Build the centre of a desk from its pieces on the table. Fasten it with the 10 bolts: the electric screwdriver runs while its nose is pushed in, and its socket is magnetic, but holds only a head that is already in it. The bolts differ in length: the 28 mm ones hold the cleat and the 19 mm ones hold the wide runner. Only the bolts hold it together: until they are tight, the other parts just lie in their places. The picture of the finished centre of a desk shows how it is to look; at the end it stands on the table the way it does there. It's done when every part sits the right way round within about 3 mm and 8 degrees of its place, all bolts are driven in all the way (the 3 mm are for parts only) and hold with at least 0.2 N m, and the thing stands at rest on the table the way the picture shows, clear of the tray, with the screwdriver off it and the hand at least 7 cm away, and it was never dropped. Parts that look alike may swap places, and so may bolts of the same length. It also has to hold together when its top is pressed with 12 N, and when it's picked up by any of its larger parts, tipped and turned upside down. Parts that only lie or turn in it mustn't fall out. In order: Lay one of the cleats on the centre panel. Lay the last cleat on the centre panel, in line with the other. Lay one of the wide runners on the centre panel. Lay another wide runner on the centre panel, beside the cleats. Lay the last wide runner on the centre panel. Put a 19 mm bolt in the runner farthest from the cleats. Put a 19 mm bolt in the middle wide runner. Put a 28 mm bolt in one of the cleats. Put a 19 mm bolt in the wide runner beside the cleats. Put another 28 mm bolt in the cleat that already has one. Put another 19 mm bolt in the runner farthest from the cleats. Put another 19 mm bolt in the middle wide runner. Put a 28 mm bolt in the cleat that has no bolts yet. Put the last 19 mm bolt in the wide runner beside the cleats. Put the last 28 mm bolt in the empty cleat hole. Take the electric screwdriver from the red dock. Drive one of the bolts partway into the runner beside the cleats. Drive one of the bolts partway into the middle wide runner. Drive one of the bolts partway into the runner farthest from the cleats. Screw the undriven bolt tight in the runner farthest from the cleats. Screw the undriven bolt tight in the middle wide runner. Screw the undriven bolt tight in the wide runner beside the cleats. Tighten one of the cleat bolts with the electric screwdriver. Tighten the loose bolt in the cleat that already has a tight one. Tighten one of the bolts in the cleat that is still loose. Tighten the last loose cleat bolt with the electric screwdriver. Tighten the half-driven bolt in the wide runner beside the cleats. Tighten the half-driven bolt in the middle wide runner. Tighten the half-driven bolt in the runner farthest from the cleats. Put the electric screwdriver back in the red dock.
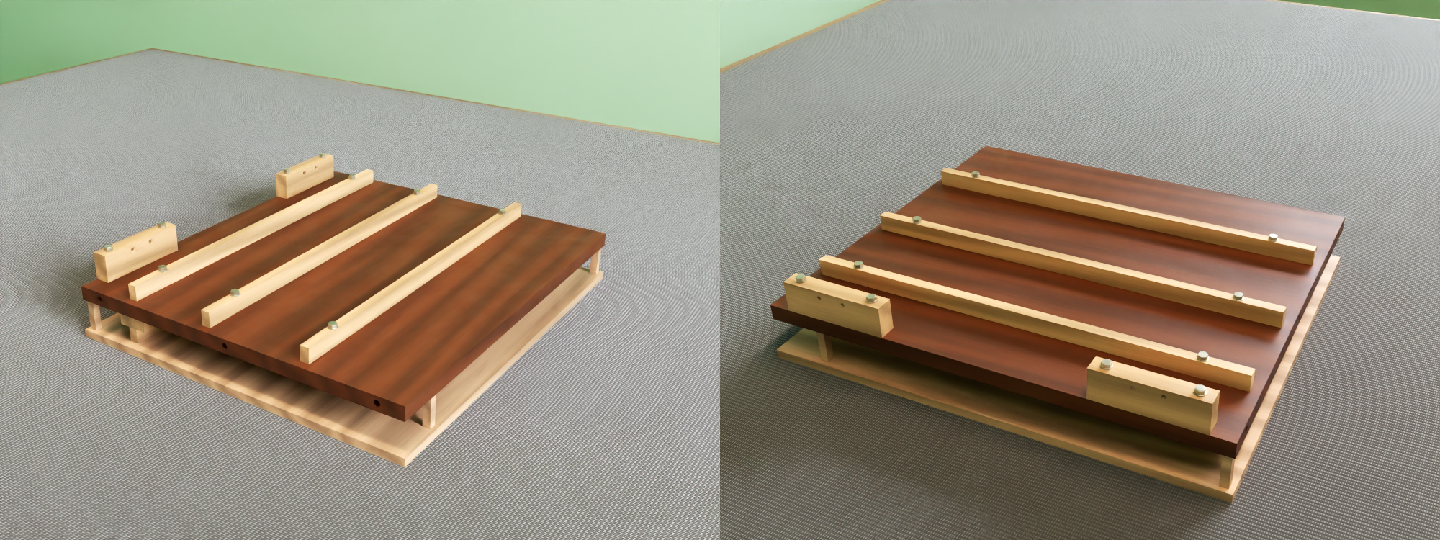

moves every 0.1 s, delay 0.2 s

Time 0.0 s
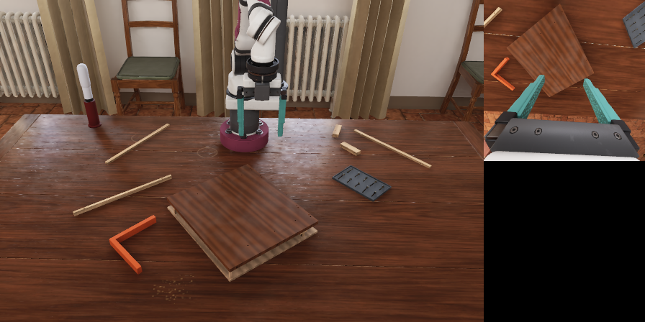C535 R511631461501600499600499496080

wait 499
R506503506501502498500
R515506515504504496500
R524511524506507493500
R531516532508509491500
R535518537510510491500
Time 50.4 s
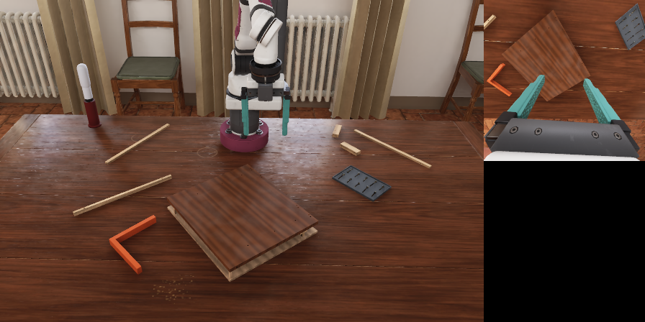C535 R515633466505600503600495492080

R536519538511511490500
R536519539511511490500
R536518539512511490500
R535518537512510491500
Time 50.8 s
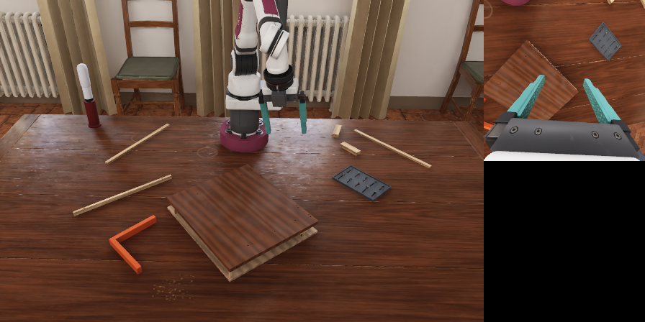C535 R530641482520597514595484475080

R535520536512510491500
R535521536513510491500
R534520536513510492500
R534521536513509492500
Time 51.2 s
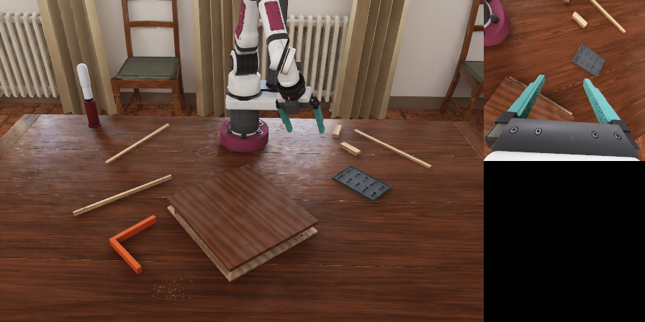C535 R546650498535590526588478457080

R534522536514509492500
R534522536514509493500
R534522536513508493500
R534523536513508493500
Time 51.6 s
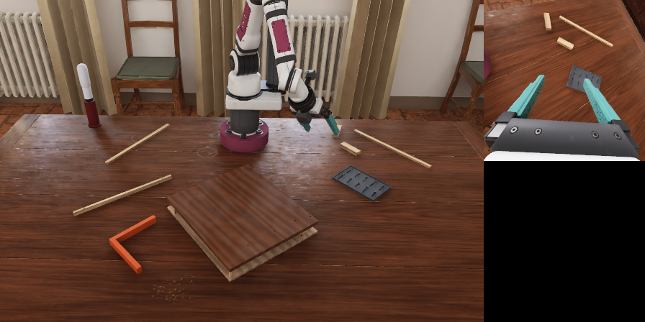C535 R561659513548579538578480441080

R535523535514508494500
R534523534514507494500
R533524534514507494500
R530526532513506495500
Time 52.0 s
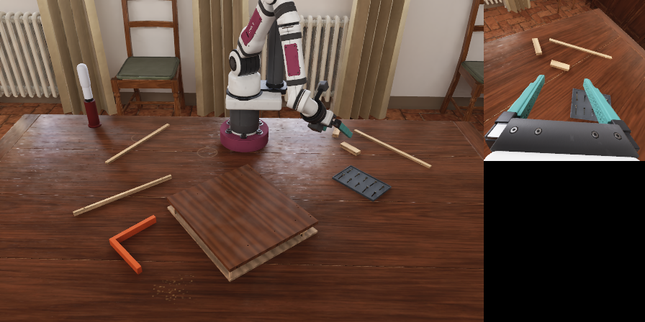C535 R577670529559566546570487429080

R528528530513506495500
R523528524511505496500
R516525517507503497500
R510521510504502498500
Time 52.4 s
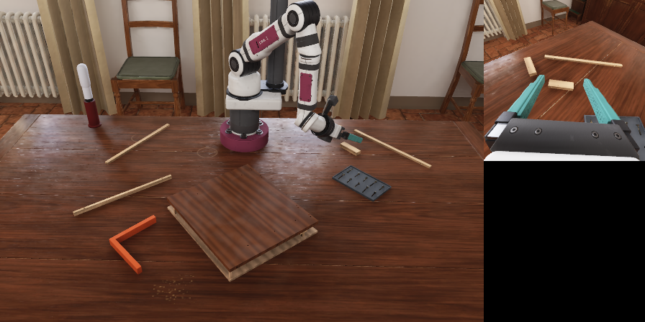C535 R588680541567553552564496423080

R504517504
R501511500
hold
hold
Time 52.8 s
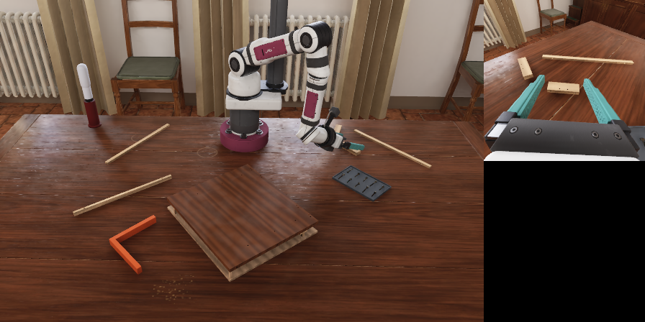C535 R593690546570547554561500421080

hold
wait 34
R500502501
R501507501
R501509501
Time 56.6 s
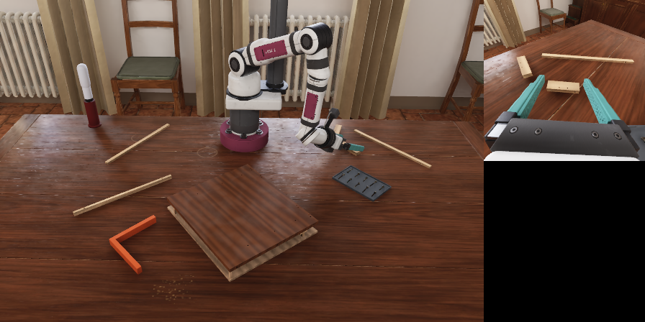C535 R593690546570547554561500421080

R501508500
R500506500
R500505500
R500504500
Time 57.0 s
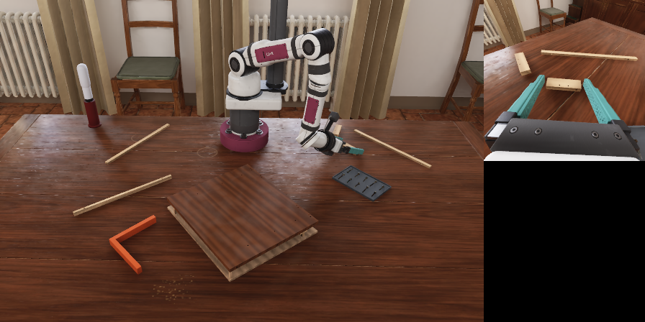C535 R594694546570547554561500421080

hold
hold
R500500500500500500460
R500500500500500500460
R500500500500500500460
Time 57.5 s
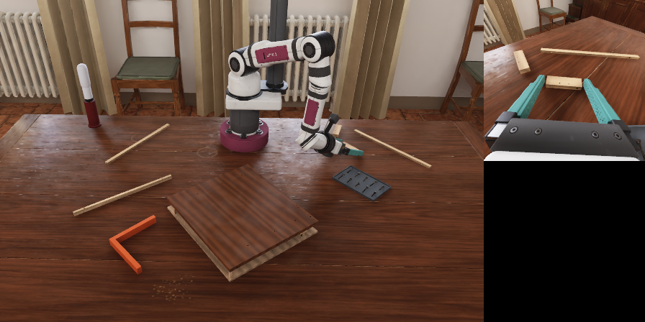C535 R594695546570547554561500421080

R500500500500500500460
R500499500500500500490
R500499500500500500490
R500500500500500500490
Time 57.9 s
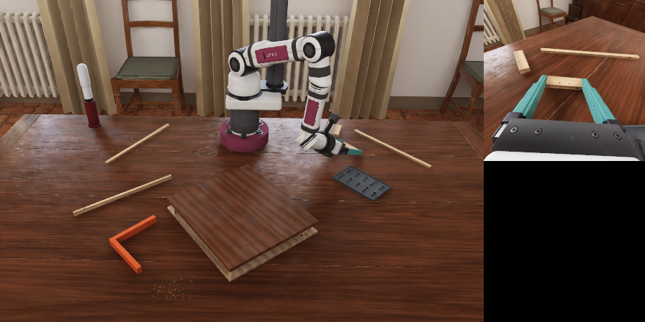C535 R594695546570547554561500421070

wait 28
R500499500
R499493498499500501500
R497487494498500503500
R491483484496500507500
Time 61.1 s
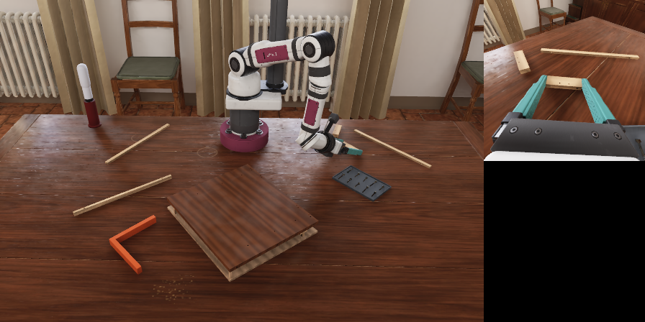C535 R594695546570547554561500421070

R486482473493500510500
R480484465490499514500
R476486459487499518500
R475487455486500519500
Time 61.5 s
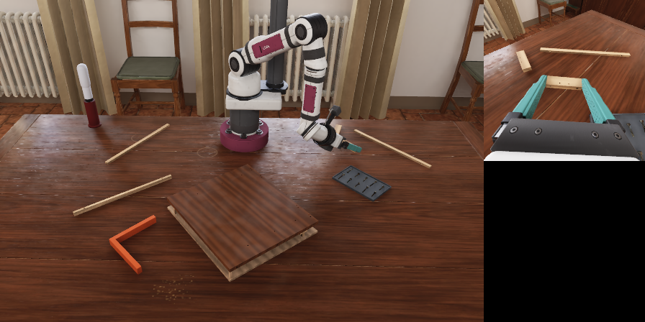C535 R590688540565557550561501421070

R474488453485500520500
R473490452485500520500
R473492451484501520500
R472493450484501521500
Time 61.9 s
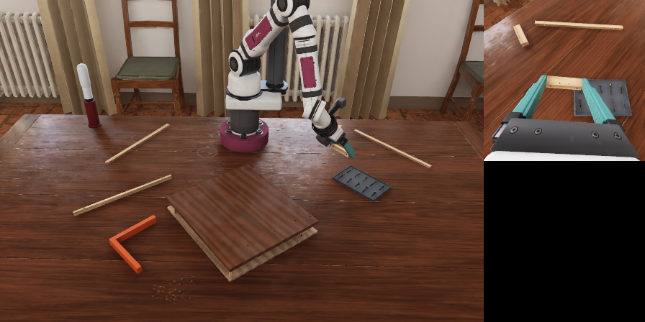C535 R578682521546581537561502421070

R473494449484500521500
R473495448483500521500
R472496449483501522500
R471498449483501522500
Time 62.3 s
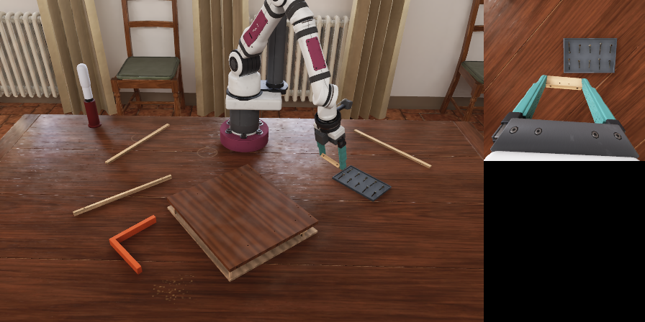C535 R566679500520596518560503420070

R471500449483500521500
R472501449483500521500
R473503451483500520500
R476506457485500517500
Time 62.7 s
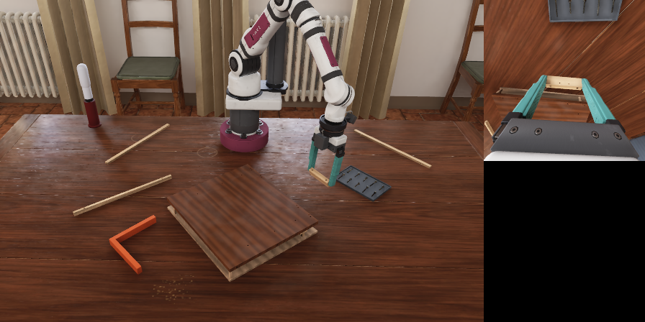C535 R553678478489599495558502419070

R480508466488500514500
R488510479492500509500
R495510490495499505500
R499508496
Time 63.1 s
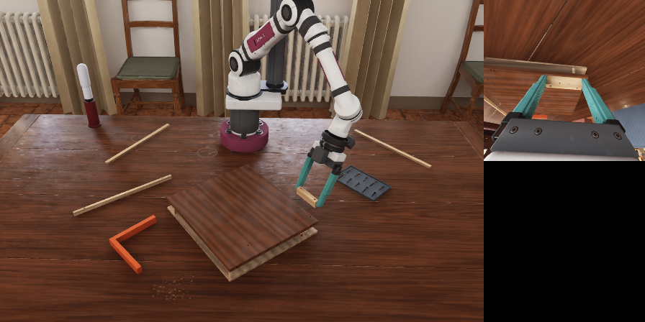C535 R543680460465591476557501418070

R500506499
R500505500
R499504500
hold
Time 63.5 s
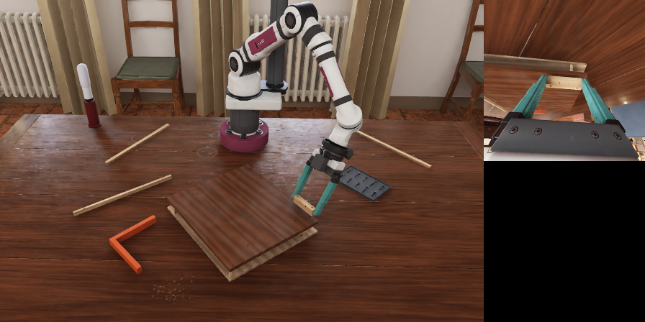C535 R541683457461588472558500418070

R500501500
hold
hold
hold
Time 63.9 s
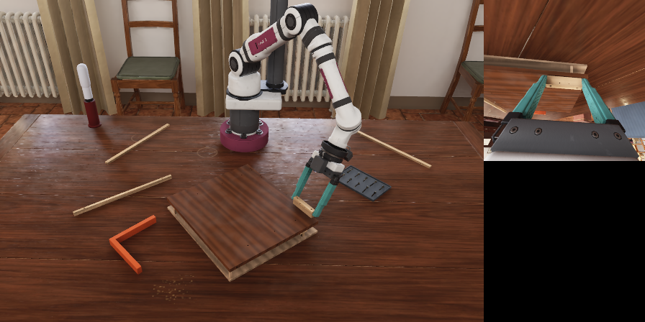C535 R541685457461588472558500418070

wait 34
R500500499
hold
hold
hold
hold
hold
hold
hold
hold
hold
hold
hold
hold
hold
hold
hold
hold
hold
hold
hold
hold
hold
hold
hold
R500502500
R500503500
hold
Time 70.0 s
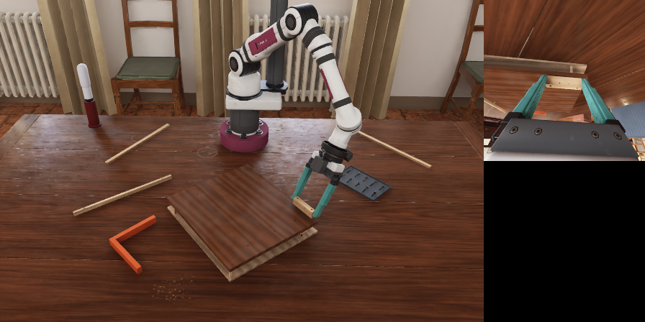C535 R541685457461588472558500418070

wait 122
R500500500500500500514
hold
hold
hold
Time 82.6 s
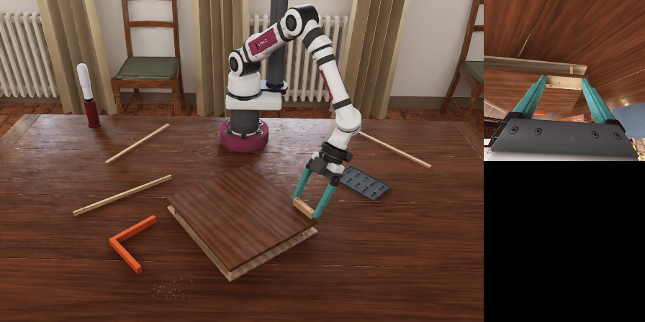C535 R541685457461588472558500418070

hold
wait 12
R500494500
R501486500
R503481504502500500500
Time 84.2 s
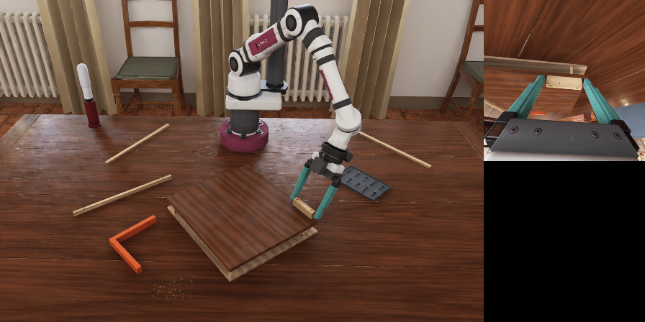C535 R541685457461588472558500418080

R505480511504499499494
R509482525507497497500
R514485539511496496486
R517489548514496495500
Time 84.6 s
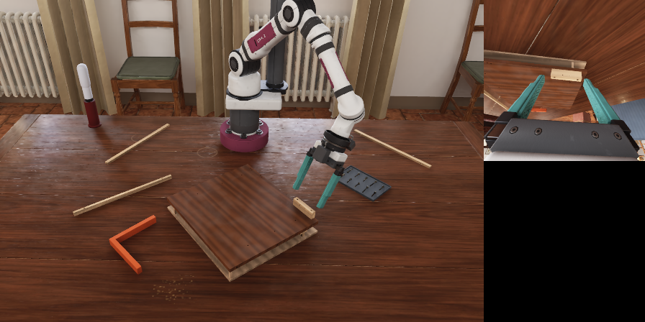C535 R543677460463590475559502419080

R519493553516495494493
R520497553516495493500
R521500552516495492494
R520501553516495492500
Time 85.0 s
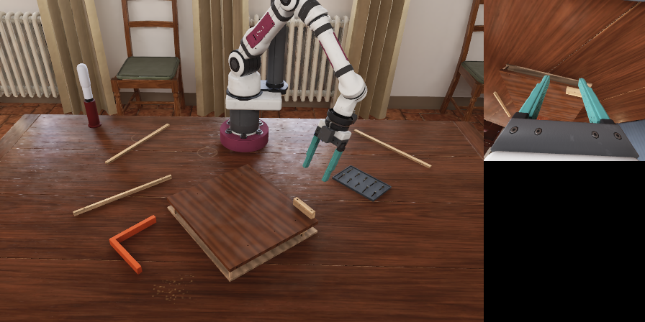C535 R551672481472596490566512426059

R518501554516494492493
R518502553515494491500
R518502552515495490494
R519504552515495490500
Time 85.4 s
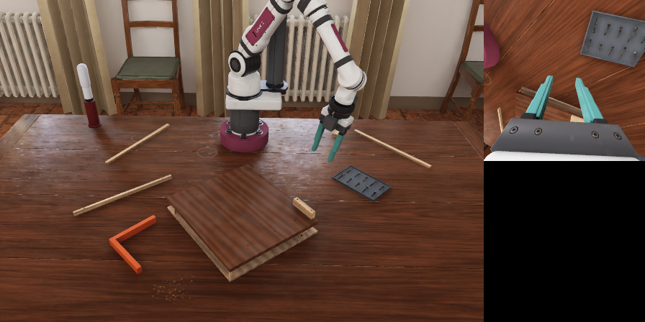C535 R560673504484598509574518436046

R520505553515495490497
R520507553514495489500
R520508553513495488500
R520508553513495488500
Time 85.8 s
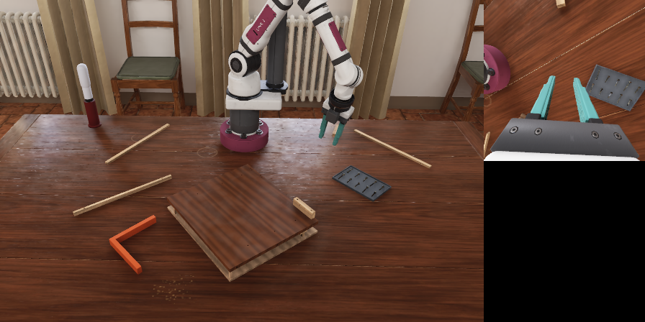C535 R568674527496596528582519446037

R520508551513495488500
R520509550513495488500
R520510550513495488500
R519512549512496488500
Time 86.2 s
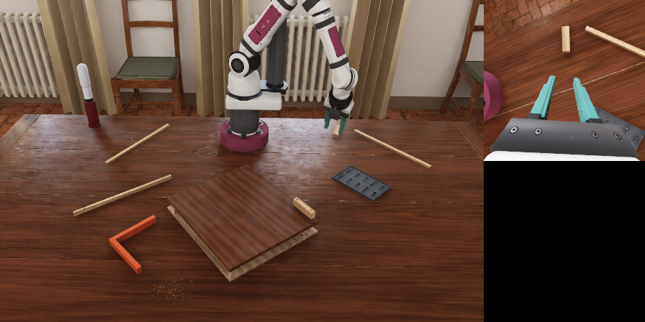C535 R577678550509589544589513456037

R517515548511497488500
R514517540509498489500
R510519529506498492500
R506518517504499495500
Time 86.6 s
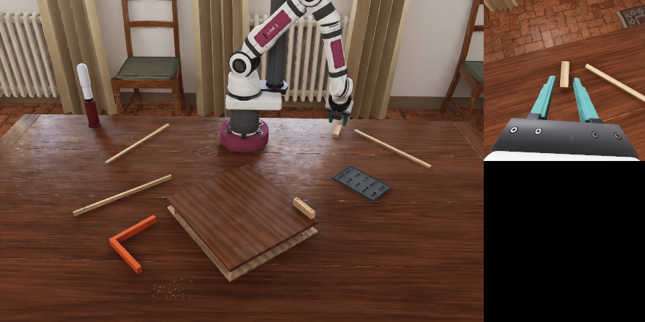C535 R585684570520579558593504463037

R502515506
R500509501
hold
hold
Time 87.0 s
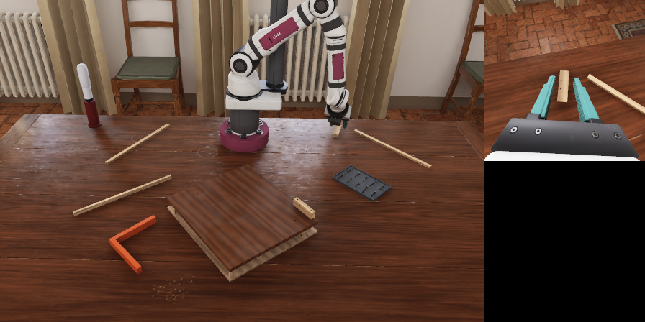C535 R588691577523575562593500464037

hold
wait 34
R500503500
R500507499
R500508499
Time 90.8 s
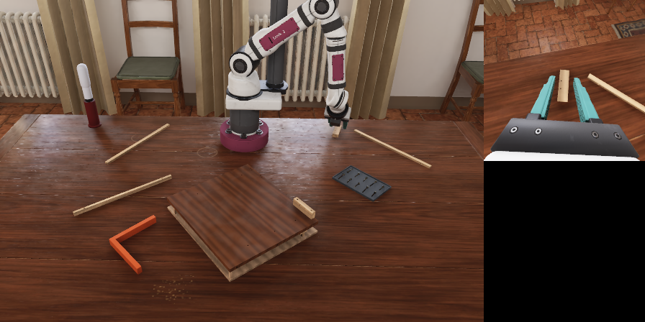C535 R588692577524575562593500464037

R500506500
R500505500
R500504499
R500503499
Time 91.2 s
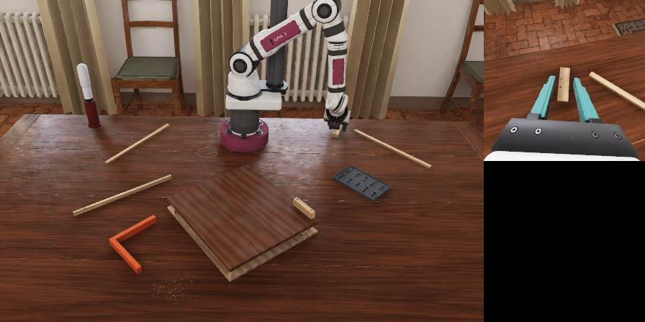C535 R588694576524575562593500464037

hold
hold
R500500500500500500463
hold
hold
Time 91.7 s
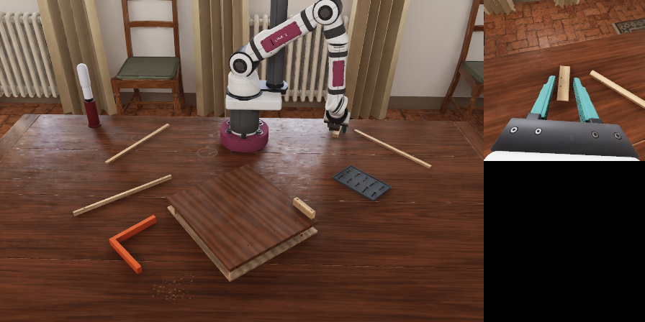C535 R588696576524575562593500464037

hold
hold
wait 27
R498495498
R496488495499498500500
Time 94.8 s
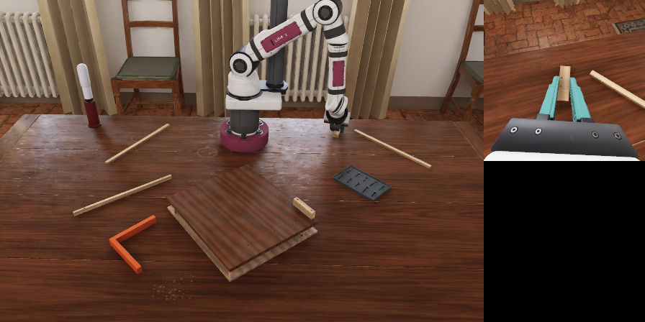C535 R588696576524575562593500464021

R492483484498494500500
R486483471498489500500
R482486460498486501500
R479490454497484501500
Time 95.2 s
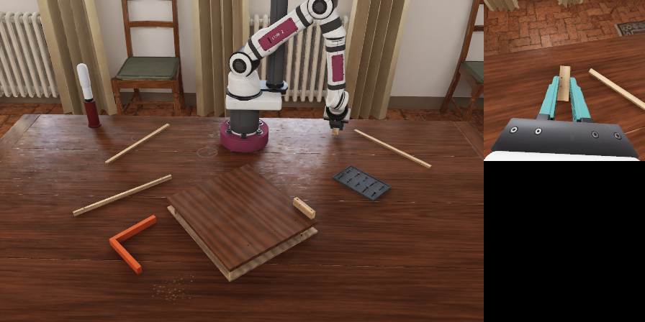C535 R585690571521576562595499470021

R476493450497483501500
R474495449497482502500
R474497450497481502500
R474499451498482502500
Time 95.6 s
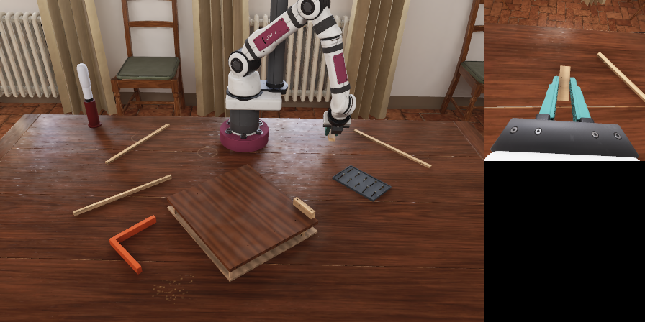C535 R575686551506578563600498493021

R474500451499482502500
R475500450499482502500
R475501449500481502500
R474503450501481502500
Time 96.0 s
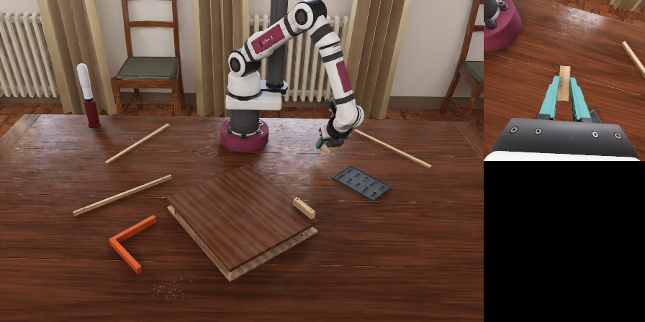C535 R565685532491579561599499516021

R475506451501482502500
R476508450501482502500
R478510453502483502500
R480513459502485501500
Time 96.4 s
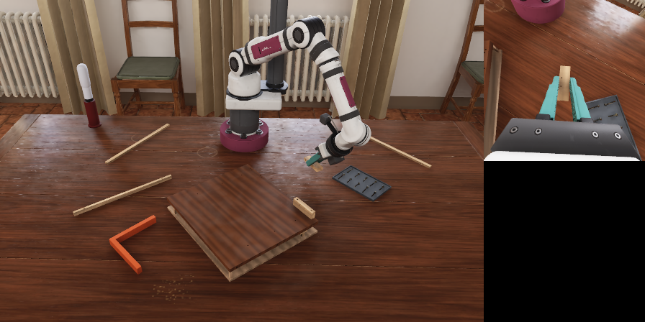C535 R553686507472577557590500544021

R486514470501489501500
R492513482500494501500
R496511491500497501500
R498508497
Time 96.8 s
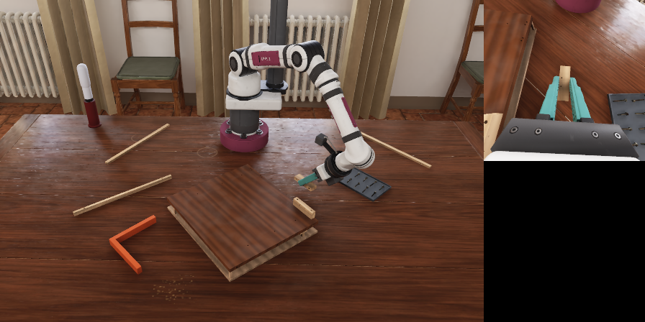C535 R546691492460575553580500560021

R499506500
R500505500
hold
R500501500
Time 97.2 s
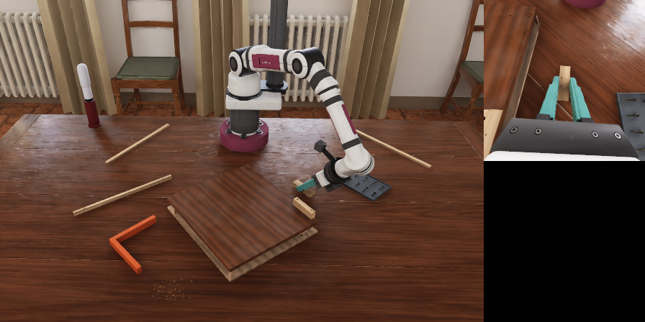C535 R545694491459574553579500561021

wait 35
R500501500
R500503500
R500503500
hold
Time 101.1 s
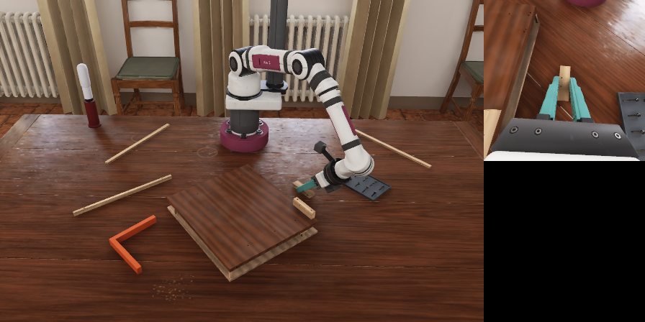C535 R545695491459574553579500561021

hold
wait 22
R500501500500500500516
hold
hold
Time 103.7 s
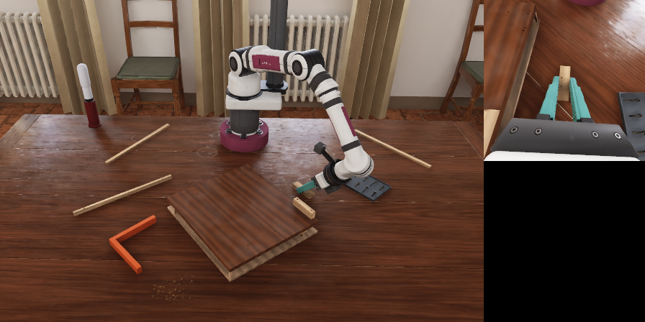C535 R545696491459574553579500561021

hold
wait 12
R500496500
R500488500
R500483500499503500500
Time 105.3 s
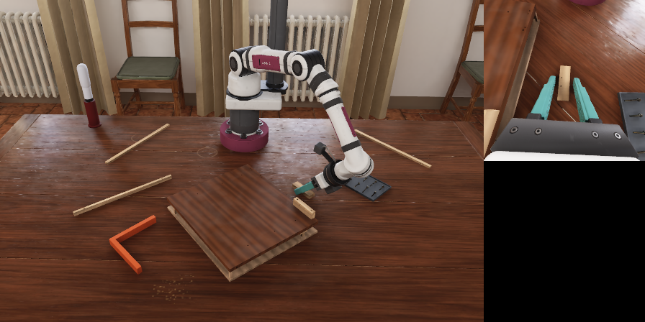C535 R545696491459574553579500561036

R500481500497508500500
R500483500494516499515
R501487500491525498500
R500491500490531498527
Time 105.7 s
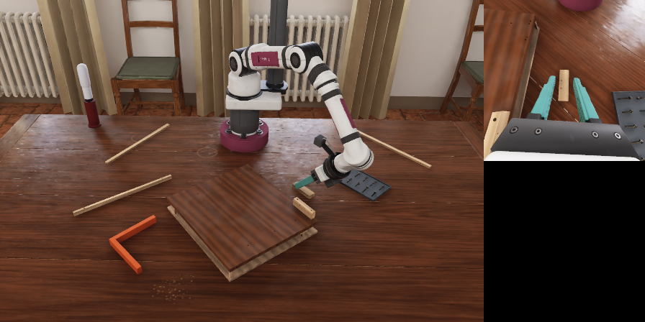C535 R545691491461575553581501558037

R500494499491533498500
R500496499493534498522
R500497499496535497500
R501499500498535497506
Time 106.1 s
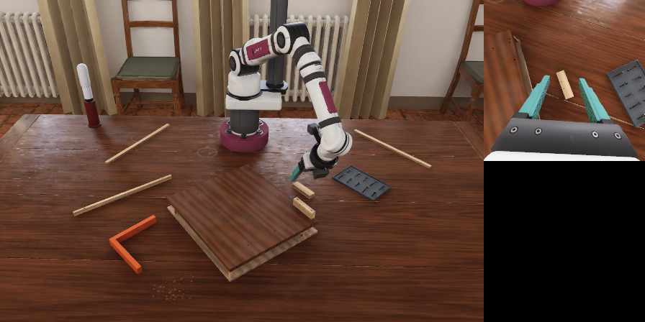C535 R545685490488584553599504516063

R501500500500535497500
R501502499502534496500
R501504499504533496500
R501506499506531496500
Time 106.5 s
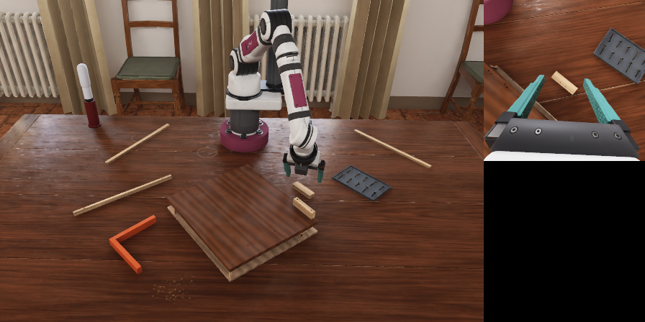C535 R545685490519586547593500463080

R500509499506526496500
R499512500504517497500
R499513500502508498500
R500510499
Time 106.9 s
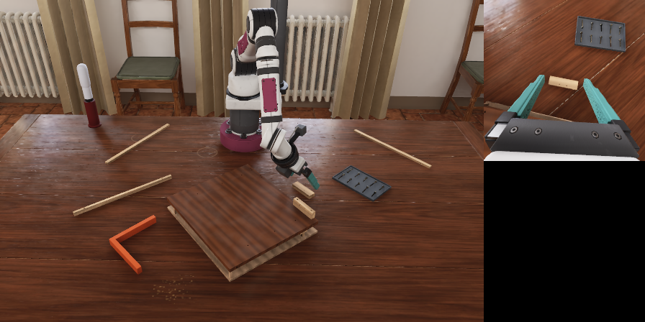C535 R546687490544581539567500425080

R500505500
hold
hold
hold
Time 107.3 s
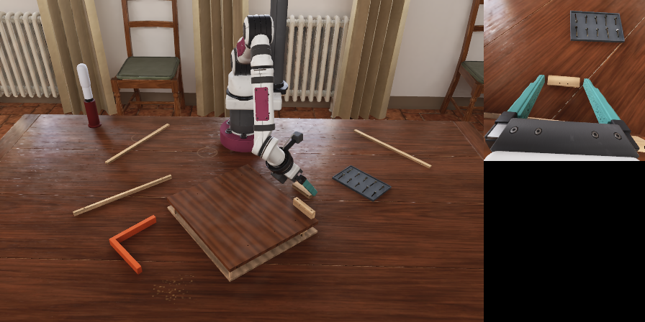C535 R545692489549579537561500421080

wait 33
R500503500
R500508501
R500511501
R500509500
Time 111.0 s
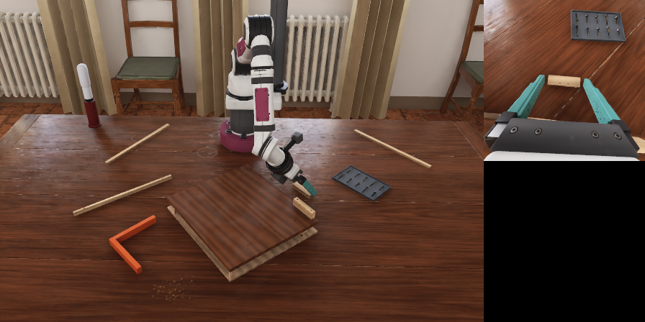C535 R545692490548579537561500421080

R500505499
hold
hold
R500500501500500500460
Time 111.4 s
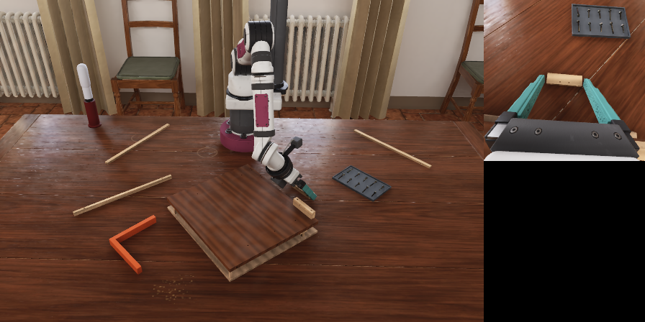C535 R545696490548579537561500421080

R500500501500500500460
R500500500500500500460
R500500500500500500460
R500500500500500500490
R500500500500500500490
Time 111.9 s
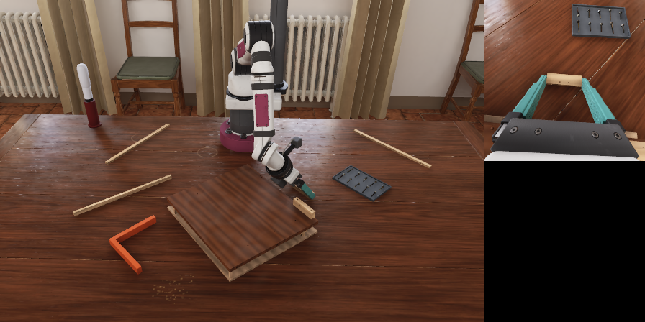C535 R545696490549579537561500421071

R500500500500500500490
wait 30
R500497499500500501500
R499490498499500502500
R497483494496500505500
R494477487491500512500
R490475481487500519500
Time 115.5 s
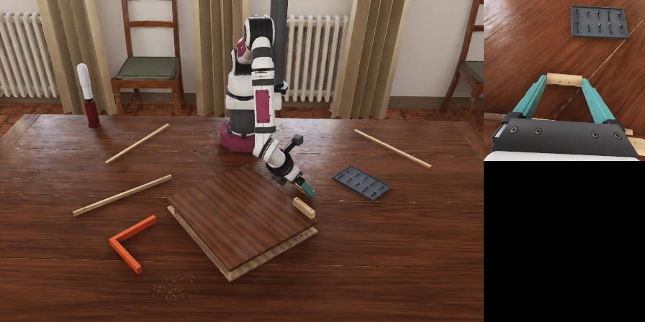C535 R545693489547581536561500421070

R485478478483500524500
R482482480481500527500
R479485486481500527500
R477488493481500525500
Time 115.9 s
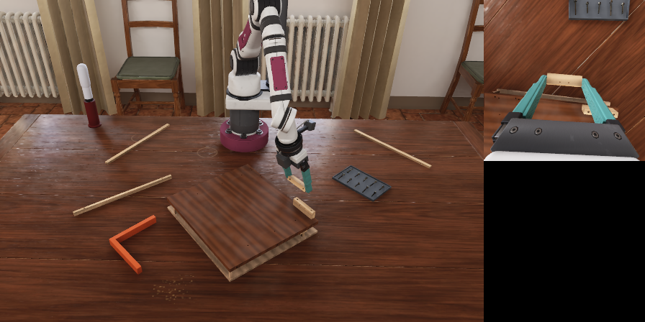C535 R539683481520597517560502420070

R477491499483501523500
R477493504485501521500
R477495510485500520500
R477497516485500520500
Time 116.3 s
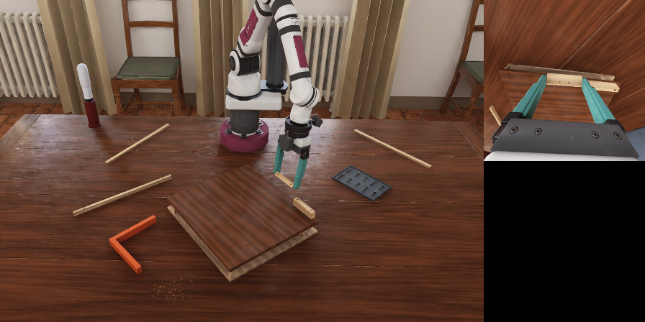C535 R529678479484598491559502419070

R476499522485501521500
R476501526485501521500
R476503530485500521500
R478506529486500518500
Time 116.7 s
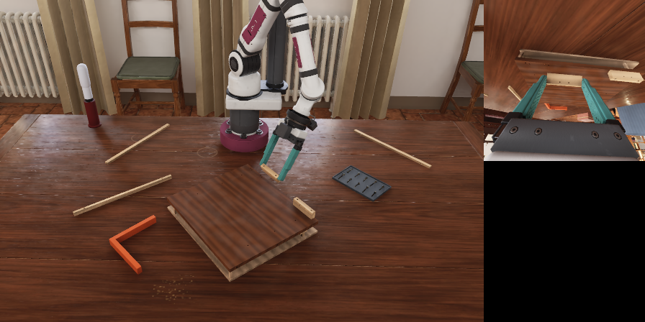C535 R519677487456584470558501418070

R484508522489500514500
R491510514493501509500
R496510508497501504500
R499508503
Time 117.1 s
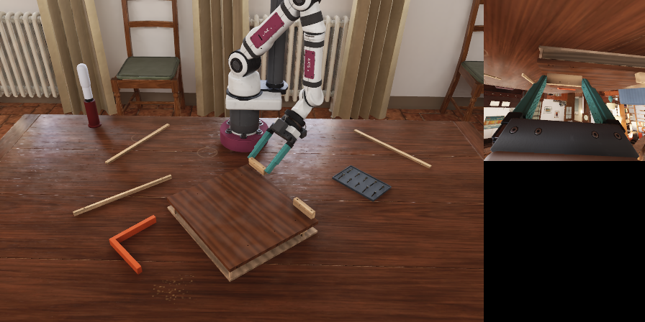C535 R512679497439565455558499419070

R499506501
R499505500500500500500
hold
hold
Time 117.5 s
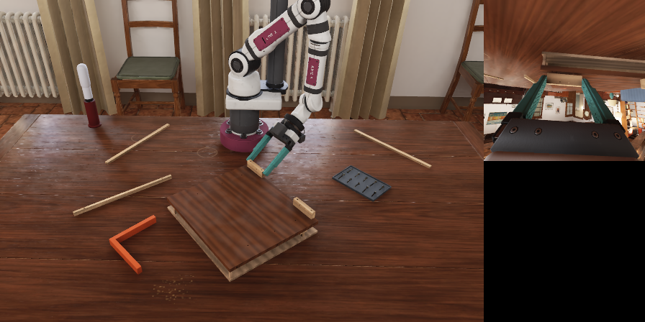C535 R510683499436561454558499418070

hold
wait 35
R501500501
hold
hold
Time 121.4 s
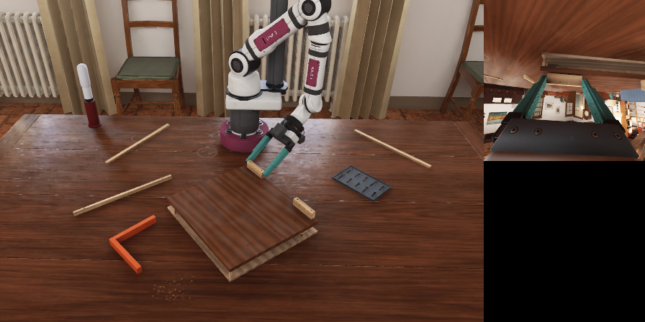C535 R510683499436561454558499418070

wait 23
R500501500
R500502500
R500502500
hold
hold
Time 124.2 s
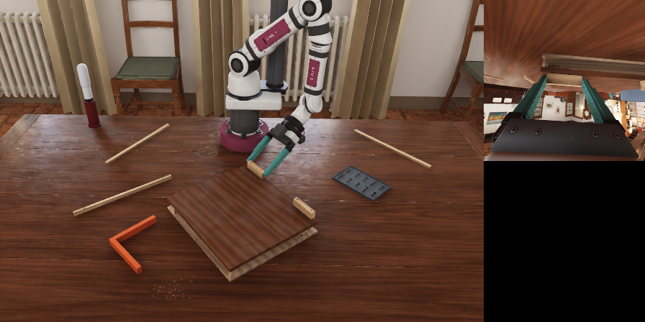C535 R511684499436561454558499418070

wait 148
R500500500500500500514
hold
hold
hold
hold
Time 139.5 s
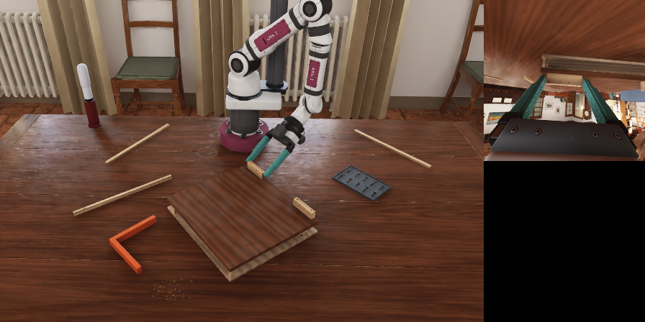C535 R511684499436561454558499418080

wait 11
R500499500
R500493500
R501486501
R506481502502499500500
R513479503505497500494
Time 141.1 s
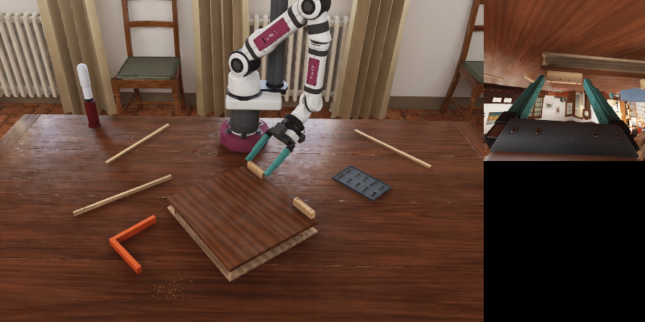C535 R511682499436561454558499418080

R527481505509494500500
R540485508514491499483
R548491511517488499500
R551495512517486499490
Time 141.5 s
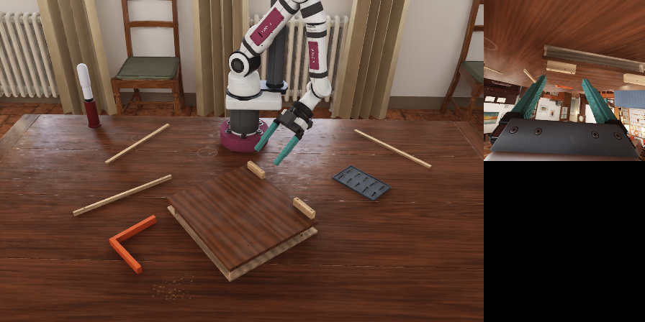C535 R519673501440567456563507423067

R552497513517486498500
R552499513517486497492
R552500512517485496500
R552502511517484496491
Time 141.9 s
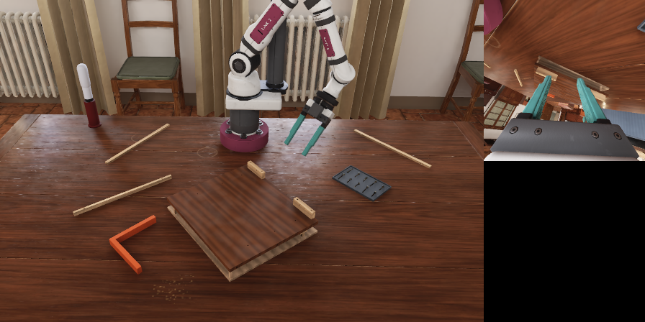C535 R539671506448577462576521439052

R552503512516483495500
R553504513515483495492
R553505514514483494500
R554507515514482493492
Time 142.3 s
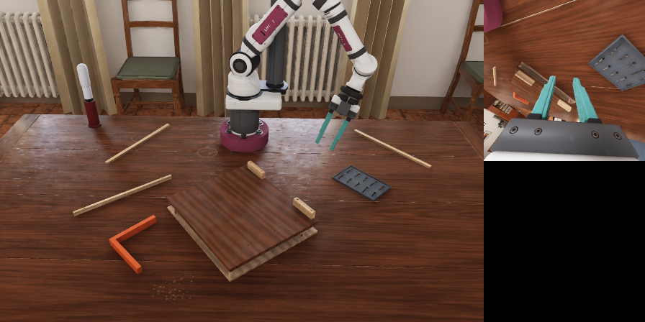C535 R564672512462588473590529468029

R554508514513481493500
R554509513512481493497
R553509513512482492500
R551508513512482491500
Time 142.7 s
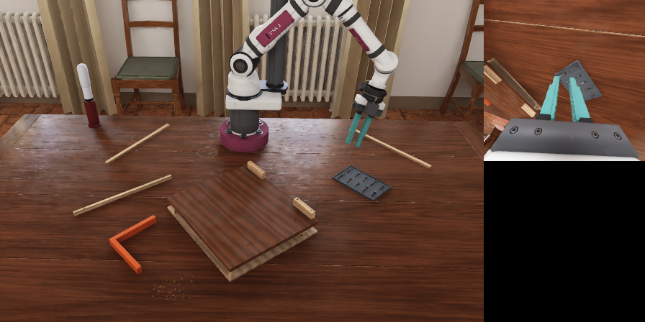C535 R587674518475595482597525499016

R551509513510481491500
R552511513509481490500
R553513513509481490500
R553515513508481489500
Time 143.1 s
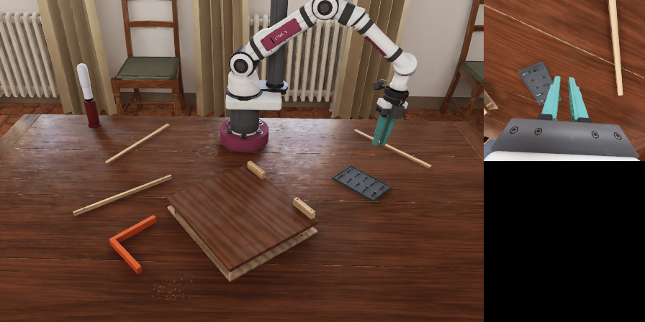C535 R610678524489599493595512529016

R551517513507482489500
R548518511506483489500
R538520509505486491500
R527521506504491493500
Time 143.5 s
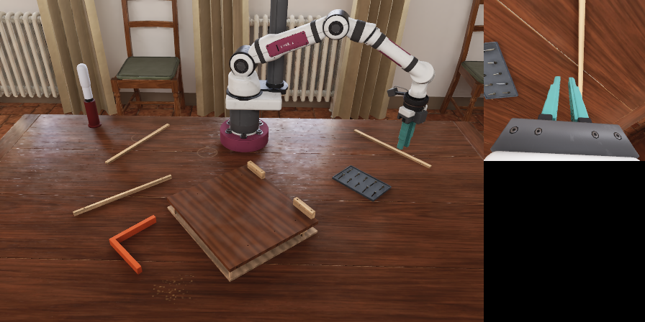C535 R632684529503600504584495554016

R515519503502495495500
R506515501
R502509501
hold
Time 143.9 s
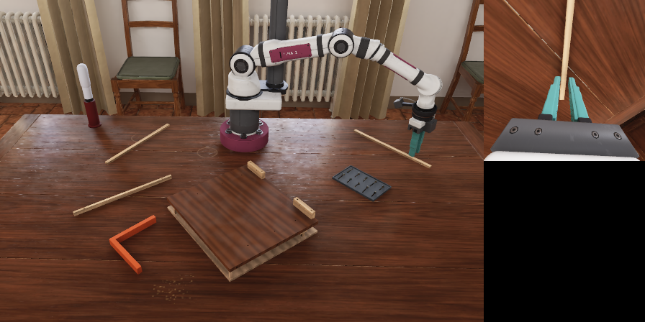C535 R641692532510599509576487564016

hold
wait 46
R500501500
R500505500
R500508500
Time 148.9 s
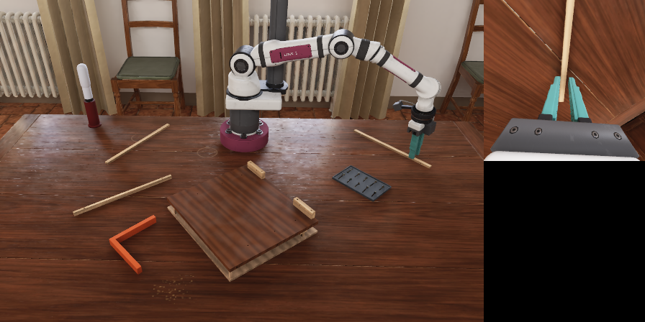C535 R642694532511599509576486564016

R499507500
R499505500
hold
R500501500500500500484
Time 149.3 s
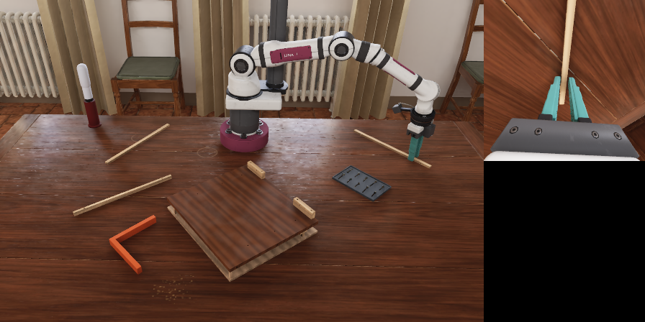C535 R642696532511599509576486564016

hold
hold
hold
R500501500
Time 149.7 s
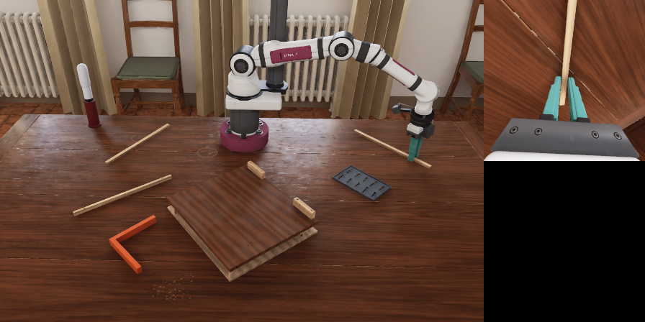C535 R642697532511599509576486564011

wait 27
R499496499
R496488497499500501500
R487482488497500504500
R477478477494500508500
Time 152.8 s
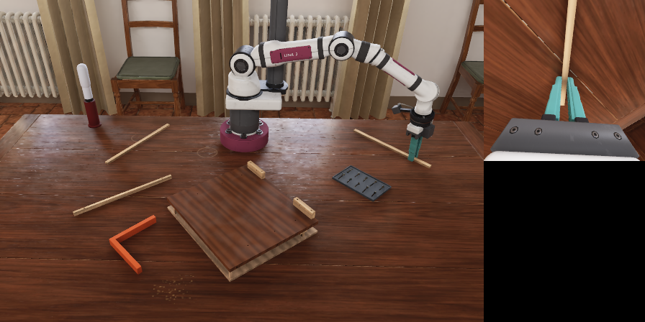C535 R641696531511599509576486564010

R469479469492501512500
R464483463491501514500
R461486460490501514500
R459486461489501515500
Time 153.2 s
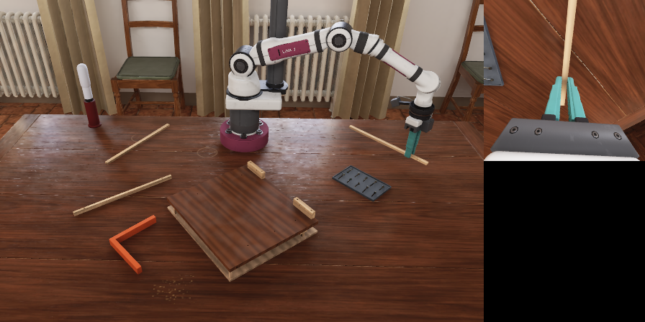C535 R633688523502600501577498564010

R458487461489501515500
R459488460489501515500
R460490460489501515500
R461491460489501515500
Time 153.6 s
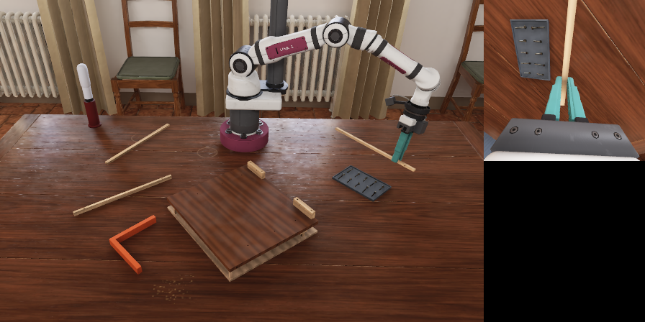C535 R615682506482597487576522561010

R461492461489501515500
R460492462488501515500
R459493461488500515500
R459494460489500514500
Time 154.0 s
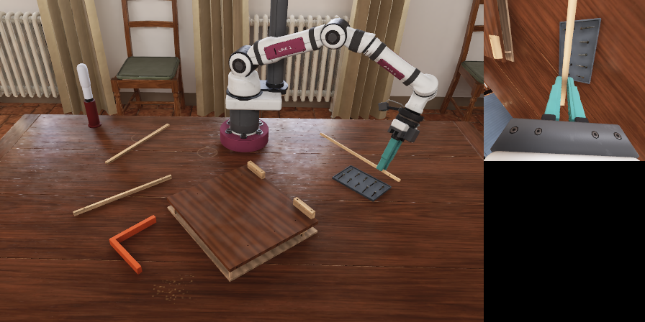C535 R600678491464590475571543556010

R459495460489501514500
R460497460489501514500
R460498460488500514500
R460499460488500514500
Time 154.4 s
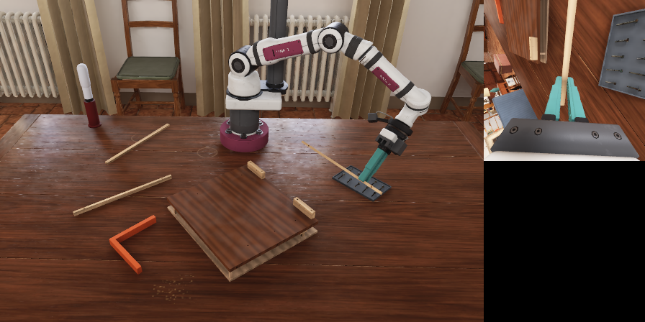C535 R580675471445574461558567545010

R462499460489500514500
R463500460489500514500
R464502461489500513500
R463505461489499513500
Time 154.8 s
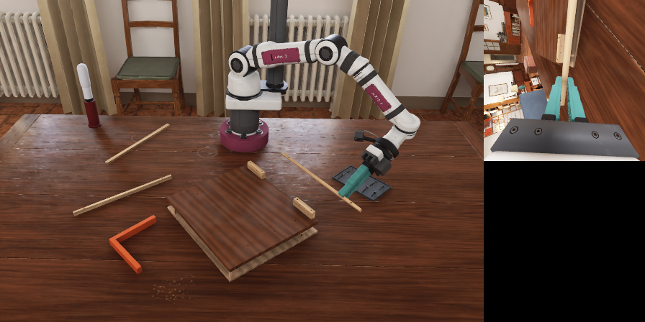C535 R562675454431554452543584533010

R467508466490499512500
R473511472491499510500
R481513481494499507500
R490513490497499504500
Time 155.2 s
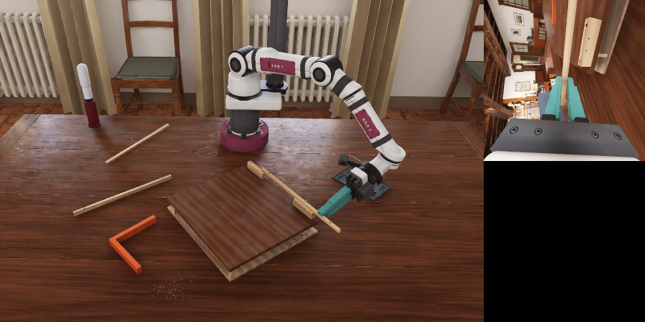C535 R547677438423533446527594519010

R497510496
R500507498
R500505499
R500505500
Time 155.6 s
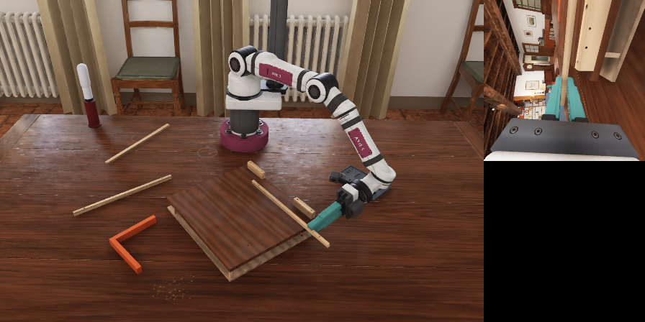C535 R541682433421524444520597514010

hold
hold
R500500500
hold
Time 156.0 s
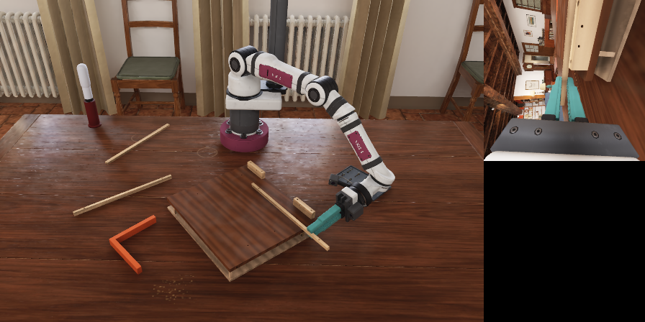C535 R541684432421524444520597514010

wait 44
R500501500
R500502499501500499500
R500502499501500498500
hold
R500501500
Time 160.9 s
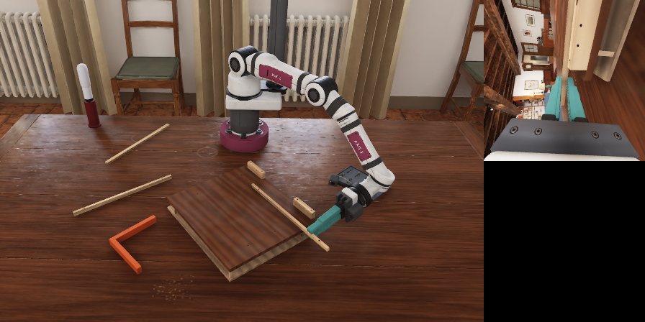C535 R541684432421526444521597515010

hold
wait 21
R500501500
hold
R500501500
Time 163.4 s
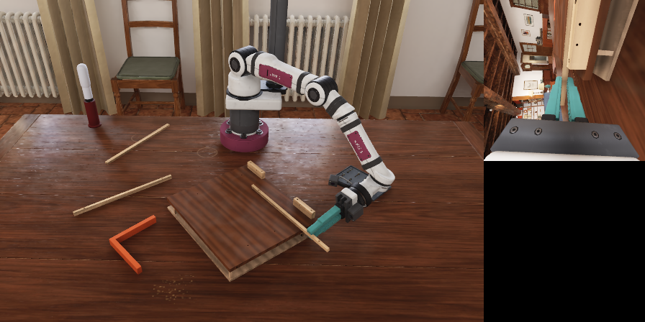C535 R541685432422526444522596515010

hold
hold
hold
hold
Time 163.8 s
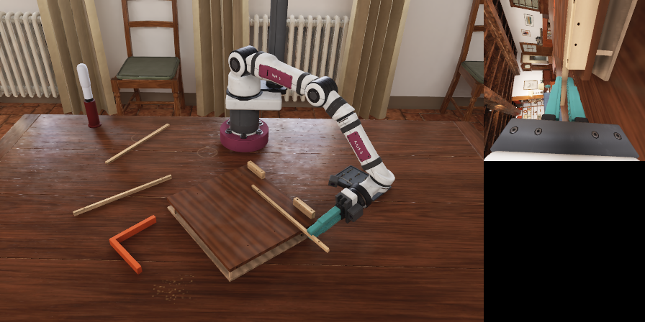C535 R541685432422526444522596515010

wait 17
R501500500500500500514
hold
R500500500
hold
hold
hold
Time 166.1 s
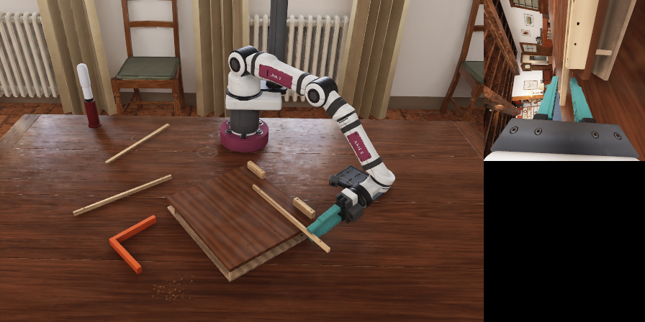C535 R541685432422526444522596515024

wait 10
R501500501
R506498505
R512494507501500499503
R512488502505500493500
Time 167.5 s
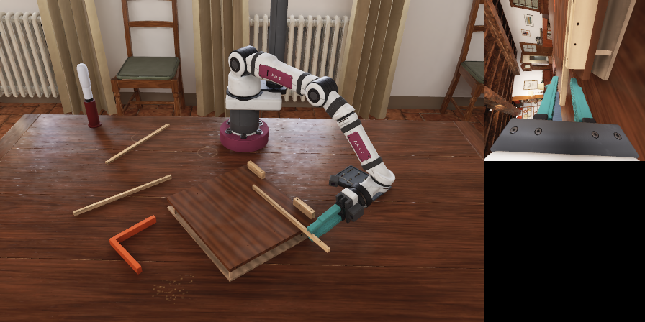C535 R542685433422526444522596515024

R509484495510500486500
R502485489515500479495
R496487487519501474493
R491490492521501472500
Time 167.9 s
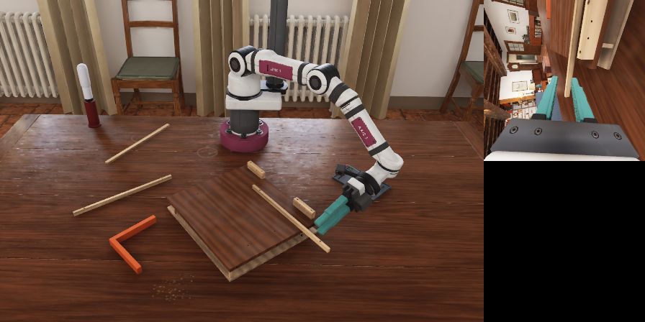C535 R546680432427543447535590525027

R487492500521500471500
R483495513520500471500
R479498525520500472500
R477501534520501473500
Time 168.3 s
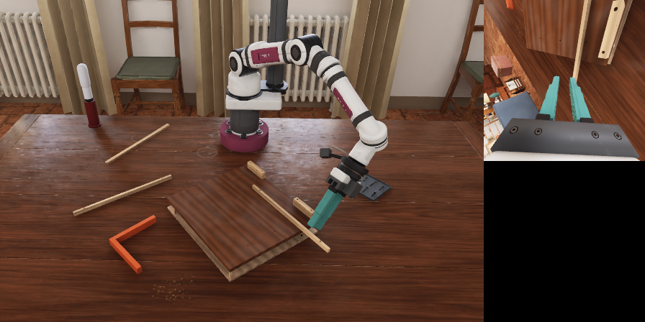C535 R542676431454582467567557548020

R477505539519501475500
R480509535516500480500
R485512526512500485500
R492515515507501492500
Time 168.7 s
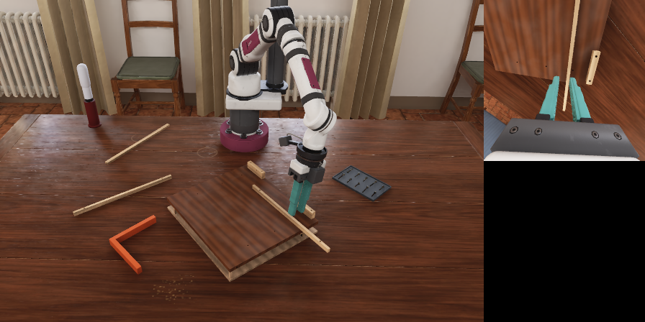C535 R533677443487598489580518557020

R497515506
R499509502502500500500
hold
hold
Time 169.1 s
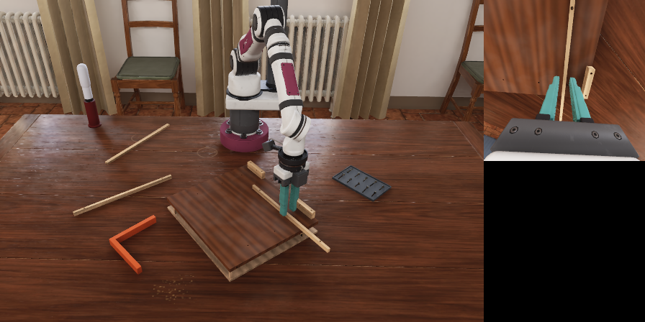C535 R530683450501600499582500557020

hold
R500501500
hold
hold
hold
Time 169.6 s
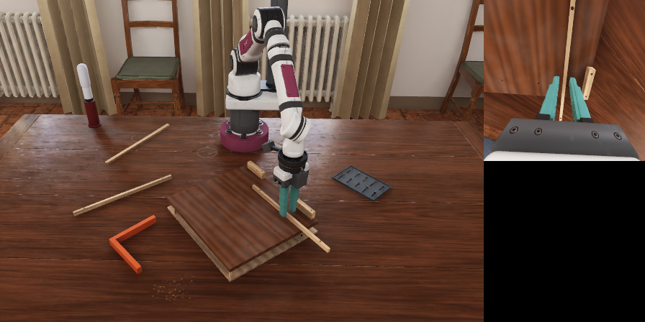C535 R529683450501600500582499558020

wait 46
R501502500
R501507501
R500509501
R500507501
R500504500
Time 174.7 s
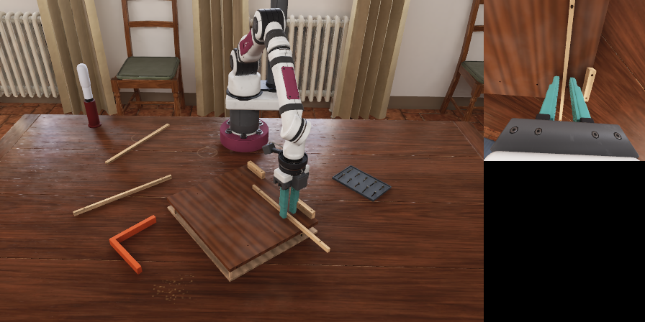C535 R530685450501600500582499557020

hold
hold
R500500500500500500480
hold
hold
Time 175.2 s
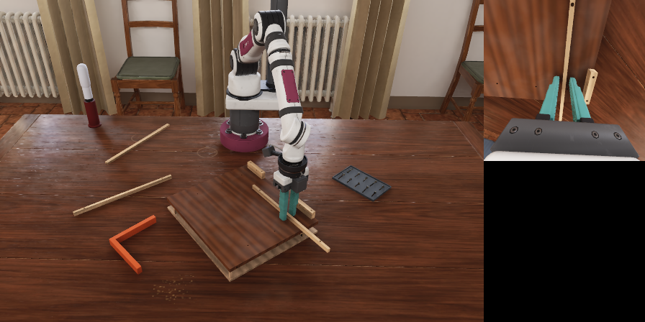C535 R530687450501600500582500557020

hold
hold
hold
hold
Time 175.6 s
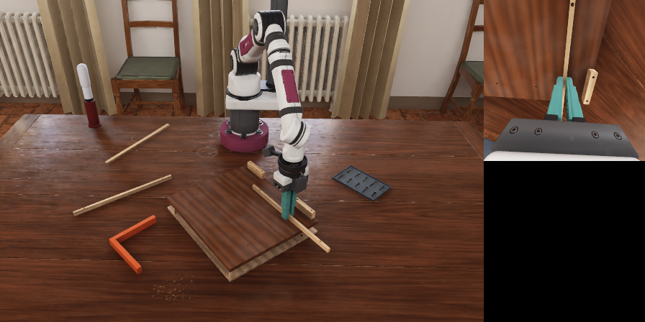C535 R530687450501600500582500558006

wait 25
R499498501
R496492502
R489488504
R476489510
R465492516
R458495518
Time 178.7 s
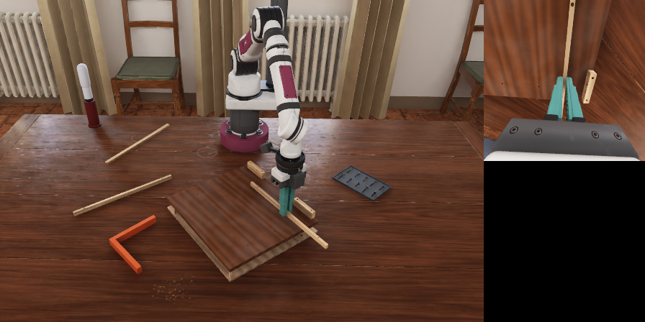C535 R527684451501600499582500558006

R458499517
R465504515
R474507511
R485508506
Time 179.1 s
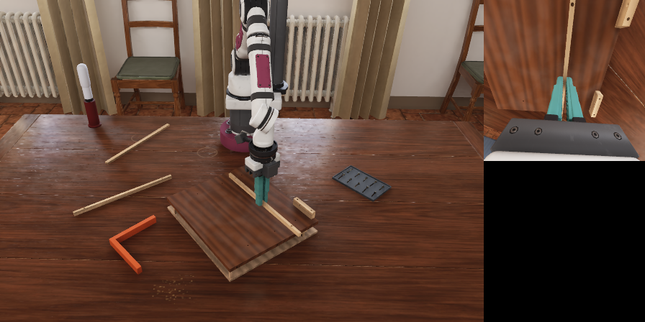C535 R511681458502600499582499558006

R494508503
R498506501
R499504500
hold
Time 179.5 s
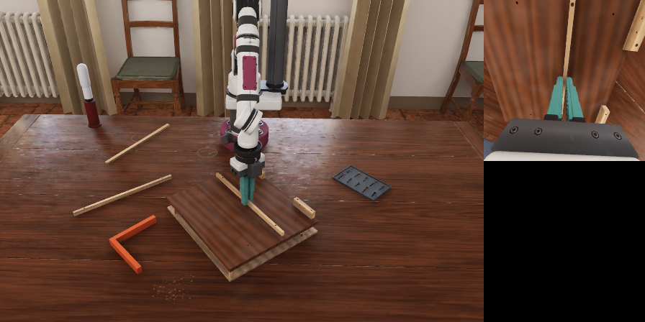C535 R503685462501600500582499557006

hold
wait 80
R500501500
R500503500
R500503500
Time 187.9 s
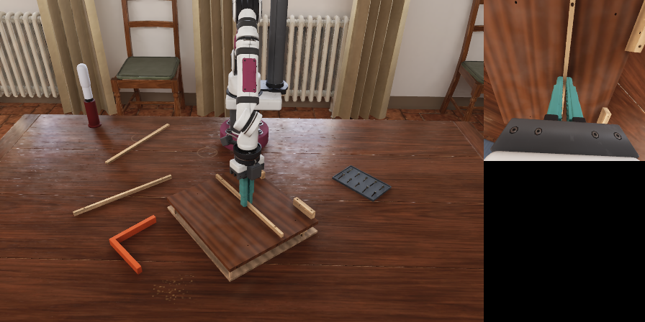C535 R503686462501600500582500557006

hold
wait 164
R500500500500500500514
R500501500500500500510
hold
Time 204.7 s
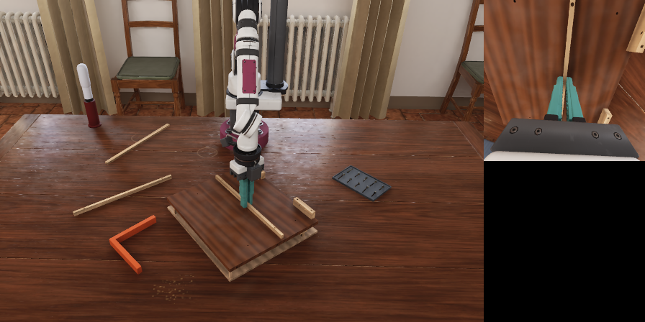C535 R503687462501600500582500557006

R500500500
hold
hold
hold
hold
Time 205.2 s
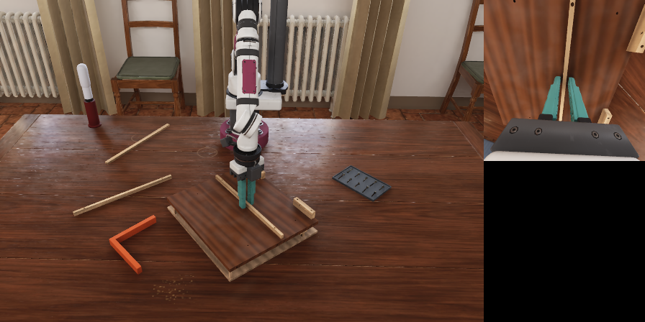C535 R503687462501600500582500557016

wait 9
R500497500
R500490501
R496483504501502500500
R485481511501505499500
R474483519502508499505
R465487526503512499500
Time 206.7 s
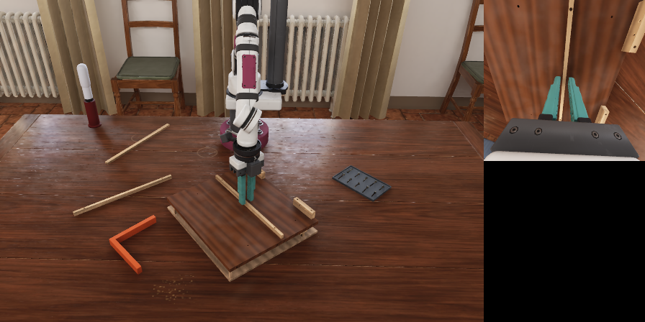C535 R503684462501600500582500557016

R460490530503514499504
R458493531503514499500
R457496531504514500500
R457499532505514500500
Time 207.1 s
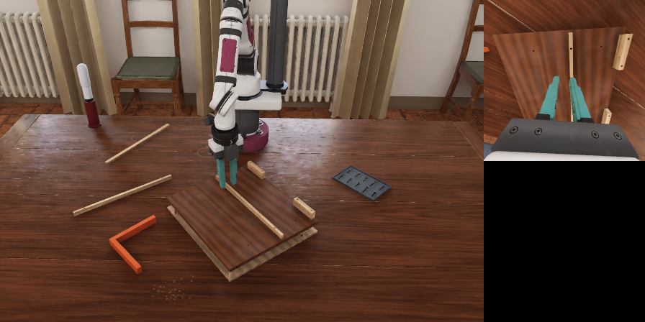C535 R488676473504600502590496542021

R458500532505515500503
R458500533504515501500
R458501534504514501504
R457502533505514501500
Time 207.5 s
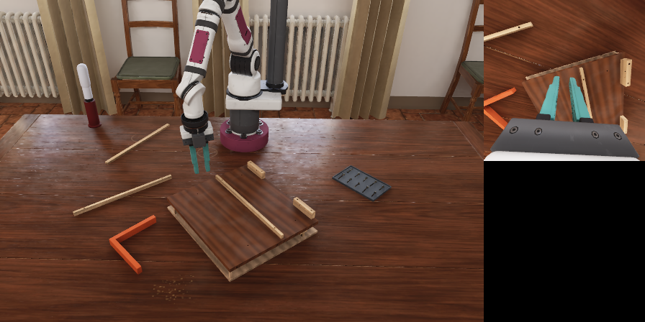C535 R470675487507600506597492521020

R457502532505514501500
R457503532505514501500
R456504532505514501500
R457505532505514502500
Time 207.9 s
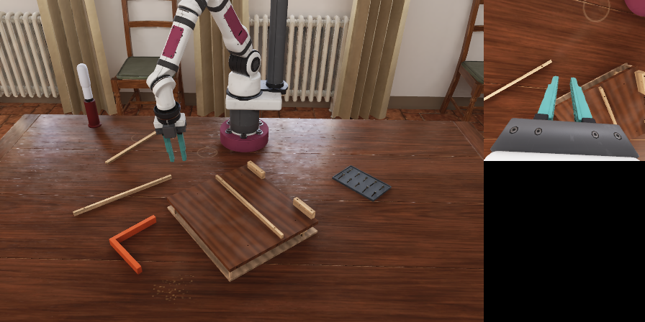C535 R452676501509599509600491500024

R457506533505514502505
R457507532505514502500
R457509531505514502500
R457509532505514502497
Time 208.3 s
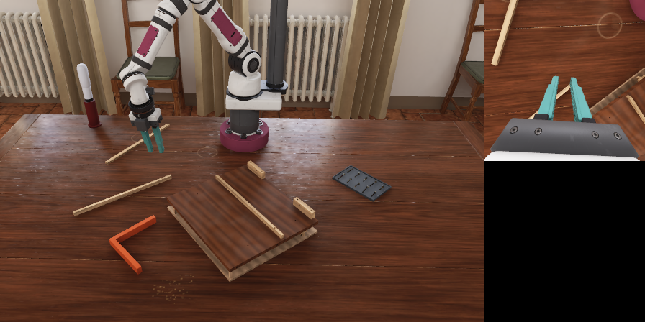C535 R433678515511598513597492478024

R458510532505513502500
R459513532506513502500
R462516529505512503500
R470519523504509503500
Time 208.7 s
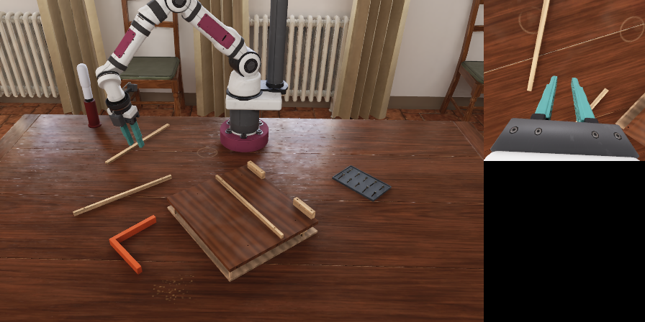C535 R415682529514598517591494458027

R479520515503506502500
R489519507
R496515502501501501500
hold
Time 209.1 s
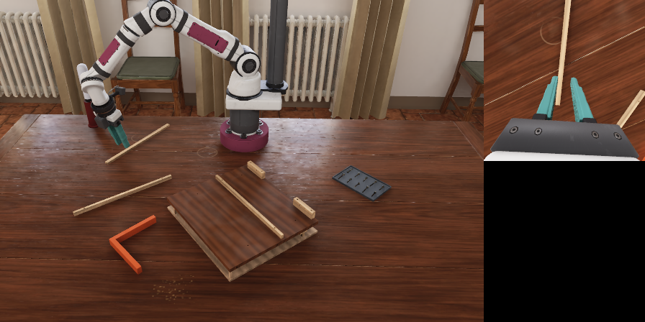C535 R402689539515597520584498445026

hold
hold
hold
hold
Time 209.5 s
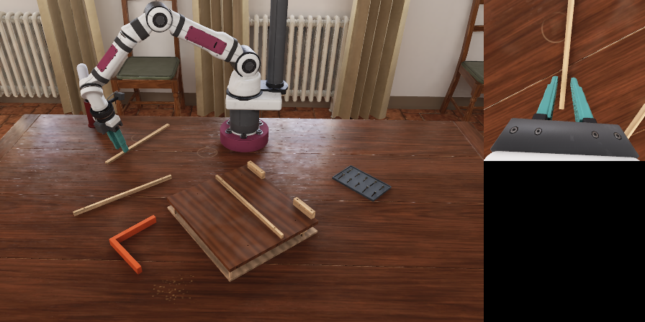C535 R401693539515597521583499444026

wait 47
R500503500
R499507500
R499508500
R500507500
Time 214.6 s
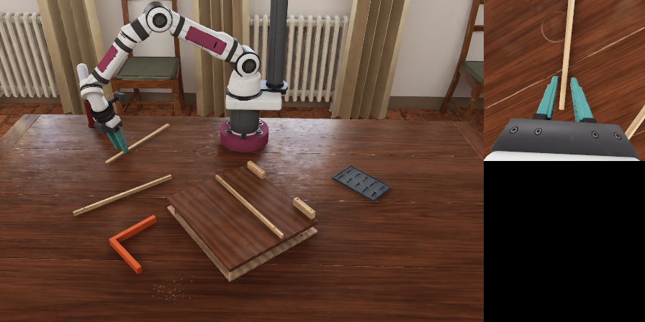C535 R401694539514597521583500444026

R500505500
hold
hold
R500500500500500500474
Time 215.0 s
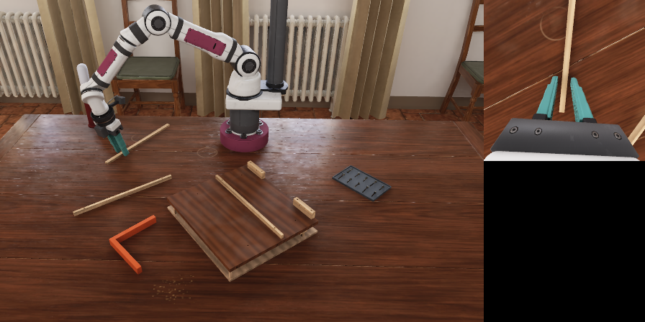C535 R401696539515597521583500444026

hold
hold
hold
hold
hold
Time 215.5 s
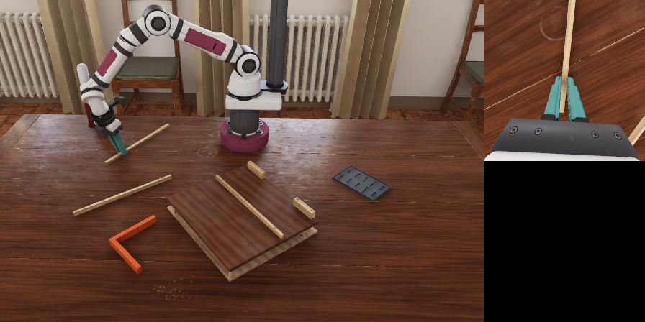C535 R401697539514597521583500444011

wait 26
R502496499500502500500
R506489498501504500500
R516483495503510497500
R528480491507518494500
R539480487510525493500
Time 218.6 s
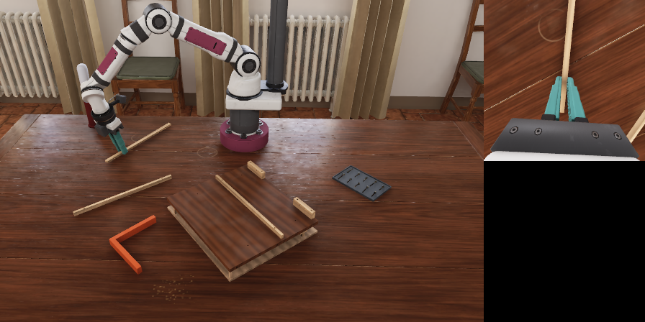C535 R402694539515597521581500442010

R545482485513529492500
R547485483515531491500
R548488483517531491500
R549489483519530491500
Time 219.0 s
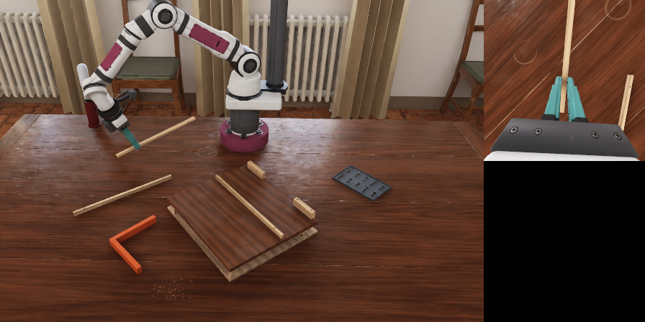C535 R417686534531592526557504418010

R549489483520528492500
R549491483522527493500
R550492483524526493500
R550493483525525493500
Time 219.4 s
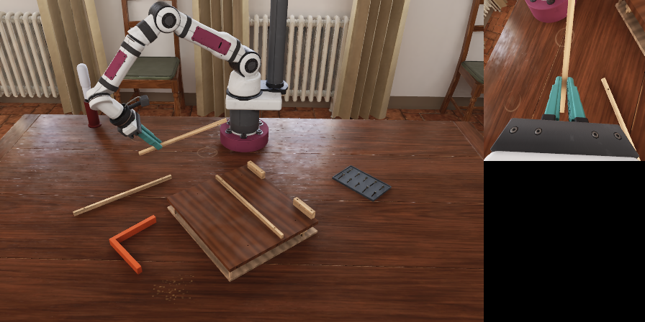C535 R438681526553579531519525405010

R549495484526524493500
R547496484527522494500
R547498484529520494500
R547500485529518494500
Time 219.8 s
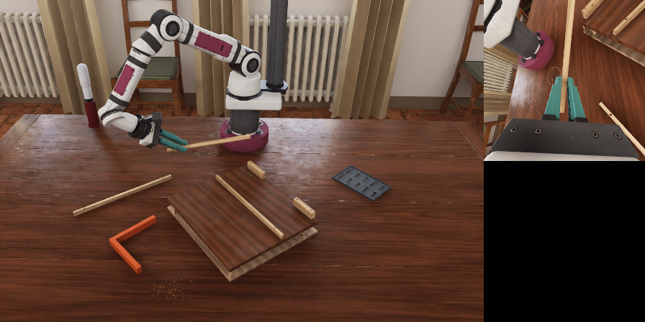C535 R460678519572560534489558420010

R547502485530517494500
R543504486528515495500
R536507488524511496500
R526510491517507497500
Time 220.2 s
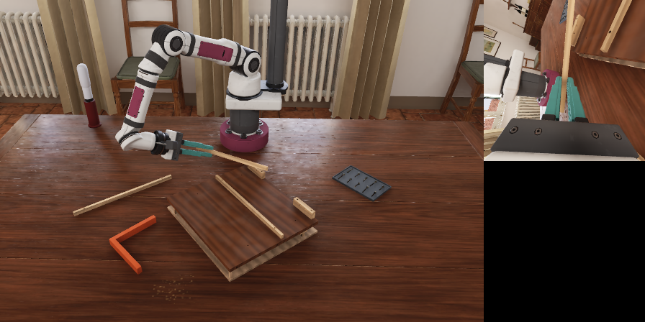C535 R480677512586538535478588458010

R514511494509504498500
R506509497504503499500
R502507499
R501505500
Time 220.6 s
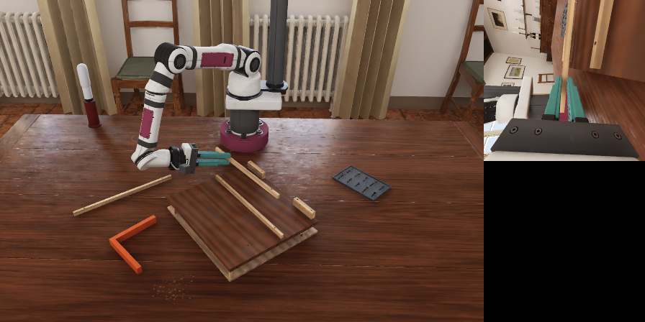C535 R491681508591524534480597485010

R501504500
R500503500
R500502500
hold
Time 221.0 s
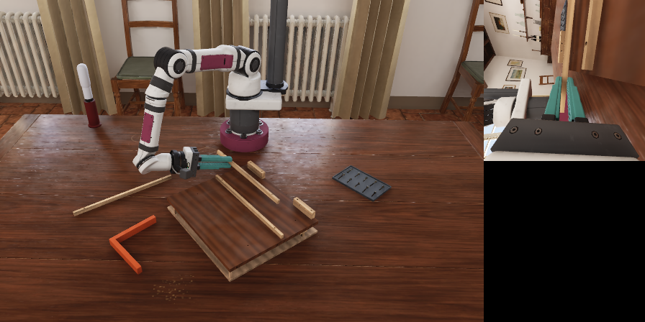C535 R492684508591523533480597486010

hold
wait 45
R500502500
R500504500
R499503500
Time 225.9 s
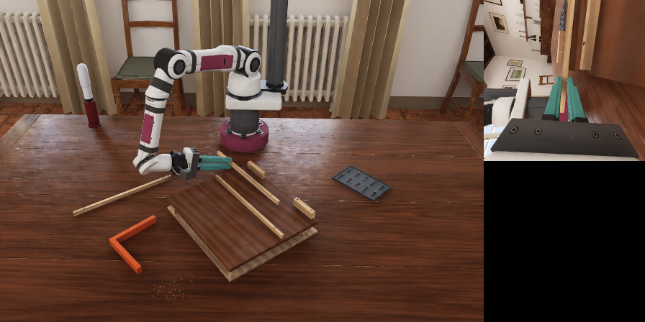C535 R492684508591524533480597486010

R499501500
hold
hold
hold
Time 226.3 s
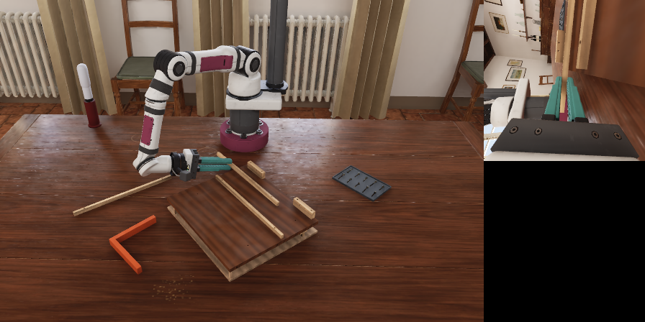C535 R492685508591524533480597486010

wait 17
R500500500500500500514
hold
hold
hold
hold
hold
hold
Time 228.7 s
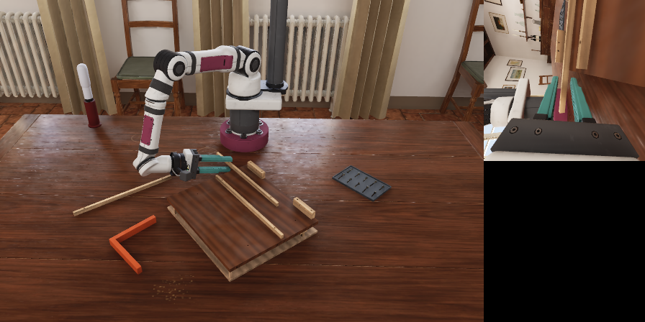C535 R492685508591523533480597486024

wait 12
R495498498
R488494495
R485487492494495501500
R486480490486489501503
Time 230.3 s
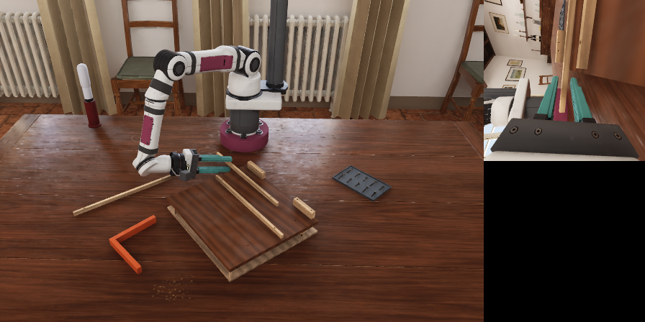C535 R492685508591523533480597486024

R491479490479483501500
R497482491474479501500
R501486493473477500500
R502489494474475499495
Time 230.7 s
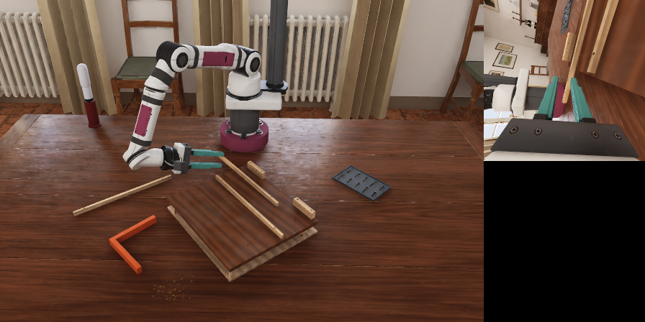C535 R485678504585533541482592465024

R504491494474474498500
R505492495475474497496
R506493495476474497500
R506494494477473497500
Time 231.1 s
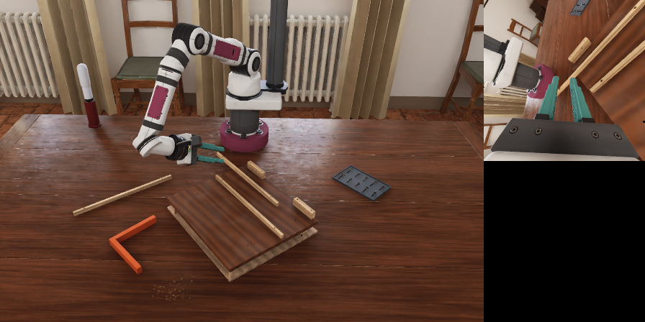C535 R486672501567552552502569428022

R506495494478472496500
R507496495478472496500
R508496496479471496500
R508497496480470496503
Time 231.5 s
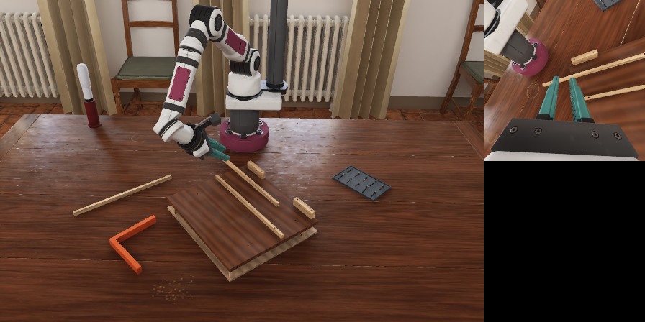C535 R489670499548569554538539416021

R508498495481470496500
R508498495482470496500
R508499495482469496496
R508501496483469497500
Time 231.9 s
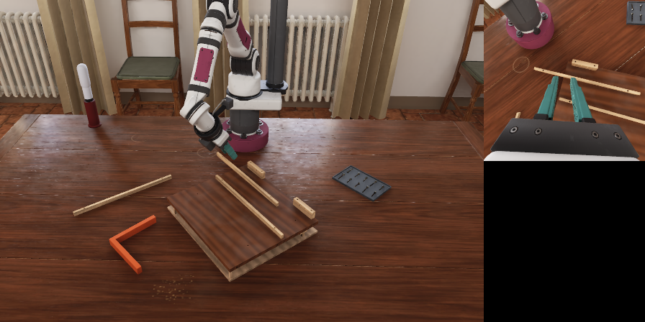C535 R492669497529584547575511434024

R509502496484468497500
R509502496484468497500
R509503496484468498500
R510505496485468498500
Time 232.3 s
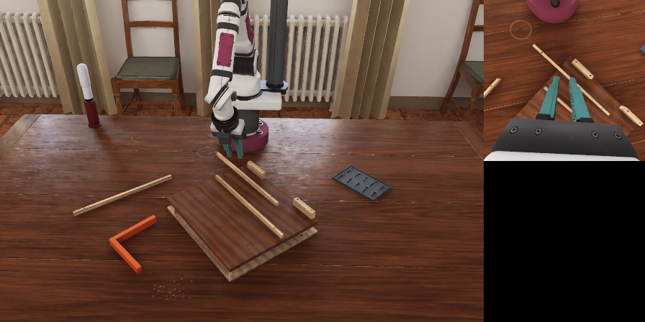C535 R496669495513593533597495477020

R510509495485468498500
R509512496485469499500
R508516497488473500500
R507521498491479500500
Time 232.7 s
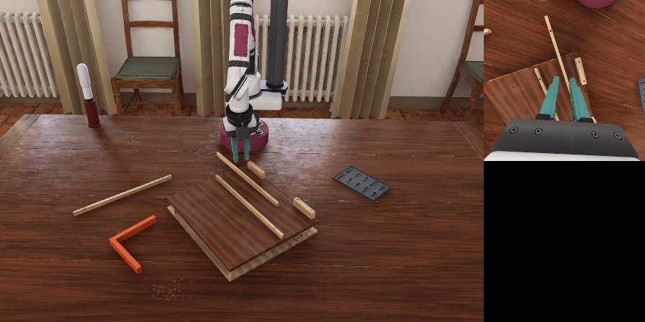C535 R500672493503599514596493527020

R504521500494488500500
R501517500
R500510500499499500500
hold
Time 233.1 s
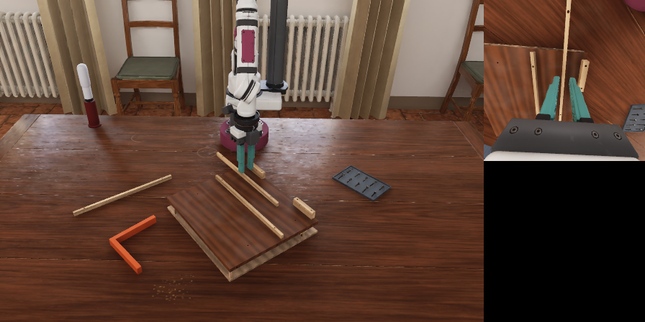C535 R503680492501600500582499557020

hold
hold
hold
hold
hold
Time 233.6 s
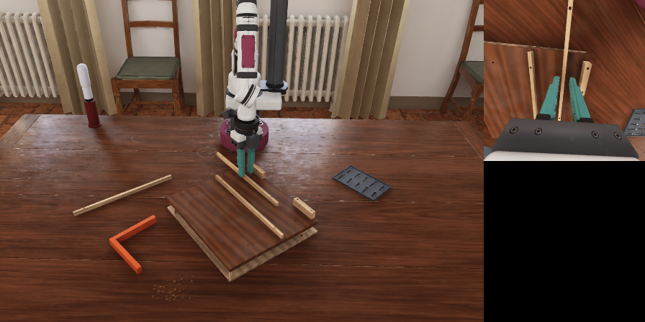C535 R503683492501600499582500558020

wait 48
R500501500
R499505499
R498508499
R499508500
R500505500
R500502500
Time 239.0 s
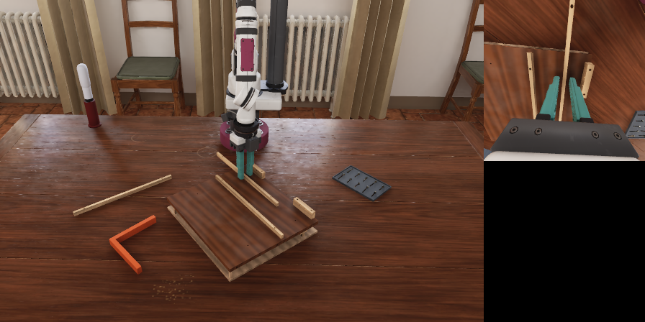C535 R502685492501600499582500558020

hold
R500500500500500500480
hold
hold
hold
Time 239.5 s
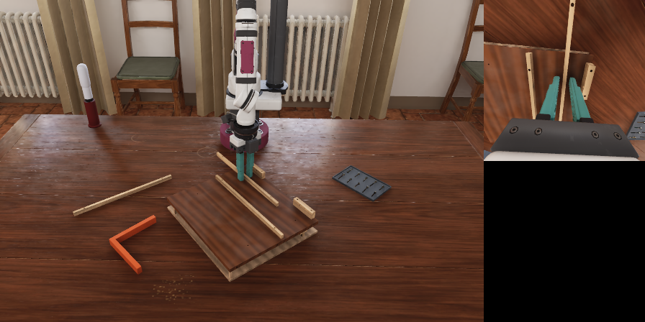C535 R502686492501600499582500557020

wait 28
R500499499
R503493496
R509488490
R518488477
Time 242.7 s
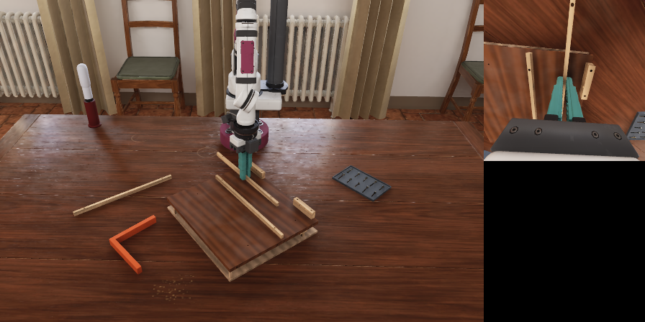C535 R502686491501600499582500557006

R525492467
R527499465
R524504468
R517508477
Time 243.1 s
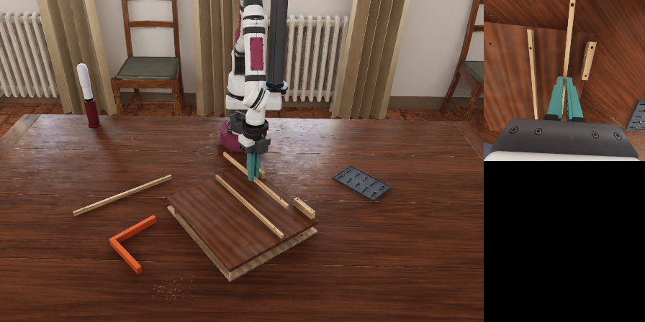C535 R508682484500600500582500557006

R509510487
R504509494
R501506498
hold
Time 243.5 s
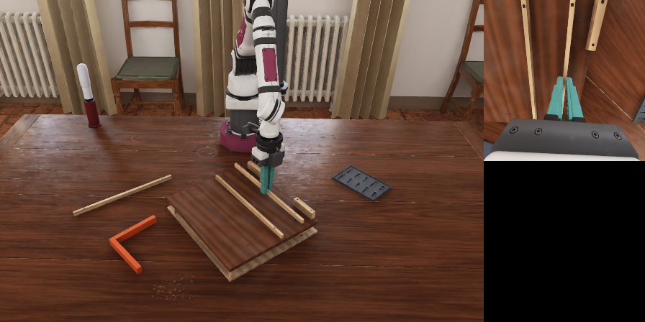C535 R517684472500600500582500558006

hold
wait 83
R500500499
hold
hold
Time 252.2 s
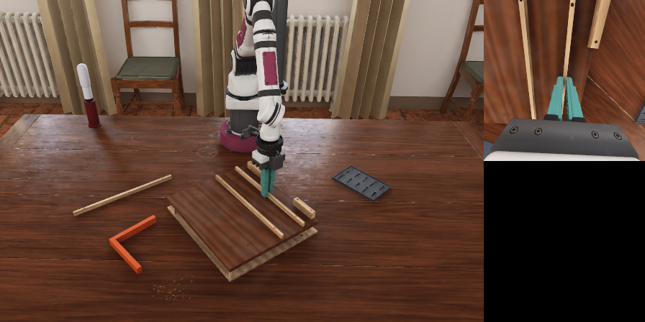C535 R517686472501600500582500558006

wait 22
R500501500
R500502500
R500502500
hold
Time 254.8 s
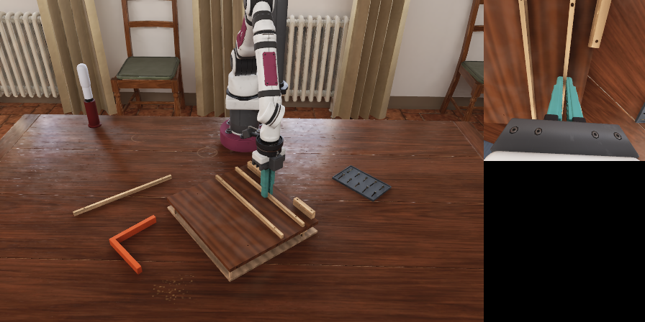C535 R517686472501600500582500558006

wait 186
R500501500500500500514
R500501500500500500510
hold
hold
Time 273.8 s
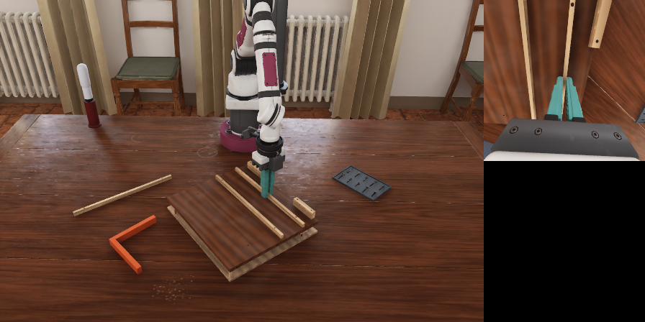C535 R517686472501600499582500558007

hold
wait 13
R500494500
R499486500
R491482501500504500500
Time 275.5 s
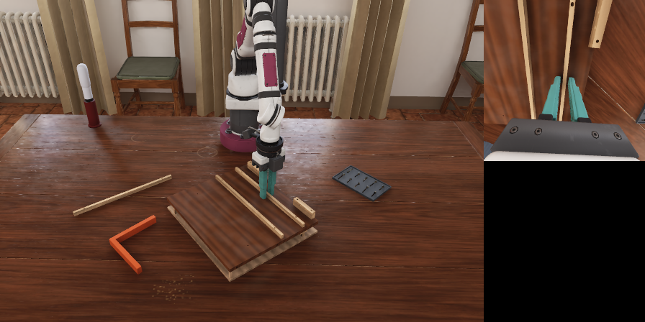C535 R517686472501600499582500558016

R478483502500510500504
R465486504501516500500
R455490506501520500500
R450494506500522501500
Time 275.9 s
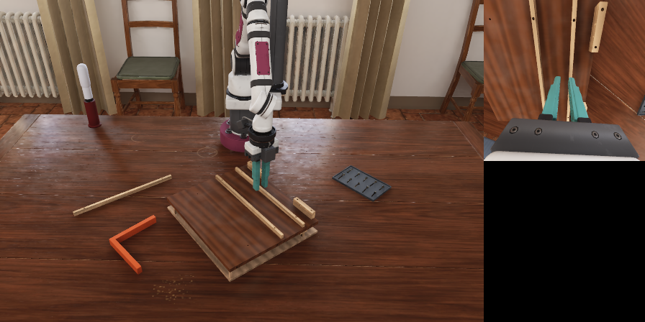C535 R511679472501600499587499549016

R449497505500523501500
R448500505501523501500
R446501506501524501500
R446502507500524502500
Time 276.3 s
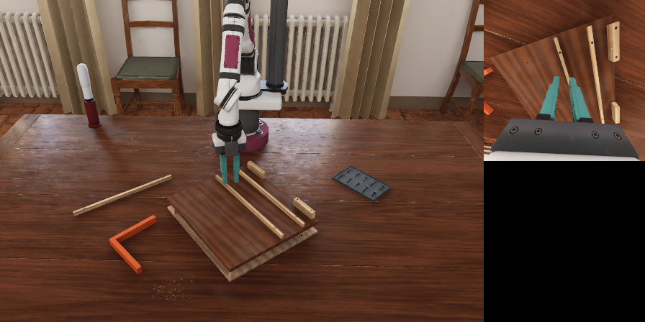C535 R489677475502600499598498518020

R446504507500523502500
R447504506500523502500
R448504506501523502500
R448506506501523501500
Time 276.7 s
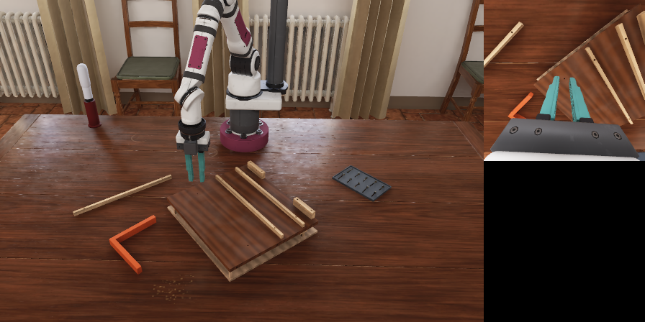C535 R466678478502600499599498483020

R448508507500523501500
R449510508500523502500
R448510507500523502500
R449512506500522502500
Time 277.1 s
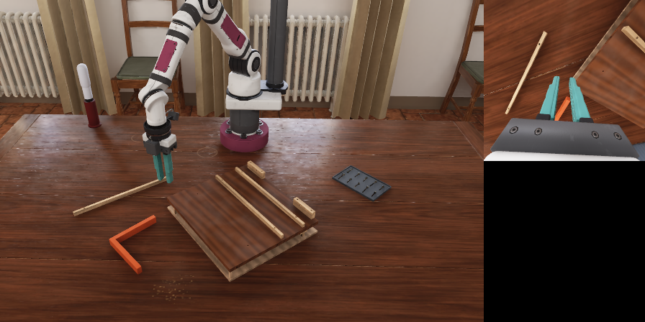C535 R447680480502600499589498454020

R451515505500522502500
R458516505500519501500
R466517505500515501500
R478518503500509502500
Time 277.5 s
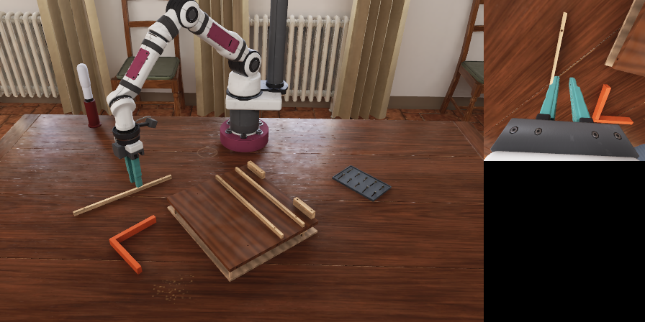C535 R425685483501600499569499427020

R491516501500504502500
R497511500
hold
hold
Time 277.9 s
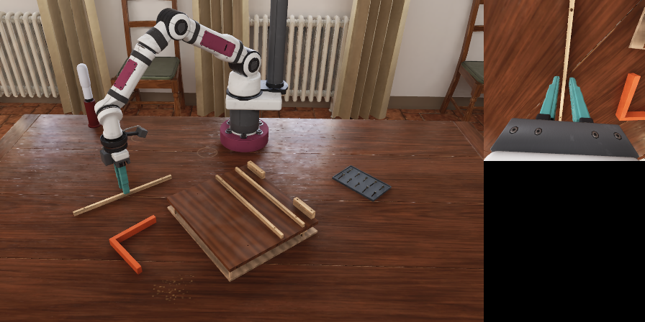C535 R415693485500600499557500418020

hold
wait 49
R500501500
R500505500
R500508500
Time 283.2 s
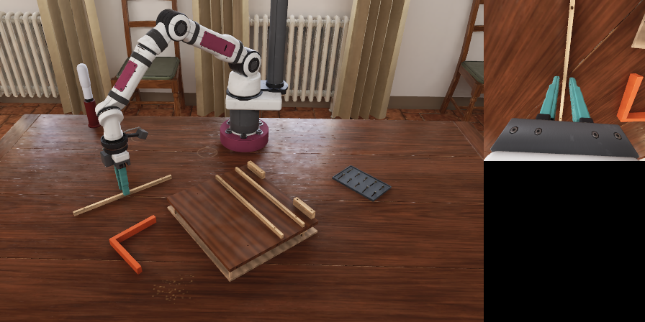C535 R415693485499600499557500418020

R500508500
R500506500
hold
hold
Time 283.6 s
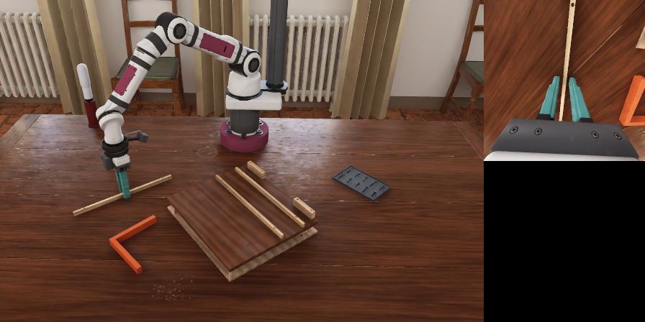C535 R415697485499600499557500418020

R500500500500500500480
hold
hold
hold
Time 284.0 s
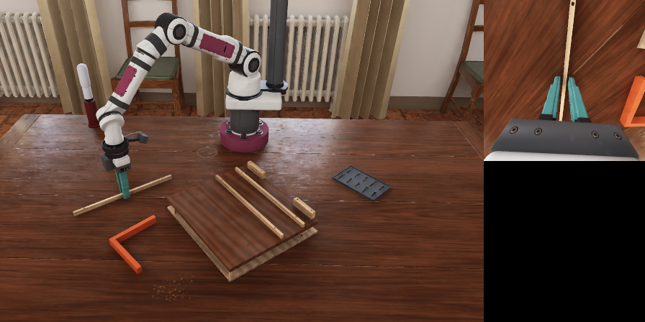C535 R415697485499600499557500418016

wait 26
R502496499500499500500
R505489498500497500500
R514484493500491500500
R526481486500483500500
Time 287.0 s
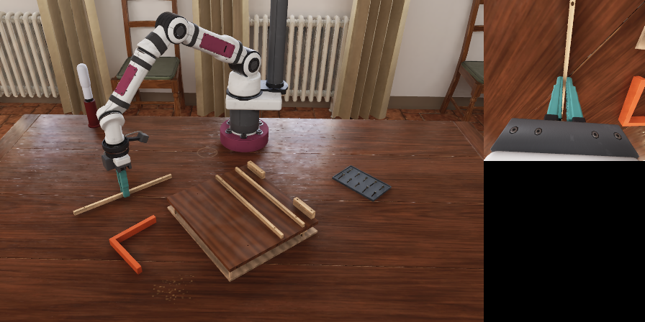C535 R416696484499600499558500419006

R537482481500477499500
R543484478500473499500
R546486476500471499500
R547488476500470499500
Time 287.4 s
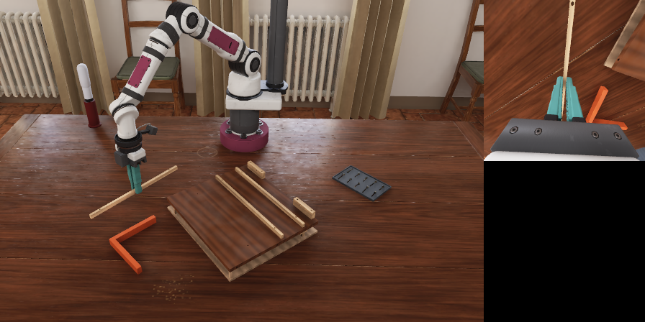C535 R428688478499600499578500438006

R547490478500470499500
R548491478500470499500
R548492478500469498500
R548495478501469498500
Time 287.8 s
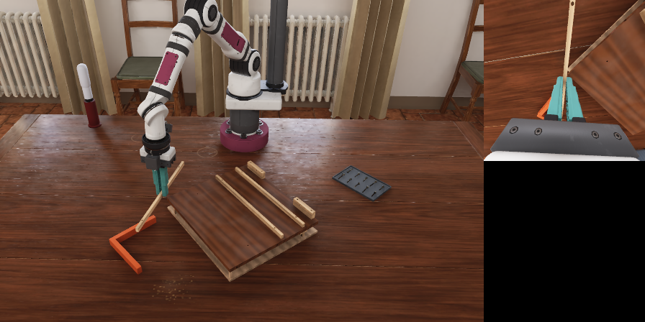C535 R448683468499600499598501478006

R548498477500470499500
R548499476500470499500
R545501478500471499500
R541503480499474499500
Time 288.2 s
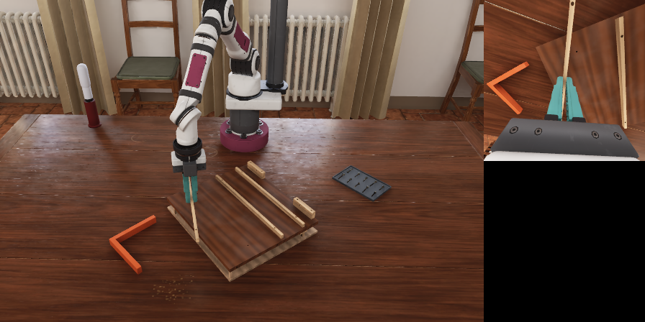C535 R469681458499600500597501524006

R531506485499481499500
R519509491500489499500
R510509495500494499500
R504507498
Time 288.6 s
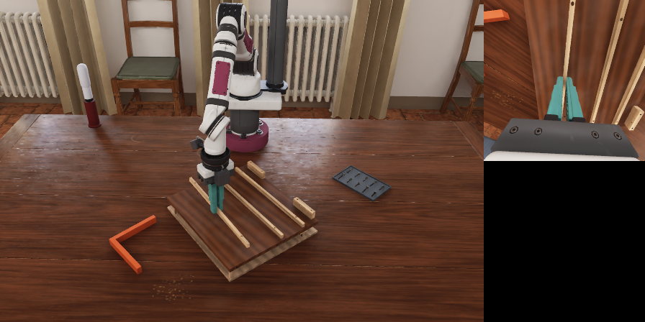C535 R485682451500600500584500555006

R501505499
R500505500
R500504500
hold
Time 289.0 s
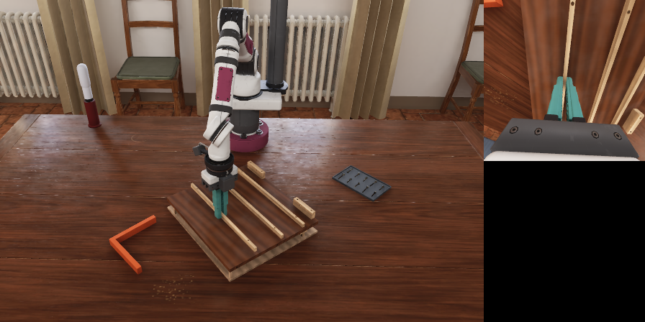C535 R486685450501600500582500558006

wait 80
R500501500
R500502500
hold
hold
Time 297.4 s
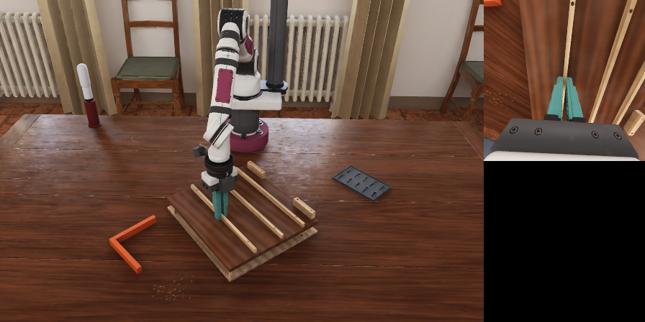C535 R486686450501600500582500557006

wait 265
R500500500500500500514
R500500500500500500510
hold
hold
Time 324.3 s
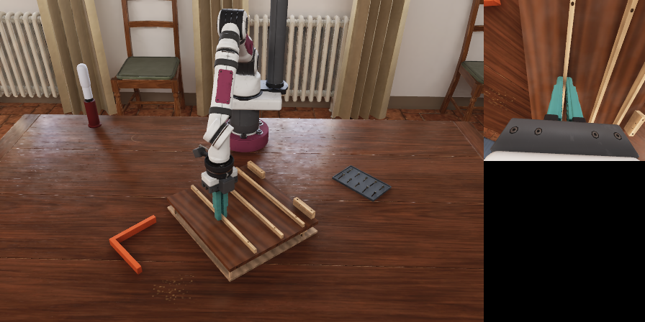C535 R486687450501600500582500557010

hold
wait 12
R500496500
R500489500
R505483502500502500500
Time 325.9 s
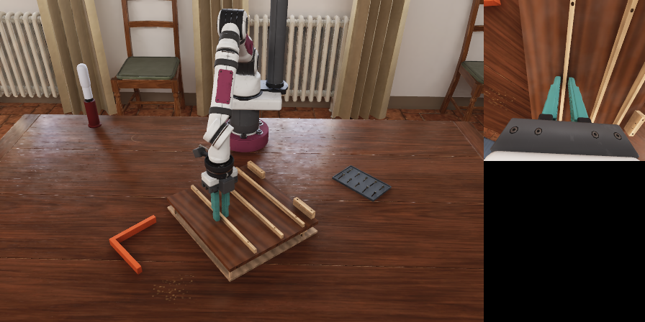C535 R486687450501600500582500557016

R516481507499506501500
R528483513498510502500
R538487518498513502500
R543491521497515501500
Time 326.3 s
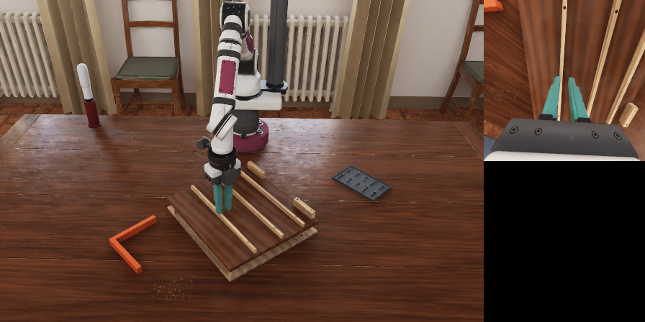C535 R490680451500600499584501554016

R546494523497516501500
R546497523497516501503
R547499523497516500500
R547501523497516500500
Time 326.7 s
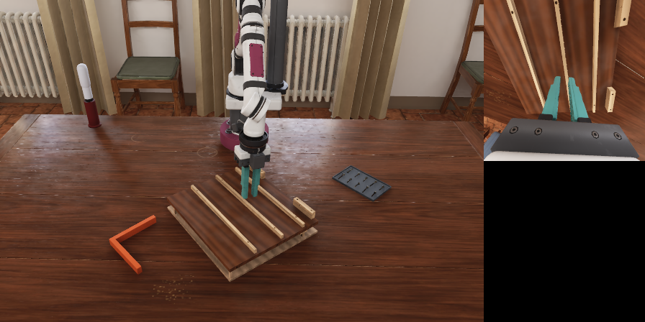C535 R507676460496600494594506534016

R547502523496516500495
R547503524496517500500
R547502524497516499500
R546503524497516499500
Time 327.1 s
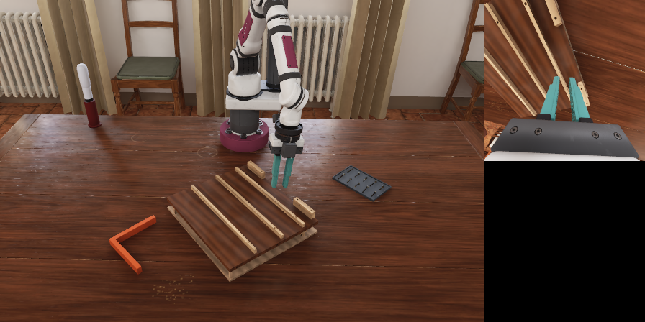C535 R528676469491599489599510510016

R547504524496516499500
R547505524495516499500
R548507523495516499500
R548508523496515498500
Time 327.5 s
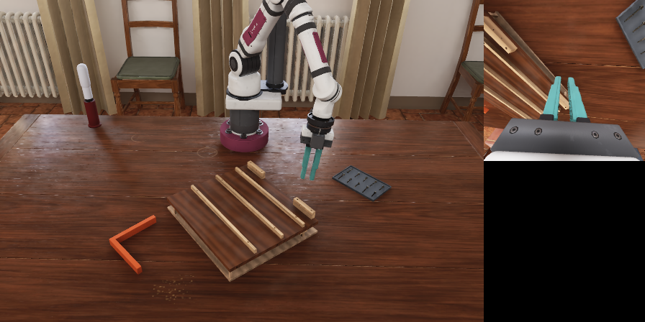C535 R548677480487598486598510485014

R547508524496515498500
R546509524495515498500
R546510524495515498500
R545511523495515498500
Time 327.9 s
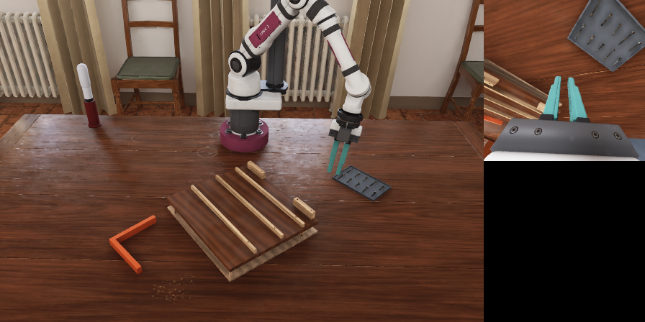C535 R568680490483597481592508462014

R543513521495514497500
R537516518496512497500
R528518513497509498500
R518518508498505498500
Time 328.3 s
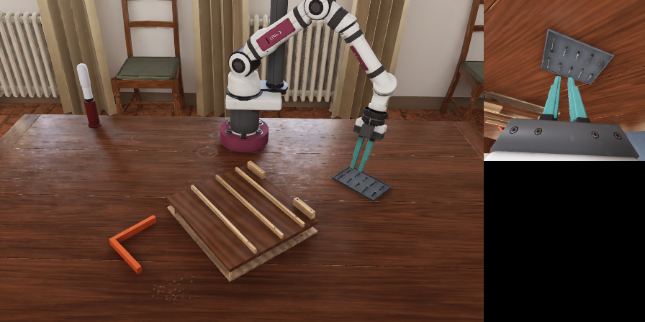C535 R587684500480595477581503442014

R508515503499502498500
R502511500
hold
R500501500500500500500
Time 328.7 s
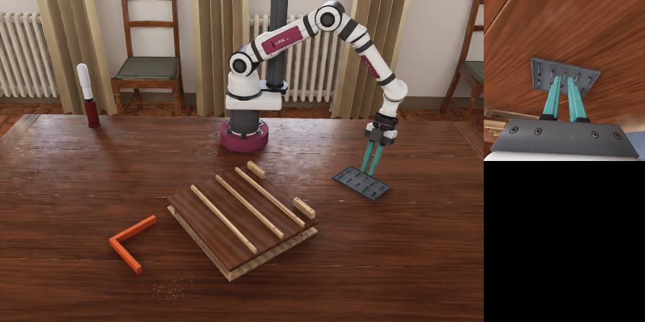C535 R595691503479595476575500434014

hold
hold
hold
hold
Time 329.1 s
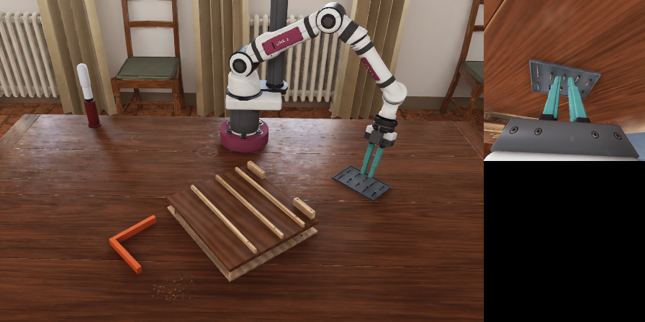C535 R595693503479595476575500434014

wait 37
R500501500
R501504500
R501506500
R501506500
R500504501
R500504501
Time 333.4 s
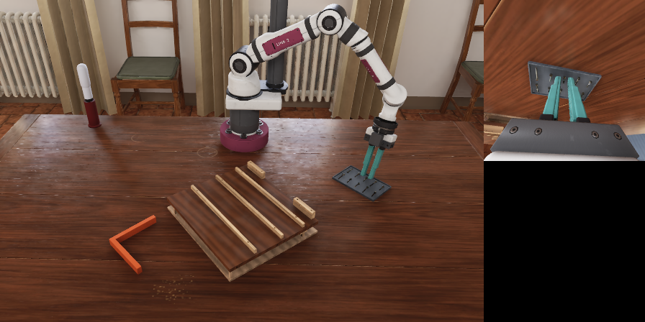C535 R596695503479595476575500434014

R500503500
R500502500
R500501500500500500486
hold
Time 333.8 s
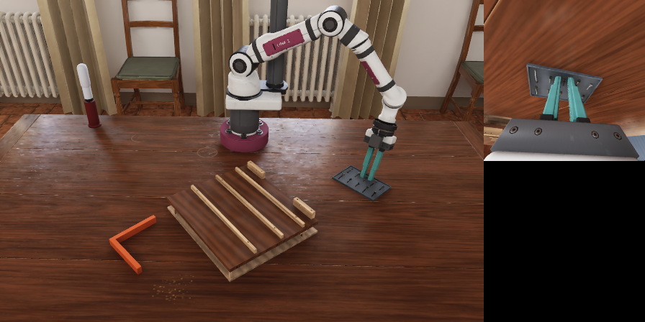C535 R596696504479595476575500434014

hold
hold
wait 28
R499496499500499500500
R498489498500498501500
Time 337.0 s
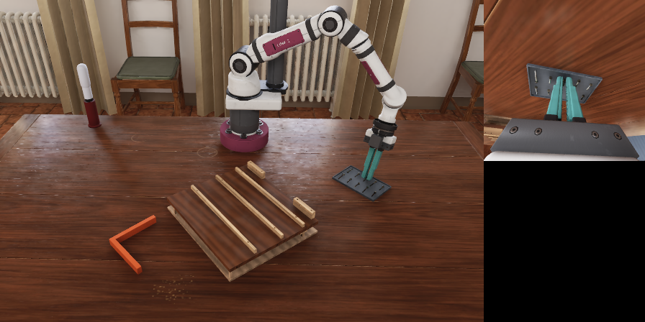C535 R596696504479595476575500434006

R490483493500491505500
R479480486501481509500
R469482479501475513500
R463485474501471516500
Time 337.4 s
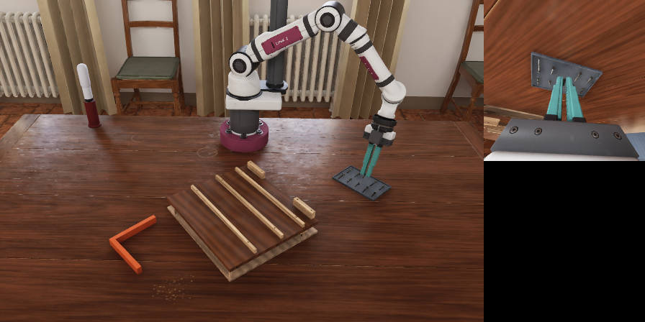C535 R592691501478594474582503443006

R461487472502469518500
R461488472503469519500
R461488472503470520500
R461487471504470521500
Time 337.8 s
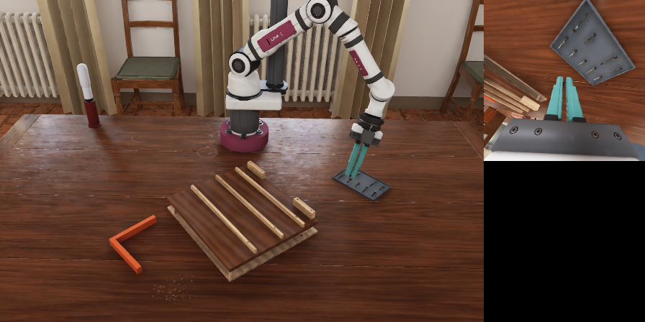C535 R579685491472590467595521478006

R461489470505470522500
R461491469505471522500
R462491469506472523500
R462490468506473524500
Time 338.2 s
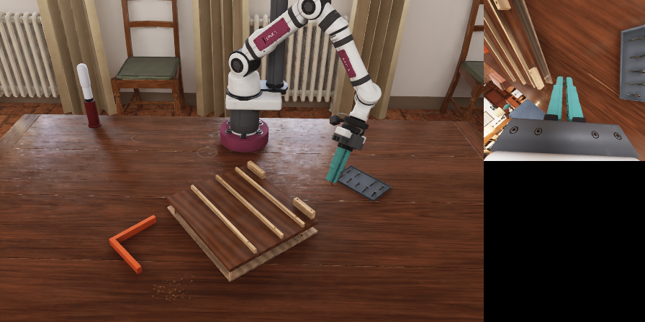C535 R562680479464583458585548523006

R463491468507474524500
R464492468508474524500
R464492469508475525500
R464492469508476526500
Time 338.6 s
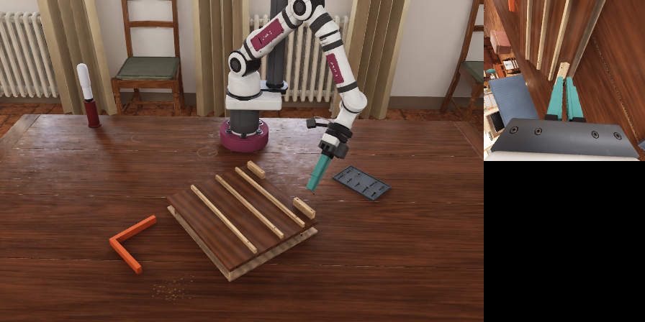C535 R543675463456574450542567562006

R465494469509476527500
R466495469510477527500
R467496469510479528500
R468498468511479528500
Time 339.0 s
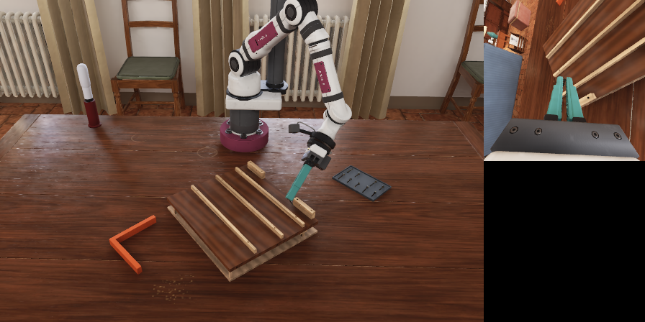C535 R528673450449564443491562578006

R469499468511480528500
R470501468512481529500
R472504470511483527500
R475506473510486524500
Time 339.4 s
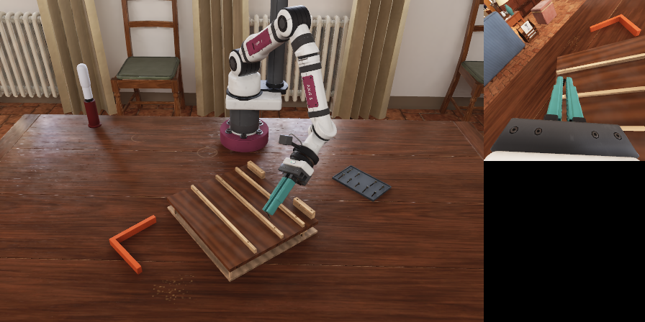C535 R514672436443553437446534577006

R482508480508490518500
R490511488505494512500
R495511495502496506500
R499508498
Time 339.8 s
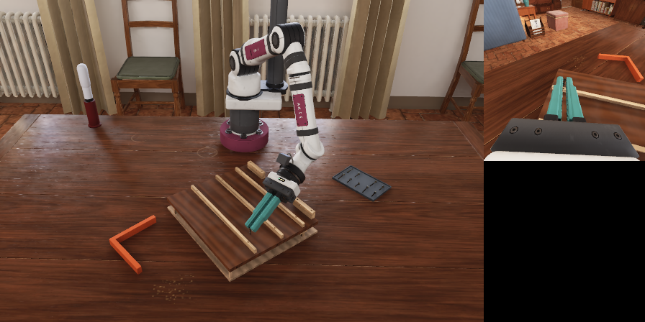C535 R504675426439544434427503568006

R500506500
R501505500
R500503500
R500501500
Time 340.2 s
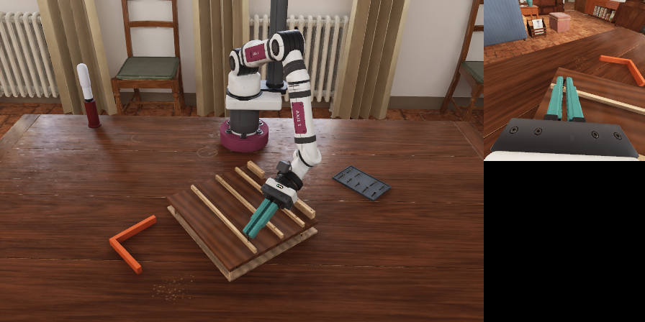C535 R503678425440542432425500567006

hold
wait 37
R500501500
R500504500
R501506500
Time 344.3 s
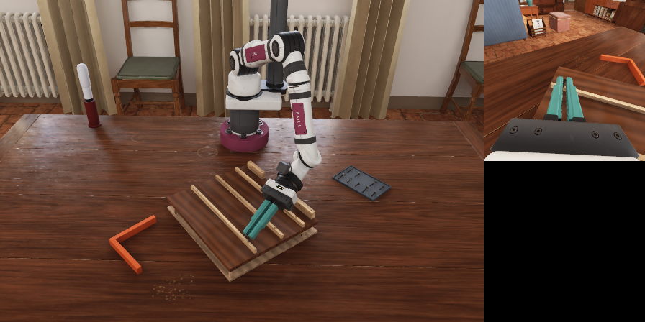C535 R503679425440542432425500567006

hold
hold
hold
hold
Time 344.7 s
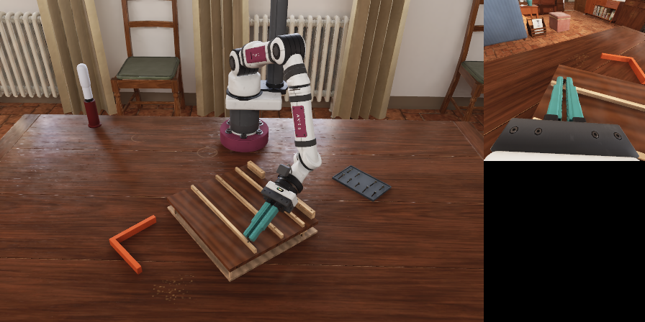C535 R504681425440542432425500567006

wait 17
R499501500
R499503501
R499504501
hold
hold
hold
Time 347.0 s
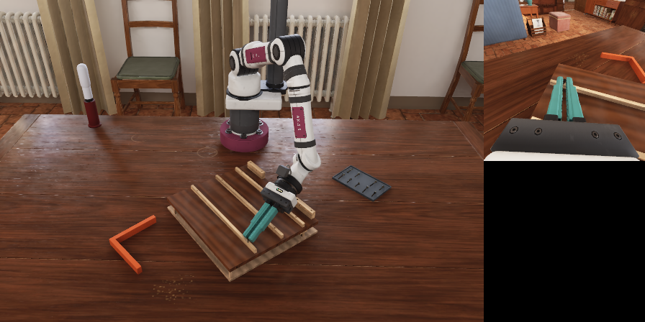C535 R503682425440542432425500567006

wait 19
R500500500500499499500
R500500500499499499500
hold
hold
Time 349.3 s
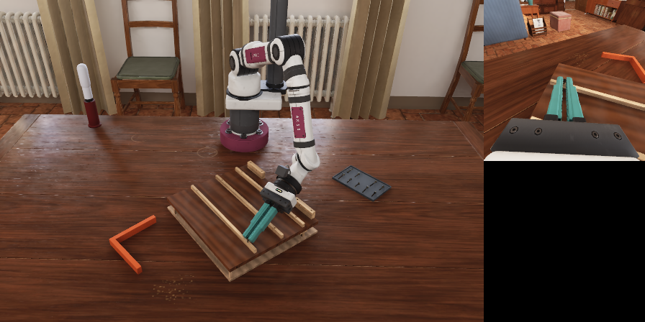C535 R503682425441543432425501566006

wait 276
R500500500500500500514
R500500500500500500508
hold
hold
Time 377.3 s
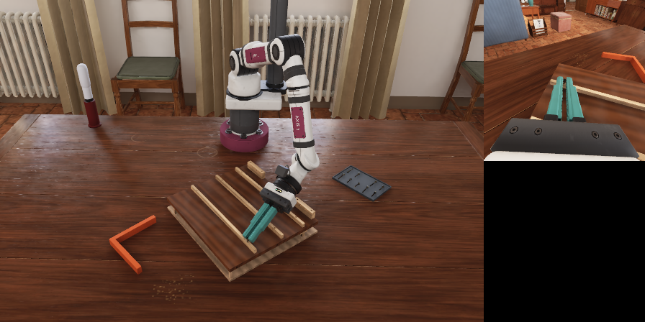C535 R503682425441542432425501566006

hold
hold
hold
hold
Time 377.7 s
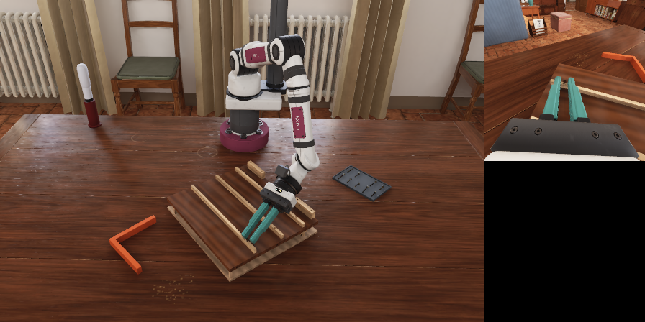C535 R503682425441542432425501566014

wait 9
R501495500
R502487501500501499500
R509483506496504493500
R519483514491509485500
R527487520487513479500
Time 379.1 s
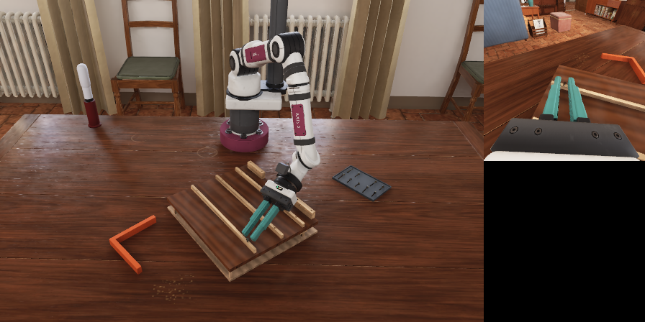C535 R504679425440543432425502566014

R531492523485516476500
R533495524484517475500
R533497524484518475500
R532499524484519475500
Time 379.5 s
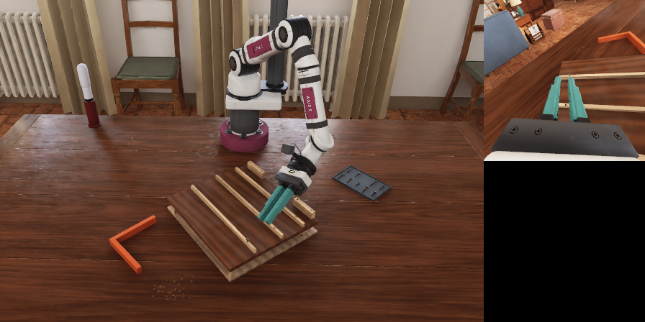C535 R514673433442547434443534575014

R532501525485519475500
R532502525485520475500
R532502526485521475500
R532502526485521475500
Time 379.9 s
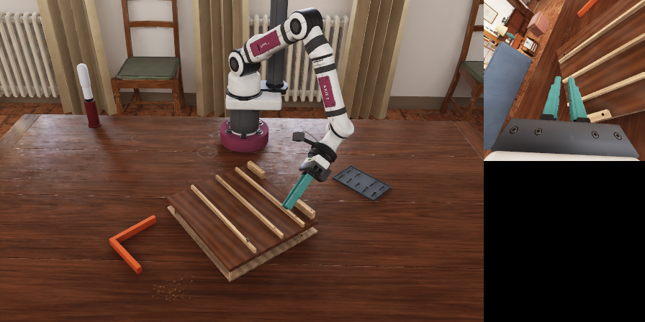C535 R529673444443553437482567572014

R532503526485521476503
R532504526485521477500
R531504526485522477500
R530504525486523477500
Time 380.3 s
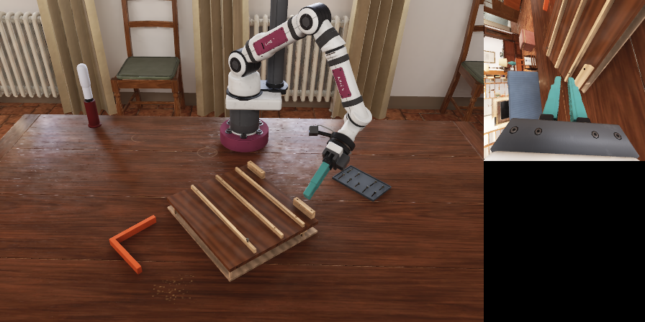C535 R543673455445559441530580552014

R530505525486523477496
R531506526486524477500
R531507526486524478500
R530508527486524479500
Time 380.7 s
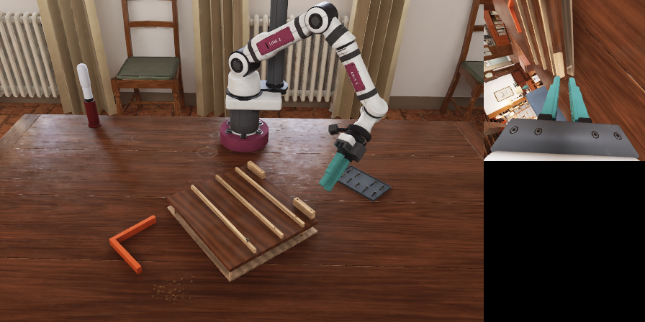C535 R556675467446564445568572517017

R530510528486525479500
R530511528486525479500
R530512528487526480500
R529514527488525481500
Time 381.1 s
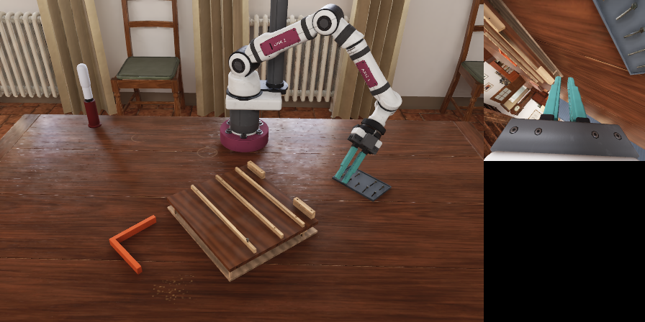C535 R568678477448568449584550480013

R529516526488525481500
R524517523489522484500
R518519518492516488500
R511519511496510492500
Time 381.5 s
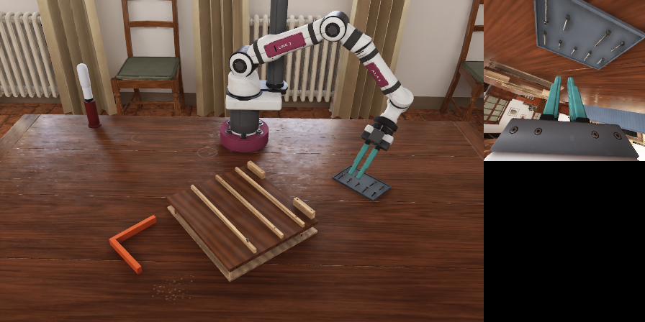C535 R582684491450574455577514437013

R505515505
R502510501500501499500
hold
hold
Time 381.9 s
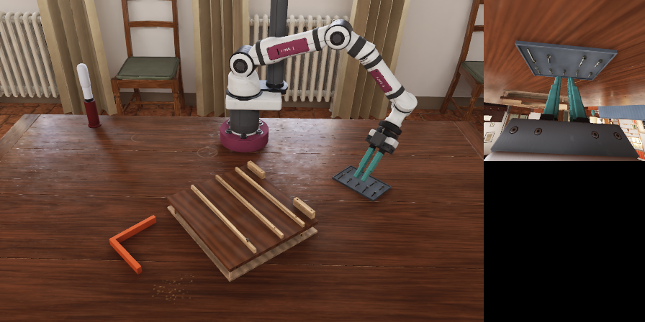C535 R588691496451576457566500425013

hold
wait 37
R500501501
R499504501
R499506500
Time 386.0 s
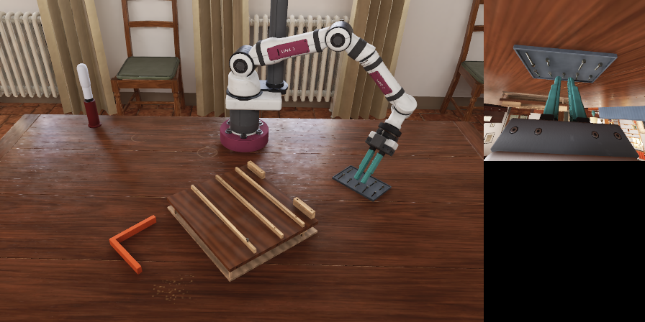C535 R588692496451576457566500425013

R499505500
R500504500
R500503500
R500502500
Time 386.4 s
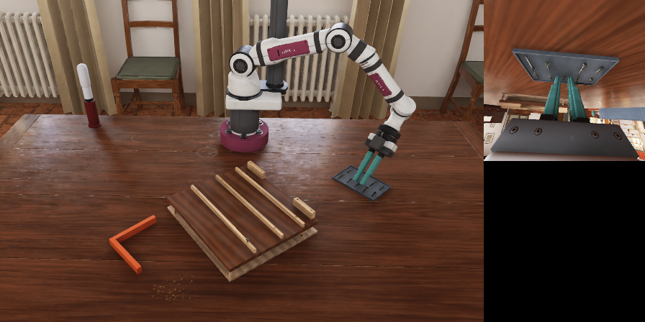C535 R587694496451576457566500425013

hold
R500501500500500500487
hold
hold
hold
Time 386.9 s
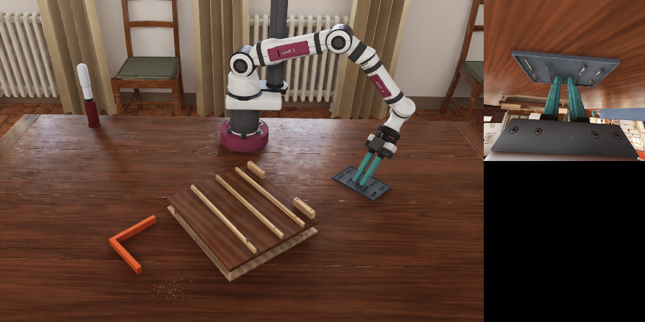C535 R587695496451576457566500424013

hold
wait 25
R498496499501499501500
R496490498502496502500
R491485494506488505500
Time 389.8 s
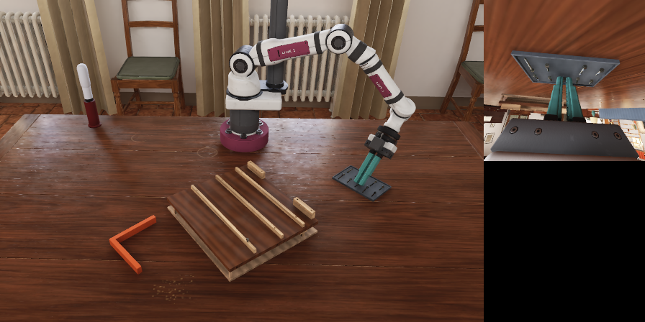C535 R588695496451576457566500425006

R484483489510480509500
R478484485512475512500
R475486483513471514500
R475488482514470515500
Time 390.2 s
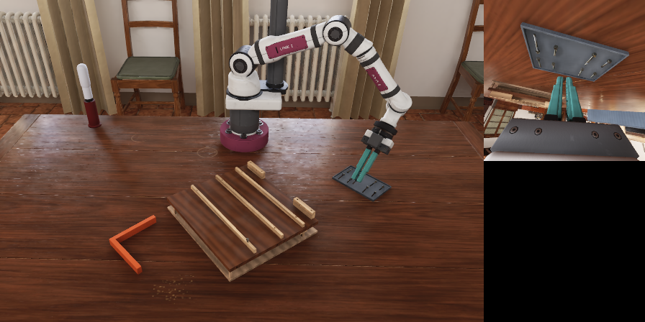C535 R583689493454577455578511438006

R475490481514469516500
R475491481513469516500
R474491482512469516500
R474491481511469517500
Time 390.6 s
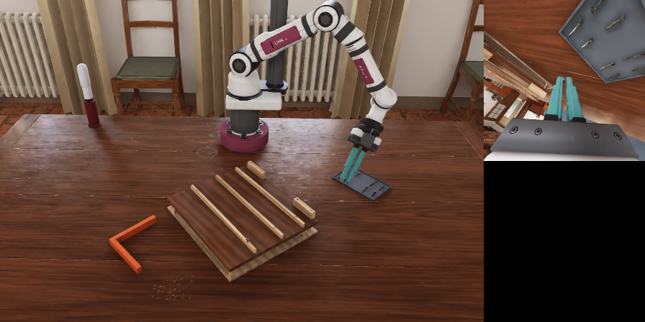C535 R572684485459577452591537483006

R475491480511469517500
R475492480510469518500
R476492480510469518500
R477492479509469518500
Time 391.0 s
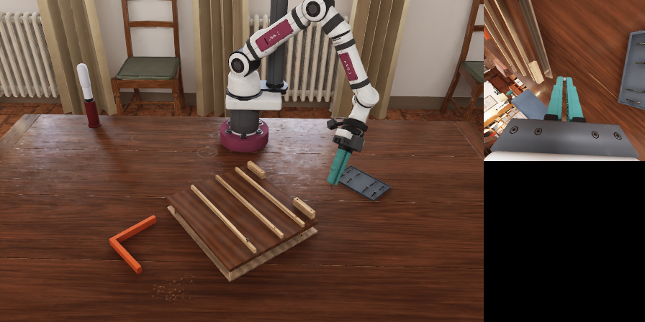C535 R561680477465578448576556533006

R477493479509469518500
R477494479508469519500
R477494479507469519500
R478494479507469519500
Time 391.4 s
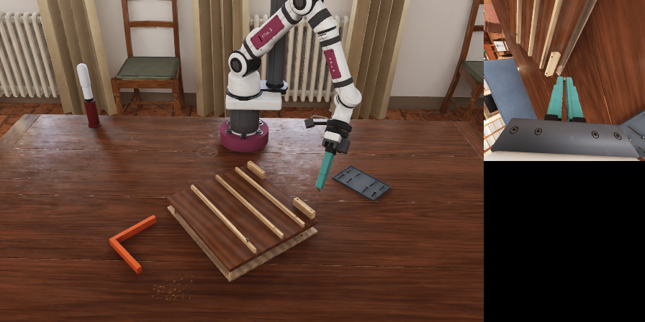C535 R551677468471577444535563569006

R479495479507470520500
R479495478506470520500
R478496477505469520500
R478497477504469521500
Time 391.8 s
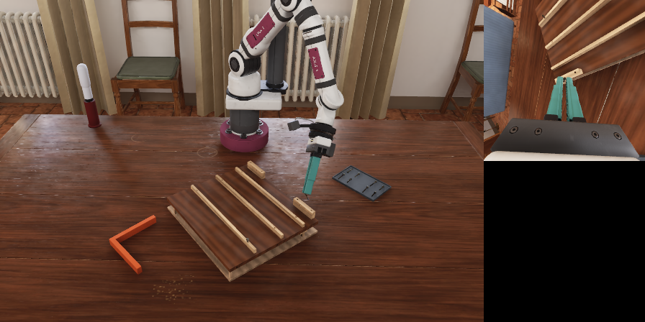C535 R541675459476577441481556581006

R479497478504470521500
R480497478504470521500
R480499478503470521500
R481502479502472520500
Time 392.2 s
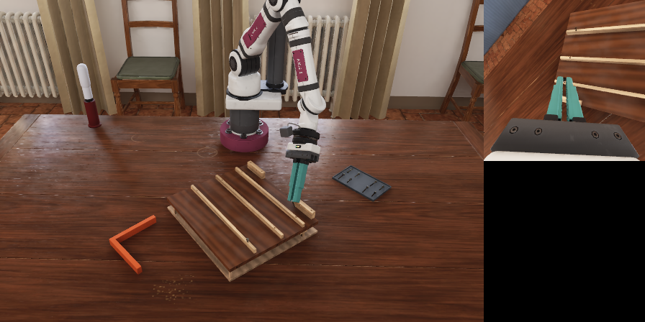C535 R533674450481576437437539567006

R483504482502475518500
R487507487501481514500
R491509491500487509500
R496508495500493505500
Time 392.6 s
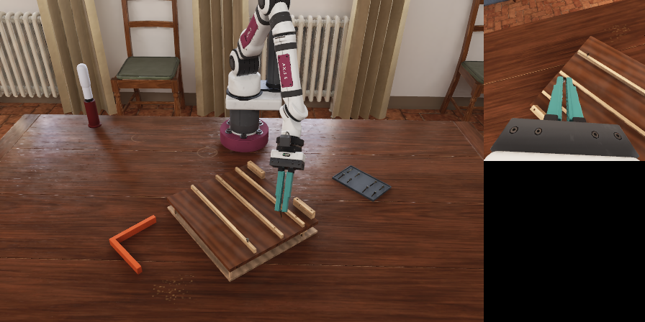C535 R524674441486574434407512534006

R499506498
R500506499
R500505500
R500503501500500500500
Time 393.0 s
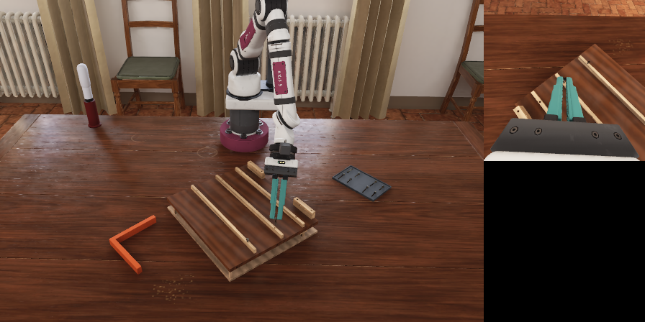C535 R521678438488573433402500517006

hold
R500500500
hold
hold
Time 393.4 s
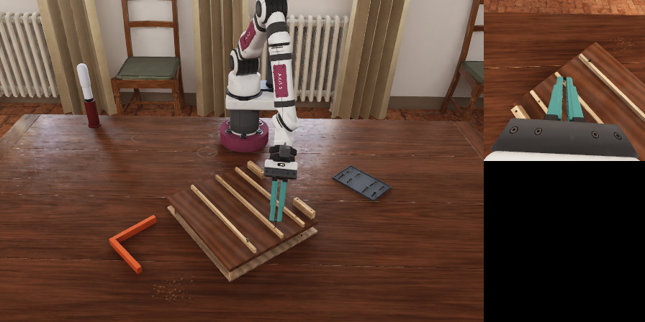C535 R521679438488573433402500517006

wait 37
R499501499
R499502499500500501500
hold
hold
hold
hold
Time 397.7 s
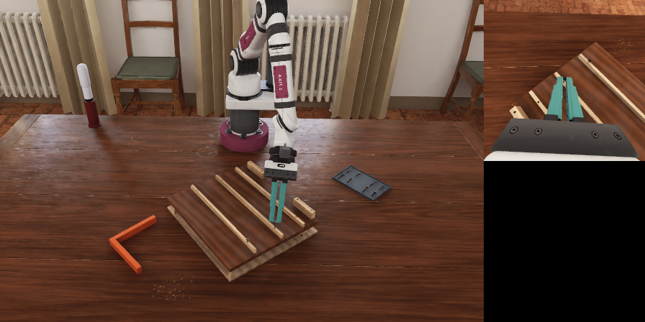C535 R520680438487573433402499517006

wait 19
R500501500
R500503500
R500504500
hold
hold
R500500501
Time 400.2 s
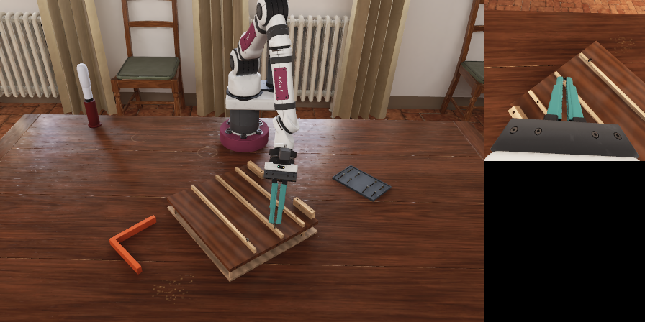C535 R520681438487573433402499517006

hold
R500500500
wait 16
R500502500
R500504499
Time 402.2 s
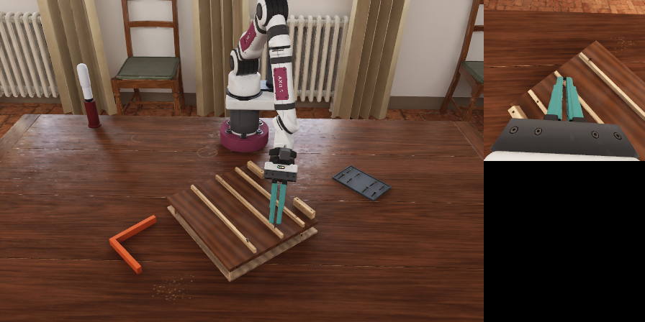C535 R520681438487573433402499517006

R500504499
hold
hold
hold
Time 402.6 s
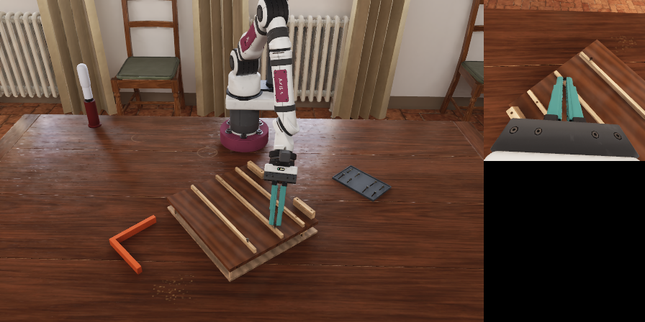C535 R520683438487573433402499517006

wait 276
R500500500500500500514
R500500500500500500508
hold
hold
hold
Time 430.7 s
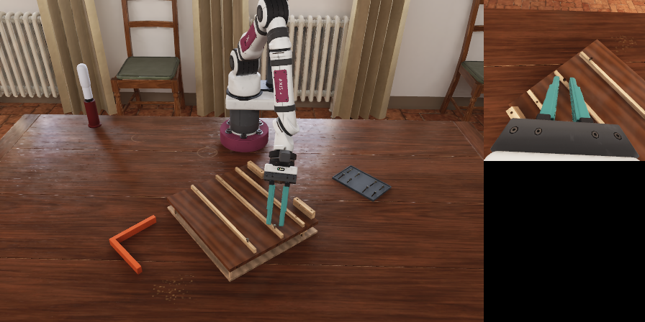C535 R520683438487573433402499517015

hold
hold
hold
hold
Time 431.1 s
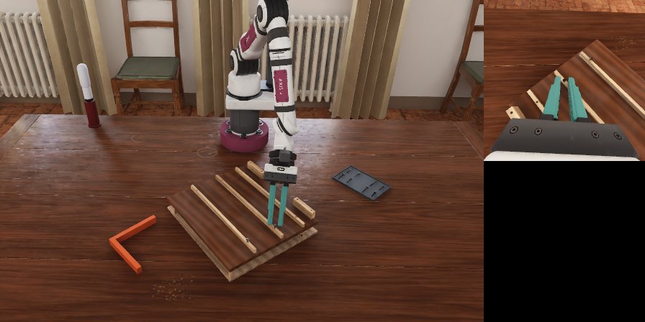C535 R520683438487573433402499517014

hold
hold
hold
hold
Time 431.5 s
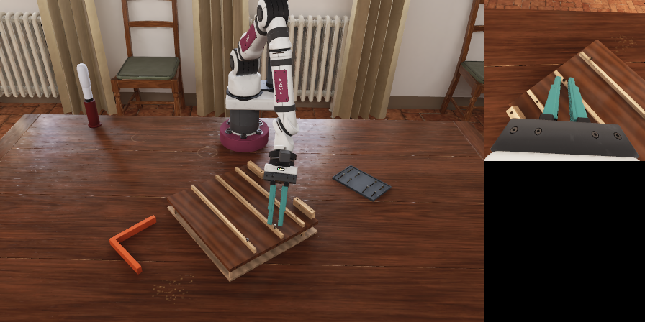C535 R520683438487573433402499517014

hold
hold
hold
R500498500
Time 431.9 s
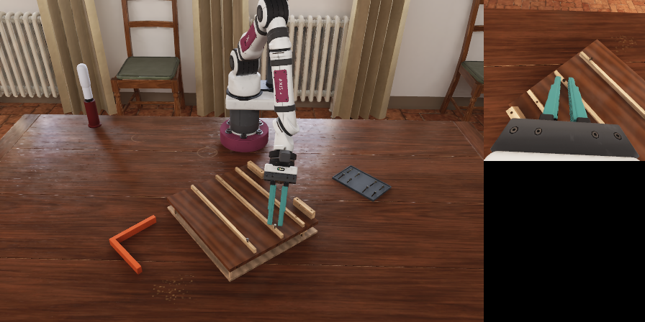C535 R520683438487573433402499517014

R501491501500501499500
R503485503500504497500
R512485507501511490500
R521488512501519484500
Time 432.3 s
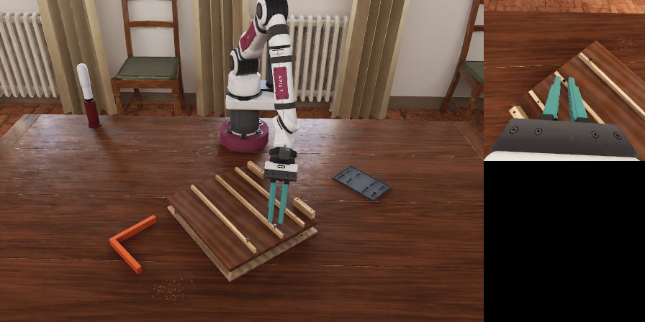C535 R521681438487573433402500518014

R525492516501525480500
R526495519502527478500
R527497519502528477500
R527499518501529478500
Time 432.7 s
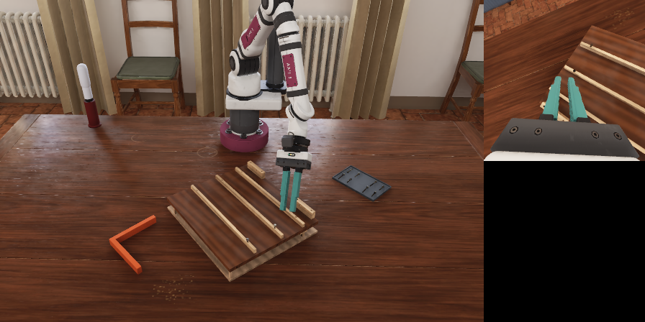C535 R528675443487576437412520542014

R527501518501530479500
R527501518502530479500
R526501517502531480500
R526501517501531481500
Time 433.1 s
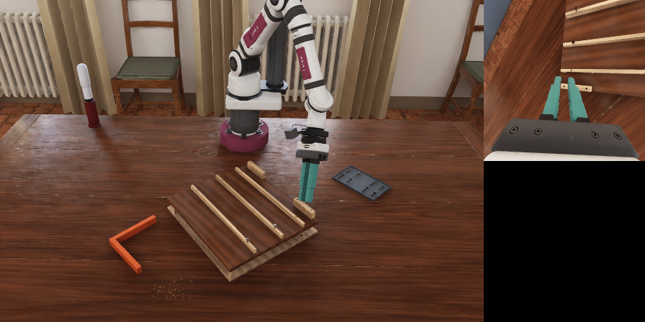C535 R542675452487582444454545577014

R525502517501531481500
R524503517502532482500
R524504517502532483500
R524504517501532483503
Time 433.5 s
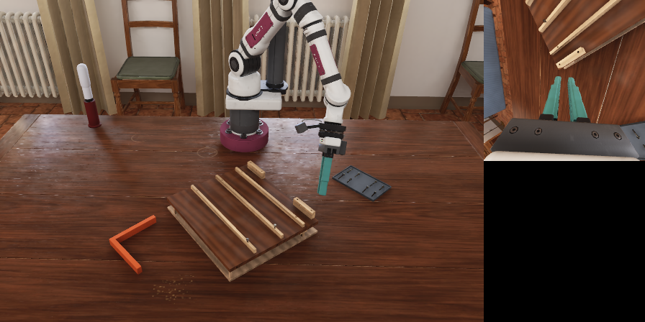C535 R553675459487586452508550586014

R524504517501533484500
R524505517501533485500
R524505517501533485497
R523505517501534486500
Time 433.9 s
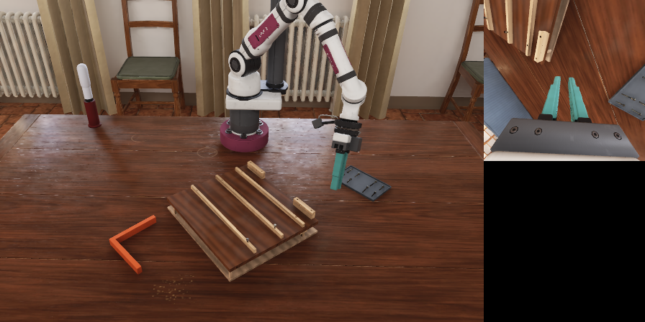C535 R564676467486590459559541570017

R523507518501534487500
R524507520501534487500
R523507520501534488500
R522508519501535489500
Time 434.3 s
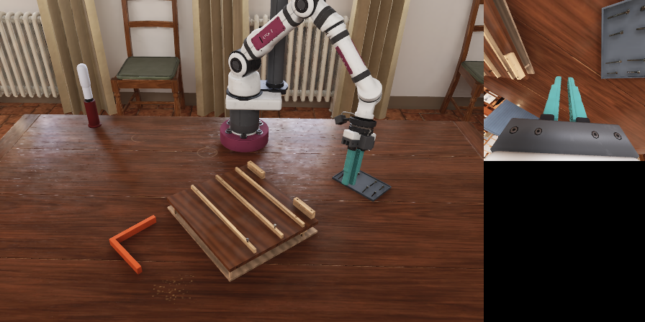C535 R574679475486593467592525530013

R522510519501535489500
R522511519501535490500
R521512519501534492500
R520513519500533493500
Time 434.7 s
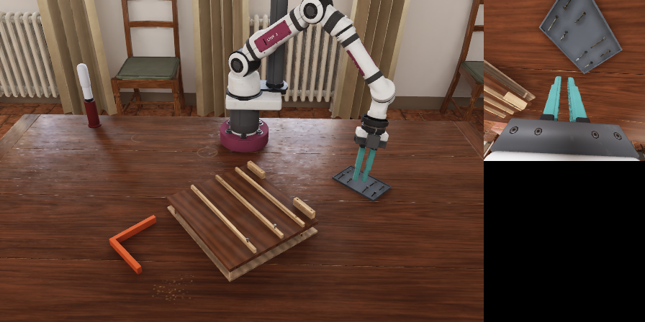C535 R584683484486596476597509479013

R517514516500528494500
R514516513501521495500
R507515507500512497500
R502513502
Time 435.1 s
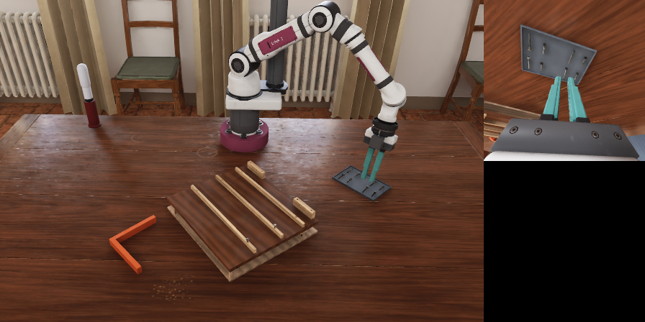C535 R593688492485597483578501438013

R500508500500500499500
hold
hold
hold
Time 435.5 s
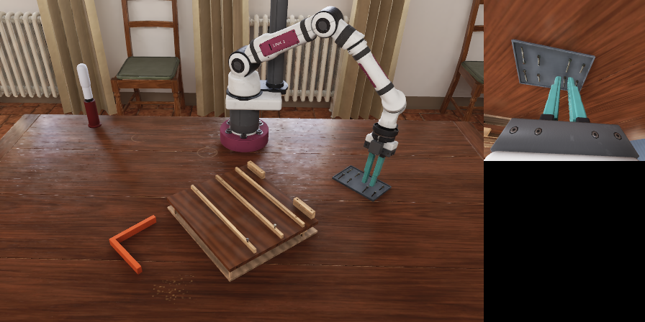C535 R594693493485598484574500433013

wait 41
R501504500
R501507500
R501507500
R500505500
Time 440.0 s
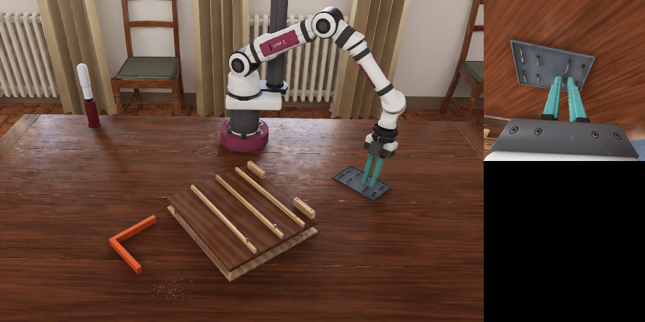C535 R594694493486598484574499433013

R500504500
R500503500
hold
R500501500500500500487
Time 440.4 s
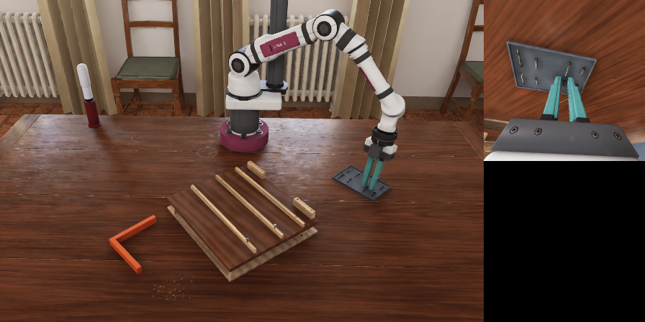C535 R594696493486598484574500433013

hold
hold
hold
hold
hold
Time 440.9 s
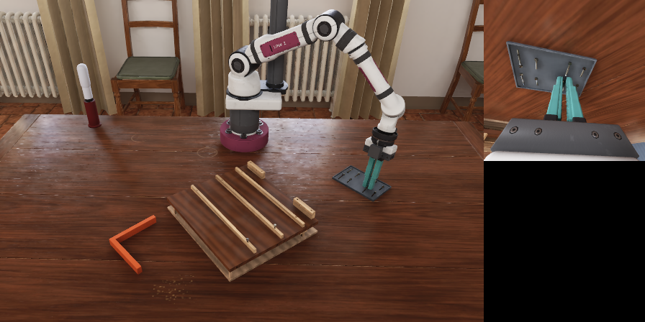C535 R594696493486598484574500433006

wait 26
R500498500500499501500
R498492499500497502500
R493487498500491505500
R487487495499483510500
R482489493499477515500
R480491492500473519500
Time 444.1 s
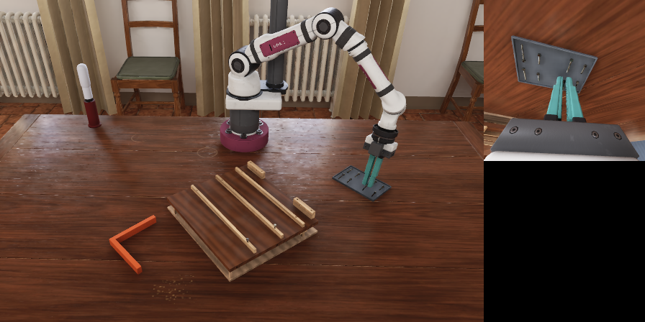C535 R593693492484597483578502438006

R478492491501471521500
R477491489502471521500
R477491488502471521500
R477490486503472522500
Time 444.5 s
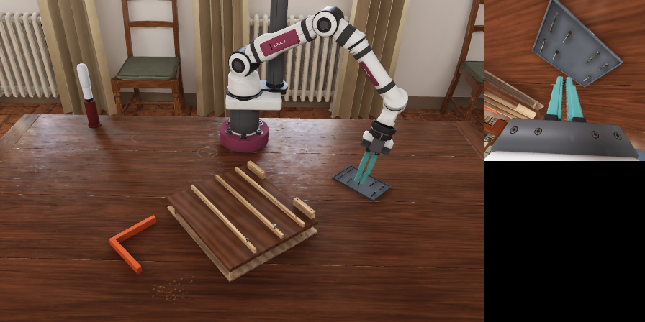C535 R584689489468591473593524473006

R477490486504472523500
R477490486505472523500
R478489485505473523500
R478489485505474524500
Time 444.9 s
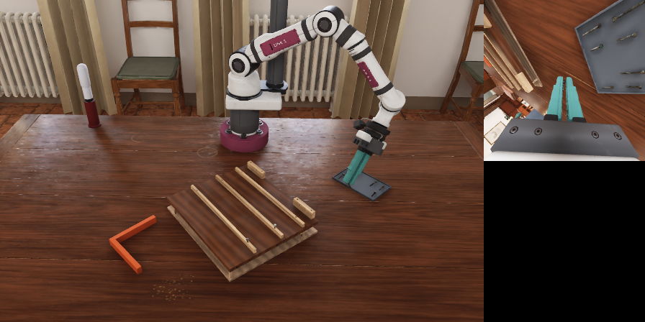C535 R574685483455581462584553514006

R479489485506474525500
R481489483506474525500
R482490482507475525500
R482490482507476526500
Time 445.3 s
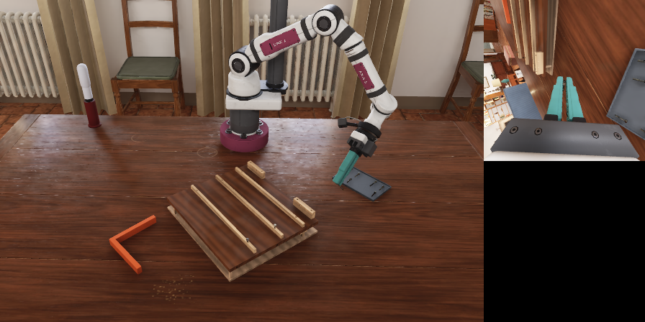C535 R565680477448568449548573548006

R483489482507476526500
R484489482507476526500
R485490483507476527500
R486491483507477527500
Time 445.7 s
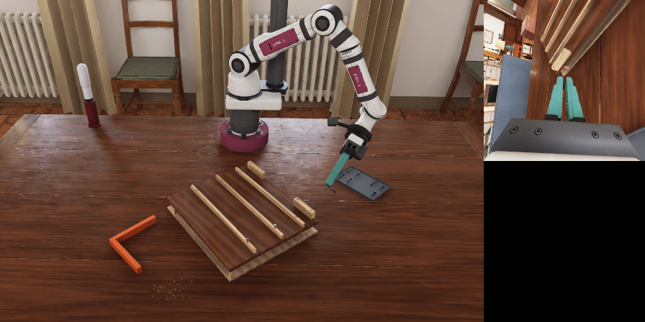C535 R557675469447555436498575566006

R488492482507478527500
R489493482507478528500
R490494482506478528500
R491496482506479527500
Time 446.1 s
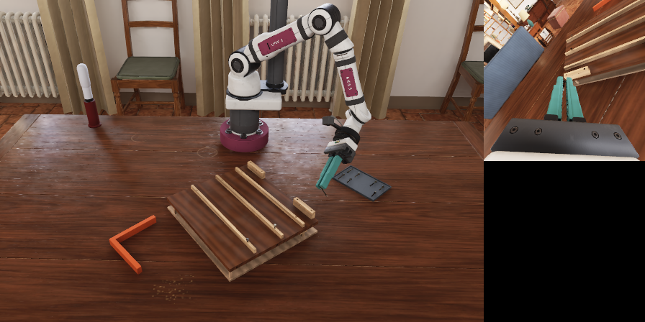C535 R551671461452543423448556564006

R492498484505480526500
R493500488504482524500
R494503491503486519500
R496505494502490512500
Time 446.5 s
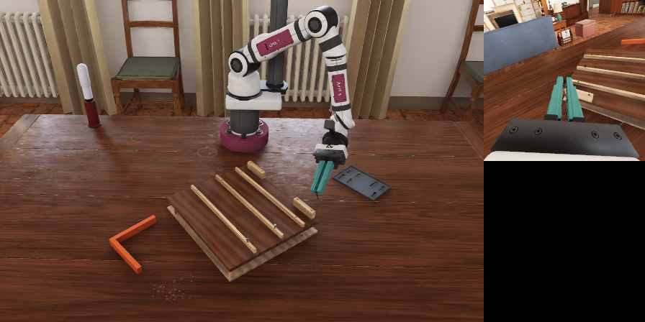C535 R547669453463533413414522545006

R497506497501494507500
R498506499501498503500
R500505500
R500505501
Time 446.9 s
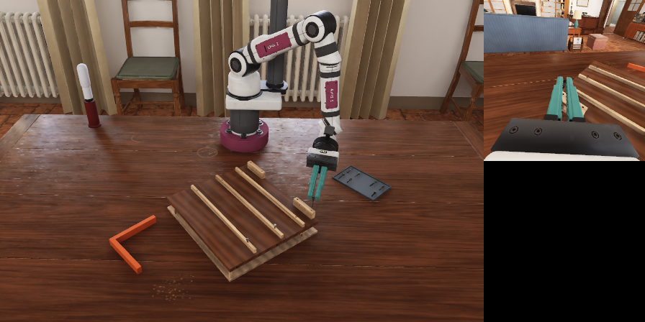C535 R545671450471529409405501531006

R500504501
hold
hold
hold
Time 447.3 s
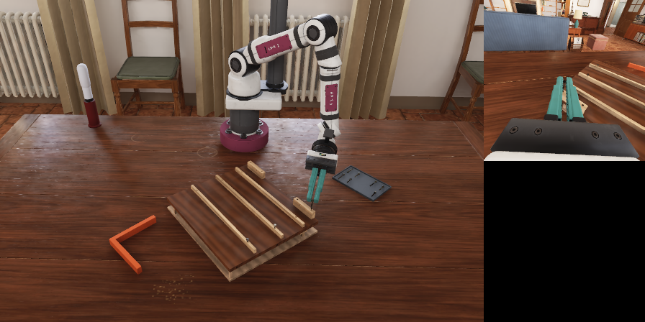C535 R545673450470529409405500531006

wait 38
R500501500
R501501499501500500500
R501501499
hold
hold
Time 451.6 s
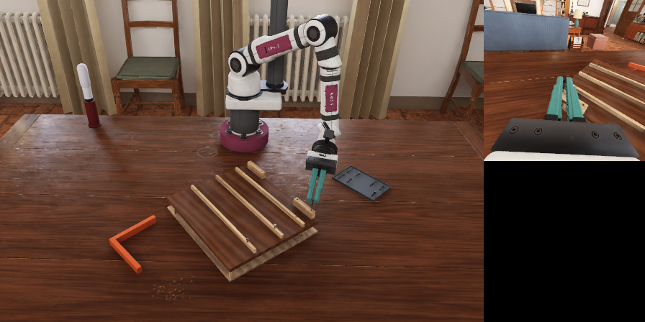C535 R545674450470530409405500531006

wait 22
R499500500500499500500
hold
hold
hold
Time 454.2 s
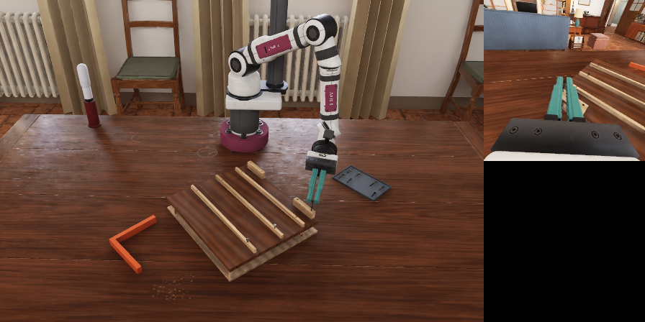C535 R545674450471530409405500530006

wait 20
R500502500
R500504500
R501504500
hold
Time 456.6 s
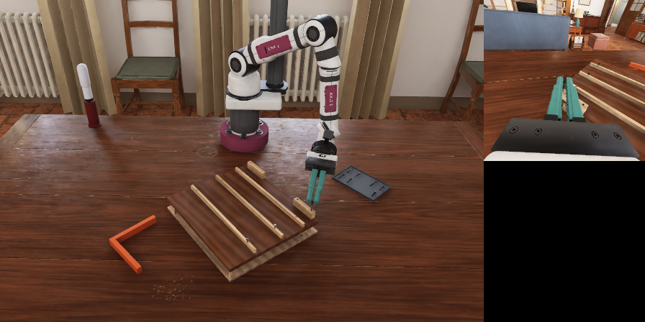C535 R545674450471530409405500530006

hold
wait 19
R499504500
R499508500
R500509500
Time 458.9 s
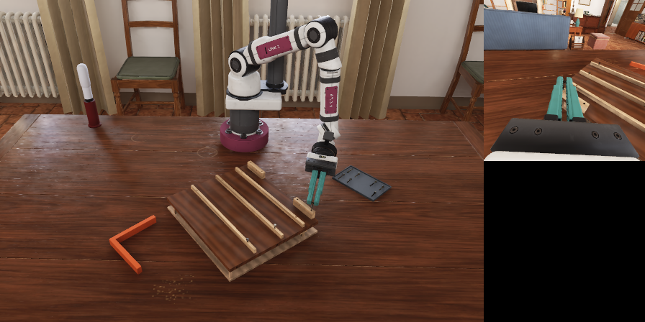C535 R545675450471530409405500530006

R500507501
R500504501
hold
hold
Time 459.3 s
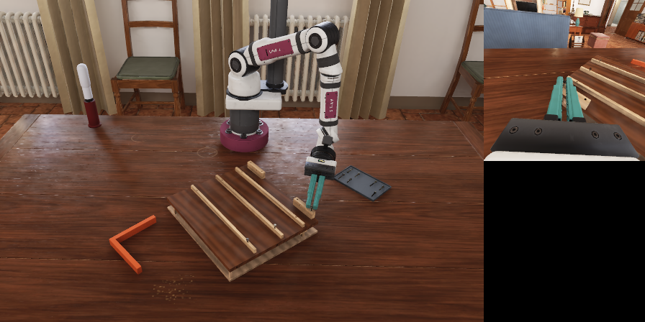C535 R545679450471530409405500530006

R500500500
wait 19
R500500499500500499500
hold
hold
hold
hold
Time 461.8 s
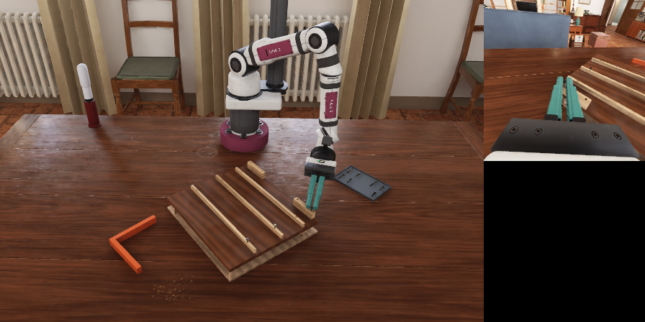C535 R545679450472530409405501530006

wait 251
R501500500500500500514
R501501500500500500508
hold
R500500500
hold
hold
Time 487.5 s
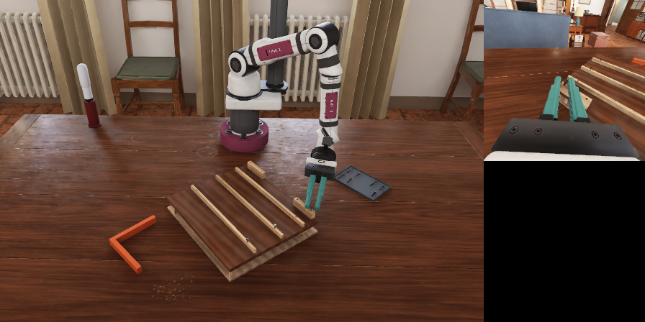C535 R545679450471530409405501530014

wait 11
R500494501500501499500
R502486502499502497500
R507486507497506489500
R513490513494512480500
R516494517491516474500
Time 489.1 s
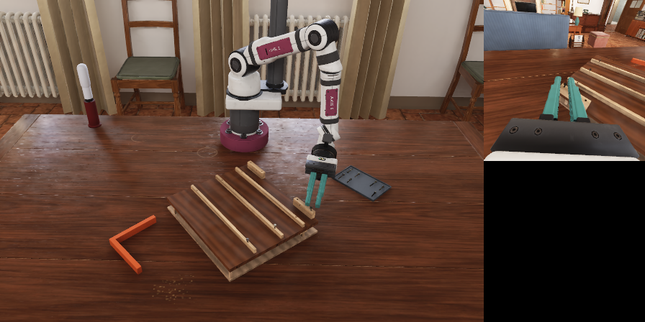C535 R545676451471530409405503531014

R517497519490517471500
R518499520490518470500
R518501520490519470500
R517502519489519470500
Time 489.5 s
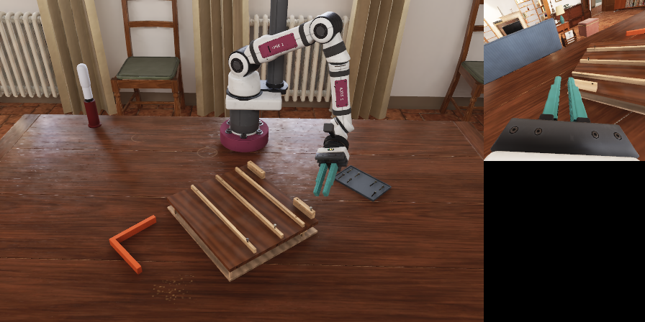C535 R552673458463531412422540547014

R517502519489518470500
R517502520489518470500
R517502520489519471500
R517502519490520471500
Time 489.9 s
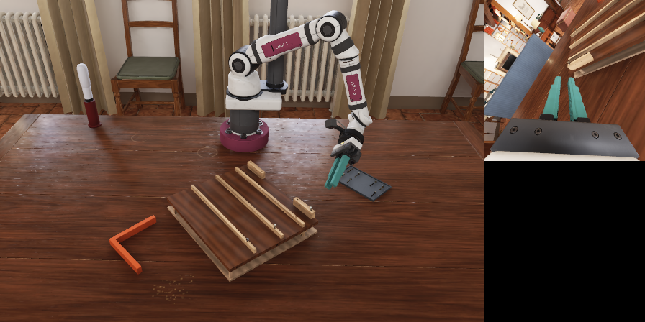C535 R560674466455536418464576554014

R517502518490520471503
R516503519489520471500
R515504519489521471500
R515504519490522472500
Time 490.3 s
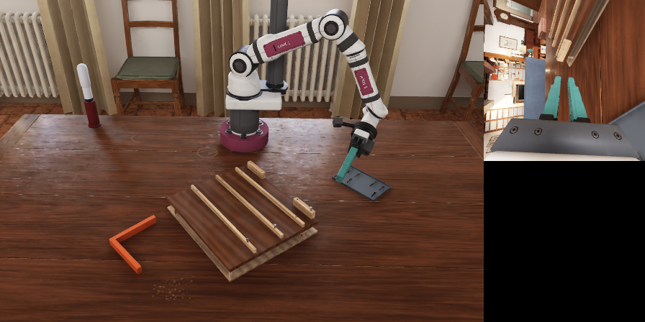C535 R567674475449544426516589542014

R515505519491522473503
R516506520491523473496
R516506520491524473500
R515507520491524474500
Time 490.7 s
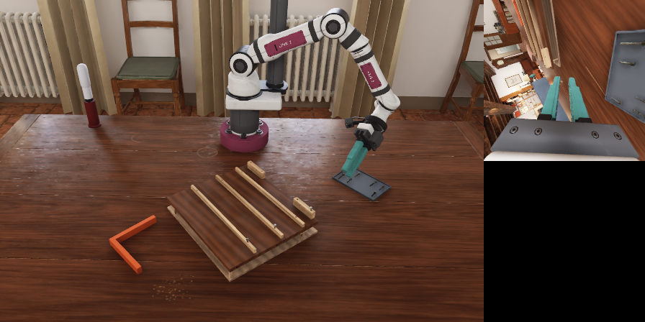C535 R574676484447555435562577514017

R514508521491525474500
R514510521492526475500
R514511522494527476500
R514513522495527476500
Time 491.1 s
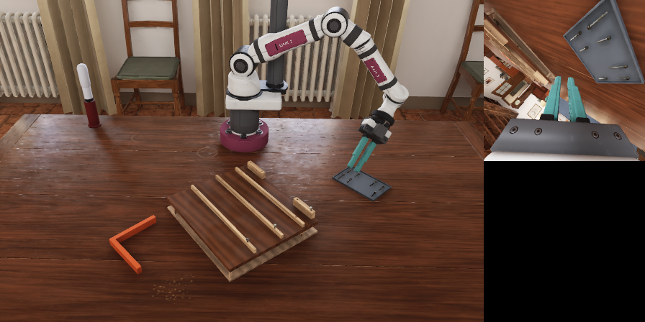C535 R580679493449565444584551482013

R513514522495527477500
R512515520496525481500
R510516516498520485500
R506516509499513490500
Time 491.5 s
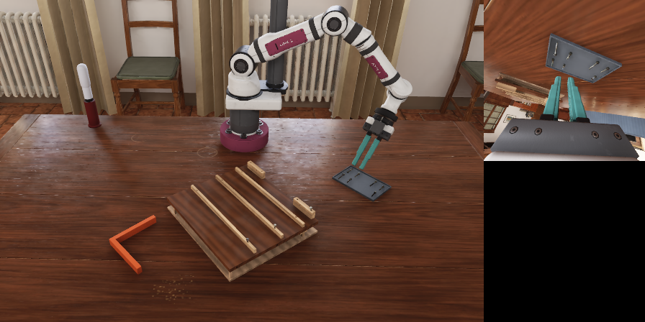C535 R587685504455579458578512439013

R502514503
R501509500
hold
hold
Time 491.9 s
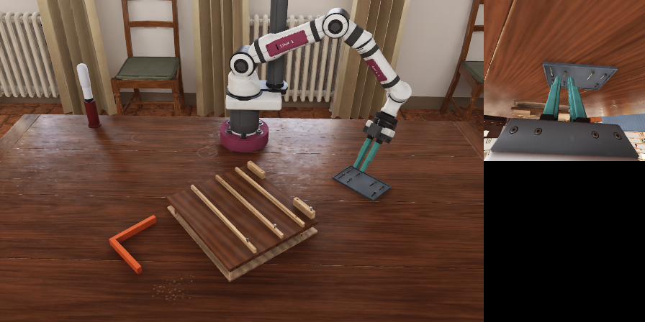C535 R590692509459584465564500423013

hold
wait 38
R500501500
R500503500
R500505500
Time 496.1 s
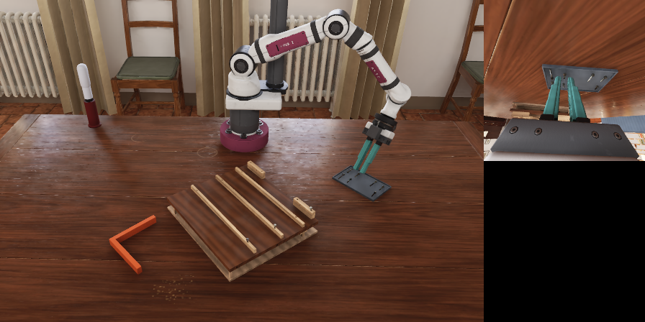C535 R590693508459584465565500424013

R500505500
R500504500
R500503500
R500503500
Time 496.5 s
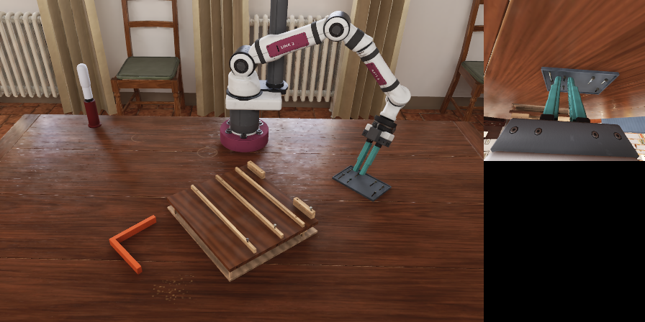C535 R590695508459584465565500424013

hold
R500501500
R500501500500500500487
hold
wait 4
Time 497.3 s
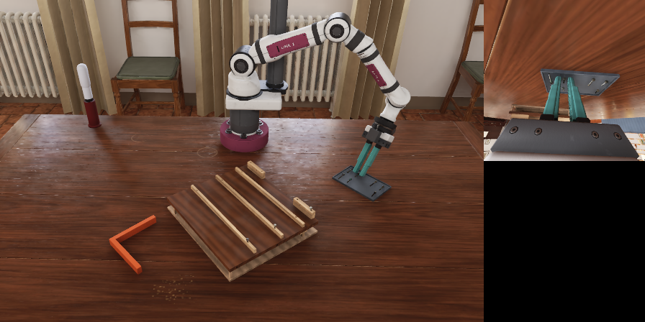C535 R590695508459584465565500424013

hold
hold
hold
hold
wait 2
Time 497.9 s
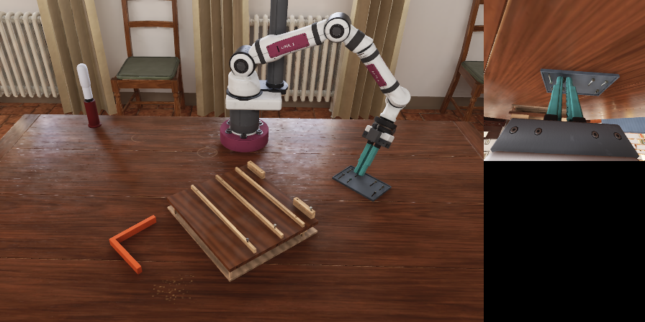C535 R591695508459584465565500424006

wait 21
R499500500
R498495499501498501500
R497488497502496502500
R493485493503488504500
R487485489506480507500
R483486486508474510500
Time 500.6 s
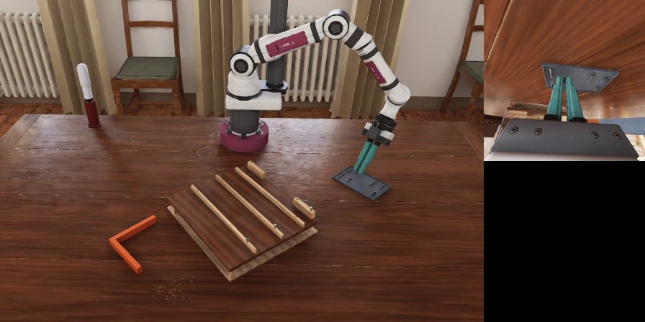C535 R589692507460584465569502427006

R481488484508470513500
R480490482508468514500
R479492482508469514500
R479492481507469515500
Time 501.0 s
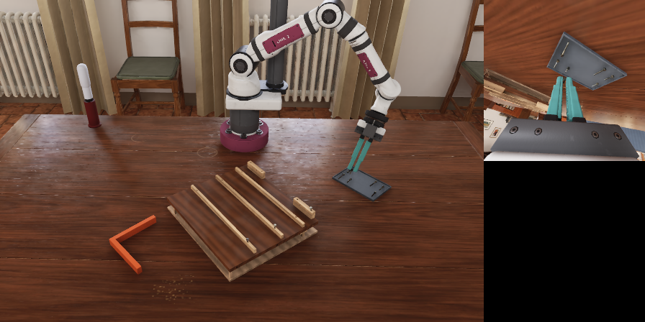C535 R582687501463583458590521463006

R480492481507469515500
R480492481507469516500
R479492481507469517500
R479492480506470517500
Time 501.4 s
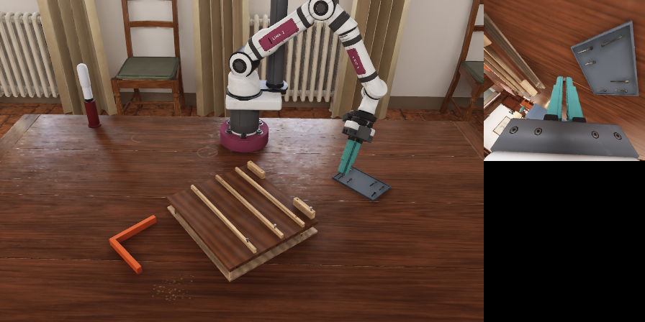C535 R573683493467581452590542511006

R479492480506470517500
R480493480505470518500
R481493479505471519500
R481493479504471520500
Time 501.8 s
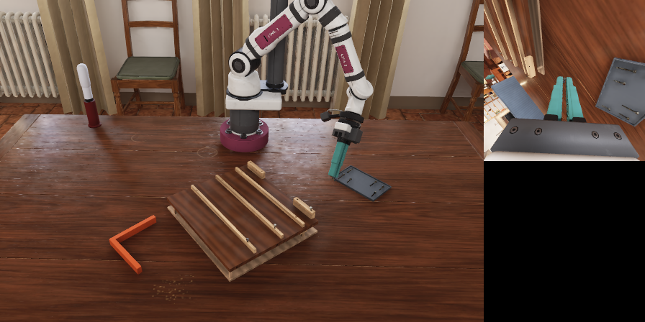C535 R565680485471579446567557548006

R481493478504471520500
R482493478504471520500
R483494477504471520500
R483495478503472521500
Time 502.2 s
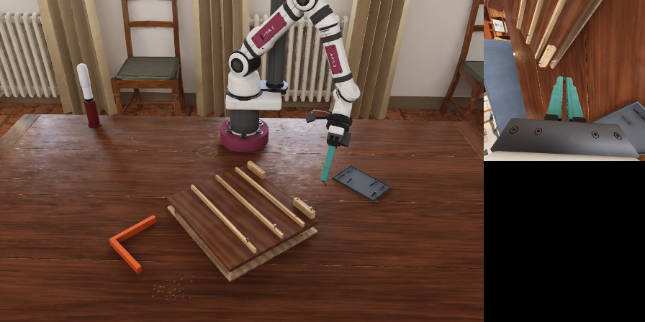C535 R555677475475576440515565575006

R483496478502472522500
R484496478502472522500
R485496478502473522500
R485497478502473523500
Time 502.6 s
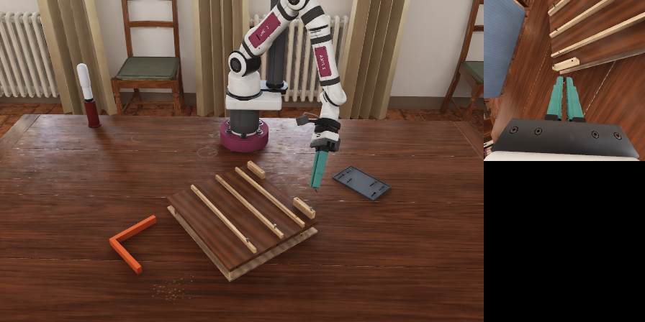C535 R548675465479572434463557573006

R485497479501473523500
R486499479501474524500
R486501479501475524500
R488503481500478521500
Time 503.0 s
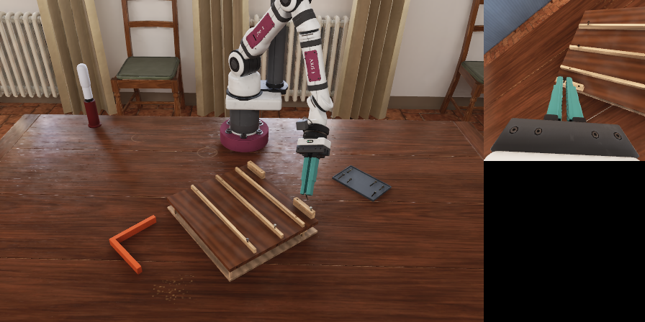C535 R541674456483568429420533551006

R489505485500480519500
R493507489500486514500
R496508494499491508500
R498507497499495504500
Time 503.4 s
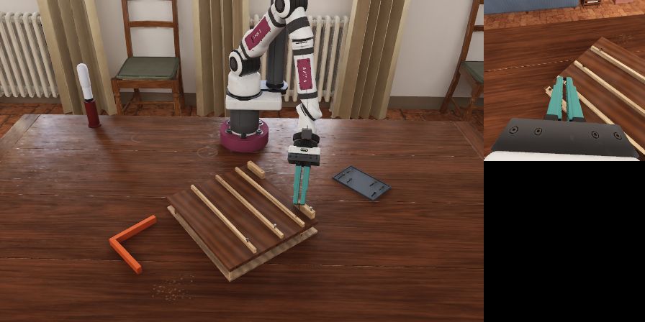C535 R536676449486564425403505522006

R499506499
R500504500
R500504501
hold
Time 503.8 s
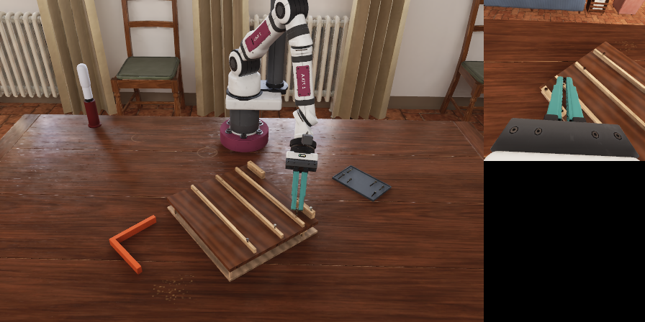C535 R535679447487563423401500517006

hold
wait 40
R499501500
R499502500499500500500
hold
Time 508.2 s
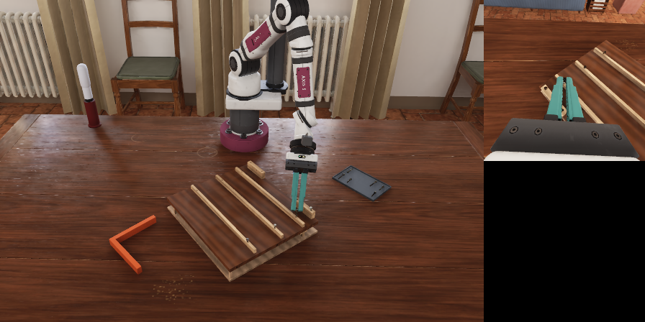C535 R535679448487563423401500517006

hold
hold
hold
hold
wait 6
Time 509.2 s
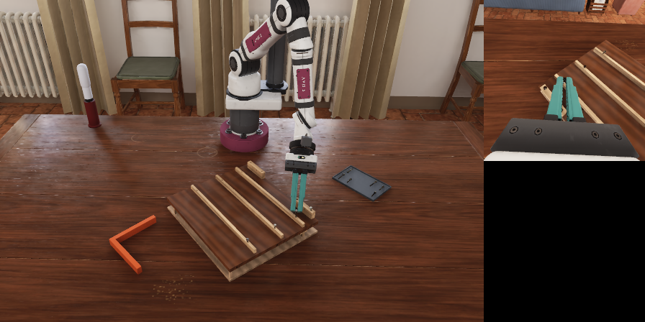C535 R535680448487562423401500517006

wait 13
R500502500
R500505500
hold
hold
hold
hold
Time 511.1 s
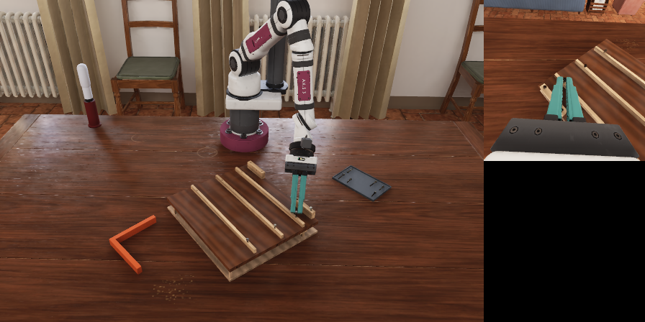C535 R535681447487562423401500517006

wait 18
R500501500
R500503500
hold
R500501500
hold
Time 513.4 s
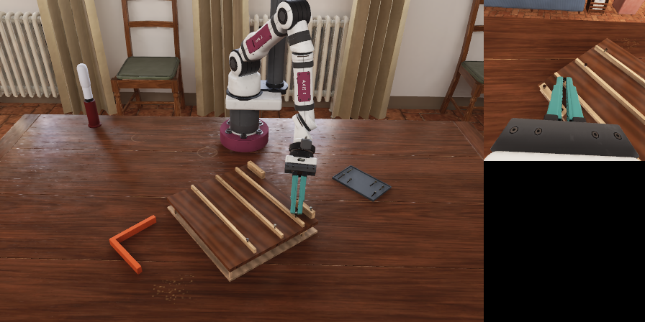C535 R535682448487562423401500517006

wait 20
R499500500500500499500
hold
hold
hold
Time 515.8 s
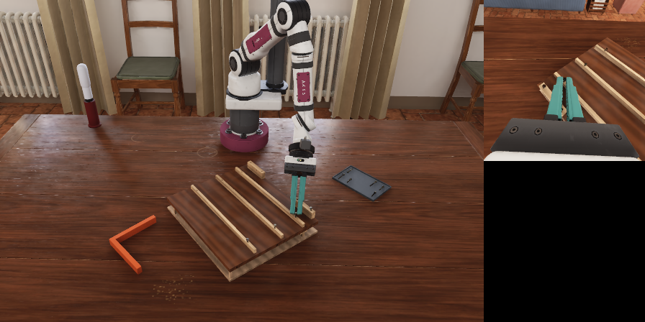C535 R534682448487562423401501517006

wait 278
R500500500500500500514
R500500500500500500508
hold
hold
hold
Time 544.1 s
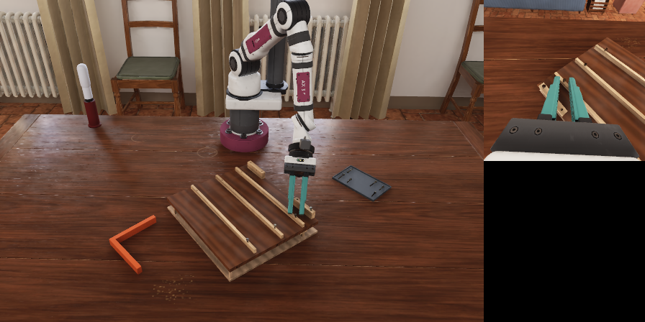C535 R534682448487562423401501517020

hold
hold
hold
hold
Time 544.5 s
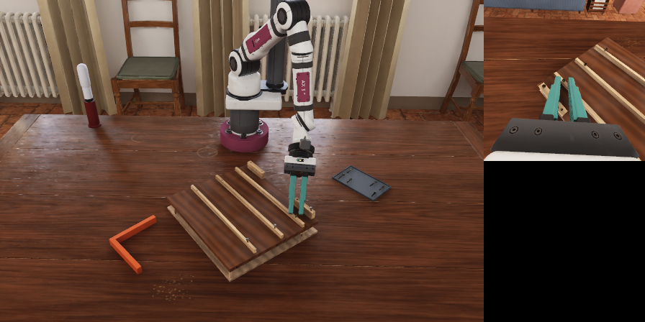C535 R534682448487562423401501517014

hold
hold
hold
hold
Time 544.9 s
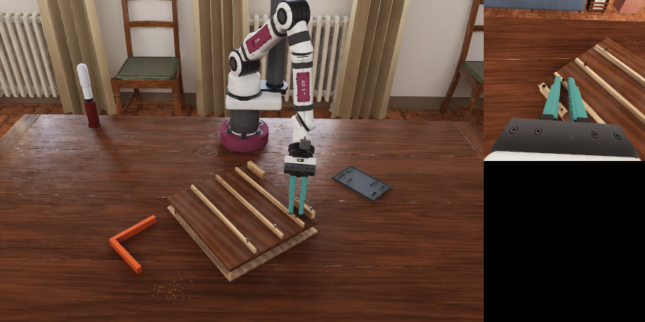C535 R534682448487562423401501517014

hold
hold
hold
hold
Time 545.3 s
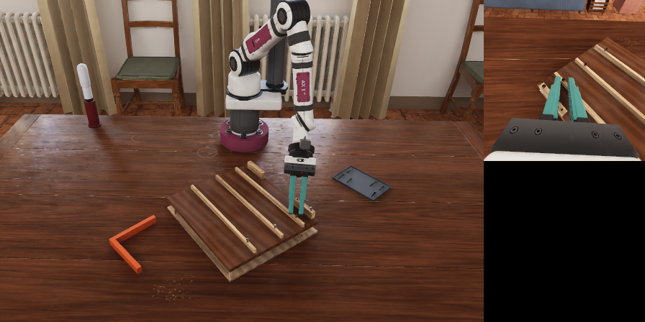C535 R534682448487562423401501517014

R500497500
R500490502500501499500
R502485507499505496500
R507486518497513491500
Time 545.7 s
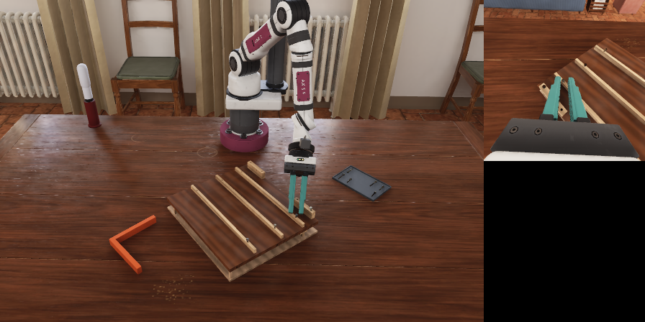C535 R534681448487562423401501517014

R510490528495520485500
R512493534494524481500
R513496537494527480503
R513498537493528479500
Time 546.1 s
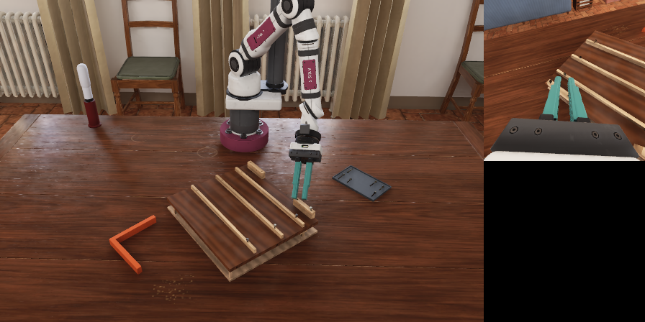C535 R538675457481561423409519537014

R512500536493528479500
R511501534493527478495
R510502531493527478500
R510501528494528479500
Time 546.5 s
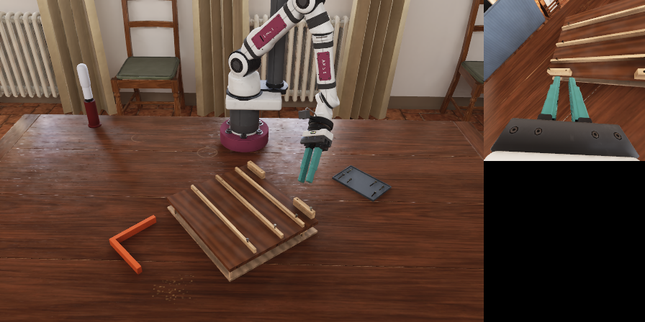C535 R543674473469560426442549564017

R511501526494528479500
R510502524494527478500
R510502522494528478500
R512502519494528479500
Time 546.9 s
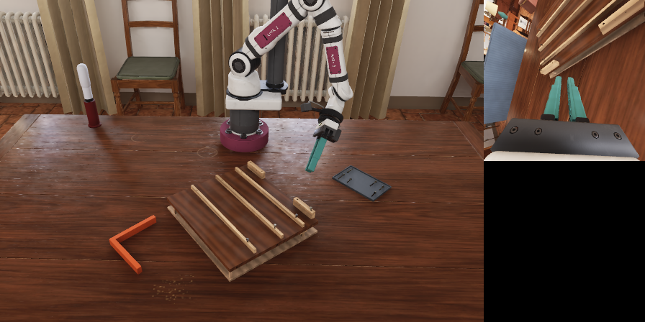C535 R547675484461563433483567572012

R513502517495528479503
R514503514495528479500
R516504511495529480500
R517505509496529480495
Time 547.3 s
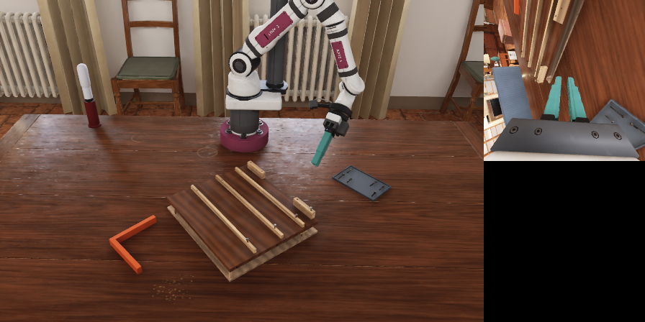C535 R553675493457571445540570559014

R519505507497529480500
R521505505497530480500
R523506503498530481500
R526507502499530482500
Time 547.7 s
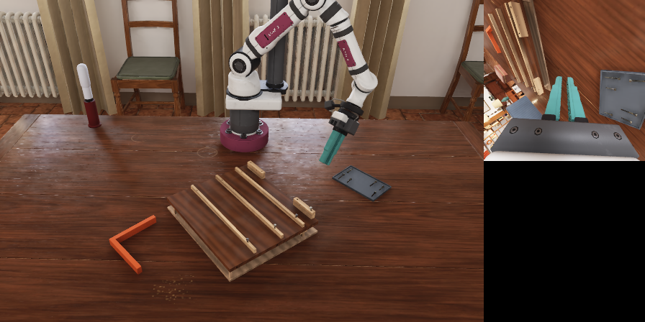C535 R561677497458581459579555527010

R529507501500530482500
R532507501500530482500
R535508501501530483500
R537509501503531484500
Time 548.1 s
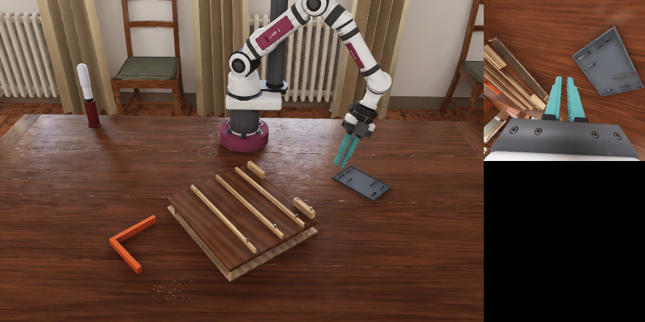C535 R573680498466591475594532485010

R538511501505531484500
R540513501506530485500
R539515501506527486500
R533516502506522489500
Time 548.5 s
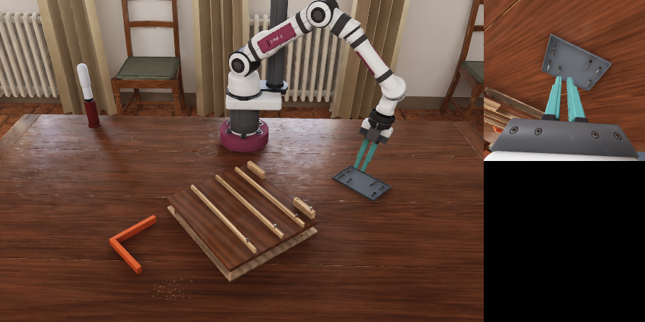C535 R589684499479598493582513444010

R523516501505516492500
R513515500
R505512500501502498500
R501507500
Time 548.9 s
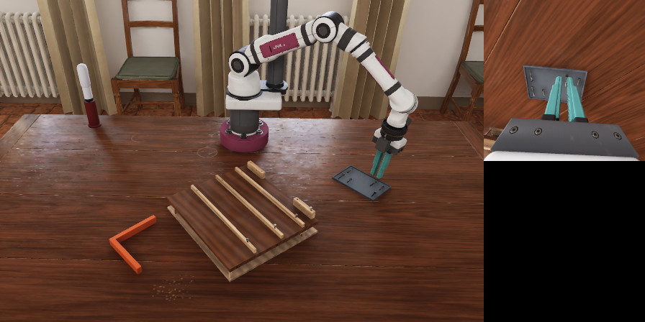C535 R602691500492600505563509423010

hold
hold
hold
hold
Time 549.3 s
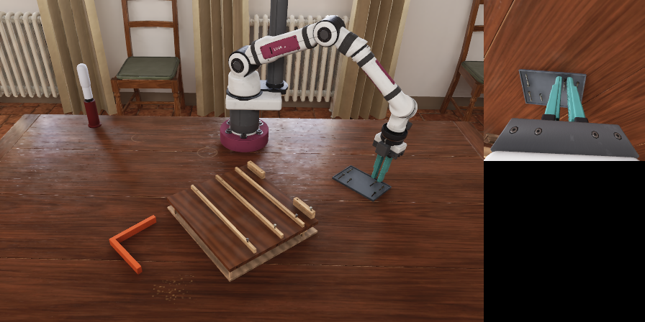C535 R602693500493600506563509423010

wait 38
R500502500
R500505500
R499506500
R499505500
R500503500
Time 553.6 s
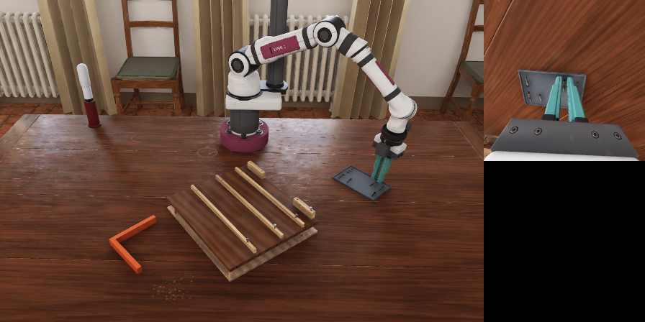C535 R602695500493600506563509423010

R500503499
hold
R500501500
R500501500500500500490
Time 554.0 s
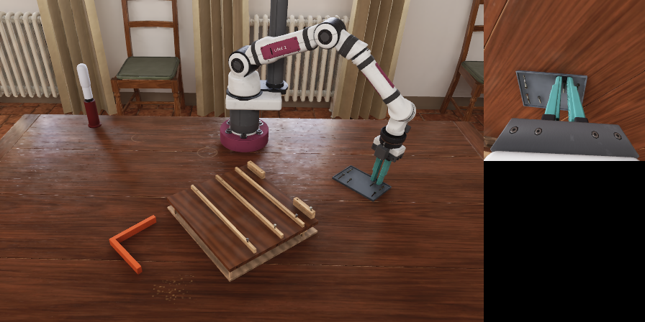C535 R602696500493600506563509423010

hold
hold
hold
hold
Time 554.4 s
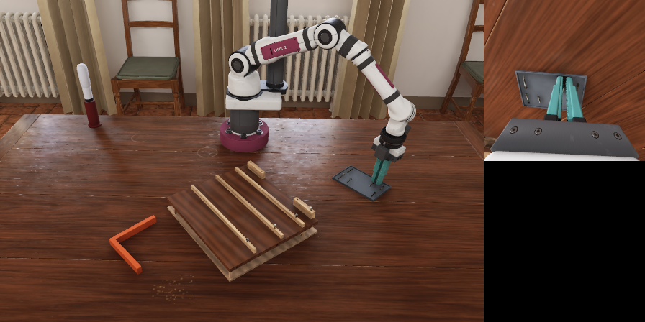C535 R602696500493600506563509423006

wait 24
R500501500
R499496500500498501500
R497490500500495503500
R490486498500488507500
R481487495500479512500
R475489494501473515500
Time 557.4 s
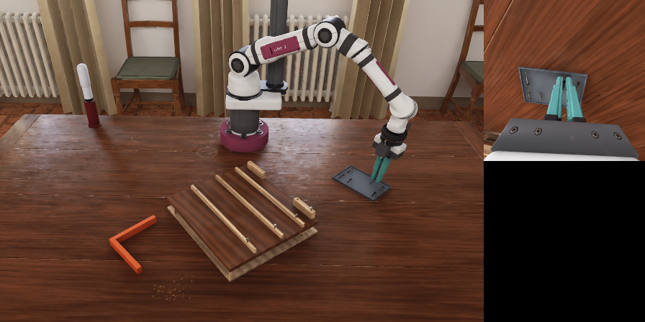C535 R601693500490599505567511427006

R472490493502470518500
R470490491503469520500
R469490489504468520500
R469490488506468521500
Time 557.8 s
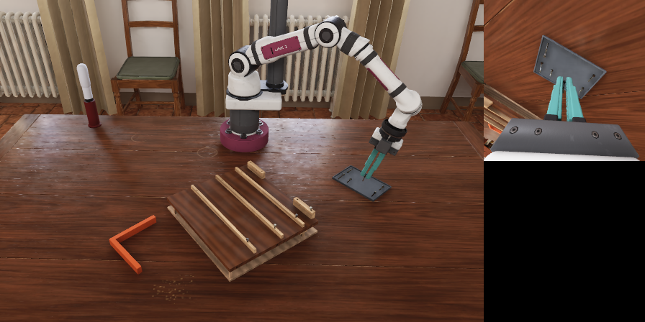C535 R590688497467594498587529460006

R468489488507470522500
R468489487508471522500
R470489486509471522500
R471488486510471523500
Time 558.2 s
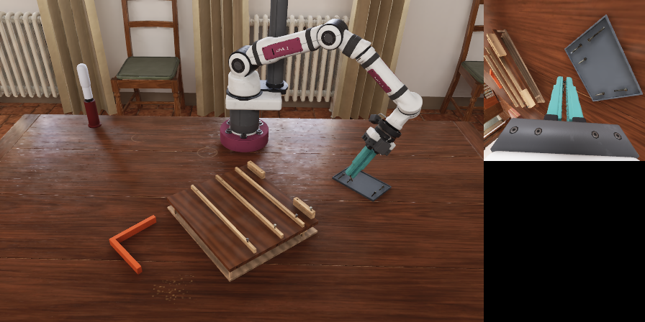C535 R577684491445582486582556504006

R472487485511472524500
R473487484511473524500
R474488483512473525500
R475488483513474526500
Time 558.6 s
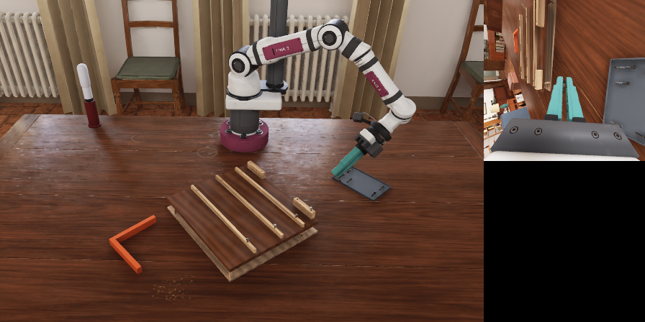C535 R564679485429565471550574545006

R476488483513476526500
R477488483513476526500
R479489482513477527500
R480491482513478528500
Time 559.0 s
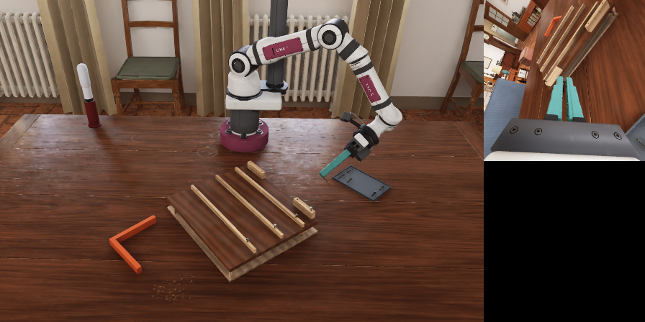C535 R553673477424545453500572569006

R481492482513478528500
R482493482513478528500
R483495483512480528500
R484498484511481527500
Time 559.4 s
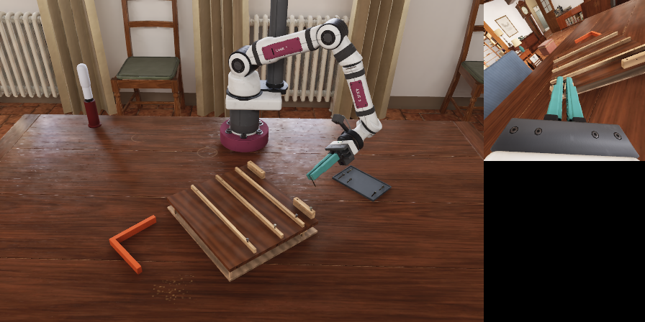C535 R546670470427528437456551574006

R486501485510483525500
R489504489507487520500
R492508493504492513500
R496509496503496507500
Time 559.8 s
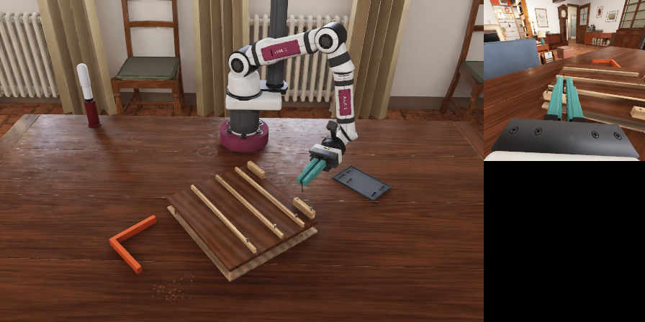C535 R538669462441512420421510560006

R499507499
R500505500
R500505500
R500504500
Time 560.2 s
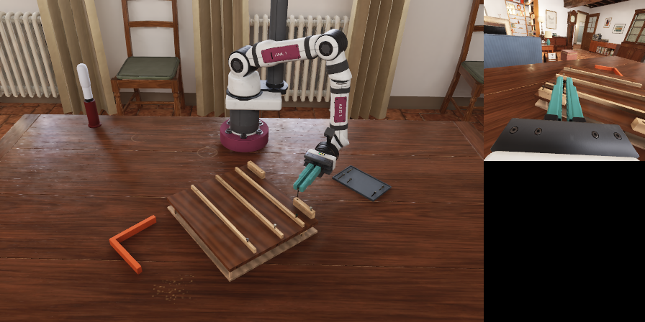C535 R537672461444509418417501556006

hold
hold
hold
hold
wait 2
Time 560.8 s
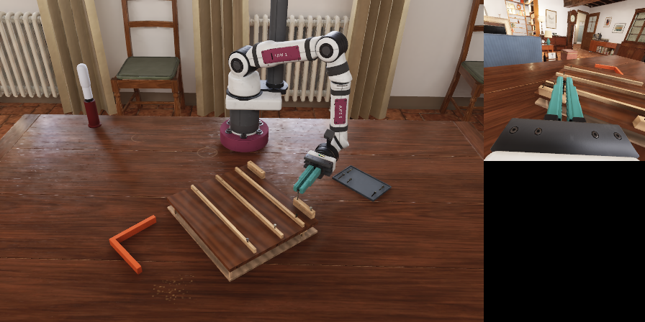C535 R537673461444510418417501556006

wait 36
R500500500501501500500
hold
hold
hold
hold
hold
hold
hold
hold
hold
hold
hold
hold
hold
hold
hold
hold
hold
hold
hold
hold
hold
hold
hold
R500502500
R500505500
R500504500
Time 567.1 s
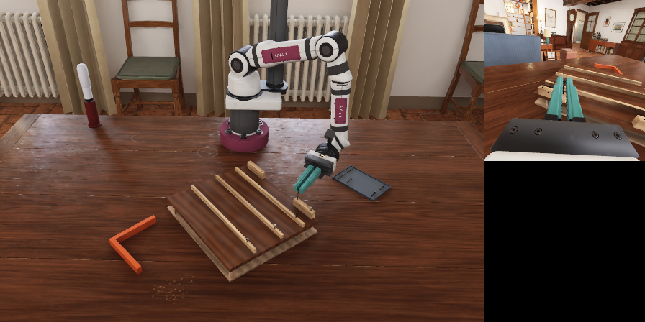C535 R537673461443510418418501557006

hold
R500500500
hold
hold
hold
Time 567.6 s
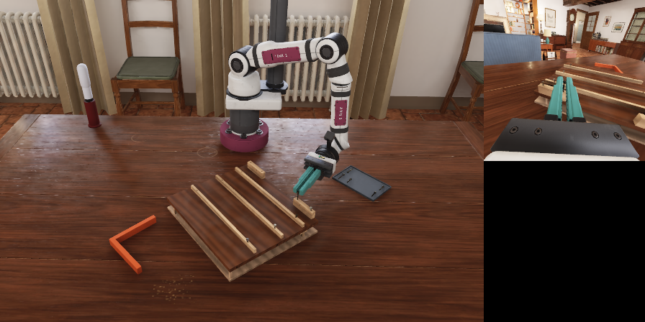C535 R537675461443510418418501557006

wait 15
R500501500
R500504500
R500508500
R500510500
R499508500
R499504500
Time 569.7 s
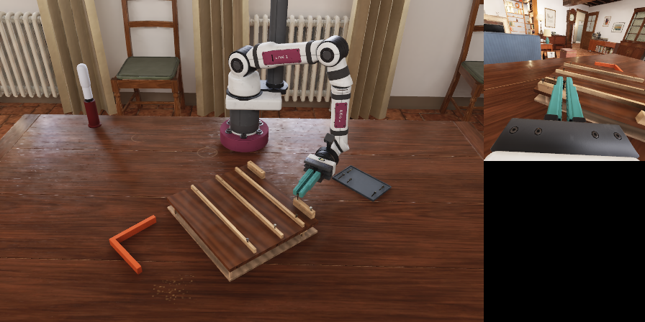C535 R537677461443510418418501557006

R500502500
hold
hold
hold
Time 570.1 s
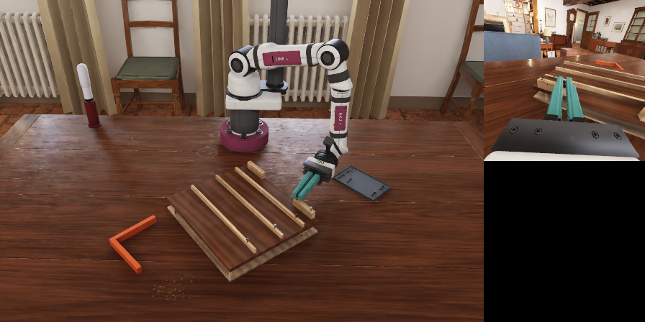C535 R536679461443510418418501557006

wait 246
R500500500500500500514
R500500500500500500508
hold
hold
hold
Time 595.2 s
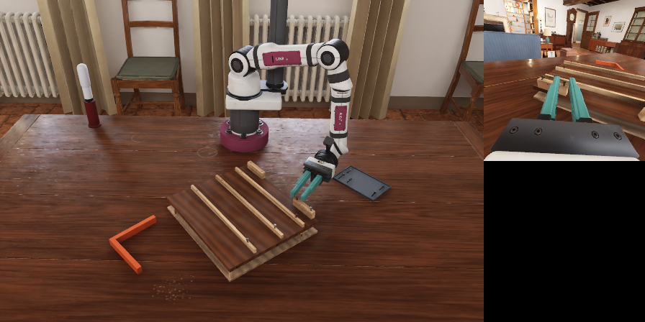C535 R536679461443510418418501557020

hold
hold
hold
hold
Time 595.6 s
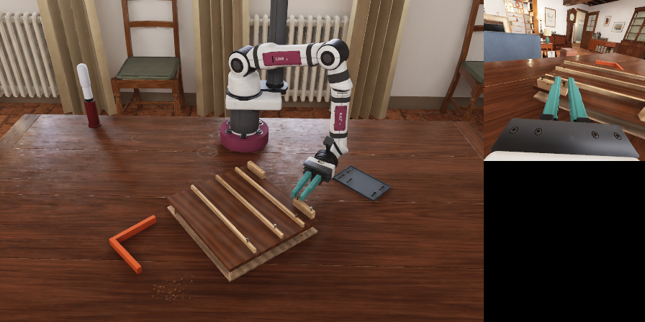C535 R536679461443510418418501557014

hold
hold
hold
hold
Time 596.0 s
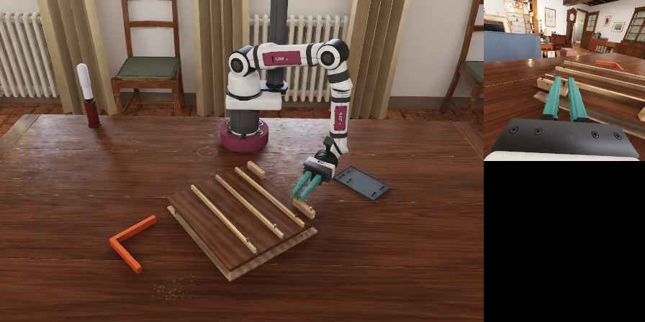C535 R536679461443510418418501557014

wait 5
R500498500
R501492501500501498500
R503486502499502496500
R509487506495505488500
R514492511492509479500
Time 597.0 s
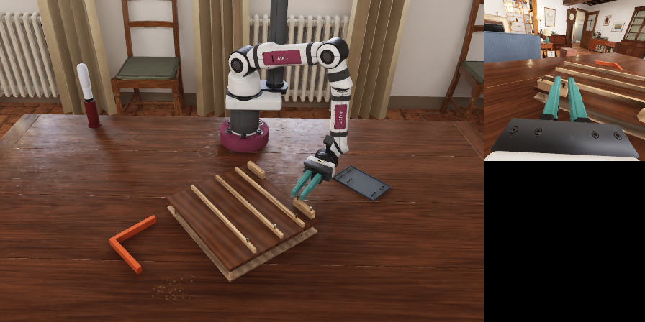C535 R537677461443511419418502558014

R518497514490512474500
R520499515489513471500
R520501515488514470500
R519502514488516471500
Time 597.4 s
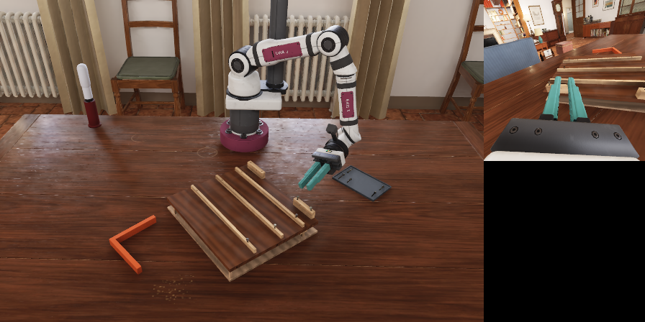C535 R542674465438519424430530565014

R519502514488516471500
R519502514488517471500
R519503514489518472500
R518503514489518473500
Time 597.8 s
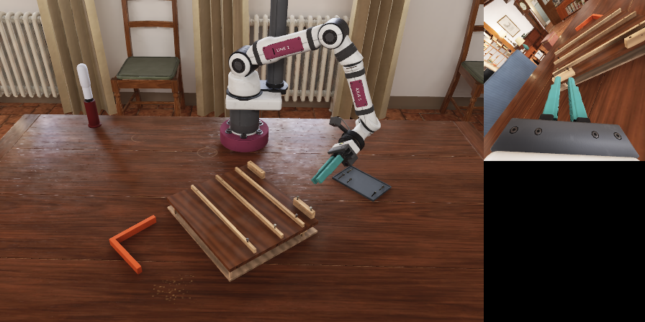C535 R551674472434534434467566567014

R517503515488519473500
R516504515488520473500
R516504514489521474500
R517505514490521475503
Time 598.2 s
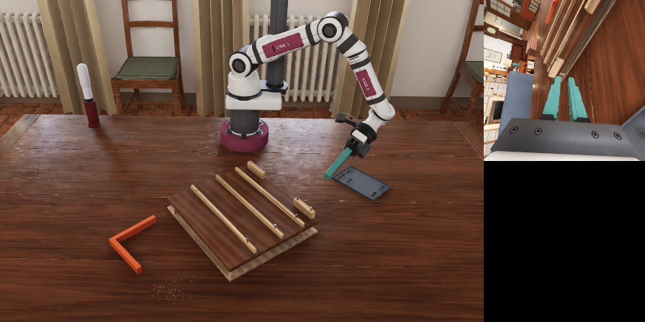C535 R559675479434551444516582556014

R516505514490522475500
R515506514490523475500
R514507514491524476500
R515507515492524476496
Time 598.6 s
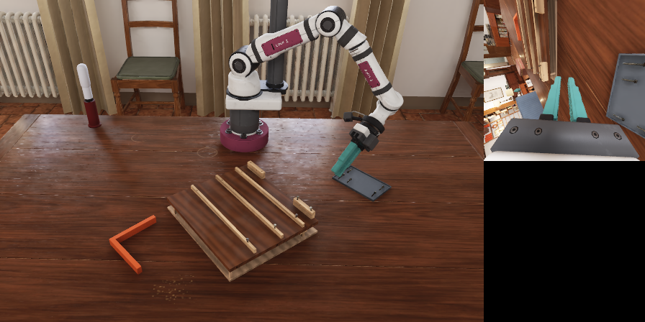C535 R567677485441566454561574529015

R515508515492525476500
R514509515493526477500
R513510515494526478500
R514510515495526478500
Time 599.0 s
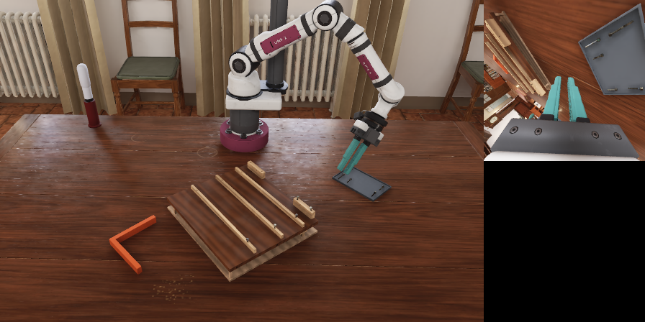C535 R573681492452580464587548492013

R513511515496526478500
R512512513497525480500
R510514511498522484500
R508514509499517488500
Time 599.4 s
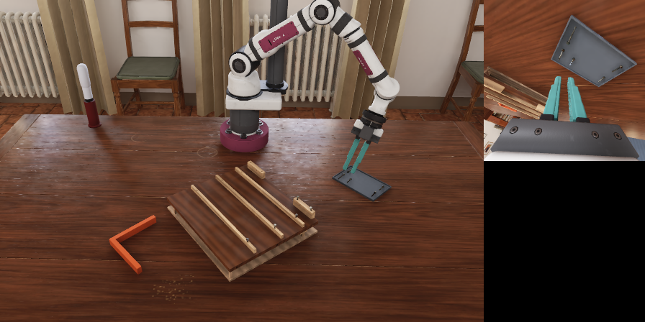C535 R579685498468590472587516453013

R504513505500509493500
R501512502500503497500
R500508501
R500502500
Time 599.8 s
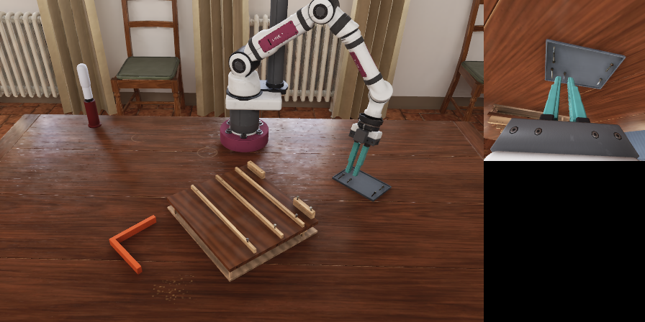C535 R583691502478595477573500432013

hold
hold
hold
hold
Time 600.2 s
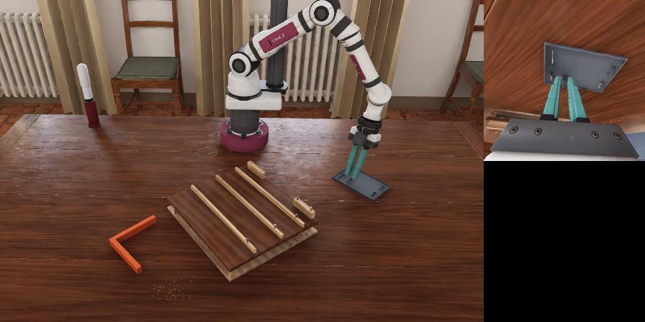C535 R583693502478595477573500432013

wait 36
R500502500
R500505500
R500506499
R500505499
R500504500
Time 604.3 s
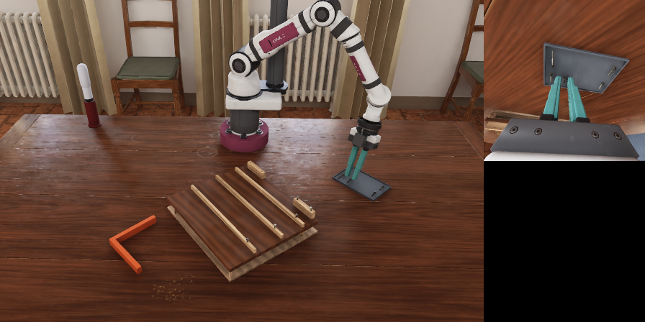C535 R583694502478595477573500432013

R500503500
R500502500
hold
hold
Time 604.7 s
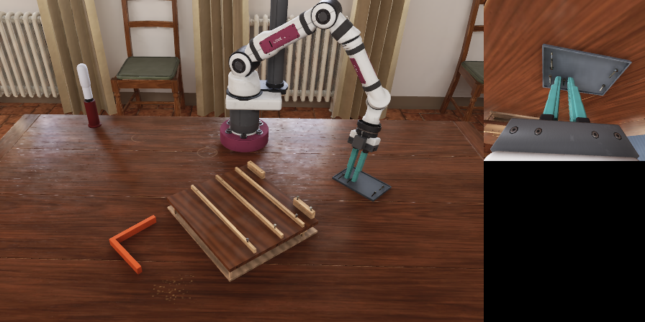C535 R583696502478595477573500432013

R500500500500500500487
hold
hold
hold
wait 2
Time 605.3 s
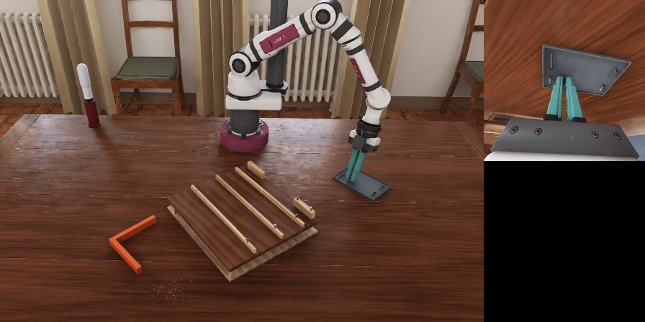C535 R583696502478595477573500432006

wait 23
R500499500
R498493500500499501500
R493486500501496502500
R481482497502488507500
R468481494503481512500
R457482492505475516500
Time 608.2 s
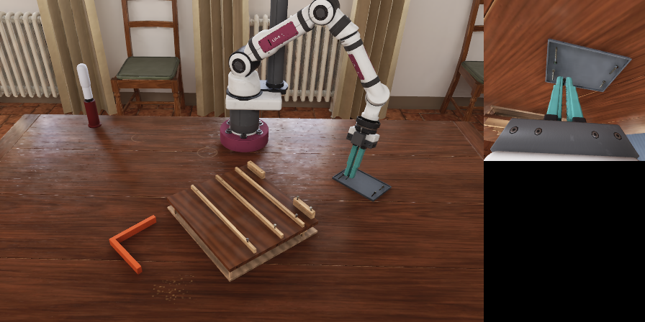C535 R581692502478595476577502436006

R451484491506471519500
R447485491507471520500
R447486490508472521500
R448487490510472522500
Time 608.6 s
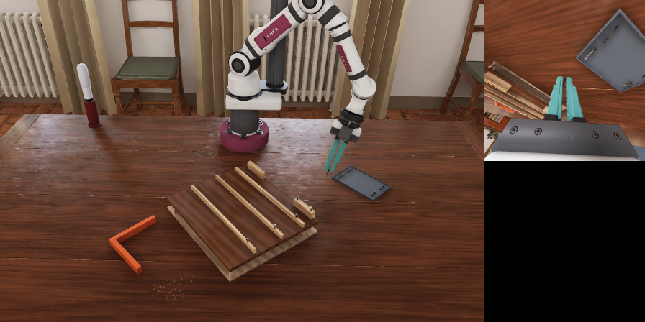C535 R561684498467590473592525471006

R450489490511472522500
R450490488512473522500
R449491488513474522500
R450492488514474522500
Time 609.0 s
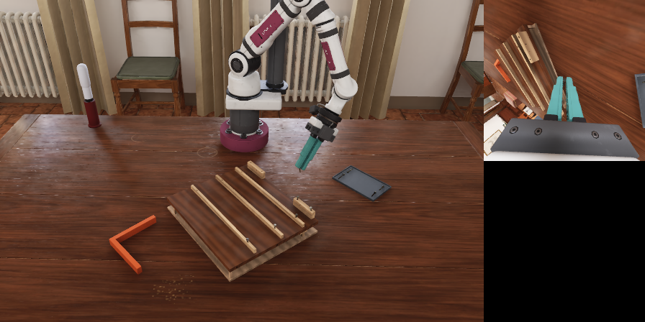C535 R539679494453583469583553516006

R450492487515475522500
R451491487516476523500
R453491487517476523500
R454492486518478523500
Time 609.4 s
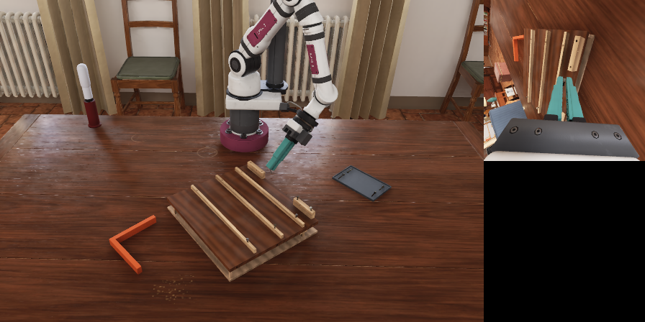C535 R517676488441574467550565556006

R453493485518479523500
R454494485519479523500
R454496486521480524500
R455499485521482524500
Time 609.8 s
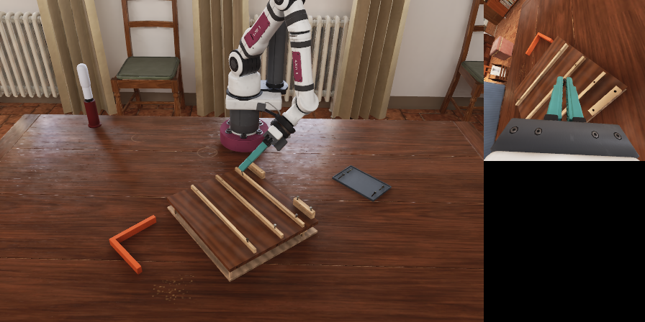C535 R497672482430563465507554584006

R458501485521483523500
R462505487520485521500
R467508490517488518500
R478510493511492512500
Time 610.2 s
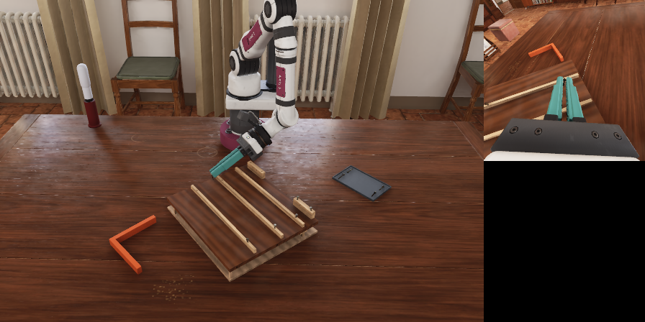C535 R477672476421549464470520593006

R489511497506496506500
R496509499503498503500
R499507500
R500506500
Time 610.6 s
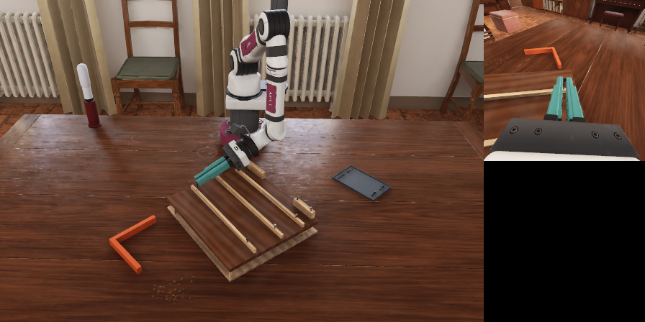C535 R469676474417543463460501592006

R500505500
hold
hold
hold
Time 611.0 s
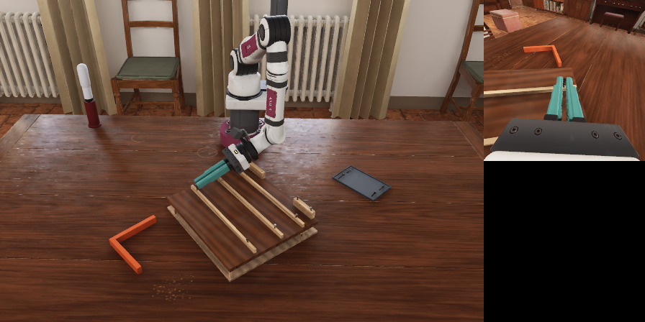C535 R469679474417542463459500591006

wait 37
R500501500
R500502500499500500500
hold
hold
hold
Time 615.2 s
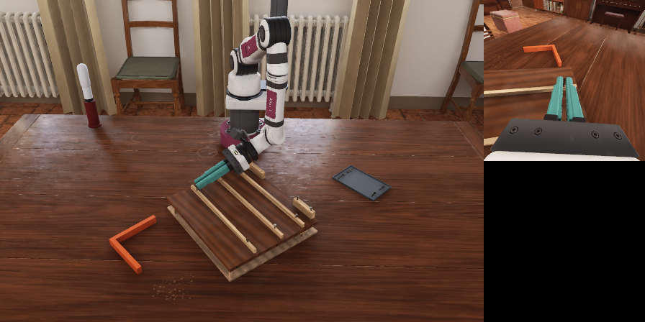C535 R469679474417542463459501591006

hold
hold
hold
hold
hold
hold
hold
hold
hold
hold
hold
hold
hold
hold
hold
hold
hold
hold
hold
hold
hold
R500500501
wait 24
R500502500
R500504500
R500504500
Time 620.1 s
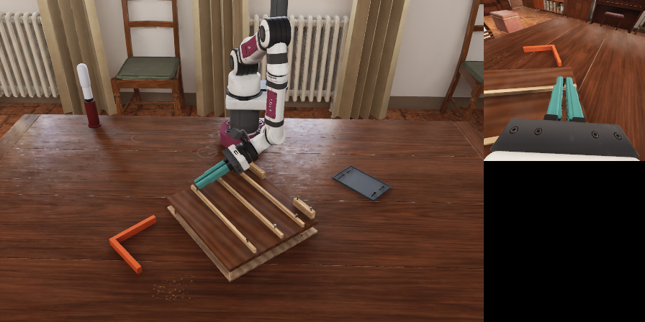C535 R469679474417542463459501591006

hold
hold
hold
hold
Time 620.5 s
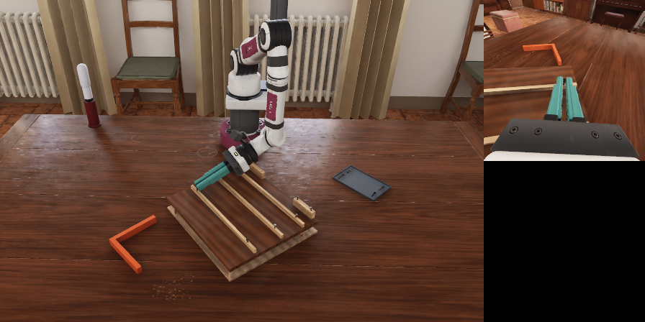C535 R469681474417542463459501591006

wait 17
R500502500
R500503500
hold
hold
hold
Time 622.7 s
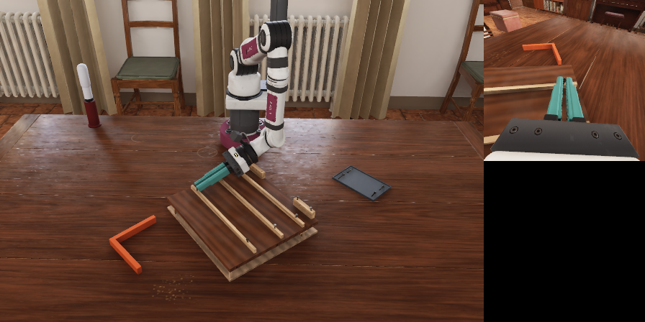C535 R469682474417542463459501591006

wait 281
R500501500500500500514
R500501500500500500508
hold
hold
hold
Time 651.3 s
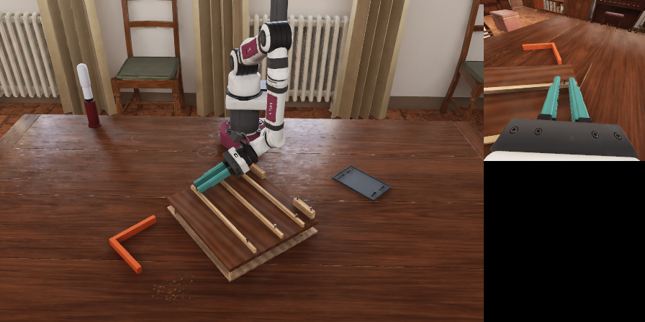C535 R469682474417542463459501591017

hold
hold
hold
hold
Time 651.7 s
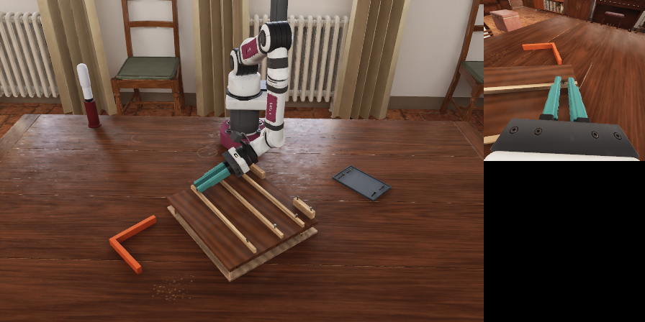C535 R469682474417542463459501591014

hold
hold
hold
hold
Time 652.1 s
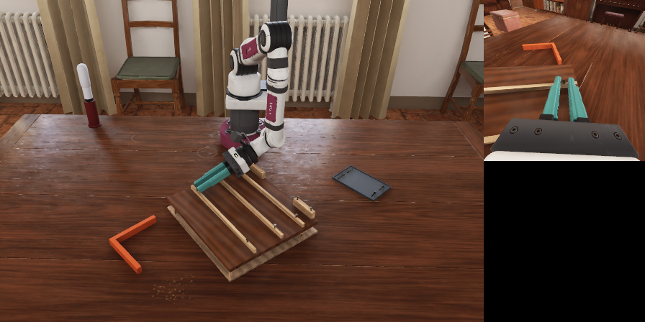C535 R469682474417542463459501591014

hold
hold
hold
R501495500
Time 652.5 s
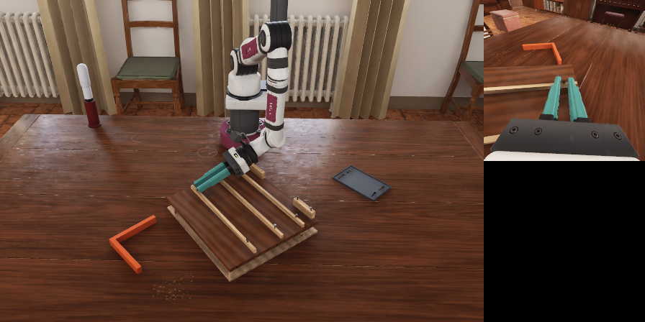C535 R469682474417542463459501591014

R501487500500500499500
R510482501496503495500
R524482503490507489503
R538485505486510484500
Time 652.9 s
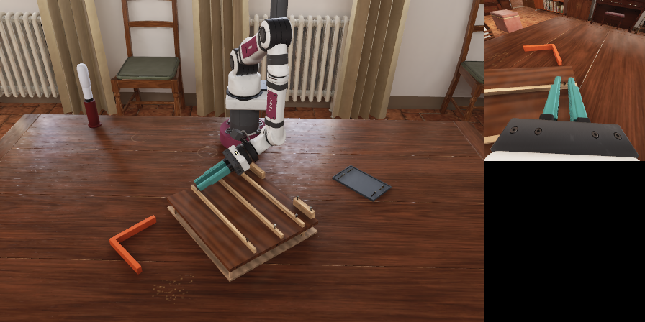C535 R469679474418542463459501591014

R547489506483513481496
R552493506482515479500
R554495506482517477495
R553497507483518477500
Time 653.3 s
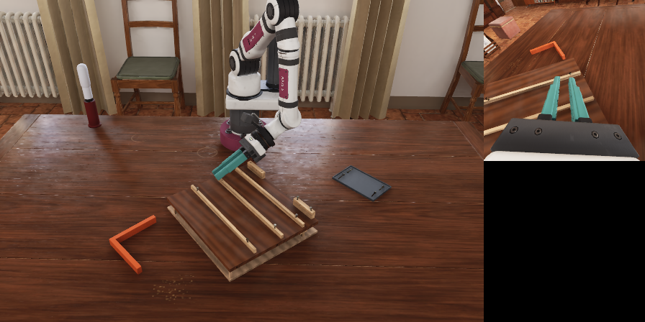C535 R484673476423553464475527593017

R552499506483519477500
R553500505484521477500
R553500506485522477500
R553501506486523477503
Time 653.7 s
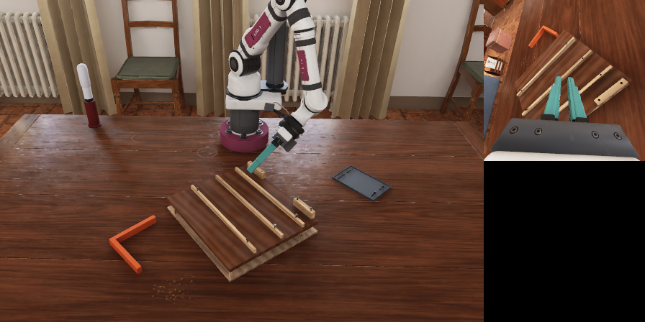C535 R508671479434567466512554583012

R554503505488524477500
R554504505489526477500
R553505506490527477500
R552506507491527478503
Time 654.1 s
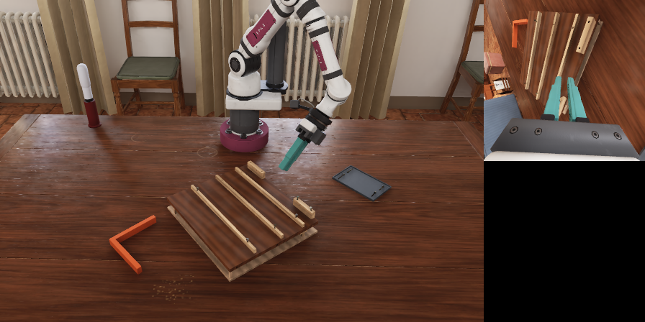C535 R528671481445578470551560562012

R553507508492528479503
R553509508494528479495
R553510508495529479500
R552511508496530480500
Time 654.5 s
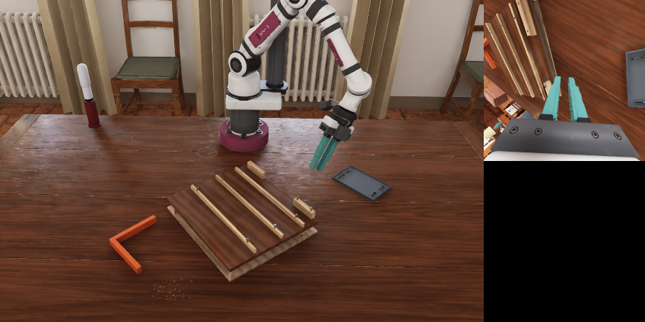C535 R554673484463590476589542520015

R552511508497530481500
R552512510499531481500
R553514511501531481500
R551517510502530482500
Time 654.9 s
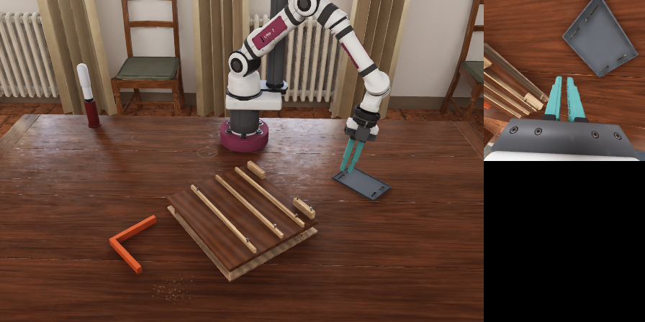C535 R576678488480596482596516476010

R547520509503528484500
R539521507503523487500
R529520505503516491500
R517518504502509494500
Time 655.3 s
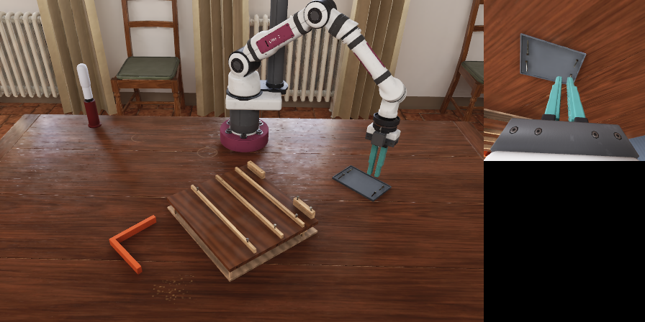C535 R598685492497599490577496436010

R507515502501504496500
R502510501
hold
R500501500500500500500
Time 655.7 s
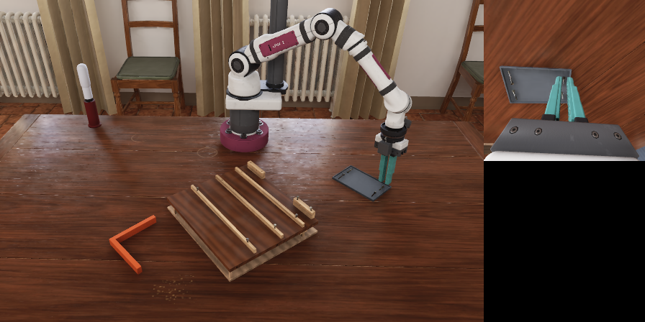C535 R606692494504600492565491424010

hold
hold
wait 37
R500502500
R500505500
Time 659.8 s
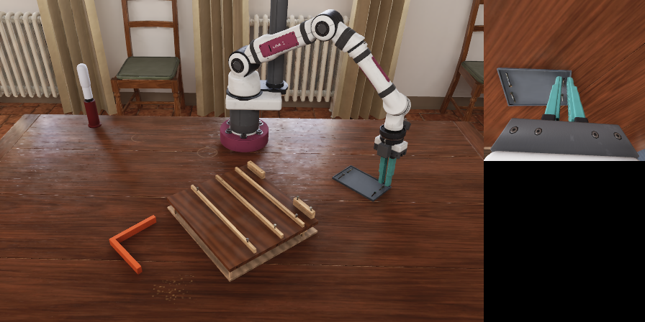C535 R606693494505600492564491424010

R501506500
R501505500
R500503500
R500503500
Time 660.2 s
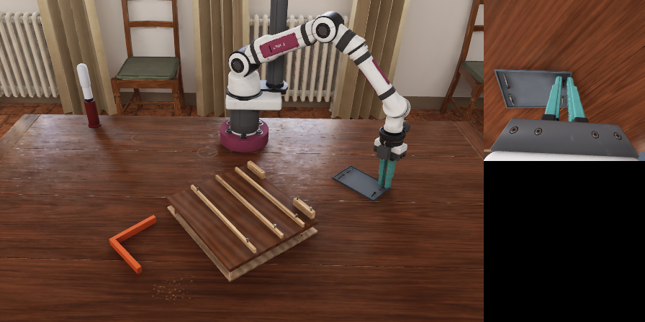C535 R607695494505600492564491424010

hold
hold
R500501500500500500490
hold
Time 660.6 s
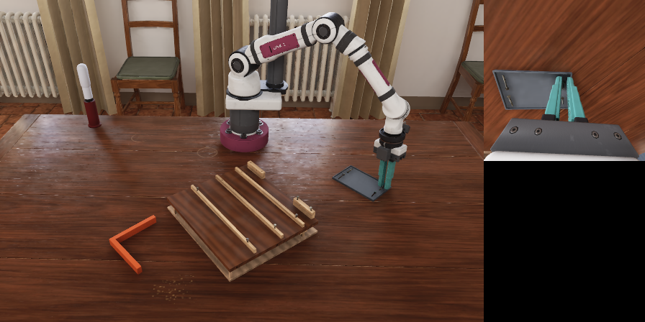C535 R607696494505600492564491424010

hold
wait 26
R499501501
R498495500501500501500
R494487500502501502500
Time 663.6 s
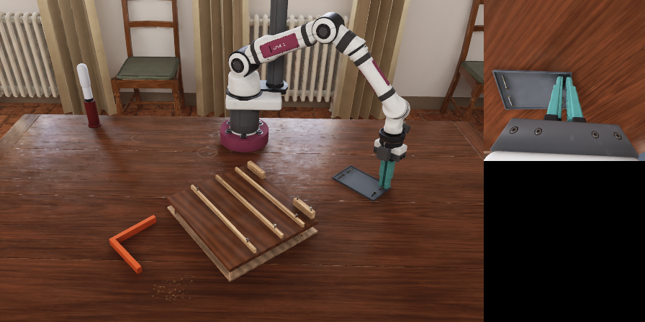C535 R607696493505600492564491424006

R482480499507504504500
R468478498512507507500
R457479497517509507500
R451481496520510505500
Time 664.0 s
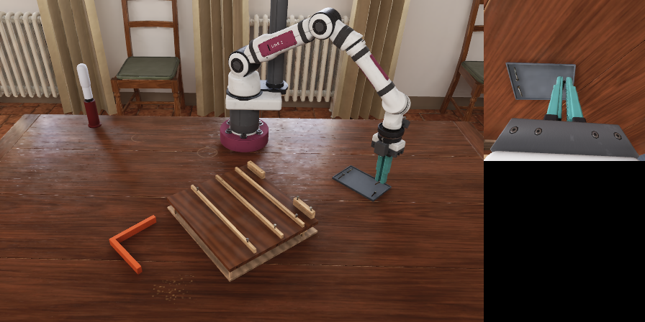C535 R601690493501600499562499421006

R449483497522510502500
R448486497522510499500
R449487497521511495500
R450488497519512491500
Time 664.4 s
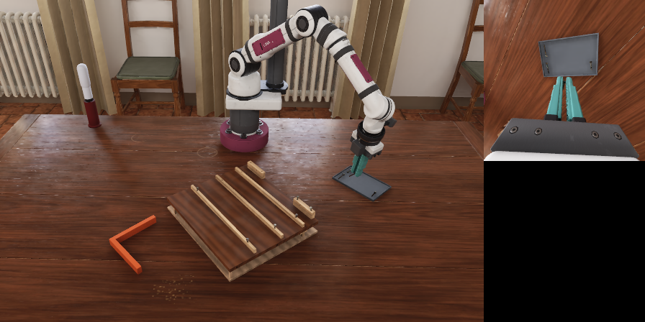C535 R580681492500596528549525417006

R452489496517512488500
R452489495515512486500
R453490495512512484500
R454492496510513483500
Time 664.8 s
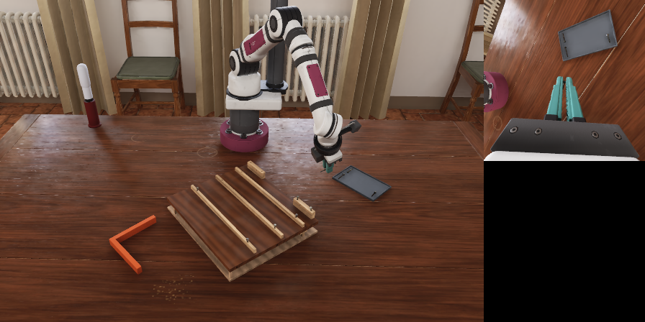C535 R559676490522583551540540417006

R455493497507514483500
R457493497505514482500
R458493498502515482500
R458494498500516482500
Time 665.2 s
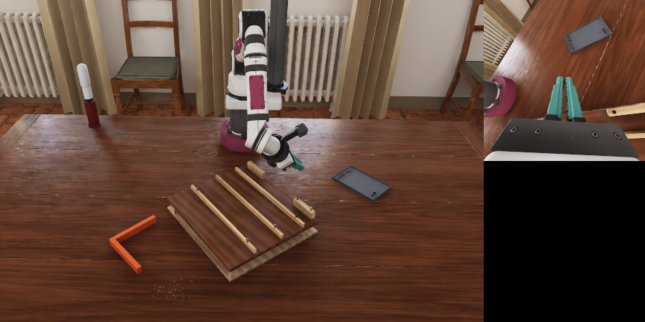C535 R539672488554567552533540414006

R458496498498516482500
R457498497495517482500
R457499497493519483500
R457500498492520483500
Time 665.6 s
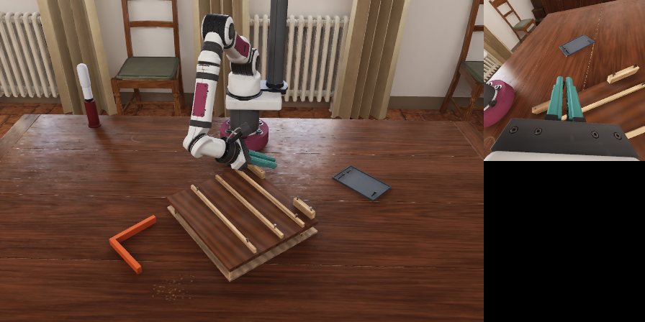C535 R521670487581548534521530407006

R457502499490521484500
R457503500488523486500
R458506501487523488500
R463508501487522491500
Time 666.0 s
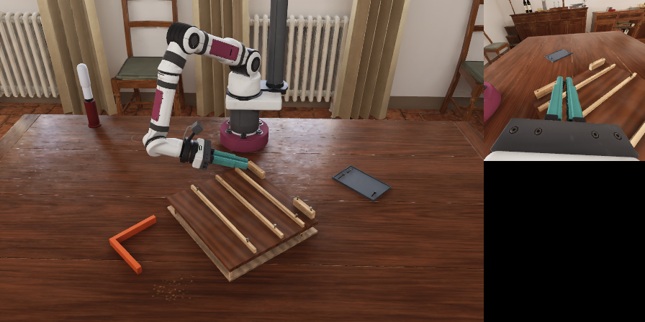C535 R502670486596528499495514401006

R473511501491517494500
R484512501494510497500
R493510500497505499500
R498507499
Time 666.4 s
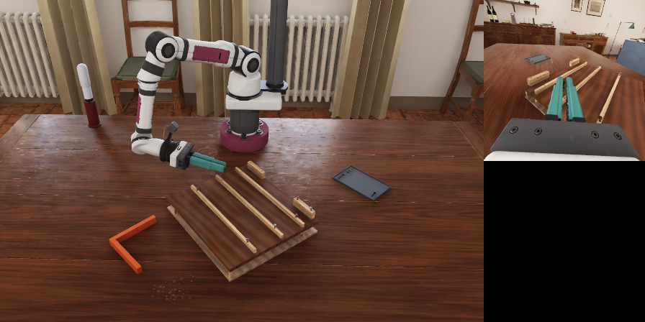C535 R488674486594513469468500405006

R500506499
R500505500
R500503500
hold
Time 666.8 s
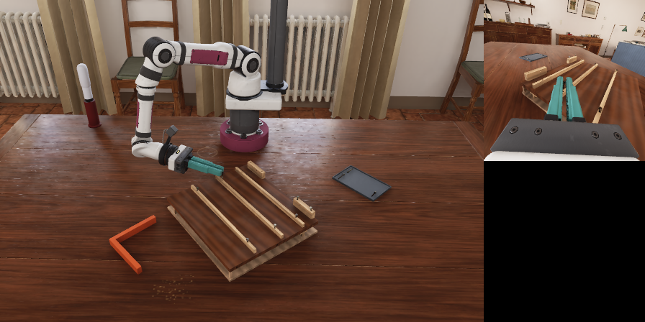C535 R487677486593513466466499406006

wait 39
R500500500497499501500
R500501500493499502500
R500501500494500502500
hold
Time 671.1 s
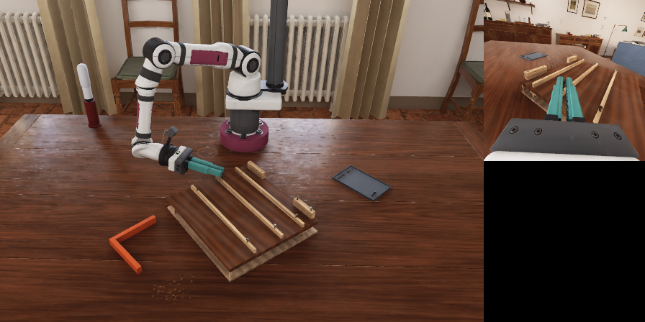C535 R487678486593513466466497406006

hold
hold
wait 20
R500502500
R500505500
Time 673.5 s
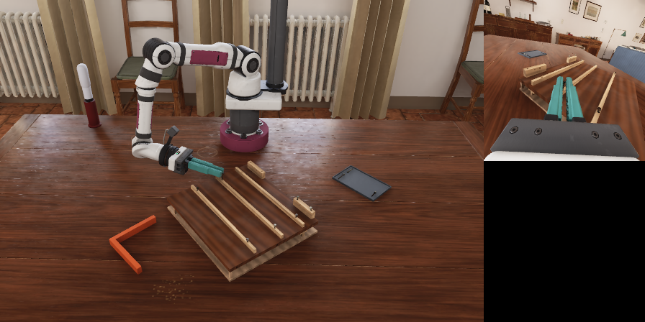C535 R487678486593513466466492406006

R500504499
hold
R500500500
hold
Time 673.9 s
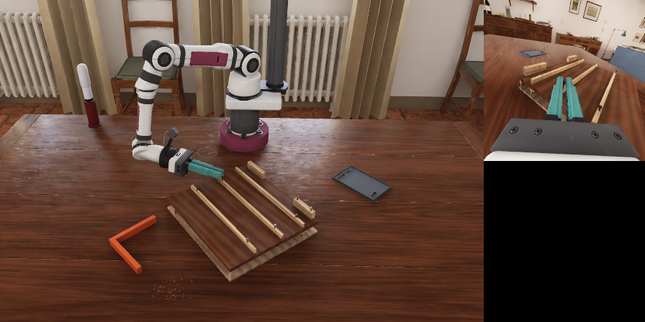C535 R487679486593512466466492406006

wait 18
R500503500
R500506500
R500505500
hold
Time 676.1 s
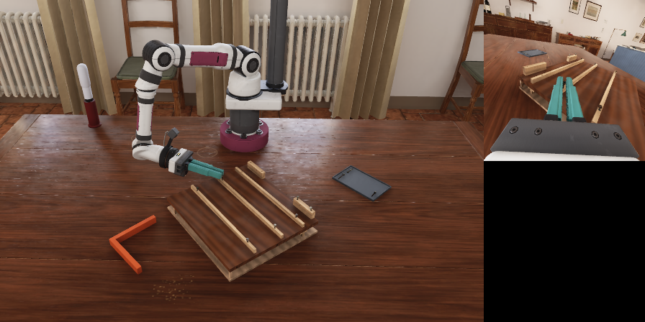C535 R487680486593513466466492406006

hold
hold
hold
hold
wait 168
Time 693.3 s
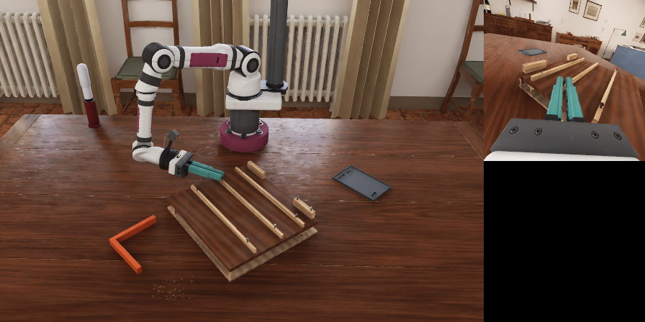C535 R487681486593513466466492406006

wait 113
R500500500500500500515
R500500500500500500508
hold
hold
hold
hold
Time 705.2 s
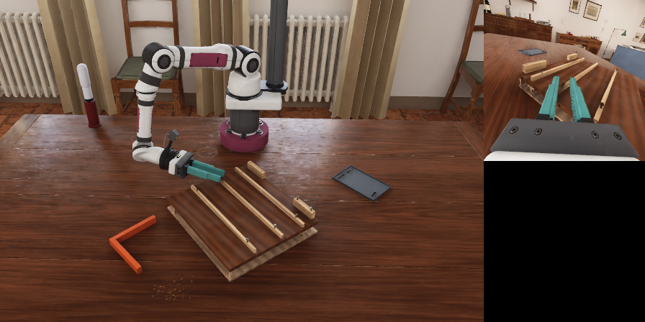C535 R487681486593513466466492406017

hold
hold
hold
hold
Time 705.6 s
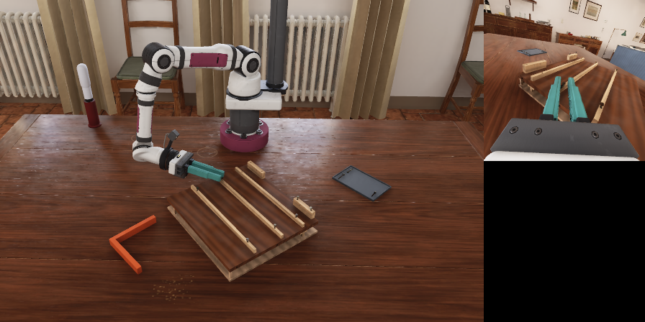C535 R487681486593513466466492406014

hold
hold
hold
hold
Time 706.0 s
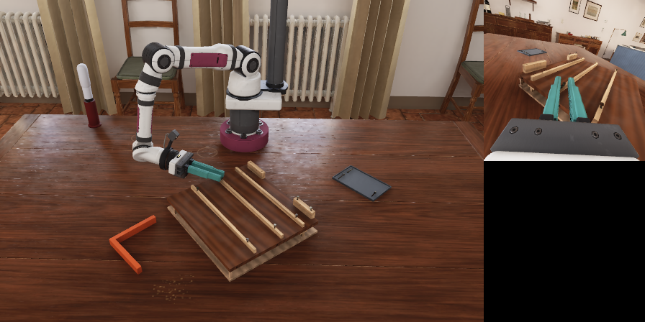C535 R487681486593513466466492406014

hold
hold
hold
hold
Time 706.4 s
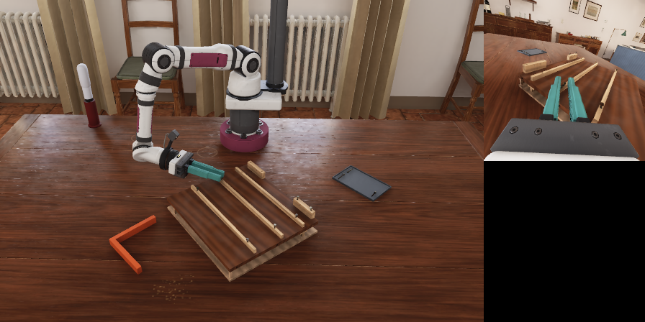C535 R487681486593513466466492406014

hold
R501495500
R501487500501499501500
R508484497505493503500
R519485493510484505500
R527490491513477508500
R531494492514474511500
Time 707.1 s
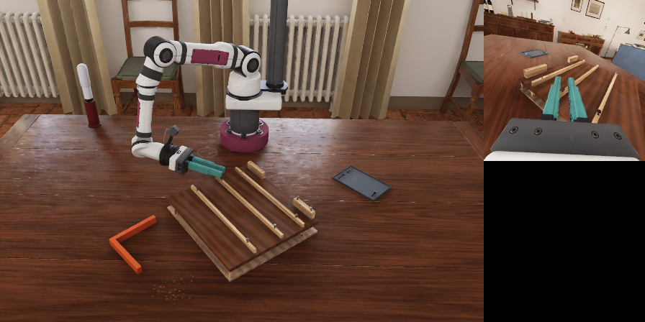C535 R488676486594516470471494405014

R534497494514475514503
R535499494513476516500
R536501496511477517500
R537502498508478518495
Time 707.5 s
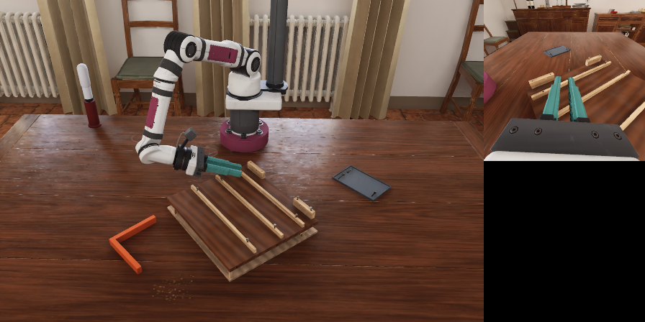C535 R502673482593534511507513401014

R538503500505480520494
R537502501503481520500
R537502503500482520500
R538503504497483520500
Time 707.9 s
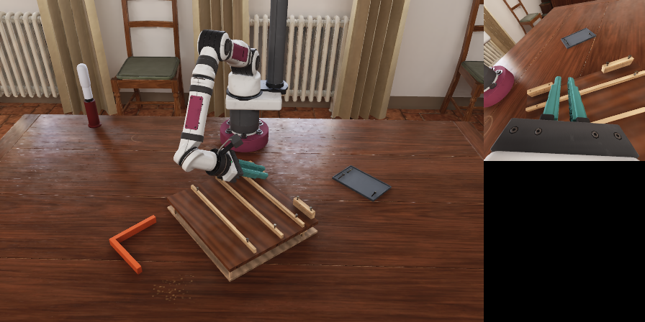C535 R518674481571554546533532411011

R540504506495484519500
R540505508493484518500
R539505511490485517500
R540506514487486515500
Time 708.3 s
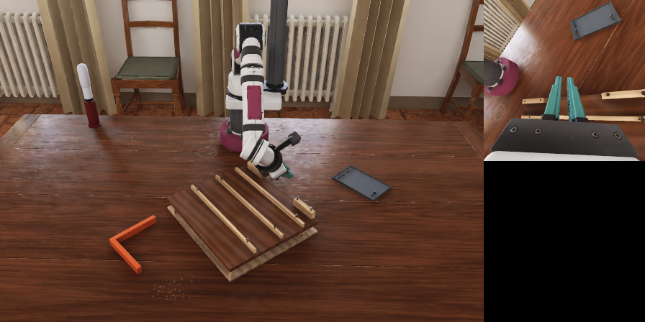C535 R535675484536572559544543421011

R541507517485487512500
R540508520484488510500
R540510523483488507500
R539512526482488504500
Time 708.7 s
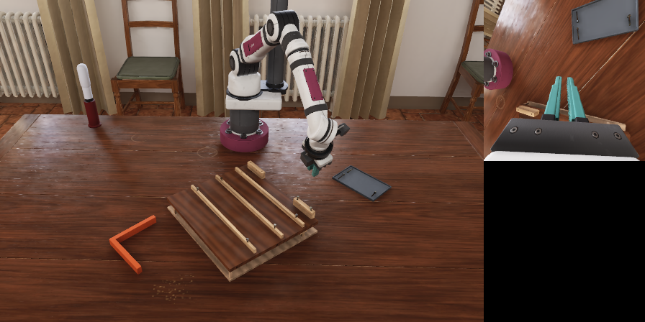C535 R551678489507585552550542424011

R537513527482489501500
R536515528483490498500
R530516526486492496500
R522517520489494495500
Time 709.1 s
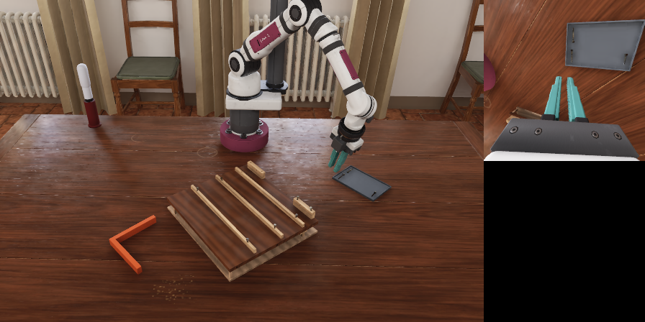C535 R570683500489597523562525425011

R513517513494496496500
R504515506498498498500
R500510501
R499504500
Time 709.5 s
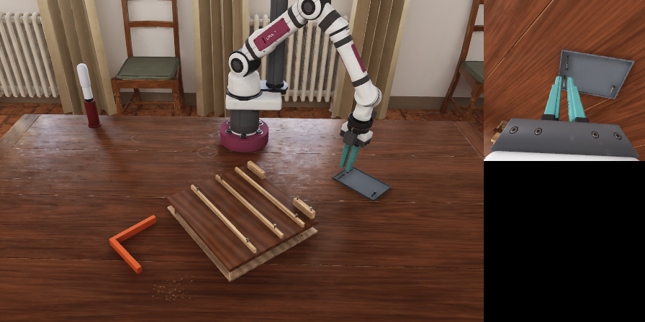C535 R580691509492600505570509429011

hold
hold
hold
hold
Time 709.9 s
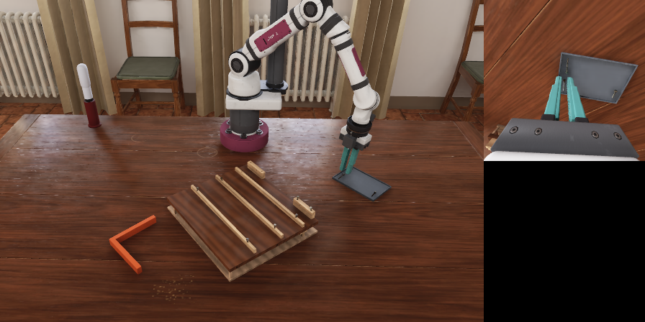C535 R580693509493600505570509429011

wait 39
R500502500
R500505500
R500507500
R500505500
R500503500
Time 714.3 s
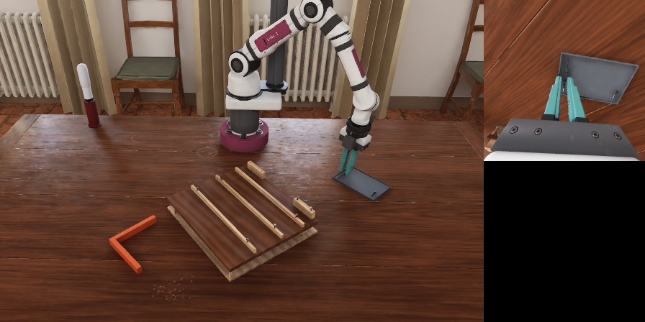C535 R580694509493600505570509430011

R500503500
R500503500
hold
R500502500500500500489
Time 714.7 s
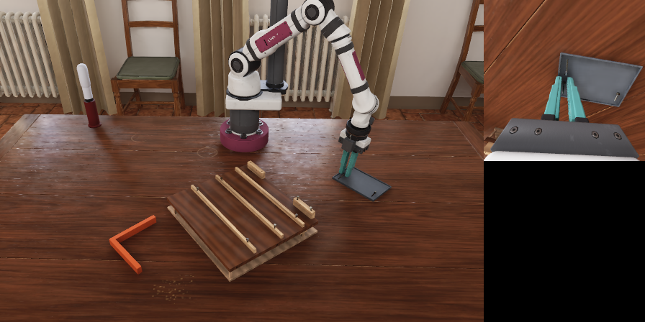C535 R580696509493600505570509429011

hold
hold
R501501499
hold
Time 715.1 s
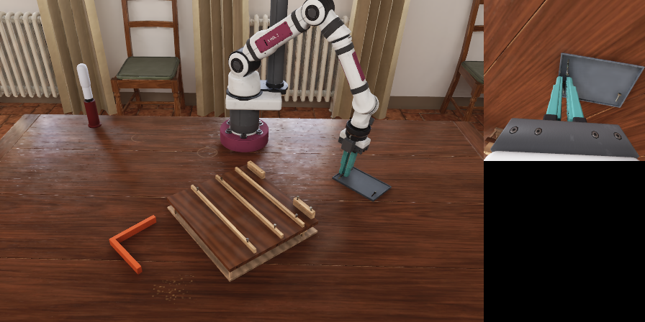C535 R580696510492600505570509430006

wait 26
R499496499500498500500
R497490499500496502500
R489486501502488507500
R480485502504479511500
R474486501506473515500
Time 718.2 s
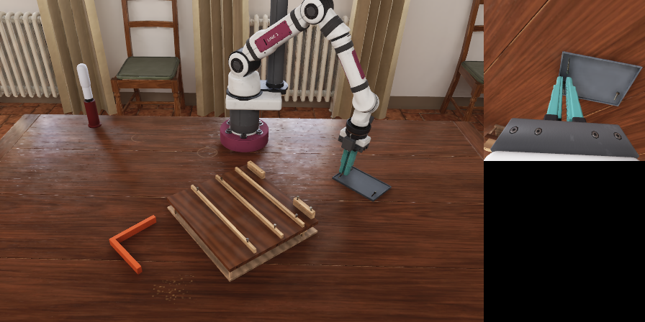C535 R579694509491599505572510432006

R470487500508470517500
R468488499509469518500
R468488498510469519500
R468488497511470519500
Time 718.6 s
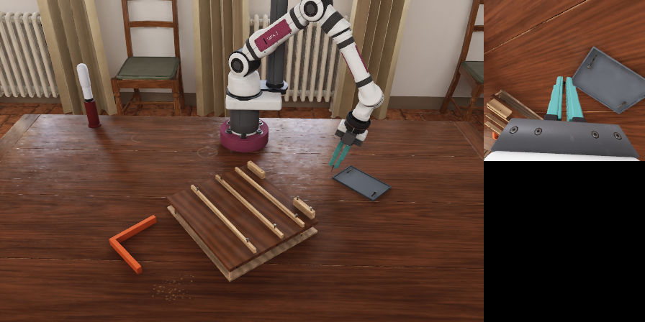C535 R571688510474596506587527459006

R468488496512470519500
R468488495512470520500
R468487494513471520500
R469487492514472520500
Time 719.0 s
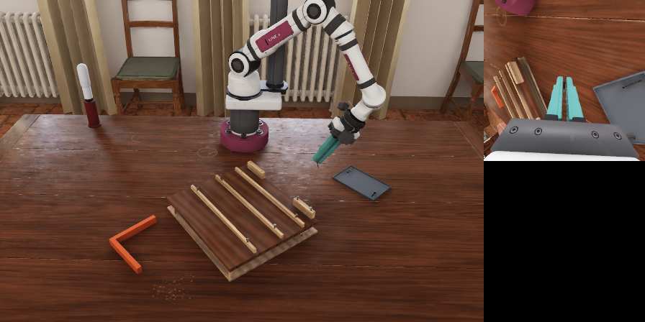C535 R555683509445584501583554512006

R470488491515472521500
R471488491515473522500
R473487491515474522500
R475488490516474522500
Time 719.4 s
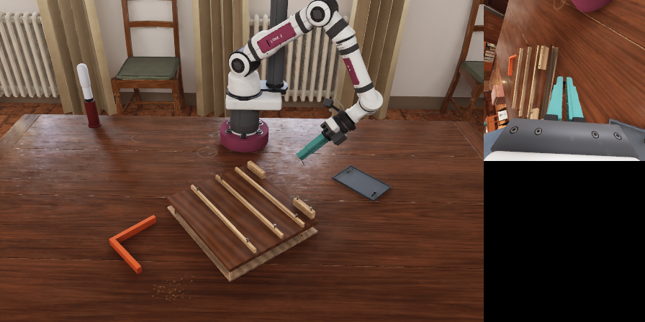C535 R541677505425566489550566555006

R476489489516475523500
R476490488516476524500
R477491488516477525500
R478492489516477525500
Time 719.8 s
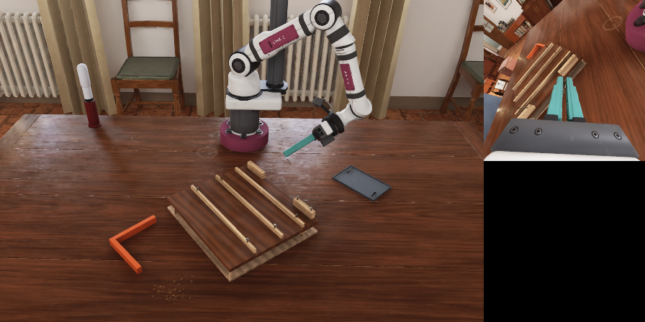C535 R530672501415544471503558581006

R479494489516478525500
R481497490515481525500
R483500492513483523500
R488503495510487517500
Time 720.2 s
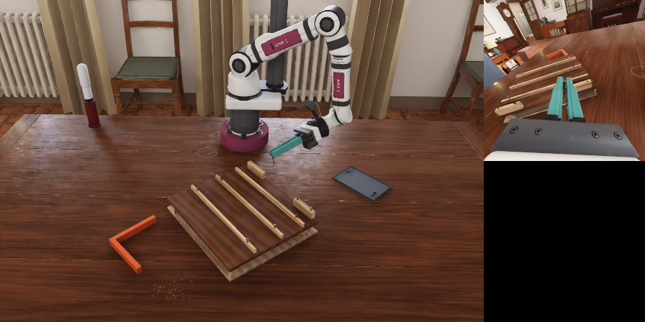C535 R521669497416525453462534586006

R493506497506492511500
R497507498503496506500
R499506499
R500505500
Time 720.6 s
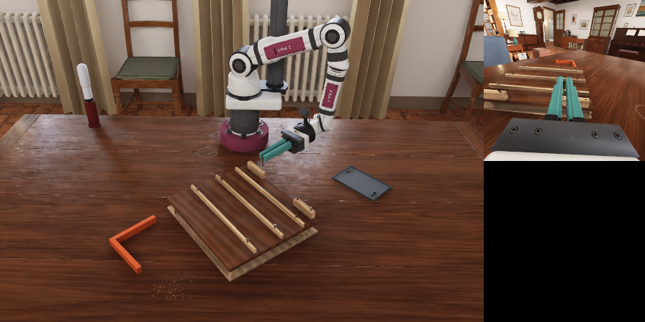C535 R515669493423510438438504578006

R500504500
R500503500
hold
hold
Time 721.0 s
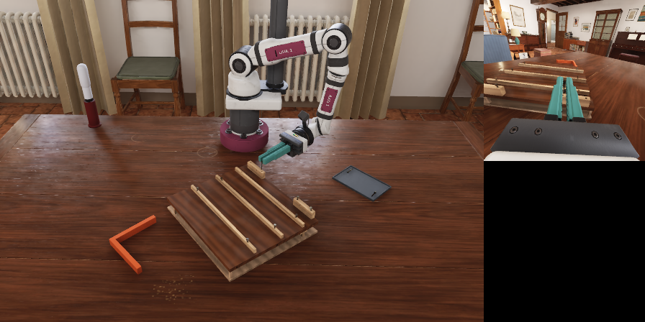C535 R514672493424508436436501577006

hold
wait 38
R500500500499500499500
R500501500497500497500
R500501500496501496500
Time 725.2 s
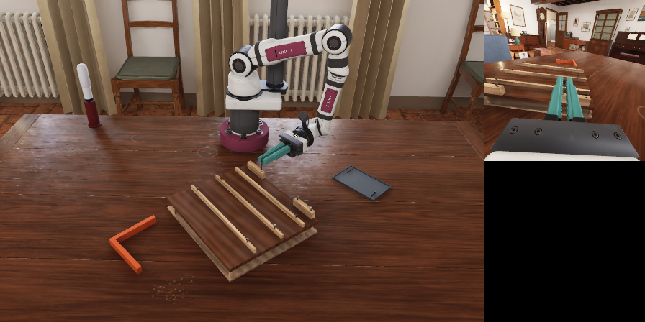C535 R514673493424509436436501577006

hold
R500500500499500499500
hold
hold
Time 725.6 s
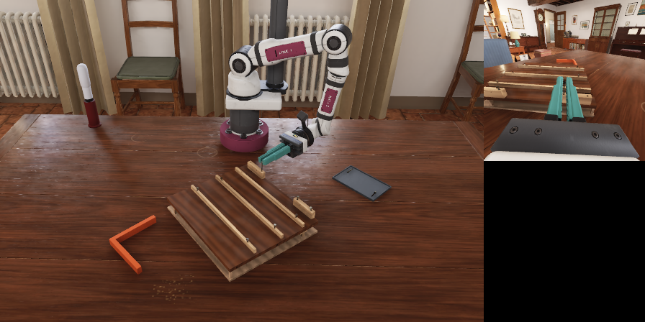C535 R514673493423509436437507577006

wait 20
R500500499501501501500
hold
hold
hold
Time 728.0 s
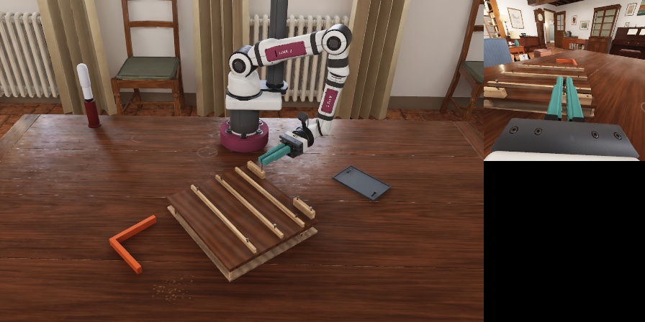C535 R514673493423509437437506578006

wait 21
R500503501
R500505501
R500504500
hold
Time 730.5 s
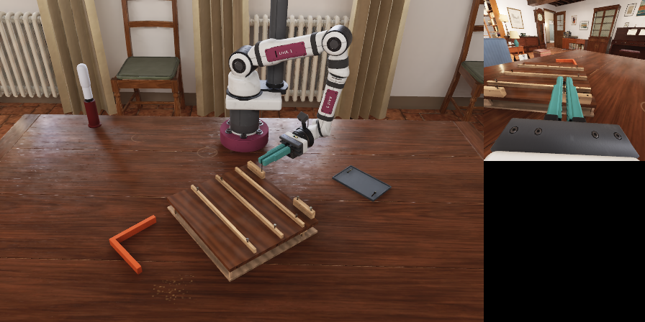C535 R514674493423509437437506577006

hold
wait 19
R500504500
R500508500
R500509500
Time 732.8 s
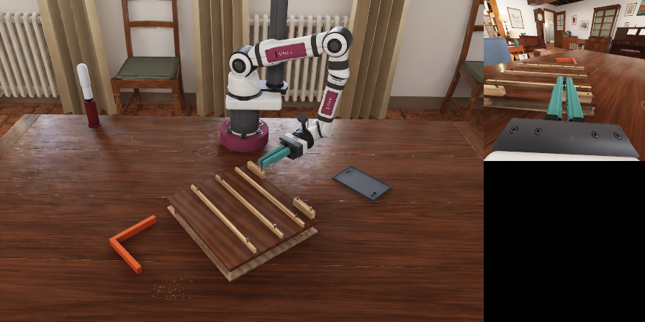C535 R514674493423509437437506577006

R500508500
hold
hold
hold
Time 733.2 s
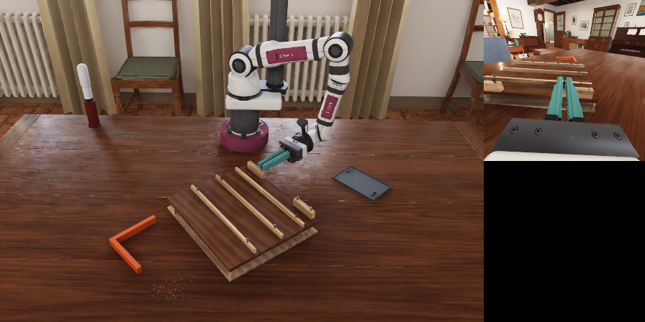C535 R514678493423509437437506577006

hold
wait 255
R500500500500500500515
R500500500500500500508
hold
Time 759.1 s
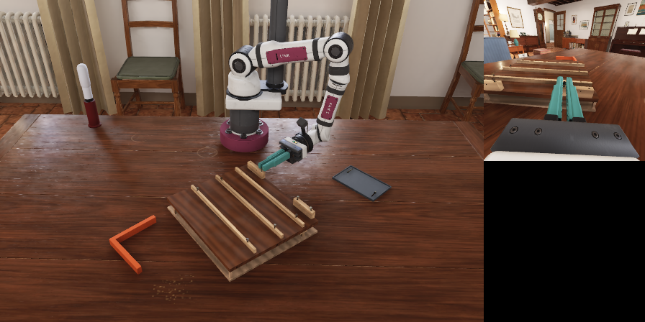C535 R514678493423509437437506577006

hold
hold
hold
hold
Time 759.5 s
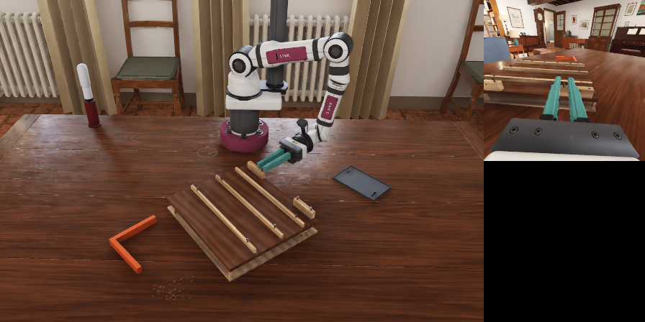C535 R514678493423509437437506577014

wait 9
R501498500
R502491500500501499500
R506485499498503496500
R517486498493508488500
R528490498489514481503
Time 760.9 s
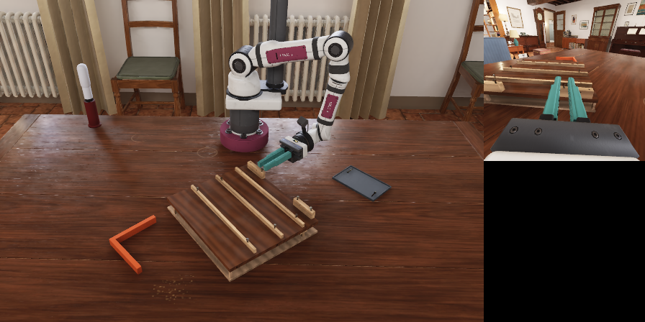C535 R514676493423509437438507578014

R534495498486518477500
R536498498484519475500
R536500497484520475495
R535502496484521475500
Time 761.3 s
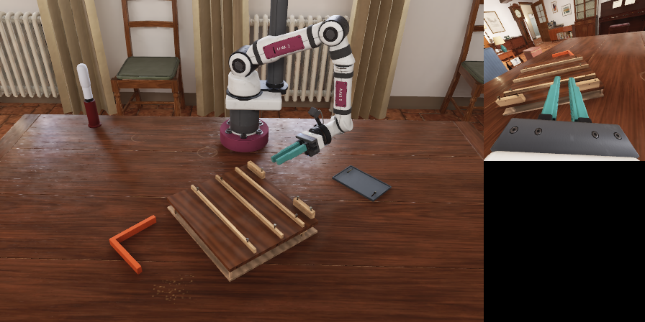C535 R525672492416522450458532585017

R534503495484521476500
R534503496484521476496
R534503497485522477500
R534504497485523477500
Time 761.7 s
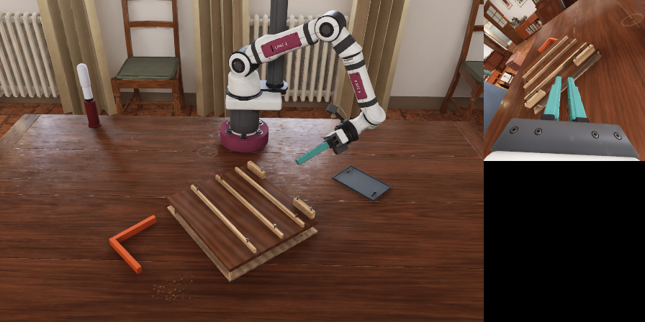C535 R541672491416544469503560580012

R533506497485524477500
R533507497486525477500
R533508497486525478500
R532508497487525478500
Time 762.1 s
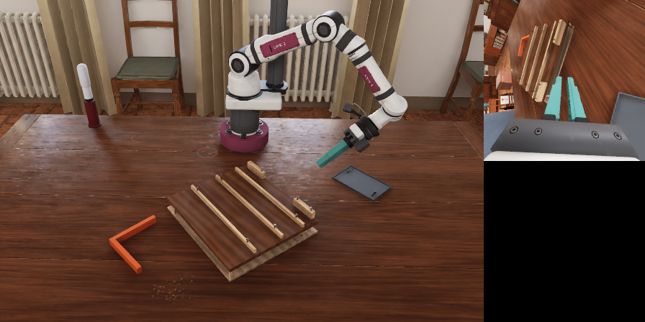C535 R554674490425563483543568559011

R532508497488526478500
R532508497489527478500
R532509497489528478500
R532510498490528478500
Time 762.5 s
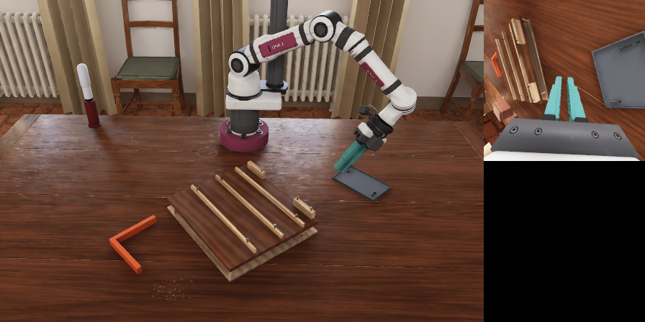C535 R570677488447584494583553517011

R532512498491528478500
R532514499493528478500
R530515499494528478500
R527516499495526480500
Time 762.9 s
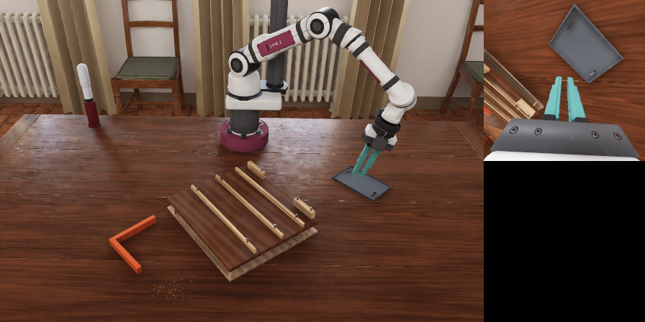C535 R585681487474596497593524473011

R522517499496521483500
R516518500498516487500
R509516501499508493500
R502513501499502497500
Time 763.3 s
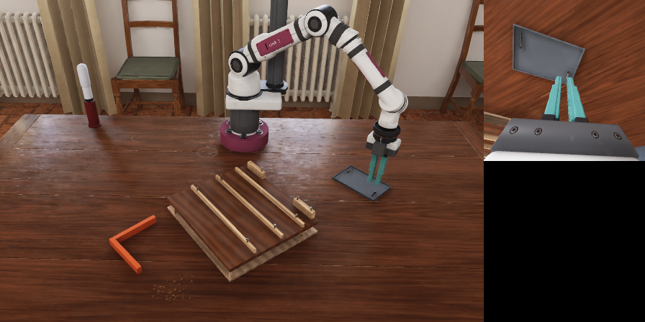C535 R596688487500600494579497439011

hold
hold
R500501500
hold
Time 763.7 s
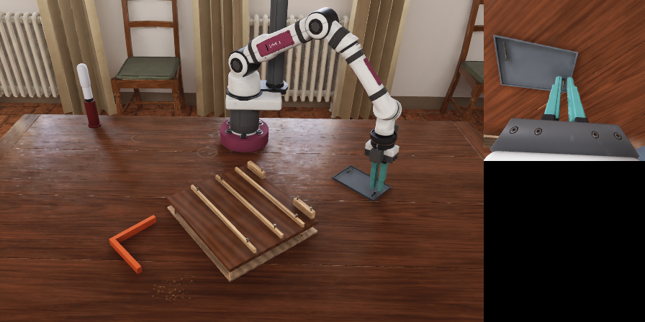C535 R598693487506600492574491433011

hold
hold
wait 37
R500502500
R500505500
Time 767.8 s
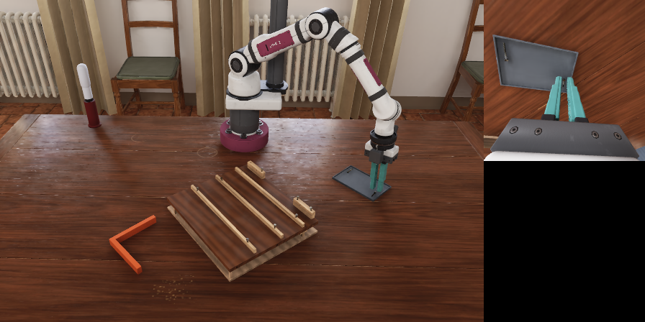C535 R598693487506600492574491433011

R501506500
R501505500
R500503500
R499502500
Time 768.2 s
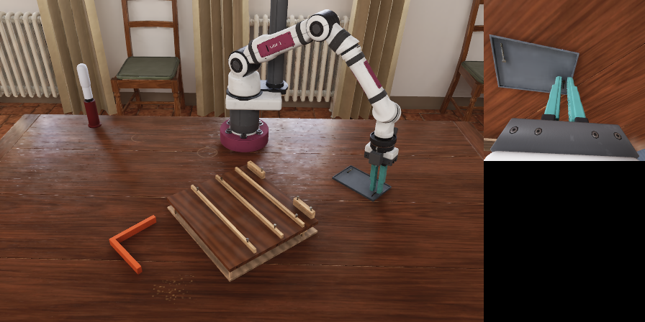C535 R599695487506600493574491433011

R499502500
hold
R500501500
R500501500500500500489
hold
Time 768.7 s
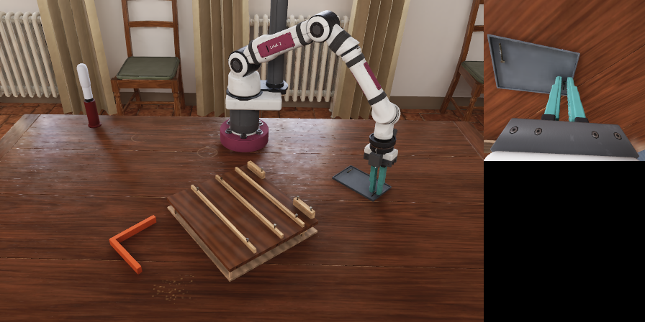C535 R599696487506600492574491433011

hold
hold
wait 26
R499497500
R497490499501501501500
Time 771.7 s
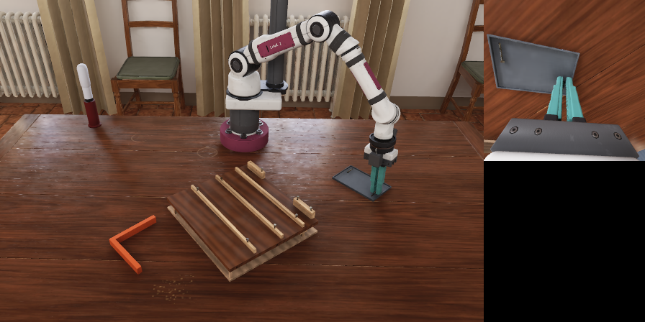C535 R599696487506600492574490433006

R487483497506503503500
R473479496511505506500
R461480495517508507500
R454481494521510506500
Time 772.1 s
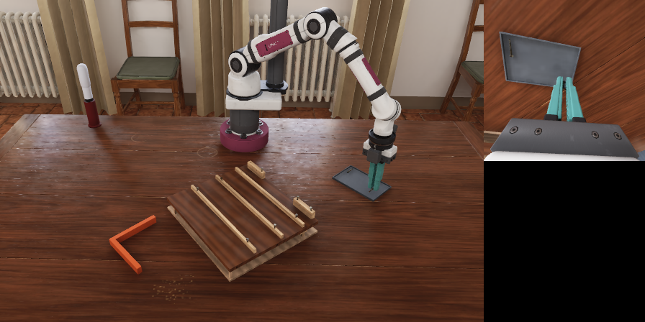C535 R594691486503600498572496431006

R450483495524510503500
R449485497524511499500
R451487499523512494500
R453488500522513490500
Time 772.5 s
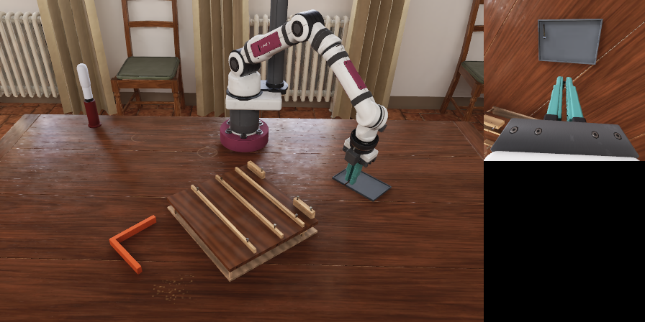C535 R574682484501596529561522424006

R454489501520513486500
R455489501517514484500
R456489502513515482500
R457489504510515481500
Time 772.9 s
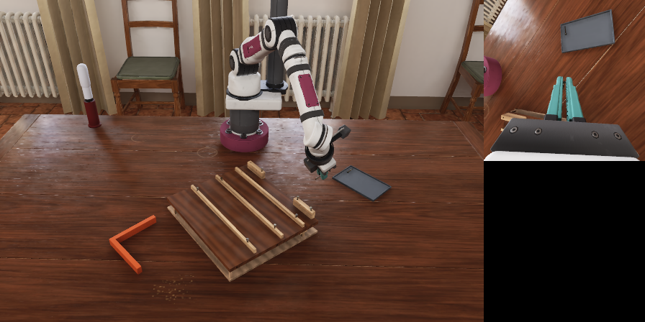C535 R554677484526581553552535422006

R458490506507516480500
R459492507505517480500
R461494507502517480500
R462496507500518480500
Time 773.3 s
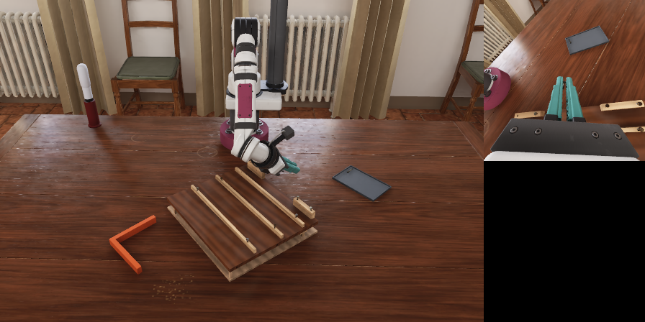C535 R536673486561561551541531414006

R463498508497519481500
R464499510495520482500
R466500512494520483500
R467501512492521485500
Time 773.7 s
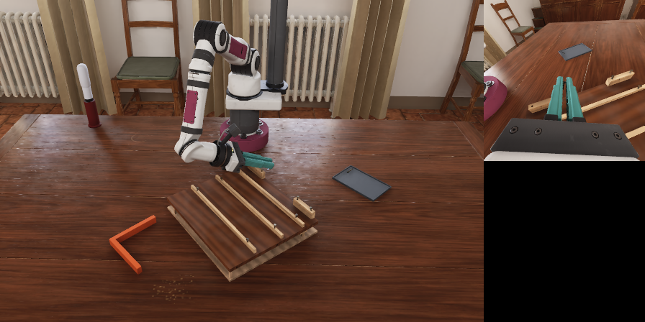C535 R519671489588539528522518404006

R470503512491521487500
R475506512491519489500
R481508510493515492500
R487510506495510496500
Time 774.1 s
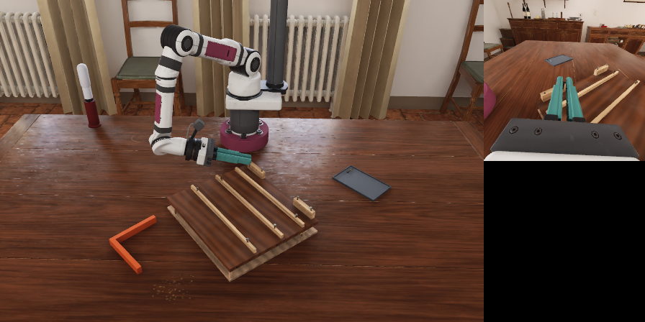C535 R505672494598520494493504400006

R493509503497506498500
R498507501
R500506500
R500505500
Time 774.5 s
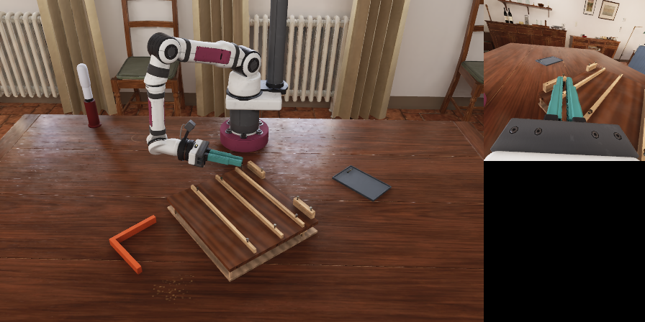C535 R501676496597513479479498402006

R500504500
hold
hold
hold
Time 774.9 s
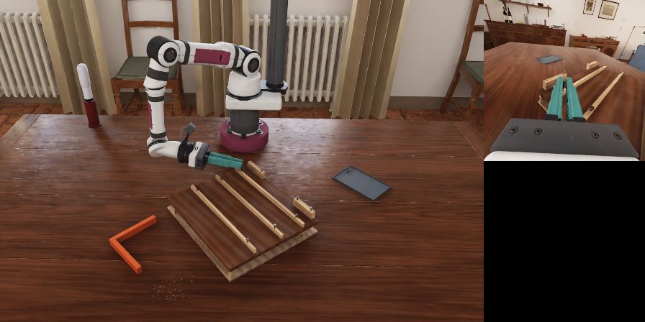C535 R501677496597513479479498402006

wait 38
R500500500499500500500
R500501500497500500500
R500501501496499501500
hold
R500500500499500500500
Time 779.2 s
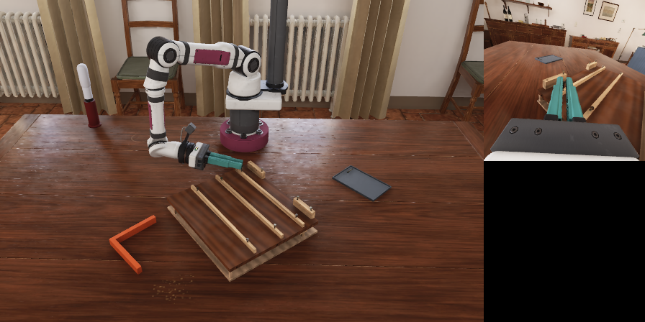C535 R501678496597512479479496402006

hold
hold
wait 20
R501500500499501501500
hold
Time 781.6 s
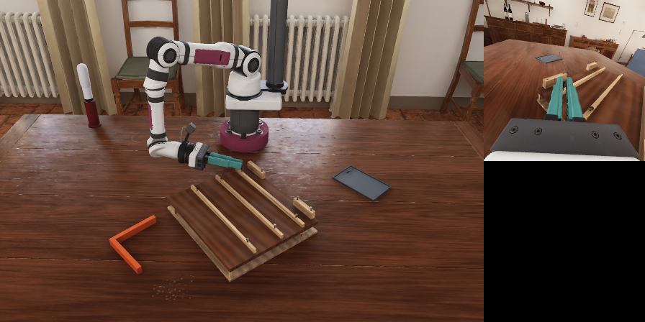C535 R501678496597513479480494402006

R500500500
hold
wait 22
R500500499500499500500
hold
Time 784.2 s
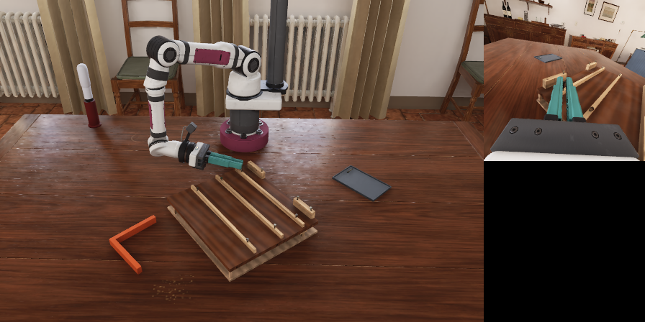C535 R501678496597513478479493402006

hold
hold
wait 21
R500502500
R499504500
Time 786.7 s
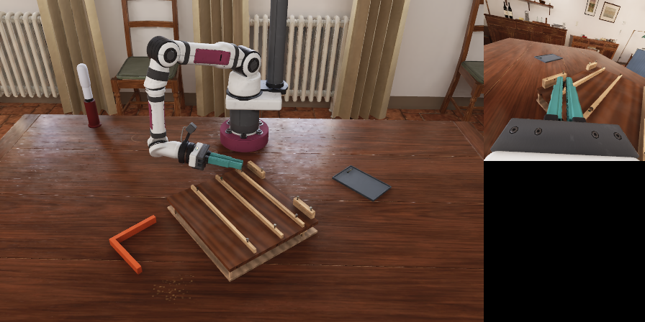C535 R501678496597513479480493402006

R499504500
hold
hold
hold
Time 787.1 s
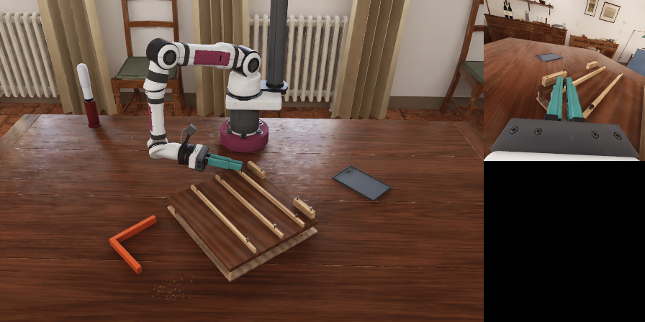C535 R501679496597513479480493402006

hold
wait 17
R501502500
R501505501
R501505501
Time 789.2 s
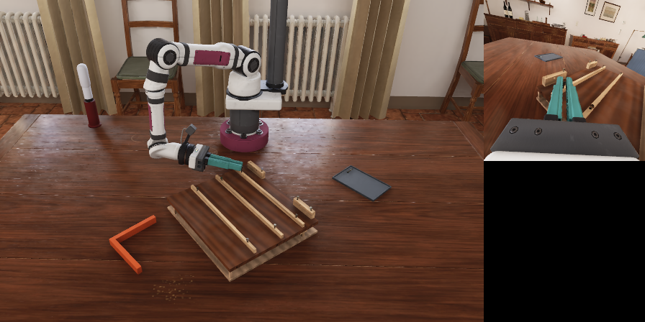C535 R501679496597513479480493402006

hold
hold
hold
hold
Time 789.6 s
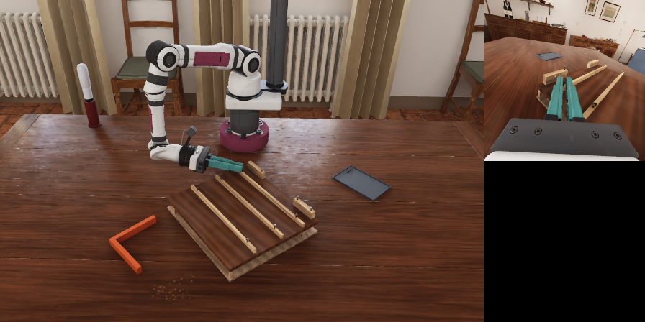C535 R501681496597513479480493402006

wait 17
R499500500
R499500500499500499500
hold
hold
hold
hold
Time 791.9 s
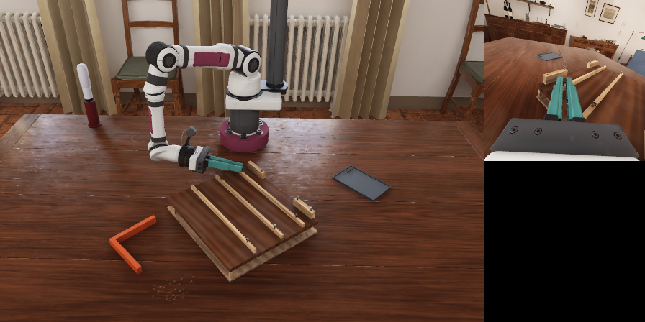C535 R501681496597512479480492402006

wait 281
R500500500500500500514
R500500500500500500508
hold
hold
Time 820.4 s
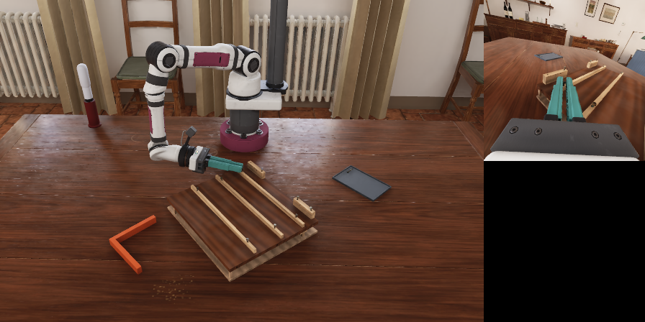C535 R501681496597512479480492402006

hold
hold
hold
hold
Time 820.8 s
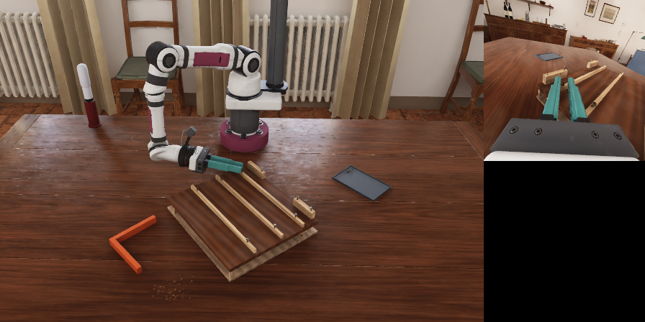C535 R501681496597512479480492402014

hold
hold
hold
hold
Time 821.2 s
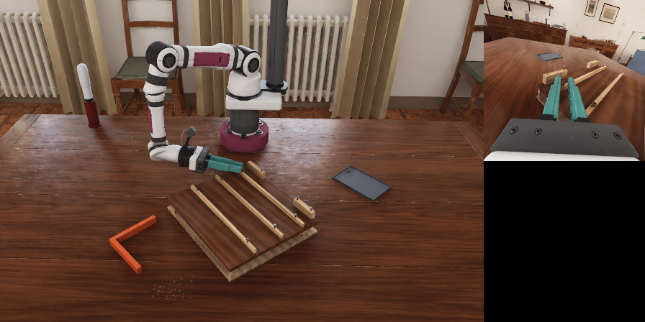C535 R501681496597512479480492402014

hold
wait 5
R500497500
R501489500499499501500
R504484501497495503500
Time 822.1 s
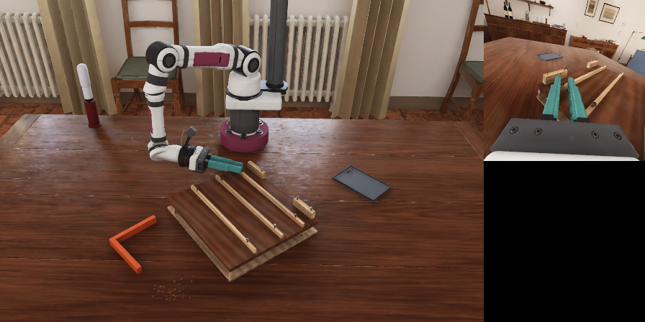C535 R501681496597512479480492402014

R512486502492486506500
R520490502488478508500
R524495502485474509500
R525498502483472509503
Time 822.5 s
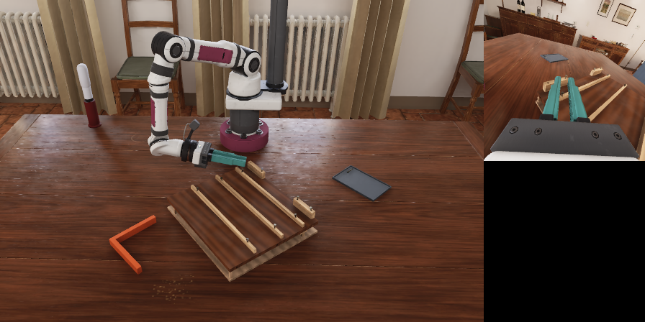C535 R505675497598518492495483402014

R526499502482471508500
R526499502481470507500
R526500503481470505495
R527501503482471504500
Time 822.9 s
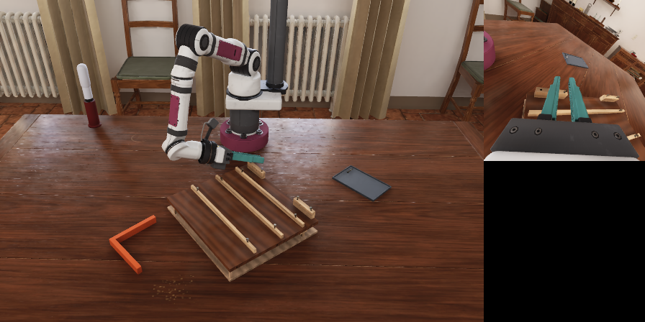C535 R516674498590534527540461417017

R528502503482470503500
R527503503482470501500
R526504503482470500500
R527504503482470499500
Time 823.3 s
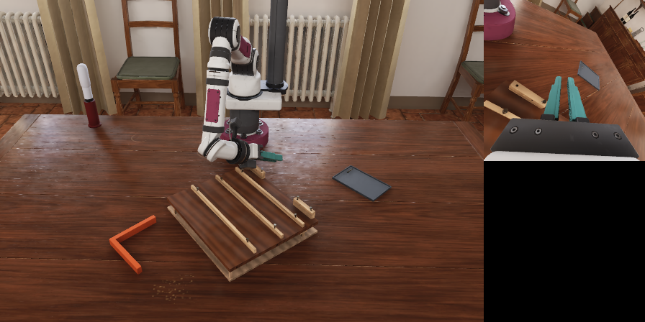C535 R528674499568551553573447457012

R528504503482469498500
R528504504483469497503
R527504504484469496500
R526504505485469496500
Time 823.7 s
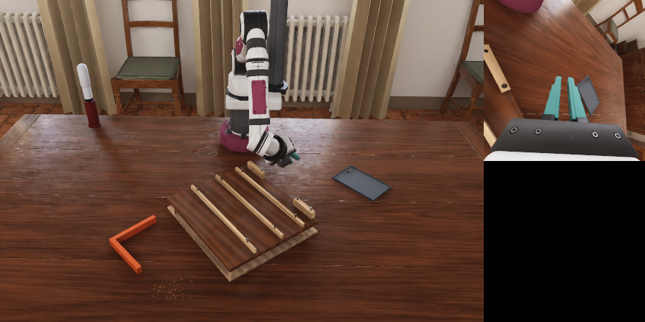C535 R540676501541566563580441510012

R526504505485469495495
R526504506485469494500
R526505506486469493500
R526505506487468493500
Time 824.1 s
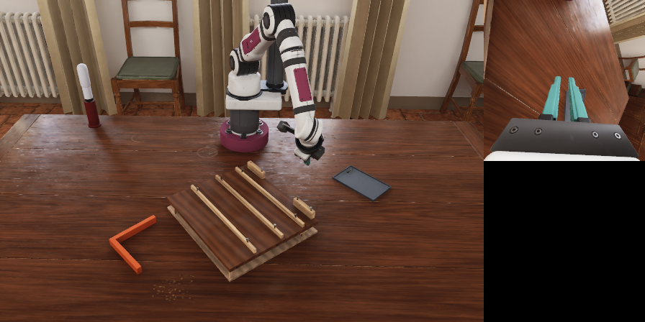C535 R552678503515579559560445558010

R526505506487468493500
R526507506487468493500
R525508506488468492500
R524508506489468491500
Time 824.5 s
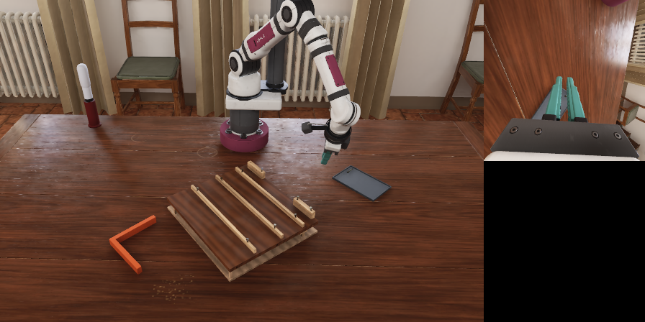C535 R564680506497589545518456588009

R523509507489468491500
R522509506489468492500
R522510505490469492500
R520512505491471492500
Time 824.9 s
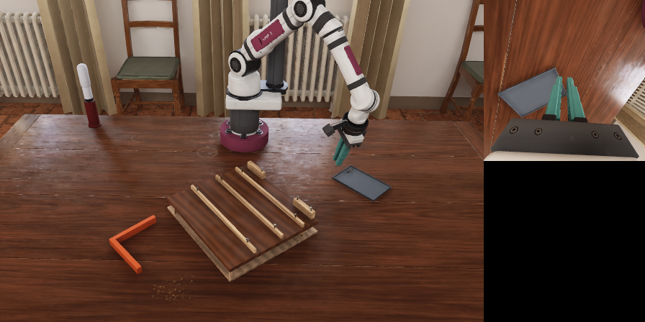C535 R573684509490596528474471592009

R516513505493476493500
R512514503495483494500
R507513501498491497500
R502510500
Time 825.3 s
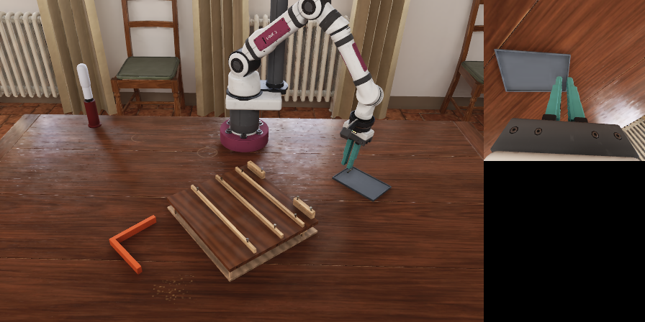C535 R582690511493599509432489572009

R500506500
hold
hold
hold
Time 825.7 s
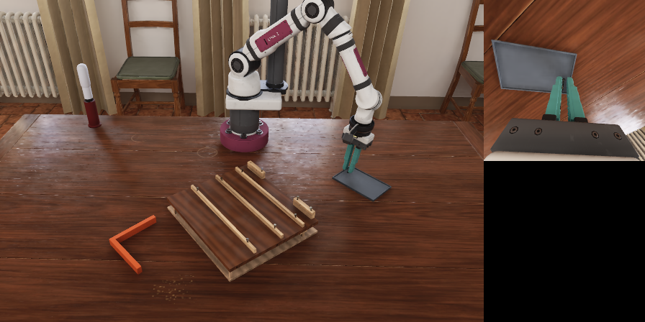C535 R583693511494600508428490569009

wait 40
R500502500
R500505499
R500506499
R500505500
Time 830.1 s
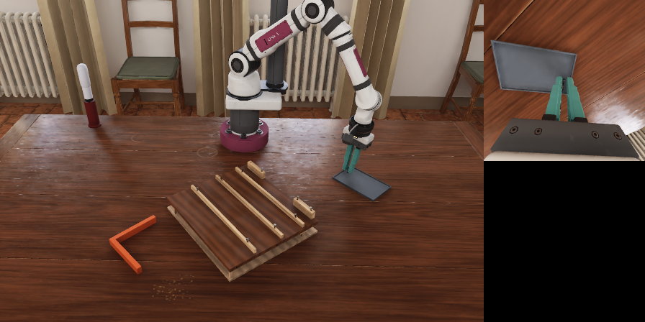C535 R583694511494600508429490569009

R500504500
R500503500
R500502500
R500501500500500500491
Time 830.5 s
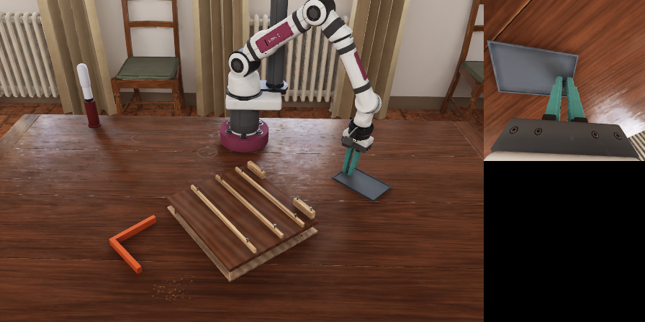C535 R583696511494600508429490569009

hold
hold
hold
hold
hold
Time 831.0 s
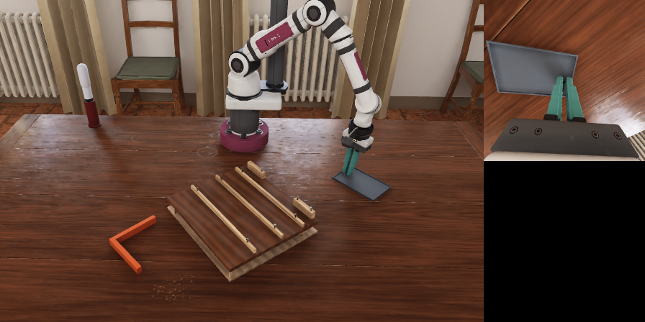C535 R583696511494599508429490569006

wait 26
R499497500
R497490500499500501500
R488482499498502506500
R476477497496504513500
R463475495493506519500
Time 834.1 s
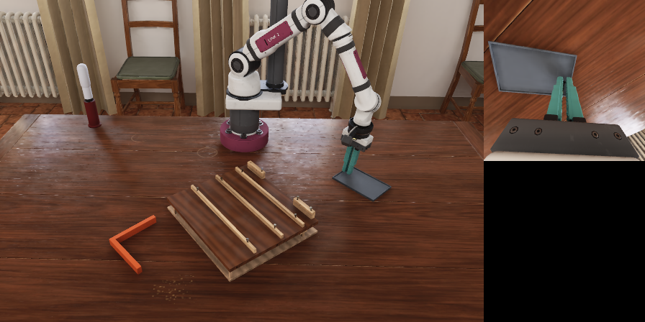C535 R582694511494600508429490569006

R453474494490508524500
R447475494488508527500
R445476494486508529500
R444478494485508529500
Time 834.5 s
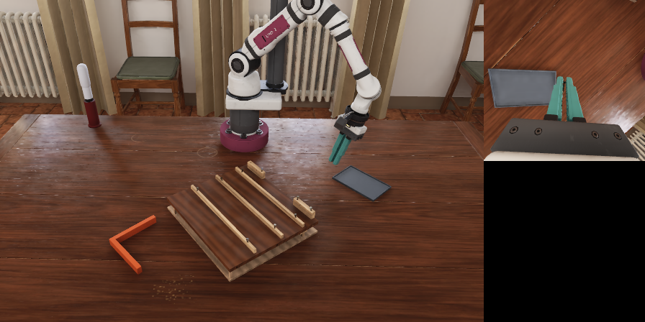C535 R567684509470595500439481577006

R444480494483507529500
R443481495482506530500
R444483496481506530500
R445486496479504529500
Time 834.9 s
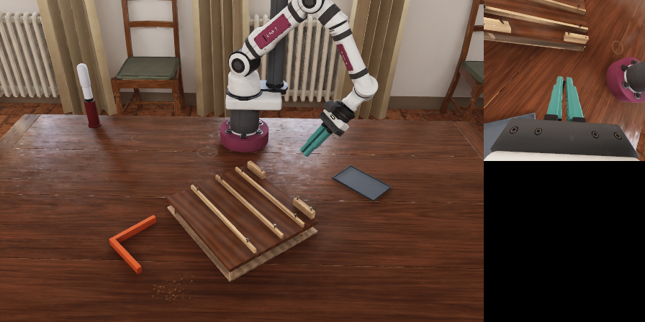C535 R543674507434574487457478588006

R446489496479502528500
R452494496481501525500
R461500497484500520500
R474505498489500513500
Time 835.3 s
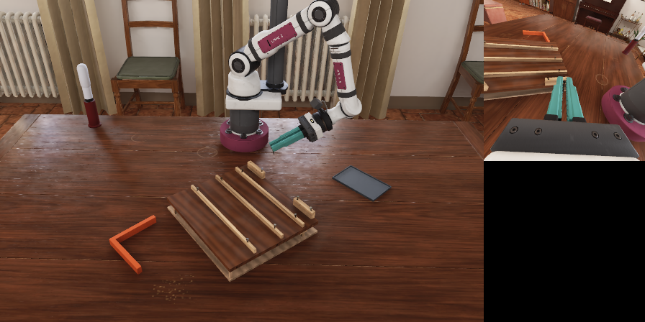C535 R518668505409535476471490595006

R487508499495500507500
R495508500498500503500
R498507501
R500506500
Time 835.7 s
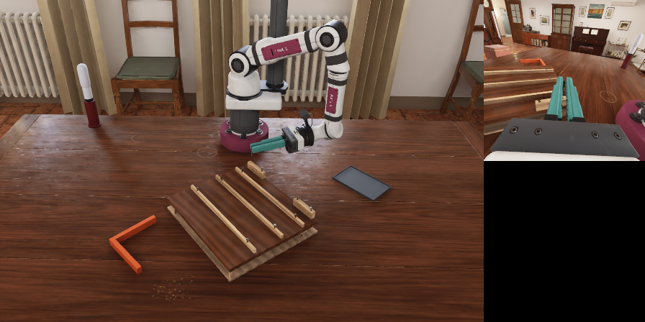C535 R507670504404510473473499596006

R500505500
R500504500
hold
hold
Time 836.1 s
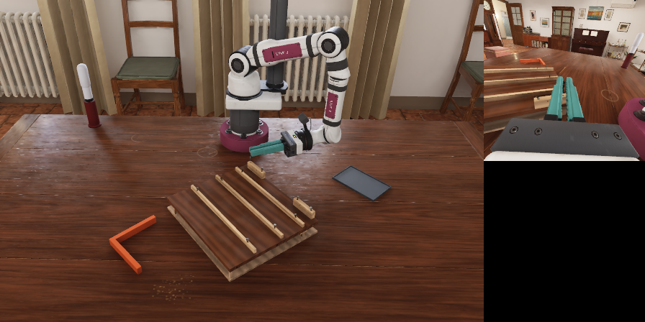C535 R506672504404509473473500596006

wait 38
R500501500
R500502501500499499500
hold
hold
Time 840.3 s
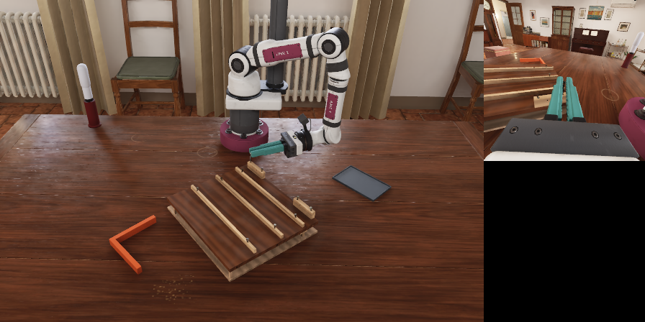C535 R506673504404509473473500596006

hold
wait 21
R500502500
R500504500
R500504500
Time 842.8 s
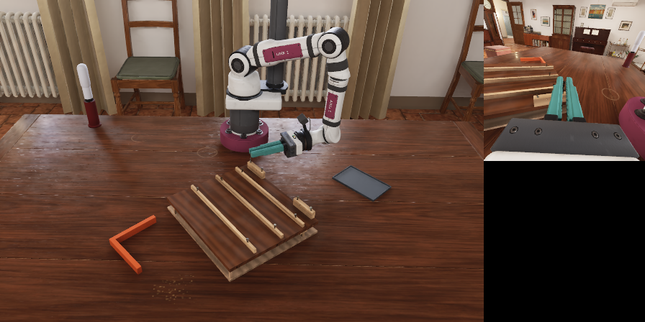C535 R506673504405510472472500596006

hold
hold
hold
hold
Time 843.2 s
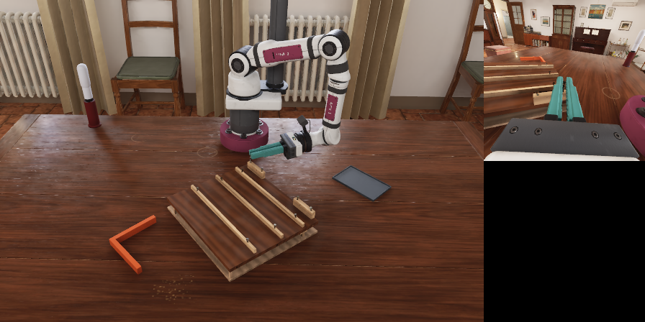C535 R506675504405510472472500596006

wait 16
R500501500
R500506500
R500509500
R500508500
R500506500
hold
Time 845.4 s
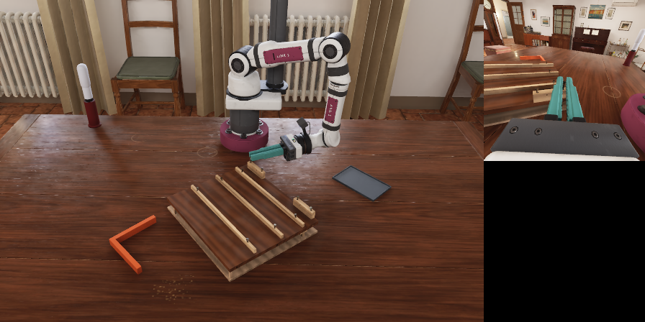C535 R506677504405509472472500596006

hold
hold
hold
hold
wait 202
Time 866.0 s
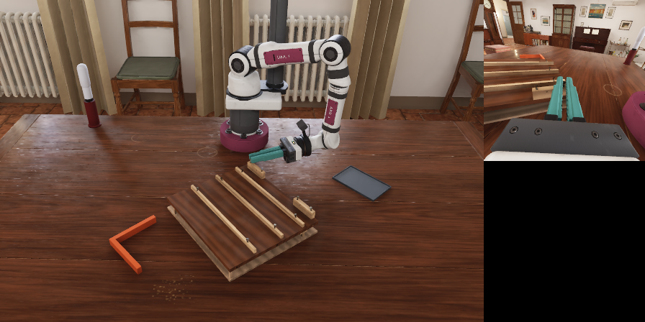C535 R506678504405510472472500596006

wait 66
R500500500500500500515
R500500500500500500508
hold
hold
hold
hold
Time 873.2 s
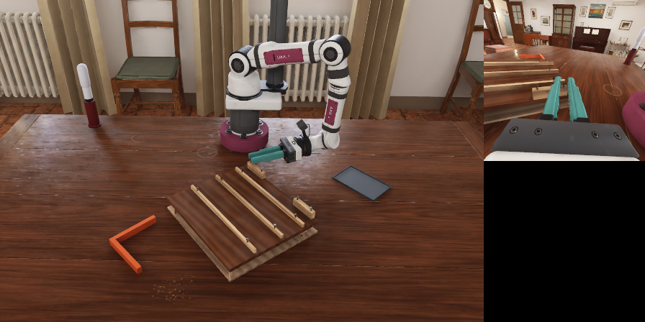C535 R506678504405510472472500596014

hold
hold
hold
hold
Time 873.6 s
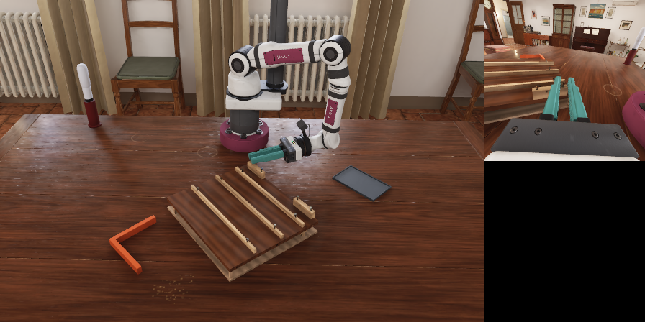C535 R506678504405510472472500596014

hold
hold
hold
hold
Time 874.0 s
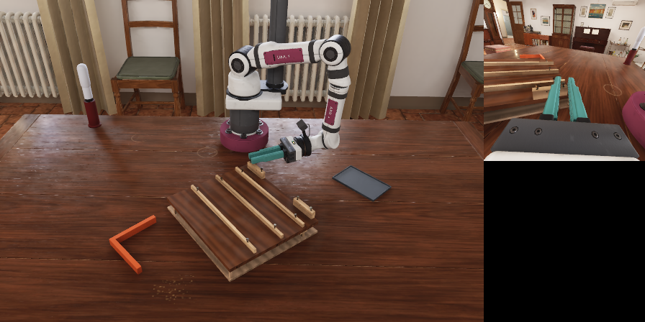C535 R506678504405510472472500596014

hold
hold
hold
R500492500
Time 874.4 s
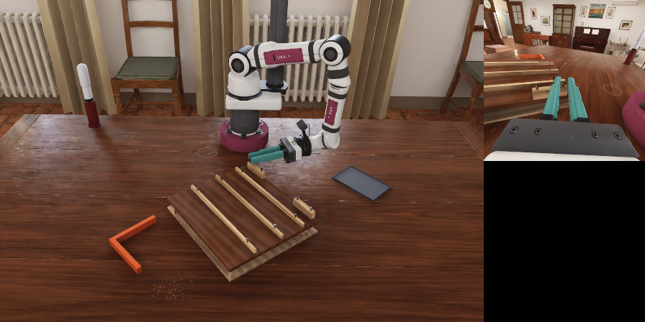C535 R506678504405510472472500596014

R498483499499502499500
R488477498492508495500
R476474497485515491508
R467476497480521490500
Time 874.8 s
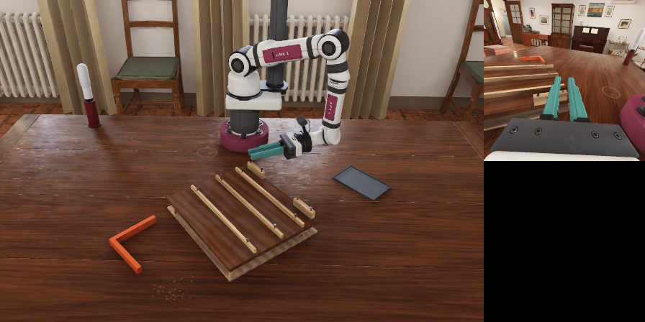C535 R506675504404511473473501596014

R462480498477524491515
R459484499475525492500
R458486499475524494505
R458487500475524496500
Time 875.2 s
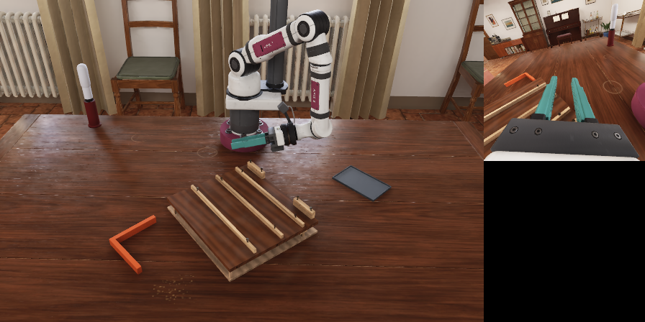C535 R490664503403522501508534594029

R458489502475525498506
R457490505476525500500
R456490506476525501504
R455490507476525503500
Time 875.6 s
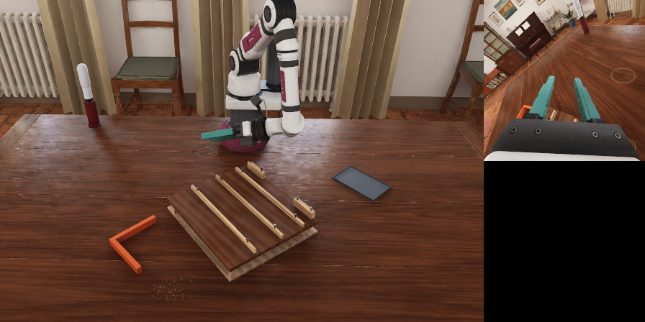C535 R472659504410534526542563565040

R455491509476525504505
R455493511476526506500
R454494513477527508505
R453494515477527509500
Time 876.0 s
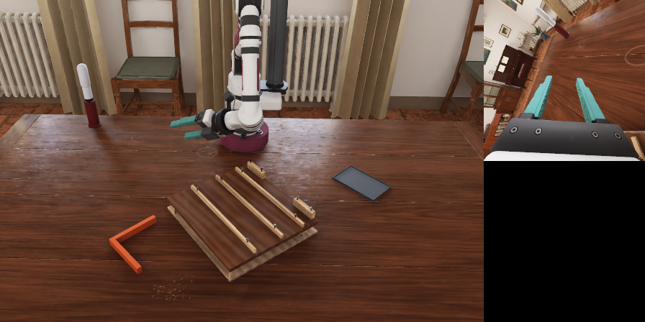C535 R452655507423544546557580519049

R453494516478527510505
R453493519479527512500
R453493522480527513505
R454493523480528514500
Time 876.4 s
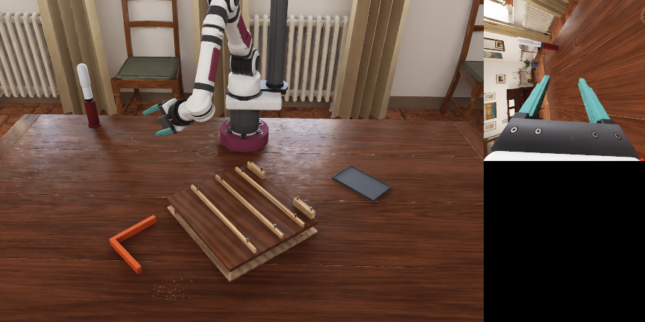C535 R432652514439553559543585469059

R456494524481528515500
R457494527483528516500
R458494529484528516500
R458496531485528517500
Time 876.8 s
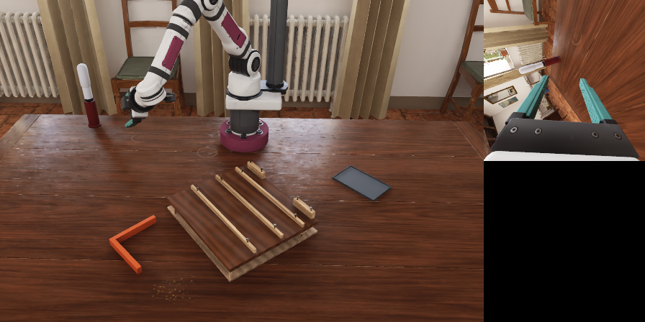C535 R412650525455560566505575434064

R458498533486528518500
R459498535488527519500
R461498537489527519500
R463499539490527519500
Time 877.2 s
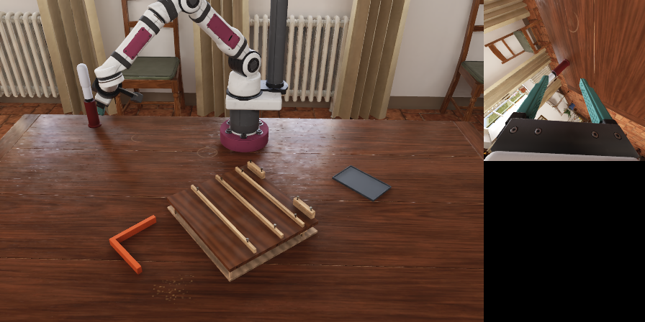C535 R397648537467565568464558427064

R464501540490527519500
R466503541491527520500
R467504542493526520500
R470506543495524518500
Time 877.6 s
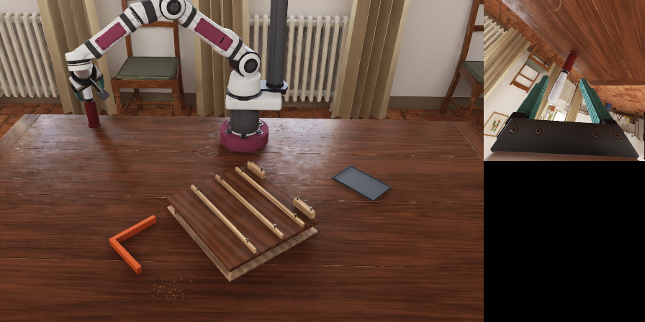C535 R381648554478569569423532444064

R473509544496522516500
R480516540497515512500
R488522534499506507500
R492526529
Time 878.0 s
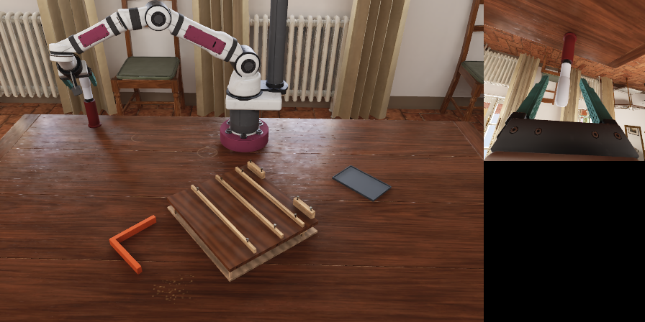C535 R367651575488571570402503479064

R493528526500500501500
R495524522
R497519519
R498514514
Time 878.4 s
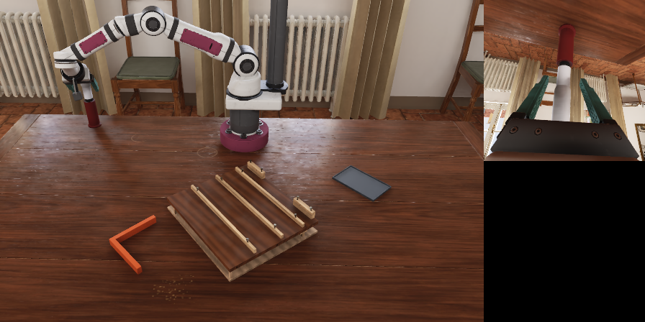C535 R364662587488570570401500483064

R499510510
R499506505
hold
hold
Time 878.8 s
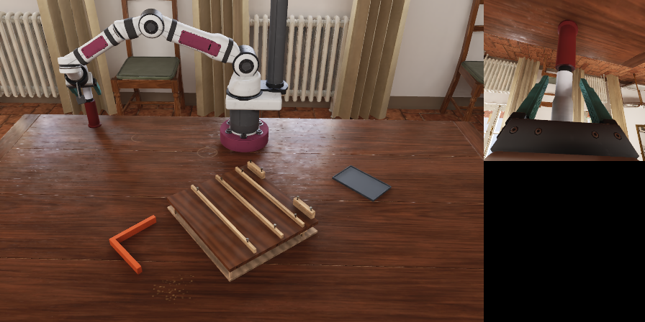C535 R363667592487570570402500482064

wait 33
R500500500500500500482
hold
hold
hold
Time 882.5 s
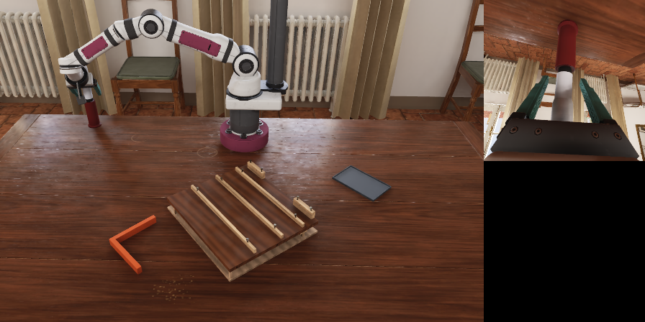C535 R363668593487570570402499482059

R500499500500500500460
R500499500500500500460
R500500500500500500468
hold
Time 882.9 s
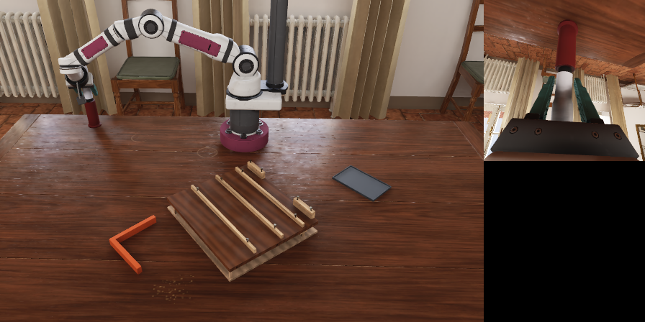C535 R363668593487570570402499482032

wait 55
R499495500
R499489500
R500478499
R500470499
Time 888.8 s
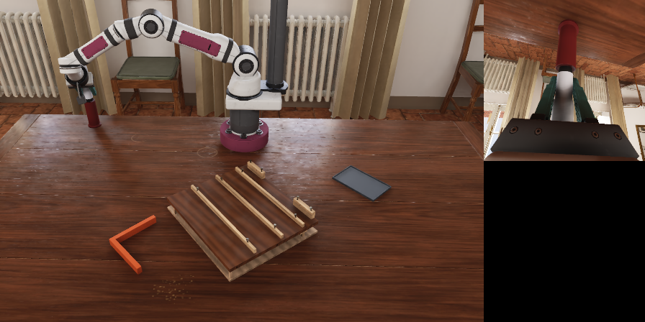C535 R363667593487570570402500482029

R500464499
R500459500
R500456500
R501456499
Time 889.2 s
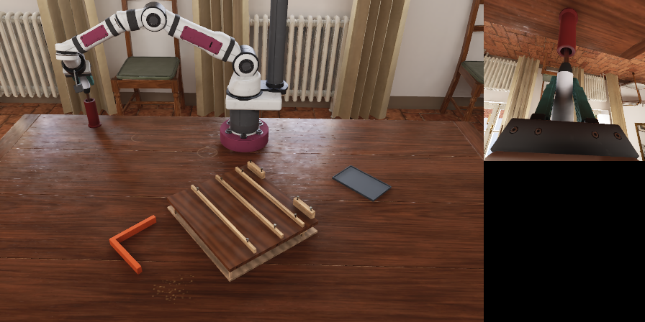C535 R363655592487571570402499482029

R511462492
R526470484
R537479477
R543486473
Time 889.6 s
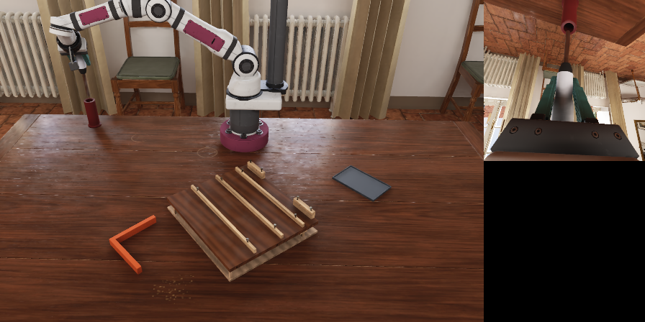C535 R364639592487571569402499482029

R545492472
R544496471
R543498471
R543499471
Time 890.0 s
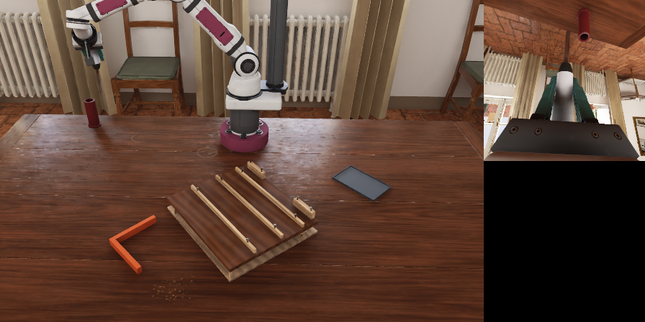C535 R382630580485570570402498481029

R543500471
R544500472
R545501472
R545502472
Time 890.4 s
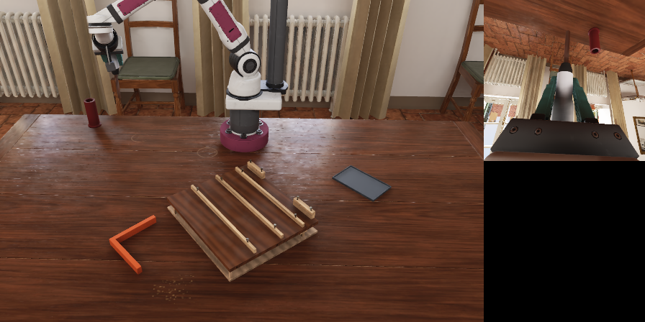C535 R401630567486570570402499481029

R544502472
R543502472
R543503472
R544503472
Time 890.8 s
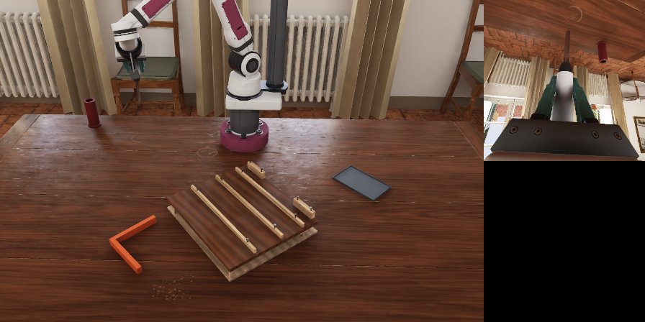C535 R420630555486570570402499481029

R544504471
R543505472
R543506473
R544506472
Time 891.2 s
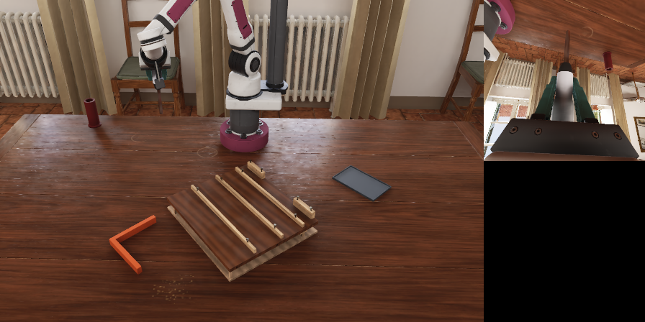C535 R439631542486570570402499481029

R544506471
R544507470
R544509469
R544510470
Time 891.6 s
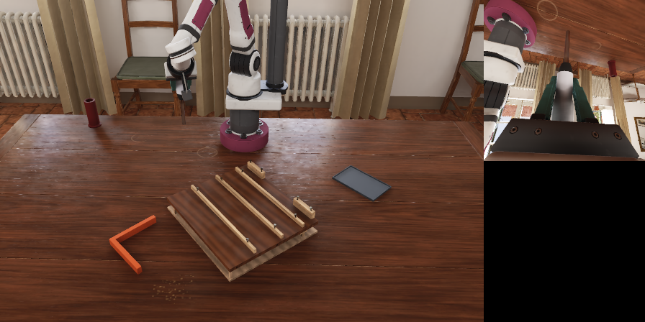C535 R458633530486570570402499481029

R544511472
R543513473
R543515473
R542516474499500499500
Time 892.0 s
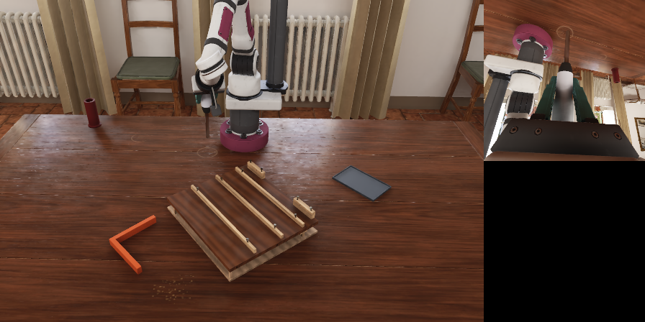C535 R476637517486570570402499481029

R537517477
R530518480
R520517486
R510515494
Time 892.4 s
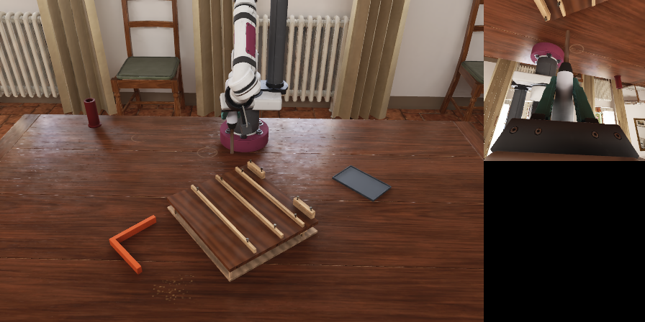C535 R494644506486570570402499481029

R504512498
R501508499
R500505500
R499504500
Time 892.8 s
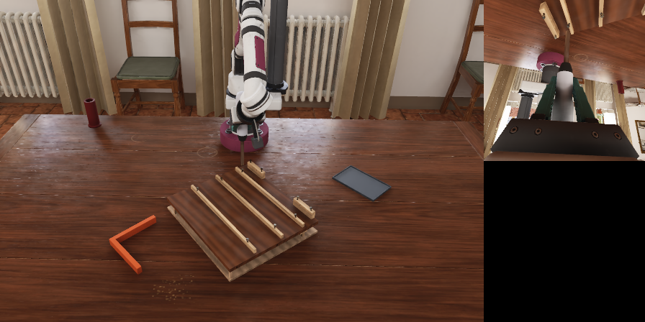C535 R499650502487570570402500481029

hold
R500501499
hold
hold
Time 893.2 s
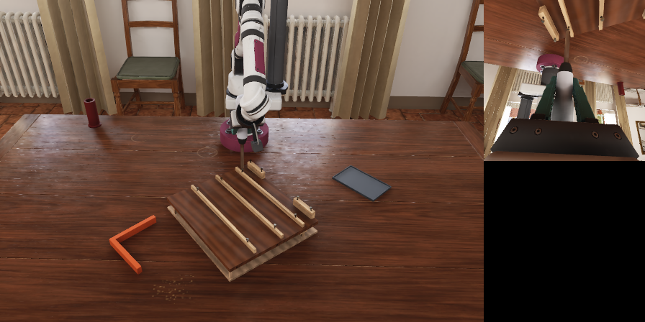C535 R499652502487570570402500482029

R500499500
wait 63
R501501500
R501502500501500500500
hold
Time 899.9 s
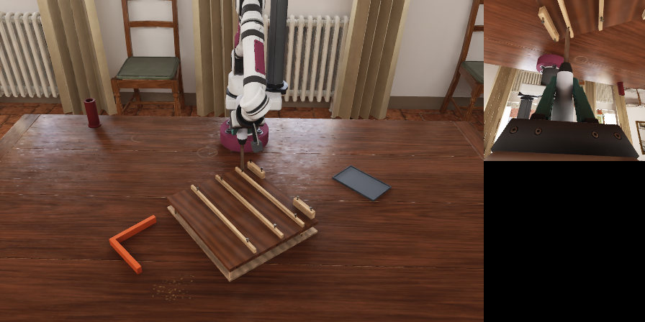C535 R499653502487570570402500482029

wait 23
R500499499
hold
hold
hold
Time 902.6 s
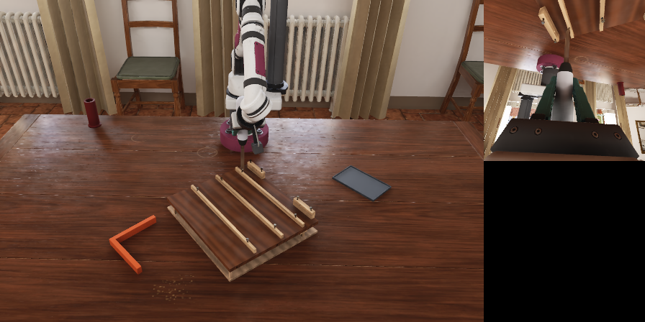C535 R500653502487570571402500482029

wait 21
R500500500
R500502500
R500503500
hold
R499500499
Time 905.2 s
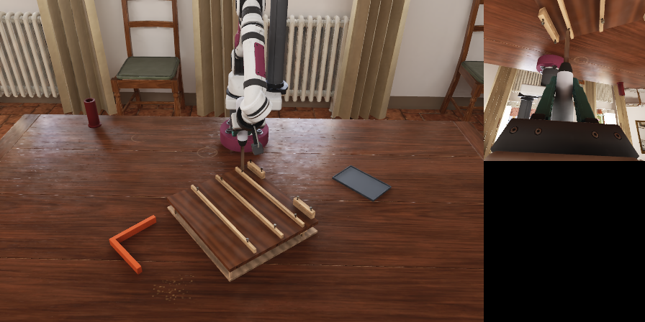C535 R500654502487569571402500482029

R499499499
R499499499
hold
hold
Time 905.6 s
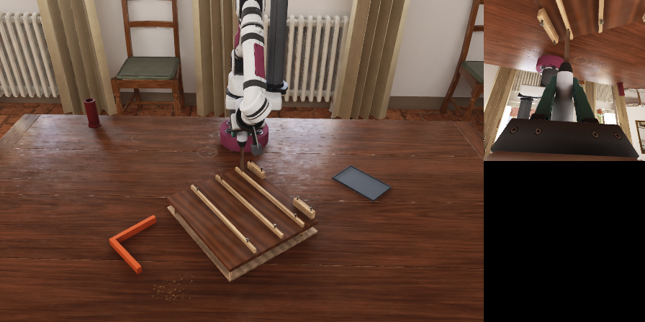C535 R499654501487570571402500482029

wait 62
R500500500
R500503500
R500504500
hold
R500503500
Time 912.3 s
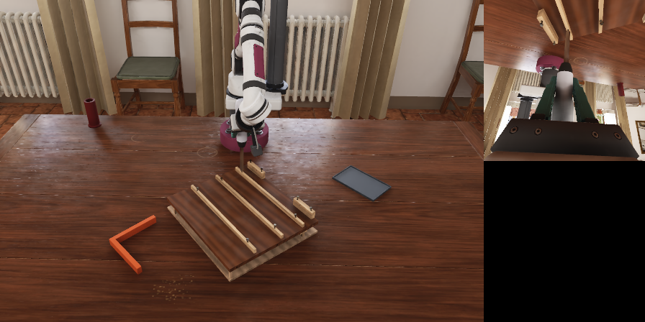C535 R499655501487569571402500482029

hold
hold
hold
hold
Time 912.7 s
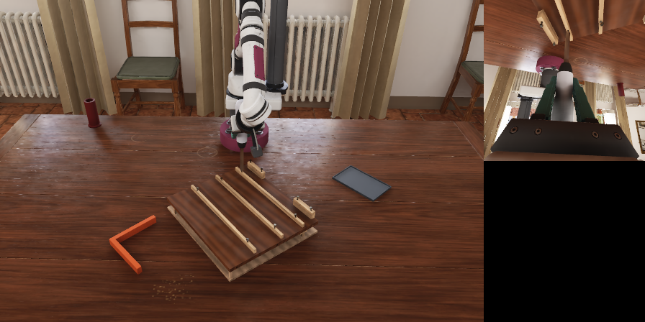C535 R499655501487569571402500482029

hold
hold
hold
hold
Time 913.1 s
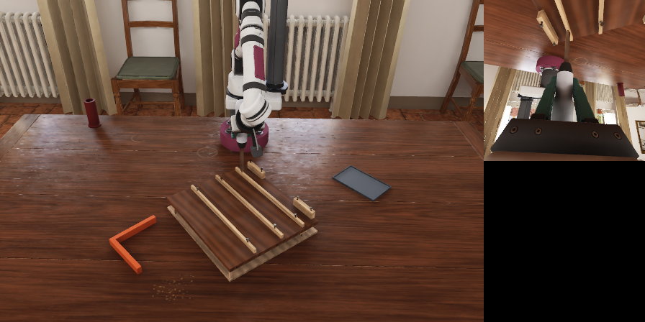C535 R499655501487569571402500482029

hold
hold
hold
hold
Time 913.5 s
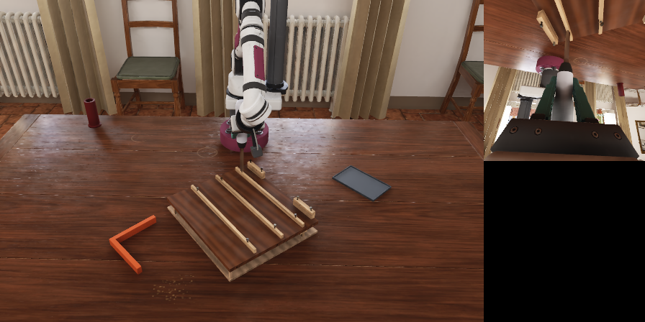C535 R499655501487569571402500482029

hold
hold
hold
hold
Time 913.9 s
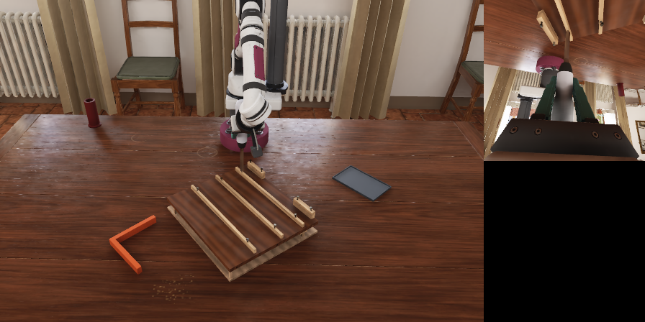C535 R499655501487569571402500482029

hold
R500502500
hold
hold
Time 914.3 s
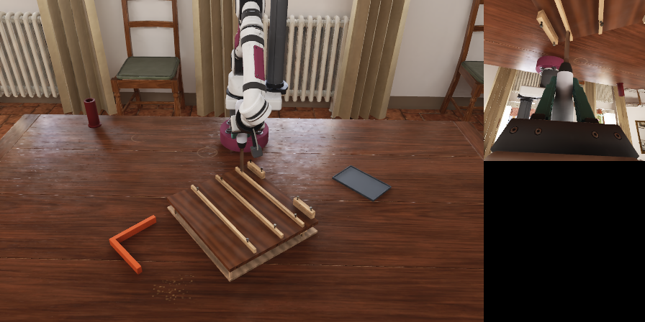C535 R499655501487569571402500482029

hold
R500502500
hold
R500503500
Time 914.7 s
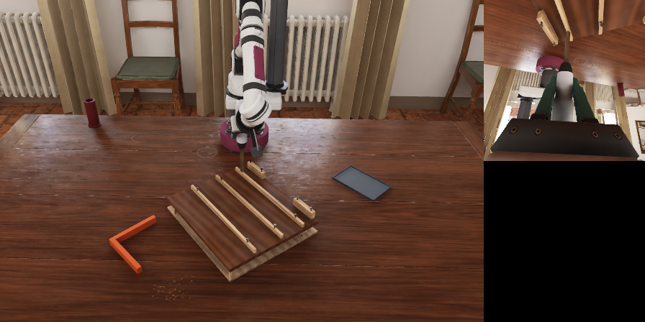C535 R499656501487569571402500482029

hold
R500500500
R500497500
R500497500
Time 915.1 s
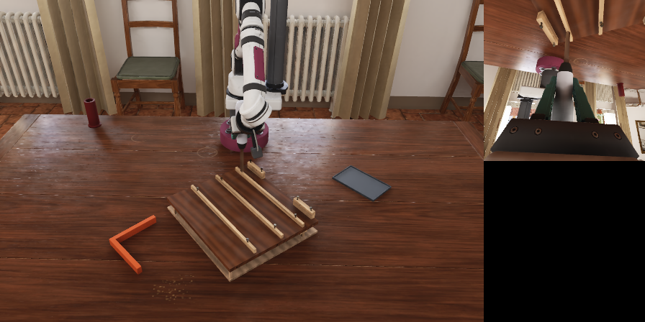C535 R499656501487569571402500482029

R500498500
R500497500
hold
hold
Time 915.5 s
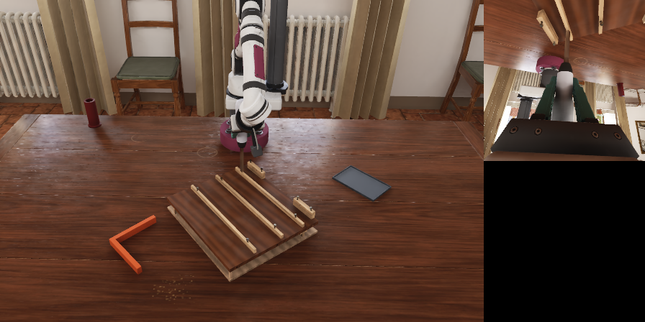C535 R499655501487570571402500481029

hold
R500498500
hold
hold
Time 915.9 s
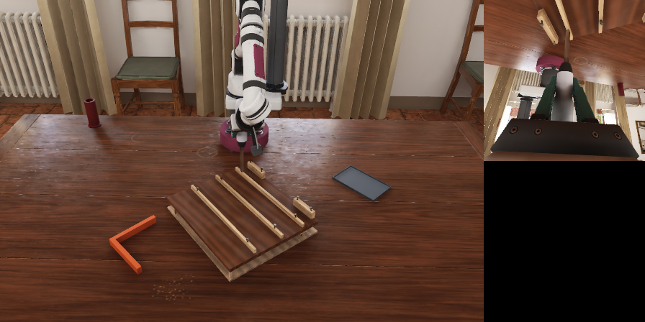C535 R499654501487570571402500482029

hold
R500498500
R500496500
R500496500
hold
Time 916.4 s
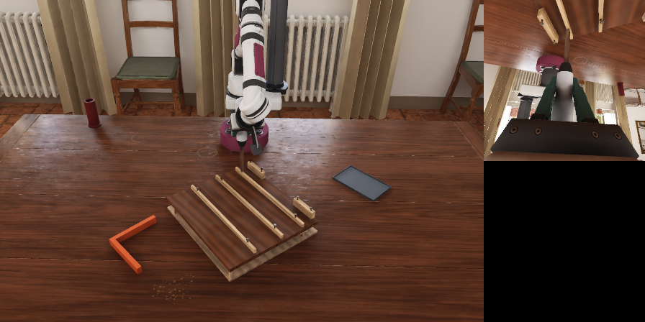C535 R499654501487570571402500482029

hold
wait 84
R498497498500497500500
R491491494500491500500
R483488489500483500500
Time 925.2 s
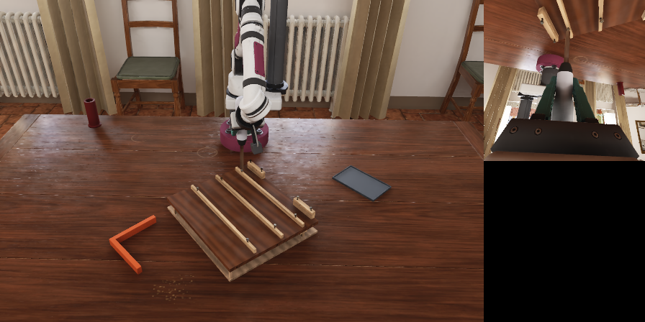C535 R499653501487570571402500482029

R475489483500475500500
R472493480500471501500
R474500482499474501500
R479504486499480500500
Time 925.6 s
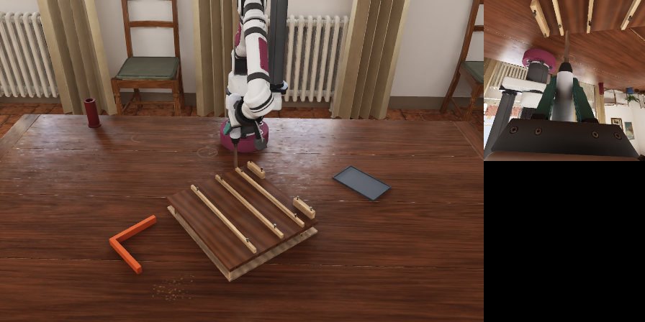C535 R492649497471570565409501458029

R488505491500488500500
R495506496
R498506499499498500500
R499504500
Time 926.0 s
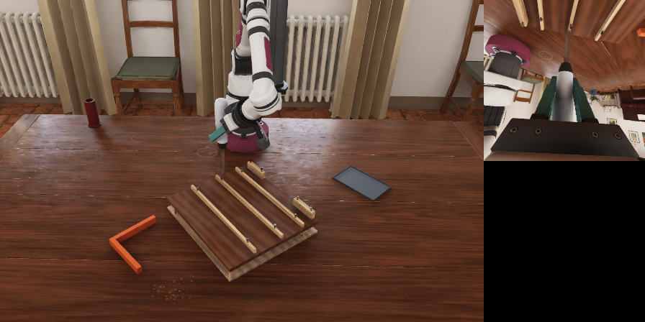C535 R483650491453570554425500434029

R500502500500500500500
hold
hold
hold
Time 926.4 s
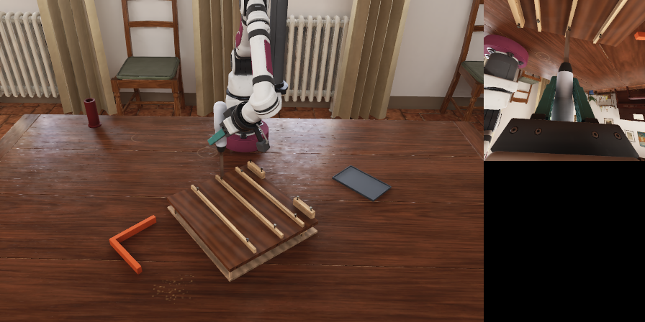C535 R482653491452570553426500433029

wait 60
R500501499499500501500
R500502499
hold
hold
hold
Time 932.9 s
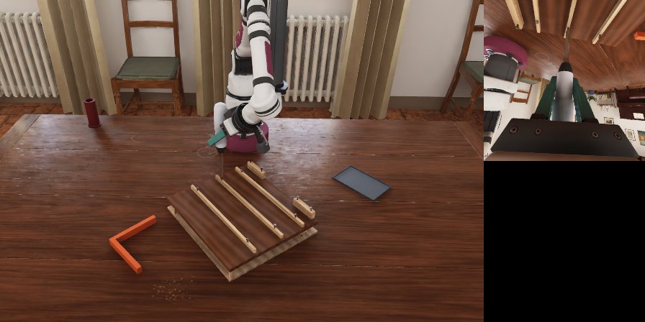C535 R482653491451570552426499433029

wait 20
R500499499
R500499499501500500500
R500499499
hold
hold
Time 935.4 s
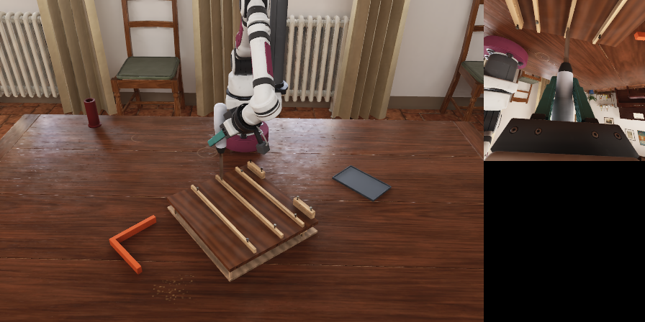C535 R482653490451570553426499433029

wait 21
R500501500
R500502500
R500502501
hold
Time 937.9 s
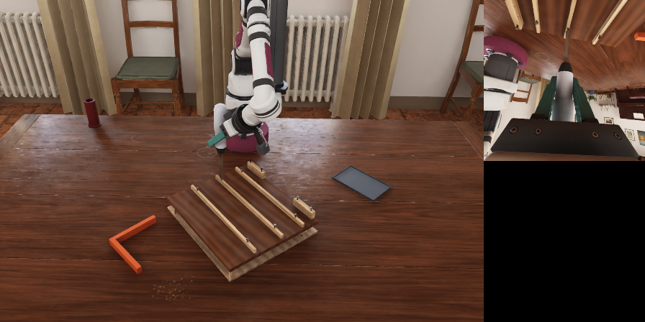C535 R482654490451570553426499433029

R501500500
R502499499
hold
hold
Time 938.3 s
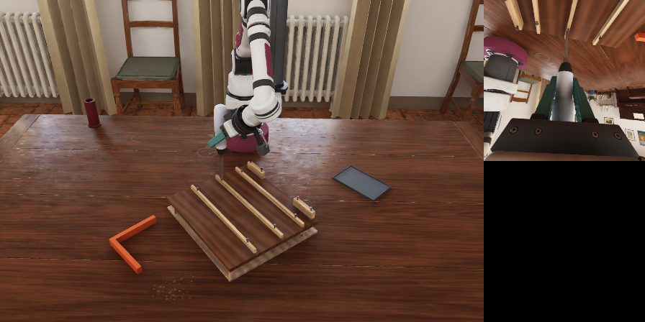C535 R482654490451570553426499433029

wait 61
R500501500
R500503500
R500504500
hold
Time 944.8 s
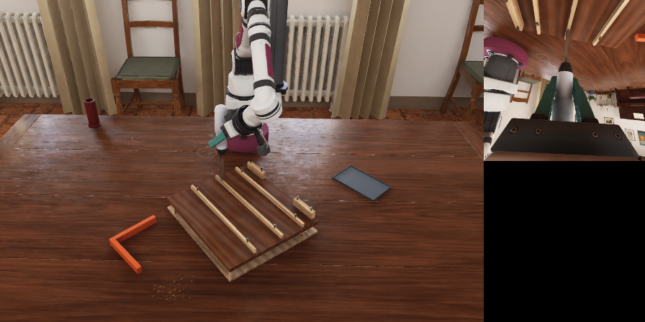C535 R483654490451570553426499433029

R500502500
R500502500
hold
hold
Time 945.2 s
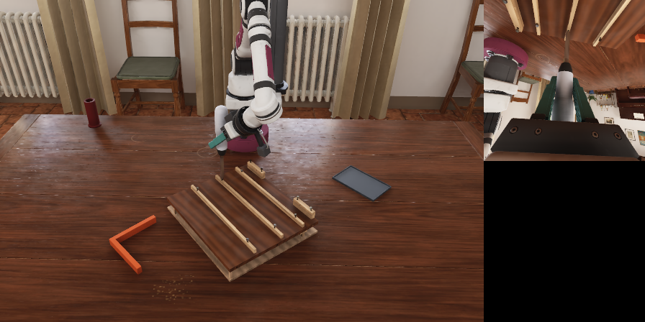C535 R483655490451569553426499433029

hold
hold
hold
hold
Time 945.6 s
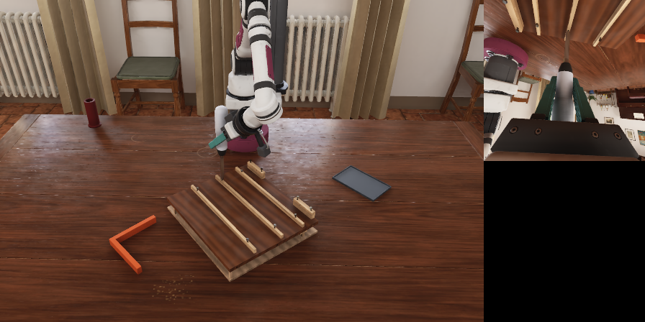C535 R483655490451569553426499433029

hold
hold
hold
hold
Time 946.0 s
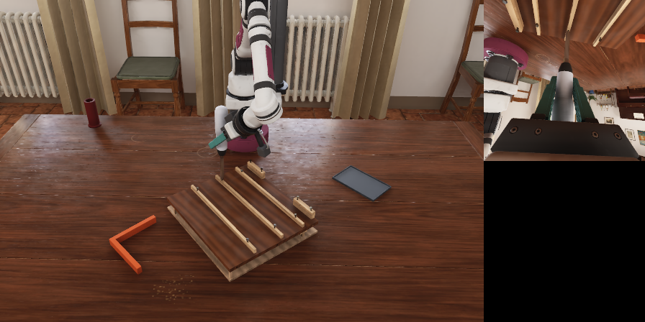C535 R483655490451569553426499433029

hold
hold
hold
hold
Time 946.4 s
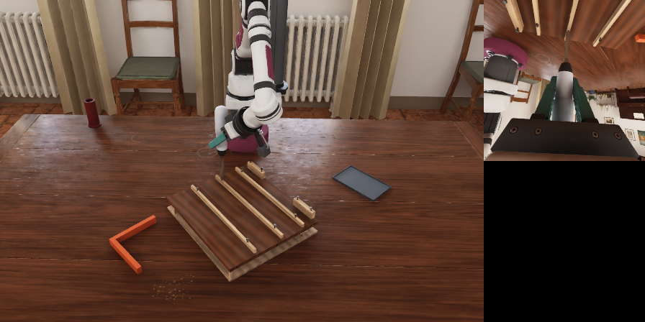C535 R483655490451569553426499433029

hold
R500502499
hold
R500502500
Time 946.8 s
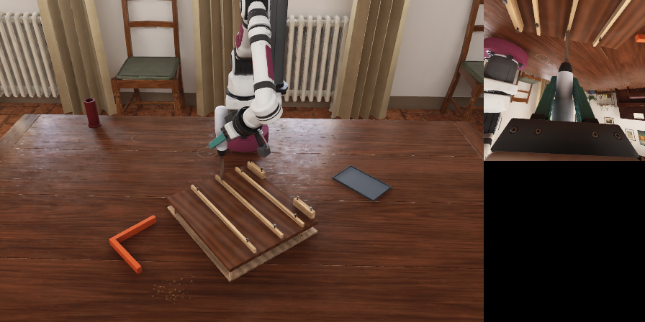C535 R483655490451569553426499433029

hold
R500502500
hold
hold
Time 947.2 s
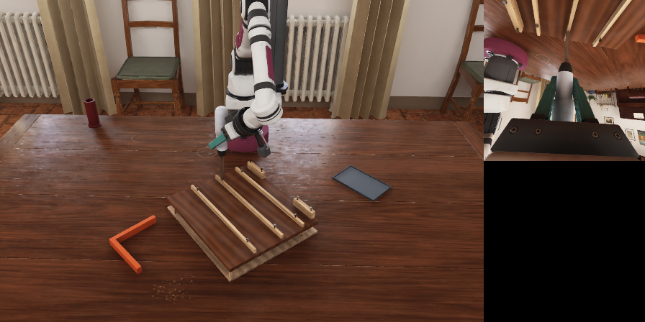C535 R483655490451569553426499433029

R500502500
hold
R500501500
R500498500
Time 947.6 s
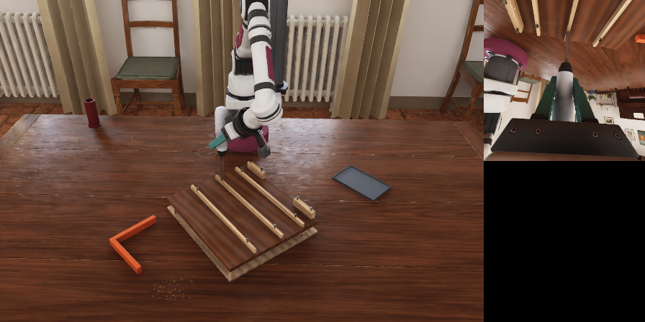C535 R483656490451569553426499433029

R500496500
R500497500
R500497500
hold
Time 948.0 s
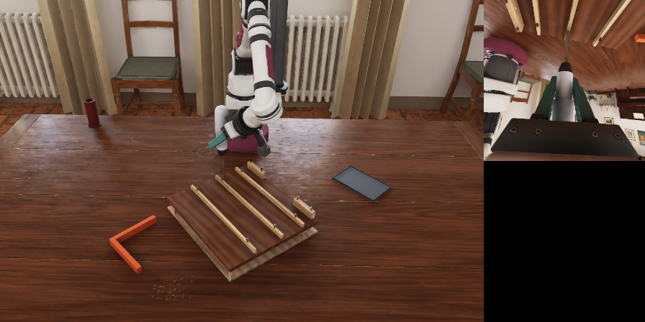C535 R483655490451570553426499433029

hold
hold
R500498500
hold
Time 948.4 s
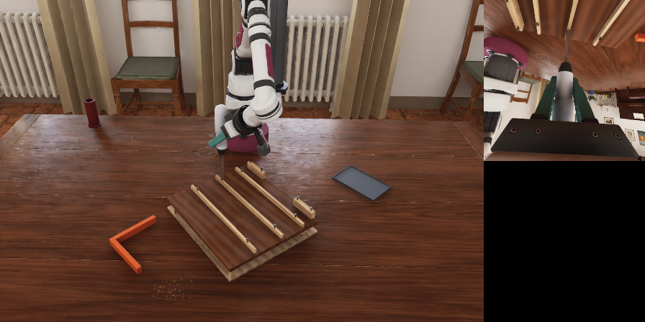C535 R483654490451570553426499433029

hold
R500499500
R500498500
R500497500
R500497499
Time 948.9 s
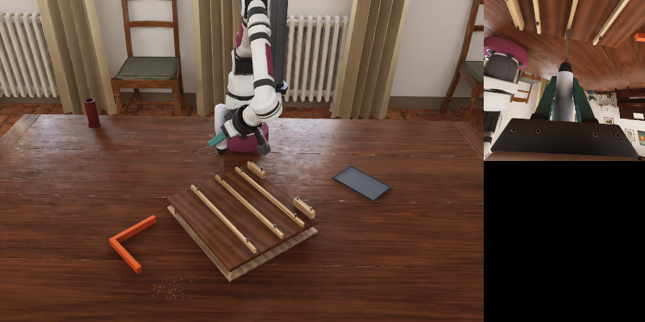C535 R483654490451570553426499433029

hold
R500499500
hold
hold
hold
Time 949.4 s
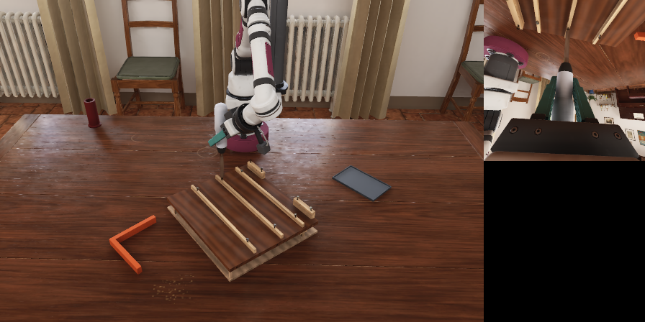C535 R482653490451570553426499433029

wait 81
R498497498500499500500
R491492493500496500500
R482488487500492500500
R472489480500487500500
R467493476500485500500
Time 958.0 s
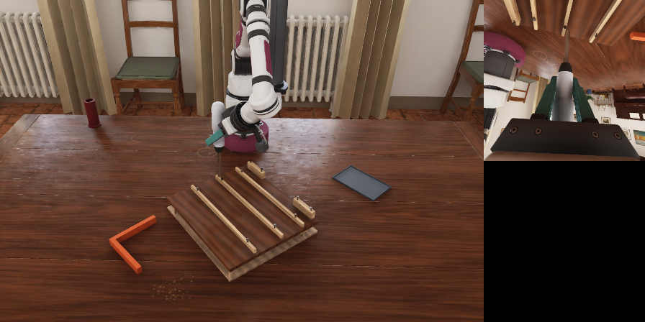C535 R480651488449570551429499430029

R470499478500486500500
R478504483500489500500
R488506490499493500500
R495506496
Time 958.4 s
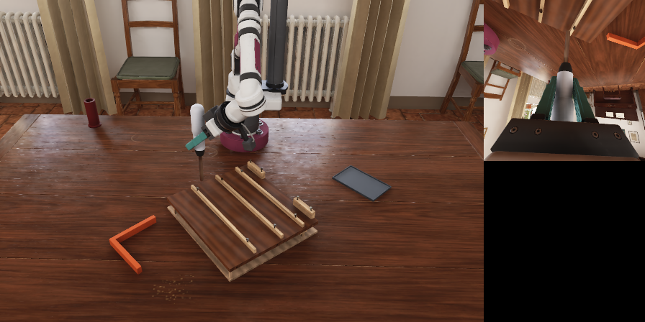C535 R467649479441570540444500417029

R499505499
R500504500
hold
hold
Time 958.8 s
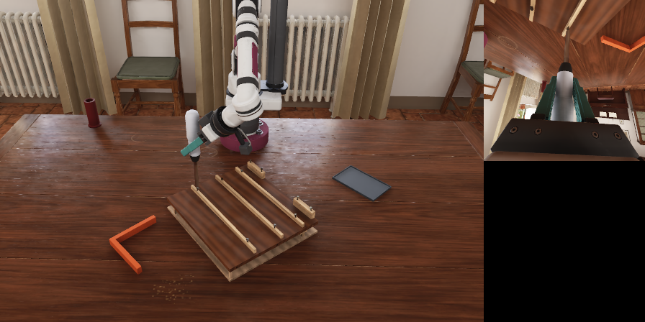C535 R464652477439570537447500415029

R500499500
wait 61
R500501501
R500503502499500499500
hold
R501500500
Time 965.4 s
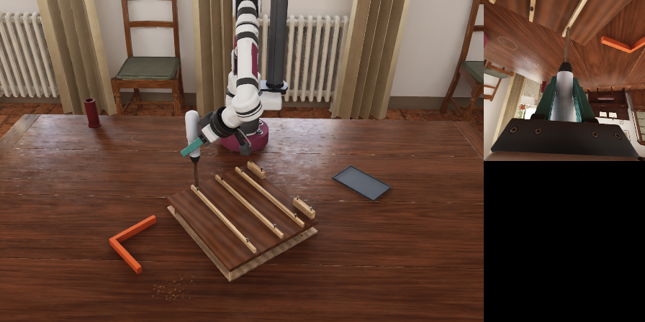C535 R464653478439570537447499415029

hold
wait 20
R500500500
R500501500
R500501500
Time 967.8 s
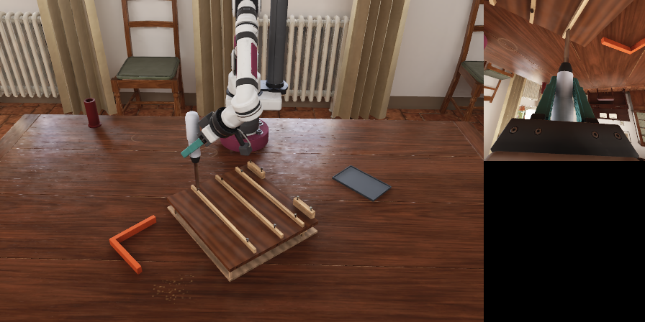C535 R464654478440571536447499415029

hold
R500500499
hold
R499499498
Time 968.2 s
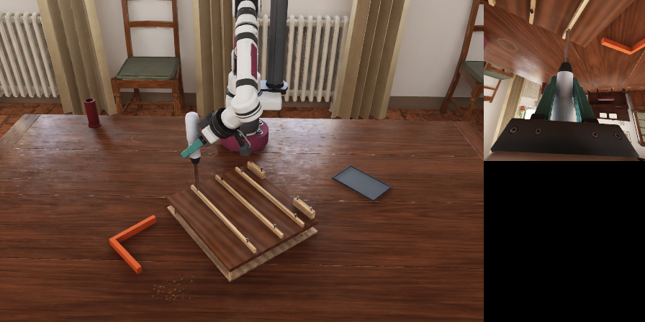C535 R464654478440571536447499415029

hold
hold
hold
hold
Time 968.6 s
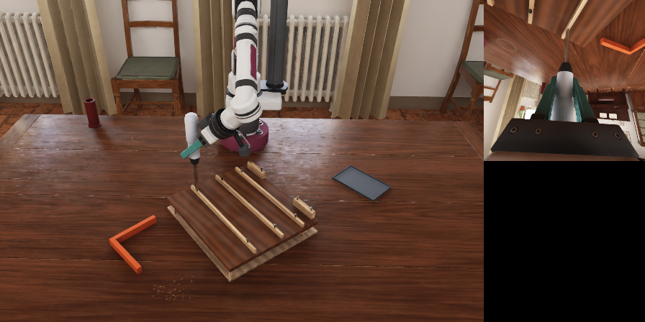C535 R464654477440571536447499415029

hold
hold
hold
hold
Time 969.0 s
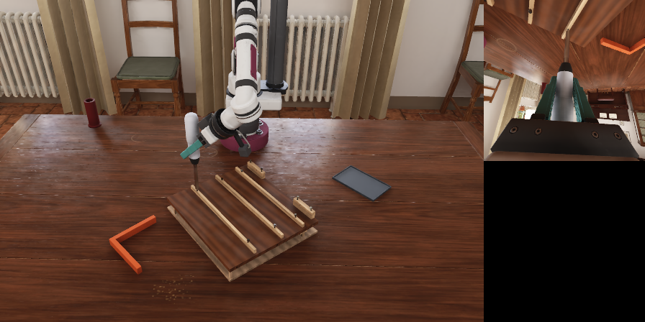C535 R464654477440571536447499415029

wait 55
R500499501
hold
hold
hold
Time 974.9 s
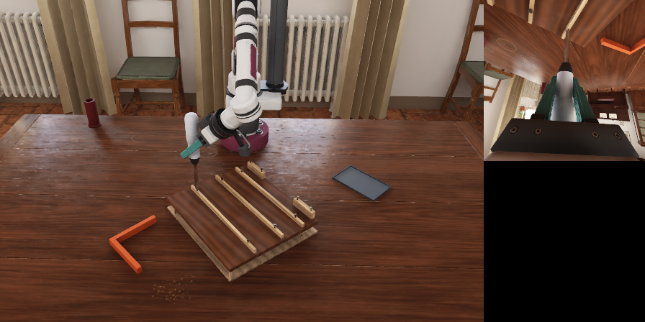C535 R464654478440571536447499415029

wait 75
R501500500
R501501500
R500504500
R500504500
R500503500
hold
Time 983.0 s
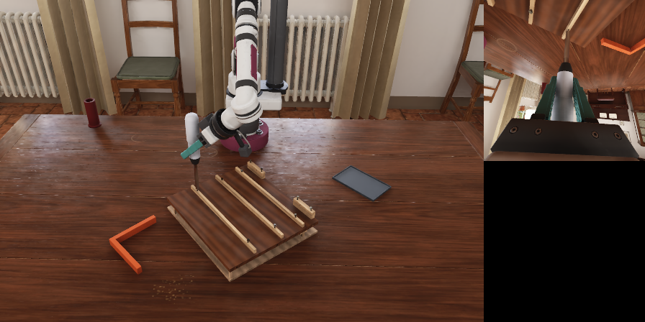C535 R464655478440571536447499415029

hold
R500503501
hold
hold
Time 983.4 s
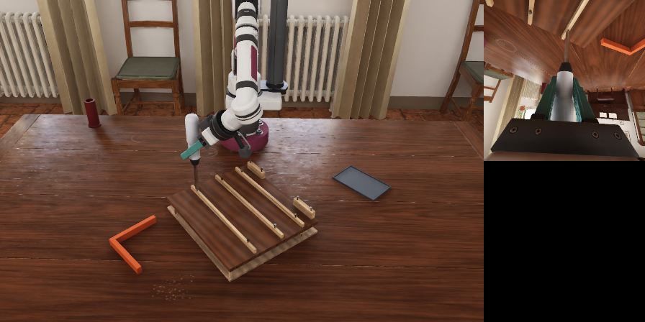C535 R464655478440571536447499415029

hold
hold
hold
hold
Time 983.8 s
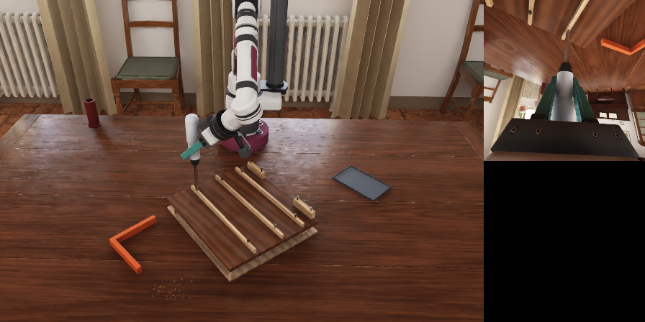C535 R464655478440571536447499415029

hold
hold
hold
hold
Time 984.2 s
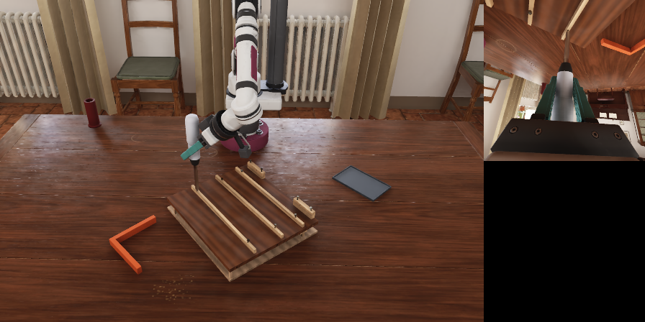C535 R464655478440571536447499415029

hold
hold
hold
hold
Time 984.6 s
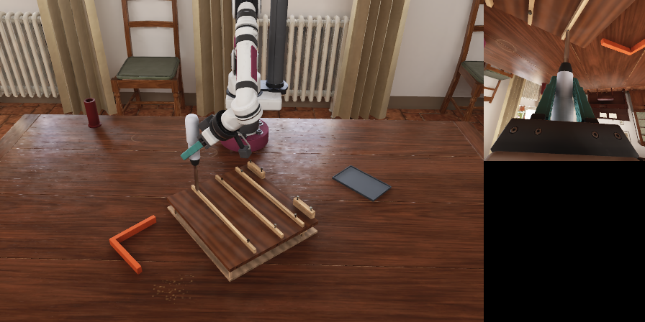C535 R464655478440571536447499415029

hold
R500502500
hold
hold
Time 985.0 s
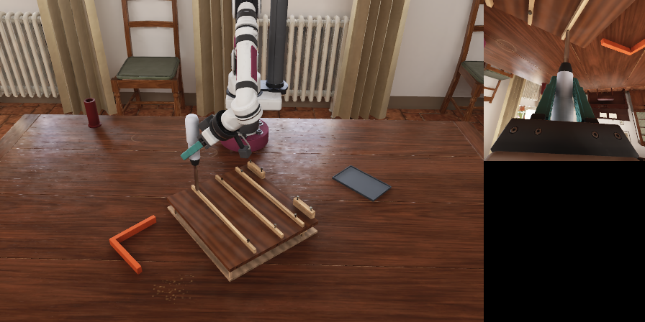C535 R464655478440571536447499415029

R500503501
hold
R500502500
hold
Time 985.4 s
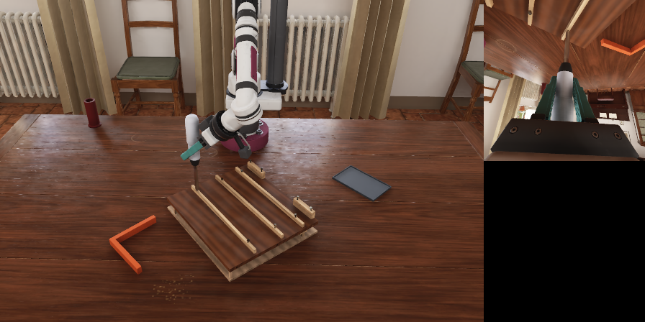C535 R464656478440571536447499415029

R500503500
R500501500
R500497500
R500497500
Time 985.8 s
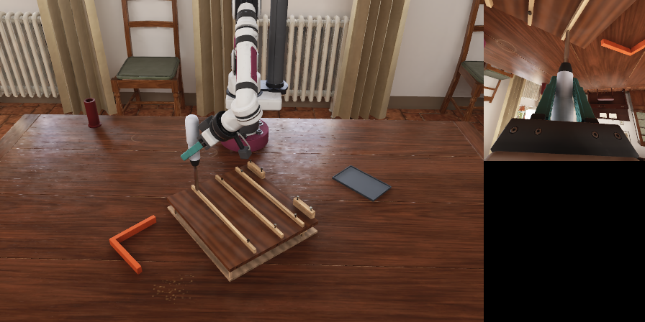C535 R464656478440571536447499415029

R500498500
R500497500
hold
R500498500
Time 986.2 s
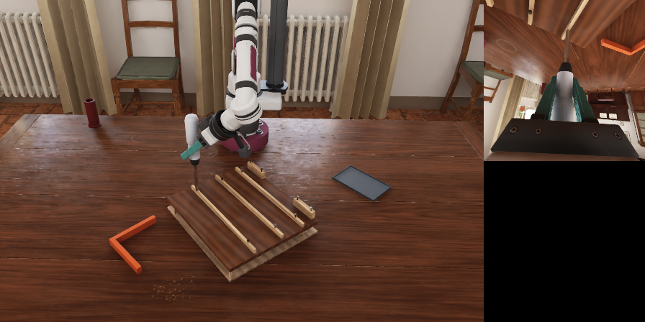C535 R464655478440571536447499415029

hold
hold
hold
R500498500
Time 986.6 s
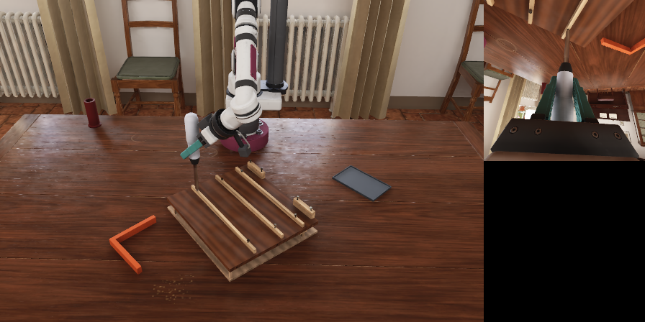C535 R464655478440571536447499415029

hold
R500498500
R500496500
hold
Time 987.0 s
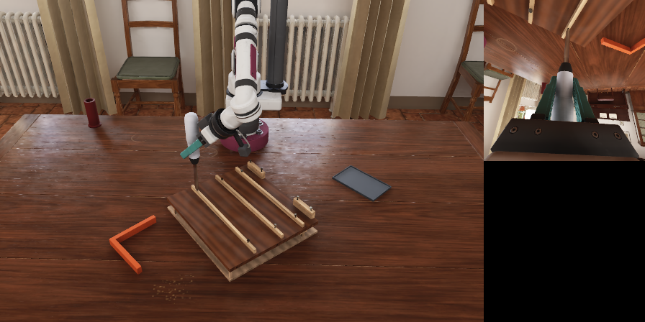C535 R464654478440571536447499415029

hold
hold
hold
hold
hold
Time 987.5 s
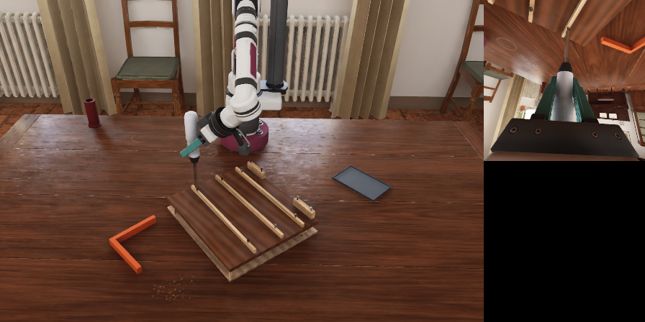C535 R464653478440571536447499415029

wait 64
R504495495500497500500
R509488487500493500500
R515484476500486500500
R522485463500478500500
R528489455500473501500
R530492451500471501500
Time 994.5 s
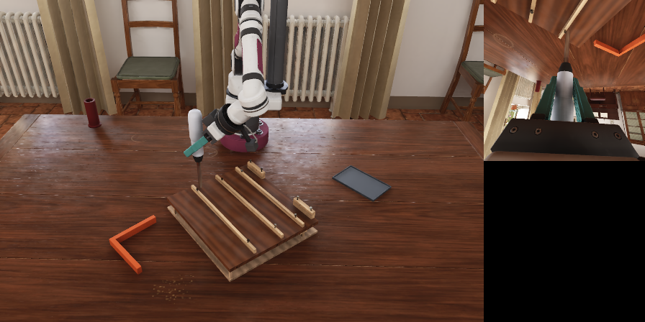C535 R468649472436571529458499409029

R530495449500470500500
R531498448500470500500
R532501449499470500500
R532503450499470499500
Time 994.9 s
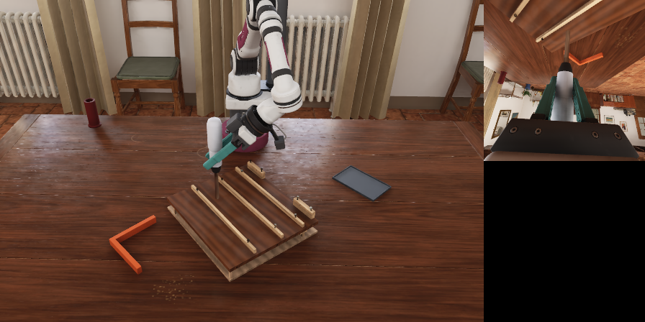C535 R480646451429570501498500400029

R530506455499473499500
R525510463499477500500
R518510474499484500500
R510510487500491500500
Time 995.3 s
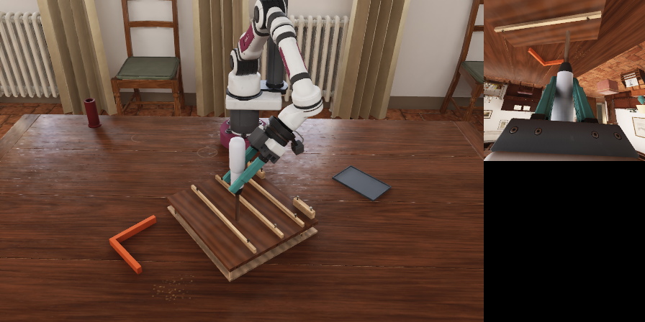C535 R493647430435570472539500408029

R504508495500496499500
R501507498
R500504500
hold
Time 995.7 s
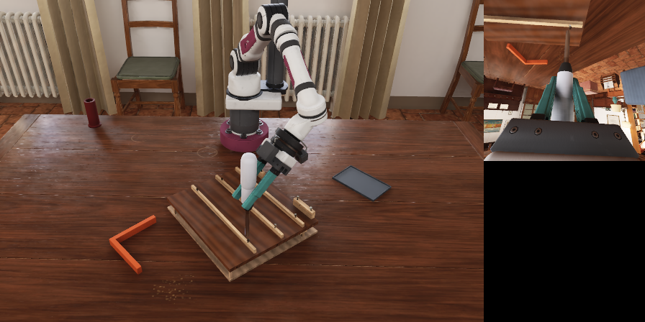C535 R498651423439570462553500415029

hold
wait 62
R500500500
R501501499
R502501499500500499500
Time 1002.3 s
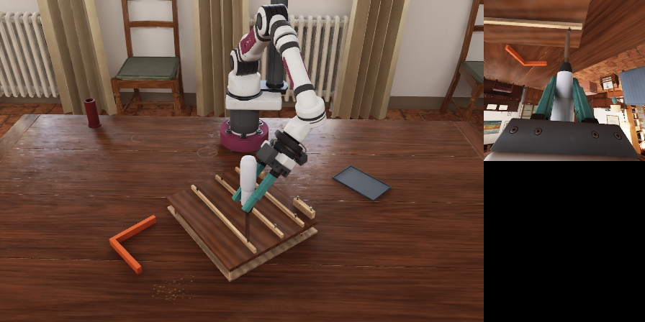C535 R498653423440571462553500415029

R501501499
hold
hold
hold
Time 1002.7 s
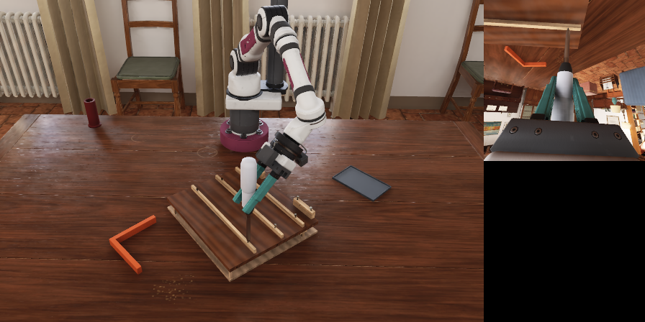C535 R498654422441571462553499415029

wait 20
R500501500
R500502500
hold
hold
R500501501
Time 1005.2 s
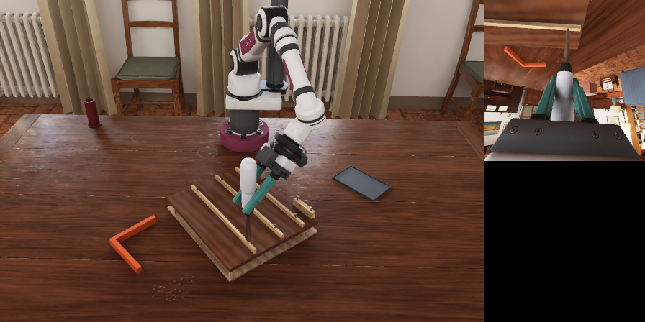C535 R498654422441571462553499415029

hold
hold
hold
hold
hold
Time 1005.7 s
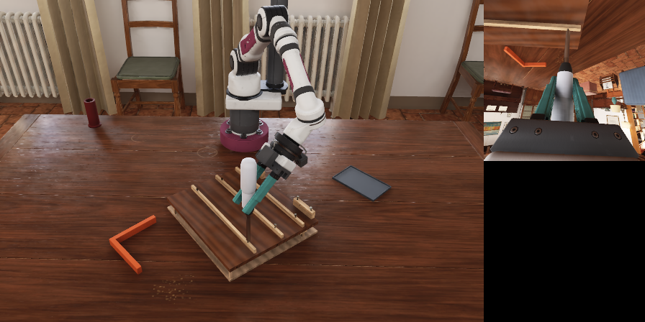C535 R498654422441571462553499415029

hold
hold
hold
hold
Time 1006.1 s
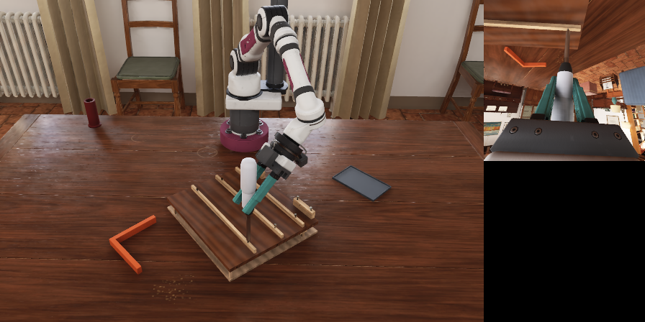C535 R498654422441571462553499415029

hold
hold
hold
hold
hold
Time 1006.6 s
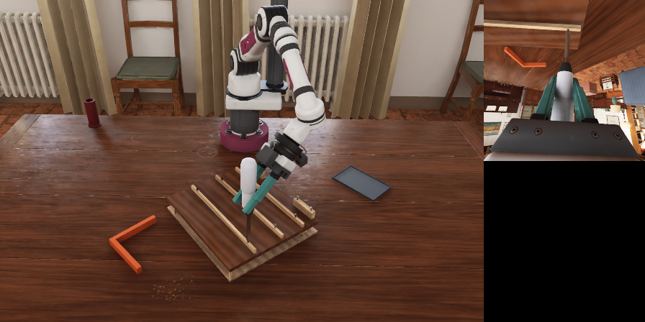C535 R498654422441571462553499415029

hold
hold
hold
hold
hold
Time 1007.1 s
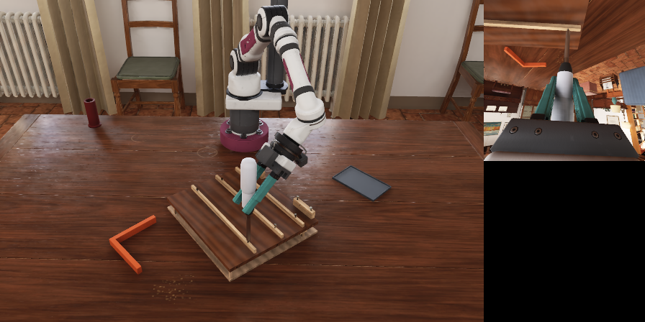C535 R498654422441571462553499415029

hold
hold
hold
hold
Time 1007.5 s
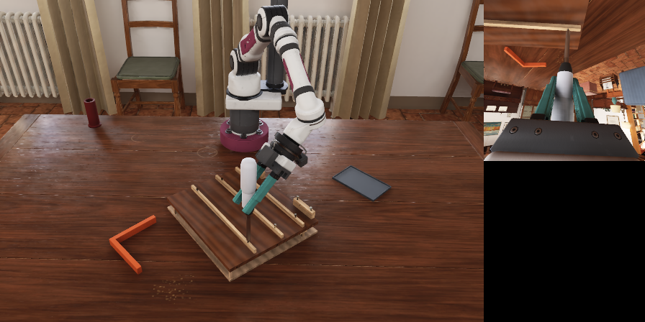C535 R498654422441571462553499415029

hold
hold
hold
hold
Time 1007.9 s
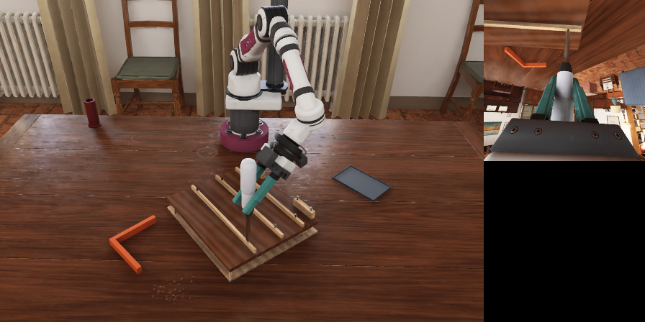C535 R498655422441571462553499415029

hold
hold
hold
hold
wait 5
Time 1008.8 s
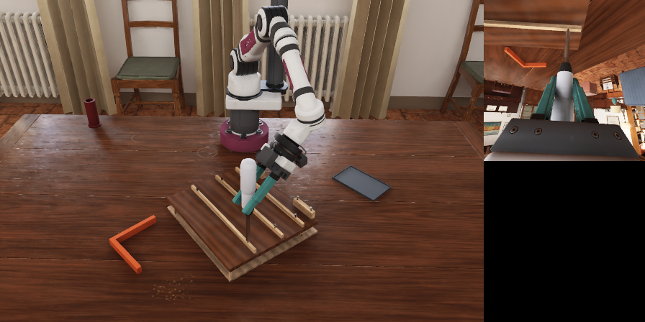C535 R498654422441571462553500415029

hold
hold
hold
hold
hold
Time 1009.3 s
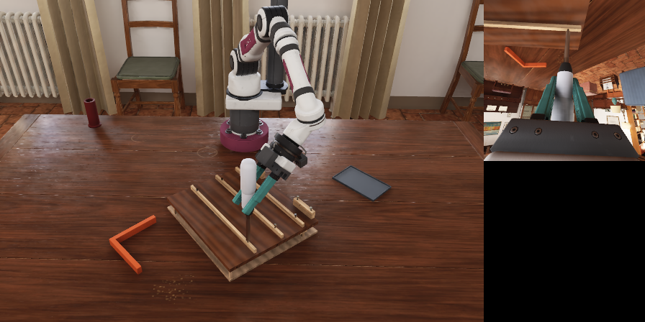C535 R498654422441571462553500415029

hold
hold
hold
hold
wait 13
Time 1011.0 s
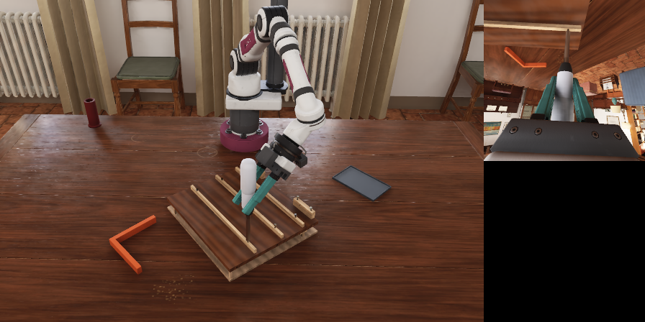C535 R498654422441571462553499415029

hold
hold
hold
hold
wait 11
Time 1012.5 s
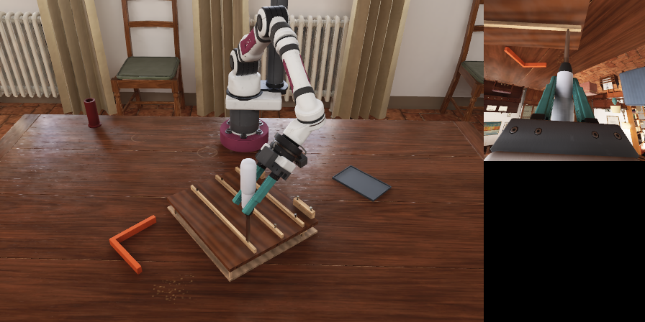C535 R498654422441571462553499415029

hold
hold
hold
hold
hold
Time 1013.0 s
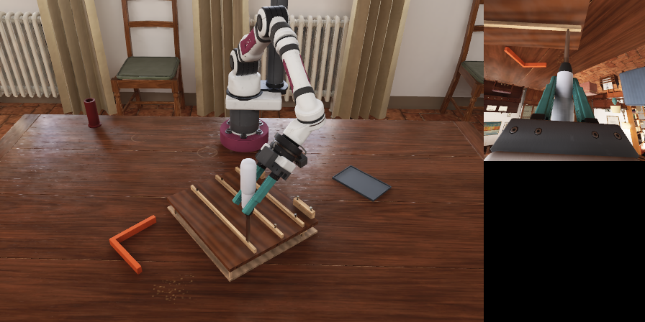C535 R498654422441571462553499415029

hold
hold
hold
hold
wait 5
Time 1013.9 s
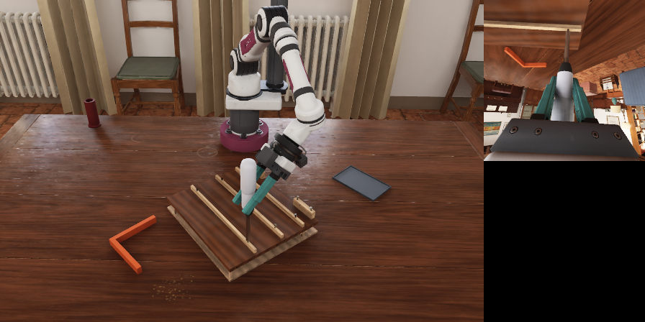C535 R498654422441571462553499415029

hold
hold
hold
hold
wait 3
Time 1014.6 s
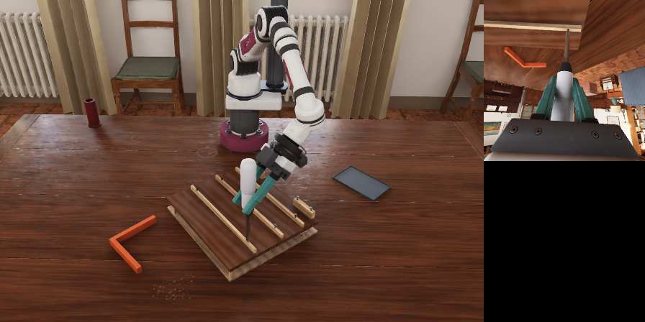C535 R498654422441571462553499415029

hold
hold
hold
hold
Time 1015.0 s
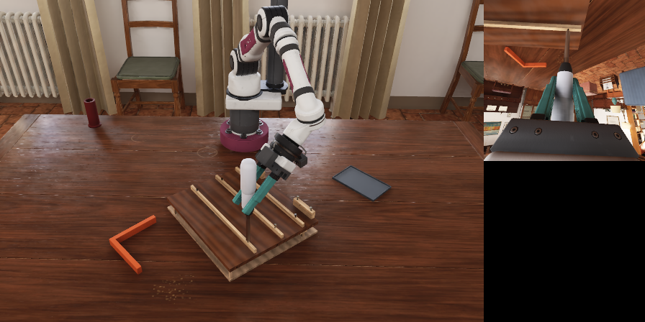C535 R498654422441571462553499415029

hold
hold
hold
hold
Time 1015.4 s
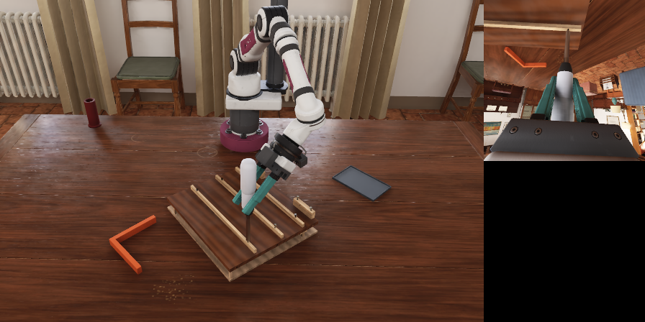C535 R498654422441571462553499415029

hold
hold
hold
hold
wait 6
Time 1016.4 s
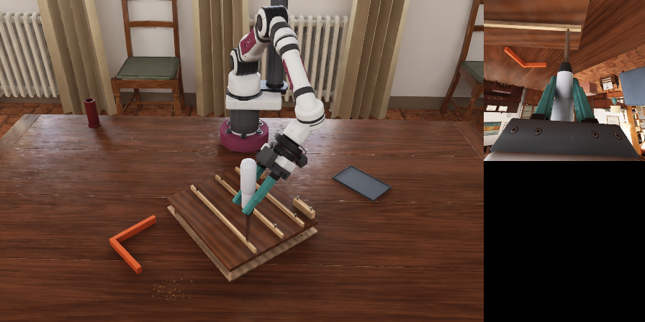C535 R498654422441571462553499415029

hold
hold
hold
hold
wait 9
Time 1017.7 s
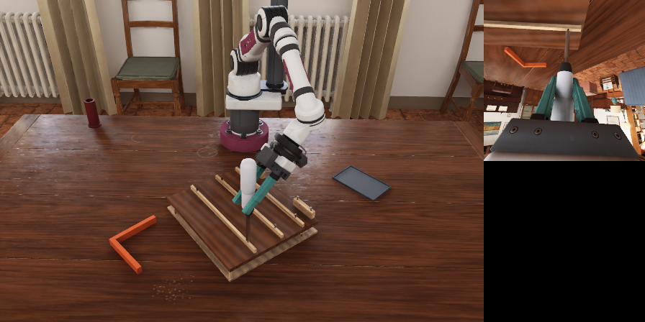C535 R498654422441571462553499415029

hold
hold
hold
hold
hold
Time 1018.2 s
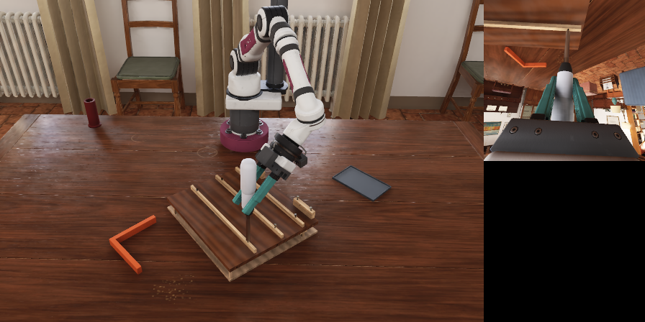C535 R498654422441571462553499415029

hold
hold
hold
hold
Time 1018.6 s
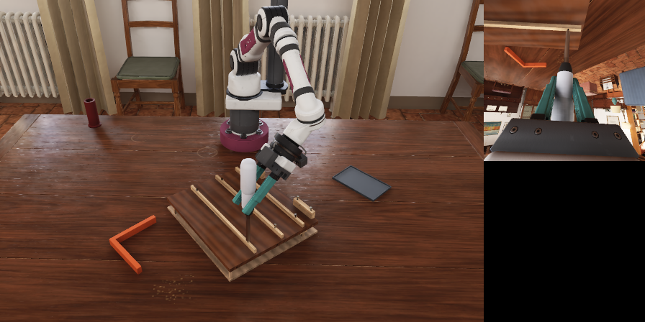C535 R498654422441571462553499415029

hold
hold
hold
hold
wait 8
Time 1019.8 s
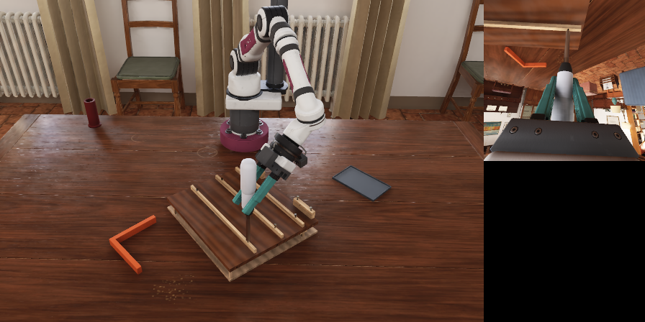C535 R498654422441571462553499415029

hold
hold
hold
hold
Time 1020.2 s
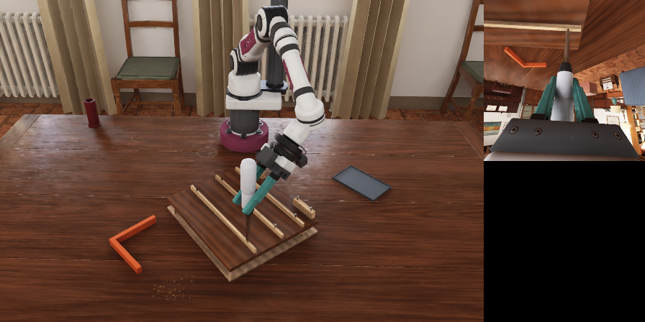C535 R498654422441571462553499415029

hold
hold
hold
hold
hold
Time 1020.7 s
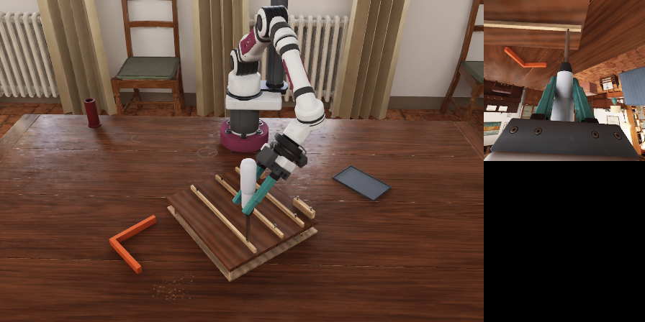C535 R498654422441571462553499415029

hold
hold
hold
hold
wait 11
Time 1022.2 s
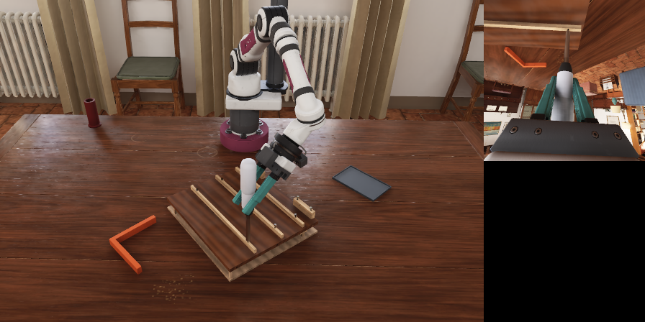C535 R498654422441571462553499415029

hold
hold
hold
hold
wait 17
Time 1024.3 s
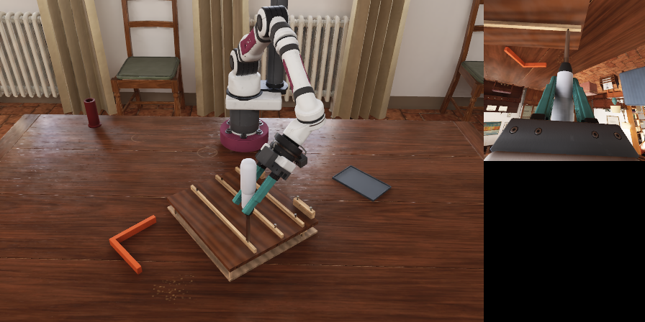C535 R498654422441571462553499415029

hold
hold
hold
hold
hold
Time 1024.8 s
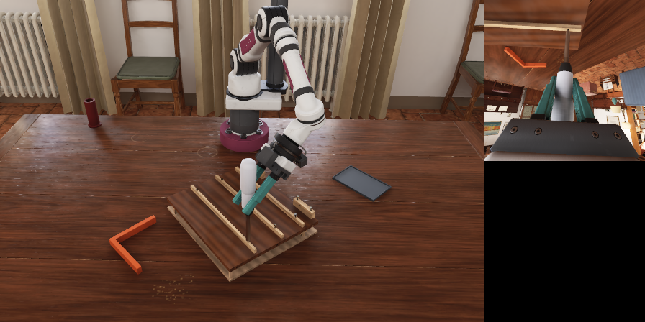C535 R498654422441571462553499415029

hold
hold
hold
hold
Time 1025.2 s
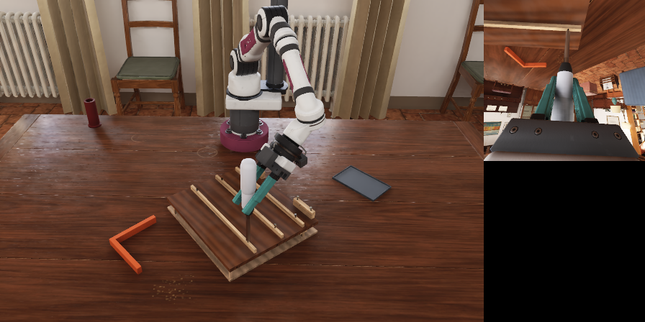C535 R498654422441571462553499415029

hold
hold
hold
hold
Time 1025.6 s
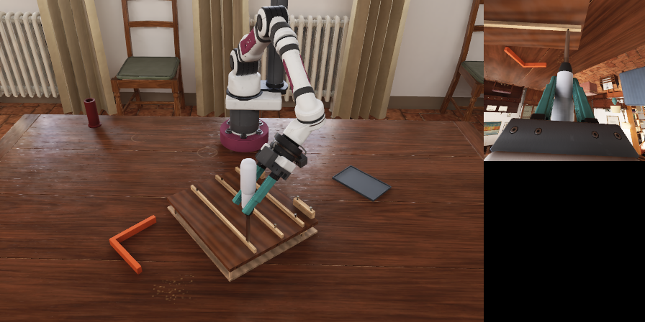C535 R498654422441571462553499415029

hold
hold
hold
hold
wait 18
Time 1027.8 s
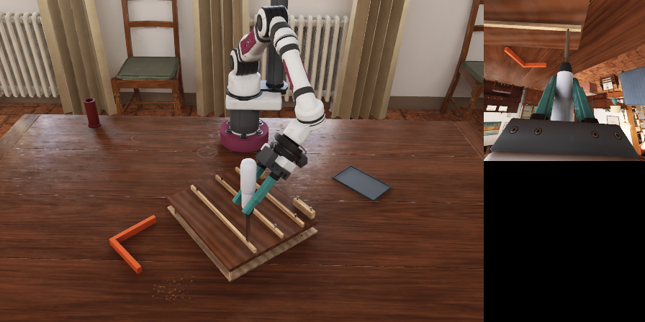C535 R498654422441571462553499415029

hold
hold
hold
hold
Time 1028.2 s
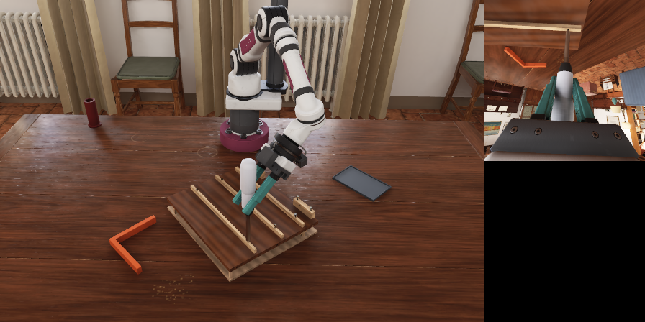C535 R498654422441571462553499415029

hold
hold
hold
hold
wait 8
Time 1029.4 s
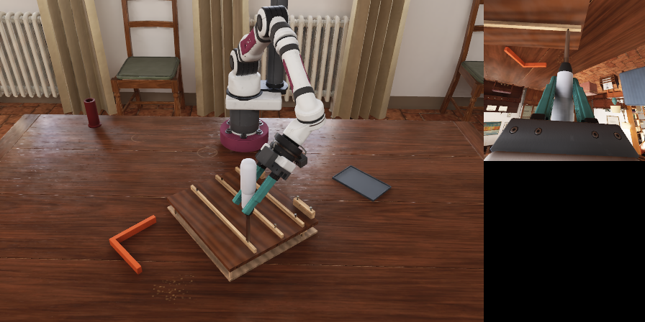C535 R498654422441571462553499415029

hold
hold
hold
hold
hold
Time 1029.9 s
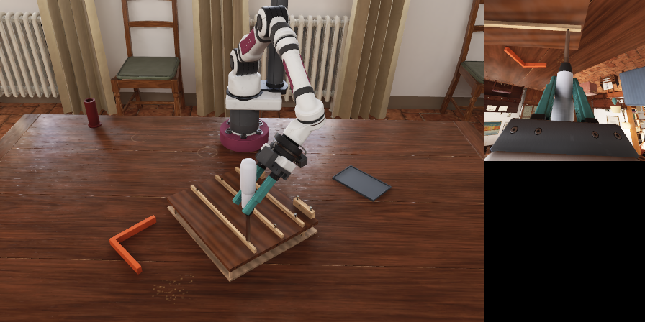C535 R498654422441571462553499415029

hold
hold
hold
hold
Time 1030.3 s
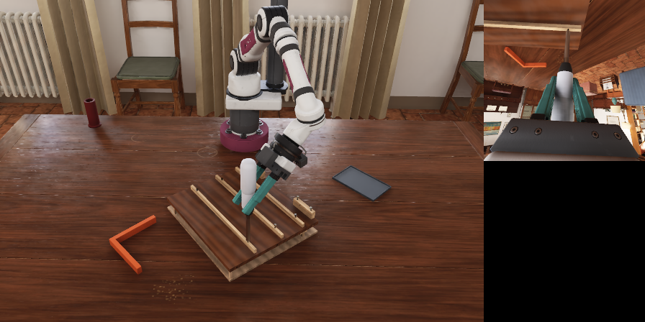C535 R498654422441571462553499415029

hold
hold
hold
hold
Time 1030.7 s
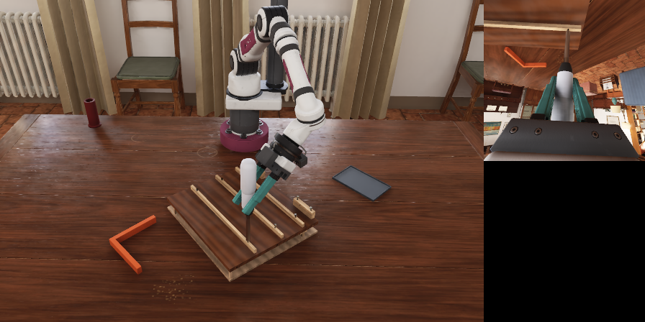C535 R498654422441571462553499415029

hold
hold
hold
hold
hold
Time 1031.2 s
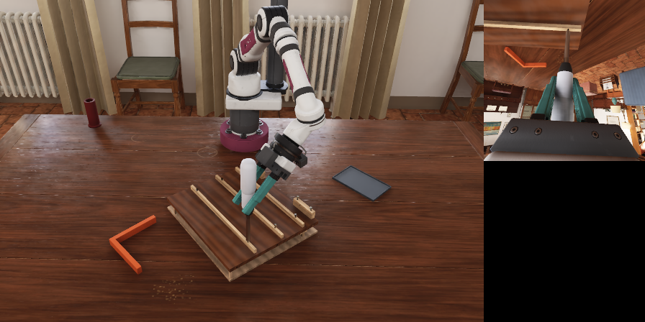C535 R498654422441571462553499415029

hold
hold
hold
hold
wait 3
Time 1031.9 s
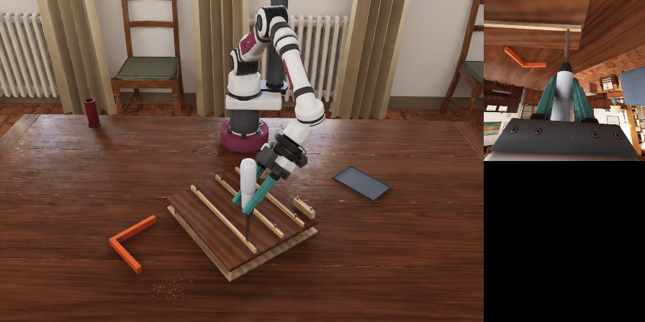C535 R498654422441571462553499415029

hold
hold
hold
hold
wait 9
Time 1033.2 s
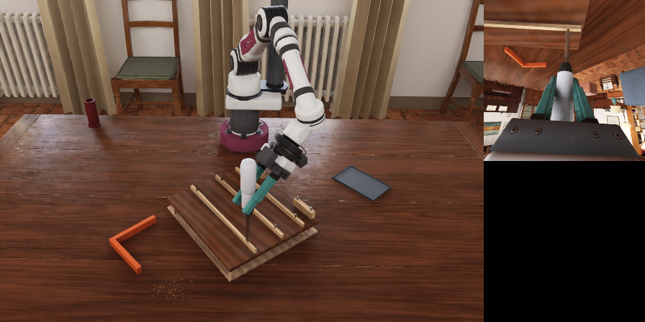C535 R498654422441571462553499415029

hold
hold
R500502500
R500505500
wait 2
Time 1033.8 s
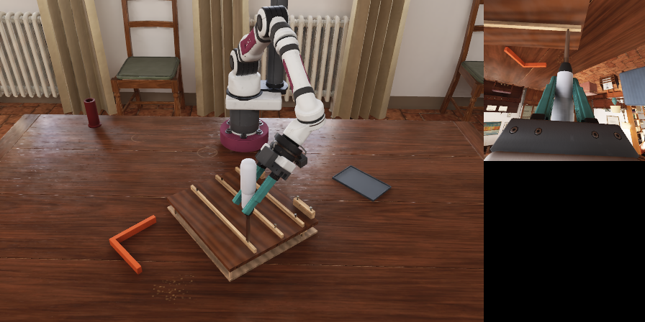C535 R498655422441571462553499415029

R500503501
hold
hold
hold
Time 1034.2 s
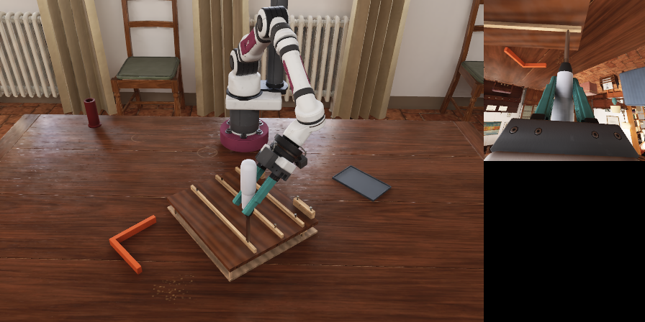C535 R498655422441571462553499415029

hold
hold
hold
hold
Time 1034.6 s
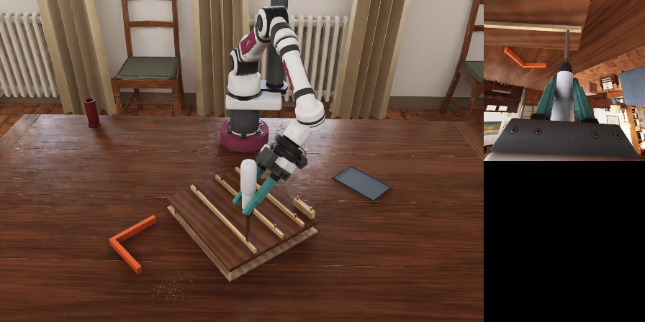C535 R498655422441571462553499415029

hold
hold
hold
hold
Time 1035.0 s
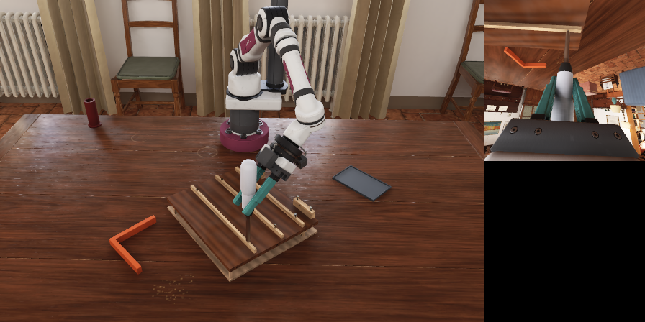C535 R498655422441571462553499415029

hold
hold
hold
hold
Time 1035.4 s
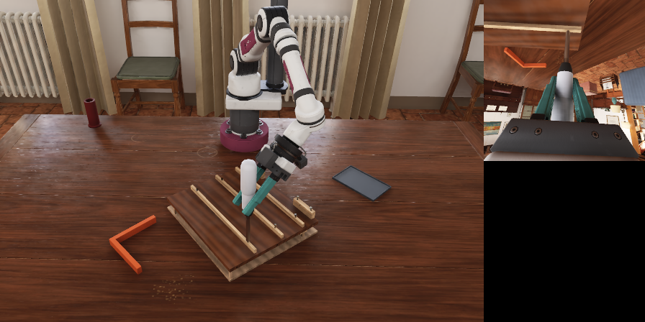C535 R498655423441571462553499415029

R500503500
hold
hold
hold
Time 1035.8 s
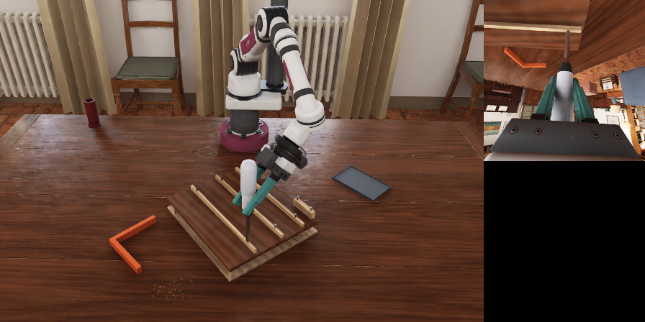C535 R498655422440571462553499415029

R500503500
hold
hold
hold
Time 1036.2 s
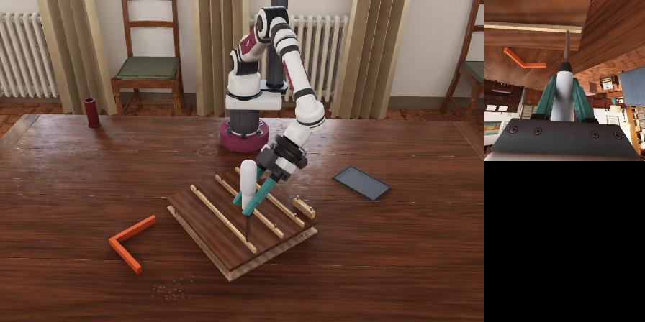C535 R498655422440571462553500415029

hold
hold
hold
hold
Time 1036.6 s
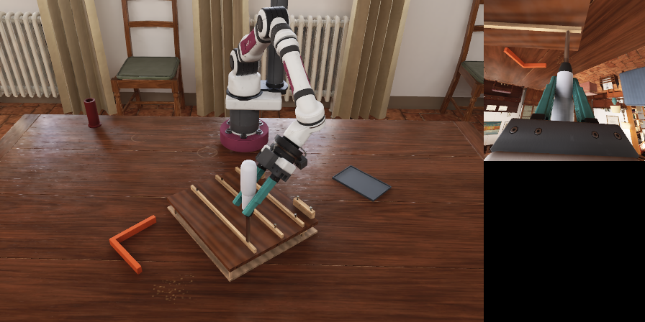C535 R498656422440571462553500415029

R500503500
hold
hold
hold
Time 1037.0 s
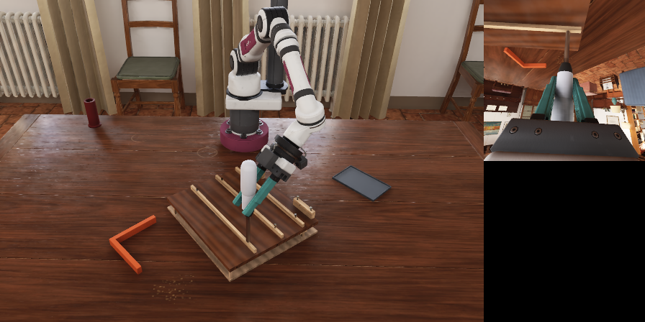C535 R498656422440571462553500415029

R500503500
hold
hold
hold
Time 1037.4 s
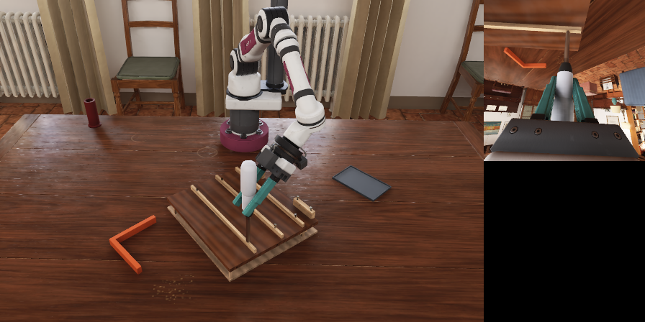C535 R498656422440571462553500415029

hold
R500503501
hold
R500503500
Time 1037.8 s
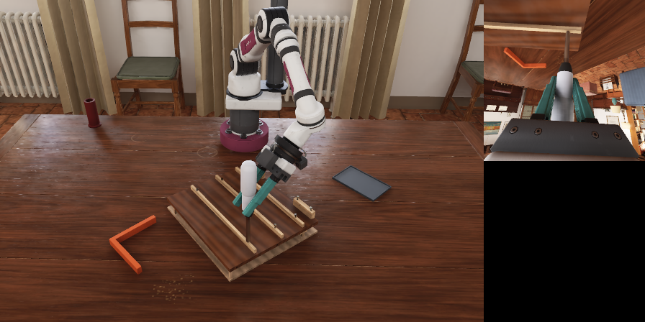C535 R498656422440571462553500415029

hold
hold
hold
R500503500
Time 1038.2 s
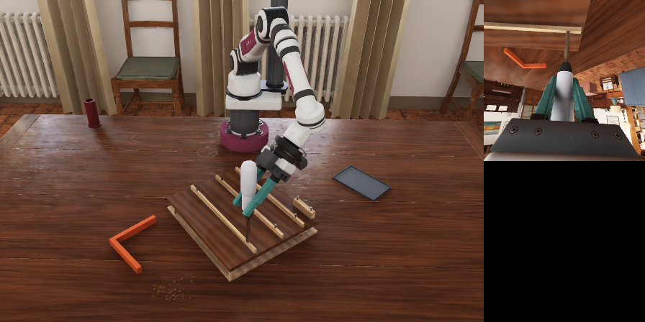C535 R498656422440571462553500415029

hold
hold
hold
hold
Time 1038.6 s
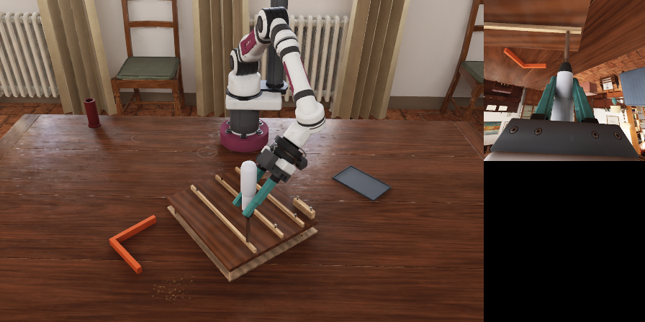C535 R498656422440571462553500415029

hold
hold
R500503501
hold
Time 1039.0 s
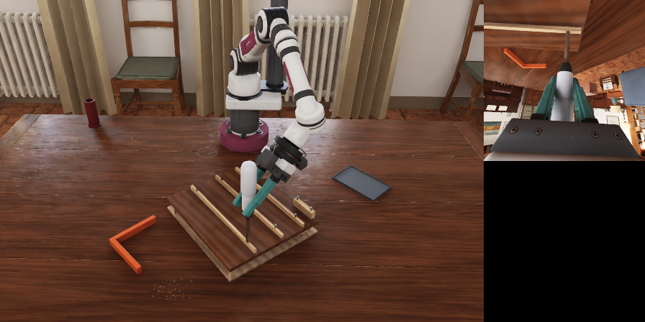C535 R498656422440571462553500415029

R500503500
R500503500
hold
hold
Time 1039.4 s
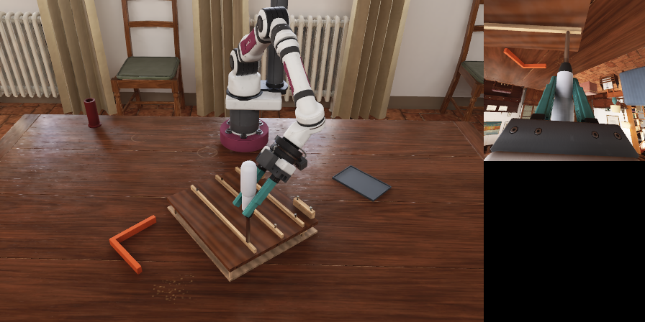C535 R498656423440571462553499415029

hold
R500503500
hold
R500504500
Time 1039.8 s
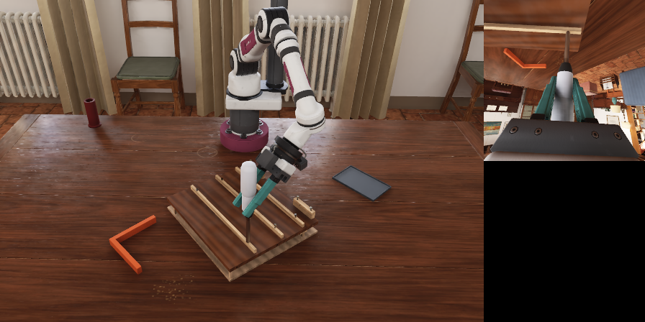C535 R498656423440571462553499415029

hold
hold
hold
hold
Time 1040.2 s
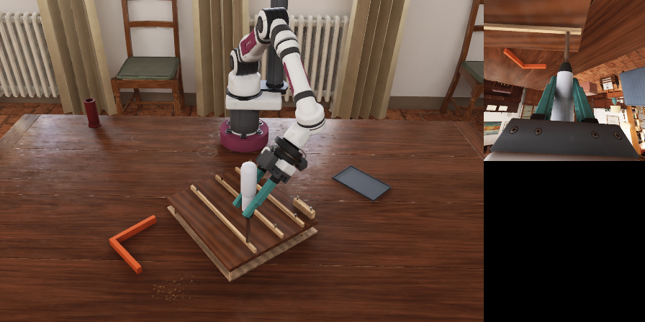C535 R498657422440571462553499415029

hold
hold
hold
hold
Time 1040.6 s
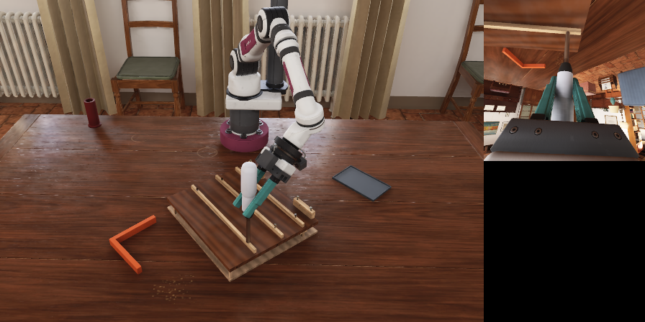C535 R499657422441571461554499416029

R500500500
R500496500
R500497500
R500497500
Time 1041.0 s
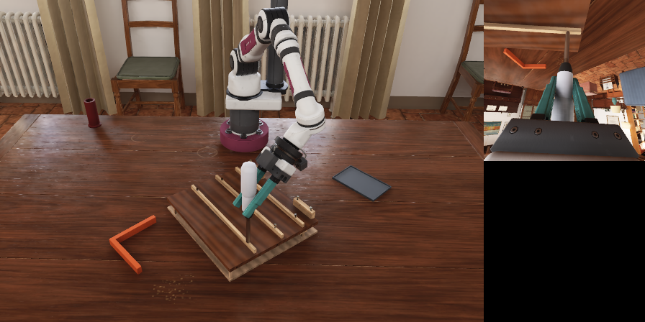C535 R499656422440571462553499415029

hold
hold
R500497500
hold
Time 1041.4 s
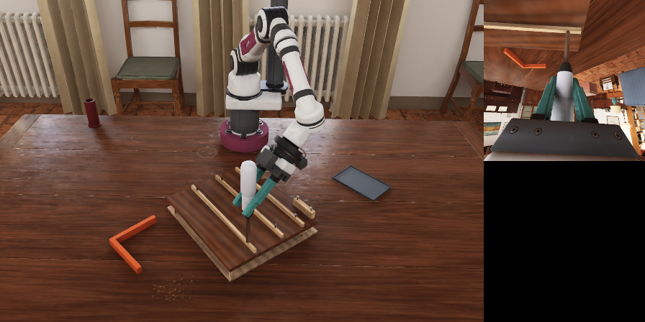C535 R498656422441571462553499415029

hold
R501499500
hold
R500498501
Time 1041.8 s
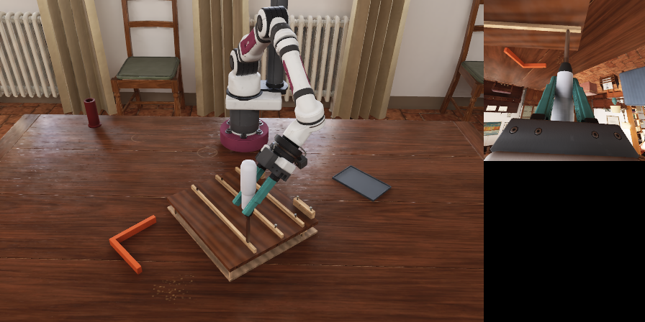C535 R498655422441571462553499415029

R500497501
R500496500
hold
hold
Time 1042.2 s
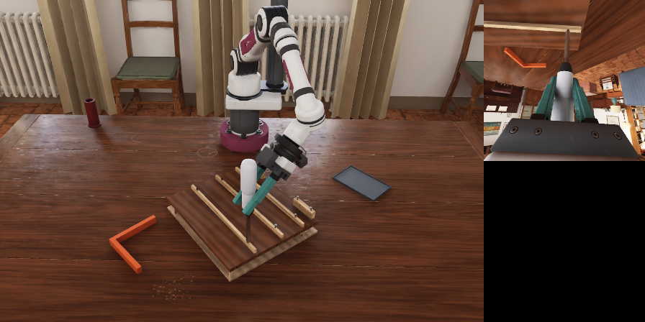C535 R498655423441571462553499415029

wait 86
R504495504
R511488508
R521486515
R530488522
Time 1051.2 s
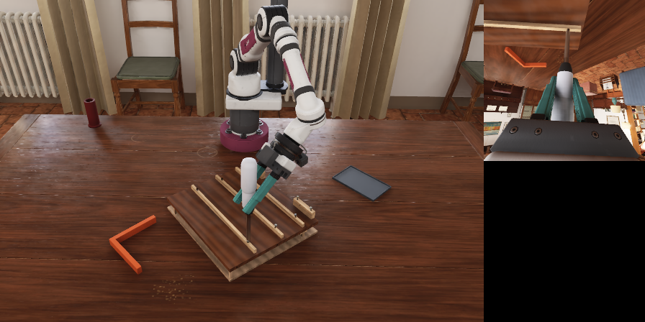C535 R499654423441571462553499415029

R531494523500500501500
R526501519
R518505513
R509507506
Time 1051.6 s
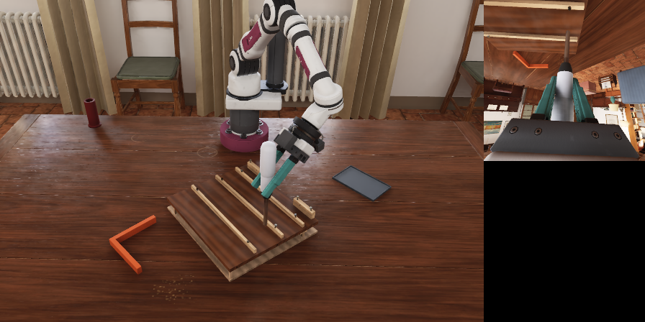C535 R509649430441571461554499416029

R503507502
R501505500
R500503500
hold
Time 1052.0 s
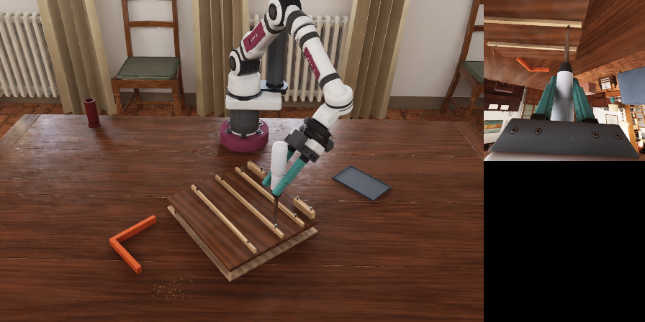C535 R515652435440570462553500415029

hold
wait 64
R503499502498500501500
R505499504497500503500
R506500505497500504500
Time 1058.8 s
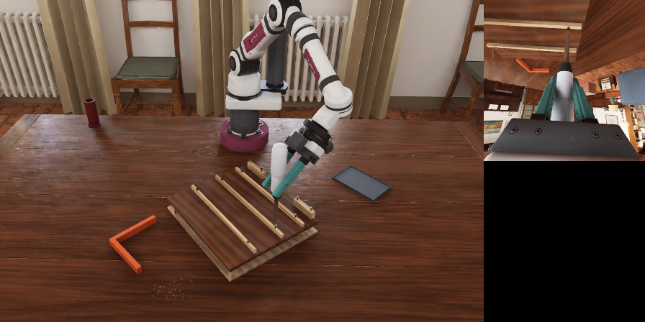C535 R515653435440570462553500415029

R505500505497500504500
R503500503498500502500
hold
hold
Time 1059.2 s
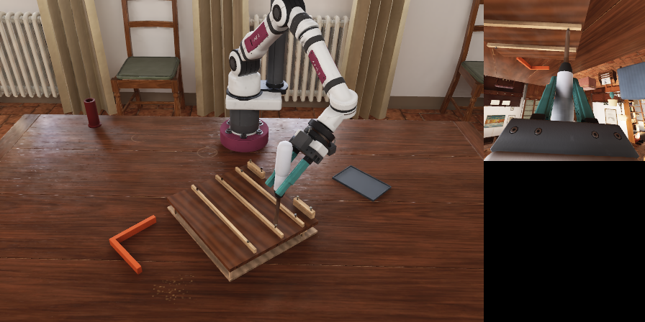C535 R517653437437565458554498416029

hold
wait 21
R500500501499500500500
hold
hold
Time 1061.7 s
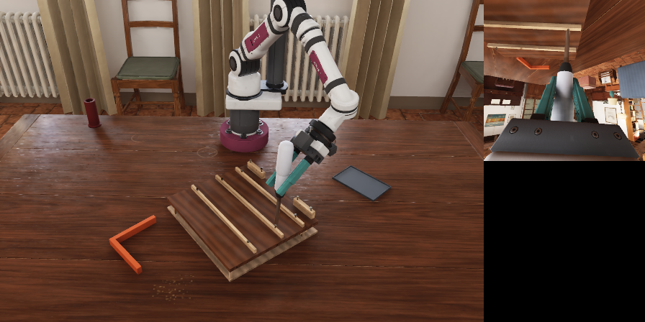C535 R518653437436565458553498416029

hold
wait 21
R500500501
R500502501
R500502500
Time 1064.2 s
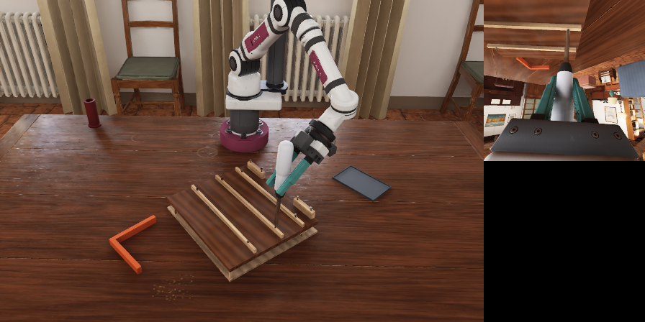C535 R518653437436564458553497416029

hold
R499501499501500499500
R497501496503499498500
R495501494505499497500
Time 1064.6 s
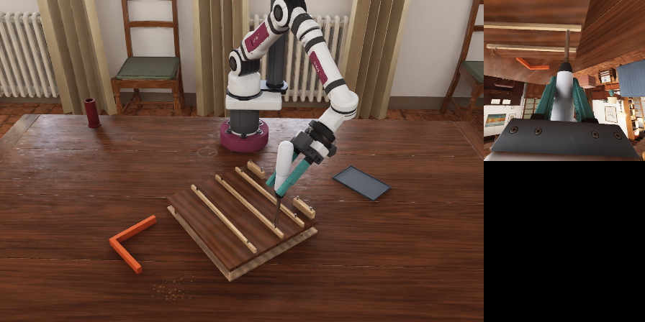C535 R518654437436564457554497416029

R495501494504499496500
R496501495503499497500
hold
hold
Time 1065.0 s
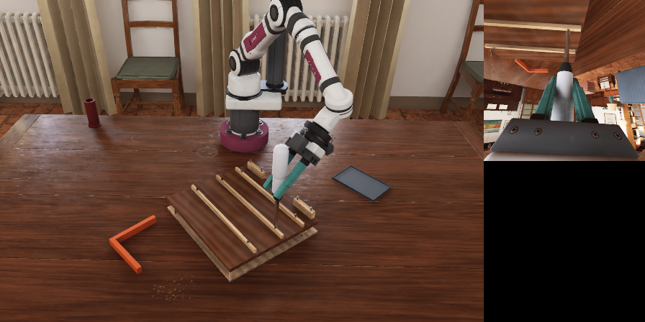C535 R516654435441570460555499416029

hold
hold
hold
hold
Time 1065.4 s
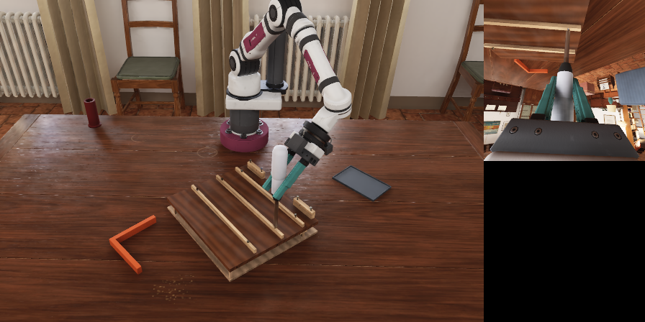C535 R516654434441571461555499416029

hold
hold
hold
hold
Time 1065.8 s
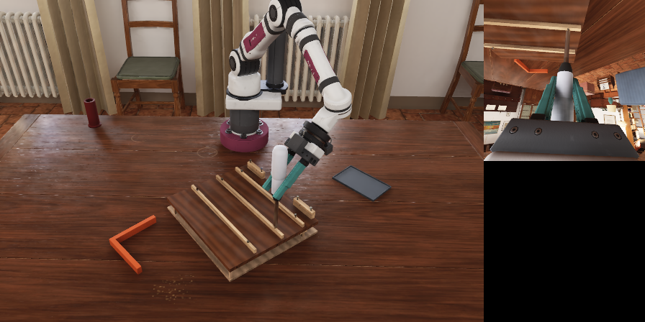C535 R516654434441571461555499416029

hold
hold
hold
hold
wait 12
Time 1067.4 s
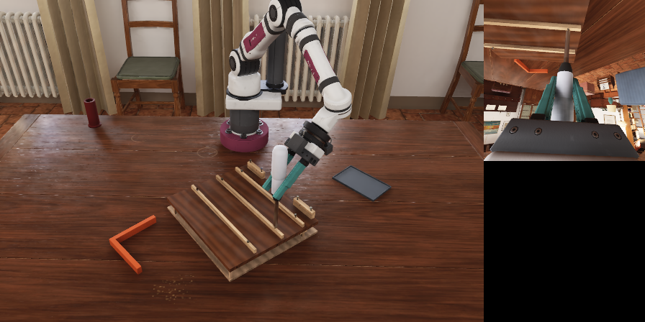C535 R516654434441571461555499416029

hold
hold
hold
hold
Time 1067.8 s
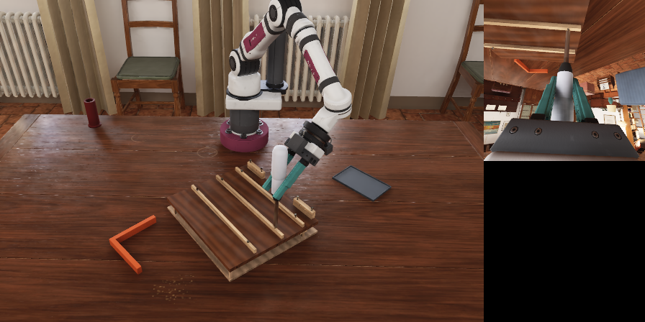C535 R516654434441571461555499416029

hold
hold
hold
hold
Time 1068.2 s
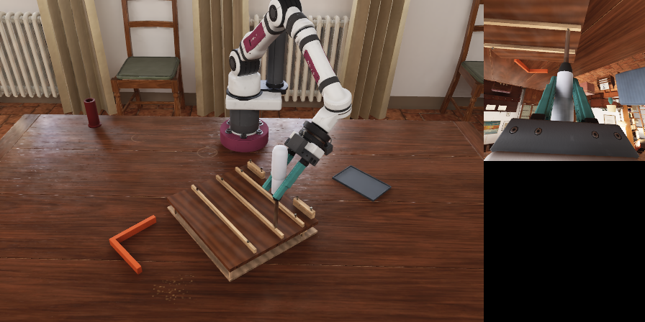C535 R516654434441571461555499416029

hold
hold
hold
hold
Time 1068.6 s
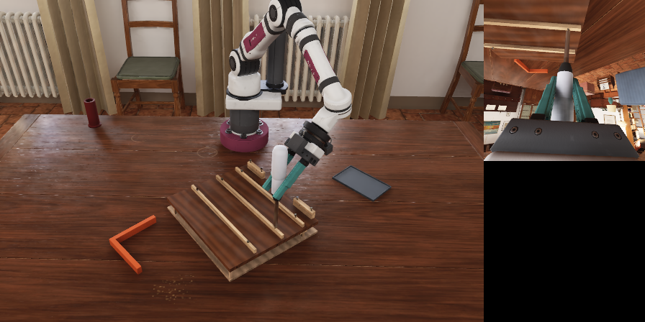C535 R516654434441571461555499416029

hold
hold
hold
hold
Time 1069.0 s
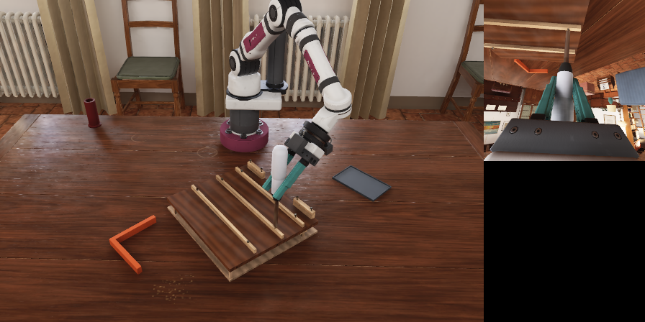C535 R516654434441571461555499416029

hold
hold
hold
hold
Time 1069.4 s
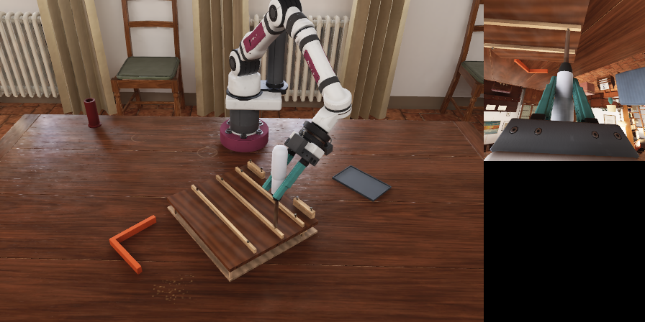C535 R516654434441571461555499416029

hold
hold
hold
hold
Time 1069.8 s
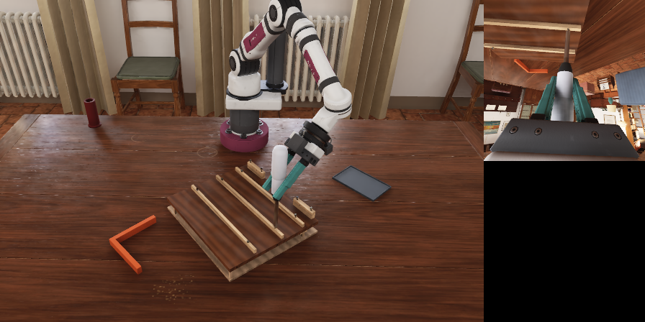C535 R516654434441571461555499416029

hold
hold
hold
hold
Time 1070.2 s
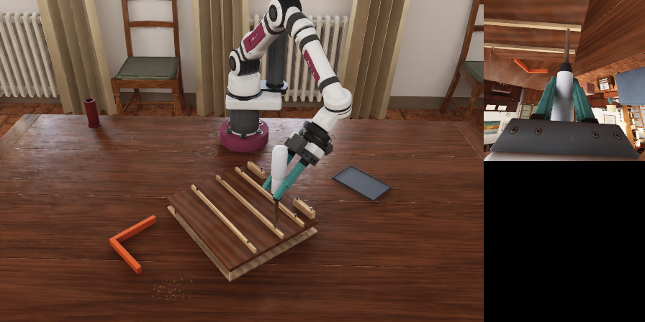C535 R516654434441571461555499416029

hold
hold
hold
hold
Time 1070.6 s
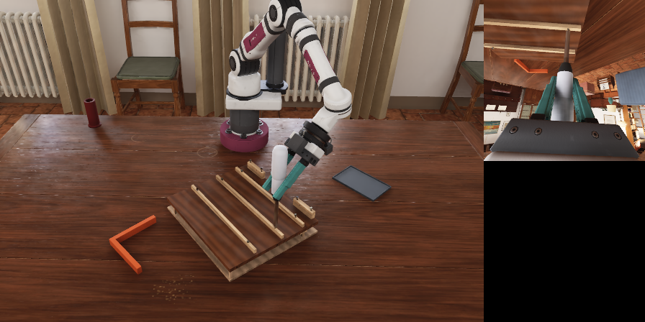C535 R516654434441571461555499416029

hold
hold
hold
R499500501
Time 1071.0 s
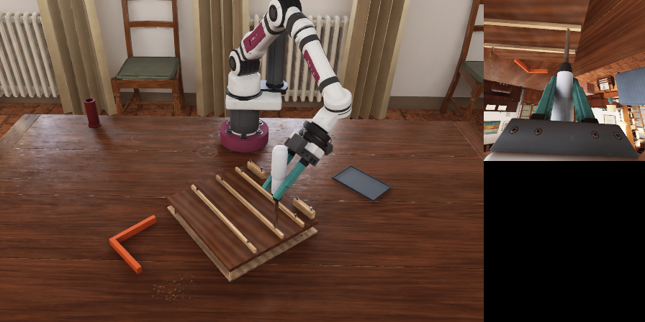C535 R516654434441571461555499416029

R498500501500500499500
hold
R499500501
hold
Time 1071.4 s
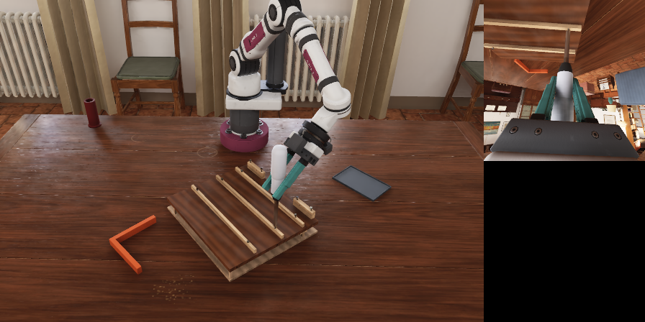C535 R515654434442571461555499416029

hold
hold
hold
hold
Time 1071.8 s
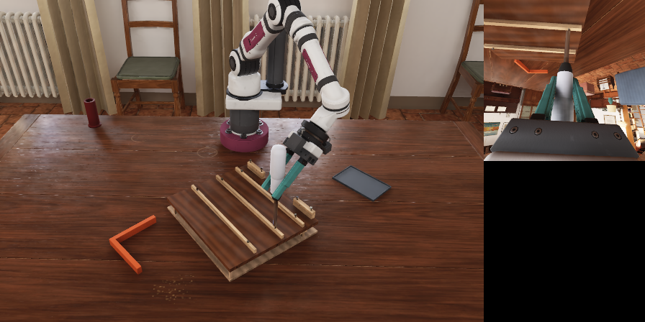C535 R515654435442571461555499416029

hold
hold
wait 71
R500499500
R500496500
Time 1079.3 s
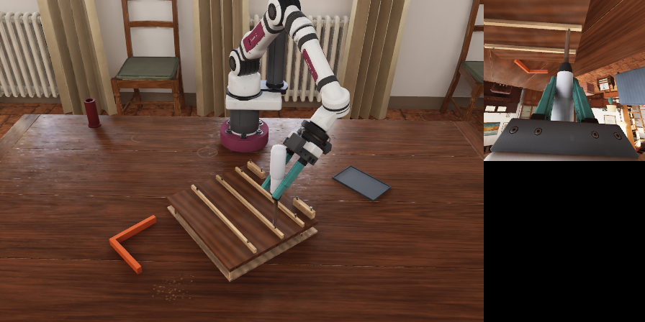C535 R515654435442571461555499416029

R500494500
hold
hold
hold
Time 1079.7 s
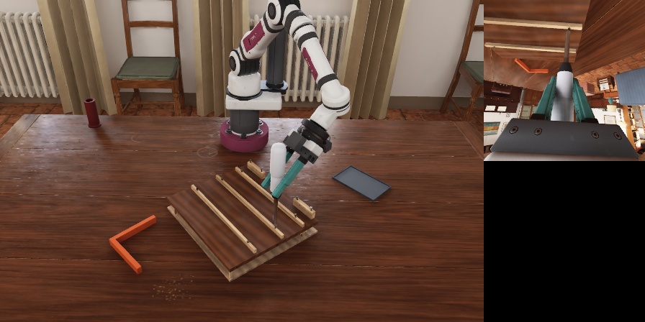C535 R515653435442571461555499416029

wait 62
R501501500
R502503500500500499500
hold
hold
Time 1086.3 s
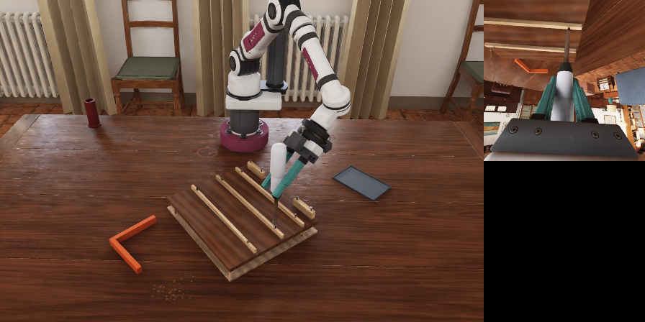C535 R515653435442571461555499416029

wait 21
R500500500
R500501500
R500502500
hold
hold
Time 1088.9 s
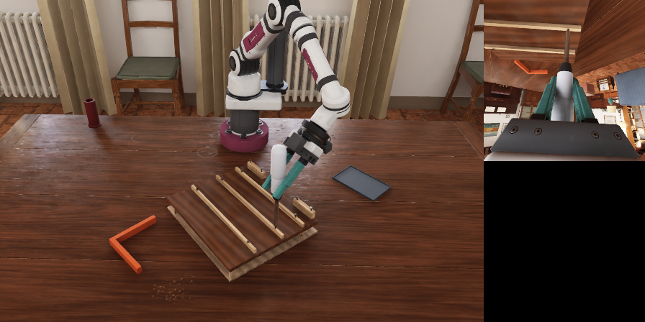C535 R515654435442572461555498416029

R499500500
hold
R499499500
hold
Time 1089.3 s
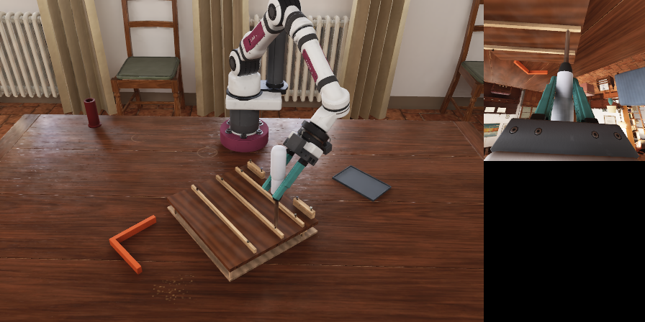C535 R515654434442572461555498416029

hold
hold
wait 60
R500502500
R500504500
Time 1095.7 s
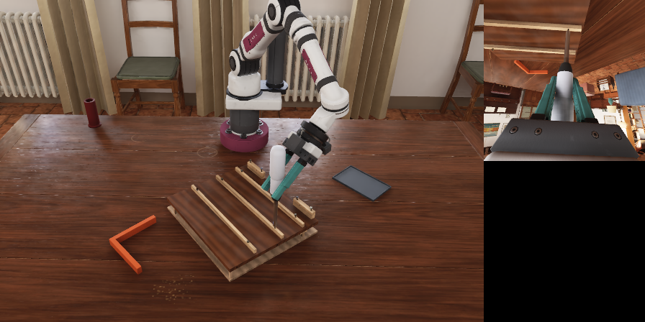C535 R515654434442572461555498416029

R500504500
R500504500
hold
hold
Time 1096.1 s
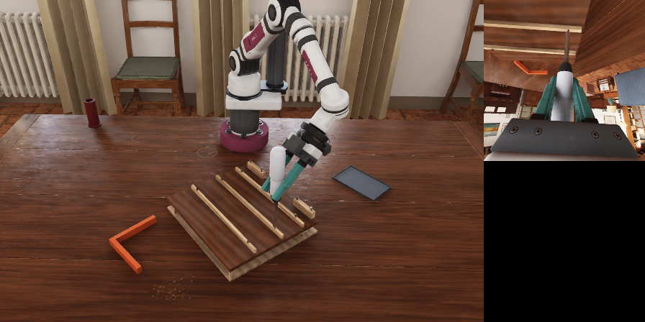C535 R515655434442571461555499416029

hold
R500503501
hold
hold
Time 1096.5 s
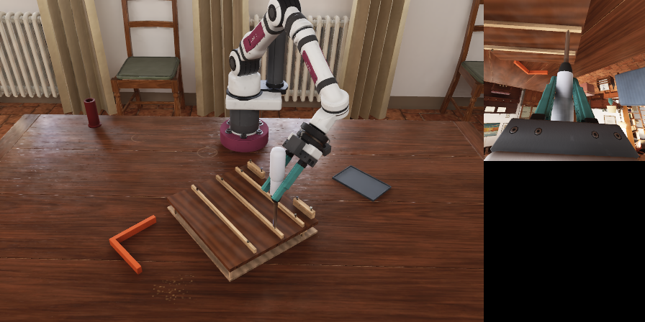C535 R515655434442571461555498416029

hold
R500502500
hold
hold
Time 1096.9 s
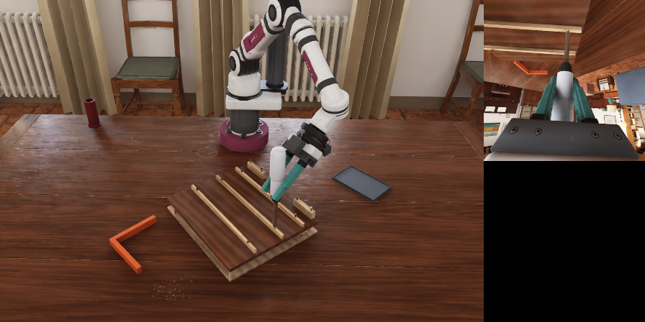C535 R515655435442571460555498416029

hold
hold
hold
hold
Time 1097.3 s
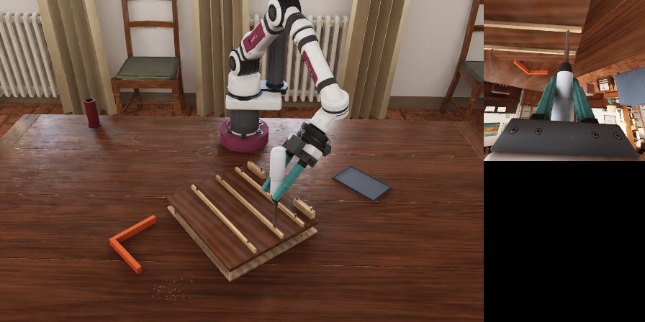C535 R515655434442571461555498416029

hold
hold
hold
R500503500
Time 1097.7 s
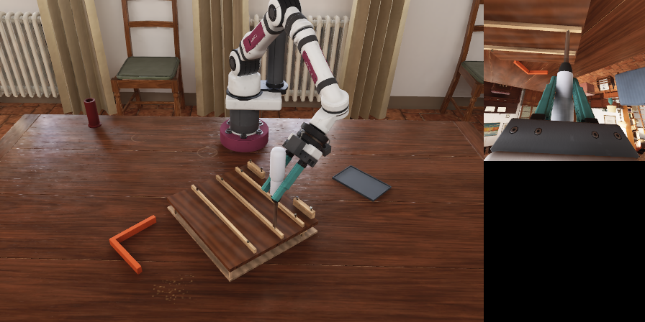C535 R515655434442571461555498416029

hold
hold
R500502501
hold
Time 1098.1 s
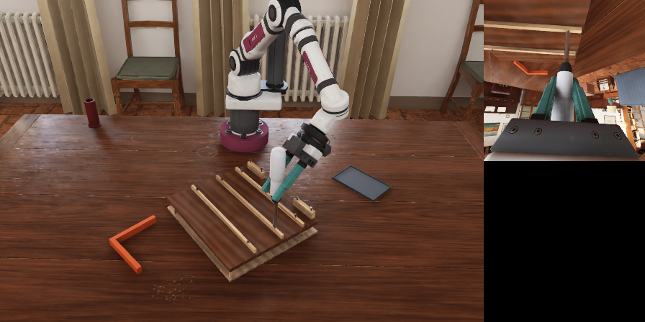C535 R515656434442571461555499416029

hold
R500503500
hold
R500503500
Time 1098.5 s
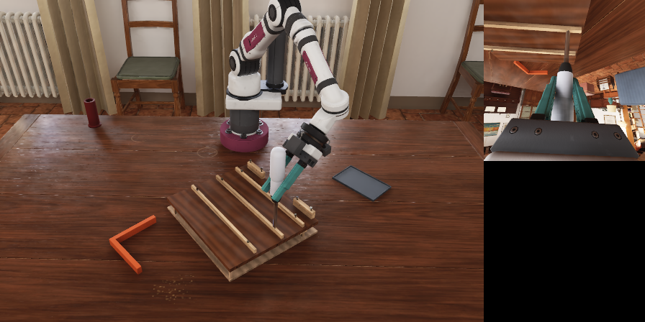C535 R515656435442571460555498416029

hold
hold
hold
hold
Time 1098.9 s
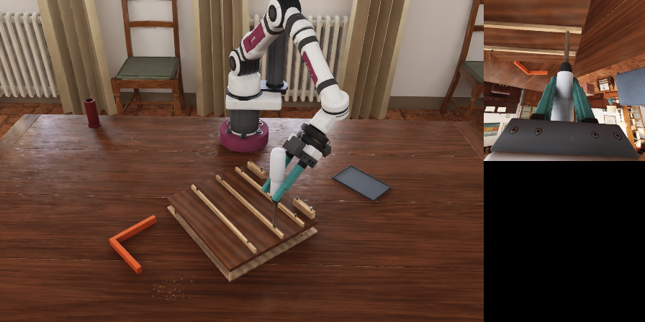C535 R515656434442571461555498416029

hold
R500502501
R500503501
hold
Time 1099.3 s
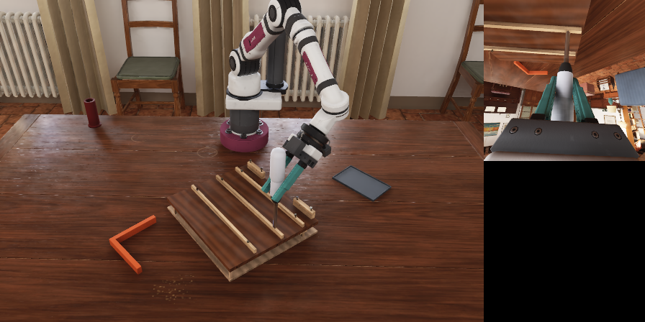C535 R515656434442571461555498416029

hold
hold
hold
hold
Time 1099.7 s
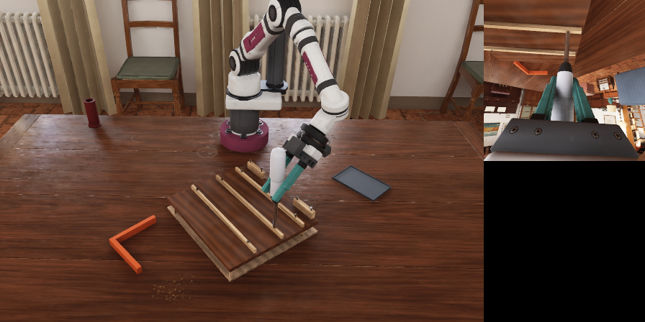C535 R515656435442571460555498416029

R500503500
hold
hold
hold
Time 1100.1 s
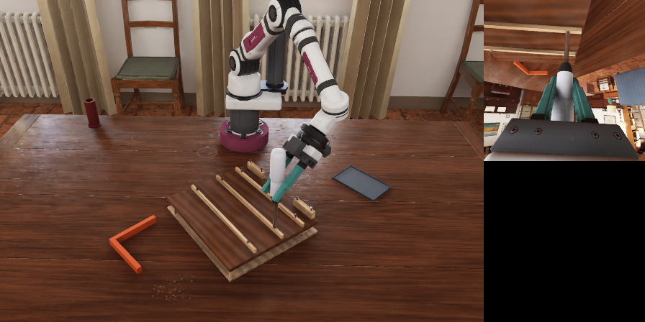C535 R515656434442571461555498416029

hold
hold
hold
hold
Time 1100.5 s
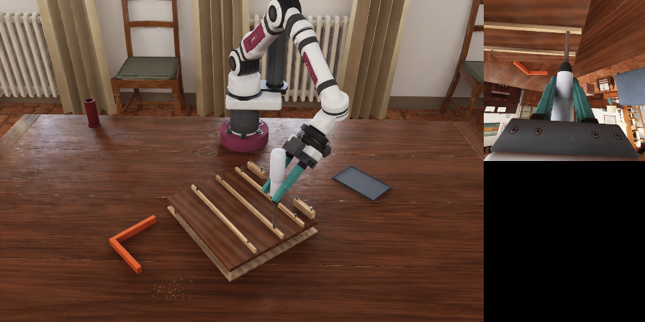C535 R515656434442571461555498416029

hold
hold
R500502501
hold
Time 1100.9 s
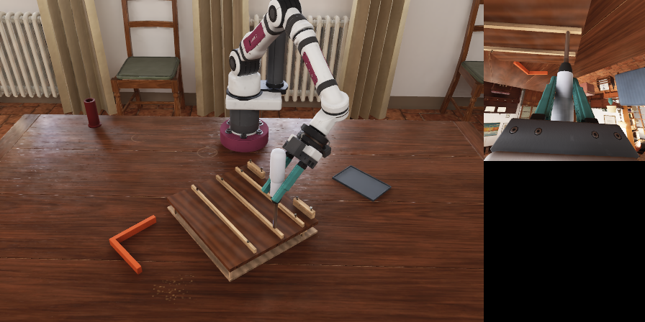C535 R515656434442571461555498416029

R500503501
R500503500
hold
hold
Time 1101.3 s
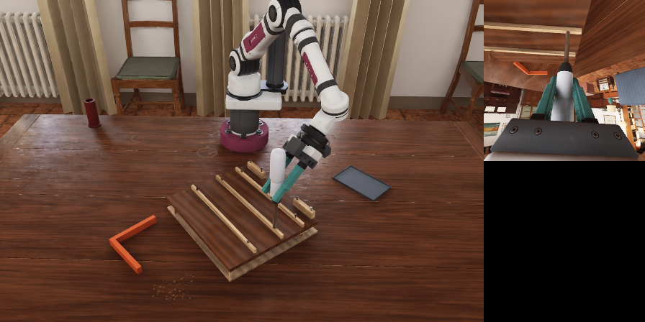C535 R515657435442571460555498417029

hold
hold
hold
hold
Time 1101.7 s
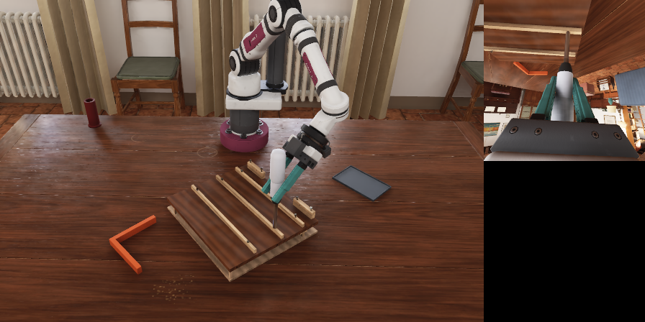C535 R515657434442571460555498416029

hold
hold
R499503501
hold
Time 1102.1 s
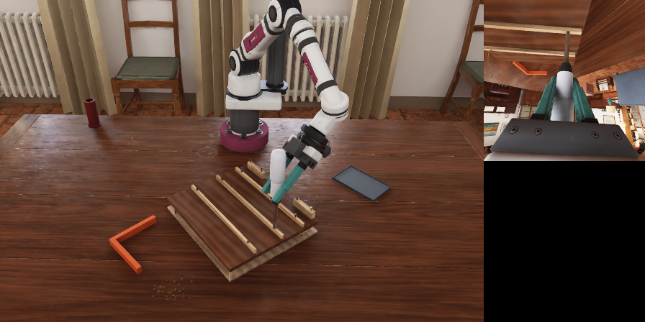C535 R515657434442571460556499417029

hold
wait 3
R500500500
R500496500
R500496500
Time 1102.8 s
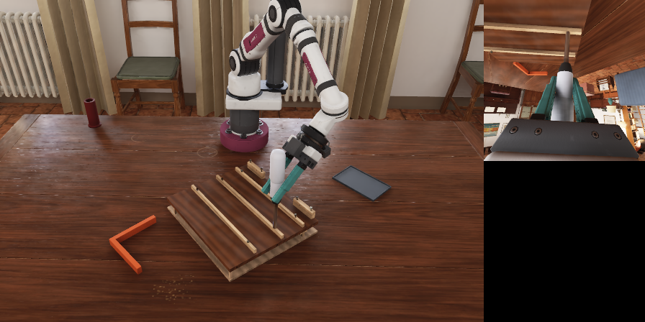C535 R515657434442571460555498417029

R500496500
R500496500
hold
hold
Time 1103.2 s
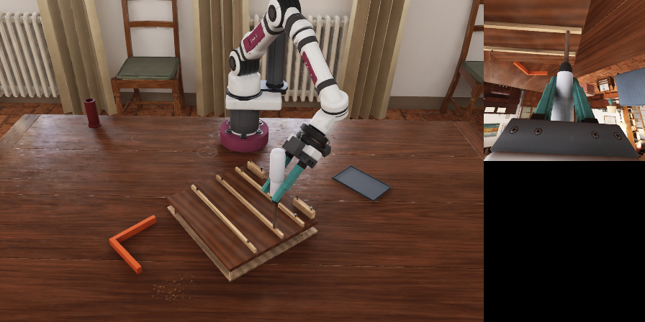C535 R515656434442572461555498416029

hold
R500499501
hold
R500498500
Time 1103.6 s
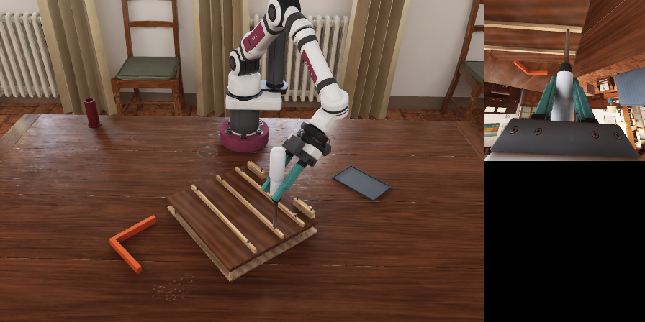C535 R515655434442572461555498416029

hold
R501498500
R501497501
hold
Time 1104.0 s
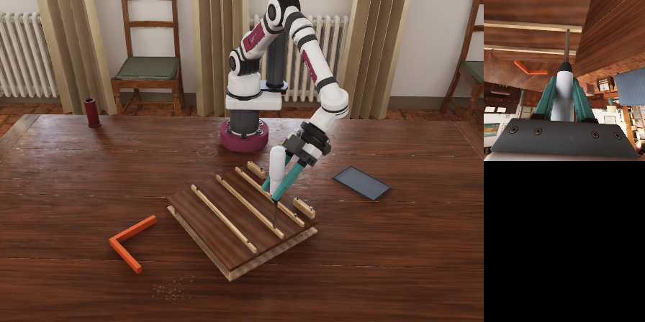C535 R515655435442572461555498416029

R500498500
hold
hold
hold
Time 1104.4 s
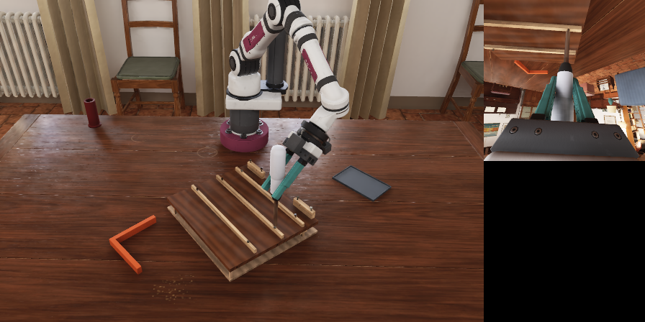C535 R515654435442572461555498416029

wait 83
R503496502500499500500
R509489506500498500500
R518486511500496501500
R527489516500494501500
R528494517500494501500
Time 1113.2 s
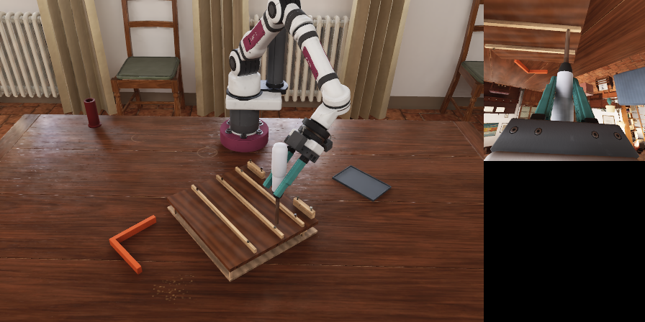C535 R517652436443571460556498417029

R524499515501495501500
R516503510501496501500
R508506505
R502507502
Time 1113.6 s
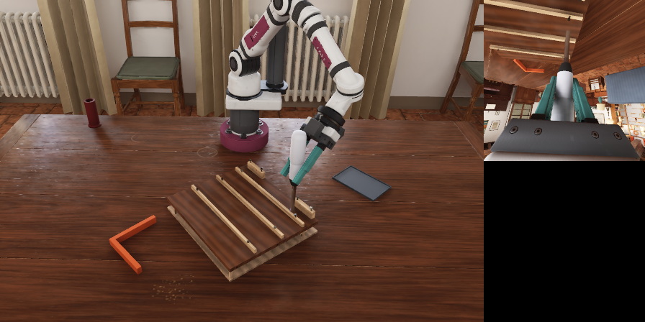C535 R528649442445570455563499423029

R500505501
R500503501
hold
hold
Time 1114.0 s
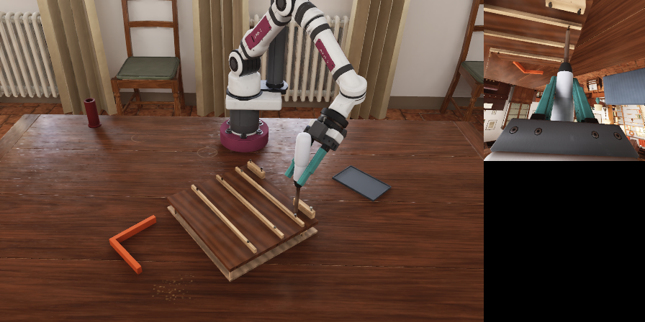C535 R530652444446570454565500424029

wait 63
R501500500
R501501501499500501500
R501502501
hold
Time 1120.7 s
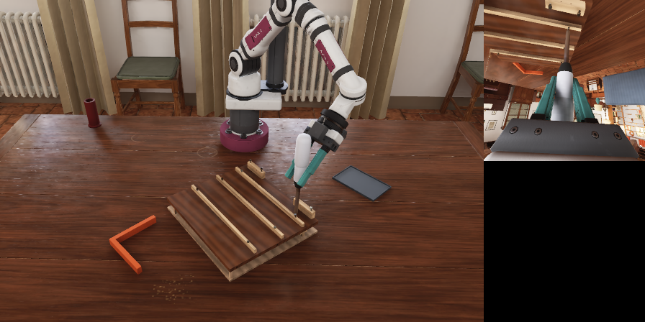C535 R530653444446570454564500424029

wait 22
R500500500
R500502500
hold
hold
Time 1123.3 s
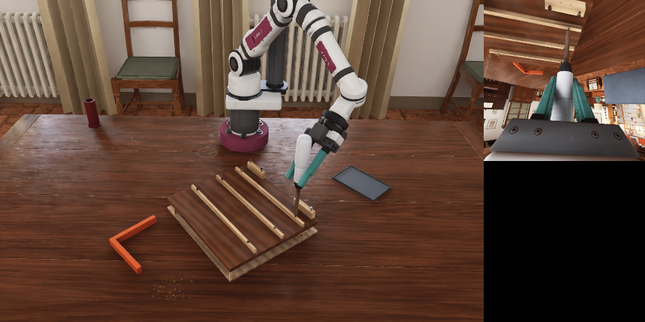C535 R530653444445569454565500424029

R501500501
R502500500
R502500500
hold
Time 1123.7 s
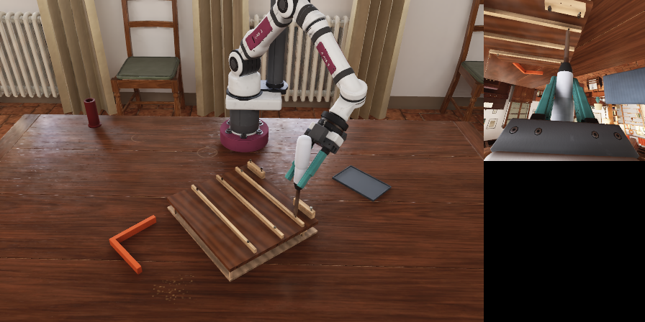C535 R530654444445569454565500424029

hold
hold
hold
hold
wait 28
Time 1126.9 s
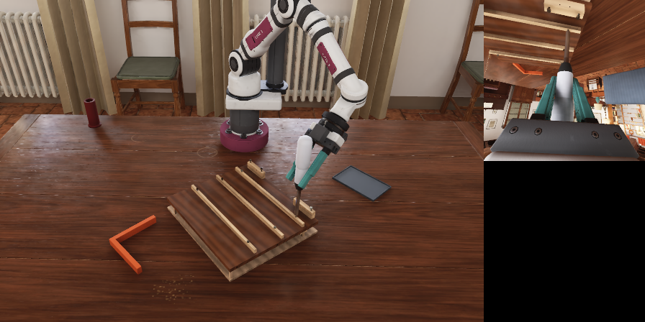C535 R531654444445569454565500424029

hold
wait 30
R500499500
R499499499501500499500
hold
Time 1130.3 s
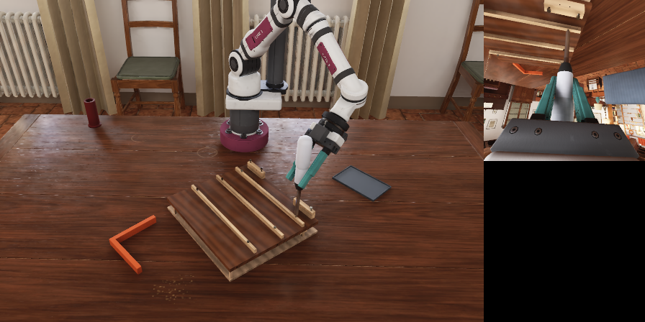C535 R531654444445569454565500424029

hold
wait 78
R500500500
R500502500
R500504500
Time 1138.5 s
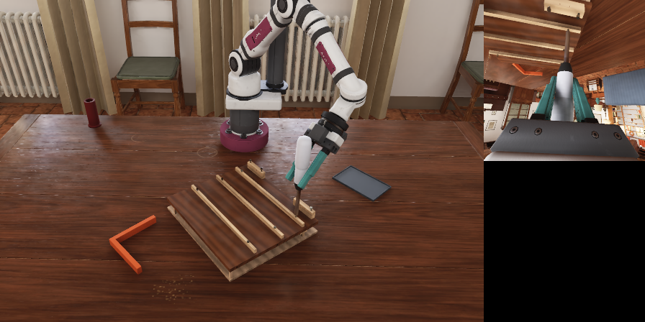C535 R530654444446570454565500424029

R500504501
hold
R500503500
hold
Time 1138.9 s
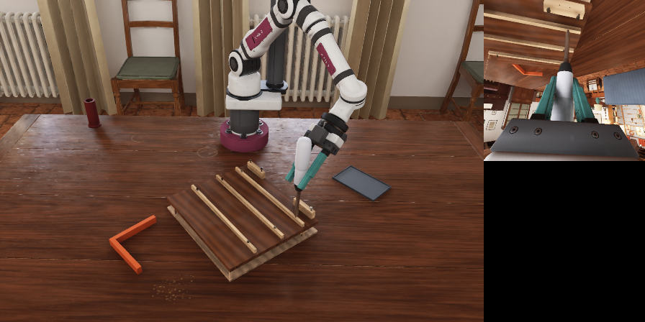C535 R530655444446570454565500424029

hold
R499502500
hold
hold
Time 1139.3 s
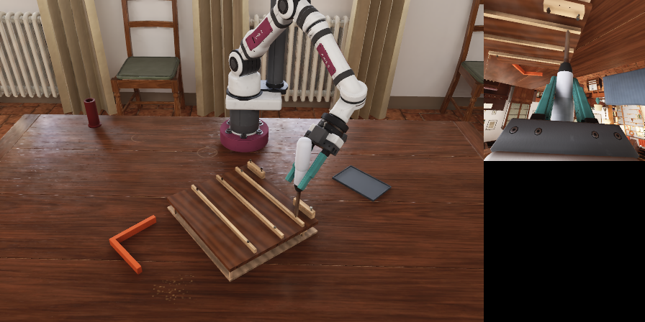C535 R530655444445570454565500424029

hold
hold
hold
hold
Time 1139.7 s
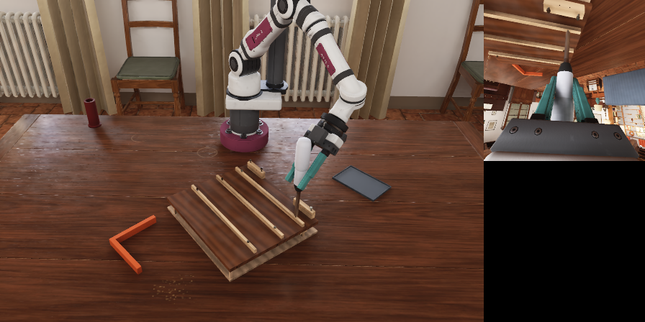C535 R530655444446570454565500424029

hold
hold
hold
hold
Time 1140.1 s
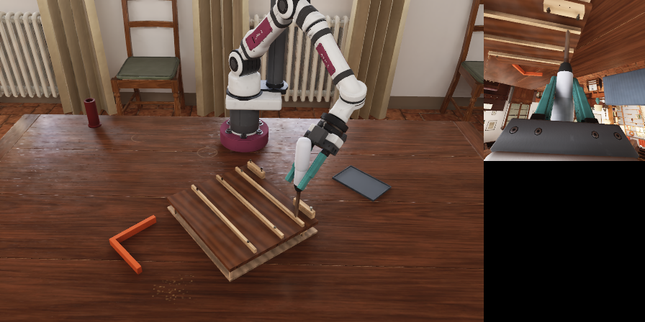C535 R530655444446570454565500424029

hold
hold
hold
R500503501
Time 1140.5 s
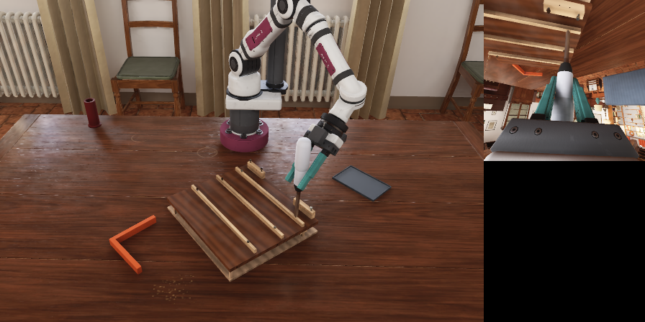C535 R530655444446570454565500424029

hold
hold
R499502500
hold
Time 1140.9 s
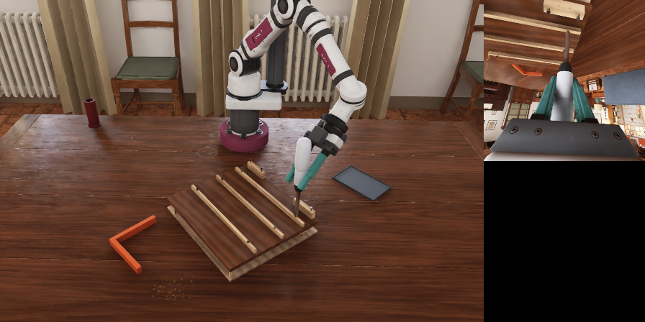C535 R530655444446570454565500424029

hold
R500502500
R500503500
hold
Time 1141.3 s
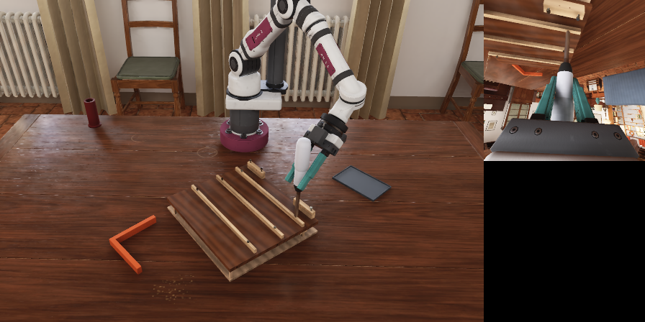C535 R530655444446570454565500424029

hold
R500502501
hold
hold
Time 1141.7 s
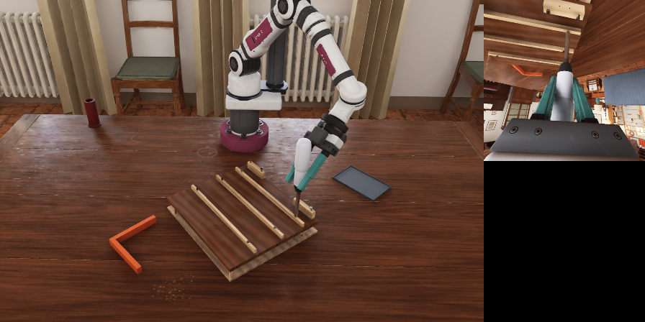C535 R530656444446570454565500424029

hold
R500503501
hold
hold
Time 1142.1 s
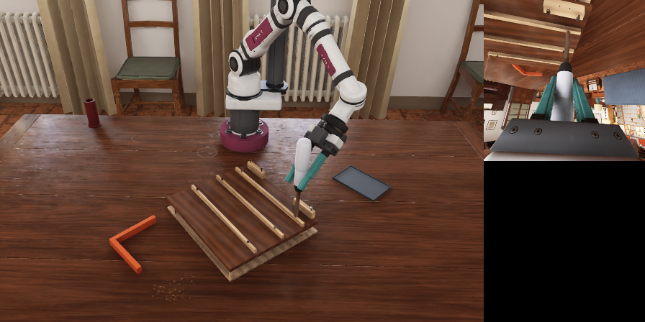C535 R530656444445570454565500424029

R500503500
hold
hold
hold
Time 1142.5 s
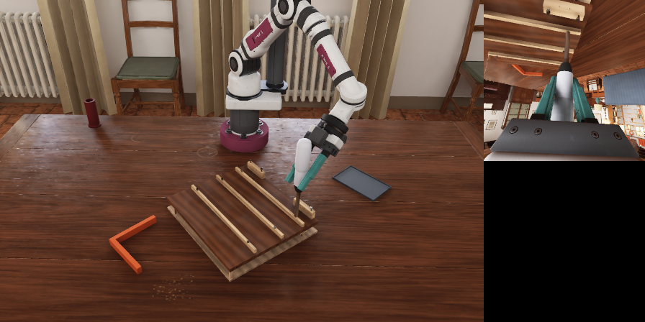C535 R530656444445570454565500424029

hold
hold
R500503501
hold
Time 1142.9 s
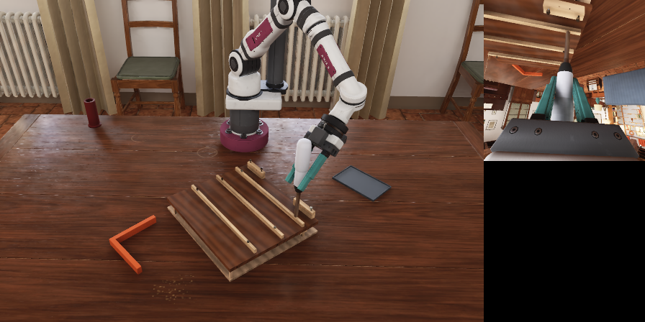C535 R530656444445570454565500424029

hold
hold
hold
R500502500
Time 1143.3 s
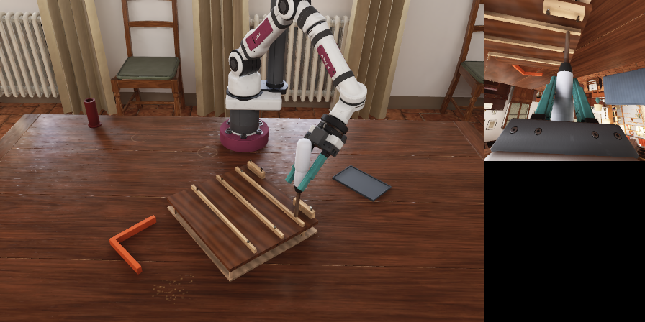C535 R530656444445570454565500424029

hold
R499503500
hold
hold
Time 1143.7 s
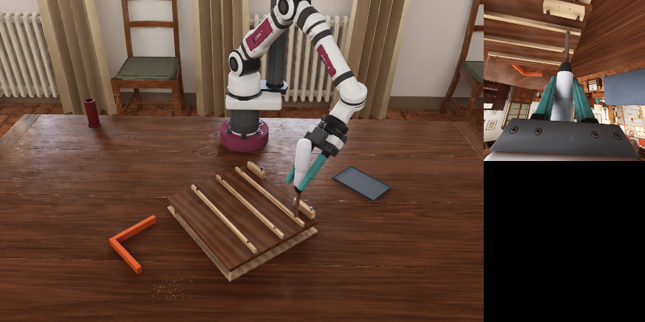C535 R530656444445570454565500424029

hold
hold
R500503500
hold
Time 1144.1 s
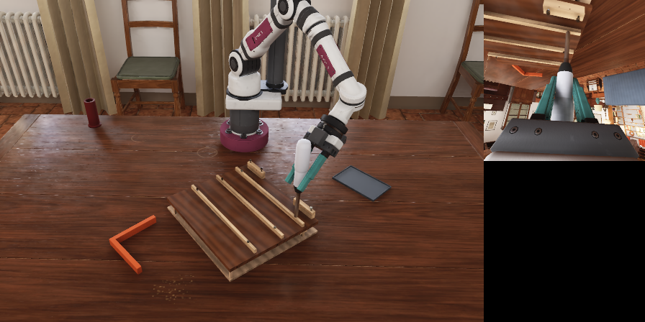C535 R530656444446570454565500424029

hold
hold
hold
hold
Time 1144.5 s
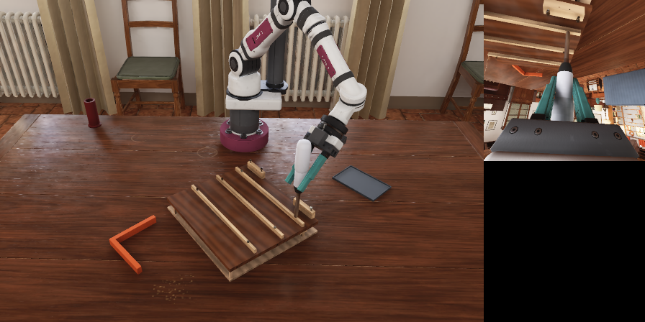C535 R530656444446570454565500424029

hold
hold
R500503500
hold
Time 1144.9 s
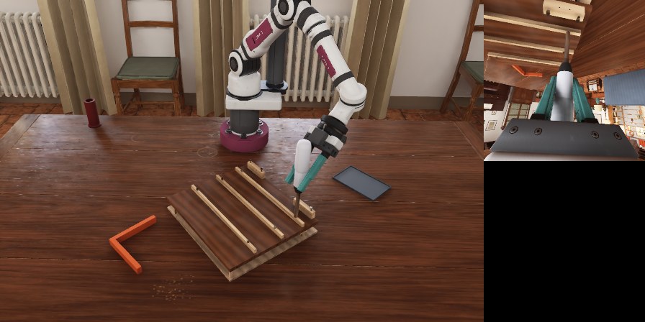C535 R530657444446570454565500424029

hold
hold
hold
R500502500
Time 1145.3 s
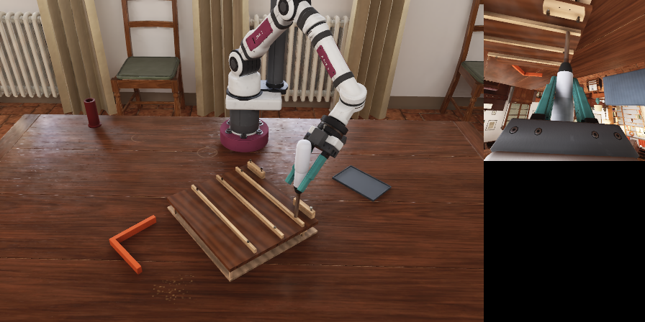C535 R530657444445570454565500424029

R500499500
R500497500
R500497500
R500497500
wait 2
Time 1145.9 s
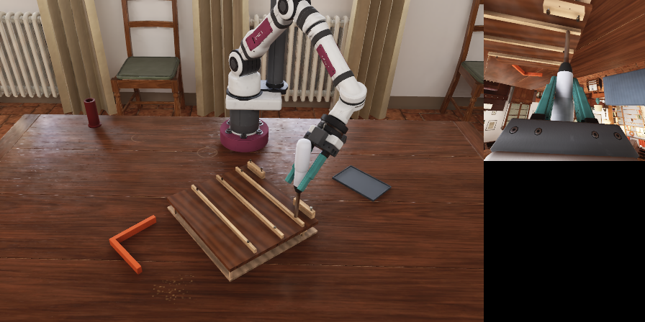C535 R530656444446570454564500424029

R500498501
hold
hold
R501499500
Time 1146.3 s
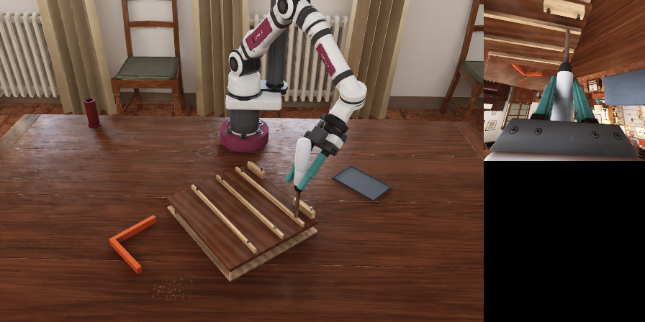C535 R530655444446570454565500424029

R501498500
hold
R500497500
R500496500
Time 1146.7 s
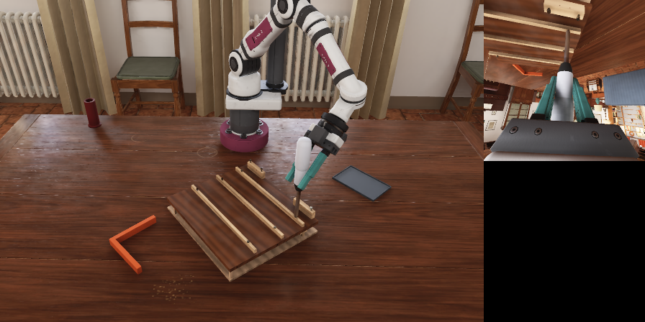C535 R530655444446570454565500424029

hold
hold
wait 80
R501498501
R507490502500497500500
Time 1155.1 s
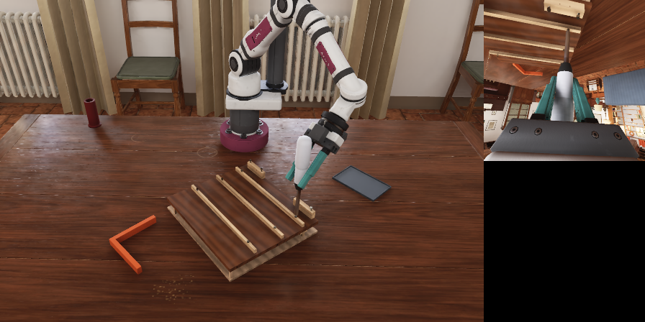C535 R530654444446570454565500424029

R515483504500494500500
R522484506500492500500
R524489507500491500500
R517497505500493500500
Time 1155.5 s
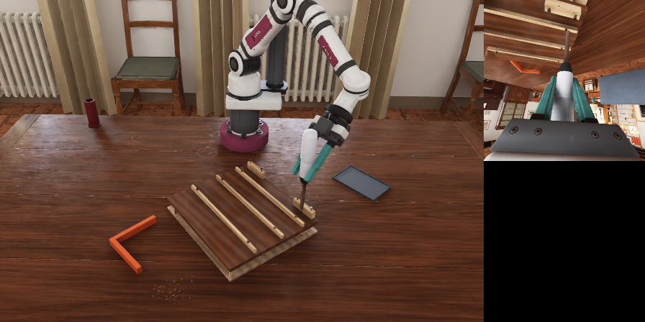C535 R535649445449570451569500428029

R508504502
R503506501
R501504500
R500502500
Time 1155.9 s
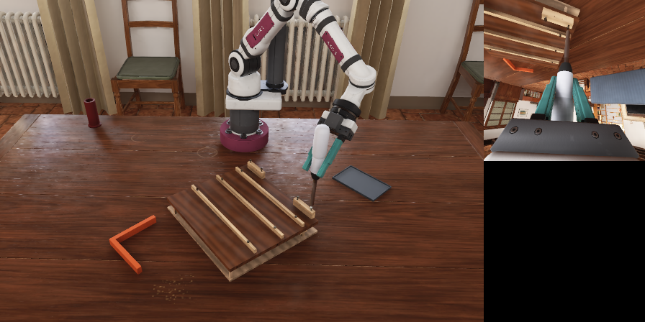C535 R541649447452570447574500433029

hold
hold
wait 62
R499501501
R499502502
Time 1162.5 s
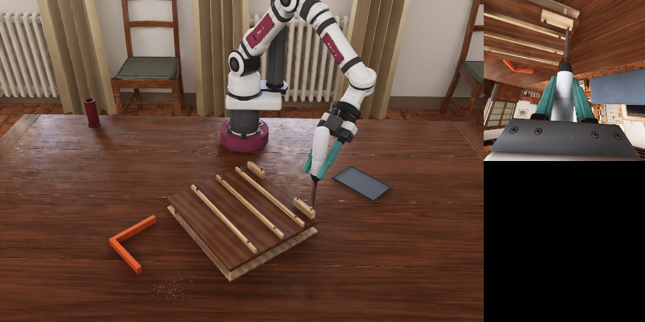C535 R541650447452570447574500433029

R499501501
hold
hold
hold
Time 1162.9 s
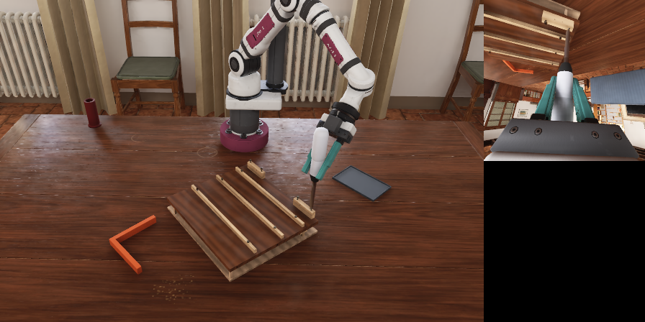C535 R541651447452570447574500433029

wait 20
R502499501499500501500
hold
hold
hold
hold
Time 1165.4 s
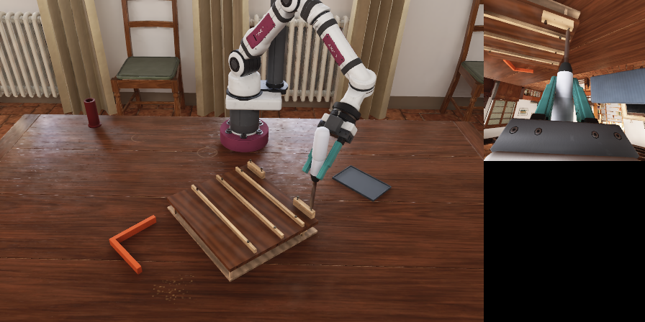C535 R541651447452569446574500433029

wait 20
R500500501
R500501501
R500502501
hold
R500501500
R501501499
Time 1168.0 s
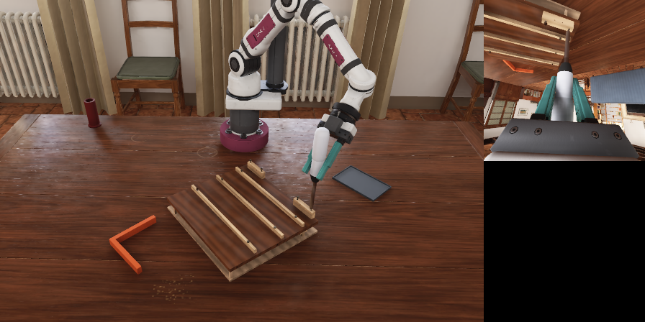C535 R541651448452569446575500433029

hold
hold
hold
hold
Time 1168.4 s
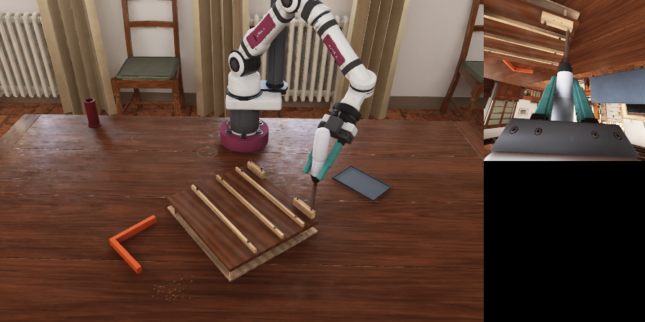C535 R541651447452569446574500433029

hold
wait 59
R500500500
R500498500
R500496500
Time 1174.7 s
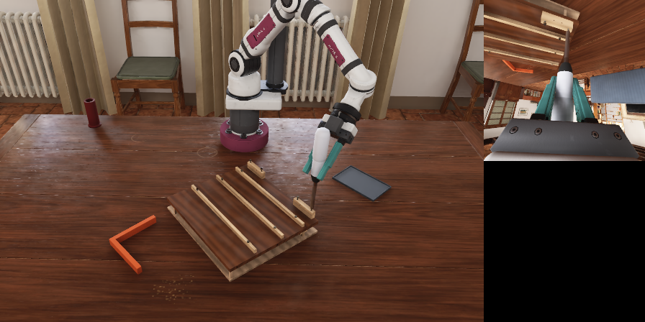C535 R541651447452569446574500433029

hold
hold
hold
hold
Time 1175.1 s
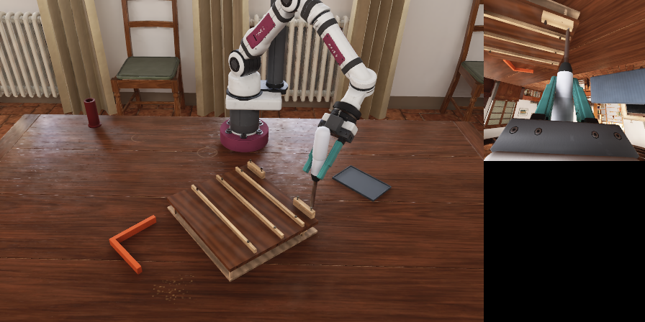C535 R541650447452569446574500433029

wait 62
R499500500501500499500
R498501500
hold
hold
hold
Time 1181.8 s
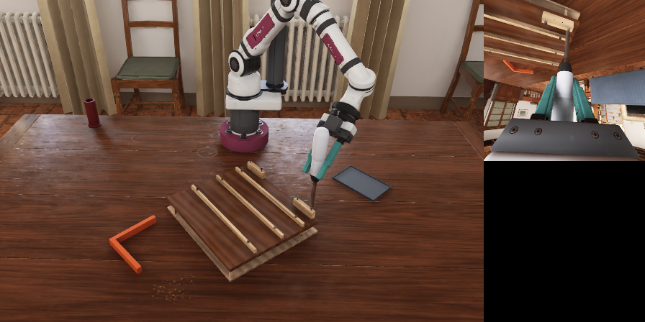C535 R541651447452570447574500433029

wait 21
R501499501499500501500
hold
hold
hold
hold
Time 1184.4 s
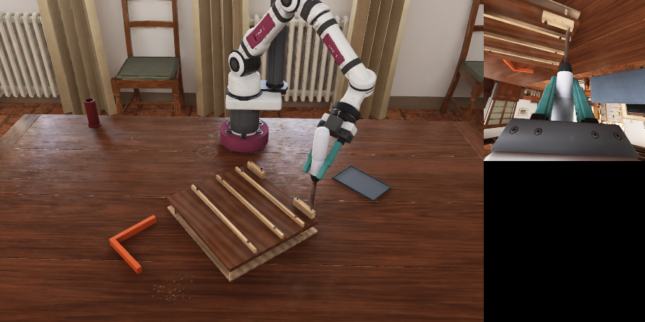C535 R541651448452569446574500433029

hold
hold
hold
hold
hold
hold
hold
hold
hold
hold
hold
hold
hold
hold
hold
hold
hold
hold
hold
hold
hold
R501499501
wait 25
R500499499
hold
hold
hold
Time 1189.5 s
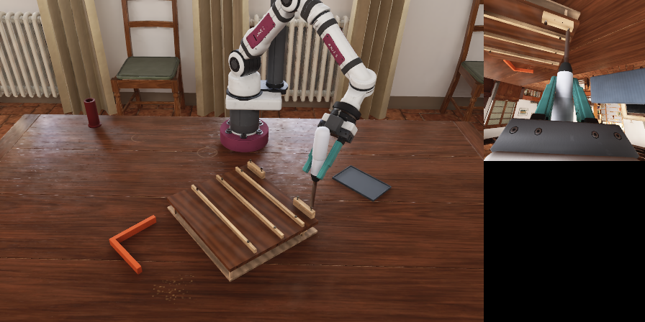C535 R541651448452569446574500433029

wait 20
R500500501
R500502501
R500502500
R500501500
R500501500
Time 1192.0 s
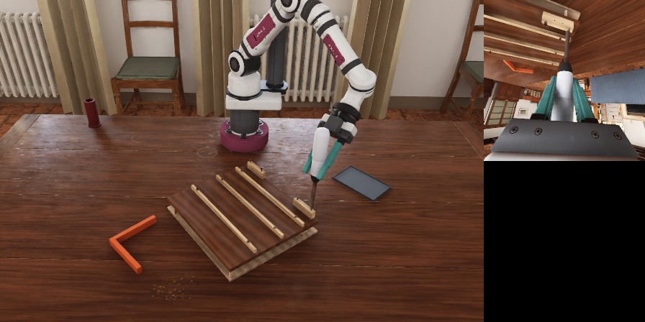C535 R541651448452569446574500433029

hold
hold
hold
hold
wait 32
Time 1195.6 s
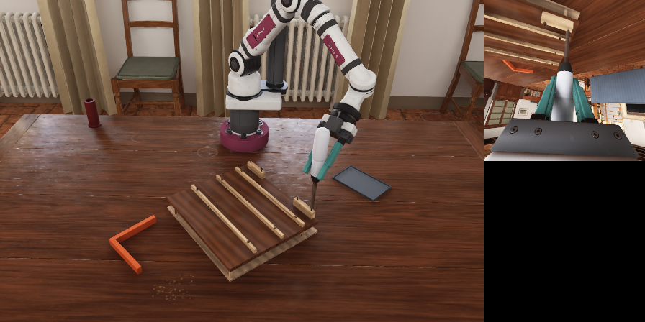C535 R541651447452569446574500433029

hold
hold
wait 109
R500501499
hold
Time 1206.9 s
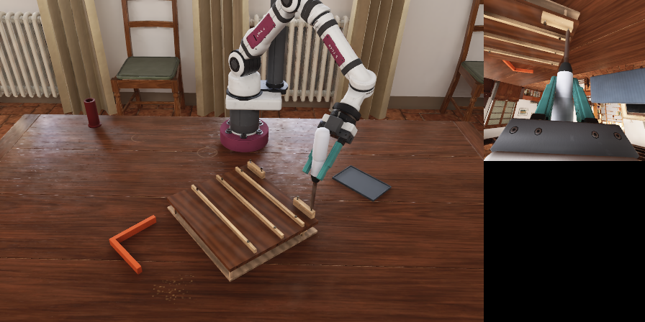C535 R541651447452569446574500433029

hold
hold
hold
hold
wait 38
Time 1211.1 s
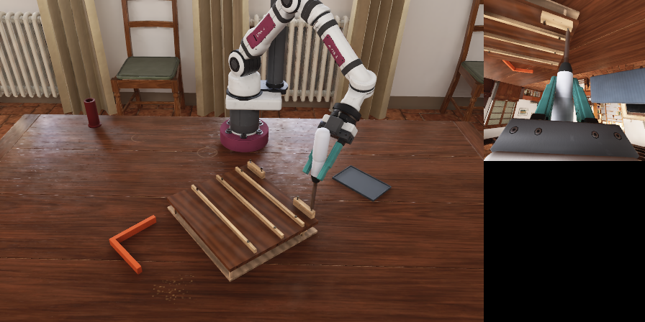C535 R541651447452569446574500433029

hold
hold
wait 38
R500502500
R499504500
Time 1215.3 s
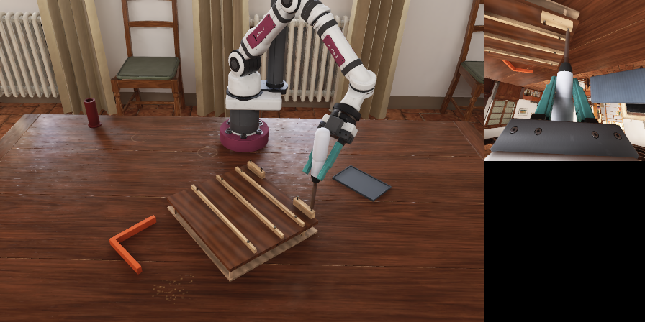C535 R541651447452569446574500433029

R499505501500500500500
R500505501
hold
hold
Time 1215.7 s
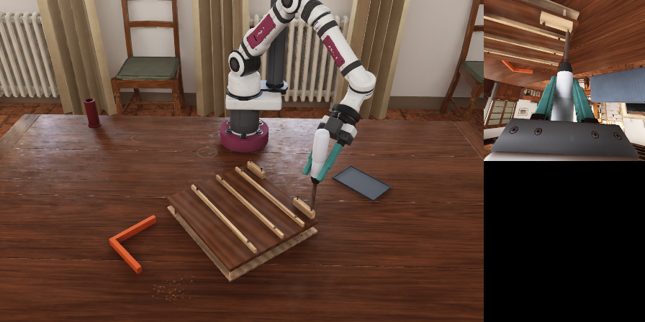C535 R541652447452569445575499433029

hold
R499503500
hold
hold
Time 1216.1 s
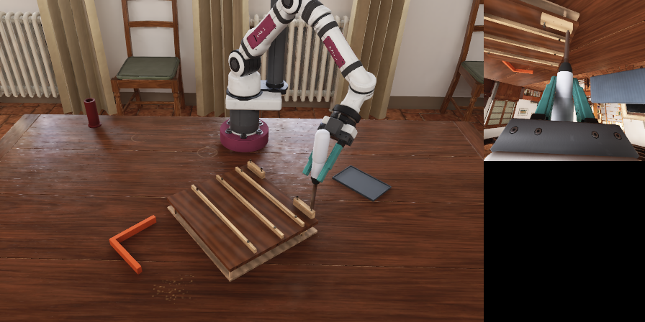C535 R541653447452569446574500433029

hold
hold
hold
hold
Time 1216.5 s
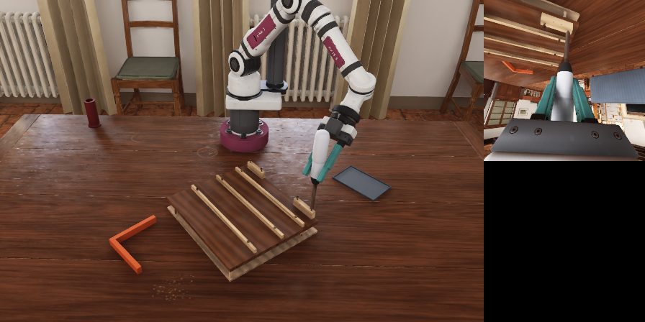C535 R541653447452569446575500433029

hold
hold
hold
hold
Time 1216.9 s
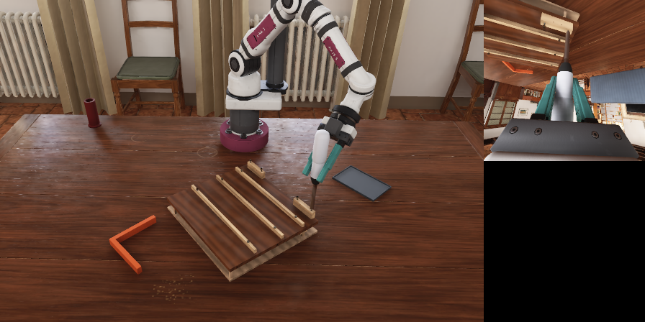C535 R541653447452569446575500433029

hold
hold
hold
hold
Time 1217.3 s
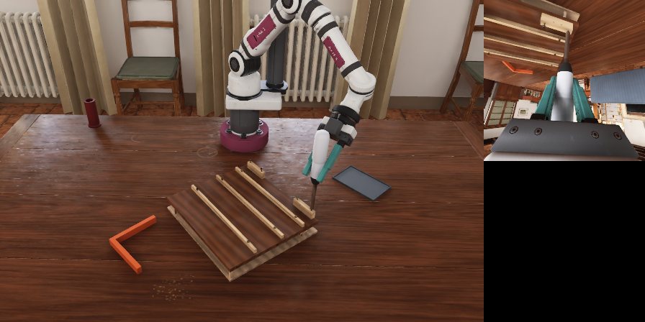C535 R541653447452569446575500433029

hold
hold
R500502500
hold
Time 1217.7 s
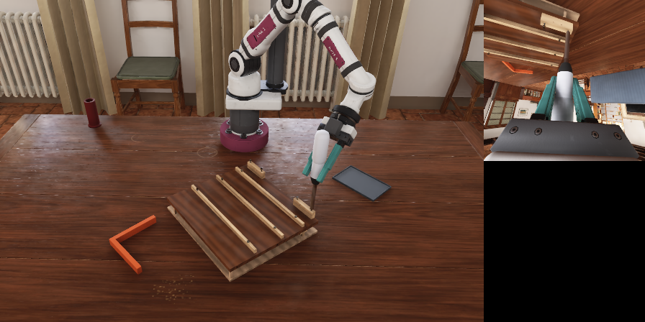C535 R541653447452569446575500433029

R500502500
hold
hold
R499502500
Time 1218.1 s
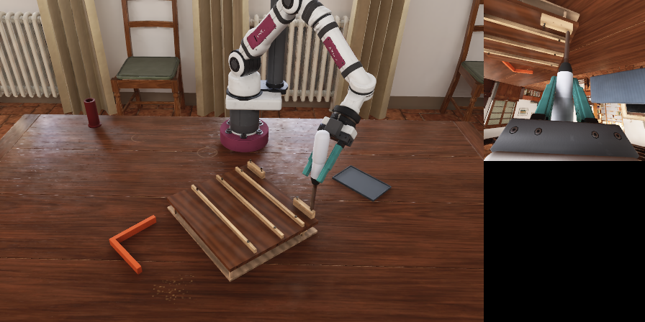C535 R541653447452569446574500433029

hold
hold
R500502499
hold
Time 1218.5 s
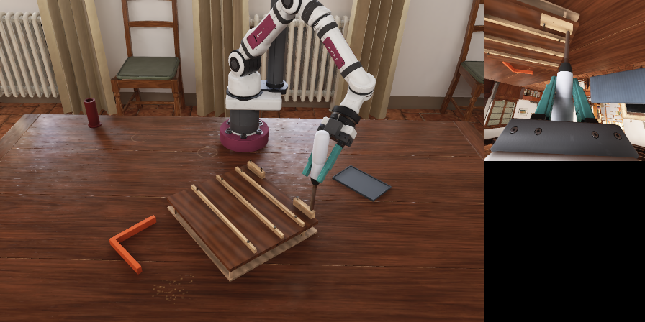C535 R541653447452569446575500433029

hold
R499502500
hold
hold
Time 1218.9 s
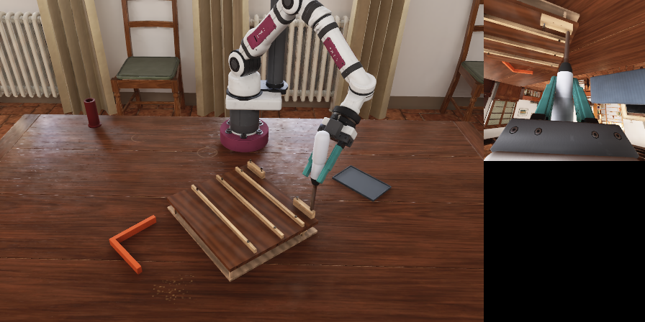C535 R541653447452569446575500433029

hold
hold
R500502500
hold
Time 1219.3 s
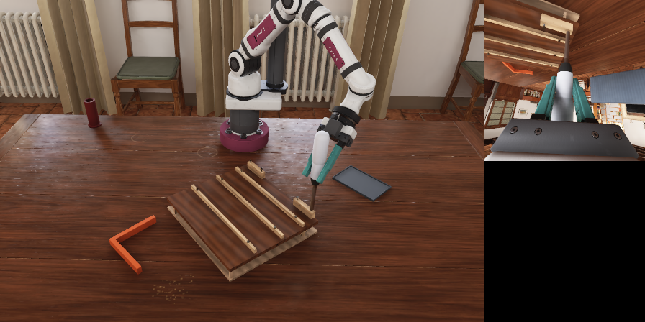C535 R541653447452569446575500433029

hold
hold
hold
R500502500
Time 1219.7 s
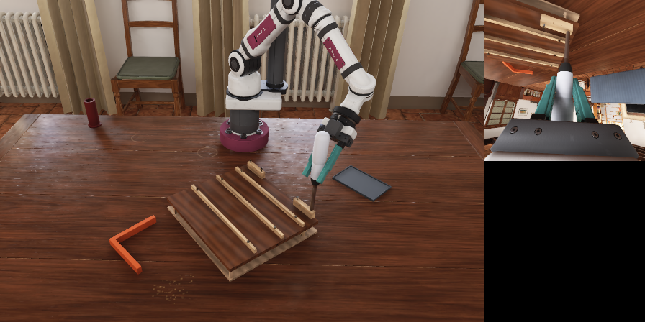C535 R541654447452569446575500433029

hold
R500502499
hold
hold
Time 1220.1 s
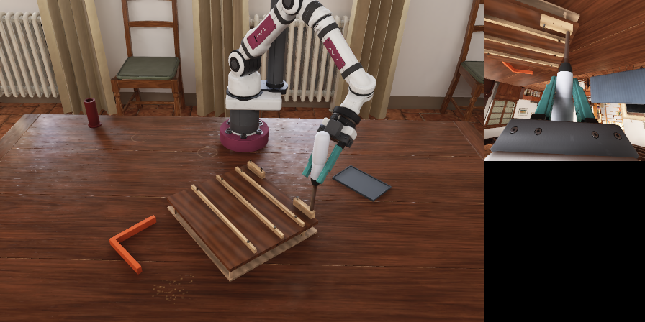C535 R541654447452569446575500433029

R500502500
R499502500
hold
hold
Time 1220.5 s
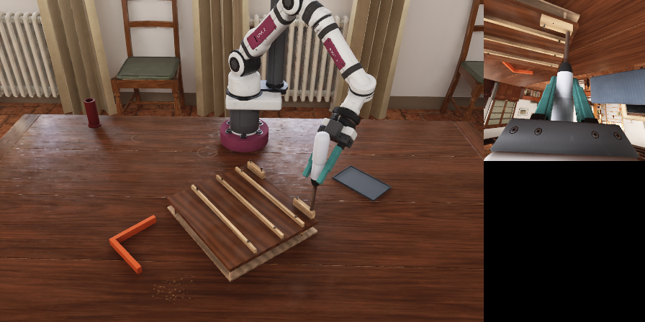C535 R541654447452569446575500433029

hold
R500502500
hold
hold
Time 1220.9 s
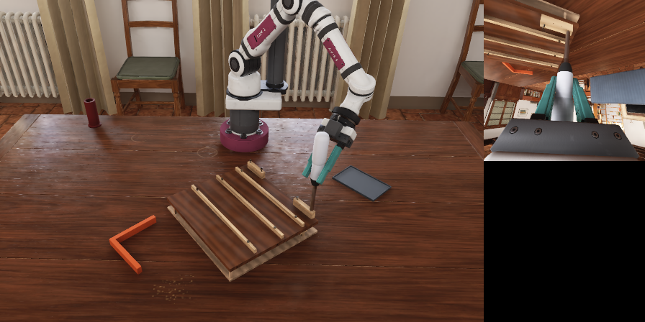C535 R541654447452569446575500433029

R499502499
hold
hold
R500502500
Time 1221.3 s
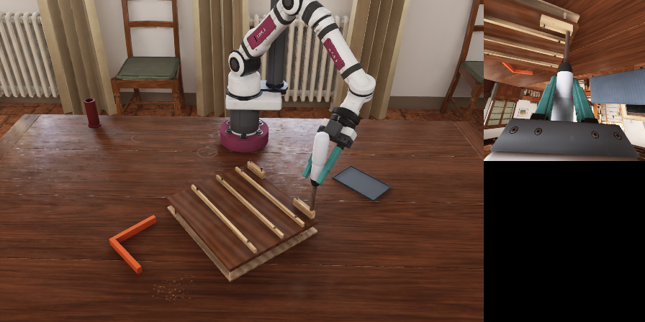C535 R541654447452569446575500433029

hold
hold
hold
hold
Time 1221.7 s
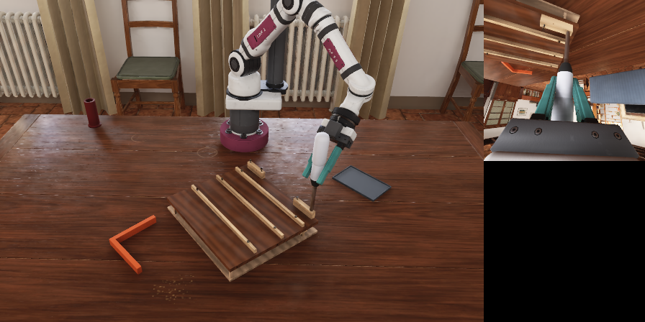C535 R541654447452569446575500434029

hold
hold
hold
hold
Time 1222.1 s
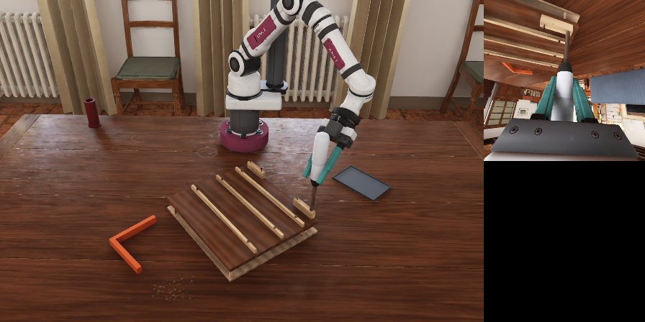C535 R541654447452569446575500433029

hold
R500503500
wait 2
R500501500
R500498500
R500496500
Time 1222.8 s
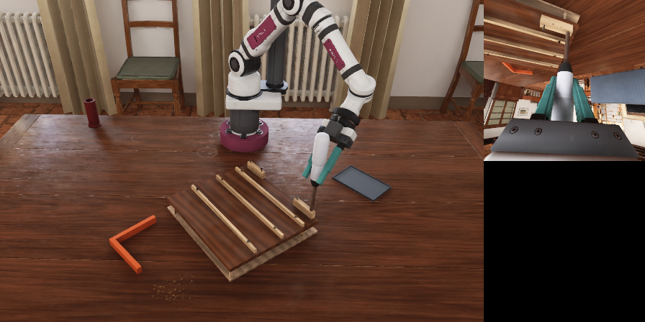C535 R541654447452569446575500433029

R500497500
R500497500
hold
hold
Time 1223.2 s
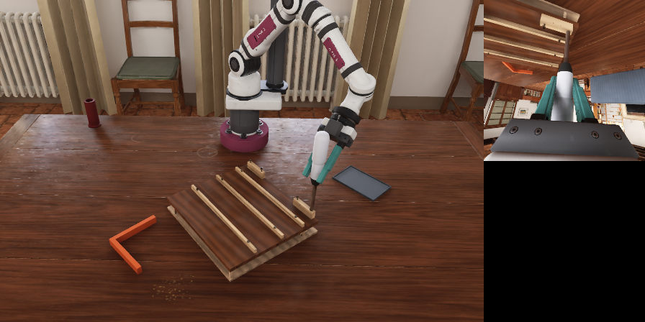C535 R541654447452569446574500433029

hold
hold
R500498500
hold
hold
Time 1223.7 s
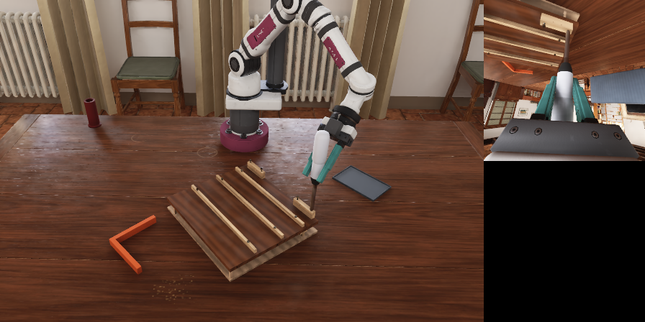C535 R541653447452569446574500433029

hold
R500498500
R500496500
hold
hold
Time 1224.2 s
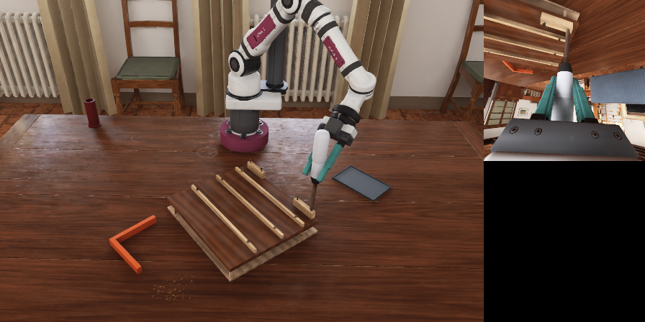C535 R541652447452569446574500433029

hold
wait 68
R497496505500503500500
R490489513500508500500
R484487520501514499500
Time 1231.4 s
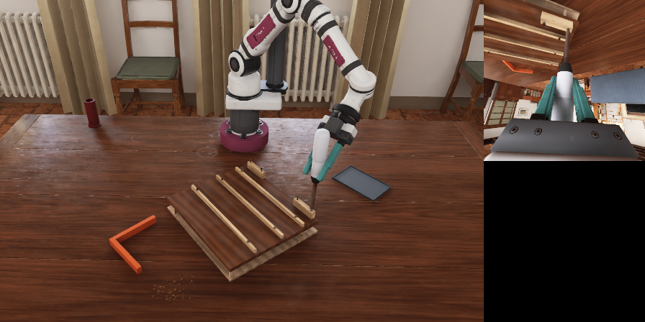C535 R541652447452569446574500433029

R480490525501518499500
R481497523501516500500
R489503514501510500500
R495506506
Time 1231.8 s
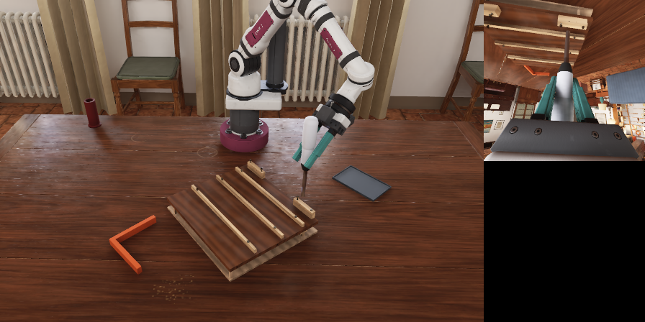C535 R534648457443570458559499419029

R498506502
R500504501
hold
hold
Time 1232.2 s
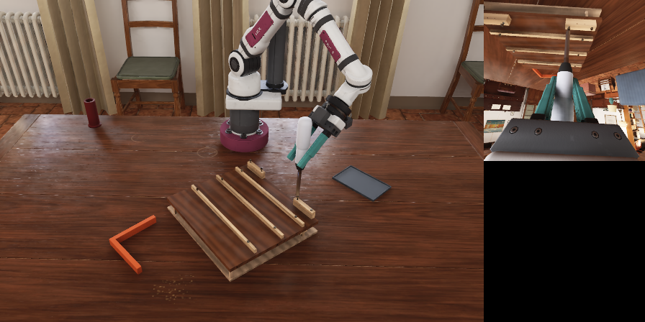C535 R532650459440571462554500416029

R500499500
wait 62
R502501500500500501500
R503502500
hold
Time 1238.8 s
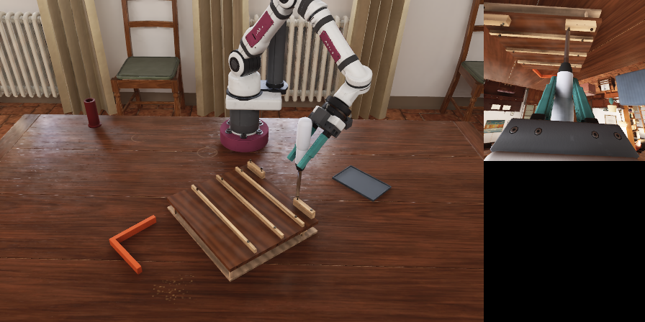C535 R532650459440571462554500416029

hold
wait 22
R500501501
R501502501
R501501500
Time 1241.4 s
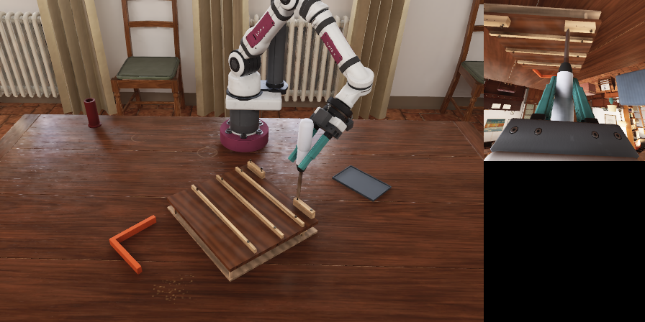C535 R533651459440570462554500416029

hold
R499501499
hold
hold
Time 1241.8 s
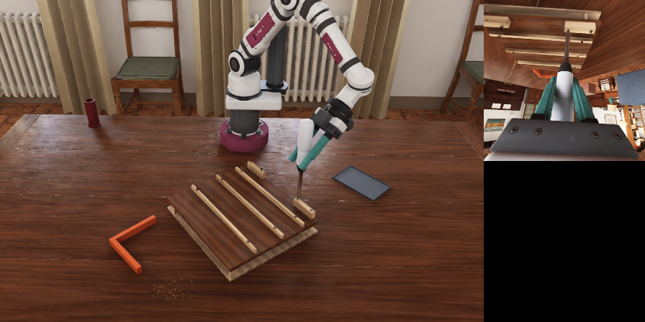C535 R533651459440570462554500416029

hold
hold
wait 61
R500500500
R500497500
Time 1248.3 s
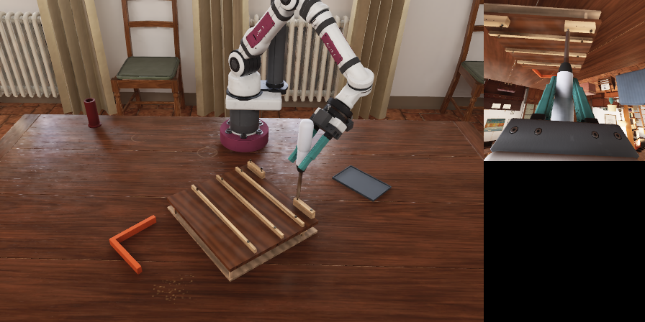C535 R533651459440570462554500416029

R500496500500500500500
hold
hold
hold
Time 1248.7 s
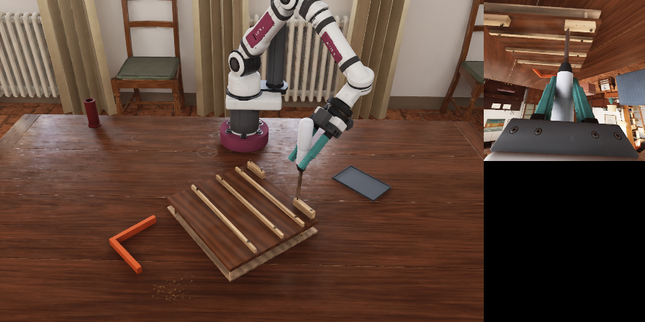C535 R533651459440570462554500416029

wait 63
R500500500
R500501501
hold
R500500501
hold
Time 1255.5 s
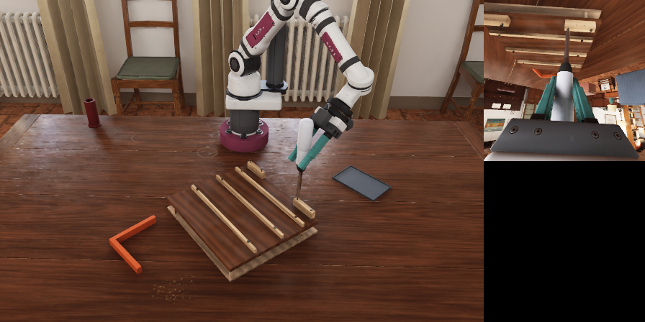C535 R532651459440570462554500416029

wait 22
R500499501
R500499501499500499500
hold
hold
hold
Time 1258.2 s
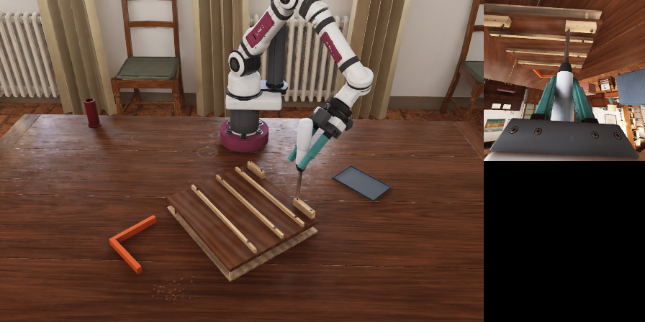C535 R532651460440570462554500416029

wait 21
R500501500
R500502501
hold
R500501500
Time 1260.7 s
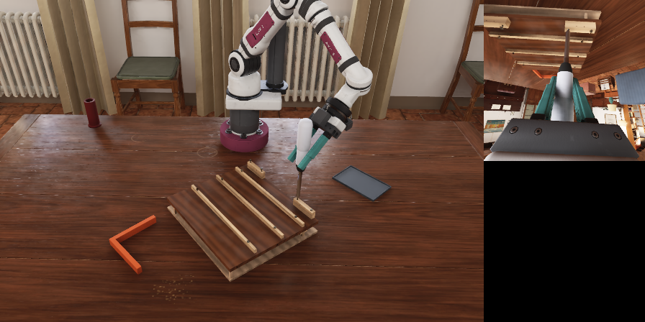C535 R532651459440570461554499416029

hold
R500501499
hold
hold
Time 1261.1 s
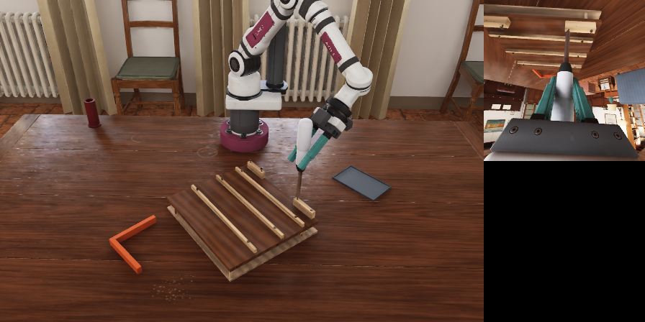C535 R532651460440570461554499416029

hold
hold
hold
hold
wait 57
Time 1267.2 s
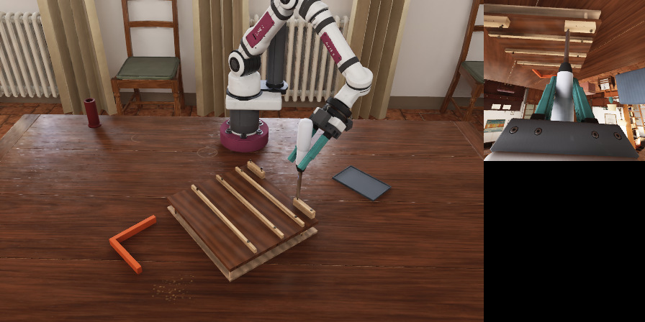C535 R532651459440570461554499416029

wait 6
R500503500
R500505501
R500505501
hold
R500504500
hold
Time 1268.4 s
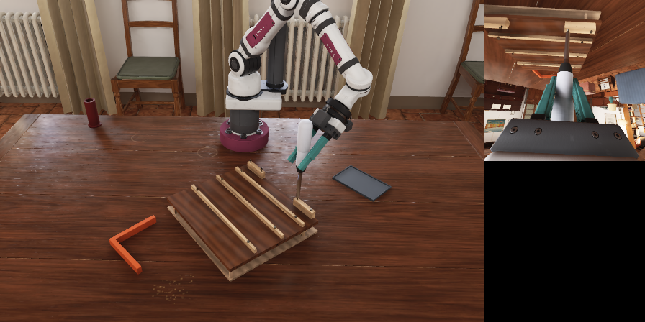C535 R532652459440570461554499416029

hold
R499503500
R500502500
hold
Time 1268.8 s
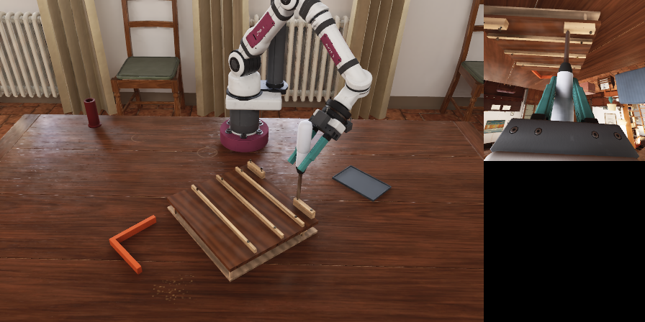C535 R532653459441570461554498416029

hold
hold
hold
hold
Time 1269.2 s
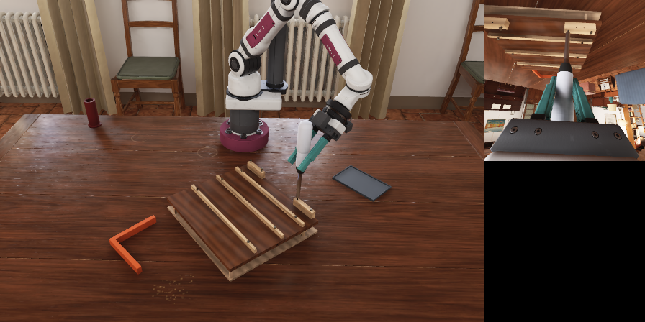C535 R532653459440570461554499416029

hold
hold
hold
hold
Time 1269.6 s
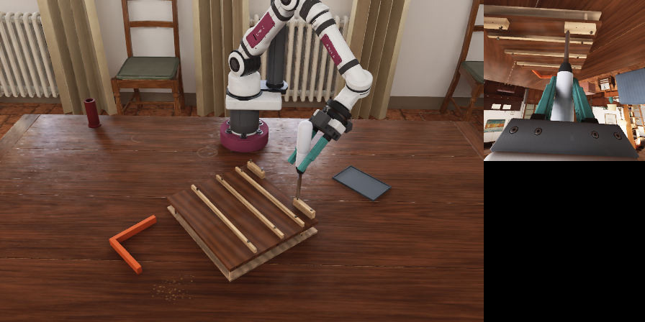C535 R532653459440570461554499416029

R500502500500500500500
hold
hold
hold
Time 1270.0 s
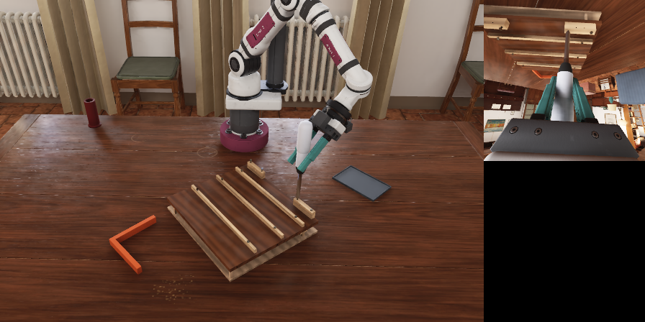C535 R532653459440570461554499416029

hold
R499503500
hold
hold
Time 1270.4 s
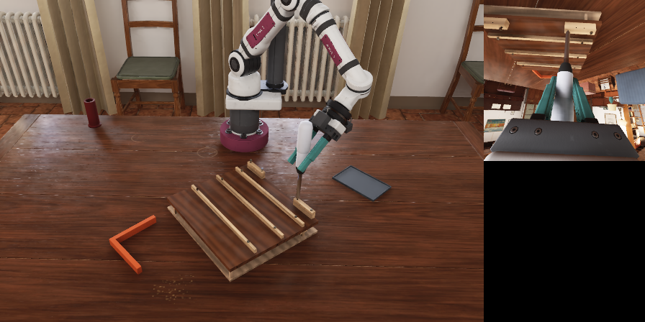C535 R532653459440570461554499416029

R500502500
hold
hold
hold
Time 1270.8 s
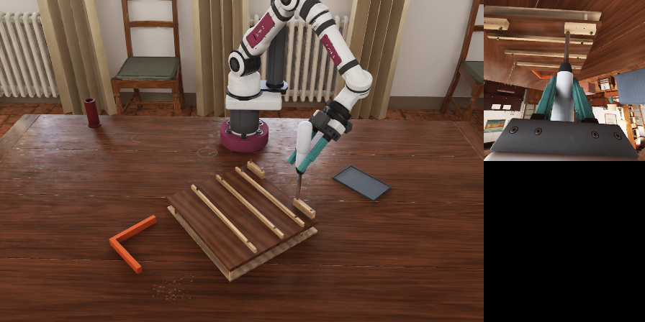C535 R532653459440570461554499416029

hold
hold
R500503500
hold
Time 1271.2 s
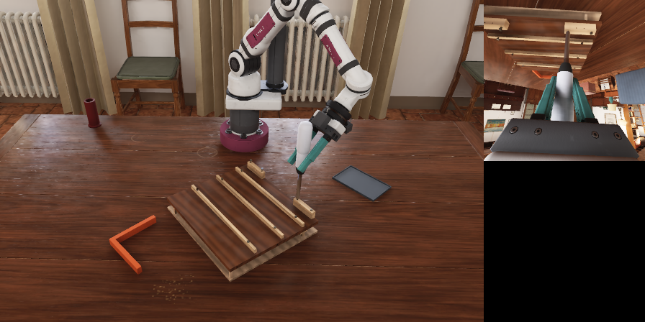C535 R532653459440570461554499416029

hold
hold
hold
hold
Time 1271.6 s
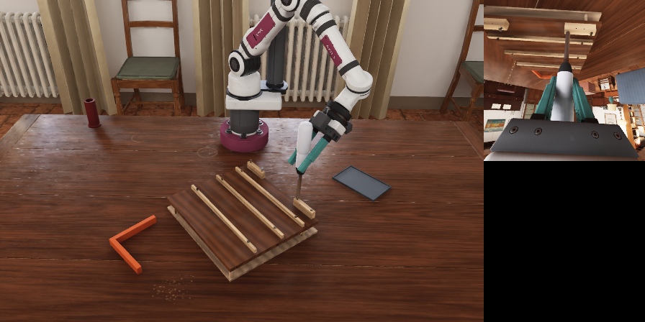C535 R532653459440570461554499416029

hold
hold
hold
hold
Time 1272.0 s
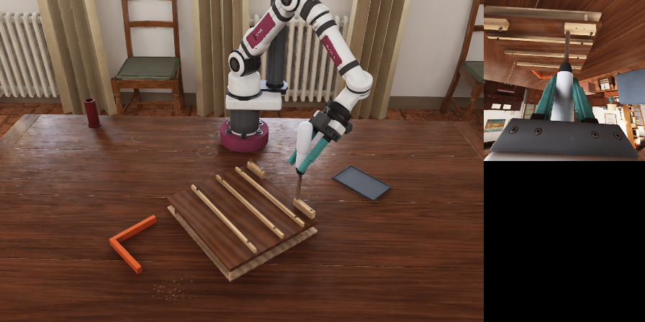C535 R532653459440570461554499416029

hold
hold
R500502500
R500503500
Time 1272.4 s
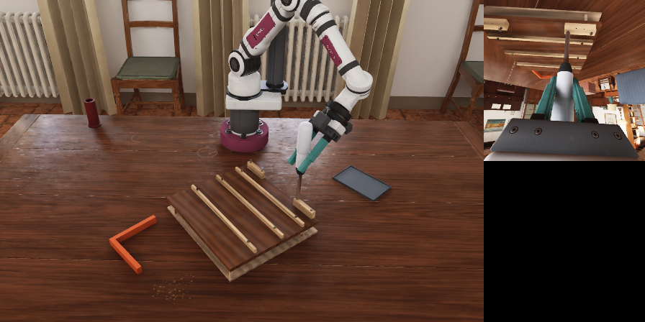C535 R532653459440570461554499416029

hold
hold
hold
hold
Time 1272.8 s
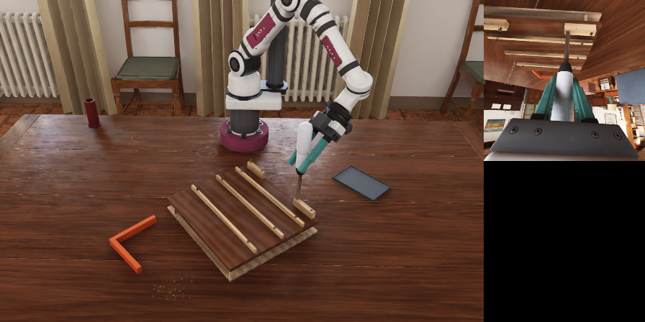C535 R532654459440570461554499416029

R500503499
hold
R500502500
hold
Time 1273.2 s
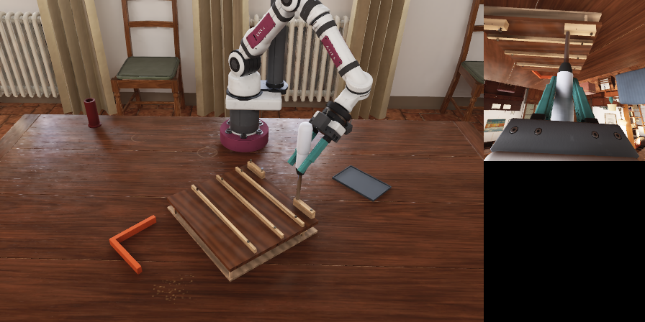C535 R532654459440570461554499416029

hold
R499502500
hold
hold
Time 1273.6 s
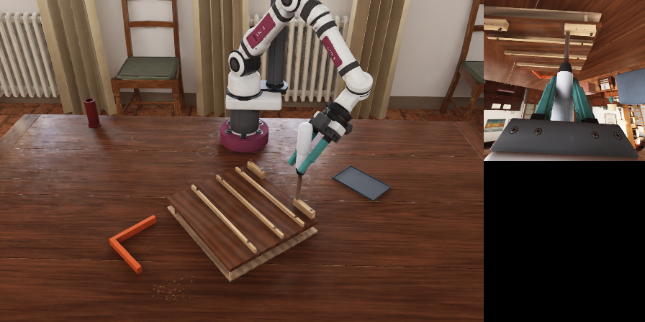C535 R533654459440570461554499416029

hold
hold
R500503500
hold
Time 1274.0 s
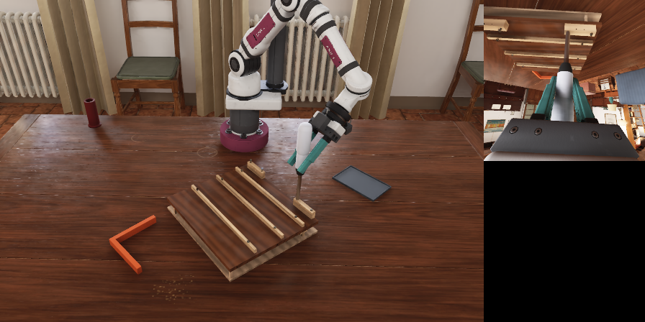C535 R532654459440570461554499416029

hold
hold
hold
hold
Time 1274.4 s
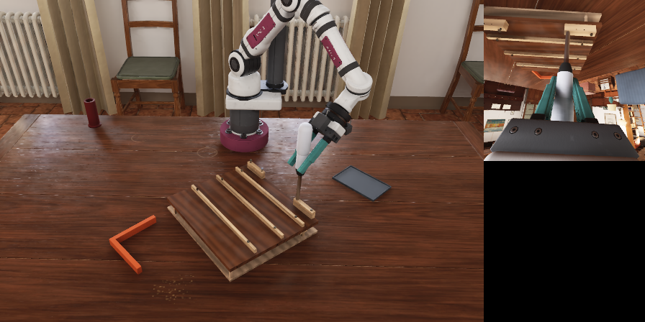C535 R532654459440570461554499416029

hold
hold
hold
hold
R499503500
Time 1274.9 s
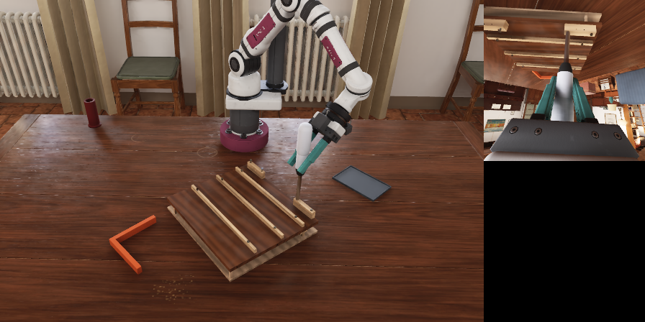C535 R532654459440570461554499416029

hold
hold
hold
R499500500
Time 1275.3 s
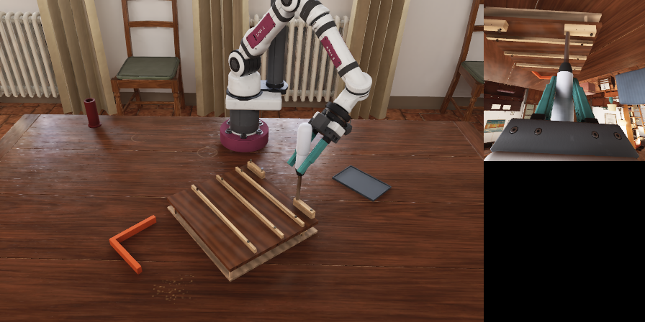C535 R532654459440570461554499416029

R499496500
R499496500
hold
R500497500
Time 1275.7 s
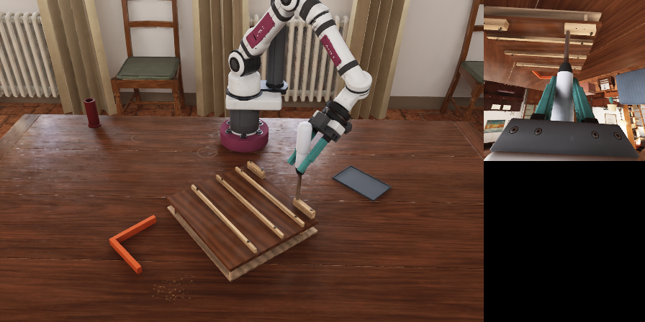C535 R532654459440570461554499416029

hold
R500498500
hold
hold
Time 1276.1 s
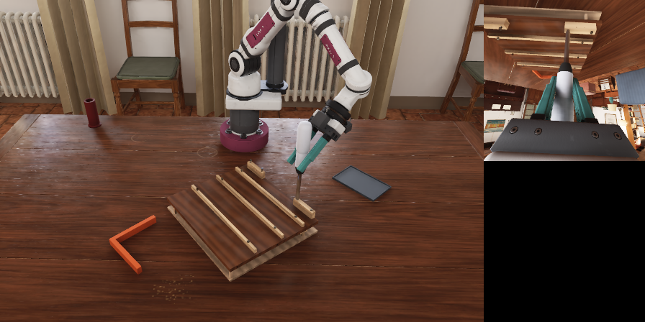C535 R532653459440570461554499416029

R501499500
R501498500
hold
R500497500
R500496501
hold
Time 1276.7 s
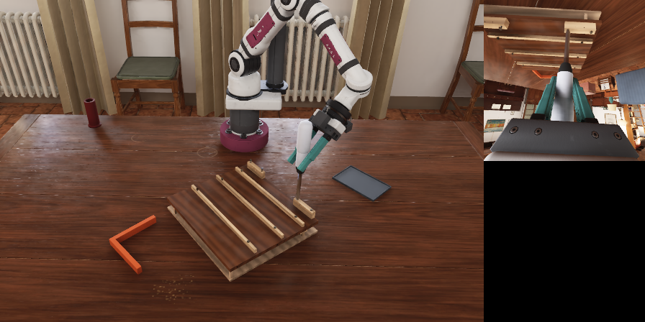C535 R532653459440570461554499416029

hold
R500499500
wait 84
R499498501500501500500
R496493507500505500500
R491488515500510500500
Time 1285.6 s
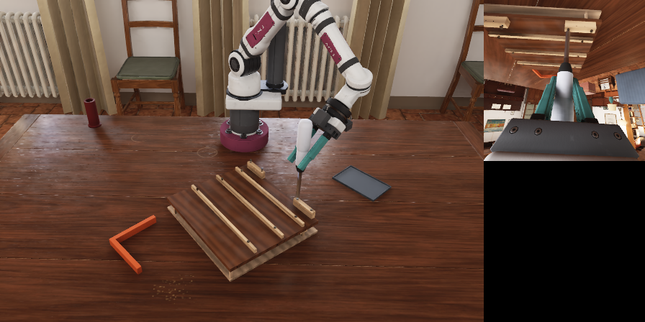C535 R532652459440570461554499416029

R482487526500518500500
R474489536501525500500
R471491541501529500500
R471495542501531500500
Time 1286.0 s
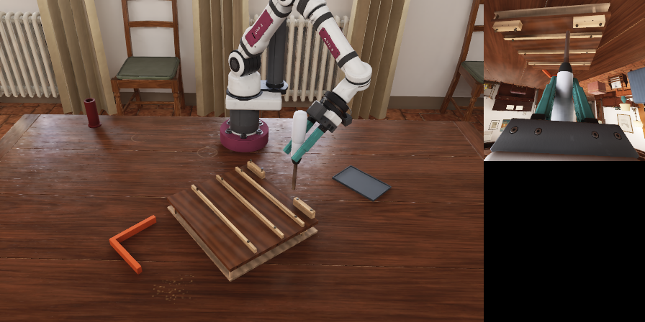C535 R528648466435570470540499408029

R472498542501530501500
R474501539501528501500
R481505532501522500500
R488507523501516500500
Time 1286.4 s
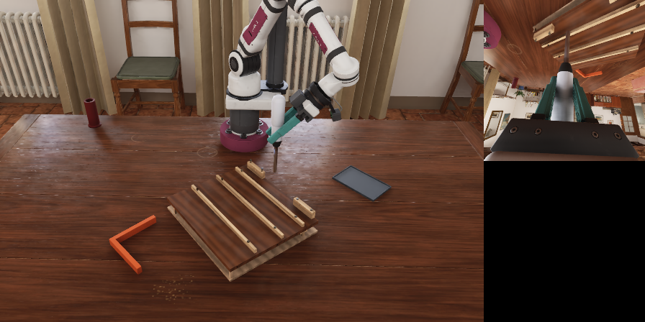C535 R516646484429571501498499400029

R493507513500509501500
R497507506500504500500
R499506502500501500500
R500504501
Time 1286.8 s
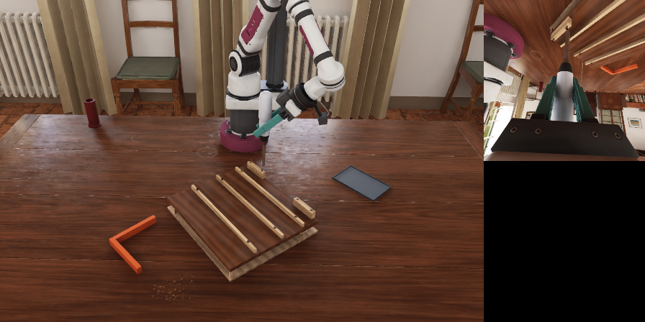C535 R510648494431570518474500403029

hold
R500500500
hold
hold
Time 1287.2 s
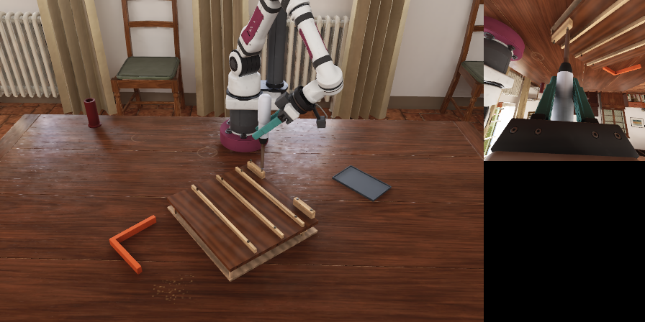C535 R509650495431570519473499404029

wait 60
R501500500
R501502500501500500500
R501502500
hold
hold
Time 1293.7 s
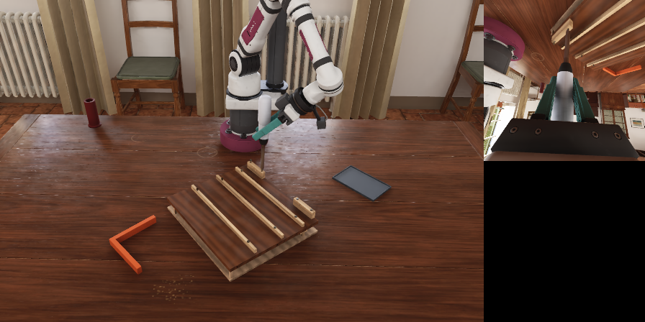C535 R509651495431570520473500404029

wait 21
R501500500
R501501500
R500501500
hold
hold
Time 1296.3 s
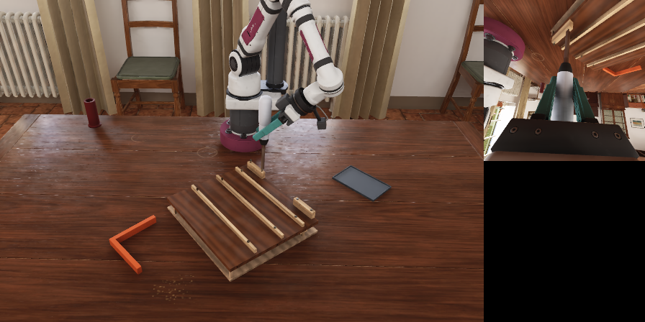C535 R510651495431570519473500404029

R499501500
hold
hold
hold
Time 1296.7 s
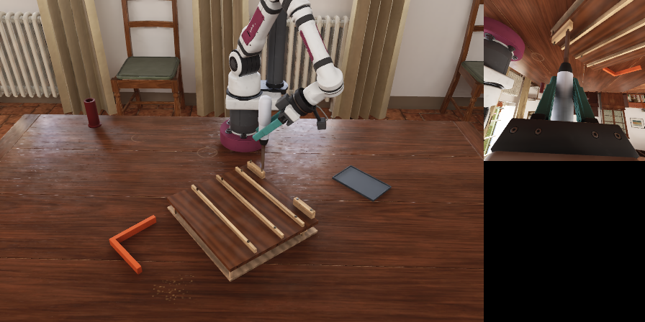C535 R510651495431570519473500404029

hold
hold
hold
hold
hold
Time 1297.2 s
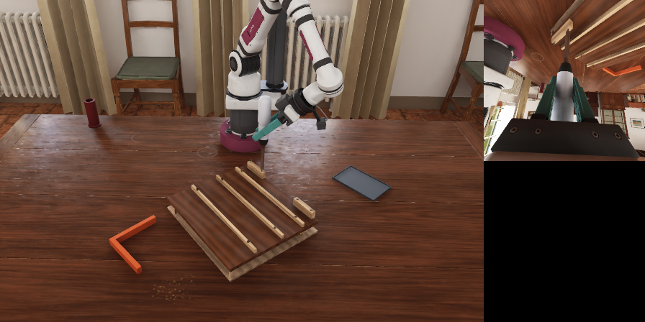C535 R509651495431570519473500404029

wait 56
R501500500501500501500
hold
hold
hold
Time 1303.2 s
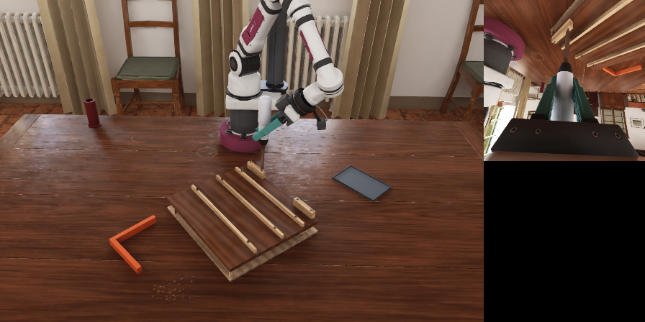C535 R510651495431569520473501404029

hold
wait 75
R500500499
R500500498501500500500
hold
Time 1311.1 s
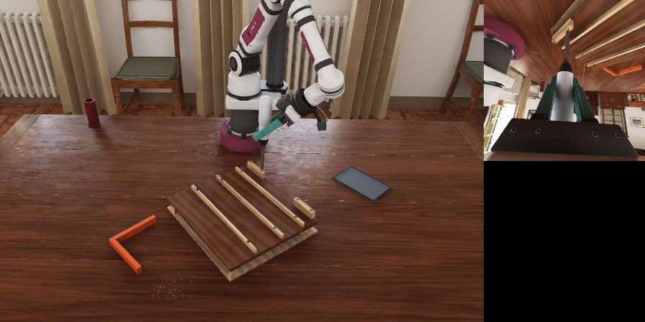C535 R510651495430569520473501404029

hold
hold
hold
hold
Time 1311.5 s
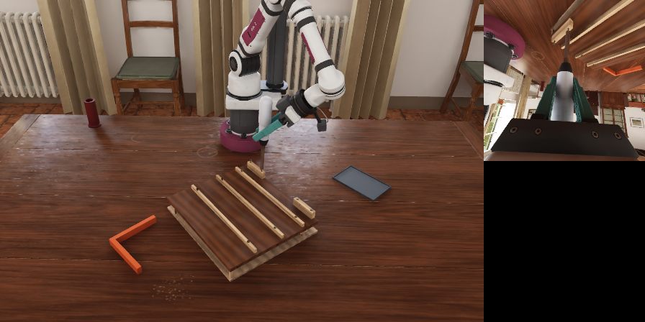C535 R510651495430569521473502404029

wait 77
R500501500
R500503500
R500505500500500500500
R500504500
R500503500
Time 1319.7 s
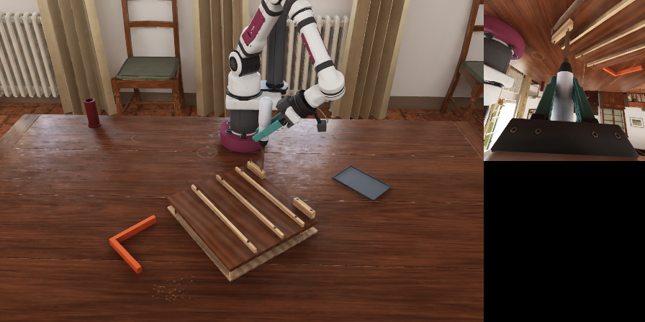C535 R510652495430568521473502404029

hold
R500502500
hold
hold
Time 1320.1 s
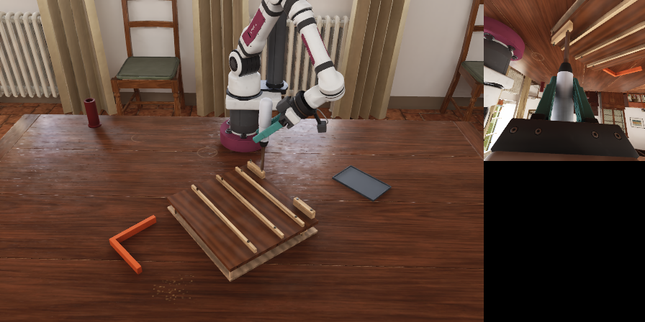C535 R510652495430569521473502404029

R499503500
hold
hold
hold
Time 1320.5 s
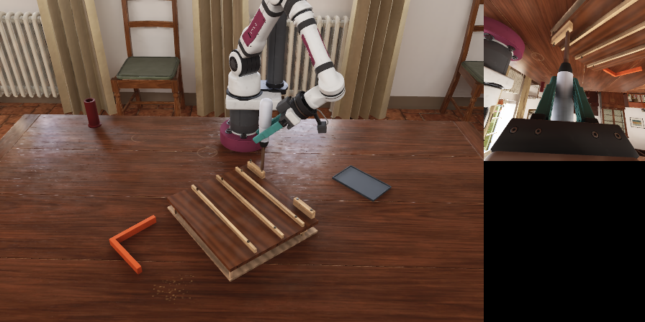C535 R510653494430569521473502404029

hold
hold
hold
hold
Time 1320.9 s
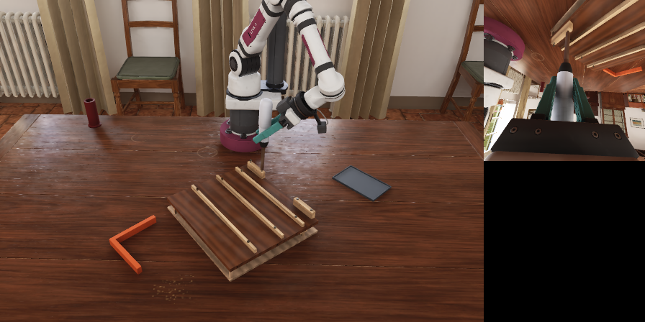C535 R510653494430569521473502404029

hold
hold
hold
hold
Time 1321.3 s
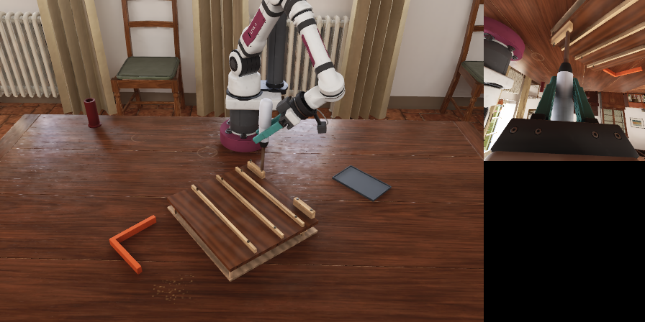C535 R510653494430569521473502404029

hold
hold
hold
hold
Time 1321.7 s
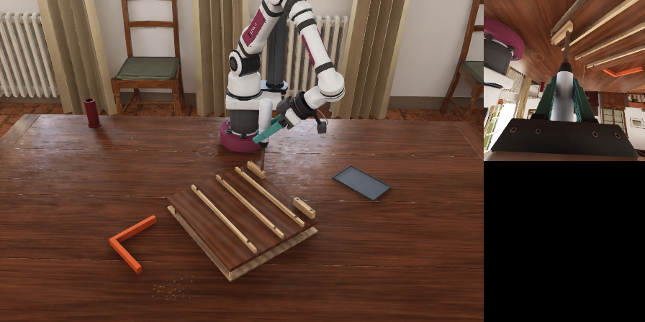C535 R510653494430569521473502404029

R500501500
hold
hold
hold
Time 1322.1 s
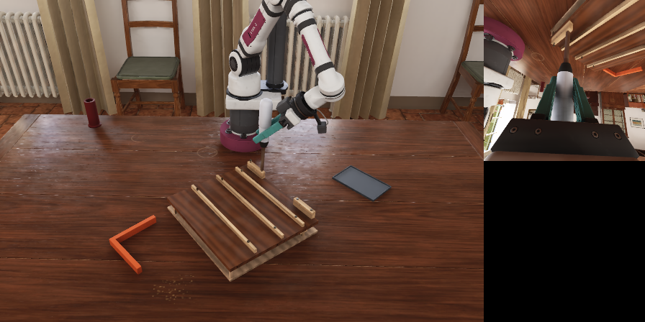C535 R510653494430569521473502404029

hold
hold
hold
hold
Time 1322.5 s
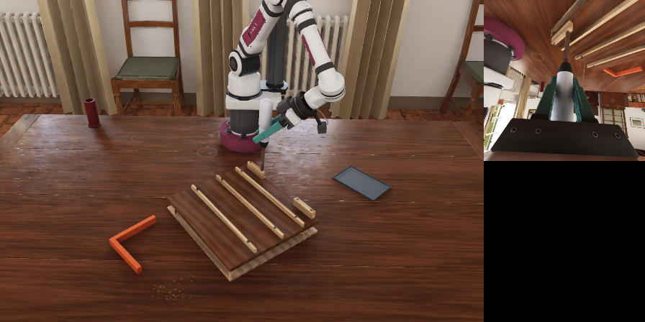C535 R510653494430569521473502404029

hold
hold
hold
hold
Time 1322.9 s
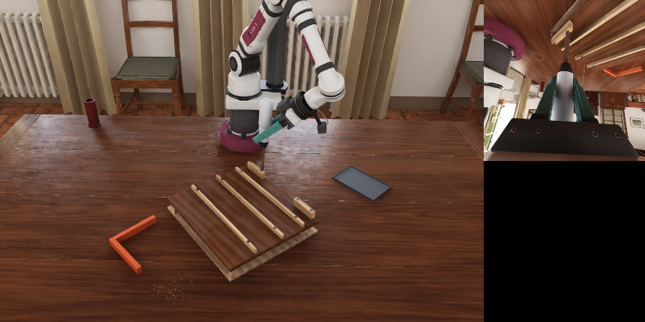C535 R510653494430569521473502404029

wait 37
R500502501
hold
R499502501
R499502500
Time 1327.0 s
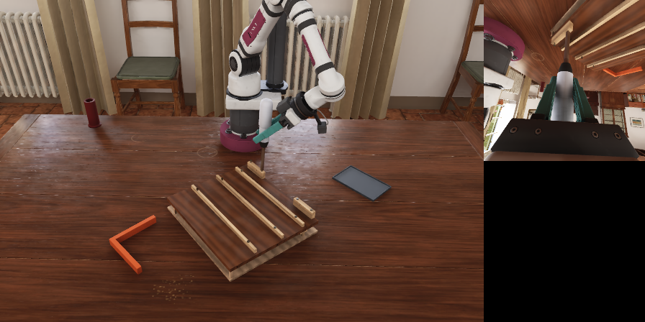C535 R510653495430569521473501404029

hold
hold
hold
hold
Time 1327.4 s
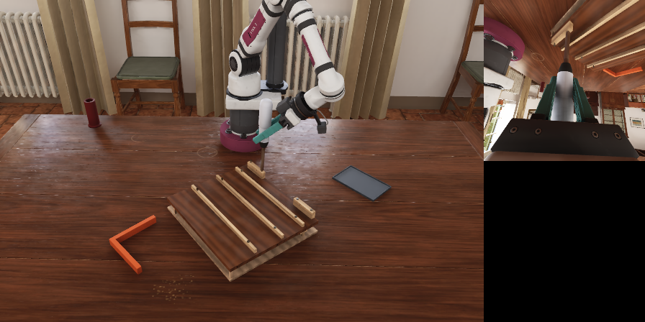C535 R510653495430569521473502404029

hold
R499502501
hold
hold
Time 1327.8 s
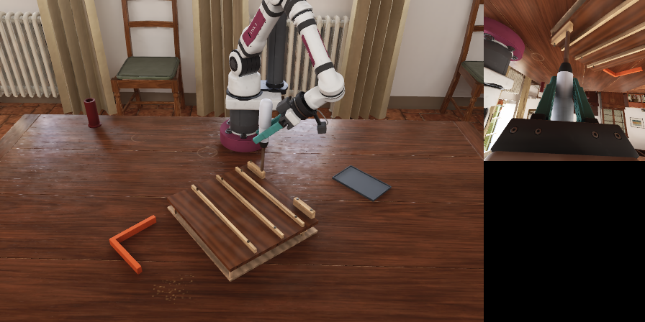C535 R510653495430569521473502404029

R499502500
hold
hold
hold
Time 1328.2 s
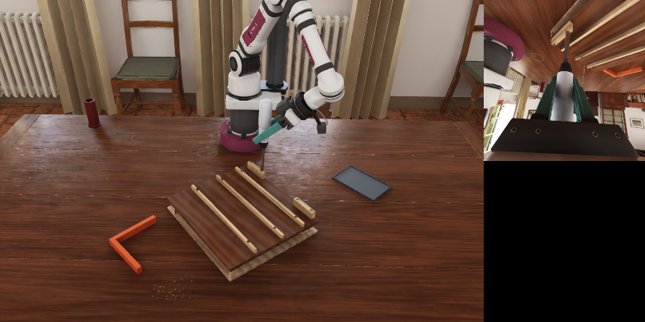C535 R510653495430569521473502404029

hold
R500502501
hold
hold
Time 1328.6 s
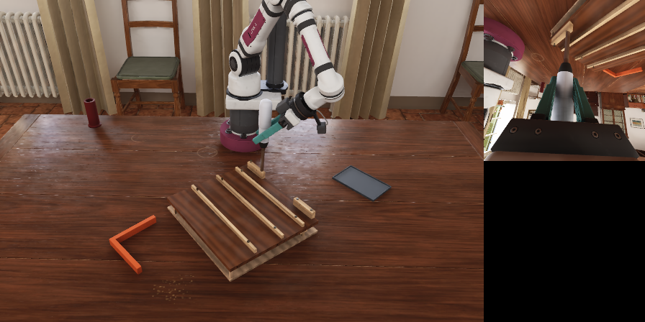C535 R510653495431569521473502404029

hold
hold
R499502500
hold
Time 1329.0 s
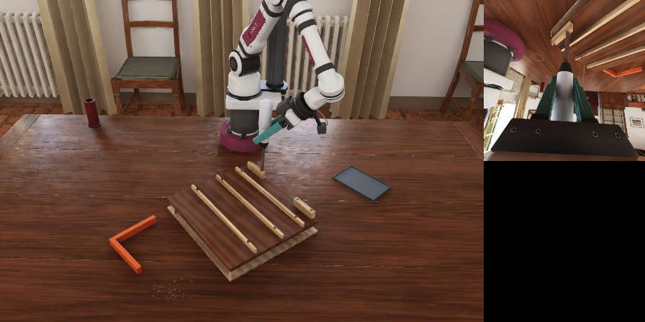C535 R510654495430569520473501404029

hold
hold
hold
R500502500
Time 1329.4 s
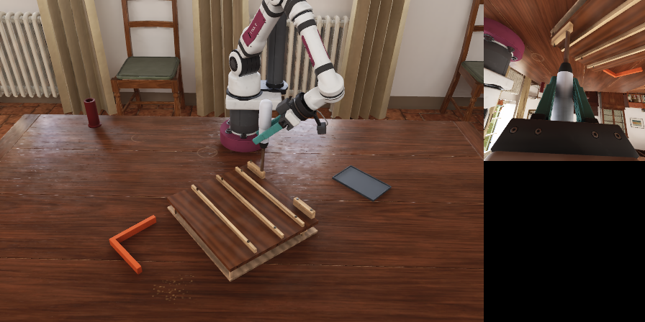C535 R510654495430569521473502404029

hold
hold
hold
hold
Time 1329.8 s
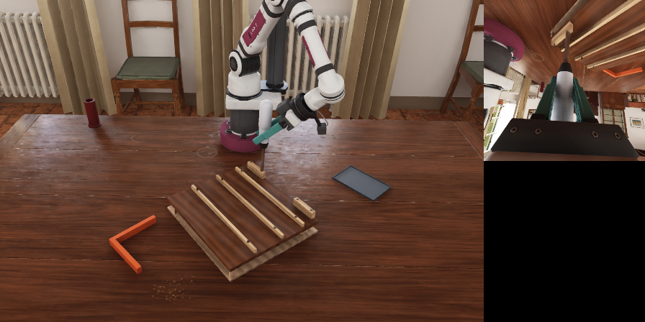C535 R510654495430569521473502404029

hold
R499502500
hold
R500502500
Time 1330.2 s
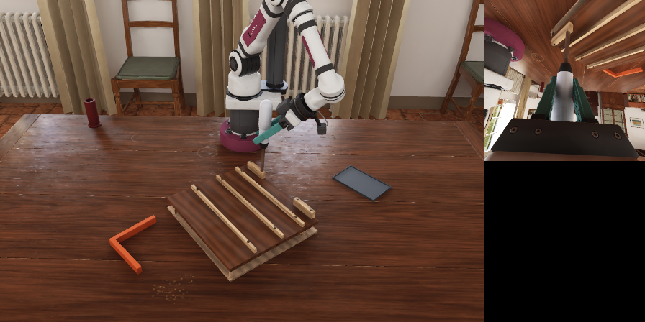C535 R510654495430569521473502404029

R500502500
hold
hold
hold
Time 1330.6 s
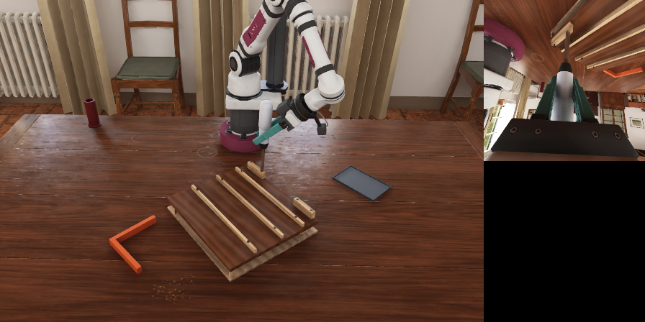C535 R510654495430568521473502404029

R500502500
hold
hold
hold
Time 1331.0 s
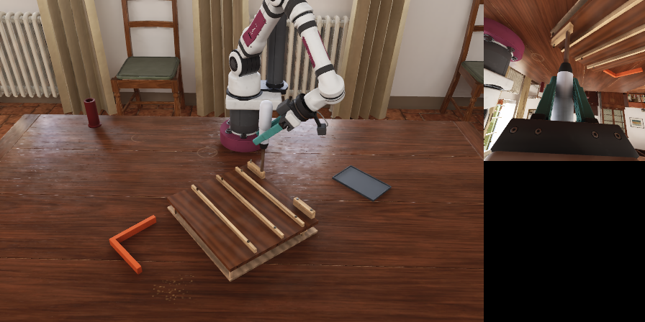C535 R510654495430568521473502404029

hold
R500502500
hold
hold
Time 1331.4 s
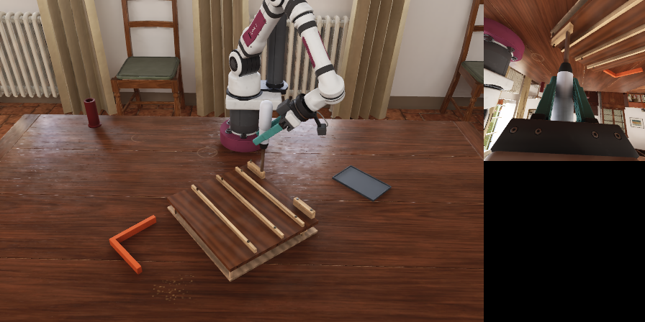C535 R510654495430568521473502404029

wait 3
R500500500
R500497500
R500496500
R499497500
hold
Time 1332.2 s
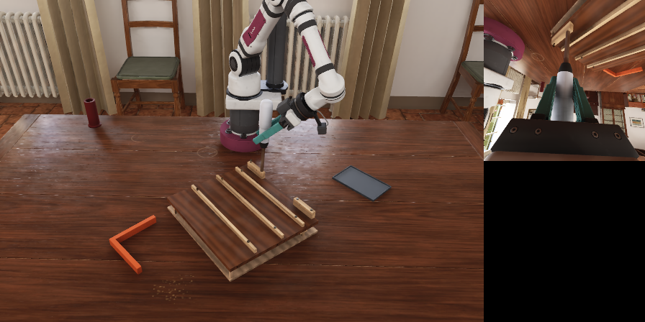C535 R510653495430568521473502404029

R500498500
hold
R500499500
hold
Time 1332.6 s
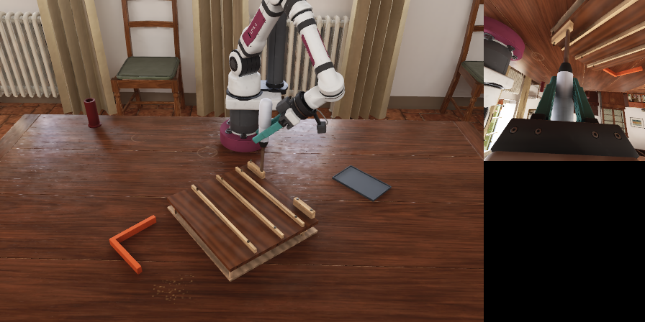C535 R510653495430568521473502404029

R500498500
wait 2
R500498500
R500497500
R500497500
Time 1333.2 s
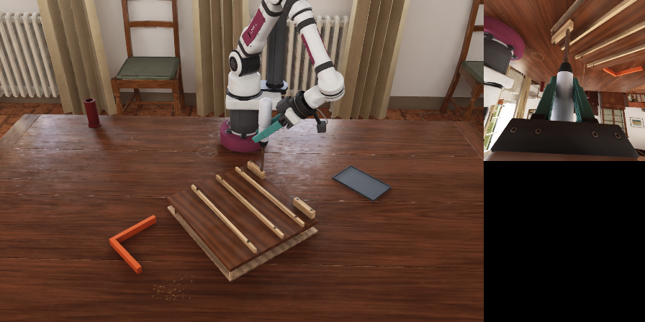C535 R510652495430569521473502404029

hold
hold
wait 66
R498495505500503500500
R493488514499508500500
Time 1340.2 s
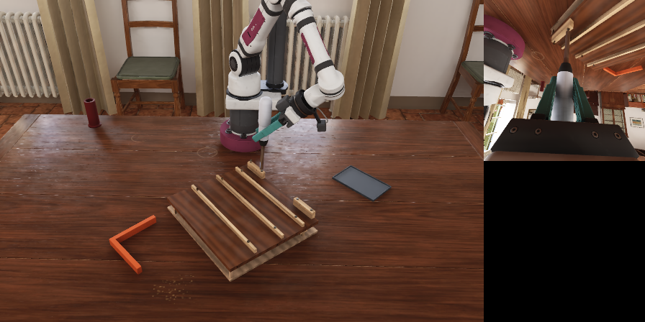C535 R509652495430569521473502404029

R487487523499514499500
R483492529499518499500
R485499526499516500500
R491504516499510500500
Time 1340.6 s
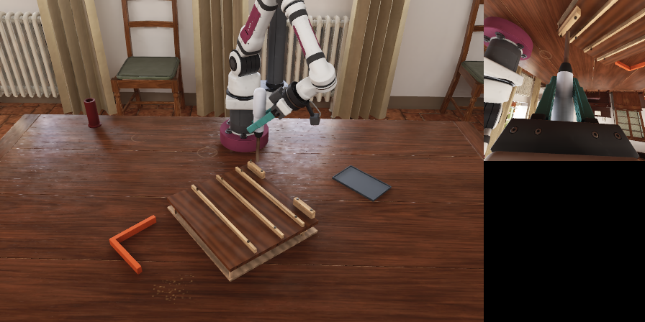C535 R505648502435570530459501409029

R496506507
R499506502
R500504500
hold
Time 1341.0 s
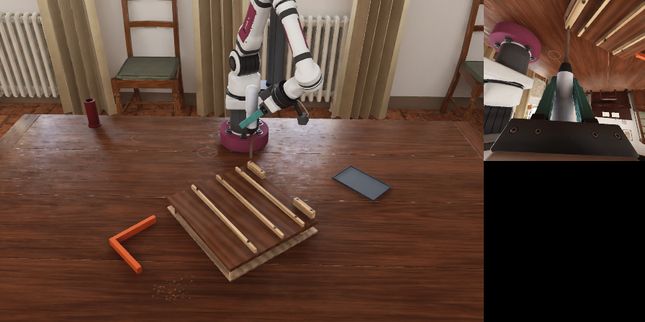C535 R502650508439570537448500415029

hold
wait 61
R501500499501500500500
R501501498
hold
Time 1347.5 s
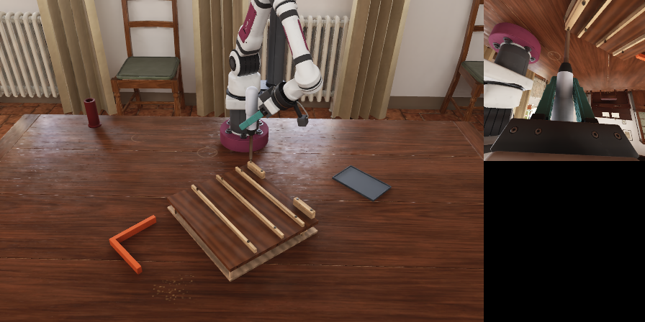C535 R502651508439571537448500415029

hold
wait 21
R500500500
R500502500
R500502500
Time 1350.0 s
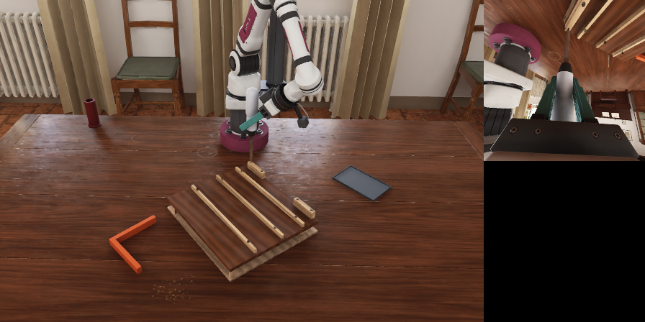C535 R502651508439570537448500415029

hold
hold
hold
hold
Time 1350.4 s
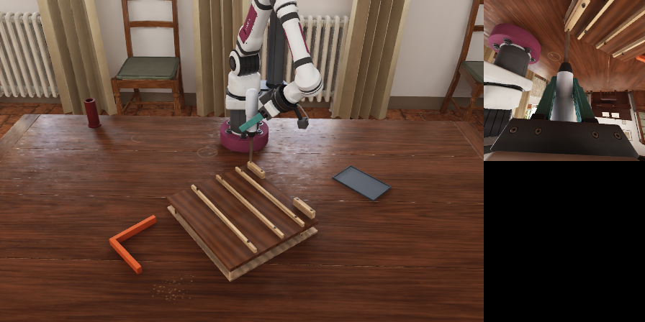C535 R502652508439570537448500415029

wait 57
R501501500
R501503500
R500505500
R500504500
hold
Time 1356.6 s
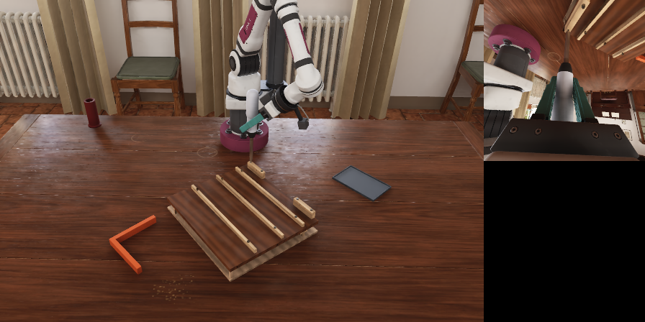C535 R502652508439570537448500415029

hold
hold
hold
hold
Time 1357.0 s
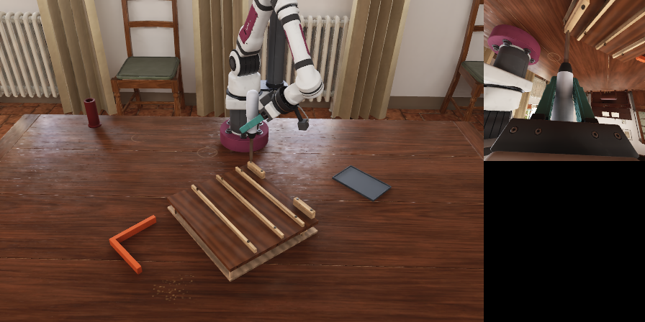C535 R502653507439570537448500415029

hold
hold
hold
hold
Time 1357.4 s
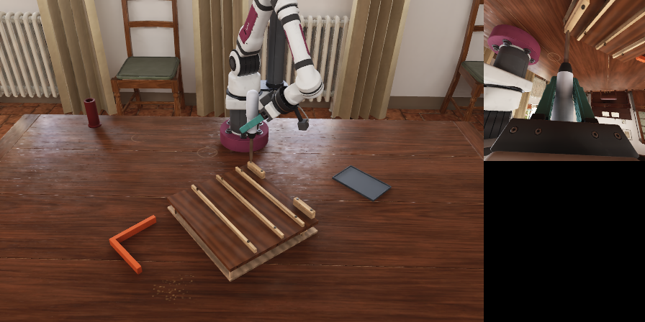C535 R502653507439570537448500415029

hold
hold
hold
hold
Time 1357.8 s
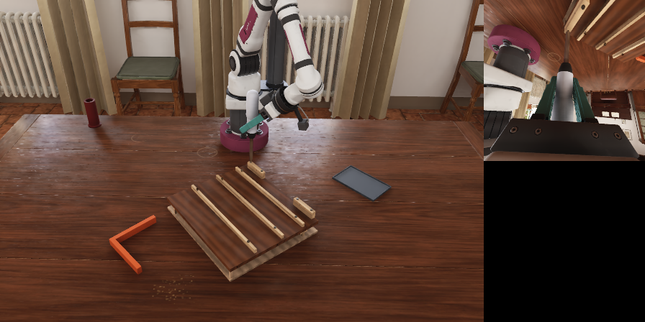C535 R502653507439570537448500415029

hold
hold
hold
hold
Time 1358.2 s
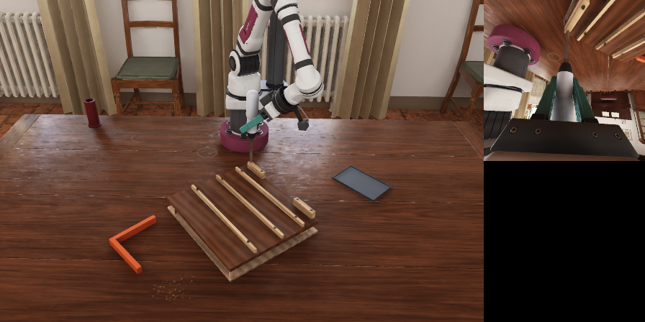C535 R502653507439570537448500415029

hold
hold
hold
hold
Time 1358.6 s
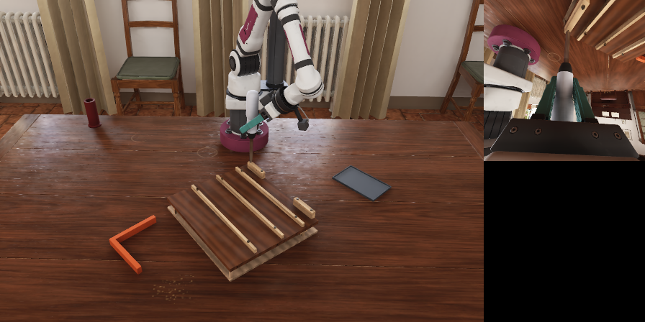C535 R502653507439570537448500415029

hold
hold
hold
hold
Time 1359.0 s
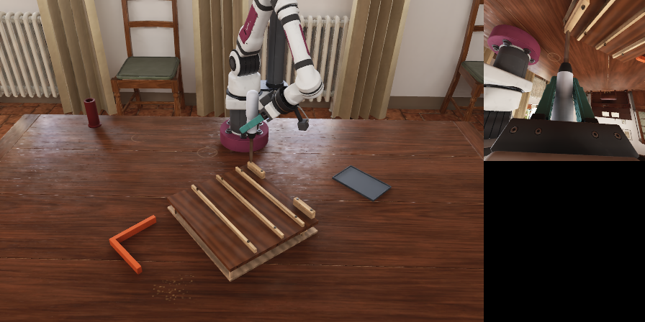C535 R502653507439570537448500415029

hold
hold
hold
hold
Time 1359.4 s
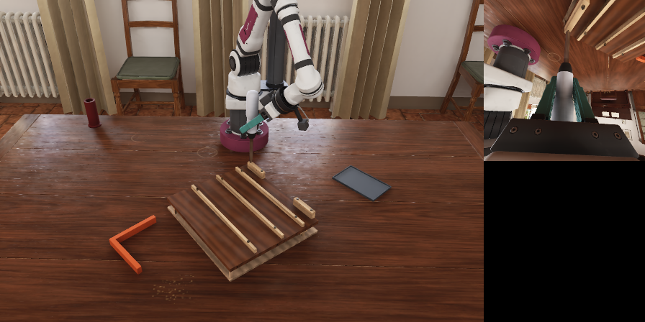C535 R502653507439570537448500415029

hold
hold
hold
hold
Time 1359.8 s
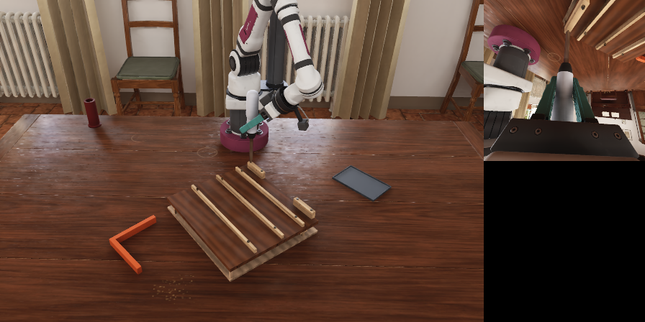C535 R502653507439570537448500415029

hold
hold
hold
hold
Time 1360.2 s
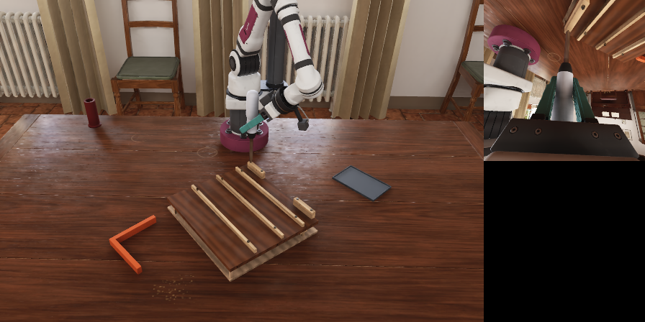C535 R502653507439570537448500415029

hold
hold
hold
hold
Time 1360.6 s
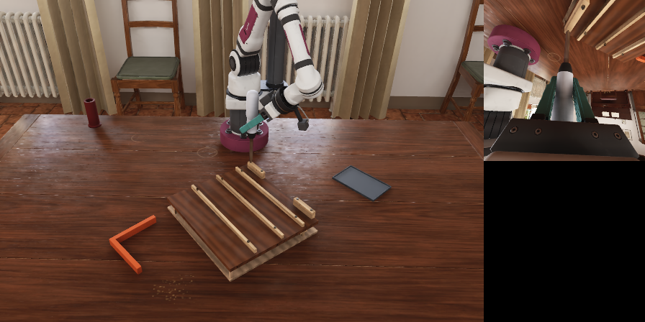C535 R502653507439570537448500415029

hold
hold
hold
hold
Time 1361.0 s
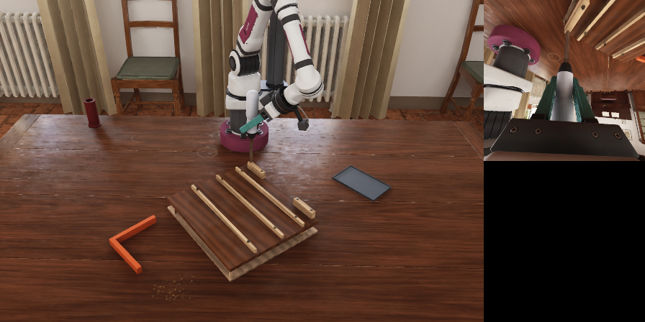C535 R502653507439570537448500415029

hold
hold
hold
hold
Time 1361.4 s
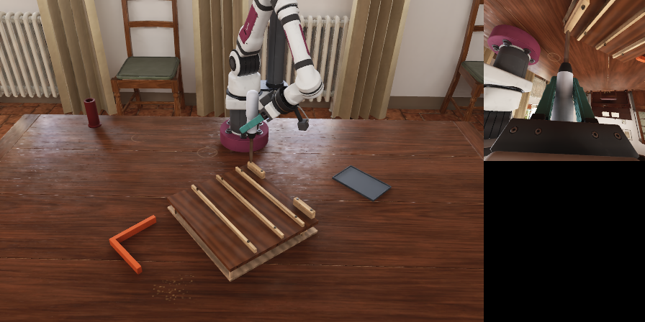C535 R502653507439570537448500415029

hold
hold
hold
hold
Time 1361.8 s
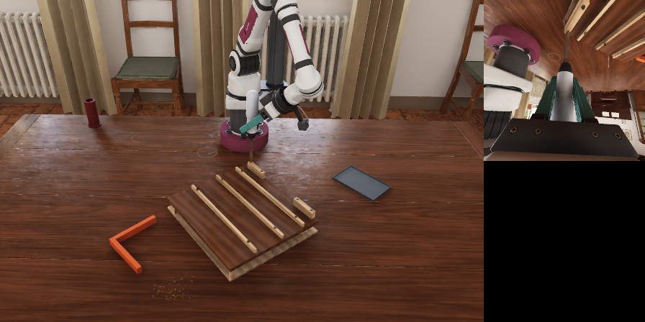C535 R502653507439570537448500415029

hold
hold
hold
hold
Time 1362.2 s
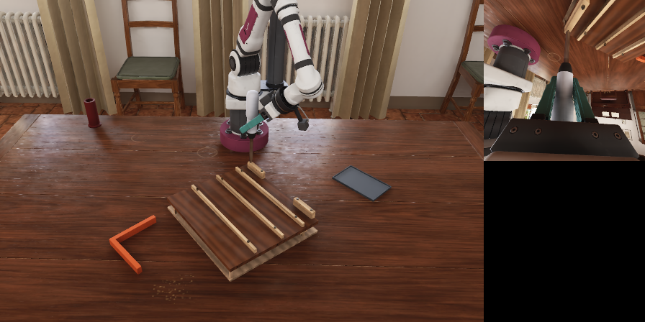C535 R502653507439570537448500415029

hold
hold
hold
hold
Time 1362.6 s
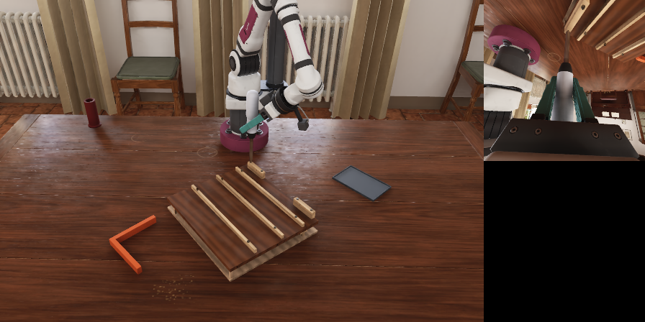C535 R502653507439570537448500415029

hold
hold
hold
hold
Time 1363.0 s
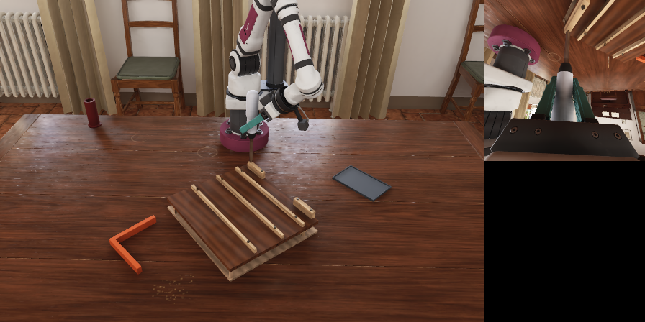C535 R502653507439570537448500415029

hold
hold
hold
R500502501
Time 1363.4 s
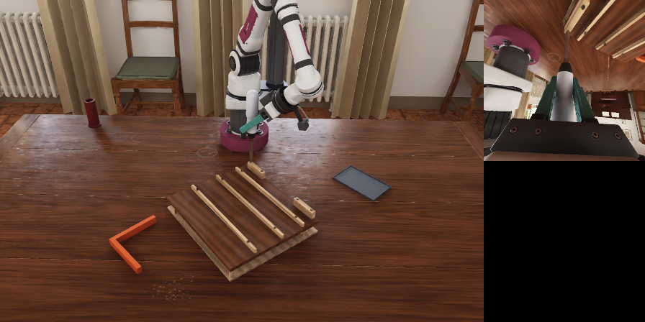C535 R502653507439570537448500415029

hold
hold
hold
hold
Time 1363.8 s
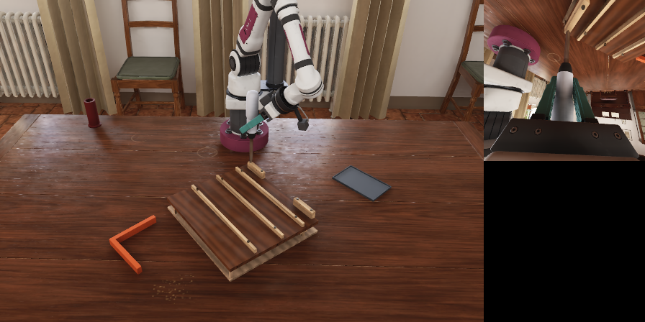C535 R502653508439570537448500415029

hold
R500502501
hold
hold
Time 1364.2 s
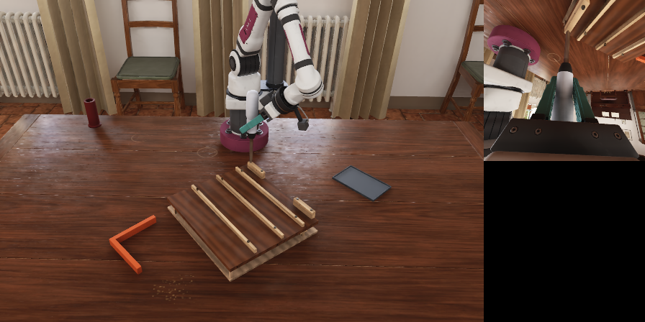C535 R502653508439570537448500415029

hold
hold
hold
R500502500
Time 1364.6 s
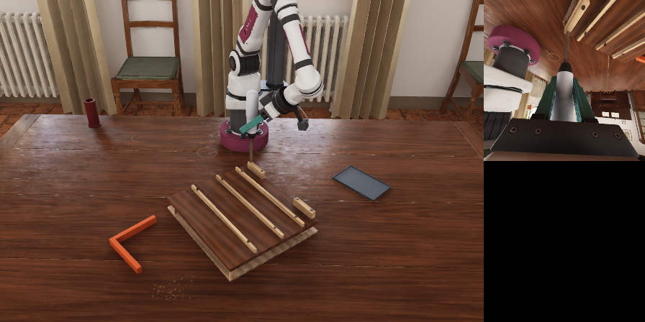C535 R502653508439570537448500415029

hold
R500502501
hold
R500502500
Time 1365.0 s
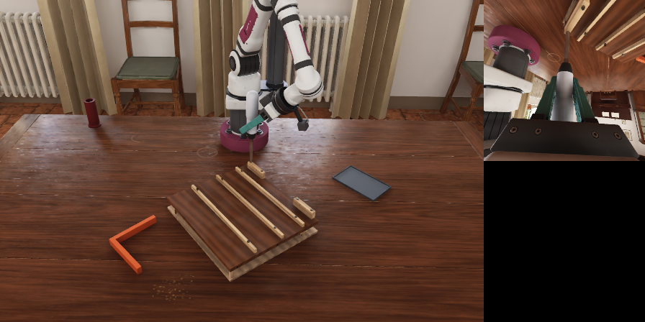C535 R502653508439570537448500415029

hold
hold
R500502501
hold
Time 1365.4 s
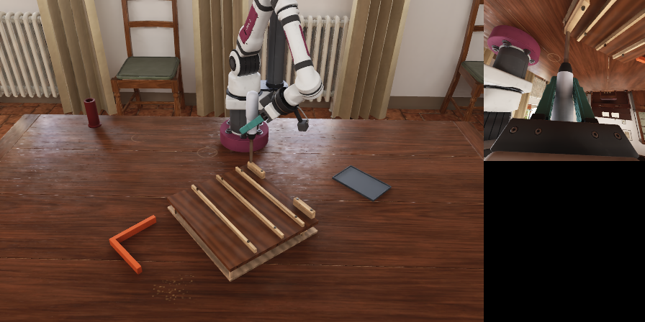C535 R502654507439570537448500415029

R500502500
hold
hold
hold
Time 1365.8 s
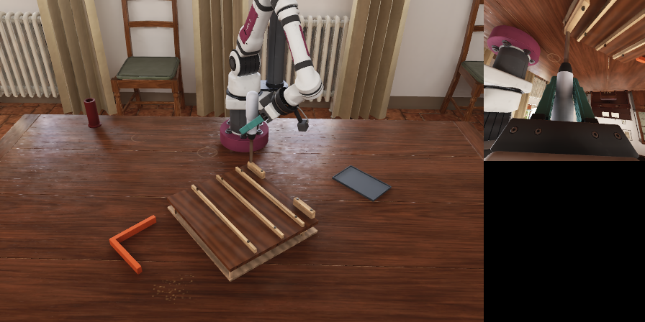C535 R502654507439570537448500415029

hold
hold
hold
R501502501
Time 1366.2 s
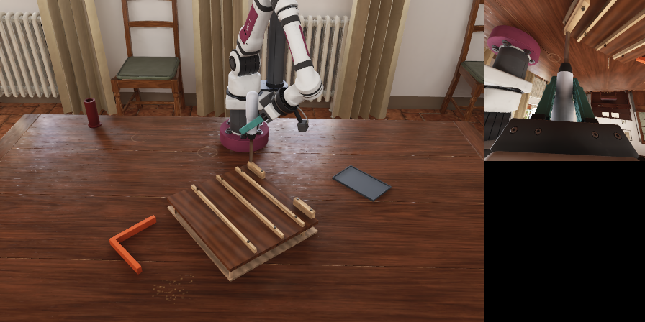C535 R502654507439570537448500415029

hold
R500502501
hold
hold
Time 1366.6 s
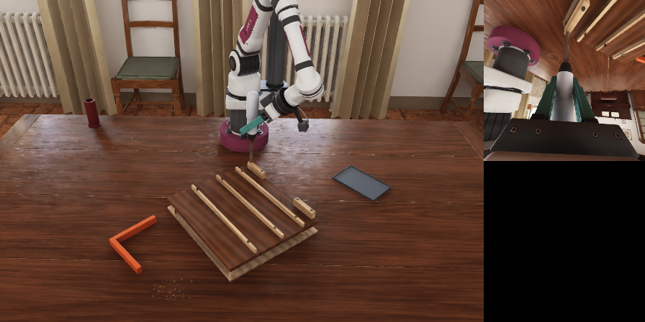C535 R502654508439570537448500415029

hold
R500503500
hold
hold
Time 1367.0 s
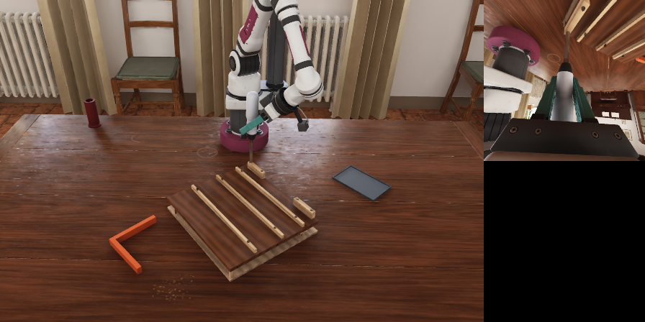C535 R502654508439570537448500415029

hold
hold
hold
hold
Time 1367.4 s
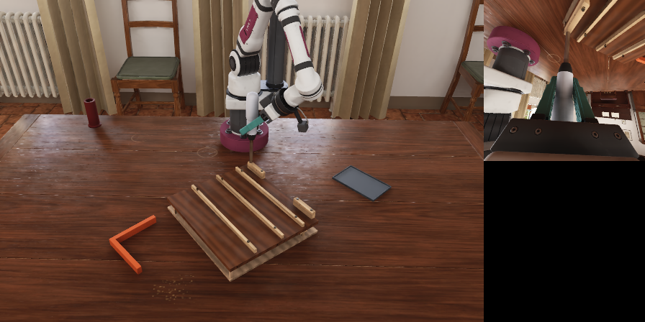C535 R502654508439570537448500415029

hold
R500502501
hold
hold
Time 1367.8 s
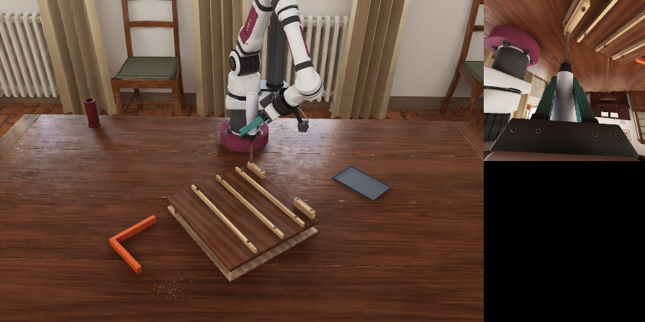C535 R502654508439570537448500414029

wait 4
R500502500
hold
hold
R500498501
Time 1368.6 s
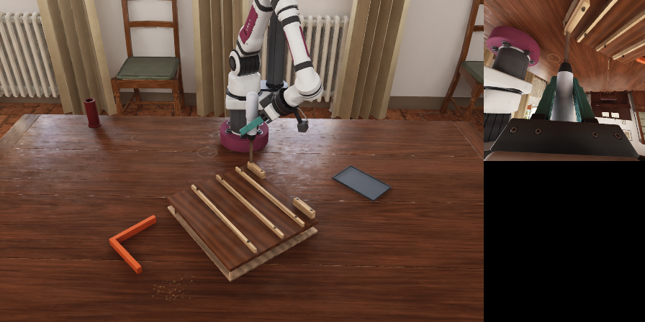C535 R502654508439570537448500415029

R500495501
R500497500
R500497500
hold
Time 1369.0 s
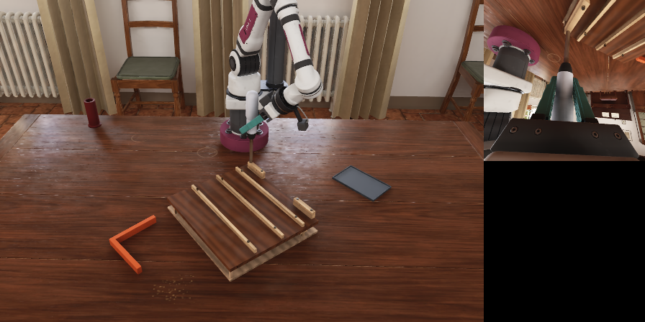C535 R502653508439570537448500415029

hold
hold
R501499500
R501498500
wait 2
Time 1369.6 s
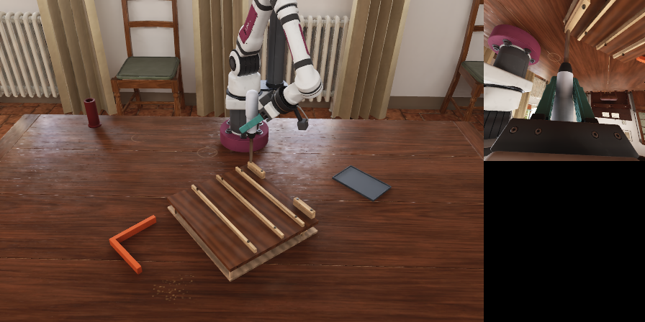C535 R502653508439570537448500415029

R500498500
R500497500
R500496500
hold
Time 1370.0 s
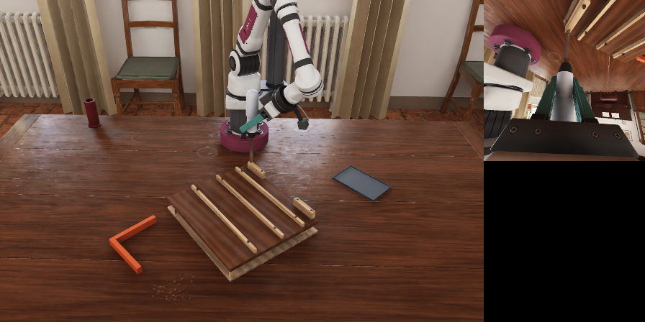C535 R502652508439570537448500415029

hold
hold
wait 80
R497497496
R491492489
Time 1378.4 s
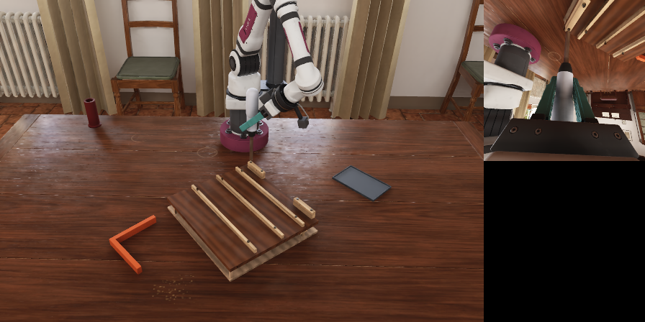C535 R502652508439570537448500415029

R487493484
R486500481499500501500
R488505485
R493508492
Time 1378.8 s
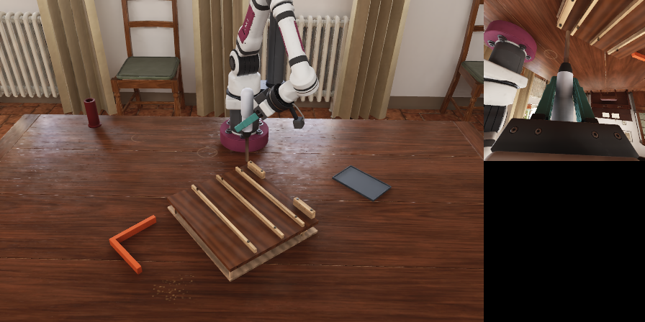C535 R498650503440570538447501415029

R498507496
R500505499
R500503500
R500501500
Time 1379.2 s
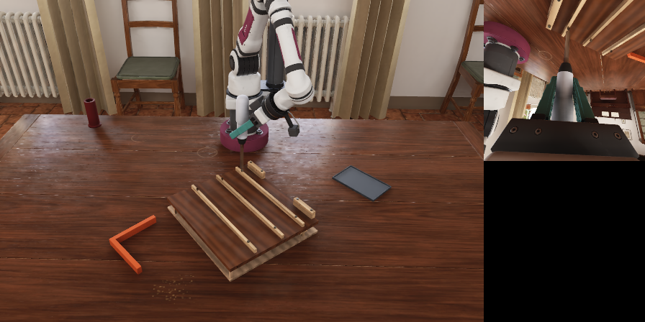C535 R495653499439570537447500415029

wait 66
R501499500
R501499500499500500500
hold
hold
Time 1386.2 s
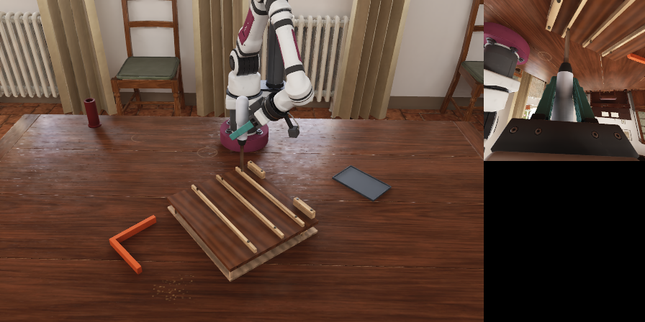C535 R495654499439570537448499415029

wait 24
R500500500
R501505500
R501508500
R500506500
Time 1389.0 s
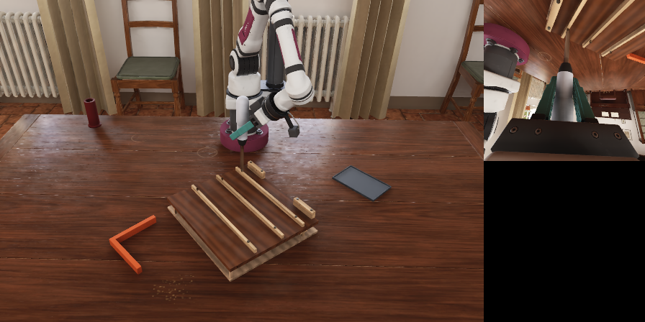C535 R496654499439570536448499415029

R500505500
hold
hold
hold
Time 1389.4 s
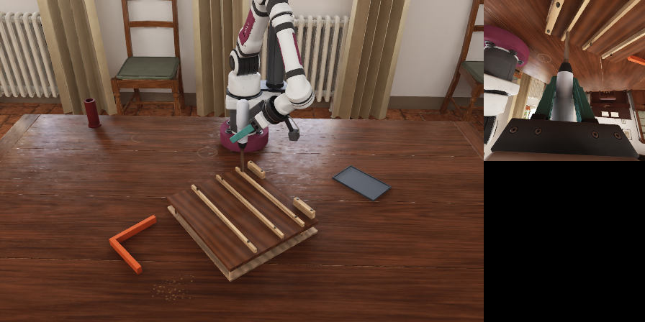C535 R496656499439570537448499415029

hold
hold
hold
R500502500
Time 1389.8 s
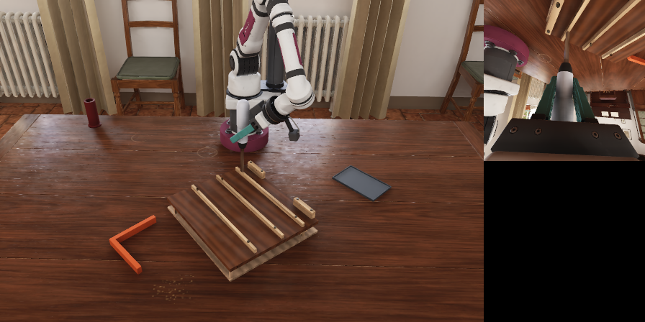C535 R496656499439570537448499415029

hold
hold
hold
hold
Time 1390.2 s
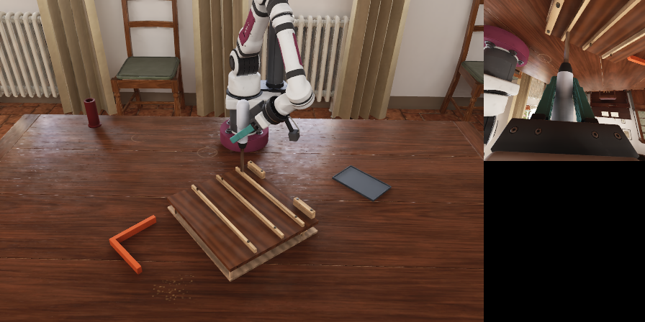C535 R496656499439570537448499415029

hold
R500502500
hold
hold
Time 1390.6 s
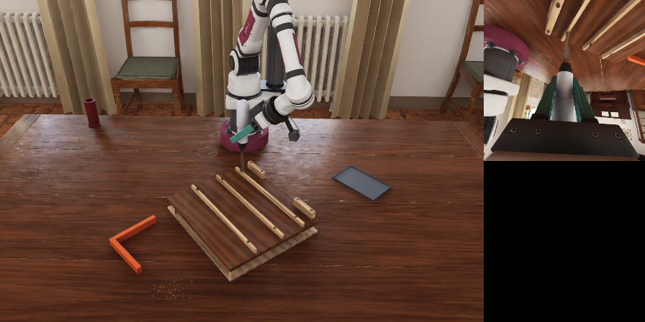C535 R496656499439570537448499415029

R500502500
hold
hold
R501502500
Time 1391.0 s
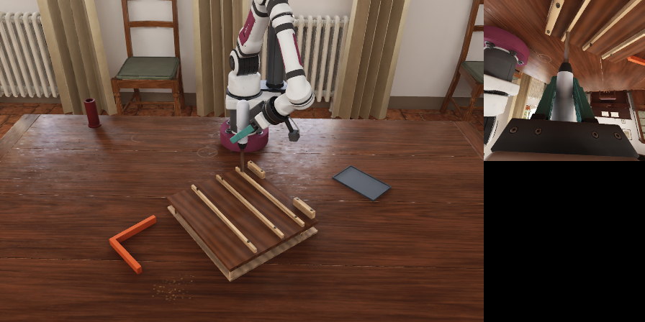C535 R496656499439570537448499415029

hold
R500502500
hold
R500502501
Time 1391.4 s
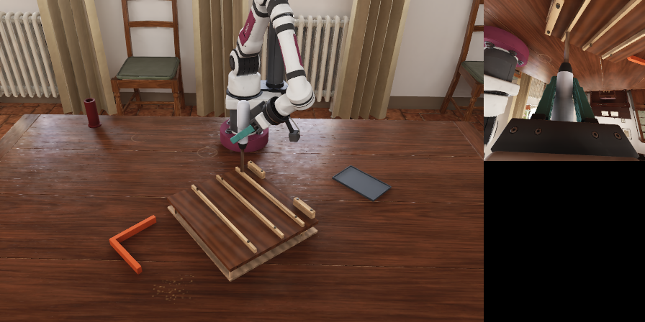C535 R496657499438570537448498415029

hold
R500502500
hold
hold
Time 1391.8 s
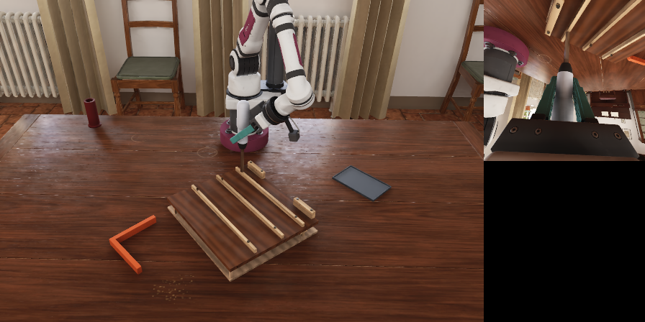C535 R496657500439570536448498415029

R500502500
hold
hold
R500502500
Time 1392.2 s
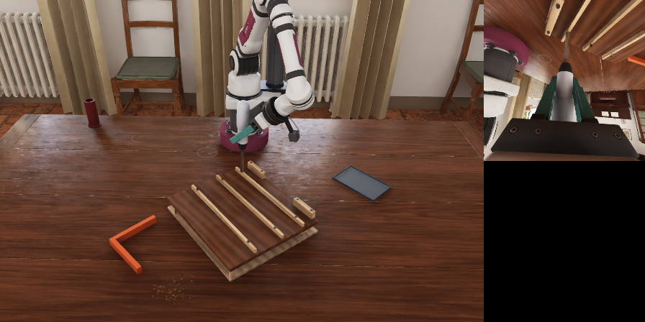C535 R496657499439570536448499415029

hold
hold
hold
hold
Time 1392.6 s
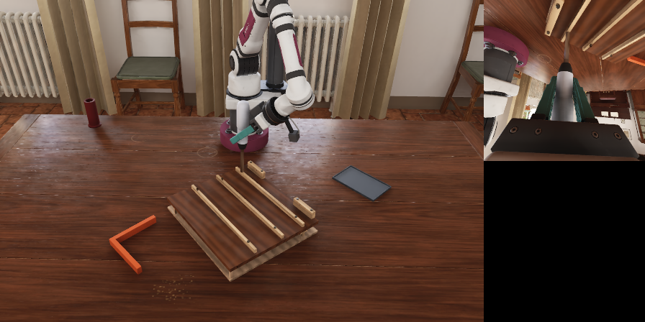C535 R496657499439570536448499415029

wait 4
R500501500
R500498501
R500496501
R500497500
R500497500
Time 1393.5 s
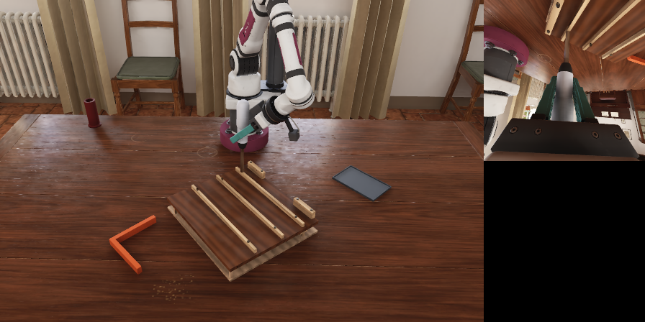C535 R496656500439570536448498415029

R500497500
hold
hold
R501499500
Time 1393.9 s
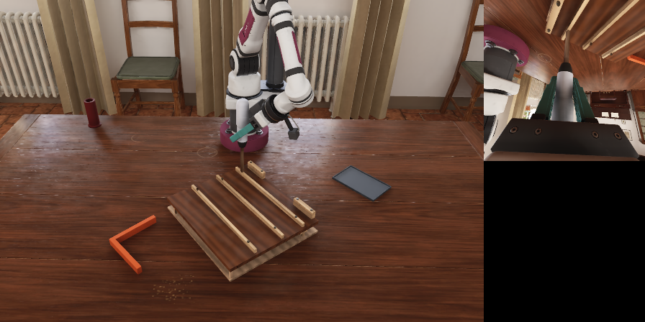C535 R496655500439570536448499415029

hold
hold
R500498500
hold
R500497500
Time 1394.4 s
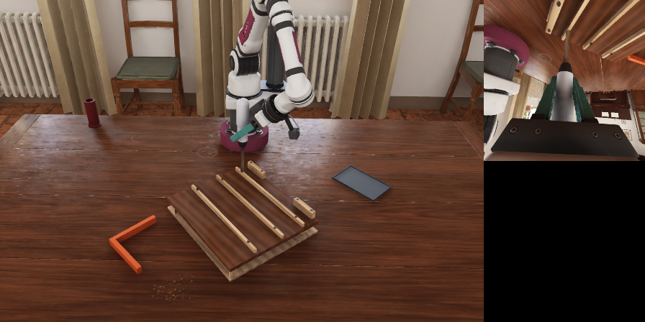C535 R496655500439570536448499415029

R500496500
hold
hold
hold
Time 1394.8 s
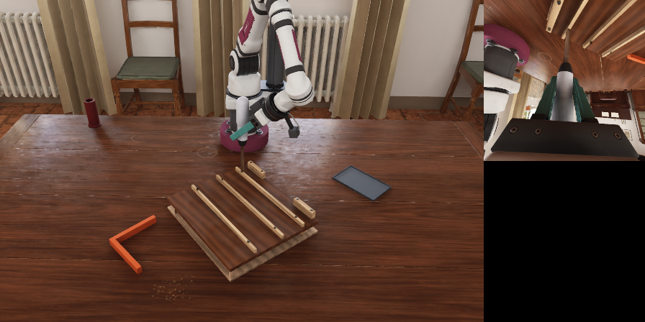C535 R496654500439571536448499415029

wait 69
R498497498
R492492494
R484489489
R476490483
R473494481501500501500
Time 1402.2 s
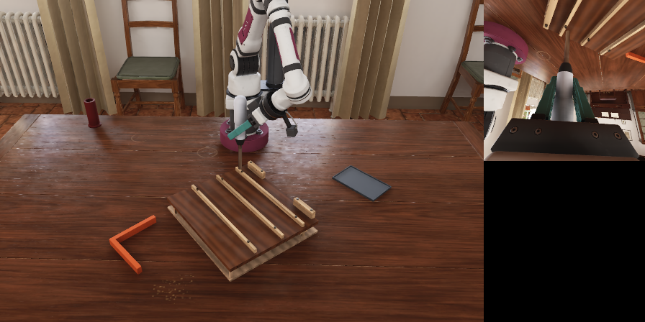C535 R493652498440571536448499415029

R476500484
R483504488
R492505493
R498505497
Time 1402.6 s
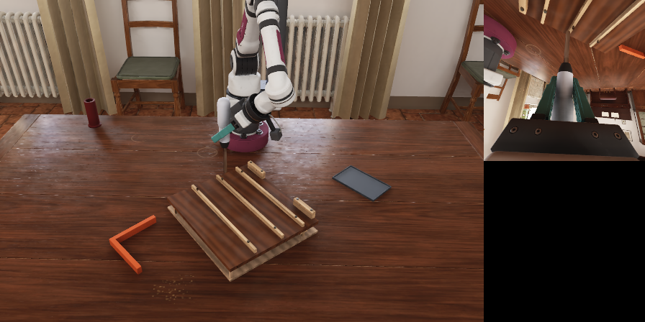C535 R483651491440570538447500415029

R500505499
R501504499
R501501500500500499500
R500500500
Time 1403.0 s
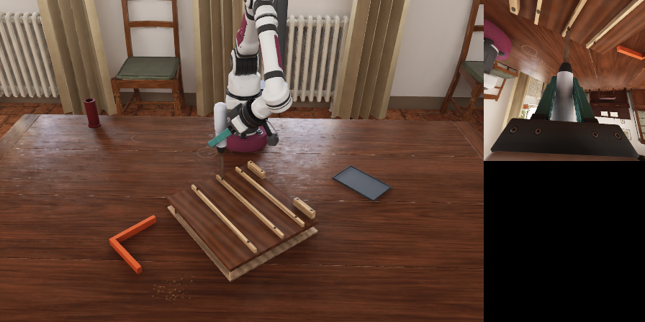C535 R481653490439570537447499415029

hold
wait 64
R500499500
R500499500499500499500
hold
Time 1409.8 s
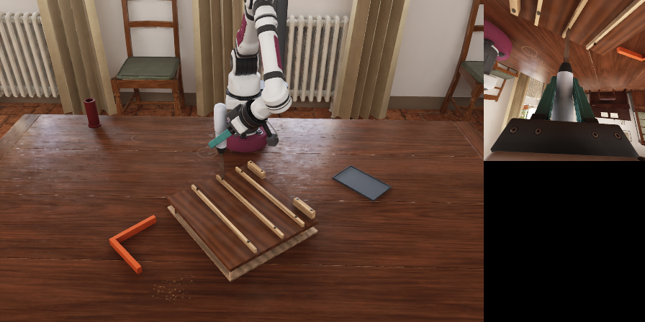C535 R481654490440570537447500415029

hold
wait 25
R500502500
R500506500
R500507500
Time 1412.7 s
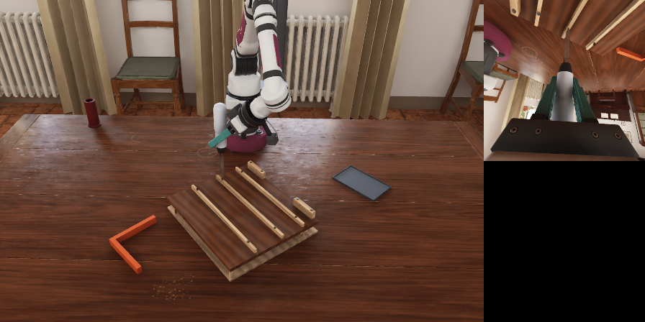C535 R481654490440571537447500415029

R501505500
hold
hold
R500502500
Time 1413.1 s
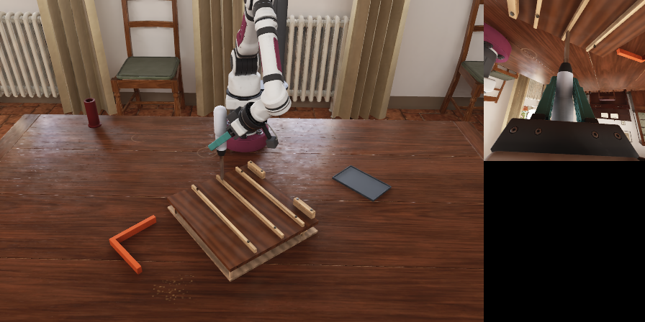C535 R481656490440571537447499415029

hold
hold
hold
R500502500
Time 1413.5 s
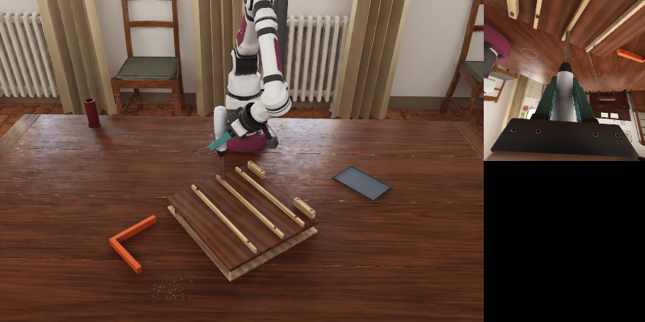C535 R481656489440571537447499415029

hold
hold
hold
hold
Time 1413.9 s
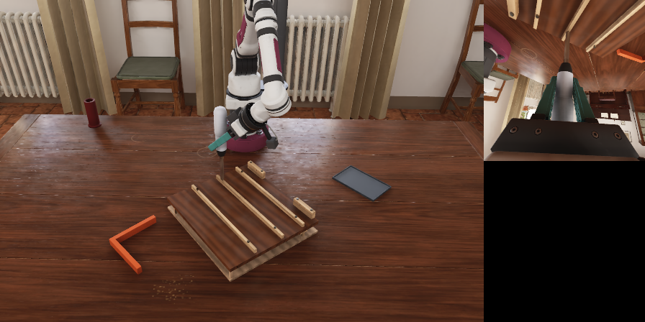C535 R481656489440571537447499415029

R501502500
hold
hold
R500502500
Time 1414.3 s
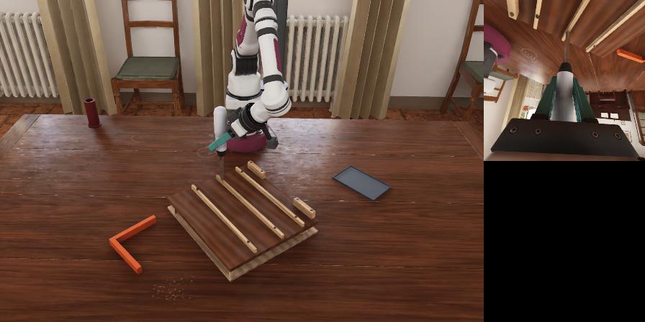C535 R481656489440571537447499415029

hold
R500502500
hold
hold
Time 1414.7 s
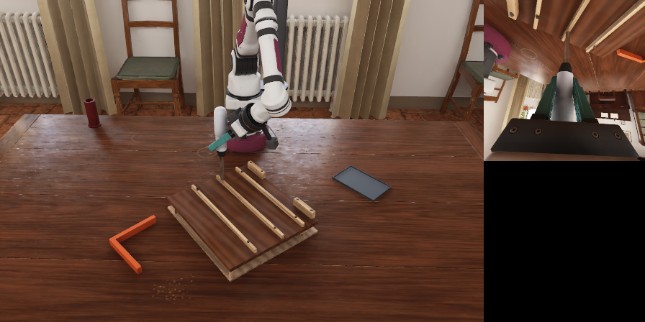C535 R481656489440571537447499415029

hold
hold
hold
hold
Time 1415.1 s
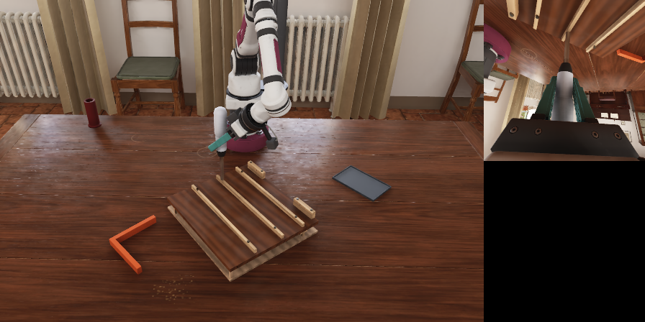C535 R481656489440571537447499415029

R500502501
hold
hold
hold
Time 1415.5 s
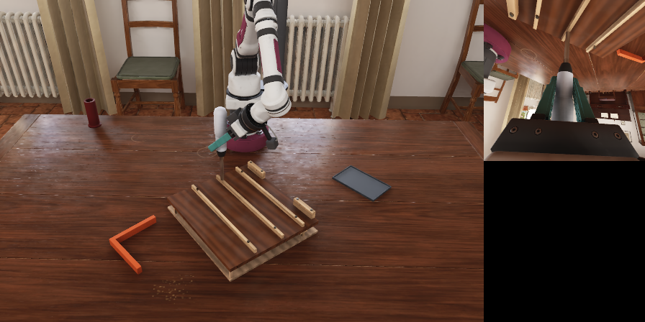C535 R481656490440571537447499415029

R501502500
hold
hold
R500503500
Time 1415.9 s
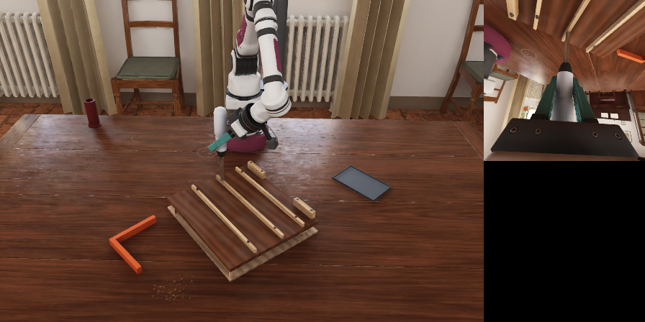C535 R481657490440571537447499415029

hold
hold
hold
hold
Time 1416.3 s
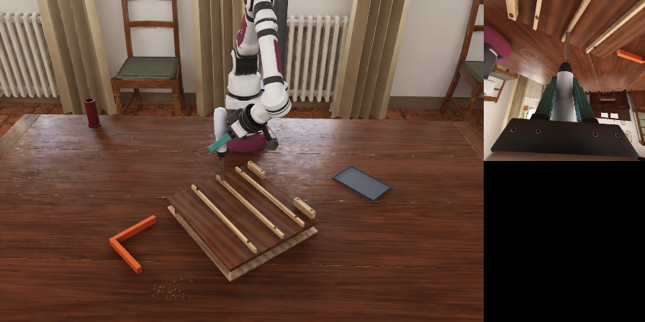C535 R481657489440571537447499415029

hold
hold
hold
hold
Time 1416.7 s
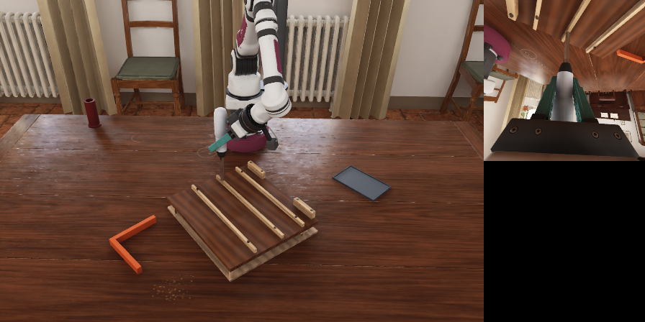C535 R481657489440571537447499415029

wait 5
R499500500
R499497500
R500496500
R500497500
hold
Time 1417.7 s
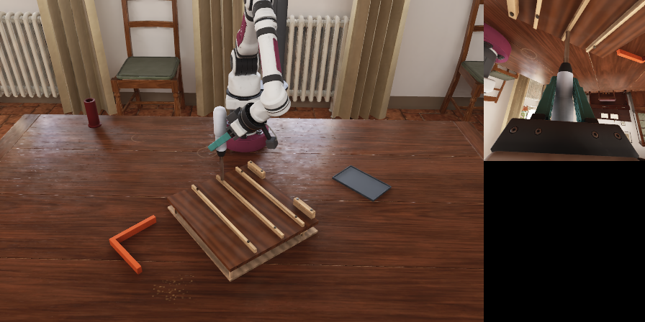C535 R481656489440571537447500415029

R501497500
hold
hold
R500499500
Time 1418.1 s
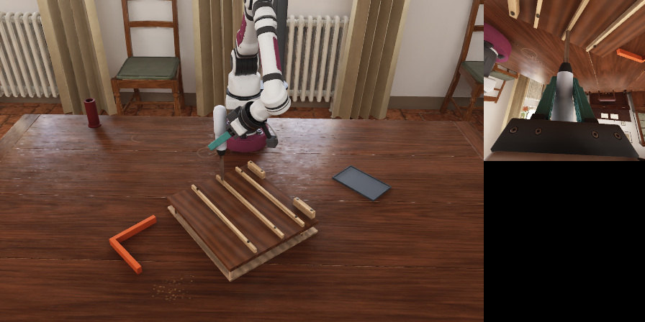C535 R481655490440571537447500415029

R500498500
hold
hold
R500498499
R501496499
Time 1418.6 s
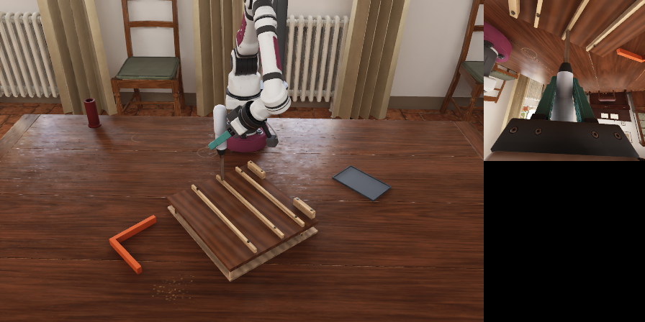C535 R481655490440571537447500415029

hold
R500498500
hold
hold
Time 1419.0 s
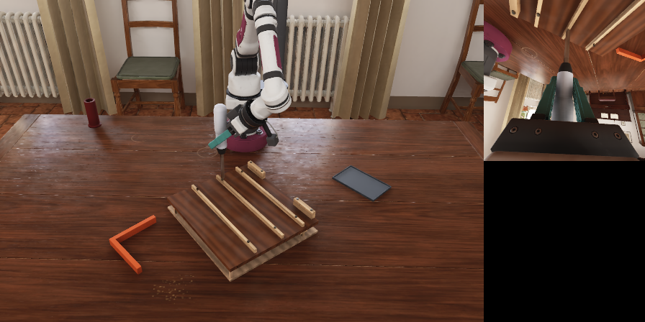C535 R481654489440571537447499415029

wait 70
R497497498
R491491493
R483487487
R473489479501500501500
R469495477
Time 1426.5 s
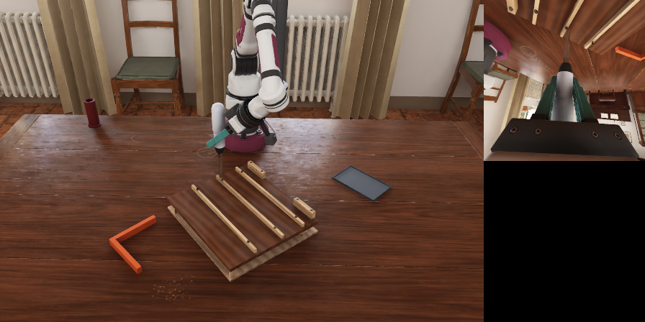C535 R479652488441571537447500415029

R472502480500499502500
R480505486
R489506492
R496506497
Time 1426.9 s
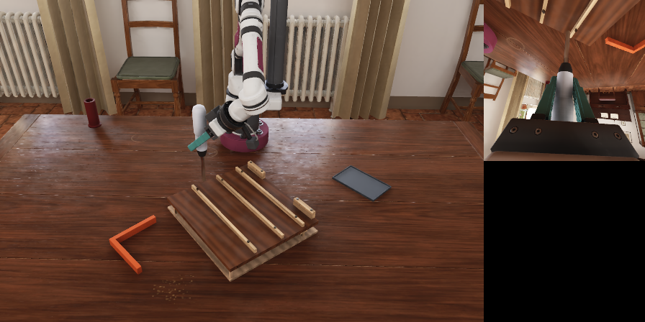C535 R468650479440571538447500415029

R499505499
R500503500
hold
hold
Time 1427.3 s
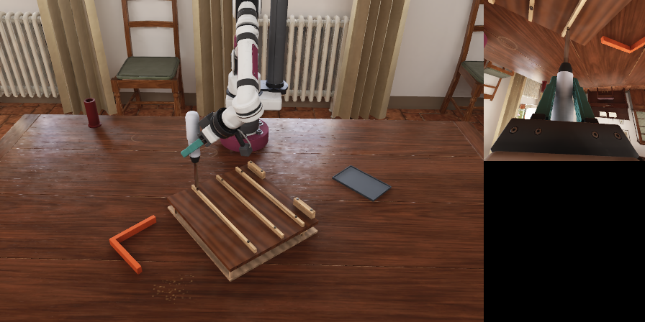C535 R464653477439570537447500415029

hold
hold
hold
R500500500
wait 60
R501499500499500499500
hold
hold
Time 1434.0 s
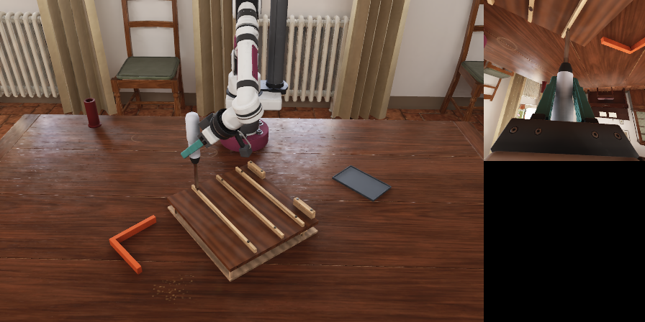C535 R464654477439570537447500415029

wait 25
R500500500
R500503500
R501506500
R501506500
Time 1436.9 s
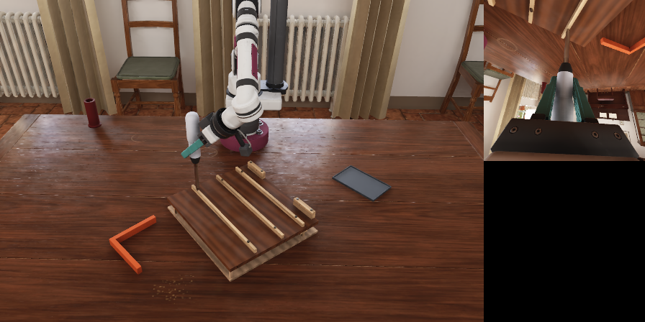C535 R465654477440571537447499415029

R501505499
R500504499
R500503500
hold
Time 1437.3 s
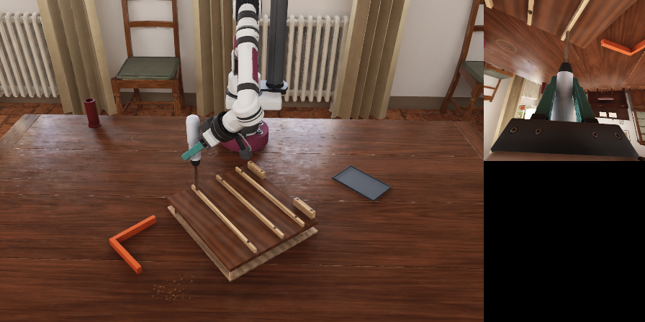C535 R465656477439570537447499415029

hold
hold
hold
hold
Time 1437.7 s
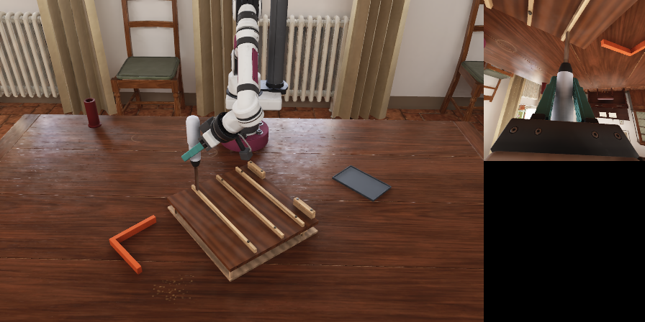C535 R465656477439570537447499415029

hold
hold
hold
R500502500
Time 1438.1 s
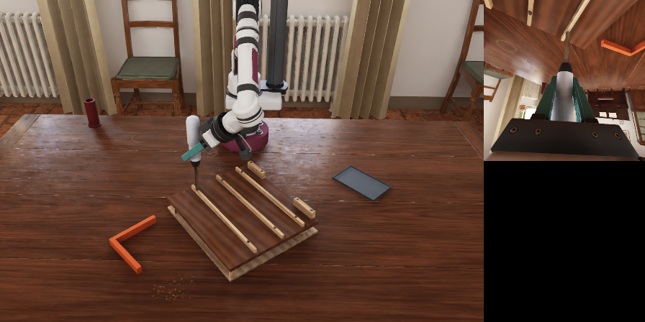C535 R465656477439570537447499415029

hold
hold
hold
R500502500
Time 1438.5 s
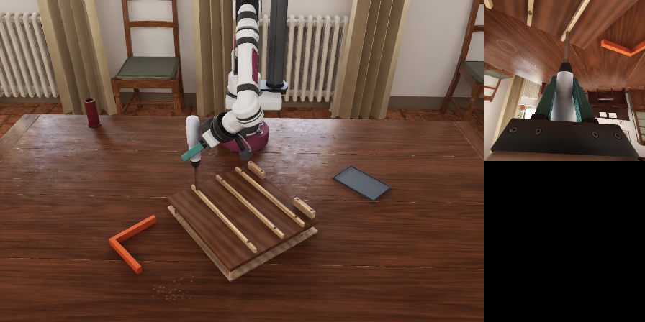C535 R465656477439570537447499415029

R500503500
hold
hold
hold
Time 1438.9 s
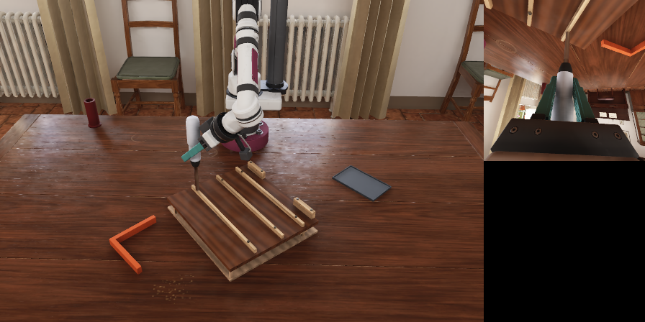C535 R465656477439571537447499415029

hold
R501502500
hold
R500503500
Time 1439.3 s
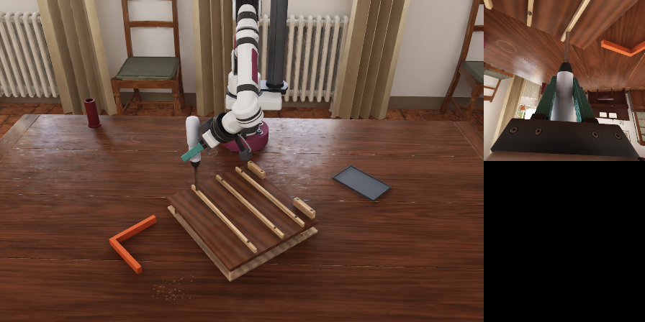C535 R465656477439571537447499415029

hold
R500502500
hold
R501502500
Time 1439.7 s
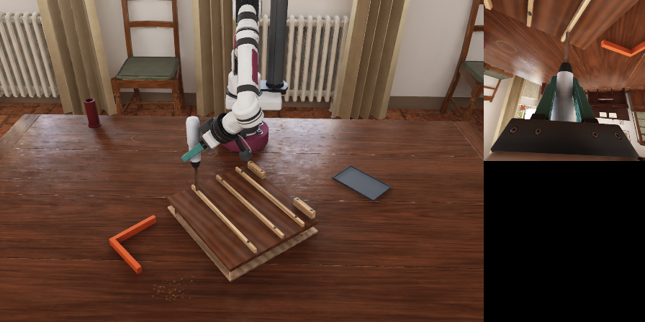C535 R465657477439571537447499415029

hold
hold
hold
hold
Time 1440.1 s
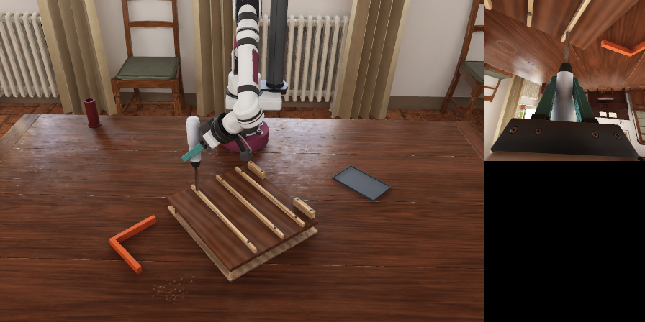C535 R465657477439570537447499415029

R500502500
hold
hold
hold
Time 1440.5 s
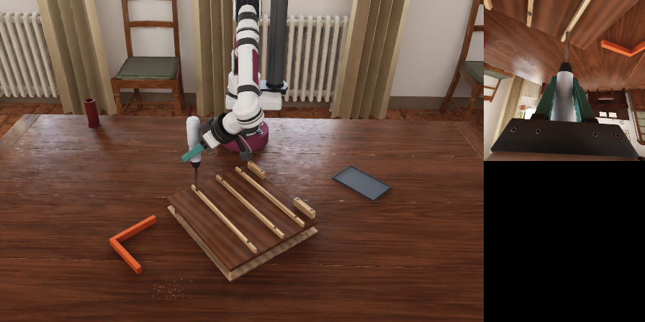C535 R465657477439570537447499415029

hold
hold
hold
hold
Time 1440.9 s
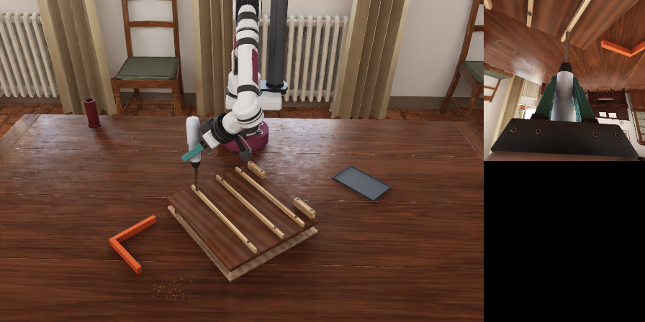C535 R465657477439570537448499415029

hold
R500502500
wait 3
R500500500
R500496500
R500495500
hold
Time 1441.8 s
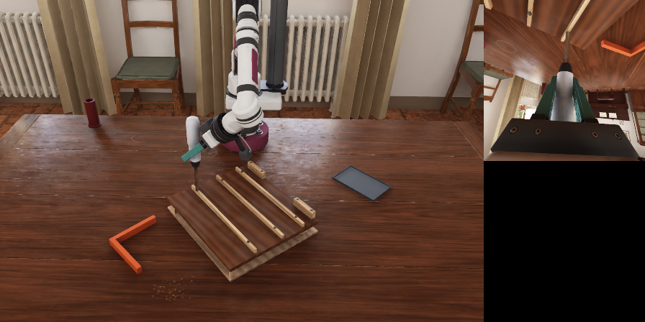C535 R465656477439571537447499415029

R501497500
hold
hold
R500499500
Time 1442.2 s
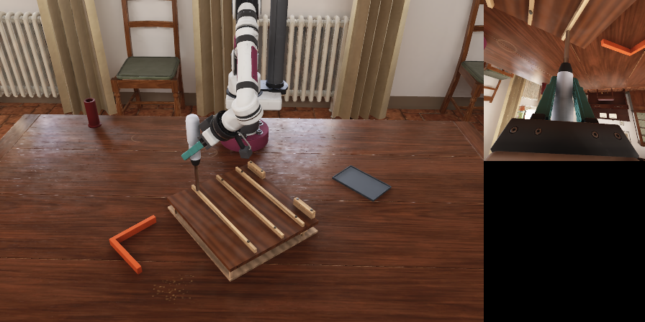C535 R465655478440571537447499415029

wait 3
R501498500
hold
R500497500
R500497500
hold
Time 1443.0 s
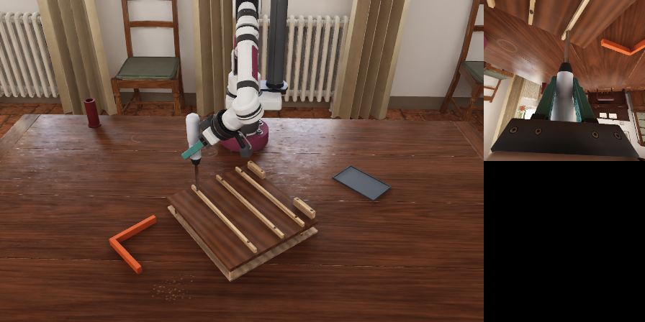C535 R465655478440571537447499415029

hold
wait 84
R498496501
R494487506500501500500
R488480514
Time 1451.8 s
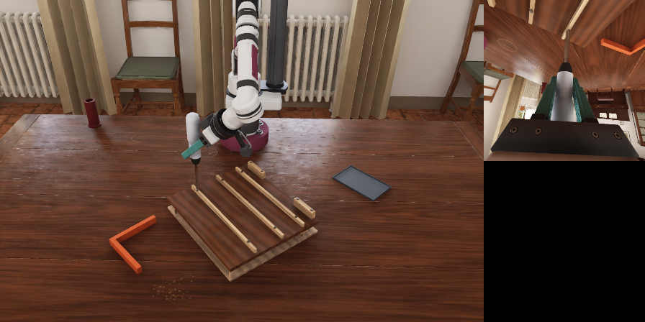C535 R465654478440571537447499415029

R478478524500503500500
R470479532501504501500
R467481535501504501500
R466483537501504501500
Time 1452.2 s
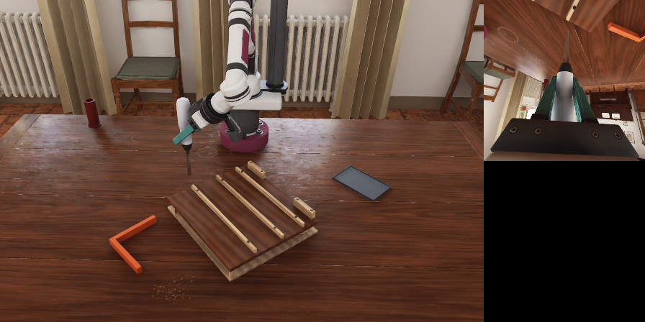C535 R459647484441572537446499416029

R466485539501504501500
R466486539501504501500
R466488538501505501500
R465490538501505501500
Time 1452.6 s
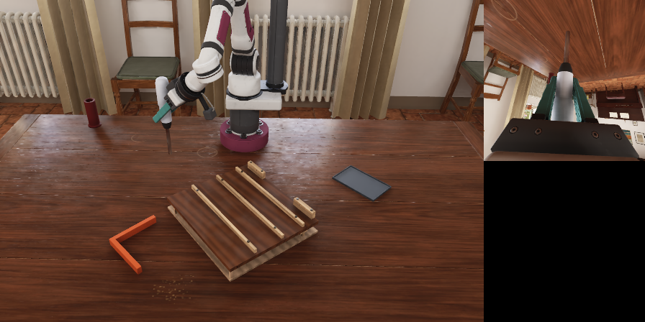C535 R442640502443572541441499420029

R465491538501504501500
R466491537501504501500
R466491537501504501500
R465491538501504501500
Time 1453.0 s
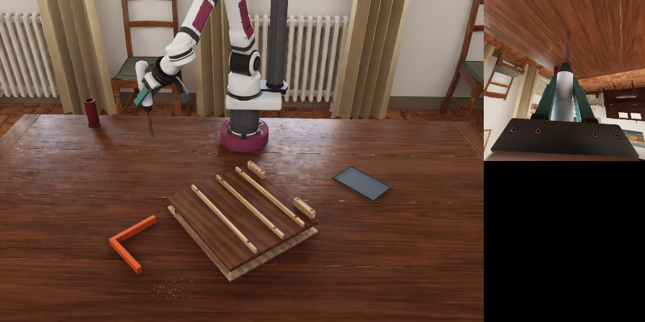C535 R427636519446572545435499424029

R465493538501504501500
R464493539501504501500
R464492539501504501500
R463492539501504501500
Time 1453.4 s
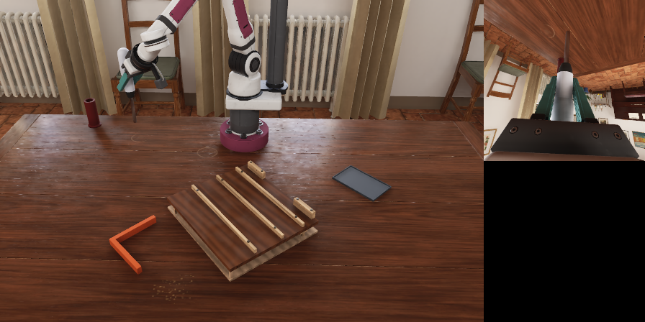C535 R412633536449572548431500428029

R464493539501504501500
R465495539501504501500
R466496539501504501500
R466497538501504501500
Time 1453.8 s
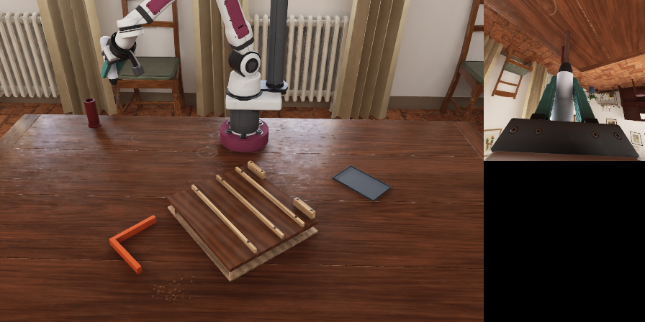C535 R396631553453572552426500433029

R465498538501504501500
R464499539501504502500
R464501539501503502500
R464504539501503501500
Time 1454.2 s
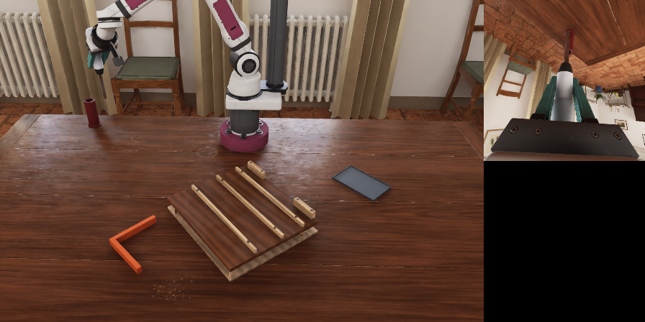C535 R381630570457571555422500438029

R464508539501504501500
R468514534500503501500
R476525523500502501500
R485533512
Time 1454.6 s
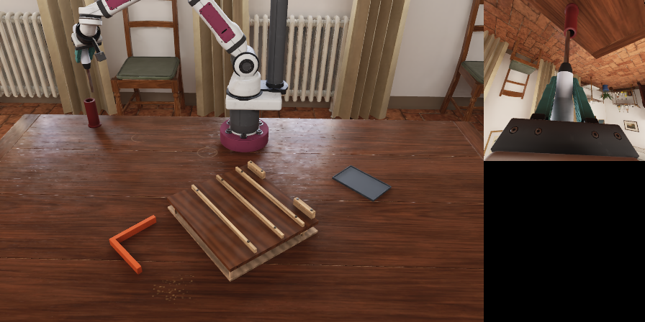C535 R366633587460571558418500443029

R493536504501500501500
R498537500
R500538499
R501534500
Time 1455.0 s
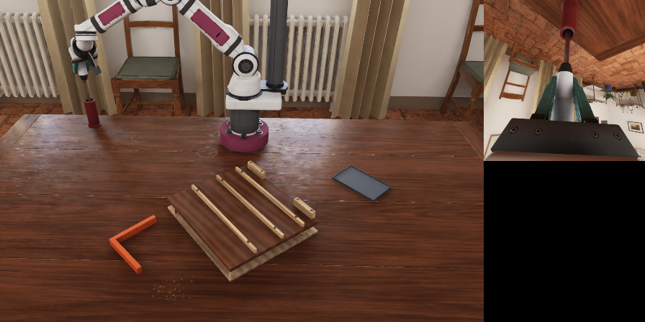C535 R361648592460570559417500444029

R502526500
R501515500
R501507500
R500501500
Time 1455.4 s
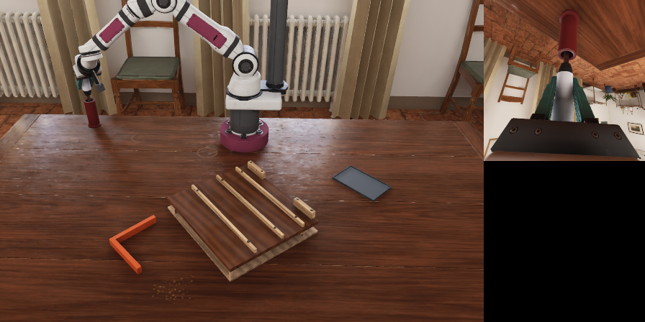C535 R361661592460570559417500444029

hold
hold
hold
hold
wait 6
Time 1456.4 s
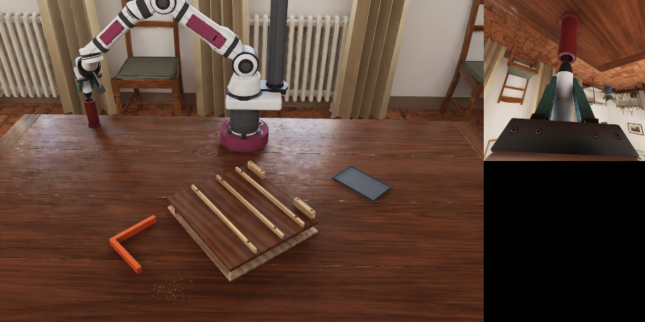C535 R361662592460570559417500444029

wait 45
R500502500
R500506500
R501509499
R501509499
R500506499
R500504500
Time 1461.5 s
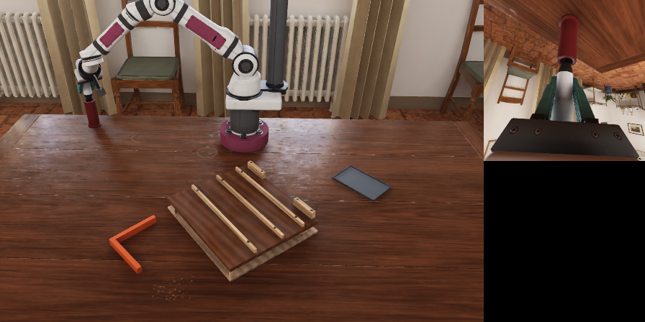C535 R361664592460570559417500444029

R500503500
R500503500
R500502500
R500501500
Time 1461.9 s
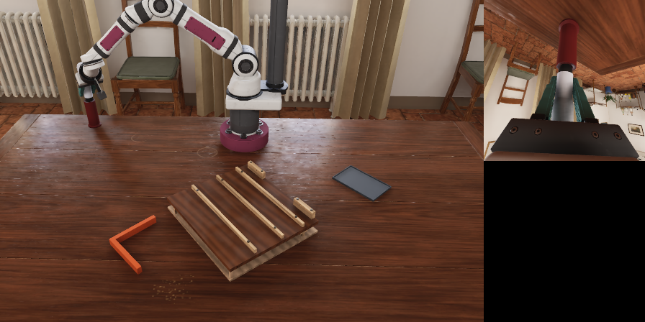C535 R361667592460570559417500444029

hold
hold
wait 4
R500500500500500500535
hold
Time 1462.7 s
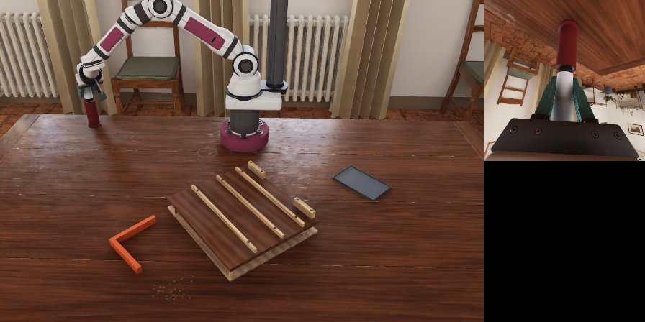C535 R361668592460570559417500444029

hold
hold
hold
hold
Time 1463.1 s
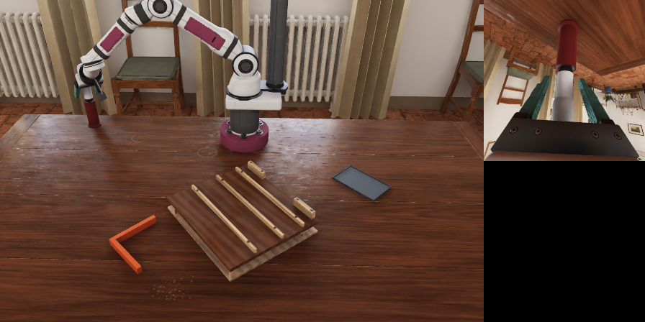C535 R361668592460570559417500444064

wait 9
R502496497
R506489491
R510481484
R513475479
R515473478
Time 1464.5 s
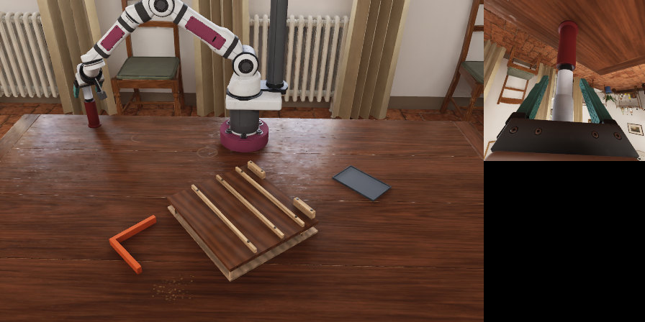C535 R362666591460570559417500444064

R515474479
R512479482
R509485488
R506491493
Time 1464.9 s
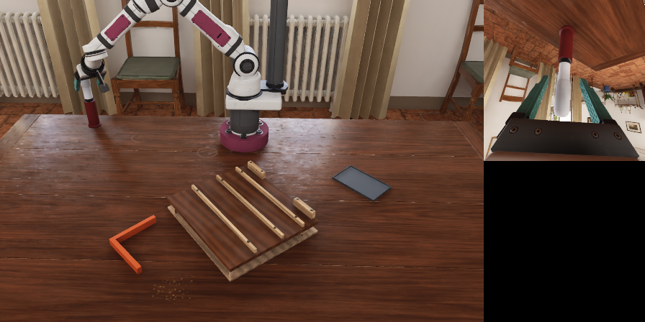C535 R368654581459570558418499443064

hold
hold
hold
hold
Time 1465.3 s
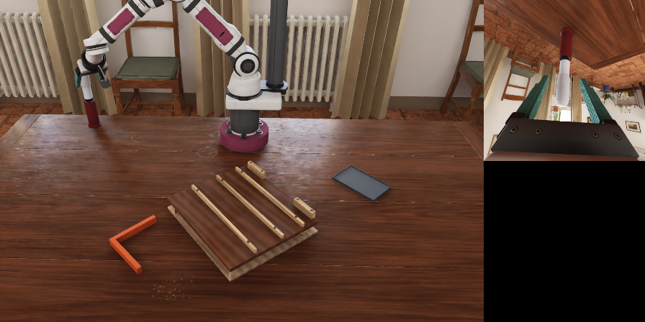C535 R371650577460570558417500444064

hold
hold
hold
hold
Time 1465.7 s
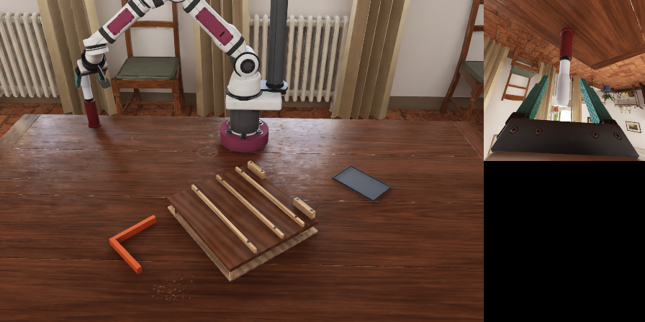C535 R371650577460570559417500444064

hold
hold
hold
hold
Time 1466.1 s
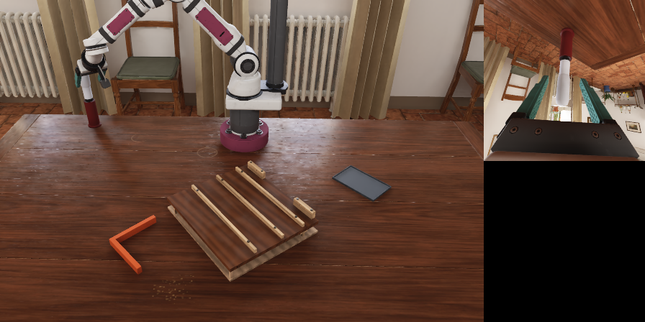C535 R371650577460570559417500444064

done
